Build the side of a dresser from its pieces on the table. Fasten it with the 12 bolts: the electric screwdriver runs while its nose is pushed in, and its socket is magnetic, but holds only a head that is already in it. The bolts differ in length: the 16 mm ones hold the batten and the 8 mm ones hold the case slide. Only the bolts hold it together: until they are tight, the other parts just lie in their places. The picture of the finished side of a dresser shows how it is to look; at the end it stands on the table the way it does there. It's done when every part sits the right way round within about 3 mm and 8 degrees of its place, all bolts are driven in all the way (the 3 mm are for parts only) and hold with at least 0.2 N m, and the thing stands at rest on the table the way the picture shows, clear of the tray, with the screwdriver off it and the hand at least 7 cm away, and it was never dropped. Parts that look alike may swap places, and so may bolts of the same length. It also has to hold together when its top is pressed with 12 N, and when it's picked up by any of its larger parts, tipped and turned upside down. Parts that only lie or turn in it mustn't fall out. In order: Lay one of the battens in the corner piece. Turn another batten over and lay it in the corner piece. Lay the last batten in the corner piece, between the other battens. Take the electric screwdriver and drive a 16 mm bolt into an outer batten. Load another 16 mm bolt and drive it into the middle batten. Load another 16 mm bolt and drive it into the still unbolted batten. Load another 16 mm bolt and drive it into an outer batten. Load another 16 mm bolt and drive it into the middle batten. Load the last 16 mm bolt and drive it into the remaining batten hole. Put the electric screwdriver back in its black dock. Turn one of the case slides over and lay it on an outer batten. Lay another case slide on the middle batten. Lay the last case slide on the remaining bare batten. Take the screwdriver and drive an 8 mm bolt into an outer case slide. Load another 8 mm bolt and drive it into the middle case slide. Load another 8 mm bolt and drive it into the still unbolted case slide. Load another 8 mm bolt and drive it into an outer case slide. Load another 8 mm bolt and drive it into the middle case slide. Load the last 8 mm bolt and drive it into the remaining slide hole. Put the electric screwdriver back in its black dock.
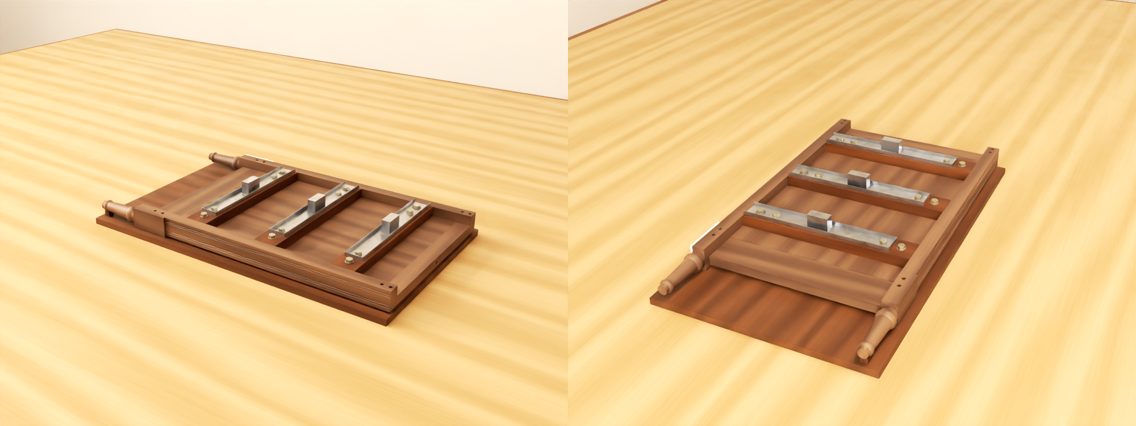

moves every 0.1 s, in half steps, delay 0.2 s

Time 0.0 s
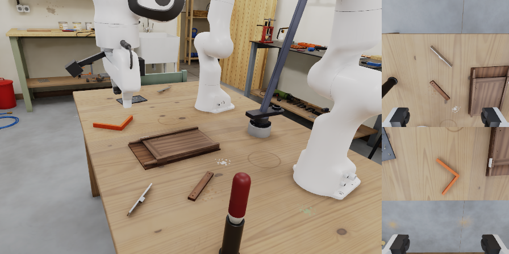C526 R428537515500600500544500410080e528462578 L464551391500600500456500590080e578469413

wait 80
L508508502500498500460
L522524505500492500500
L540544510500486500500
L552562514500482500500
L560570516500480500500
L568574516500478500500
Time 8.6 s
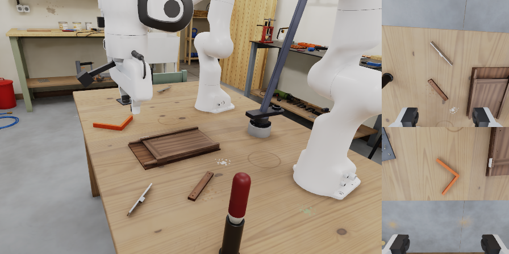C526 R428537515500600500544500410080e528462578 L470558392500600500449500586053e581468414

L570572517500478500500
L568576521500478500500
L567576522500478500500
L569574523500478500500
L571570524500478500500
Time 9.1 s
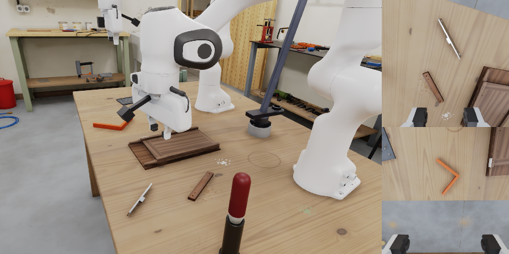C526 R428537515500600500544500410080e528462578 L489580397499600500431499572040e588465416

L571570524500478500500
L569572523500478500500
L570576521501478498500
L569576519501478498500
L564570516500480500500
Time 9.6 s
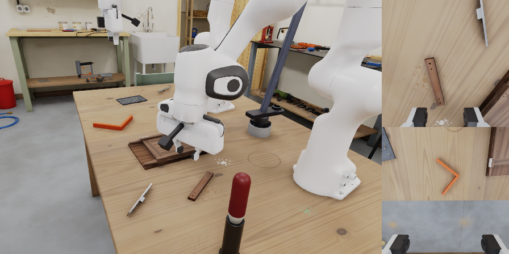C526 R428537515500600499544500410080e528462578 L506597403499600500418499558040e589465417

L552556512500484500500
L536538510498490499500
L520520506498494499500
hold
hold
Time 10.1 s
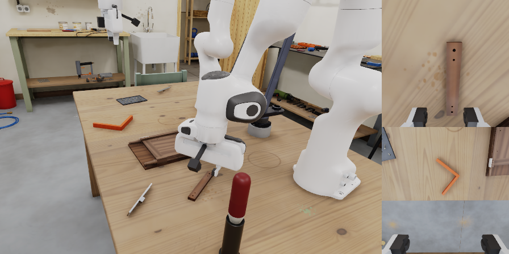C526 R428537515500600500544500410080e528462578 L520612407499600500410500544040e582467416

L500500500
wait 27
L499504502500500500493
L490524506
L484548509
L484558512500502500500
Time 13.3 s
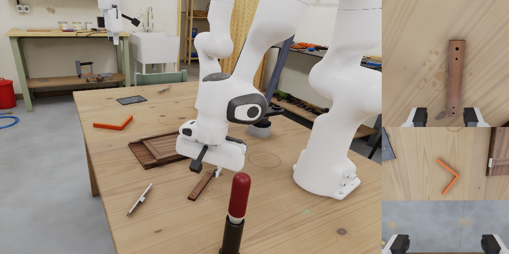C526 R428537515500600500544500410080e528462578 L519614407500600500410500544035e579469415

R500500500 L487554511
L492538507
L498522504
L499510502
L500504500
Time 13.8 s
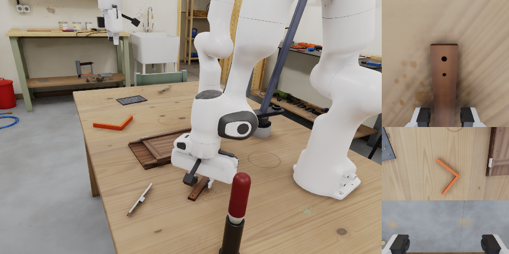C526 R428537515500600500544500410080e528462578 L517625409500600500411500545033e566476414

hold
L502500501500500500467
hold
L500500500
hold
hold
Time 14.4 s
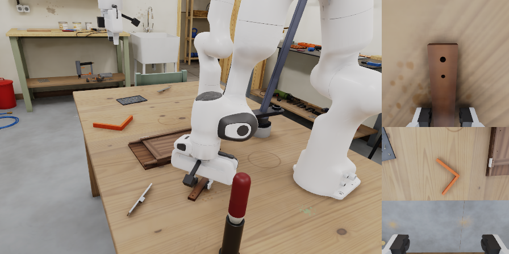C526 R428537515500600500544500410080e528462578 L517626410500600500411500545021e566477414

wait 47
L500498500
L500484500
L497462501500502500500
L489442512502518501500
L479434532501540498500
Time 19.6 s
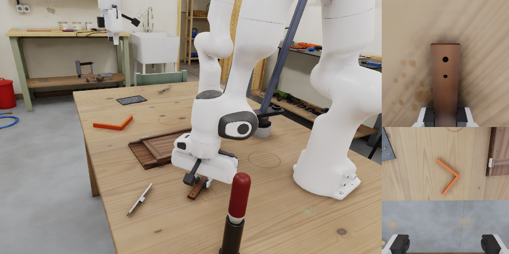C526 R428537515500600500544500410080e528462578 L516622410499600500411500546021e569474415

L469442549501558498500
L463456562500570500500
L462470568500576500500
L459476569500578500500
L460484567500578500500
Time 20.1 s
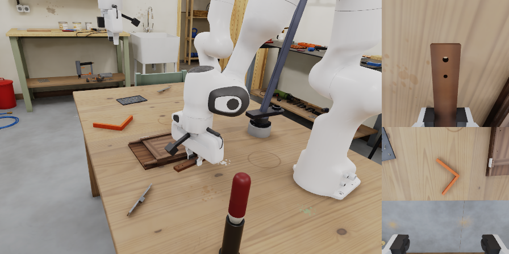C526 R428537515500600500544500410080e528462578 L509609423500600500448500585021e579469418

L458490566502578501500
L458494566502578501500
L460496567500578500500
L461498570500576500500
L459496569502576501500
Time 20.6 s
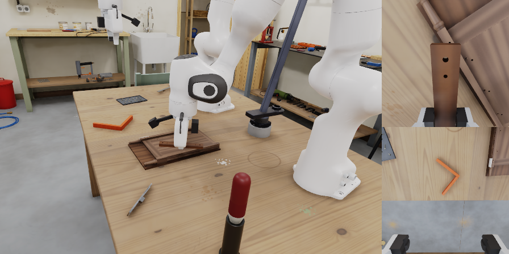C526 R428537515500600500544500410080e528462578 L498606440500600500519500598021e574471420

L457490568502578501500
L460488567502578501500
L466496564500568500500
L474510554500554500500
L484520534502534501500
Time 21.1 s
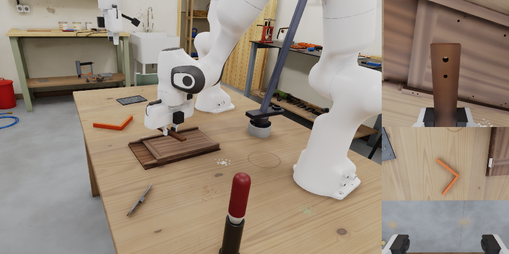C526 R428537515500600500544500410080e528462578 L487605458500600500578500562021e566476421

L492526511502514501500
L497520501
R500500500
hold
L500500500
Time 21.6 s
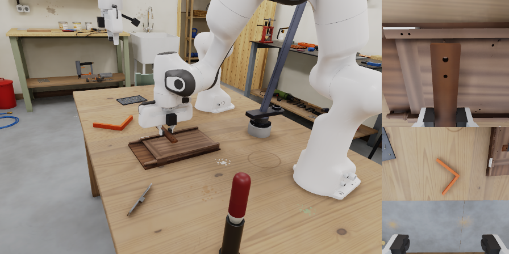C526 R428537515500600500544500410080e528462578 L485609463500600500587500549021e560480421

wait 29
L497518496496500498500
L493540492491500495500
L494550490489500494500
L495538493493500496500
L496522498
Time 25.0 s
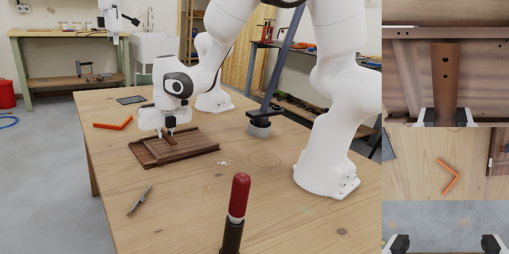C526 R428537515500600500544500410080e528462578 L484615462503600497587499550021e556484422

L496510503
L497504505501500503500
L498504504503500504500
L499506502505500503500
L500506500507500504500
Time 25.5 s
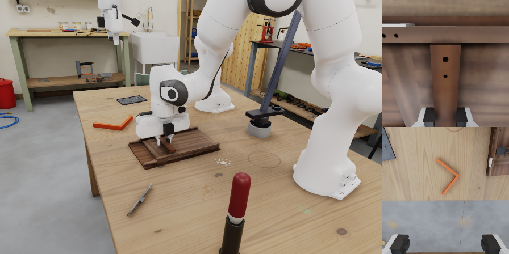C526 R428537515500600500544500410080e528462578 L483619462503600495587500550021e553487423

L500508500507500504500
L500508500505500503500
L502506501
L504504500
L503504499
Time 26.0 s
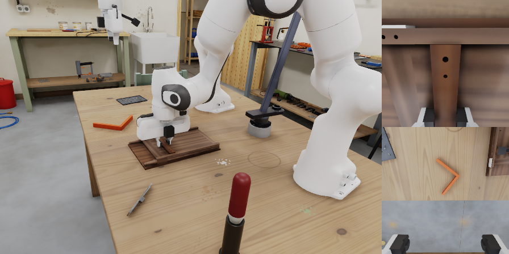C526 R428537515500600500544500410080e528462578 L483621462500600500587500550021e553487421

L499502497
L498502499
L496502498
L498502499
hold
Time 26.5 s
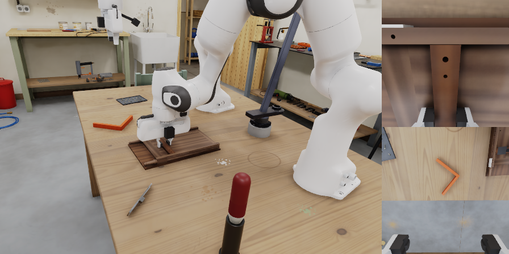C526 R428537515500600500544500410080e528462578 L483622462500600500587500550021e552488421

L500502500
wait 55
L500502500500500500515
L500500500500500500511
hold
L500498500
hold
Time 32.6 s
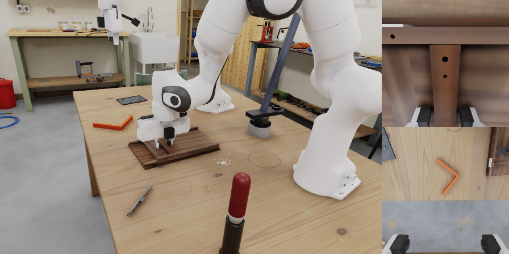C526 R428537515500600500544500410080e528462578 L483622462500600500587500550033e552488421

hold
L500494500
L500480500
L499464497
L499452497
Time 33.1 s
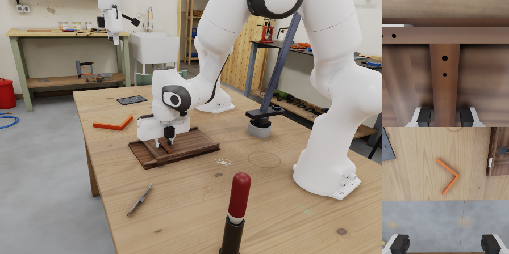C526 R428537515500600500544500410080e528462578 L483620462500600500587500550032e553487421

L501442489
L501430469500498500500
L501424444500496500508
L501424426501494498500
L503426418501494498500
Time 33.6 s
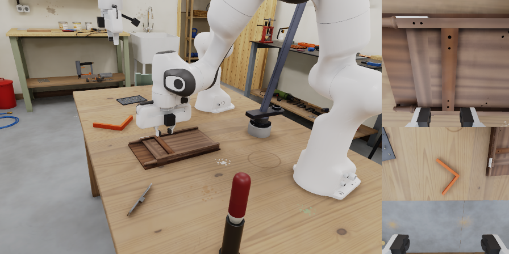C526 R428537515500600500544500410080e528462578 L483604455499600500586501551032e565477418

L503426413498494499500
L506426417498494499500
L505422419501494498500
L505420419501494498500
L502424415498494499500
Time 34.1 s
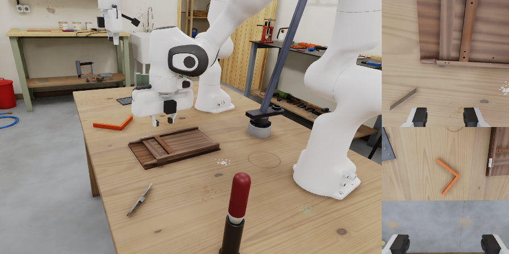C526 R428537515500600500544500410080e528462578 L485584434500600501584500555040e582467418

L503432413498492499500
L507438411500492500500
L512442409500494500500
L519448404498492499500
L528456401498492499500
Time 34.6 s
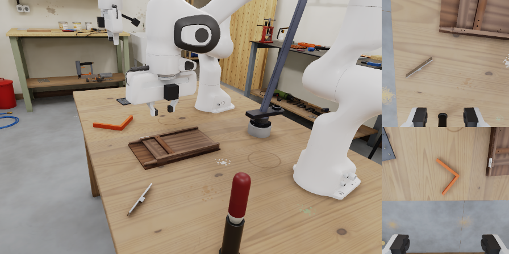C526 R428537515500600500544500410080e528462578 L487566411499600501580500560040e594463421

L532466402500492500500
L535476401501492498500
L540484399499492497500
L546488397498492499500
L551494400500490500500
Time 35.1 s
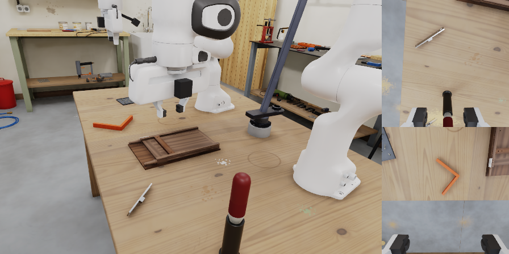C526 R428537515500600499544500410080e528462578 L494558387500600501576500565040e600462421

L556502403500490500500
L561506410498492499500
L565504417498492499500
L570502419498490499500
L575502420500490500500
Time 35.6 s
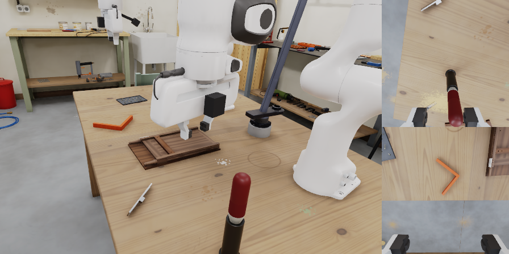C526 R428537515500600499544500410080e528462578 L510557359500600500571500571040e604462419

L578498421500492500500
L581496425500492500500
L584496431498492499500
L588498436498490499500
L592500438498490499500
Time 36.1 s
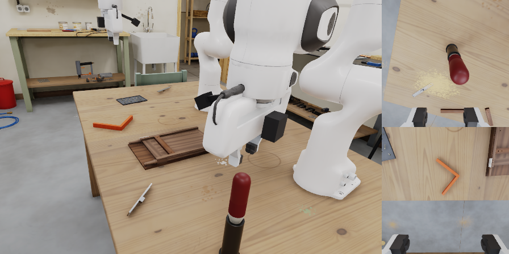C526 R428537515500600499544500410080e528462578 L532557339500600500565500576040e609461419

L593502441500490500500
L596502447500492500500
L599500455498492499500
L604498462498490499500e514500516
L606496468501490498500
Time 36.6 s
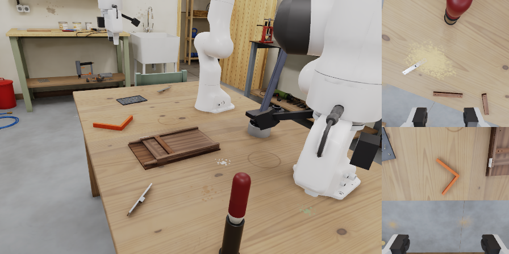C526 R428537515500600499544500410080e528462578 L557557324499600500559500581040e614461420

L606498475501490498500
L606502479498490499500
L609514483498490499500
L609526488501492498500
L602538491501492498500
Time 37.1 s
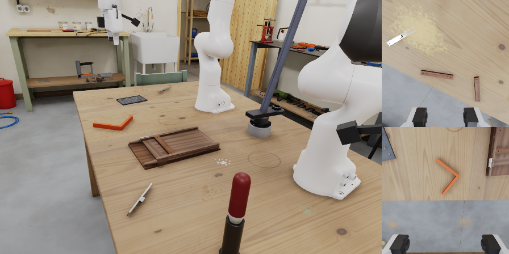C526 R428537515500600499544500410080e528462578 L585558318499600499552501586040e618462424

L595548496498492499500
L588562501498492499500
L580572507501492498500
L575580513501492498500
L571584515498494499500
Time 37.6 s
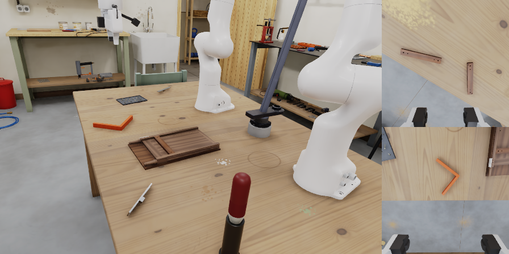C526 R428537515500600499544500410080e528462578 L610572317500600500545500589040e619462420

L570586517498494499500
L570588517501494498500
L569590519501494498500
L565590519500494500500
L560584519498492499500
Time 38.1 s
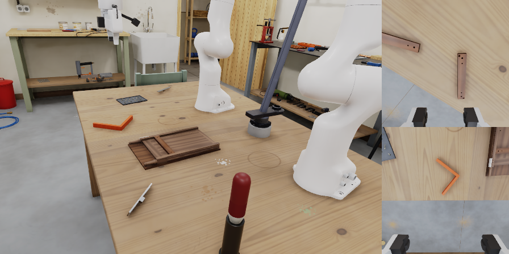C526 R428537515500600499544500410080e528462578 L629595321500600500541500591040e617463404

L552572514
L536552510499496497500
L518532505
L506514501
L502506501
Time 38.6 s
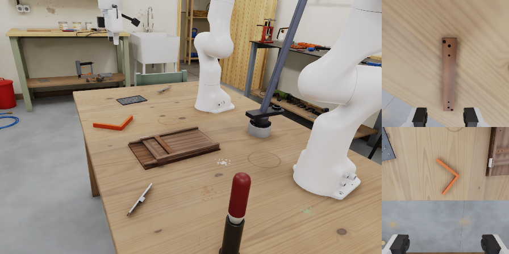C526 R428537515500600500544500410080e528462578 L641610325500600500537500593040e614468388

hold
hold
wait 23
L495508502500500500493
L486524506
L477540513
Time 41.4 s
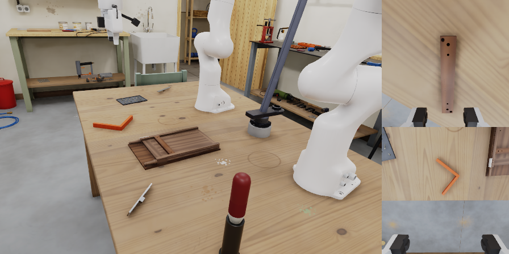C526 R428537515500600500544500410080e528462578 L641611325500600499537500593040e614469386

L470550518
L474548515
L485538510
L496526503
L497518501
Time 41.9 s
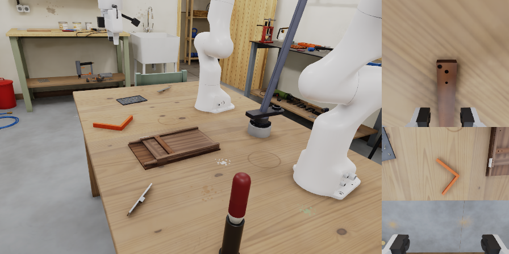C526 R428537515500600500544500410080e528462578 L635622328501600500536500593033e613475376

L497512501
hold
hold
hold
L500500500500500500467
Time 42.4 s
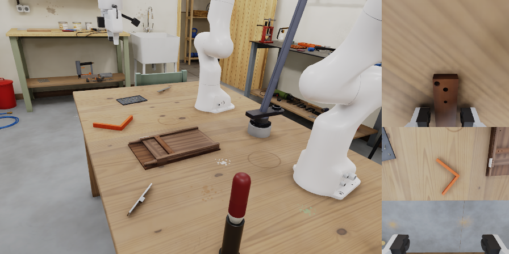C526 R428537515500600500544500410080e528462578 L634626328500600500537500593033e614477373

hold
hold
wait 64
L500488500
L497466501
L491436500502498501500
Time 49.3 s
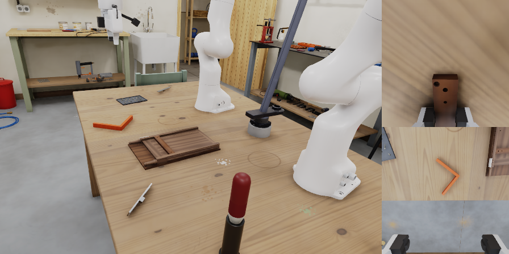C526 R428537515500600500544500410080e528462578 L634625328501600500537500593021e613476374

L483412502504492502500
L471398503507488504500
L463396505509482505500
L459396510511480506500
L458394511511480506500e542484625
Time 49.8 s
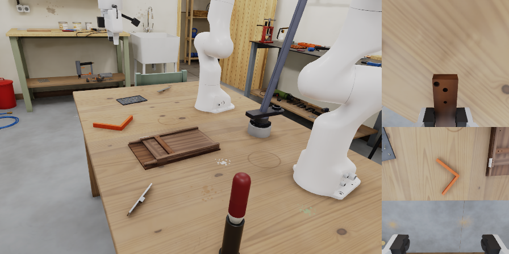C526 R428537515500600500544500410080e528462578 L631608329499600502532499595021e613466393

L459392512511480506500
L457392509512480504500
L454396505513480505500
L451398503513480505500
L448398504513478505500
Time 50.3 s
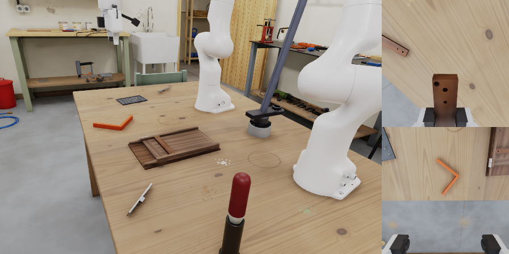C526 R428537515500600500544500410080e528462578 L618578332494599511511490599021e625463428

L448398509514478503500
L443404517517476502500
L432414525520472504500
L419430534523468503500
L406452541528464503500
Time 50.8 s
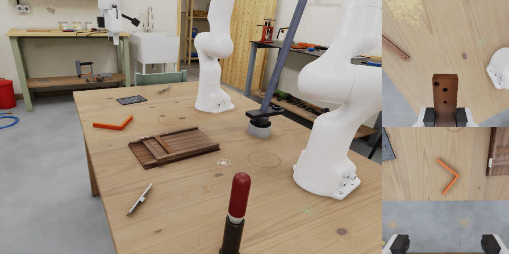C526 R428537515500600500544500410080e528462578 L605552335488597521490478597021e626464438

L399472546530462500500
L396488547531464501500e480494487
L395496548531464501500
L397502554532466499500
L397502558533468497500
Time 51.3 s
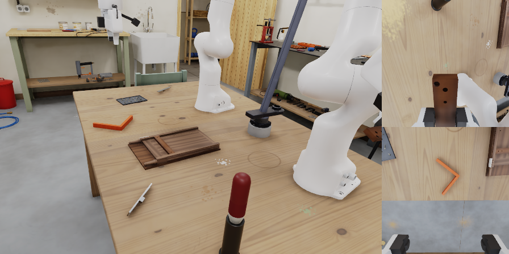C526 R428537515500600500544500410080e528462578 L580543346477590538459456580021e623464437

L394500559534468496500
L395498562532470495500
L400498565532472495500
L404498569534474496500
L409498574535474494500
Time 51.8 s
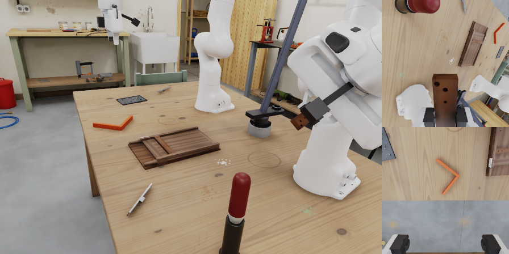C526 R428537515500600500544500410080e528462578 L553543362468577555437440549021e621463434

L411498577534476491500
L413498578535478489500
R506502494495506497460 L417498580537478490500e480498494
R517504484484518492460 L422500583538480488500
R535506473471532482460 L425502585536482488500
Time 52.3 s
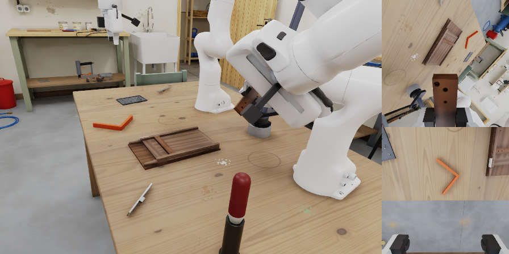C526 R428537515500600499544499410080e528462578 L530542382461561569424437513021e618462432

R548512460462546473467 L428506589537484486500
R557520453458552464500 L427512590537484486500
R561528449455554456500 L430524589537486486500
R560532451457554450500 L434536585537488486500
R559542450461550445500 L443548581537488486500
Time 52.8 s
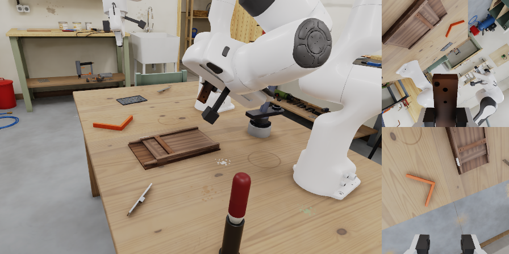C526 R438540507514595472511470405034e531461580 L513543403457544579417447484021e614462430

R559550450464544440500 L451558576533490486500
R559554452464540436500 L457570572530492486500
R557558453466538432500 L462580571528494486500
R557570453470532429500 L466584572528496486500
R554578454471524430500 L466584572527496487500
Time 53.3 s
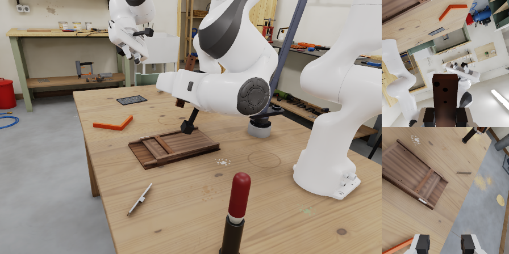C526 R455553493535561429445452432034e526462578 L498558425455522587412469463021e596463416

R548584457473518431500 L466584572528496486500
R545584463474514434500 L465584570526496485500
R548582462477510438500 L464582572525498486500
R548568453480506448500 L464570576522498489500
R544546439488502467500 L464548580515498492500
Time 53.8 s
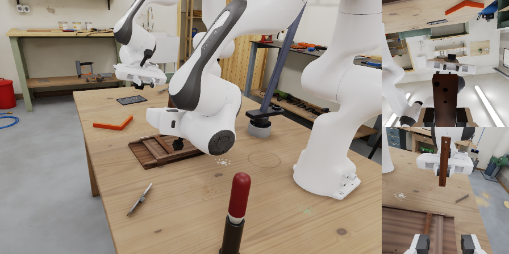C526 R468574481543517411412484454034e503470562 L489580444456506589410491456021e571476401

R537522436493500483500 L468526573507498495500e455538494
R526506451 L474512554
R517502473 L481504531500498500500
R506498489 L492500516
hold
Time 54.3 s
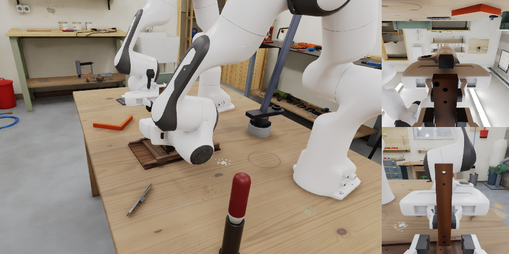C526 R477582468544500410410500456034e496476552 L481589461456500590410500456021e560485400

hold
R500500500
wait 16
R502500492
R509498480
R511498474500498500500
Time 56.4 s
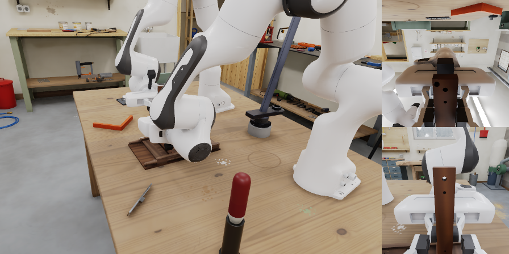C526 R478582466544500410410500456034e497476552 L480589463455500589411500455021e559485400

R511498479
R507500488
R503498495
hold
R500500500500500500466
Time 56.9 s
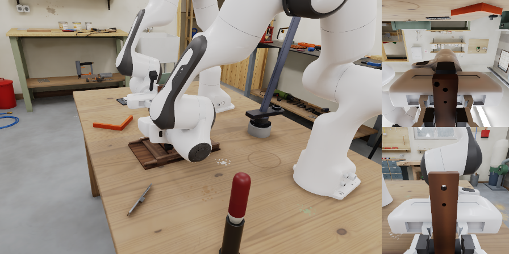C526 R480582462544500410410500456034e497477551 L480589463455500589411500455021e559485400

R500500500
hold
hold
hold
hold
hold
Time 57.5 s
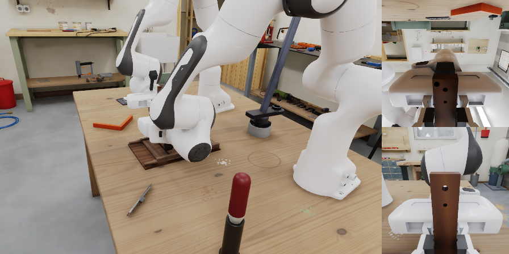C526 R480582462545500411411500455021e497477551 L480589462455500589411500455021e559485400

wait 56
L500500500500500500515
hold
hold
hold
hold
hold
hold
hold
L505502491
L518502471
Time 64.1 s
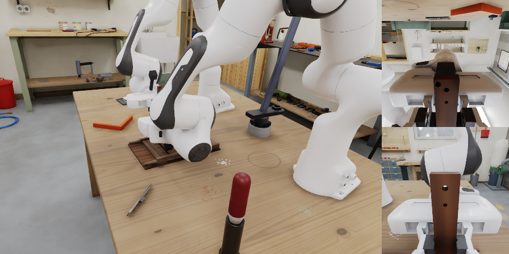C526 R480582462544500410410500456021e497477551 L480589462455500589411500455036e559485400

R498502508501500503500 L527498444
R494504528504500509500 L532484422497500501500
R497510539513500523500 L529464411492502502500
R514520533526496545500 L517442416487502502500
R533528520536490564500 L503426427483504502504
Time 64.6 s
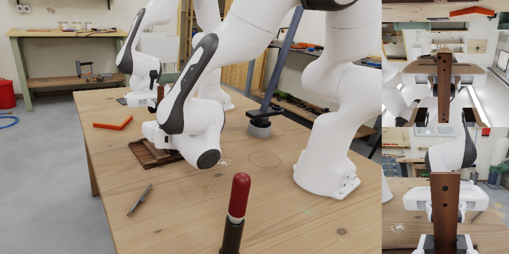C526 R479583467544507410410495456021e499474553 L487586447455502589411498455036e567479398

R541528513541484572500 L495412436480504503500
R541528513538478573500 L494406438479504505500
R542526511533470574500 L493404440479504505500
R540526510527462573500 L494408435479504505500
R538522509520454569500 L496412427478506504500
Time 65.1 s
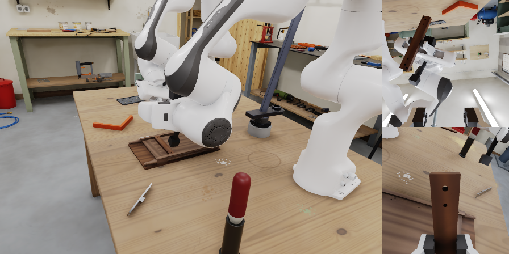C526 R488589471538554425430464438021e514467558 L487566431457515589410490458040e583469406

R536524510515448565500 L499418418475506505500
R535524512513442561500 L504428412475506505500
R534526513515438558500 L511444406473506504500
R532524512516436551500 L518464398473508504500
R531522510516434547500 L521480393472508506500
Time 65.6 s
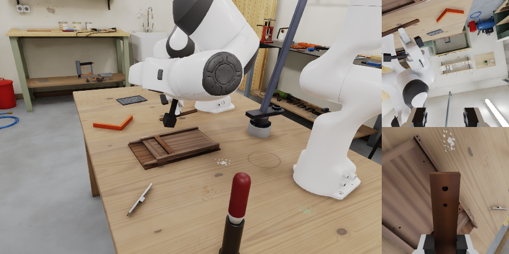C526 R498596474524585453501451413021e523466557 L487543407461535585408477467040e597463414

R531522510515430544500 L524496391473508504500
R532520508513426539500 L530502393473510504500
R529520509512424533500 L534506394474510502500
R527518510512424529500 L539504396474510502500
R525518509510422524500 L546504397474510502500
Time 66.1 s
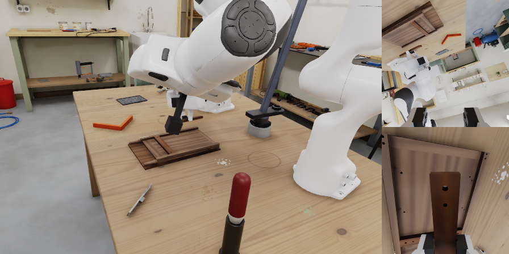C526 R505602477511597477570476433021e525467554 L495541379466554577407467482040e597464408

R526516507509420521500 L550502397474510502500
R525514509509420516500 L554500402475510500500
R524512510509420514500 L559500407477510501500
R523514508508420511500 L562500409477510501500
R521518507509424509500 L566502406477510501500
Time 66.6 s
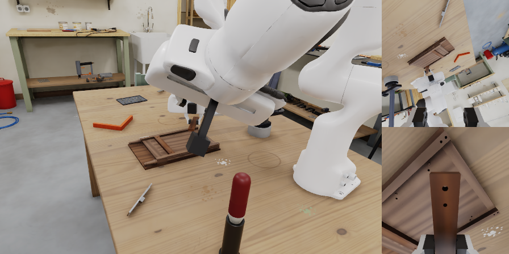C526 R512606479504600492600496499021e525467552 L508541353471570565407463499040e598465404

R519526508510434507500 L568504411478512499500
R514532508507450504500 L570508415476512498500
R507534504504474502500 L575506420476512498500
R503528499 L579504424476512498500
R501516498 L583504429477514497500
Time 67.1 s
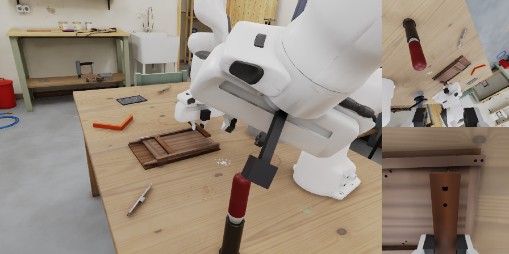C526 R516613481500600500587500550021e523470546 L527542329477583551408464516040e600465400

L587504435477514497500
L593508436477514497500
L594516439477514497500
L591532444477514497500
L585548450477514497500
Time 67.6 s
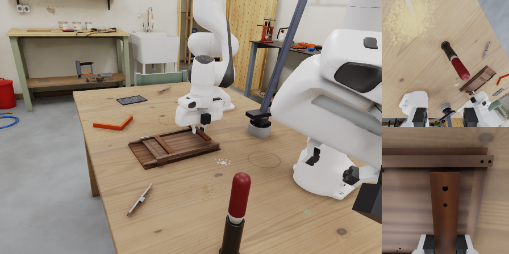C526 R516615481500600500587501549021e523471544 L551544311485592535411472535040e604465400

L581566459480514496500
L574580467482512495500
L563592479484510496500
L554598488484510496500
L549602492486510497500
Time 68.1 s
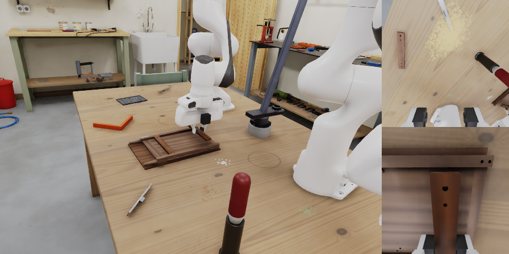C526 R516615481500600500587501549021e523471544 L572562301491597521415482550040e605465398

L548602494487510495500
L553600494487510495500
L553600494486510497500
L550604495488508498500e497522451
L546602495488508496500
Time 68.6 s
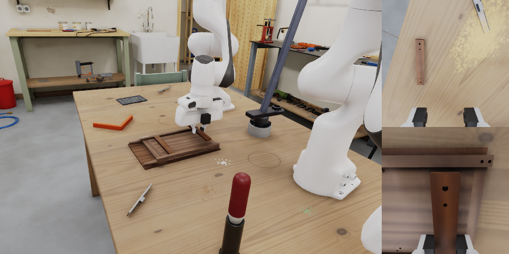C526 R516615481500600500587501549021e523471544 L586588298496599510420491559040e604468389

L547594493488508496500
L541578490488508496500
L531558494492506498500
L514536499495504497500
L504516500
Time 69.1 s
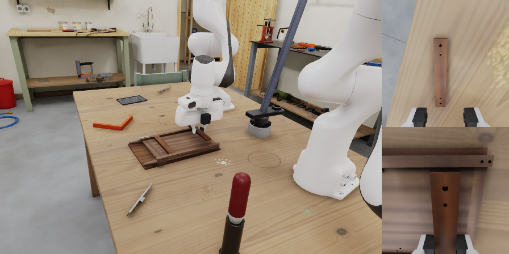C526 R516615481500600500587501549021e523471544 L597609296499600501425499566040e603475376

hold
hold
hold
L500500500
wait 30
R498502499 L500504500500500500493
R499508497494500494500 L500526500
R500516496489500492500 L500552500
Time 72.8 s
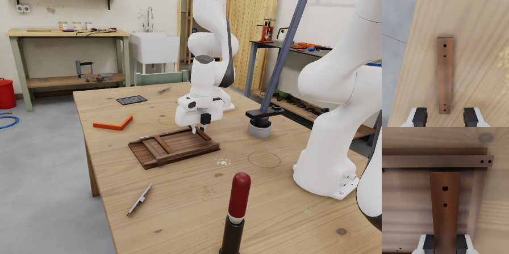C526 R516615481500600500587501549021e523471544 L597611296500600500425500566040e602476375

R498518499489500494500 L501562498
R499516502 L502554496499502502500
R499510502 L501536498
R499508502 L500520500
R497506501502500501500 L500508500
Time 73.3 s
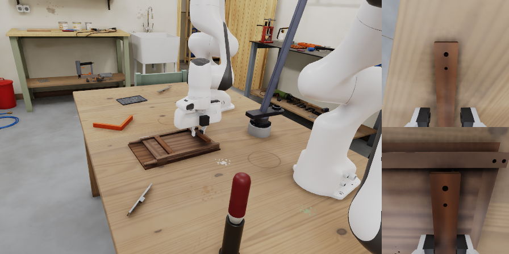C526 R516618480503600493587500549021e520474541 L598624295500600500426500567033e601484366

R497506501505500503500 L500504500500498500467
R499506502507500504500
R500506500507500504500 L500500500500500500500
R500506500505500503500
R502506501504500502500 L500500500
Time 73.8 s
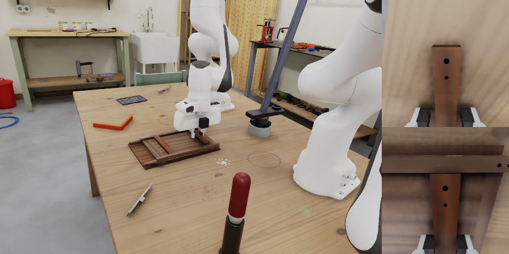C526 R516620481502600497587500549021e521475539 L598626295500600500425500566022e601485365

R504506502
R504504502502500501500
R500502500
R498502499
hold
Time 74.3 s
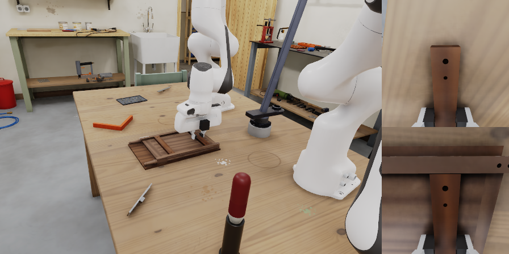C526 R516621481500600499587500549021e522475538 L598626295500600500425500567021e601485365

R496502498
R498502499
R500502500
hold
hold
hold
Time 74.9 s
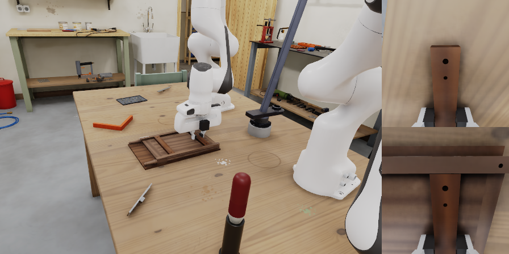C526 R516622480501600500587500549021e521475538 L598626295500600500425500567021e601485365

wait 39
R500502500500500500514 L500494500
R500502500500500500511 L497472501
R502500501 L490446502500502500500
L479422505500506500500
L468410510500508500500
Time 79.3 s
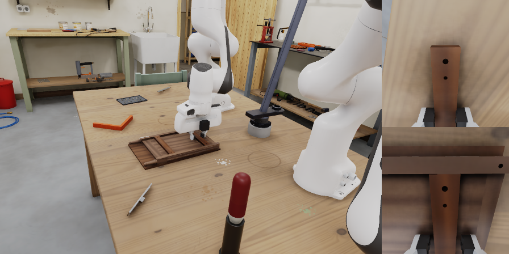C526 R516622481501600500587500549034e521475538 L597620296499600500426500567021e601481369

L451406515500512500500
R498498499e509498500 L440410518501516498500
R498484499 L434414522503518499500
R498468499 L431414522503516499500
R498454499 L430416524500516500500
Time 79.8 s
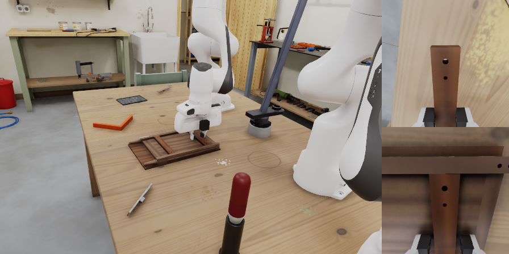C526 R516620481501600500587500549032e523475539 L584597300500600499434500575021e602469387

R489450499500502500500 L430418526500516500500
R459454496500508500500 L432418525502518501500
R426466495502514501508 L433416523502518501500
R404480492502520501500 L427418527502518501500
R396492492500522500500 L420424535500520500500
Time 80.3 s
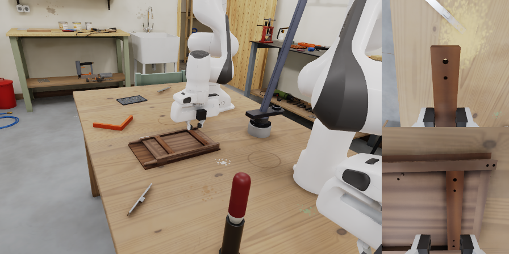C526 R508609480500600499590500545032e523469549 L566574306499600500446500584021e605464402

R394498491500524500500 L417436542501522498500
R396496492500524500500 L416448548500522500500
R395496501500524500500 L414464556502524501500
R395496514500524500500 L414476563502526501500
R396498529499524502500 L413488569500526500500
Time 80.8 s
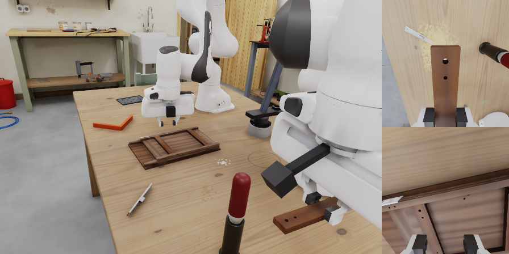C526 R480608478501600500597499525040e515472547 L544559318499600499464500593021e606462411

R398496539499524502500 L414494572500526500500
R404496553500526500500 L417498576500526500500
R409494565500526500500 L422502579502526501500
R417500576501524503500 L427502581502526501500
R423504581501524503500 L431502583502526501500
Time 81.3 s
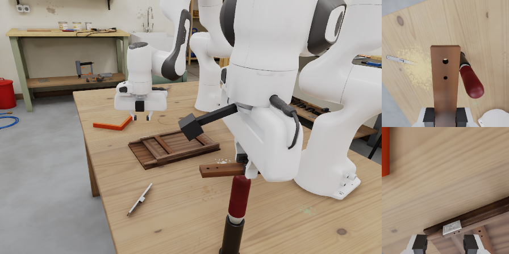C526 R454607490501600499600499502040e507473550 L522557338500600500488500599021e603462414

R430500585500524500500 L433500587500526500500
R433494584500524500500 L437500589500526500500
R434496585500522500500 L443498594502526501500
R435500583502522501500 L448498597502526501500
R433500587502524501500 L454496603499526502500
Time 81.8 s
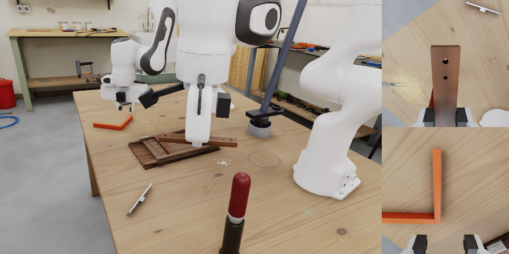C526 R435606512500600499598500480040e502472556 L505557361500600500512500599021e601462417

R438498587500524500500e482504513 L460498605500526500500
R446500593500524500500 L465500608502528501500
R458502596502524501500 L470502607502528501500
R468504603502524501500 L473500610502526501500
R479506607499524502500 L478498613500526500500
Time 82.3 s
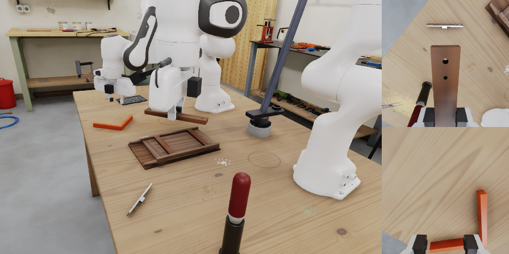C526 R419606537500600500591500459040e497473561 L494557389500600500536500593021e601462422

R494508610499526502500 L486504612500526500500
R506510608502526501500 L490510608502526501500
R521514606502524501500 L493524603502524501500
R530516605500522500500 L495536599500524500500
R534514602500522500500 L501548596500524500500
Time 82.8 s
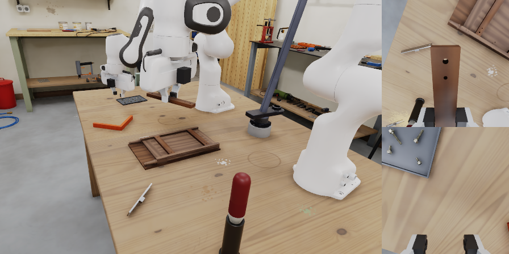C526 R419609565499600500580500440040e495472568 L490559419499600500557500582021e601462425

R532512597501522498500 L505556593502522501500
R530510588501522498500 L510568587502520501500
R525508577500518500500 L513578582502520501500
R520506556502514501500 L514580576502518501500
R512506536502508501500 L515582574500518500500
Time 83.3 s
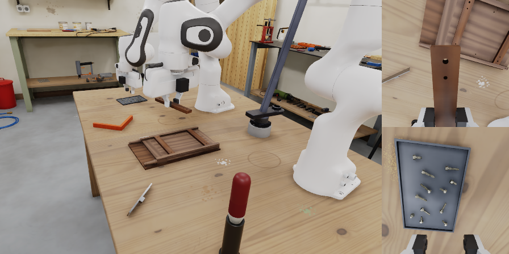C526 R427612590500600499567500425040e495471576 L492575443500600500572500569021e593464425

R507504517 L517582570500518500500e435522481
R503502506501502498500 L521584568502518501500
R500500500 L522586566502516501500
L523588564502516501500
L518582555502514501500
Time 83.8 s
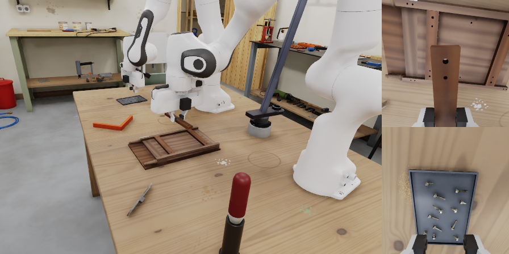C526 R429612595500600500563500423040e495471577 L497597462500600500582500557021e575470421

L513572543502510501500
L505558525
L500542509500502500500
L496520498
hold
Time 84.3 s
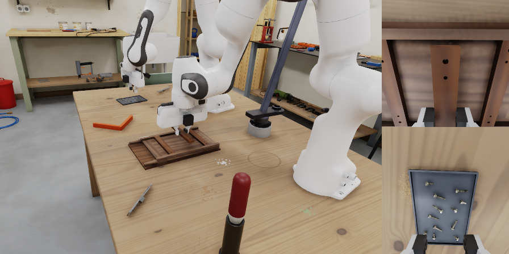C526 R429612595500600500563501423040e495471577 L500614471500600501587500550021e563478423

hold
hold
hold
L500500500
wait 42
R500500500500498500468
R501504503498486499500 L501506498496500498500
R502508505496466500500 L504512497489500494500
R505512507494444499500 L504516497488500493500
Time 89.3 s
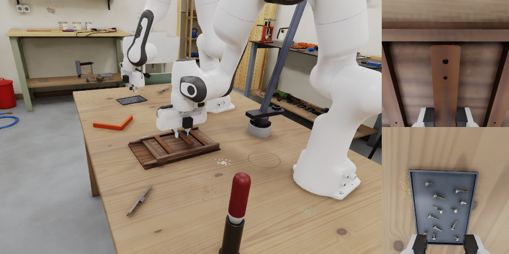C526 R429612595500600500565500424036e495471577 L499615471500600500587500550021e560480423

R508514506493428501500 L502512501
R510518507490420502500 L499510502
R511520508489418503500 L498506504
R510520510489420503500 L498506504502500501500
R511516508491426504500e489508521 L499504502504500502500
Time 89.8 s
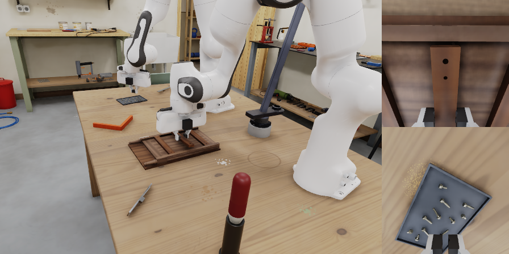C526 R430616597501600494597497474006e492473584 L500619471504600494587500550021e558482425

R508514506491444504500 L502506501507500504500
R504516505495466502500 L500504500509500505500
R503512504497484501500 L500506500507500504500
R500504500 L500506500
L502506501502500501500
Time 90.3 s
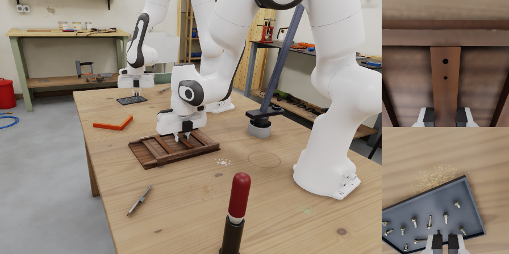C526 R433621598503599489597500526006e489475588 L500620471501600499587500550021e557483424

R500500500 L502504501
L501504498
L498502499
L496502498
L496504498
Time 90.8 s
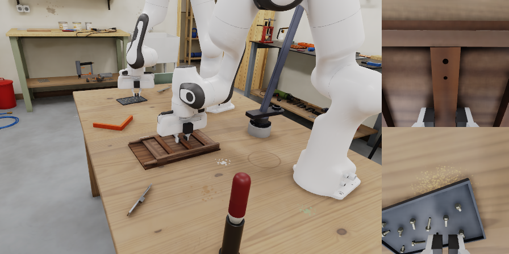C526 R433621598503599488596500526006e489475588 L500621472500600500587500550021e557483424

hold
L500504500500500500500
hold
hold
hold
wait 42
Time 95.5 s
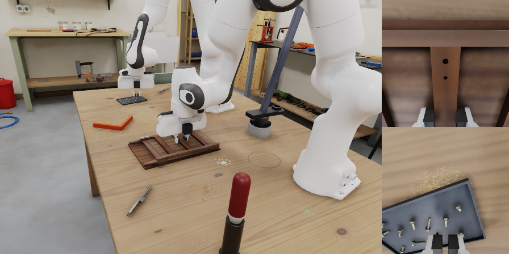C526 R433621598503599488597500526006e489475588 L499621471500600501587500550021e556484424

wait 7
R500502500 L500502500500500500514
R500508500500498500500 L500502500500500500511
R503514499
R503514499 L500498500
R500510500
R499506502
R502506501 L500498500
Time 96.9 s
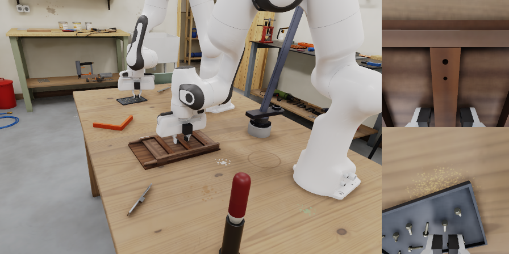C526 R433624598503599488596500527006e486476589 L499622471500600501587500550032e556484424

L500486500
R501502498 L500470500
R500502500 L499456502
L502448501
R500502500 L505434487500496500500
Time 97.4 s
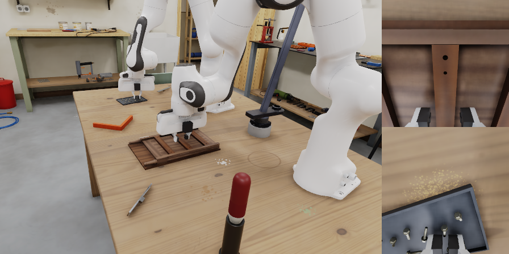C526 R433625598503599488596500527006e486477589 L499617471500600501587500550032e560480423

R500502500 L509420471500492500534
L512412456498488499500
R500500500500500500494 L515410447499486497500
L514408440501486498500
L513410437500486500500
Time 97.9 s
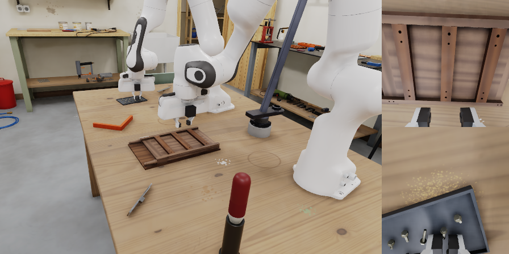C526 R433625599503599488596500527006e485477589 L501600466499600500584500554036e575470422

L512412434498486499500
L513414430498484499500
L514418426498482499500
L520424424499480497500
L523434419499480497500
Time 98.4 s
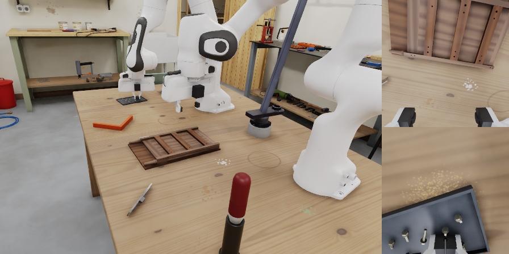C526 R433625598503599488596500527002e485477589 L505577449499600501576500565066e604462432

L522444412498478499500
L526456405498476499500
L530468401498476499500
L529480395499474497500
L524490391501474498500
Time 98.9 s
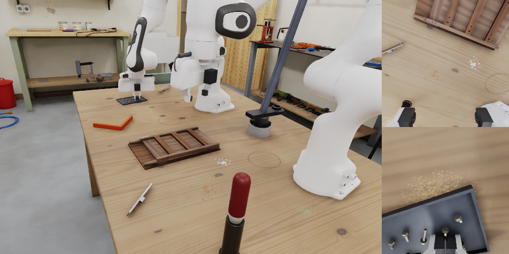C526 R433625598503599488596500527002e485477589 L511560425499600500561500579066e623464438

L525498389500474500500
L528500392498474499500
L529500395498474499500
L529502395498474499500
L529502395498474499500
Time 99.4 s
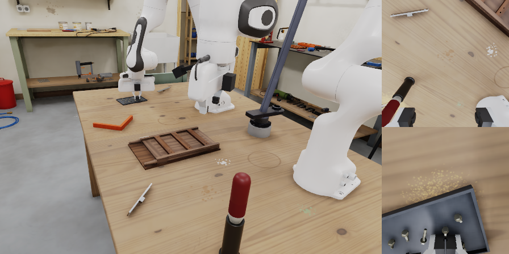C526 R433625598503599488596500527002e485477589 L519558397500600501541499591066e623464437

L526502396498474499500
L527502394498474499500
L530506393498476499500
L527504403498478499500
L520500416498480499500
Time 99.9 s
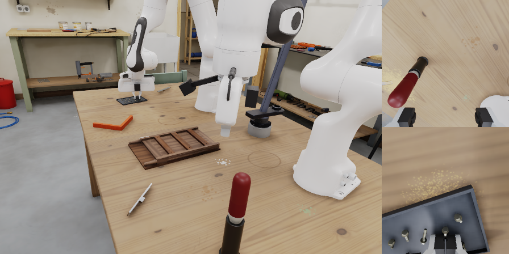C526 R433625598503599488596500527002e485477589 L526558369500600501518499598066e617462431

L512498439499484502500
L511500458499488502500
L504500480
hold
hold
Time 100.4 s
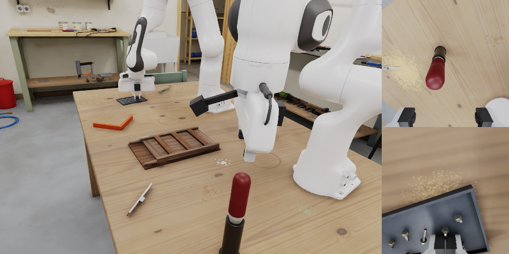C526 R433625598503599488596500527002e485477589 L530558352499600501504499600066e613461426

hold
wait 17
L501508498500500500488
L499528493
L499550488
L501568489
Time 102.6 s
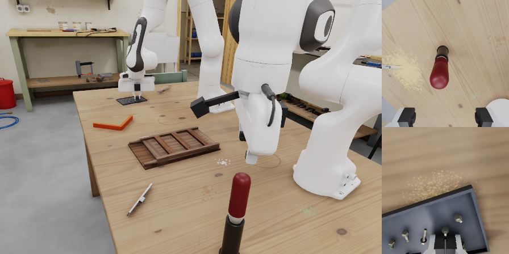C526 R433625598503599488596500527002e485477589 L530560351499600500504500600062e612461425

L502574492
L499570497
L498556499
L498538499
L500524500
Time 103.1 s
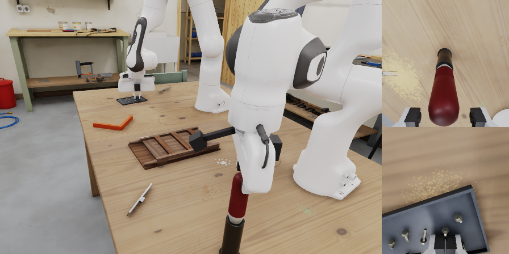C526 R433625598503599488596500527002e485477589 L530577349500600500504500600054e604462415

L500514500
L500510500
L500508500
L500506500
hold
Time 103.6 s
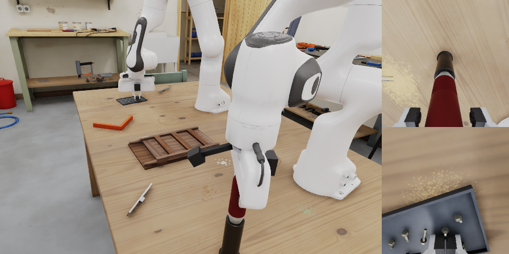C526 R433625598503599488596500527002e485477589 L530582349499600500504500600054e602462413

L500504500501500498460
L500504500501500498460
L500504500500500500460
L502504501500500500460
L502504501500500500463
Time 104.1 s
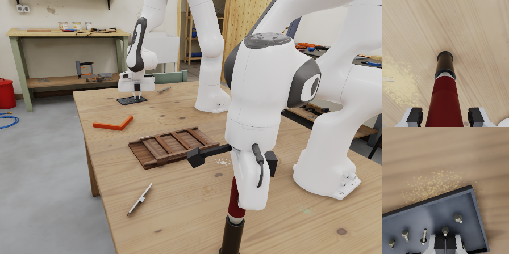C526 R433625598503599488596500527002e485477589 L530582349500600500504500600037e602462413

hold
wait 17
L502492501
L502474501
L501456503
L497444501
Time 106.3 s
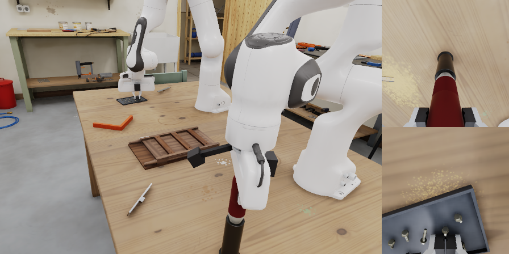C526 R433625598503599488596500527002e485477589 L530582349499600500504500600035e603462414

L498434499
L501424498e526498541
L501412498
L503402499
L503404499
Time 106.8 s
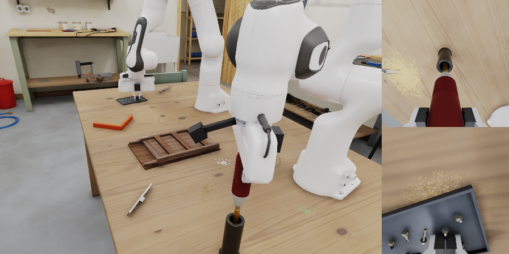C526 R433625598503599488596500527002e485477589 L530567349499600500504500600035e608461421

L503416499
L501438498
L498456499
L498476499
hold
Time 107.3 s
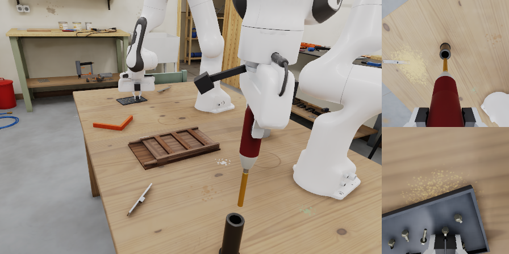C526 R433625598503599488596500527002e485477589 L531545349499600500504500600035e615462430

L498498499
hold
hold
hold
hold
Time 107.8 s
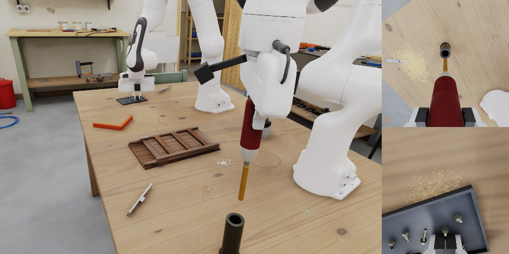C526 R433625598503599488596500527002e485477589 L531543349500600500504500600035e615462430

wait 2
L496498503
L486496509
L472496519500502500500
L456494531502504501500e496498486
L442494541502506501500
L431492554502508501500e490498476
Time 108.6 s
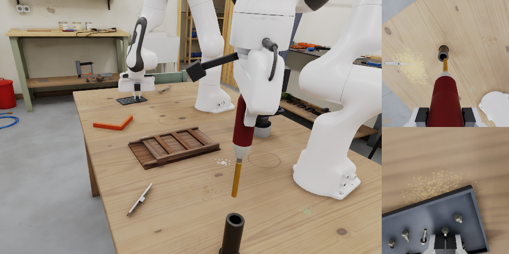C526 R433625598503599488596500527002e485477589 L525542353499600501505499600035e614462428

L419492570502508501500
L412492585501508503500e483500473
L407492598502508501500
L408494614504508502500e469500477
L408494630504510502500
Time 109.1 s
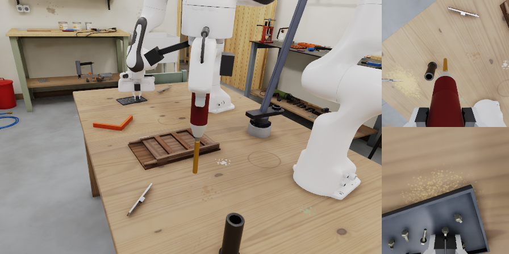C526 R433625598503599488596500527002e485477589 L504541372499600502512498599035e610461422

L413496642502510501500e462504486
L422498655500510500500
L433500664500510500500
L444502669500510500500
L457502670500510500500
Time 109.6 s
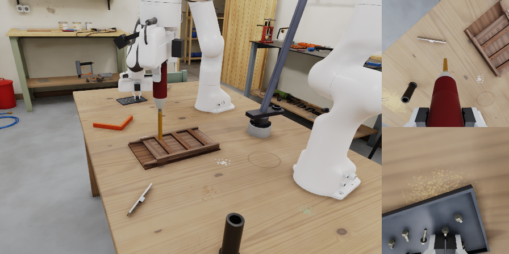C526 R433625598503599488596500527002e485477589 L482540411500600503520497598035e599462420

L471504670500510500500
L482504665500510500500
L494504656500508500500e471510532
L503504640499506502500
L509502636499506502500
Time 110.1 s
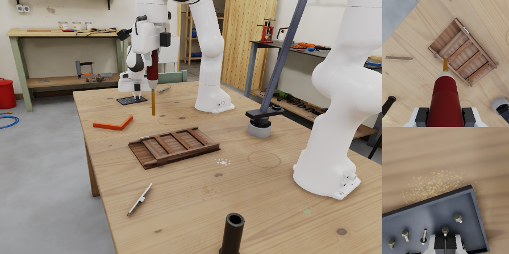C526 R433625598503599488596500527002e485477589 L475542453501600502528498596035e589465426

L516504624497508501500
R500500500 L511500578499504502500
L511502560
L507500538500502500500
L503500515
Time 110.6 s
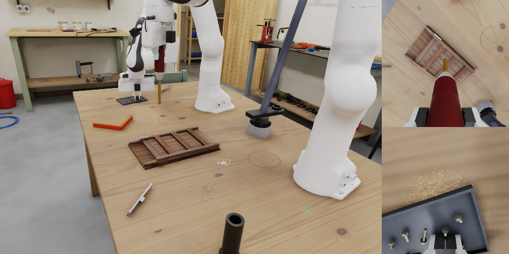C526 R433625598503599488596500527002e485477589 L478543481500600500531500595035e586467433

hold
hold
hold
hold
hold
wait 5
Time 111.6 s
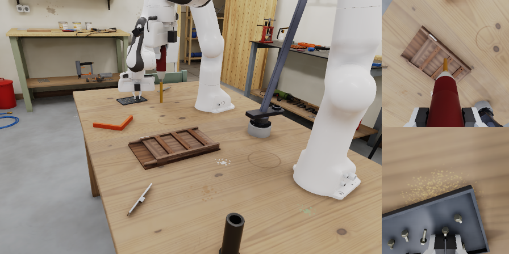C526 R433625598503599488596500527002e485477589 L478543483500600501532499595035e585467433

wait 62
R500494500 L497498505
R501472498500502500500 L486502522e488508518
R500448491497508496500 L475506543
R496432469489530487500 L466508564
R491430445483554477500 L460508576
R486436429478568468500 L460512579
R486444420478572461500 L464514567
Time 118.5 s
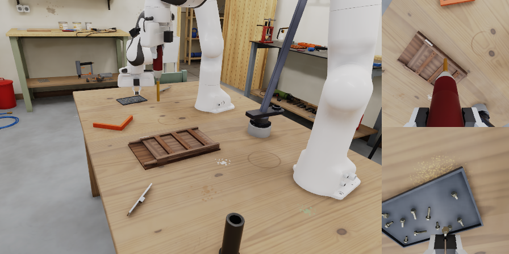C526 R433614594506598483599496512002e496470586 L472544493500600500532499595035e577473441

R489452415478572456500 L473514547501500503500
R493458415482570454500 L482510529
R502466415484568449500 L492504514
R509474414486566445500 L497500505
R516482415486564441500
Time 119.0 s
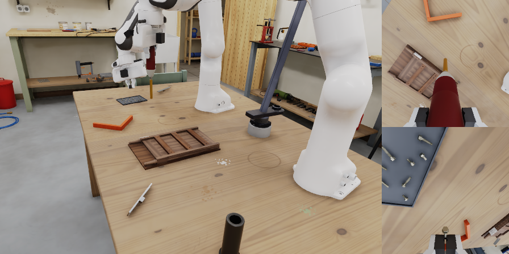C526 R430601573521588457578458453002e499469583 L465548507500600500532500595035e569479448

R519486417488562437500
R521486418492558434500
R523486419494552431500
R523488422496548427500
R526492426497546426500
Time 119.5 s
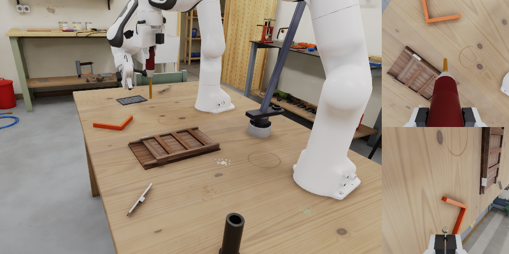C526 R435596551534567434509428431002e495471581 L465548507499600501532500595035e569479448

R535500426498542422500
R547506430499536420500
R557512435502532420500
R561514442503528418500
R565518442503522418500
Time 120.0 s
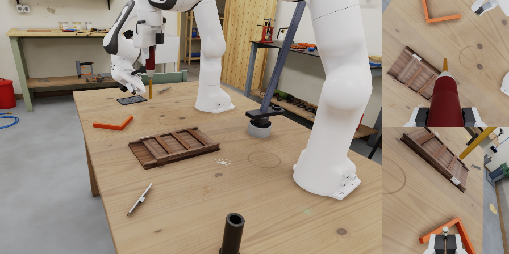C526 R444596532543539419437449442002e487475579 L465548507499600501532500595035e569479448

R567518438502516424500
R563512429501508451500
R554506429502504476500
R535502444
R519504465
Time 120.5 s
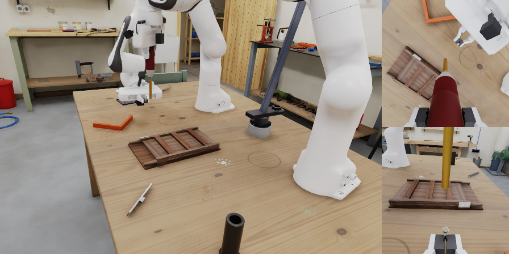C526 R461599515547514413412498453002e481481574 L465548507499600500532500595035e569479448

R507502483500500500500
hold
R500500500
hold
hold
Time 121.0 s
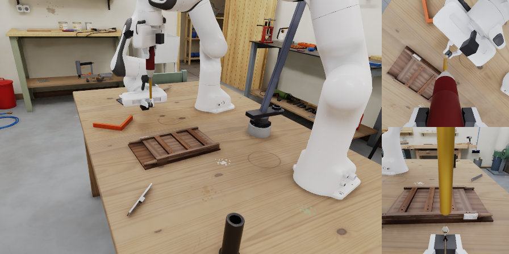C526 R465600508546514412412500453002e481481572 L465548507499600501532500595035e569479448

L500498500
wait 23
L499502502
L498512504
L497518505
L499516506
L500508504
L502504501
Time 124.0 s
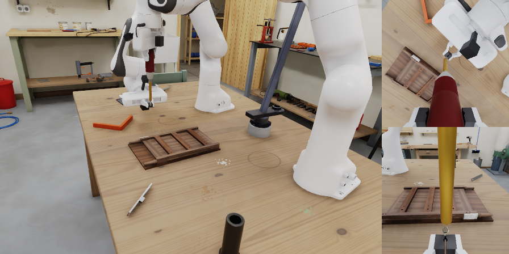C526 R465600508546514412412500453002e481481572 L465551508500600500532500595035e568481448

hold
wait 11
L499500502
hold
L500500500
hold
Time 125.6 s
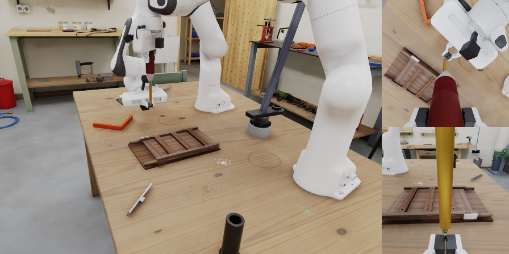C526 R465600508546514412412500453002e481481572 L465552508499600501532500595035e568481449

hold
hold
L500500500
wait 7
L499498502
L498498504
L497500505
L497498505
L498498504
hold
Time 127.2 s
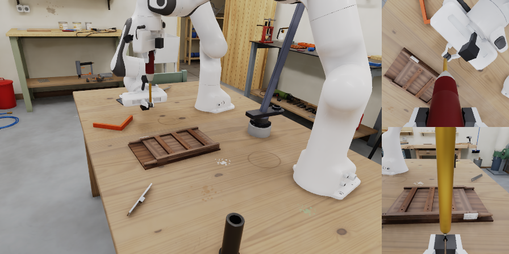C526 R465600508546514412412500453002e481481572 L464553509500600500532500595035e567481449

hold
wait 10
L500498500502510501500
L500500500502530501500
L500500500502548501500
L499500502502554501500
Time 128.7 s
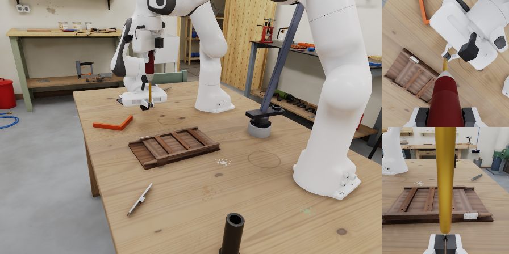C526 R465600508546514412412500453002e481481572 L464552509500600500537500593035e567481449

L499500502502554501500
L499500502502556501500
L500500500502556501500
L500500500503554499500
L500500500502554501500
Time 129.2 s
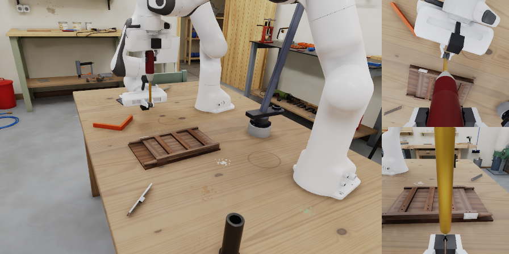C526 R465600508546514412412500453002e481481572 L464553509500600500578500562035e566482447

L500500500502554501500
L500498500502554501500
L500498500500554500500
L502498501500558500500
L500498500500568500500e501498498
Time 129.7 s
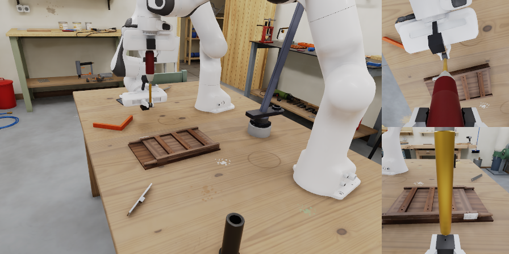C526 R465600508546514412412500453000e481481572 L464553509500600501599500515035e565481446

L501498498503574499500
L501498498500578500500
L500498500500566500500
L500498500500534500500
hold
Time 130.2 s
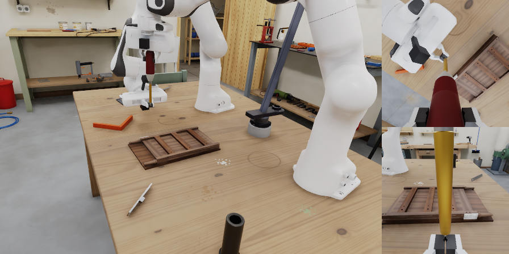C526 R465600508546514412412500453001e481481572 L465553509500600500587500451035e564481444

hold
L500498500500500500500
hold
hold
hold
hold
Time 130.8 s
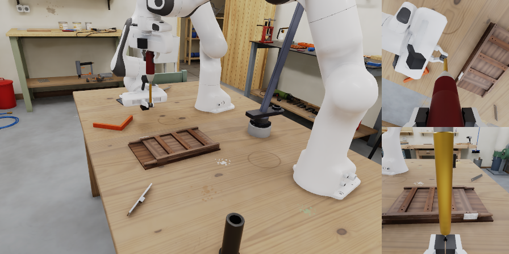C526 R465600508546514412412500453001e481481572 L465553509500600500583500444035e564481444

hold
hold
L500498500500502500500
hold
hold
hold
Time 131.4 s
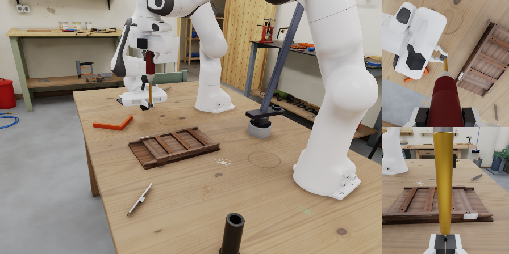C526 R465600508546514412412500453001e481481572 L465553509500600500582500443035e564481444

hold
hold
hold
hold
hold
hold
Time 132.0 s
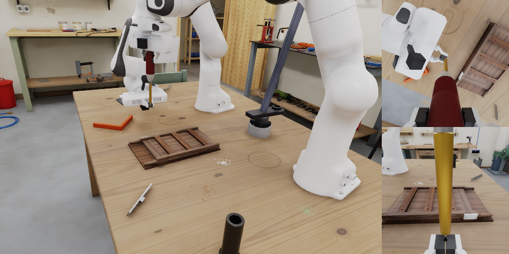C526 R465600508546514412412500453001e481481572 L465553509500600500582500443035e564481444

hold
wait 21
R500500500500500500514
R500500500500500500508
hold
hold
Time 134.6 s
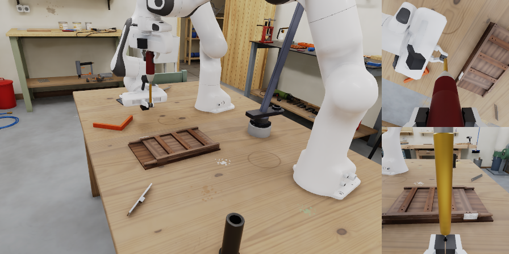C526 R465600508546514413412500453001e481481572 L465553509500600500582500443035e564481444

hold
hold
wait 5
R492500514 L507496488
R481498535 L519494469
R465498561502498513500 L530494444
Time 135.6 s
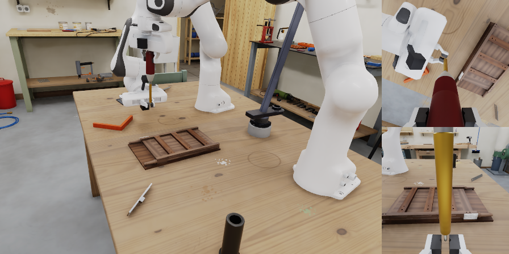C526 R464600509547514413412500453008e481481572 L465553508500600500582500443035e565481444

R456494579509494530500 L538500425
R453490584515488549500 L539508410
R462484575521480563500 L537514404
R470484565521472570500 L538518403
R473484560520466574500 L541518406
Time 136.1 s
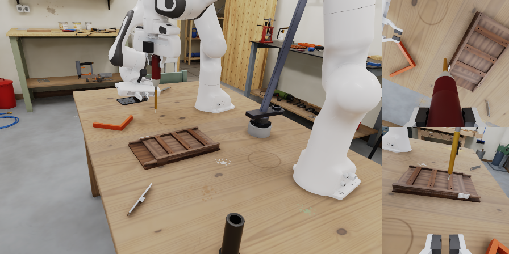C526 R454598528545537419420477445008e489474577 L474555488499600501582501443035e577471435

R475492555516458572500 L541518406
R477496551512452567500 L536518406
R479502548507446563500 L536520403
R480506546500442559500 L538520407
R482510542498438555500 L534524419
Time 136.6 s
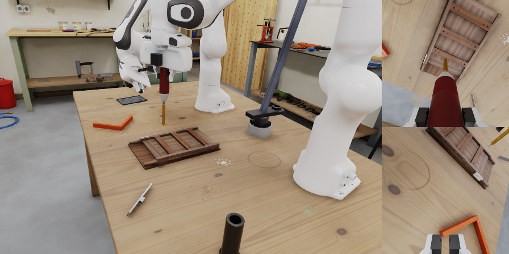C526 R447596543538571441472448419008e504467578 L484560463499600501582501443035e590465428

R483512541497436553500 L530530435
R484510539499432549500 L522532459
R483512541499430545500 L509530482
R483512541498430542500 L502522496
R481512540499428540500
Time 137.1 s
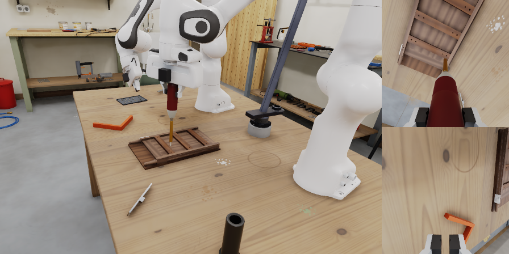C526 R443598554530586459547449428008e507466579 L491568448500600501582501443035e595463425

R481512540501426537500
R481516540501426532500
R483518541498424529500 L500498500
R484518539499422527500
R484516534499422522500
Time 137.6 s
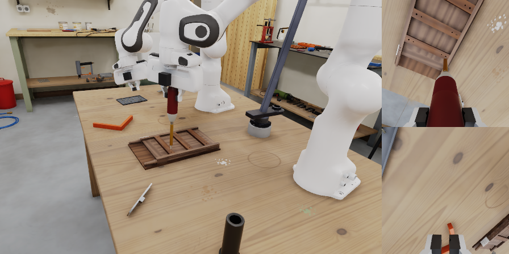C526 R438602564523594475592470473008e506466579 L491570448500600500582500443035e594464425

R486518531499422520500
R486520531498420517500
R488522532498420517500
R486522531497420514500
R488524530496420512500
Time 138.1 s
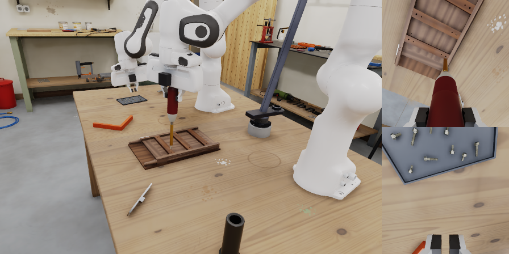C526 R434607574517598490585490552008e501468580 L491570448500600500582500443035e594464425

R488524527497418510500
R490526527496418507500
R488524527496420507500
R486524531497420505500
R487522529498422504500
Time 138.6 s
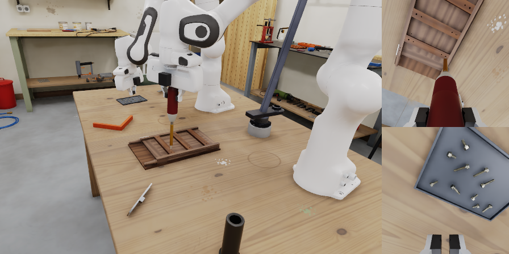C526 R431614582514599498525498597008e494471583 L491570448500600500582500443035e594464425

R488522527497428501500
R489524521497448501500
R493526512499472502500
R500522504
hold
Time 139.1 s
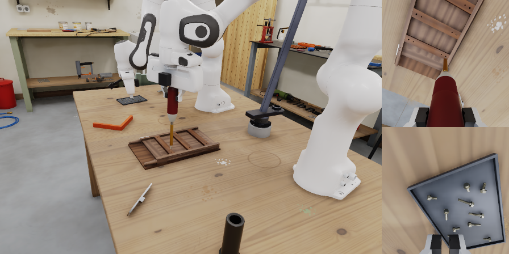C526 R428620588512599503470500595008e488475586 L491570448500600500582500443035e594464425

R500502500500500500500
hold
R500500500
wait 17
L500500500
L500502500
L501506503
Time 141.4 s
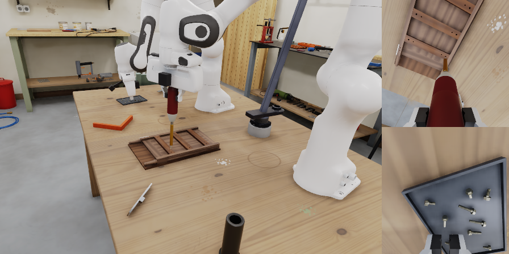C526 R428621588511599504469500595008e486476587 L491570448500600500582500443035e594464425

L501508503
L501510503
L500508500
L500508500
L500508500
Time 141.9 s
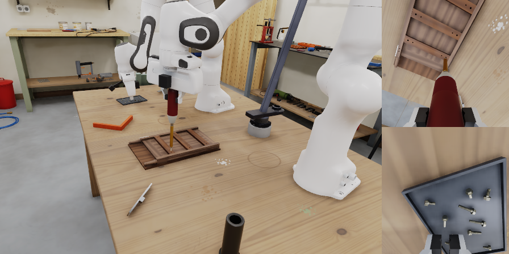C526 R428621588511599504469500595008e486476587 L491572449500600500582500443035e593464425

L500510500
L500498500
hold
hold
hold
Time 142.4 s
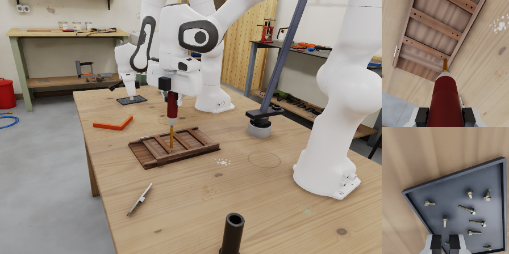C526 R428621588511599504469500595008e486476587 L491573449500600500582500443035e592464425

hold
hold
hold
hold
hold
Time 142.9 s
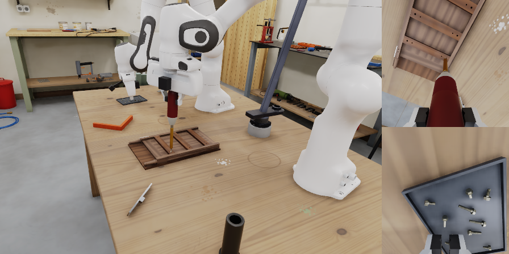C526 R428621588511599503469500595008e486476587 L491573449500600500582500443035e592464425

hold
hold
hold
hold
L504500502
hold
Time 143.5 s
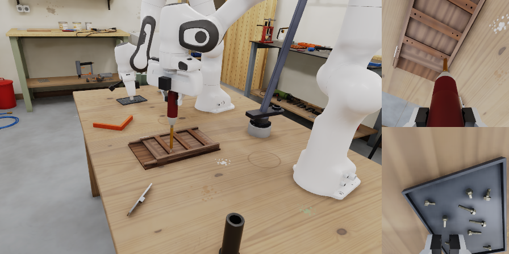C526 R428621588511599503469500595008e486476587 L491573449500600500582500443035e592464425

L505500498
hold
L500502500
hold
L501502498
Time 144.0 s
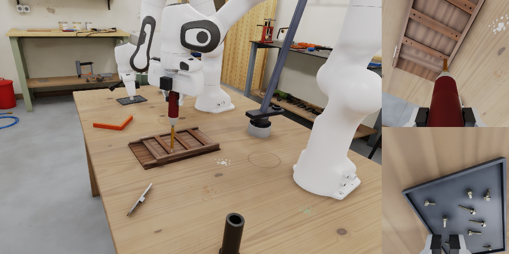C526 R428621588511599503469500595008e486476587 L492573449500600500582500443035e593464425

L502502496
L498502499
L496502503
L498502499
L500502496
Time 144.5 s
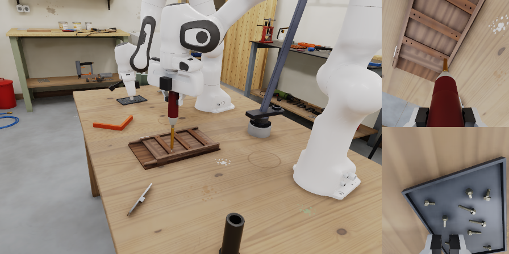C526 R428621588511599503469500595008e486476587 L491573449500600500582500443035e592464425

L501504498
L502504501
L503504504
L502502501500500500500
hold
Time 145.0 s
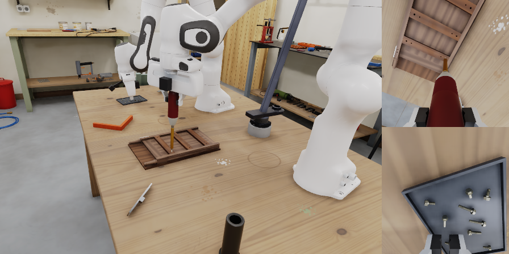C526 R428621588511599503469500595008e486476587 L492573448500600500582500443035e593464425

hold
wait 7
L504502502
L502500501
L498500499
L494502499
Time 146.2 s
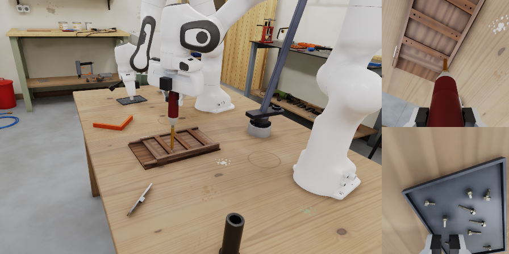C526 R428621588511599503469500595008e486476587 L492573449499600500582501443035e593464425

L499502502
hold
L499502502
L496502500
L499500502
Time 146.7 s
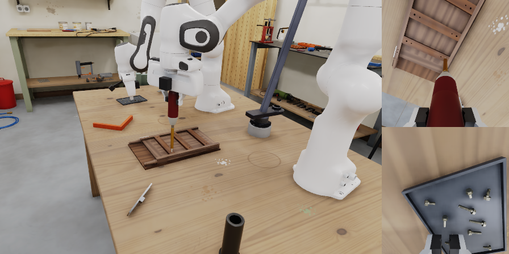C526 R428621588511599503469500595008e486476587 L492573449500600500582500443035e592464425

L503500504
L499502502
L496502500
L499502497
L504502497
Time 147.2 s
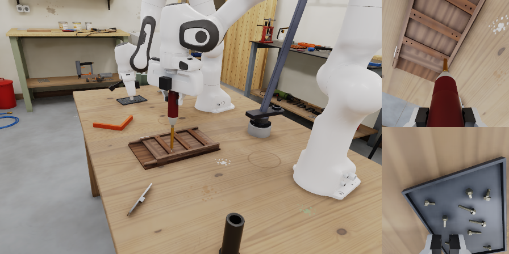C526 R428621588511599503469500595008e486476587 L491573449500600500582500443035e592464425

hold
hold
hold
hold
hold
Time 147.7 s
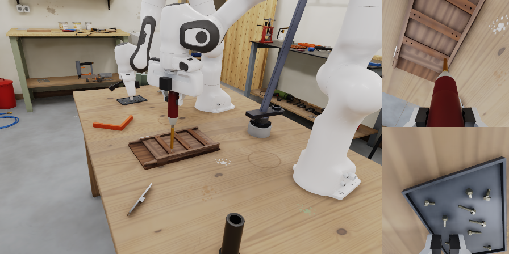C526 R428621588511599503469500595008e486476587 L492573449500600501582500443035e593464425

hold
hold
hold
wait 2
L500494500
L502482501
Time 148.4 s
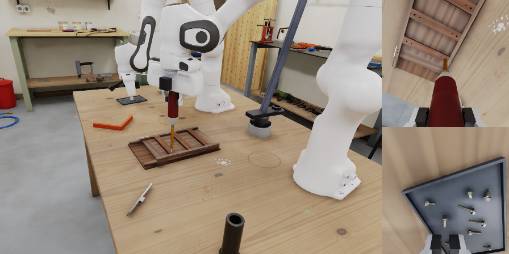C526 R428621588511599503469500595008e486476587 L492573449500600501582500443035e593464425

L500480500
hold
hold
hold
hold
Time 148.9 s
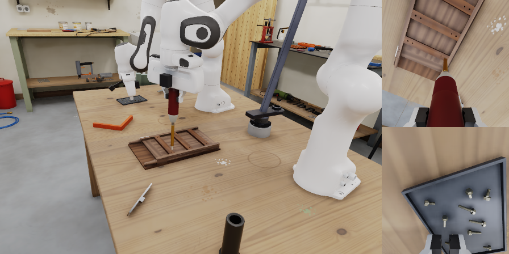C526 R428621588511599503469500595008e486476587 L492571449500600501582500443035e594464425

hold
hold
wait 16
L500500500
L498506499
L496510498
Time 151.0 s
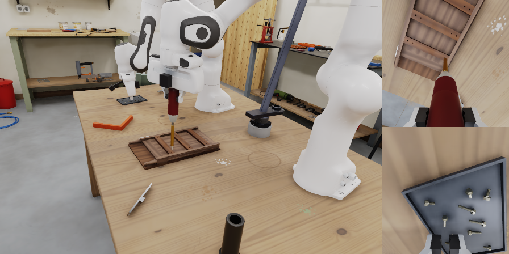C526 R428621588511599503469500595008e486476587 L492571449500600501582500443035e594464425

L498512499
L500510500
L502508501
L500508500
L499508502
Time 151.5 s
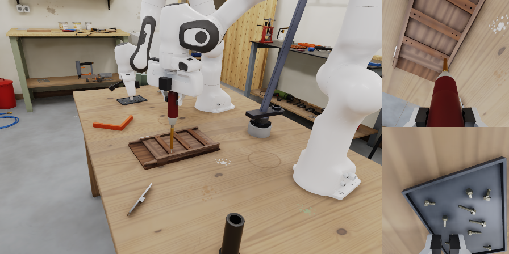C526 R428621588511599504469500595008e486476587 L491573448500600501582500443035e592464425

L500508500
L500508500
L500498500
hold
hold
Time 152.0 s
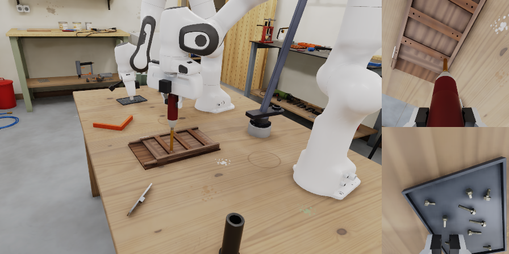C526 R428621588511599504469500595008e486476587 L491575448500600501582500443035e591464425

hold
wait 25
L502500501
L503502499
L502502496
L498502495
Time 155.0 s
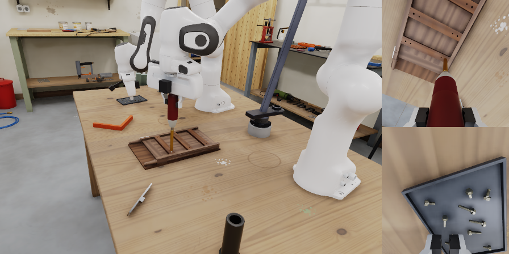C526 R428621588511599503469500595008e486476587 L491575449500600500582500443035e591464425

L498500499
L500500504
L499500502
L496500498
L497498501
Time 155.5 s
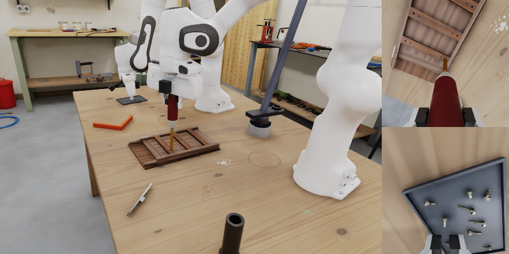C526 R428621588511599503469500595008e486476587 L491575448500600500582500443035e591464426

L502498505
L501498503
L496498498
L497498496
L500498500
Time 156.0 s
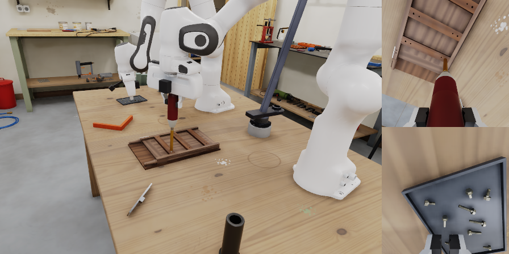C526 R428621588511599503469500595008e486476587 L491575449500600500582500443035e591464426

L502498501
hold
hold
hold
hold
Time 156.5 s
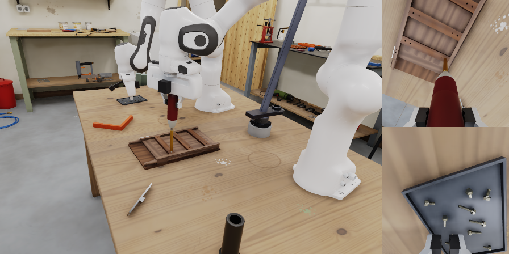C526 R428621588511599503469500595008e486476587 L491575448500600500582500443035e591464426

hold
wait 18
L500502500
L500510500
L500516500
L502518501
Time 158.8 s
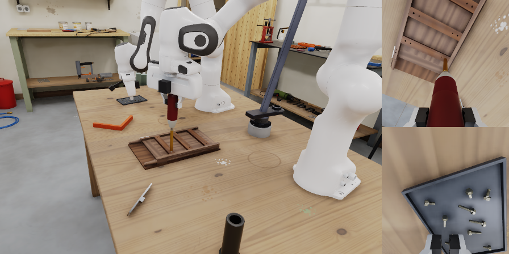C526 R428621588511599503469500595008e486476587 L491575448500600500582500443035e590464426

hold
hold
hold
hold
hold
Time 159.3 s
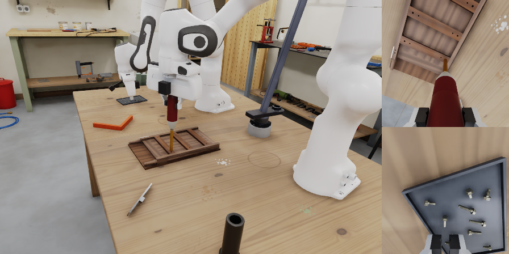C526 R428621588511599503469500595008e486476587 L491577448500600500582500443035e590465426

hold
L500512500
hold
L503512499
L503512499
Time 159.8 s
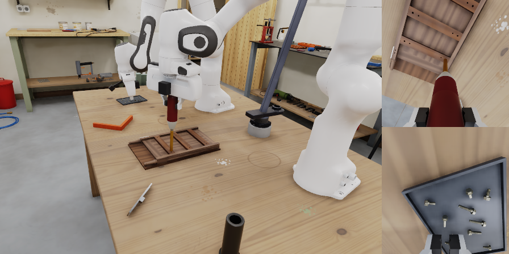C526 R428621588511599503469500595008e486476587 L491577448501600500582499443035e590465426

hold
hold
hold
L502512501
hold
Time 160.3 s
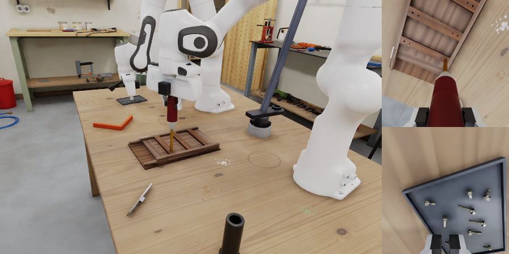C526 R428621588511599503469500595008e486476587 L491577448501600500582500443035e590465426

L502514501
hold
hold
hold
hold
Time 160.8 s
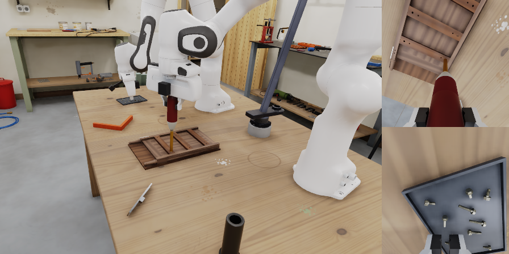C526 R428621588511599503469500595008e486476587 L491577448501600500582499443035e589465426

hold
L503514499
hold
hold
hold
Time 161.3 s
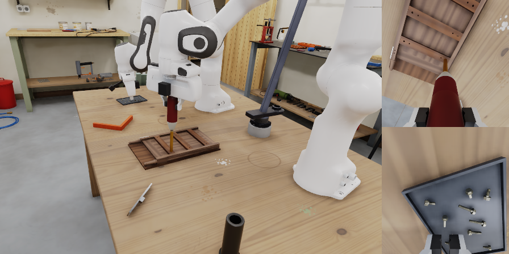C526 R428621588511599503469500595008e486476587 L491577448500600500582500443035e589465426

hold
hold
L502514501
hold
hold
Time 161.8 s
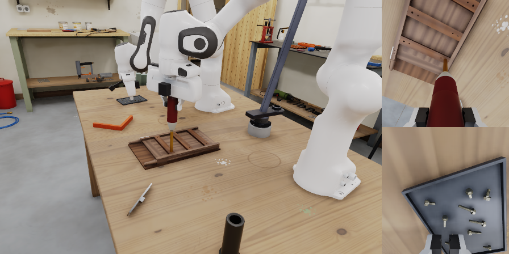C526 R428621588511599503469500595008e486476587 L491578448500600500582500443035e589465426

hold
hold
hold
hold
L500514500
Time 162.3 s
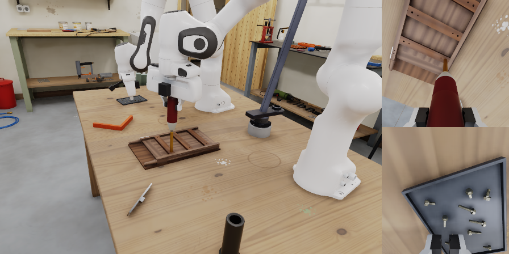C526 R428621588511599503469500595008e486476587 L491578448500600500582500443035e589465426

hold
hold
hold
hold
L503514499
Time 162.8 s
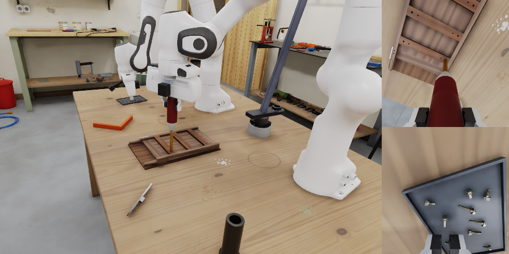C526 R428621588511599503469500595008e486476587 L491578448501600500582499443035e589465426

hold
hold
L502514501
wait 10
R500504500500502500500
R501512498500504500500
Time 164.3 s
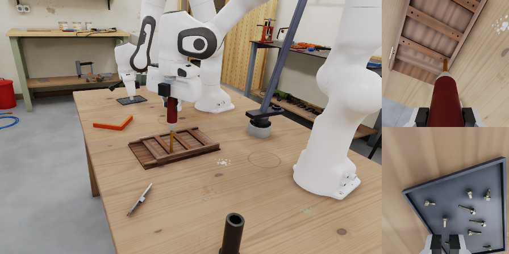C526 R428621588511599503469500595008e486476587 L491578448501600500582499443035e589465426

R501516498500506500500
R500512500
R500508500
R500508500
R501508498
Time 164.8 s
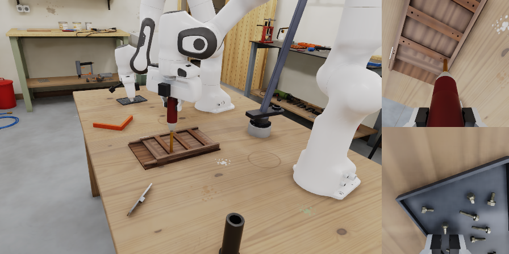C526 R428624588511599503473500596008e484478587 L491578448501600500582499443035e589465426

hold
R501502498
hold
R499502502
hold
hold
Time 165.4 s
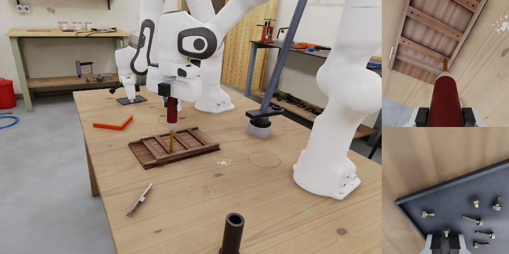C526 R428625587511599503472500596008e483478587 L491578448501600500582499443035e589465426

hold
R500502500500500500492
hold
hold
hold
hold
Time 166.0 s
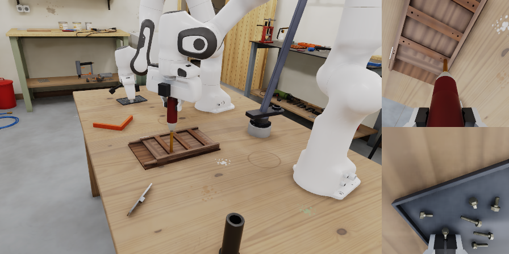C526 R428625588511599503472500596002e483479587 L491578448501600500582499443035e589465426

hold
hold
hold
hold
hold
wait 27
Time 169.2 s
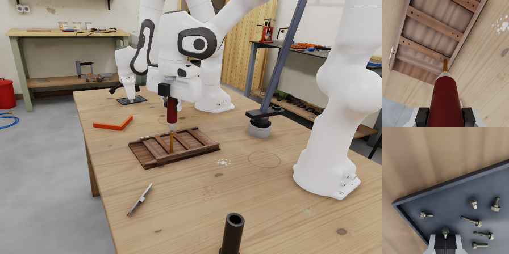C526 R428625588511599503472500596002e483479587 L491578448501600500582499443035e589465426

hold
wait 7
R500496500
R501474498500502500500
R498450495500510500500
R499442486501536498500
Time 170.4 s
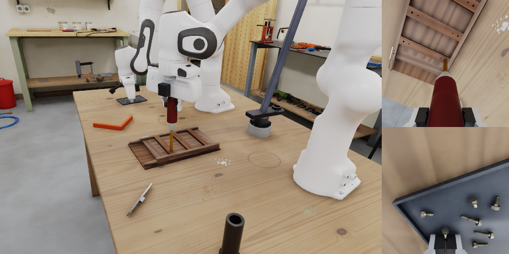C526 R428624588511599503473500596002e485477587 L491578449501600500582499443035e589465426

R503450477502562496500
R504460471502576496500
R505468469503582495500
R504476466504584493500
R503478465504584493500
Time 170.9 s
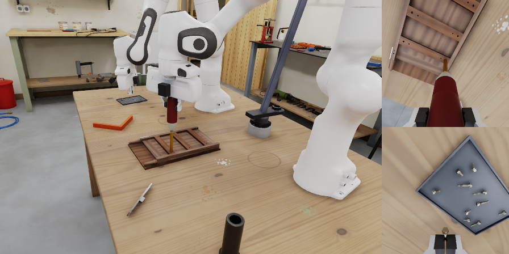C526 R428611581514599497528499596002e495471583 L491578449501600500582499443035e589465426

R502476467505582491500
R504476468506582489500
R504476466505582487500
R505478464503582486500
R505478462502582483500
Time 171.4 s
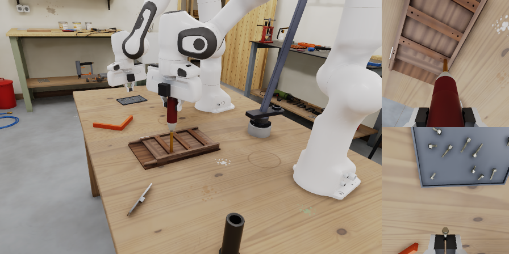C526 R429605573517598490587489547002e500468580 L491578448501600500582499443035e589465426

R506480460501582480500
R508482459501580478500
R509484457500578475500
R509484457502578471500
R511486458502578467500
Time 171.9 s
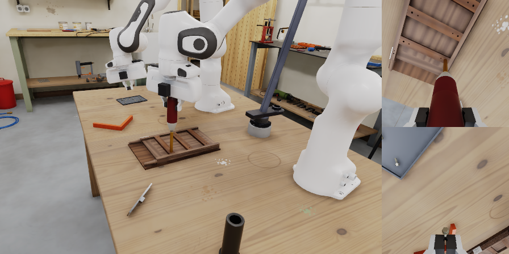C526 R431600562523594476592471474002e503467579 L491578448501600500582499443035e589465426

R513486455501576464500
R514486453500572462500
R515488454499570459500
R516492457501570455500
R516492457503568452500
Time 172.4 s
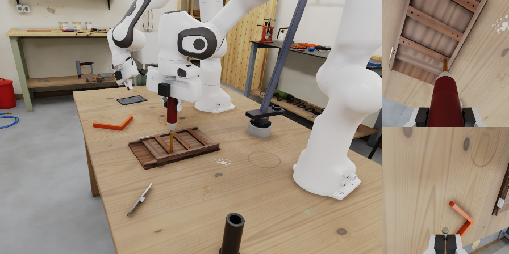C526 R435596550530586458540449424002e503467578 L491578448501600500582499443035e589465426

R515492454502566449500
R518494453502562445500
R524496451500558441500
R530498452495552436500
R538504454490548434500
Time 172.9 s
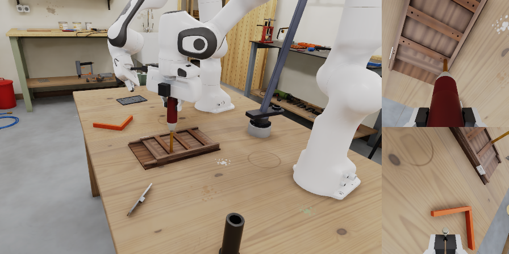C526 R440594537538570439464451421002e500469577 L491578448501600500582499443035e589465426

R549512456483540430500
R557518456478534427500
R565522451476526426500
R567520443477520429500
R561512433483512450500
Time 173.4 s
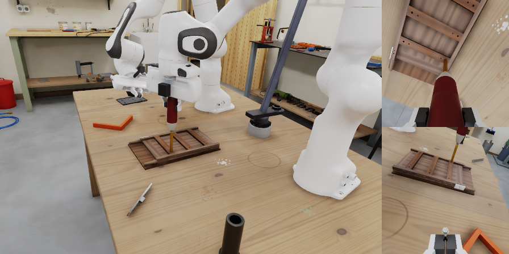C526 R453597524546532417417483447002e487476576 L491578448501600500582500443035e589465426

R551506430490506476500
R535502442
R522504462
R512502482
hold
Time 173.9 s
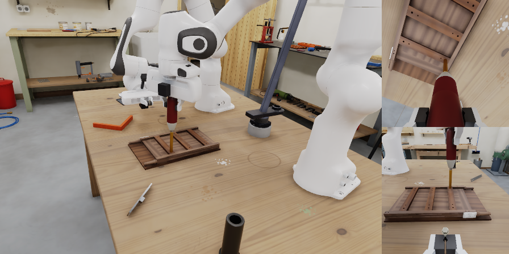C526 R464599509547513413412499453002e481480572 L491578449501600500582499443035e589465426

hold
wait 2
R500500500501500498500
hold
R500500500500500500500
hold
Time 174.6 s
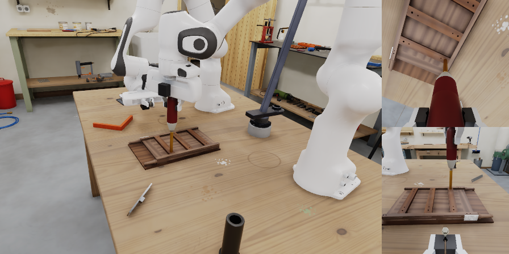C526 R465599508547514413412500453002e482480571 L491578448501600500582500443035e589465426

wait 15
L503510499
L501504498
L497498501498500499500
L487498507495500493500
L476504515490500485500
L468504522487500482500
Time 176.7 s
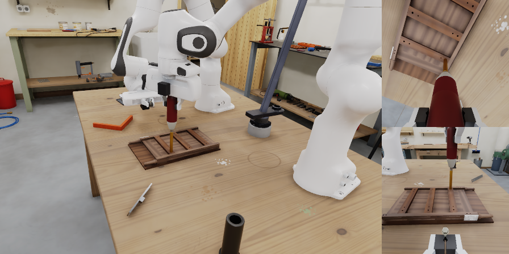C526 R465599508547514413412500453002e482480571 L490577449503600499582496443035e588465426

L466506525485500481500
L466508525485500481500
L466510525485502481500
L470512522487502482500e437540512
L475512521491500484500
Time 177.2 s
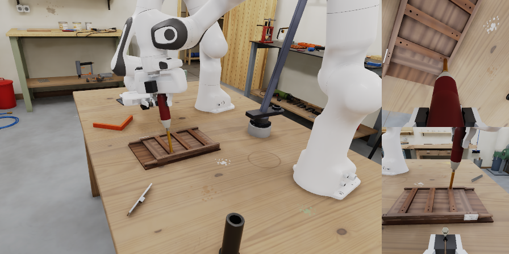C526 R465599508547514413412500453002e482480571 L481579455523596484579472446035e571474430

L481510515493500487500
L487506511497500494500
L492496507
L495480504
L498456504502500501500
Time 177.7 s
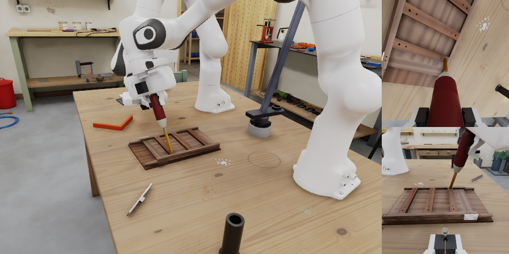C526 R465599508547514413412500453002e482480571 L477580458534591477575459448035e561481433

L496438512502500501500
L491428538505500507500
L487430568509500514500
L482436585513500518500
L479444591516500520500
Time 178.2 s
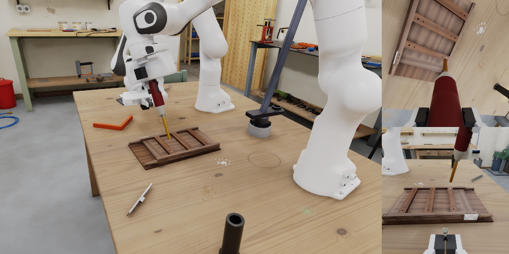C526 R465599508547514413412500453002e482480571 L475565466528594481578466447035e565477433

L479446591516500522500
L481448594516500522500
L481450594516500522500
L479458591514500521500
L479472591513500518500
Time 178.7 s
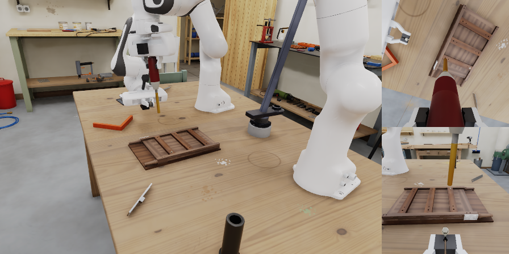C526 R465599508547514413412500453002e482480571 L470552491509599495582489444035e568476437

L482490576510500512500
L483500552
L487506529
hold
hold
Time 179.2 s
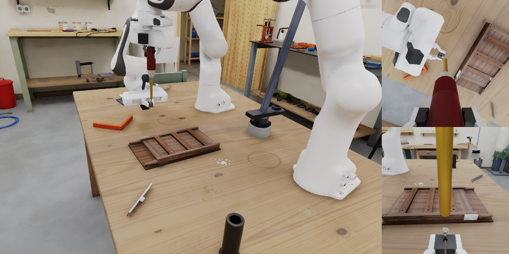C526 R465599508547514413412500453002e482480571 L465549508500600501583500444035e564480441

hold
hold
L500498500
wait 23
L500502500
L498508499
L498512499
L498508499
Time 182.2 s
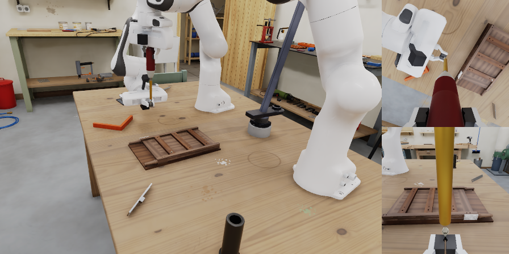C526 R465599508547514413412500453002e482480571 L465549508500600501582500443035e564481442

L500504500
L502504501
hold
L499500502
L498500504
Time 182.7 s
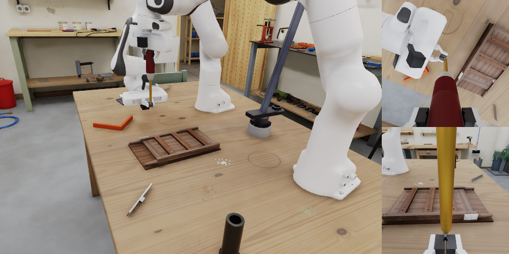C526 R465599508547514413412500453002e482480571 L465552508500600501583501444035e564481442

L497500505
hold
L499500502
R500498500
hold
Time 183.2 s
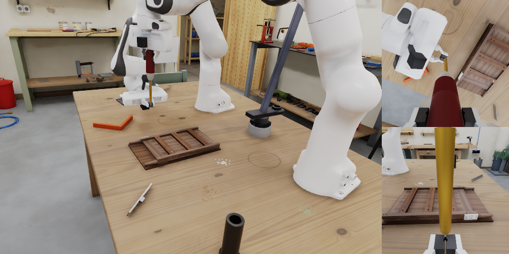C526 R465599508547514413412500453002e482480571 L465552509501600501582500443035e563482442

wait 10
L499502502500482500500
L501502503500460500500
L501502503502446501500
L500500500502444501500
L500500500502446501500
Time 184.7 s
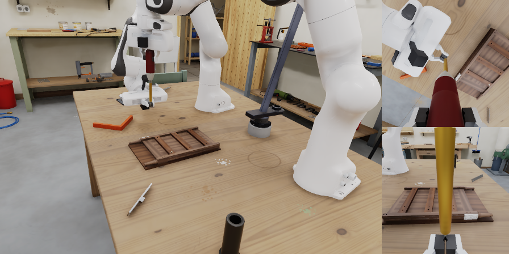C526 R465599508547514413412500453001e482480571 L465552509500600500592500461035e563482443

L500500500500446500500
L500500500500444500500
L500500500502444501500
L500500500502446501500
L497500501500446500500
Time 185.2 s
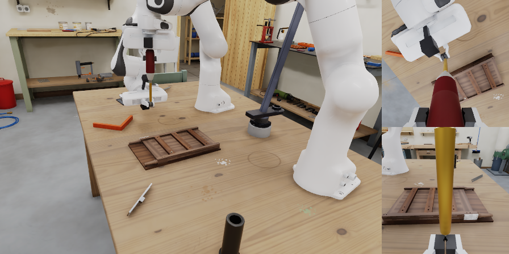C526 R465599508547514413412500453002e482480571 L465552509500600501599500513035e565481444

L499500502500446500500
L500500500500446500500
L500498500502438501500
L500500500500428500500
L500500500500422500500
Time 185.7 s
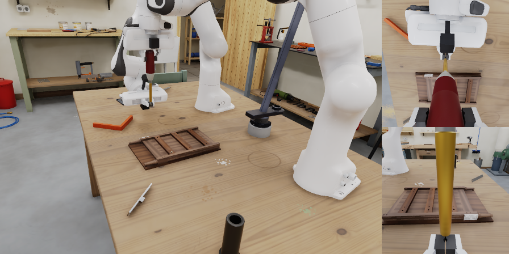C526 R465599508547514413412500453001e482480571 L464552509500600501580500561035e565481445

L500500500500424500500e509498514
L500498500500448500500
hold
hold
hold
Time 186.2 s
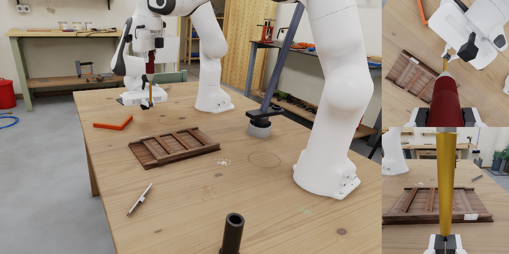C526 R465599508547514413412500453002e482480571 L465552509499600500532500595035e567481448

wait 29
R500500500500500500514
R500500500500500500507
hold
hold
hold
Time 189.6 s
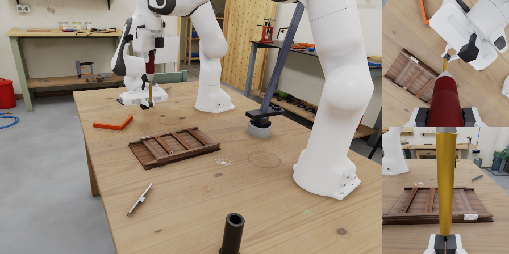C526 R465599508547514413412500453008e482480571 L465552509499600500532500595035e567481448

L500498500
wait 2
R499500502 L501498498
R490502519 L510496485
R477502542502500501500 L523492465
R467498571510500503500 L539494444
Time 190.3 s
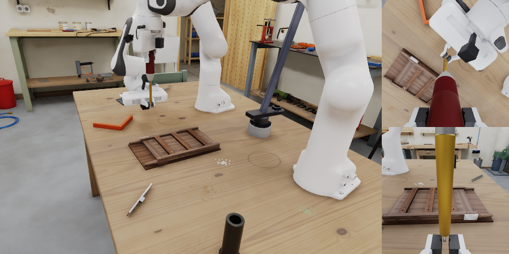C526 R465599508547514413412500453007e482480571 L465552509499600500532500595035e567481448

R461494586520500504500 L555504432
R455490596535502507500 L565514426
R458486600548502512500 L566522422
R459486603556504514500 L566522422
R458494605561506517500 L565520424
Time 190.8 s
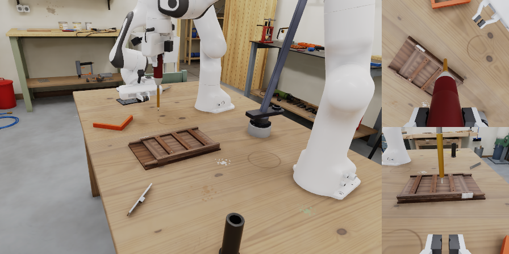C526 R455598530545532416411505455007e490474578 L478554492499600501532500595035e582469437

R457506606563506518500 L565518426
R453514604562506519500 L565518426
R455522605560508519500 L565518424
R457522606559510520500 L565518424500498500500
R459530607558512522500 L560524434
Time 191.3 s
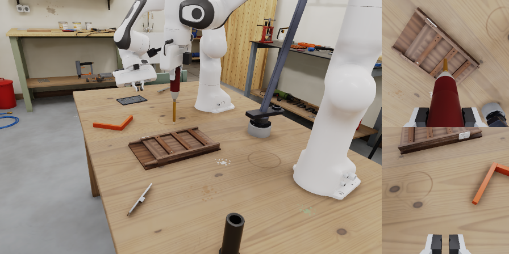C526 R444598558532576444407514466007e504467581 L495560472499600501533500595035e599463427

R461542604558512522500 L550530449
R462552597556512523500 L530532469
R460556592553510524500 L510528485
R465556588549510524500 L499516497
R469556583542510523500
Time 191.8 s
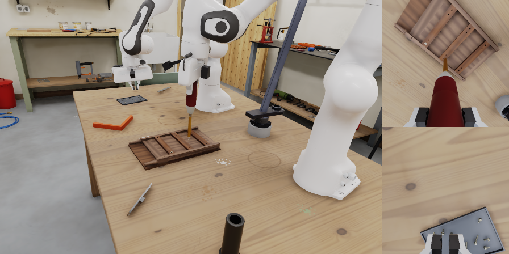C526 R434607583514597482402511481007e501468581 L507567459498600501532500595035e607461422

R480550559530506516500 L499498502
R491544529516502508500
R495526509
hold
hold
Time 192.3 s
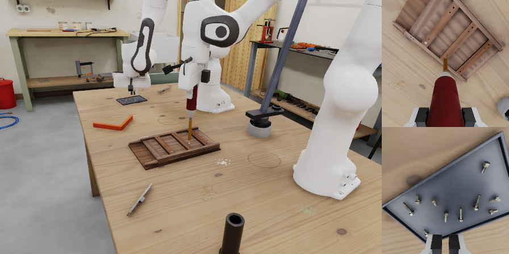C526 R427621601499599512400500490007e485477576 L507570458499600501532500595035e606462423

hold
hold
hold
hold
hold
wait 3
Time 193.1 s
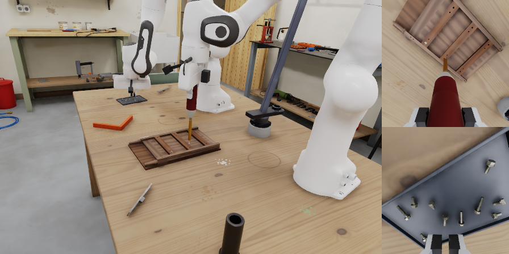C526 R427621601499599512400500490007e485477576 L507570458499600501532500595035e606462423

hold
hold
hold
hold
hold
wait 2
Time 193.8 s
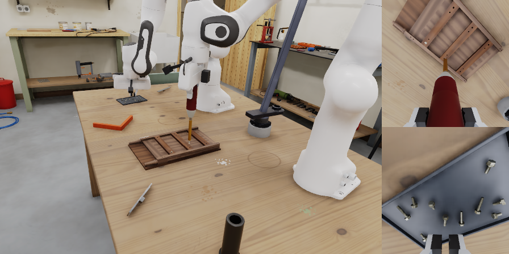C526 R427621601499599512400500490007e485477576 L507570458499600501532500595035e606462423

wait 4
L502500496
L503504495
L504508493
L503508495
L500508496
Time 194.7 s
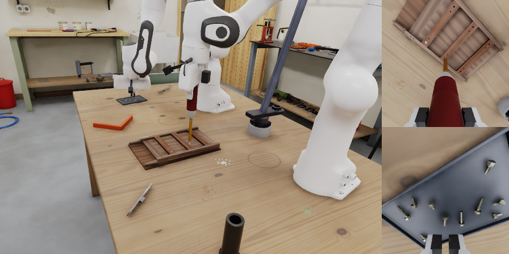C526 R427621601499599512400500490007e485477576 L507570458499600501532500595035e606462423

L499510497
L501510498
L502508501
L500508500
L501510498
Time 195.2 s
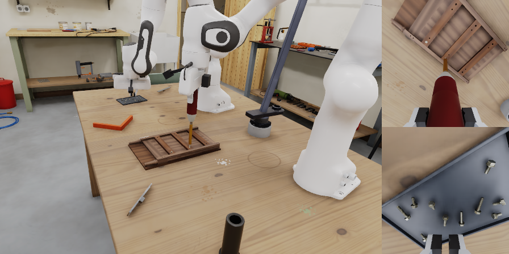C526 R427621601499599512400500490007e485477576 L508573457499600501532500595035e604462423

L501508498
L502508501
L500498500
hold
hold
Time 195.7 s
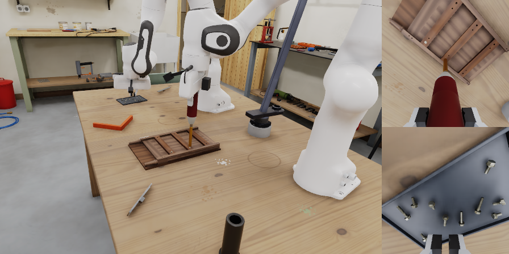C526 R427621601499599512400500490007e485477576 L508575457499600501532500595035e604462424

hold
hold
hold
hold
hold
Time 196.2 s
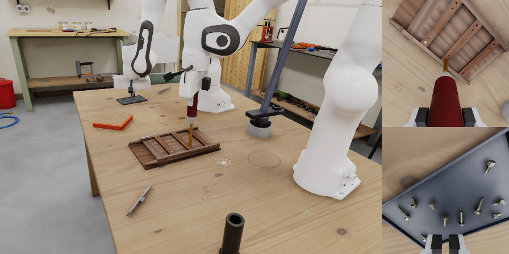C526 R427621601499599512400500490007e485477576 L508575457499600501532500595035e604462423

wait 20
L499500502
L497500505
L501502503
L505502498
hold
L498502499
L498502499
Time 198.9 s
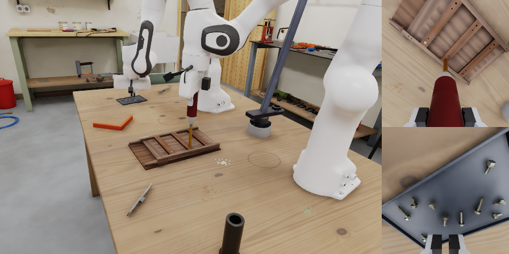C526 R427621601499599512400500490007e485477576 L508575457498600501532500595035e604462423

L504502497
L504502497
L498502499
L498502499
L504502497
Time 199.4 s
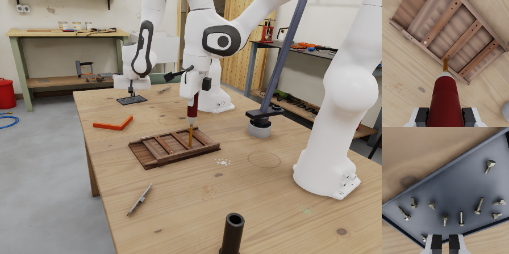C526 R427621601499599512400500490007e485477576 L508575457498600501532500595035e604462423

L504502500
L501500503
hold
hold
hold
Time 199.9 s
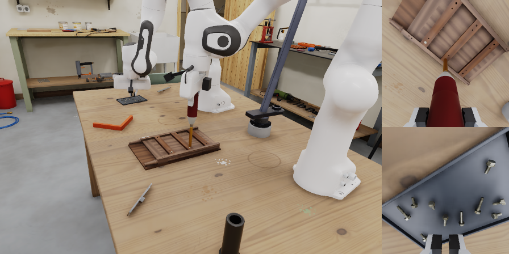C526 R427621601499599512400500490007e485477576 L508575457498600501532500595035e604462424

hold
hold
hold
hold
hold
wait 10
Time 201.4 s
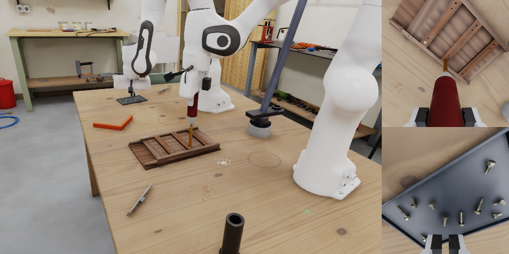C526 R427621601499599512400500490007e485477576 L508575457498600501532500595035e604462424

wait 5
L500504500
L500508500
L500510500
hold
L501508498
hold
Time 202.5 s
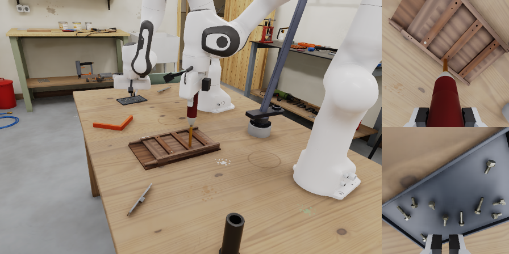C526 R427621601499599512400500490007e485477576 L508576457498600501532500595035e603462424

L501508498
L502508501
hold
L502508501
L501510498
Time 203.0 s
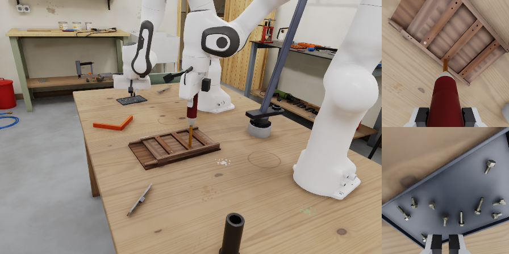C526 R427621601499599512400500490007e485477576 L508576457498600501532500595035e603462424

hold
hold
hold
hold
hold
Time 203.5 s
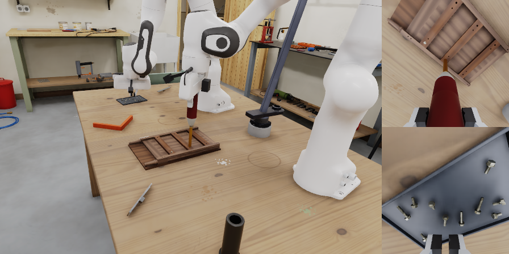C526 R427621601499599512400500490007e485477576 L508577457499600501532500595035e602462424

hold
hold
hold
hold
L502508501
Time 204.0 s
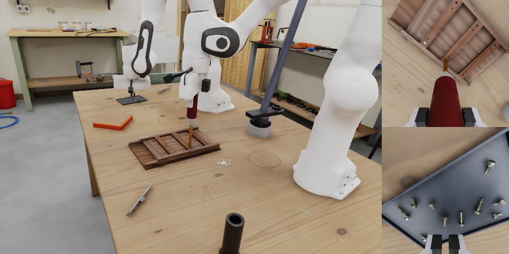C526 R427621601499599512400500490007e485477576 L508577457498600501532500595035e602462424

hold
hold
hold
L501508498
hold
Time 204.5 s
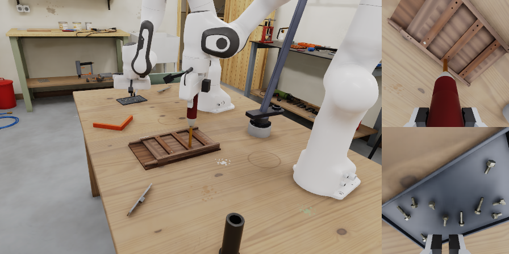C526 R427621601499599512400500490007e485477576 L508577457498600500532500595035e602462424

hold
hold
hold
hold
hold
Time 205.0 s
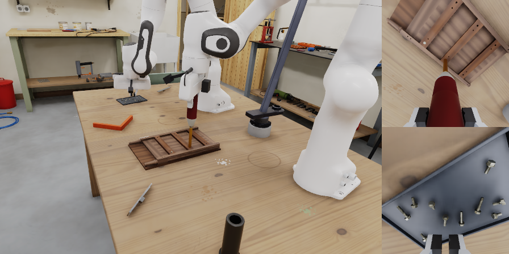C526 R427621601499599512400500490007e485477576 L508577457498600501532500595035e602462424

hold
L502508501
hold
hold
hold
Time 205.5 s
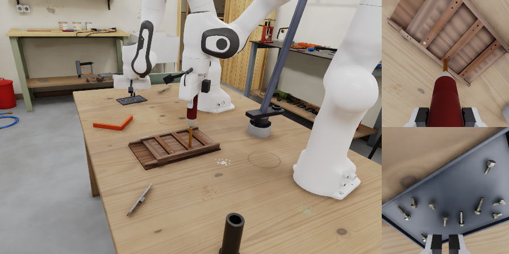C526 R427621601499599512400500490007e485477576 L508577457498600500532500595035e602462424

L501508498
hold
hold
hold
hold
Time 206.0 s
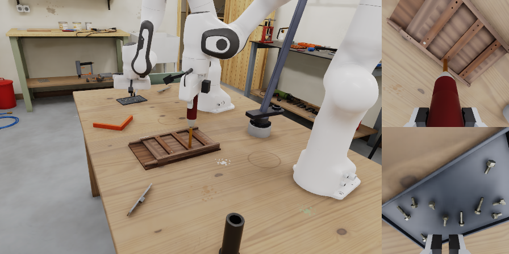C526 R427621601499599512400500490007e485477576 L508578457498600501532500595035e602462424

L502508501
hold
hold
L501508498
hold
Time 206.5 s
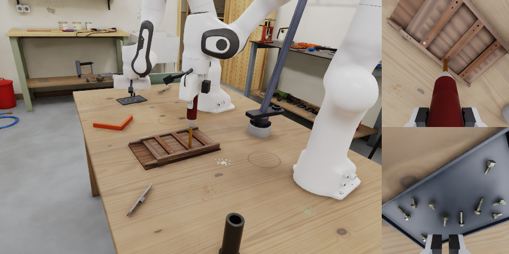C526 R427621601499599512400500490007e485477576 L508578457498600501531500595035e602462424

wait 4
L503510499
hold
hold
R500504500500502500500
R503510499500504500500
R503514499500506500500
R502510501
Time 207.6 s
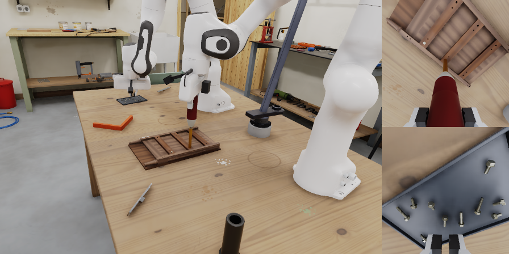C526 R427622600499599512400500491007e484478576 L508578457498600501532500595035e602462424

R500504500
R498502499
R498504499
R499506502
R500506500
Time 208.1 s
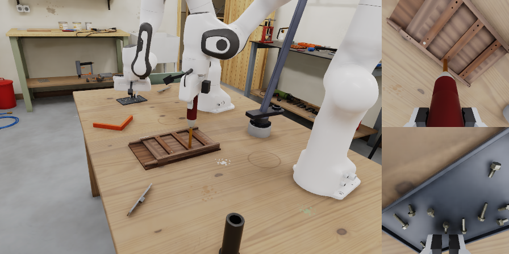C526 R427624600499599512400500493007e483479576 L508578457498600501532500595035e602462424

hold
R498504499
hold
R500502500
hold
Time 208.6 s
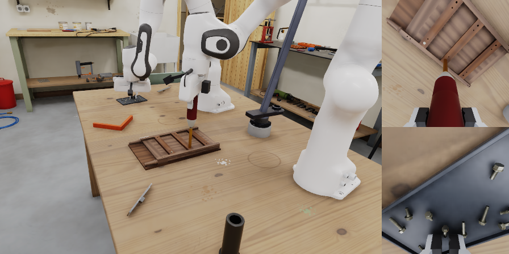C526 R427625600499599512400500493007e482480576 L508578457498600501532500595035e602462424

R501502498
hold
R500504500
hold
R501502503500500500492
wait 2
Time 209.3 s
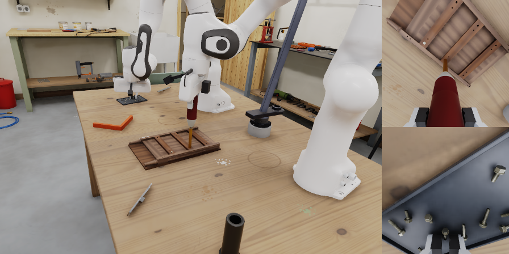C526 R427625600499599512400500493008e482480576 L508578457498600501532500595035e602462424

hold
hold
hold
hold
hold
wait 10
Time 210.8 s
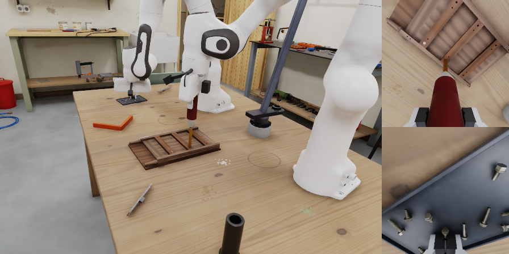C526 R427625600499599512400500493002e482480576 L508578457498600501532500595035e602462424

hold
hold
hold
hold
hold
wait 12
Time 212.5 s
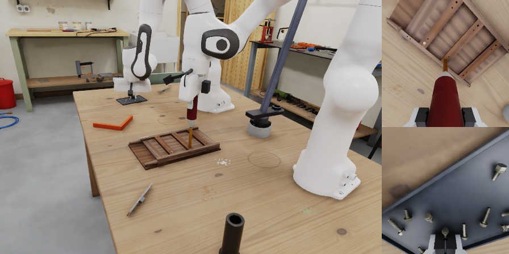C526 R427625600499599512400500493002e482480576 L508578457498600501532500595035e602462424

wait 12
R501486498 L502504501
R499462497498500499500 L502498501
R501440480491496495500 L504494509496500500500
R515432456479494489500 L508498518487500502500
R526432434468492483500 L512500529481502506500
R534438423458490480500 L512500533478502507500
R538444412453486477500 L512502538476500507500
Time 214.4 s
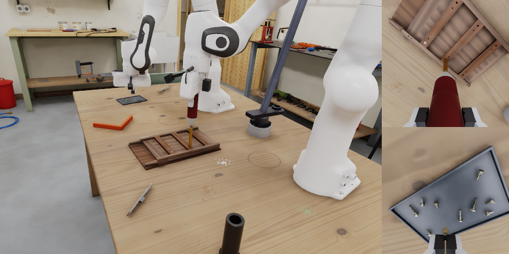C526 R429613594503600502401504490002e496470580 L509577460496600494531507595035e603462425

R540444404449486477500 L511502540474500506500
R538450398444488477500 L511504540476502507500
R540462395442488478500 L511506535478502507500
R541472393441488480500 L509506530483502507500
R539476394440488481500 L507504524487502507500
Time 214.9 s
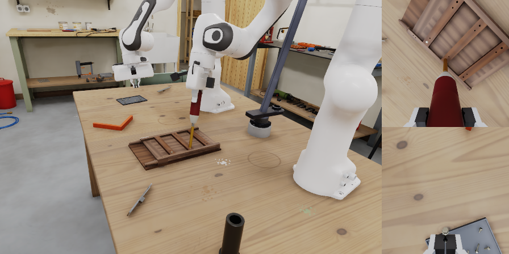C526 R439599570524589462404514474002e507466581 L512579469489595470530531590035e598463430

R537482397438490481500 L506498519491502504500
R535488396438492481500 L505490512
R534500398439494483500 L504474502
R536516399438494485500 L500454500503500499500
R538526403442496485500 L485436508505498498500
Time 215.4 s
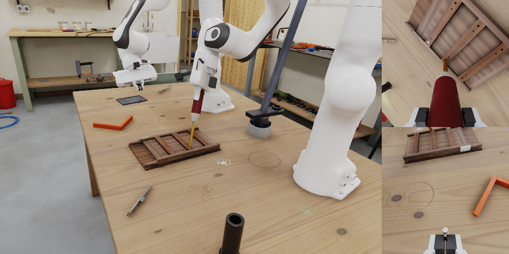C526 R449595542541554426410511458002e496470579 L514578474486591462529541586035e598463432

R540526404450500487500 L465428520508498498500
R542518409464500492500 L444432533512500495500
R542508413480502496500 L426448545517500493500
R536502428 L415460550520500492500
R527500449 L411462552521500495500
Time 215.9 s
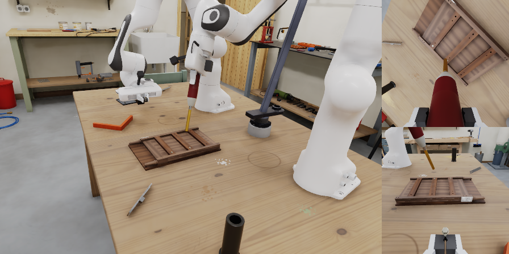C526 R460600517547515413412500452002e480481574 L505562479489594469531533589035e597463432

R514500474500500500500 L412460551521500495500
R507500490 L414460547521500495500
L414462547522500493500
L415462552522500493500e427536513
L423470554518500496500
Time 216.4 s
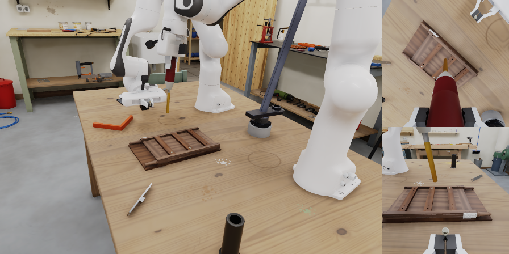C526 R464600508547514413412499453002e481481571 L482552492495599488532513594035e580470437

L433482553515498497500
L455496546510500498500
L475506534
R501500498 L490506524
hold
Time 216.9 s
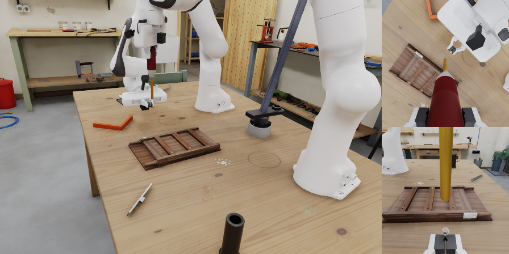C526 R464600508547513413412500453002e481481571 L465548505500600501532499595035e566479442

hold
hold
L500498500
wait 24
L500502500
L499512502
L498516504
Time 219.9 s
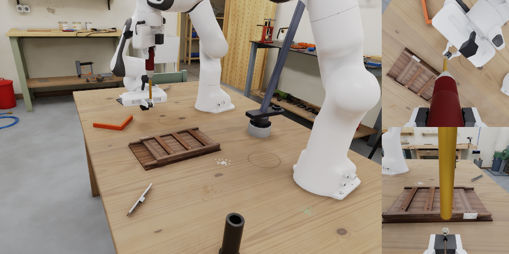C526 R465600508547513413412500453002e481481571 L465549507499600501532500595035e565480442

L498512504
L501506503
L502504501
L501502503
L498498504
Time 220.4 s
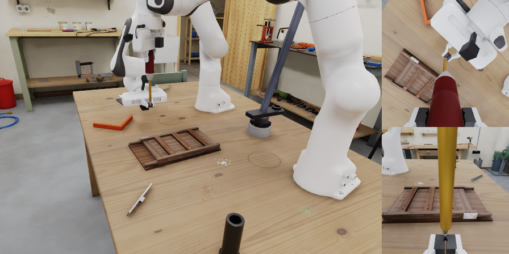C526 R465600508547513413412500453002e481481571 L465552508499600501532500595035e564481443

L497498505
L495498504
hold
L499498502
hold
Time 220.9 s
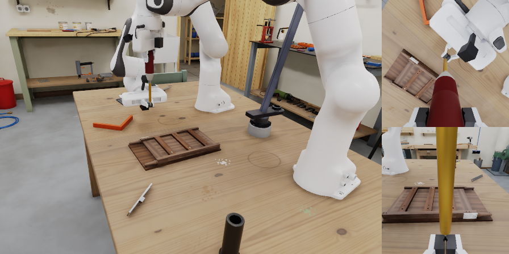C526 R465600508547513413412500453002e481481571 L464552509499600500532500595035e563482443

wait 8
L500496500
L500492500
L501494498
L503498495
L504502493
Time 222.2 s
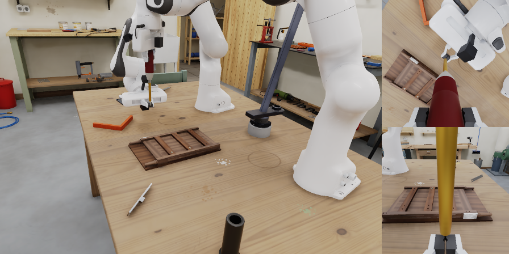C526 R465600508547513413412500453002e481481571 L464551509499600501532500595035e563482443

L503502495
L500500500
L499500506
L498498508
L497498505
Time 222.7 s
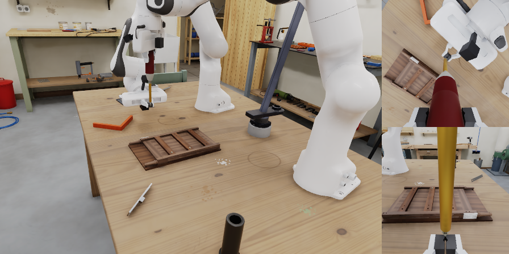C526 R465600508547513413412500453002e481481571 L464552508499600501532500595035e564481443

L498498504
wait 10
L500496500
L501496498
L503496495
L504500493
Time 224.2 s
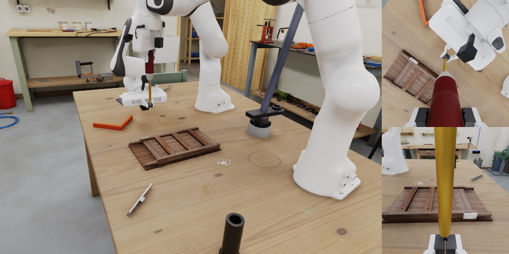C526 R465600508547513413412500453002e481481571 L464552509499600501532500595035e563482443

L503502495
hold
L501500503
L499500506
L499500506
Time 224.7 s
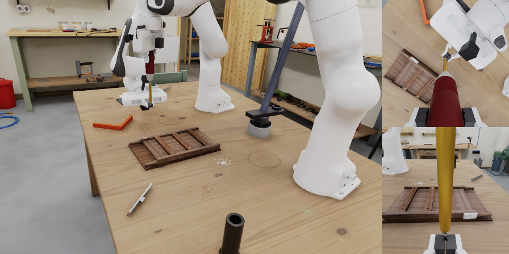C526 R465600508547513413412500453002e481481571 L465552508499600501532500595035e564481443

L497498505
L498498504
hold
hold
hold
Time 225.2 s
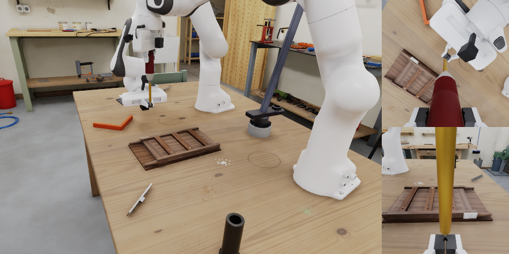C526 R465600508547513413412500453002e481481571 L464552509499600500532501595035e563482443

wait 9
L500500500503512499500
L501500498503534499500
L501500498503550499500
L502500501502556501500
L499500502502556501500
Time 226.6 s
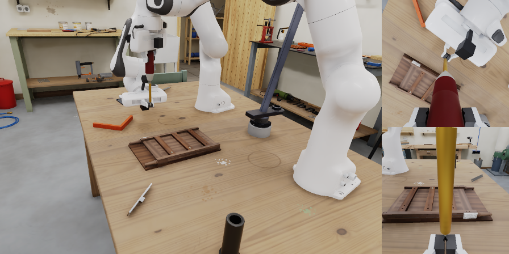C526 R465600508547513413412500453002e481481571 L464552509499600500552500585035e563482442

L499500502501554498500
L498500499501554498500
L500496500502554501500
L500496500503554499500
L499496502503554499500
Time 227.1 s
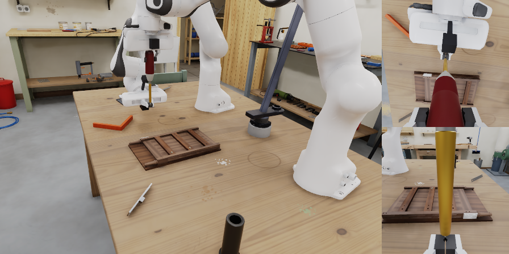C526 R465600508547513413412499453001e481481571 L464553509500600500588500548035e562482441

L499496502502554501500
L501496503502554501500
R500500500 L502498501502560501500
L500498500503570499500
R500500500 L502498501501576498500
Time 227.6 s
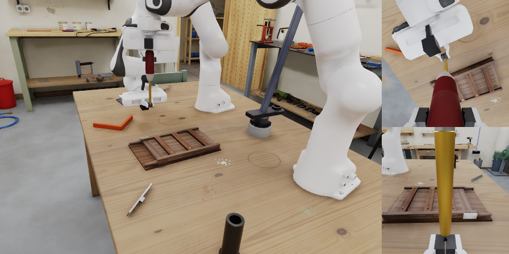C526 R464600508547513413412500453002e481481571 L464553509500600501600500496035e561482439

L501498498501578498500
L503498499503560499500
L501498498501528498500
hold
hold
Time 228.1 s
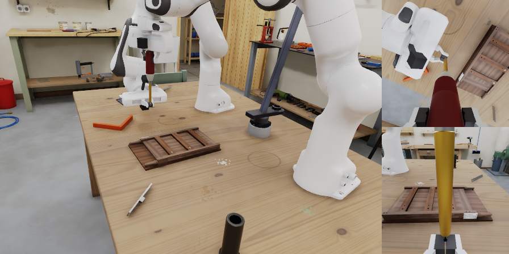C526 R465600508547513413412499453001e481481571 L465553509500600501582500443035e560483437

hold
hold
hold
hold
hold
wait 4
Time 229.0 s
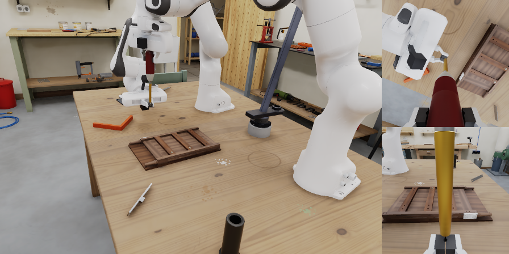C526 R465600508547513413412499453001e481481571 L465553509500600501583500444035e560483437

hold
hold
hold
hold
hold
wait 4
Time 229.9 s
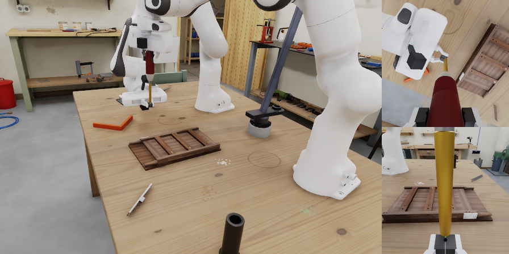C526 R465600508547513413412499453001e481481571 L465553509500600501583500444035e560483437

hold
hold
hold
hold
hold
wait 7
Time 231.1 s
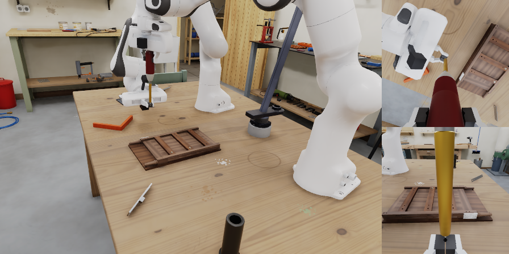C526 R465600508547513413412499453001e481481571 L465553509500600501583500444035e560483437

hold
hold
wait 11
R500502500500500500514
R500502500500500500508
hold
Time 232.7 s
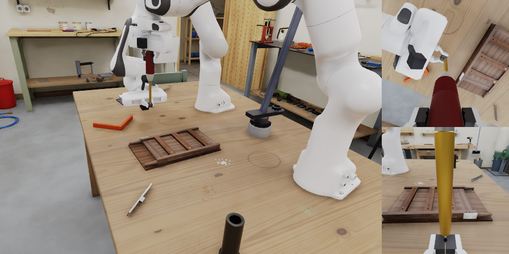C526 R465600508547513413412499453001e481481571 L465553509500600501583500444035e560483437

hold
hold
L500500500
hold
hold
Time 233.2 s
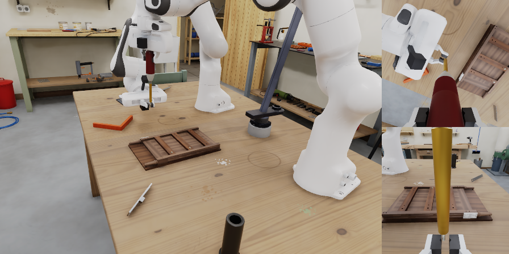C526 R464600508547513413412499453008e481481571 L465553509501600501583500444035e560483437

hold
L500498500500502500500
R495498509 L506496489
R484498530 L518494471
R471498555501498507500 L537492452
R466498577499496522500 L561498440
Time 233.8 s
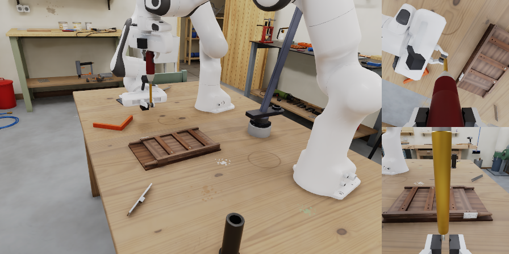C526 R464600509547513413412499453008e481481572 L466553507501600501582500443035e562481436

R461492586499492545500 L580506434
R463486582500486564500 L590514437
R465482574501480575500 L595516442
R464482572499474579500 L596518443
R465488570502468578500 L597518441
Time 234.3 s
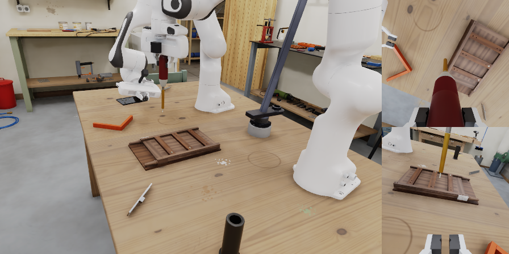C526 R455598530545530416422468446008e489474578 L484555492500600501582501443035e584467430

R464494567503464574500 L596520443
R467500566504460573500 L592520442
R466508568505456571500 L590520441
R467514571506454569500 L585520443
R466516572508450566500 L577524453
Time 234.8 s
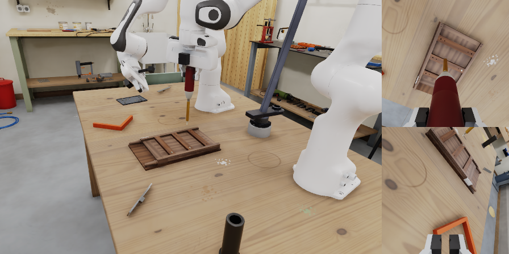C526 R446596546539558428472433431008e498469581 L507560478500600501582501443035e607462432

R467516571511446560500 L558528467
R468518569514442559500 L530532486
R469522572516440556500 L510526498
R470524573516436551500
R470530573518434546500 L499500502
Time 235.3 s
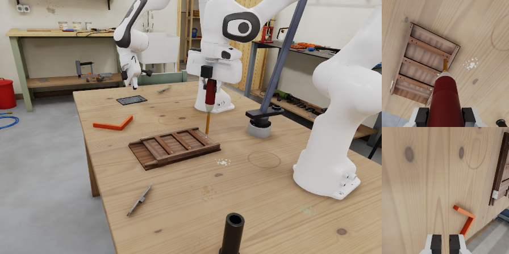C526 R437600567526584452552446434008e502467582 L524569467501600501582500443035e623463432

R470538573522432544500
R469544572525430538500
R466546572525430534500
R467548571525432529500
R468546564525434525500
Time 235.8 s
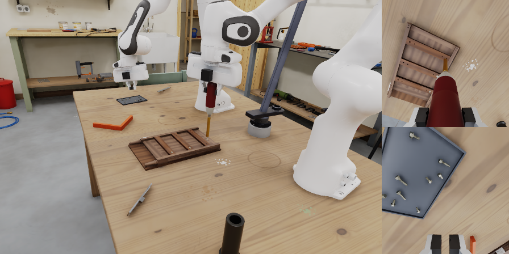C526 R429609587511597480596484477008e495470584 L524570468501600501582500443035e623463432

R476544546523448517500
R487540525515472510500
R496532507506490506500
hold
R498504499502500501500
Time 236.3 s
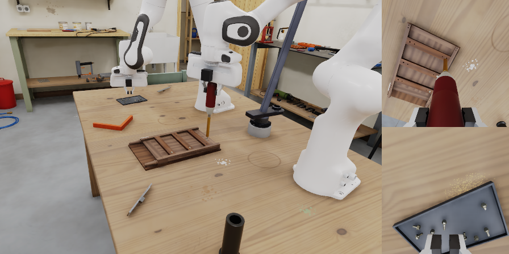C526 R423620599500600499598500519008e485477585 L524570468501600501582500443035e623463432

hold
hold
hold
hold
hold
hold
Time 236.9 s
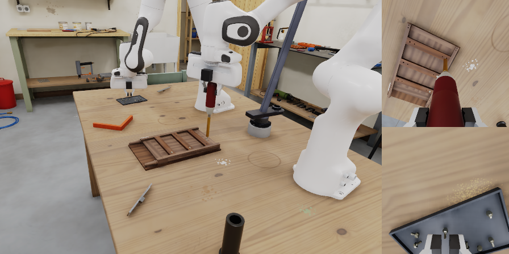C526 R422621599499600500598501520008e484477584 L524570468501600501582500443035e623463432

hold
hold
hold
hold
hold
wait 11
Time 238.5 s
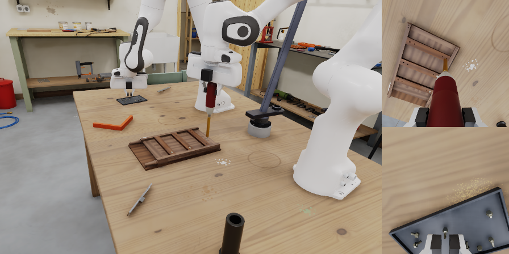C526 R422621599499600500598501520008e484477584 L524570468501600501582500443035e623463432

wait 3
L498500499
L498502495
L499504493
L500506491
L501508494
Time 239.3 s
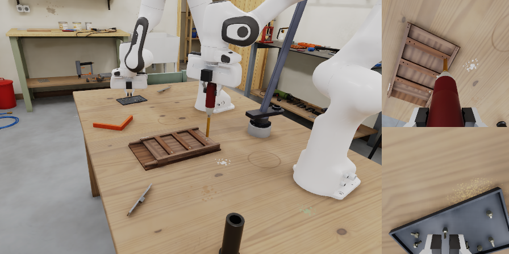C526 R422621599499600500598501520008e484477584 L524570467501600501582500443035e622463432

L502508496
L503510499
L500510500
L500510500
L500510500
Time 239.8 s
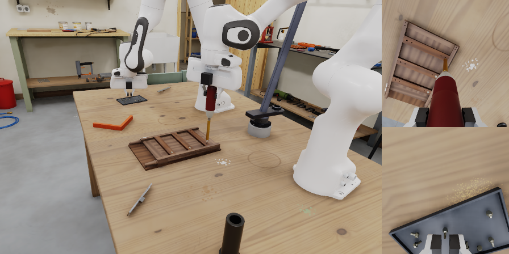C526 R422621599499600500598501520008e484477584 L524573466501600501582500443035e621462432

L501510498
L501508498
L500506500
L500498500
hold
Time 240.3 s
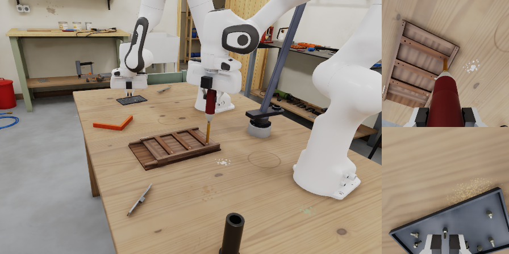C526 R422621599499600500598501520008e484477584 L524575466501600501582500443035e619462432

hold
hold
hold
hold
hold
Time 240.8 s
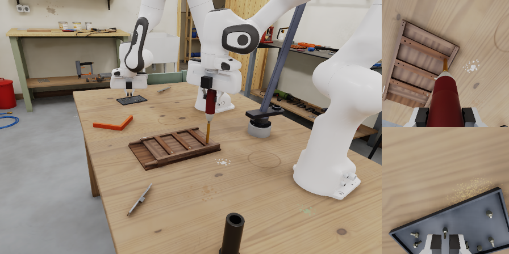C526 R422621599499600500598501520008e484477584 L524575466501600501582500443035e619462432

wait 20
L501498503
L503500504
L499500502
L496500495
L497500496
L502500501
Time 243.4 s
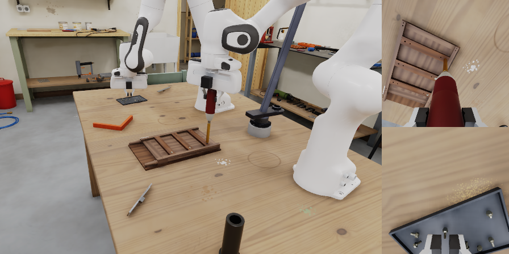C526 R422621599499600500598501520008e484477584 L524575466501600501582500443035e619462432

L501498503
L497498496
L498498499
L501498503
L501498503
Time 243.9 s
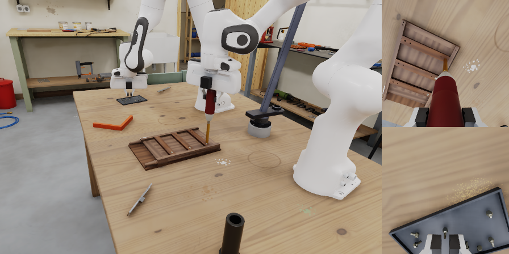C526 R422621599499600500598501520008e484477584 L524575466501600501582500443035e619462432

L495498497
L496498495
L501500498
L504500502
L504498502499500502500
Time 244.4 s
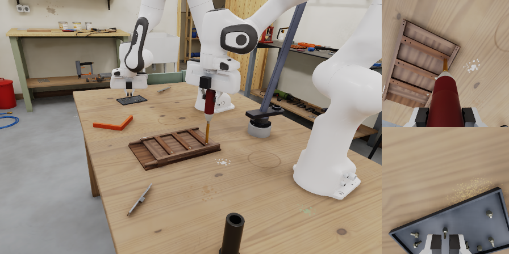C526 R422621599499600500598501520008e484477584 L524575466501600501582500443035e618462431

hold
hold
hold
hold
hold
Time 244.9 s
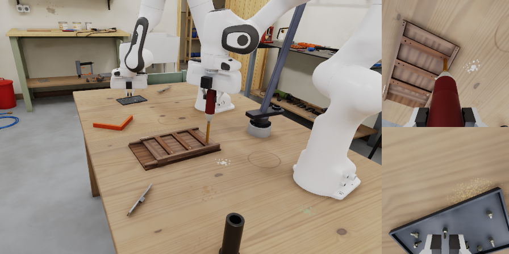C526 R422621599499600500598501520008e484477584 L524575466500600501582500443035e619462432

hold
hold
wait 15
L500502500
L500508500
L500514500
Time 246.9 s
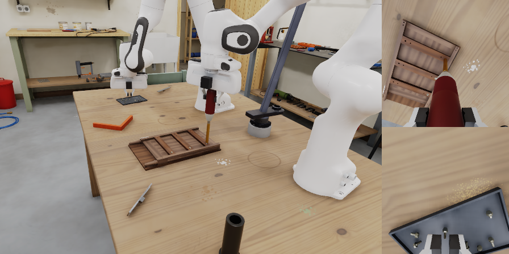C526 R422621599499600500598501520008e484477584 L524575466500600501582500443035e619462432

hold
hold
L501508498
hold
L501510498
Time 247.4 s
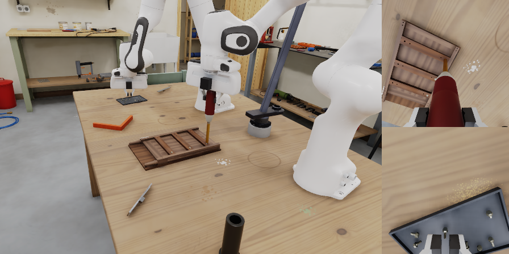C526 R422621599499600500598501520008e484477584 L524576466501600501582500443035e618462432

hold
hold
L500510500
hold
hold
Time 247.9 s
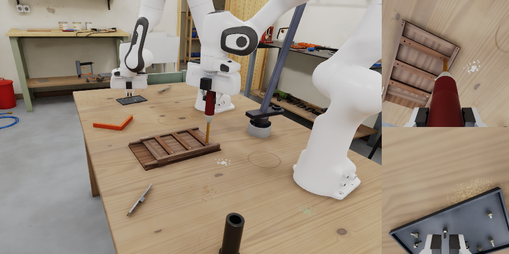C526 R422621599499600500598501520008e484477584 L524577466501600501582500443035e617462432

L503510499
hold
hold
hold
Le488498484
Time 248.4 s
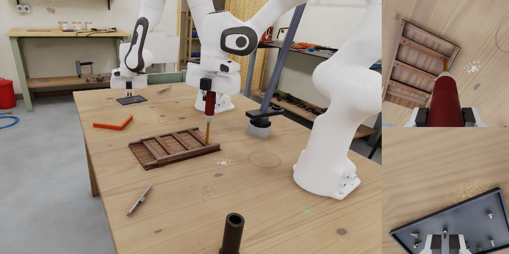C526 R422621599499600500598501520008e484477584 L524577466501600501582499443035e617462432

L501510498
hold
hold
hold
hold
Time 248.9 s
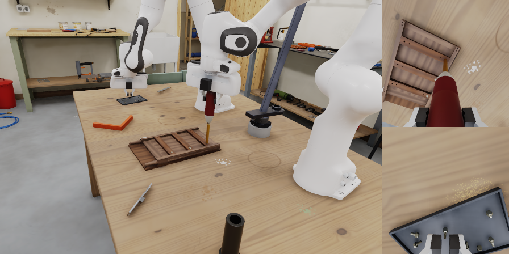C526 R422621599499600500598501520008e484477584 L524577466501600501582500443035e616462430

L503510499
hold
hold
L500510500
hold
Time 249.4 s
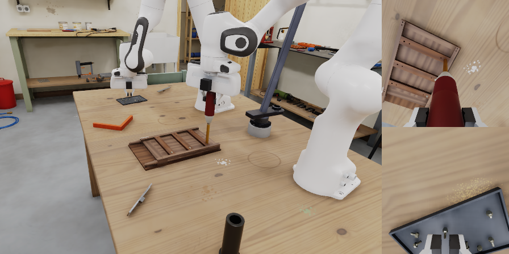C526 R422621599499600500598501520008e484477584 L524577466501600501582500443035e616462430

hold
hold
L503510499
hold
hold
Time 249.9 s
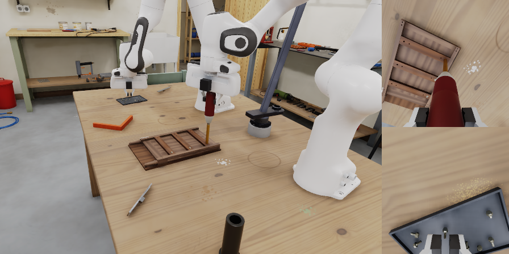C526 R422621599499600500598501520008e484477584 L524577466501600501582499443035e616462430

hold
hold
L500510500
hold
hold
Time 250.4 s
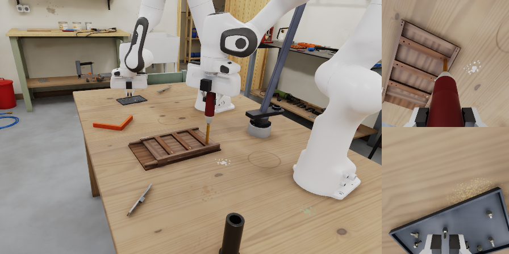C526 R422621599499600500598501520008e484477584 L524578466501600501582500443035e616462430

hold
hold
hold
hold
L503510499
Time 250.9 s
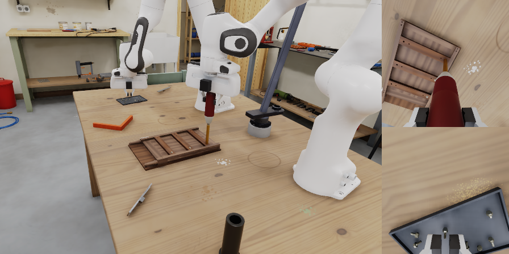C526 R422621599499600500598501520008e484477584 L524578466501600501582499443035e615462430

hold
hold
hold
hold
hold
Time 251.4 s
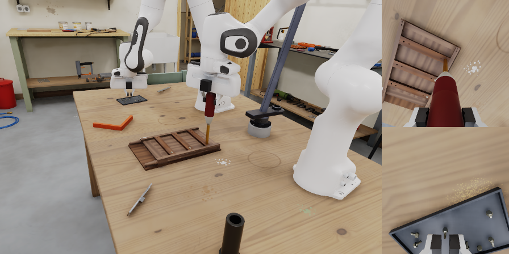C526 R422621599499600500598501520008e484477584 L524578466501600501582500443035e615462430

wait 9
R500502500
R501508498
R501514498
R501514498
R500510500
R499506502
R499506502
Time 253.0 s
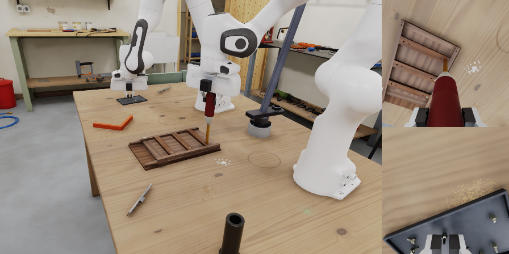C526 R422624599499600500598501520008e482479585 L524578466501600501582500443035e615462430

R500504500
R501504498
hold
R500504500
hold
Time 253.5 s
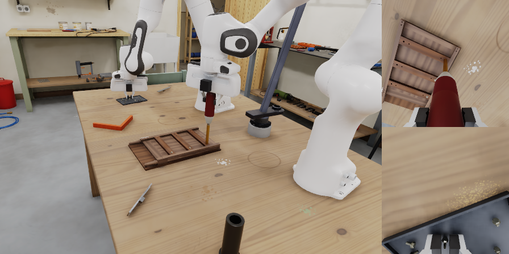C526 R422625599499600500598501520008e481480585 L524578466501600501582500443035e615462430

R500502500
hold
R500500500500500500503
R500500500500500500503
R500500500500500500492
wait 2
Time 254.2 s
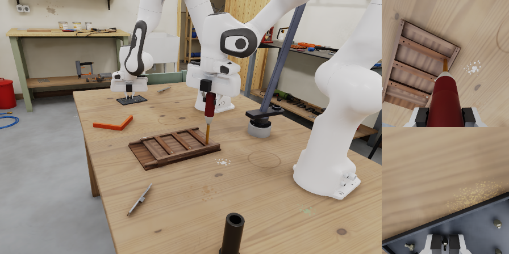C526 R422625599499600500598501520007e481480585 L524578466501600501582500443035e615462430

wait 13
R500498500500502500500
R503490499500508500500
R503484499500518500500
R504488502500534500500
R505496503500548500500
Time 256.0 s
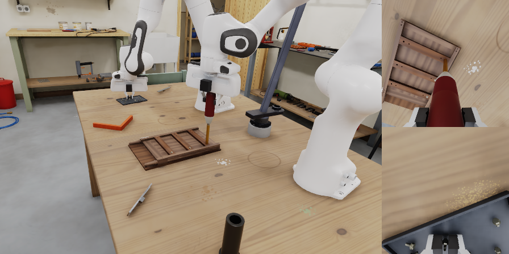C526 R423624599499600500599501515006e483479584 L524578466501600501582500443035e615462430

R507500504500554500500
R507500504501558498500
R509500505501558498500
R507502504500556500500
R507502504500550500500
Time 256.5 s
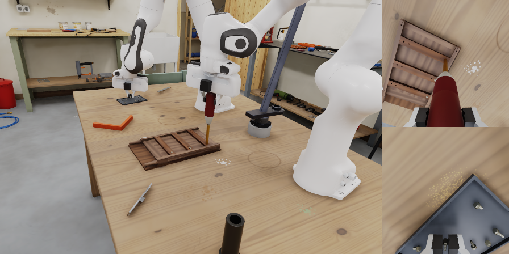C526 R424623600499600500595501468006e483478581 L524578466501600501582500443035e615462430

R505504503501538498500
R502508501503520499500
R502510501502508501500
R503508499
hold
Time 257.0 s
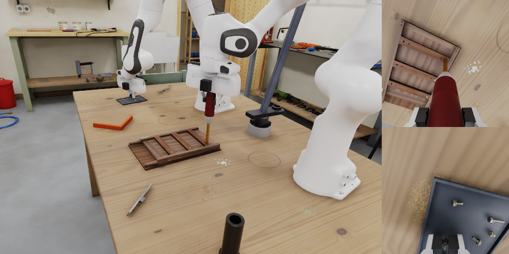C526 R425624600500600501579501438006e482479579 L524578466501600501582500443035e615462430

hold
R500502500
hold
hold
R500500500
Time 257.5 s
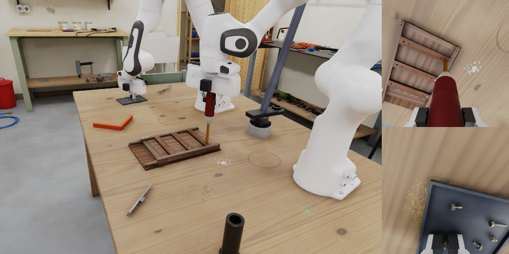C526 R426625600499600501578501438006e481480579 L524578466501600501582500443035e615462430

R500500500498500499514
R500500500498500499505
hold
hold
hold
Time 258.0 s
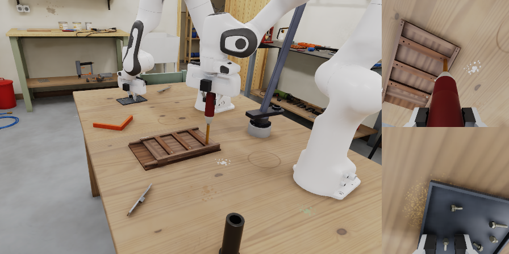C526 R426625600500600500578501438015e482480579 L524578466501600501582500443035e615462430

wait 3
R498498499
R496486495495500504500
R490478488492500507500
R485480485487502511500
R484488483485500510497
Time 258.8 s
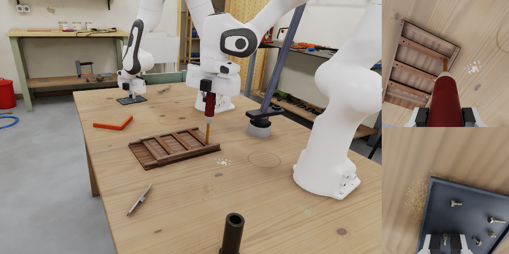C526 R425623599497600497578501438011e484478581 L524578466501600501582500443035e615462430

R490494493492500507505
hold
hold
hold
hold
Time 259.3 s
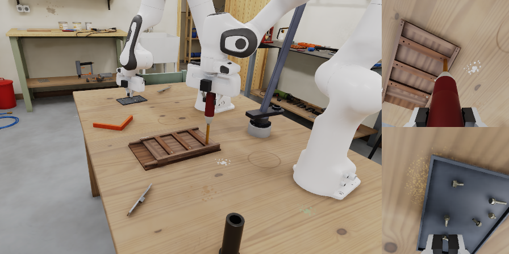C526 R423621597492599491578501438006e485477585 L524578466501600501582500443035e615462430

hold
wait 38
R500504500500502500500
R501510498500506500500
R503514499500506500500
R500512500
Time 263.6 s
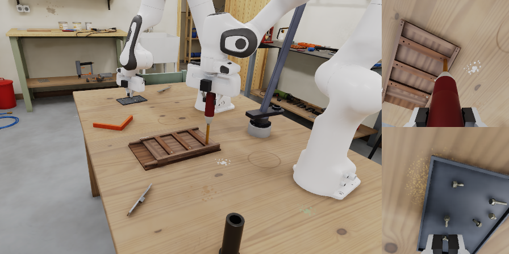C526 R423622597491599491577501437006e484478585 L524578466501600501582500443035e615462430

R500510500
R499508502
R499508502
hold
R501504498
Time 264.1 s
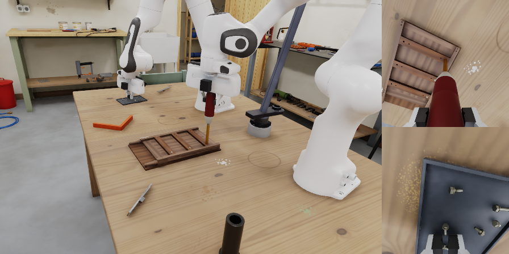C526 R423624597491599492576501435006e482480586 L524578466501600501582500443035e615462430

Re498502495
R502502501
hold
R501502503
hold
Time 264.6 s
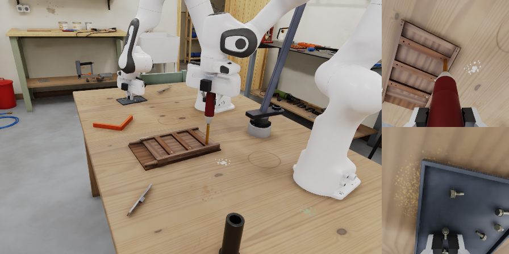C526 R423625597491599492576501435006e481480585 L524578466501600501582500443035e615462430

R502500501500502500494
hold
R500500500
hold
hold
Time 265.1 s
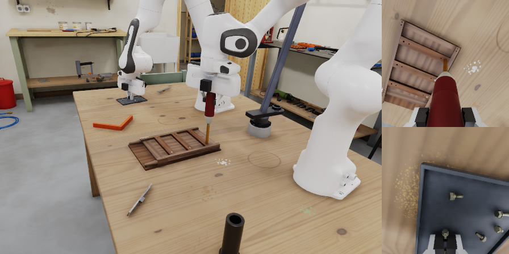C526 R423625597491599492575501434002e481480586 L524578466501600501582500443035e615462430

hold
hold
hold
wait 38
R500494500 L501508498
R501472498498500499500 L503500499
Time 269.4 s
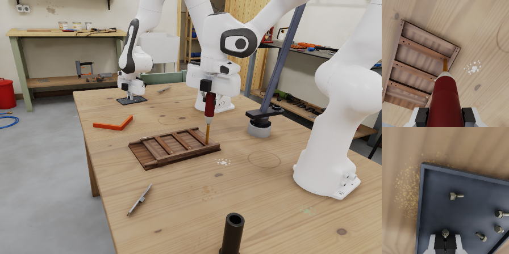C526 R423625597491599492576501434002e481480586 L524578466501600501582500443035e615462430

R503446490496506495500 L500494500498500499500
R512424470486522488500 L490496506494500494500
R526418446476536478500 L479500514490500488500
R536424428468548467500 L470502523487500482500
R542438416463556458500 L466502525486500479500
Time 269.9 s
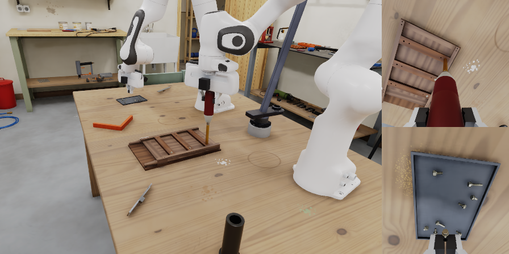C526 R426611591497598482564489424002e495471582 L522577467506600497582493443035e611462430

R543450407463558451500 L465502527488500480500
R543458403464558444500 L468504526488502480500
R540468404467556439500 L469504524488500480500
R539474405471552435500 L473506522489500483500
R538478407473548431500 L477506517491500486500
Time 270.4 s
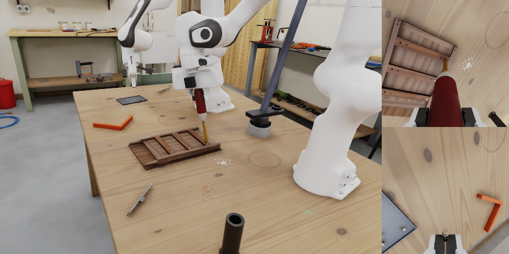C526 R437598567520584449503447415002e505466582 L513578474526595483578468446035e588466431

R538480407475544428500 L482504513494500490500
R541486406479540425500 L490494506
R541494402481536422500 L496482503
R541504402482530418500 L500462500
R543514403485526417500 L492442502
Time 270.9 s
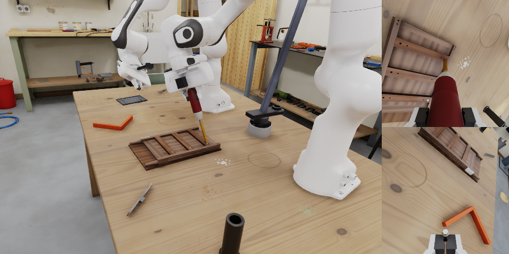C526 R447594542539551423437454438002e497470580 L510578476533592478575460448035e579469431

R543518403487520423500 L468428517503500506500
R544520404488514433500 L443428531507500513500
R543514407491506457500 L425436546511500517500
R541508418495502479500 L418446556515500519500
R535504439 L415452557516500522500
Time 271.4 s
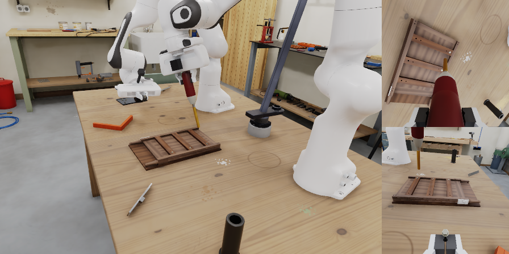C526 R459598517547515413412498452002e482480573 L499561482526595483578469446035e581468431

R524506463 L414452556516500522500
R511504483 L413452558516500522500
L413456558516500522500
L419466559512500520500
L431478556510500515500
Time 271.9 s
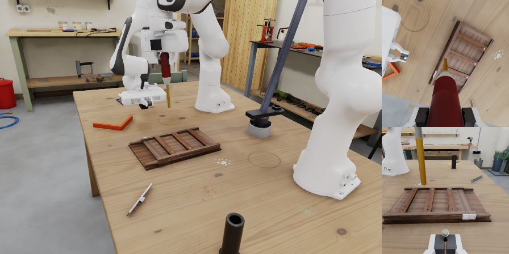C526 R464598508547513413412500452002e482480569 L479550496509599495582489444035e573473433

L454496548506502510500
L473508533
L490510519
L496502507
hold
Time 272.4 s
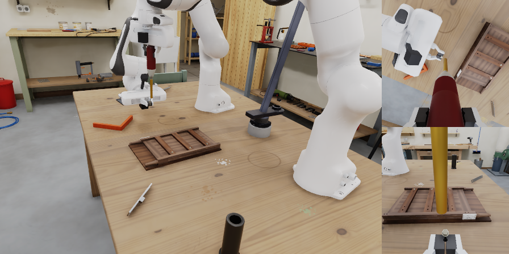C526 R464598508547513413412500452002e482480569 L466548507500600500582500443035e562481437

hold
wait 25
L497504501
L494512503
L494518503
L495516502
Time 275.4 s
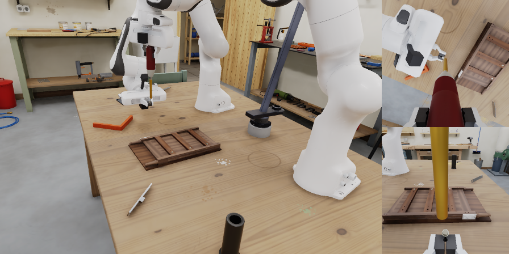C526 R464598508547513413412500452002e482480569 L465549508500600501582501443035e561482438

L497510501
R500498500 L500506500
hold
L499502502
L495502504
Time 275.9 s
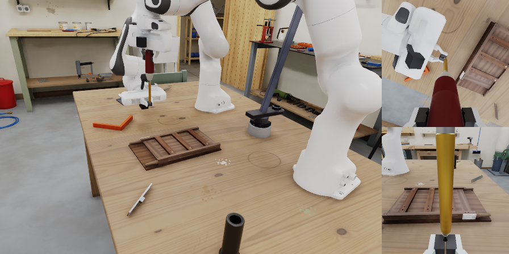C526 R464598508547513413412500452002e482480569 L464552508500600501582501443035e561482438

L496502507
hold
hold
hold
hold
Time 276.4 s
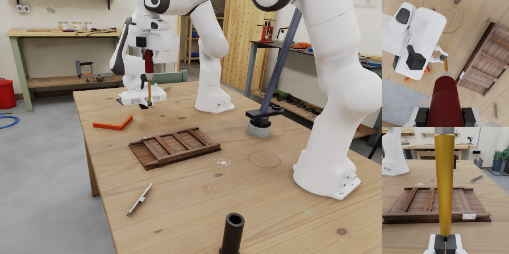C526 R464598508547513413412500452002e482480569 L464552509500600500582500443035e560483439

hold
hold
hold
hold
L497500501
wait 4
L499500502502496501500
L500502500502476501500
L500502500502456501500
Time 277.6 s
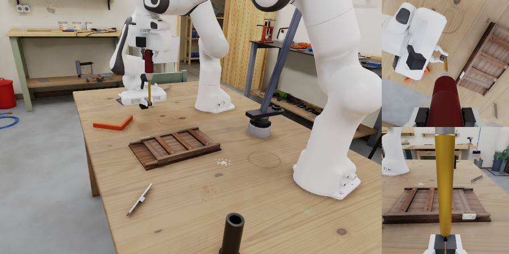C526 R464598508547513413412500452002e482480570 L464552509501600500582499443035e559484439

L500502500502446501500
L500500500501444503500
L500502500501444503500
L498502499500446500500
L498502499500446500500
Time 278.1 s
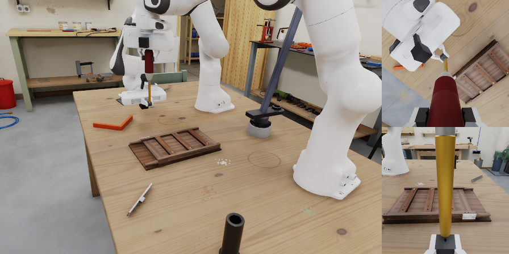C526 R464598508547513413412500452001e482480569 L464552509500600501599500483035e561483440

L500500500499446502500
L500500500501444503500
L500500500499444502500
L499500497500446500500
L499498497500444500500
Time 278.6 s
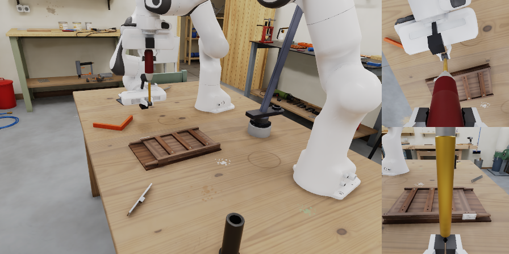C526 R464598508547513413412500452002e482480569 L464552509500600501595500530035e562482441

L501498498500436500500
L503498499499428502500
L502498501499422502500
L500500500500426500500
L500500500500456500500
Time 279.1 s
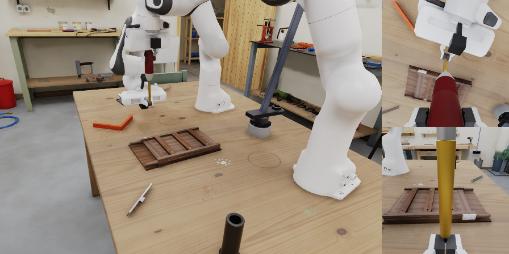C526 R464598508547513413412500452001e482480569 L464552509499600501557500582035e564481443

L500498500500486500500
hold
hold
hold
hold
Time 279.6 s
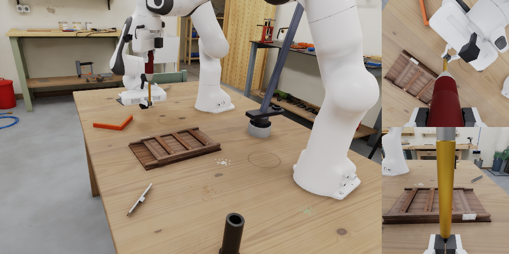C526 R464598508547513413412500452002e482480569 L464552509499600501532500595035e564481443

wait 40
R500500500500500500514
R500500500500500500507
hold
hold
L500498500
hold
hold
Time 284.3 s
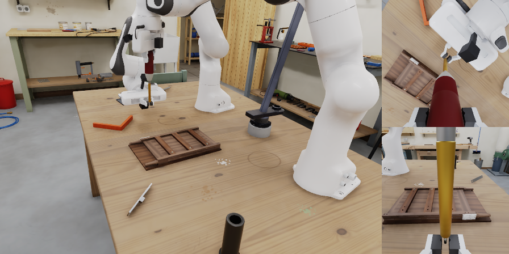C526 R464598508547513413412500452007e482480569 L464552508499600501532500595035e564481443

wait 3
R499500502 L502498496
R490502519 L513496475
R478504541501500503500 L525496450
R467498566501500514500 L531506426
R459492580502496530500 L534522411
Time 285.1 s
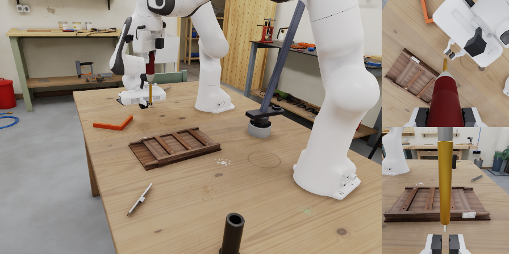C526 R462599512547514413412499452007e482480571 L466552503499600501532500595035e567478441

R454486587502490551500 L533536404
R455484585505482568505 L531544403
R456484579507476576500 L528548413
R459490573507472576500 L521548430
R463498569509466573500 L513540459
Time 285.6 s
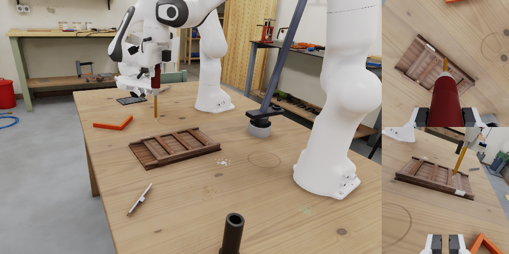C526 R451595534544539419428461443012e491473578 L475562480499600501532499595035e578470432

R464504572512462572500 L506532485
R464512572513458570500 L500516500
R461518574513454566500
R461520574515450562503
R461520574518448560500
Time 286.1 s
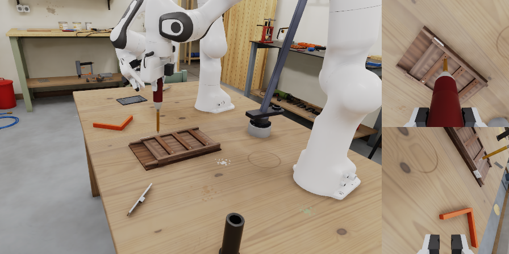C526 R441597553534570438488437423012e500468580 L476569474499600501532500595035e577470431

R461522570520444556497
R460528567522440552500
R460536571525438547500
R460542576527436544500
R460548576527434539500
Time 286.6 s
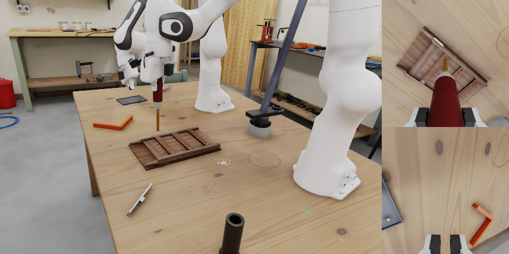C526 R430604573519592466557462427010e499469581 L476569474499600501532500595035e577470431

R461554574530434534500
R461554570531440528500
R465552561529446522500
R478544538519466515500
R492536516508486506500
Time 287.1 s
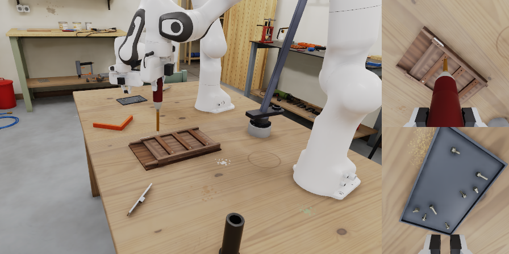C526 R420616592502600496594497467010e487475580 L476569474499600501532500595035e577470431

R498520504503496504500
hold
hold
hold
hold
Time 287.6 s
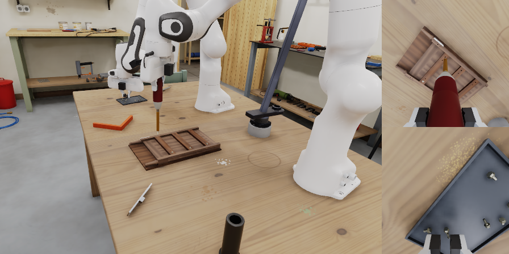C526 R419621594499600500596501474010e483478580 L476569474499600501532500595035e577470431

hold
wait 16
L501502498
L501506498
L501510498
L501508498
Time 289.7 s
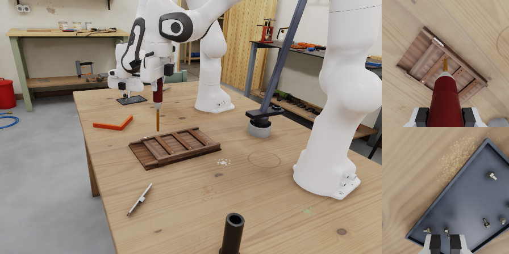C526 R419621594499600500596501474010e483478580 L476570474499600501532500595035e577470431

L500508500
L500508500
L502510501
L502510501
L502510501
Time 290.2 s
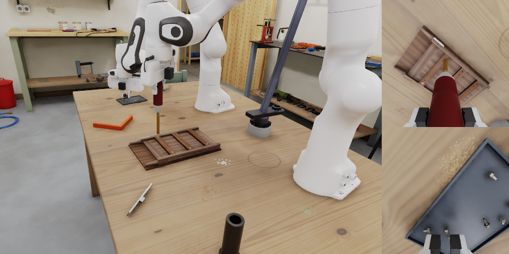C526 R419621594499600500596501474010e483478580 L476573474499600501532500595035e576471432

L500510500
L500508500
L500508500
hold
L500506500
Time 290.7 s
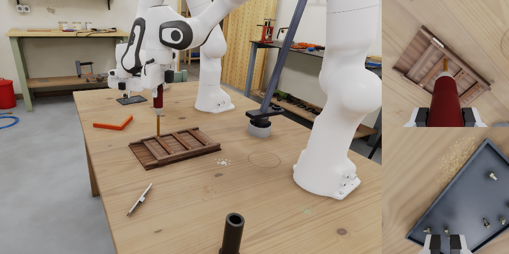C526 R419621594499600500596501474010e483478580 L476575474499600501532500595035e575471432

L500498500
hold
hold
hold
hold
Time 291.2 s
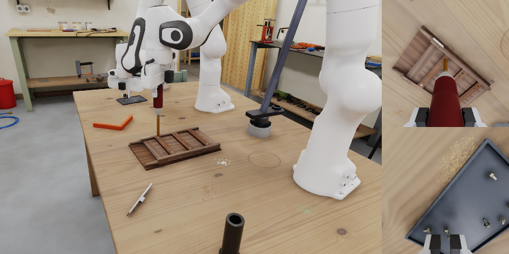C526 R419621594499600500596501474010e483478580 L476575474499600501532500595035e575471432

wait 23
L498502504
hold
L503502499
hold
L498502499
hold
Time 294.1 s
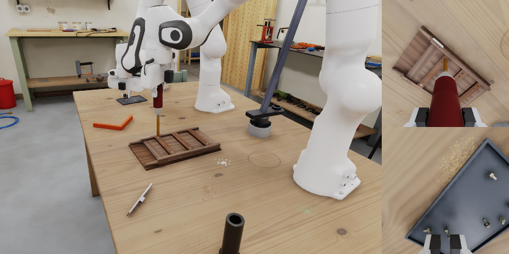C526 R419621594499600500596501474010e483478580 L476575474498600501532500595035e575471432

L503502499
L504502497
L498504499
L496504498
L500502496
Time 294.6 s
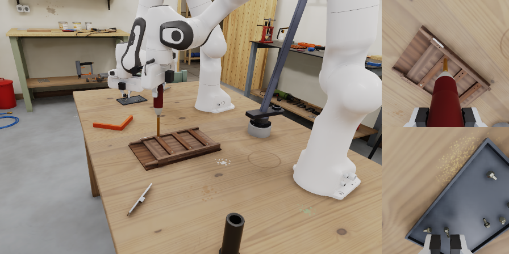C526 R419621594499600500596501474010e483478580 L477575474498600501532499595035e575471432

L502502496
L500502500
L498502504
hold
hold
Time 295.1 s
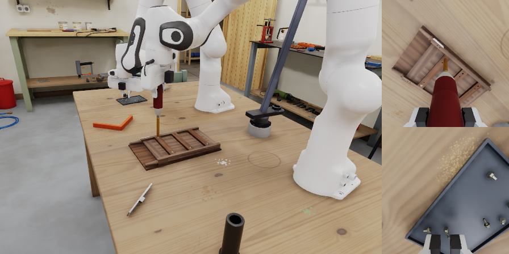C526 R419621594499600500596501474010e483478580 L476575474499600501532499595035e575471432

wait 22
L500506500
L500510500
hold
L500508500
hold
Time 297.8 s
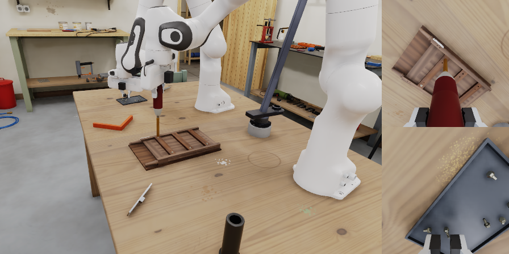C526 R419621594499600500596501474010e483478580 L476576474499600501532500595035e574472432

L500510500
hold
hold
hold
L502510501
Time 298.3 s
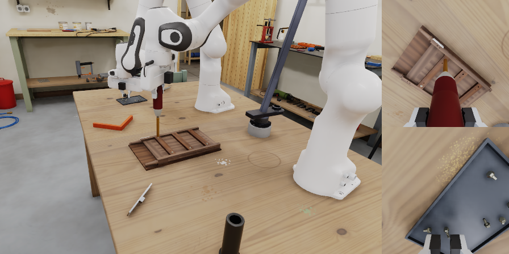C526 R419621594499600500596501474010e483478580 L476576474499600501532500595035e574472432

L502510501500500500500
hold
hold
hold
hold
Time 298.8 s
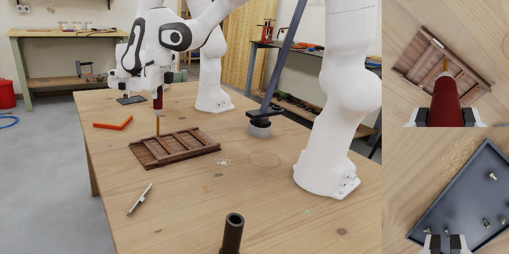C526 R419621594499600500596501474010e483478580 L476577474499600500532500595035e574472432

hold
hold
L500510500
hold
hold
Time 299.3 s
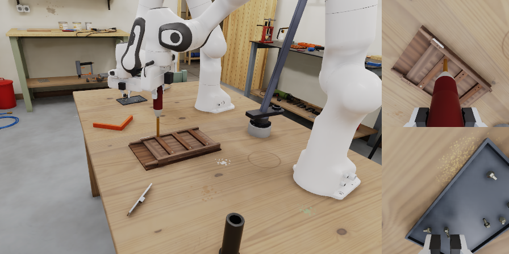C526 R419621594499600500596501474010e483478580 L476577474499600500532500595035e574472432

hold
hold
L503510499
hold
hold
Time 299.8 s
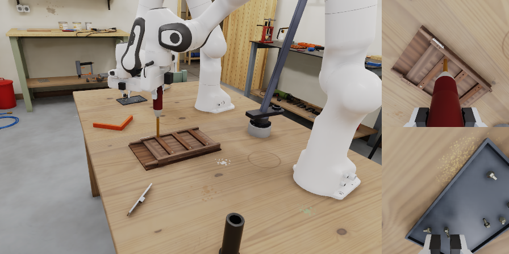C526 R419621594499600500596501474010e483478580 L476577474499600500532500595035e574472432

L500510500
hold
hold
hold
hold
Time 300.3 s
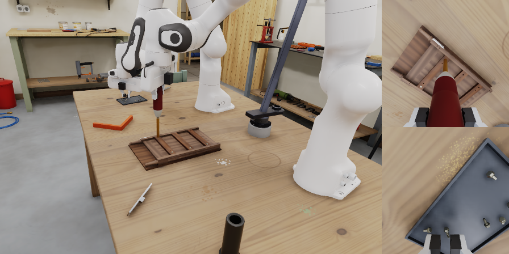C526 R419621594499600500596501474010e483478580 L476577474499600501532500595035e574472432

L500510500
hold
hold
L503510499
hold
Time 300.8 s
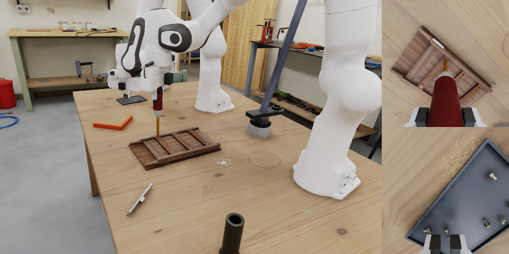C526 R419621594499600500596501474010e483478580 L476578474499600501532500595035e574472432

L500512500
L500510500
hold
L503512499
hold
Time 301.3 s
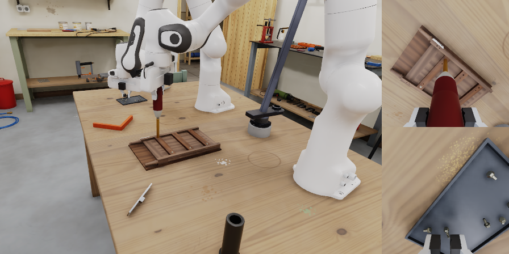C526 R419621594499600500596501474010e483478580 L476578474499600501532500595035e574472432

hold
L500510500
hold
L502512501
hold
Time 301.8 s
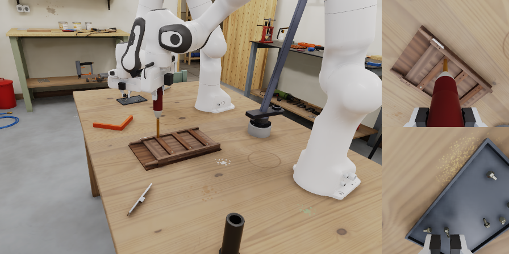C526 R419621594499600500596501474010e483478580 L476578474499600501531500595035e574472432

hold
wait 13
R500500500500508500515
R499500497500526500500
R499500497500544500500
R499498497500562500500
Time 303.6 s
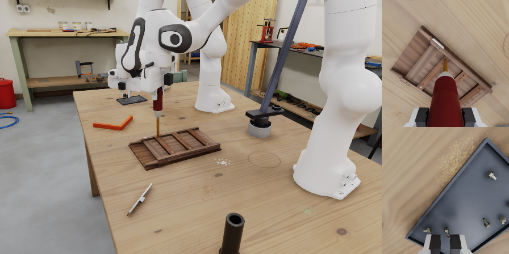C526 R419621594499600500595501469010e483478580 L476578474499600500532500595035e574472432

R500496496500574500500
R499496493500578500500
R498498495500578500500
R500498496501578498500
R500498496501576498500
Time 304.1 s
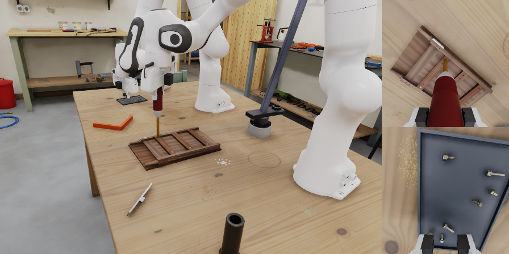C526 R419621592499600500558501419025e483478574 L476578474499600500532500595035e574472432

R500498496500570500500
R501502498500556500500
R500506500501534498500
R500508500501516498500
R500506500500506500500
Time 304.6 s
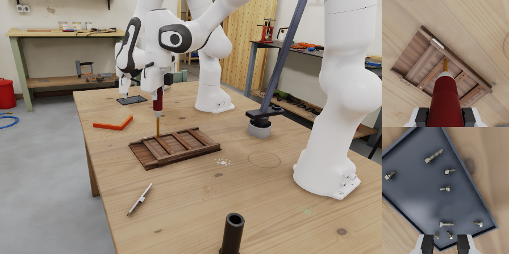C526 R419620591499600500500500400025e483479569 L476578474499600500532500595035e574472432

hold
hold
hold
hold
hold
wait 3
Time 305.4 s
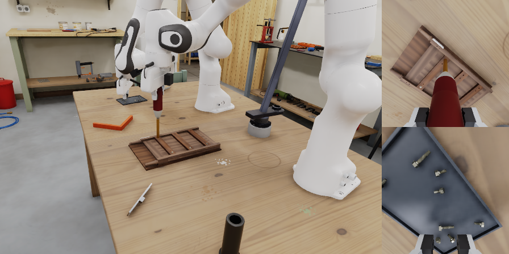C526 R419621592500600500495500400025e483480569 L476578474499600500532500595035e574472432

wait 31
R503504499500502500500
R508512498500506500500
R510516498500506500500
R507512499500504500500
R503508499
R498508499
hold
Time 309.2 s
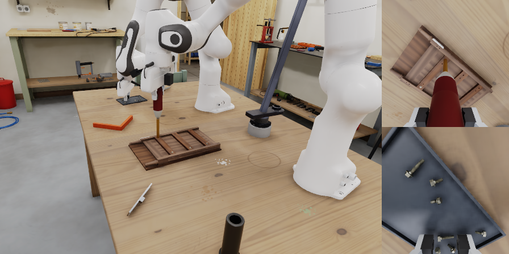C526 R420624591500600500492500400025e482481569 L476578474499600500532500595035e574472432

hold
R500502500
hold
hold
R500502500
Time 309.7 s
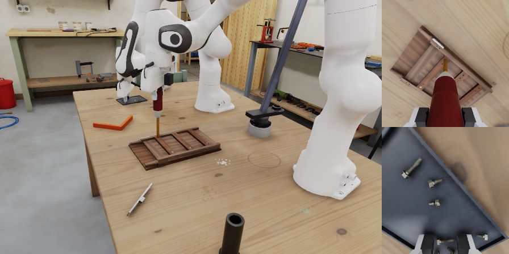C526 R420625591500600500492500400025e480482569 L476578474499600500532500595035e574472432

hold
R500502500
hold
R500500500500500500496
hold
R500500500500500500493
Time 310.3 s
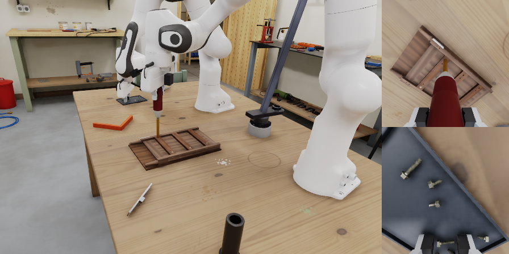C526 R420625591500600500492500400024e480482569 L476578474499600500532500595035e574472432

hold
R500500500500500500494
hold
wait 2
R500500500500500500490
hold
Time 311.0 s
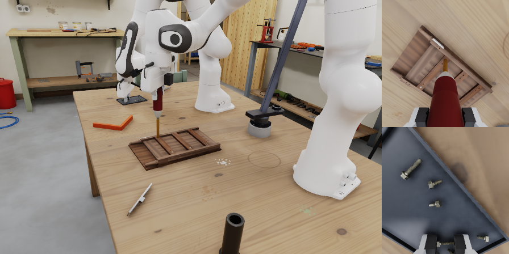C526 R420625591500600500492500400018e480482569 L476578474499600500532500595035e574472432

hold
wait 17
R500498500500498500500
R501490498500492500500
R501486498500482500500
R501490498500466500500
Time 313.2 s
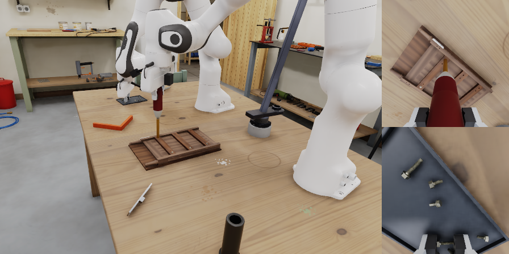C526 R420625591500600500494500400018e481481569 L476578474499600500532500595035e574472432

R502498501500452500500
R504500500500446500500 L501514498
R506500501500442500500
R504500500500442500500e501498512
R504502502500444500500
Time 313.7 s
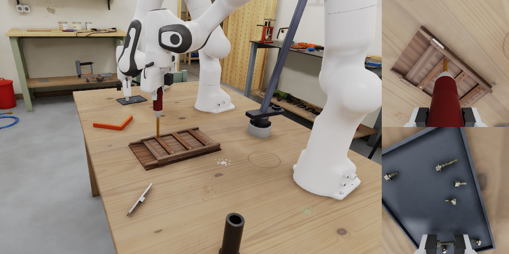C526 R421623591499600501537501407018e482480573 L476578474499600501532500595035e574472432

R503500499500450500500
R504502500500462500500
R501506498500480500500
R502512501500494500500
R500510500
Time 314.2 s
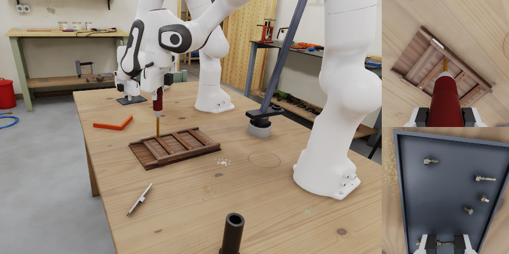C526 R422624591499600501570501429018e482480575 L476578474499600501532500595035e574472432

hold
R499502502500498500500
hold
R500502500
hold
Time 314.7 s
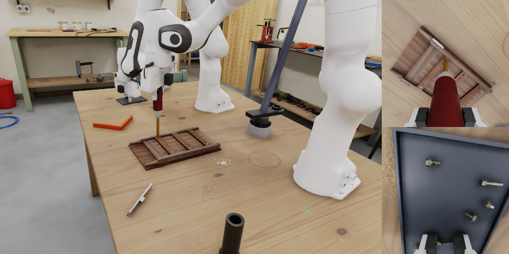C526 R422625591499600501571501430018e481480576 L476578474499600501532500595035e574472432

R500502500
R500502500500500500515
R500502500500500500507
hold
hold
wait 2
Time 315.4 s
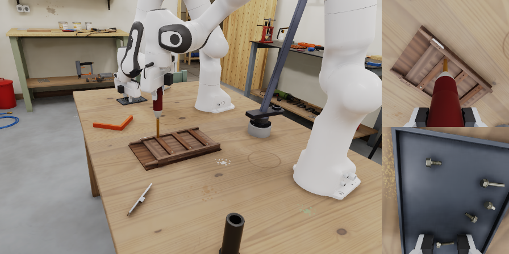C526 R422626591499600501571501430025e481481576 L476578474499600501532500595035e574472432

R500496500500498500500
R498486499498490499500
R498478499498480499500
R498482499498462499500
R502494496496446498483
R502498496495438497500
R500498496495438497500 L502512501
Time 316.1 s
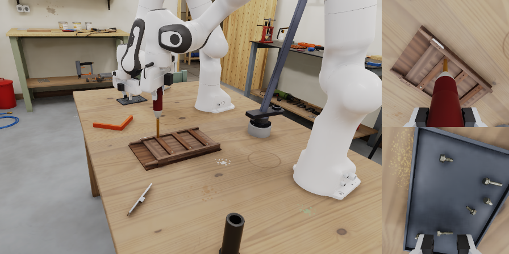C526 R421622591500600499584500446025e483478579 L476578474499600501532500595035e574472432

R499498497495438497500
R501498498494438499500
R501496498493438501500
R501498498493438501500
R501498498494438499500
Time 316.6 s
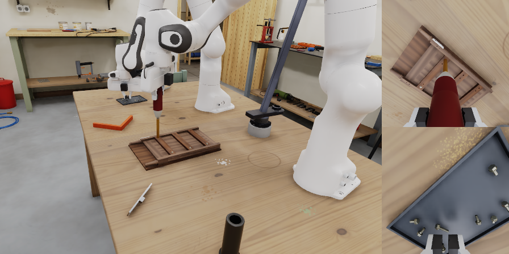C526 R422622590503600496600497503006e484478585 L476578474499600500532500595035e574472432

R501498498491438500500e501500514
R502498496491440500500
R501498498493444501500
R501498498495458502500
R500498500496474500500
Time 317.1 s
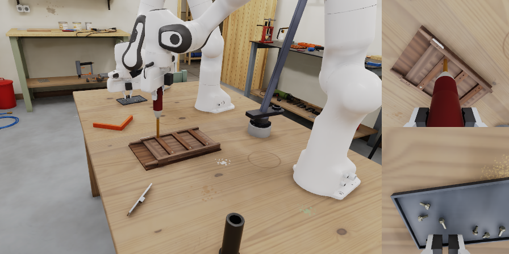C526 R422621589507599492582499557006e485477589 L476578474499600500532500595035e574472432

R500500500497488501500
hold
hold
hold
hold
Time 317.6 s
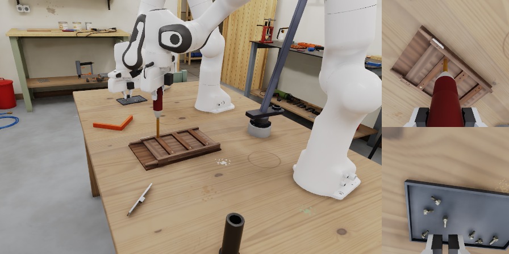C526 R422621589507599491570501571006e485477590 L476578474499600500532500595035e574472432

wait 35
R500502500
R499510497501502498500
R500516496501504498500
R502516496
R500510500
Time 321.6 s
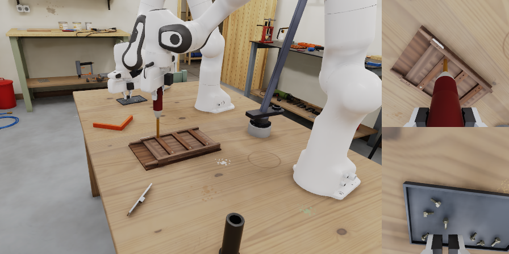C526 R422623589508599491572500570006e483479590 L476578474499600500532500595035e574472432

R500508500
R500508500
hold
hold
R498500499
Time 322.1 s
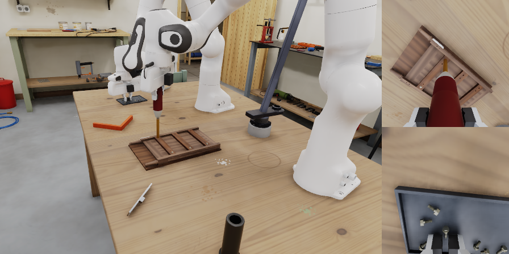C526 R422625588508599491572500570006e482480590 L476578474499600500532500595035e574472432

R498502499
hold
R502502501
hold
R500500500500500500494
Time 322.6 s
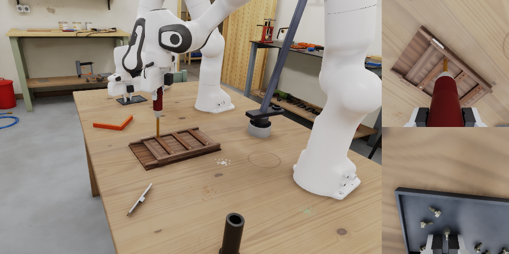C526 R422625588508599491572500570006e481480590 L476578474499600500532500595035e574472432

hold
hold
hold
hold
hold
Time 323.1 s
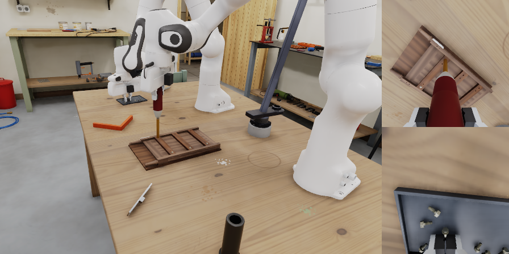C526 R422625588508599491572500570002e481480590 L476578474499600500532500595035e574472432

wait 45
R500490500
R501466498498502499500 L501504498
R500444491498516499500 L500500496503500499500
R505436478499542493500 L495498484509500496500
R509442466499564488500 L492502473517500493500
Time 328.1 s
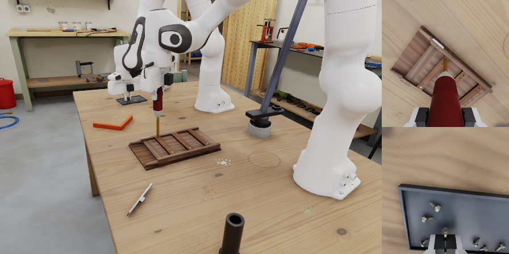C526 R422622588508599491572501569002e484478590 L476578474499600501532500595035e574472432

R510454460500576484500 L489504465523500492500
R512466456499580481500 L490508463523500492500
R510470456499582481500 L488512462523498492500
R510470456500582479500 L488514459524498490500
R512472452499580477500 L488514462523500492500
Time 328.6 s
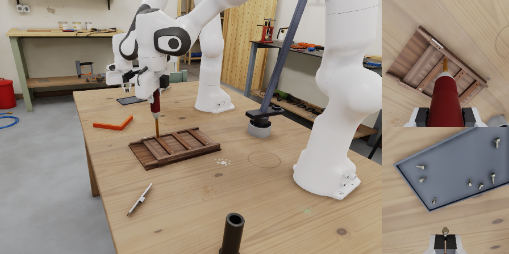C526 R424608578511598484599490510002e496470584 L473578466505598520532479593035e572472427

R515476451498578474500 L488512467518500492500
R516478449497576471500 L491510475513500493500
R517480446496576469500 L494504481508500498500
R518480444496574464500 L497494489503500499500
R520480445494572460500 L497478496
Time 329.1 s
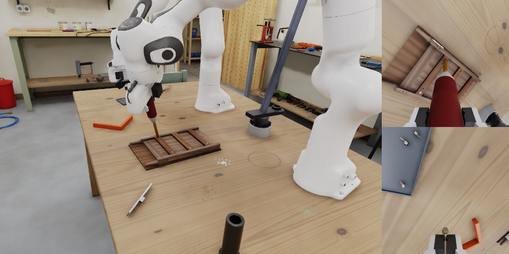C526 R428601565518594472575468442002e501468581 L470580458512591539529459586035e567475421

R522484446494570456500 L497456501
R520484445493570453500 L497438510497500501500
R520486441495566450500 L498426533492500502500
R521486439495562445500 L500426564484502505500
R524488438497560442500 L501436584477502508500
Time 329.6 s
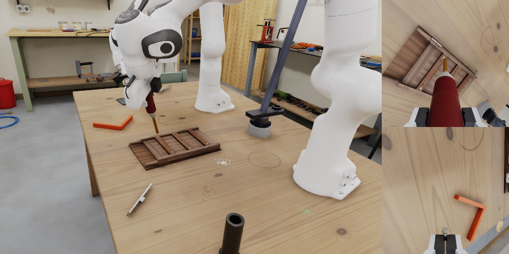C526 R433597551527583452506449414002e502468579 L470571458512592538529461587035e572472423

R527490440494556438500 L498446597476500507500
R536494440489550435500 L497450600477500508500
R547504441485544431500 L494450601477500508500
R555512443478536427500 L494450601476502510500
R561518444473528427500 L491454597477502508500
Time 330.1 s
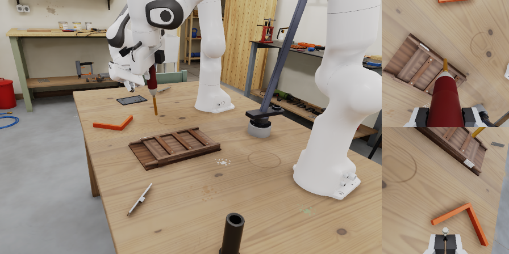C526 R442594534539561431437463432002e496470578 L470556481506598518531482593035e574472431

R569520442470520429500 L486466590480500508500
R571516434473514440500 L483480575488500505500
R562512426481506463500 L484498555495502502500
R547504430492502485500 L487506529
R532502449 L493506512
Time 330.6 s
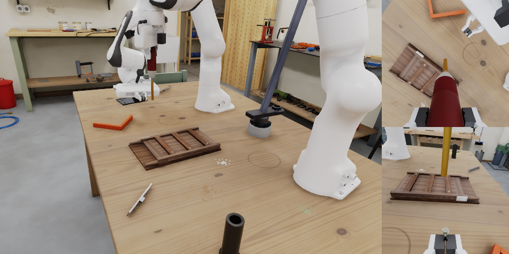C526 R458598517547517413412498452002e481480577 L467547504500600500532500595035e566479440

R517502473 L498500504
R508502489
hold
hold
hold
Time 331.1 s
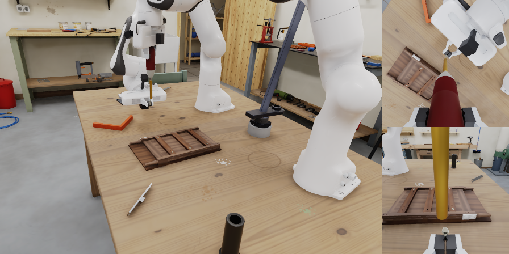C526 R464598508547514413412500452002e481480574 L465548507500600500532500595035e565480441

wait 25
L499500502
L495508504
L494516503
L495514502
L497508501
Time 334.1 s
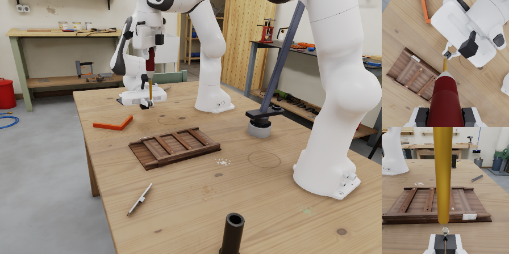C526 R464599508547514413412500452002e481480574 L464550507500600500532500595035e564481442

L500504500
R500498500 L500504500
R500496500498500499500 L499504502
L497506505
R500498500 L497506505
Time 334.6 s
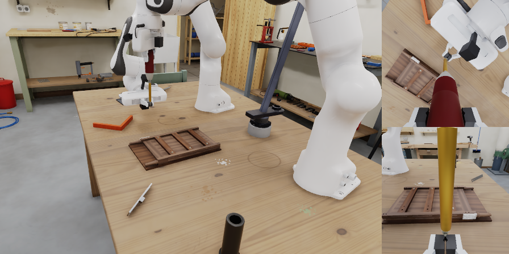C526 R464599508547514413412500453002e481480574 L464551508500600500532500595035e563481442

L498506504
hold
L501504503502500501500
hold
hold
hold
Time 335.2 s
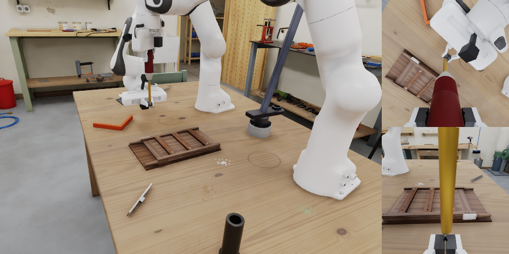C526 R464599508547514413412500452002e481481575 L464551508500600500532500595035e563482442

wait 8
L500504500502514501500
L500504500502536501500
L500504500502552501500
L500504500502556501500
L501504498502556501500
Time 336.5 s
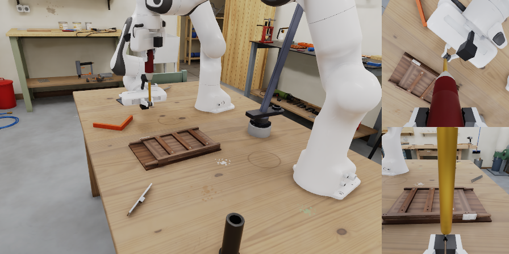C526 R464599508547514413412500453002e481481575 L464551508499600500548500588035e563482442

L501504498502556501500
L500504500500556500500
L499504502500556500500
L500504500500556500500
L500502500502556501500
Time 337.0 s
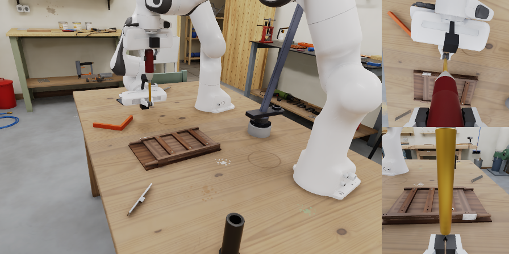C526 R464599508547514413412500453002e481481574 L464551508500600501586500552035e561482440

L500502500502556501500
L500500500500556500500
L499502497500560500500
L499502497499570502500
L501500498499576502500
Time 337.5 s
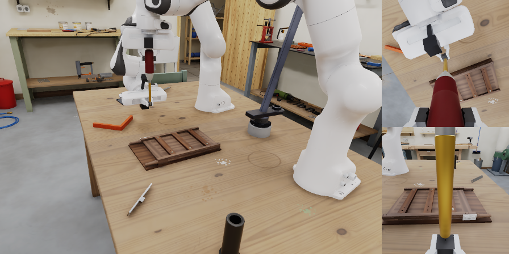C526 R465598508547513413412500453000e481480575 L464552508501600502600499501035e560483438

L499500497500578500500
L499502497500558500500
L500500500
L500498500499504502500
hold
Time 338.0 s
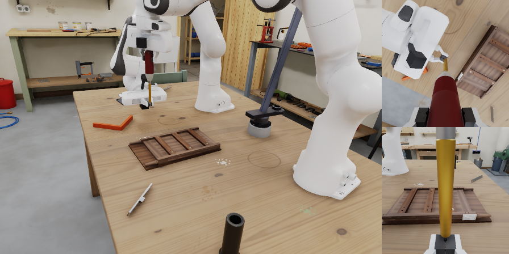C526 R464598508547514413412500453001e481480574 L464552508501600501582500443035e559483436

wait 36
R500500500500500500515
R500500500500500500507
hold
hold
L500498500
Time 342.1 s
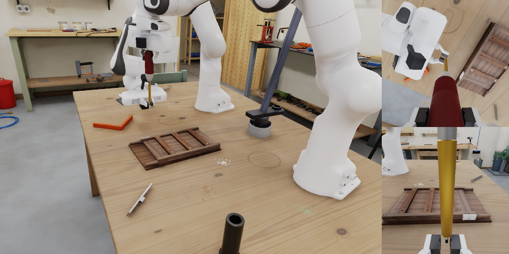C526 R464598508547513413412500453017e481480574 L464552508500600501582500443035e559483436

hold
hold
hold
hold
hold
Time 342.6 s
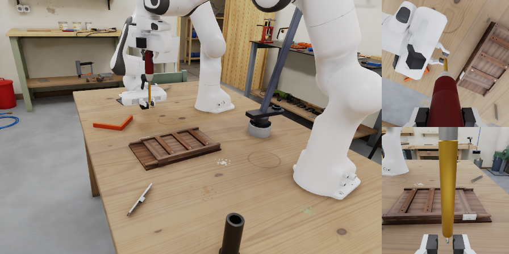C526 R464598508547513413412500453007e481480575 L464552508500600501582500443035e559483436

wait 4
R499500502 L501498498
R491502518 L508498486
R479502539501500503500 L517498468
R467500566504498514500 L534502453
R460496588510494528500 L552512444
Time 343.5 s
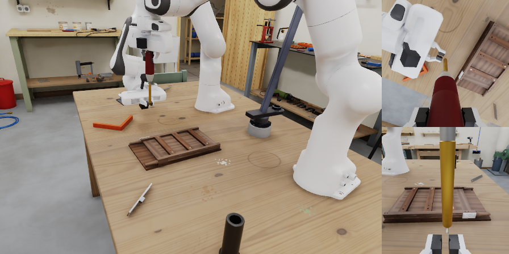C526 R462599512547514413412499453007e481481576 L466552505500600501582500443035e561481434

R462488597518488548500 L564522443
R472482596524482565500 L568528445
R477484590522474573500 L572532450
R478490584519466576500 L573538453
R482500576511458574500 L562542460
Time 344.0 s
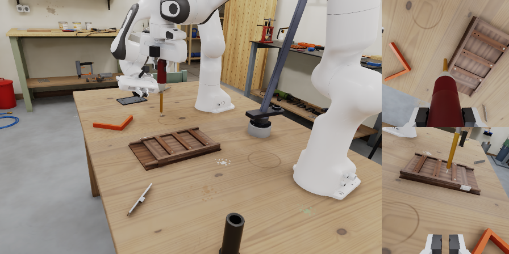C526 R454596536543547423426469440007e496470580 L482559491499600501582501443035e578469429

R485508571505450571500 L546542468
R488514569502446564500 L527536483499500497500
R489512564499442561500 L513526493
R488516561499438558500 L503514499
R485520558499436556500
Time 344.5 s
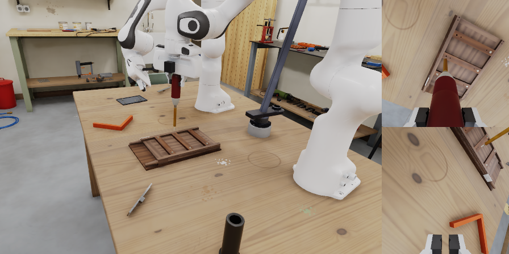C526 R450597555534574442489442419007e507466582 L493569484500600501582500443035e585466429

R483520557501434553500
R484518560501432550500
R485520558499430545500
R487522554498428542500
R491526552497426539500
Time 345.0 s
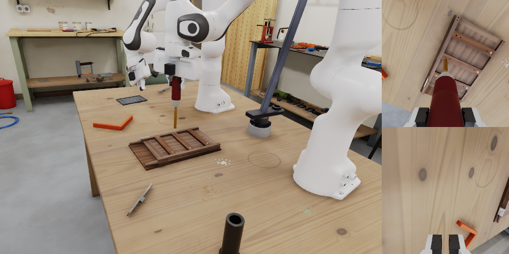C526 R446602571526588459562453437007e507465583 L493570484501600501582500443035e585467429

R492530550496424537500
R491534547496424534500
R489532546495422531500
R488532544494422528500
R489532542492422528500
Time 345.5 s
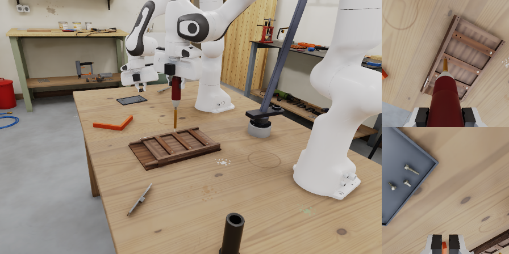C526 R443609583520593470597477492007e503467585 L493570484500600501582500443035e585467429

R491530538494426524500
R494528537496432520500e476514524
R496528525497454514500
R497530514498478508500
R498520504
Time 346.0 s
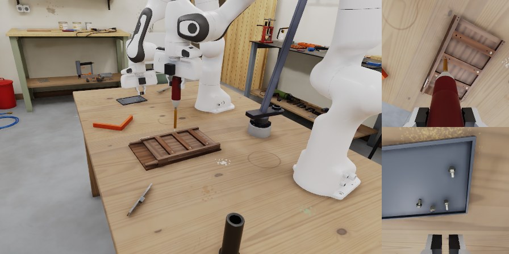C526 R441618594517596477581500559007e494472590 L493570484500600501582500443035e585467429

R501508503502500501500
R500500500
hold
hold
hold
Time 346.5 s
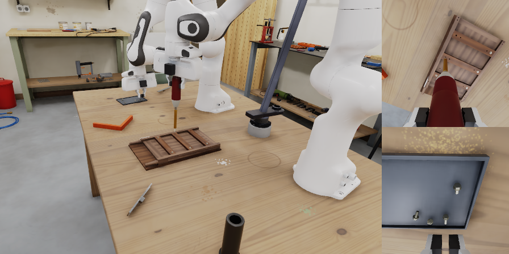C526 R441621594516596478579501561007e492473591 L493570484501600501582500443035e585467429

hold
hold
hold
hold
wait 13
L500500500
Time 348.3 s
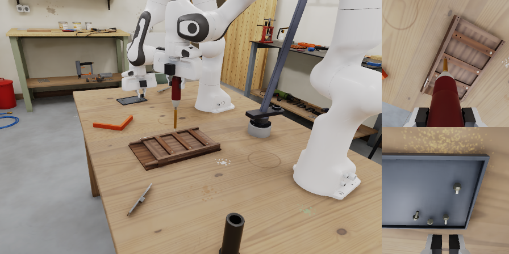C526 R441621594516596478579501561007e492473591 L493570484501600501582500443035e585467429

L502504501
L502508501
L502508501
L501508498
L500508500
L500510500
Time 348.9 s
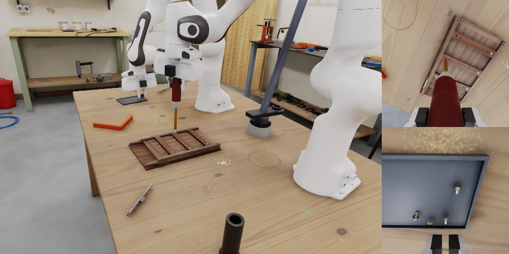C526 R441621594516596478579501561007e492473591 L493572484501600501582500443035e584467429

L501510498
L501508498
L500508500
L500508500
L500506500
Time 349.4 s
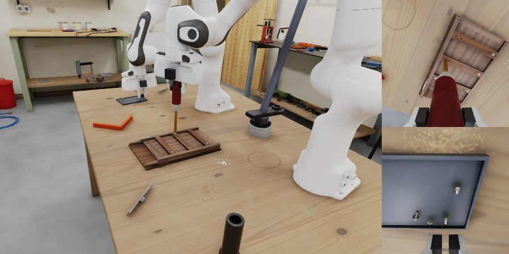C526 R441621594516596478579501561007e492473591 L493575484500600501582500443035e582467429

L500498500
hold
hold
hold
hold
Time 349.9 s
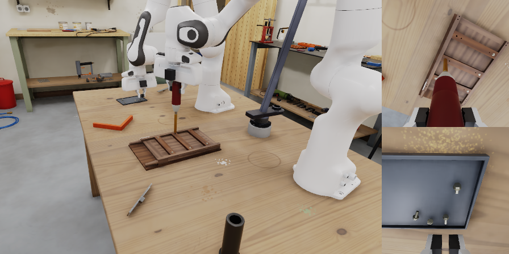C526 R441621594516596478579501561007e492473591 L493575484500600501582500443035e582468429

hold
hold
hold
hold
hold
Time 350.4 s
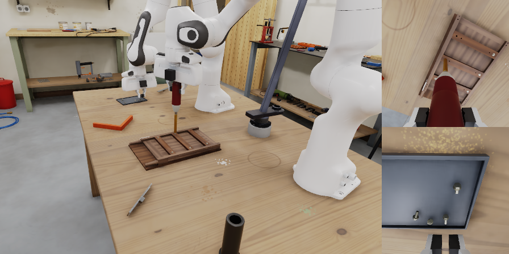C526 R441621594516596478579501561007e492473591 L493575484500600501582500443035e582468429

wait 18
L502500501
L503502504
L502502501
L499502497
hold
L502502501
L501502503
L496502498
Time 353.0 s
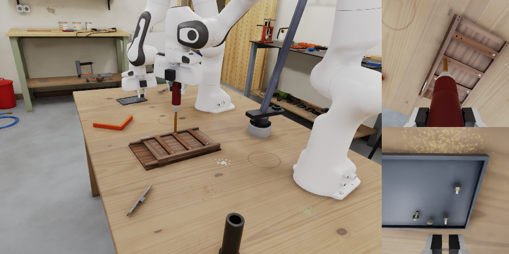C526 R441621594516596478579501561007e492473591 L493575484501600501582500443035e582468429

L496502498
L499502502
hold
L496502498
hold
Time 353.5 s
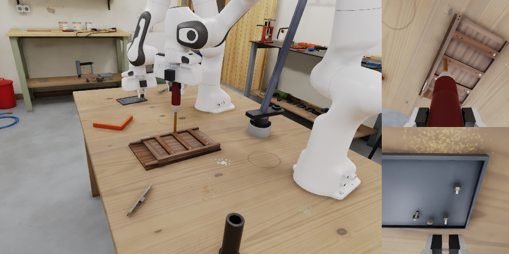C526 R441621594516596478579501561007e492473591 L493575484500600500582500443035e582468429

L501502498
hold
hold
L500500500
hold
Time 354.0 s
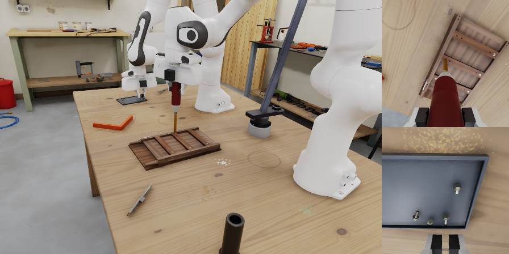C526 R441621594516596478579501561007e492473591 L493575484500600501582500443035e582468429

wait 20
L500502500
L500508500
L500510500
L500510500
hold
L502508501
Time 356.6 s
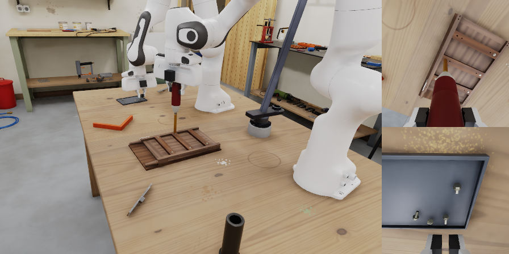C526 R441621594516596478579501561007e492473591 L493576484501600501582500443035e581468429

L502510501
hold
hold
L500510500
hold
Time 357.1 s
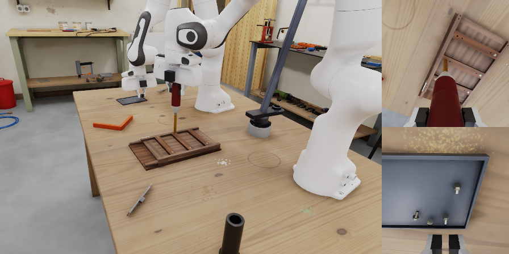C526 R441621594516596478579501561007e492473591 L493576484501600500582500443035e581468429

hold
L503510499
hold
hold
hold
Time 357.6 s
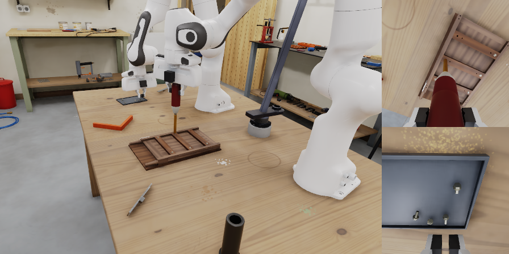C526 R441621594516596478579501561007e492473591 L492577484501600501582500443035e581468429

hold
hold
hold
L502510501
hold
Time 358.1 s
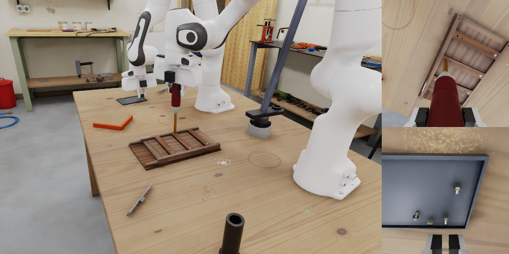C526 R441621594516596478579501561007e492473591 L493577484501600501582500443035e581468429

L500510500
hold
L503510499
L503510499
hold
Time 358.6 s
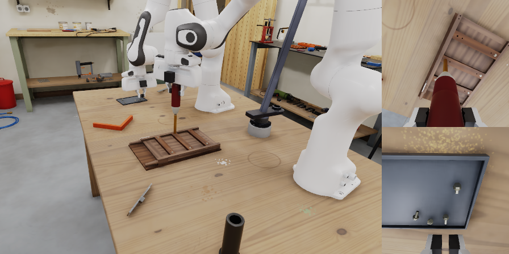C526 R441621594516596478579501561007e492473591 L492577484501600500582500443035e580468429

hold
L502512501
hold
hold
hold
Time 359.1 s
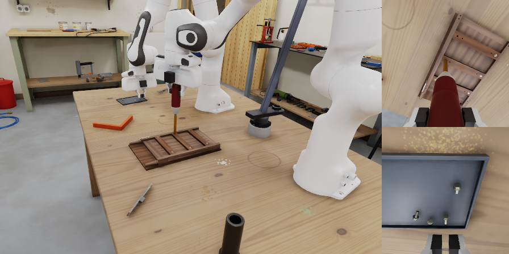C526 R441621594516596478579501561007e492473591 L492577484501600500582500443035e580468429

hold
hold
hold
L503512499
hold
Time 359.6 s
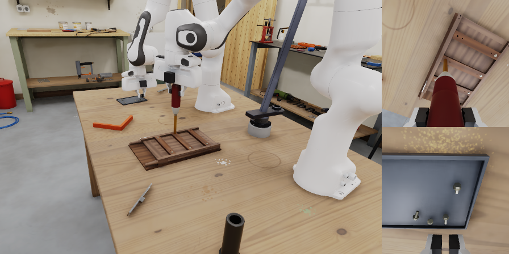C526 R441621594516596478579501561007e492473591 L492577484501600500582500443035e580468429

hold
hold
hold
hold
hold
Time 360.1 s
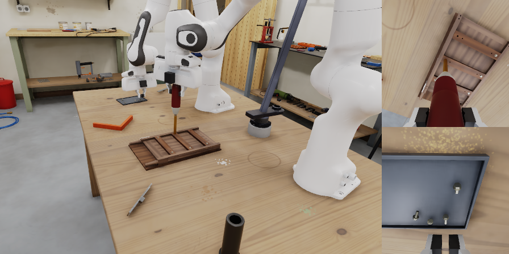C526 R441621594516596478579501561007e492473591 L493578484500600501582500443035e580468429

L500512500
hold
hold
hold
L503510499
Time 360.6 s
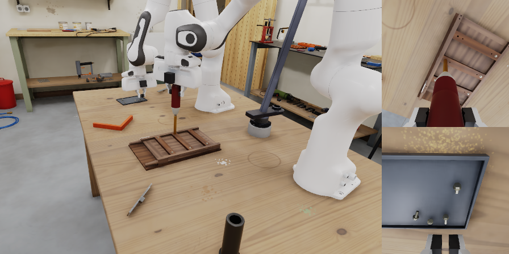C526 R441621594516596478579501561007e492473591 L492578484501600501583500444035e580469429

hold
hold
hold
L502512501
hold
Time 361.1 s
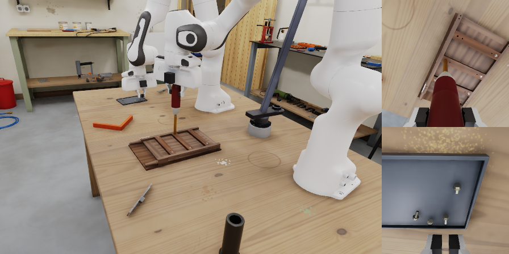C526 R441621594516596478579501561007e492473591 L492578484501600501582500443035e580469429

hold
hold
R500504500500502500500
R500512500500504500500
R500516500500504500500
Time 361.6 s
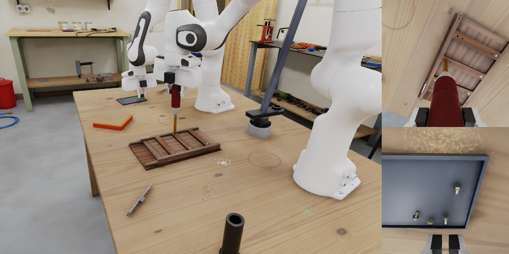C526 R441621594516596478579501561007e491473591 L492578484501600500582500443035e580469429

R501510498
R500504500
R500504500
hold
R500504500
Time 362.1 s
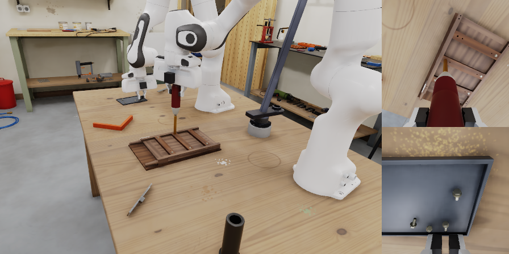C526 R441623594515596478580501559007e489475592 L492578484501600500582500443035e580469429

hold
R500504500
R500504500
hold
R500502500
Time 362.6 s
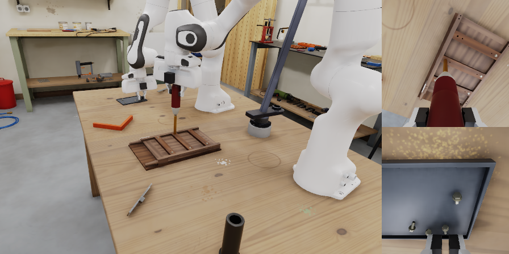C526 R441624594515596478580501559007e488475592 L492578484501600500582500443035e580469429

hold
R500502500
R500502500
hold
hold
R500500500500500500493
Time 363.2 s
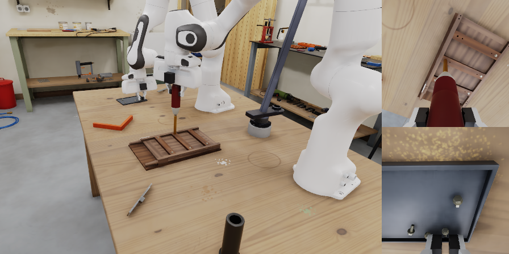C526 R441625594515596478580501559007e488476592 L492578484501600500582500443035e580469429

hold
hold
hold
hold
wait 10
R500500500500500500515
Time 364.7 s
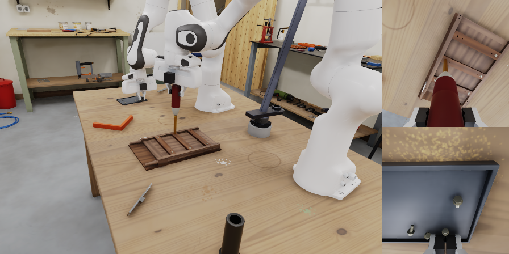C526 R441625594515596478580501559002e488476592 L492578484501600500582500443035e580469429

R500500500500500500506
hold
hold
hold
hold
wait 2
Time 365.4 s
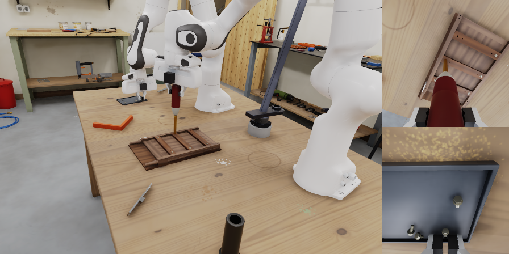C526 R441625594515596478580501559005e488476592 L492578484501600500582500443035e580469429

R500502500
hold
R500502500
R500500500500500500495
hold
hold
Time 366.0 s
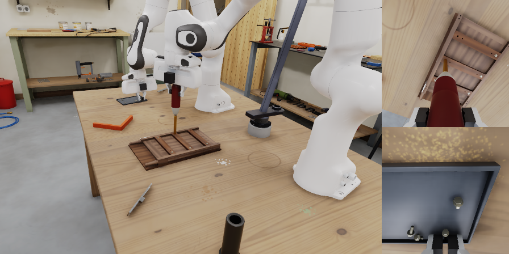C526 R441625594515596478580501559005e488476592 L492578484501600500582500443035e580469429

hold
hold
hold
hold
hold
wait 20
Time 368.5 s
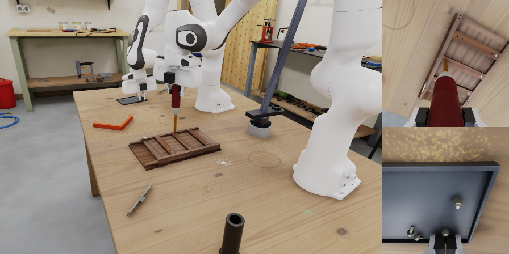C526 R441625594515596478580501559002e488476592 L492578484501600500582500443035e580469429

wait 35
R500482500500502500500 L503506499
R501458498501506498500 L501500498
R493438487502526492500 L509496496504500505500
R486438472504552484500 L519498490508500511500
R479446459507570479500 L529500484511500517500
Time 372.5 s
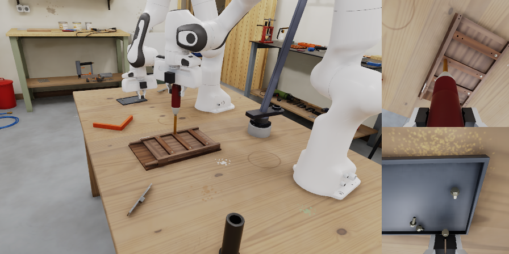C526 R441619594515596478583500556002e494471590 L493577484500600501582500443035e582468429

R475458453507578474500 L532502478515500519500
R473464449506580472500 L536504476514500521500
R473468449506580472500 L536508479514500521500
R478468448507578470500 L534510479514500521500
R484468444506578467500 L529512479512500520500
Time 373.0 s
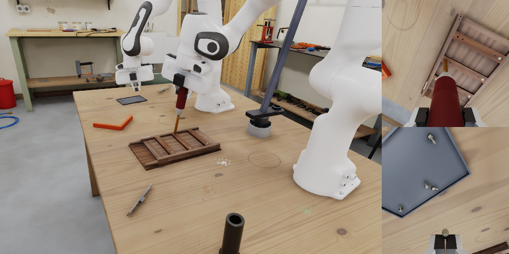C526 R435607582519594472597477490002e500468585 L500578479483597514580522445035e597463431

R489472444505578464500 L523510483509500516500
R493476442504576463500 L518506487505500512500
R501480439504574459500 L512498490502500505500
R506478438503572456500 L506490494
R512482434502570454500 L502472496
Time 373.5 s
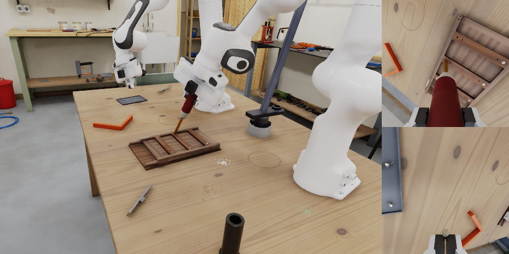C526 R431600567525589461554454430002e501468582 L507580474468591525575541448035e602463432

R513484432501568451500 L500454500
R517488430501566446500 L489438512498500499500
R520488429503564443500 L472428523496500495500
R525492427502560440500 L453434538492500489500
R532498427500556436500 L436446548491500484500
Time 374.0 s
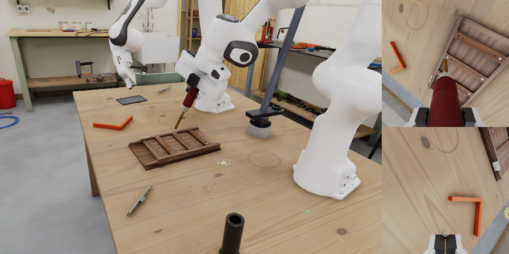C526 R435595549533576444477449417002e500468580 L506570475469592523576538448035e612462433

R549510429491550432500 L429458553489500483500
R567518429484542428500 L427460556491502484500
R580522427480534431500 L425460555491502484500
R583520424480526435500 L423458552491500484500
R577514423484516453500 L423456552491500484500
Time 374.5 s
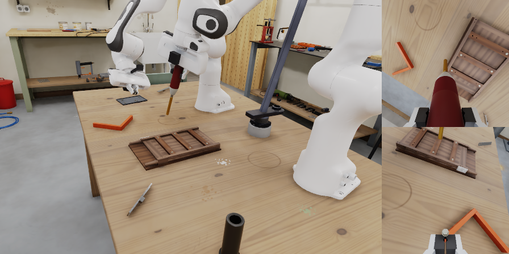C526 R448597530542549424420480443002e492473577 L489557488484598512581520444035e591465430

R565510421491506475500 L424456550490500485500
R545504433496502491500 L431466549491500486500
R527502453 L441482550494500490500
R511502479 L459498544
R505502491 L475506534
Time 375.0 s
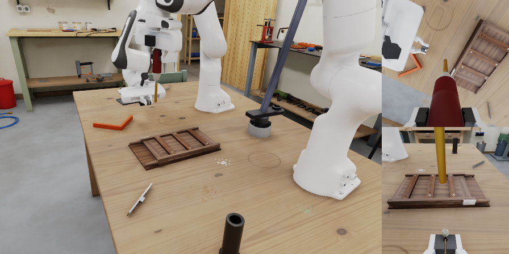C526 R464599510545529416412501453002e488476572 L470548501500600502583501444035e564478431

L487506520499500502500
hold
hold
L500496500
hold
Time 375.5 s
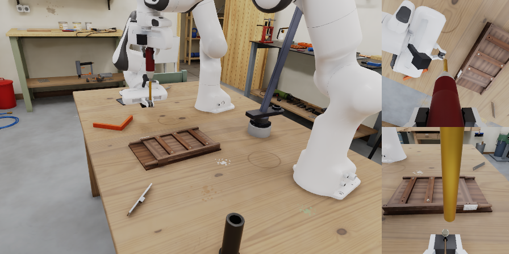C526 R465600508545529416412500453002e488476572 L465549507501600500583500444035e559483434

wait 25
L501502503
L501508507
L502512510
L501510507
L500506504
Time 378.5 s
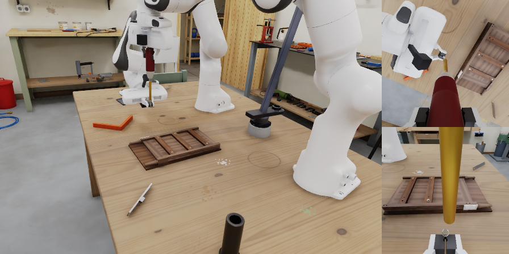C526 R465600508545529416412500453002e488476572 L465550508501600501583500444035e558483434

R499498502 L500506500
L499504502
L498500504
L497500505
L496500507
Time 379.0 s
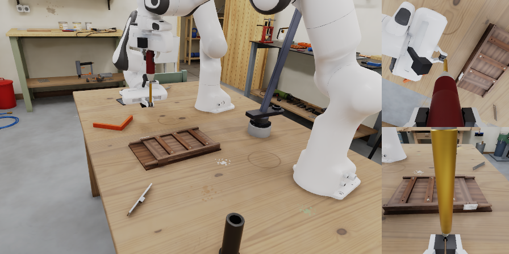C526 R465599509545529416412500453002e488476572 L465552509501600501583500444035e558484435

L495500504
hold
hold
hold
hold
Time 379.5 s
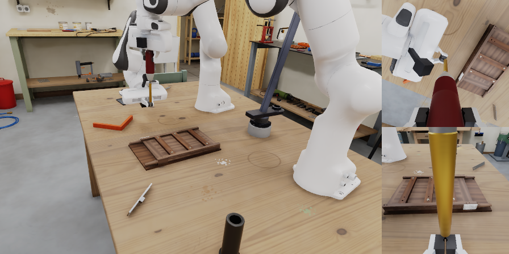C526 R464599509545529416412500453002e488476572 L464552510502600500583499444035e557485435

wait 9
L500500500503484504500
L500500500503462504500
L500500500501448503500
L499500502502444501500
L498500499502444501500
L498498499502446501500
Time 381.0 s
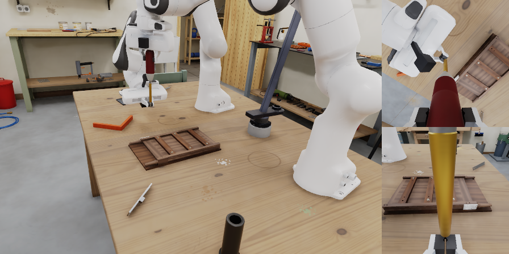C526 R465599509545529416412500453002e488476572 L464552510501600500595499470035e558484436

L500498500499446502500
L499496502499446502500
L500498500500446500500
L500498500502446501500
L500498500501446503500
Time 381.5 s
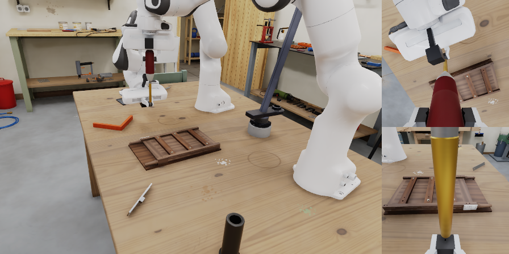C526 R465599509545529416412500453000e488476572 L464552509500600501598500522035e560483438

L497498501500446500500
L498498499500438500500
L499498497502428501500
L501498498499424502500
L501498498500424500500
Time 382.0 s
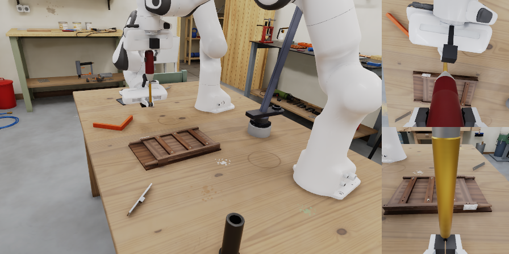C526 R465599509545529416412500453002e488476572 L464552509499600501571499570035e561482439

L501498498500446500500
hold
L501498503498498499500
R500500500
L500498500501498498500
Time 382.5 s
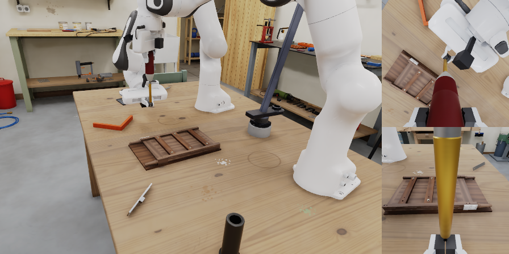C526 R465599509545529416412500453001e488476572 L464552509498600501533500594035e562482441

hold
hold
hold
hold
hold
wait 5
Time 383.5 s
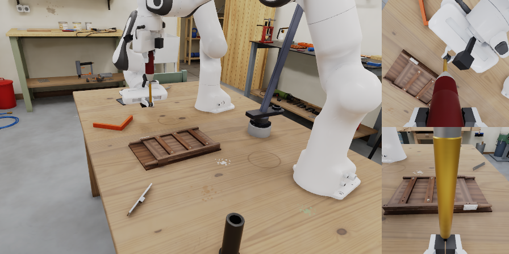C526 R465599509545529416412500453001e488476572 L464552509499600501532500595035e562482441

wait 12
R500500500500500500514
R500500500500500500508
hold
hold
hold
hold
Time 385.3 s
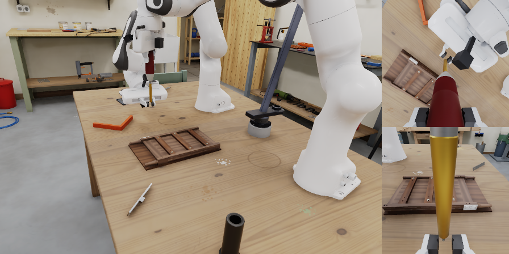C526 R465599509545529416412500453008e488476572 L464552509499600501532499595035e562482441

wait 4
L501498498
R492500514 L511496483
R479500534 L524492463
R467500553500494516500 L549496454
R462502563500488538500 L578510455
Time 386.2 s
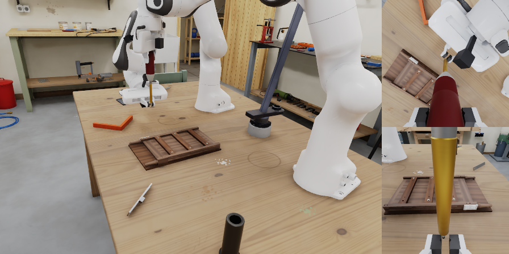C526 R464599511545529416412500453008e487476573 L466552507499600501532499595035e565479439

R467498550500480559500 L598522466499500502500
R477498526504472570532 L604526474
R485496508506464574500 L606528479
R487498507507460572500 L606530479
R486496509508456570500 L597532479
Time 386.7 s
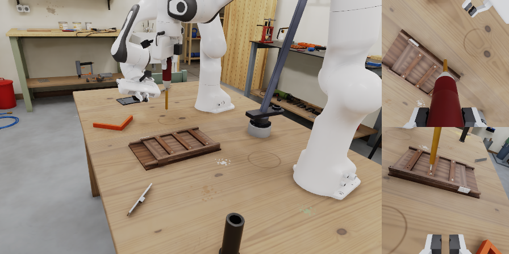C526 R456599522542546422426468441009e493472575 L485556498498600501532499595035e582468434

R485496508509454568500 L585534482
R486498506511450565500 L555536486
R488498505513446561500 L523534494
R489498508517442557500 L505522498
R489498508519440553500 L500508500500500500500
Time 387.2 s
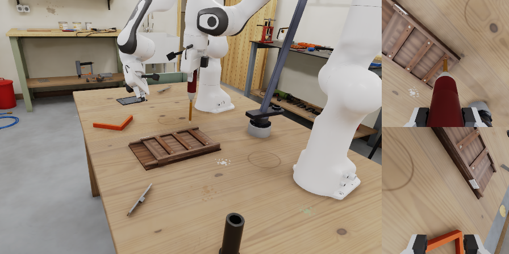C526 R452598525530577444493443418040e508466573 L509567493498600501532500595035e598463432

R486498509519436549500
R485498508521434545500
R485496508523432542500
R486496506524430536500
R487498507525434529500
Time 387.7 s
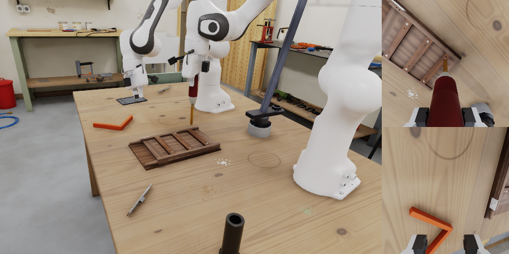C526 R448598527515595472562469428040e514464571 L509569493498600501532500595035e597464432

R490498506525438525500
R493496505520452518500
R494498503515468510500
R496500503509484505500
hold
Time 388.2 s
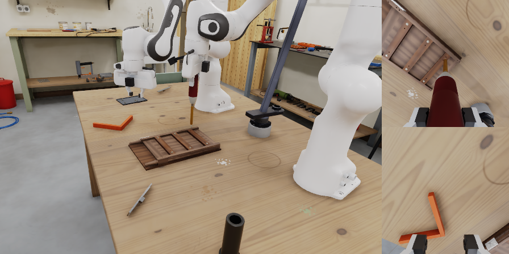C526 R445597529501600497595498468040e515464571 L509569493498600501532500595035e597464432

hold
hold
hold
hold
hold
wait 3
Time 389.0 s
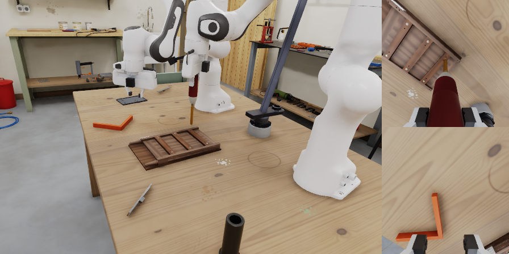C526 R445597529500600500596500472040e515464571 L509569493498600501532500595035e597464432

hold
hold
hold
hold
hold
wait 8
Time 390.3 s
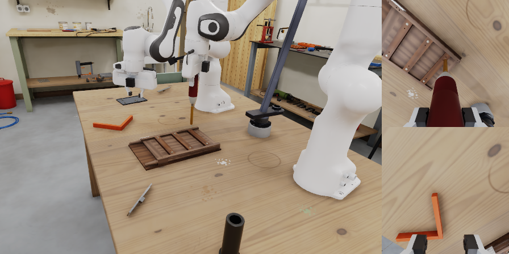C526 R445597529500600500596500472040e515464571 L509569493498600501532500595035e597464432

L499500502
L501504503
L500508504
L500510504
L498510504
L498510504
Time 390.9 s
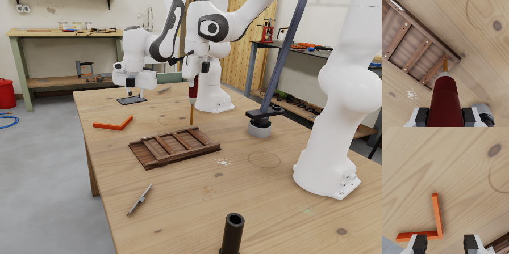C526 R445597529500600500596500472040e515464571 L509570493498600501532500595035e596464433

L499510502
L500510500
L498510499
L500498500
hold
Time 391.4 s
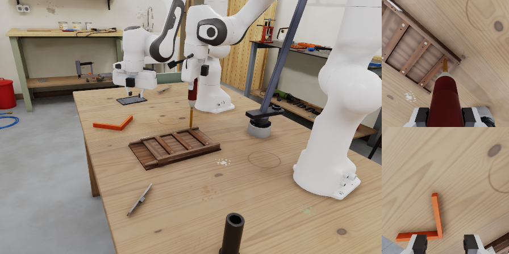C526 R445597529500600500596500472040e515464571 L508573494498600501532500595035e594464433

hold
hold
hold
hold
hold
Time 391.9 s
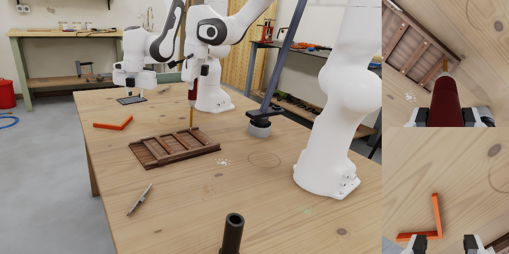C526 R445597529500600500596500472040e515464571 L508573494498600501532500595035e594464433

hold
hold
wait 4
L499500502
L500502500
L502502496
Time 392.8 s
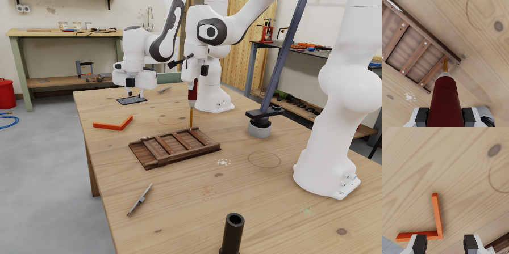C526 R445597529500600500596500472040e515464571 L508573494498600501532500595035e594464433

hold
L499502502
L499502502
L502502496
L500502496
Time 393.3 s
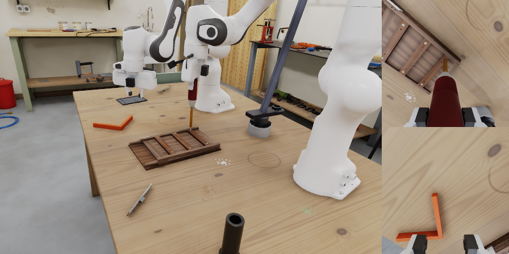C526 R445597529500600500596500472040e515464571 L508573494498600501532500595035e594464433

L497502501
L496502503
L499500497
hold
L500502500
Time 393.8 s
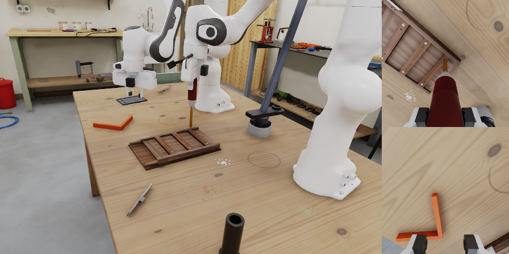C526 R445597529500600500596500472040e515464571 L508573494498600501532499595035e594464433

L499498506
L500496504
hold
hold
hold
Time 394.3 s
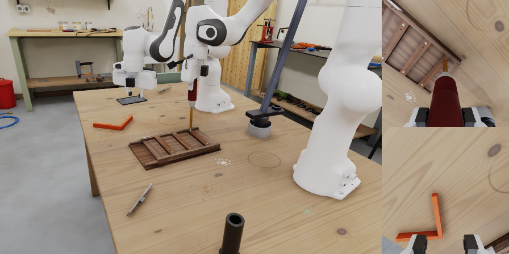C526 R445597529500600500596500472040e515464571 L508573494498600501532500595035e594464433

hold
hold
hold
L500500500
L500504500
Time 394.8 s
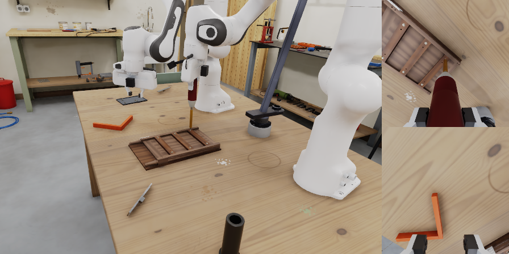C526 R445597529500600500596500472040e515464571 L508573494498600501532500595035e594464433

L501508498
L500508500
L500508500
L500508500
L500498500
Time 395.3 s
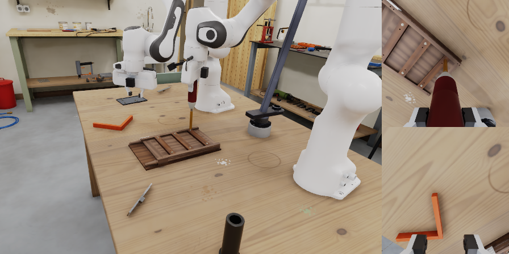C526 R445597529500600500596500472040e515464571 L508575494498600501532500595035e593465433

hold
hold
hold
hold
hold
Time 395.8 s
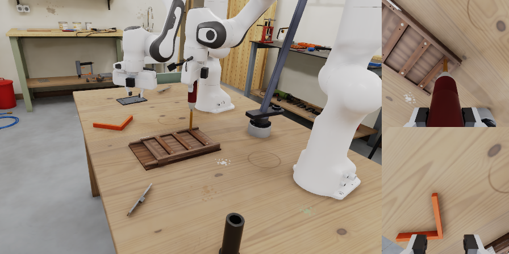C526 R445597529500600500596500472040e515464571 L508575494498600501532500595035e593465433

hold
hold
hold
hold
hold
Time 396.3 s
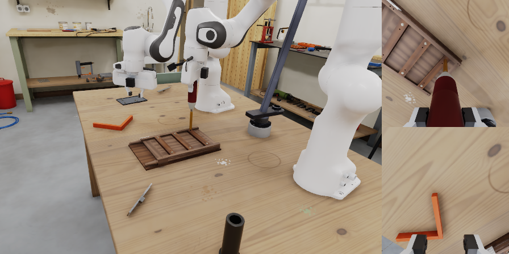C526 R445597529500600500596500472040e515464571 L508575494498600501532500595035e593465433

hold
hold
hold
hold
hold
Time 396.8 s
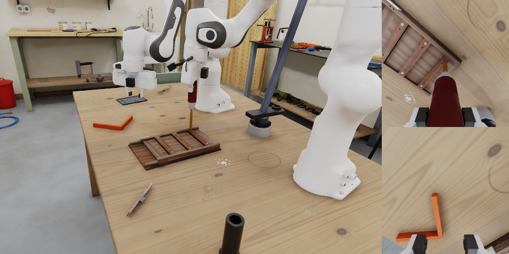C526 R445597529500600500596500472040e515464571 L508575494498600501532500595035e593465433

hold
hold
hold
hold
hold
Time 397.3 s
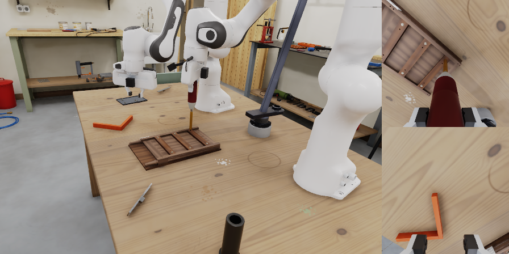C526 R445597529500600500596500472040e515464571 L508575494498600501532500595035e593465433

hold
hold
hold
hold
hold
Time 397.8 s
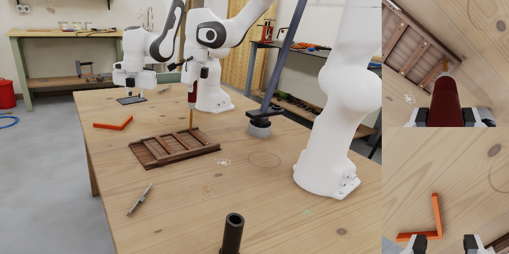C526 R445597529500600500596500472040e515464571 L508575494498600501532500595035e593465433

hold
hold
hold
L499500502
L498500504
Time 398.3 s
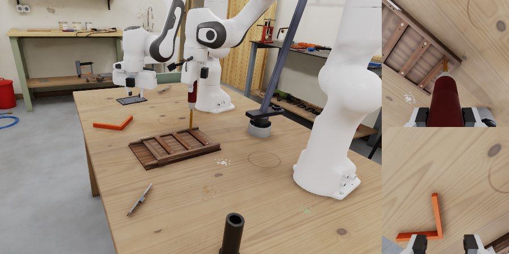C526 R445597529500600500596500472040e515464571 L508575494498600501532500595035e593465433

L501500503
L505500498
L503500499
L496502500
L497502501
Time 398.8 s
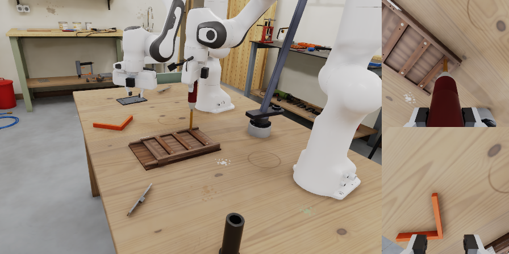C526 R445597529500600500596500472040e515464571 L509575494497600501532500595035e593465433

L503502499
L502502501
L497502501
L497502501
L504502497
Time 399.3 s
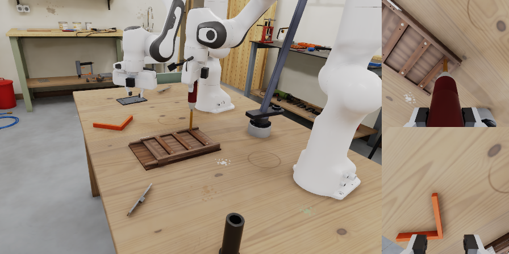C526 R445597529500600500596500472040e515464571 L508575494498600500532500595035e592465433

L504502500
L501502503
L498502504
hold
hold
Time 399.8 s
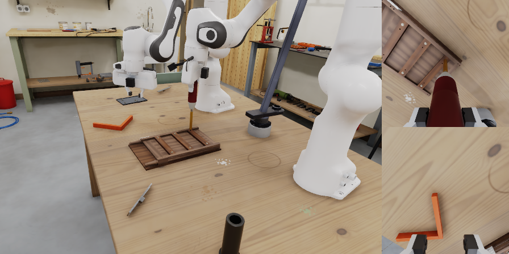C526 R445597529500600500596500472040e515464571 L508575494498600500532501595035e593465433

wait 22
L499508502
L499510502
hold
L500508500
hold
L502510501
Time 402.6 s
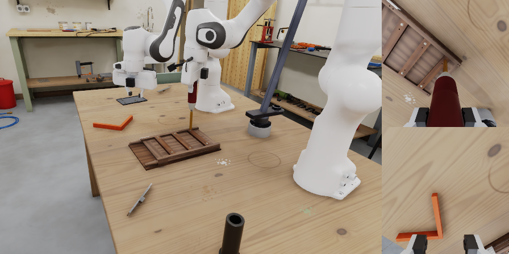C526 R445597529500600500596500472040e515464571 L508576494498600500532501595035e592465433

hold
hold
L499508502
L500510500
hold
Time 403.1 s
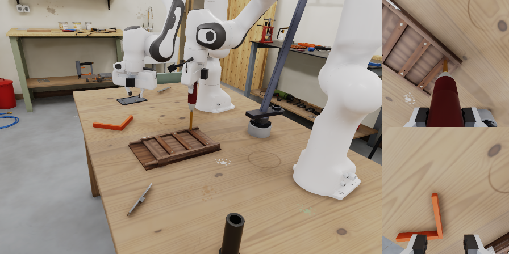C526 R445597529500600500596500472040e515464571 L508576494498600500532501595035e591465433

hold
hold
hold
hold
hold
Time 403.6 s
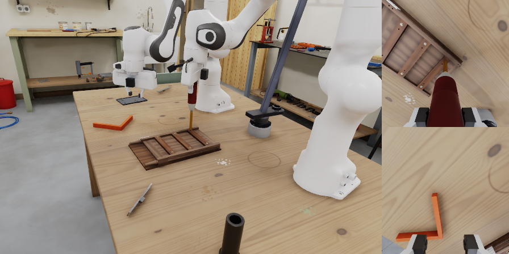C526 R445597529500600500596500472040e515464571 L508577494498600500532501595035e591465433

hold
L501510503
hold
hold
L500508500
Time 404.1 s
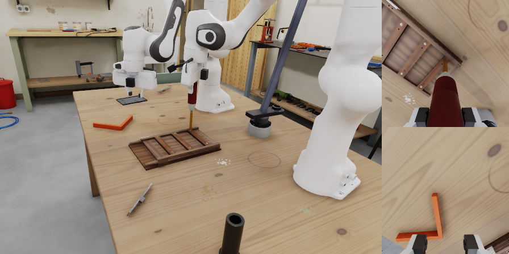C526 R445597529500600500596500472040e515464571 L508577494498600500532501595035e591465434

hold
L500508500
hold
L502510501
hold
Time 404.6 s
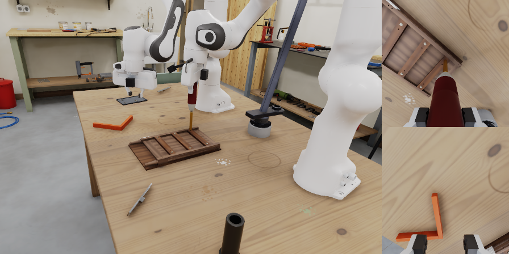C526 R445597529500600500596500472040e515464571 L508577494498600500532501595035e591465434

hold
hold
L500508500
hold
hold
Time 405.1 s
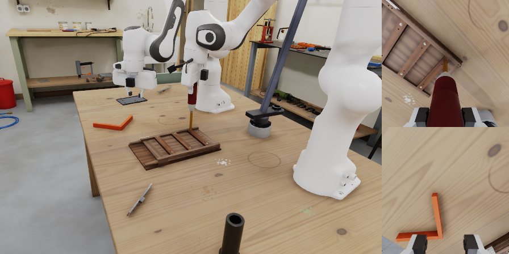C526 R445597529500600500596500472040e515464571 L508577494498600500532501595035e591465434

hold
L502510501
hold
hold
hold
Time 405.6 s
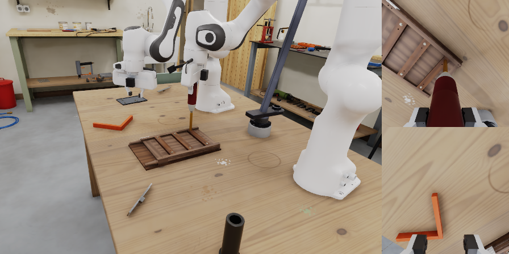C526 R445597529500600500596500472040e515464571 L508577494498600500532501595035e591465434

hold
hold
hold
L500508500
L500510500
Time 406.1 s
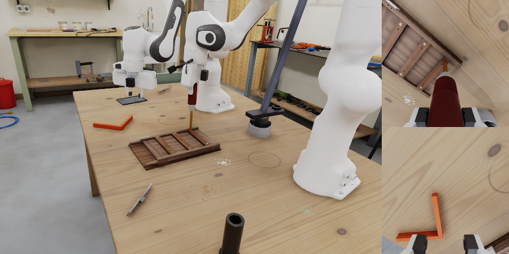C526 R445597529500600500596500472040e515464571 L508578494498600500532501595035e591465434

hold
hold
hold
hold
hold
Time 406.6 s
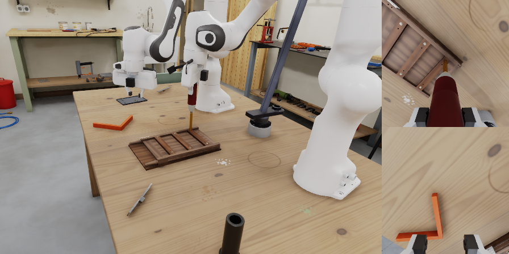C526 R445597529500600500596500472040e515464571 L508578494498600500531501595035e591465434

hold
hold
hold
hold
hold
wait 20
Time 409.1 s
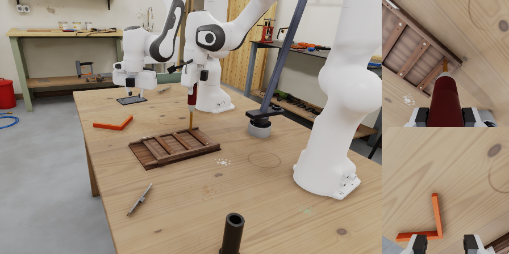C526 R445597529500600500596500472040e515464571 L508578494498600500532501595035e591465434

hold
hold
hold
hold
hold
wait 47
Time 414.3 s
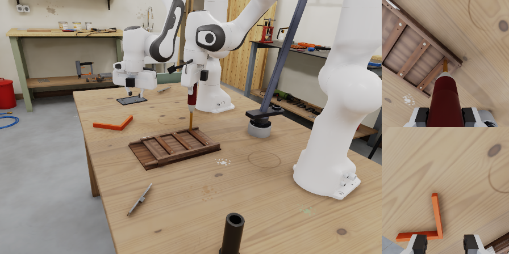C526 R445597529500600500596500472040e515464571 L508578494498600500532501595035e591465434

hold
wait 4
R500500500500500500494
R492502514 L502504501
R483506536500502500500 L502496501
R473510563500504500500 L498494495507500499500
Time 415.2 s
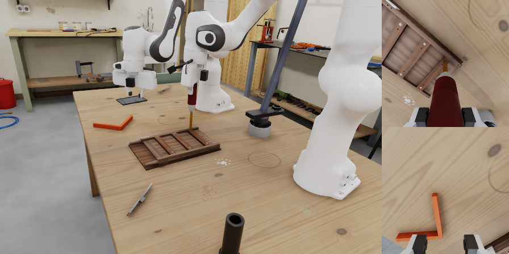C526 R445597529500600500596500472034e515464572 L508578494498600500532501595035e591465434

R469510583500504500500 L494496481514500496500
R469508597500506500500 L489498469522500493500
R470506599500506500500 L487500461524500493500
R475506602500506500500 L486502458525498491500
R479510604500506500500 L486502458524498493500
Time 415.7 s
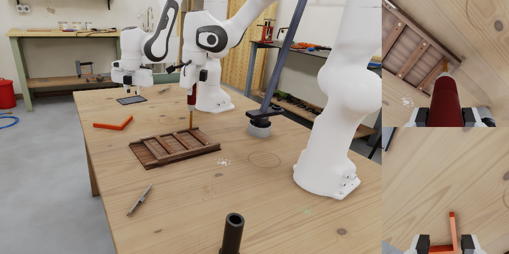C526 R437599549500600500595500469034e512464576 L507577489501599512532488594035e593464432

R486512603502506501500 L487504461522498493500
R490512604502506501500 L486504463520498492500
R495512604500506500500 L487504468517500493500
R499512608500506500500 L492502477514500494500
R503512608502506501500 L496498486509500496500
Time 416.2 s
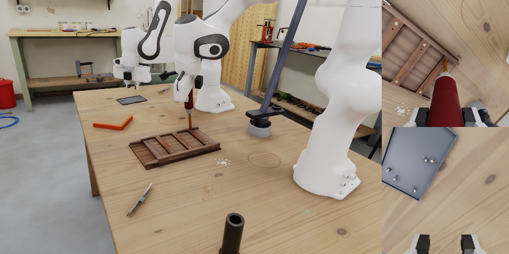C526 R433601576500600500594500465034e509465581 L503579479508594534530465589035e591465429

R506514608502506501500 L500490491
R512514606502506501500 L502474496
R518512607500508500500 L501454498
R526512604500508500500 L504440480498498499500
R535514600503506499500 L511436449496496500500
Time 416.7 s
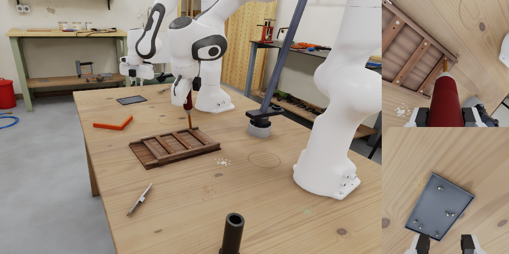C526 R435605605499600500592501460034e505466588 L503576476511591539529459587035e594464428

R550516593503506499500 L516450418493494501500
R565514587502506501500 L521470398491494500500
R574512578500506500500 L522484390489494499500
R576510570500506500500 L522488387489494499500
R575512563503506499500 L521486389488494501500
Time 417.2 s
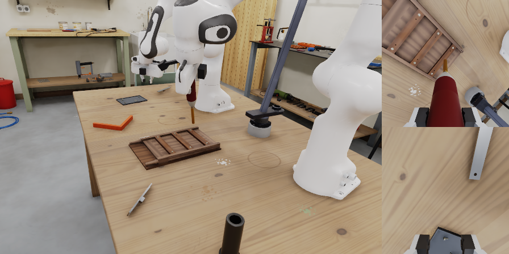C526 R447609631499600500589501455034e506467595 L507564458508594534526465590035e610462426

R572512556503506499500 L524482391488492501500
R560510545 L526480392488492501500
R543506530500504500500 L524480391488494501500
R526504516 L523480388489494499500
L524480386488492501500
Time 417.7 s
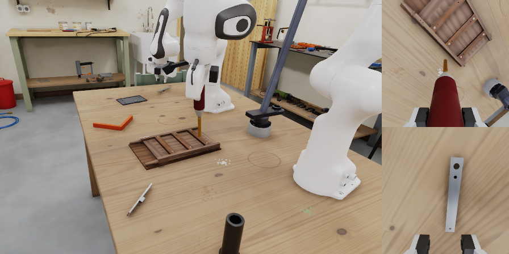C526 R465611645499600501588501452034e509467600 L513559430505597525521474594035e621462426

L524480383488492501500
L520480382488492501500
L519480383488492501500
L522480387490494502500
L524480391489494503500
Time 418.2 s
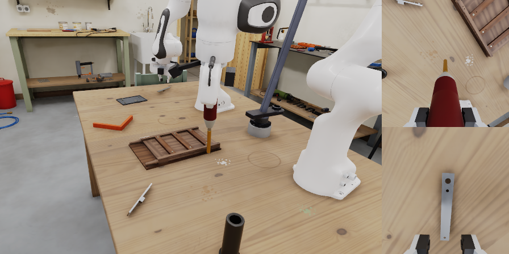C526 R468612647500600501587501451034e509467600 L519554400503599516515483598035e625462426

L525482389487492502500
L524484391488492501500
L524484391490492502500
L522482394489492503500
L523480397489492503500
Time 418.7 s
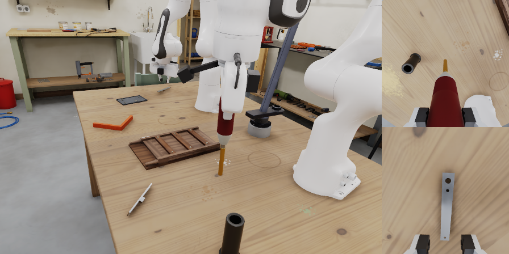C526 R468612647500600501587501451034e509467600 L525550371500600507509493599035e624462425

L518484415492494502500
L514488440495496502500
L509492471
L504496488
L502498496498500499500
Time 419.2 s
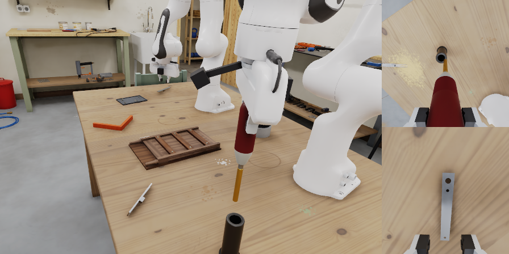C526 R468612647500600501587501451034e509467600 L530546350497600501504499600035e621462422

hold
L500498500
hold
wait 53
R499502497500500500494 L500504500
R494514490500502500500 L500524500
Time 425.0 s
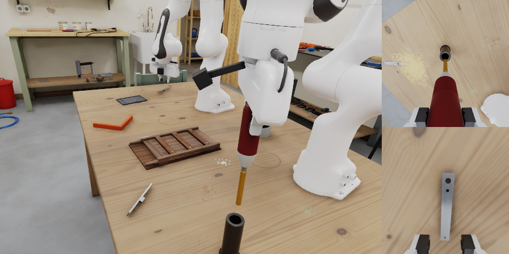C526 R468612647500600501587501451034e509467600 L530546349498600500504500600035e621462422

R488528480500504500500 L500546500
R485540474500506500500 L502560501
R483544473500506500500 L502560501
R488542480 L500548500
R496534491500502500500 L500536500
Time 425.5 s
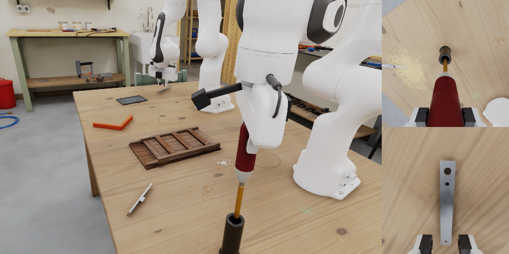C526 R464619642500600501585501447028e500471603 L530558349498600500504500600035e617461420

R499524497 L500528500
R501514498 L499528502
R500506500 L499532502
R500502500500500500472 L500542500
L501554498
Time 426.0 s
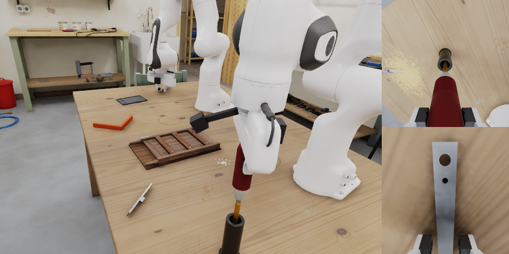C526 R464625640500600501584501446028e495475607 L530567349498600500504500600035e613461417

L499556497
L500544500
L502526501
L502512501
L499508502
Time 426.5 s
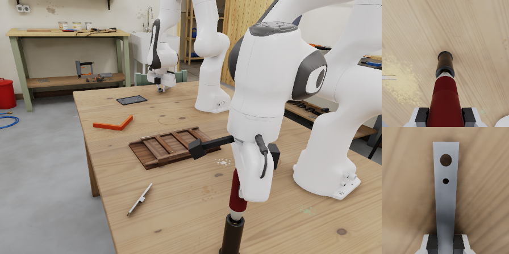C526 R464625640500600501585501447015e495475607 L530579349498600500503500600035e606462412

L499508502
L500508500
hold
L502500501
hold
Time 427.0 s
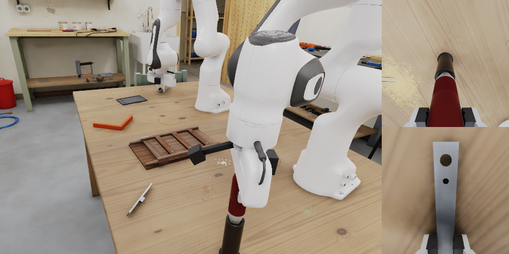C526 R464625640500600501585501447015e495475607 L530581349497600500503500600035e604462412

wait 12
L499496502500500500525
L499498502
hold
hold
hold
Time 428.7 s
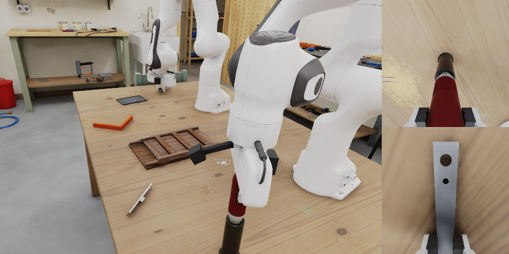C526 R464625640500600501585501447015e495475607 L530581349497600499503501600044e605462412

hold
hold
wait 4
L500486500
L499464502
L500434500
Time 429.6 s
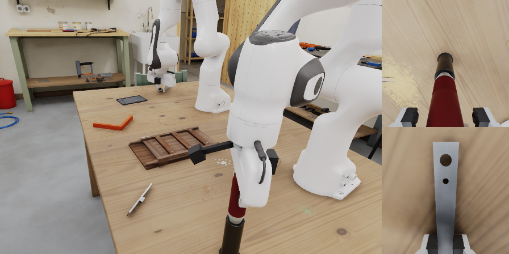C526 R464625640500600501585501447015e495475607 L530580349497600500503501600060e605462412

L502414496
L498408508502504501500
L492418532503508499480
L480444559501516498500
L471474584499524497500
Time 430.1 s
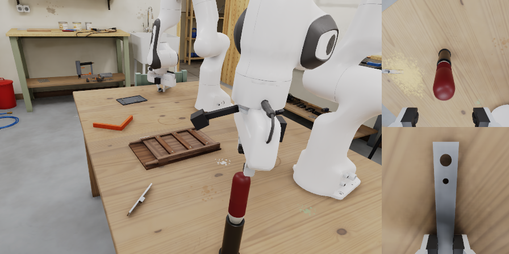C526 R464625640500600501584501447015e495475607 L529560352496600500506500600056e617461420

L466494598500528496500
L465496599500528496500
L466498593501526498500
L468498585500524500500
L478500567501518498500
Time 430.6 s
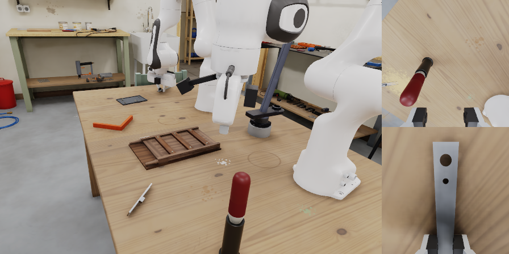C526 R464625640500600501585501447015e495475607 L521556376499600500529501596040e623462424

L486502547501512498500
L493502526503508499500
L497502510
hold
hold
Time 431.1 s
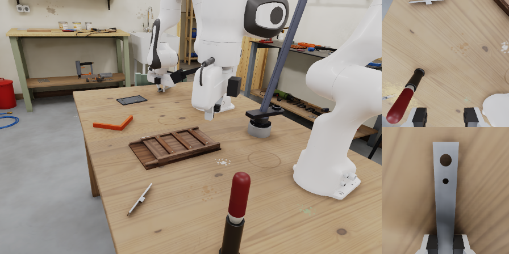C526 R464625640500600501585501447015e495475607 L517556387500600500540500592040e623462425

L500500500
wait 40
R500496500
R502478496
R505454491496500498500
R503432472488500493500
R504422446475500487500
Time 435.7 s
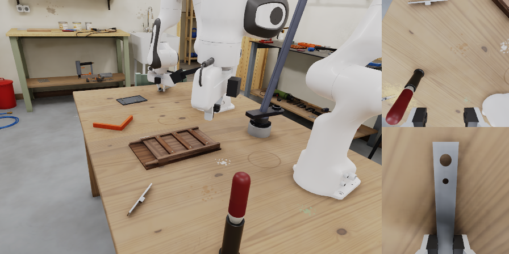C526 R464622640500600501584501446015e499471603 L517556387500600500539500592040e623462425

R506428421465500481500
R510440405455500478500
R509446398450500475500
R505446396450500475500
R504448395452502475500
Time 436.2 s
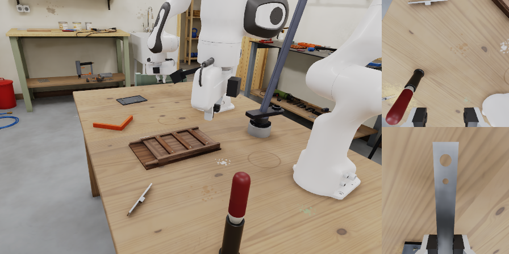C526 R466605622513595473582474450015e519463592 L517556387500600501539500592040e623462425

R507452393453506473500
R510462392456510472500
R508472391461512470500 L499500502500498500480
R509476394466514466500 L496506512507486504500
R510476396471516464500 L490514524517470507500
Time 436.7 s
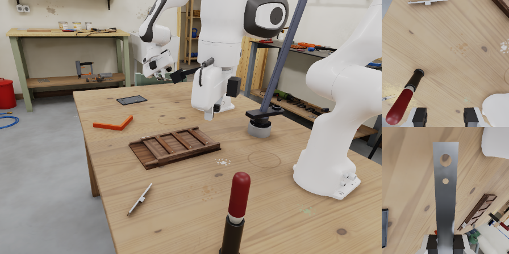C526 R467594597530575441572442462015e520463590 L517556387500600500540500592040e623462425

R508480396475518462500 L482522538529454509500
R504482391480518460500 L476524549538442509500
R503488388485518456500 L475526555544436507500
R503492388486518454500 L473526556548436503500
R506494387487516452500 L474526554551438498500
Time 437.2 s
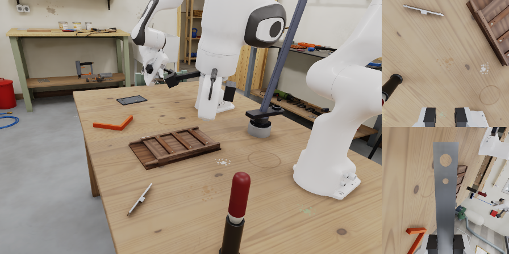C526 R469588566540545420538412471015e511464588 L513561396490597522503479598020e620462423

R508490387489514453500 L475522552553438494500
R510490388491512452500 L473522556556442489500
R512494388495510450500 L469522558558446485500
R512498388500508445500 L470522556560448480500
R510502388503508443500e455522474 L472522557562452477500
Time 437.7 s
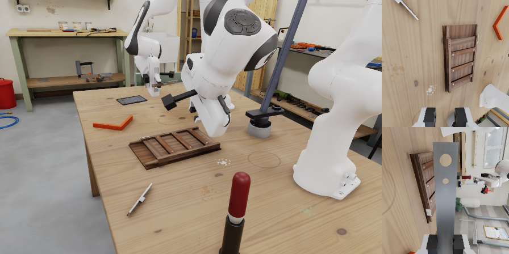C526 R471585536544519412494403476015e500468582 L506568411474580554452440564020e611461419

R509504389510506442500 L473522556562456474500
R507504393516506440500 L474522557563460470500
R509504394522504437500 L474524554567466468500
R511506395527504433500 L474526554568470466500
R508508391530502430500 L471526555569476464500
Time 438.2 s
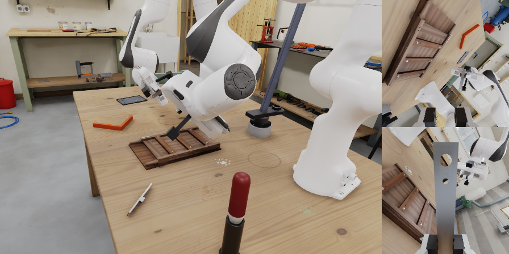C526 R474586507545502411444423470015e490474573 L499574426462550578421439500020e594464415

R505508389533502429500 L470524556570480462500
R507510388534502432500 L469522558568486461500
R513512391533502438500 L469518563567490463500
R521510400523502456500 L469512567548494473500
R527508410512502477500 L468506569527498487500
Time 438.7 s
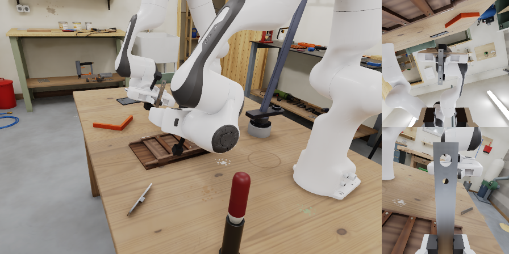C526 R476588478545500411412482456015e485480562 L491580441456512589411484458020e572473412

R527504433505502491500 L473498558
R522502455 L483500541503500499500
R510502478 L491498520
hold
L498500499
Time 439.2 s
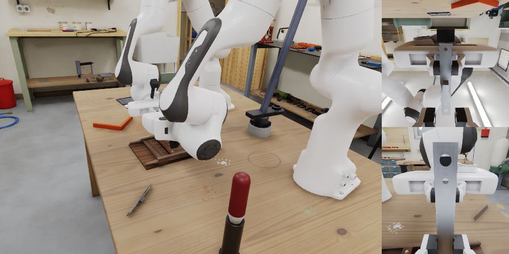C526 R482589460544500410410500456015e485483555 L485581455456500590410500456020e566476415

hold
hold
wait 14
L499500502
L494504511496500498500
L489508521495498497500
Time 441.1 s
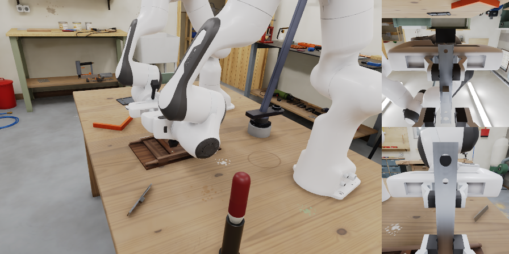C526 R482589460544500410410500456015e484483555 L484581456455500590410500455020e566476415

L490508524495498497500
L492506519
hold
hold
hold
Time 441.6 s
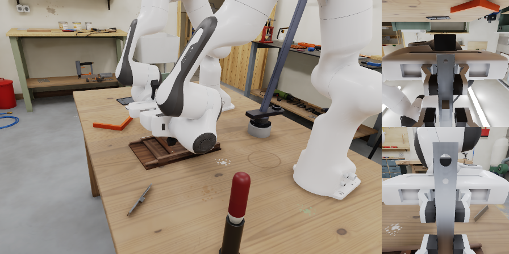C526 R482589460544500410410500456015e485483555 L482583460455504589411500455020e565477417

L500498500500500500480
hold
hold
hold
hold
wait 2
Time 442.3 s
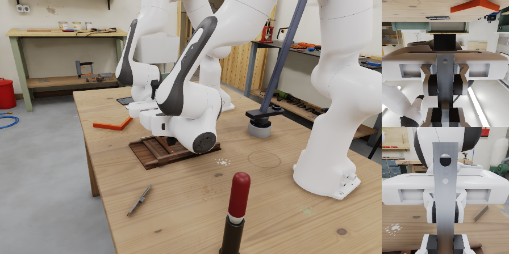C526 R482589460544500410410500456015e485483555 L482583460455504589411500455007e565477417

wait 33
R500500500500500500521
hold
hold
hold
hold
hold
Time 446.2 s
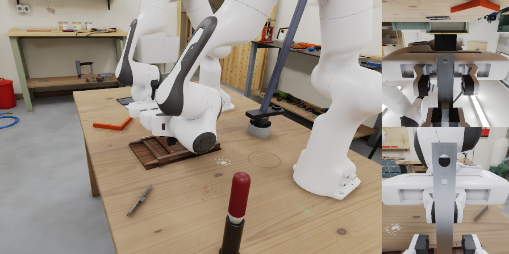C526 R482589460544500410410500456036e484483555 L482583460455504589411500455007e565477417

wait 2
R499500502
R490498519
R476498541 L501500498
R460498563502500508500 L511502488497504496500
R450498573503500520500 L527504476494508490500
R435500563504496543500 L542514489487518473500
R425502544508492566504 L554524513479530455500
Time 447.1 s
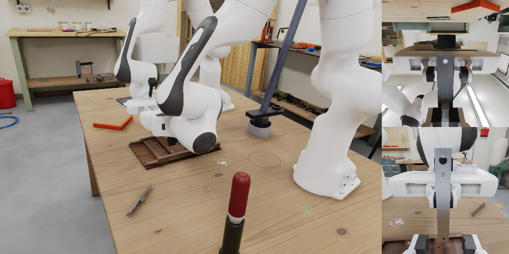C526 R476589470544503410410497456036e486480560 L484583458456506590410501456007e567476416

R423502529511486578500 L558528527470538446500
R430502526511482581500 L559526520464538444500
R435504529514476580500 L556520509456536447500
R436504534515472578500 L548514499448532449500
R441506543517466575500 L533508488438526455500
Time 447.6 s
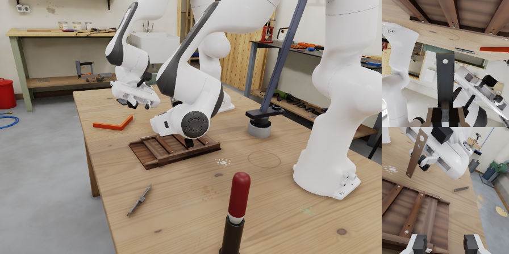C526 R457590481542536416433450445040e494474563 L498589461492538592409534478007e573472420

R445506548518462573500 L519506481428522464500
R448504551520456569500 L494504477422516477500
R449504552520454565500 L475506480422510490500
R459502546518458551500 L462510491435506504500
R473502538515466535500 L458514503453504511500
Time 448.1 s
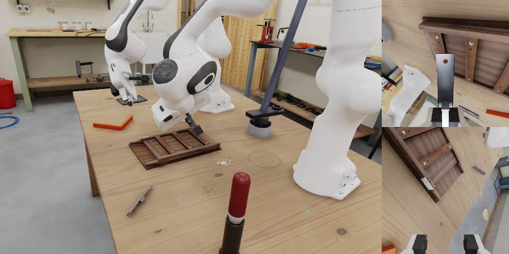C526 R442591493531572438498435424040e500470565 L503591456526581553419548466007e578469426

R482502534514472530500 L458518507463502514500
R485504533513472527500 L459520510466500516500e486512540
R489502542515466531500 L458536519470498518500e483520570
R495502556521456534500 L455556528474500523500e479534595
R506500569524448536500 L456566531477500526500e478544601
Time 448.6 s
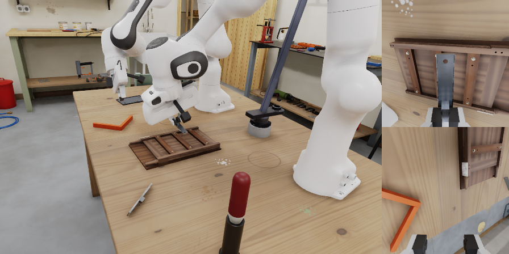C526 R436592504522587456540451423040e503469566 L493596457518597518415524453007e574472435

R520502586529442536500 L461568527481500524500e479550591
R532502594531440535500 L469562520485500519500
R536502594531444528500 L483550511e485538553
R533500579528452520500 L493530505
R522500557521466511500 L499514502
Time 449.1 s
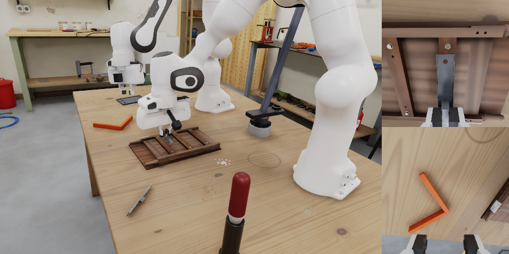C526 R440592525506599486584487448040e516464572 L483612463501600501413501450007e568484456

R514500533512480507500
R506500514505492503500
hold
R500500500
hold
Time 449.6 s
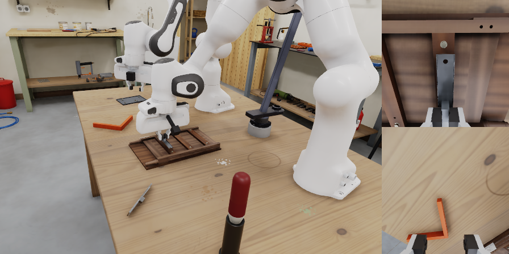C526 R444592535499600499595500467040e521463575 L483615463500600501413500450007e568485457

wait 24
L499502502498500499500
L501512503496500498500e501512519
L503518504
L504514502e502514522
L503508499
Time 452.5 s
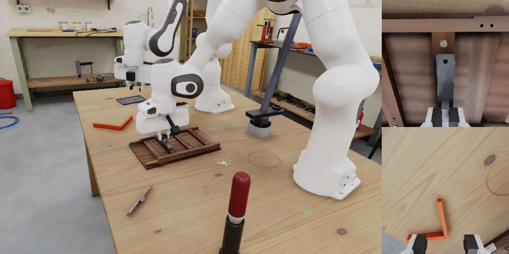C526 R444592535500600500595500467040e521463575 L483617464501600499413500450007e568487460

L504506500
L503504499498500499500e506506514
L498504499
L494504499e503510515
L499504502
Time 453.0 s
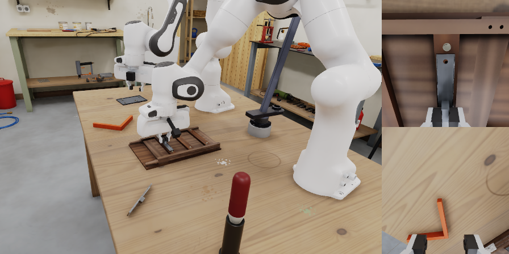C526 R444592535500600499595500467040e521463575 L484618464501600499413500450007e569489463

L503504506e508508515
L496504503
Le501510512
L501504503
L504504505
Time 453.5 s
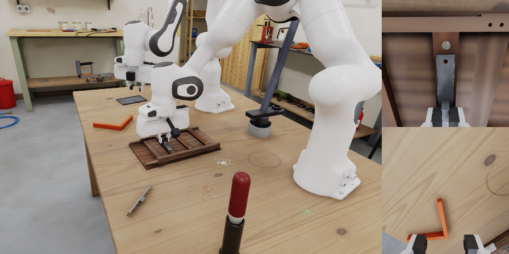C526 R444592535500600500595500467040e521463575 L483619464501600498413500450007e569491466

L501506503
L499506502
L503508504
L505508503
L502508501
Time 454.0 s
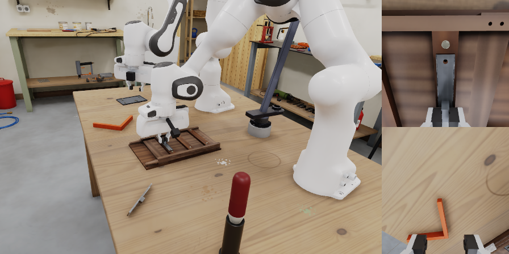C526 R444592535500600500595500467040e521463575 L483619464501600498413500450007e570491467

L501508498
L504506500
hold
L502508496
L500508496
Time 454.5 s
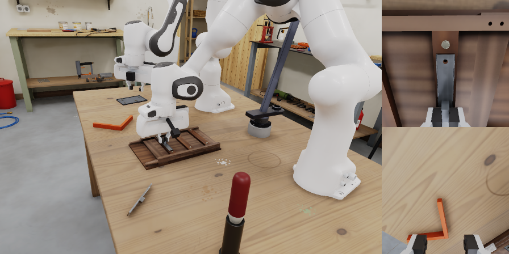C526 R444592535500600500595500467040e521463575 L483619464501600498413500450007e570491467

L502508496
L503508499
hold
L500508500502500501500
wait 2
L500508500500500500500
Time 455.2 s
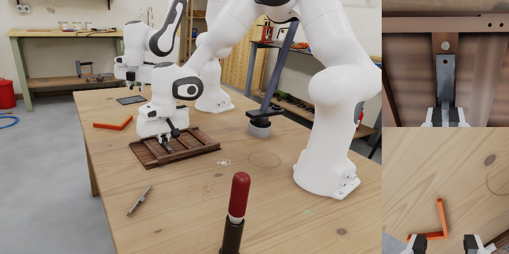C526 R444592535500600500595500467040e521463575 L483619464501600499413500450007e570491467

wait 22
L500504500
L499502502500500500515
L499500502500500500511
hold
hold
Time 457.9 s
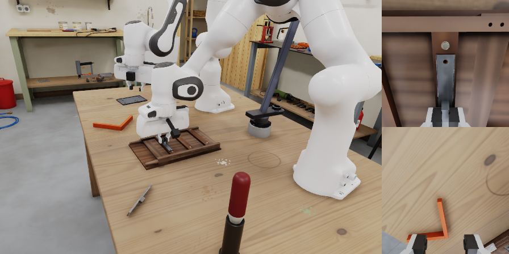C526 R444592535500600500595500467040e521463575 L483619464500600499413500450021e570491467

hold
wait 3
L500498500
L501486498
L502470496
L502450496
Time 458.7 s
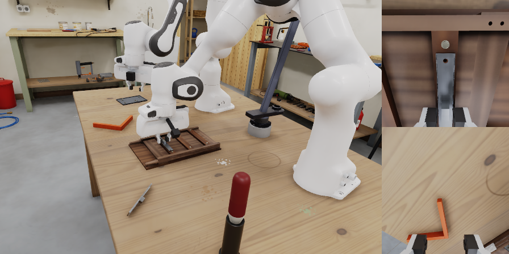C526 R444592535500600500595500467040e521463575 L483618464501600499413500450018e570490466

L500444487500504500500
L494458452500518500500
L486482411500530500516
L484500390501534498500
L483506391501536498500
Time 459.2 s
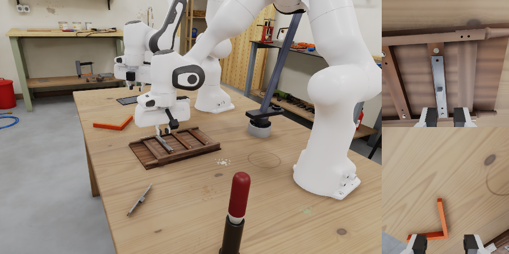C526 R444592535500600499595500467040e521463575 L482607454500600499408499461018e572483459

L485506392500538500500
L485502392500538500500e472502463
L489502390500536500500
L488506390500536500500
L486506390500536500500
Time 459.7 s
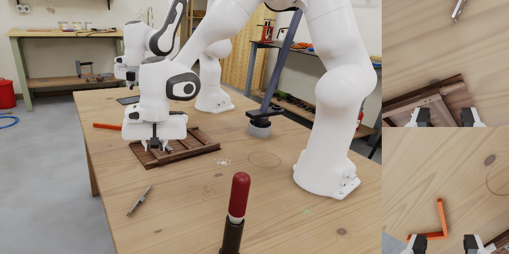C526 R444592535500600500595500467040e521463575 L478608425500600500400500495034e564483448

L482506393500536500500
L482512398502534501500
L487516405502530501500
L492514430500522500500
L494506456499514502500
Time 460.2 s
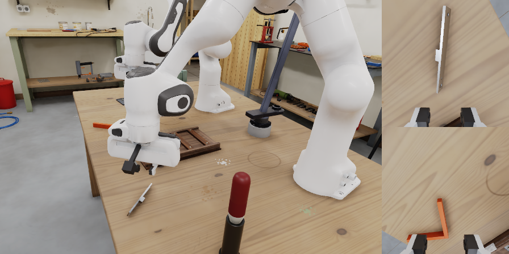C526 R444592535500600500595500467040e521463575 L474611397500600500404500528034e556486435

L496502482
hold
L499500502500500500500
L500500500
hold
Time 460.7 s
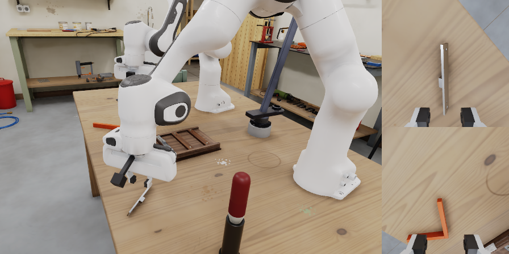C526 R444592535500600500595500467040e521463575 L473612391500600500406500535034e554487432

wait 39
L498502499
L491518491
L485536481500498500500
L483548477e465542497
L481546481500498500500
L486536488
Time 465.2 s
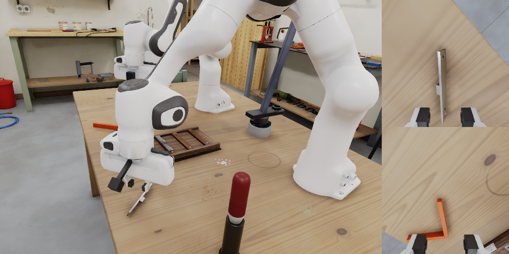C526 R444592535500600500595500467040e521463575 L471617388500600500406500534034e549493431

L489524494
L486512504
L486504504
L483498507
L483498507
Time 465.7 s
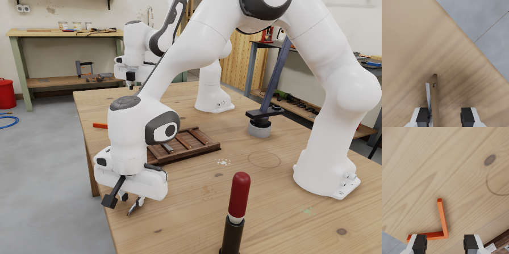C526 R444592535500600500595500467040e521463575 L467624387500600500406500533034e545499431

L486492504
L495482502
L509474509
L524474522
L528478524
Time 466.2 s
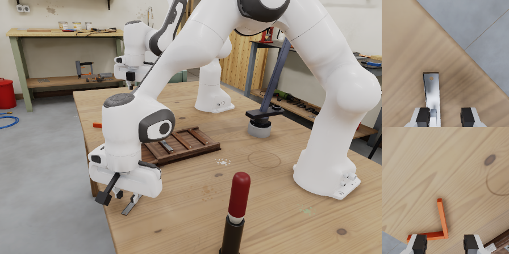C526 R444592535500600500595500467040e521463575 L464621388500600500406500533034e546497432

L525484518
L514492508
L505496503500500500500
hold
L500500500
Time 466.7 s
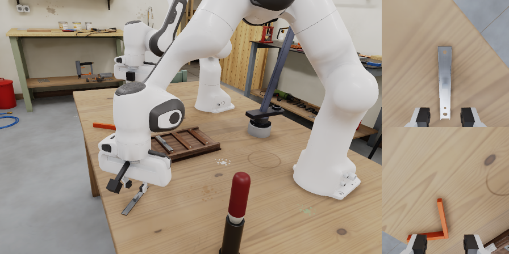C526 R444592535500600499594500467040e521463575 L470617392500600500406500533034e550492433

hold
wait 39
L500502500500500500486
L500516500
L501530498
L501534498
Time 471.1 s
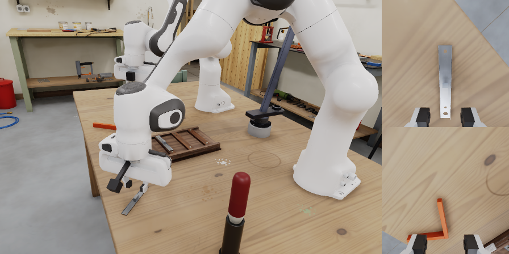C526 R444592535500600500595500467040e521463575 L470618392500600500406500533034e549493433

L499528502
L499520502
L501512498
L500504500
hold
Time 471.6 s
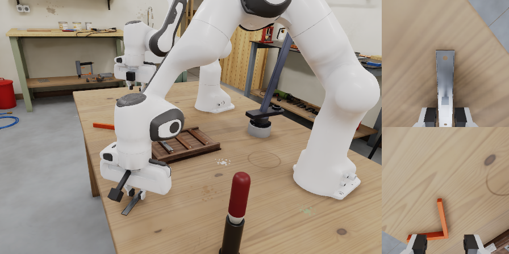C526 R444592535500600500595500467040e521463575 L470625392500600500406500533020e547496433

hold
L500500500500500500480
hold
hold
hold
hold
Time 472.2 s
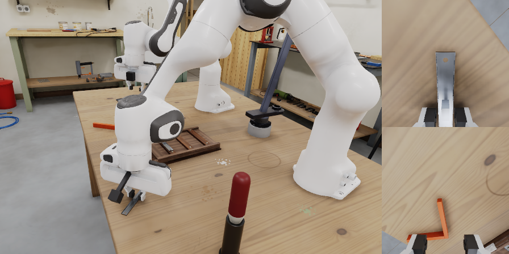C526 R444592535500600500595500467040e521463575 L470625392500600500406500533011e546497433

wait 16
L500496500
L499478502
L501454507500498500500
L509434530500490500500
L525430556500482500500
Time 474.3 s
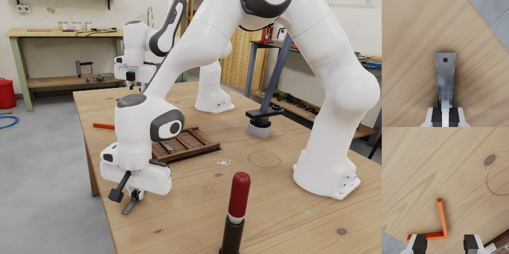C526 R444592535500600500595500467040e521463575 L470622393500600500406499533007e549494433

L530444584500476500500
L532464597499472497500e551464545
L534478602499470497500
L537484601500470500500
L538490599500470500500
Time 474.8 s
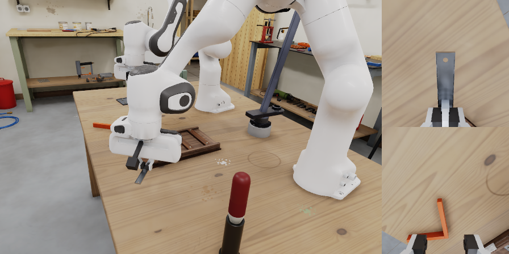C526 R444592535500600499595500467040e521463575 L476608411499600500401499513007e563482442

L539496602501470498500
L539500605501470498500
L541500606501470498500
L541502606500470500500
L541508606500470500500e535500541
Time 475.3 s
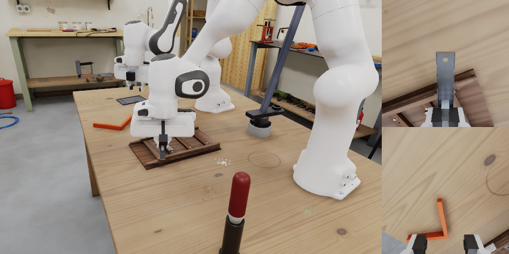C526 R444592535500600500594500467040e521463575 L487606438499600500401499484007e574478451

L539512605501470498500
L539514602501472498500
L533518590500474500500e528516549
L529524574500480500500e529526561
L517530545500488500500e517530554
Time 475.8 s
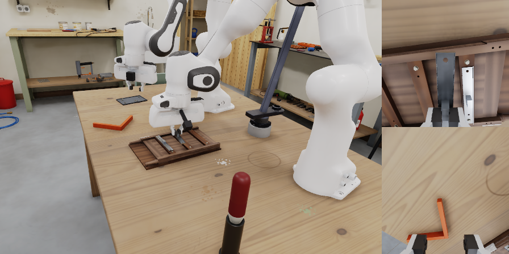C526 R444592535500600500595500467040e521463575 L497609466500600500410500456007e582479462

L505530516
L499520502
hold
hold
hold
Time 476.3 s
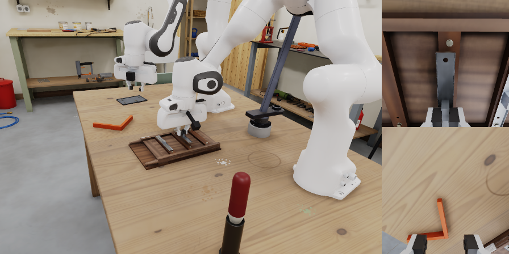C526 R444592535500600500595500467040e521463575 L500615474500600500414500450007e583484470

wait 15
L498506499498500499500
L494514499
L495516497498500499500
L496510498
L500504500
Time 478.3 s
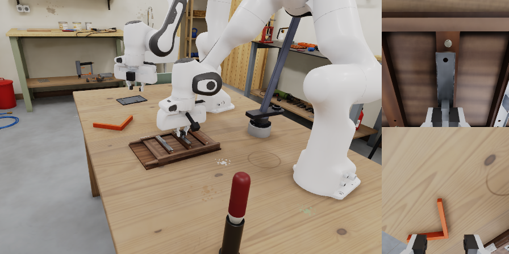C526 R444592535500600500595500467040e521463575 L499617473500600499414500450007e582486471

L503502499
L499502497
L496504495
L496504498
L503504504
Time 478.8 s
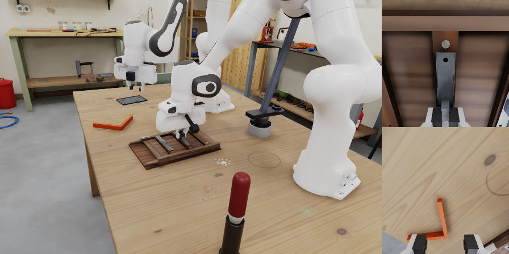C526 R444592535500600500595500467040e521463575 L499618473500600499414500450007e581486471

L500502504
L495500502498500499500
L496500500
L501500503
L501502503
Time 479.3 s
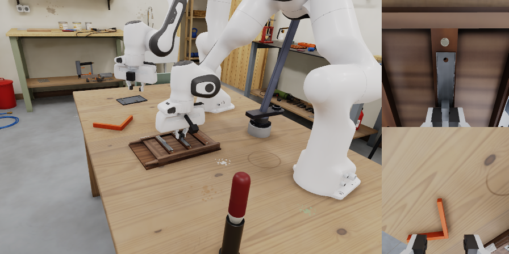C526 R444592535500600500595500467040e521463575 L499619474501600498414500450007e581487472

L496504500
L497504501
L503504504
L502504501
L498504499
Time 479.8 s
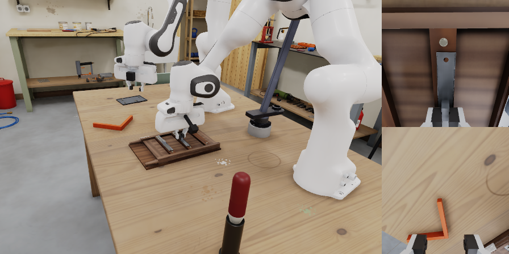C526 R444592535500600500595500467040e521463575 L499619474501600498413500450007e581487472

L498504499
L504502502
L502502501
L497504496e500506504
L498504495
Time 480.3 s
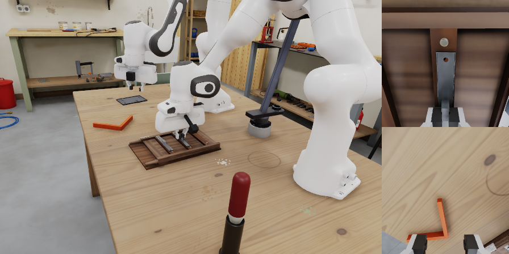C526 R444592535500600500595500467040e521463575 L499619474501600498414500450007e581487472

L504504497
L503504499
L499504502
hold
hold
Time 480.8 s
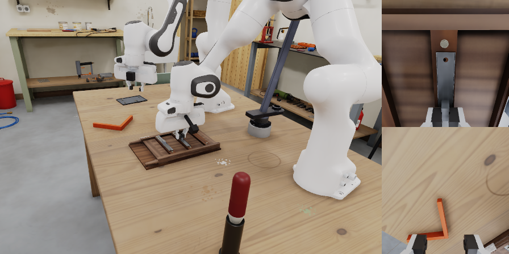C526 R444592535500600500595500467040e521463575 L499619473501600498414500450007e581487472

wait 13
L500504500502500501500
hold
hold
hold
hold
L501502503
L502502501
L503502499
L503502499
L502502501
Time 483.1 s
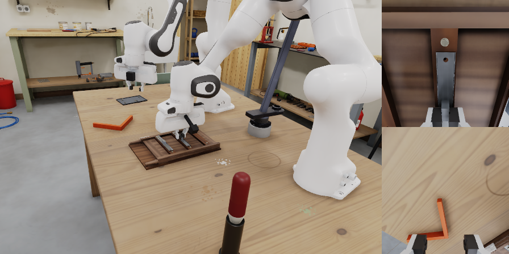C526 R444592535500600500595500467040e521463575 L499619474500600499414500450007e581487472

hold
L503502499
hold
L501504498
L500504500
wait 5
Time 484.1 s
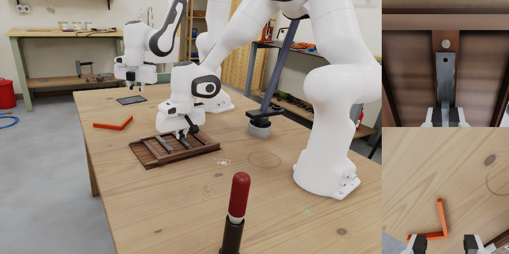C526 R444592535500600500595500467040e521463575 L499619474500600499414500449007e581487472

hold
hold
hold
hold
hold
hold
hold
hold
hold
hold
hold
hold
hold
hold
hold
hold
L501504503
L500504504
L498504504
hold
hold
L500502504
L498502504
hold
L498504504
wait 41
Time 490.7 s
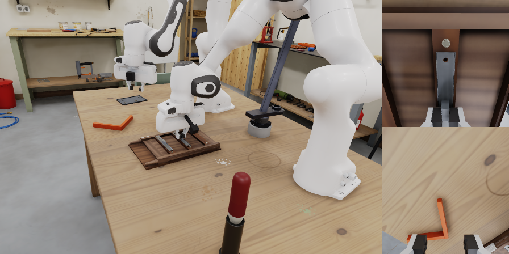C526 R444592535500600500595500467040e521463575 L499619474500600499414500449007e581487472

hold
hold
hold
hold
L501502503
L501500503500500500514
L501498503500500500511
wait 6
L500498500
L498486499
L496470498
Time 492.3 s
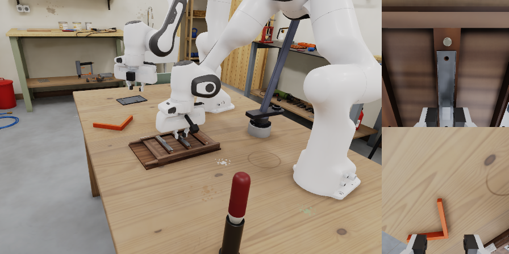C526 R444592535500600500595500467040e521463575 L499618474500600499414500449018e582487472

L496454498e530482495
L496442495500502500500e542486506
L478428486e536484501
L454418471500504500516
L439416454500504500500
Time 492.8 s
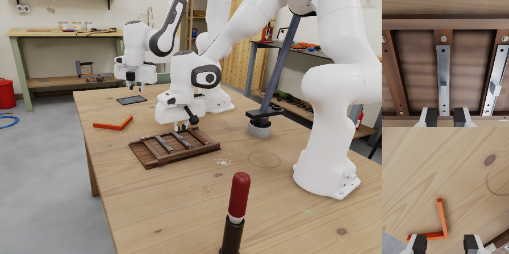C526 R444592535500600499595500467040e521463575 L497606472500600499413500450018e589483471

L434420445498506499500
L430424445498506499500
L429424451500504500500
L431424450500504500500e474500484
L432424448500506500500
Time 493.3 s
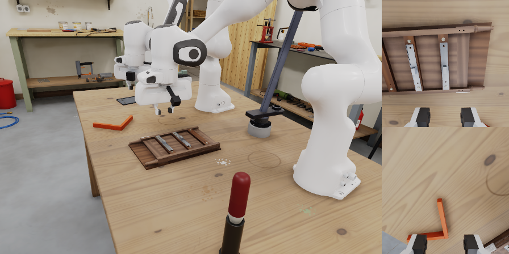C526 R444592535500600500595500467040e521463575 L480584459500600499411500455034e585479463

L434428445500506500500
L437432439500504500500
L440442434500506500500
L441450428500506500500
L441458419502506501500
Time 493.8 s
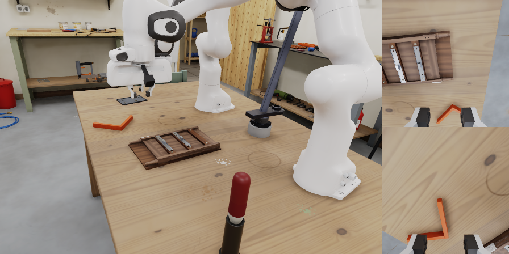C526 R444592535500600500595500467040e521463575 L463566444501600499408500460034e576480457

L440466413502506501500
L442472405500506500500e443530474
L444478405500506500500
L450490399501506503500
L453502393501506503500
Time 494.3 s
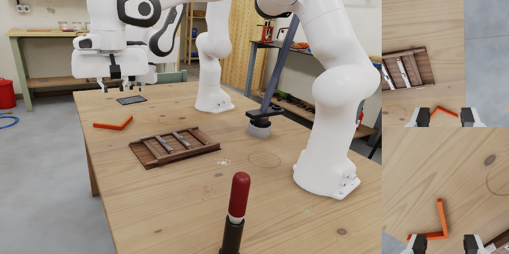C526 R444592535500600500595500467040e521462575 L447557421501600499406501466034e561486450

L462506393500508500500
L471504394500508500500
L480502392501506503500
L489506390501506503500
L495504391501508503500e473524452
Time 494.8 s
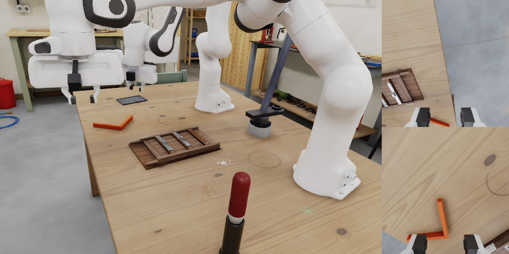C526 R444592535500600500595500467040e521463575 L438557392501600500404501472034e549494436

L503502393500506500500
L513498391500506500500
L522500387499506502500
L527500390499506502500
L530500401500508500500
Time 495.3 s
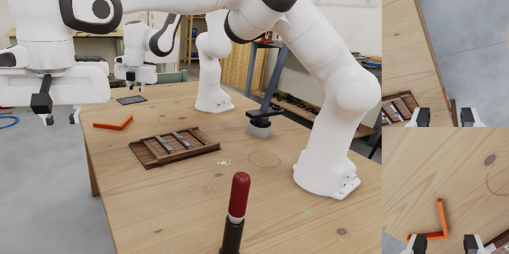C526 R444592535500600500595500467040e521463575 L440558363500600500402500479034e544499422

L540498399500508500500
L548494397502506501500e505498462
L556492399502506501500
L563494402500506500500
L566496406499506502500
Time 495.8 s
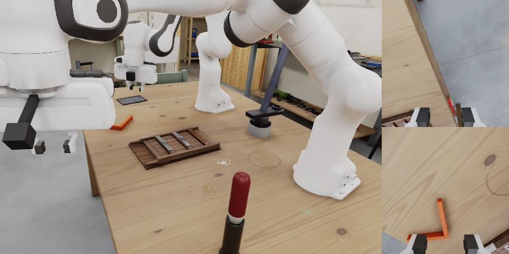C526 R444592535500600499595500467040e521463575 L451557336500600500401500486034e544499411

L569500410500506500500
L573500414500506500500e513490475
L580502418500506500500
L581504425500508500500
L584510427498506499500
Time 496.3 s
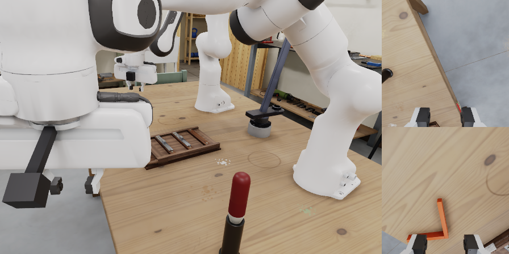C526 R444592535500600499595500467040e521463575 L470557312500600501400500493034e548496403

L585522439497506501500
L589538448500506500500
L590548459500506500500e510488498
L587556469498506499500
L583564481498506499500
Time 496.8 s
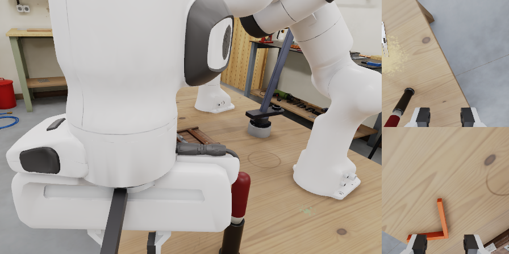C526 R444592535500600499594500467040e521463575 L493564296499600501400499499034e553492399

L585570484500504500500
L583576490500504500500
L581580493498504499500
L579582497498504499500
L582580494500504500500e496512486
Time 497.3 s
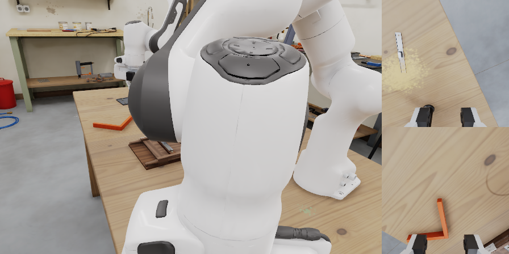C526 R444592535500600499595500467040e521463575 L515583293499600500400499504034e555490398

L582576491500506500500
L580574490
L575570490498504499500
L567566493498504499500
L548552496
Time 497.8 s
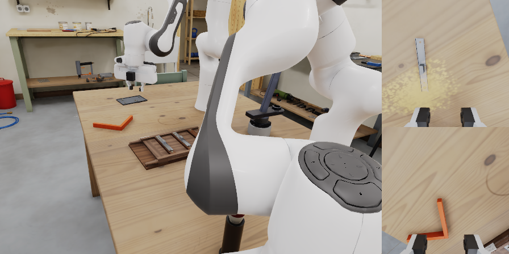C526 R444592535500600499595500467040e521463575 L536604290499600500400499509034e554494392

L530534495500502500500
L513514498
hold
L500500500
hold
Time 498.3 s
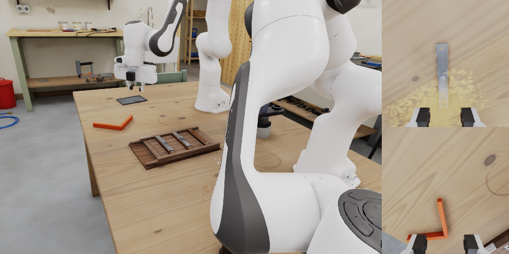C526 R444592535500600500595500467040e521463575 L544612289499600500401499511034e554496388

hold
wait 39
L500506500500498500486
L501528498
L503548499500498500500
L504556500
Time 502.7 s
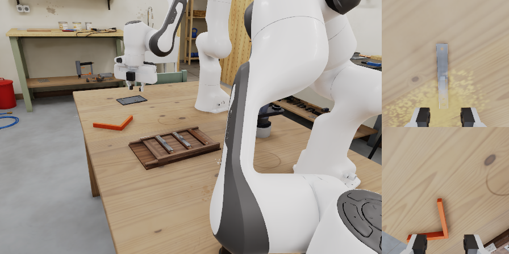C526 R444592535500600500595500467040e521463575 L544614289499600500401499510025e554498387

L503550499500498500500e485532485
L503536499
L500520500
L500506500
hold
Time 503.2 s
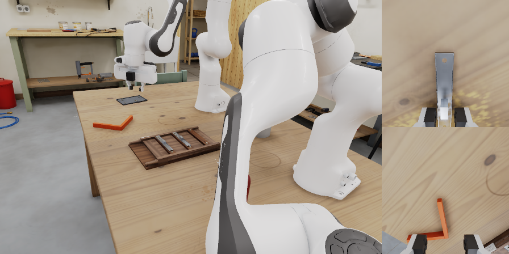C526 R444592535500600500595500467040e521463575 L545625289500600500400500509020e551504384

hold
L500498500500500500480
hold
hold
hold
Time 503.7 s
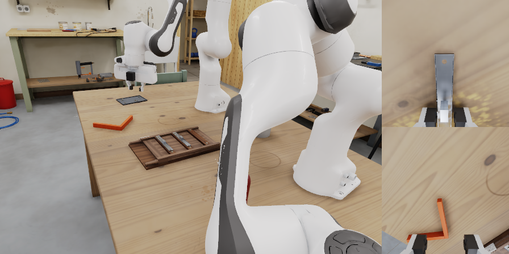C526 R444592535500600500595500467040e521463575 L544625289500600500400500509011e551504384

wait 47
R500502500500502500468 L500498500
R498506512502516501500 L500476500
R492512528502534501500 L499448502
R487520545500554500500 L490418510500498500500
R485526558500568500500 L481406524500496500500
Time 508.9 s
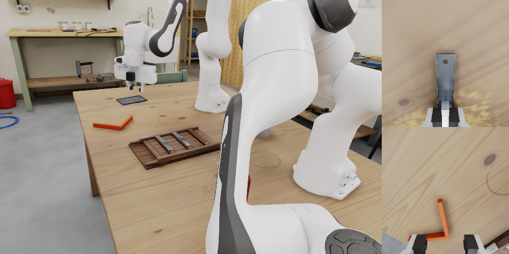C526 R444593537499600500592501460031e520463575 L545622289500600500400500509007e552501385

R484530564500576500500 L470398531500494500500e518442560
R483532566502578501500 L465400536501494498500
R485530567502580501500 L457402538501492498500
R485528567502580501500 L454402539501492498500
R484528564501578503500 L456404540503492499500
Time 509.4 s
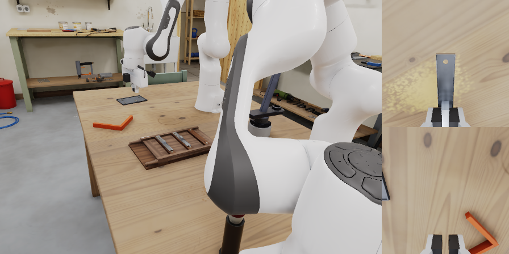C526 R440600553500600501547501412007e513464576 L538597296499600499400499504007e558486400

R486530565501578503500 L460408542503492499500e534462547
R485530567501578503500 L458414550501492498500
R484532568502578501500 L452418561501492498500
R485530567502578501500 L455426571501492498500
R483526566501578503500 L460438579501492498500e548468550
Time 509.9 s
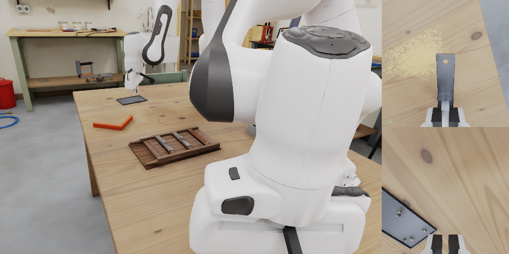C526 R436608571499600501475501403007e503467578 L527573308499600499400499496007e568475413

R483526566501578503500 L463452591500492500500
R485530567501578503500 L463462603503494499500e538482565
R487530563503574504500 L467472609503494499500
R491528554504564502500 L469480613501494498500
R494526533502540501500 L477490612501494498500
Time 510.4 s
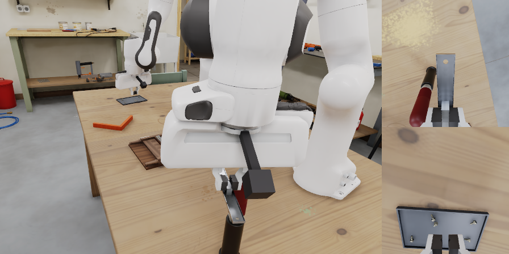C526 R432615589499600502416500445007e493472580 L516559331499600500401499489007e579469429

R497528514502518501500 L478496613501496498500
R499520502 L478500613501494498500
L477500612501494498500
L478500610501496498500
L479500607502496501500e535520562
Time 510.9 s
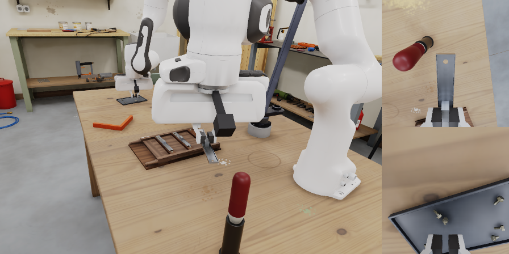C526 R431622595499600503405500469007e487475579 L510557361500600499402500483007e584474453

L481500608502496501500
L482500610500494500500
L479500611501494498500
L477498612501496498500e539520541
L475498611502496501500
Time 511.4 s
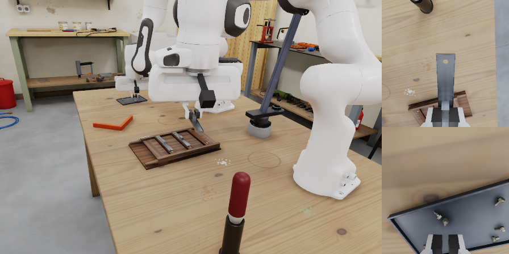C526 R431621595499600503405500469007e487475579 L505558390500600499403499477007e593481470

L477498612500496500500
L479500611500494500500
L481498612502496501500
L482498610502496501500
L483500609502494501500
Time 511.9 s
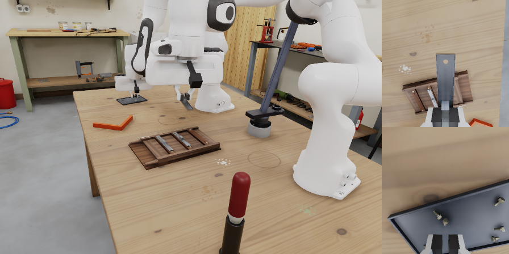C526 R431621595499600504405500469007e487475579 L500557419500600499404500472007e603487479

L483508609500494500500
L486516608501494498500
L494532601502494501500
L502546594502494501500
L513558586502492501500
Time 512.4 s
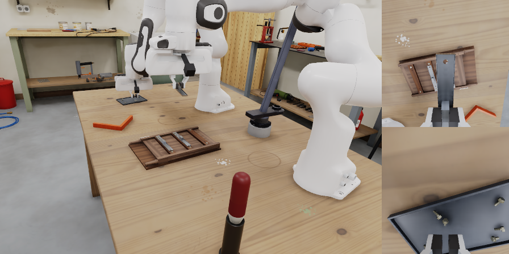C526 R431621595499600504405500469007e487475579 L496559445500600499405500467007e608491484

L521564579502490501500
L532574567502490501500
L538584556500492500500
L539592546500492500500e523508503
L539594541500492500500e510486490
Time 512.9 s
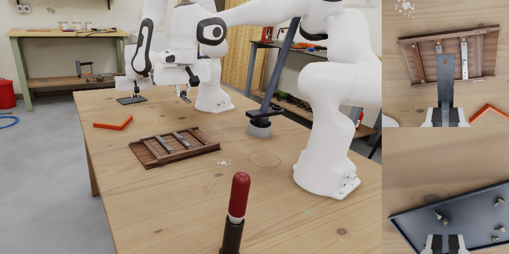C526 R431621595499600504405500469007e487475579 L501577469500600500409500459007e616499490

L542594536502492501500e501478485
L545592535502492501500e497482489
L539588530499492502500e488490493
L530580525499494502500e479496498
L517562516e471498498
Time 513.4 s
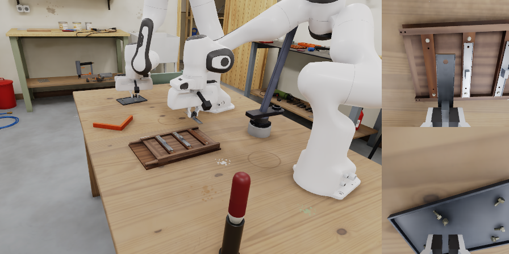C526 R431621595499600504405500469007e487475579 L512602480500600500412500452007e616496488

L506544506
L500522500
L500508500
hold
hold
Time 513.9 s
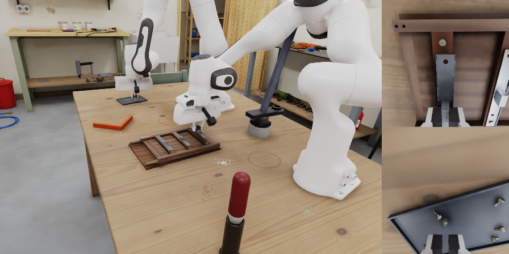C526 R431621595499600504405500469007e487475579 L515614482500600500413500450007e612497488

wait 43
R491498491500508500500 L502506501
R476496476500522500500 L504516500496498498500e488500501
R463496460500534500500 L504518500
R456496451500540500500 L503512499498500499500
R464498458500534500500 L504508500
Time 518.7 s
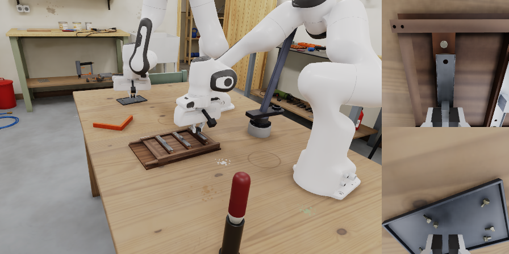C526 R426621590499600503401500483007e486476576 L515617482501600498414500449007e610497489

R476504473500522500500 L504506500
R488506489500512500500 L502504501
R496504495 L496502500
R498500499499500502500 L497502501
L504502505
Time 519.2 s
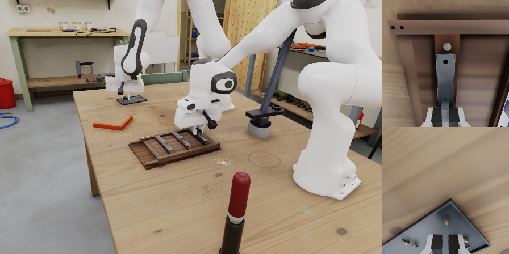C526 R420621584500600504400500502007e484478571 L516618483500600498414500450007e610498489

L503504506
L496504503
L496504500
L503506504
hold
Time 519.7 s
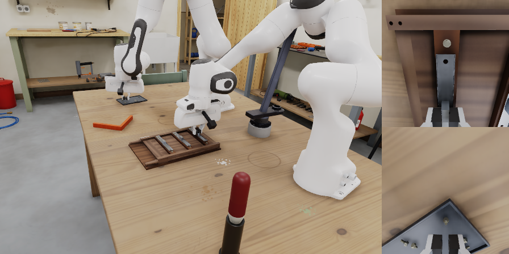C526 R420621584499600503400499502007e484478571 L515618483500600498414500450007e610498489

L500506500
L499506497
L504508500e492496498
L505508498
L500510496e497508505
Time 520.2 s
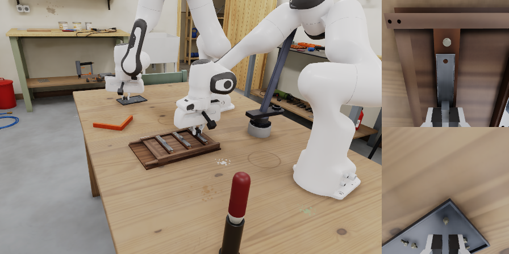C526 R420621584499600503400499502007e484478571 L515618484500600498414499450007e609498489

hold
L505508498
L505508498
L500508496
hold
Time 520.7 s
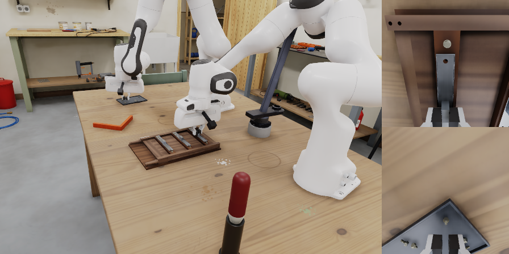C526 R420621584499600503400499502007e484478571 L516618483500600498414499450007e610498489

L503508499
hold
L501506503
hold
L499506502
Le500508504
hold
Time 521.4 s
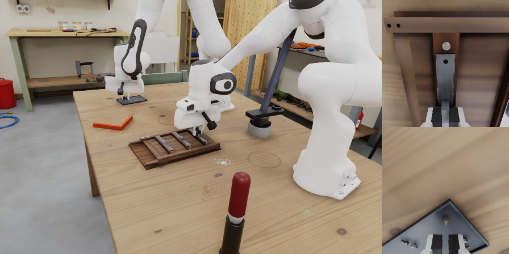C526 R420621584499600503400499502007e484478571 L516619483501600498414499449007e609498489

hold
hold
hold
hold
hold
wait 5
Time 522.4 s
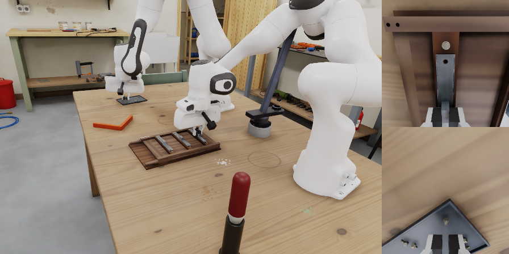C526 R420621584499600503400499502007e484478571 L515619483501600498414500450007e609499489

hold
hold
hold
hold
hold
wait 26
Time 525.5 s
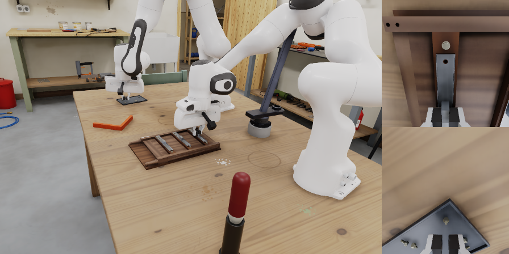C526 R420621584499600503400499502007e484478571 L515619483501600498414500450007e609499489

hold
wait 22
R500502500
R500508500 L500502500
R500514500 L500500500500500500515
R499514502 L500500500500500500511
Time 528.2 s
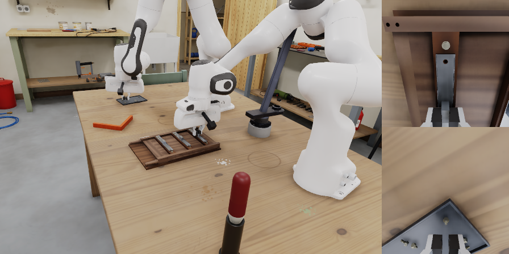C526 R420621584499600503400499502007e484478571 L515619483501600498414500450007e609499489

R499510502
R497506501
R498506499 L499500502
hold
L500496500
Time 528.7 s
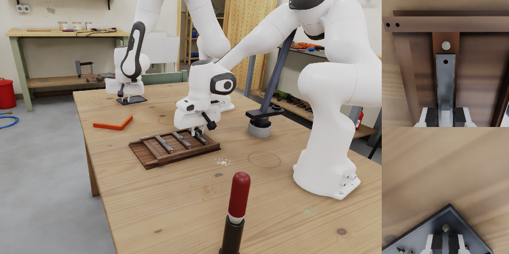C526 R420624584499600503400499502007e482481571 L515619483501600498414500449018e609499489

R500502500 L503482499
L502466501
L500452500
L492440494500502500500e518472478
L480424487501508498500
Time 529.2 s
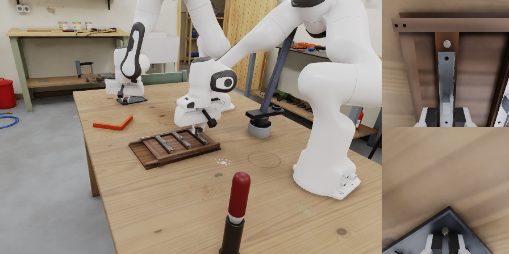C526 R420625584500600503400499502007e481481571 L516614483500600498414499450018e612494486

R500500500500498500493 L465414481501512498540
L454410476500514500540e495472475
R500500500500500500500 L448412475500516500540
L444410473498518499531
L441408471498518499500
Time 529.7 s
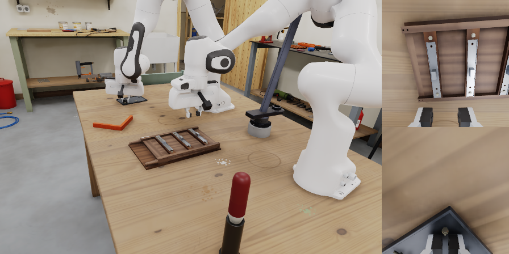C526 R420625584500600503400499501002e481481571 L508593479500600499409500458042e612486479

L441406475500518500500
L440406477500516500500
L442408478500516500500
L440412473500518500500
L436418466501520498500
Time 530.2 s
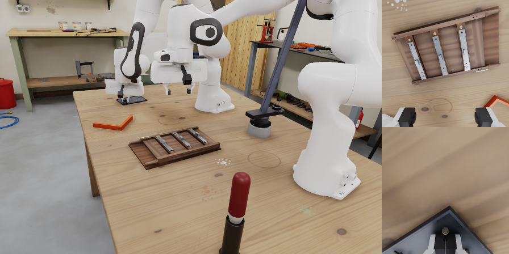C526 R420625584499600503400499501002e481481571 L492568472500600499404500473065e606480473

L431424459501520498500
L426434447500524500500e437496473
L423448436500526500500
L425464424500528500500
L431478418502530501500
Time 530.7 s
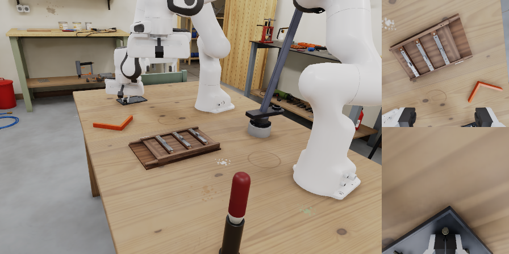C526 R420625584499600503400499501002e481481571 L474548461501600499400501494065e590478465

L439488418502530501500
L447494413502530501500
L452498402502530501500e447514472
L460500392502532501500
L471502392499532502500
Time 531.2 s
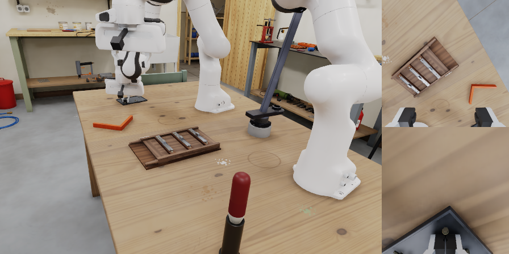C526 R420625584499600503400499501002e481481571 L458543438501600499403501522065e574480456

L483500391499532502500
L496500393502532501500
L505500394502530501500e485496465
L514500397500530500500
L525500398500532500500
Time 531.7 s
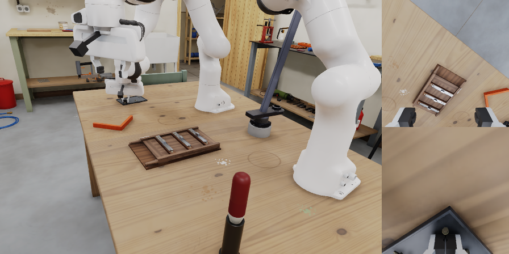C526 R420625584499600503400499501002e481481571 L452543412501600500413501549065e566481447

L536500394501532503500
L546500400499532502500e518478466
L556498407500532500500
L563496411500532500500
R500500500 L570498411500530500500
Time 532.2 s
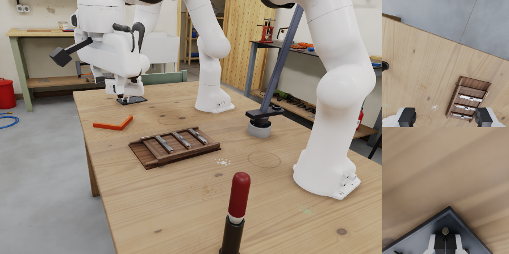C526 R420625584500600503400499501002e481481571 L461544383500600500434500575065e568476436

L575504420500530500500e543470466
L583508429500530500500
L584510440497528501500
L574510455499522502500
L559512475500518500500e561480453
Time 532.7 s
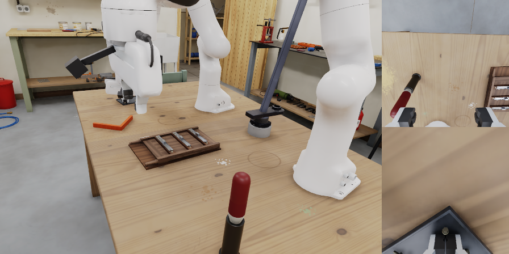C526 R420625584500600503400500501002e481481571 L481544361500600500458500591065e582467424

L552516480501516498500
L562524481499518497500
L585526482498520499500
L595522487499524502500
R500500500 L603524485500526500500
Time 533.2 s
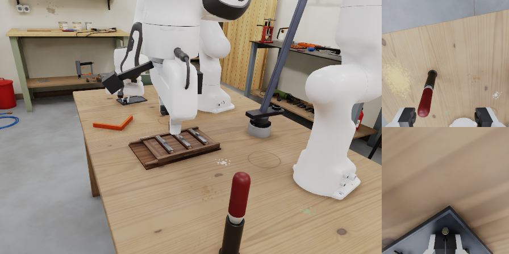C526 R420625584499600503400499501002e481481571 L499549354501600500476500597065e591464426

L601528486500524500500
L592530485500522500500e518504539
L577528487500518500500
L556520493499512497500
L530510498499508497500
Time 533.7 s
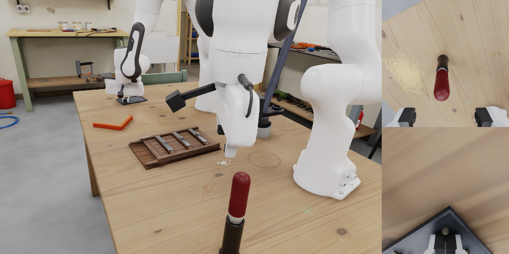C526 R420625584500600503400500501002e481481571 L524557350499600501498499600065e595466440

R500500500
hold
L500500500
hold
hold
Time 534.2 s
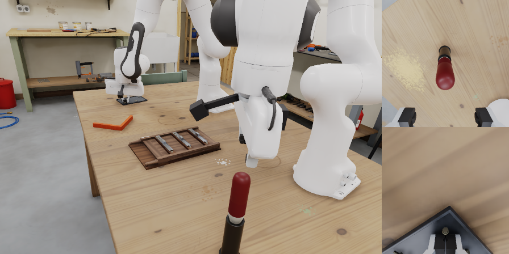C526 R420625584500600503400499501002e481481571 L530559349500600500503500600065e595466441

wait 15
L500506500500500500488
L500526500
L502550501e499494472
L504570500
L503578499
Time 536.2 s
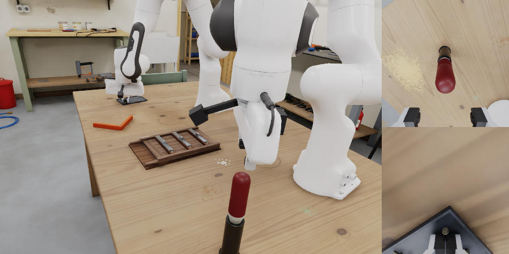C526 R420625584500600503400499501002e481481571 L530564349500600501503499600053e595465438

L502572501
L500556500
L500538500
L500524500
L500514500e505498482
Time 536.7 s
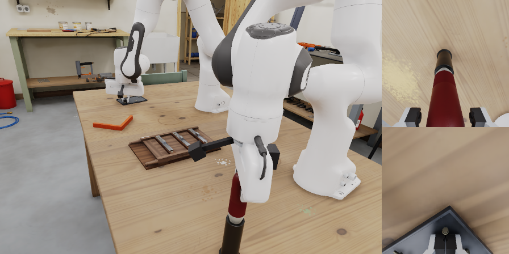C526 R420625584500600503400499501002e481481571 L531580349500600501503499600053e593464427

L500510500
L500508500
L499508502
hold
L501508503500500500460
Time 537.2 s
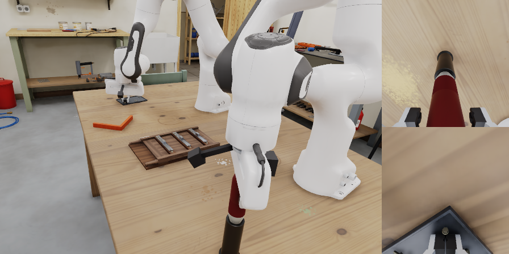C526 R420625584500600503400499501002e481481571 L530582349500600500503500600053e594464422

L503508504500500500460
L503508504500500500460
L501508503503500499460
L501508503503500499463
hold
hold
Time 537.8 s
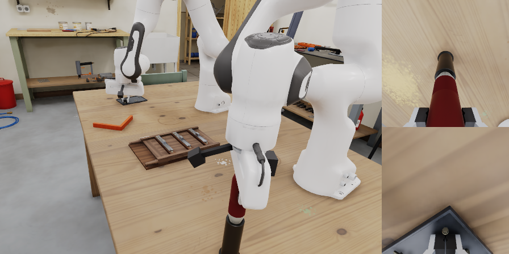C526 R420625584500600503400499501002e481481571 L530582349500600500503501600035e594464423

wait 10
L503502504
L501488503
L501470503
L498452504501500498500
L497440501e506504553
L498428504
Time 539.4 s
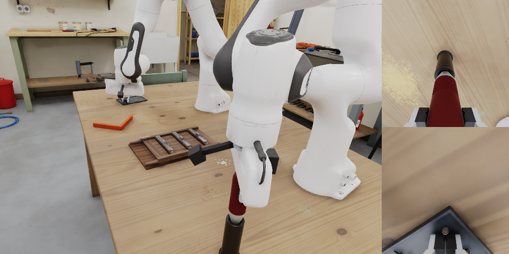C526 R420625584500600503400499501002e481481571 L530579349500600501503499600035e593464429

L499414502
L496402498
L497398496e511510544
L499408497
L501424498
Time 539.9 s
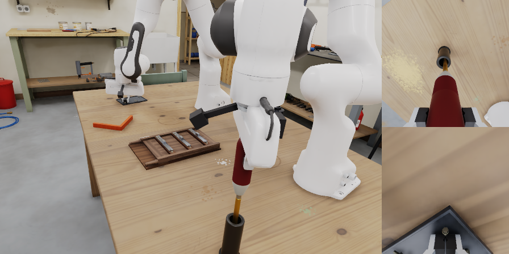C526 R420625584499600503400499501002e481481571 L530558350500600500503500600035e596466444

L503448499
L503468499
L503484499
hold
hold
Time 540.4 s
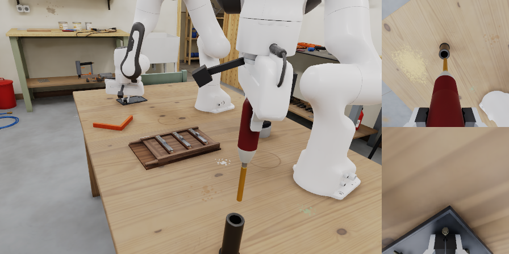C526 R420625584499600503400499501002e481481571 L530543350500600500503500600035e596468448

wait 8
L497498501
L490500502500498500500
L483502502500496500500
L475502505500494500500
L464502508500492500500
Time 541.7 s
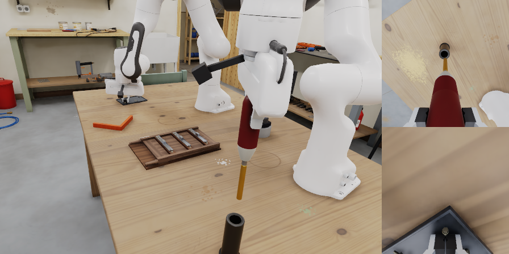C526 R420625584500600503400499501002e481481571 L529543350500600500502500600035e596467447

L456504511500492500500e481502492
L450510514500490500500
L442512519499490502500e475504491
L435514524499488502500
L428514529499488502500
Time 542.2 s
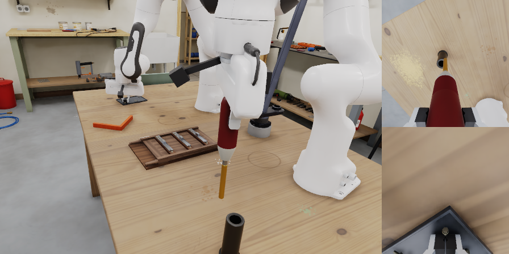C526 R420625584499600503400499501002e481481571 L518545353500600500494500600035e591468444

L424518537500486500500e474502481
L421518542500486500500
L418518547499486502500
L420516553501486503500e481502476
L422514558502488501500e483500473
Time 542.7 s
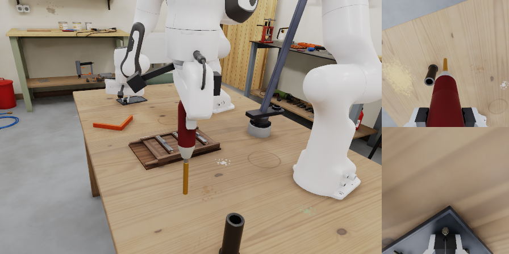C526 R420625584499600503400499501002e481481571 L499550362501600500481500598035e584469440

L425510560499488502500e483502477
L430510563499490502500e484504480
L437508564501494503500e484502478
L445508561502498501500e489500474
L456506558500502500500e493498471
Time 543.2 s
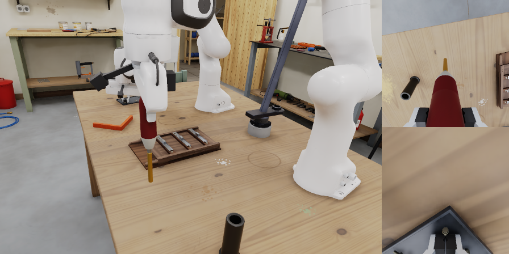C526 R420625584500600503400499501002e481481571 L479554378500600500470500595035e579470434

L466502552502508501500e498496470
L473496547501512503500e503494470
L477490542501514503500e504494471
L480482542502516501500e505496473
L482476547502516501500e505496478
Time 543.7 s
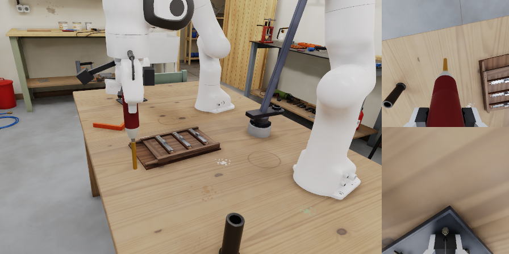C526 R420625584500600503400499501002e481481571 L469555392500600500475500597035e578469427

L481474562500518500500e507496488
L483472588500520500500
L487474618500522500500e509496505
L492474647502526501500
L504478667502528501500
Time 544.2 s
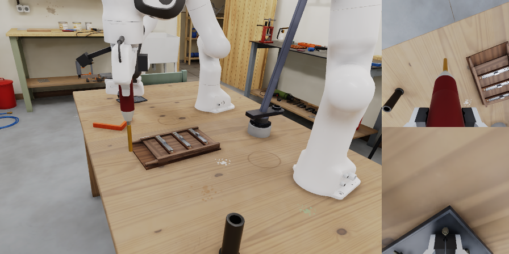C526 R420625584500600503400500501002e481481571 L464549410500600500491500600035e580468425

L517484681500528500500
L530484682500528500500
L539488673500528500500
L544488651502524501500
L546492626503520499500
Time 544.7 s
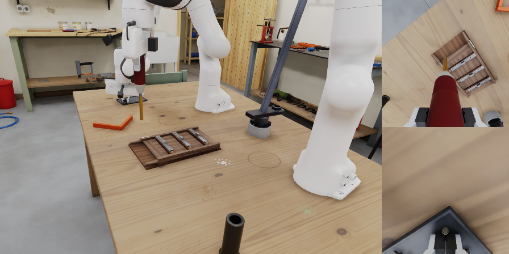C526 R420625584500600503400500501002e481481571 L468545455500600500517500599035e583467432

L540492596503516499500
L531494566500512500500
L517496536500506500500
L507498513
hold
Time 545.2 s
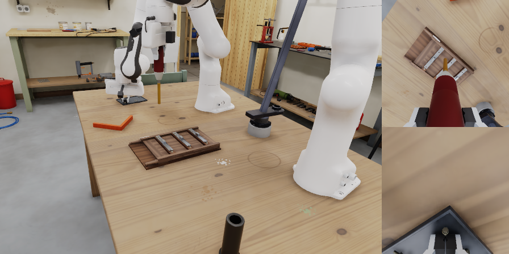C526 R420625584500600503400499501002e481481571 L478543482499600500532500595035e586467435

hold
hold
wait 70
R501492498 L496498507
R502468496 L488502527e480508508
R507444488495498497500 L478504550
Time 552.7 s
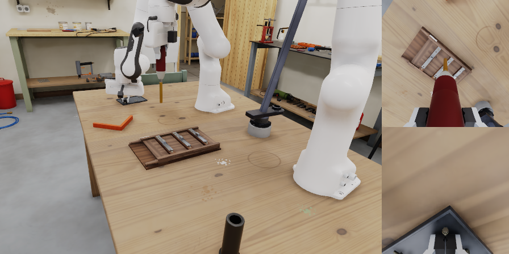C526 R420625584500600503400499501002e481481571 L478543483500600500532500595035e586467435

R515424467482492491500 L466506568
R527418449470488484500 L457508577
R537420434458486480500 L457514577
R549430424451484476500 L463516566
R552442415446482478500 L471514546
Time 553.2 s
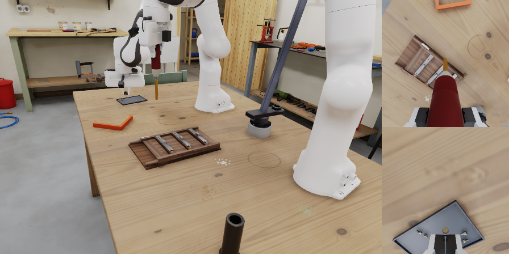C526 R424608576507599488400506495002e498469577 L470545498500600500532500595035e573475444

R554454411443480479500 L481512526
R556464408439482479500
R558472404436484480500
R556480403432484482500
R556490403432486484500 L500498500
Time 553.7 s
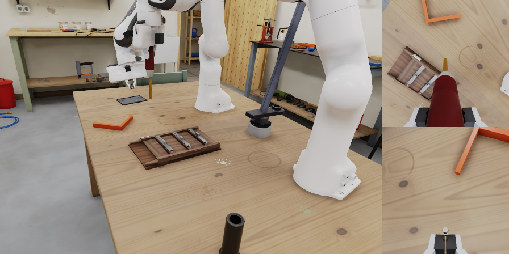C526 R438596553529579447405516472002e504467579 L465548507500600500532500595035e568480448

R555504405432488484500
R557516406435492486500
R558526408440494489500
R554524411455498492500
R550516415473500495500
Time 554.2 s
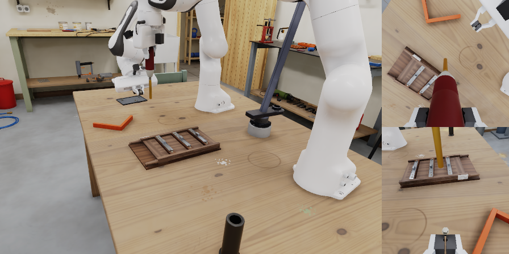C526 R453596528545534417411505454002e488475575 L465548507500600500532500595035e568480448

R540506424488500498500
R529500445
R517500468
R508500486
R503500495
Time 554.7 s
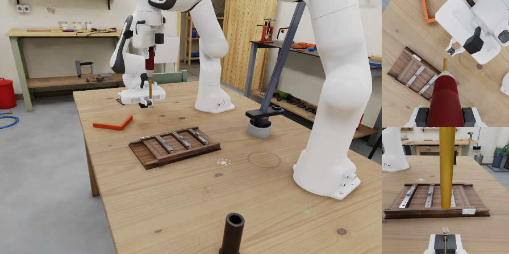C526 R464599510546517413412500453002e484479570 L465548507500600500532500595035e568480448

hold
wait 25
L499500502
L498508504
L498514504
L499514502
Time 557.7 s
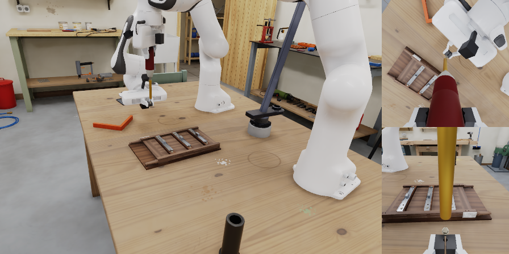C526 R464599508546518413412500453002e484479570 L465549507500600500532500595035e568480448

L499508502
L500504500
L500504500
L499502502
L498500504
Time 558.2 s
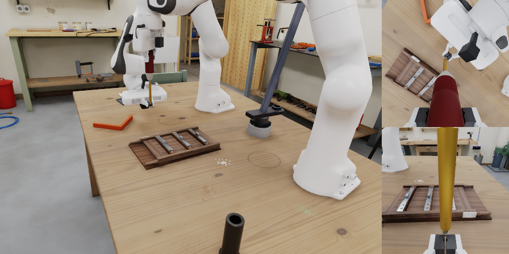C526 R464599508546517413412500453002e484479570 L465552508500600500532500595035e568481449

R500498500 L497500505
L497498505
hold
hold
hold
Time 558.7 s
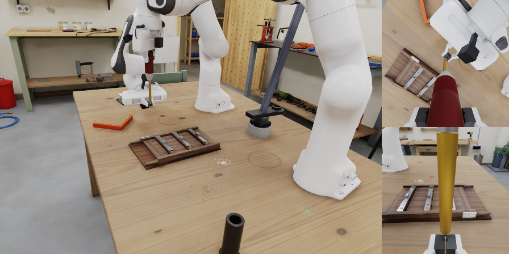C526 R464599508546518413412500453002e484479570 L464552509500600500532500595035e567482449

hold
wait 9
L500500500502516501500
L500500500502540501500
L500500500502554501500
L499500502502556501500
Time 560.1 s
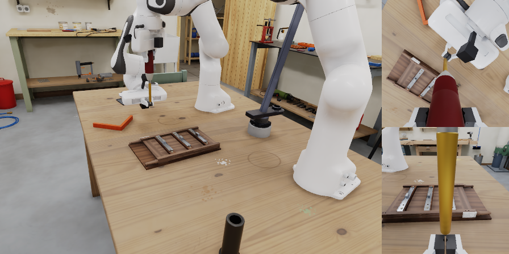C526 R464599509546518413412500453002e484479570 L464552509500600500545500589035e567482449

L499500502502554501500
L499500502502554501500
L500500500502554501500
L500500500502554501500
L500498500502554501500
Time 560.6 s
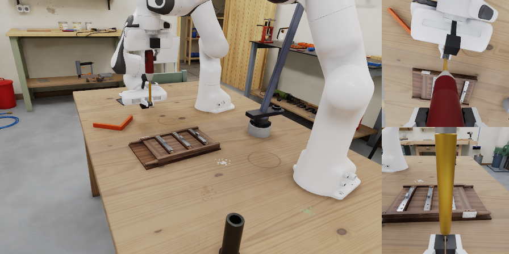C526 R464599508546517413412500453001e484479570 L464552509500600500584500555035e565482447

L500498500502556501500
L500498500502556501500
L500498500502554501500
L500498500502560501500
L498498499502570501500e499500497
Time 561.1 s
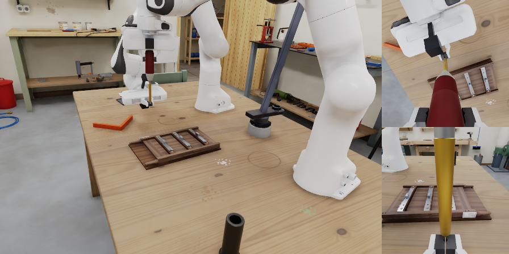C526 R464599508546518413412500453001e484479570 L464552509500600500600500505035e565482445

L498498499500578500500
L500498500500578500500
L501498498502554501500
hold
hold
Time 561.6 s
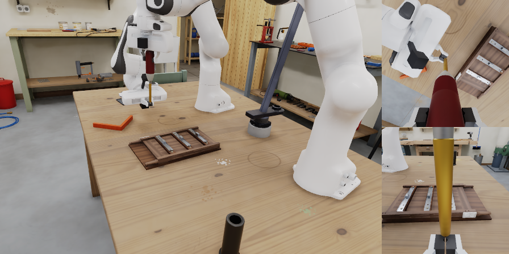C526 R464599508546518413412500453002e484479570 L464553509500600500583500444035e564482444

hold
hold
hold
L500498500500502500500
hold
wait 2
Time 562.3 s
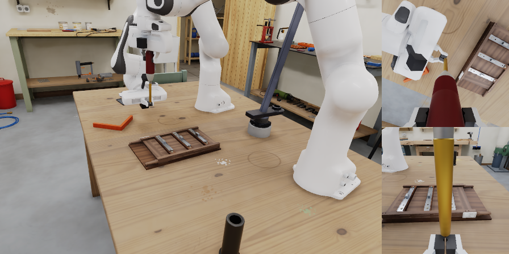C526 R464599508546518413412500453002e484479570 L464553509500600500582500443035e564482444

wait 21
R500502500500500500515
R500502500500500500507
hold
hold
hold
R500500500
hold
hold
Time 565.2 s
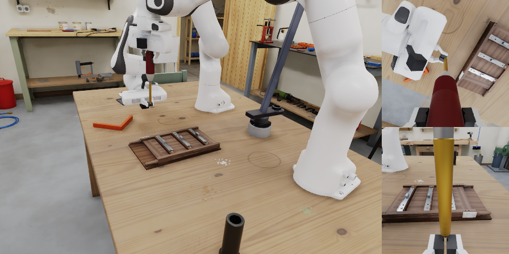C526 R464599508546518413412500453007e484479570 L464553509500600500582500443035e564481444

hold
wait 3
R497500505 L502498496
R488500523 L514498478
R476498546503500499500 L531496458
R465494570510500503500 L557500444
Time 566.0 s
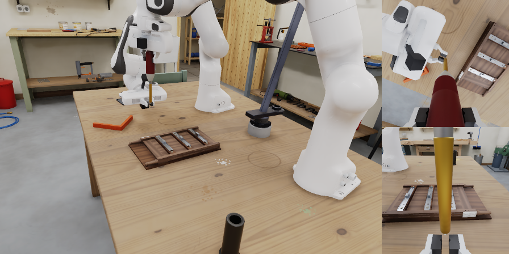C526 R464599510546517413412500453007e484479571 L466553507500600500582500443035e565480443

R459486585521502507500 L578506442
R460480597535502512500 L589512443
R463480600545502513500 L590514446
R461486599552504517500 L591518449
R461496599556506518500 L590522450
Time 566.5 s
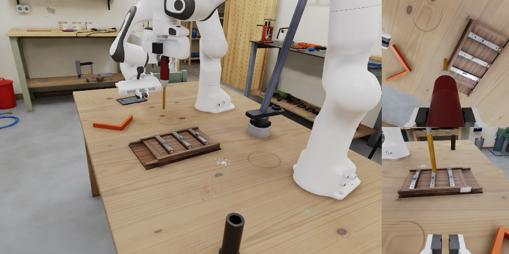C526 R454595533543540419411505455007e493472577 L485555492499600501582501443035e584468434

R460508601558506519500 L593526450
R461520604558506519500 L593526448
R463528603557508521500 L592524447
R468534603556508523500 L588524449
R469538601553508524500 L579528454
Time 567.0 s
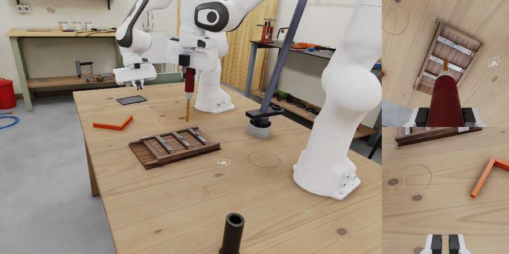C526 R444597558530577444407510464007e505466580 L507562480499600501582501443035e602462429

R467544600551508523500 L564530461
R464554597550510522500 L533530477
R464560589547510523500 L508528493
R468558581543508521500
R477552565535506519500 L499504502
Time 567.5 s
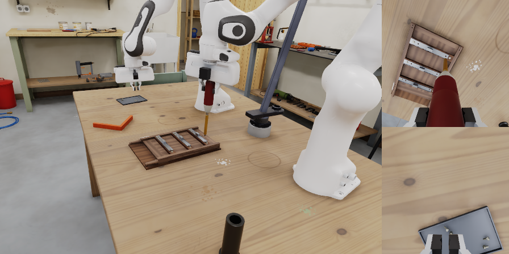C526 R434610586508599486403505477007e499469581 L523571470500600500582500443035e616461425

R486544538523504512500
R494536515 L500498500
hold
R500506500
R500502500502500501500
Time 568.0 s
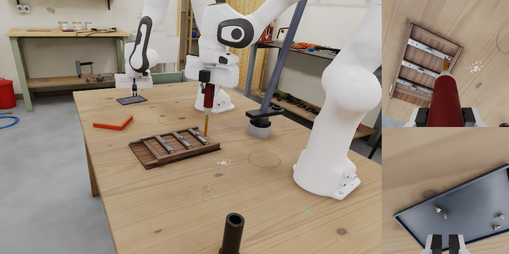C526 R431620596500600503402500481007e488475578 L523571470500600500582500443035e615461425

hold
R501500498
hold
hold
hold
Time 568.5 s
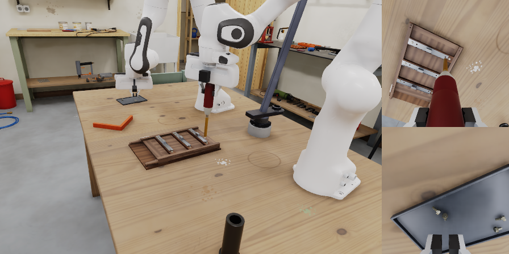C526 R431620596499600503402500481007e488475577 L523571470500600500582500443035e615461425

hold
hold
hold
hold
hold
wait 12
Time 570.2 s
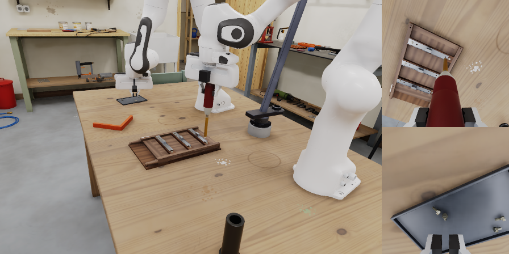C526 R431620596499600503402500481007e488475577 L523571470500600500582500443035e615461425

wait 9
L500502500
L500506500
L500510500
L499510502
L501510503
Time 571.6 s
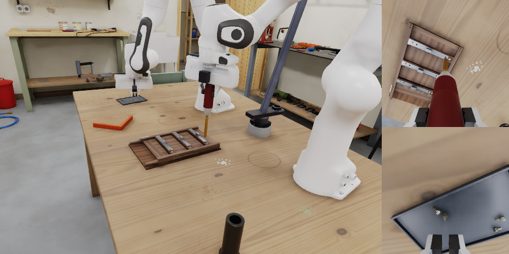C526 R431620596499600503402500481007e488475577 L522572471500600500582500443035e614461425

L501510503
L500510500
L499510497
L499510497
L500496500
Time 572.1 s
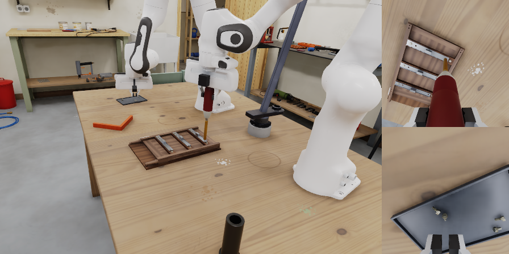C526 R431620595499600503402500481007e488475577 L522575471500600501582500443035e612461426

hold
hold
hold
L500498500
hold
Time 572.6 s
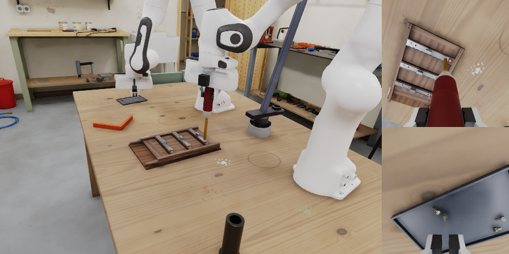C526 R431620596499600503402500481007e488475577 L522575471500600500582500443035e612461426

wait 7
L501498503
L504500502
L504500497
hold
L496498500
hold
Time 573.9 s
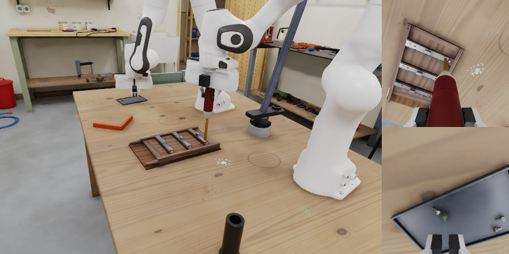C526 R431620595499600503402500481007e488475577 L523576471500600500582500443035e613461426

L501498498
hold
L500498500
hold
L500498496
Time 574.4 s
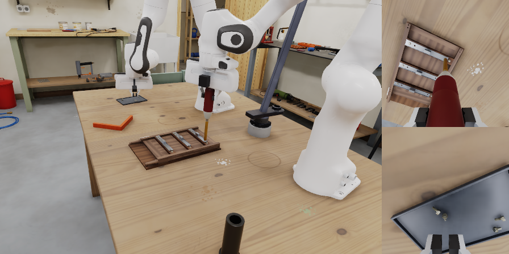C526 R431620595499600503402500481007e488475577 L523575470500600500582500443035e612461426

hold
L500498500
L502500505
hold
hold
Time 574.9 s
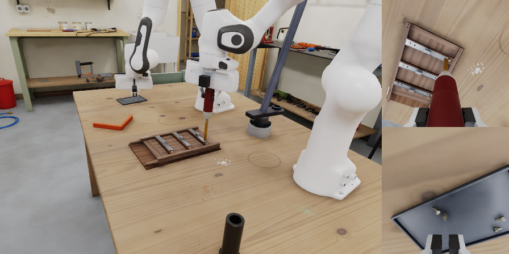C526 R431620596499600503402500481007e488475577 L523576470500600501582500443035e612461426

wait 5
L500500500
L498504499
L498506499
L500498500
hold
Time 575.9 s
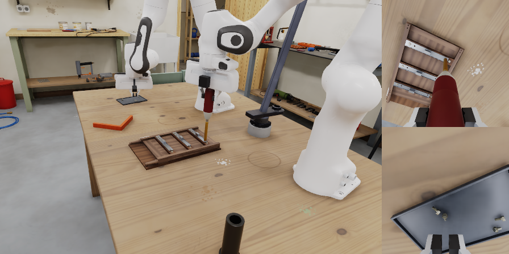C526 R431620595499600503402500481007e488475577 L523576471500600500582500443035e612461426

hold
hold
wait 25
L502500501
hold
L497502496
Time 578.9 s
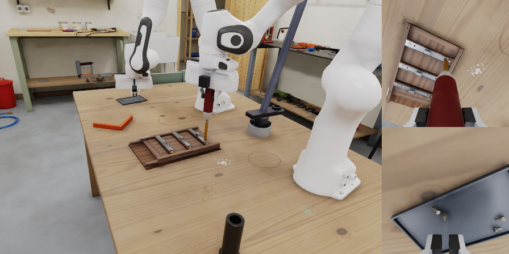C526 R431620595499600503402500481007e488475577 L523576471500600500582500443035e612461426

L496502495
L497500501
L500500504
L497500501
hold
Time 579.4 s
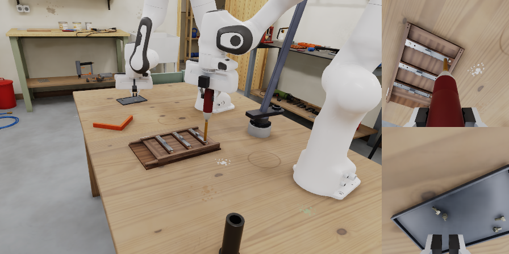C526 R431620596499600503402500481007e488475577 L522576471500600500582500443035e612461426

L499500502
L502500505
L497500501
hold
L498498499
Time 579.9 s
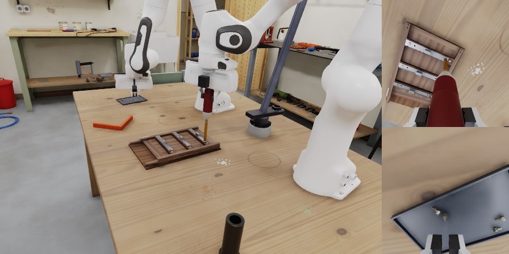C526 R431620595499600503402500481007e488475577 L522576471501600500582499443035e611461426

L502498501
hold
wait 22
L499502502
L499508502
L500514500
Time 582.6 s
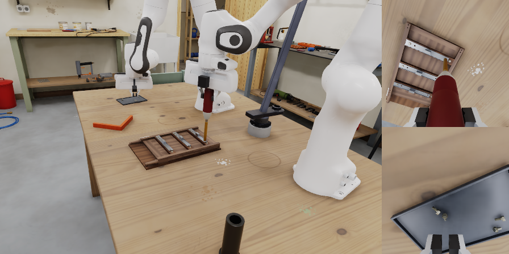C526 R431620596499600503402500481007e488475577 L522576471501600500582499443035e611461426

hold
hold
L500508500
L500510500
hold
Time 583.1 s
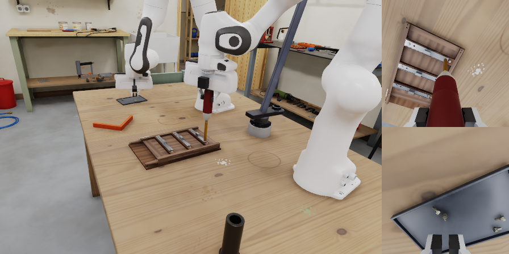C526 R431620595499600503402500481007e488475577 L522577471501600500582499443035e610462426

L502510501
L502512501
hold
hold
hold
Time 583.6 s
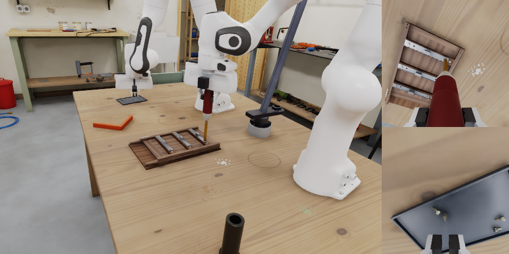C526 R431620596499600503402500481007e488475577 L522577471501600499582499443035e610462427

hold
hold
hold
hold
hold
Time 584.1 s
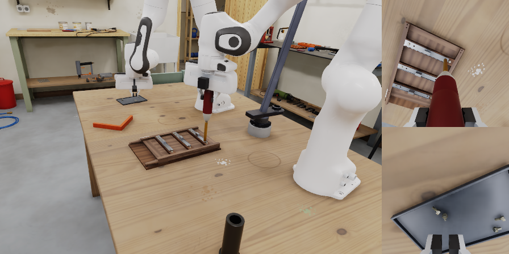C526 R431620596499600503402500481007e488475577 L522578471501600499582499443035e610462427

hold
L500510500
hold
L500510500
hold
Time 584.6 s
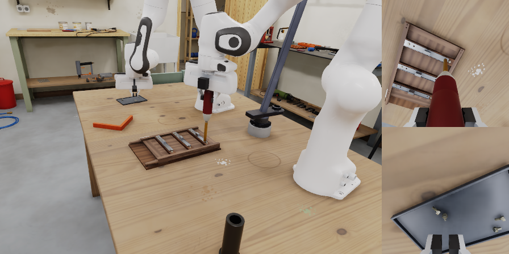C526 R431620596499600503402500481007e488475577 L522578471501600499582499443035e610462427

hold
L503512499
hold
hold
L500510500
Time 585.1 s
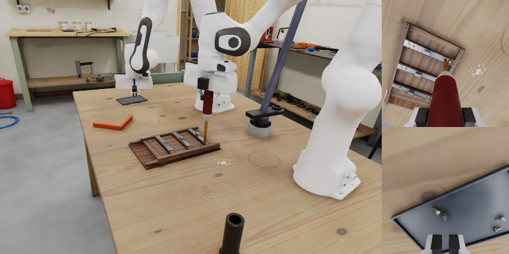C526 R431620595499600503402500481007e488475577 L522578471501600500582499443035e610462427

hold
hold
L502512501
hold
hold
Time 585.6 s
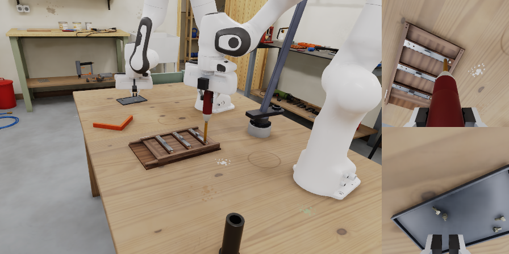C526 R431620596499600503402500481007e488475577 L522578471501600500582499443035e609462427

L501510498
hold
hold
L502510501
hold
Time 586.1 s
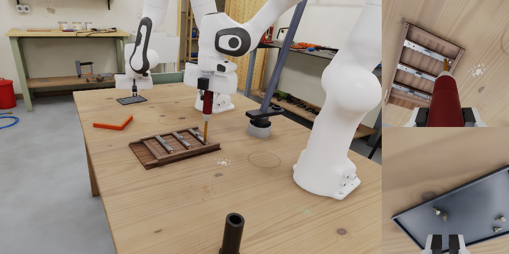C526 R431620596499600503402500481007e488475577 L522578471501600500582499443035e609462427

hold
hold
hold
hold
hold
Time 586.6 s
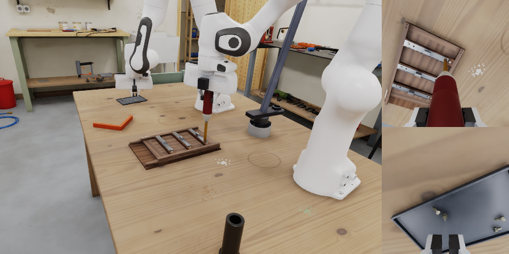C526 R431620595499600503402500481007e488475577 L522578471501600500582499443035e609462427

hold
hold
hold
hold
hold
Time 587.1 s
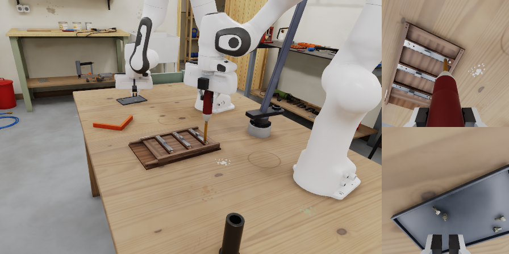C526 R431620595499600503402500481007e488475577 L522578471501600500582499443035e609462427

hold
hold
hold
hold
hold
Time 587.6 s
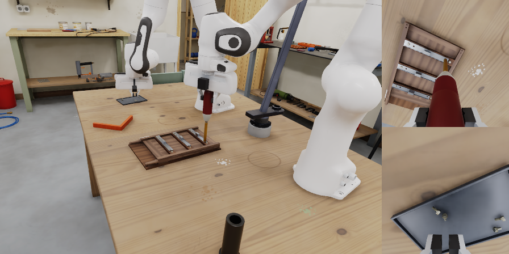C526 R431620595499600503402500481007e488475577 L522578471501600500582499443035e609462427

hold
hold
hold
hold
hold
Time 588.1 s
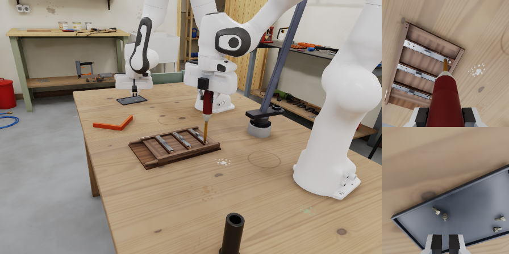C526 R431620595499600503402500481007e488475577 L522578471501600500582499443035e609462427

R500504500
R501512498500498500500
R501516498500496500500
R501512498
R500508500
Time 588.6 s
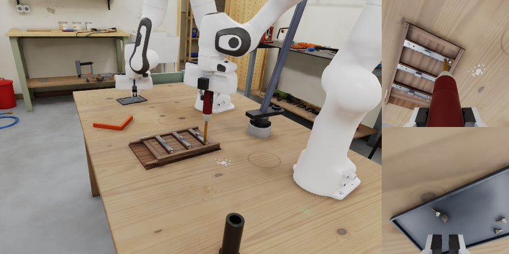C526 R431622595499600503402500480007e486476577 L522578471501600500582499443035e609462427

R500508500
R499508502
hold
hold
hold
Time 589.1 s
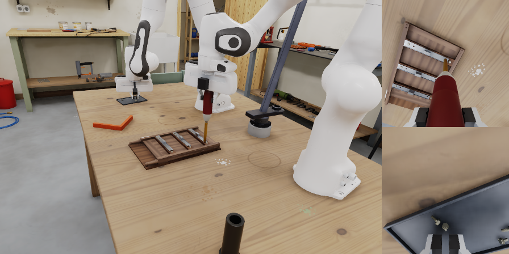C526 R431624595499600503402500479007e485477578 L522578471501600500582499443035e609462427

R500502500
R500504500
hold
L500512500
R500500500500500500493
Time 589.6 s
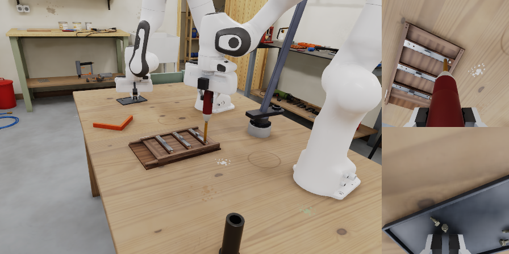C526 R431624595499600503402500479007e484478578 L522578471501600500582499443035e609462427

hold
hold
hold
hold
hold
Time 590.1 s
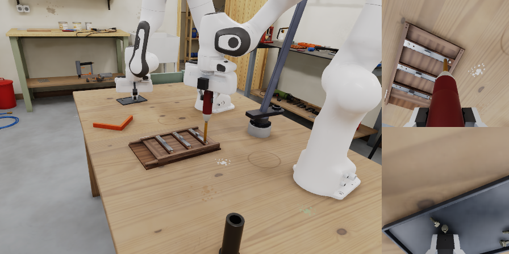C526 R431624595499600503402500479000e484478578 L522578471501600500582499443035e609462427

hold
hold
hold
hold
hold
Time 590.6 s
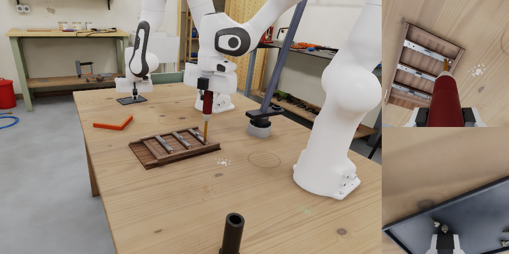C526 R431625595499600503402500479000e484478578 L522578471501600500582499443035e609462427

hold
hold
hold
hold
hold
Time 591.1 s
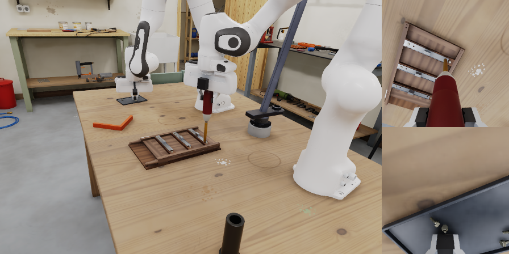C526 R431624595499600503402500479000e484478578 L522578471501600500582499443035e609462427

hold
hold
hold
hold
hold
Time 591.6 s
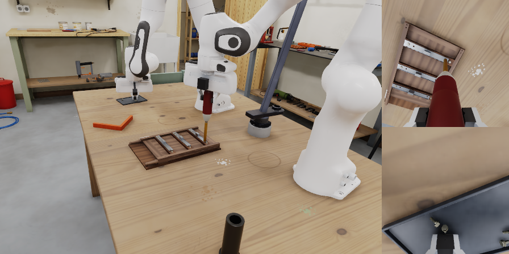C526 R431625595499600503402500479000e484478578 L522578471501600500582499443035e609462427

hold
hold
hold
hold
hold
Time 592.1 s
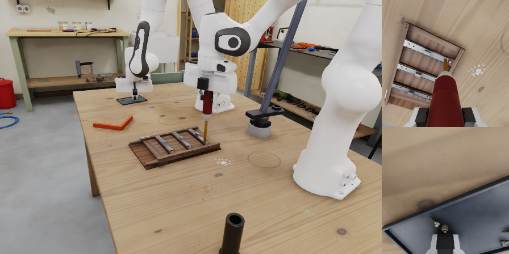C526 R431624595499600503402500479000e484478578 L522578471501600500582499443035e609462427

hold
hold
hold
R500496500
R498494499500500500514
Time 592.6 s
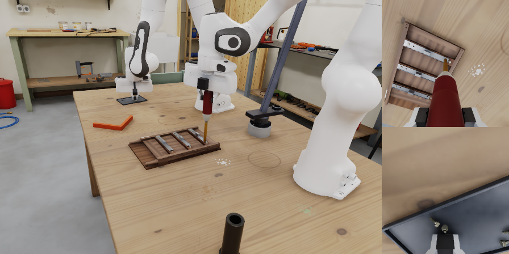C526 R431624595499600503402500479000e484478578 L522578471501600500582499443035e609462427

R498494499500500500511
hold
hold
hold
hold
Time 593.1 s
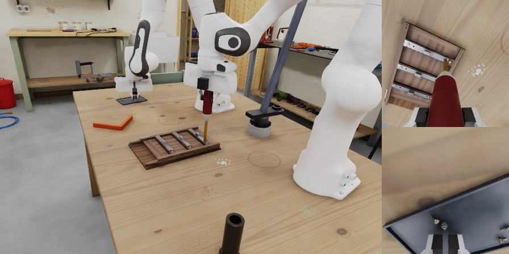C526 R431624595499600503402500479011e485477578 L522578471501600500582499443035e609462427

hold
hold
hold
hold
R500498500
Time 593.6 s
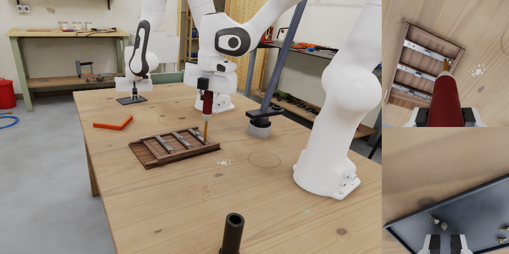C526 R431624595499600503402500479011e485477578 L522578471501600500582499443035e609462427

R502486501
R502476501
R500482500 L503510499
hold
hold
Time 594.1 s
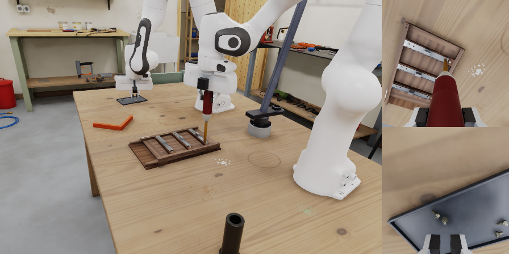C526 R431620595499600503402500479011e488475577 L522578471501600500582499443035e609462427

L500512500
hold
hold
hold
hold
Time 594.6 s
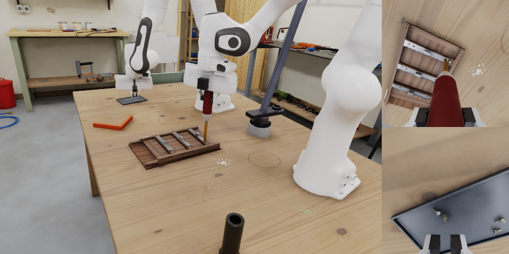C526 R431620595499600503402500479011e488475577 L522578471501600500582499443035e609462427

hold
hold
hold
hold
hold
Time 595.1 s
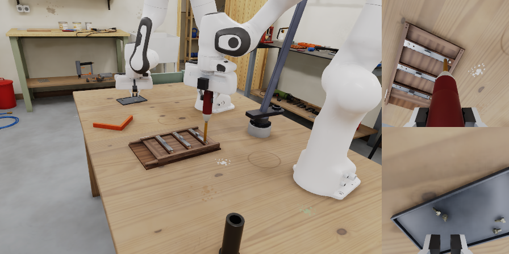C526 R431620595499600503402500479011e488475577 L522578471501600500582499443035e609462427

hold
hold
hold
hold
hold
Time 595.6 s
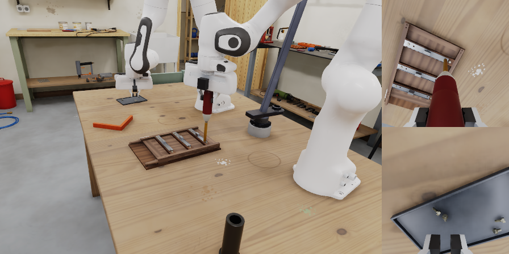C526 R431620595499600503402500479011e488475577 L522578471501600500582499443035e609462427

hold
hold
hold
hold
hold
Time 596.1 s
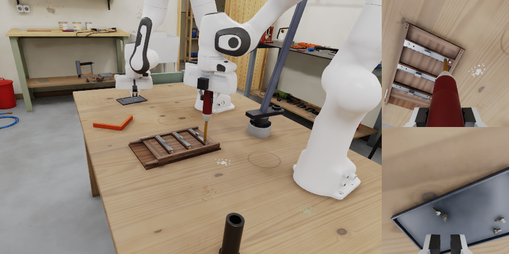C526 R431620595499600503402500479011e488475577 L522578471501600500582499443035e609462427

hold
hold
hold
hold
hold
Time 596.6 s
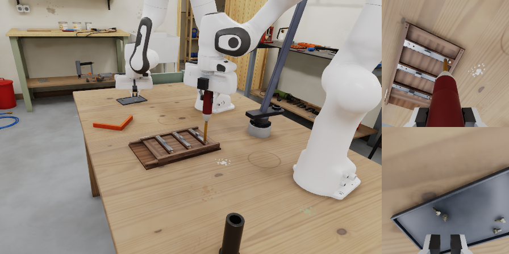C526 R431620595499600503402500479011e488475577 L522578471501600500582499443035e609462427

hold
hold
hold
hold
hold
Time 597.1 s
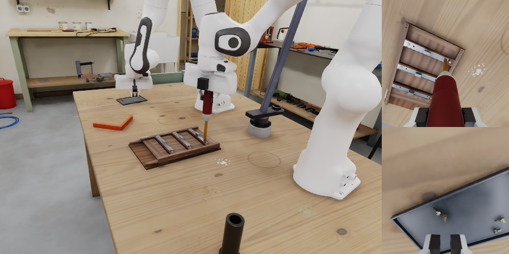C526 R431620595499600503402500479011e488475577 L522578471501600500582499443035e609462427

hold
R500500500500500500497
R500504500500498500500
R502512501500496500500
R502516501500496500500
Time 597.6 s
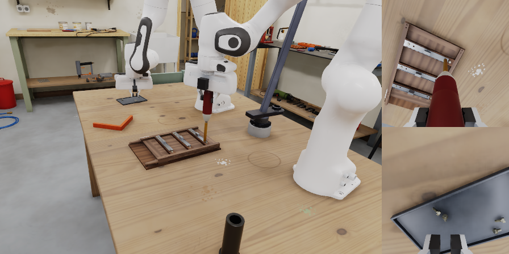C526 R431620595499600503402500479006e488475577 L522578471501600500582499443035e609462427

R500514500
R498510499
R500508500 L503510499
R500504500
R500502500
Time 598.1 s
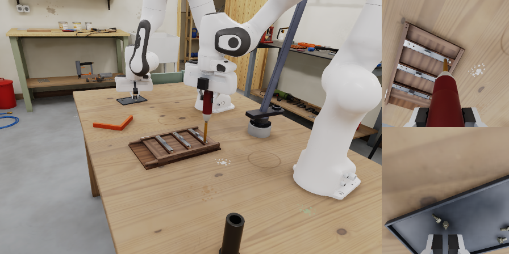C526 R431624595499600503403500477006e485477578 L522578471501600500582499443035e609462427

R500502500
hold
R500502500
hold
hold
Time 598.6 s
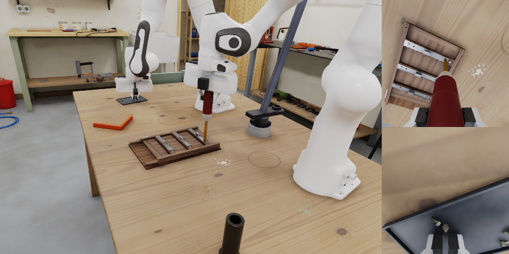C526 R431624595499600503403500477006e484477578 L522578471501600500582499443035e610462427

R500500500500500500494
hold
hold
hold
hold
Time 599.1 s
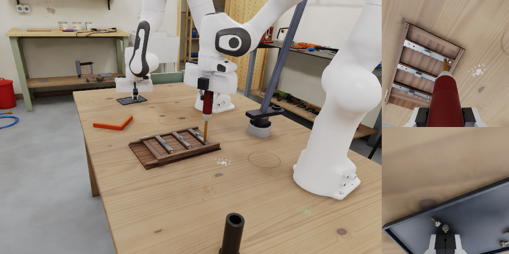C526 R431624595499600503403500477000e484478578 L522578471501600500582499443035e610462427

hold
hold
hold
hold
hold
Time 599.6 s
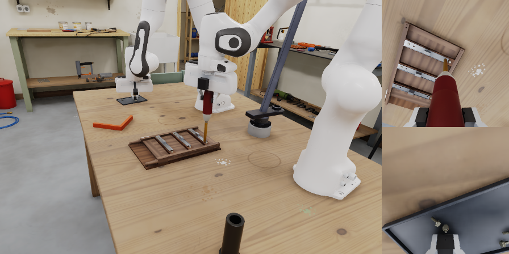C526 R431624595499600503403500477000e484478578 L522578471501600500582499443035e610462427

hold
hold
hold
hold
hold
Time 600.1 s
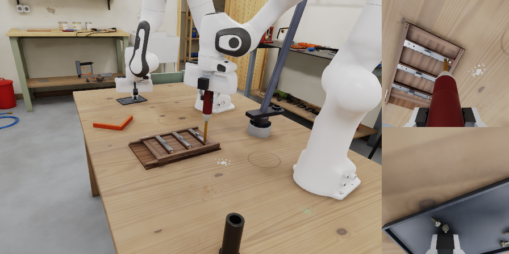C526 R431624595499600503403500477000e484478578 L522578471501600500582499443035e610462427

hold
hold
hold
hold
hold
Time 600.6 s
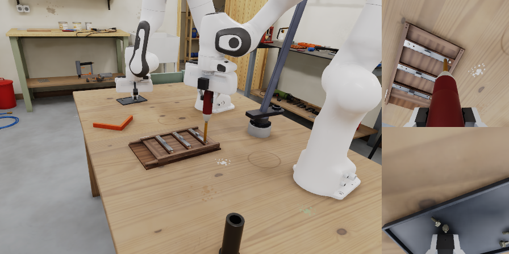C526 R431624595499600503403500477000e484478578 L522578471501600500582499443035e610462427

hold
hold
hold
hold
hold
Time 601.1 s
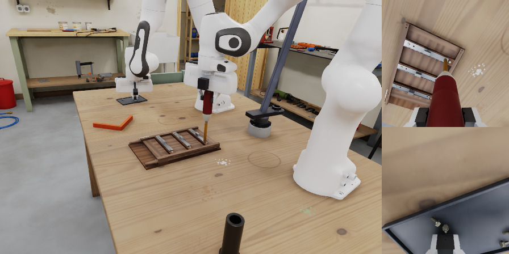C526 R431624595499600503403500477000e484478578 L522578471501600500582499443035e610462427

hold
hold
hold
hold
R500496500
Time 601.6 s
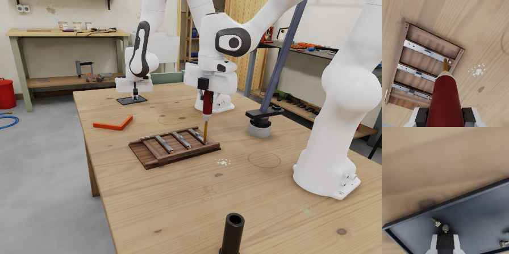C526 R431624595499600503403500477000e484478578 L522578471501600500582499443035e610462427

R499492502500500500514
R499492502500500500511
hold
hold
hold
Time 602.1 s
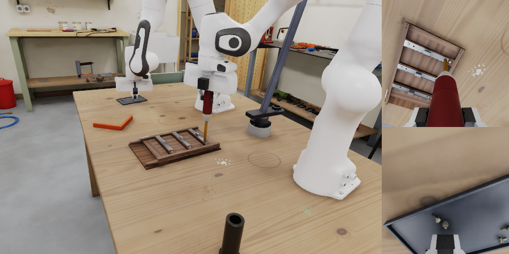C526 R431623596499600503403500477012e485477578 L522578471501600500582499443035e610462427

hold
hold
hold
R500498500
R500488500
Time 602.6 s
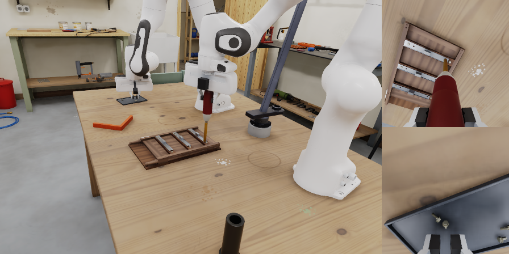C526 R431623596499600503403500477011e485477578 L522578471501600500582499443035e610462427

R500480500
R501484498
R503494499
hold
hold
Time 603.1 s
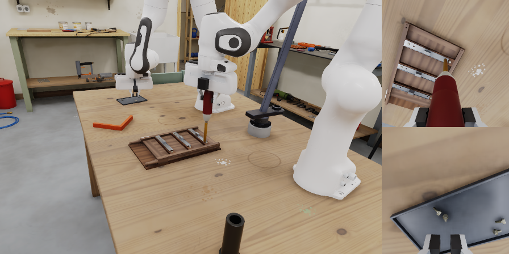C526 R431620595499600503403500477011e488475577 L522578471501600500582499443035e610462427

hold
hold
hold
hold
hold
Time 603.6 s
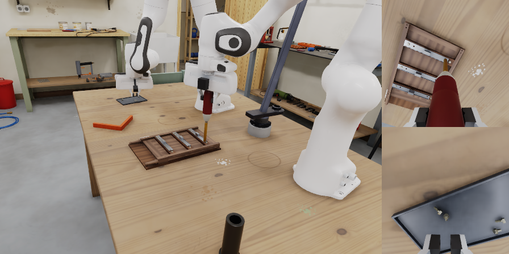C526 R431620595499600503403500477011e488475578 L522578471501600500582499443035e610462427

hold
hold
hold
hold
hold
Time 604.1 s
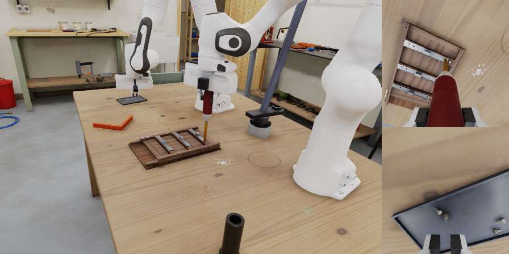C526 R431620595499600503403500477011e488475577 L522578471501600500582499443035e610462427

hold
hold
hold
hold
hold
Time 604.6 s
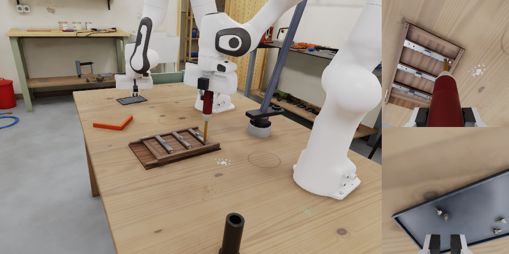C526 R431620595499600503403500477011e488475577 L522578471501600500582499443035e610462427

hold
hold
hold
hold
hold
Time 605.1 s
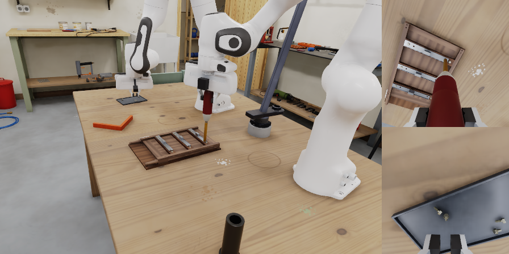C526 R431620595499600503403500477011e488475577 L522578471501600500582499443035e610462427

hold
hold
hold
hold
hold
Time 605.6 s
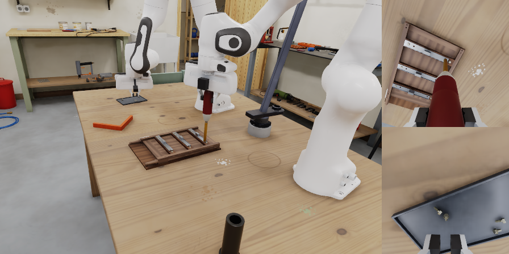C526 R431620595499600503403500477011e488475577 L522578471501600500582499443035e610462427

hold
hold
hold
R500500500500500500497
R498506499500498500505
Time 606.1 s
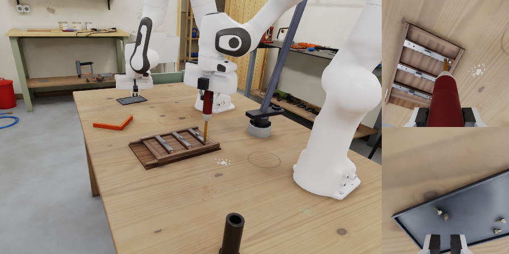C526 R431620595499600503403500477011e488475577 L522578471501600500582499443035e610462427

R498514499500496500500
R498516499
R499512497
R501510498
R502508501
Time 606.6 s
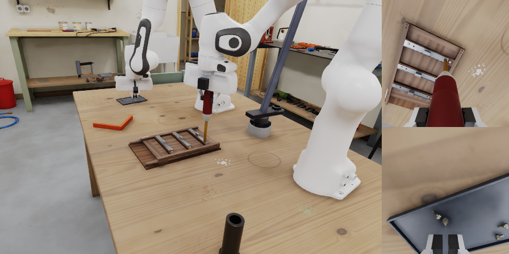C526 R430623595499600503403500475006e486477578 L522578471501600500582499443035e610462427

R500506500
hold
hold
hold
R498502499
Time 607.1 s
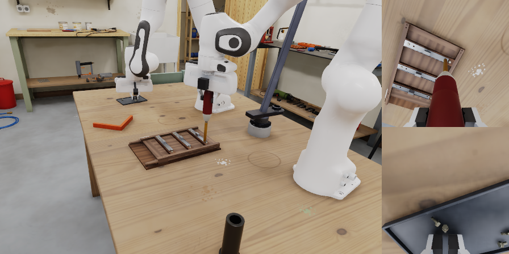C526 R431624595499600503403500475006e484477578 L522578471501600500582499443035e610462427

R498504499
hold
hold
R500500500500500500494
hold
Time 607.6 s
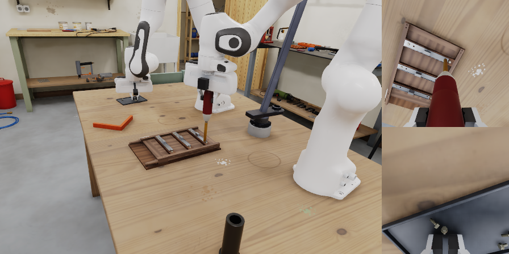C526 R430625595499600503403500475006e484478578 L522578471501600500582499443035e610462427

hold
hold
hold
L500512500
hold
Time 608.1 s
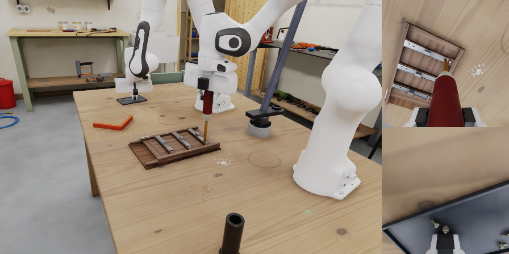C526 R430625595499600503403500475000e484478578 L522578471501600500582499443035e610462427

hold
L503510499
hold
hold
hold
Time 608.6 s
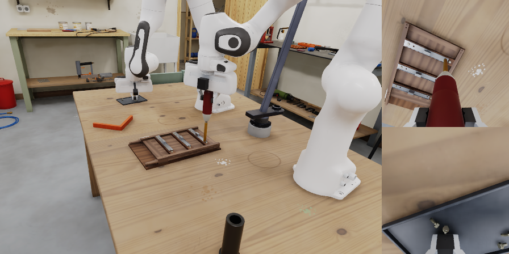C526 R430625595499600503403500475000e484478578 L522578471501600500582499443035e609462427

hold
hold
hold
hold
hold
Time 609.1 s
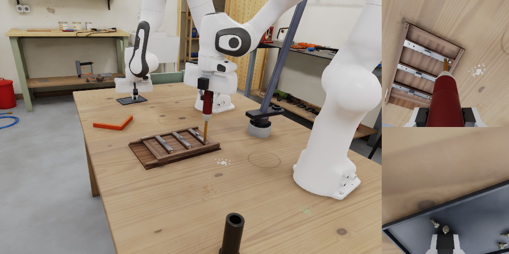C526 R430625595499600503403500475000e484478578 L522578471501600500582499443035e609462427

hold
hold
hold
hold
hold
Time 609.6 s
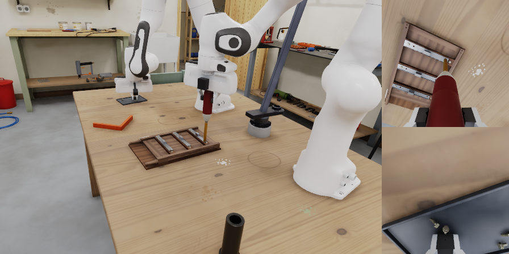C526 R430625595499600503403500475000e484478578 L522578471501600500582499443035e609462427

hold
hold
hold
hold
hold
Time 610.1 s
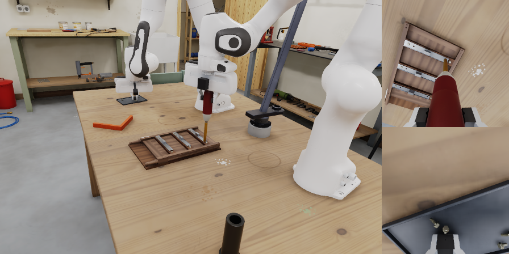C526 R430625595499600503403500475000e484478578 L522578471501600500582499443035e609462427

hold
hold
hold
R497496501
R497492501500500500514
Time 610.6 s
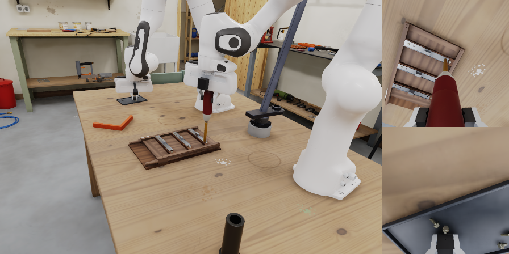C526 R430625595499600503403500475000e484478578 L522578471501600500582499443035e609462427

R496494500500500500511
R498498499
hold
hold
hold
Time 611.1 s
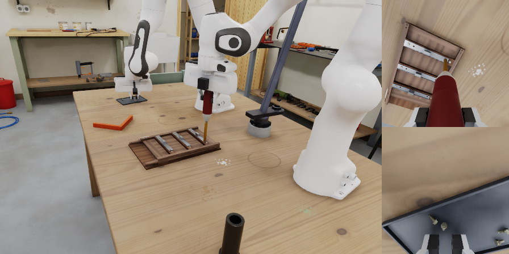C526 R430624595499600503403500475011e485477578 L522578471501600500582499443035e609462427

hold
hold
R500498500
R502488501
R504478502
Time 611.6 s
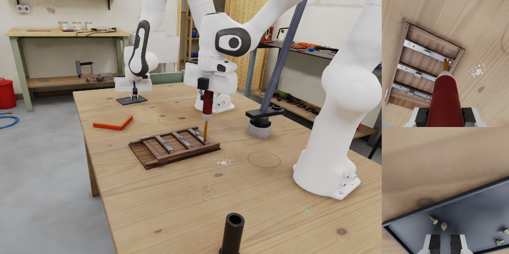C526 R430624595499600503403500475011e485477577 L522578471501600500582499443035e609462427

R502482501
hold
R502500501
hold
hold
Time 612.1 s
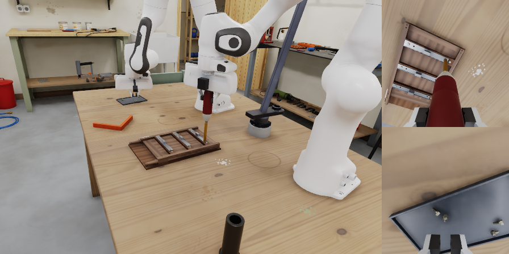C526 R430620595499600503403500475011e488475577 L522578471501600500582499443035e609462427

hold
hold
hold
hold
hold
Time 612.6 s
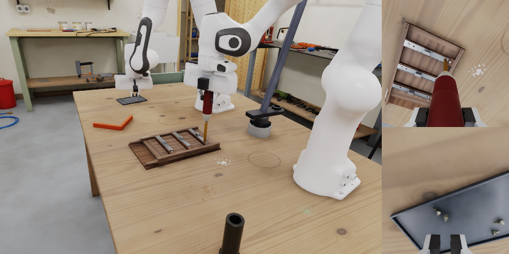C526 R431620595499600503403500475011e488475577 L522578471501600500582499443035e609462427

hold
hold
hold
hold
hold
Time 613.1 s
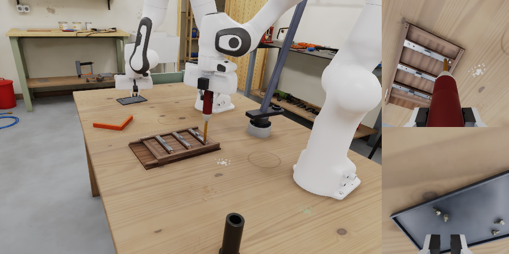C526 R431620595499600503403500475011e488475577 L522578471501600500582499443035e610462427

hold
hold
hold
hold
hold
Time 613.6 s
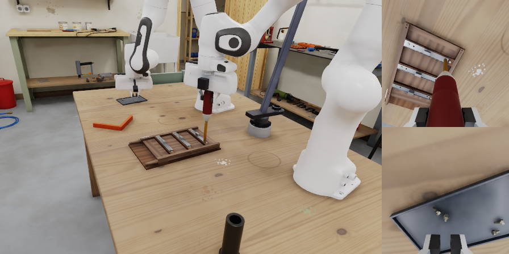C526 R431620595499600503403500475011e488475577 L522578471501600500582499443035e610462427

hold
hold
hold
hold
hold
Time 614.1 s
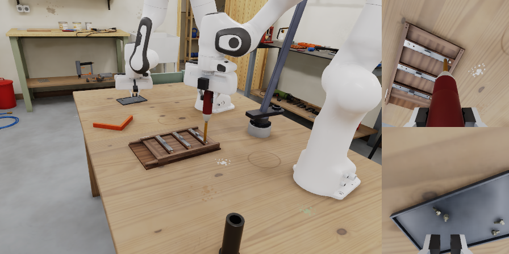C526 R431620595499600503403500475011e488475577 L522578471501600500582499443035e610462427

hold
hold
hold
hold
hold
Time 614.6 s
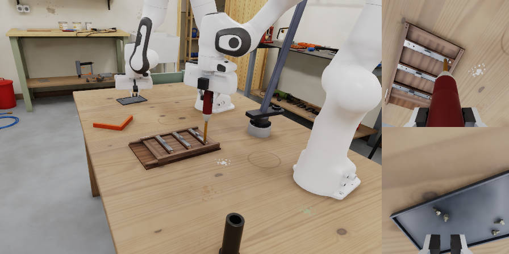C526 R431620595499600503403500475011e488475577 L522578471501600500582499443035e610462427

hold
hold
hold
hold
R500502500500500500497
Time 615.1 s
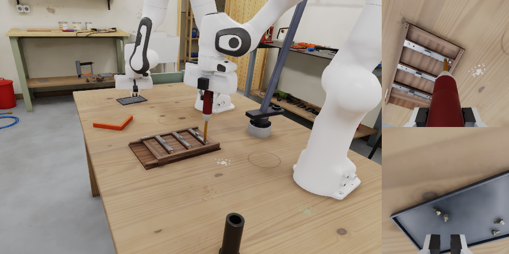C526 R431620595499600503403500475011e488475577 L522578471501600500582499443035e610462427

R498510499500500500505
R498516499500502500500
R499514497
R501508498
R500506500
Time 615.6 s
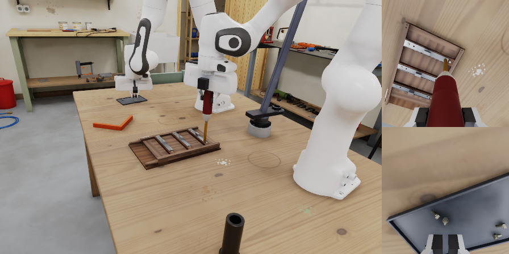C526 R430622595499600503403500476006e486477577 L522578471501600500582499443035e610462427

R501506503
R500506500
hold
R498502499
R500502500
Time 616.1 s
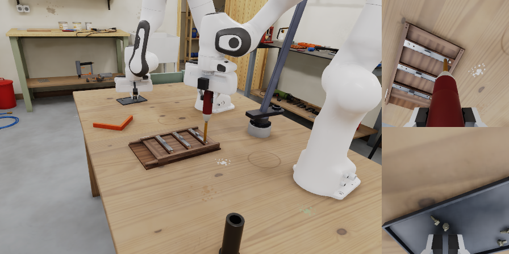C526 R430624595499600503403500476006e484477577 L522578471501600500582499443035e610462427

hold
R502502501
hold
hold
R500500500500500500494
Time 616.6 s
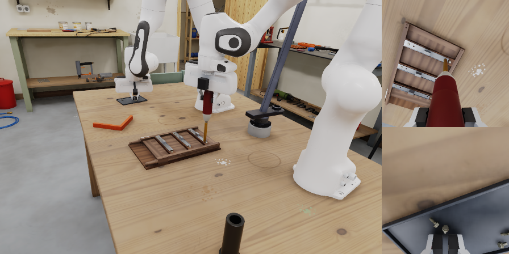C526 R431625595499600503403500476006e484478578 L522578471501600500582499443035e610462427

hold
hold
hold
hold
hold
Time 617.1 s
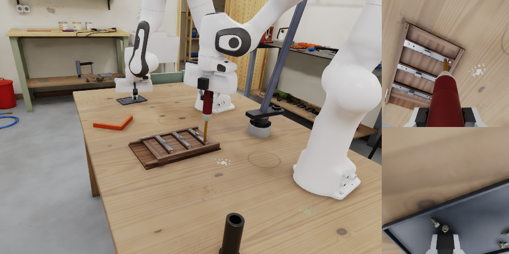C526 R431625595499600503403500476000e484478578 L522578471501600500582499443035e609462427

hold
hold
hold
hold
hold
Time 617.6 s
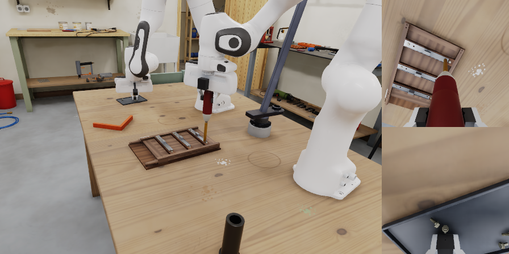C526 R431625595499600503403500476000e484478578 L522578471501600500582499443035e609462427

hold
hold
hold
hold
hold
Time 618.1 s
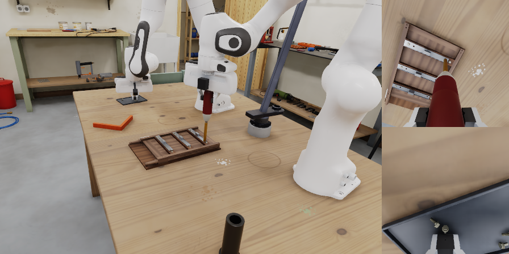C526 R431625595499600503403500476000e484478578 L522578471501600500582499443035e609462427

hold
hold
hold
hold
hold
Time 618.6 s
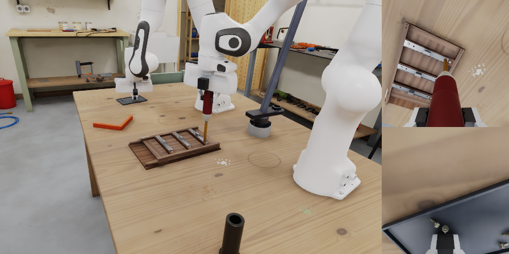C526 R431625595499600503403500476000e484478578 L522578471501600500582499443035e609462427

hold
hold
hold
hold
hold
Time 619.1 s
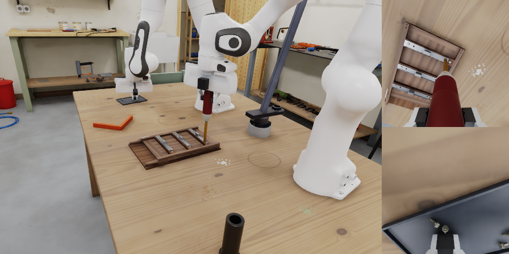C526 R431625595499600503403500476000e484478578 L522578471501600500582499443035e610462427

hold
hold
hold
R500498500
R500494500500500500514
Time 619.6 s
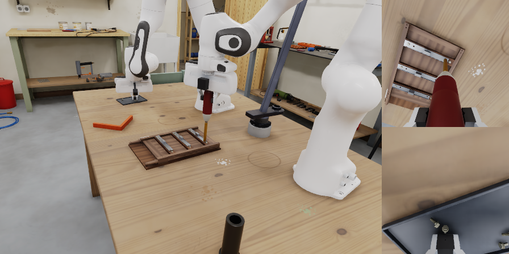C526 R431625595499600503403500476000e484478578 L522578471501600500582499443035e610462427

R498494499500500500511
hold
hold
hold
hold
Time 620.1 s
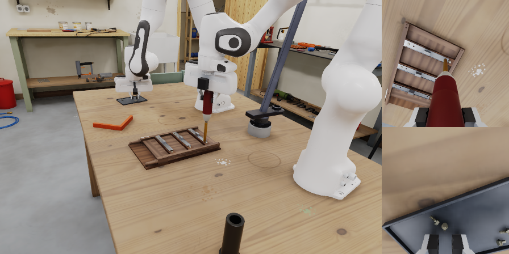C526 R430624595499600503403500476014e485477577 L522578471501600500582499443035e610462427

R500500500500500500507
hold
R500498500
R500490500
R501478503
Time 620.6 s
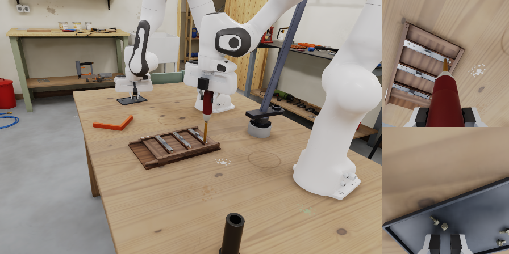C526 R430624595499600503403500476011e485477577 L522578471501600500582499443035e610462427

R501478503
hold
R500500500
hold
hold
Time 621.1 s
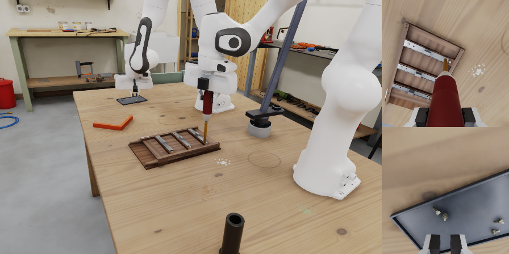C526 R430620595499600503403500476011e488475577 L522578471501600500582499443035e609462427

hold
hold
hold
hold
hold
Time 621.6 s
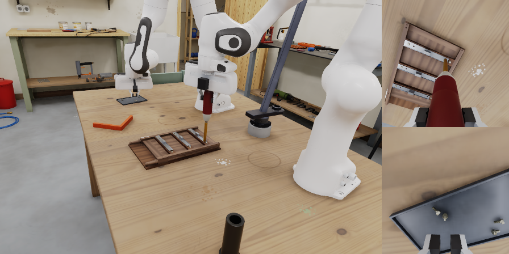C526 R430620595499600503403500476011e488475577 L522578471501600500582499443035e610462427

hold
hold
hold
hold
hold
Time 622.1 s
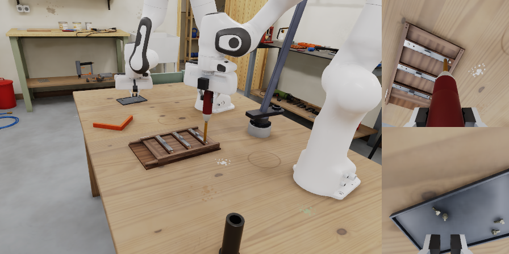C526 R430620595499600503403500476011e488475577 L522578471501600500582499443035e610462427

hold
hold
hold
hold
hold
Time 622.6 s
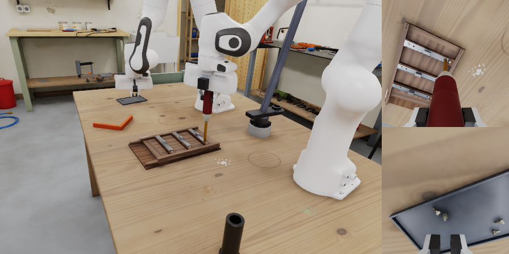C526 R430620595499600503403500476011e488475577 L522578471501600500582499443035e610462427

hold
hold
hold
hold
hold
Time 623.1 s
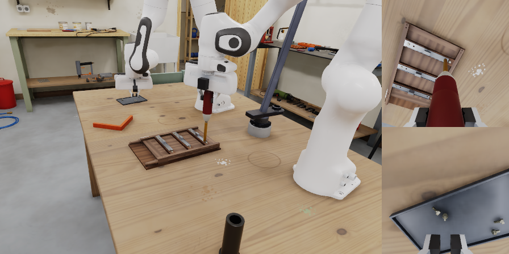C526 R430620595499600503403500476011e488475577 L522578471501600500582499443035e610462427

hold
hold
hold
hold
hold
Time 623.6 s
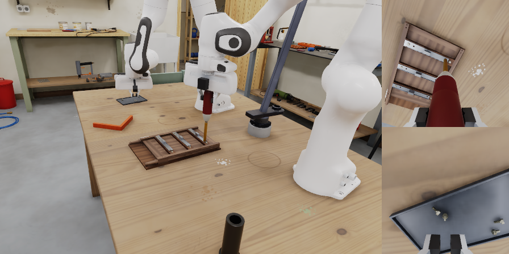C526 R430620595499600503403500476011e488475577 L522578471501600500582499443035e610462427

hold
hold
hold
R500500500500500500497
R500508500
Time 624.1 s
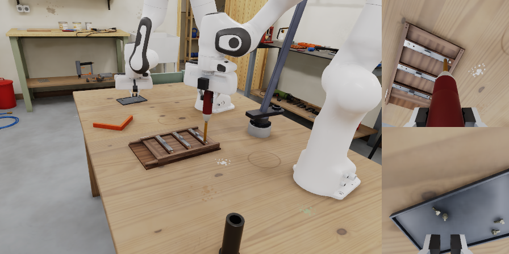C526 R430620595499600503403500476011e488475577 L522578471501600500582499443035e610462427

R501514498
R501516498
R500510500
R500508500
R498506499
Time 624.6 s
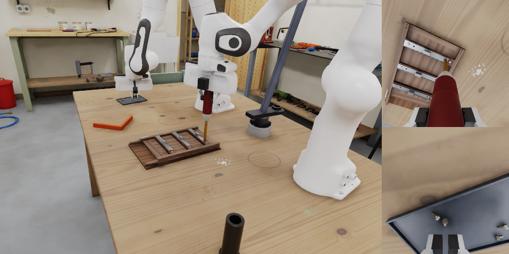C526 R430623595499600503403500476006e485477577 L522578471501600500582499443035e610462427

hold
R498502499
R500502500
R501504498
R500504500
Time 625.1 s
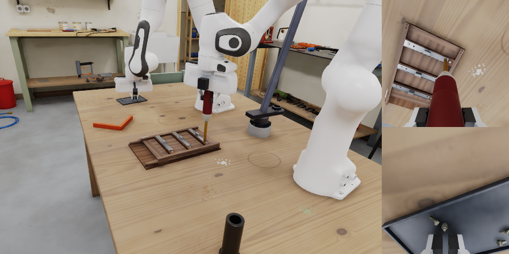C526 R430624595499600503403500476006e484477577 L522578471501600500582499443035e610462427

R500504500
hold
hold
R500500500500500500494
hold
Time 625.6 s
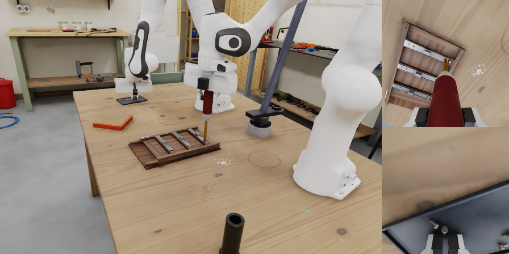C526 R430625595499600503403500476006e484478577 L522578471501600500582499443035e610462427

hold
hold
hold
R500500500
hold
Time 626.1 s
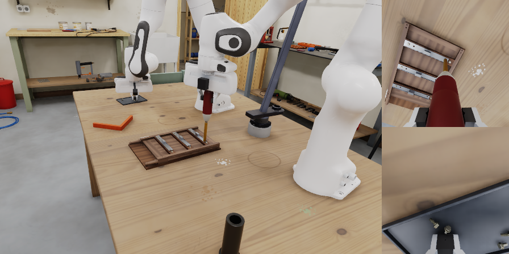C526 R430625595499600503403500476000e484478578 L522578471501600500582499443035e610462427

hold
hold
hold
hold
hold
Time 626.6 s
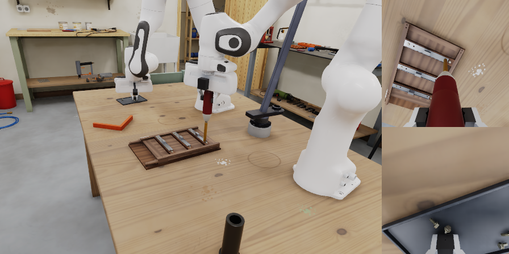C526 R430625595499600503403500476000e484478577 L522578471501600500582499443035e610462427

hold
hold
hold
hold
hold
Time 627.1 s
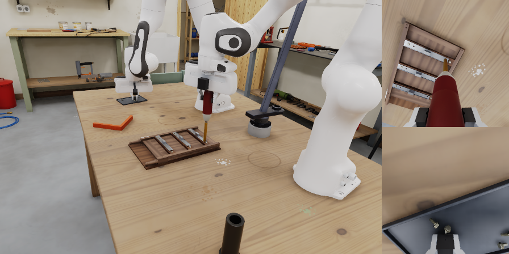C526 R430625595499600503403500476000e484478577 L522578471501600500582499443035e610462427

hold
hold
hold
hold
hold
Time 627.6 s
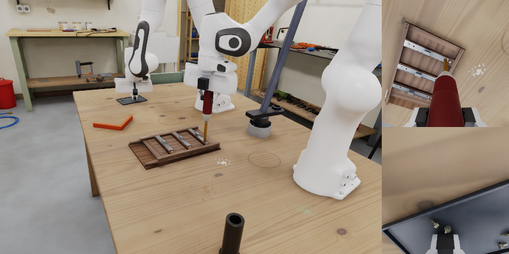C526 R430625595499600503403500476000e484478577 L522578471501600500582499443035e610462427

hold
hold
hold
hold
hold
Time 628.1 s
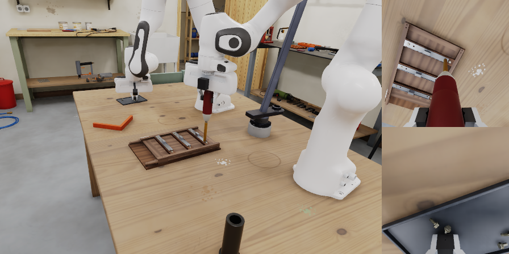C526 R430625595499600503403500476000e484478577 L522578471501600500582499443035e610462427

hold
R500500500500500500514
R500500500500500500511
hold
hold
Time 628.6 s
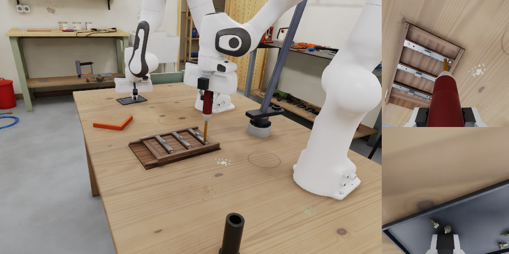C526 R430625595499600503403500476000e484478577 L522578471501600500582499443035e610462427

hold
hold
hold
R500492500
R502480501
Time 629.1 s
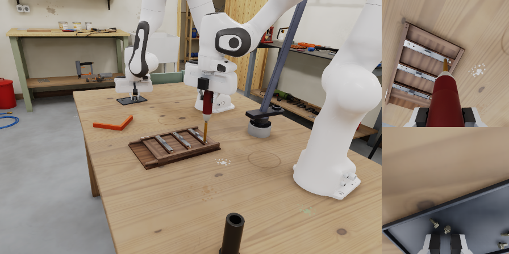C526 R430625595499600503403500476011e484478577 L522578471501600500582499443035e610462427

R502478501501500503500
hold
hold
hold
hold
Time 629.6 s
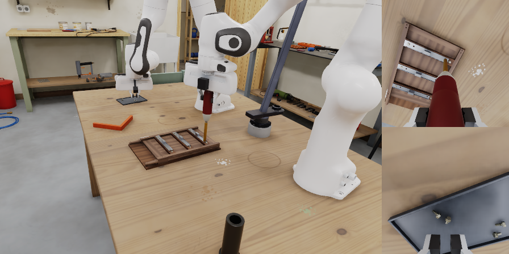C526 R431621595498600504403499476011e487476577 L522578471501600500582499443035e609462427

hold
hold
hold
hold
hold
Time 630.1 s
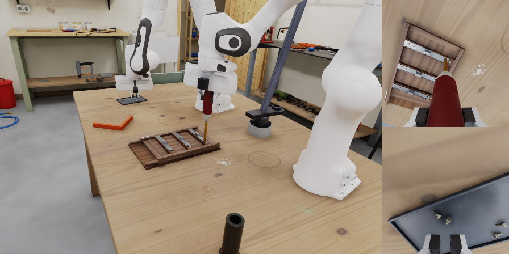C526 R431621595498600504403499476011e487476577 L522578471501600500582499443035e610462427

hold
hold
hold
hold
hold
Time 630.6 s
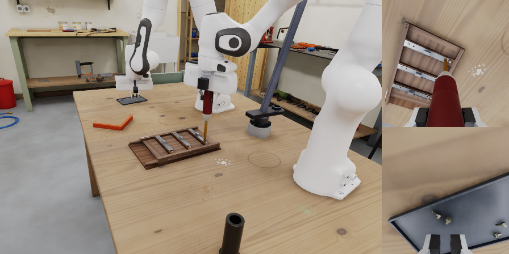C526 R431621595498600504403499476011e487476577 L522578471501600500582499443035e610462427

hold
hold
hold
hold
hold
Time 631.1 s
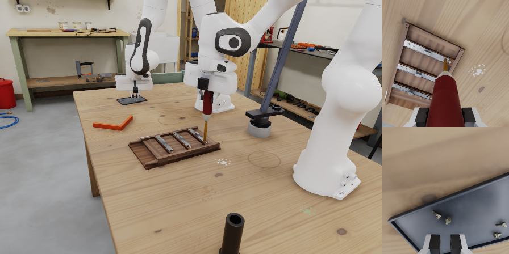C526 R431621595498600504403499476011e487476577 L522578471501600500582499443035e610462427

hold
hold
hold
hold
hold
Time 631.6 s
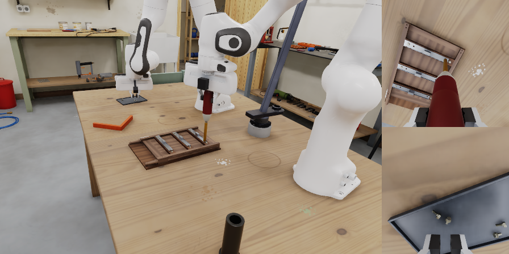C526 R431621595498600504403499476011e487476577 L522578471501600500582499443035e610462427

hold
hold
hold
R500500500500500500497
R498504499501506498505
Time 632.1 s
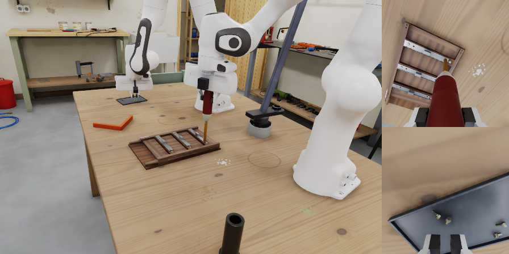C526 R431621595498600504403499476011e487476577 L522578471501600500582499443035e610462427

R496512498501512498500
R498514499500512500500
R499510502
R497506501
R500506500
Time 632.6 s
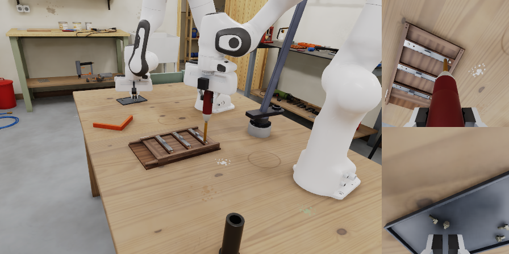C526 R430623595499600504401500483006e485477576 L522578471501600500582499443035e610462427

R500506500
R500504500
R500504500
R500504500
R500504500
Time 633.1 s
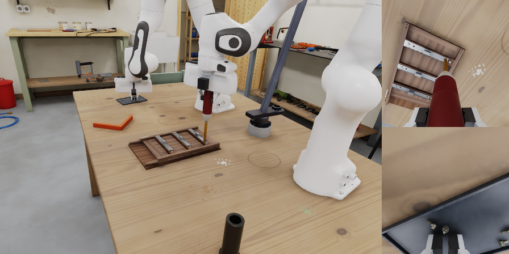C526 R430625595499600504402499483006e484478577 L522578471501600500582499443035e610462427

hold
hold
R500500500500500500494
hold
hold
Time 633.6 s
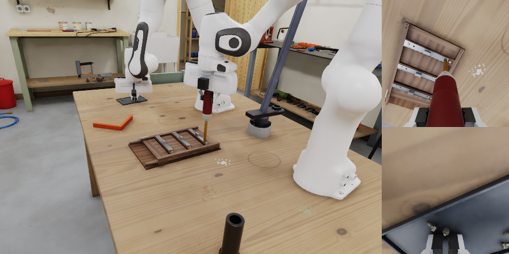C526 R430625595499600504402499483006e483479577 L522578471501600500582499443035e610462427

hold
hold
hold
hold
hold
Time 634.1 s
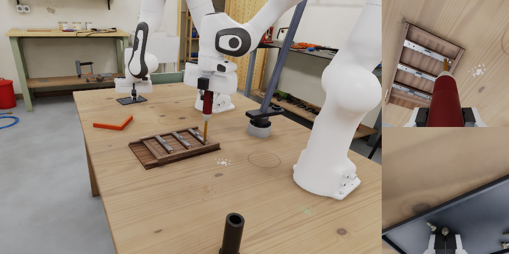C526 R430625595499600504402499483002e483479577 L522578471501600500582499443035e610462427

hold
hold
hold
hold
hold
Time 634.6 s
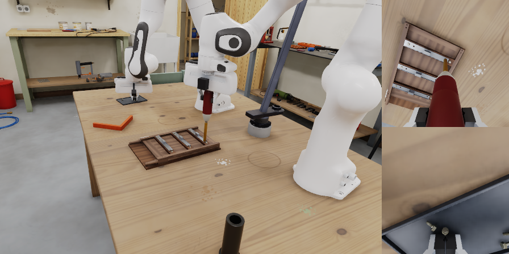C526 R430625595499600504402499483002e483479577 L522578471501600500582499443035e610462427

hold
hold
hold
hold
hold
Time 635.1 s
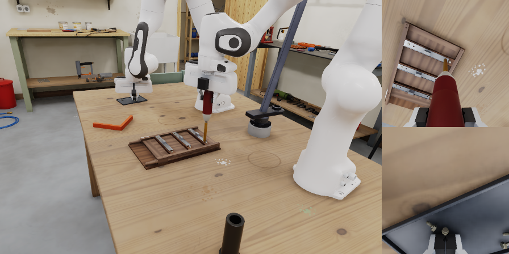C526 R430625595499600504402499483002e483479577 L522578471501600500582499443035e610462427

hold
hold
hold
hold
hold
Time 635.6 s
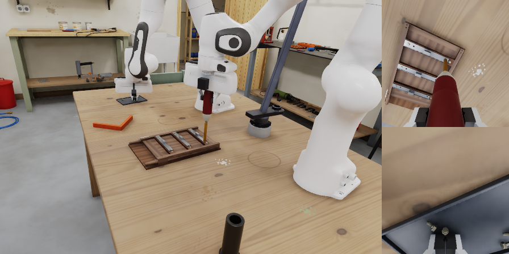C526 R430625595499600504402499483002e483479577 L522578471501600500582499443035e610462427

hold
hold
hold
hold
hold
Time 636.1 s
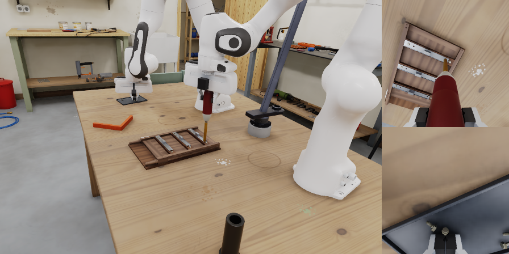C526 R430625595499600504402499483002e483479577 L522578471501600500582499443035e610462427

hold
hold
hold
hold
hold
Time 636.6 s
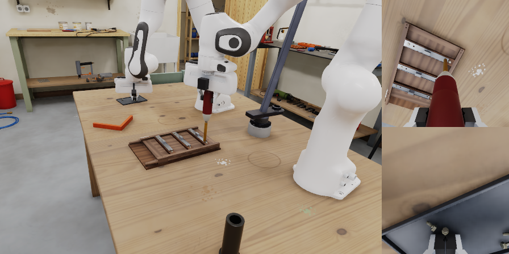C526 R430625595499600504402499483002e483479577 L522578471501600500582499443035e610462427

hold
hold
hold
hold
hold
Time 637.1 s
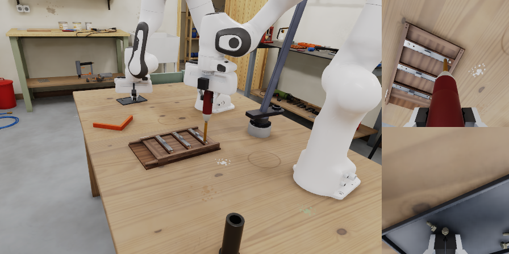C526 R430625595499600504402499483002e483479577 L522578471501600500582499443035e610462427

hold
hold
hold
hold
hold
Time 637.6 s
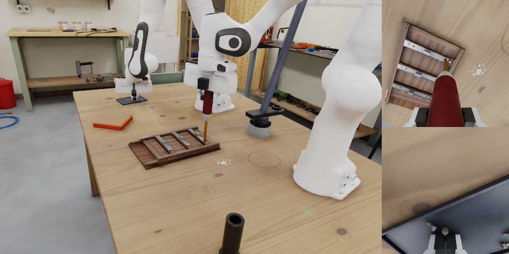C526 R430625595499600504402499483002e483479577 L522578471501600500582499443035e610462427

hold
hold
R500492500 L503508499
R501468498498500499500 L501502498
R504444488493498496500 L497496501500500500500
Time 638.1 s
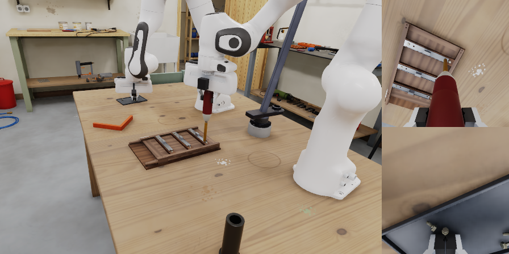C526 R430625595499600504402499483002e484478577 L522578471501600500582499443035e610462427

R515426467482496491500 L489498508495500493500
R527422442470494484500 L480502516490500488500
R530426418461490479500 L470502523489500483500
R535436405454488476500 L464502524486500479500
R537446397448488474500 L463504523486500479500
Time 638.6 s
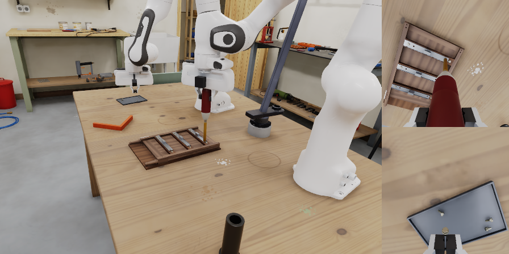C526 R434609586506599488402504479002e503467580 L519577473508600494582490444035e601462429

R538454395442490476500 L465506522487500482500
R539462394441490475500 L466506521489500483500
R539470392440490477500 L470506518489500483500
R540476390439490479500 L475506516490500488500
R540484387437492478500 L485506510493500492500
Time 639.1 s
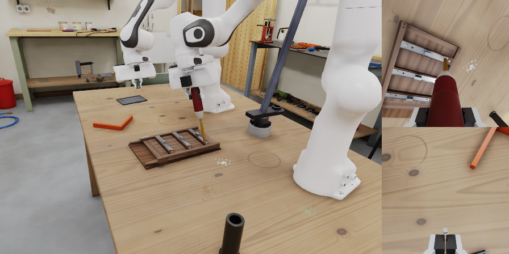C526 R443598562526583451406510467002e508465581 L511579478527595482578468446035e585467434

R537500388437492478500 L493498505497500494500
R538516391438494480500 L499482502499500497500
R539522392443498483500 L500460500
R541522397453500486500 L491440504501500503500
R544516405472500489500 L472428514505500507500
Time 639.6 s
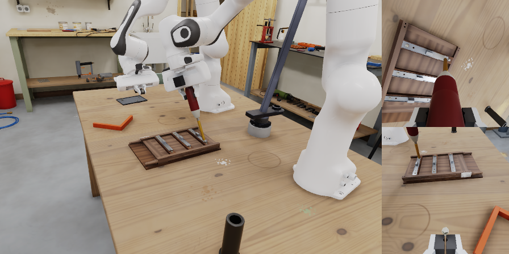C526 R454596530545536418412503453002e489475575 L508578481534591477575459448035e579470436

R541510418487500495500 L451426528510500512500
R532504440 L430434538511500517500
R521502466498502499500 L416448543514500521500
R508500484 L412454546516500522500
R503502495 L412454546517500523500
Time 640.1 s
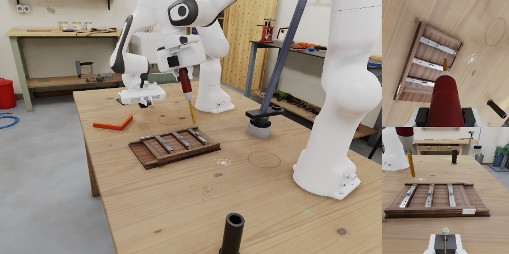C526 R464599509547518414412500452002e484479569 L496560487524596484579471446035e579470436

L414454547516500525500
L416460548515500524500
L424470550512500520500
L438484549510500515500
L460498542
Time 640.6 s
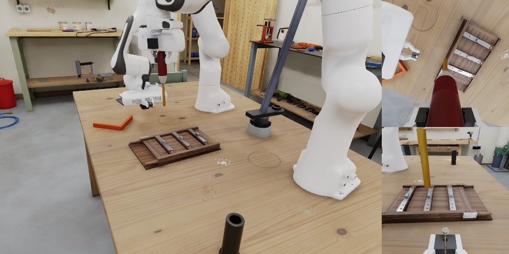C526 R465599508546518413412500453002e484479569 L473549499504600497582495443035e570476439

L478506529
L492506516
hold
hold
hold
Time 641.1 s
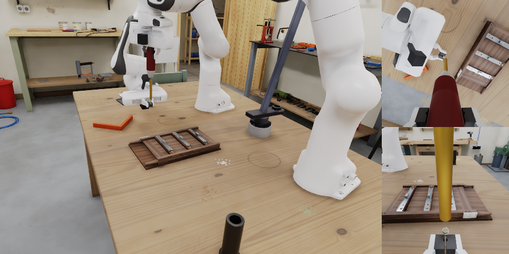C526 R465599508546518413412500453002e484479569 L465549507499600501582501443035e565480442

hold
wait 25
L500506500
L500512500
L500512500
L500506500
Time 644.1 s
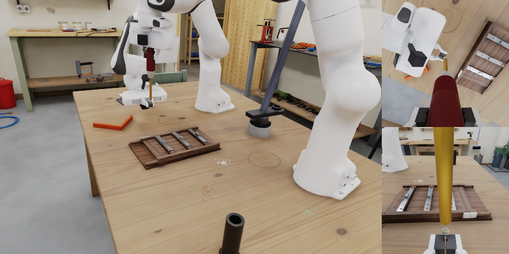C526 R465599508546518413412500453002e484479569 L465551507499600501582501443035e565480442

L499502502
R500498500 L499502502
L498500504
L497498505
L497500505
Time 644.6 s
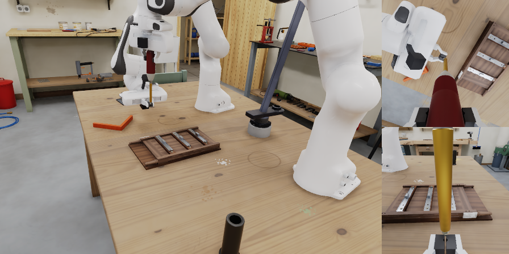C526 R465599508546518413412500453002e484479569 L465552507499600501582501443035e564480442

L495500504
hold
hold
L499498502
hold
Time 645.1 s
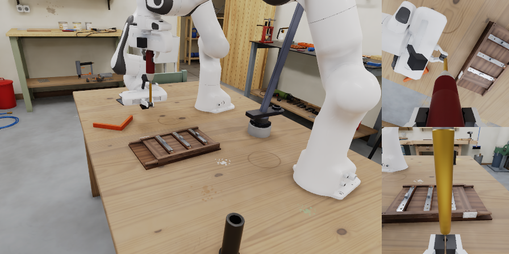C526 R465599508546518413412500453002e484479569 L465552508500600500582500443035e563482443

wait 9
L500500500503494504500
L500500500503472504500
L500500500502452501500
L499498502502444501500
L499498502501444503500
L499496502501446503500
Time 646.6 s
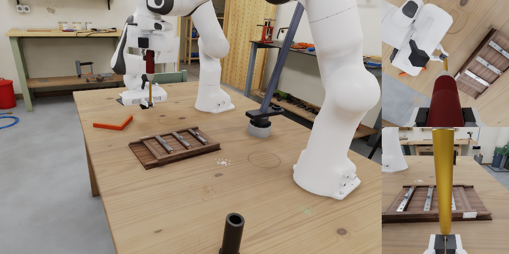C526 R465599508546518413412500453002e484479569 L465552508500600500594500465035e564481443

L497496501501446503500
L497496501502446501500
L498498499502446501500
L500498500501444503500
L502500501499444502500
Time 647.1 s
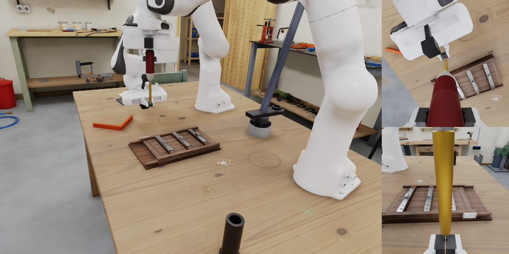C526 R465599508546518413412500453001e484479569 L464552508500600500599500516035e565481444

L500498500499446502500
L498500499500444500500
L500500500500434500500e507500513
L500500500499426502500
L500500500499422502500
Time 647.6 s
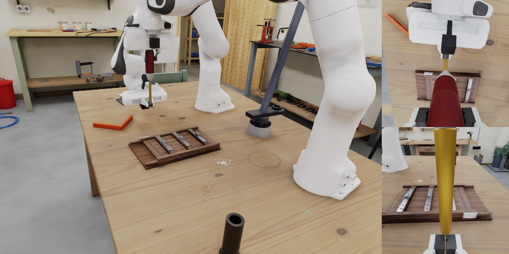C526 R465599508546518413412500453002e484479569 L464552508500600500576500565035e566481446

L499500497499432502500
L499500497500462500500
L501498498499488502500
hold
hold
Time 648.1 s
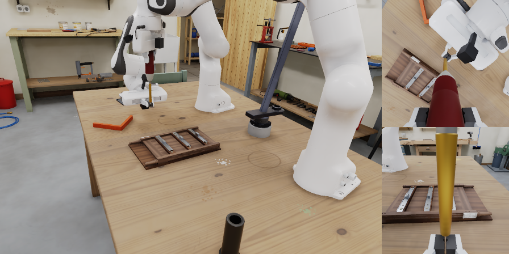C526 R465599508546518413412500453002e484479569 L465552508500600500532500595035e567481448

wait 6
L500494500
L500488500
L501482498
L502476496
L504482497
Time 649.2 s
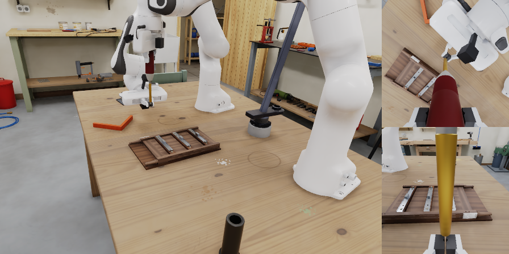C526 R465599508546518413412500453002e484479569 L465551508499600500532500595035e567480447

hold
hold
hold
hold
hold
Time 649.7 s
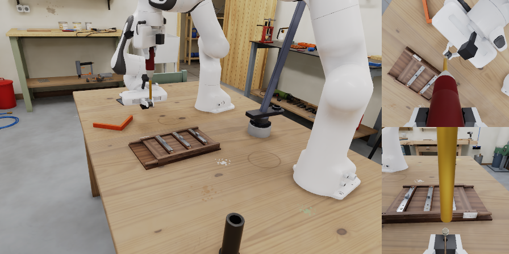C526 R465599508546518413412500453002e484479569 L465549507499600500532501595035e568480447

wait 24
L500500500
L500508500
L499514502
L499514502
L500508500
L500504500
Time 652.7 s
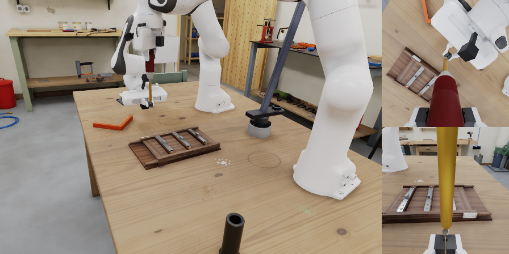C526 R465599508546518413412500453002e484479569 L465551508499600500532501595035e568480447

L499502502
L498500504
L497500505
L497500505
L497500505
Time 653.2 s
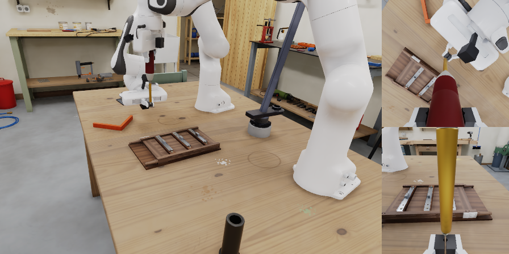C526 R465599508546518413412500453002e484479569 L465552508499600500532501595035e567481448

hold
hold
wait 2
L497498501502500501500
hold
hold
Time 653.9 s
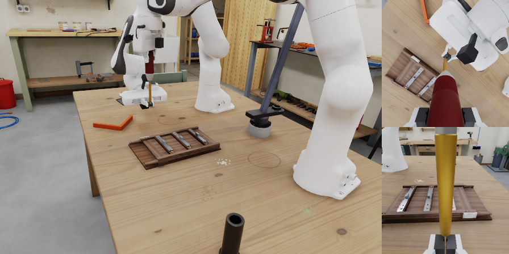C526 R465599508546518413412500453002e484479569 L464552509500600499532501595035e566482448

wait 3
L500496500
L500494500
L501494498
L503496495
L504498493
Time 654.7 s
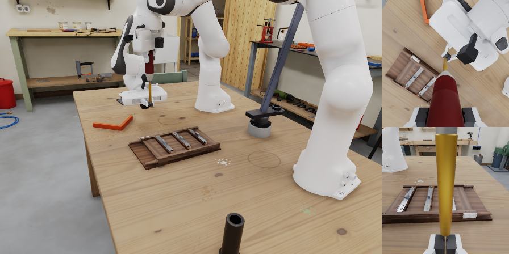C526 R465599508546517413412500453002e484479569 L464552509500600499532501595035e566481448

L503500495
L501502498
L499500502
L498500504
L497500505
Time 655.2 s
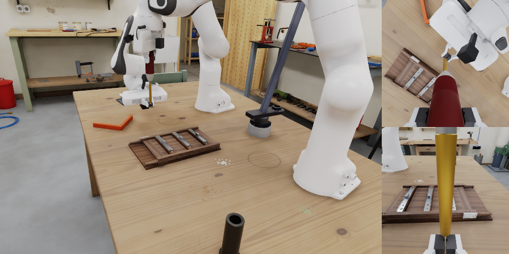C526 R465599508546518413412500453002e484479569 L465552508499600500532500595035e567481448

L496500503
hold
hold
hold
hold
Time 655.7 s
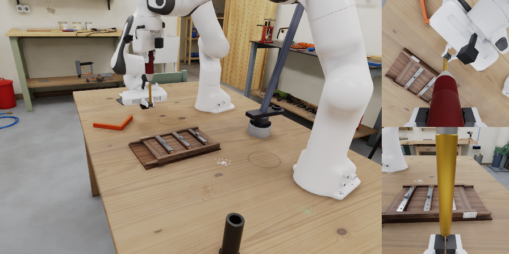C526 R465599508546518413412500453002e484479569 L464553509500600499532501595035e566482448

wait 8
L500500500501504503500
L500500500501524503500
L500500500502544501500
L500500500502554501500
L500500500502556501500
L500498500501556503500
L500500500502554501500
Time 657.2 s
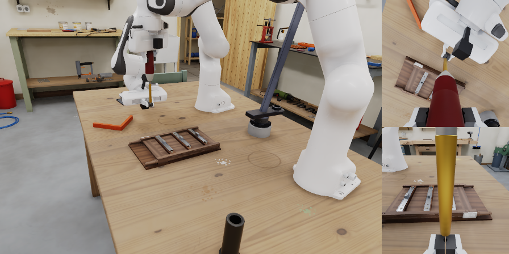C526 R465599508546518413412500453001e484479569 L465553508500600500561500579035e566481447

L500500500502554501500
L500500500502554501500
L502498501502554501500
L502500501501554503500
L502500501500556500500
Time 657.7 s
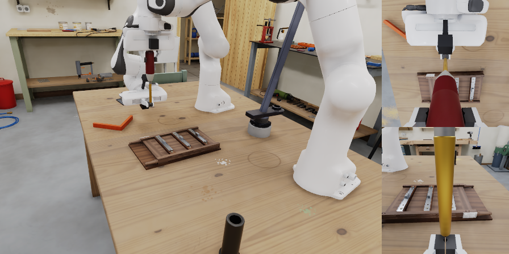C526 R465599508546518413412500453001e484479569 L465553508500600500590500543035e565481445

L500500500500558500500
L500500500502564501500
L500500500502572501500
L499498502502578501500
L497498501502572501500
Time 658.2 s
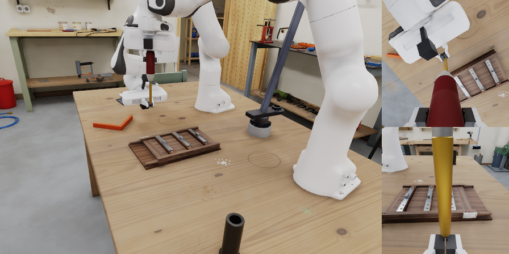C526 R465599508546518413412500453001e484479569 L465553508499600500598501482035e565481443

L497498501502544501500
L500500500502516501500
Le506498506
hold
L499498502
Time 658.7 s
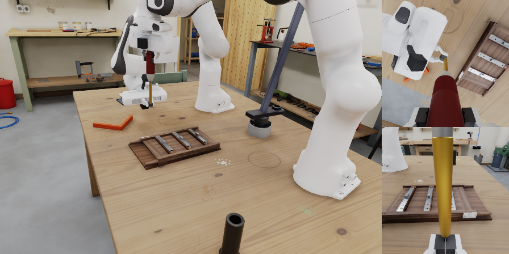C526 R465599508546518413412500453001e484479569 L465553508499600501582501443035e564481442

hold
hold
hold
hold
hold
hold
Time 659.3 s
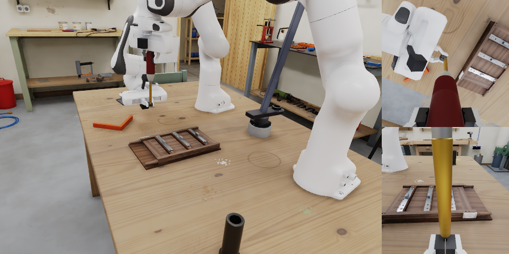C526 R465599508546518413412500453001e484479569 L465553508499600500582501443035e564481443

hold
hold
hold
hold
hold
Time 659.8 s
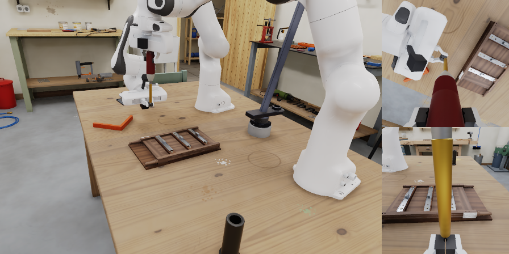C526 R465599508546518413412500453001e484479569 L465553508499600500582501443035e564481443

hold
hold
hold
hold
hold
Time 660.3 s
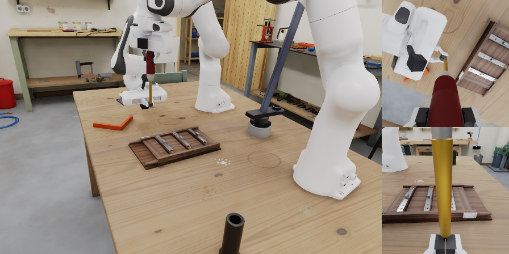C526 R465599508546518413412500453001e484479569 L465553508499600500582501443035e564481443

hold
hold
hold
hold
hold
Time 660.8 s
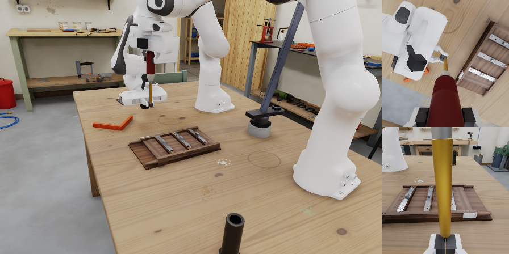C526 R465599508546518413412500453002e484479569 L465553508499600500582501443035e564481443

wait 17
R500500500500500500514
R500500500500500500507
hold
hold
hold
hold
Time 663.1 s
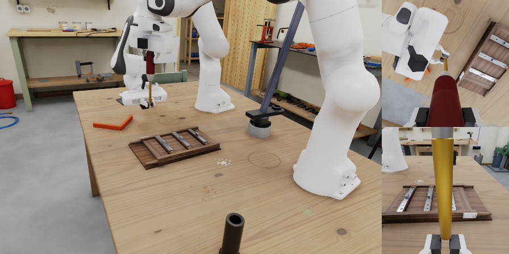C526 R465599508546518413412500453007e484479569 L465553508499600501582502443035e564481443

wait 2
L501498498
R491500518 L510498485
R477500540501500503500 L520496467
R457498563500498513500 L535498446
R445494573498494529500 L553502431
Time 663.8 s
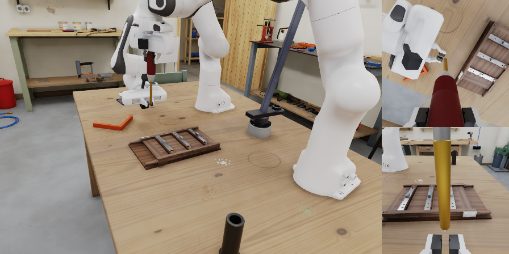C526 R462599512546518413412499453007e484479570 L467553505499600501582502443035e567478441

R437488575498488551500 L562512426
R436484565497480569500 L565520433499500497500
R436484561497474578500 L568526432
R439486560499470579500 L565522428
R446490564500466577500 L565522428
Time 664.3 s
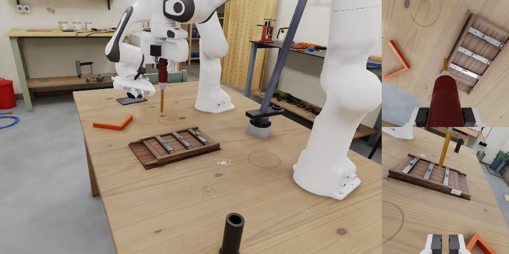C526 R447596530544538419430458443007e488475576 L483557487499600501582502443035e583468433

R454498569502462573500 L565524428
R462508575503458572500 L566524431
R470514577504454570500 L566522431
R476518580505450566500 L559526441
R476518583509446564500 L549530451
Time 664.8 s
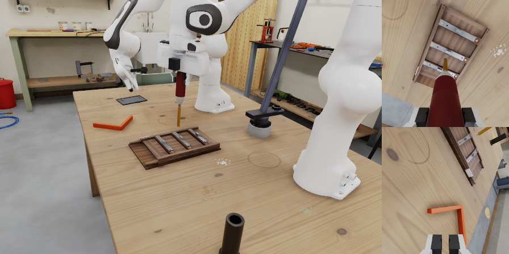C526 R435596549535566433495430429007e495471579 L500564468499600501582502443035e601462428

R476520583511444560500 L528530469
R479522582510440558500 L508524489
R488526582513438552500 L498514499
R496526584517436550500 L497504501498500499500
R503530583518432546500
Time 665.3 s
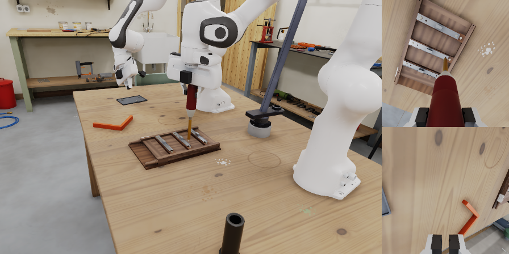C526 R429602571523587455566452441007e498469582 L507571461500600501582501443035e605462426

R508534583519430542500 L500498500
R514542580521428536500
R519552583525428534500
R522554578525432529500
R521552568524438522500
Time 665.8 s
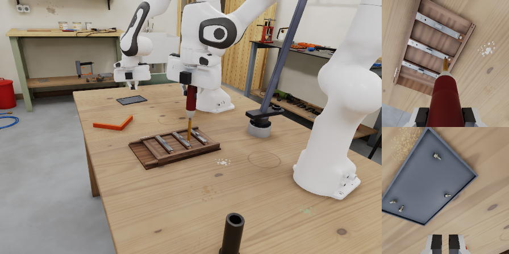C526 R432611594508598482599491494007e497470584 L507571461500600500582500443035e604462427

R514542546518456514500
R512534524511480506500
R507520508505494503500
hold
R500502500
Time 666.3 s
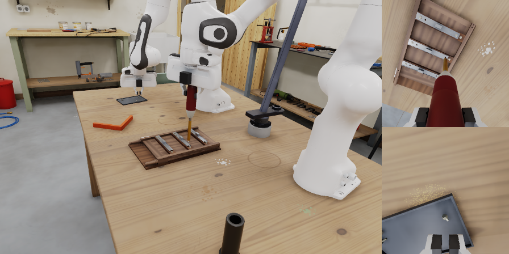C526 R435621604500600497596501526007e489474587 L507571461500600500582500443035e604462427

hold
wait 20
L500500500
L500504500
L500506500
L498508499
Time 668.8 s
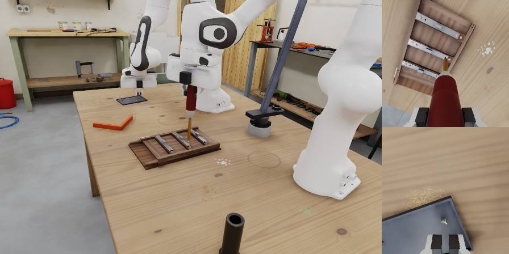C526 R435621604500600497597501526007e489474586 L506572461500600500582500443035e604462427

L497508501
L500510500
L500508500
L500510500
L500510500
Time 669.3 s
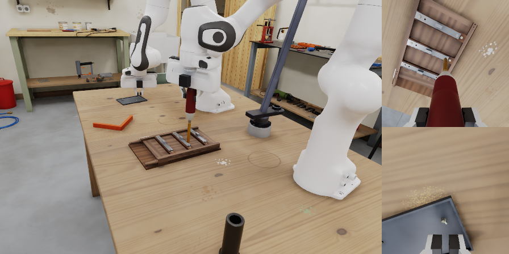C526 R435621604500600497597501526007e489474586 L506574461500600500582500443035e602462427

L500498500
hold
hold
hold
hold
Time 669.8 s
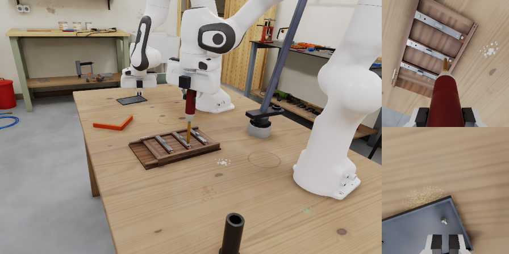C526 R435621604500600497597501526007e489474586 L506575461500600500582500443035e601462427

hold
hold
hold
hold
hold
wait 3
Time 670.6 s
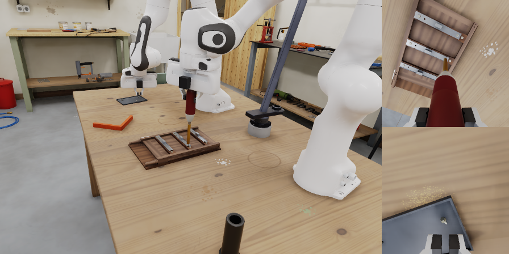C526 R435621604500600497597501526007e489474586 L506575461500600500582500443035e601462427

L502498501
L503500504
L504500500
L505500496
L502498496
L496500503
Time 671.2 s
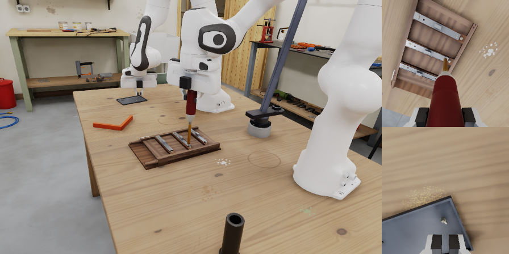C526 R435621604500600497597501526007e489474586 L507575461500600500582500443035e602462427

L496500503
L499500497
L499498497
L496496503
L497496501
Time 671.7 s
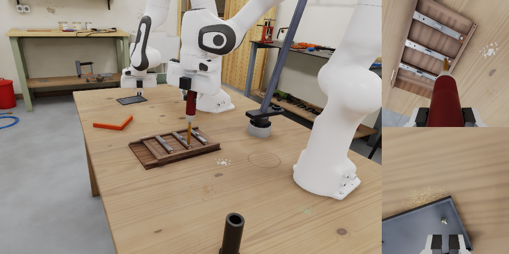C526 R435621604500600497597501526007e489474586 L506576461500600500582500443035e601462427

L501498494
L502498496
L503500504
L501500507
hold
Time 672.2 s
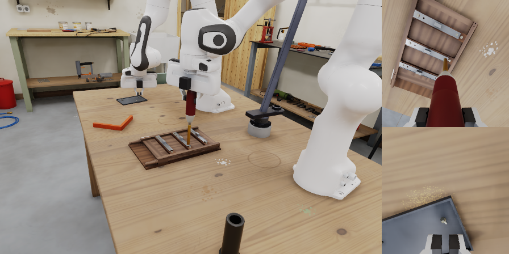C526 R435621604500600497597501526007e489474586 L506576461500600500582500443035e601462427

hold
hold
hold
hold
hold
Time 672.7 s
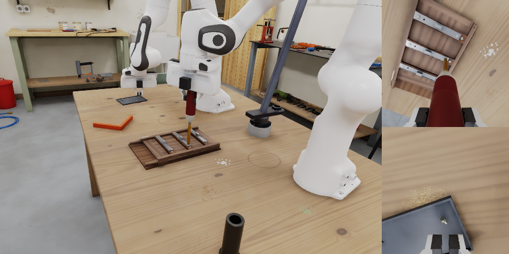C526 R435621604500600497597501526007e489474586 L506576462500600500582500443035e601462427

hold
L500500500
L500502500
L501504498
L500498500
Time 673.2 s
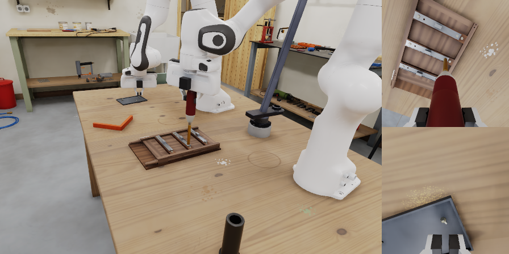C526 R435621604500600497597501526007e489474586 L506576462500600500582500443035e601462427

hold
hold
hold
hold
hold
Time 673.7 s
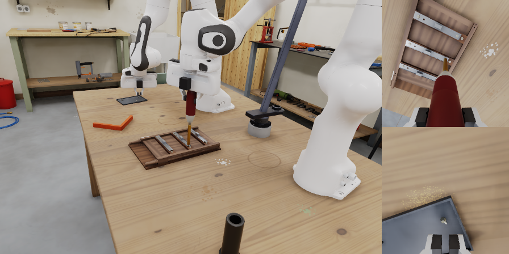C526 R435621604500600497597501526007e489474586 L506576462500600500582500443035e601462427

hold
hold
hold
hold
hold
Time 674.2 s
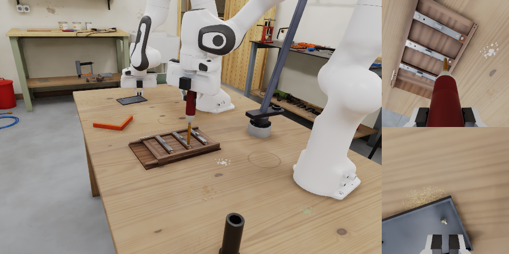C526 R435621604500600497597501526007e489474586 L506576462500600500582500443035e601462427

hold
hold
hold
hold
hold
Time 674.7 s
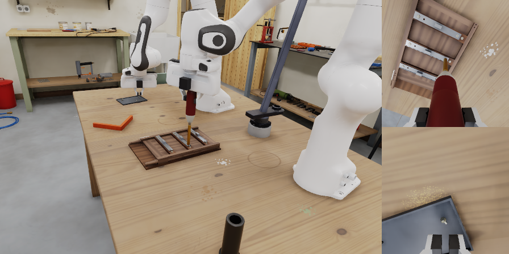C526 R435621604500600497597501526007e489474586 L506576462500600500582500443035e601462427

hold
hold
hold
hold
hold
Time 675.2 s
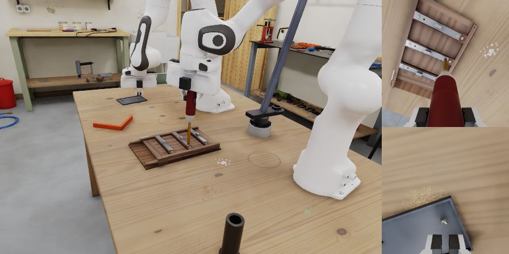C526 R435621604500600497597501526007e489474586 L506576462500600500582500443035e601462427

hold
hold
hold
hold
hold
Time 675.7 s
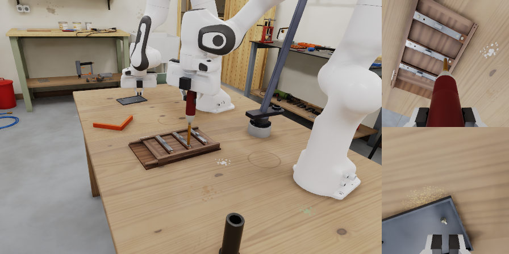C526 R435621604500600497597501526007e489474586 L506576462500600500582500443035e601462427

hold
hold
hold
L501500498
L503500499
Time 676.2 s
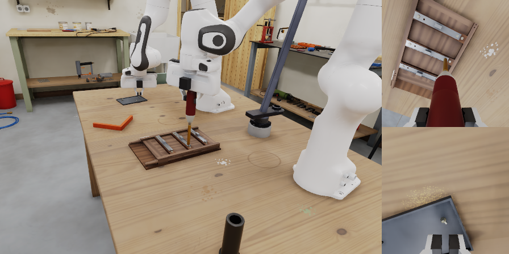C526 R435621604500600497597501526007e489474586 L506576462500600500582500443035e601462427

L502502496
L498502495
L497502496
L501502503
hold
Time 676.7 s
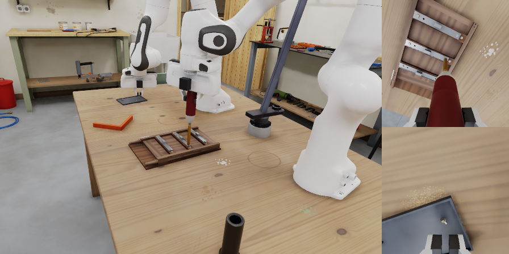C526 R435621604500600497597501526007e489474586 L506576461500600501582501443035e601462427

L500500500
hold
L499500502
L498500504
L496500500
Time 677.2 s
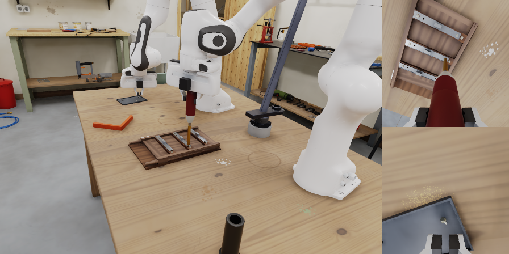C526 R435621604500600497597501526007e489474586 L506576461500600500582500443035e601462427

L497500496
L501500498
L504500502
hold
hold
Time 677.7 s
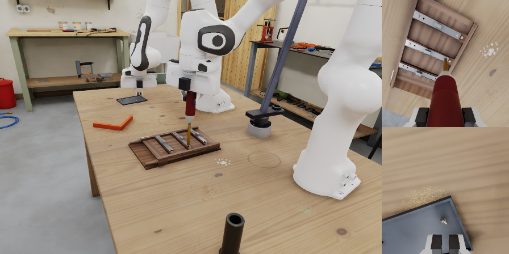C526 R435621604500600497597501526007e489474586 L506576461500600500582500443035e601462427

hold
hold
hold
hold
hold
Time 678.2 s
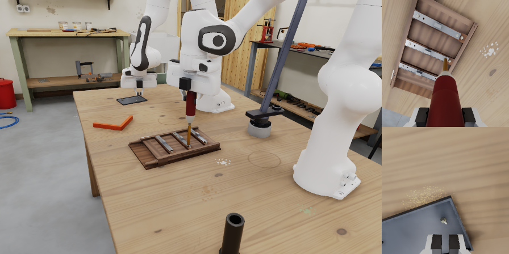C526 R435621604500600497597501526007e489474586 L506576461500600500582500443035e601462427

hold
hold
hold
hold
hold
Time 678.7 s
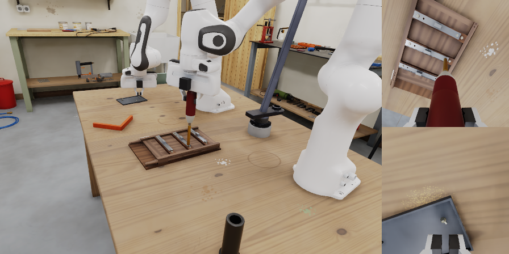C526 R435621604500600497597501526007e489474586 L506576461500600500582500443035e601462427

hold
hold
hold
hold
hold
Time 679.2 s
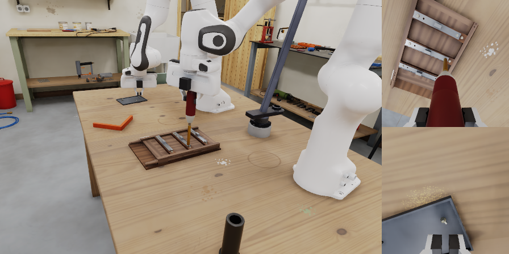C526 R435621604500600497597501526007e489474586 L506576461500600500582500443035e601462427

hold
hold
hold
hold
hold
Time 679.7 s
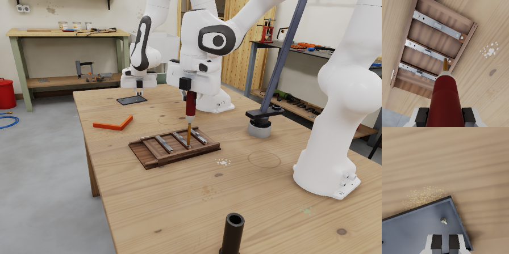C526 R435621604500600497597501526007e489474586 L506576461500600500582500443035e601462427

hold
hold
L500506500
L500510500
L501510498
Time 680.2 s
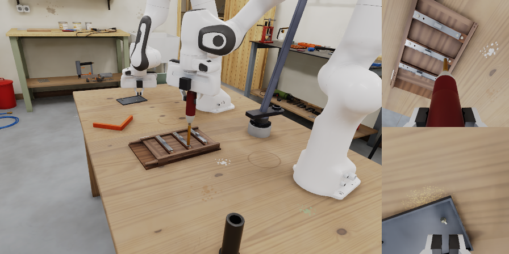C526 R435621604500600497597501526007e489474586 L506576461500600500582500443035e601462427

L501508498
L500510500
hold
hold
L503510499502500501500
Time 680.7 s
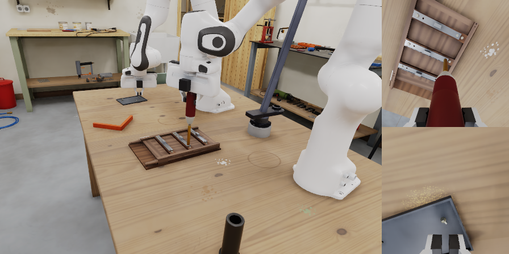C526 R435621604500600497597501526007e489474586 L506577461500600500582500443035e600463427

hold
hold
L500510500
hold
hold
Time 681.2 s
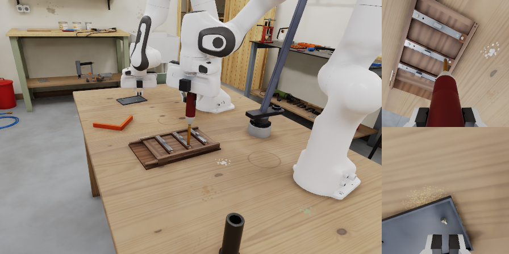C526 R435621604500600497597501526007e489474586 L506577461500600500582500443035e600463427

L502510501
hold
hold
hold
L501510498
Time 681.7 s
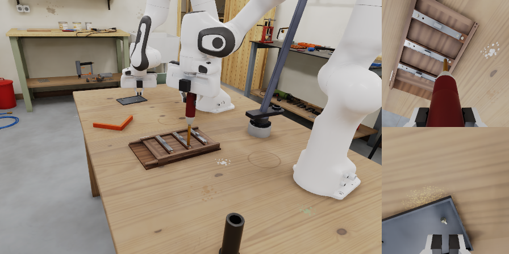C526 R435621604500600497597501526007e489474586 L506578461500600500582500443035e600463427

hold
L502510501
L502510501
hold
hold
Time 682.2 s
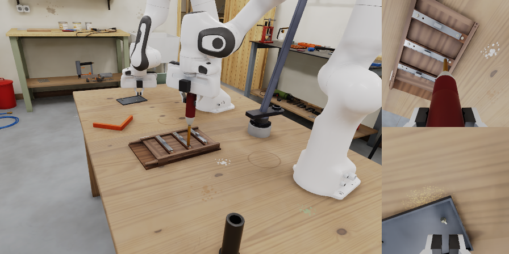C526 R435621604500600497597501526007e489474586 L506578461500600500582500443035e600463427

hold
L502512501
hold
hold
L503510499
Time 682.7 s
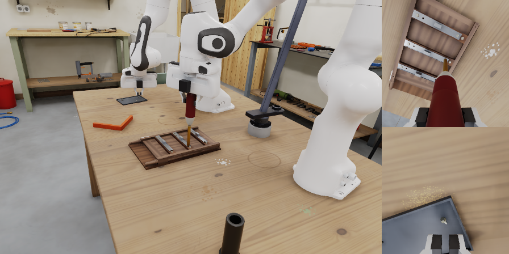C526 R435621604500600497597501526007e489474586 L506578461500600500583500444035e599463427

hold
hold
hold
hold
hold
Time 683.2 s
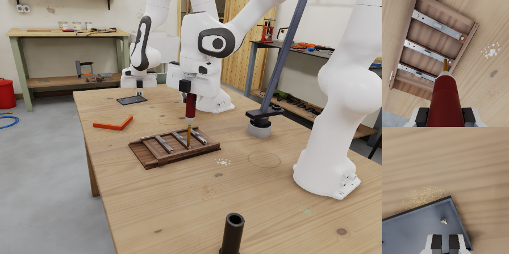C526 R435621604500600497597501526007e489474586 L506578461500600500582500443035e600463427

hold
hold
hold
hold
hold
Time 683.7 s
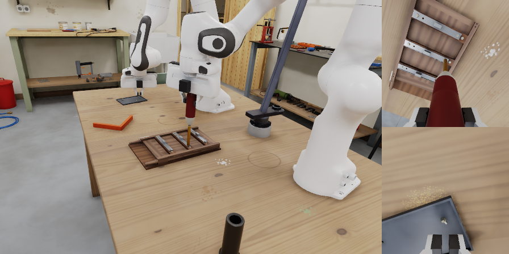C526 R435621604500600497597501526007e489474586 L506578461500600500582500443035e600463427

hold
hold
hold
R500502500
R499510497500502500500
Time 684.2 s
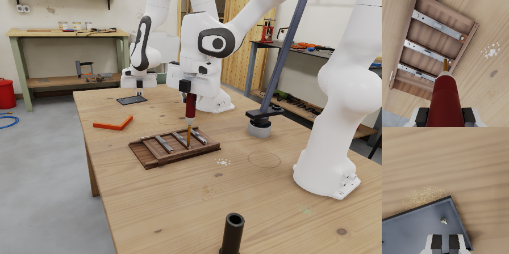C526 R435621604500600497597501526007e489474586 L506578461500600500582500443035e600463427

R499514497
R501512498
R500506500
R500504500
R500504500
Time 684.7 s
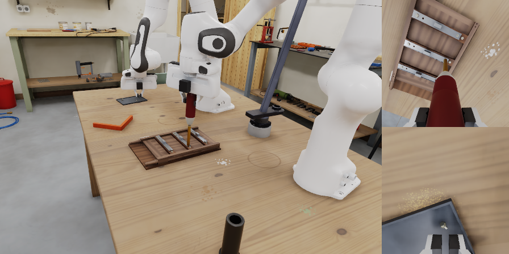C526 R435623604500600497597501525007e487476587 L506578461500600500582500443035e600463427

R502504501
R501504503
R499504502
R500504500
R500504500
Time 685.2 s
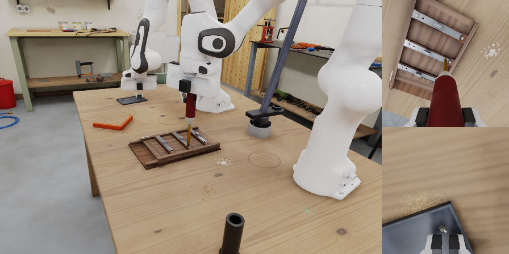C526 R435625604500600497597501525007e486477587 L506578461500600500582500443035e600463427

R500504500
R500502500
hold
R500502500
hold
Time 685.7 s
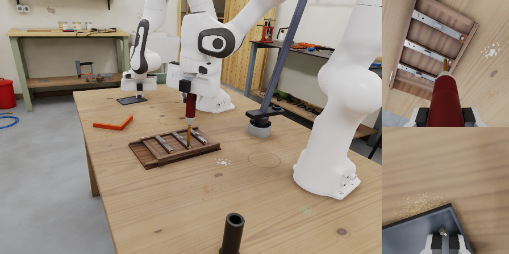C526 R435625604500600497597501525007e485477588 L506578461500600500582500443035e600463427

hold
R500502500500500500503
R500502500500500500503
R500500500500500500503
R501500498500500500490
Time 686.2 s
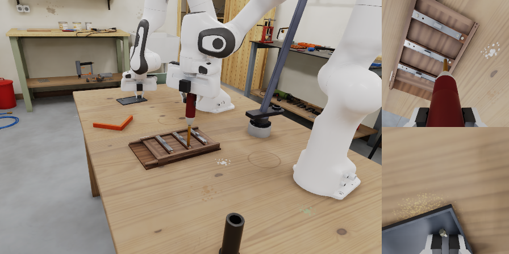C526 R435626604500600497597501525010e485477588 L506578461500600500582500443035e600463427

hold
hold
hold
hold
hold
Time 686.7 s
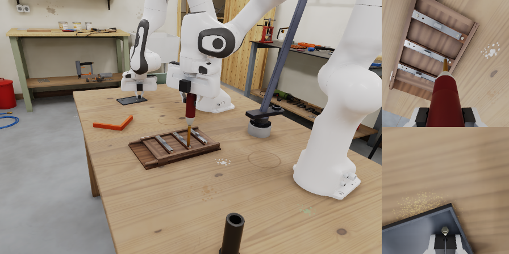C526 R435626604500600497597501525002e485477588 L506578461500600500582500443035e600463427

hold
hold
hold
hold
hold
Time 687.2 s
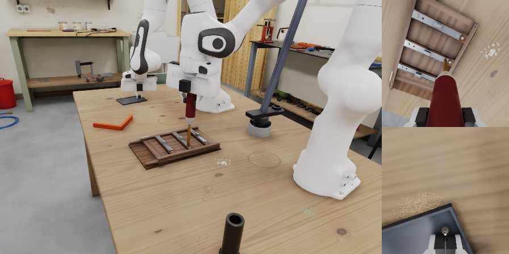C526 R435626604500600497597501525002e485477588 L506578461500600500582500443035e600463427

hold
hold
hold
hold
hold
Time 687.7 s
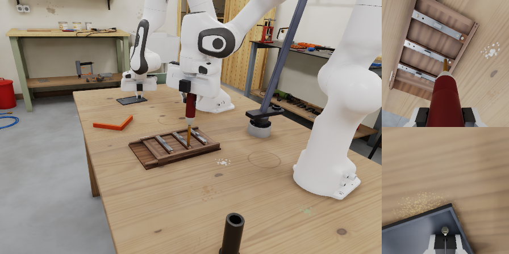C526 R435626604500600497597501525002e485477588 L506578461500600500582500443035e600463427

hold
hold
hold
hold
hold
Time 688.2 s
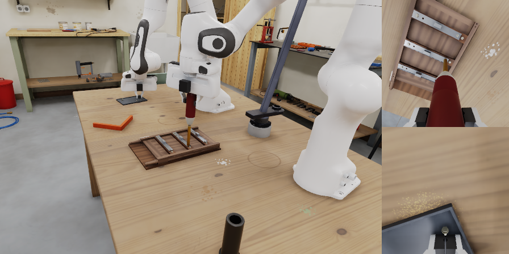C526 R435626604500600497597501525002e485477588 L506578461500600500582500443035e600463427

hold
hold
hold
hold
hold
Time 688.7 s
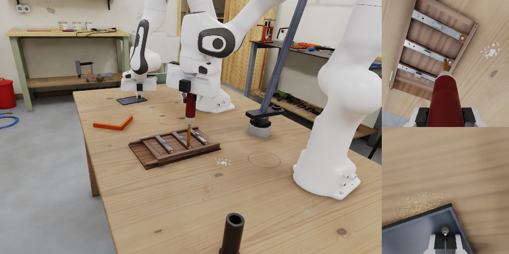C526 R435626604500600497597501525002e485477588 L506578461500600500582500443035e600463427

hold
hold
hold
hold
hold
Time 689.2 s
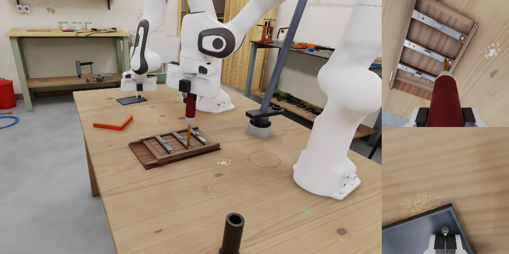C526 R435626604500600497597501525002e485477588 L506578461500600500582500443035e600463427

hold
hold
hold
hold
hold
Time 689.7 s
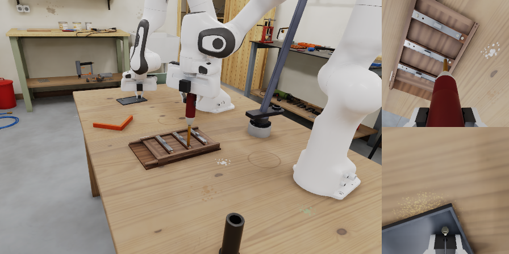C526 R435626604500600497597501525002e485477588 L506578461500600500582500443035e600463427

hold
hold
hold
hold
hold
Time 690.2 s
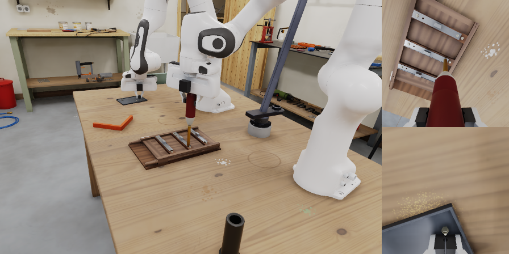C526 R435626604500600497597501525002e485477588 L506578461500600500582500443035e600463427

hold
hold
hold
hold
hold
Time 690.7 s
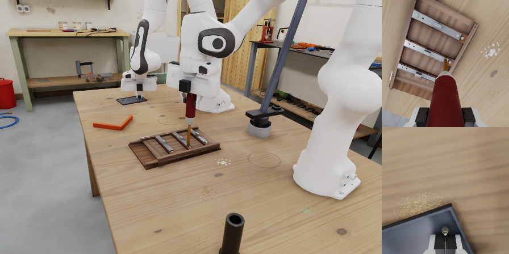C526 R435626604500600497597501525002e485477588 L506578461500600500582500443035e600463427

hold
hold
hold
hold
hold
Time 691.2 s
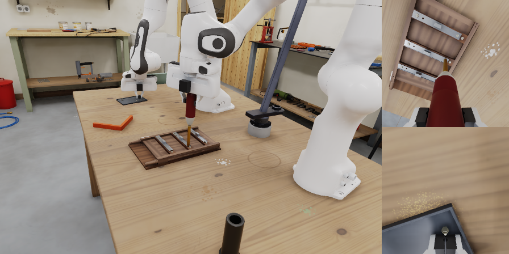C526 R435626604500600497597501525002e485477588 L506578461500600500582500443035e600463427

hold
hold
R500484500 L500506500
R499458497498504499500 L502500501
R492436480492520494500 L495498504497500496500
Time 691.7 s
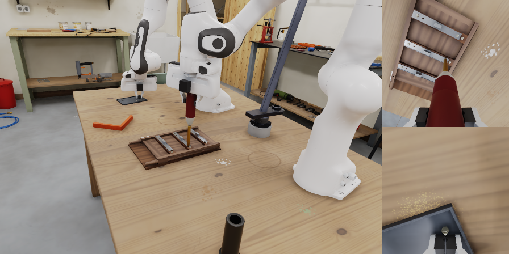C526 R435625604500600497597501525002e486477587 L506578461500600500582500443035e600463427

R486428454483544484500 L486500513494500490500
R482430432478562477500 L474504518491500484500
R482438418475570471500 L468504522488500480500
R485450413476574464500 L464504524486500479500
R488458412478574461500 L464504526486500479500
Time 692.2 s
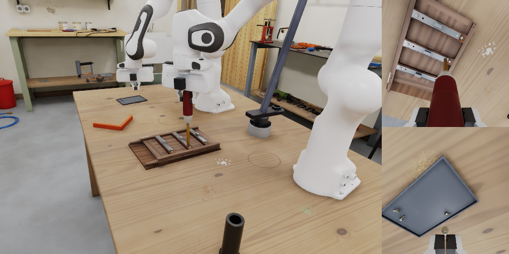C526 R432608591509598481598487484002e500468584 L502577464511599492582486444035e590465429

R493464410480572457500 L464504524486500479500
R501466410481570451500 L468504522489500483500
R508472409483568446500 L474506518491500486500
R513478412485566442500 L479504514494500490500
R516484411489562440500 L485498510497500494500
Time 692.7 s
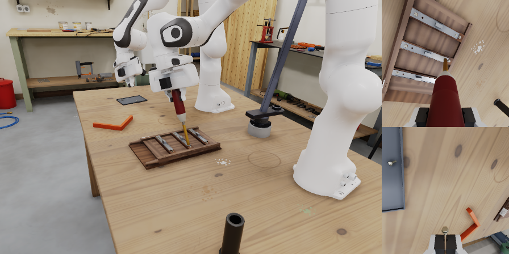C526 R431598568525585453555448434002e500468581 L494579470530593479577463447035e572473434

R517484412491558436500 L493488505
R523486410493556433500 L499476502
R527488415494552431500 L501460503
R535496421494548426500 L491440513501500503500
R543504428496544423500 L479426527505500507500
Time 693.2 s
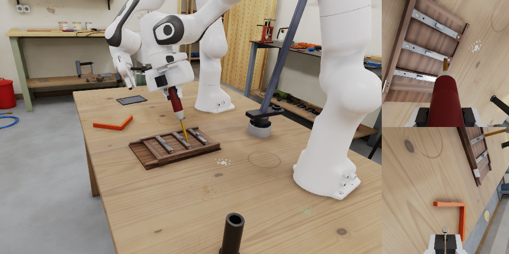C526 R436594547536565433486433427002e497470579 L492576471533592478576461448035e570475434

R554512433499538420500 L464426547510500512500
R561518437500532419500 L453438563513500518500
R565522437500528419500 L446446571516500522500
R570522433501522421500 L443446569516500525500
R566516427501516439500 L440448566516500525500
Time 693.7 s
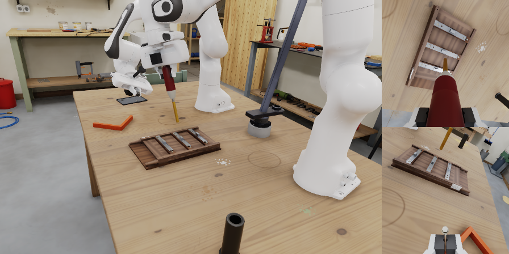C526 R451597527545531417420474446002e486476575 L482558484520597486580476445035e572473435

R557510422501508464500 L443452569517500523500
R543504432500502484500 L449464570514500521500
R528502452 L454478566509500516500
R516502474500502500500 L465494554506500510500
R508500489 L476506537504500505500
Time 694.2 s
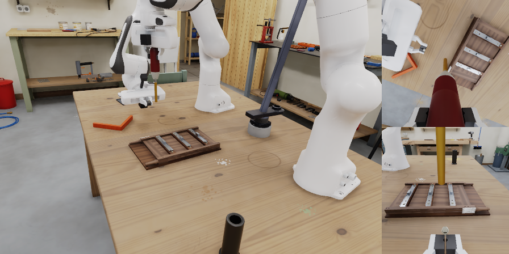C526 R464599510547517413412500452002e483480569 L468547502502600499582498443035e567477439

L489508521
L496504507
hold
hold
hold
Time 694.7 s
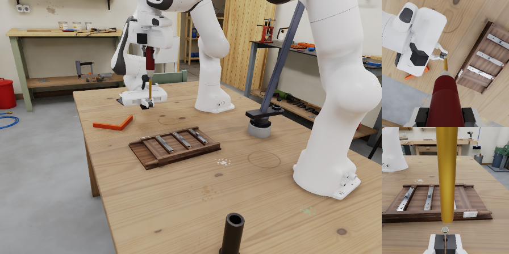C526 R465599508546518413412500453002e484479568 L465548508500600501582501443035e564480441

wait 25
L502504501
L502512501
L502516501
L502512501
L501506498
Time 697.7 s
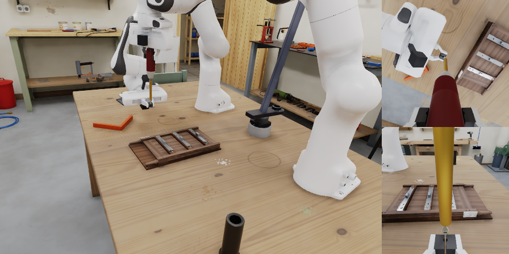C526 R465599508546518413412500453002e484479568 L465551508500600501582501443035e564481441

L501504498
L500502500
L500502504
L499502506
L497504505
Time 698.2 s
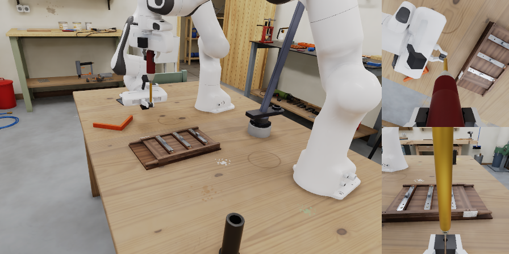C526 R465600508546518413412500453002e484479568 L465552508500600501582501443035e564481441

hold
hold
hold
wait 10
L499502502500494500500
L499502502500472500500
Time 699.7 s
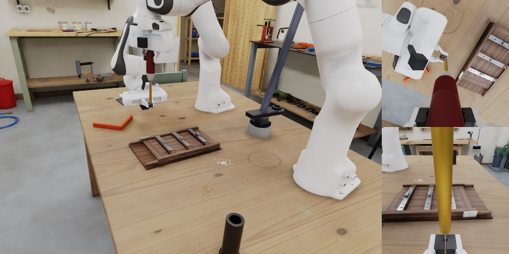C526 R465600508546518413412500453002e484479568 L465552509500600500582500443035e563481442

L499502502502452501500
L499502502502446501500
L499502502502446501500
L500502500502444501500
L500502500500444500500
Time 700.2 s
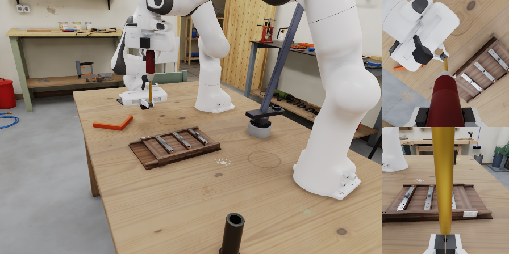C526 R465600508546518413412500453001e484479568 L465552509500600500598500480035e564482443

L500502500500446500500
L500502500500446500500
L500500500500444500500
L501500498500444500500
L499500497500446500500
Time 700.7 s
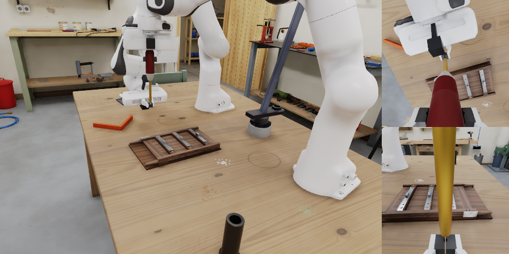C526 R465600508546518413412500453001e484479568 L465552509500600500595500532035e565481444

L498500499500444500500
L498500499498434499500
L501500498498426499500
L501500498500422500500
L501500498498432499500
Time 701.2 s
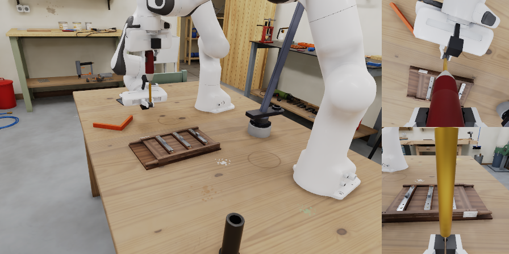C526 R465600508546518413412500453002e484479568 L464552509500600501560499580035e565481446

L500500500498462499500
L500500500498488499500
hold
hold
hold
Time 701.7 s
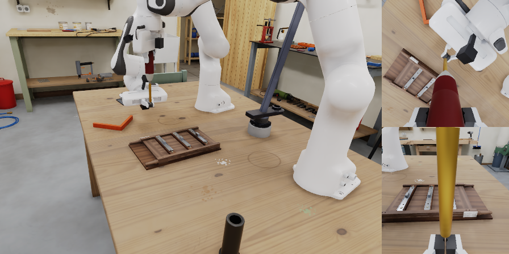C526 R465600508546518413412500453002e484479568 L464552508500600501532499595035e566481446

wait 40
R499498502500500500514
R499500502500500500507
hold
R500500500
hold
hold
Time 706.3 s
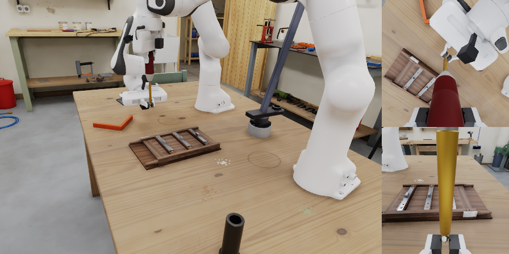C526 R465600508546518413412500453007e484479568 L464553508500600500532500595035e566481447

hold
hold
hold
R491498513 L508496486
R479496534 L520496463
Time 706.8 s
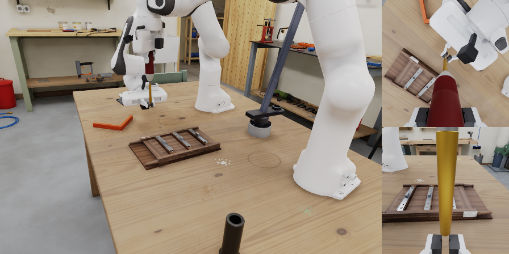C526 R465600508546518413412500453007e484479568 L464553508500600500532500595035e566481447

R456494553502498508500 L529498436
R432494564508496520500 L540508417
R410492554513492534500 L544518405500500500500
R398490534518488548505 L544524401
R393488518522484557500 L542524400
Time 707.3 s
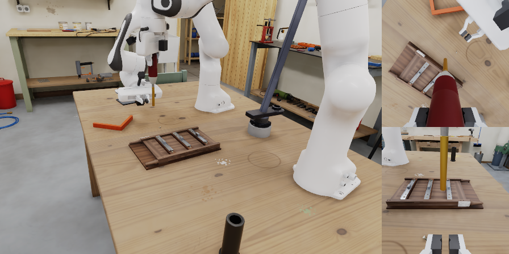C526 R454598520546525415413493451007e484478573 L471554494500600501532499595035e576472438

R392488515523478562500 L542524400
R399490523522470566500 L545526399
R411496534520462569497 L545528399
R427500547515454569500 L542530404
R443504556510446566500 L534534414
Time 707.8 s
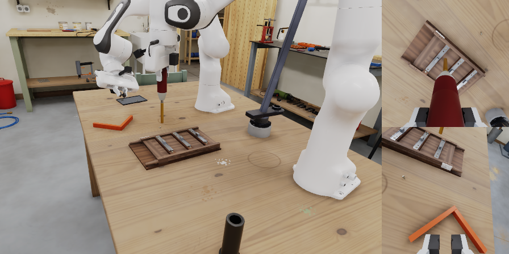C526 R426596527538562432438462431012e488475571 L483562467499600501532500595035e589465429

R459510564508440561500 L524536442
R470510570507438558500 L510536473
R477510569508434554500 L500526496
R479512570508430549500
R483514566510428544500 L499500502
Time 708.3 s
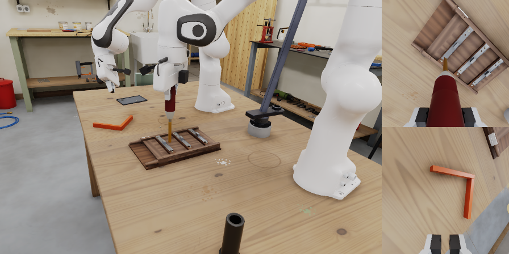C526 R414597543525585454508451413009e490474573 L489571452500600500532500595035e591464426

R486516565510428541500
R494520562510424537500
R501526562510422532500
R510526558509422530500
R517526557508420527500
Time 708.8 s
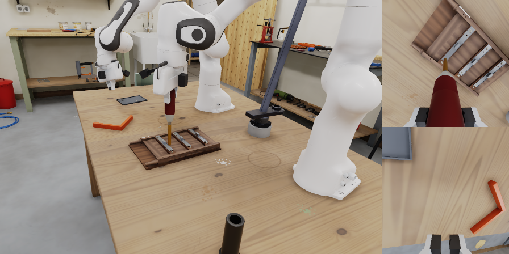C526 R410601561514596475577474442009e491473576 L489572452500600500532500595035e591464426

R526526553508420523500
R534526552508420518500
R539528550508418515500
R544528549506418514500
R550530547507418513500
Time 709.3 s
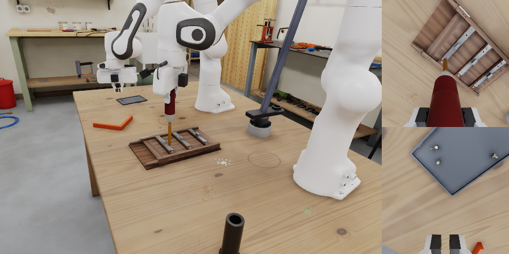C526 R415608574506599488600494503009e492472578 L489572452500600500532500595035e591464426

R551530550508418511500
R549530544508420506500
R544528541507426504500
R531528530505446503500
R517530518504472502500
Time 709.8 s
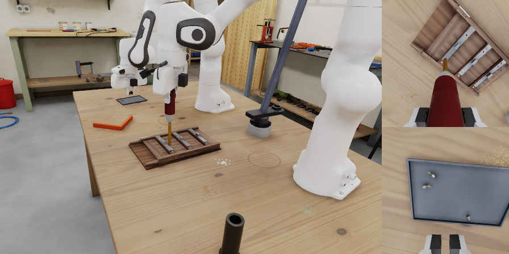C526 R428615587501600497569502572009e493472584 L489572452500600500532500595035e591464426

R506524506502490501500
hold
hold
R500500500
hold
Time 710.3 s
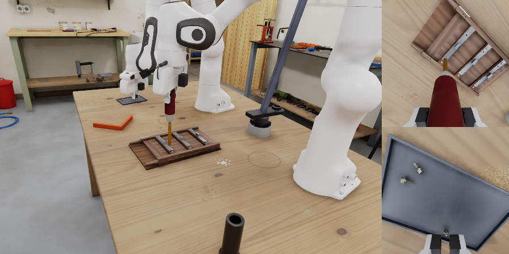C526 R432621591499600500547500588009e489474586 L489572452500600500532500595035e591464426

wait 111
R500508500
R499514502
R501514503
R501510503
R502508501
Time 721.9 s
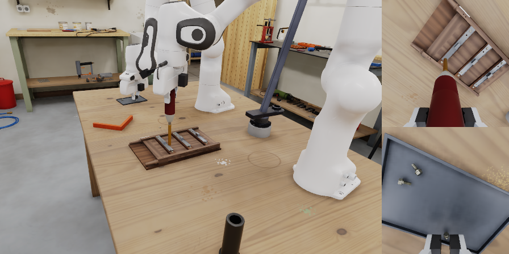C526 R432623591499600500547500588009e487476586 L489572452500600500532500595035e591464426

R503506499
R500504500
R499504502
hold
R500502500
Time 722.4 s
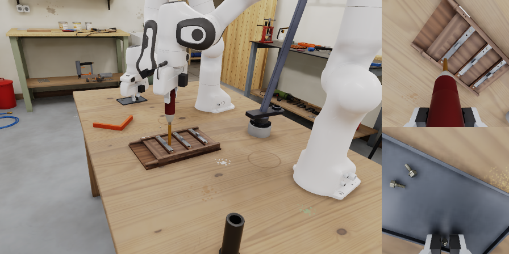C526 R432625592499600500547500588009e486477587 L489572452500600500532500595035e591464426

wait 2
R500500500
R500500500500500500503
R500500500500500500503
R500500500500500500503
R500500500500500500496
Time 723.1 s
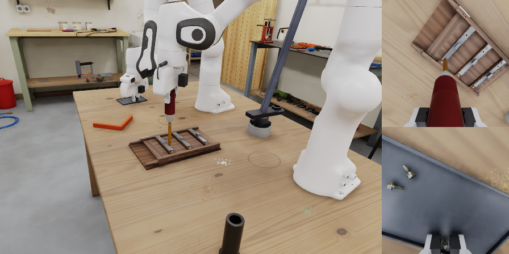C526 R432625592499600500547500588009e485477587 L489572452500600500532500595035e591464426

hold
R500500500500500500497
hold
hold
hold
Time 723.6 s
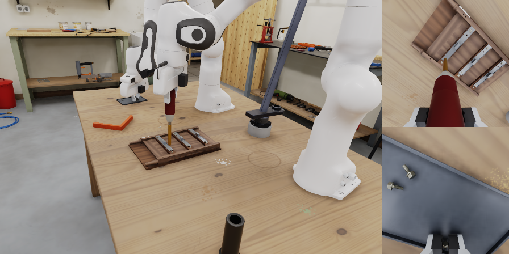C526 R432625592499600500547500588006e485477587 L489572452500600500532500595035e591464426

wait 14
R500494500500506500500
R500486500500512500500e513490489
R500486500500528500500
R502494501500544500500
R502500501500554500500
R498500499500558500500
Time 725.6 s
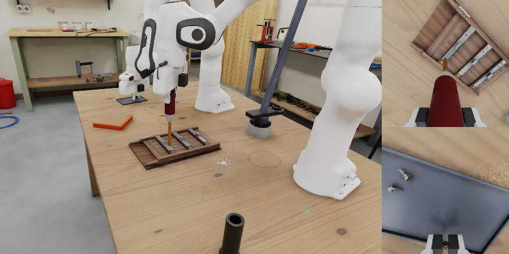C526 R433623592499600500564501577006e487476585 L489572452500600500532500595035e591464426

R498500499500558500500
R500500500501558498500
R500500500501558498500
R498500499502558501500
R497502501502560501500
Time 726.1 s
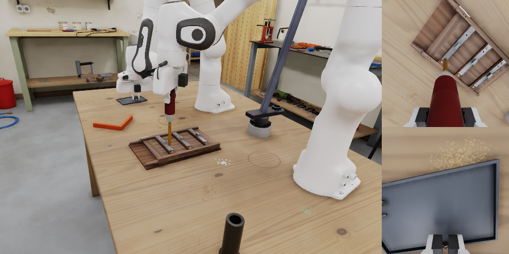C526 R433623592500600500593500537006e487476582 L489572452500600500532500595035e591464426

R497502501500560500500
R499502502500558500500e498504478
R499500502500558500500
R499500502500558500500
R499500502500560500500
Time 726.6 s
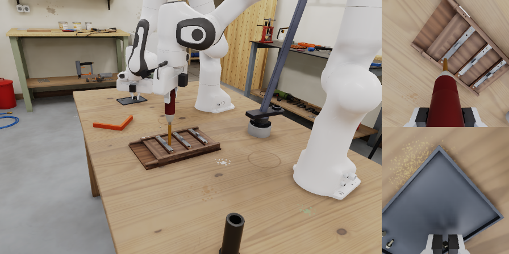C526 R432623592499600500597501477006e486477576 L489572452500600500532500595035e591464426

R499502497501558498500
R500500500503558499500
R499500502502552501500
R499500502500544500500
R500504500500528500500
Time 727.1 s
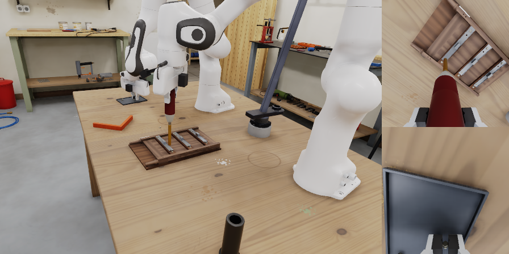C526 R432623592500600501574501433006e486477572 L489572452500600500532500595035e591464426

R501508498500512500500
R503508499
R500504500500500500500
R498502499
R500504500
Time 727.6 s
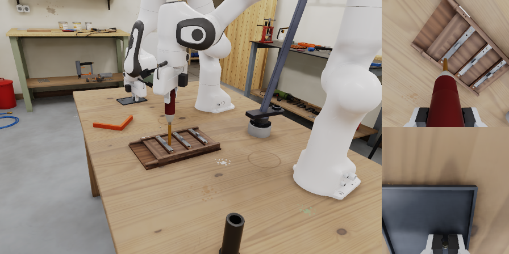C526 R432625592500600501561501420006e484478571 L489572452500600500532500595035e591464426

R500502500500500500500
hold
hold
R500500500500500500505
hold
hold
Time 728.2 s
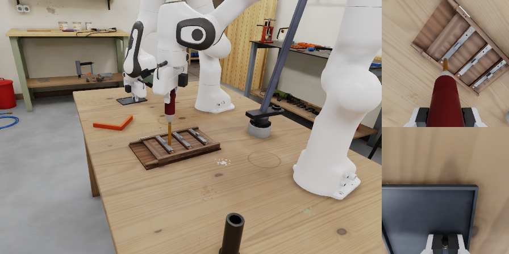C526 R432625592500600501561501420006e484479571 L489572452500600500532500595035e591464426

hold
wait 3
R495490497
R489480494499500502500
R482478486497500505500
R480484482495500504500
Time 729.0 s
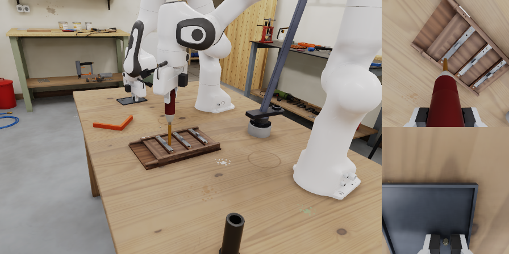C526 R431623592499600500560501420011e486477571 L489572452500600500532500595035e591464426

R482492486
R491496495
hold
R500500500500500500497
R500500500
R500500500500500500505
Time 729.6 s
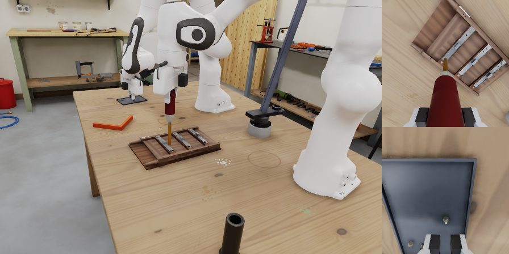C526 R428621589497600498560500420011e487477571 L489572452500600500532500595035e591464426

hold
hold
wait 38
R500508500500498500500
R502516501500494500500
R502516501
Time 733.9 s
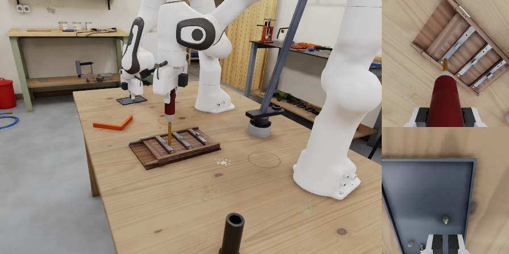C526 R427622589497600498561501421006e486477571 L489572452500600500532500595035e591464426

R502510501
R500508500
R499508502
R498506499
hold
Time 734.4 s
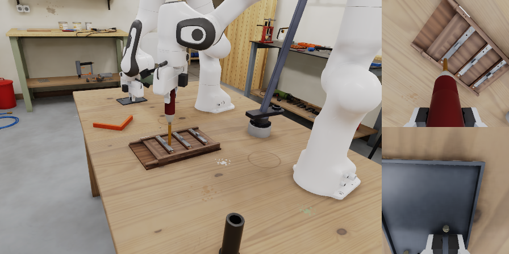C526 R428625589497600498563500422006e483479571 L489572452500600500532500595035e591464426

R501502498
R500502500
R500504500
hold
hold
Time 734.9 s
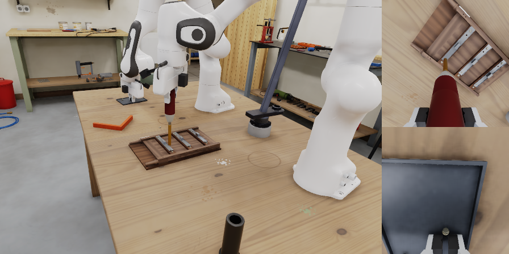C526 R428626589497600498562500422006e483480571 L489572452500600500532500595035e591464426

hold
R500500500500500500494
hold
hold
hold
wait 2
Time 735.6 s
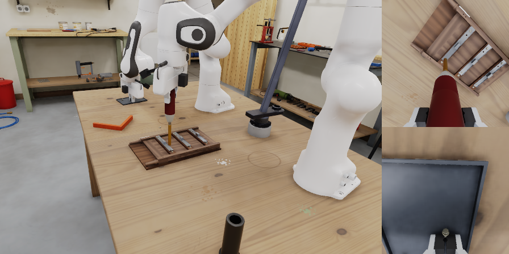C526 R428626589497600498562500422002e483480571 L489572452500600500532500595035e591464426

hold
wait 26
R500496500 L499494502
R499474497 L497474510
R493450492496502498500 L492452523
R475434471482508491500 L481446553
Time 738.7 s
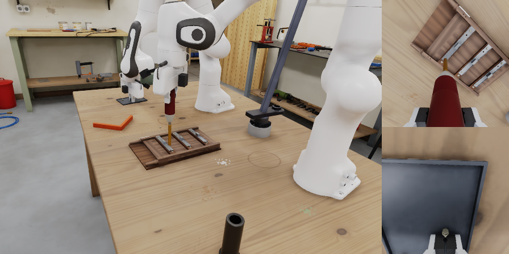C526 R428625589497600498562500422002e484478571 L489571452500600500532500595035e591464426

R458432451469514481500 L472454582
R444436434462518473500 L465458599
R440444425458520468500 L458458600
R447450413454526462500e470520497 L455460596
R461452402455532458500 L456460595
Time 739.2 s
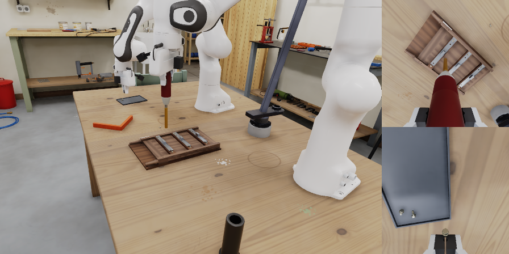C526 R418609578510597476551474418002e491474574 L482559470500600500532500595035e586466431

R479458391458538451500 L458456596e458526541
R495464386462540444500 L457456597
R512470384468540437500 L456466595
R524474386475540432500 L461482586
R544480392480538426500 L472498562
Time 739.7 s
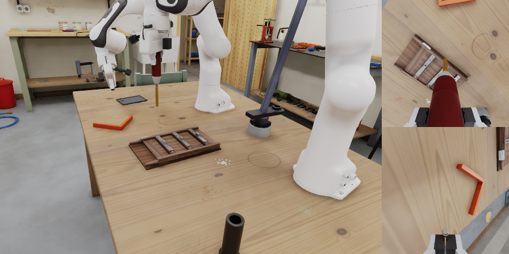C526 R412598554531575441509436424002e484479572 L472549493500600500532500595035e576472439

R563486402486536424500 L481506540
R583496424493532424500 L489506517
R597506445500528423500
R609516470505524428500
R616522482510518435500
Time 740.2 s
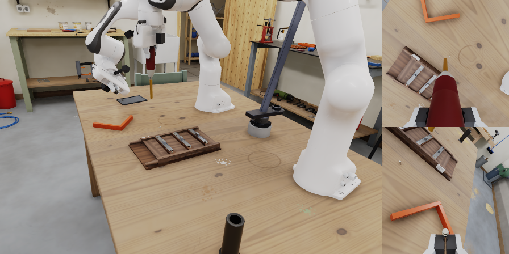C526 R428594526544537418437448443002e481482570 L465548508500600500532500595035e567480446

R613520483511514440500 L500498500
R605516472510510447500
R585510450508506464500
R563506432505502482500
R542502438503500495500
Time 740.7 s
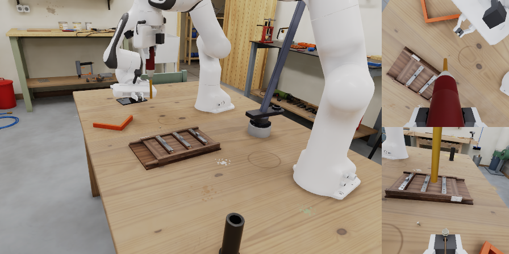C526 R456599520546519413412495452002e483480567 L465548508500600500532500595035e567480446

R523502460
R510500481
hold
hold
hold
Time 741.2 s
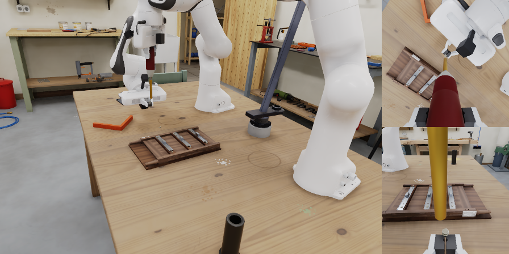C526 R464599508547518413412500453002e486479564 L465548508500600500532500595035e567480446

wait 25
L497508501
L494518499
L495520497
L496512498
L499504502
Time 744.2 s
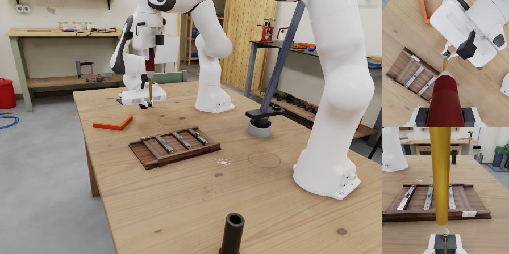C526 R464599508547518413412500453002e486479564 L465551508500600500532500595035e566481447

hold
L499500502
L498500504
L497502505
L499502506
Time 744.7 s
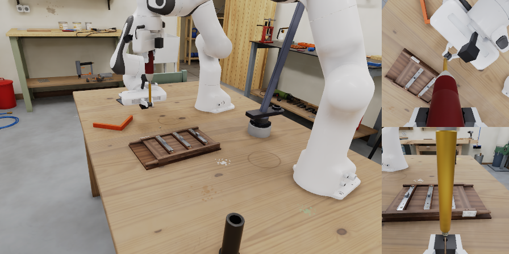C526 R464599508547518413412500453002e485479564 L464552508500600500532500595035e566481447

R500498500 L500500504
hold
L500500500502500501500
hold
hold
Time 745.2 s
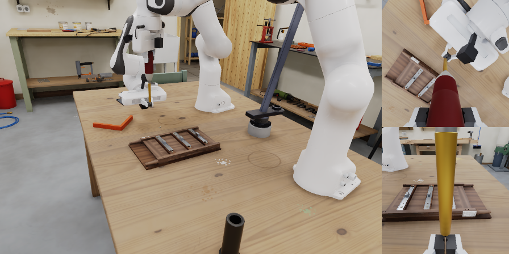C526 R464599508547518413412500453002e486479564 L464552509500600500532500595035e565482447

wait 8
L499500502502502501500
L499500502502520501500
L501500503502540501500
L501500503502552501500
L499500502502556501500
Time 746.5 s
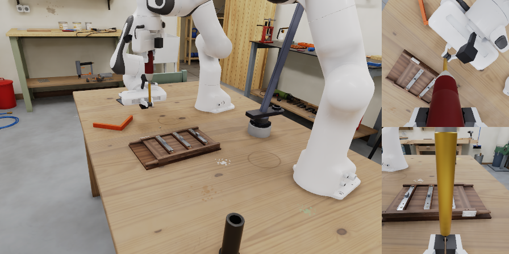C526 R464599508547518413412500453002e486479564 L464552509500600500541500591035e565482447

L499500502503556499500
L500500500503554499500
L500500500502554501500
L500500500502556501500
L498500499503554499500
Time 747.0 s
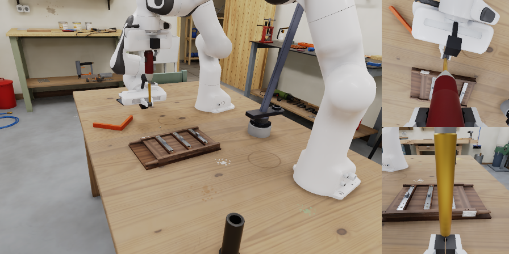C526 R464599508547518413412500453001e486479564 L464552509500600500581501558035e564482445

L500500500503554499500
L500500500502554501500
L500498500502556501500
L500498500503562499500
L500498500501572498500
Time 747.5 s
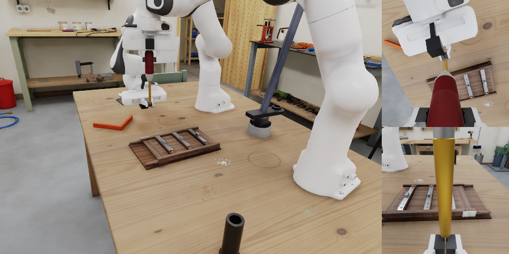C526 R464599508547518413412500453001e486479564 L464553509500600500600500510035e563482444

L500498500500578500500
L500498500502576501500
L499498497503550499500
hold
hold
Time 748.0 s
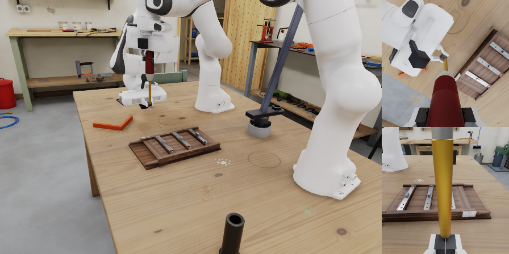C526 R464599508547518413412500453002e486479564 L464553509500600500584500446035e562482441

hold
hold
hold
L500498500500502500500
hold
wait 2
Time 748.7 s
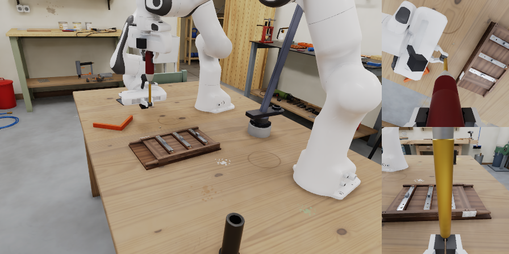C526 R464599508547518413412500453002e486479564 L464553509500600501582500443035e562482441

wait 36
R500502500500500500514
R500502500500500500507
hold
hold
hold
hold
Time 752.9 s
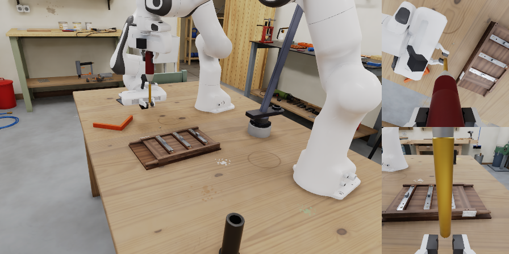C526 R464599508547518413412500453008e485479564 L464553509500600501582500443035e562482441

hold
hold
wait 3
R491498518 L509496487
R478498541499500502500 L520494467
R464496567498498517500 L527494440
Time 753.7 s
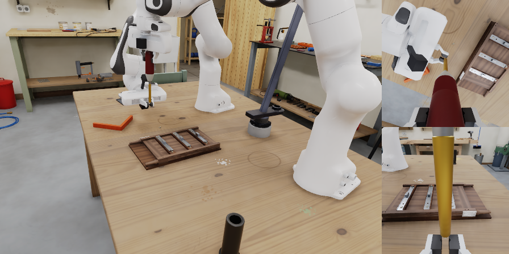C526 R464599508547518413412500452007e485479564 L464553508500600501582500443035e563481441

R458494584496492537500 L534502423
R455488580495486556500 L539512414
R460484567494480571509 L543520414
R463484557494472579500 L541522411
R464488555496468580500 L539520410
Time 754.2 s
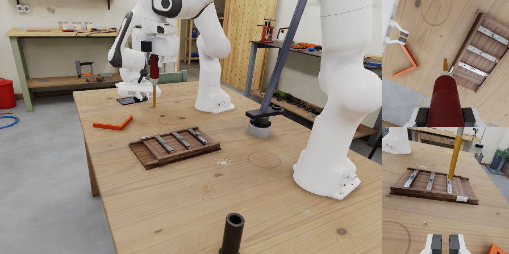C526 R454597527545530416420472447007e489475572 L473555491499600501582501443035e576471433

R466494555497464578500 L537520409
R467498553496462575500 L535522412
R467504553498458572500 L537524413
R466508552501454571500 L537526413
R465510554502450569500 L532530422
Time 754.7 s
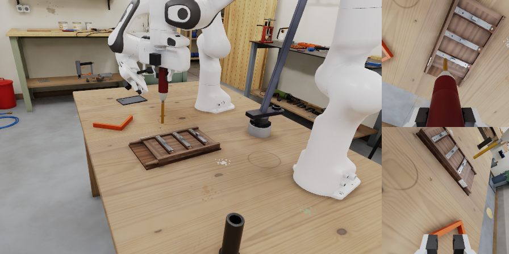C526 R445595542539556427477429433016e497470576 L483561467500600501582501443035e588465428

R465514556504446565500 L526534439
R466516559506442562500 L516532466
R469520558507440560500 L507526488
R468522556508438557500 L502516501
R467522553511436551500
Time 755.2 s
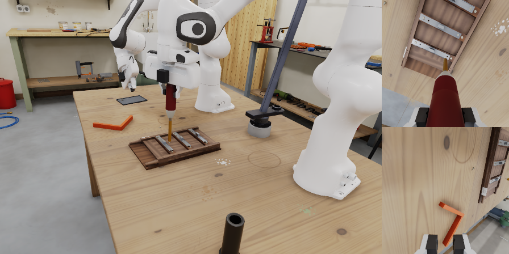C526 R436599557529579446553439441016e500468578 L489570451500600501582501443035e592464426

R464524551513432548500 L500498500
R461528552514430546500
R461534552514428542500
R462536554519426537500e471516487
R464542555521426534500
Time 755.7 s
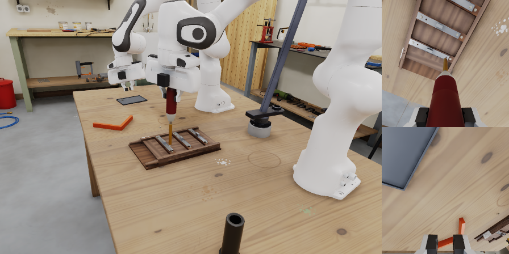C526 R427605571516594469597479486016e496470577 L490571452500600501582500443035e592464426

R464544555522424530500
R467546553524428524500
R470542548524434519500
R479538534518454514500
R491532518510478507500
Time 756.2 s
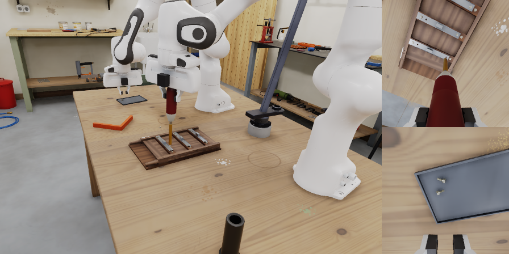C526 R417616586503600494586500550016e486477575 L490571452500600501582500443035e592464426

R497522505
R500510500502500501500
R500502500500500500500
hold
hold
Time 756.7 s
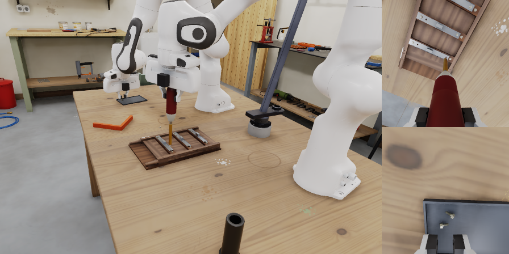C526 R415621589499600500577500564016e482480575 L490571452500600501582500443035e591464426

hold
hold
hold
hold
hold
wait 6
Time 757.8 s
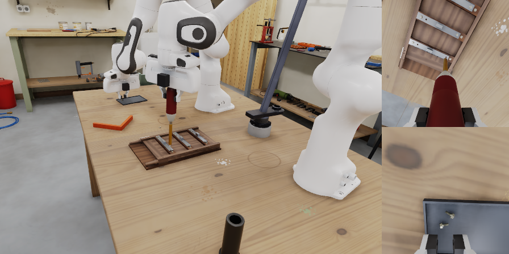C526 R415621589499600500577500564016e482480575 L490571452500600501582500443035e591464426

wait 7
L500502500
L502506501
L502510501
L502508501
L503508499
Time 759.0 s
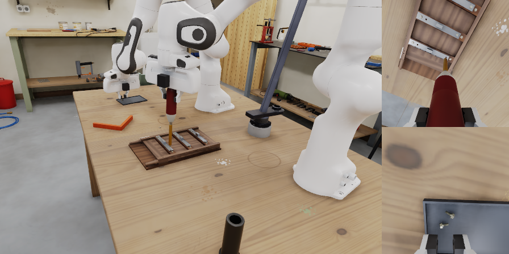C526 R415621589499600500577500564016e482480575 L490572452500600501582500443035e591464426

L503508499
L501508498
L500508500
L500508500
L500498500
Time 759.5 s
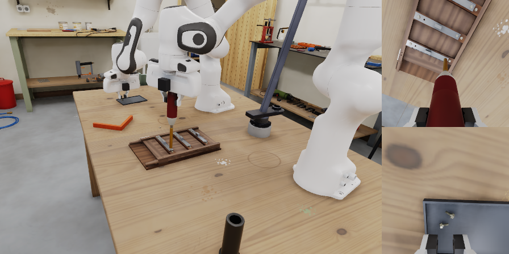C526 R415621589499600500577500564016e482480575 L490575452500600501582500443035e590465426

hold
hold
hold
hold
hold
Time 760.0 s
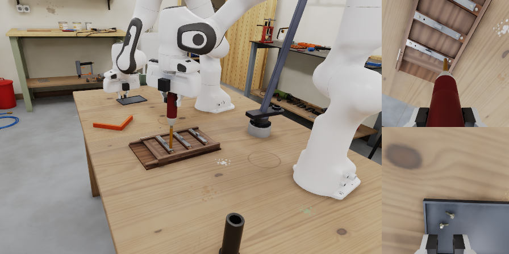C526 R415621589499600500577500564016e482480575 L490575451500600501582500443035e590465426

hold
hold
hold
hold
hold
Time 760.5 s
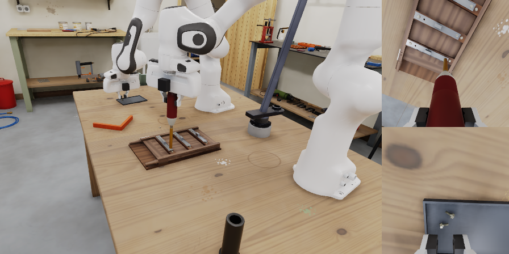C526 R415621589499600500577500564016e482480575 L490575451500600501582500443035e590465426

hold
L499500502
L500502504
L502502501
L505502496
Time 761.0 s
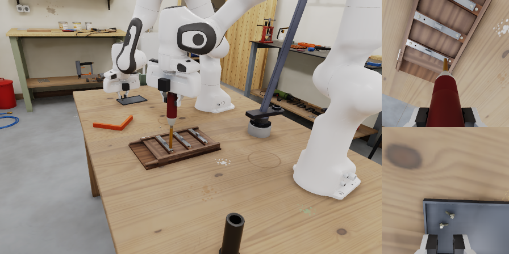C526 R415621589499600500577500564016e482480575 L490575452500600500582500443035e590465426

L502502496
L499502502
L499502502
L504502497
L501502498
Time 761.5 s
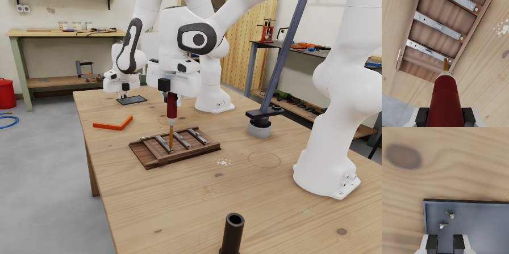C526 R415621589499600500577500564016e482480575 L490575452500600500582500443035e590465426

L498504504
L498502504
L502500496
L504502497
L502504501
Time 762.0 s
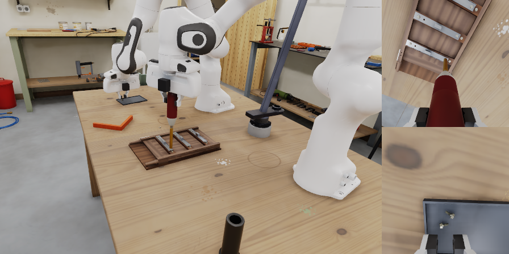C526 R415621589499600500577500564016e482480575 L490575452500600500582500443035e590465426

L502504505
hold
hold
hold
hold
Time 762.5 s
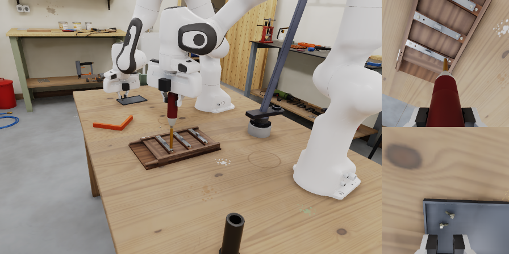C526 R415621589499600500577500564016e482480575 L491575452500600500582500443035e590465426

hold
hold
hold
hold
hold
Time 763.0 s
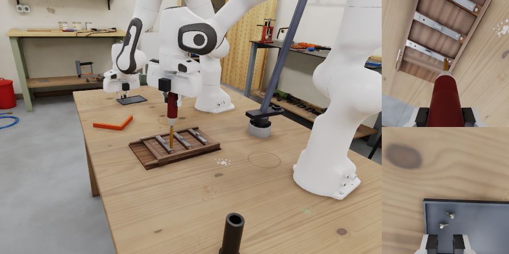C526 R415621589499600500577500564016e482480575 L491575452500600500582500443035e590465426

hold
L502502501
L503502499
L499502497
L496502495
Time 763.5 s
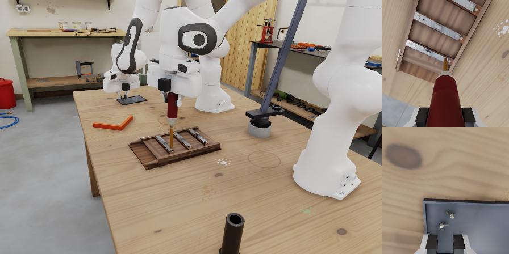C526 R415621589499600500577500564016e482480575 L491575452500600500582501443035e590464426

L498500499
L504500502
L501502503
L495502502
L496502503
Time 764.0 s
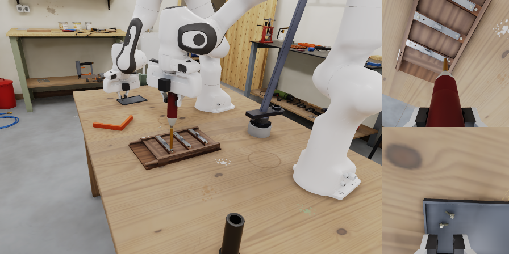C526 R415621589499600500577500564016e482480575 L491575452500600500582501443035e590465426

L501502503
L499502502
L496504500
L497504501
L502502501
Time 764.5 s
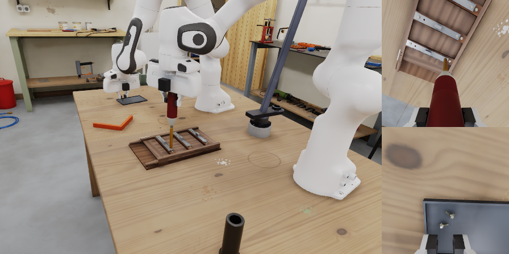C526 R415621589499600500577500564016e482480575 L490575452500600500582500443035e589465426

L504502502
hold
hold
hold
hold
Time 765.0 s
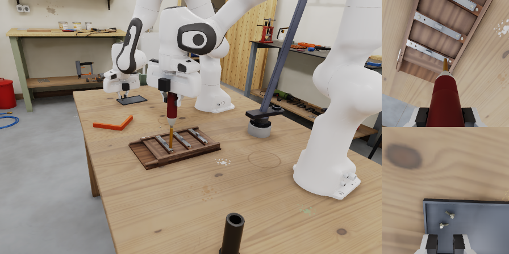C526 R415621589499600500577500564016e482480575 L490575452500600500582500443035e590465426

hold
hold
hold
hold
hold
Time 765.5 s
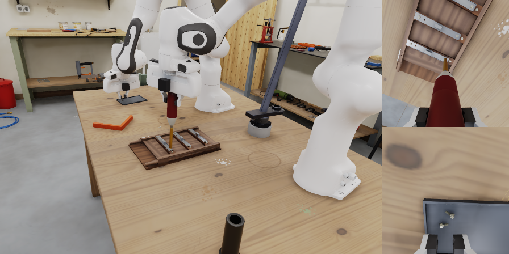C526 R415621589499600500577500564016e482480575 L490575452500600500582500443035e590465426

L500498500
L500488500
L500484500
hold
hold
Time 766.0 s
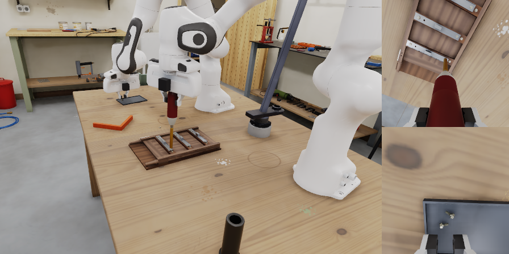C526 R415621589499600500577500564016e482480575 L491574452500600500582500443035e591464426

L500498500
hold
hold
hold
hold
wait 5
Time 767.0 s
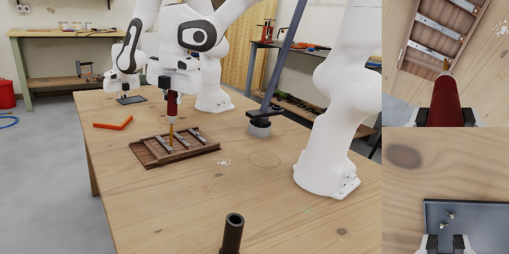C526 R415621589499600500577500564016e482480575 L490573452500600501582500443035e591464426

hold
hold
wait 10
L499500497
L500504496
L499506497
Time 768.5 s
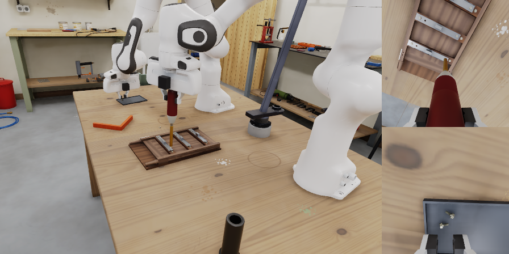C526 R415621589499600500577500564016e482480575 L490573452500600501582500443035e591464426

L498508499
L500508500
L501508498
L500498500
hold
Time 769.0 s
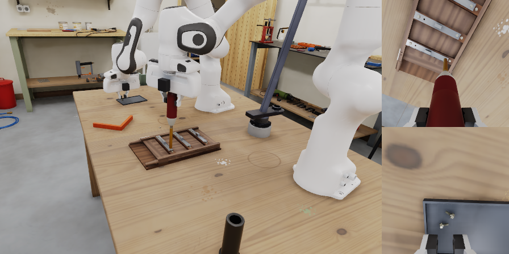C526 R415621589499600500577500564016e482480575 L490575451500600501582500443035e590465426

hold
hold
hold
hold
hold
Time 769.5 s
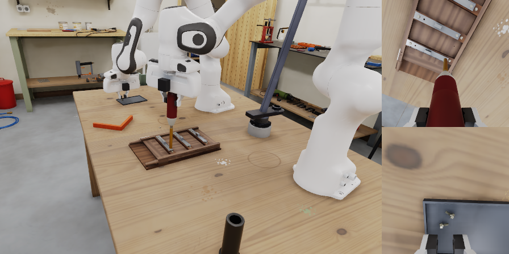C526 R415621589499600500577500564016e482480575 L490575451500600501582500443035e590465426

hold
hold
hold
hold
hold
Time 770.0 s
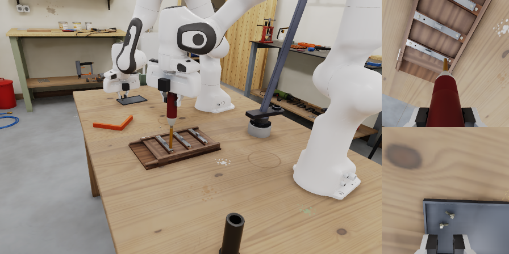C526 R415621589499600500577500564016e482480575 L490575451500600501582500443035e590465426

hold
L501500503
L501502503
L502502496
hold
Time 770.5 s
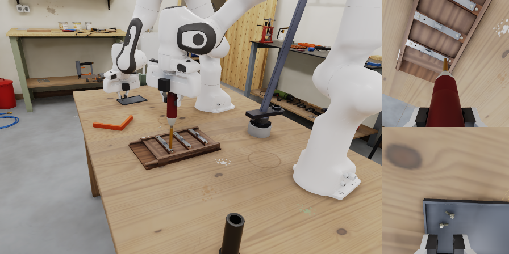C526 R415621589499600500577500564016e482480575 L490575452500600500582500443035e590465426

L498502499
hold
L500500500
L499496497
L496496500
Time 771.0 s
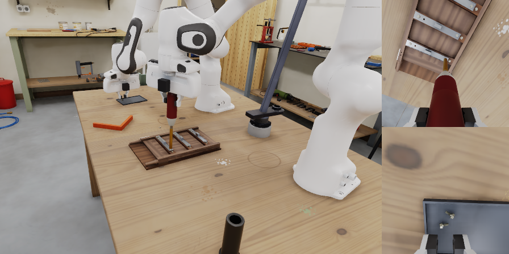C526 R415621589499600500577500564016e482480575 L490576451500600500582500443035e590465426

hold
L501498498
hold
L503500499
hold
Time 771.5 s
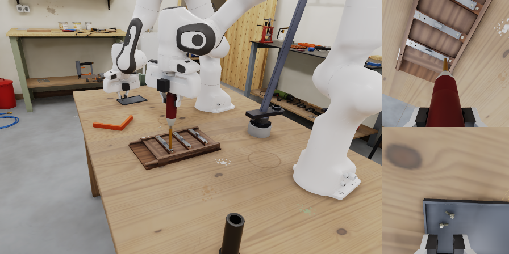C526 R415621589499600500577500564016e482480575 L490575451500600501582500443035e590465426

L499500502
L499498502
hold
hold
hold
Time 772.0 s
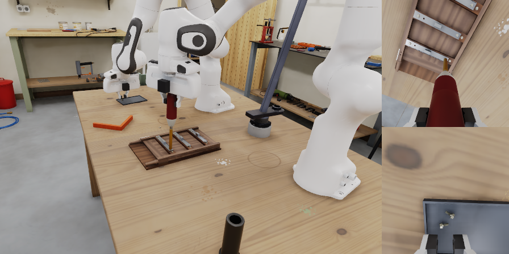C526 R415621589499600500577500564016e482480575 L490576451500600501582500443035e589465426

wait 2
L500500500
L500502500
L500506500
L500506500
L500498500
hold
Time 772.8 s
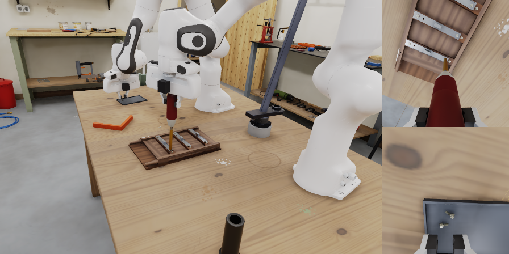C526 R415621589499600500577500564016e482480575 L490576451500600500582500443035e589465426

hold
hold
hold
L500498500
hold
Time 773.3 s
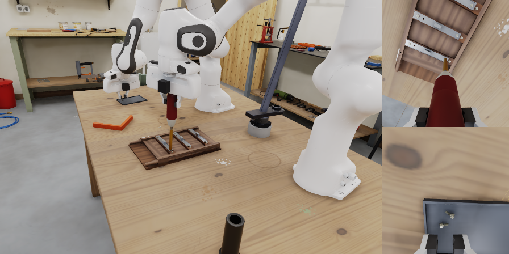C526 R415621589499600500577500564016e482480575 L490576451500600500582500443035e589465426

hold
hold
hold
hold
hold
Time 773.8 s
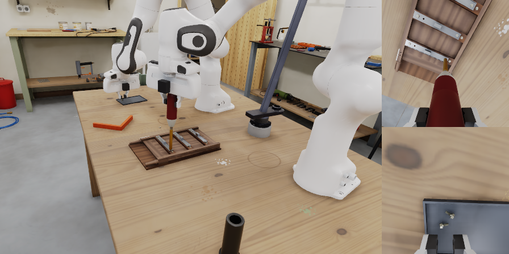C526 R415621589499600500577500564016e482480575 L490576451500600501582500443035e589465426

hold
hold
hold
hold
hold
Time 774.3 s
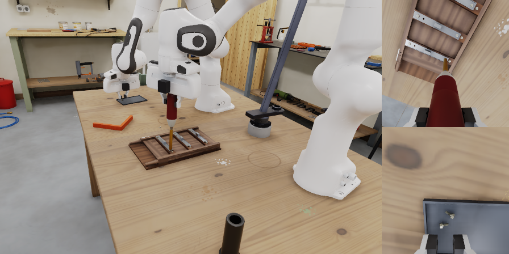C526 R415621589499600500577500564016e482480575 L490576451500600500582500443035e589465426

hold
hold
hold
hold
hold
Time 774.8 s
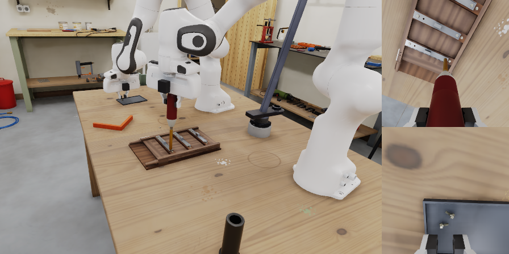C526 R415621589499600500577500564016e482480575 L490576451500600500582500443035e589465426

hold
hold
hold
hold
hold
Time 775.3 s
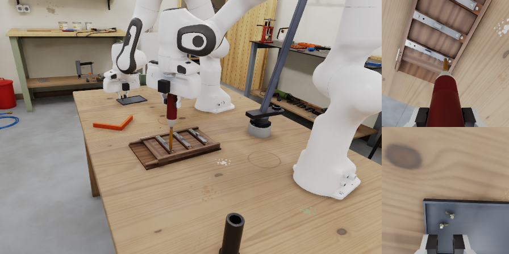C526 R415621589499600500577500564016e482480575 L490576451500600501582500443035e589465426

hold
hold
L502500501
hold
L497500496
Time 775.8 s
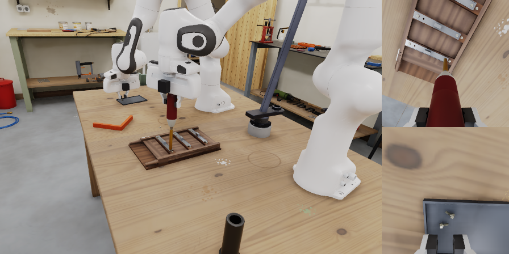C526 R415621589499600500577500564016e482480575 L490576451500600500582500443035e589465426

hold
L500500500
L503500504
L499500502
L496500498
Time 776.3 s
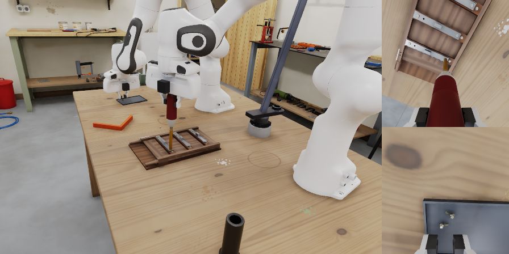C526 R415621589499600500577500564016e482480575 L490576451500600500582500443035e589465426

L499500502
L503500504
L500502500
L497502496
L499500497
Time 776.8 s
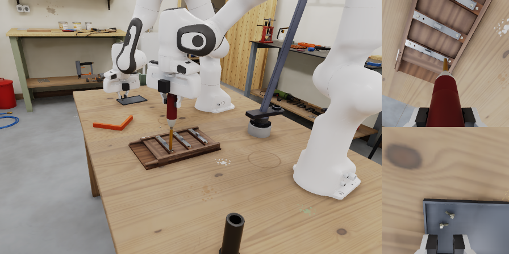C526 R415621589499600500577500564016e482480575 L490576451500600500582500443035e589465426

L504500502
hold
hold
hold
hold
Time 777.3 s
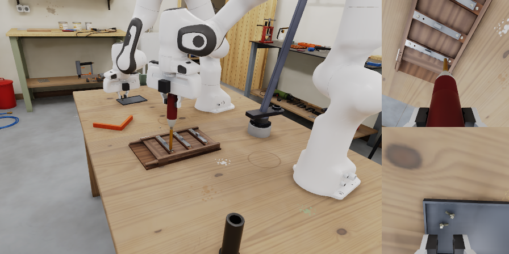C526 R415621589499600500577500564016e482480575 L490576451500600500582500443035e589465426

hold
hold
hold
hold
hold
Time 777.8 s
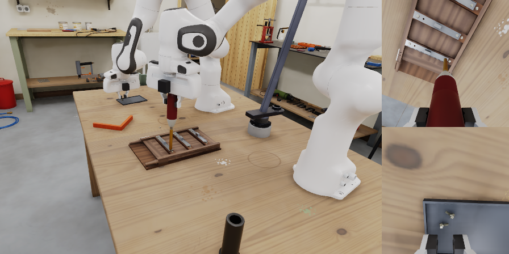C526 R415621589499600500577500564016e482480575 L490576451500600500582500443035e589465426

hold
hold
hold
hold
hold
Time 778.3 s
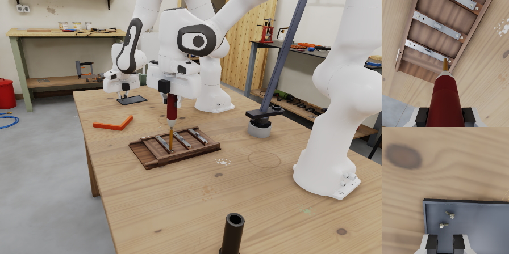C526 R415621589499600500577500564016e482480575 L490576451500600500582500443035e589465426

hold
hold
hold
hold
hold
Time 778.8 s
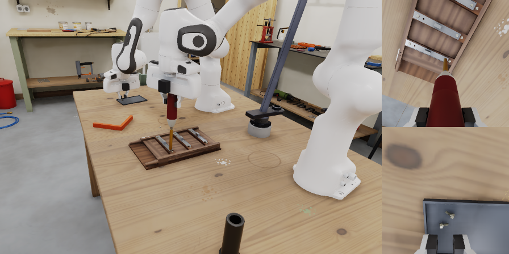C526 R415621589499600500577500564016e482480575 L490576451500600500582500443035e589465426

hold
hold
hold
hold
L500504500
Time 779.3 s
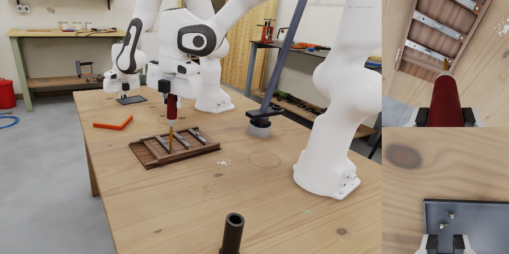C526 R415621589499600500577500564016e482480575 L490576451500600500582500443035e589465426

L500508500
L500510500
L500510500
L500510500
hold
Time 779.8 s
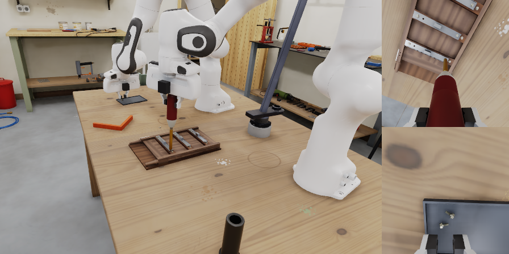C526 R415621589499600500577500564016e482480575 L490577451500600500582500443035e589465426

hold
L502510501
hold
L502510501
L501510498
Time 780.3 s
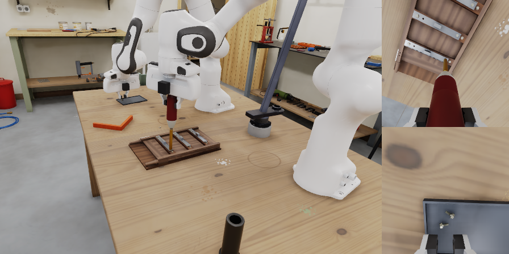C526 R415621589499600500577500564016e482480575 L490577451500600500582500443035e588465426

hold
L500510500
L502510501
hold
hold
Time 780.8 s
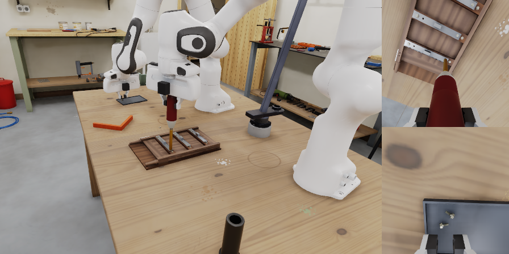C526 R415621589499600500577500564016e482480575 L490578451500600500582500443035e588465426

hold
hold
L500512500
hold
hold
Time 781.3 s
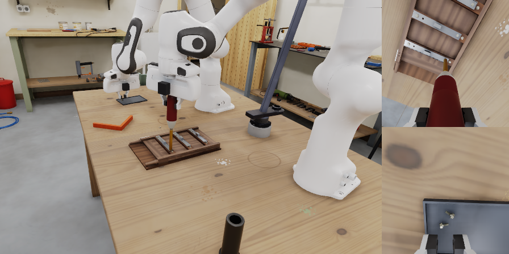C526 R415621589499600500577500564016e482480575 L490578451500600500582500443035e588465426

L503510499
hold
L502512501
hold
hold
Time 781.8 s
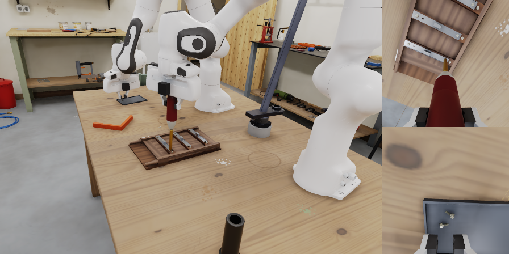C526 R415621589499600500577500564016e482480575 L490578451500600500582500443035e588465426

hold
hold
hold
hold
hold
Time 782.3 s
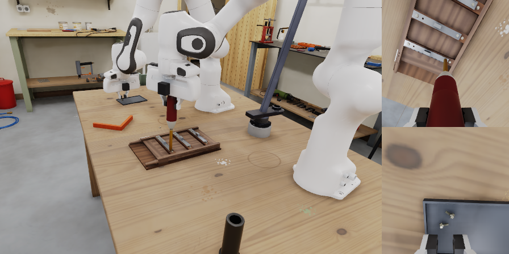C526 R415621589499600500577500564016e482480575 L490578451500600500582500443035e588465426

hold
hold
hold
hold
hold
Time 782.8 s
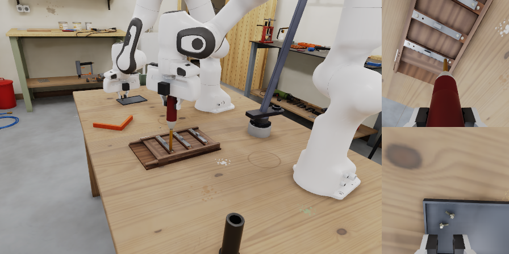C526 R415621589499600500577500564016e482480575 L490578451500600500582500443035e588465426

hold
hold
hold
hold
hold
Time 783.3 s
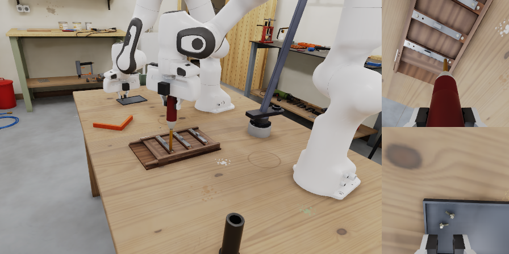C526 R415621589499600500577500564016e482480575 L490578451500600500582500443035e588465426

hold
hold
hold
hold
hold
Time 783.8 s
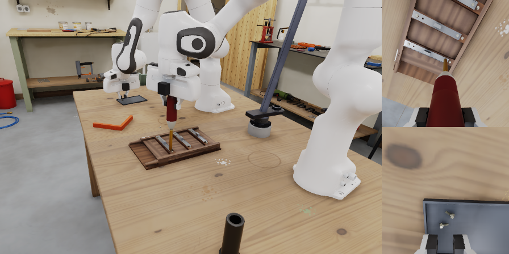C526 R415621589499600500577500564016e482480575 L490578451500600500582500443035e588465426

hold
hold
hold
hold
hold
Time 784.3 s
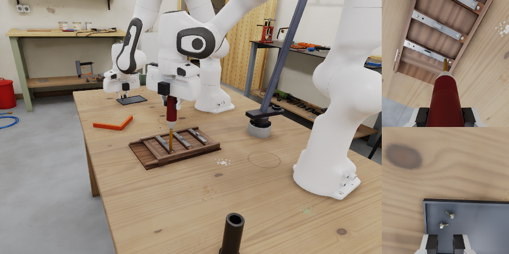C526 R415621589499600500577500564016e482480575 L490578451500600500582500443035e588465426

hold
hold
hold
L503512499
hold
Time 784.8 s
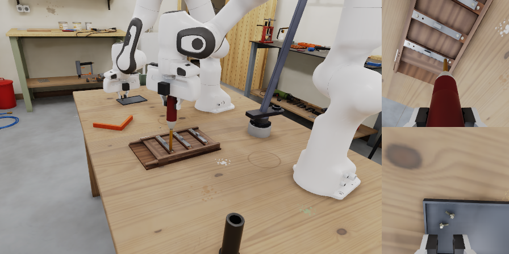C526 R415621589499600500577500564016e482480575 L490578451500600500582500443035e588465426

hold
hold
hold
R500502500
R500508500
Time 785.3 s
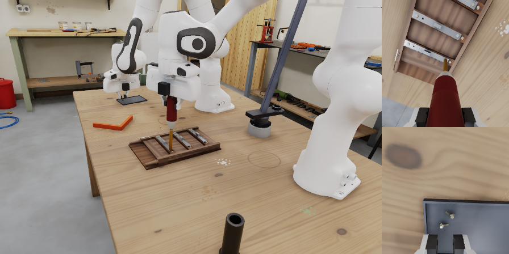C526 R415621589499600500577500564016e482480575 L490578451500600500582500443035e588465426

R500514500
R500512500
R500508500
hold
R500504500
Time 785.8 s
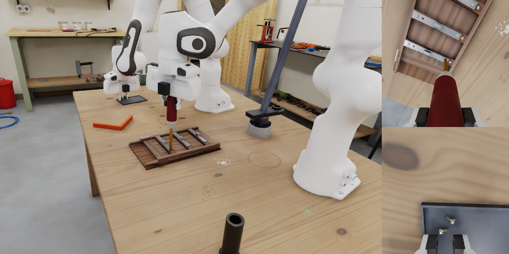C526 R415624589499600500577500564016e480481575 L490578451500600500582500443035e588465426

hold
R500504500
R498504499
R500504500
R499502502
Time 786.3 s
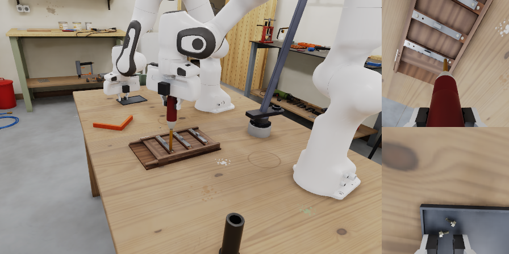C526 R415625589500600500577500564016e479482575 L490578451500600500582500443035e588465426

R499502502
R498504499
hold
hold
hold
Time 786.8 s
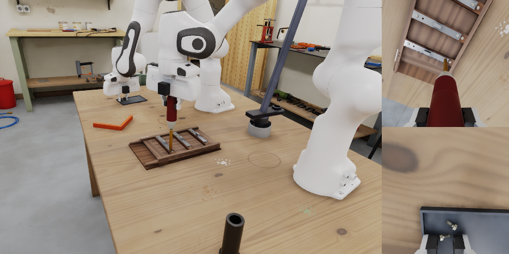C526 R415625589499600500577500564016e479482575 L490578451500600500582500443035e588465426

hold
R500502500500500500497
hold
R502500501500500500507
R500500500500500500506
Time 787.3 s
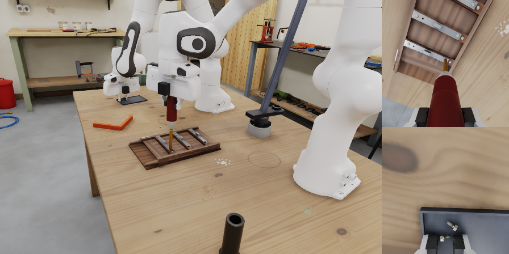C526 R415626589499600500577500564014e479482575 L490578451500600500582500443035e588465426

R500500500
hold
hold
R500500500500500500504
hold
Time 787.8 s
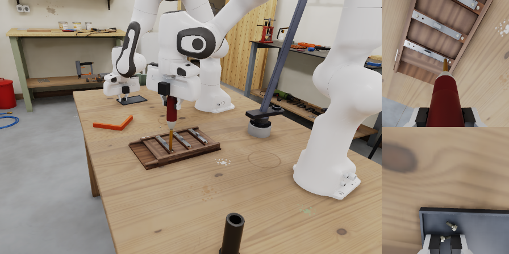C526 R415625589499600500577500564011e479482575 L490578451500600500582500443035e588465426

hold
hold
R500500500500500500490
hold
hold
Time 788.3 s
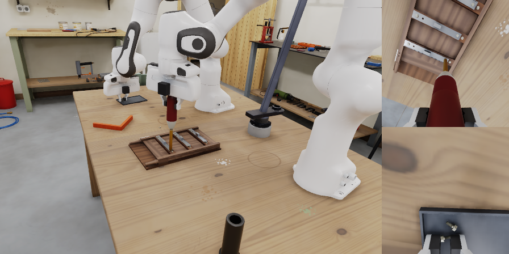C526 R415625589499600500577500564010e479482575 L490578451500600500582500443035e588465426

hold
hold
hold
hold
hold
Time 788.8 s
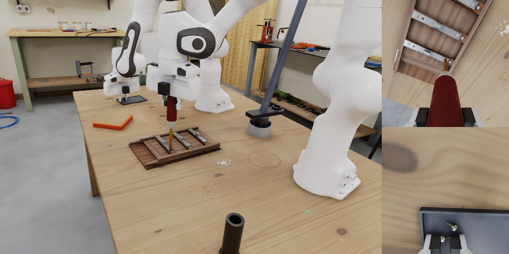C526 R415625589499600500577500564010e479482575 L490578451500600500582500443035e588465426

hold
hold
hold
hold
hold
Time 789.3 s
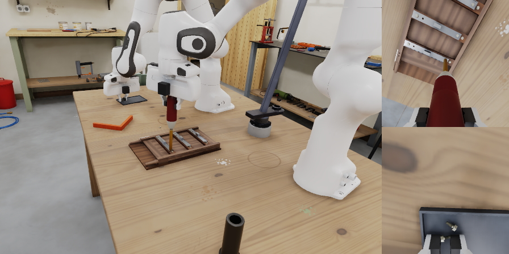C526 R415625589499600500577500564010e479482575 L490578451500600500582500443035e588465426

hold
hold
hold
hold
R500494500500506500500
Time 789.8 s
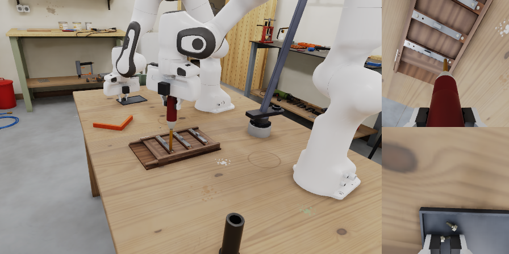C526 R415625589499600500577500564010e479482575 L490578451500600500582500443035e588465426

R503486499500516500500
R501486498500530500500
R501494498500544500500
R502500496500556500500
R502500496500560500500
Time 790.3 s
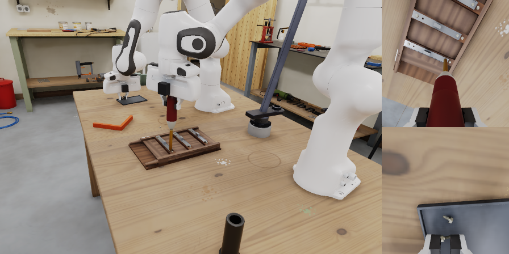C526 R415623589499600500589501546010e480481574 L490578451500600500582500443035e588465426

R500500496501560498500
R502500496501560498500
R502500496500562500500e503504472
R502500496502562501500
R500500496502560501500
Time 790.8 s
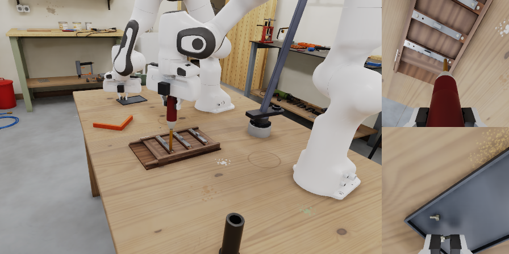C526 R416623588499600500599500489010e481482568 L490578451500600500582500443035e588465426

R502500496500560500500
R501500498500556500500
R501502498501548498500
R501506498501530498500
R501510498500512500500
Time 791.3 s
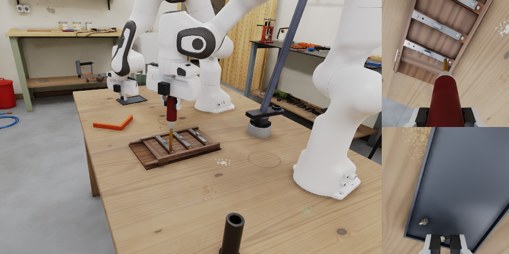C526 R416623587499600500582501443010e481482564 L490578451500600500582500443035e588465426

R500508500
R500506500500502500500
hold
hold
R500502500
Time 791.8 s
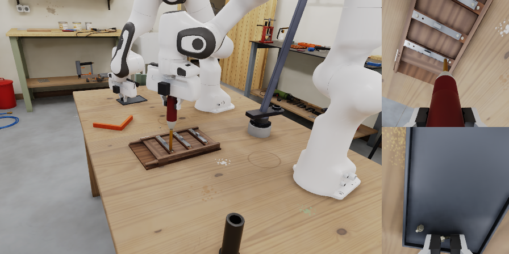C526 R416625587500600500576500435010e480484562 L490578451500600500582500443035e588465426

R502502501
hold
R500500500500500500514
R501500498500500500507
hold
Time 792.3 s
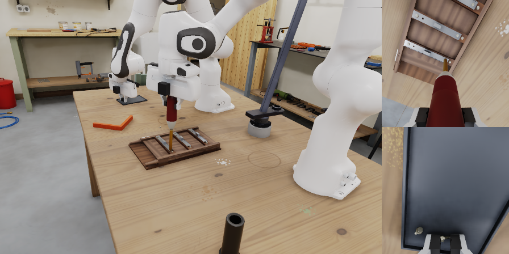C526 R416625587500600500576501435010e480484562 L490578451500600500582500443035e588465426

R500500500
hold
hold
hold
R500490500500494500500
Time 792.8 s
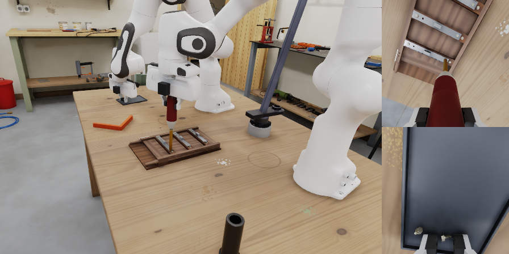C526 R416625587500600500576501435017e480484562 L490578451500600500582500443035e588465426

R500480500500484500500
R501480498500468500500
R504492500498452499491
R504496500498442499500
R504496500498438499500
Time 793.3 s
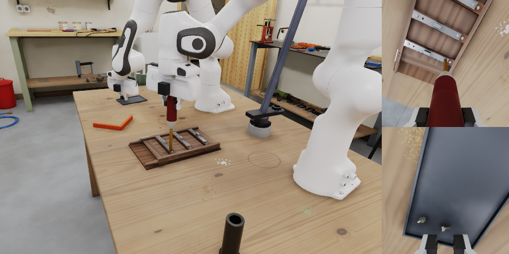C526 R417622587500600500589500454017e482481565 L490578451500600500582500443035e588465426

R503498499498436499500e501494514
R505500503498438499500
R505500498498438499500
R505498498497438501500
R505498498497438501500
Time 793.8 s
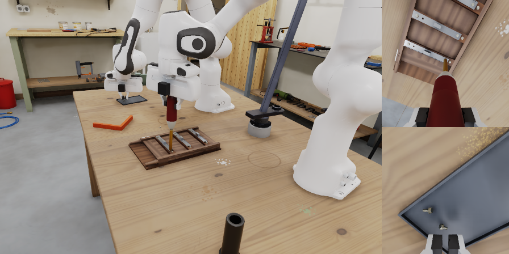C526 R418622587501600499599499511007e483480570 L490578451500600500582500443035e588465426

R504498500498438499500
R503500499498438499500
R504500500497440501500
R504498500497452501500
R503498499498468499500
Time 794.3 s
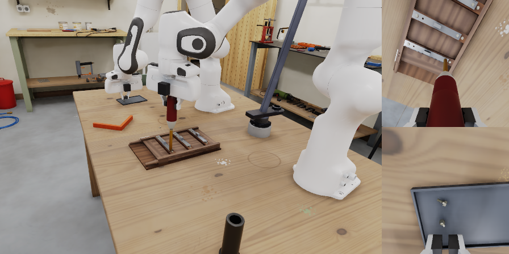C526 R419621587502600498577500564007e483479575 L490578451500600500582500443035e588465426

R500500500498484499500e501500498
hold
R501500498500500500500
hold
R500500500500500500500
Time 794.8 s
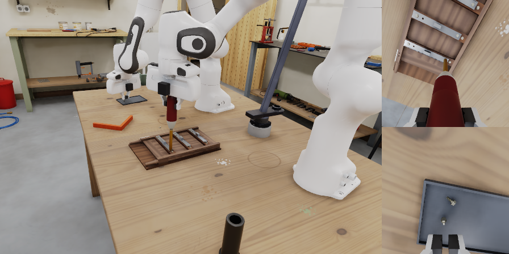C526 R420621587502600498565500576007e484478576 L490578451500600500582500443035e588465426

hold
hold
hold
hold
hold
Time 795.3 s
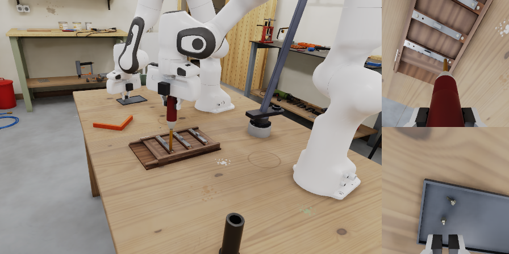C526 R420621587502600498565500576007e484478576 L490578451500600500582500443035e588465426

hold
hold
hold
hold
hold
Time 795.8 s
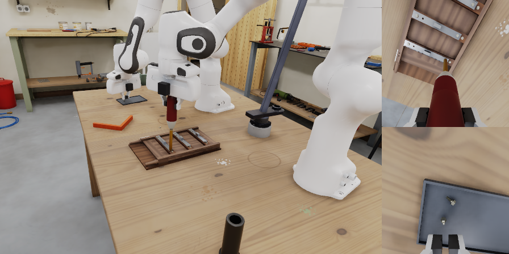C526 R420621587502600498565500576007e484478576 L490578451500600500582500443035e588465426

hold
hold
hold
hold
hold
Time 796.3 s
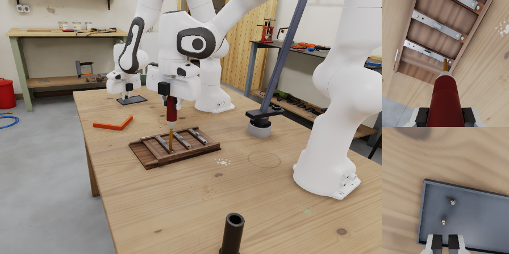C526 R420621587502600498565500576007e484478576 L490578451500600500582500443035e588465426

hold
hold
hold
hold
hold
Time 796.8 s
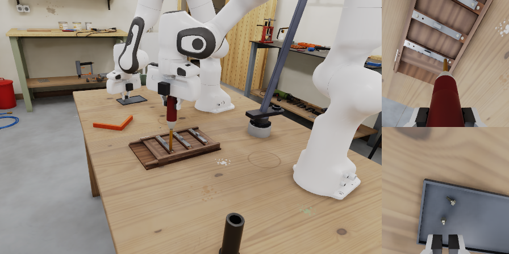C526 R420621587502600498565500576007e484478576 L490578451500600500582500443035e588465426

hold
hold
hold
R498504499
R498512499
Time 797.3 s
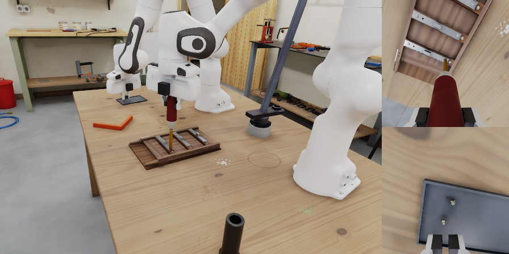C526 R420621587502600498565500576007e484478576 L490578451500600500582500443035e588465426

R498514499
R498510499
R499508497
R501508498
R500506500
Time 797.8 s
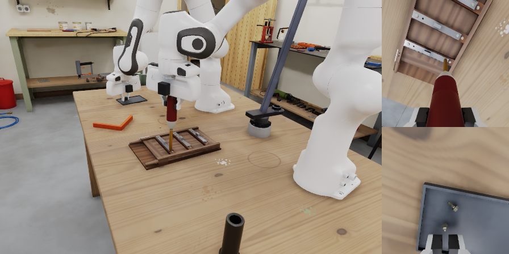C526 R419624586502600498565500576007e481480576 L490578451500600500582500443035e588465426

R499504502
hold
R502502501
hold
hold
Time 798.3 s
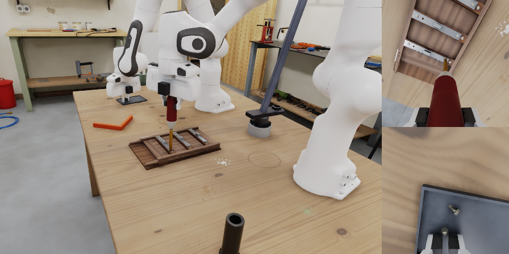C526 R419625586502600498565500576007e481481576 L490578451500600500582500443035e588465426

hold
R500502500500500500493
hold
hold
hold
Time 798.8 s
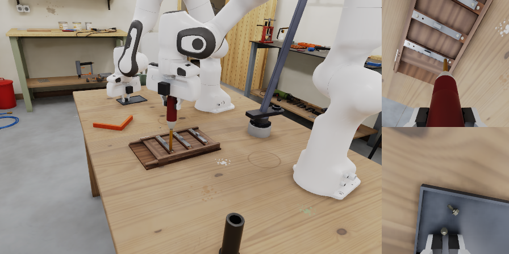C526 R419625586502600498565500576002e480481576 L490578451500600500582500443035e588465426

hold
hold
hold
hold
hold
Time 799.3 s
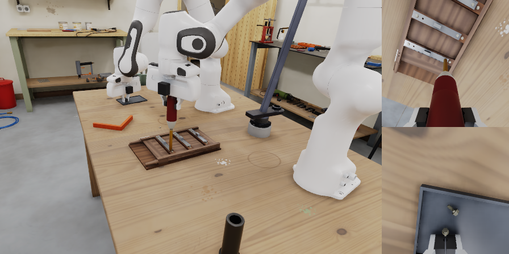C526 R419625586502600498565500576002e480481576 L490578451500600500582500443035e588465426

hold
hold
hold
hold
hold
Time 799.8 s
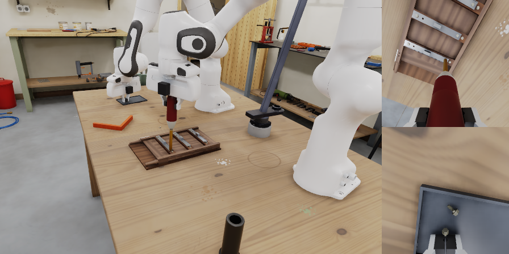C526 R419625586502600498565500576002e480481576 L490578451500600500582500443035e588465426

hold
hold
hold
hold
hold
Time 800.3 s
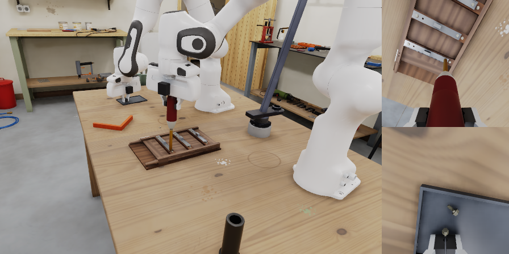C526 R419625586502600498565500576002e480481576 L490578451500600500582500443035e588465426

hold
hold
hold
hold
hold
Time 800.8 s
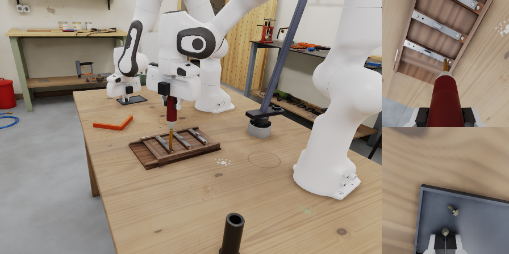C526 R419625586502600498565500576002e480481576 L490578451500600500582500443035e588465426

hold
hold
hold
hold
hold
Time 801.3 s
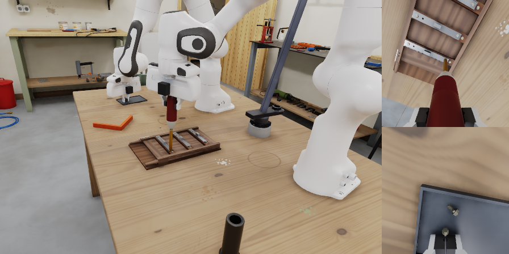C526 R419625586502600498565500576002e480481576 L490578451500600500582500443035e588465426

hold
hold
hold
hold
hold
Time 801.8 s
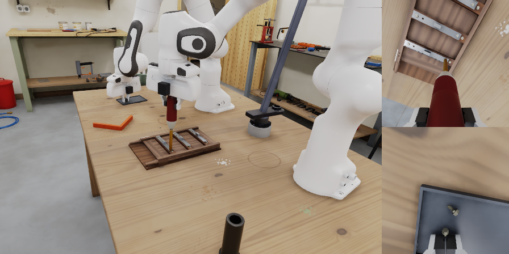C526 R419625586502600498565500576002e480481576 L490578451500600500582500443035e588465426

hold
hold
hold
hold
hold
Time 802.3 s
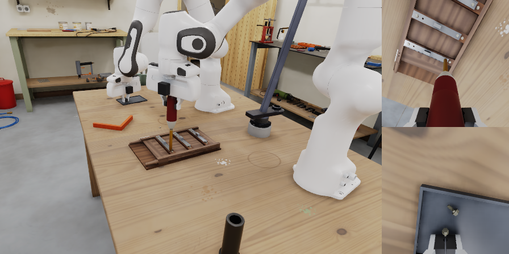C526 R419625586502600498565500576002e480481576 L490578451500600500582500443035e588465426

hold
hold
hold
hold
hold
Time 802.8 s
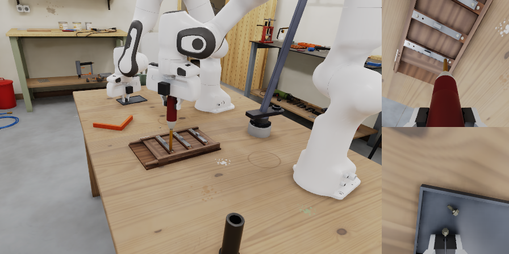C526 R419625586502600498565500576002e480481576 L490578451500600500582500443035e588465426

hold
hold
hold
hold
R500492500 L502510501
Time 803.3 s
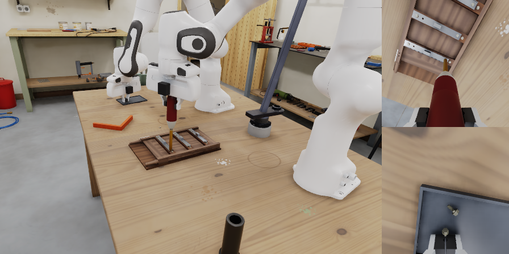C526 R419625586502600498565500576002e480481576 L490578451500600500582500443035e588465426

R501468498500502500500 L503504499
R506444494496512498500 L499498502499500497500
R515432481489536492500 L491498509495500493500
R525436466484558483500 L480504516491500486500
R531444455481570476500 L470506522488500480500
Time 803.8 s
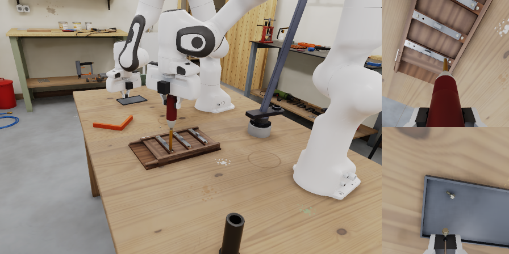C526 R421616585504600494574502567002e489475577 L489577452502600498582497443035e587466426

R533454450481574472500 L464508524487500477500
R531458451481576467500 L464508526486500479500
R527460449483574464500 L466508525488500480500
R528466447485572460500 L470508522489500483500
R529472445487572457500 L474508518491500484500
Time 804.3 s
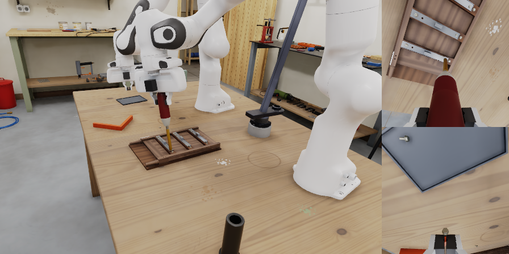C526 R429603572516594471599485506002e500468578 L481578458523596484579472446035e569474428

R527478444489570453500 L481508515493500487500
R527482444492568451500 L485504510496500491500
R529486445494564447500 L492494507498500495500
R530486448493562444500 L496482503
R532488449495560441500 L497464501
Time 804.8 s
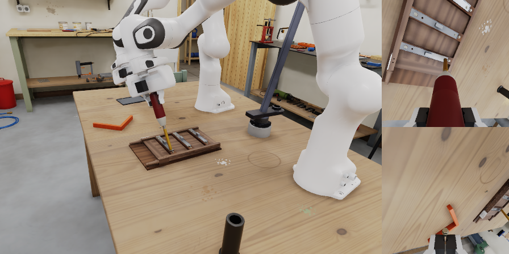C526 R436597558528582449568446451002e503467578 L476580461534591477575459448035e559482431

R530486448497558437500 L498446508501500503500
R532488449500554436500 L497430528505500507500
R532492449502550433500 L493424551508500511500
R533496447501548430500 L490430574511500517500
R532500449502544428500 L486442590514500521500
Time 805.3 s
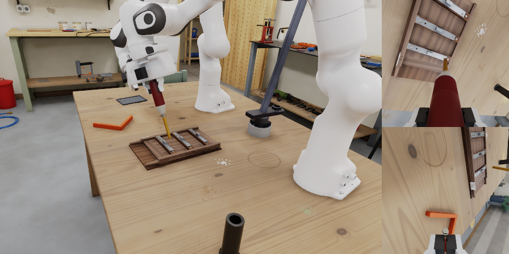C526 R444594544538562431497426432002e500468577 L475566467529594481577465447035e564478431

R529504450504540425500 L478448597516500522500
R526508451505536423500 L474450595516500522500
R527514449506532421500 L476450592517500523500
R531518446507528422500 L480452589516500522500
R537520443507522422500 L482466581513500518500
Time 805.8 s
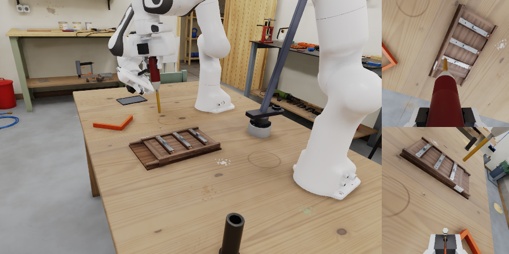C526 R451595532543539419435451442002e494472574 L471553489512599492582486444035e567477435

R542516438505518430500 L483486570509500514500
R544510430504510454500 L484502548
R539502430501504480500 L485508528
R529498445e512496473 L492504511
R518500466
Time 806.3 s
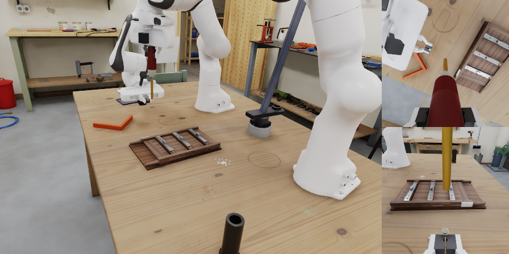C526 R462598516547518413412499452002e484479568 L466548507500600500582500443035e565479439

hold
R502500496 L500500500
R500500500
hold
hold
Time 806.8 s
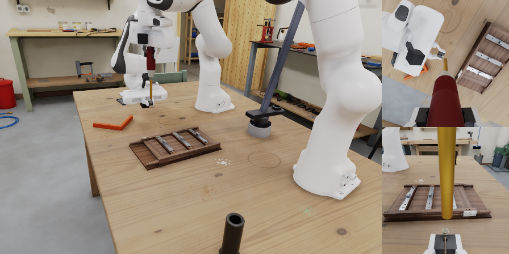C526 R465598509546518413412500453002e486478564 L465549508500600500582500443035e564480440

R500500500
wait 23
L500502504
L498510508
L498512508
L497510505
L498504504
L500504500
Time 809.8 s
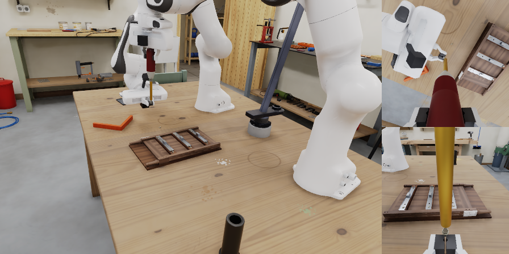C526 R465598509546518413412500453002e486478564 L465551509500600500582500443035e562482441

L499502502
L498500504
L497500505
R500498500 L495498504
hold
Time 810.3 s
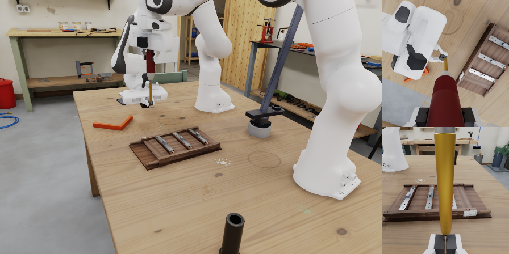C526 R465598509546518413412500453002e486478564 L465552510500600500582500443035e562482441

L499498502
hold
hold
hold
hold
hold
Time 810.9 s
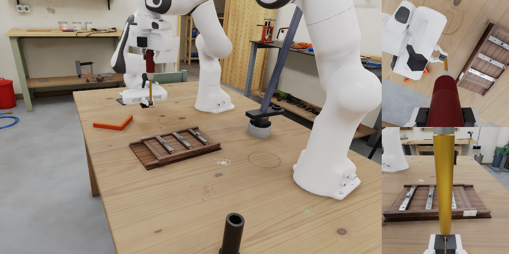C526 R465598509546518413412500453002e486478565 L464552510501600499582499443035e561483441

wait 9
L500500500504484502500
L500500500504462502500
L500500500502448501500
L500500500502444501500
L500498500502444501500
L500498500500446500500
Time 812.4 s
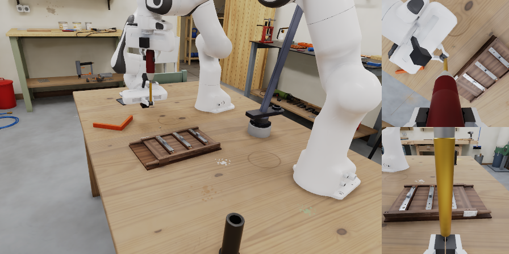C526 R465598509547518413412500453001e486478564 L465552510500600501597500475035e562482442

L500498500500446500500
L500498500499446502500
L500498500502446501500
L500498500502446501500
L500498500502446501500
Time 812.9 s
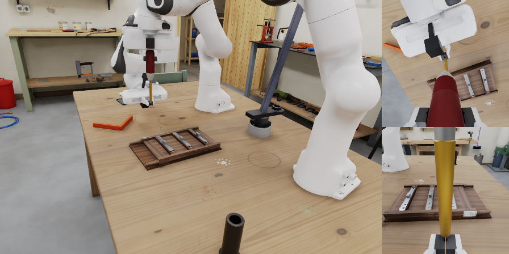C526 R465598509546518413412500453001e486478565 L465552510500600501596500526035e563482443

L502498501500446500500
L500498500500438500500
L500498500500430500500
L500498500500424500500
L499498497500424500500
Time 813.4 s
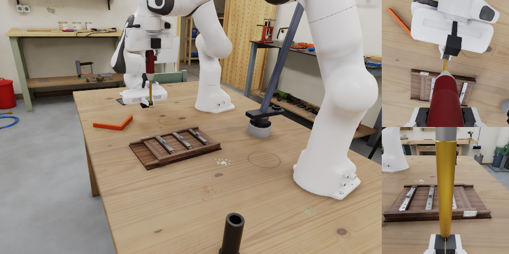C526 R465598509547518413412500453002e486478564 L465552510499600500567500575035e565481445

L501498498500446500500
L501498498500478500500
hold
L500498500498500499500
L500498500498498499500
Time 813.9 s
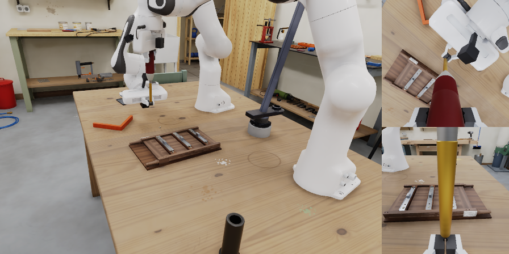C526 R465598509546518413412500453002e486478564 L465552509499600501533499594035e565481445

hold
hold
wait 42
R500502500500500500514
R500502500500500500507
hold
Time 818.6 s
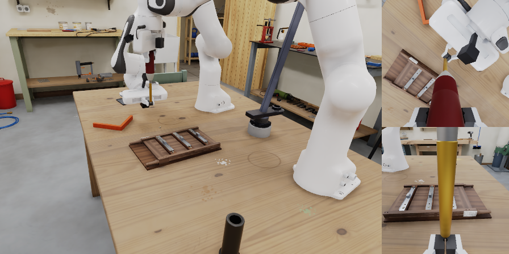C526 R465598509546518413412500453002e486478564 L465552509499600501532500595035e565481446

hold
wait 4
R496500507 L503498495
R484500526 L511496479
R469498549500500504500 L524496463
R457496572499496520500 L549502456
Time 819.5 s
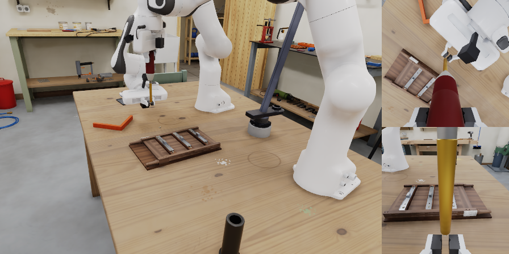C526 R464598510547518413412500453007e486479565 L465553508500600500532500595035e566480445

R451494583500492538500 L573512460
R451488578499486558500 L591520469500500500500
R454484569498478572509 L596526474
R457486563500472577500 L596530477
R459490560502468578500 L596532477
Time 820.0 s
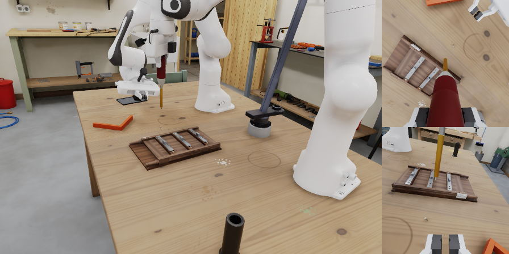C526 R453597529545532416421471447007e490474573 L482556499499600501532500595035e582469437

R461494561503464576500 L599530476
R464498560504460573500 L594532477
R463506562505456568500 L573534482
R462514563505452566500 L548536487
R460520562509448564500 L522532493
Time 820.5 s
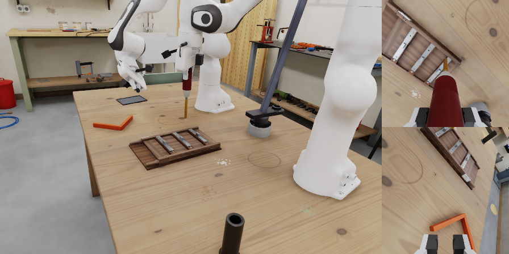C526 R442595546537562430477434429016e499469577 L507565493499600501532500595035e598463431

R458522562510444562500 L505524498
R458522562512442558500 L498514499
R457524563514440555500
R458528562517436550500
R458534562517434545500
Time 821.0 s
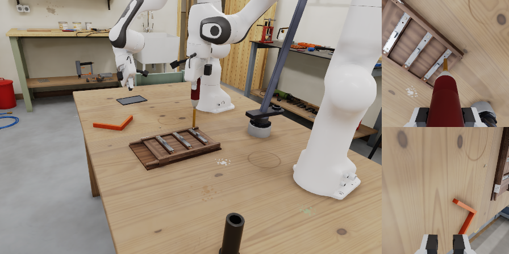C526 R432600563525584452550446432016e499469578 L511572491500600500532500595035e597463432

R458536562519432542500
R459540564522430539500
R459546564524430536500
R460550562525430529500
R465548556526434523500
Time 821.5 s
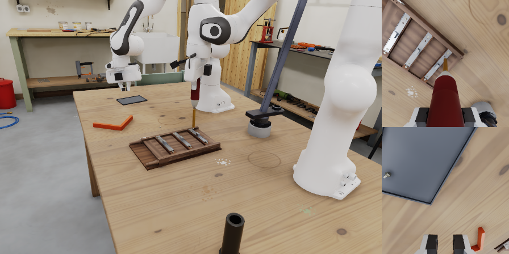C526 R420609580511597479595484475016e491473577 L511572491499600500532500595035e597463432

R471544546524446519500
R484540530514468512500
R493532512506486506500
R499518502504496502500
hold
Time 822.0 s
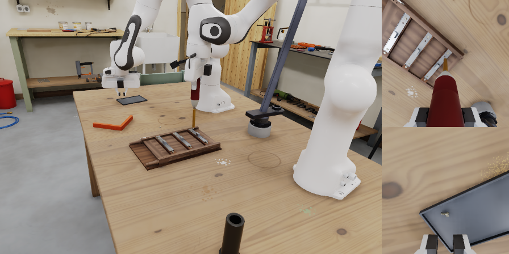C526 R413620592500600499598500519016e481480576 L511572491499600500532500595035e597463432

hold
hold
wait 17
L500500500
L497504501
L496508500
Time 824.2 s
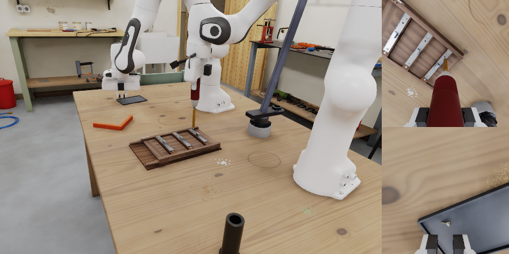C526 R413621592500600500598500520016e481481576 L511572491499600500532500595035e597464432

L494508499
L496508500
L497508501
L500508500
L500508500
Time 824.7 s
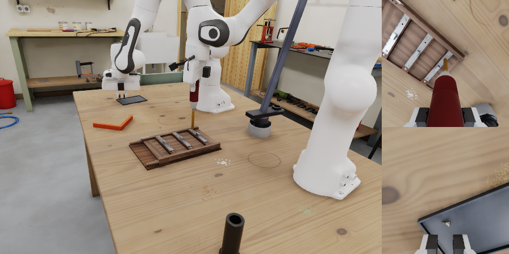C526 R413621592500600500598500520016e481481576 L510574491500600500532500595035e595464433

L500508500
L500498500
hold
hold
hold
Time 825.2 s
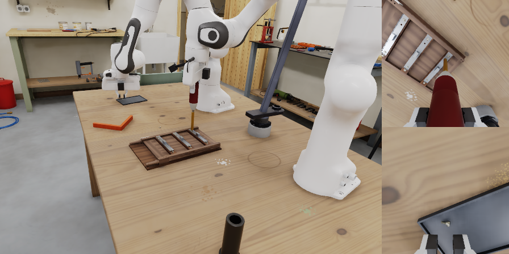C526 R413621592500600500598500520016e481481576 L510575491499600500532500595035e595464433

hold
hold
hold
hold
hold
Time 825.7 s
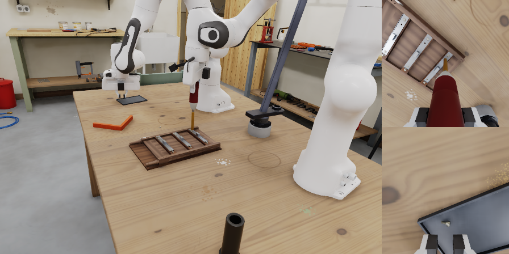C526 R413621592500600500598500520016e481481576 L510575491500600500532500595035e595464433

hold
hold
hold
L499500502
L500502504
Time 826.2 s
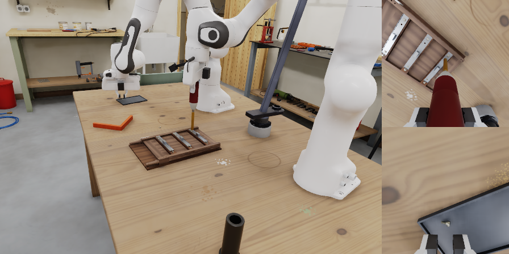C526 R413621592500600500598500520016e481481576 L510575491500600500532500595035e595464433

L503502499
L504502493
L500502496
L496504503
L497504501
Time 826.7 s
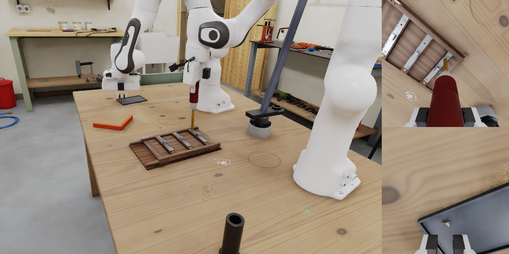C526 R413621592500600500598500520016e481481576 L510575491499600501532499595035e595464433

L500502496
L500502496
L499502502
L500502500
L503502495
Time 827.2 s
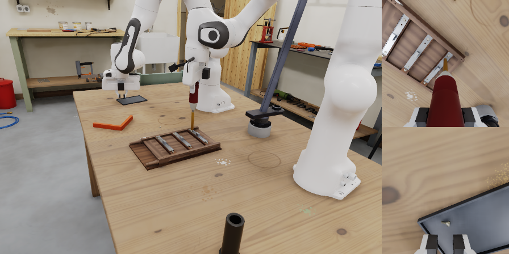C526 R413621592500600500598500520016e481481576 L510575491500600501532499595035e595464433

L503502495
L500502500
L500504504
hold
hold
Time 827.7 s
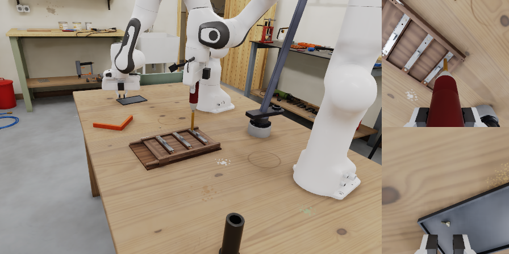C526 R413621592500600500598500520016e481481576 L510575491499600501532500595035e595464433

L500502500
hold
hold
hold
hold
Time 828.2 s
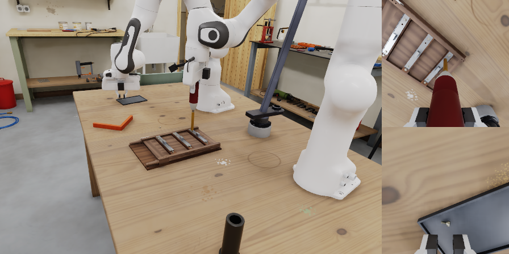C526 R413621592500600500598500520016e481481576 L510575491499600500532500595035e595464433

hold
hold
L502502501
L504502502
L505500503
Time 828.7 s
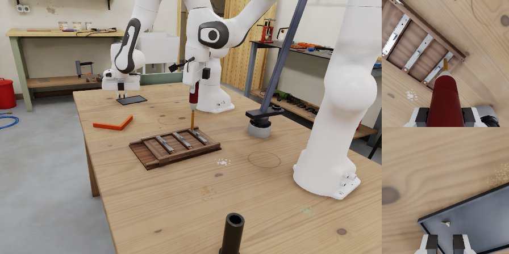C526 R413621592500600500598500520016e481481576 L510575491499600500532500595035e595464433

L502500501
L497500501
L499498502
L503496504
L499496502
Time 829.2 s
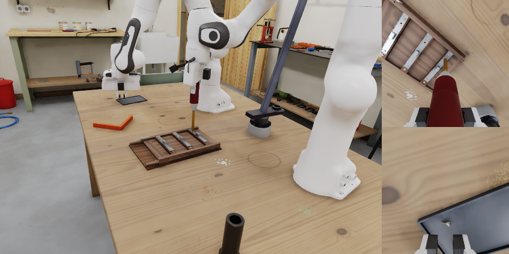C526 R413622592500600500598500520016e481481576 L510576491500600500532500595035e595464433

L496498500
L499500502
L505498503
L501496503
L496496500
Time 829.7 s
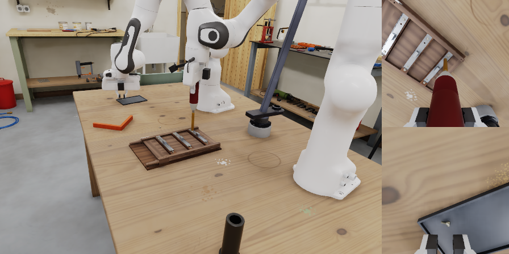C526 R413622592500600500598500520016e481481576 L511576491500600500532500595035e595464433

L496498498
L503498499
hold
hold
hold
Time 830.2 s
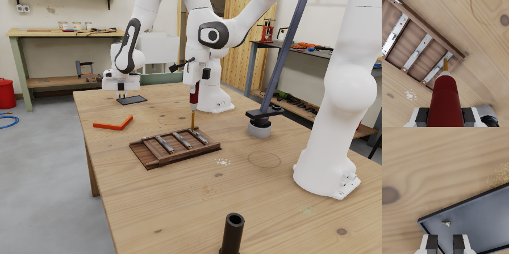C526 R413621592500600500598500520016e481481576 L511575491499600500532500595035e595464433

hold
hold
hold
hold
hold
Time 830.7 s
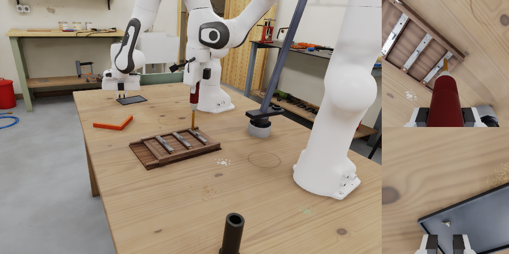C526 R413621592500600500598500520016e481481576 L511575491499600500532500595035e595464433

L500502500
L500504500
L500506500
L500498500
hold
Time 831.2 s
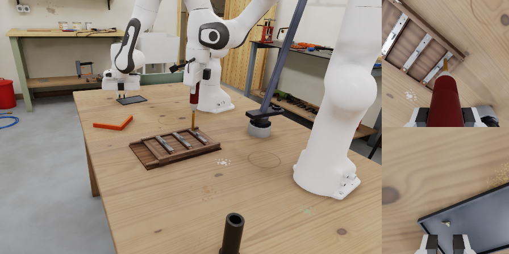C526 R413621592500600500598500520016e481481576 L511576491499600500532500595035e595464433

hold
hold
hold
hold
hold
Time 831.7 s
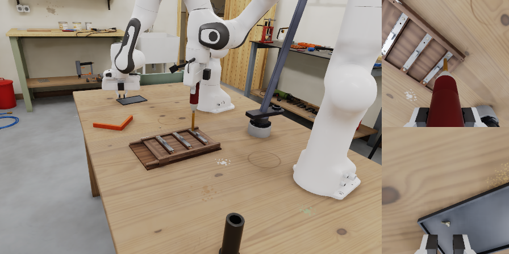C526 R413621592500600500598500520016e481481576 L511576491499600500532500595035e595464433

hold
hold
hold
hold
hold
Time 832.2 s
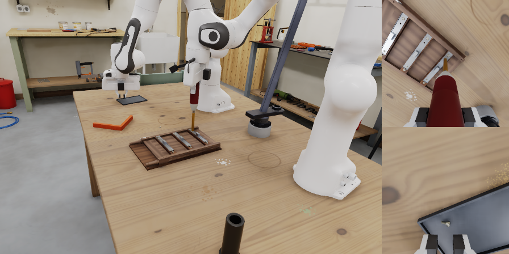C526 R413621592500600500598500520016e481481576 L511576491499600500532500595035e595464433

hold
hold
hold
hold
hold
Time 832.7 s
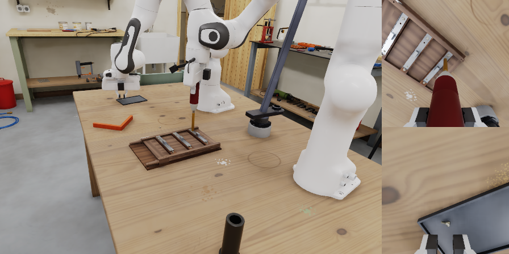C526 R413621592500600500598500520016e481481576 L511576491499600500532500595035e595464433

hold
hold
hold
hold
hold
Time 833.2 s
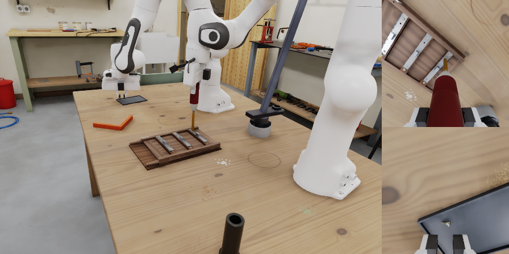C526 R413621592500600500598500520016e481481576 L511576491499600500532500595035e595464433

hold
hold
hold
hold
hold
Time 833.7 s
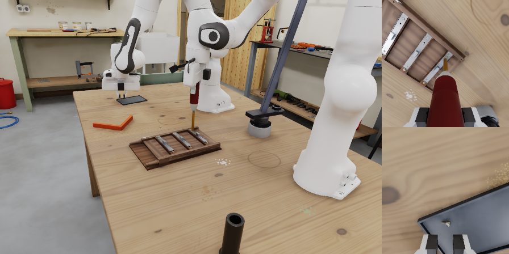C526 R413621592500600500598500520016e481481576 L511576491499600500532500595035e595464433

hold
hold
L497500501
L496502503
L499502502
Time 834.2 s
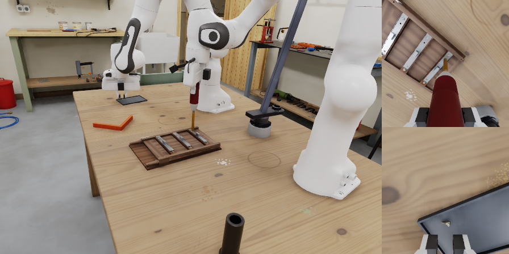C526 R413621592500600500598500520016e481481576 L511576491499600500532500595035e594464433

L504502497
L501502498
L497502501
L500502500
L504504497
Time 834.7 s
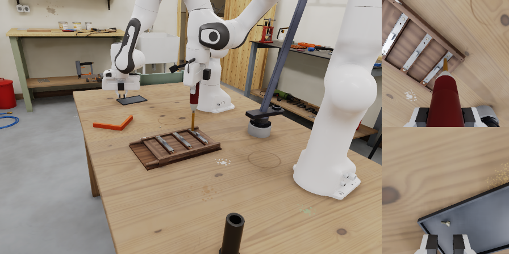C526 R413621592500600500598500520016e481481576 L510576491500600500532500595035e594464433

L501504498
L496504500
L498504499
L504502497
L504502500
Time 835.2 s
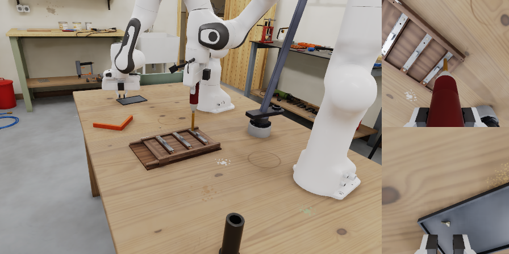C526 R413621592500600500598500520016e481481576 L510576491500600500532500595035e594464433

L501500503
hold
L499502502
hold
hold
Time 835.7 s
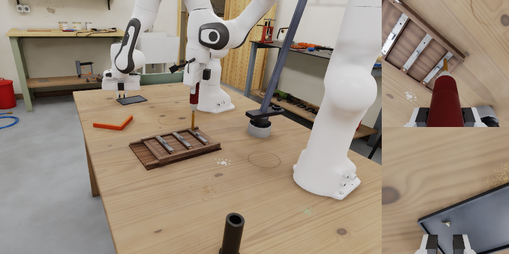C526 R413621592500600500598500520016e481481576 L511576491499600500532500595035e594464433

L500502500
hold
hold
hold
hold
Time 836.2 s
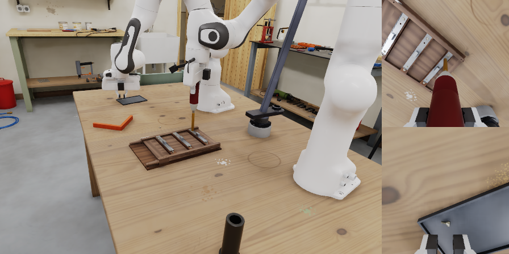C526 R413621592500600500598500520016e481481576 L511576491499600500532500595035e594464433

hold
hold
hold
hold
hold
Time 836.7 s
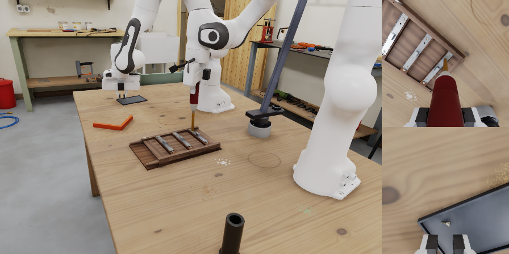C526 R413621592500600500598500520016e481481576 L511576491499600500532500595035e594464433

hold
hold
hold
hold
hold
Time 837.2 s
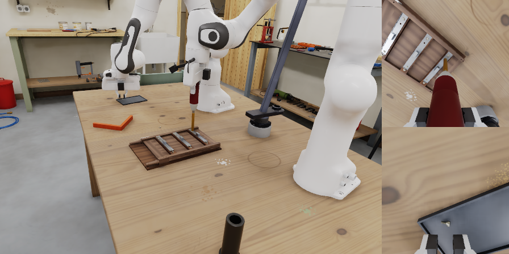C526 R413621592500600500598500520016e481481576 L511576491499600500532500595035e594464433

hold
hold
hold
hold
hold
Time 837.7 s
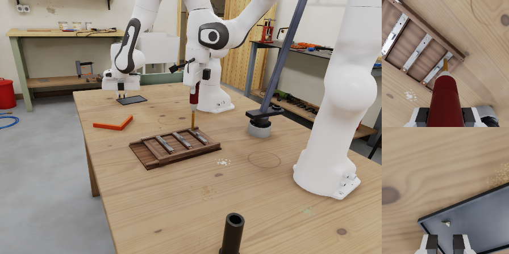C526 R413621592500600500598500520016e481481576 L511576491499600500532500595035e594464433

hold
L498502499
L496502498
L495502497
L499502502
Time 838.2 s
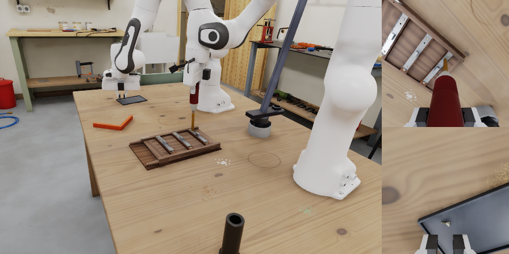C526 R413621592500600500598500520016e481481576 L510576491500600500532500595035e594464433

hold
L500502500
L499504497
L500504500
L501502503
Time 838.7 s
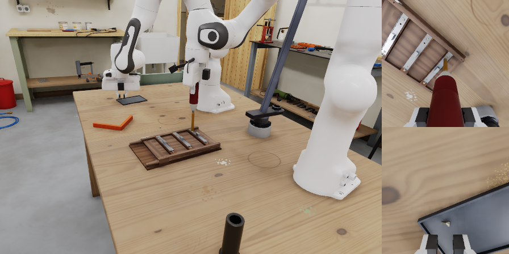C526 R413621592500600500598500520016e481481576 L510576491500600500532500595035e594464433

L501502498
L500502496
L501502498
L501502503
L499502502
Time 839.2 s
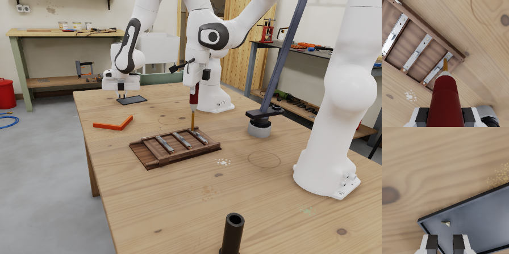C526 R413621592500600500598500520016e481481576 L510576491500600501532499595035e594464433

L496502498
hold
hold
hold
hold
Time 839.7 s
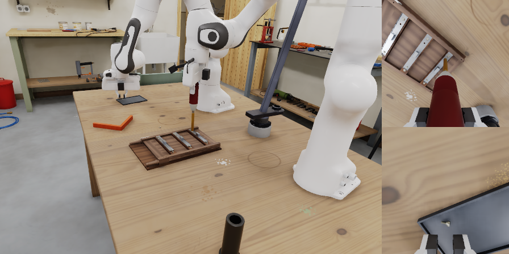C526 R413621592500600500598500520016e481481576 L510576491500600501532499595035e594464433

hold
hold
hold
hold
hold
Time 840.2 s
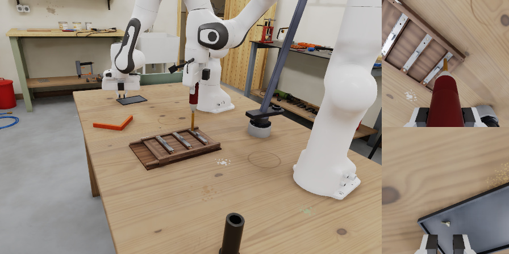C526 R413621592500600500598500520016e481481576 L510576491500600501532499595035e594464433

hold
hold
hold
hold
hold
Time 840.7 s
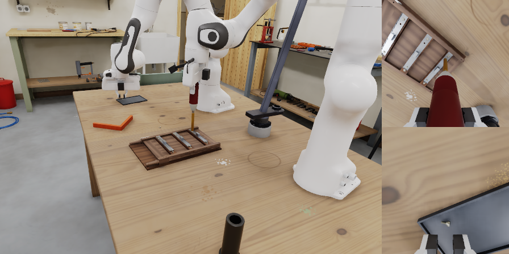C526 R413621592500600500598500520016e481481576 L510576491500600501532499595035e594464433

hold
hold
hold
hold
hold
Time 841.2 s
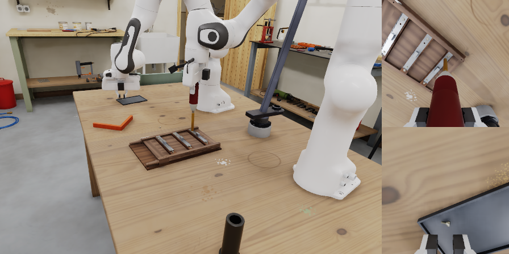C526 R413621592500600500598500520016e481481576 L510576491500600501532499595035e594464433

hold
hold
hold
hold
hold
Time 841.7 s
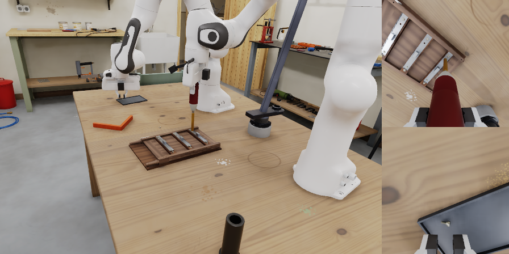C526 R413621592500600500598500520016e481481576 L510576491500600501532499595035e594464433

L498504499
L498508499
L498508499
L500508500
L500506500
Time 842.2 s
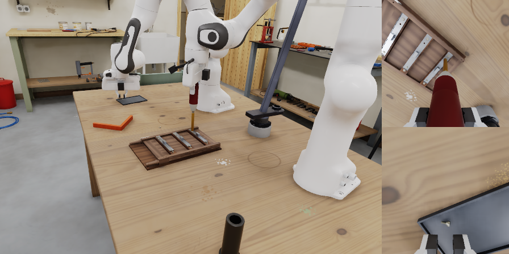C526 R413621592500600500598500520016e481481576 L510577491500600501532499595035e594465433

hold
L498506499
hold
hold
L500506500
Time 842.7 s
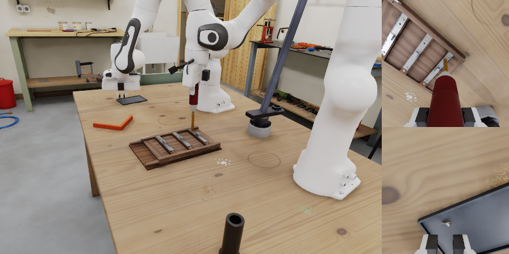C526 R413621592500600500598500520016e481481576 L510577491500600500532500595035e593465433

L500508500
hold
hold
hold
hold
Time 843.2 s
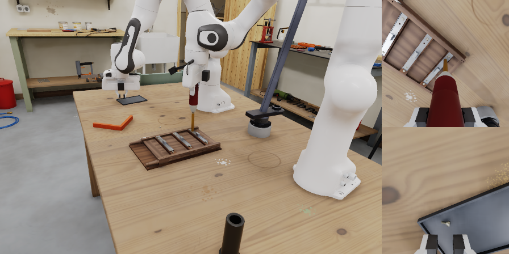C526 R413621592500600500598500520016e481481576 L510577491500600500532500595035e593465433

hold
hold
hold
hold
L498508499
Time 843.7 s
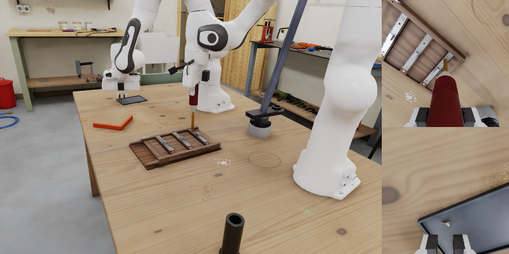C526 R413621592500600500598500520016e481481576 L510577491500600500532500595035e593465433

hold
hold
L500506500
hold
hold
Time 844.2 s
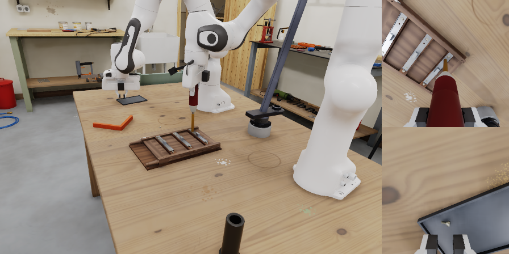C526 R413621592500600500598500520016e481481576 L510578491500600500532500595035e593465434

L500508500
hold
hold
hold
hold
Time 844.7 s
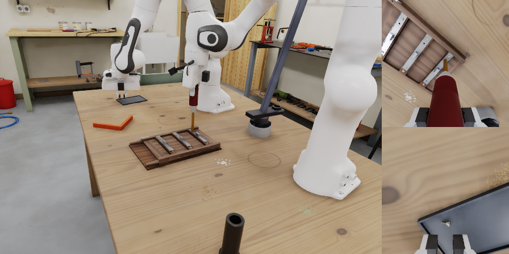C526 R413621592500600500598500520016e481481576 L510578491500600500532500595035e593465434

hold
hold
hold
hold
hold
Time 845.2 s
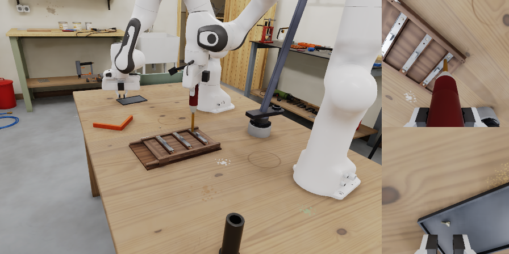C526 R413621592500600500598500520016e481481576 L510578491500600500532500595035e593465434

hold
hold
hold
hold
hold
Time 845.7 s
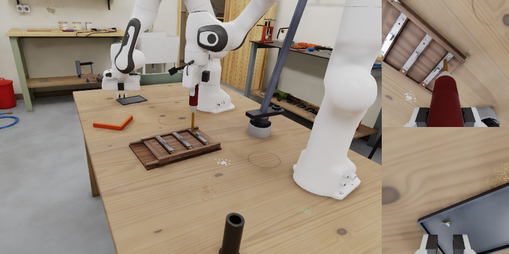C526 R413621592500600500598500520016e481481576 L510578491500600500532500595035e593465434

hold
hold
hold
hold
hold
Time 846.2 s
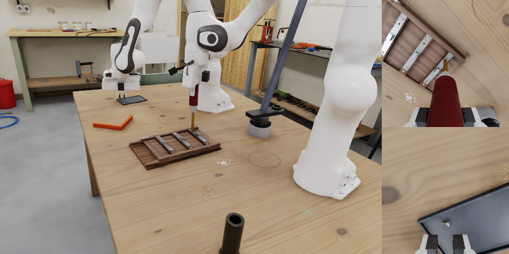C526 R413621592500600500598500520016e481481576 L510578491500600500532500595035e593465434

hold
hold
hold
hold
hold
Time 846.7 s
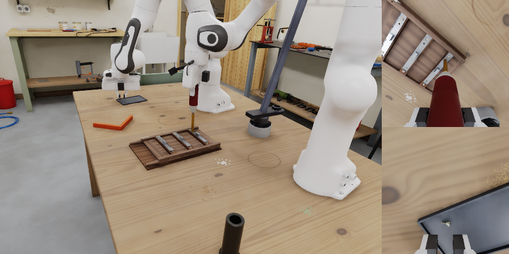C526 R413621592500600500598500520016e481481576 L510578491500600500532500595035e593465434

hold
hold
hold
hold
hold
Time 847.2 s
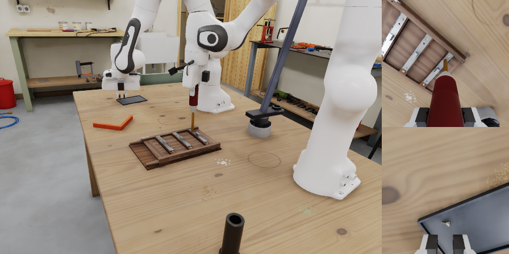C526 R413621592500600500598500520016e481481576 L510578491500600500532500595035e593465434

hold
hold
hold
R500502500
R501508503500498500500
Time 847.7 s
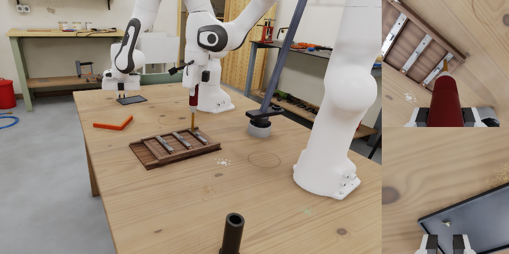C526 R413621592500600500598500520016e481481576 L510578491500600500532500595035e593465434

R503514504
R503512504
R501508503
R499506502
R502508501
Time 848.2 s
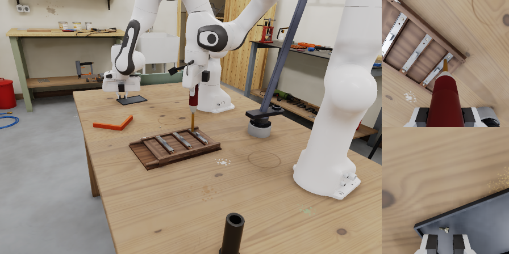C526 R414624593500600500598500521016e479482576 L510578491500600500532500595035e593465434

R500506500
R500504500
R500502500
R500502500
R501502498
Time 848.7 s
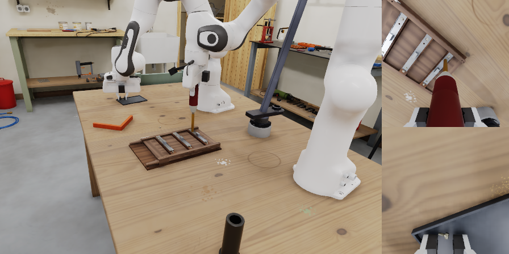C526 R414625593500600500598500521016e478483576 L510578491500600500532500595035e593465434

R501502498
R500502500
hold
R500500500500500500497
hold
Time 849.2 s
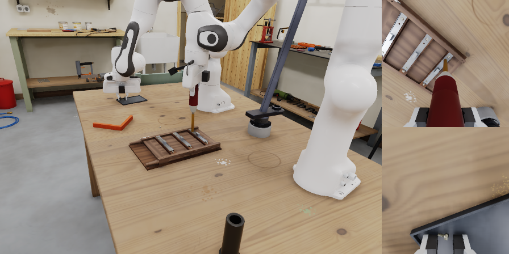C526 R414626593500600500598500521016e478483576 L510578491500600500532500595035e593465434

R500500500500500500494
hold
R498500499500500500497
R500500500
hold
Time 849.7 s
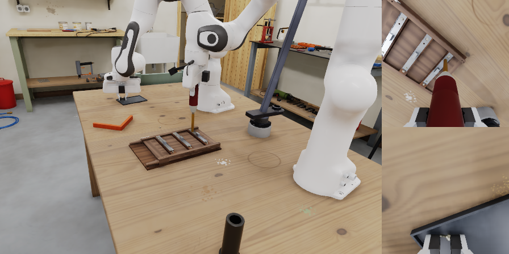C526 R414626593500600500598500521011e478483576 L510578491500600500532500595035e593465434

R500500500500500500497
hold
hold
hold
R500500500500500500495
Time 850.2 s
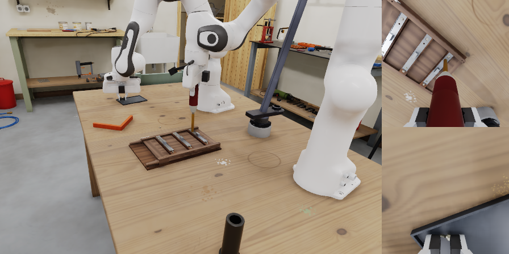C526 R414626593500600500598500521010e478483576 L510578491500600500532500595035e593465434

hold
hold
hold
hold
hold
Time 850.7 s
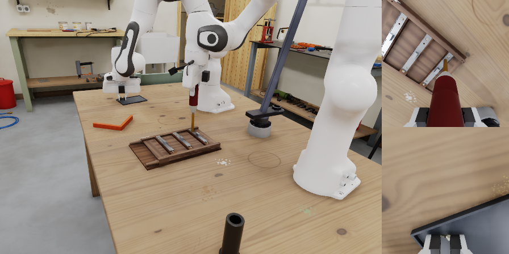C526 R414626592500600500598500521010e478483576 L510578491500600500532500595035e593465434

hold
hold
hold
hold
hold
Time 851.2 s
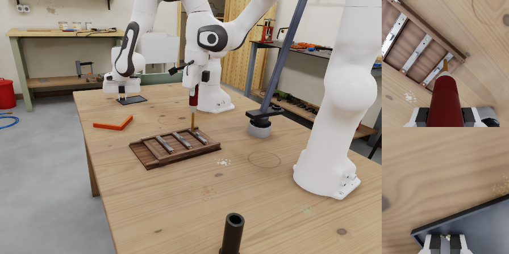C526 R414626593500600500598500521010e478483576 L510578491500600500532500595035e593465434

hold
hold
hold
hold
R500496500500504500500
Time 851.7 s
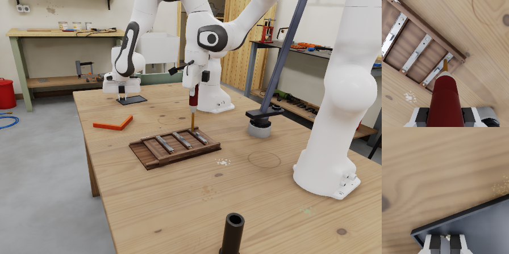C526 R414626592500600500598500521010e478483576 L510578491500600500532500595035e593465434

R501486498500510500500
R502484496500524500500
R501492494500540500500
R504500493500552500500
R504500493500556500500
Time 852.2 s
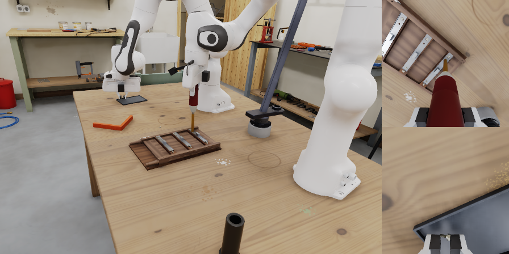C526 R414623592499600500600501508010e480482575 L510578491500600500532500595035e593465434

R506500494501558498500
R505500491501558498500
R505500491500552500500
R504502493500546500500
R504506497500532500500
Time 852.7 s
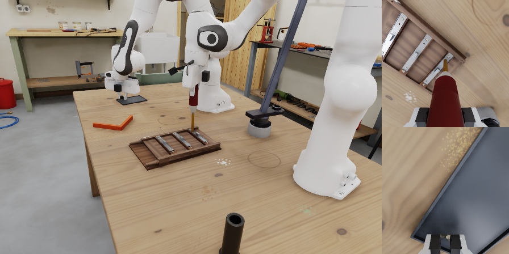C526 R415623590500600500590500456010e480482570 L510578491500600500532500595035e593465434

R504510497500514500500
R502512501
R500508500500500500500e494506490
hold
R499500497
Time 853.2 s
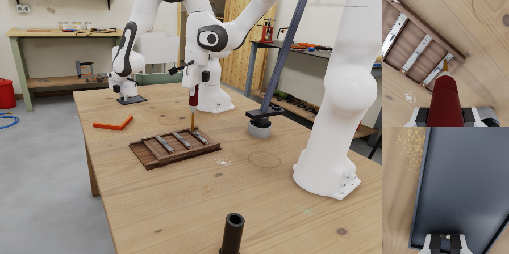C526 R416625589500600500579500439010e479483568 L510578491500600500532500595035e593465434

R500502500
hold
hold
R500500500500502500514
R500500500500502500506
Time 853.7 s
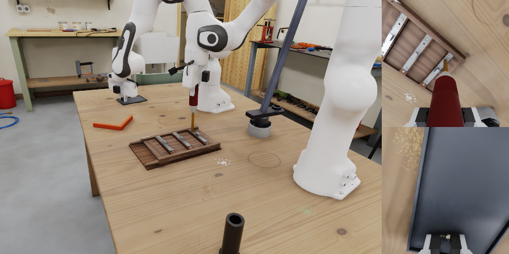C526 R416626589500600500579500439010e479484567 L510578491500600500532500595035e593465434

hold
hold
hold
hold
hold
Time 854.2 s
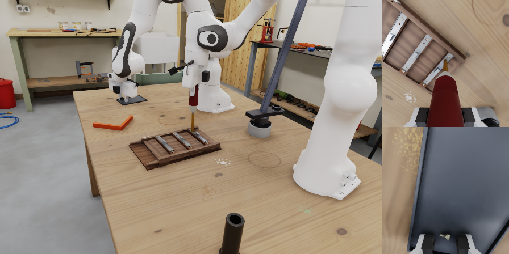C526 R416626589500600500579500438024e479484567 L510578491500600500532500595035e593465434

hold
hold
hold
hold
R499492502500504500500
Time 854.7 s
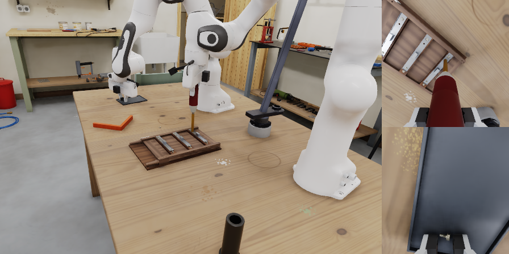C526 R416626589500600500579500438016e479484567 L510578491500600500532500595035e593465434

R499482502500512500500
R496480503502528501500
R497488501502546501492
R499496502500558500500
R499498506500562500500
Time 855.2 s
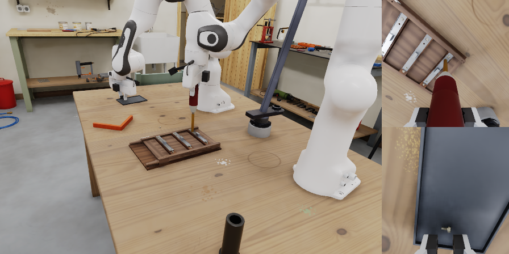C526 R415622590499600500569501427016e481482566 L510578491500600500532500595035e593465434

R499498506502562501500
R498498504502562501500
R497498501501562503500
R496500503501562503500
R497500505499562502500
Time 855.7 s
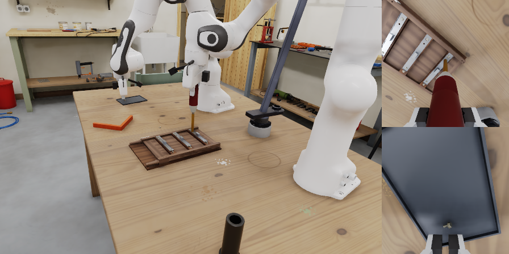C526 R415622591499600501517501401007e482483561 L510578491500600500532500595035e593465434

R497500505499562502500
R495498504501562503500
R496498503499560502500e502510474
R498498504499550502500
R500500504500536500500
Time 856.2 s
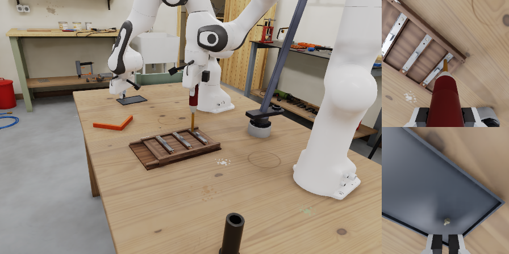C526 R414621592497600502459501409007e482485556 L510578491500600500532500595035e593465434

R499500502500522500500
hold
hold
hold
hold
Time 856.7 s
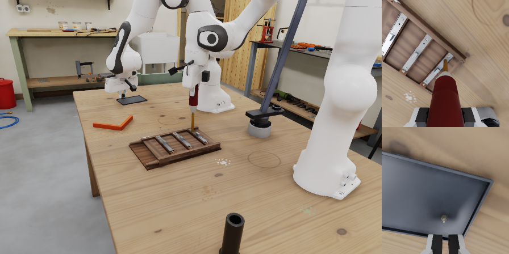C526 R414621593497600502438500421007e482486554 L510578491500600500532500595035e593465434

hold
hold
hold
hold
hold
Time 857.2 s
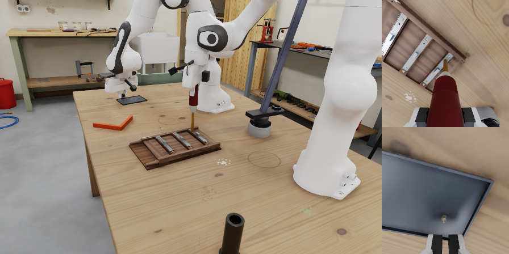C526 R414621593497600502439500421007e482486554 L510578491500600500532500595035e593465434

hold
hold
hold
hold
hold
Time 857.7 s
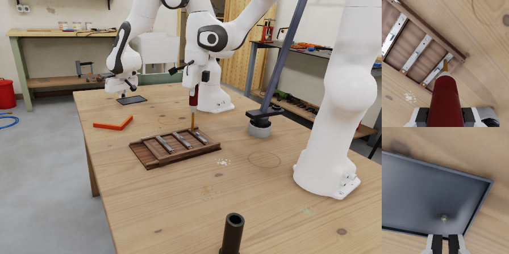C526 R414621593497600502439500421007e482486554 L510578491500600500532500595035e593465434

hold
hold
hold
hold
R502502501
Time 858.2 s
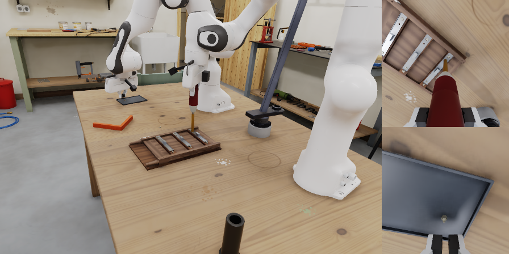C526 R414621593497600502439500421007e482486554 L510578491500600500532500595035e593465434

R504508500
R505514498
R504514497
R501510498
R500506500
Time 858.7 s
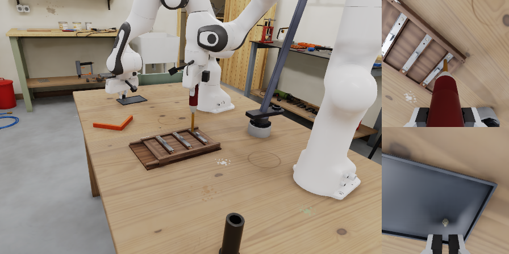C526 R415623592497600502439500421007e481487554 L510578491500600500532500595035e593465434

R500506500
hold
hold
R500502500
hold
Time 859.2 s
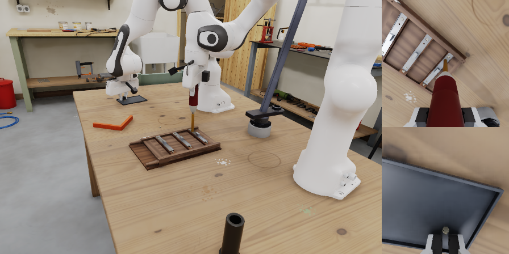C526 R415625592497600502439500421007e480488554 L510578491500600500532500595035e593465434

R498502499
hold
hold
R500500500500500500493
hold
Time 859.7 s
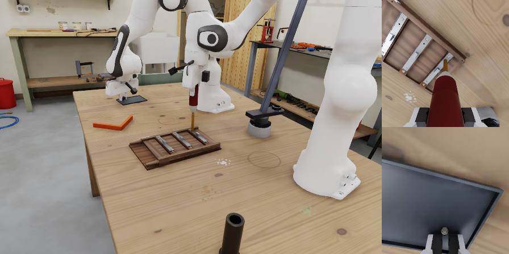C526 R414625592497600502439500421007e480488554 L510578491500600500532500595035e593465434

hold
hold
hold
hold
hold
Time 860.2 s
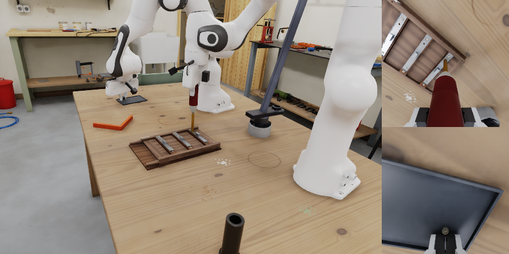C526 R414625592497600502439500421001e480488554 L510578491500600500532500595035e593465434

hold
hold
hold
hold
hold
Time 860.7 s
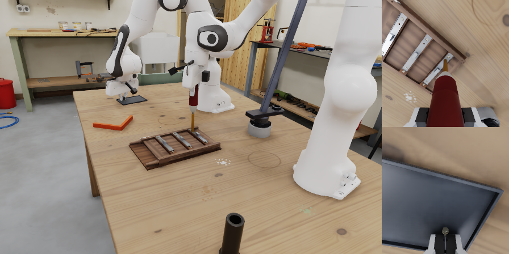C526 R414625592497600502439500421002e480488554 L510578491500600500532500595035e593465434

hold
hold
hold
R500500500500500500515
R500500500500500500507
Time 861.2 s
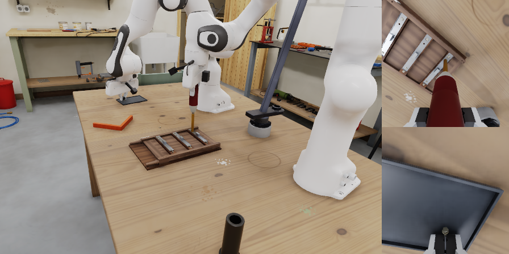C526 R414625592497600502439500421002e480488554 L510578491500600500532500595035e593465434

hold
hold
hold
hold
hold
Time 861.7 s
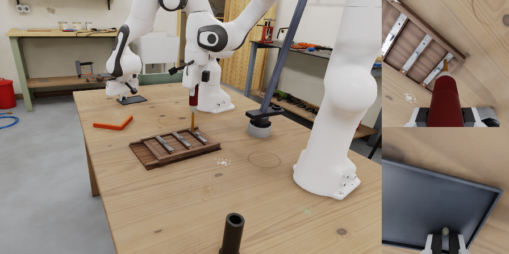C526 R414625592497600502439500421007e480488554 L510578491500600500532500595035e593465434

hold
R500502500
hold
R503502499
R503500499500500500493
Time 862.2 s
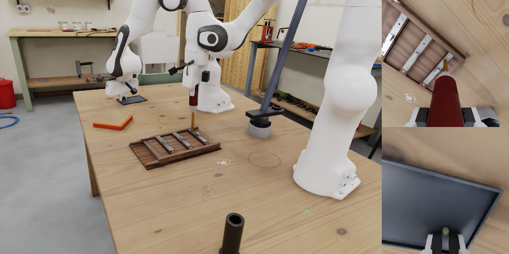C526 R414625592497600502439500421007e479488554 L510578491500600500532500595035e593465434

hold
hold
hold
hold
hold
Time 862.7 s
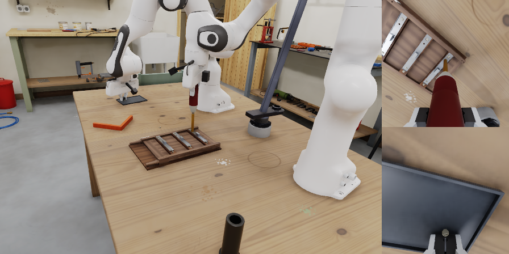C526 R415625592497600502439500421002e480488554 L510578491500600500532500595035e593465434

hold
hold
hold
hold
hold
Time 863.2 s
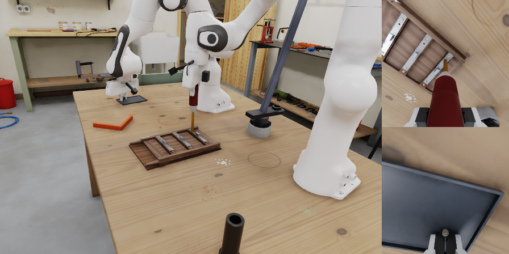C526 R415625592497600502439500421002e480488554 L510578491500600500532500595035e593465434

hold
hold
hold
hold
hold
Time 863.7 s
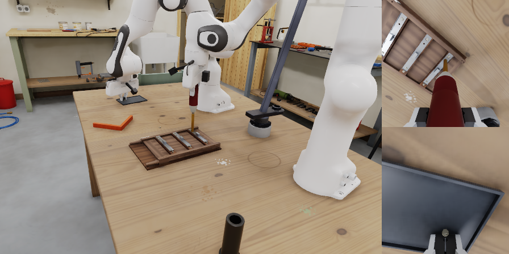C526 R415625592497600502439500421002e480488554 L510578491500600500532500595035e593465434

hold
hold
hold
hold
hold
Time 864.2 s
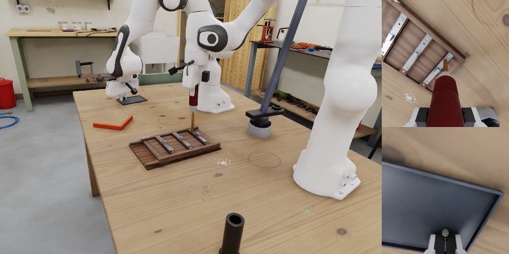C526 R415625592497600502439500421002e480488554 L510578491500600500532500595035e593465434

hold
hold
hold
hold
hold
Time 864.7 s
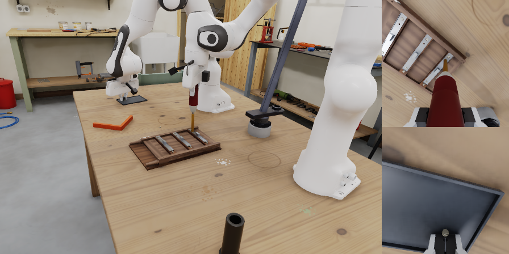C526 R415625592497600502439500421002e480488554 L510578491500600500532500595035e593465434

hold
hold
L501508498
hold
hold
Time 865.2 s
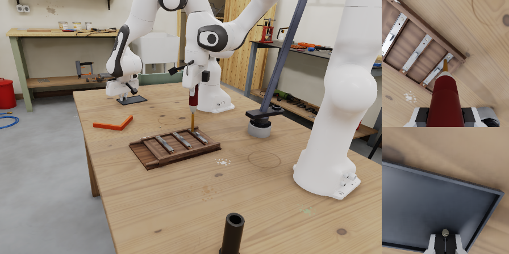C526 R415625592497600502439500421002e480488554 L510578491500600500532500595035e593465434

hold
hold
hold
hold
hold
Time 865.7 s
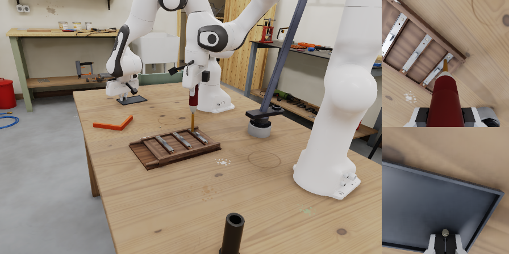C526 R415625592497600502439500421002e480488554 L510578491500600500532500595035e593465434

hold
hold
hold
hold
hold
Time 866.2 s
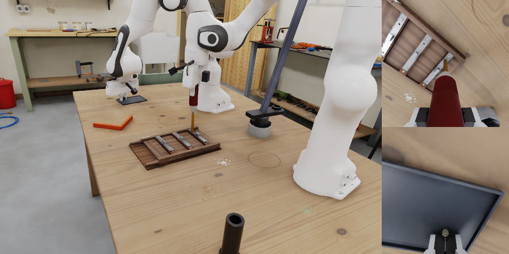C526 R415625592497600502439500421002e480488554 L510578491500600500532500595035e593465434

hold
hold
hold
hold
hold
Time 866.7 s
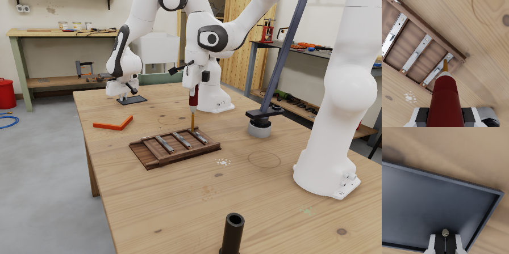C526 R415625592497600502439500421002e480488554 L510578491500600500532500595035e593465434

hold
hold
hold
hold
hold
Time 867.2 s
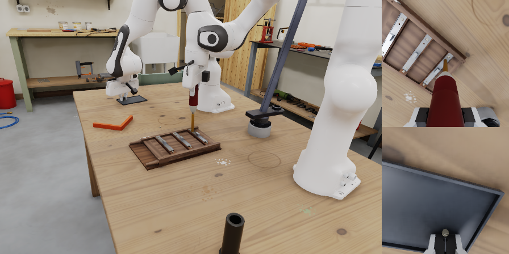C526 R415625592497600502439500421002e480488554 L510578491500600500532500595035e593465434

hold
hold
hold
hold
hold
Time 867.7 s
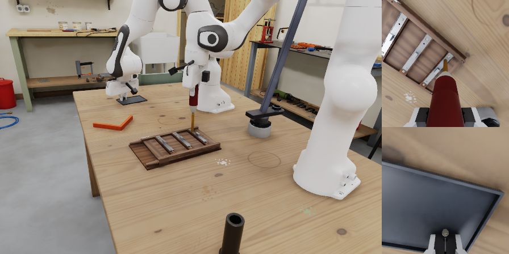C526 R415625592497600502439500421002e480488554 L510578491500600500532500595035e593465434

hold
hold
hold
hold
hold
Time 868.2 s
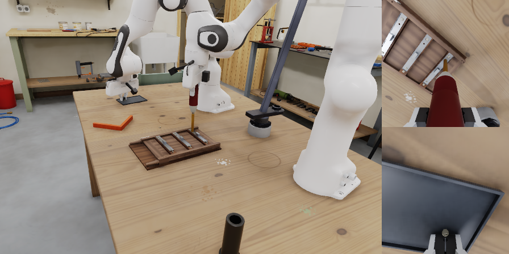C526 R415625592497600502439500421002e480488554 L510578491500600500532500595035e593465434

hold
hold
hold
hold
hold
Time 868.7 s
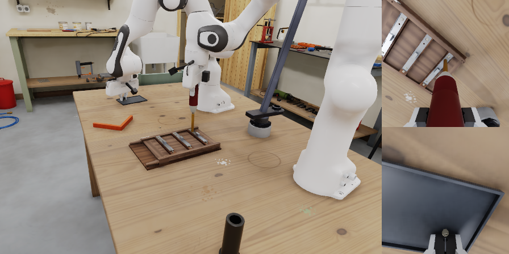C526 R415625592497600502439500421002e480488554 L510578491500600500532500595035e593465434

hold
hold
hold
hold
hold
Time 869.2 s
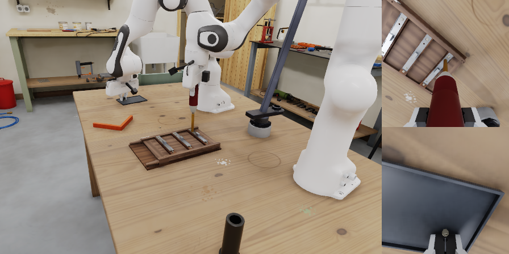C526 R415625592497600502439500421002e480488554 L510578491500600500532500595035e593465434

R498484499 L501504498
R499460497 L501496498
R492444473491502495500 L498494490505500498500
R482446440478508486500 L496496478511500497500
R474458413468510479500 L490498468519498494500
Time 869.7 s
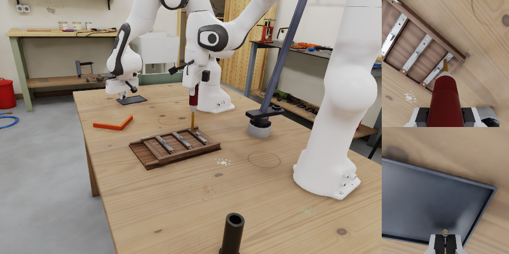C526 R414620591497600501438499421002e484483555 L510577491500600501532499595035e594464433

R474474400463512476500 L488500464522498493500
R482484393459512476500 L485502460523500492500
R493486390456512472500 L487504461523500492500
R506480387457512470500 L488504462520498492500
R519476388457512470500 L487506464520498492500
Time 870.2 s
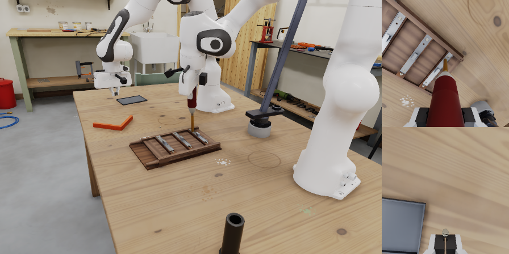C526 R409612567514595471430489430002e484482557 L507578482507597522532477592035e594464430

R529474391457512470500e492506502 L489504469516500495500
R536476394458512469500 L491502475512500495500
R548478397459510467500 L493494483506498497500
R563478407460510465500 L494488490503498499500
R581482425462508466500 L497472496
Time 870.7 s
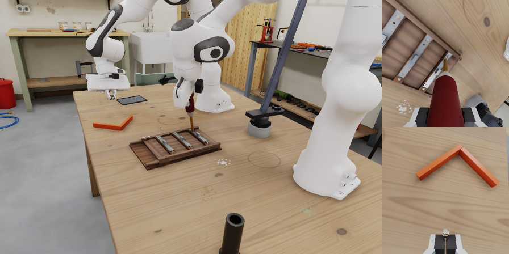C526 R416606539533571438419487443002e482484558 L505580474512592538530460587035e592464428

R591484444465506468500 L497454501
R599486462468506471500 L484434514496500503500
R607484478471504473500 L463426530489500503500
R609484483475504475500 L442430549482502504500
R605488477476502476500 L429442557478502507500
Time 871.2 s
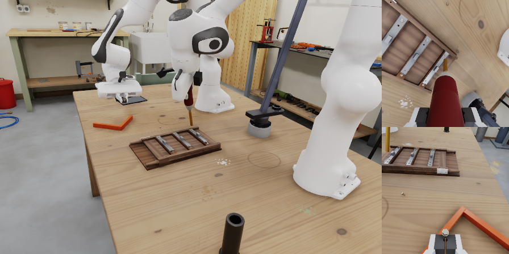C526 R439602523543538418413494451002e483482561 L502569475511592537529462588035e596463427

R591492460482500483500 L421452562477500508500
R571496443490498490500e514496478 L418454561476500510500
R547498441 L419454559476500510500
R531498455 L421450560478500511500
R515498476 L427456561481500510500
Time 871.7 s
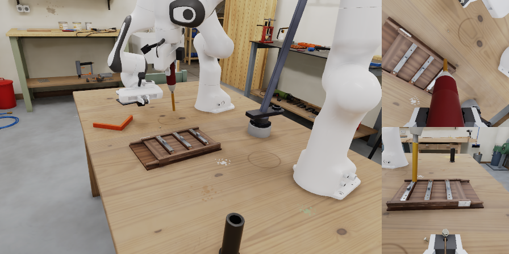C526 R462599512547518414412500452002e487480559 L483554490505599515531484594035e581469434

R507500488 L436470561483500507500
L451488553489502503500
L469502540496502503500
L485506524501500503500
hold
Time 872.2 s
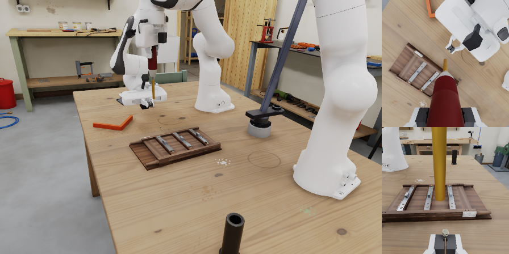C526 R465599507547518414412500452002e488479558 L467547504500600500532500595035e569478442

hold
hold
hold
hold
hold
hold
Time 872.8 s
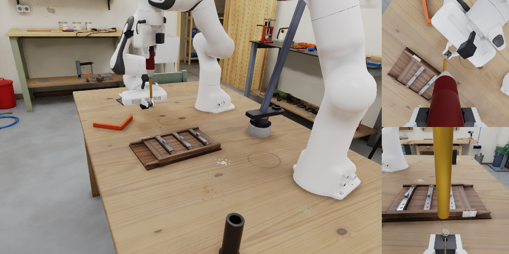C526 R465599508547518413412500452002e488479558 L465548507499600500532500595035e567479444

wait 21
L499502502
L496512503
L494520503
L496520503
R500498500 L499512502
L500506500
L499504502
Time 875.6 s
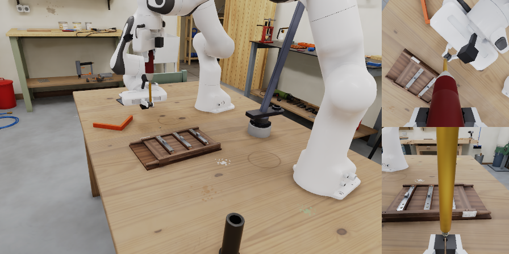C526 R465599508547518414412500452002e488479558 L464552508499600500532500595035e565481445

L498502504
L498502504
L497500505
hold
L500502504
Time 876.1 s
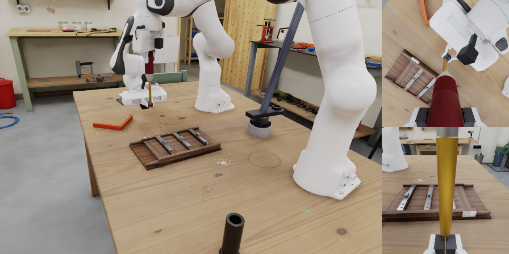C526 R465599508547518413412500452002e488479558 L464553508500600500532500595035e565482445

hold
hold
L499500502
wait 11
L499500502504508502500
L500500500504528502500
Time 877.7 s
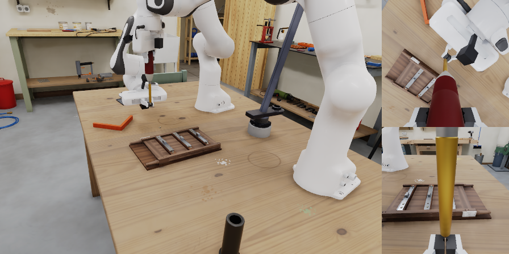C526 R465599508547518414412500452002e488479558 L464553509500600499532501595035e564482446

L501500498504546500500
L501498498504554500500
L502500501502556501500
L502498501502556501500
R500500500 L500498500503554499500
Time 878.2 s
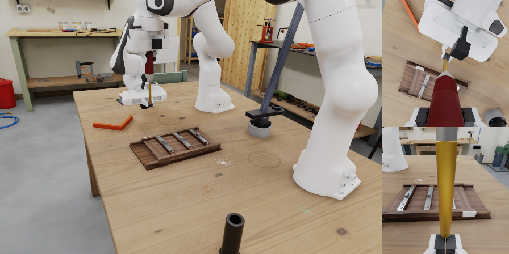C526 R465599508547518413412500452002e488479558 L464553508499600500567500575035e564481444

L500498500503554499500
L502498501500556500500
L502498501502556501500
L500500500503554499500
L500498500501552498500
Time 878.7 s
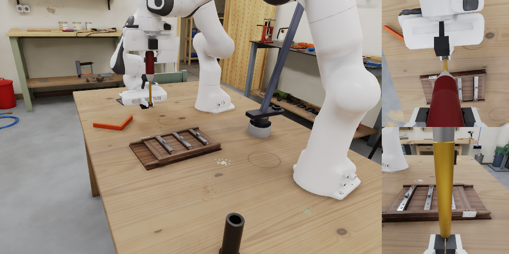C526 R465599508547518413412500452001e488479558 L465553508499600500595501531035e563481442

L502498501501556498500
L501498498503566499500
L501500498503574499500
L500500500500578500500
L502500501500568500500
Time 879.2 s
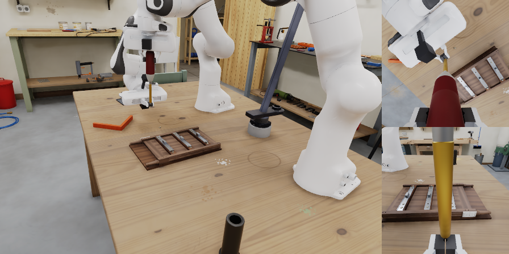C526 R465599508547518413412500452001e488479558 L465553508500600501596500473035e562482440

L501498498501538498500
hold
L500500500500500500500
hold
hold
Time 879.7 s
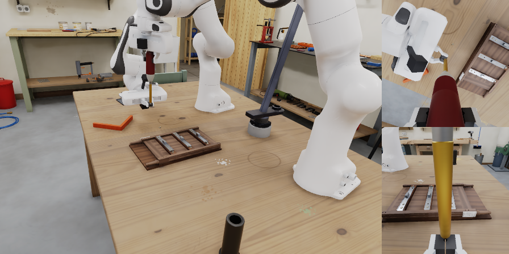C526 R465599508547518413412500452001e488479558 L465553508500600501583500444035e562482439

hold
hold
hold
L500498500
hold
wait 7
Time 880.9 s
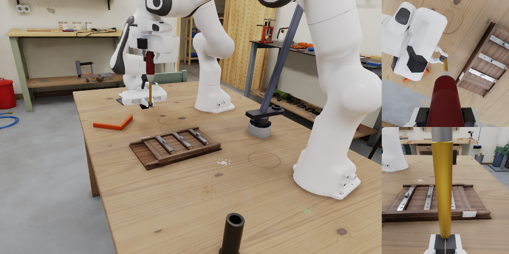C526 R465599508547518414412500452001e488479558 L465553508500600501583500444035e562482439

hold
hold
hold
hold
hold
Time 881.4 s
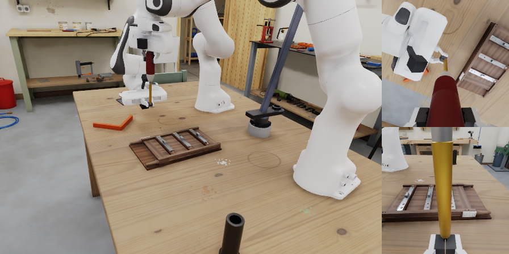C526 R465599508547518414412500452001e488479558 L465553508500600501583500444035e561482439

hold
hold
hold
hold
R500500500500502500514
R500500500500502500508
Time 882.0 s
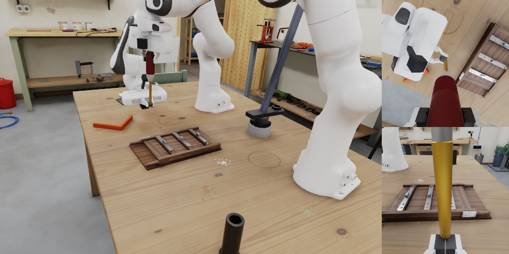C526 R465599508547518414412500452001e488479558 L465553508500600501583500444035e561482439

R500500500500500500500
hold
L500498500500502500500
hold
hold
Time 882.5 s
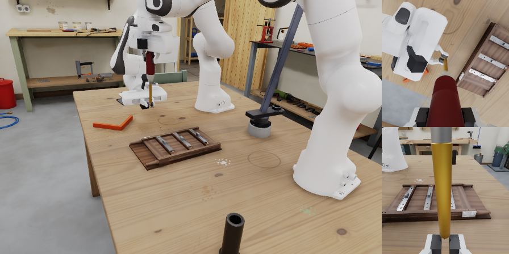C526 R465599508546518413412500453008e488479558 L465553508500600501582500443035e561482439

hold
R499500502 L501498498
R490500519 L510496485
R477500540499500502500 L521496466
R465490556500496521500 L536504449
R464476560502490544500 L553520440
R468464544503484563500 L567530438
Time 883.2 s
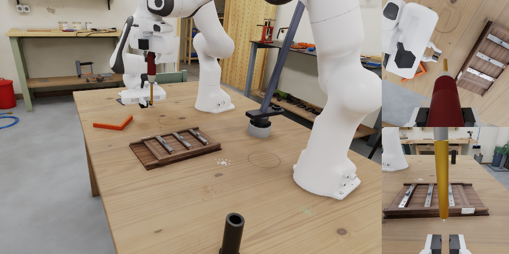C526 R461599513546519413412498453008e487479561 L468553503500600501582501443035e567477436

R481462524506478574532 L570532440
R488462510506470578500 L573534444
R489468508509466577500 L573536444
R490478506511460574500 L565540451
R487484507512456572500 L552542466499500497500
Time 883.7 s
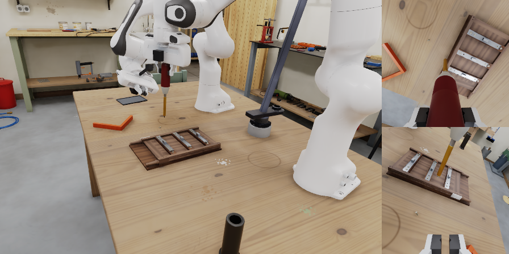C526 R455590522541549423439452437016e506467571 L485562488499600501582501443035e584467431

R485494508513452568500 L530538482
R484496509514448567500 L512530495
R485500510517444561500 L501516498
R486500509519440558500
R487508507521438554500
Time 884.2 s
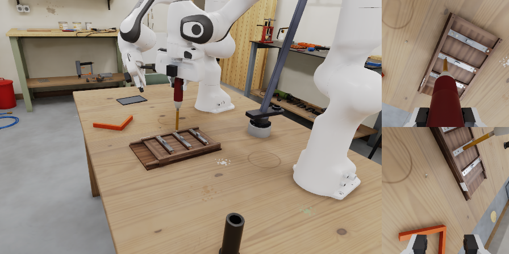C526 R451587525529579446507441419040e517463577 L495572482501600501582500443035e587466430

R487514507521434550500
R489522508525432543500
R488528505528432540500
R488534505530434534500
R486532506529438527500
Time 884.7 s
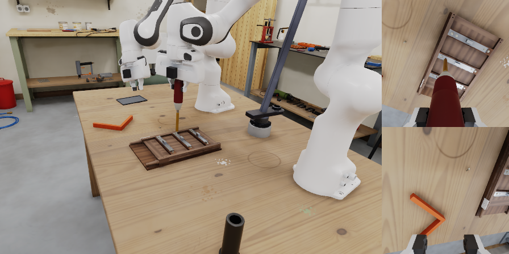C526 R447590527513596476573475436040e519463575 L495572481501600501582500443035e587466430

R488524505522452518500
R494516503514468512500
R498510504509484505500
hold
R500500500500500500500
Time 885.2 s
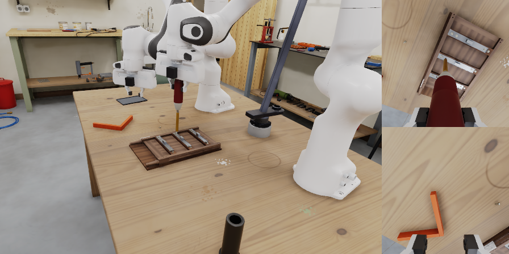C526 R445597528500600499596500472040e515464571 L495572481501600501582500443035e587466430

hold
hold
hold
hold
hold
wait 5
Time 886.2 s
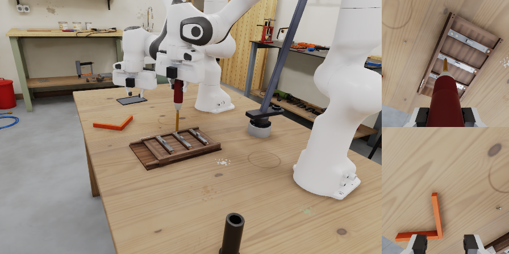C526 R445597529500600500596500473040e515464571 L495572481501600501582500443035e587466430

hold
hold
hold
hold
hold
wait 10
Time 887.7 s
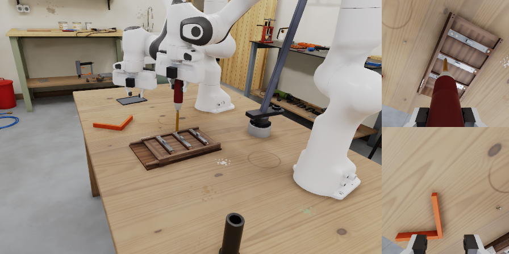C526 R445597529500600500596500473040e515464571 L495572481501600501582500443035e587466430

L500500500
L502502501
L503506499
L501506498
L501506498
L500508500
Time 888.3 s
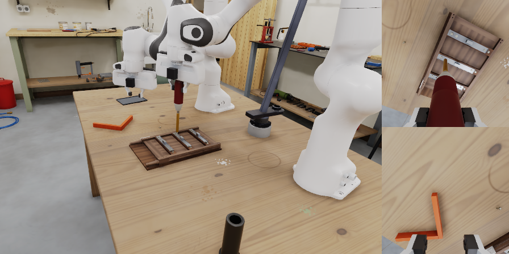C526 R445597529500600500596500473040e515464571 L495574481501600501582500443035e586466430

L500510500
L500508500
L501506498
L498506499
L498508499
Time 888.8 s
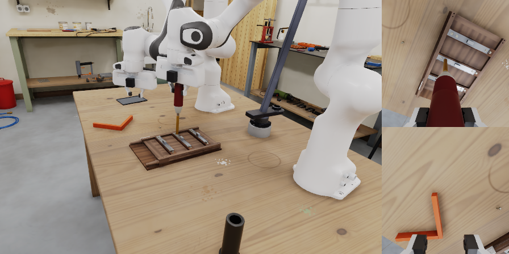C526 R445597529500600500596500473040e515464571 L495576481501600501582500443035e585467430

L500498500
hold
hold
hold
hold
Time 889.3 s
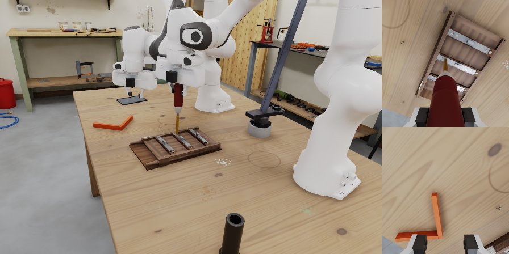C526 R445597529500600500596500473040e515464571 L495576481501600501582500443035e585467430

hold
hold
hold
hold
hold
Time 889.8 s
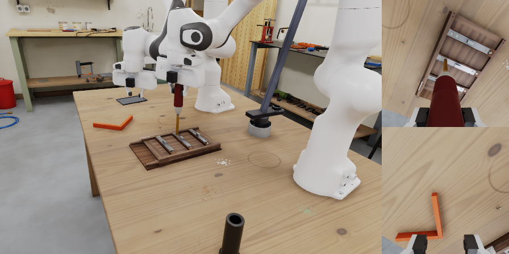C526 R445597529500600500596500473040e515464571 L495576481501600501582500443035e585467430

hold
hold
hold
hold
hold
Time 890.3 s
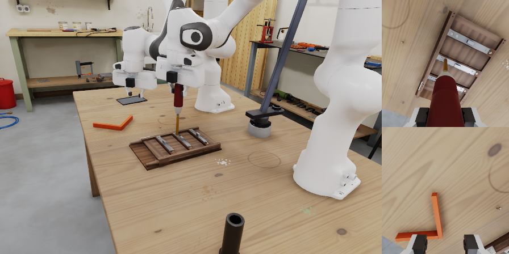C526 R445597529500600500596500473040e515464571 L495576481501600501582500443035e585467430

hold
hold
hold
hold
hold
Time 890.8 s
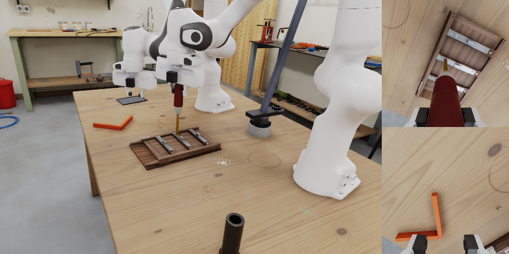C526 R445597529500600500596500473040e515464571 L495576481501600501582500443035e585467430

hold
hold
hold
hold
hold
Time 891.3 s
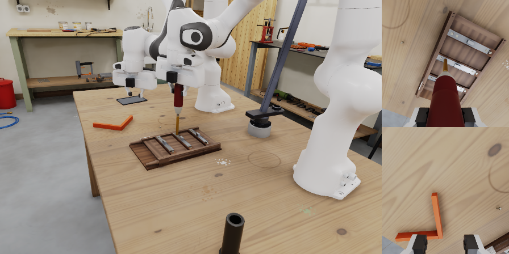C526 R445597529500600500596500473040e515464571 L495576481501600501582500443035e585467430

hold
hold
hold
hold
L504500502
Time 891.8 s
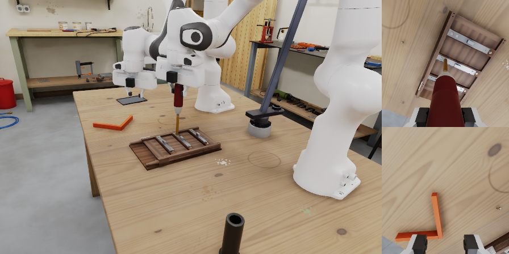C526 R445597529500600500596500473040e515464571 L495576481501600501582500443035e585467430

L503500499
L499500497
L496502495
L499500502
hold
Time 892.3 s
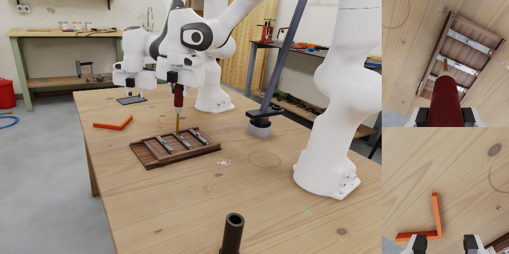C526 R445597529500600500596500473040e515464571 L495576481501600502582500443035e585467430

L500502500
hold
L499502502
hold
L497502501
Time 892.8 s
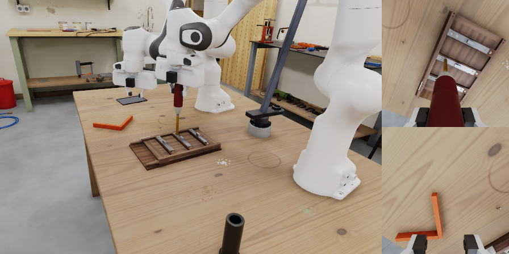C526 R445597529500600500596500473040e515464571 L495576481501600501582500443035e585467430

L496502495
L499500497
L504500500
hold
hold
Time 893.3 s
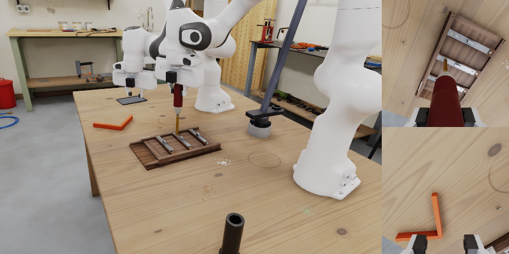C526 R445597529500600500596500473040e515464571 L495576481501600501582500443035e585467430

hold
hold
hold
hold
hold
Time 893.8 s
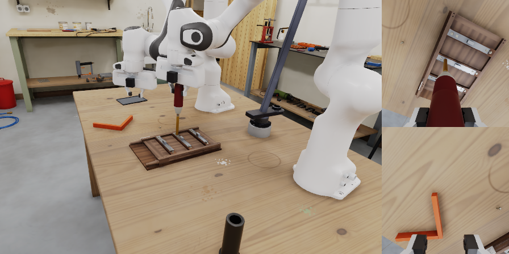C526 R445597529500600500596500473040e515464571 L495576481501600501582500443035e585467430

hold
hold
hold
hold
hold
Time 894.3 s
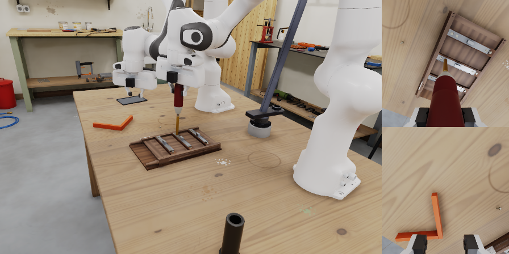C526 R445597529500600500596500473040e515464571 L495576481501600501582500443035e585467430

hold
hold
hold
hold
hold
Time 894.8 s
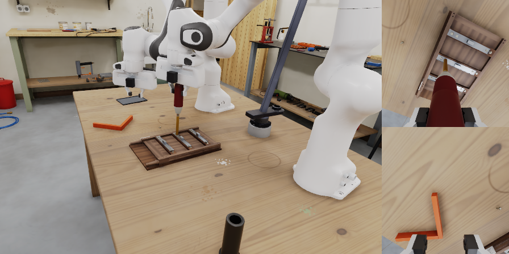C526 R445597529500600500596500473040e515464571 L495576481501600501582500443035e585467430

hold
hold
hold
hold
hold
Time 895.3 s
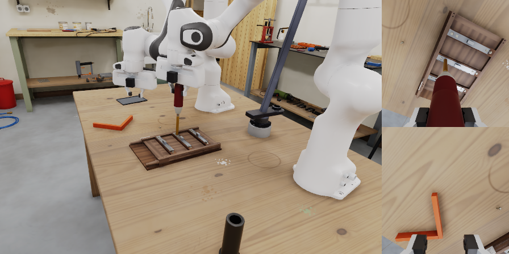C526 R445597529500600500596500473040e515464571 L495576481501600501582500443035e585467430

hold
L500502500
L500508500
L500510500
L500510500
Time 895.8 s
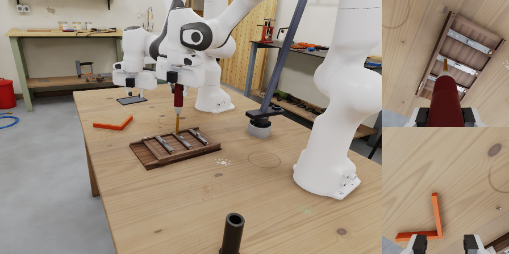C526 R445597529500600500596500473040e515464571 L495576481501600501582500443035e585467430

hold
L501510498
hold
hold
L502510501
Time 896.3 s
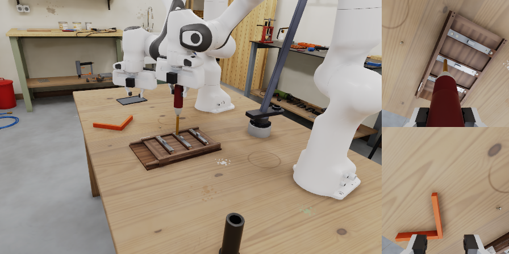C526 R445597529500600500596500473040e515464571 L495577481501600501582500443035e584467430

hold
hold
L501510498
hold
hold
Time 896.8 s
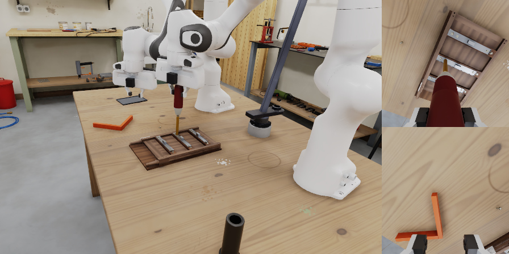C526 R445597529500600500596500473040e515464571 L495577481501600501582500443035e584467430

hold
hold
hold
hold
L503510499
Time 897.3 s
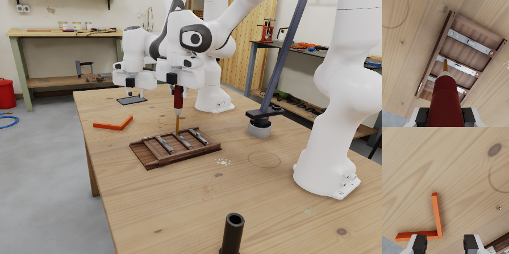C526 R445597529500600500596500473040e515464571 L495578481501600501582500443035e584467430

hold
hold
L500510500
L500512500
hold
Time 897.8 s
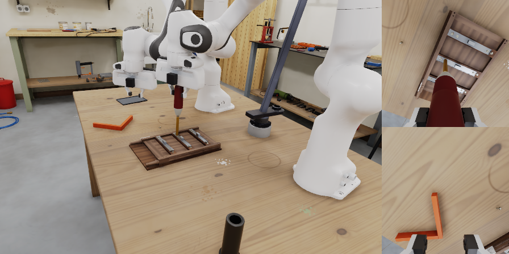C526 R445597529500600500596500473040e515464571 L495578481501600501582500443035e584467430

hold
L503510499
hold
hold
L503512499
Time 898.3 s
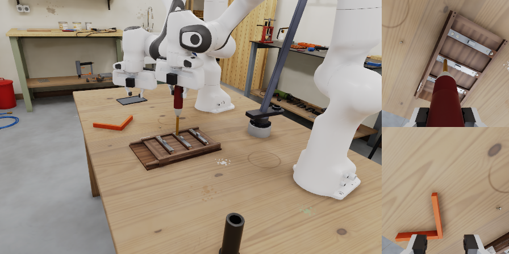C526 R445597529500600500596500473040e515464571 L495578481501600501582500443035e584467430

hold
hold
hold
hold
hold
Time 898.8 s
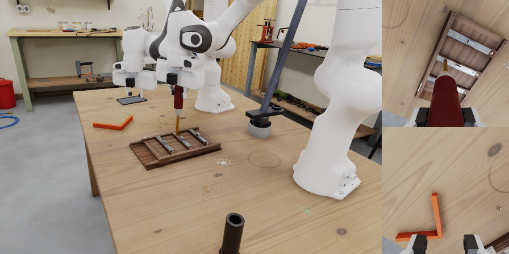C526 R445597529500600500596500473040e515464571 L495578481501600501582500443035e584467430

hold
hold
hold
hold
hold
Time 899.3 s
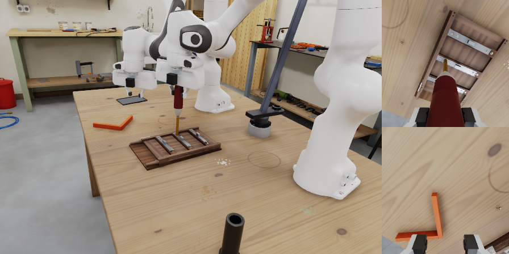C526 R445597529500600500596500473040e515464571 L495578481501600501582500443035e584467430

hold
hold
hold
hold
hold
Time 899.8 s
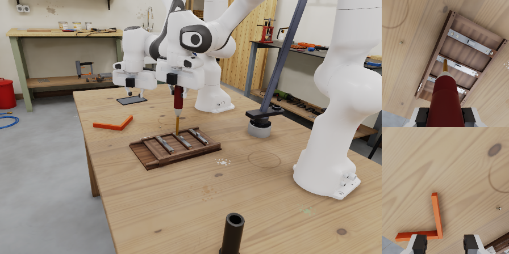C526 R445597529500600500596500473040e515464571 L495578481501600501582500443035e584467430

hold
hold
hold
hold
hold
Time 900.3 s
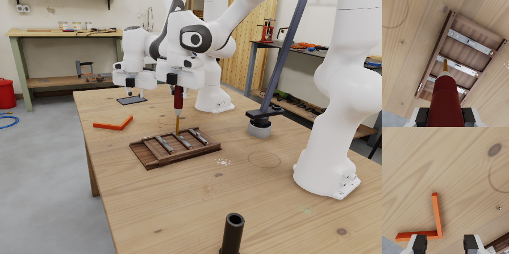C526 R445597529500600500596500473040e515464571 L495578481501600501582500443035e584467430

hold
hold
hold
hold
hold
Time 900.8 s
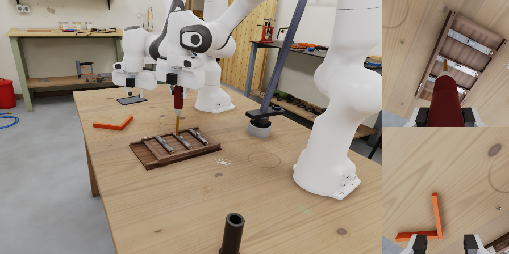C526 R445597529500600500596500473040e515464571 L495578481501600501582500443035e584467430

hold
hold
hold
hold
hold
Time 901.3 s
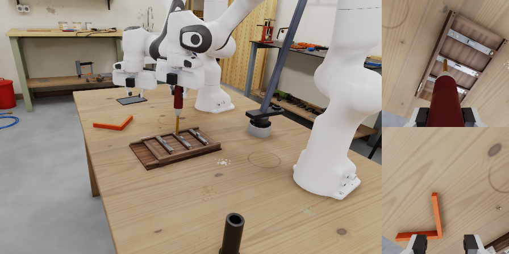C526 R445597529500600500596500473040e515464571 L495578481501600501582500443035e584467430

hold
hold
hold
hold
hold
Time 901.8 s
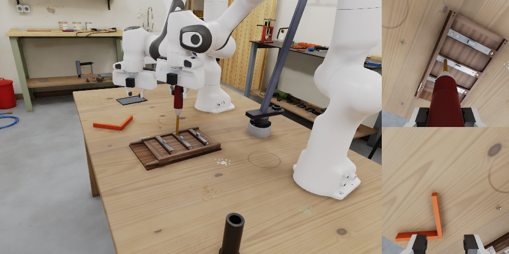C526 R445597529500600500596500473040e515464571 L495578481501600501582500443035e584467430

hold
hold
hold
hold
hold
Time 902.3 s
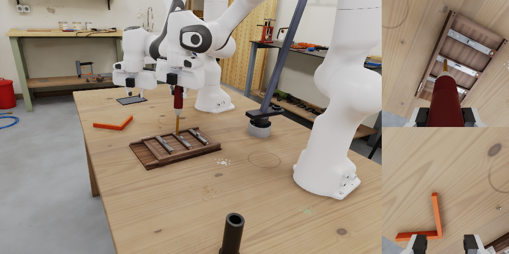C526 R445597529500600500596500473040e515464571 L495578481501600501582500443035e584467430

hold
hold
hold
hold
hold
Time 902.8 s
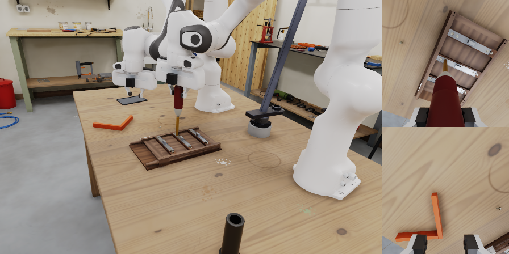C526 R445597529500600500596500473040e515464571 L495578481501600501582500443035e584467430

hold
hold
hold
hold
hold
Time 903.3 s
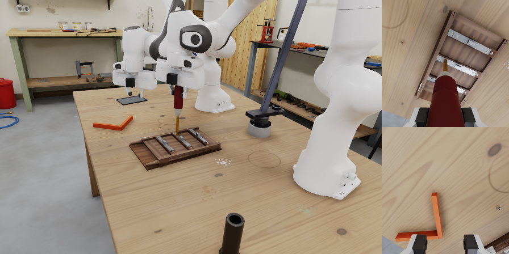C526 R445597529500600500596500473040e515464571 L495578481501600501582500443035e584467430

hold
hold
hold
hold
hold
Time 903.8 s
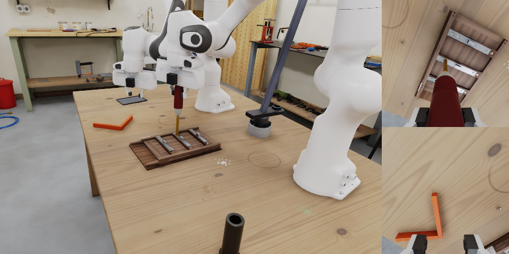C526 R445597529500600500596500473040e515464571 L495578481501600501582500443035e584467430

hold
hold
hold
hold
hold
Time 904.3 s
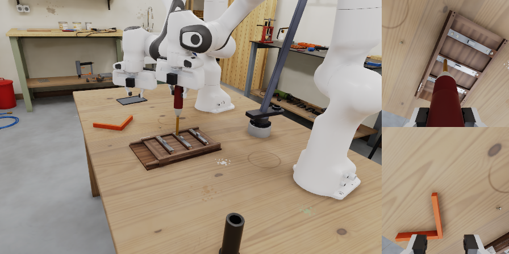C526 R445597529500600500596500473040e515464571 L495578481501600501582500443035e584467430

hold
hold
hold
hold
hold
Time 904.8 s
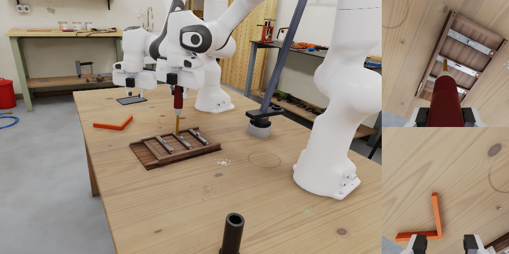C526 R445597529500600500596500473040e515464571 L495578481501600501582500443035e584467430

hold
hold
hold
hold
hold
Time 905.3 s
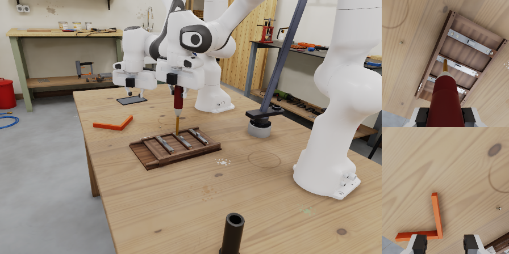C526 R445597529500600500596500473040e515464571 L495578481501600501582500443035e584467430

hold
hold
hold
hold
R503502499500504500468 L501510498
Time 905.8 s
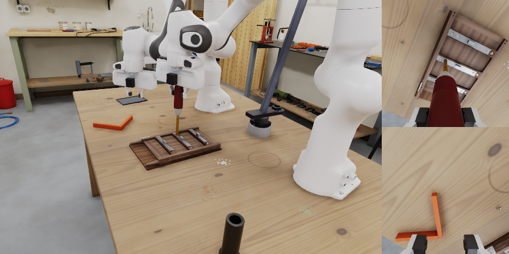C526 R445597529500600500596500473040e515464571 L495578481501600501582500443035e584467430

R512512490500522500500 L501504498
R526524480500542500500 L504498497502500501500
R542536472499562502500 L514498491505500507500
R549544467501576503500 L525500486509500514500
R554548463501584503500 L531502480511500517500
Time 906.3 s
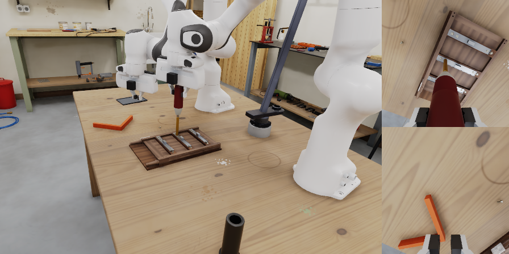C526 R450601525499600500584500446006e513465568 L496577480498600503582503443035e586466430

R555548461498586504500 L535502478512500520500
R557546460496584503500 L536506476514500521500
R557544460496582503500 L535508478514500521500
R554540463497578501500 L532508478513500518500
R547538471497568501500 L528510481509500516500
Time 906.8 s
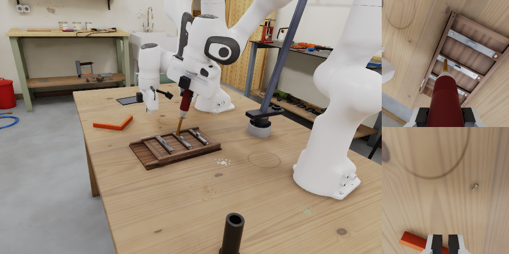C526 R464614515497600500521501402006e511469555 L504578474478596517579528445035e601463430

R531536480499542502500 L521508486507500513500
R516530491499518502500 L514504487504498509500
R505516496 L507494490
R501504498 L503482495
L500462500
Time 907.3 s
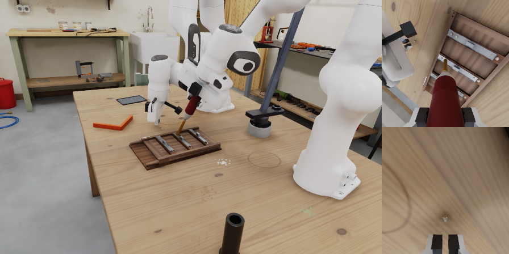C526 R471622510496600500486500401006e511473546 L510580471467591525575541448035e604462430

L499442497
L496422482497502496500
L493414462494502490500e581504500
L486416441488500484500
L483428425484500478500
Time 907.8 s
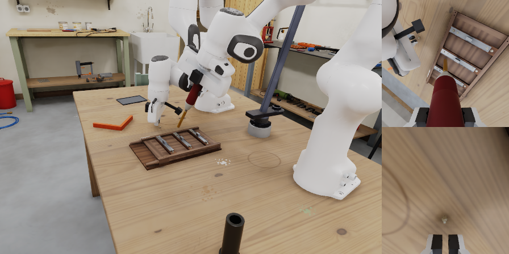C526 R471622510496600500486499401006e510474545 L509565467471593521576536447035e621462429

L480444410482500474500
L479458403482498474500
L480464410483498477500
L482464423486500479500
L488468446490500485500
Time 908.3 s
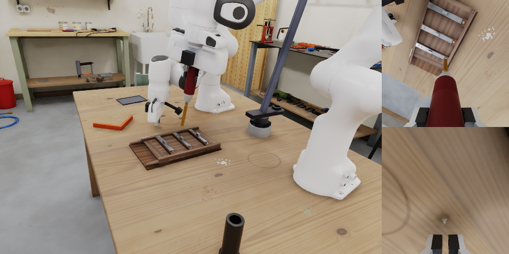C526 R471622510496600500487499401006e510474545 L504551444492599506582510443035e622462429

L492480468494500490500
L495488488496500495500
hold
hold
hold
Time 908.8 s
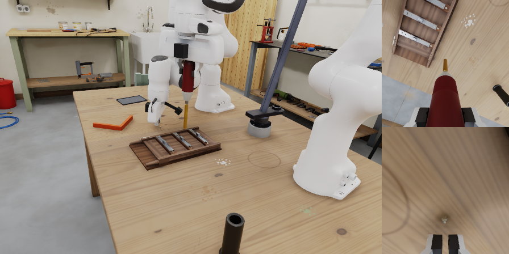C526 R471622510496600500487499401006e510474545 L502546436500600500582500443035e618462429

hold
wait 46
R500504500
R502512501500498500500
R502516501
R500512500500498500500
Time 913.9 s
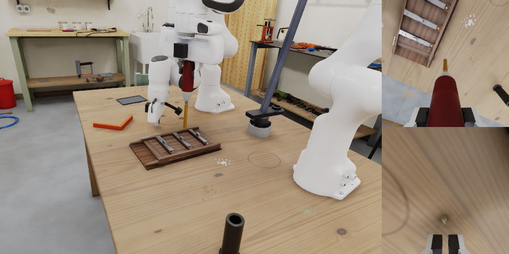C526 R471622510496600500487499401006e510474545 L502546436500600500582500443035e618462429

R498508499
R500506500
R502506501
R502506501
hold
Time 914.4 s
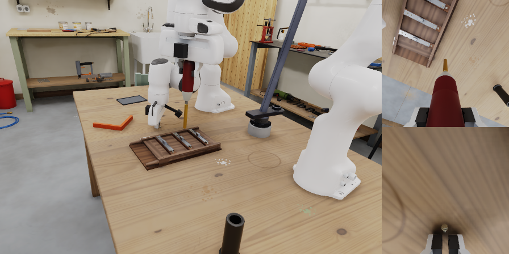C526 R471625510496600500488499401006e507476543 L503546436500600500582500443035e618462429

R500502500
hold
hold
hold
hold
R500500500500500500493
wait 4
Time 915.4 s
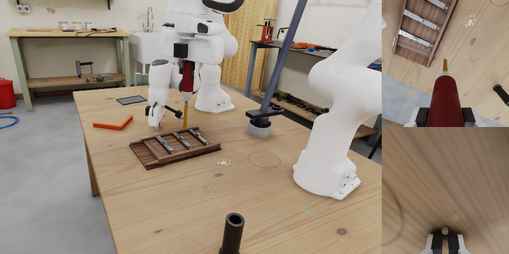C526 R472626510496600500488499401002e507477542 L503546436500600500582500443035e618462429

hold
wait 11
R500500500500500500514
R500500500500500500507
hold
hold
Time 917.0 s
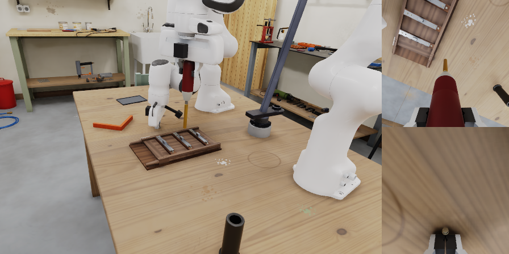C526 R472626510496600500488499401002e507477542 L503546436500600500582500443035e618462429

hold
hold
hold
R500502500
hold
R500502500
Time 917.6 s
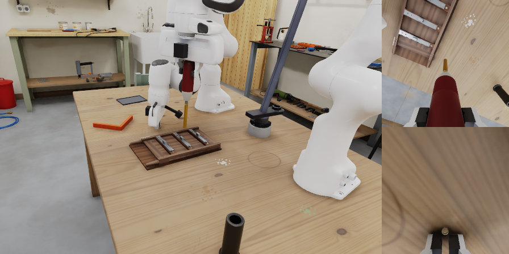C526 R472626510496600500488499401007e507477542 L503546436500600500582500443035e618462429

hold
R500500500500500500493
hold
hold
hold
hold
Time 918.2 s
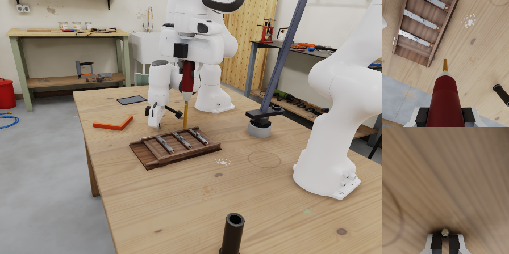C526 R472626510496600500488499401002e507477542 L503546436500600500582500443035e618462429

hold
hold
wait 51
R501490498 L494498511
R502466496498502499500 L482498534
R498438499496510495500 L467496562
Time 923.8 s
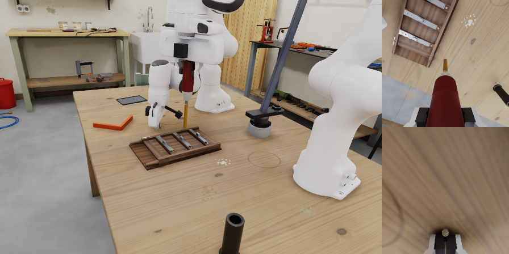C526 R472626510496600500488500401002e507476543 L502546436500600500582500443035e617462429

R492416507489528492500 L455494585
R482408513481544485500 L450496598
R475412516472556476500 L451498601
R474426518464558465500 L450498598
R476446519458554455500 L450498598
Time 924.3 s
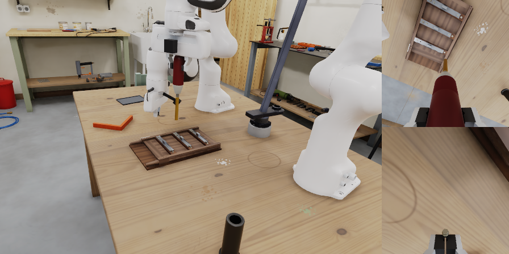C526 R469607512502599489464490407002e517465563 L492546456500600499582499443035e603462428

R478462520453546448500 L449498600503502499500
R478470520449540443500 L448498602
R476478519447532442500 L447498599
R475492516443524440500 L447500599
R476504515439518440500 L447504594504500502500
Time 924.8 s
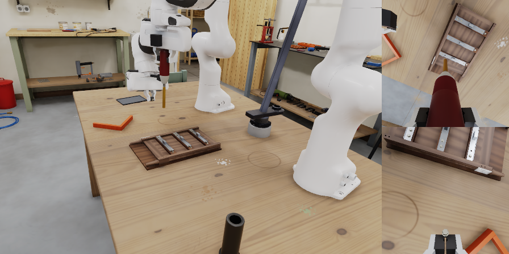C526 R463596517528579446423484438002e515464572 L479545482501600500582499443035e580468429

R481516510436512441500 L451510587
R492520494443508449500 L458512575
R514516462462504466500 L471516555
R527506442480502482500 L483512532
R525502448 L493504512
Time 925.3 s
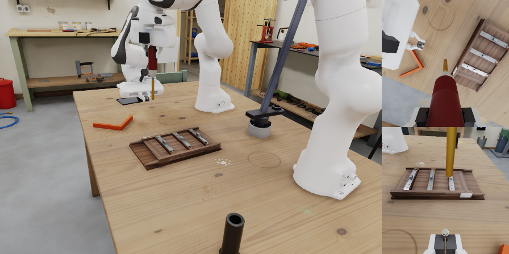C526 R460598517545525415412499453002e487478565 L466548505501600501582500443035e562480436

R517502468 L498498504
R508502486 L500498500500500500500
hold
R500500500
hold
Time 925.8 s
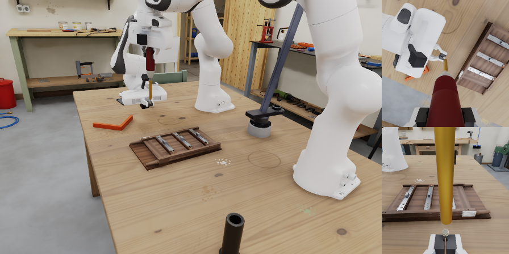C526 R465599508546518413412500453002e487479562 L465549507501600501582500443035e561482437

R500500500498500499500
hold
hold
hold
hold
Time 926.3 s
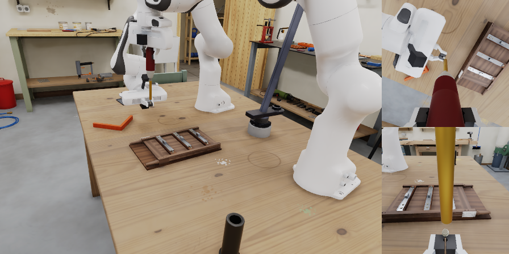C526 R465599508546518413412500453002e486479562 L465549507501600501582500443035e561482437

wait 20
L500500500
L499506502
L498514504
L501514503
L500508500
R500498500 L500502500
L500504500
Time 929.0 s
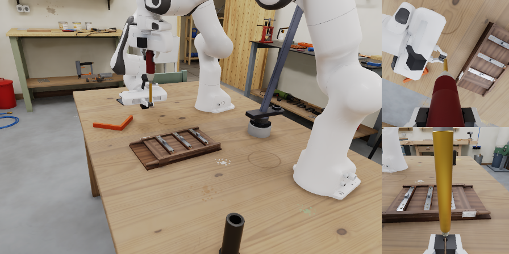C526 R465599508546518413412500453002e486479562 L465552508501600501582500443035e560482437

L501504503
L500504504
L497502505
L498502504
L498502504
hold
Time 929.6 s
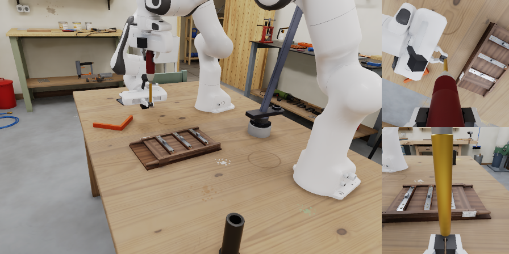C526 R465599508546518413412500453002e486479562 L465552509501600501582500443035e560483438

hold
L500502500
hold
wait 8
L500502500502486501500
L500502500502462501500
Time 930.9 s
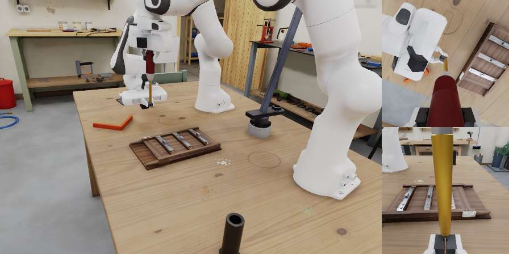C526 R465599508546518413412500453002e486479562 L465552509501600500582500443035e560483438

L500500500502448501500
L499500502500444500500
L499500502500444500500
L500500500502446501500
L501500498502446501500
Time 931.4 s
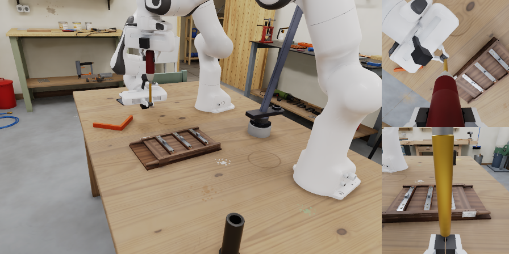C526 R465599508546518413412500453001e486479562 L464552509501600501598500479035e561483439

L500498500500446500500
L500498500500446500500
L499498502500444500500
L499496502500444500500
L500498500500446500500
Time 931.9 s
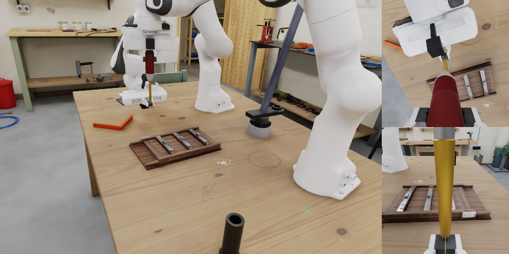C526 R465599508546518413412500453001e487479562 L464552509499600501595500530035e562482440

L500498500502440501500
L500498500502430501500
L500496500500424500500
L500496500500424500500
L500496500500444500500
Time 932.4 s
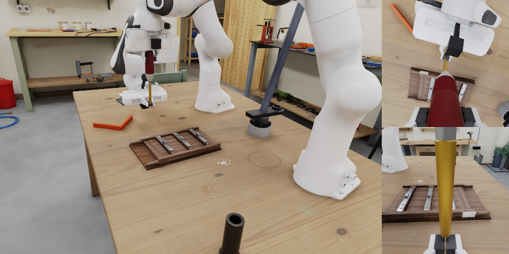C526 R465599508546517413412500453001e487479562 L464553508499600501562500579035e564481442

L500496500500474500500
hold
hold
hold
hold
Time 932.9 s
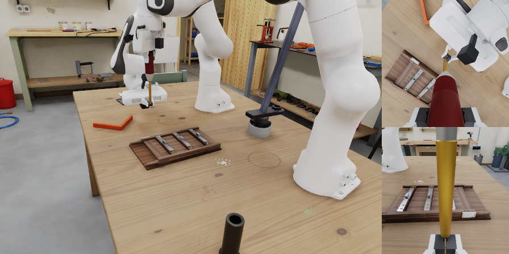C526 R465599508546517413412500453002e487479562 L464552508499600500532500595035e564481443

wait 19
R500502500500500500514
R500502500500500500507
hold
hold
hold
hold
hold
hold
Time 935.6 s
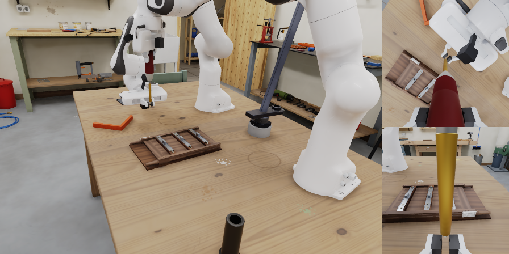C526 R465599508546517413412500453007e486479562 L464552508499600500533500595035e564481443

hold
R493500512 L507498488
R482500534501500503500 L518496471
R469494554502498517500 L525500445
R463482564503492538500 L531510426
R467470553503484558500 L528526413
R478462529504478573533 L527534415
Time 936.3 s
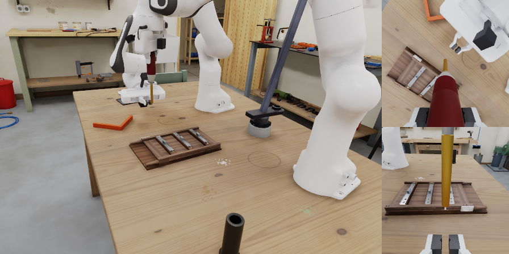C526 R460598516546522414413493452007e488477566 L468553500498600501533500594035e571475438

R485462510506472578500 L526538417
R487466507509466577500 L528536418500498500500
R487474507510462575500 L526540426
R486482506511456574500 L523544440
R486492506513452568500 L513542462
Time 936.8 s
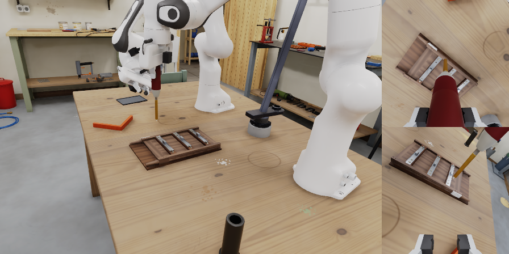C526 R454589523540554426448447433039e508466574 L475563478498600501532500595035e579469431

R486496506515448565500 L504532484
R487500507516444563500 L499520497
R487500507518442560500
R487504507519438553500 L500498500
R486512509522436548500
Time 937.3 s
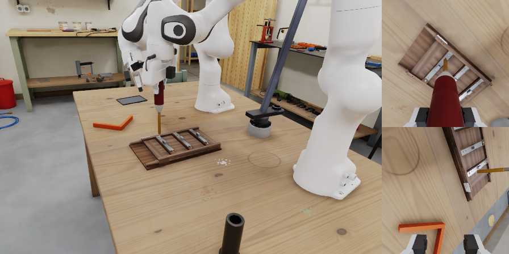C526 R450587525527582450519445419040e519463577 L478572471498600501532500595035e578469430

R488522510526434545500
R489528508528432542500
R492534507530432534500
R490534506529436527500
R489528503524448519500
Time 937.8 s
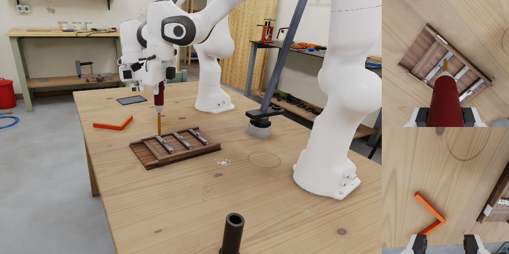C526 R447592528510598482580481443040e518463574 L478572471498600501532500595035e578469430

R492520502516466513500
R497510501510482507500
R500504500
R500500500500498500500
hold
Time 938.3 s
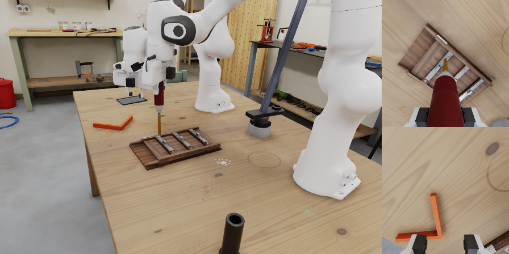C526 R445597528500600500596500473040e515464571 L478572471498600501532500595035e578469430

hold
hold
hold
hold
hold
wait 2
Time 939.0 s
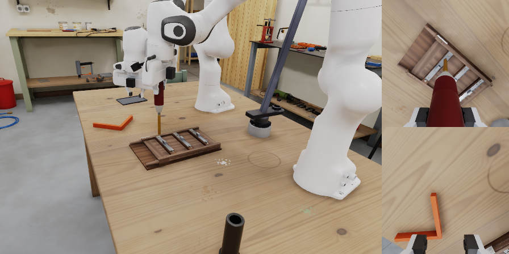C526 R445597528500600500596500473040e515464571 L478572471498600501532500595035e578469430

hold
hold
hold
hold
hold
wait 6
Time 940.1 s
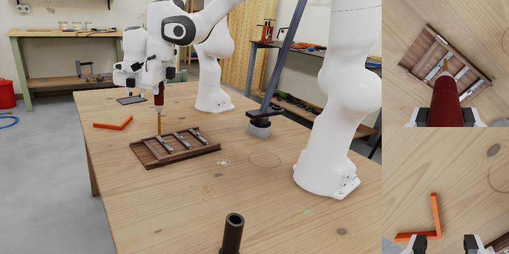C526 R445597528500600500596500473040e515464571 L478572471498600501532500595035e578469430

hold
L502502501
L504506502
L505510503
L504510500
L505510498
L503508499
L502508501
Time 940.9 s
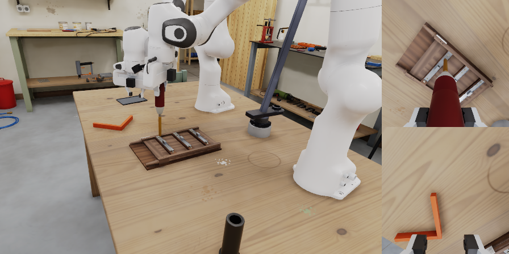C526 R445597528500600500596500473040e515464571 L479574472498600501532500595035e578470431

L500508500
L500498500
hold
hold
hold
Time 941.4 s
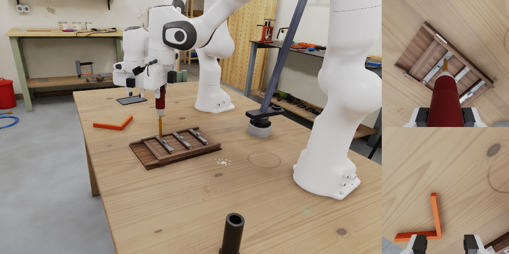C526 R445597528500600500596500473040e515464571 L479575472498600501532500595035e578470431

hold
hold
hold
hold
hold
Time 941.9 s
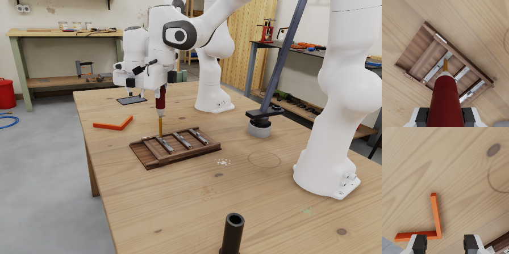C526 R445597528500600500596500473040e515464571 L479575472498600501532500595035e578470431

hold
hold
hold
L499500502
L499502506
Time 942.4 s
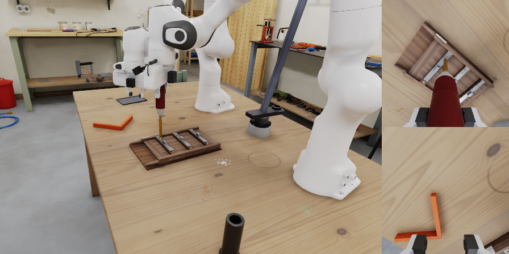C526 R445597528500600500596500473040e515464571 L479575472498600501532500595035e578470431

L500502504
L501502498
hold
L496502503
L496502503
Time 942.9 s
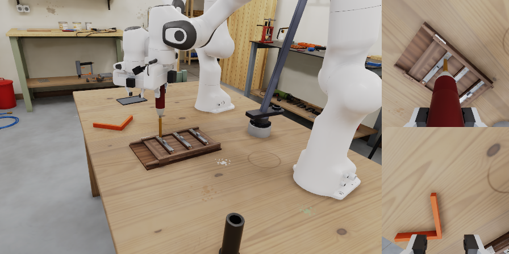C526 R445597528500600500596500473040e515464571 L479575472498600501532500595035e578470431

L501502498
hold
L498502499
hold
L500502496
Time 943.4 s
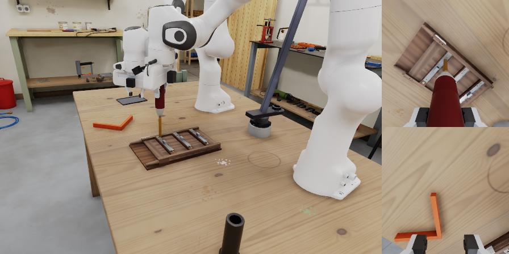C526 R445597528500600500596500473040e515464571 L479575472498600501532499595035e577470431

hold
L502502501
L499500506
hold
hold
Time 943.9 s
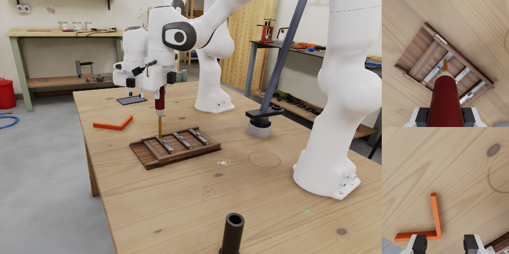C526 R445597528500600500596500473040e515464571 L479576472498600501532500595035e577470431

hold
hold
L500496500503500499500
hold
L502498501
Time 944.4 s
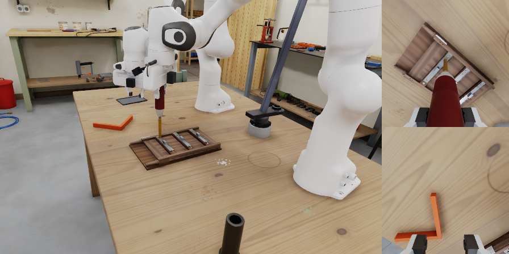C526 R445597528500600500596500473040e515464571 L478576472498600500532500595035e577470431

L502502501
L500504500
L500506500
L502506501
L502498501
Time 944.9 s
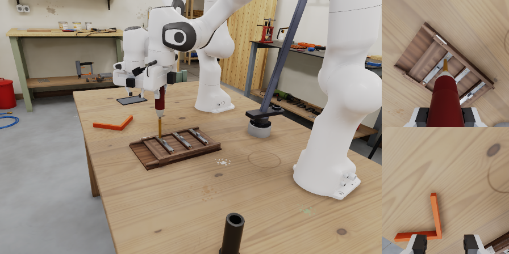C526 R445597528500600500596500473040e515464571 L478576472498600500532500595035e577470431

hold
hold
hold
hold
hold
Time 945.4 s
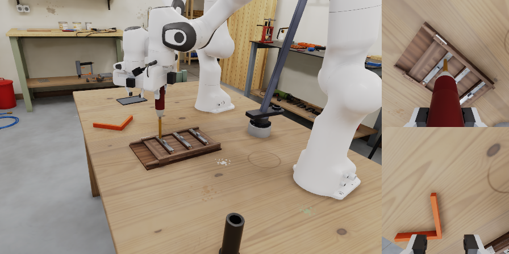C526 R445597528500600500596500473040e515464571 L479576472498600501532500595035e577470431

hold
hold
hold
hold
hold
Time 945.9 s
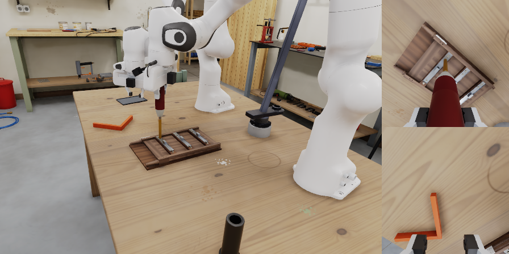C526 R445597528500600500596500473040e515464571 L479576472498600501532500595035e577470431

hold
hold
hold
hold
hold
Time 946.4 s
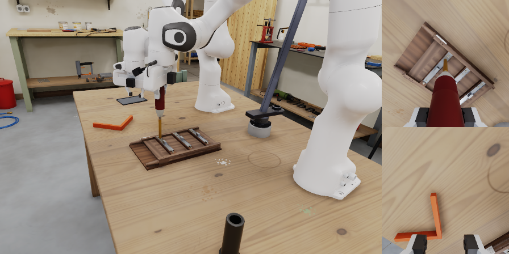C526 R445597528500600500596500473040e515464571 L479576472498600501532500595035e577470431

hold
hold
hold
hold
hold
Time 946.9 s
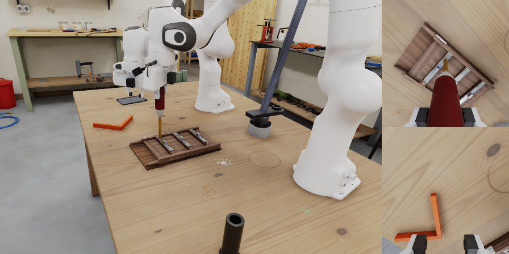C526 R445597528500600500596500473040e515464571 L479576472498600501532500595035e577470431

hold
hold
hold
hold
hold
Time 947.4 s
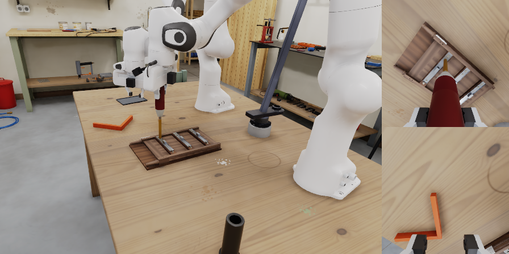C526 R445597528500600500596500473040e515464571 L479576472498600501532500595035e577470431

hold
hold
L499500502
L496502503
L499502502
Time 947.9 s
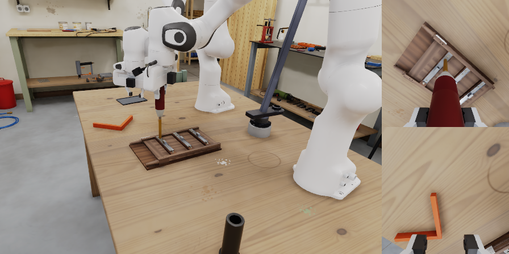C526 R445597528500600500596500473040e515464571 L479576472498600501532500595035e577470431

L504502500
L505500498
L500500500
hold
L501500498
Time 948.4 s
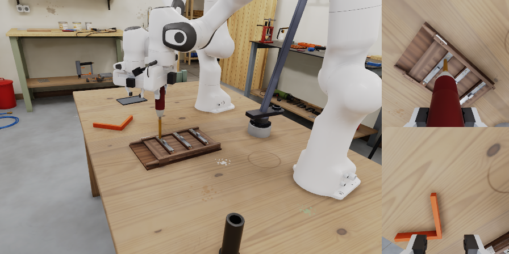C526 R445597528500600500596500473040e515464571 L479576472498600501532500595035e577470431

L501500498
L497500501
hold
L503502499
hold
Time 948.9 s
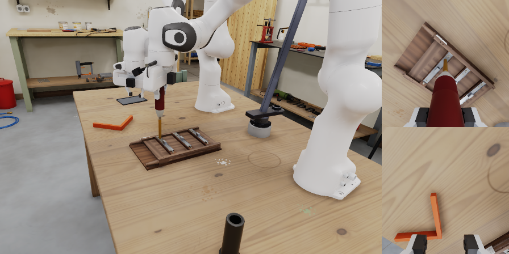C526 R445597528500600500596500473040e515464571 L478576472499600501532500595035e576470431

L501502503
hold
hold
hold
hold
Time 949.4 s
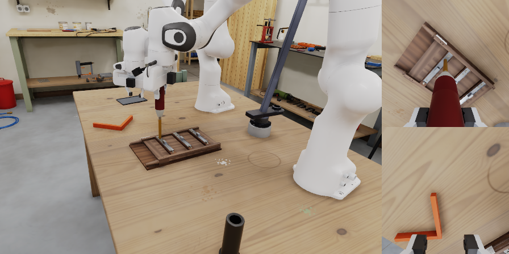C526 R445597528500600500596500473040e515464571 L478576472498600500532500595035e577470431

hold
hold
hold
hold
hold
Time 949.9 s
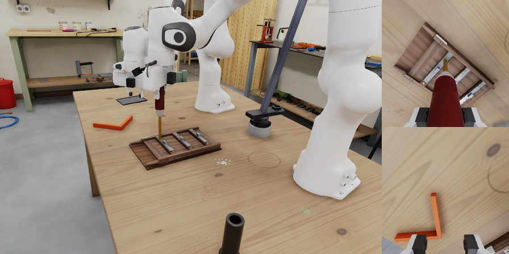C526 R445597528500600500596500473040e515464571 L478576472498600500532500595035e577470431

hold
hold
hold
hold
hold
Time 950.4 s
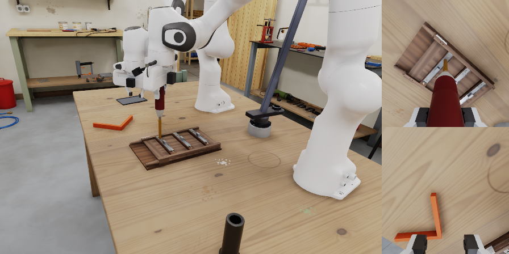C526 R445597528500600500596500473040e515464571 L478576472498600500532500595035e577470431

hold
hold
hold
hold
hold
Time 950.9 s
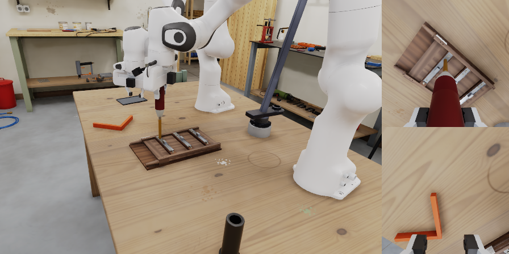C526 R445597528500600500596500473040e515464571 L478576472498600500532500595035e577470431

hold
hold
hold
hold
hold
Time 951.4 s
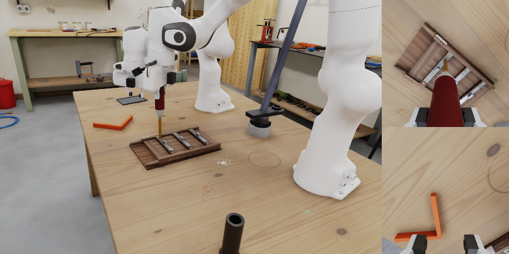C526 R445597528500600500596500473040e515464571 L478576472498600500532500595035e577470431

L499504502
L499508502
L499510502
L502510501
L502510501
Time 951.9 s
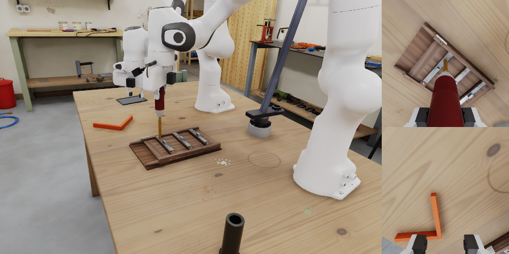C526 R445597528500600500596500473040e515464571 L478577472499600500532500595035e576471431

hold
L500510500
hold
L502510501
L502510501
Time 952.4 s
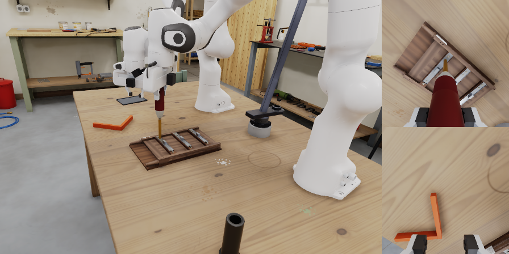C526 R445597528500600500596500473040e515464571 L478577472499600500532500595035e576471431

L501512503
hold
hold
hold
hold
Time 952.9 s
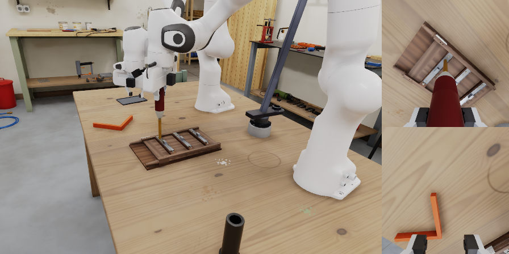C526 R445597528500600500596500473040e515464571 L478577472499600500532500595035e576471431

hold
hold
hold
L502510501
hold
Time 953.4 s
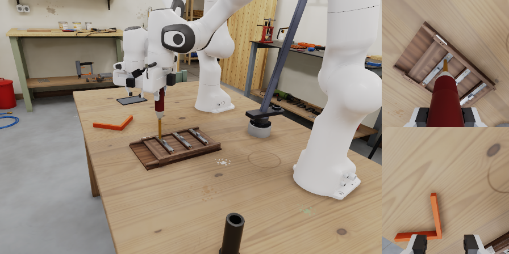C526 R445597528500600500596500473040e515464571 L478578472499600500532500595035e576471431

L502510501
L500512500
hold
hold
hold
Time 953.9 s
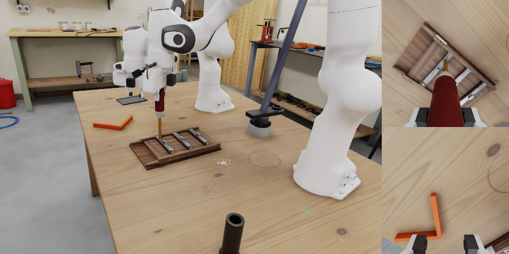C526 R445597528500600500596500473040e515464571 L478578472499600500532500595035e576471431

hold
hold
hold
hold
hold
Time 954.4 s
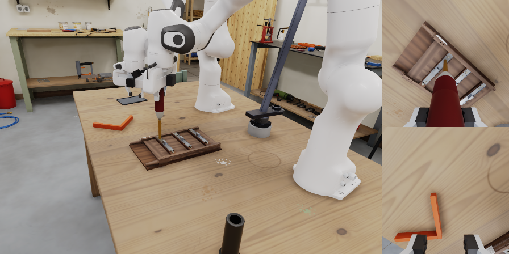C526 R445597528500600500596500473040e515464571 L478578472499600500531500595035e576471431

hold
hold
hold
hold
hold
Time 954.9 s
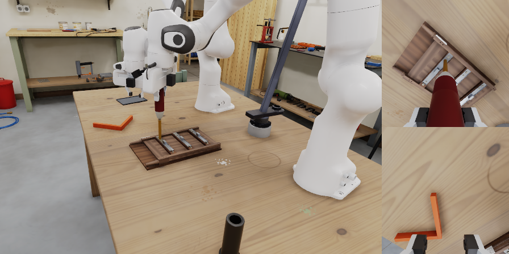C526 R445597528500600500596500473040e515464571 L478578472499600500532500595035e576471431

hold
hold
hold
hold
hold
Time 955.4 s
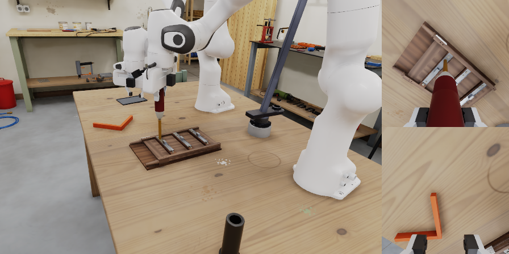C526 R445597528500600500596500473040e515464571 L478578472499600500532500595035e576471431

hold
hold
hold
hold
hold
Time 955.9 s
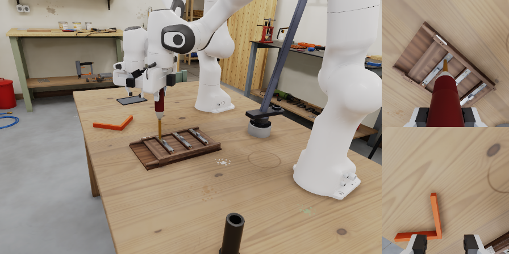C526 R445597528500600500596500473040e515464571 L478578472499600500532500595035e576471431

hold
hold
hold
hold
hold
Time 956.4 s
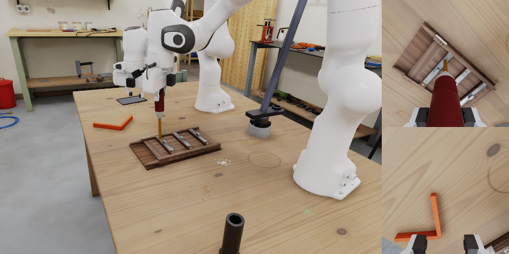C526 R445597528500600500596500473040e515464571 L478578472499600500532500595035e576471431

hold
hold
hold
hold
hold
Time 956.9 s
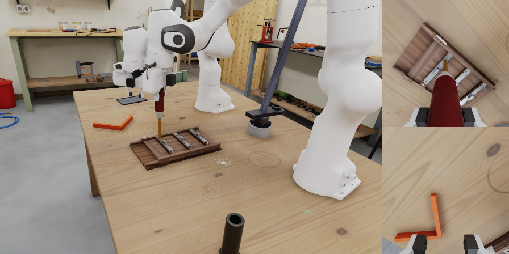C526 R445597528500600500596500473040e515464571 L478578472499600500532500595035e576471431

hold
hold
hold
hold
hold
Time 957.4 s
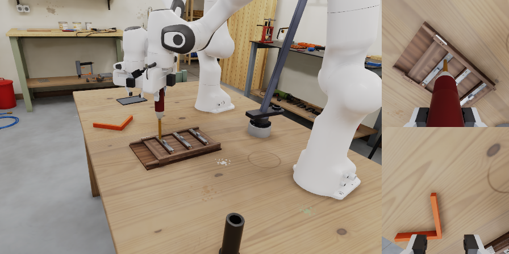C526 R445597528500600500596500473040e515464571 L478578472499600500532500595035e576471431

hold
hold
hold
hold
hold
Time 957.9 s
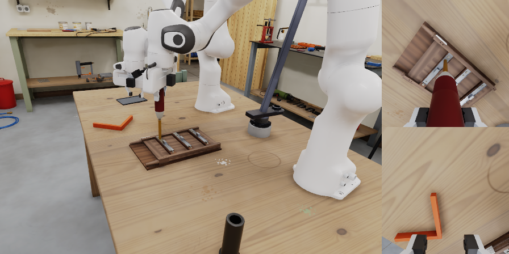C526 R445597528500600500596500473040e515464571 L478578472499600500532500595035e576471431

hold
hold
hold
hold
hold
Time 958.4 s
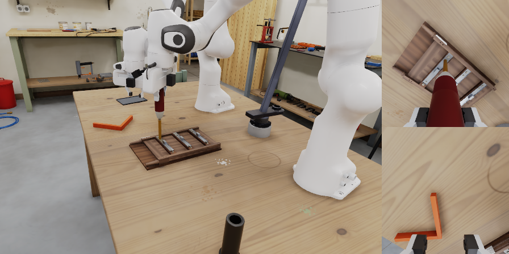C526 R445597528500600500596500473040e515464571 L478578472499600500532500595035e576471431

hold
hold
hold
hold
hold
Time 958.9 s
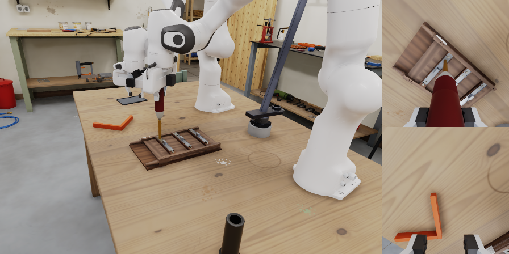C526 R445597528500600500596500473040e515464571 L478578472499600500532500595035e576471431

hold
hold
hold
hold
hold
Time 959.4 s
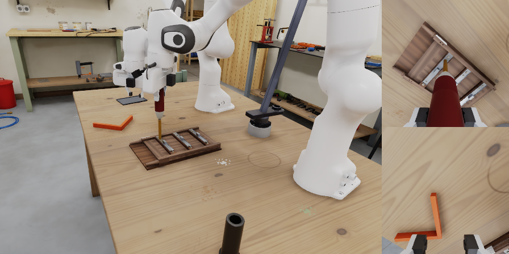C526 R445597528500600500596500473040e515464571 L478578472499600500532500595035e576471431

L502510501
L502506501
L502500501
L497496494507500499500
L492496482515500497500
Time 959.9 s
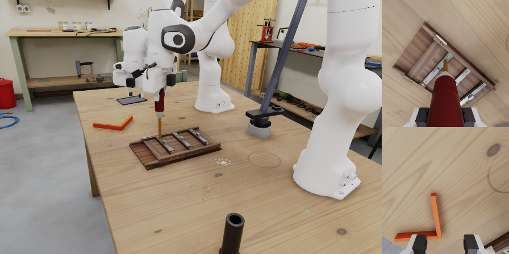C526 R445597528500600500596500473040e515464571 L478578472498600500532500595035e576471431

L486500470522500493500
L486504463524500493500
L486508458526500494500
L486510458526498494500
L486510463524498493500
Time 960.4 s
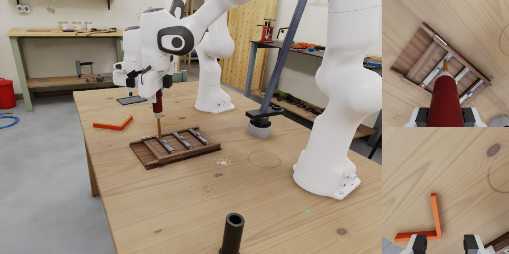C526 R445597528500600500596500473040e515464571 L476577465504598517532482593035e574471426

L486510467522500493500
L489508474516500495500
L493502478514498496500
L497496485508498498500
L499486493
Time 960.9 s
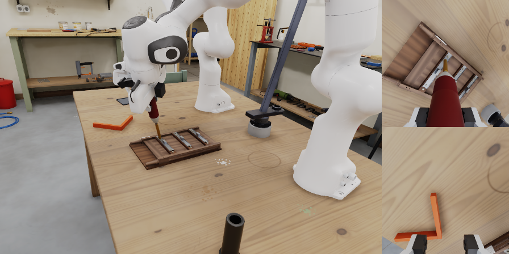C526 R445597528500600500596500473040e515464571 L473580456511592538530461587035e569474421

L499470497
L497450496497500501500
L506440480
L522438459496498500500
L538452432493494501500
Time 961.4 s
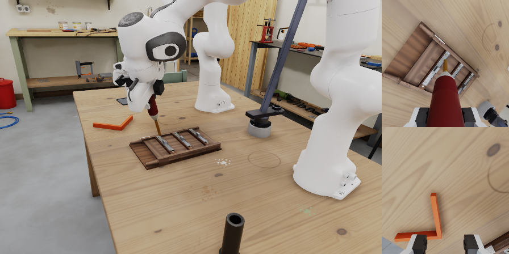C526 R445597528500600500596500473040e515464571 L472573455511591539529460587035e574471421

L547466416491494500500
L552480407489494499500
L549482404489492499500
L550482406488492501500
L551482405488494501500
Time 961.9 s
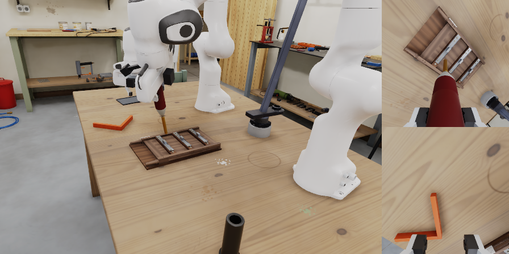C526 R445597529500600500596500473040e515464571 L483563435509594532525467591035e590465420

L553480408488494501500
L554480407488492501500
L554480407488492501500
L556482407491494500500
L554480407490494502500
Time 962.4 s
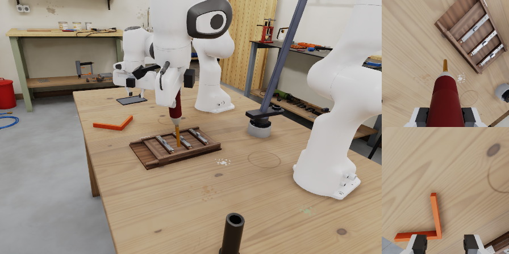C526 R445597528500600500596500473040e515464571 L497558410505597523519476595035e604462421

L551476405488492501500
L548474405488492501500
L549476408490492502500
L547478407490492502500
L546480405488492501500
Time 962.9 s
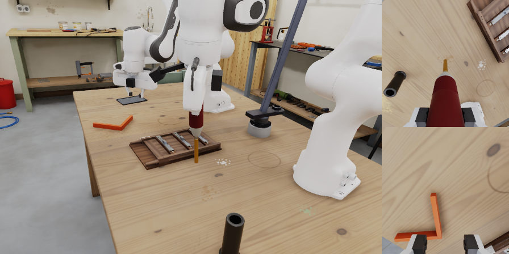C526 R445597528500600500596500473040e515464571 L511553386503599514513485598035e615461422

L547482403487492502500
L550482402489494503500
L549482408490494502500
L543484419490492502500
L533486438492494502500
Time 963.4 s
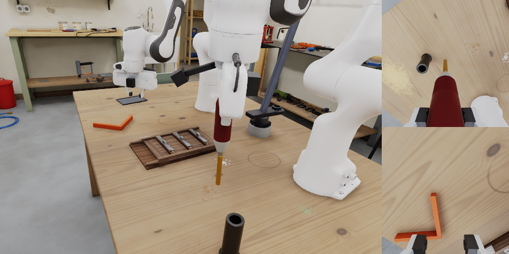C526 R445597528500600500596500473040e515464571 L524548361500600505507495600035e619462423

L524490459495496502500
L511494479
L505496491
hold
L500498500
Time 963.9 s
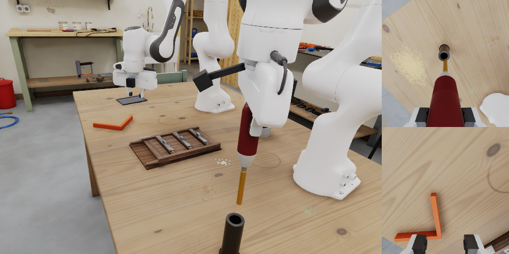C526 R445597528500600500596500473040e515464571 L530546349498600500503500600035e621462423

hold
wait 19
L500506500
L497526501
L497546501499500502500
L498556499
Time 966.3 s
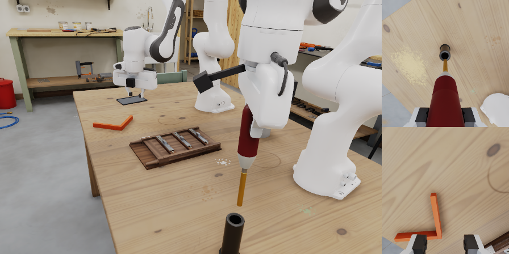C526 R445597528500600500596500473040e515464571 L530549349498600500503500600035e620462422

L501556498
L503546499
L502536501
L502530501
L502530501
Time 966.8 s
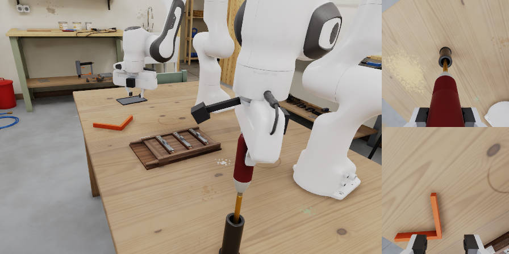C526 R445597528500600500596500473040e515464571 L530562349498600500503500600035e615461419

L502536501
L501546503
L501558503
L500556500
L502542501
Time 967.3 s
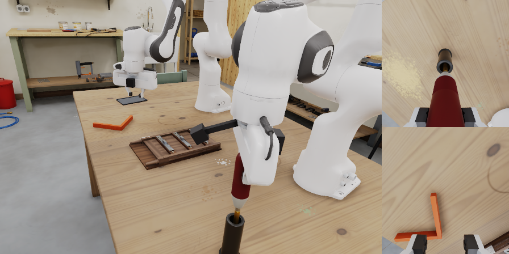C526 R445597528500600500596500473040e515464571 L530574349498600500503500600035e609462415

L500522500
L499512502
L499510502
L500508500
L500508500
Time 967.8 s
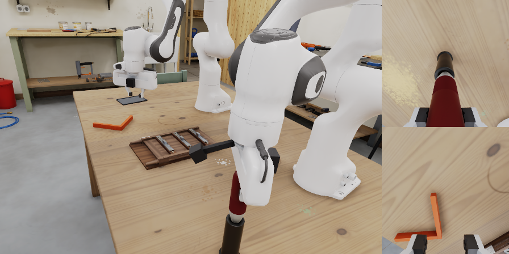C526 R445597528500600500596500473040e515464571 L530581349497600500503501600035e605462412

hold
hold
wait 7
L501500503503500499525
L501502503502500501500
L501500503500500500500
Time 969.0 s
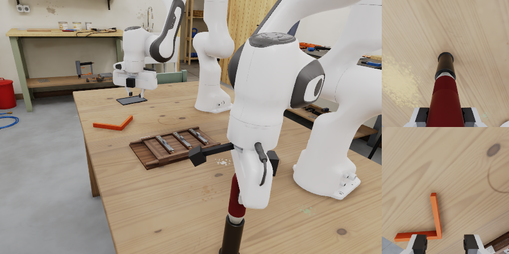C526 R445597528500600500596500473040e515464571 L530582349497600499503501600035e604462412

L502498501
hold
hold
hold
L501488498
L503468499
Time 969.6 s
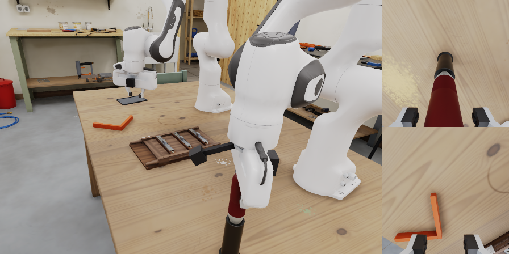C526 R445597528500600500596500473040e515464571 L531582349497600499503501600060e604462412

L501442498
L498424499
L496418498
L498424499503500499500
L500442500
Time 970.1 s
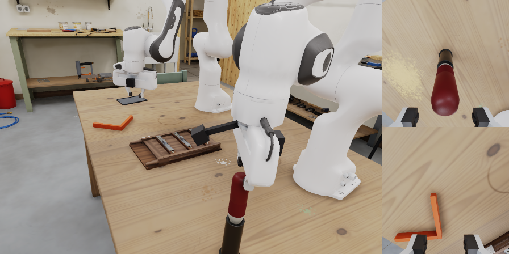C526 R445597528500600500596500473040e515464571 L531567349497600499503501600060e613461418

L500460500
L500478500
hold
hold
L500500500
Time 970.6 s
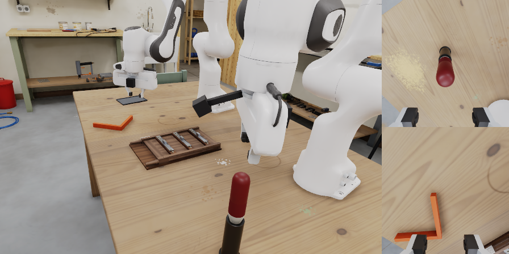C526 R445597528500600500596500473040e515464571 L531557349497600500503500600060e617461420

hold
hold
hold
hold
hold
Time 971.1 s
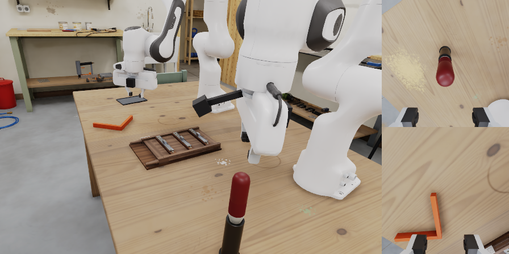C526 R445597528500600500596500473040e515464571 L531557349498600500503500600060e617461420

hold
hold
hold
hold
hold
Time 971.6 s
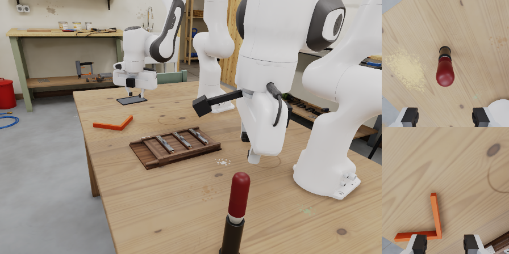C526 R445597528500600500596500473040e515464571 L531557349498600500503500600060e617461420

done
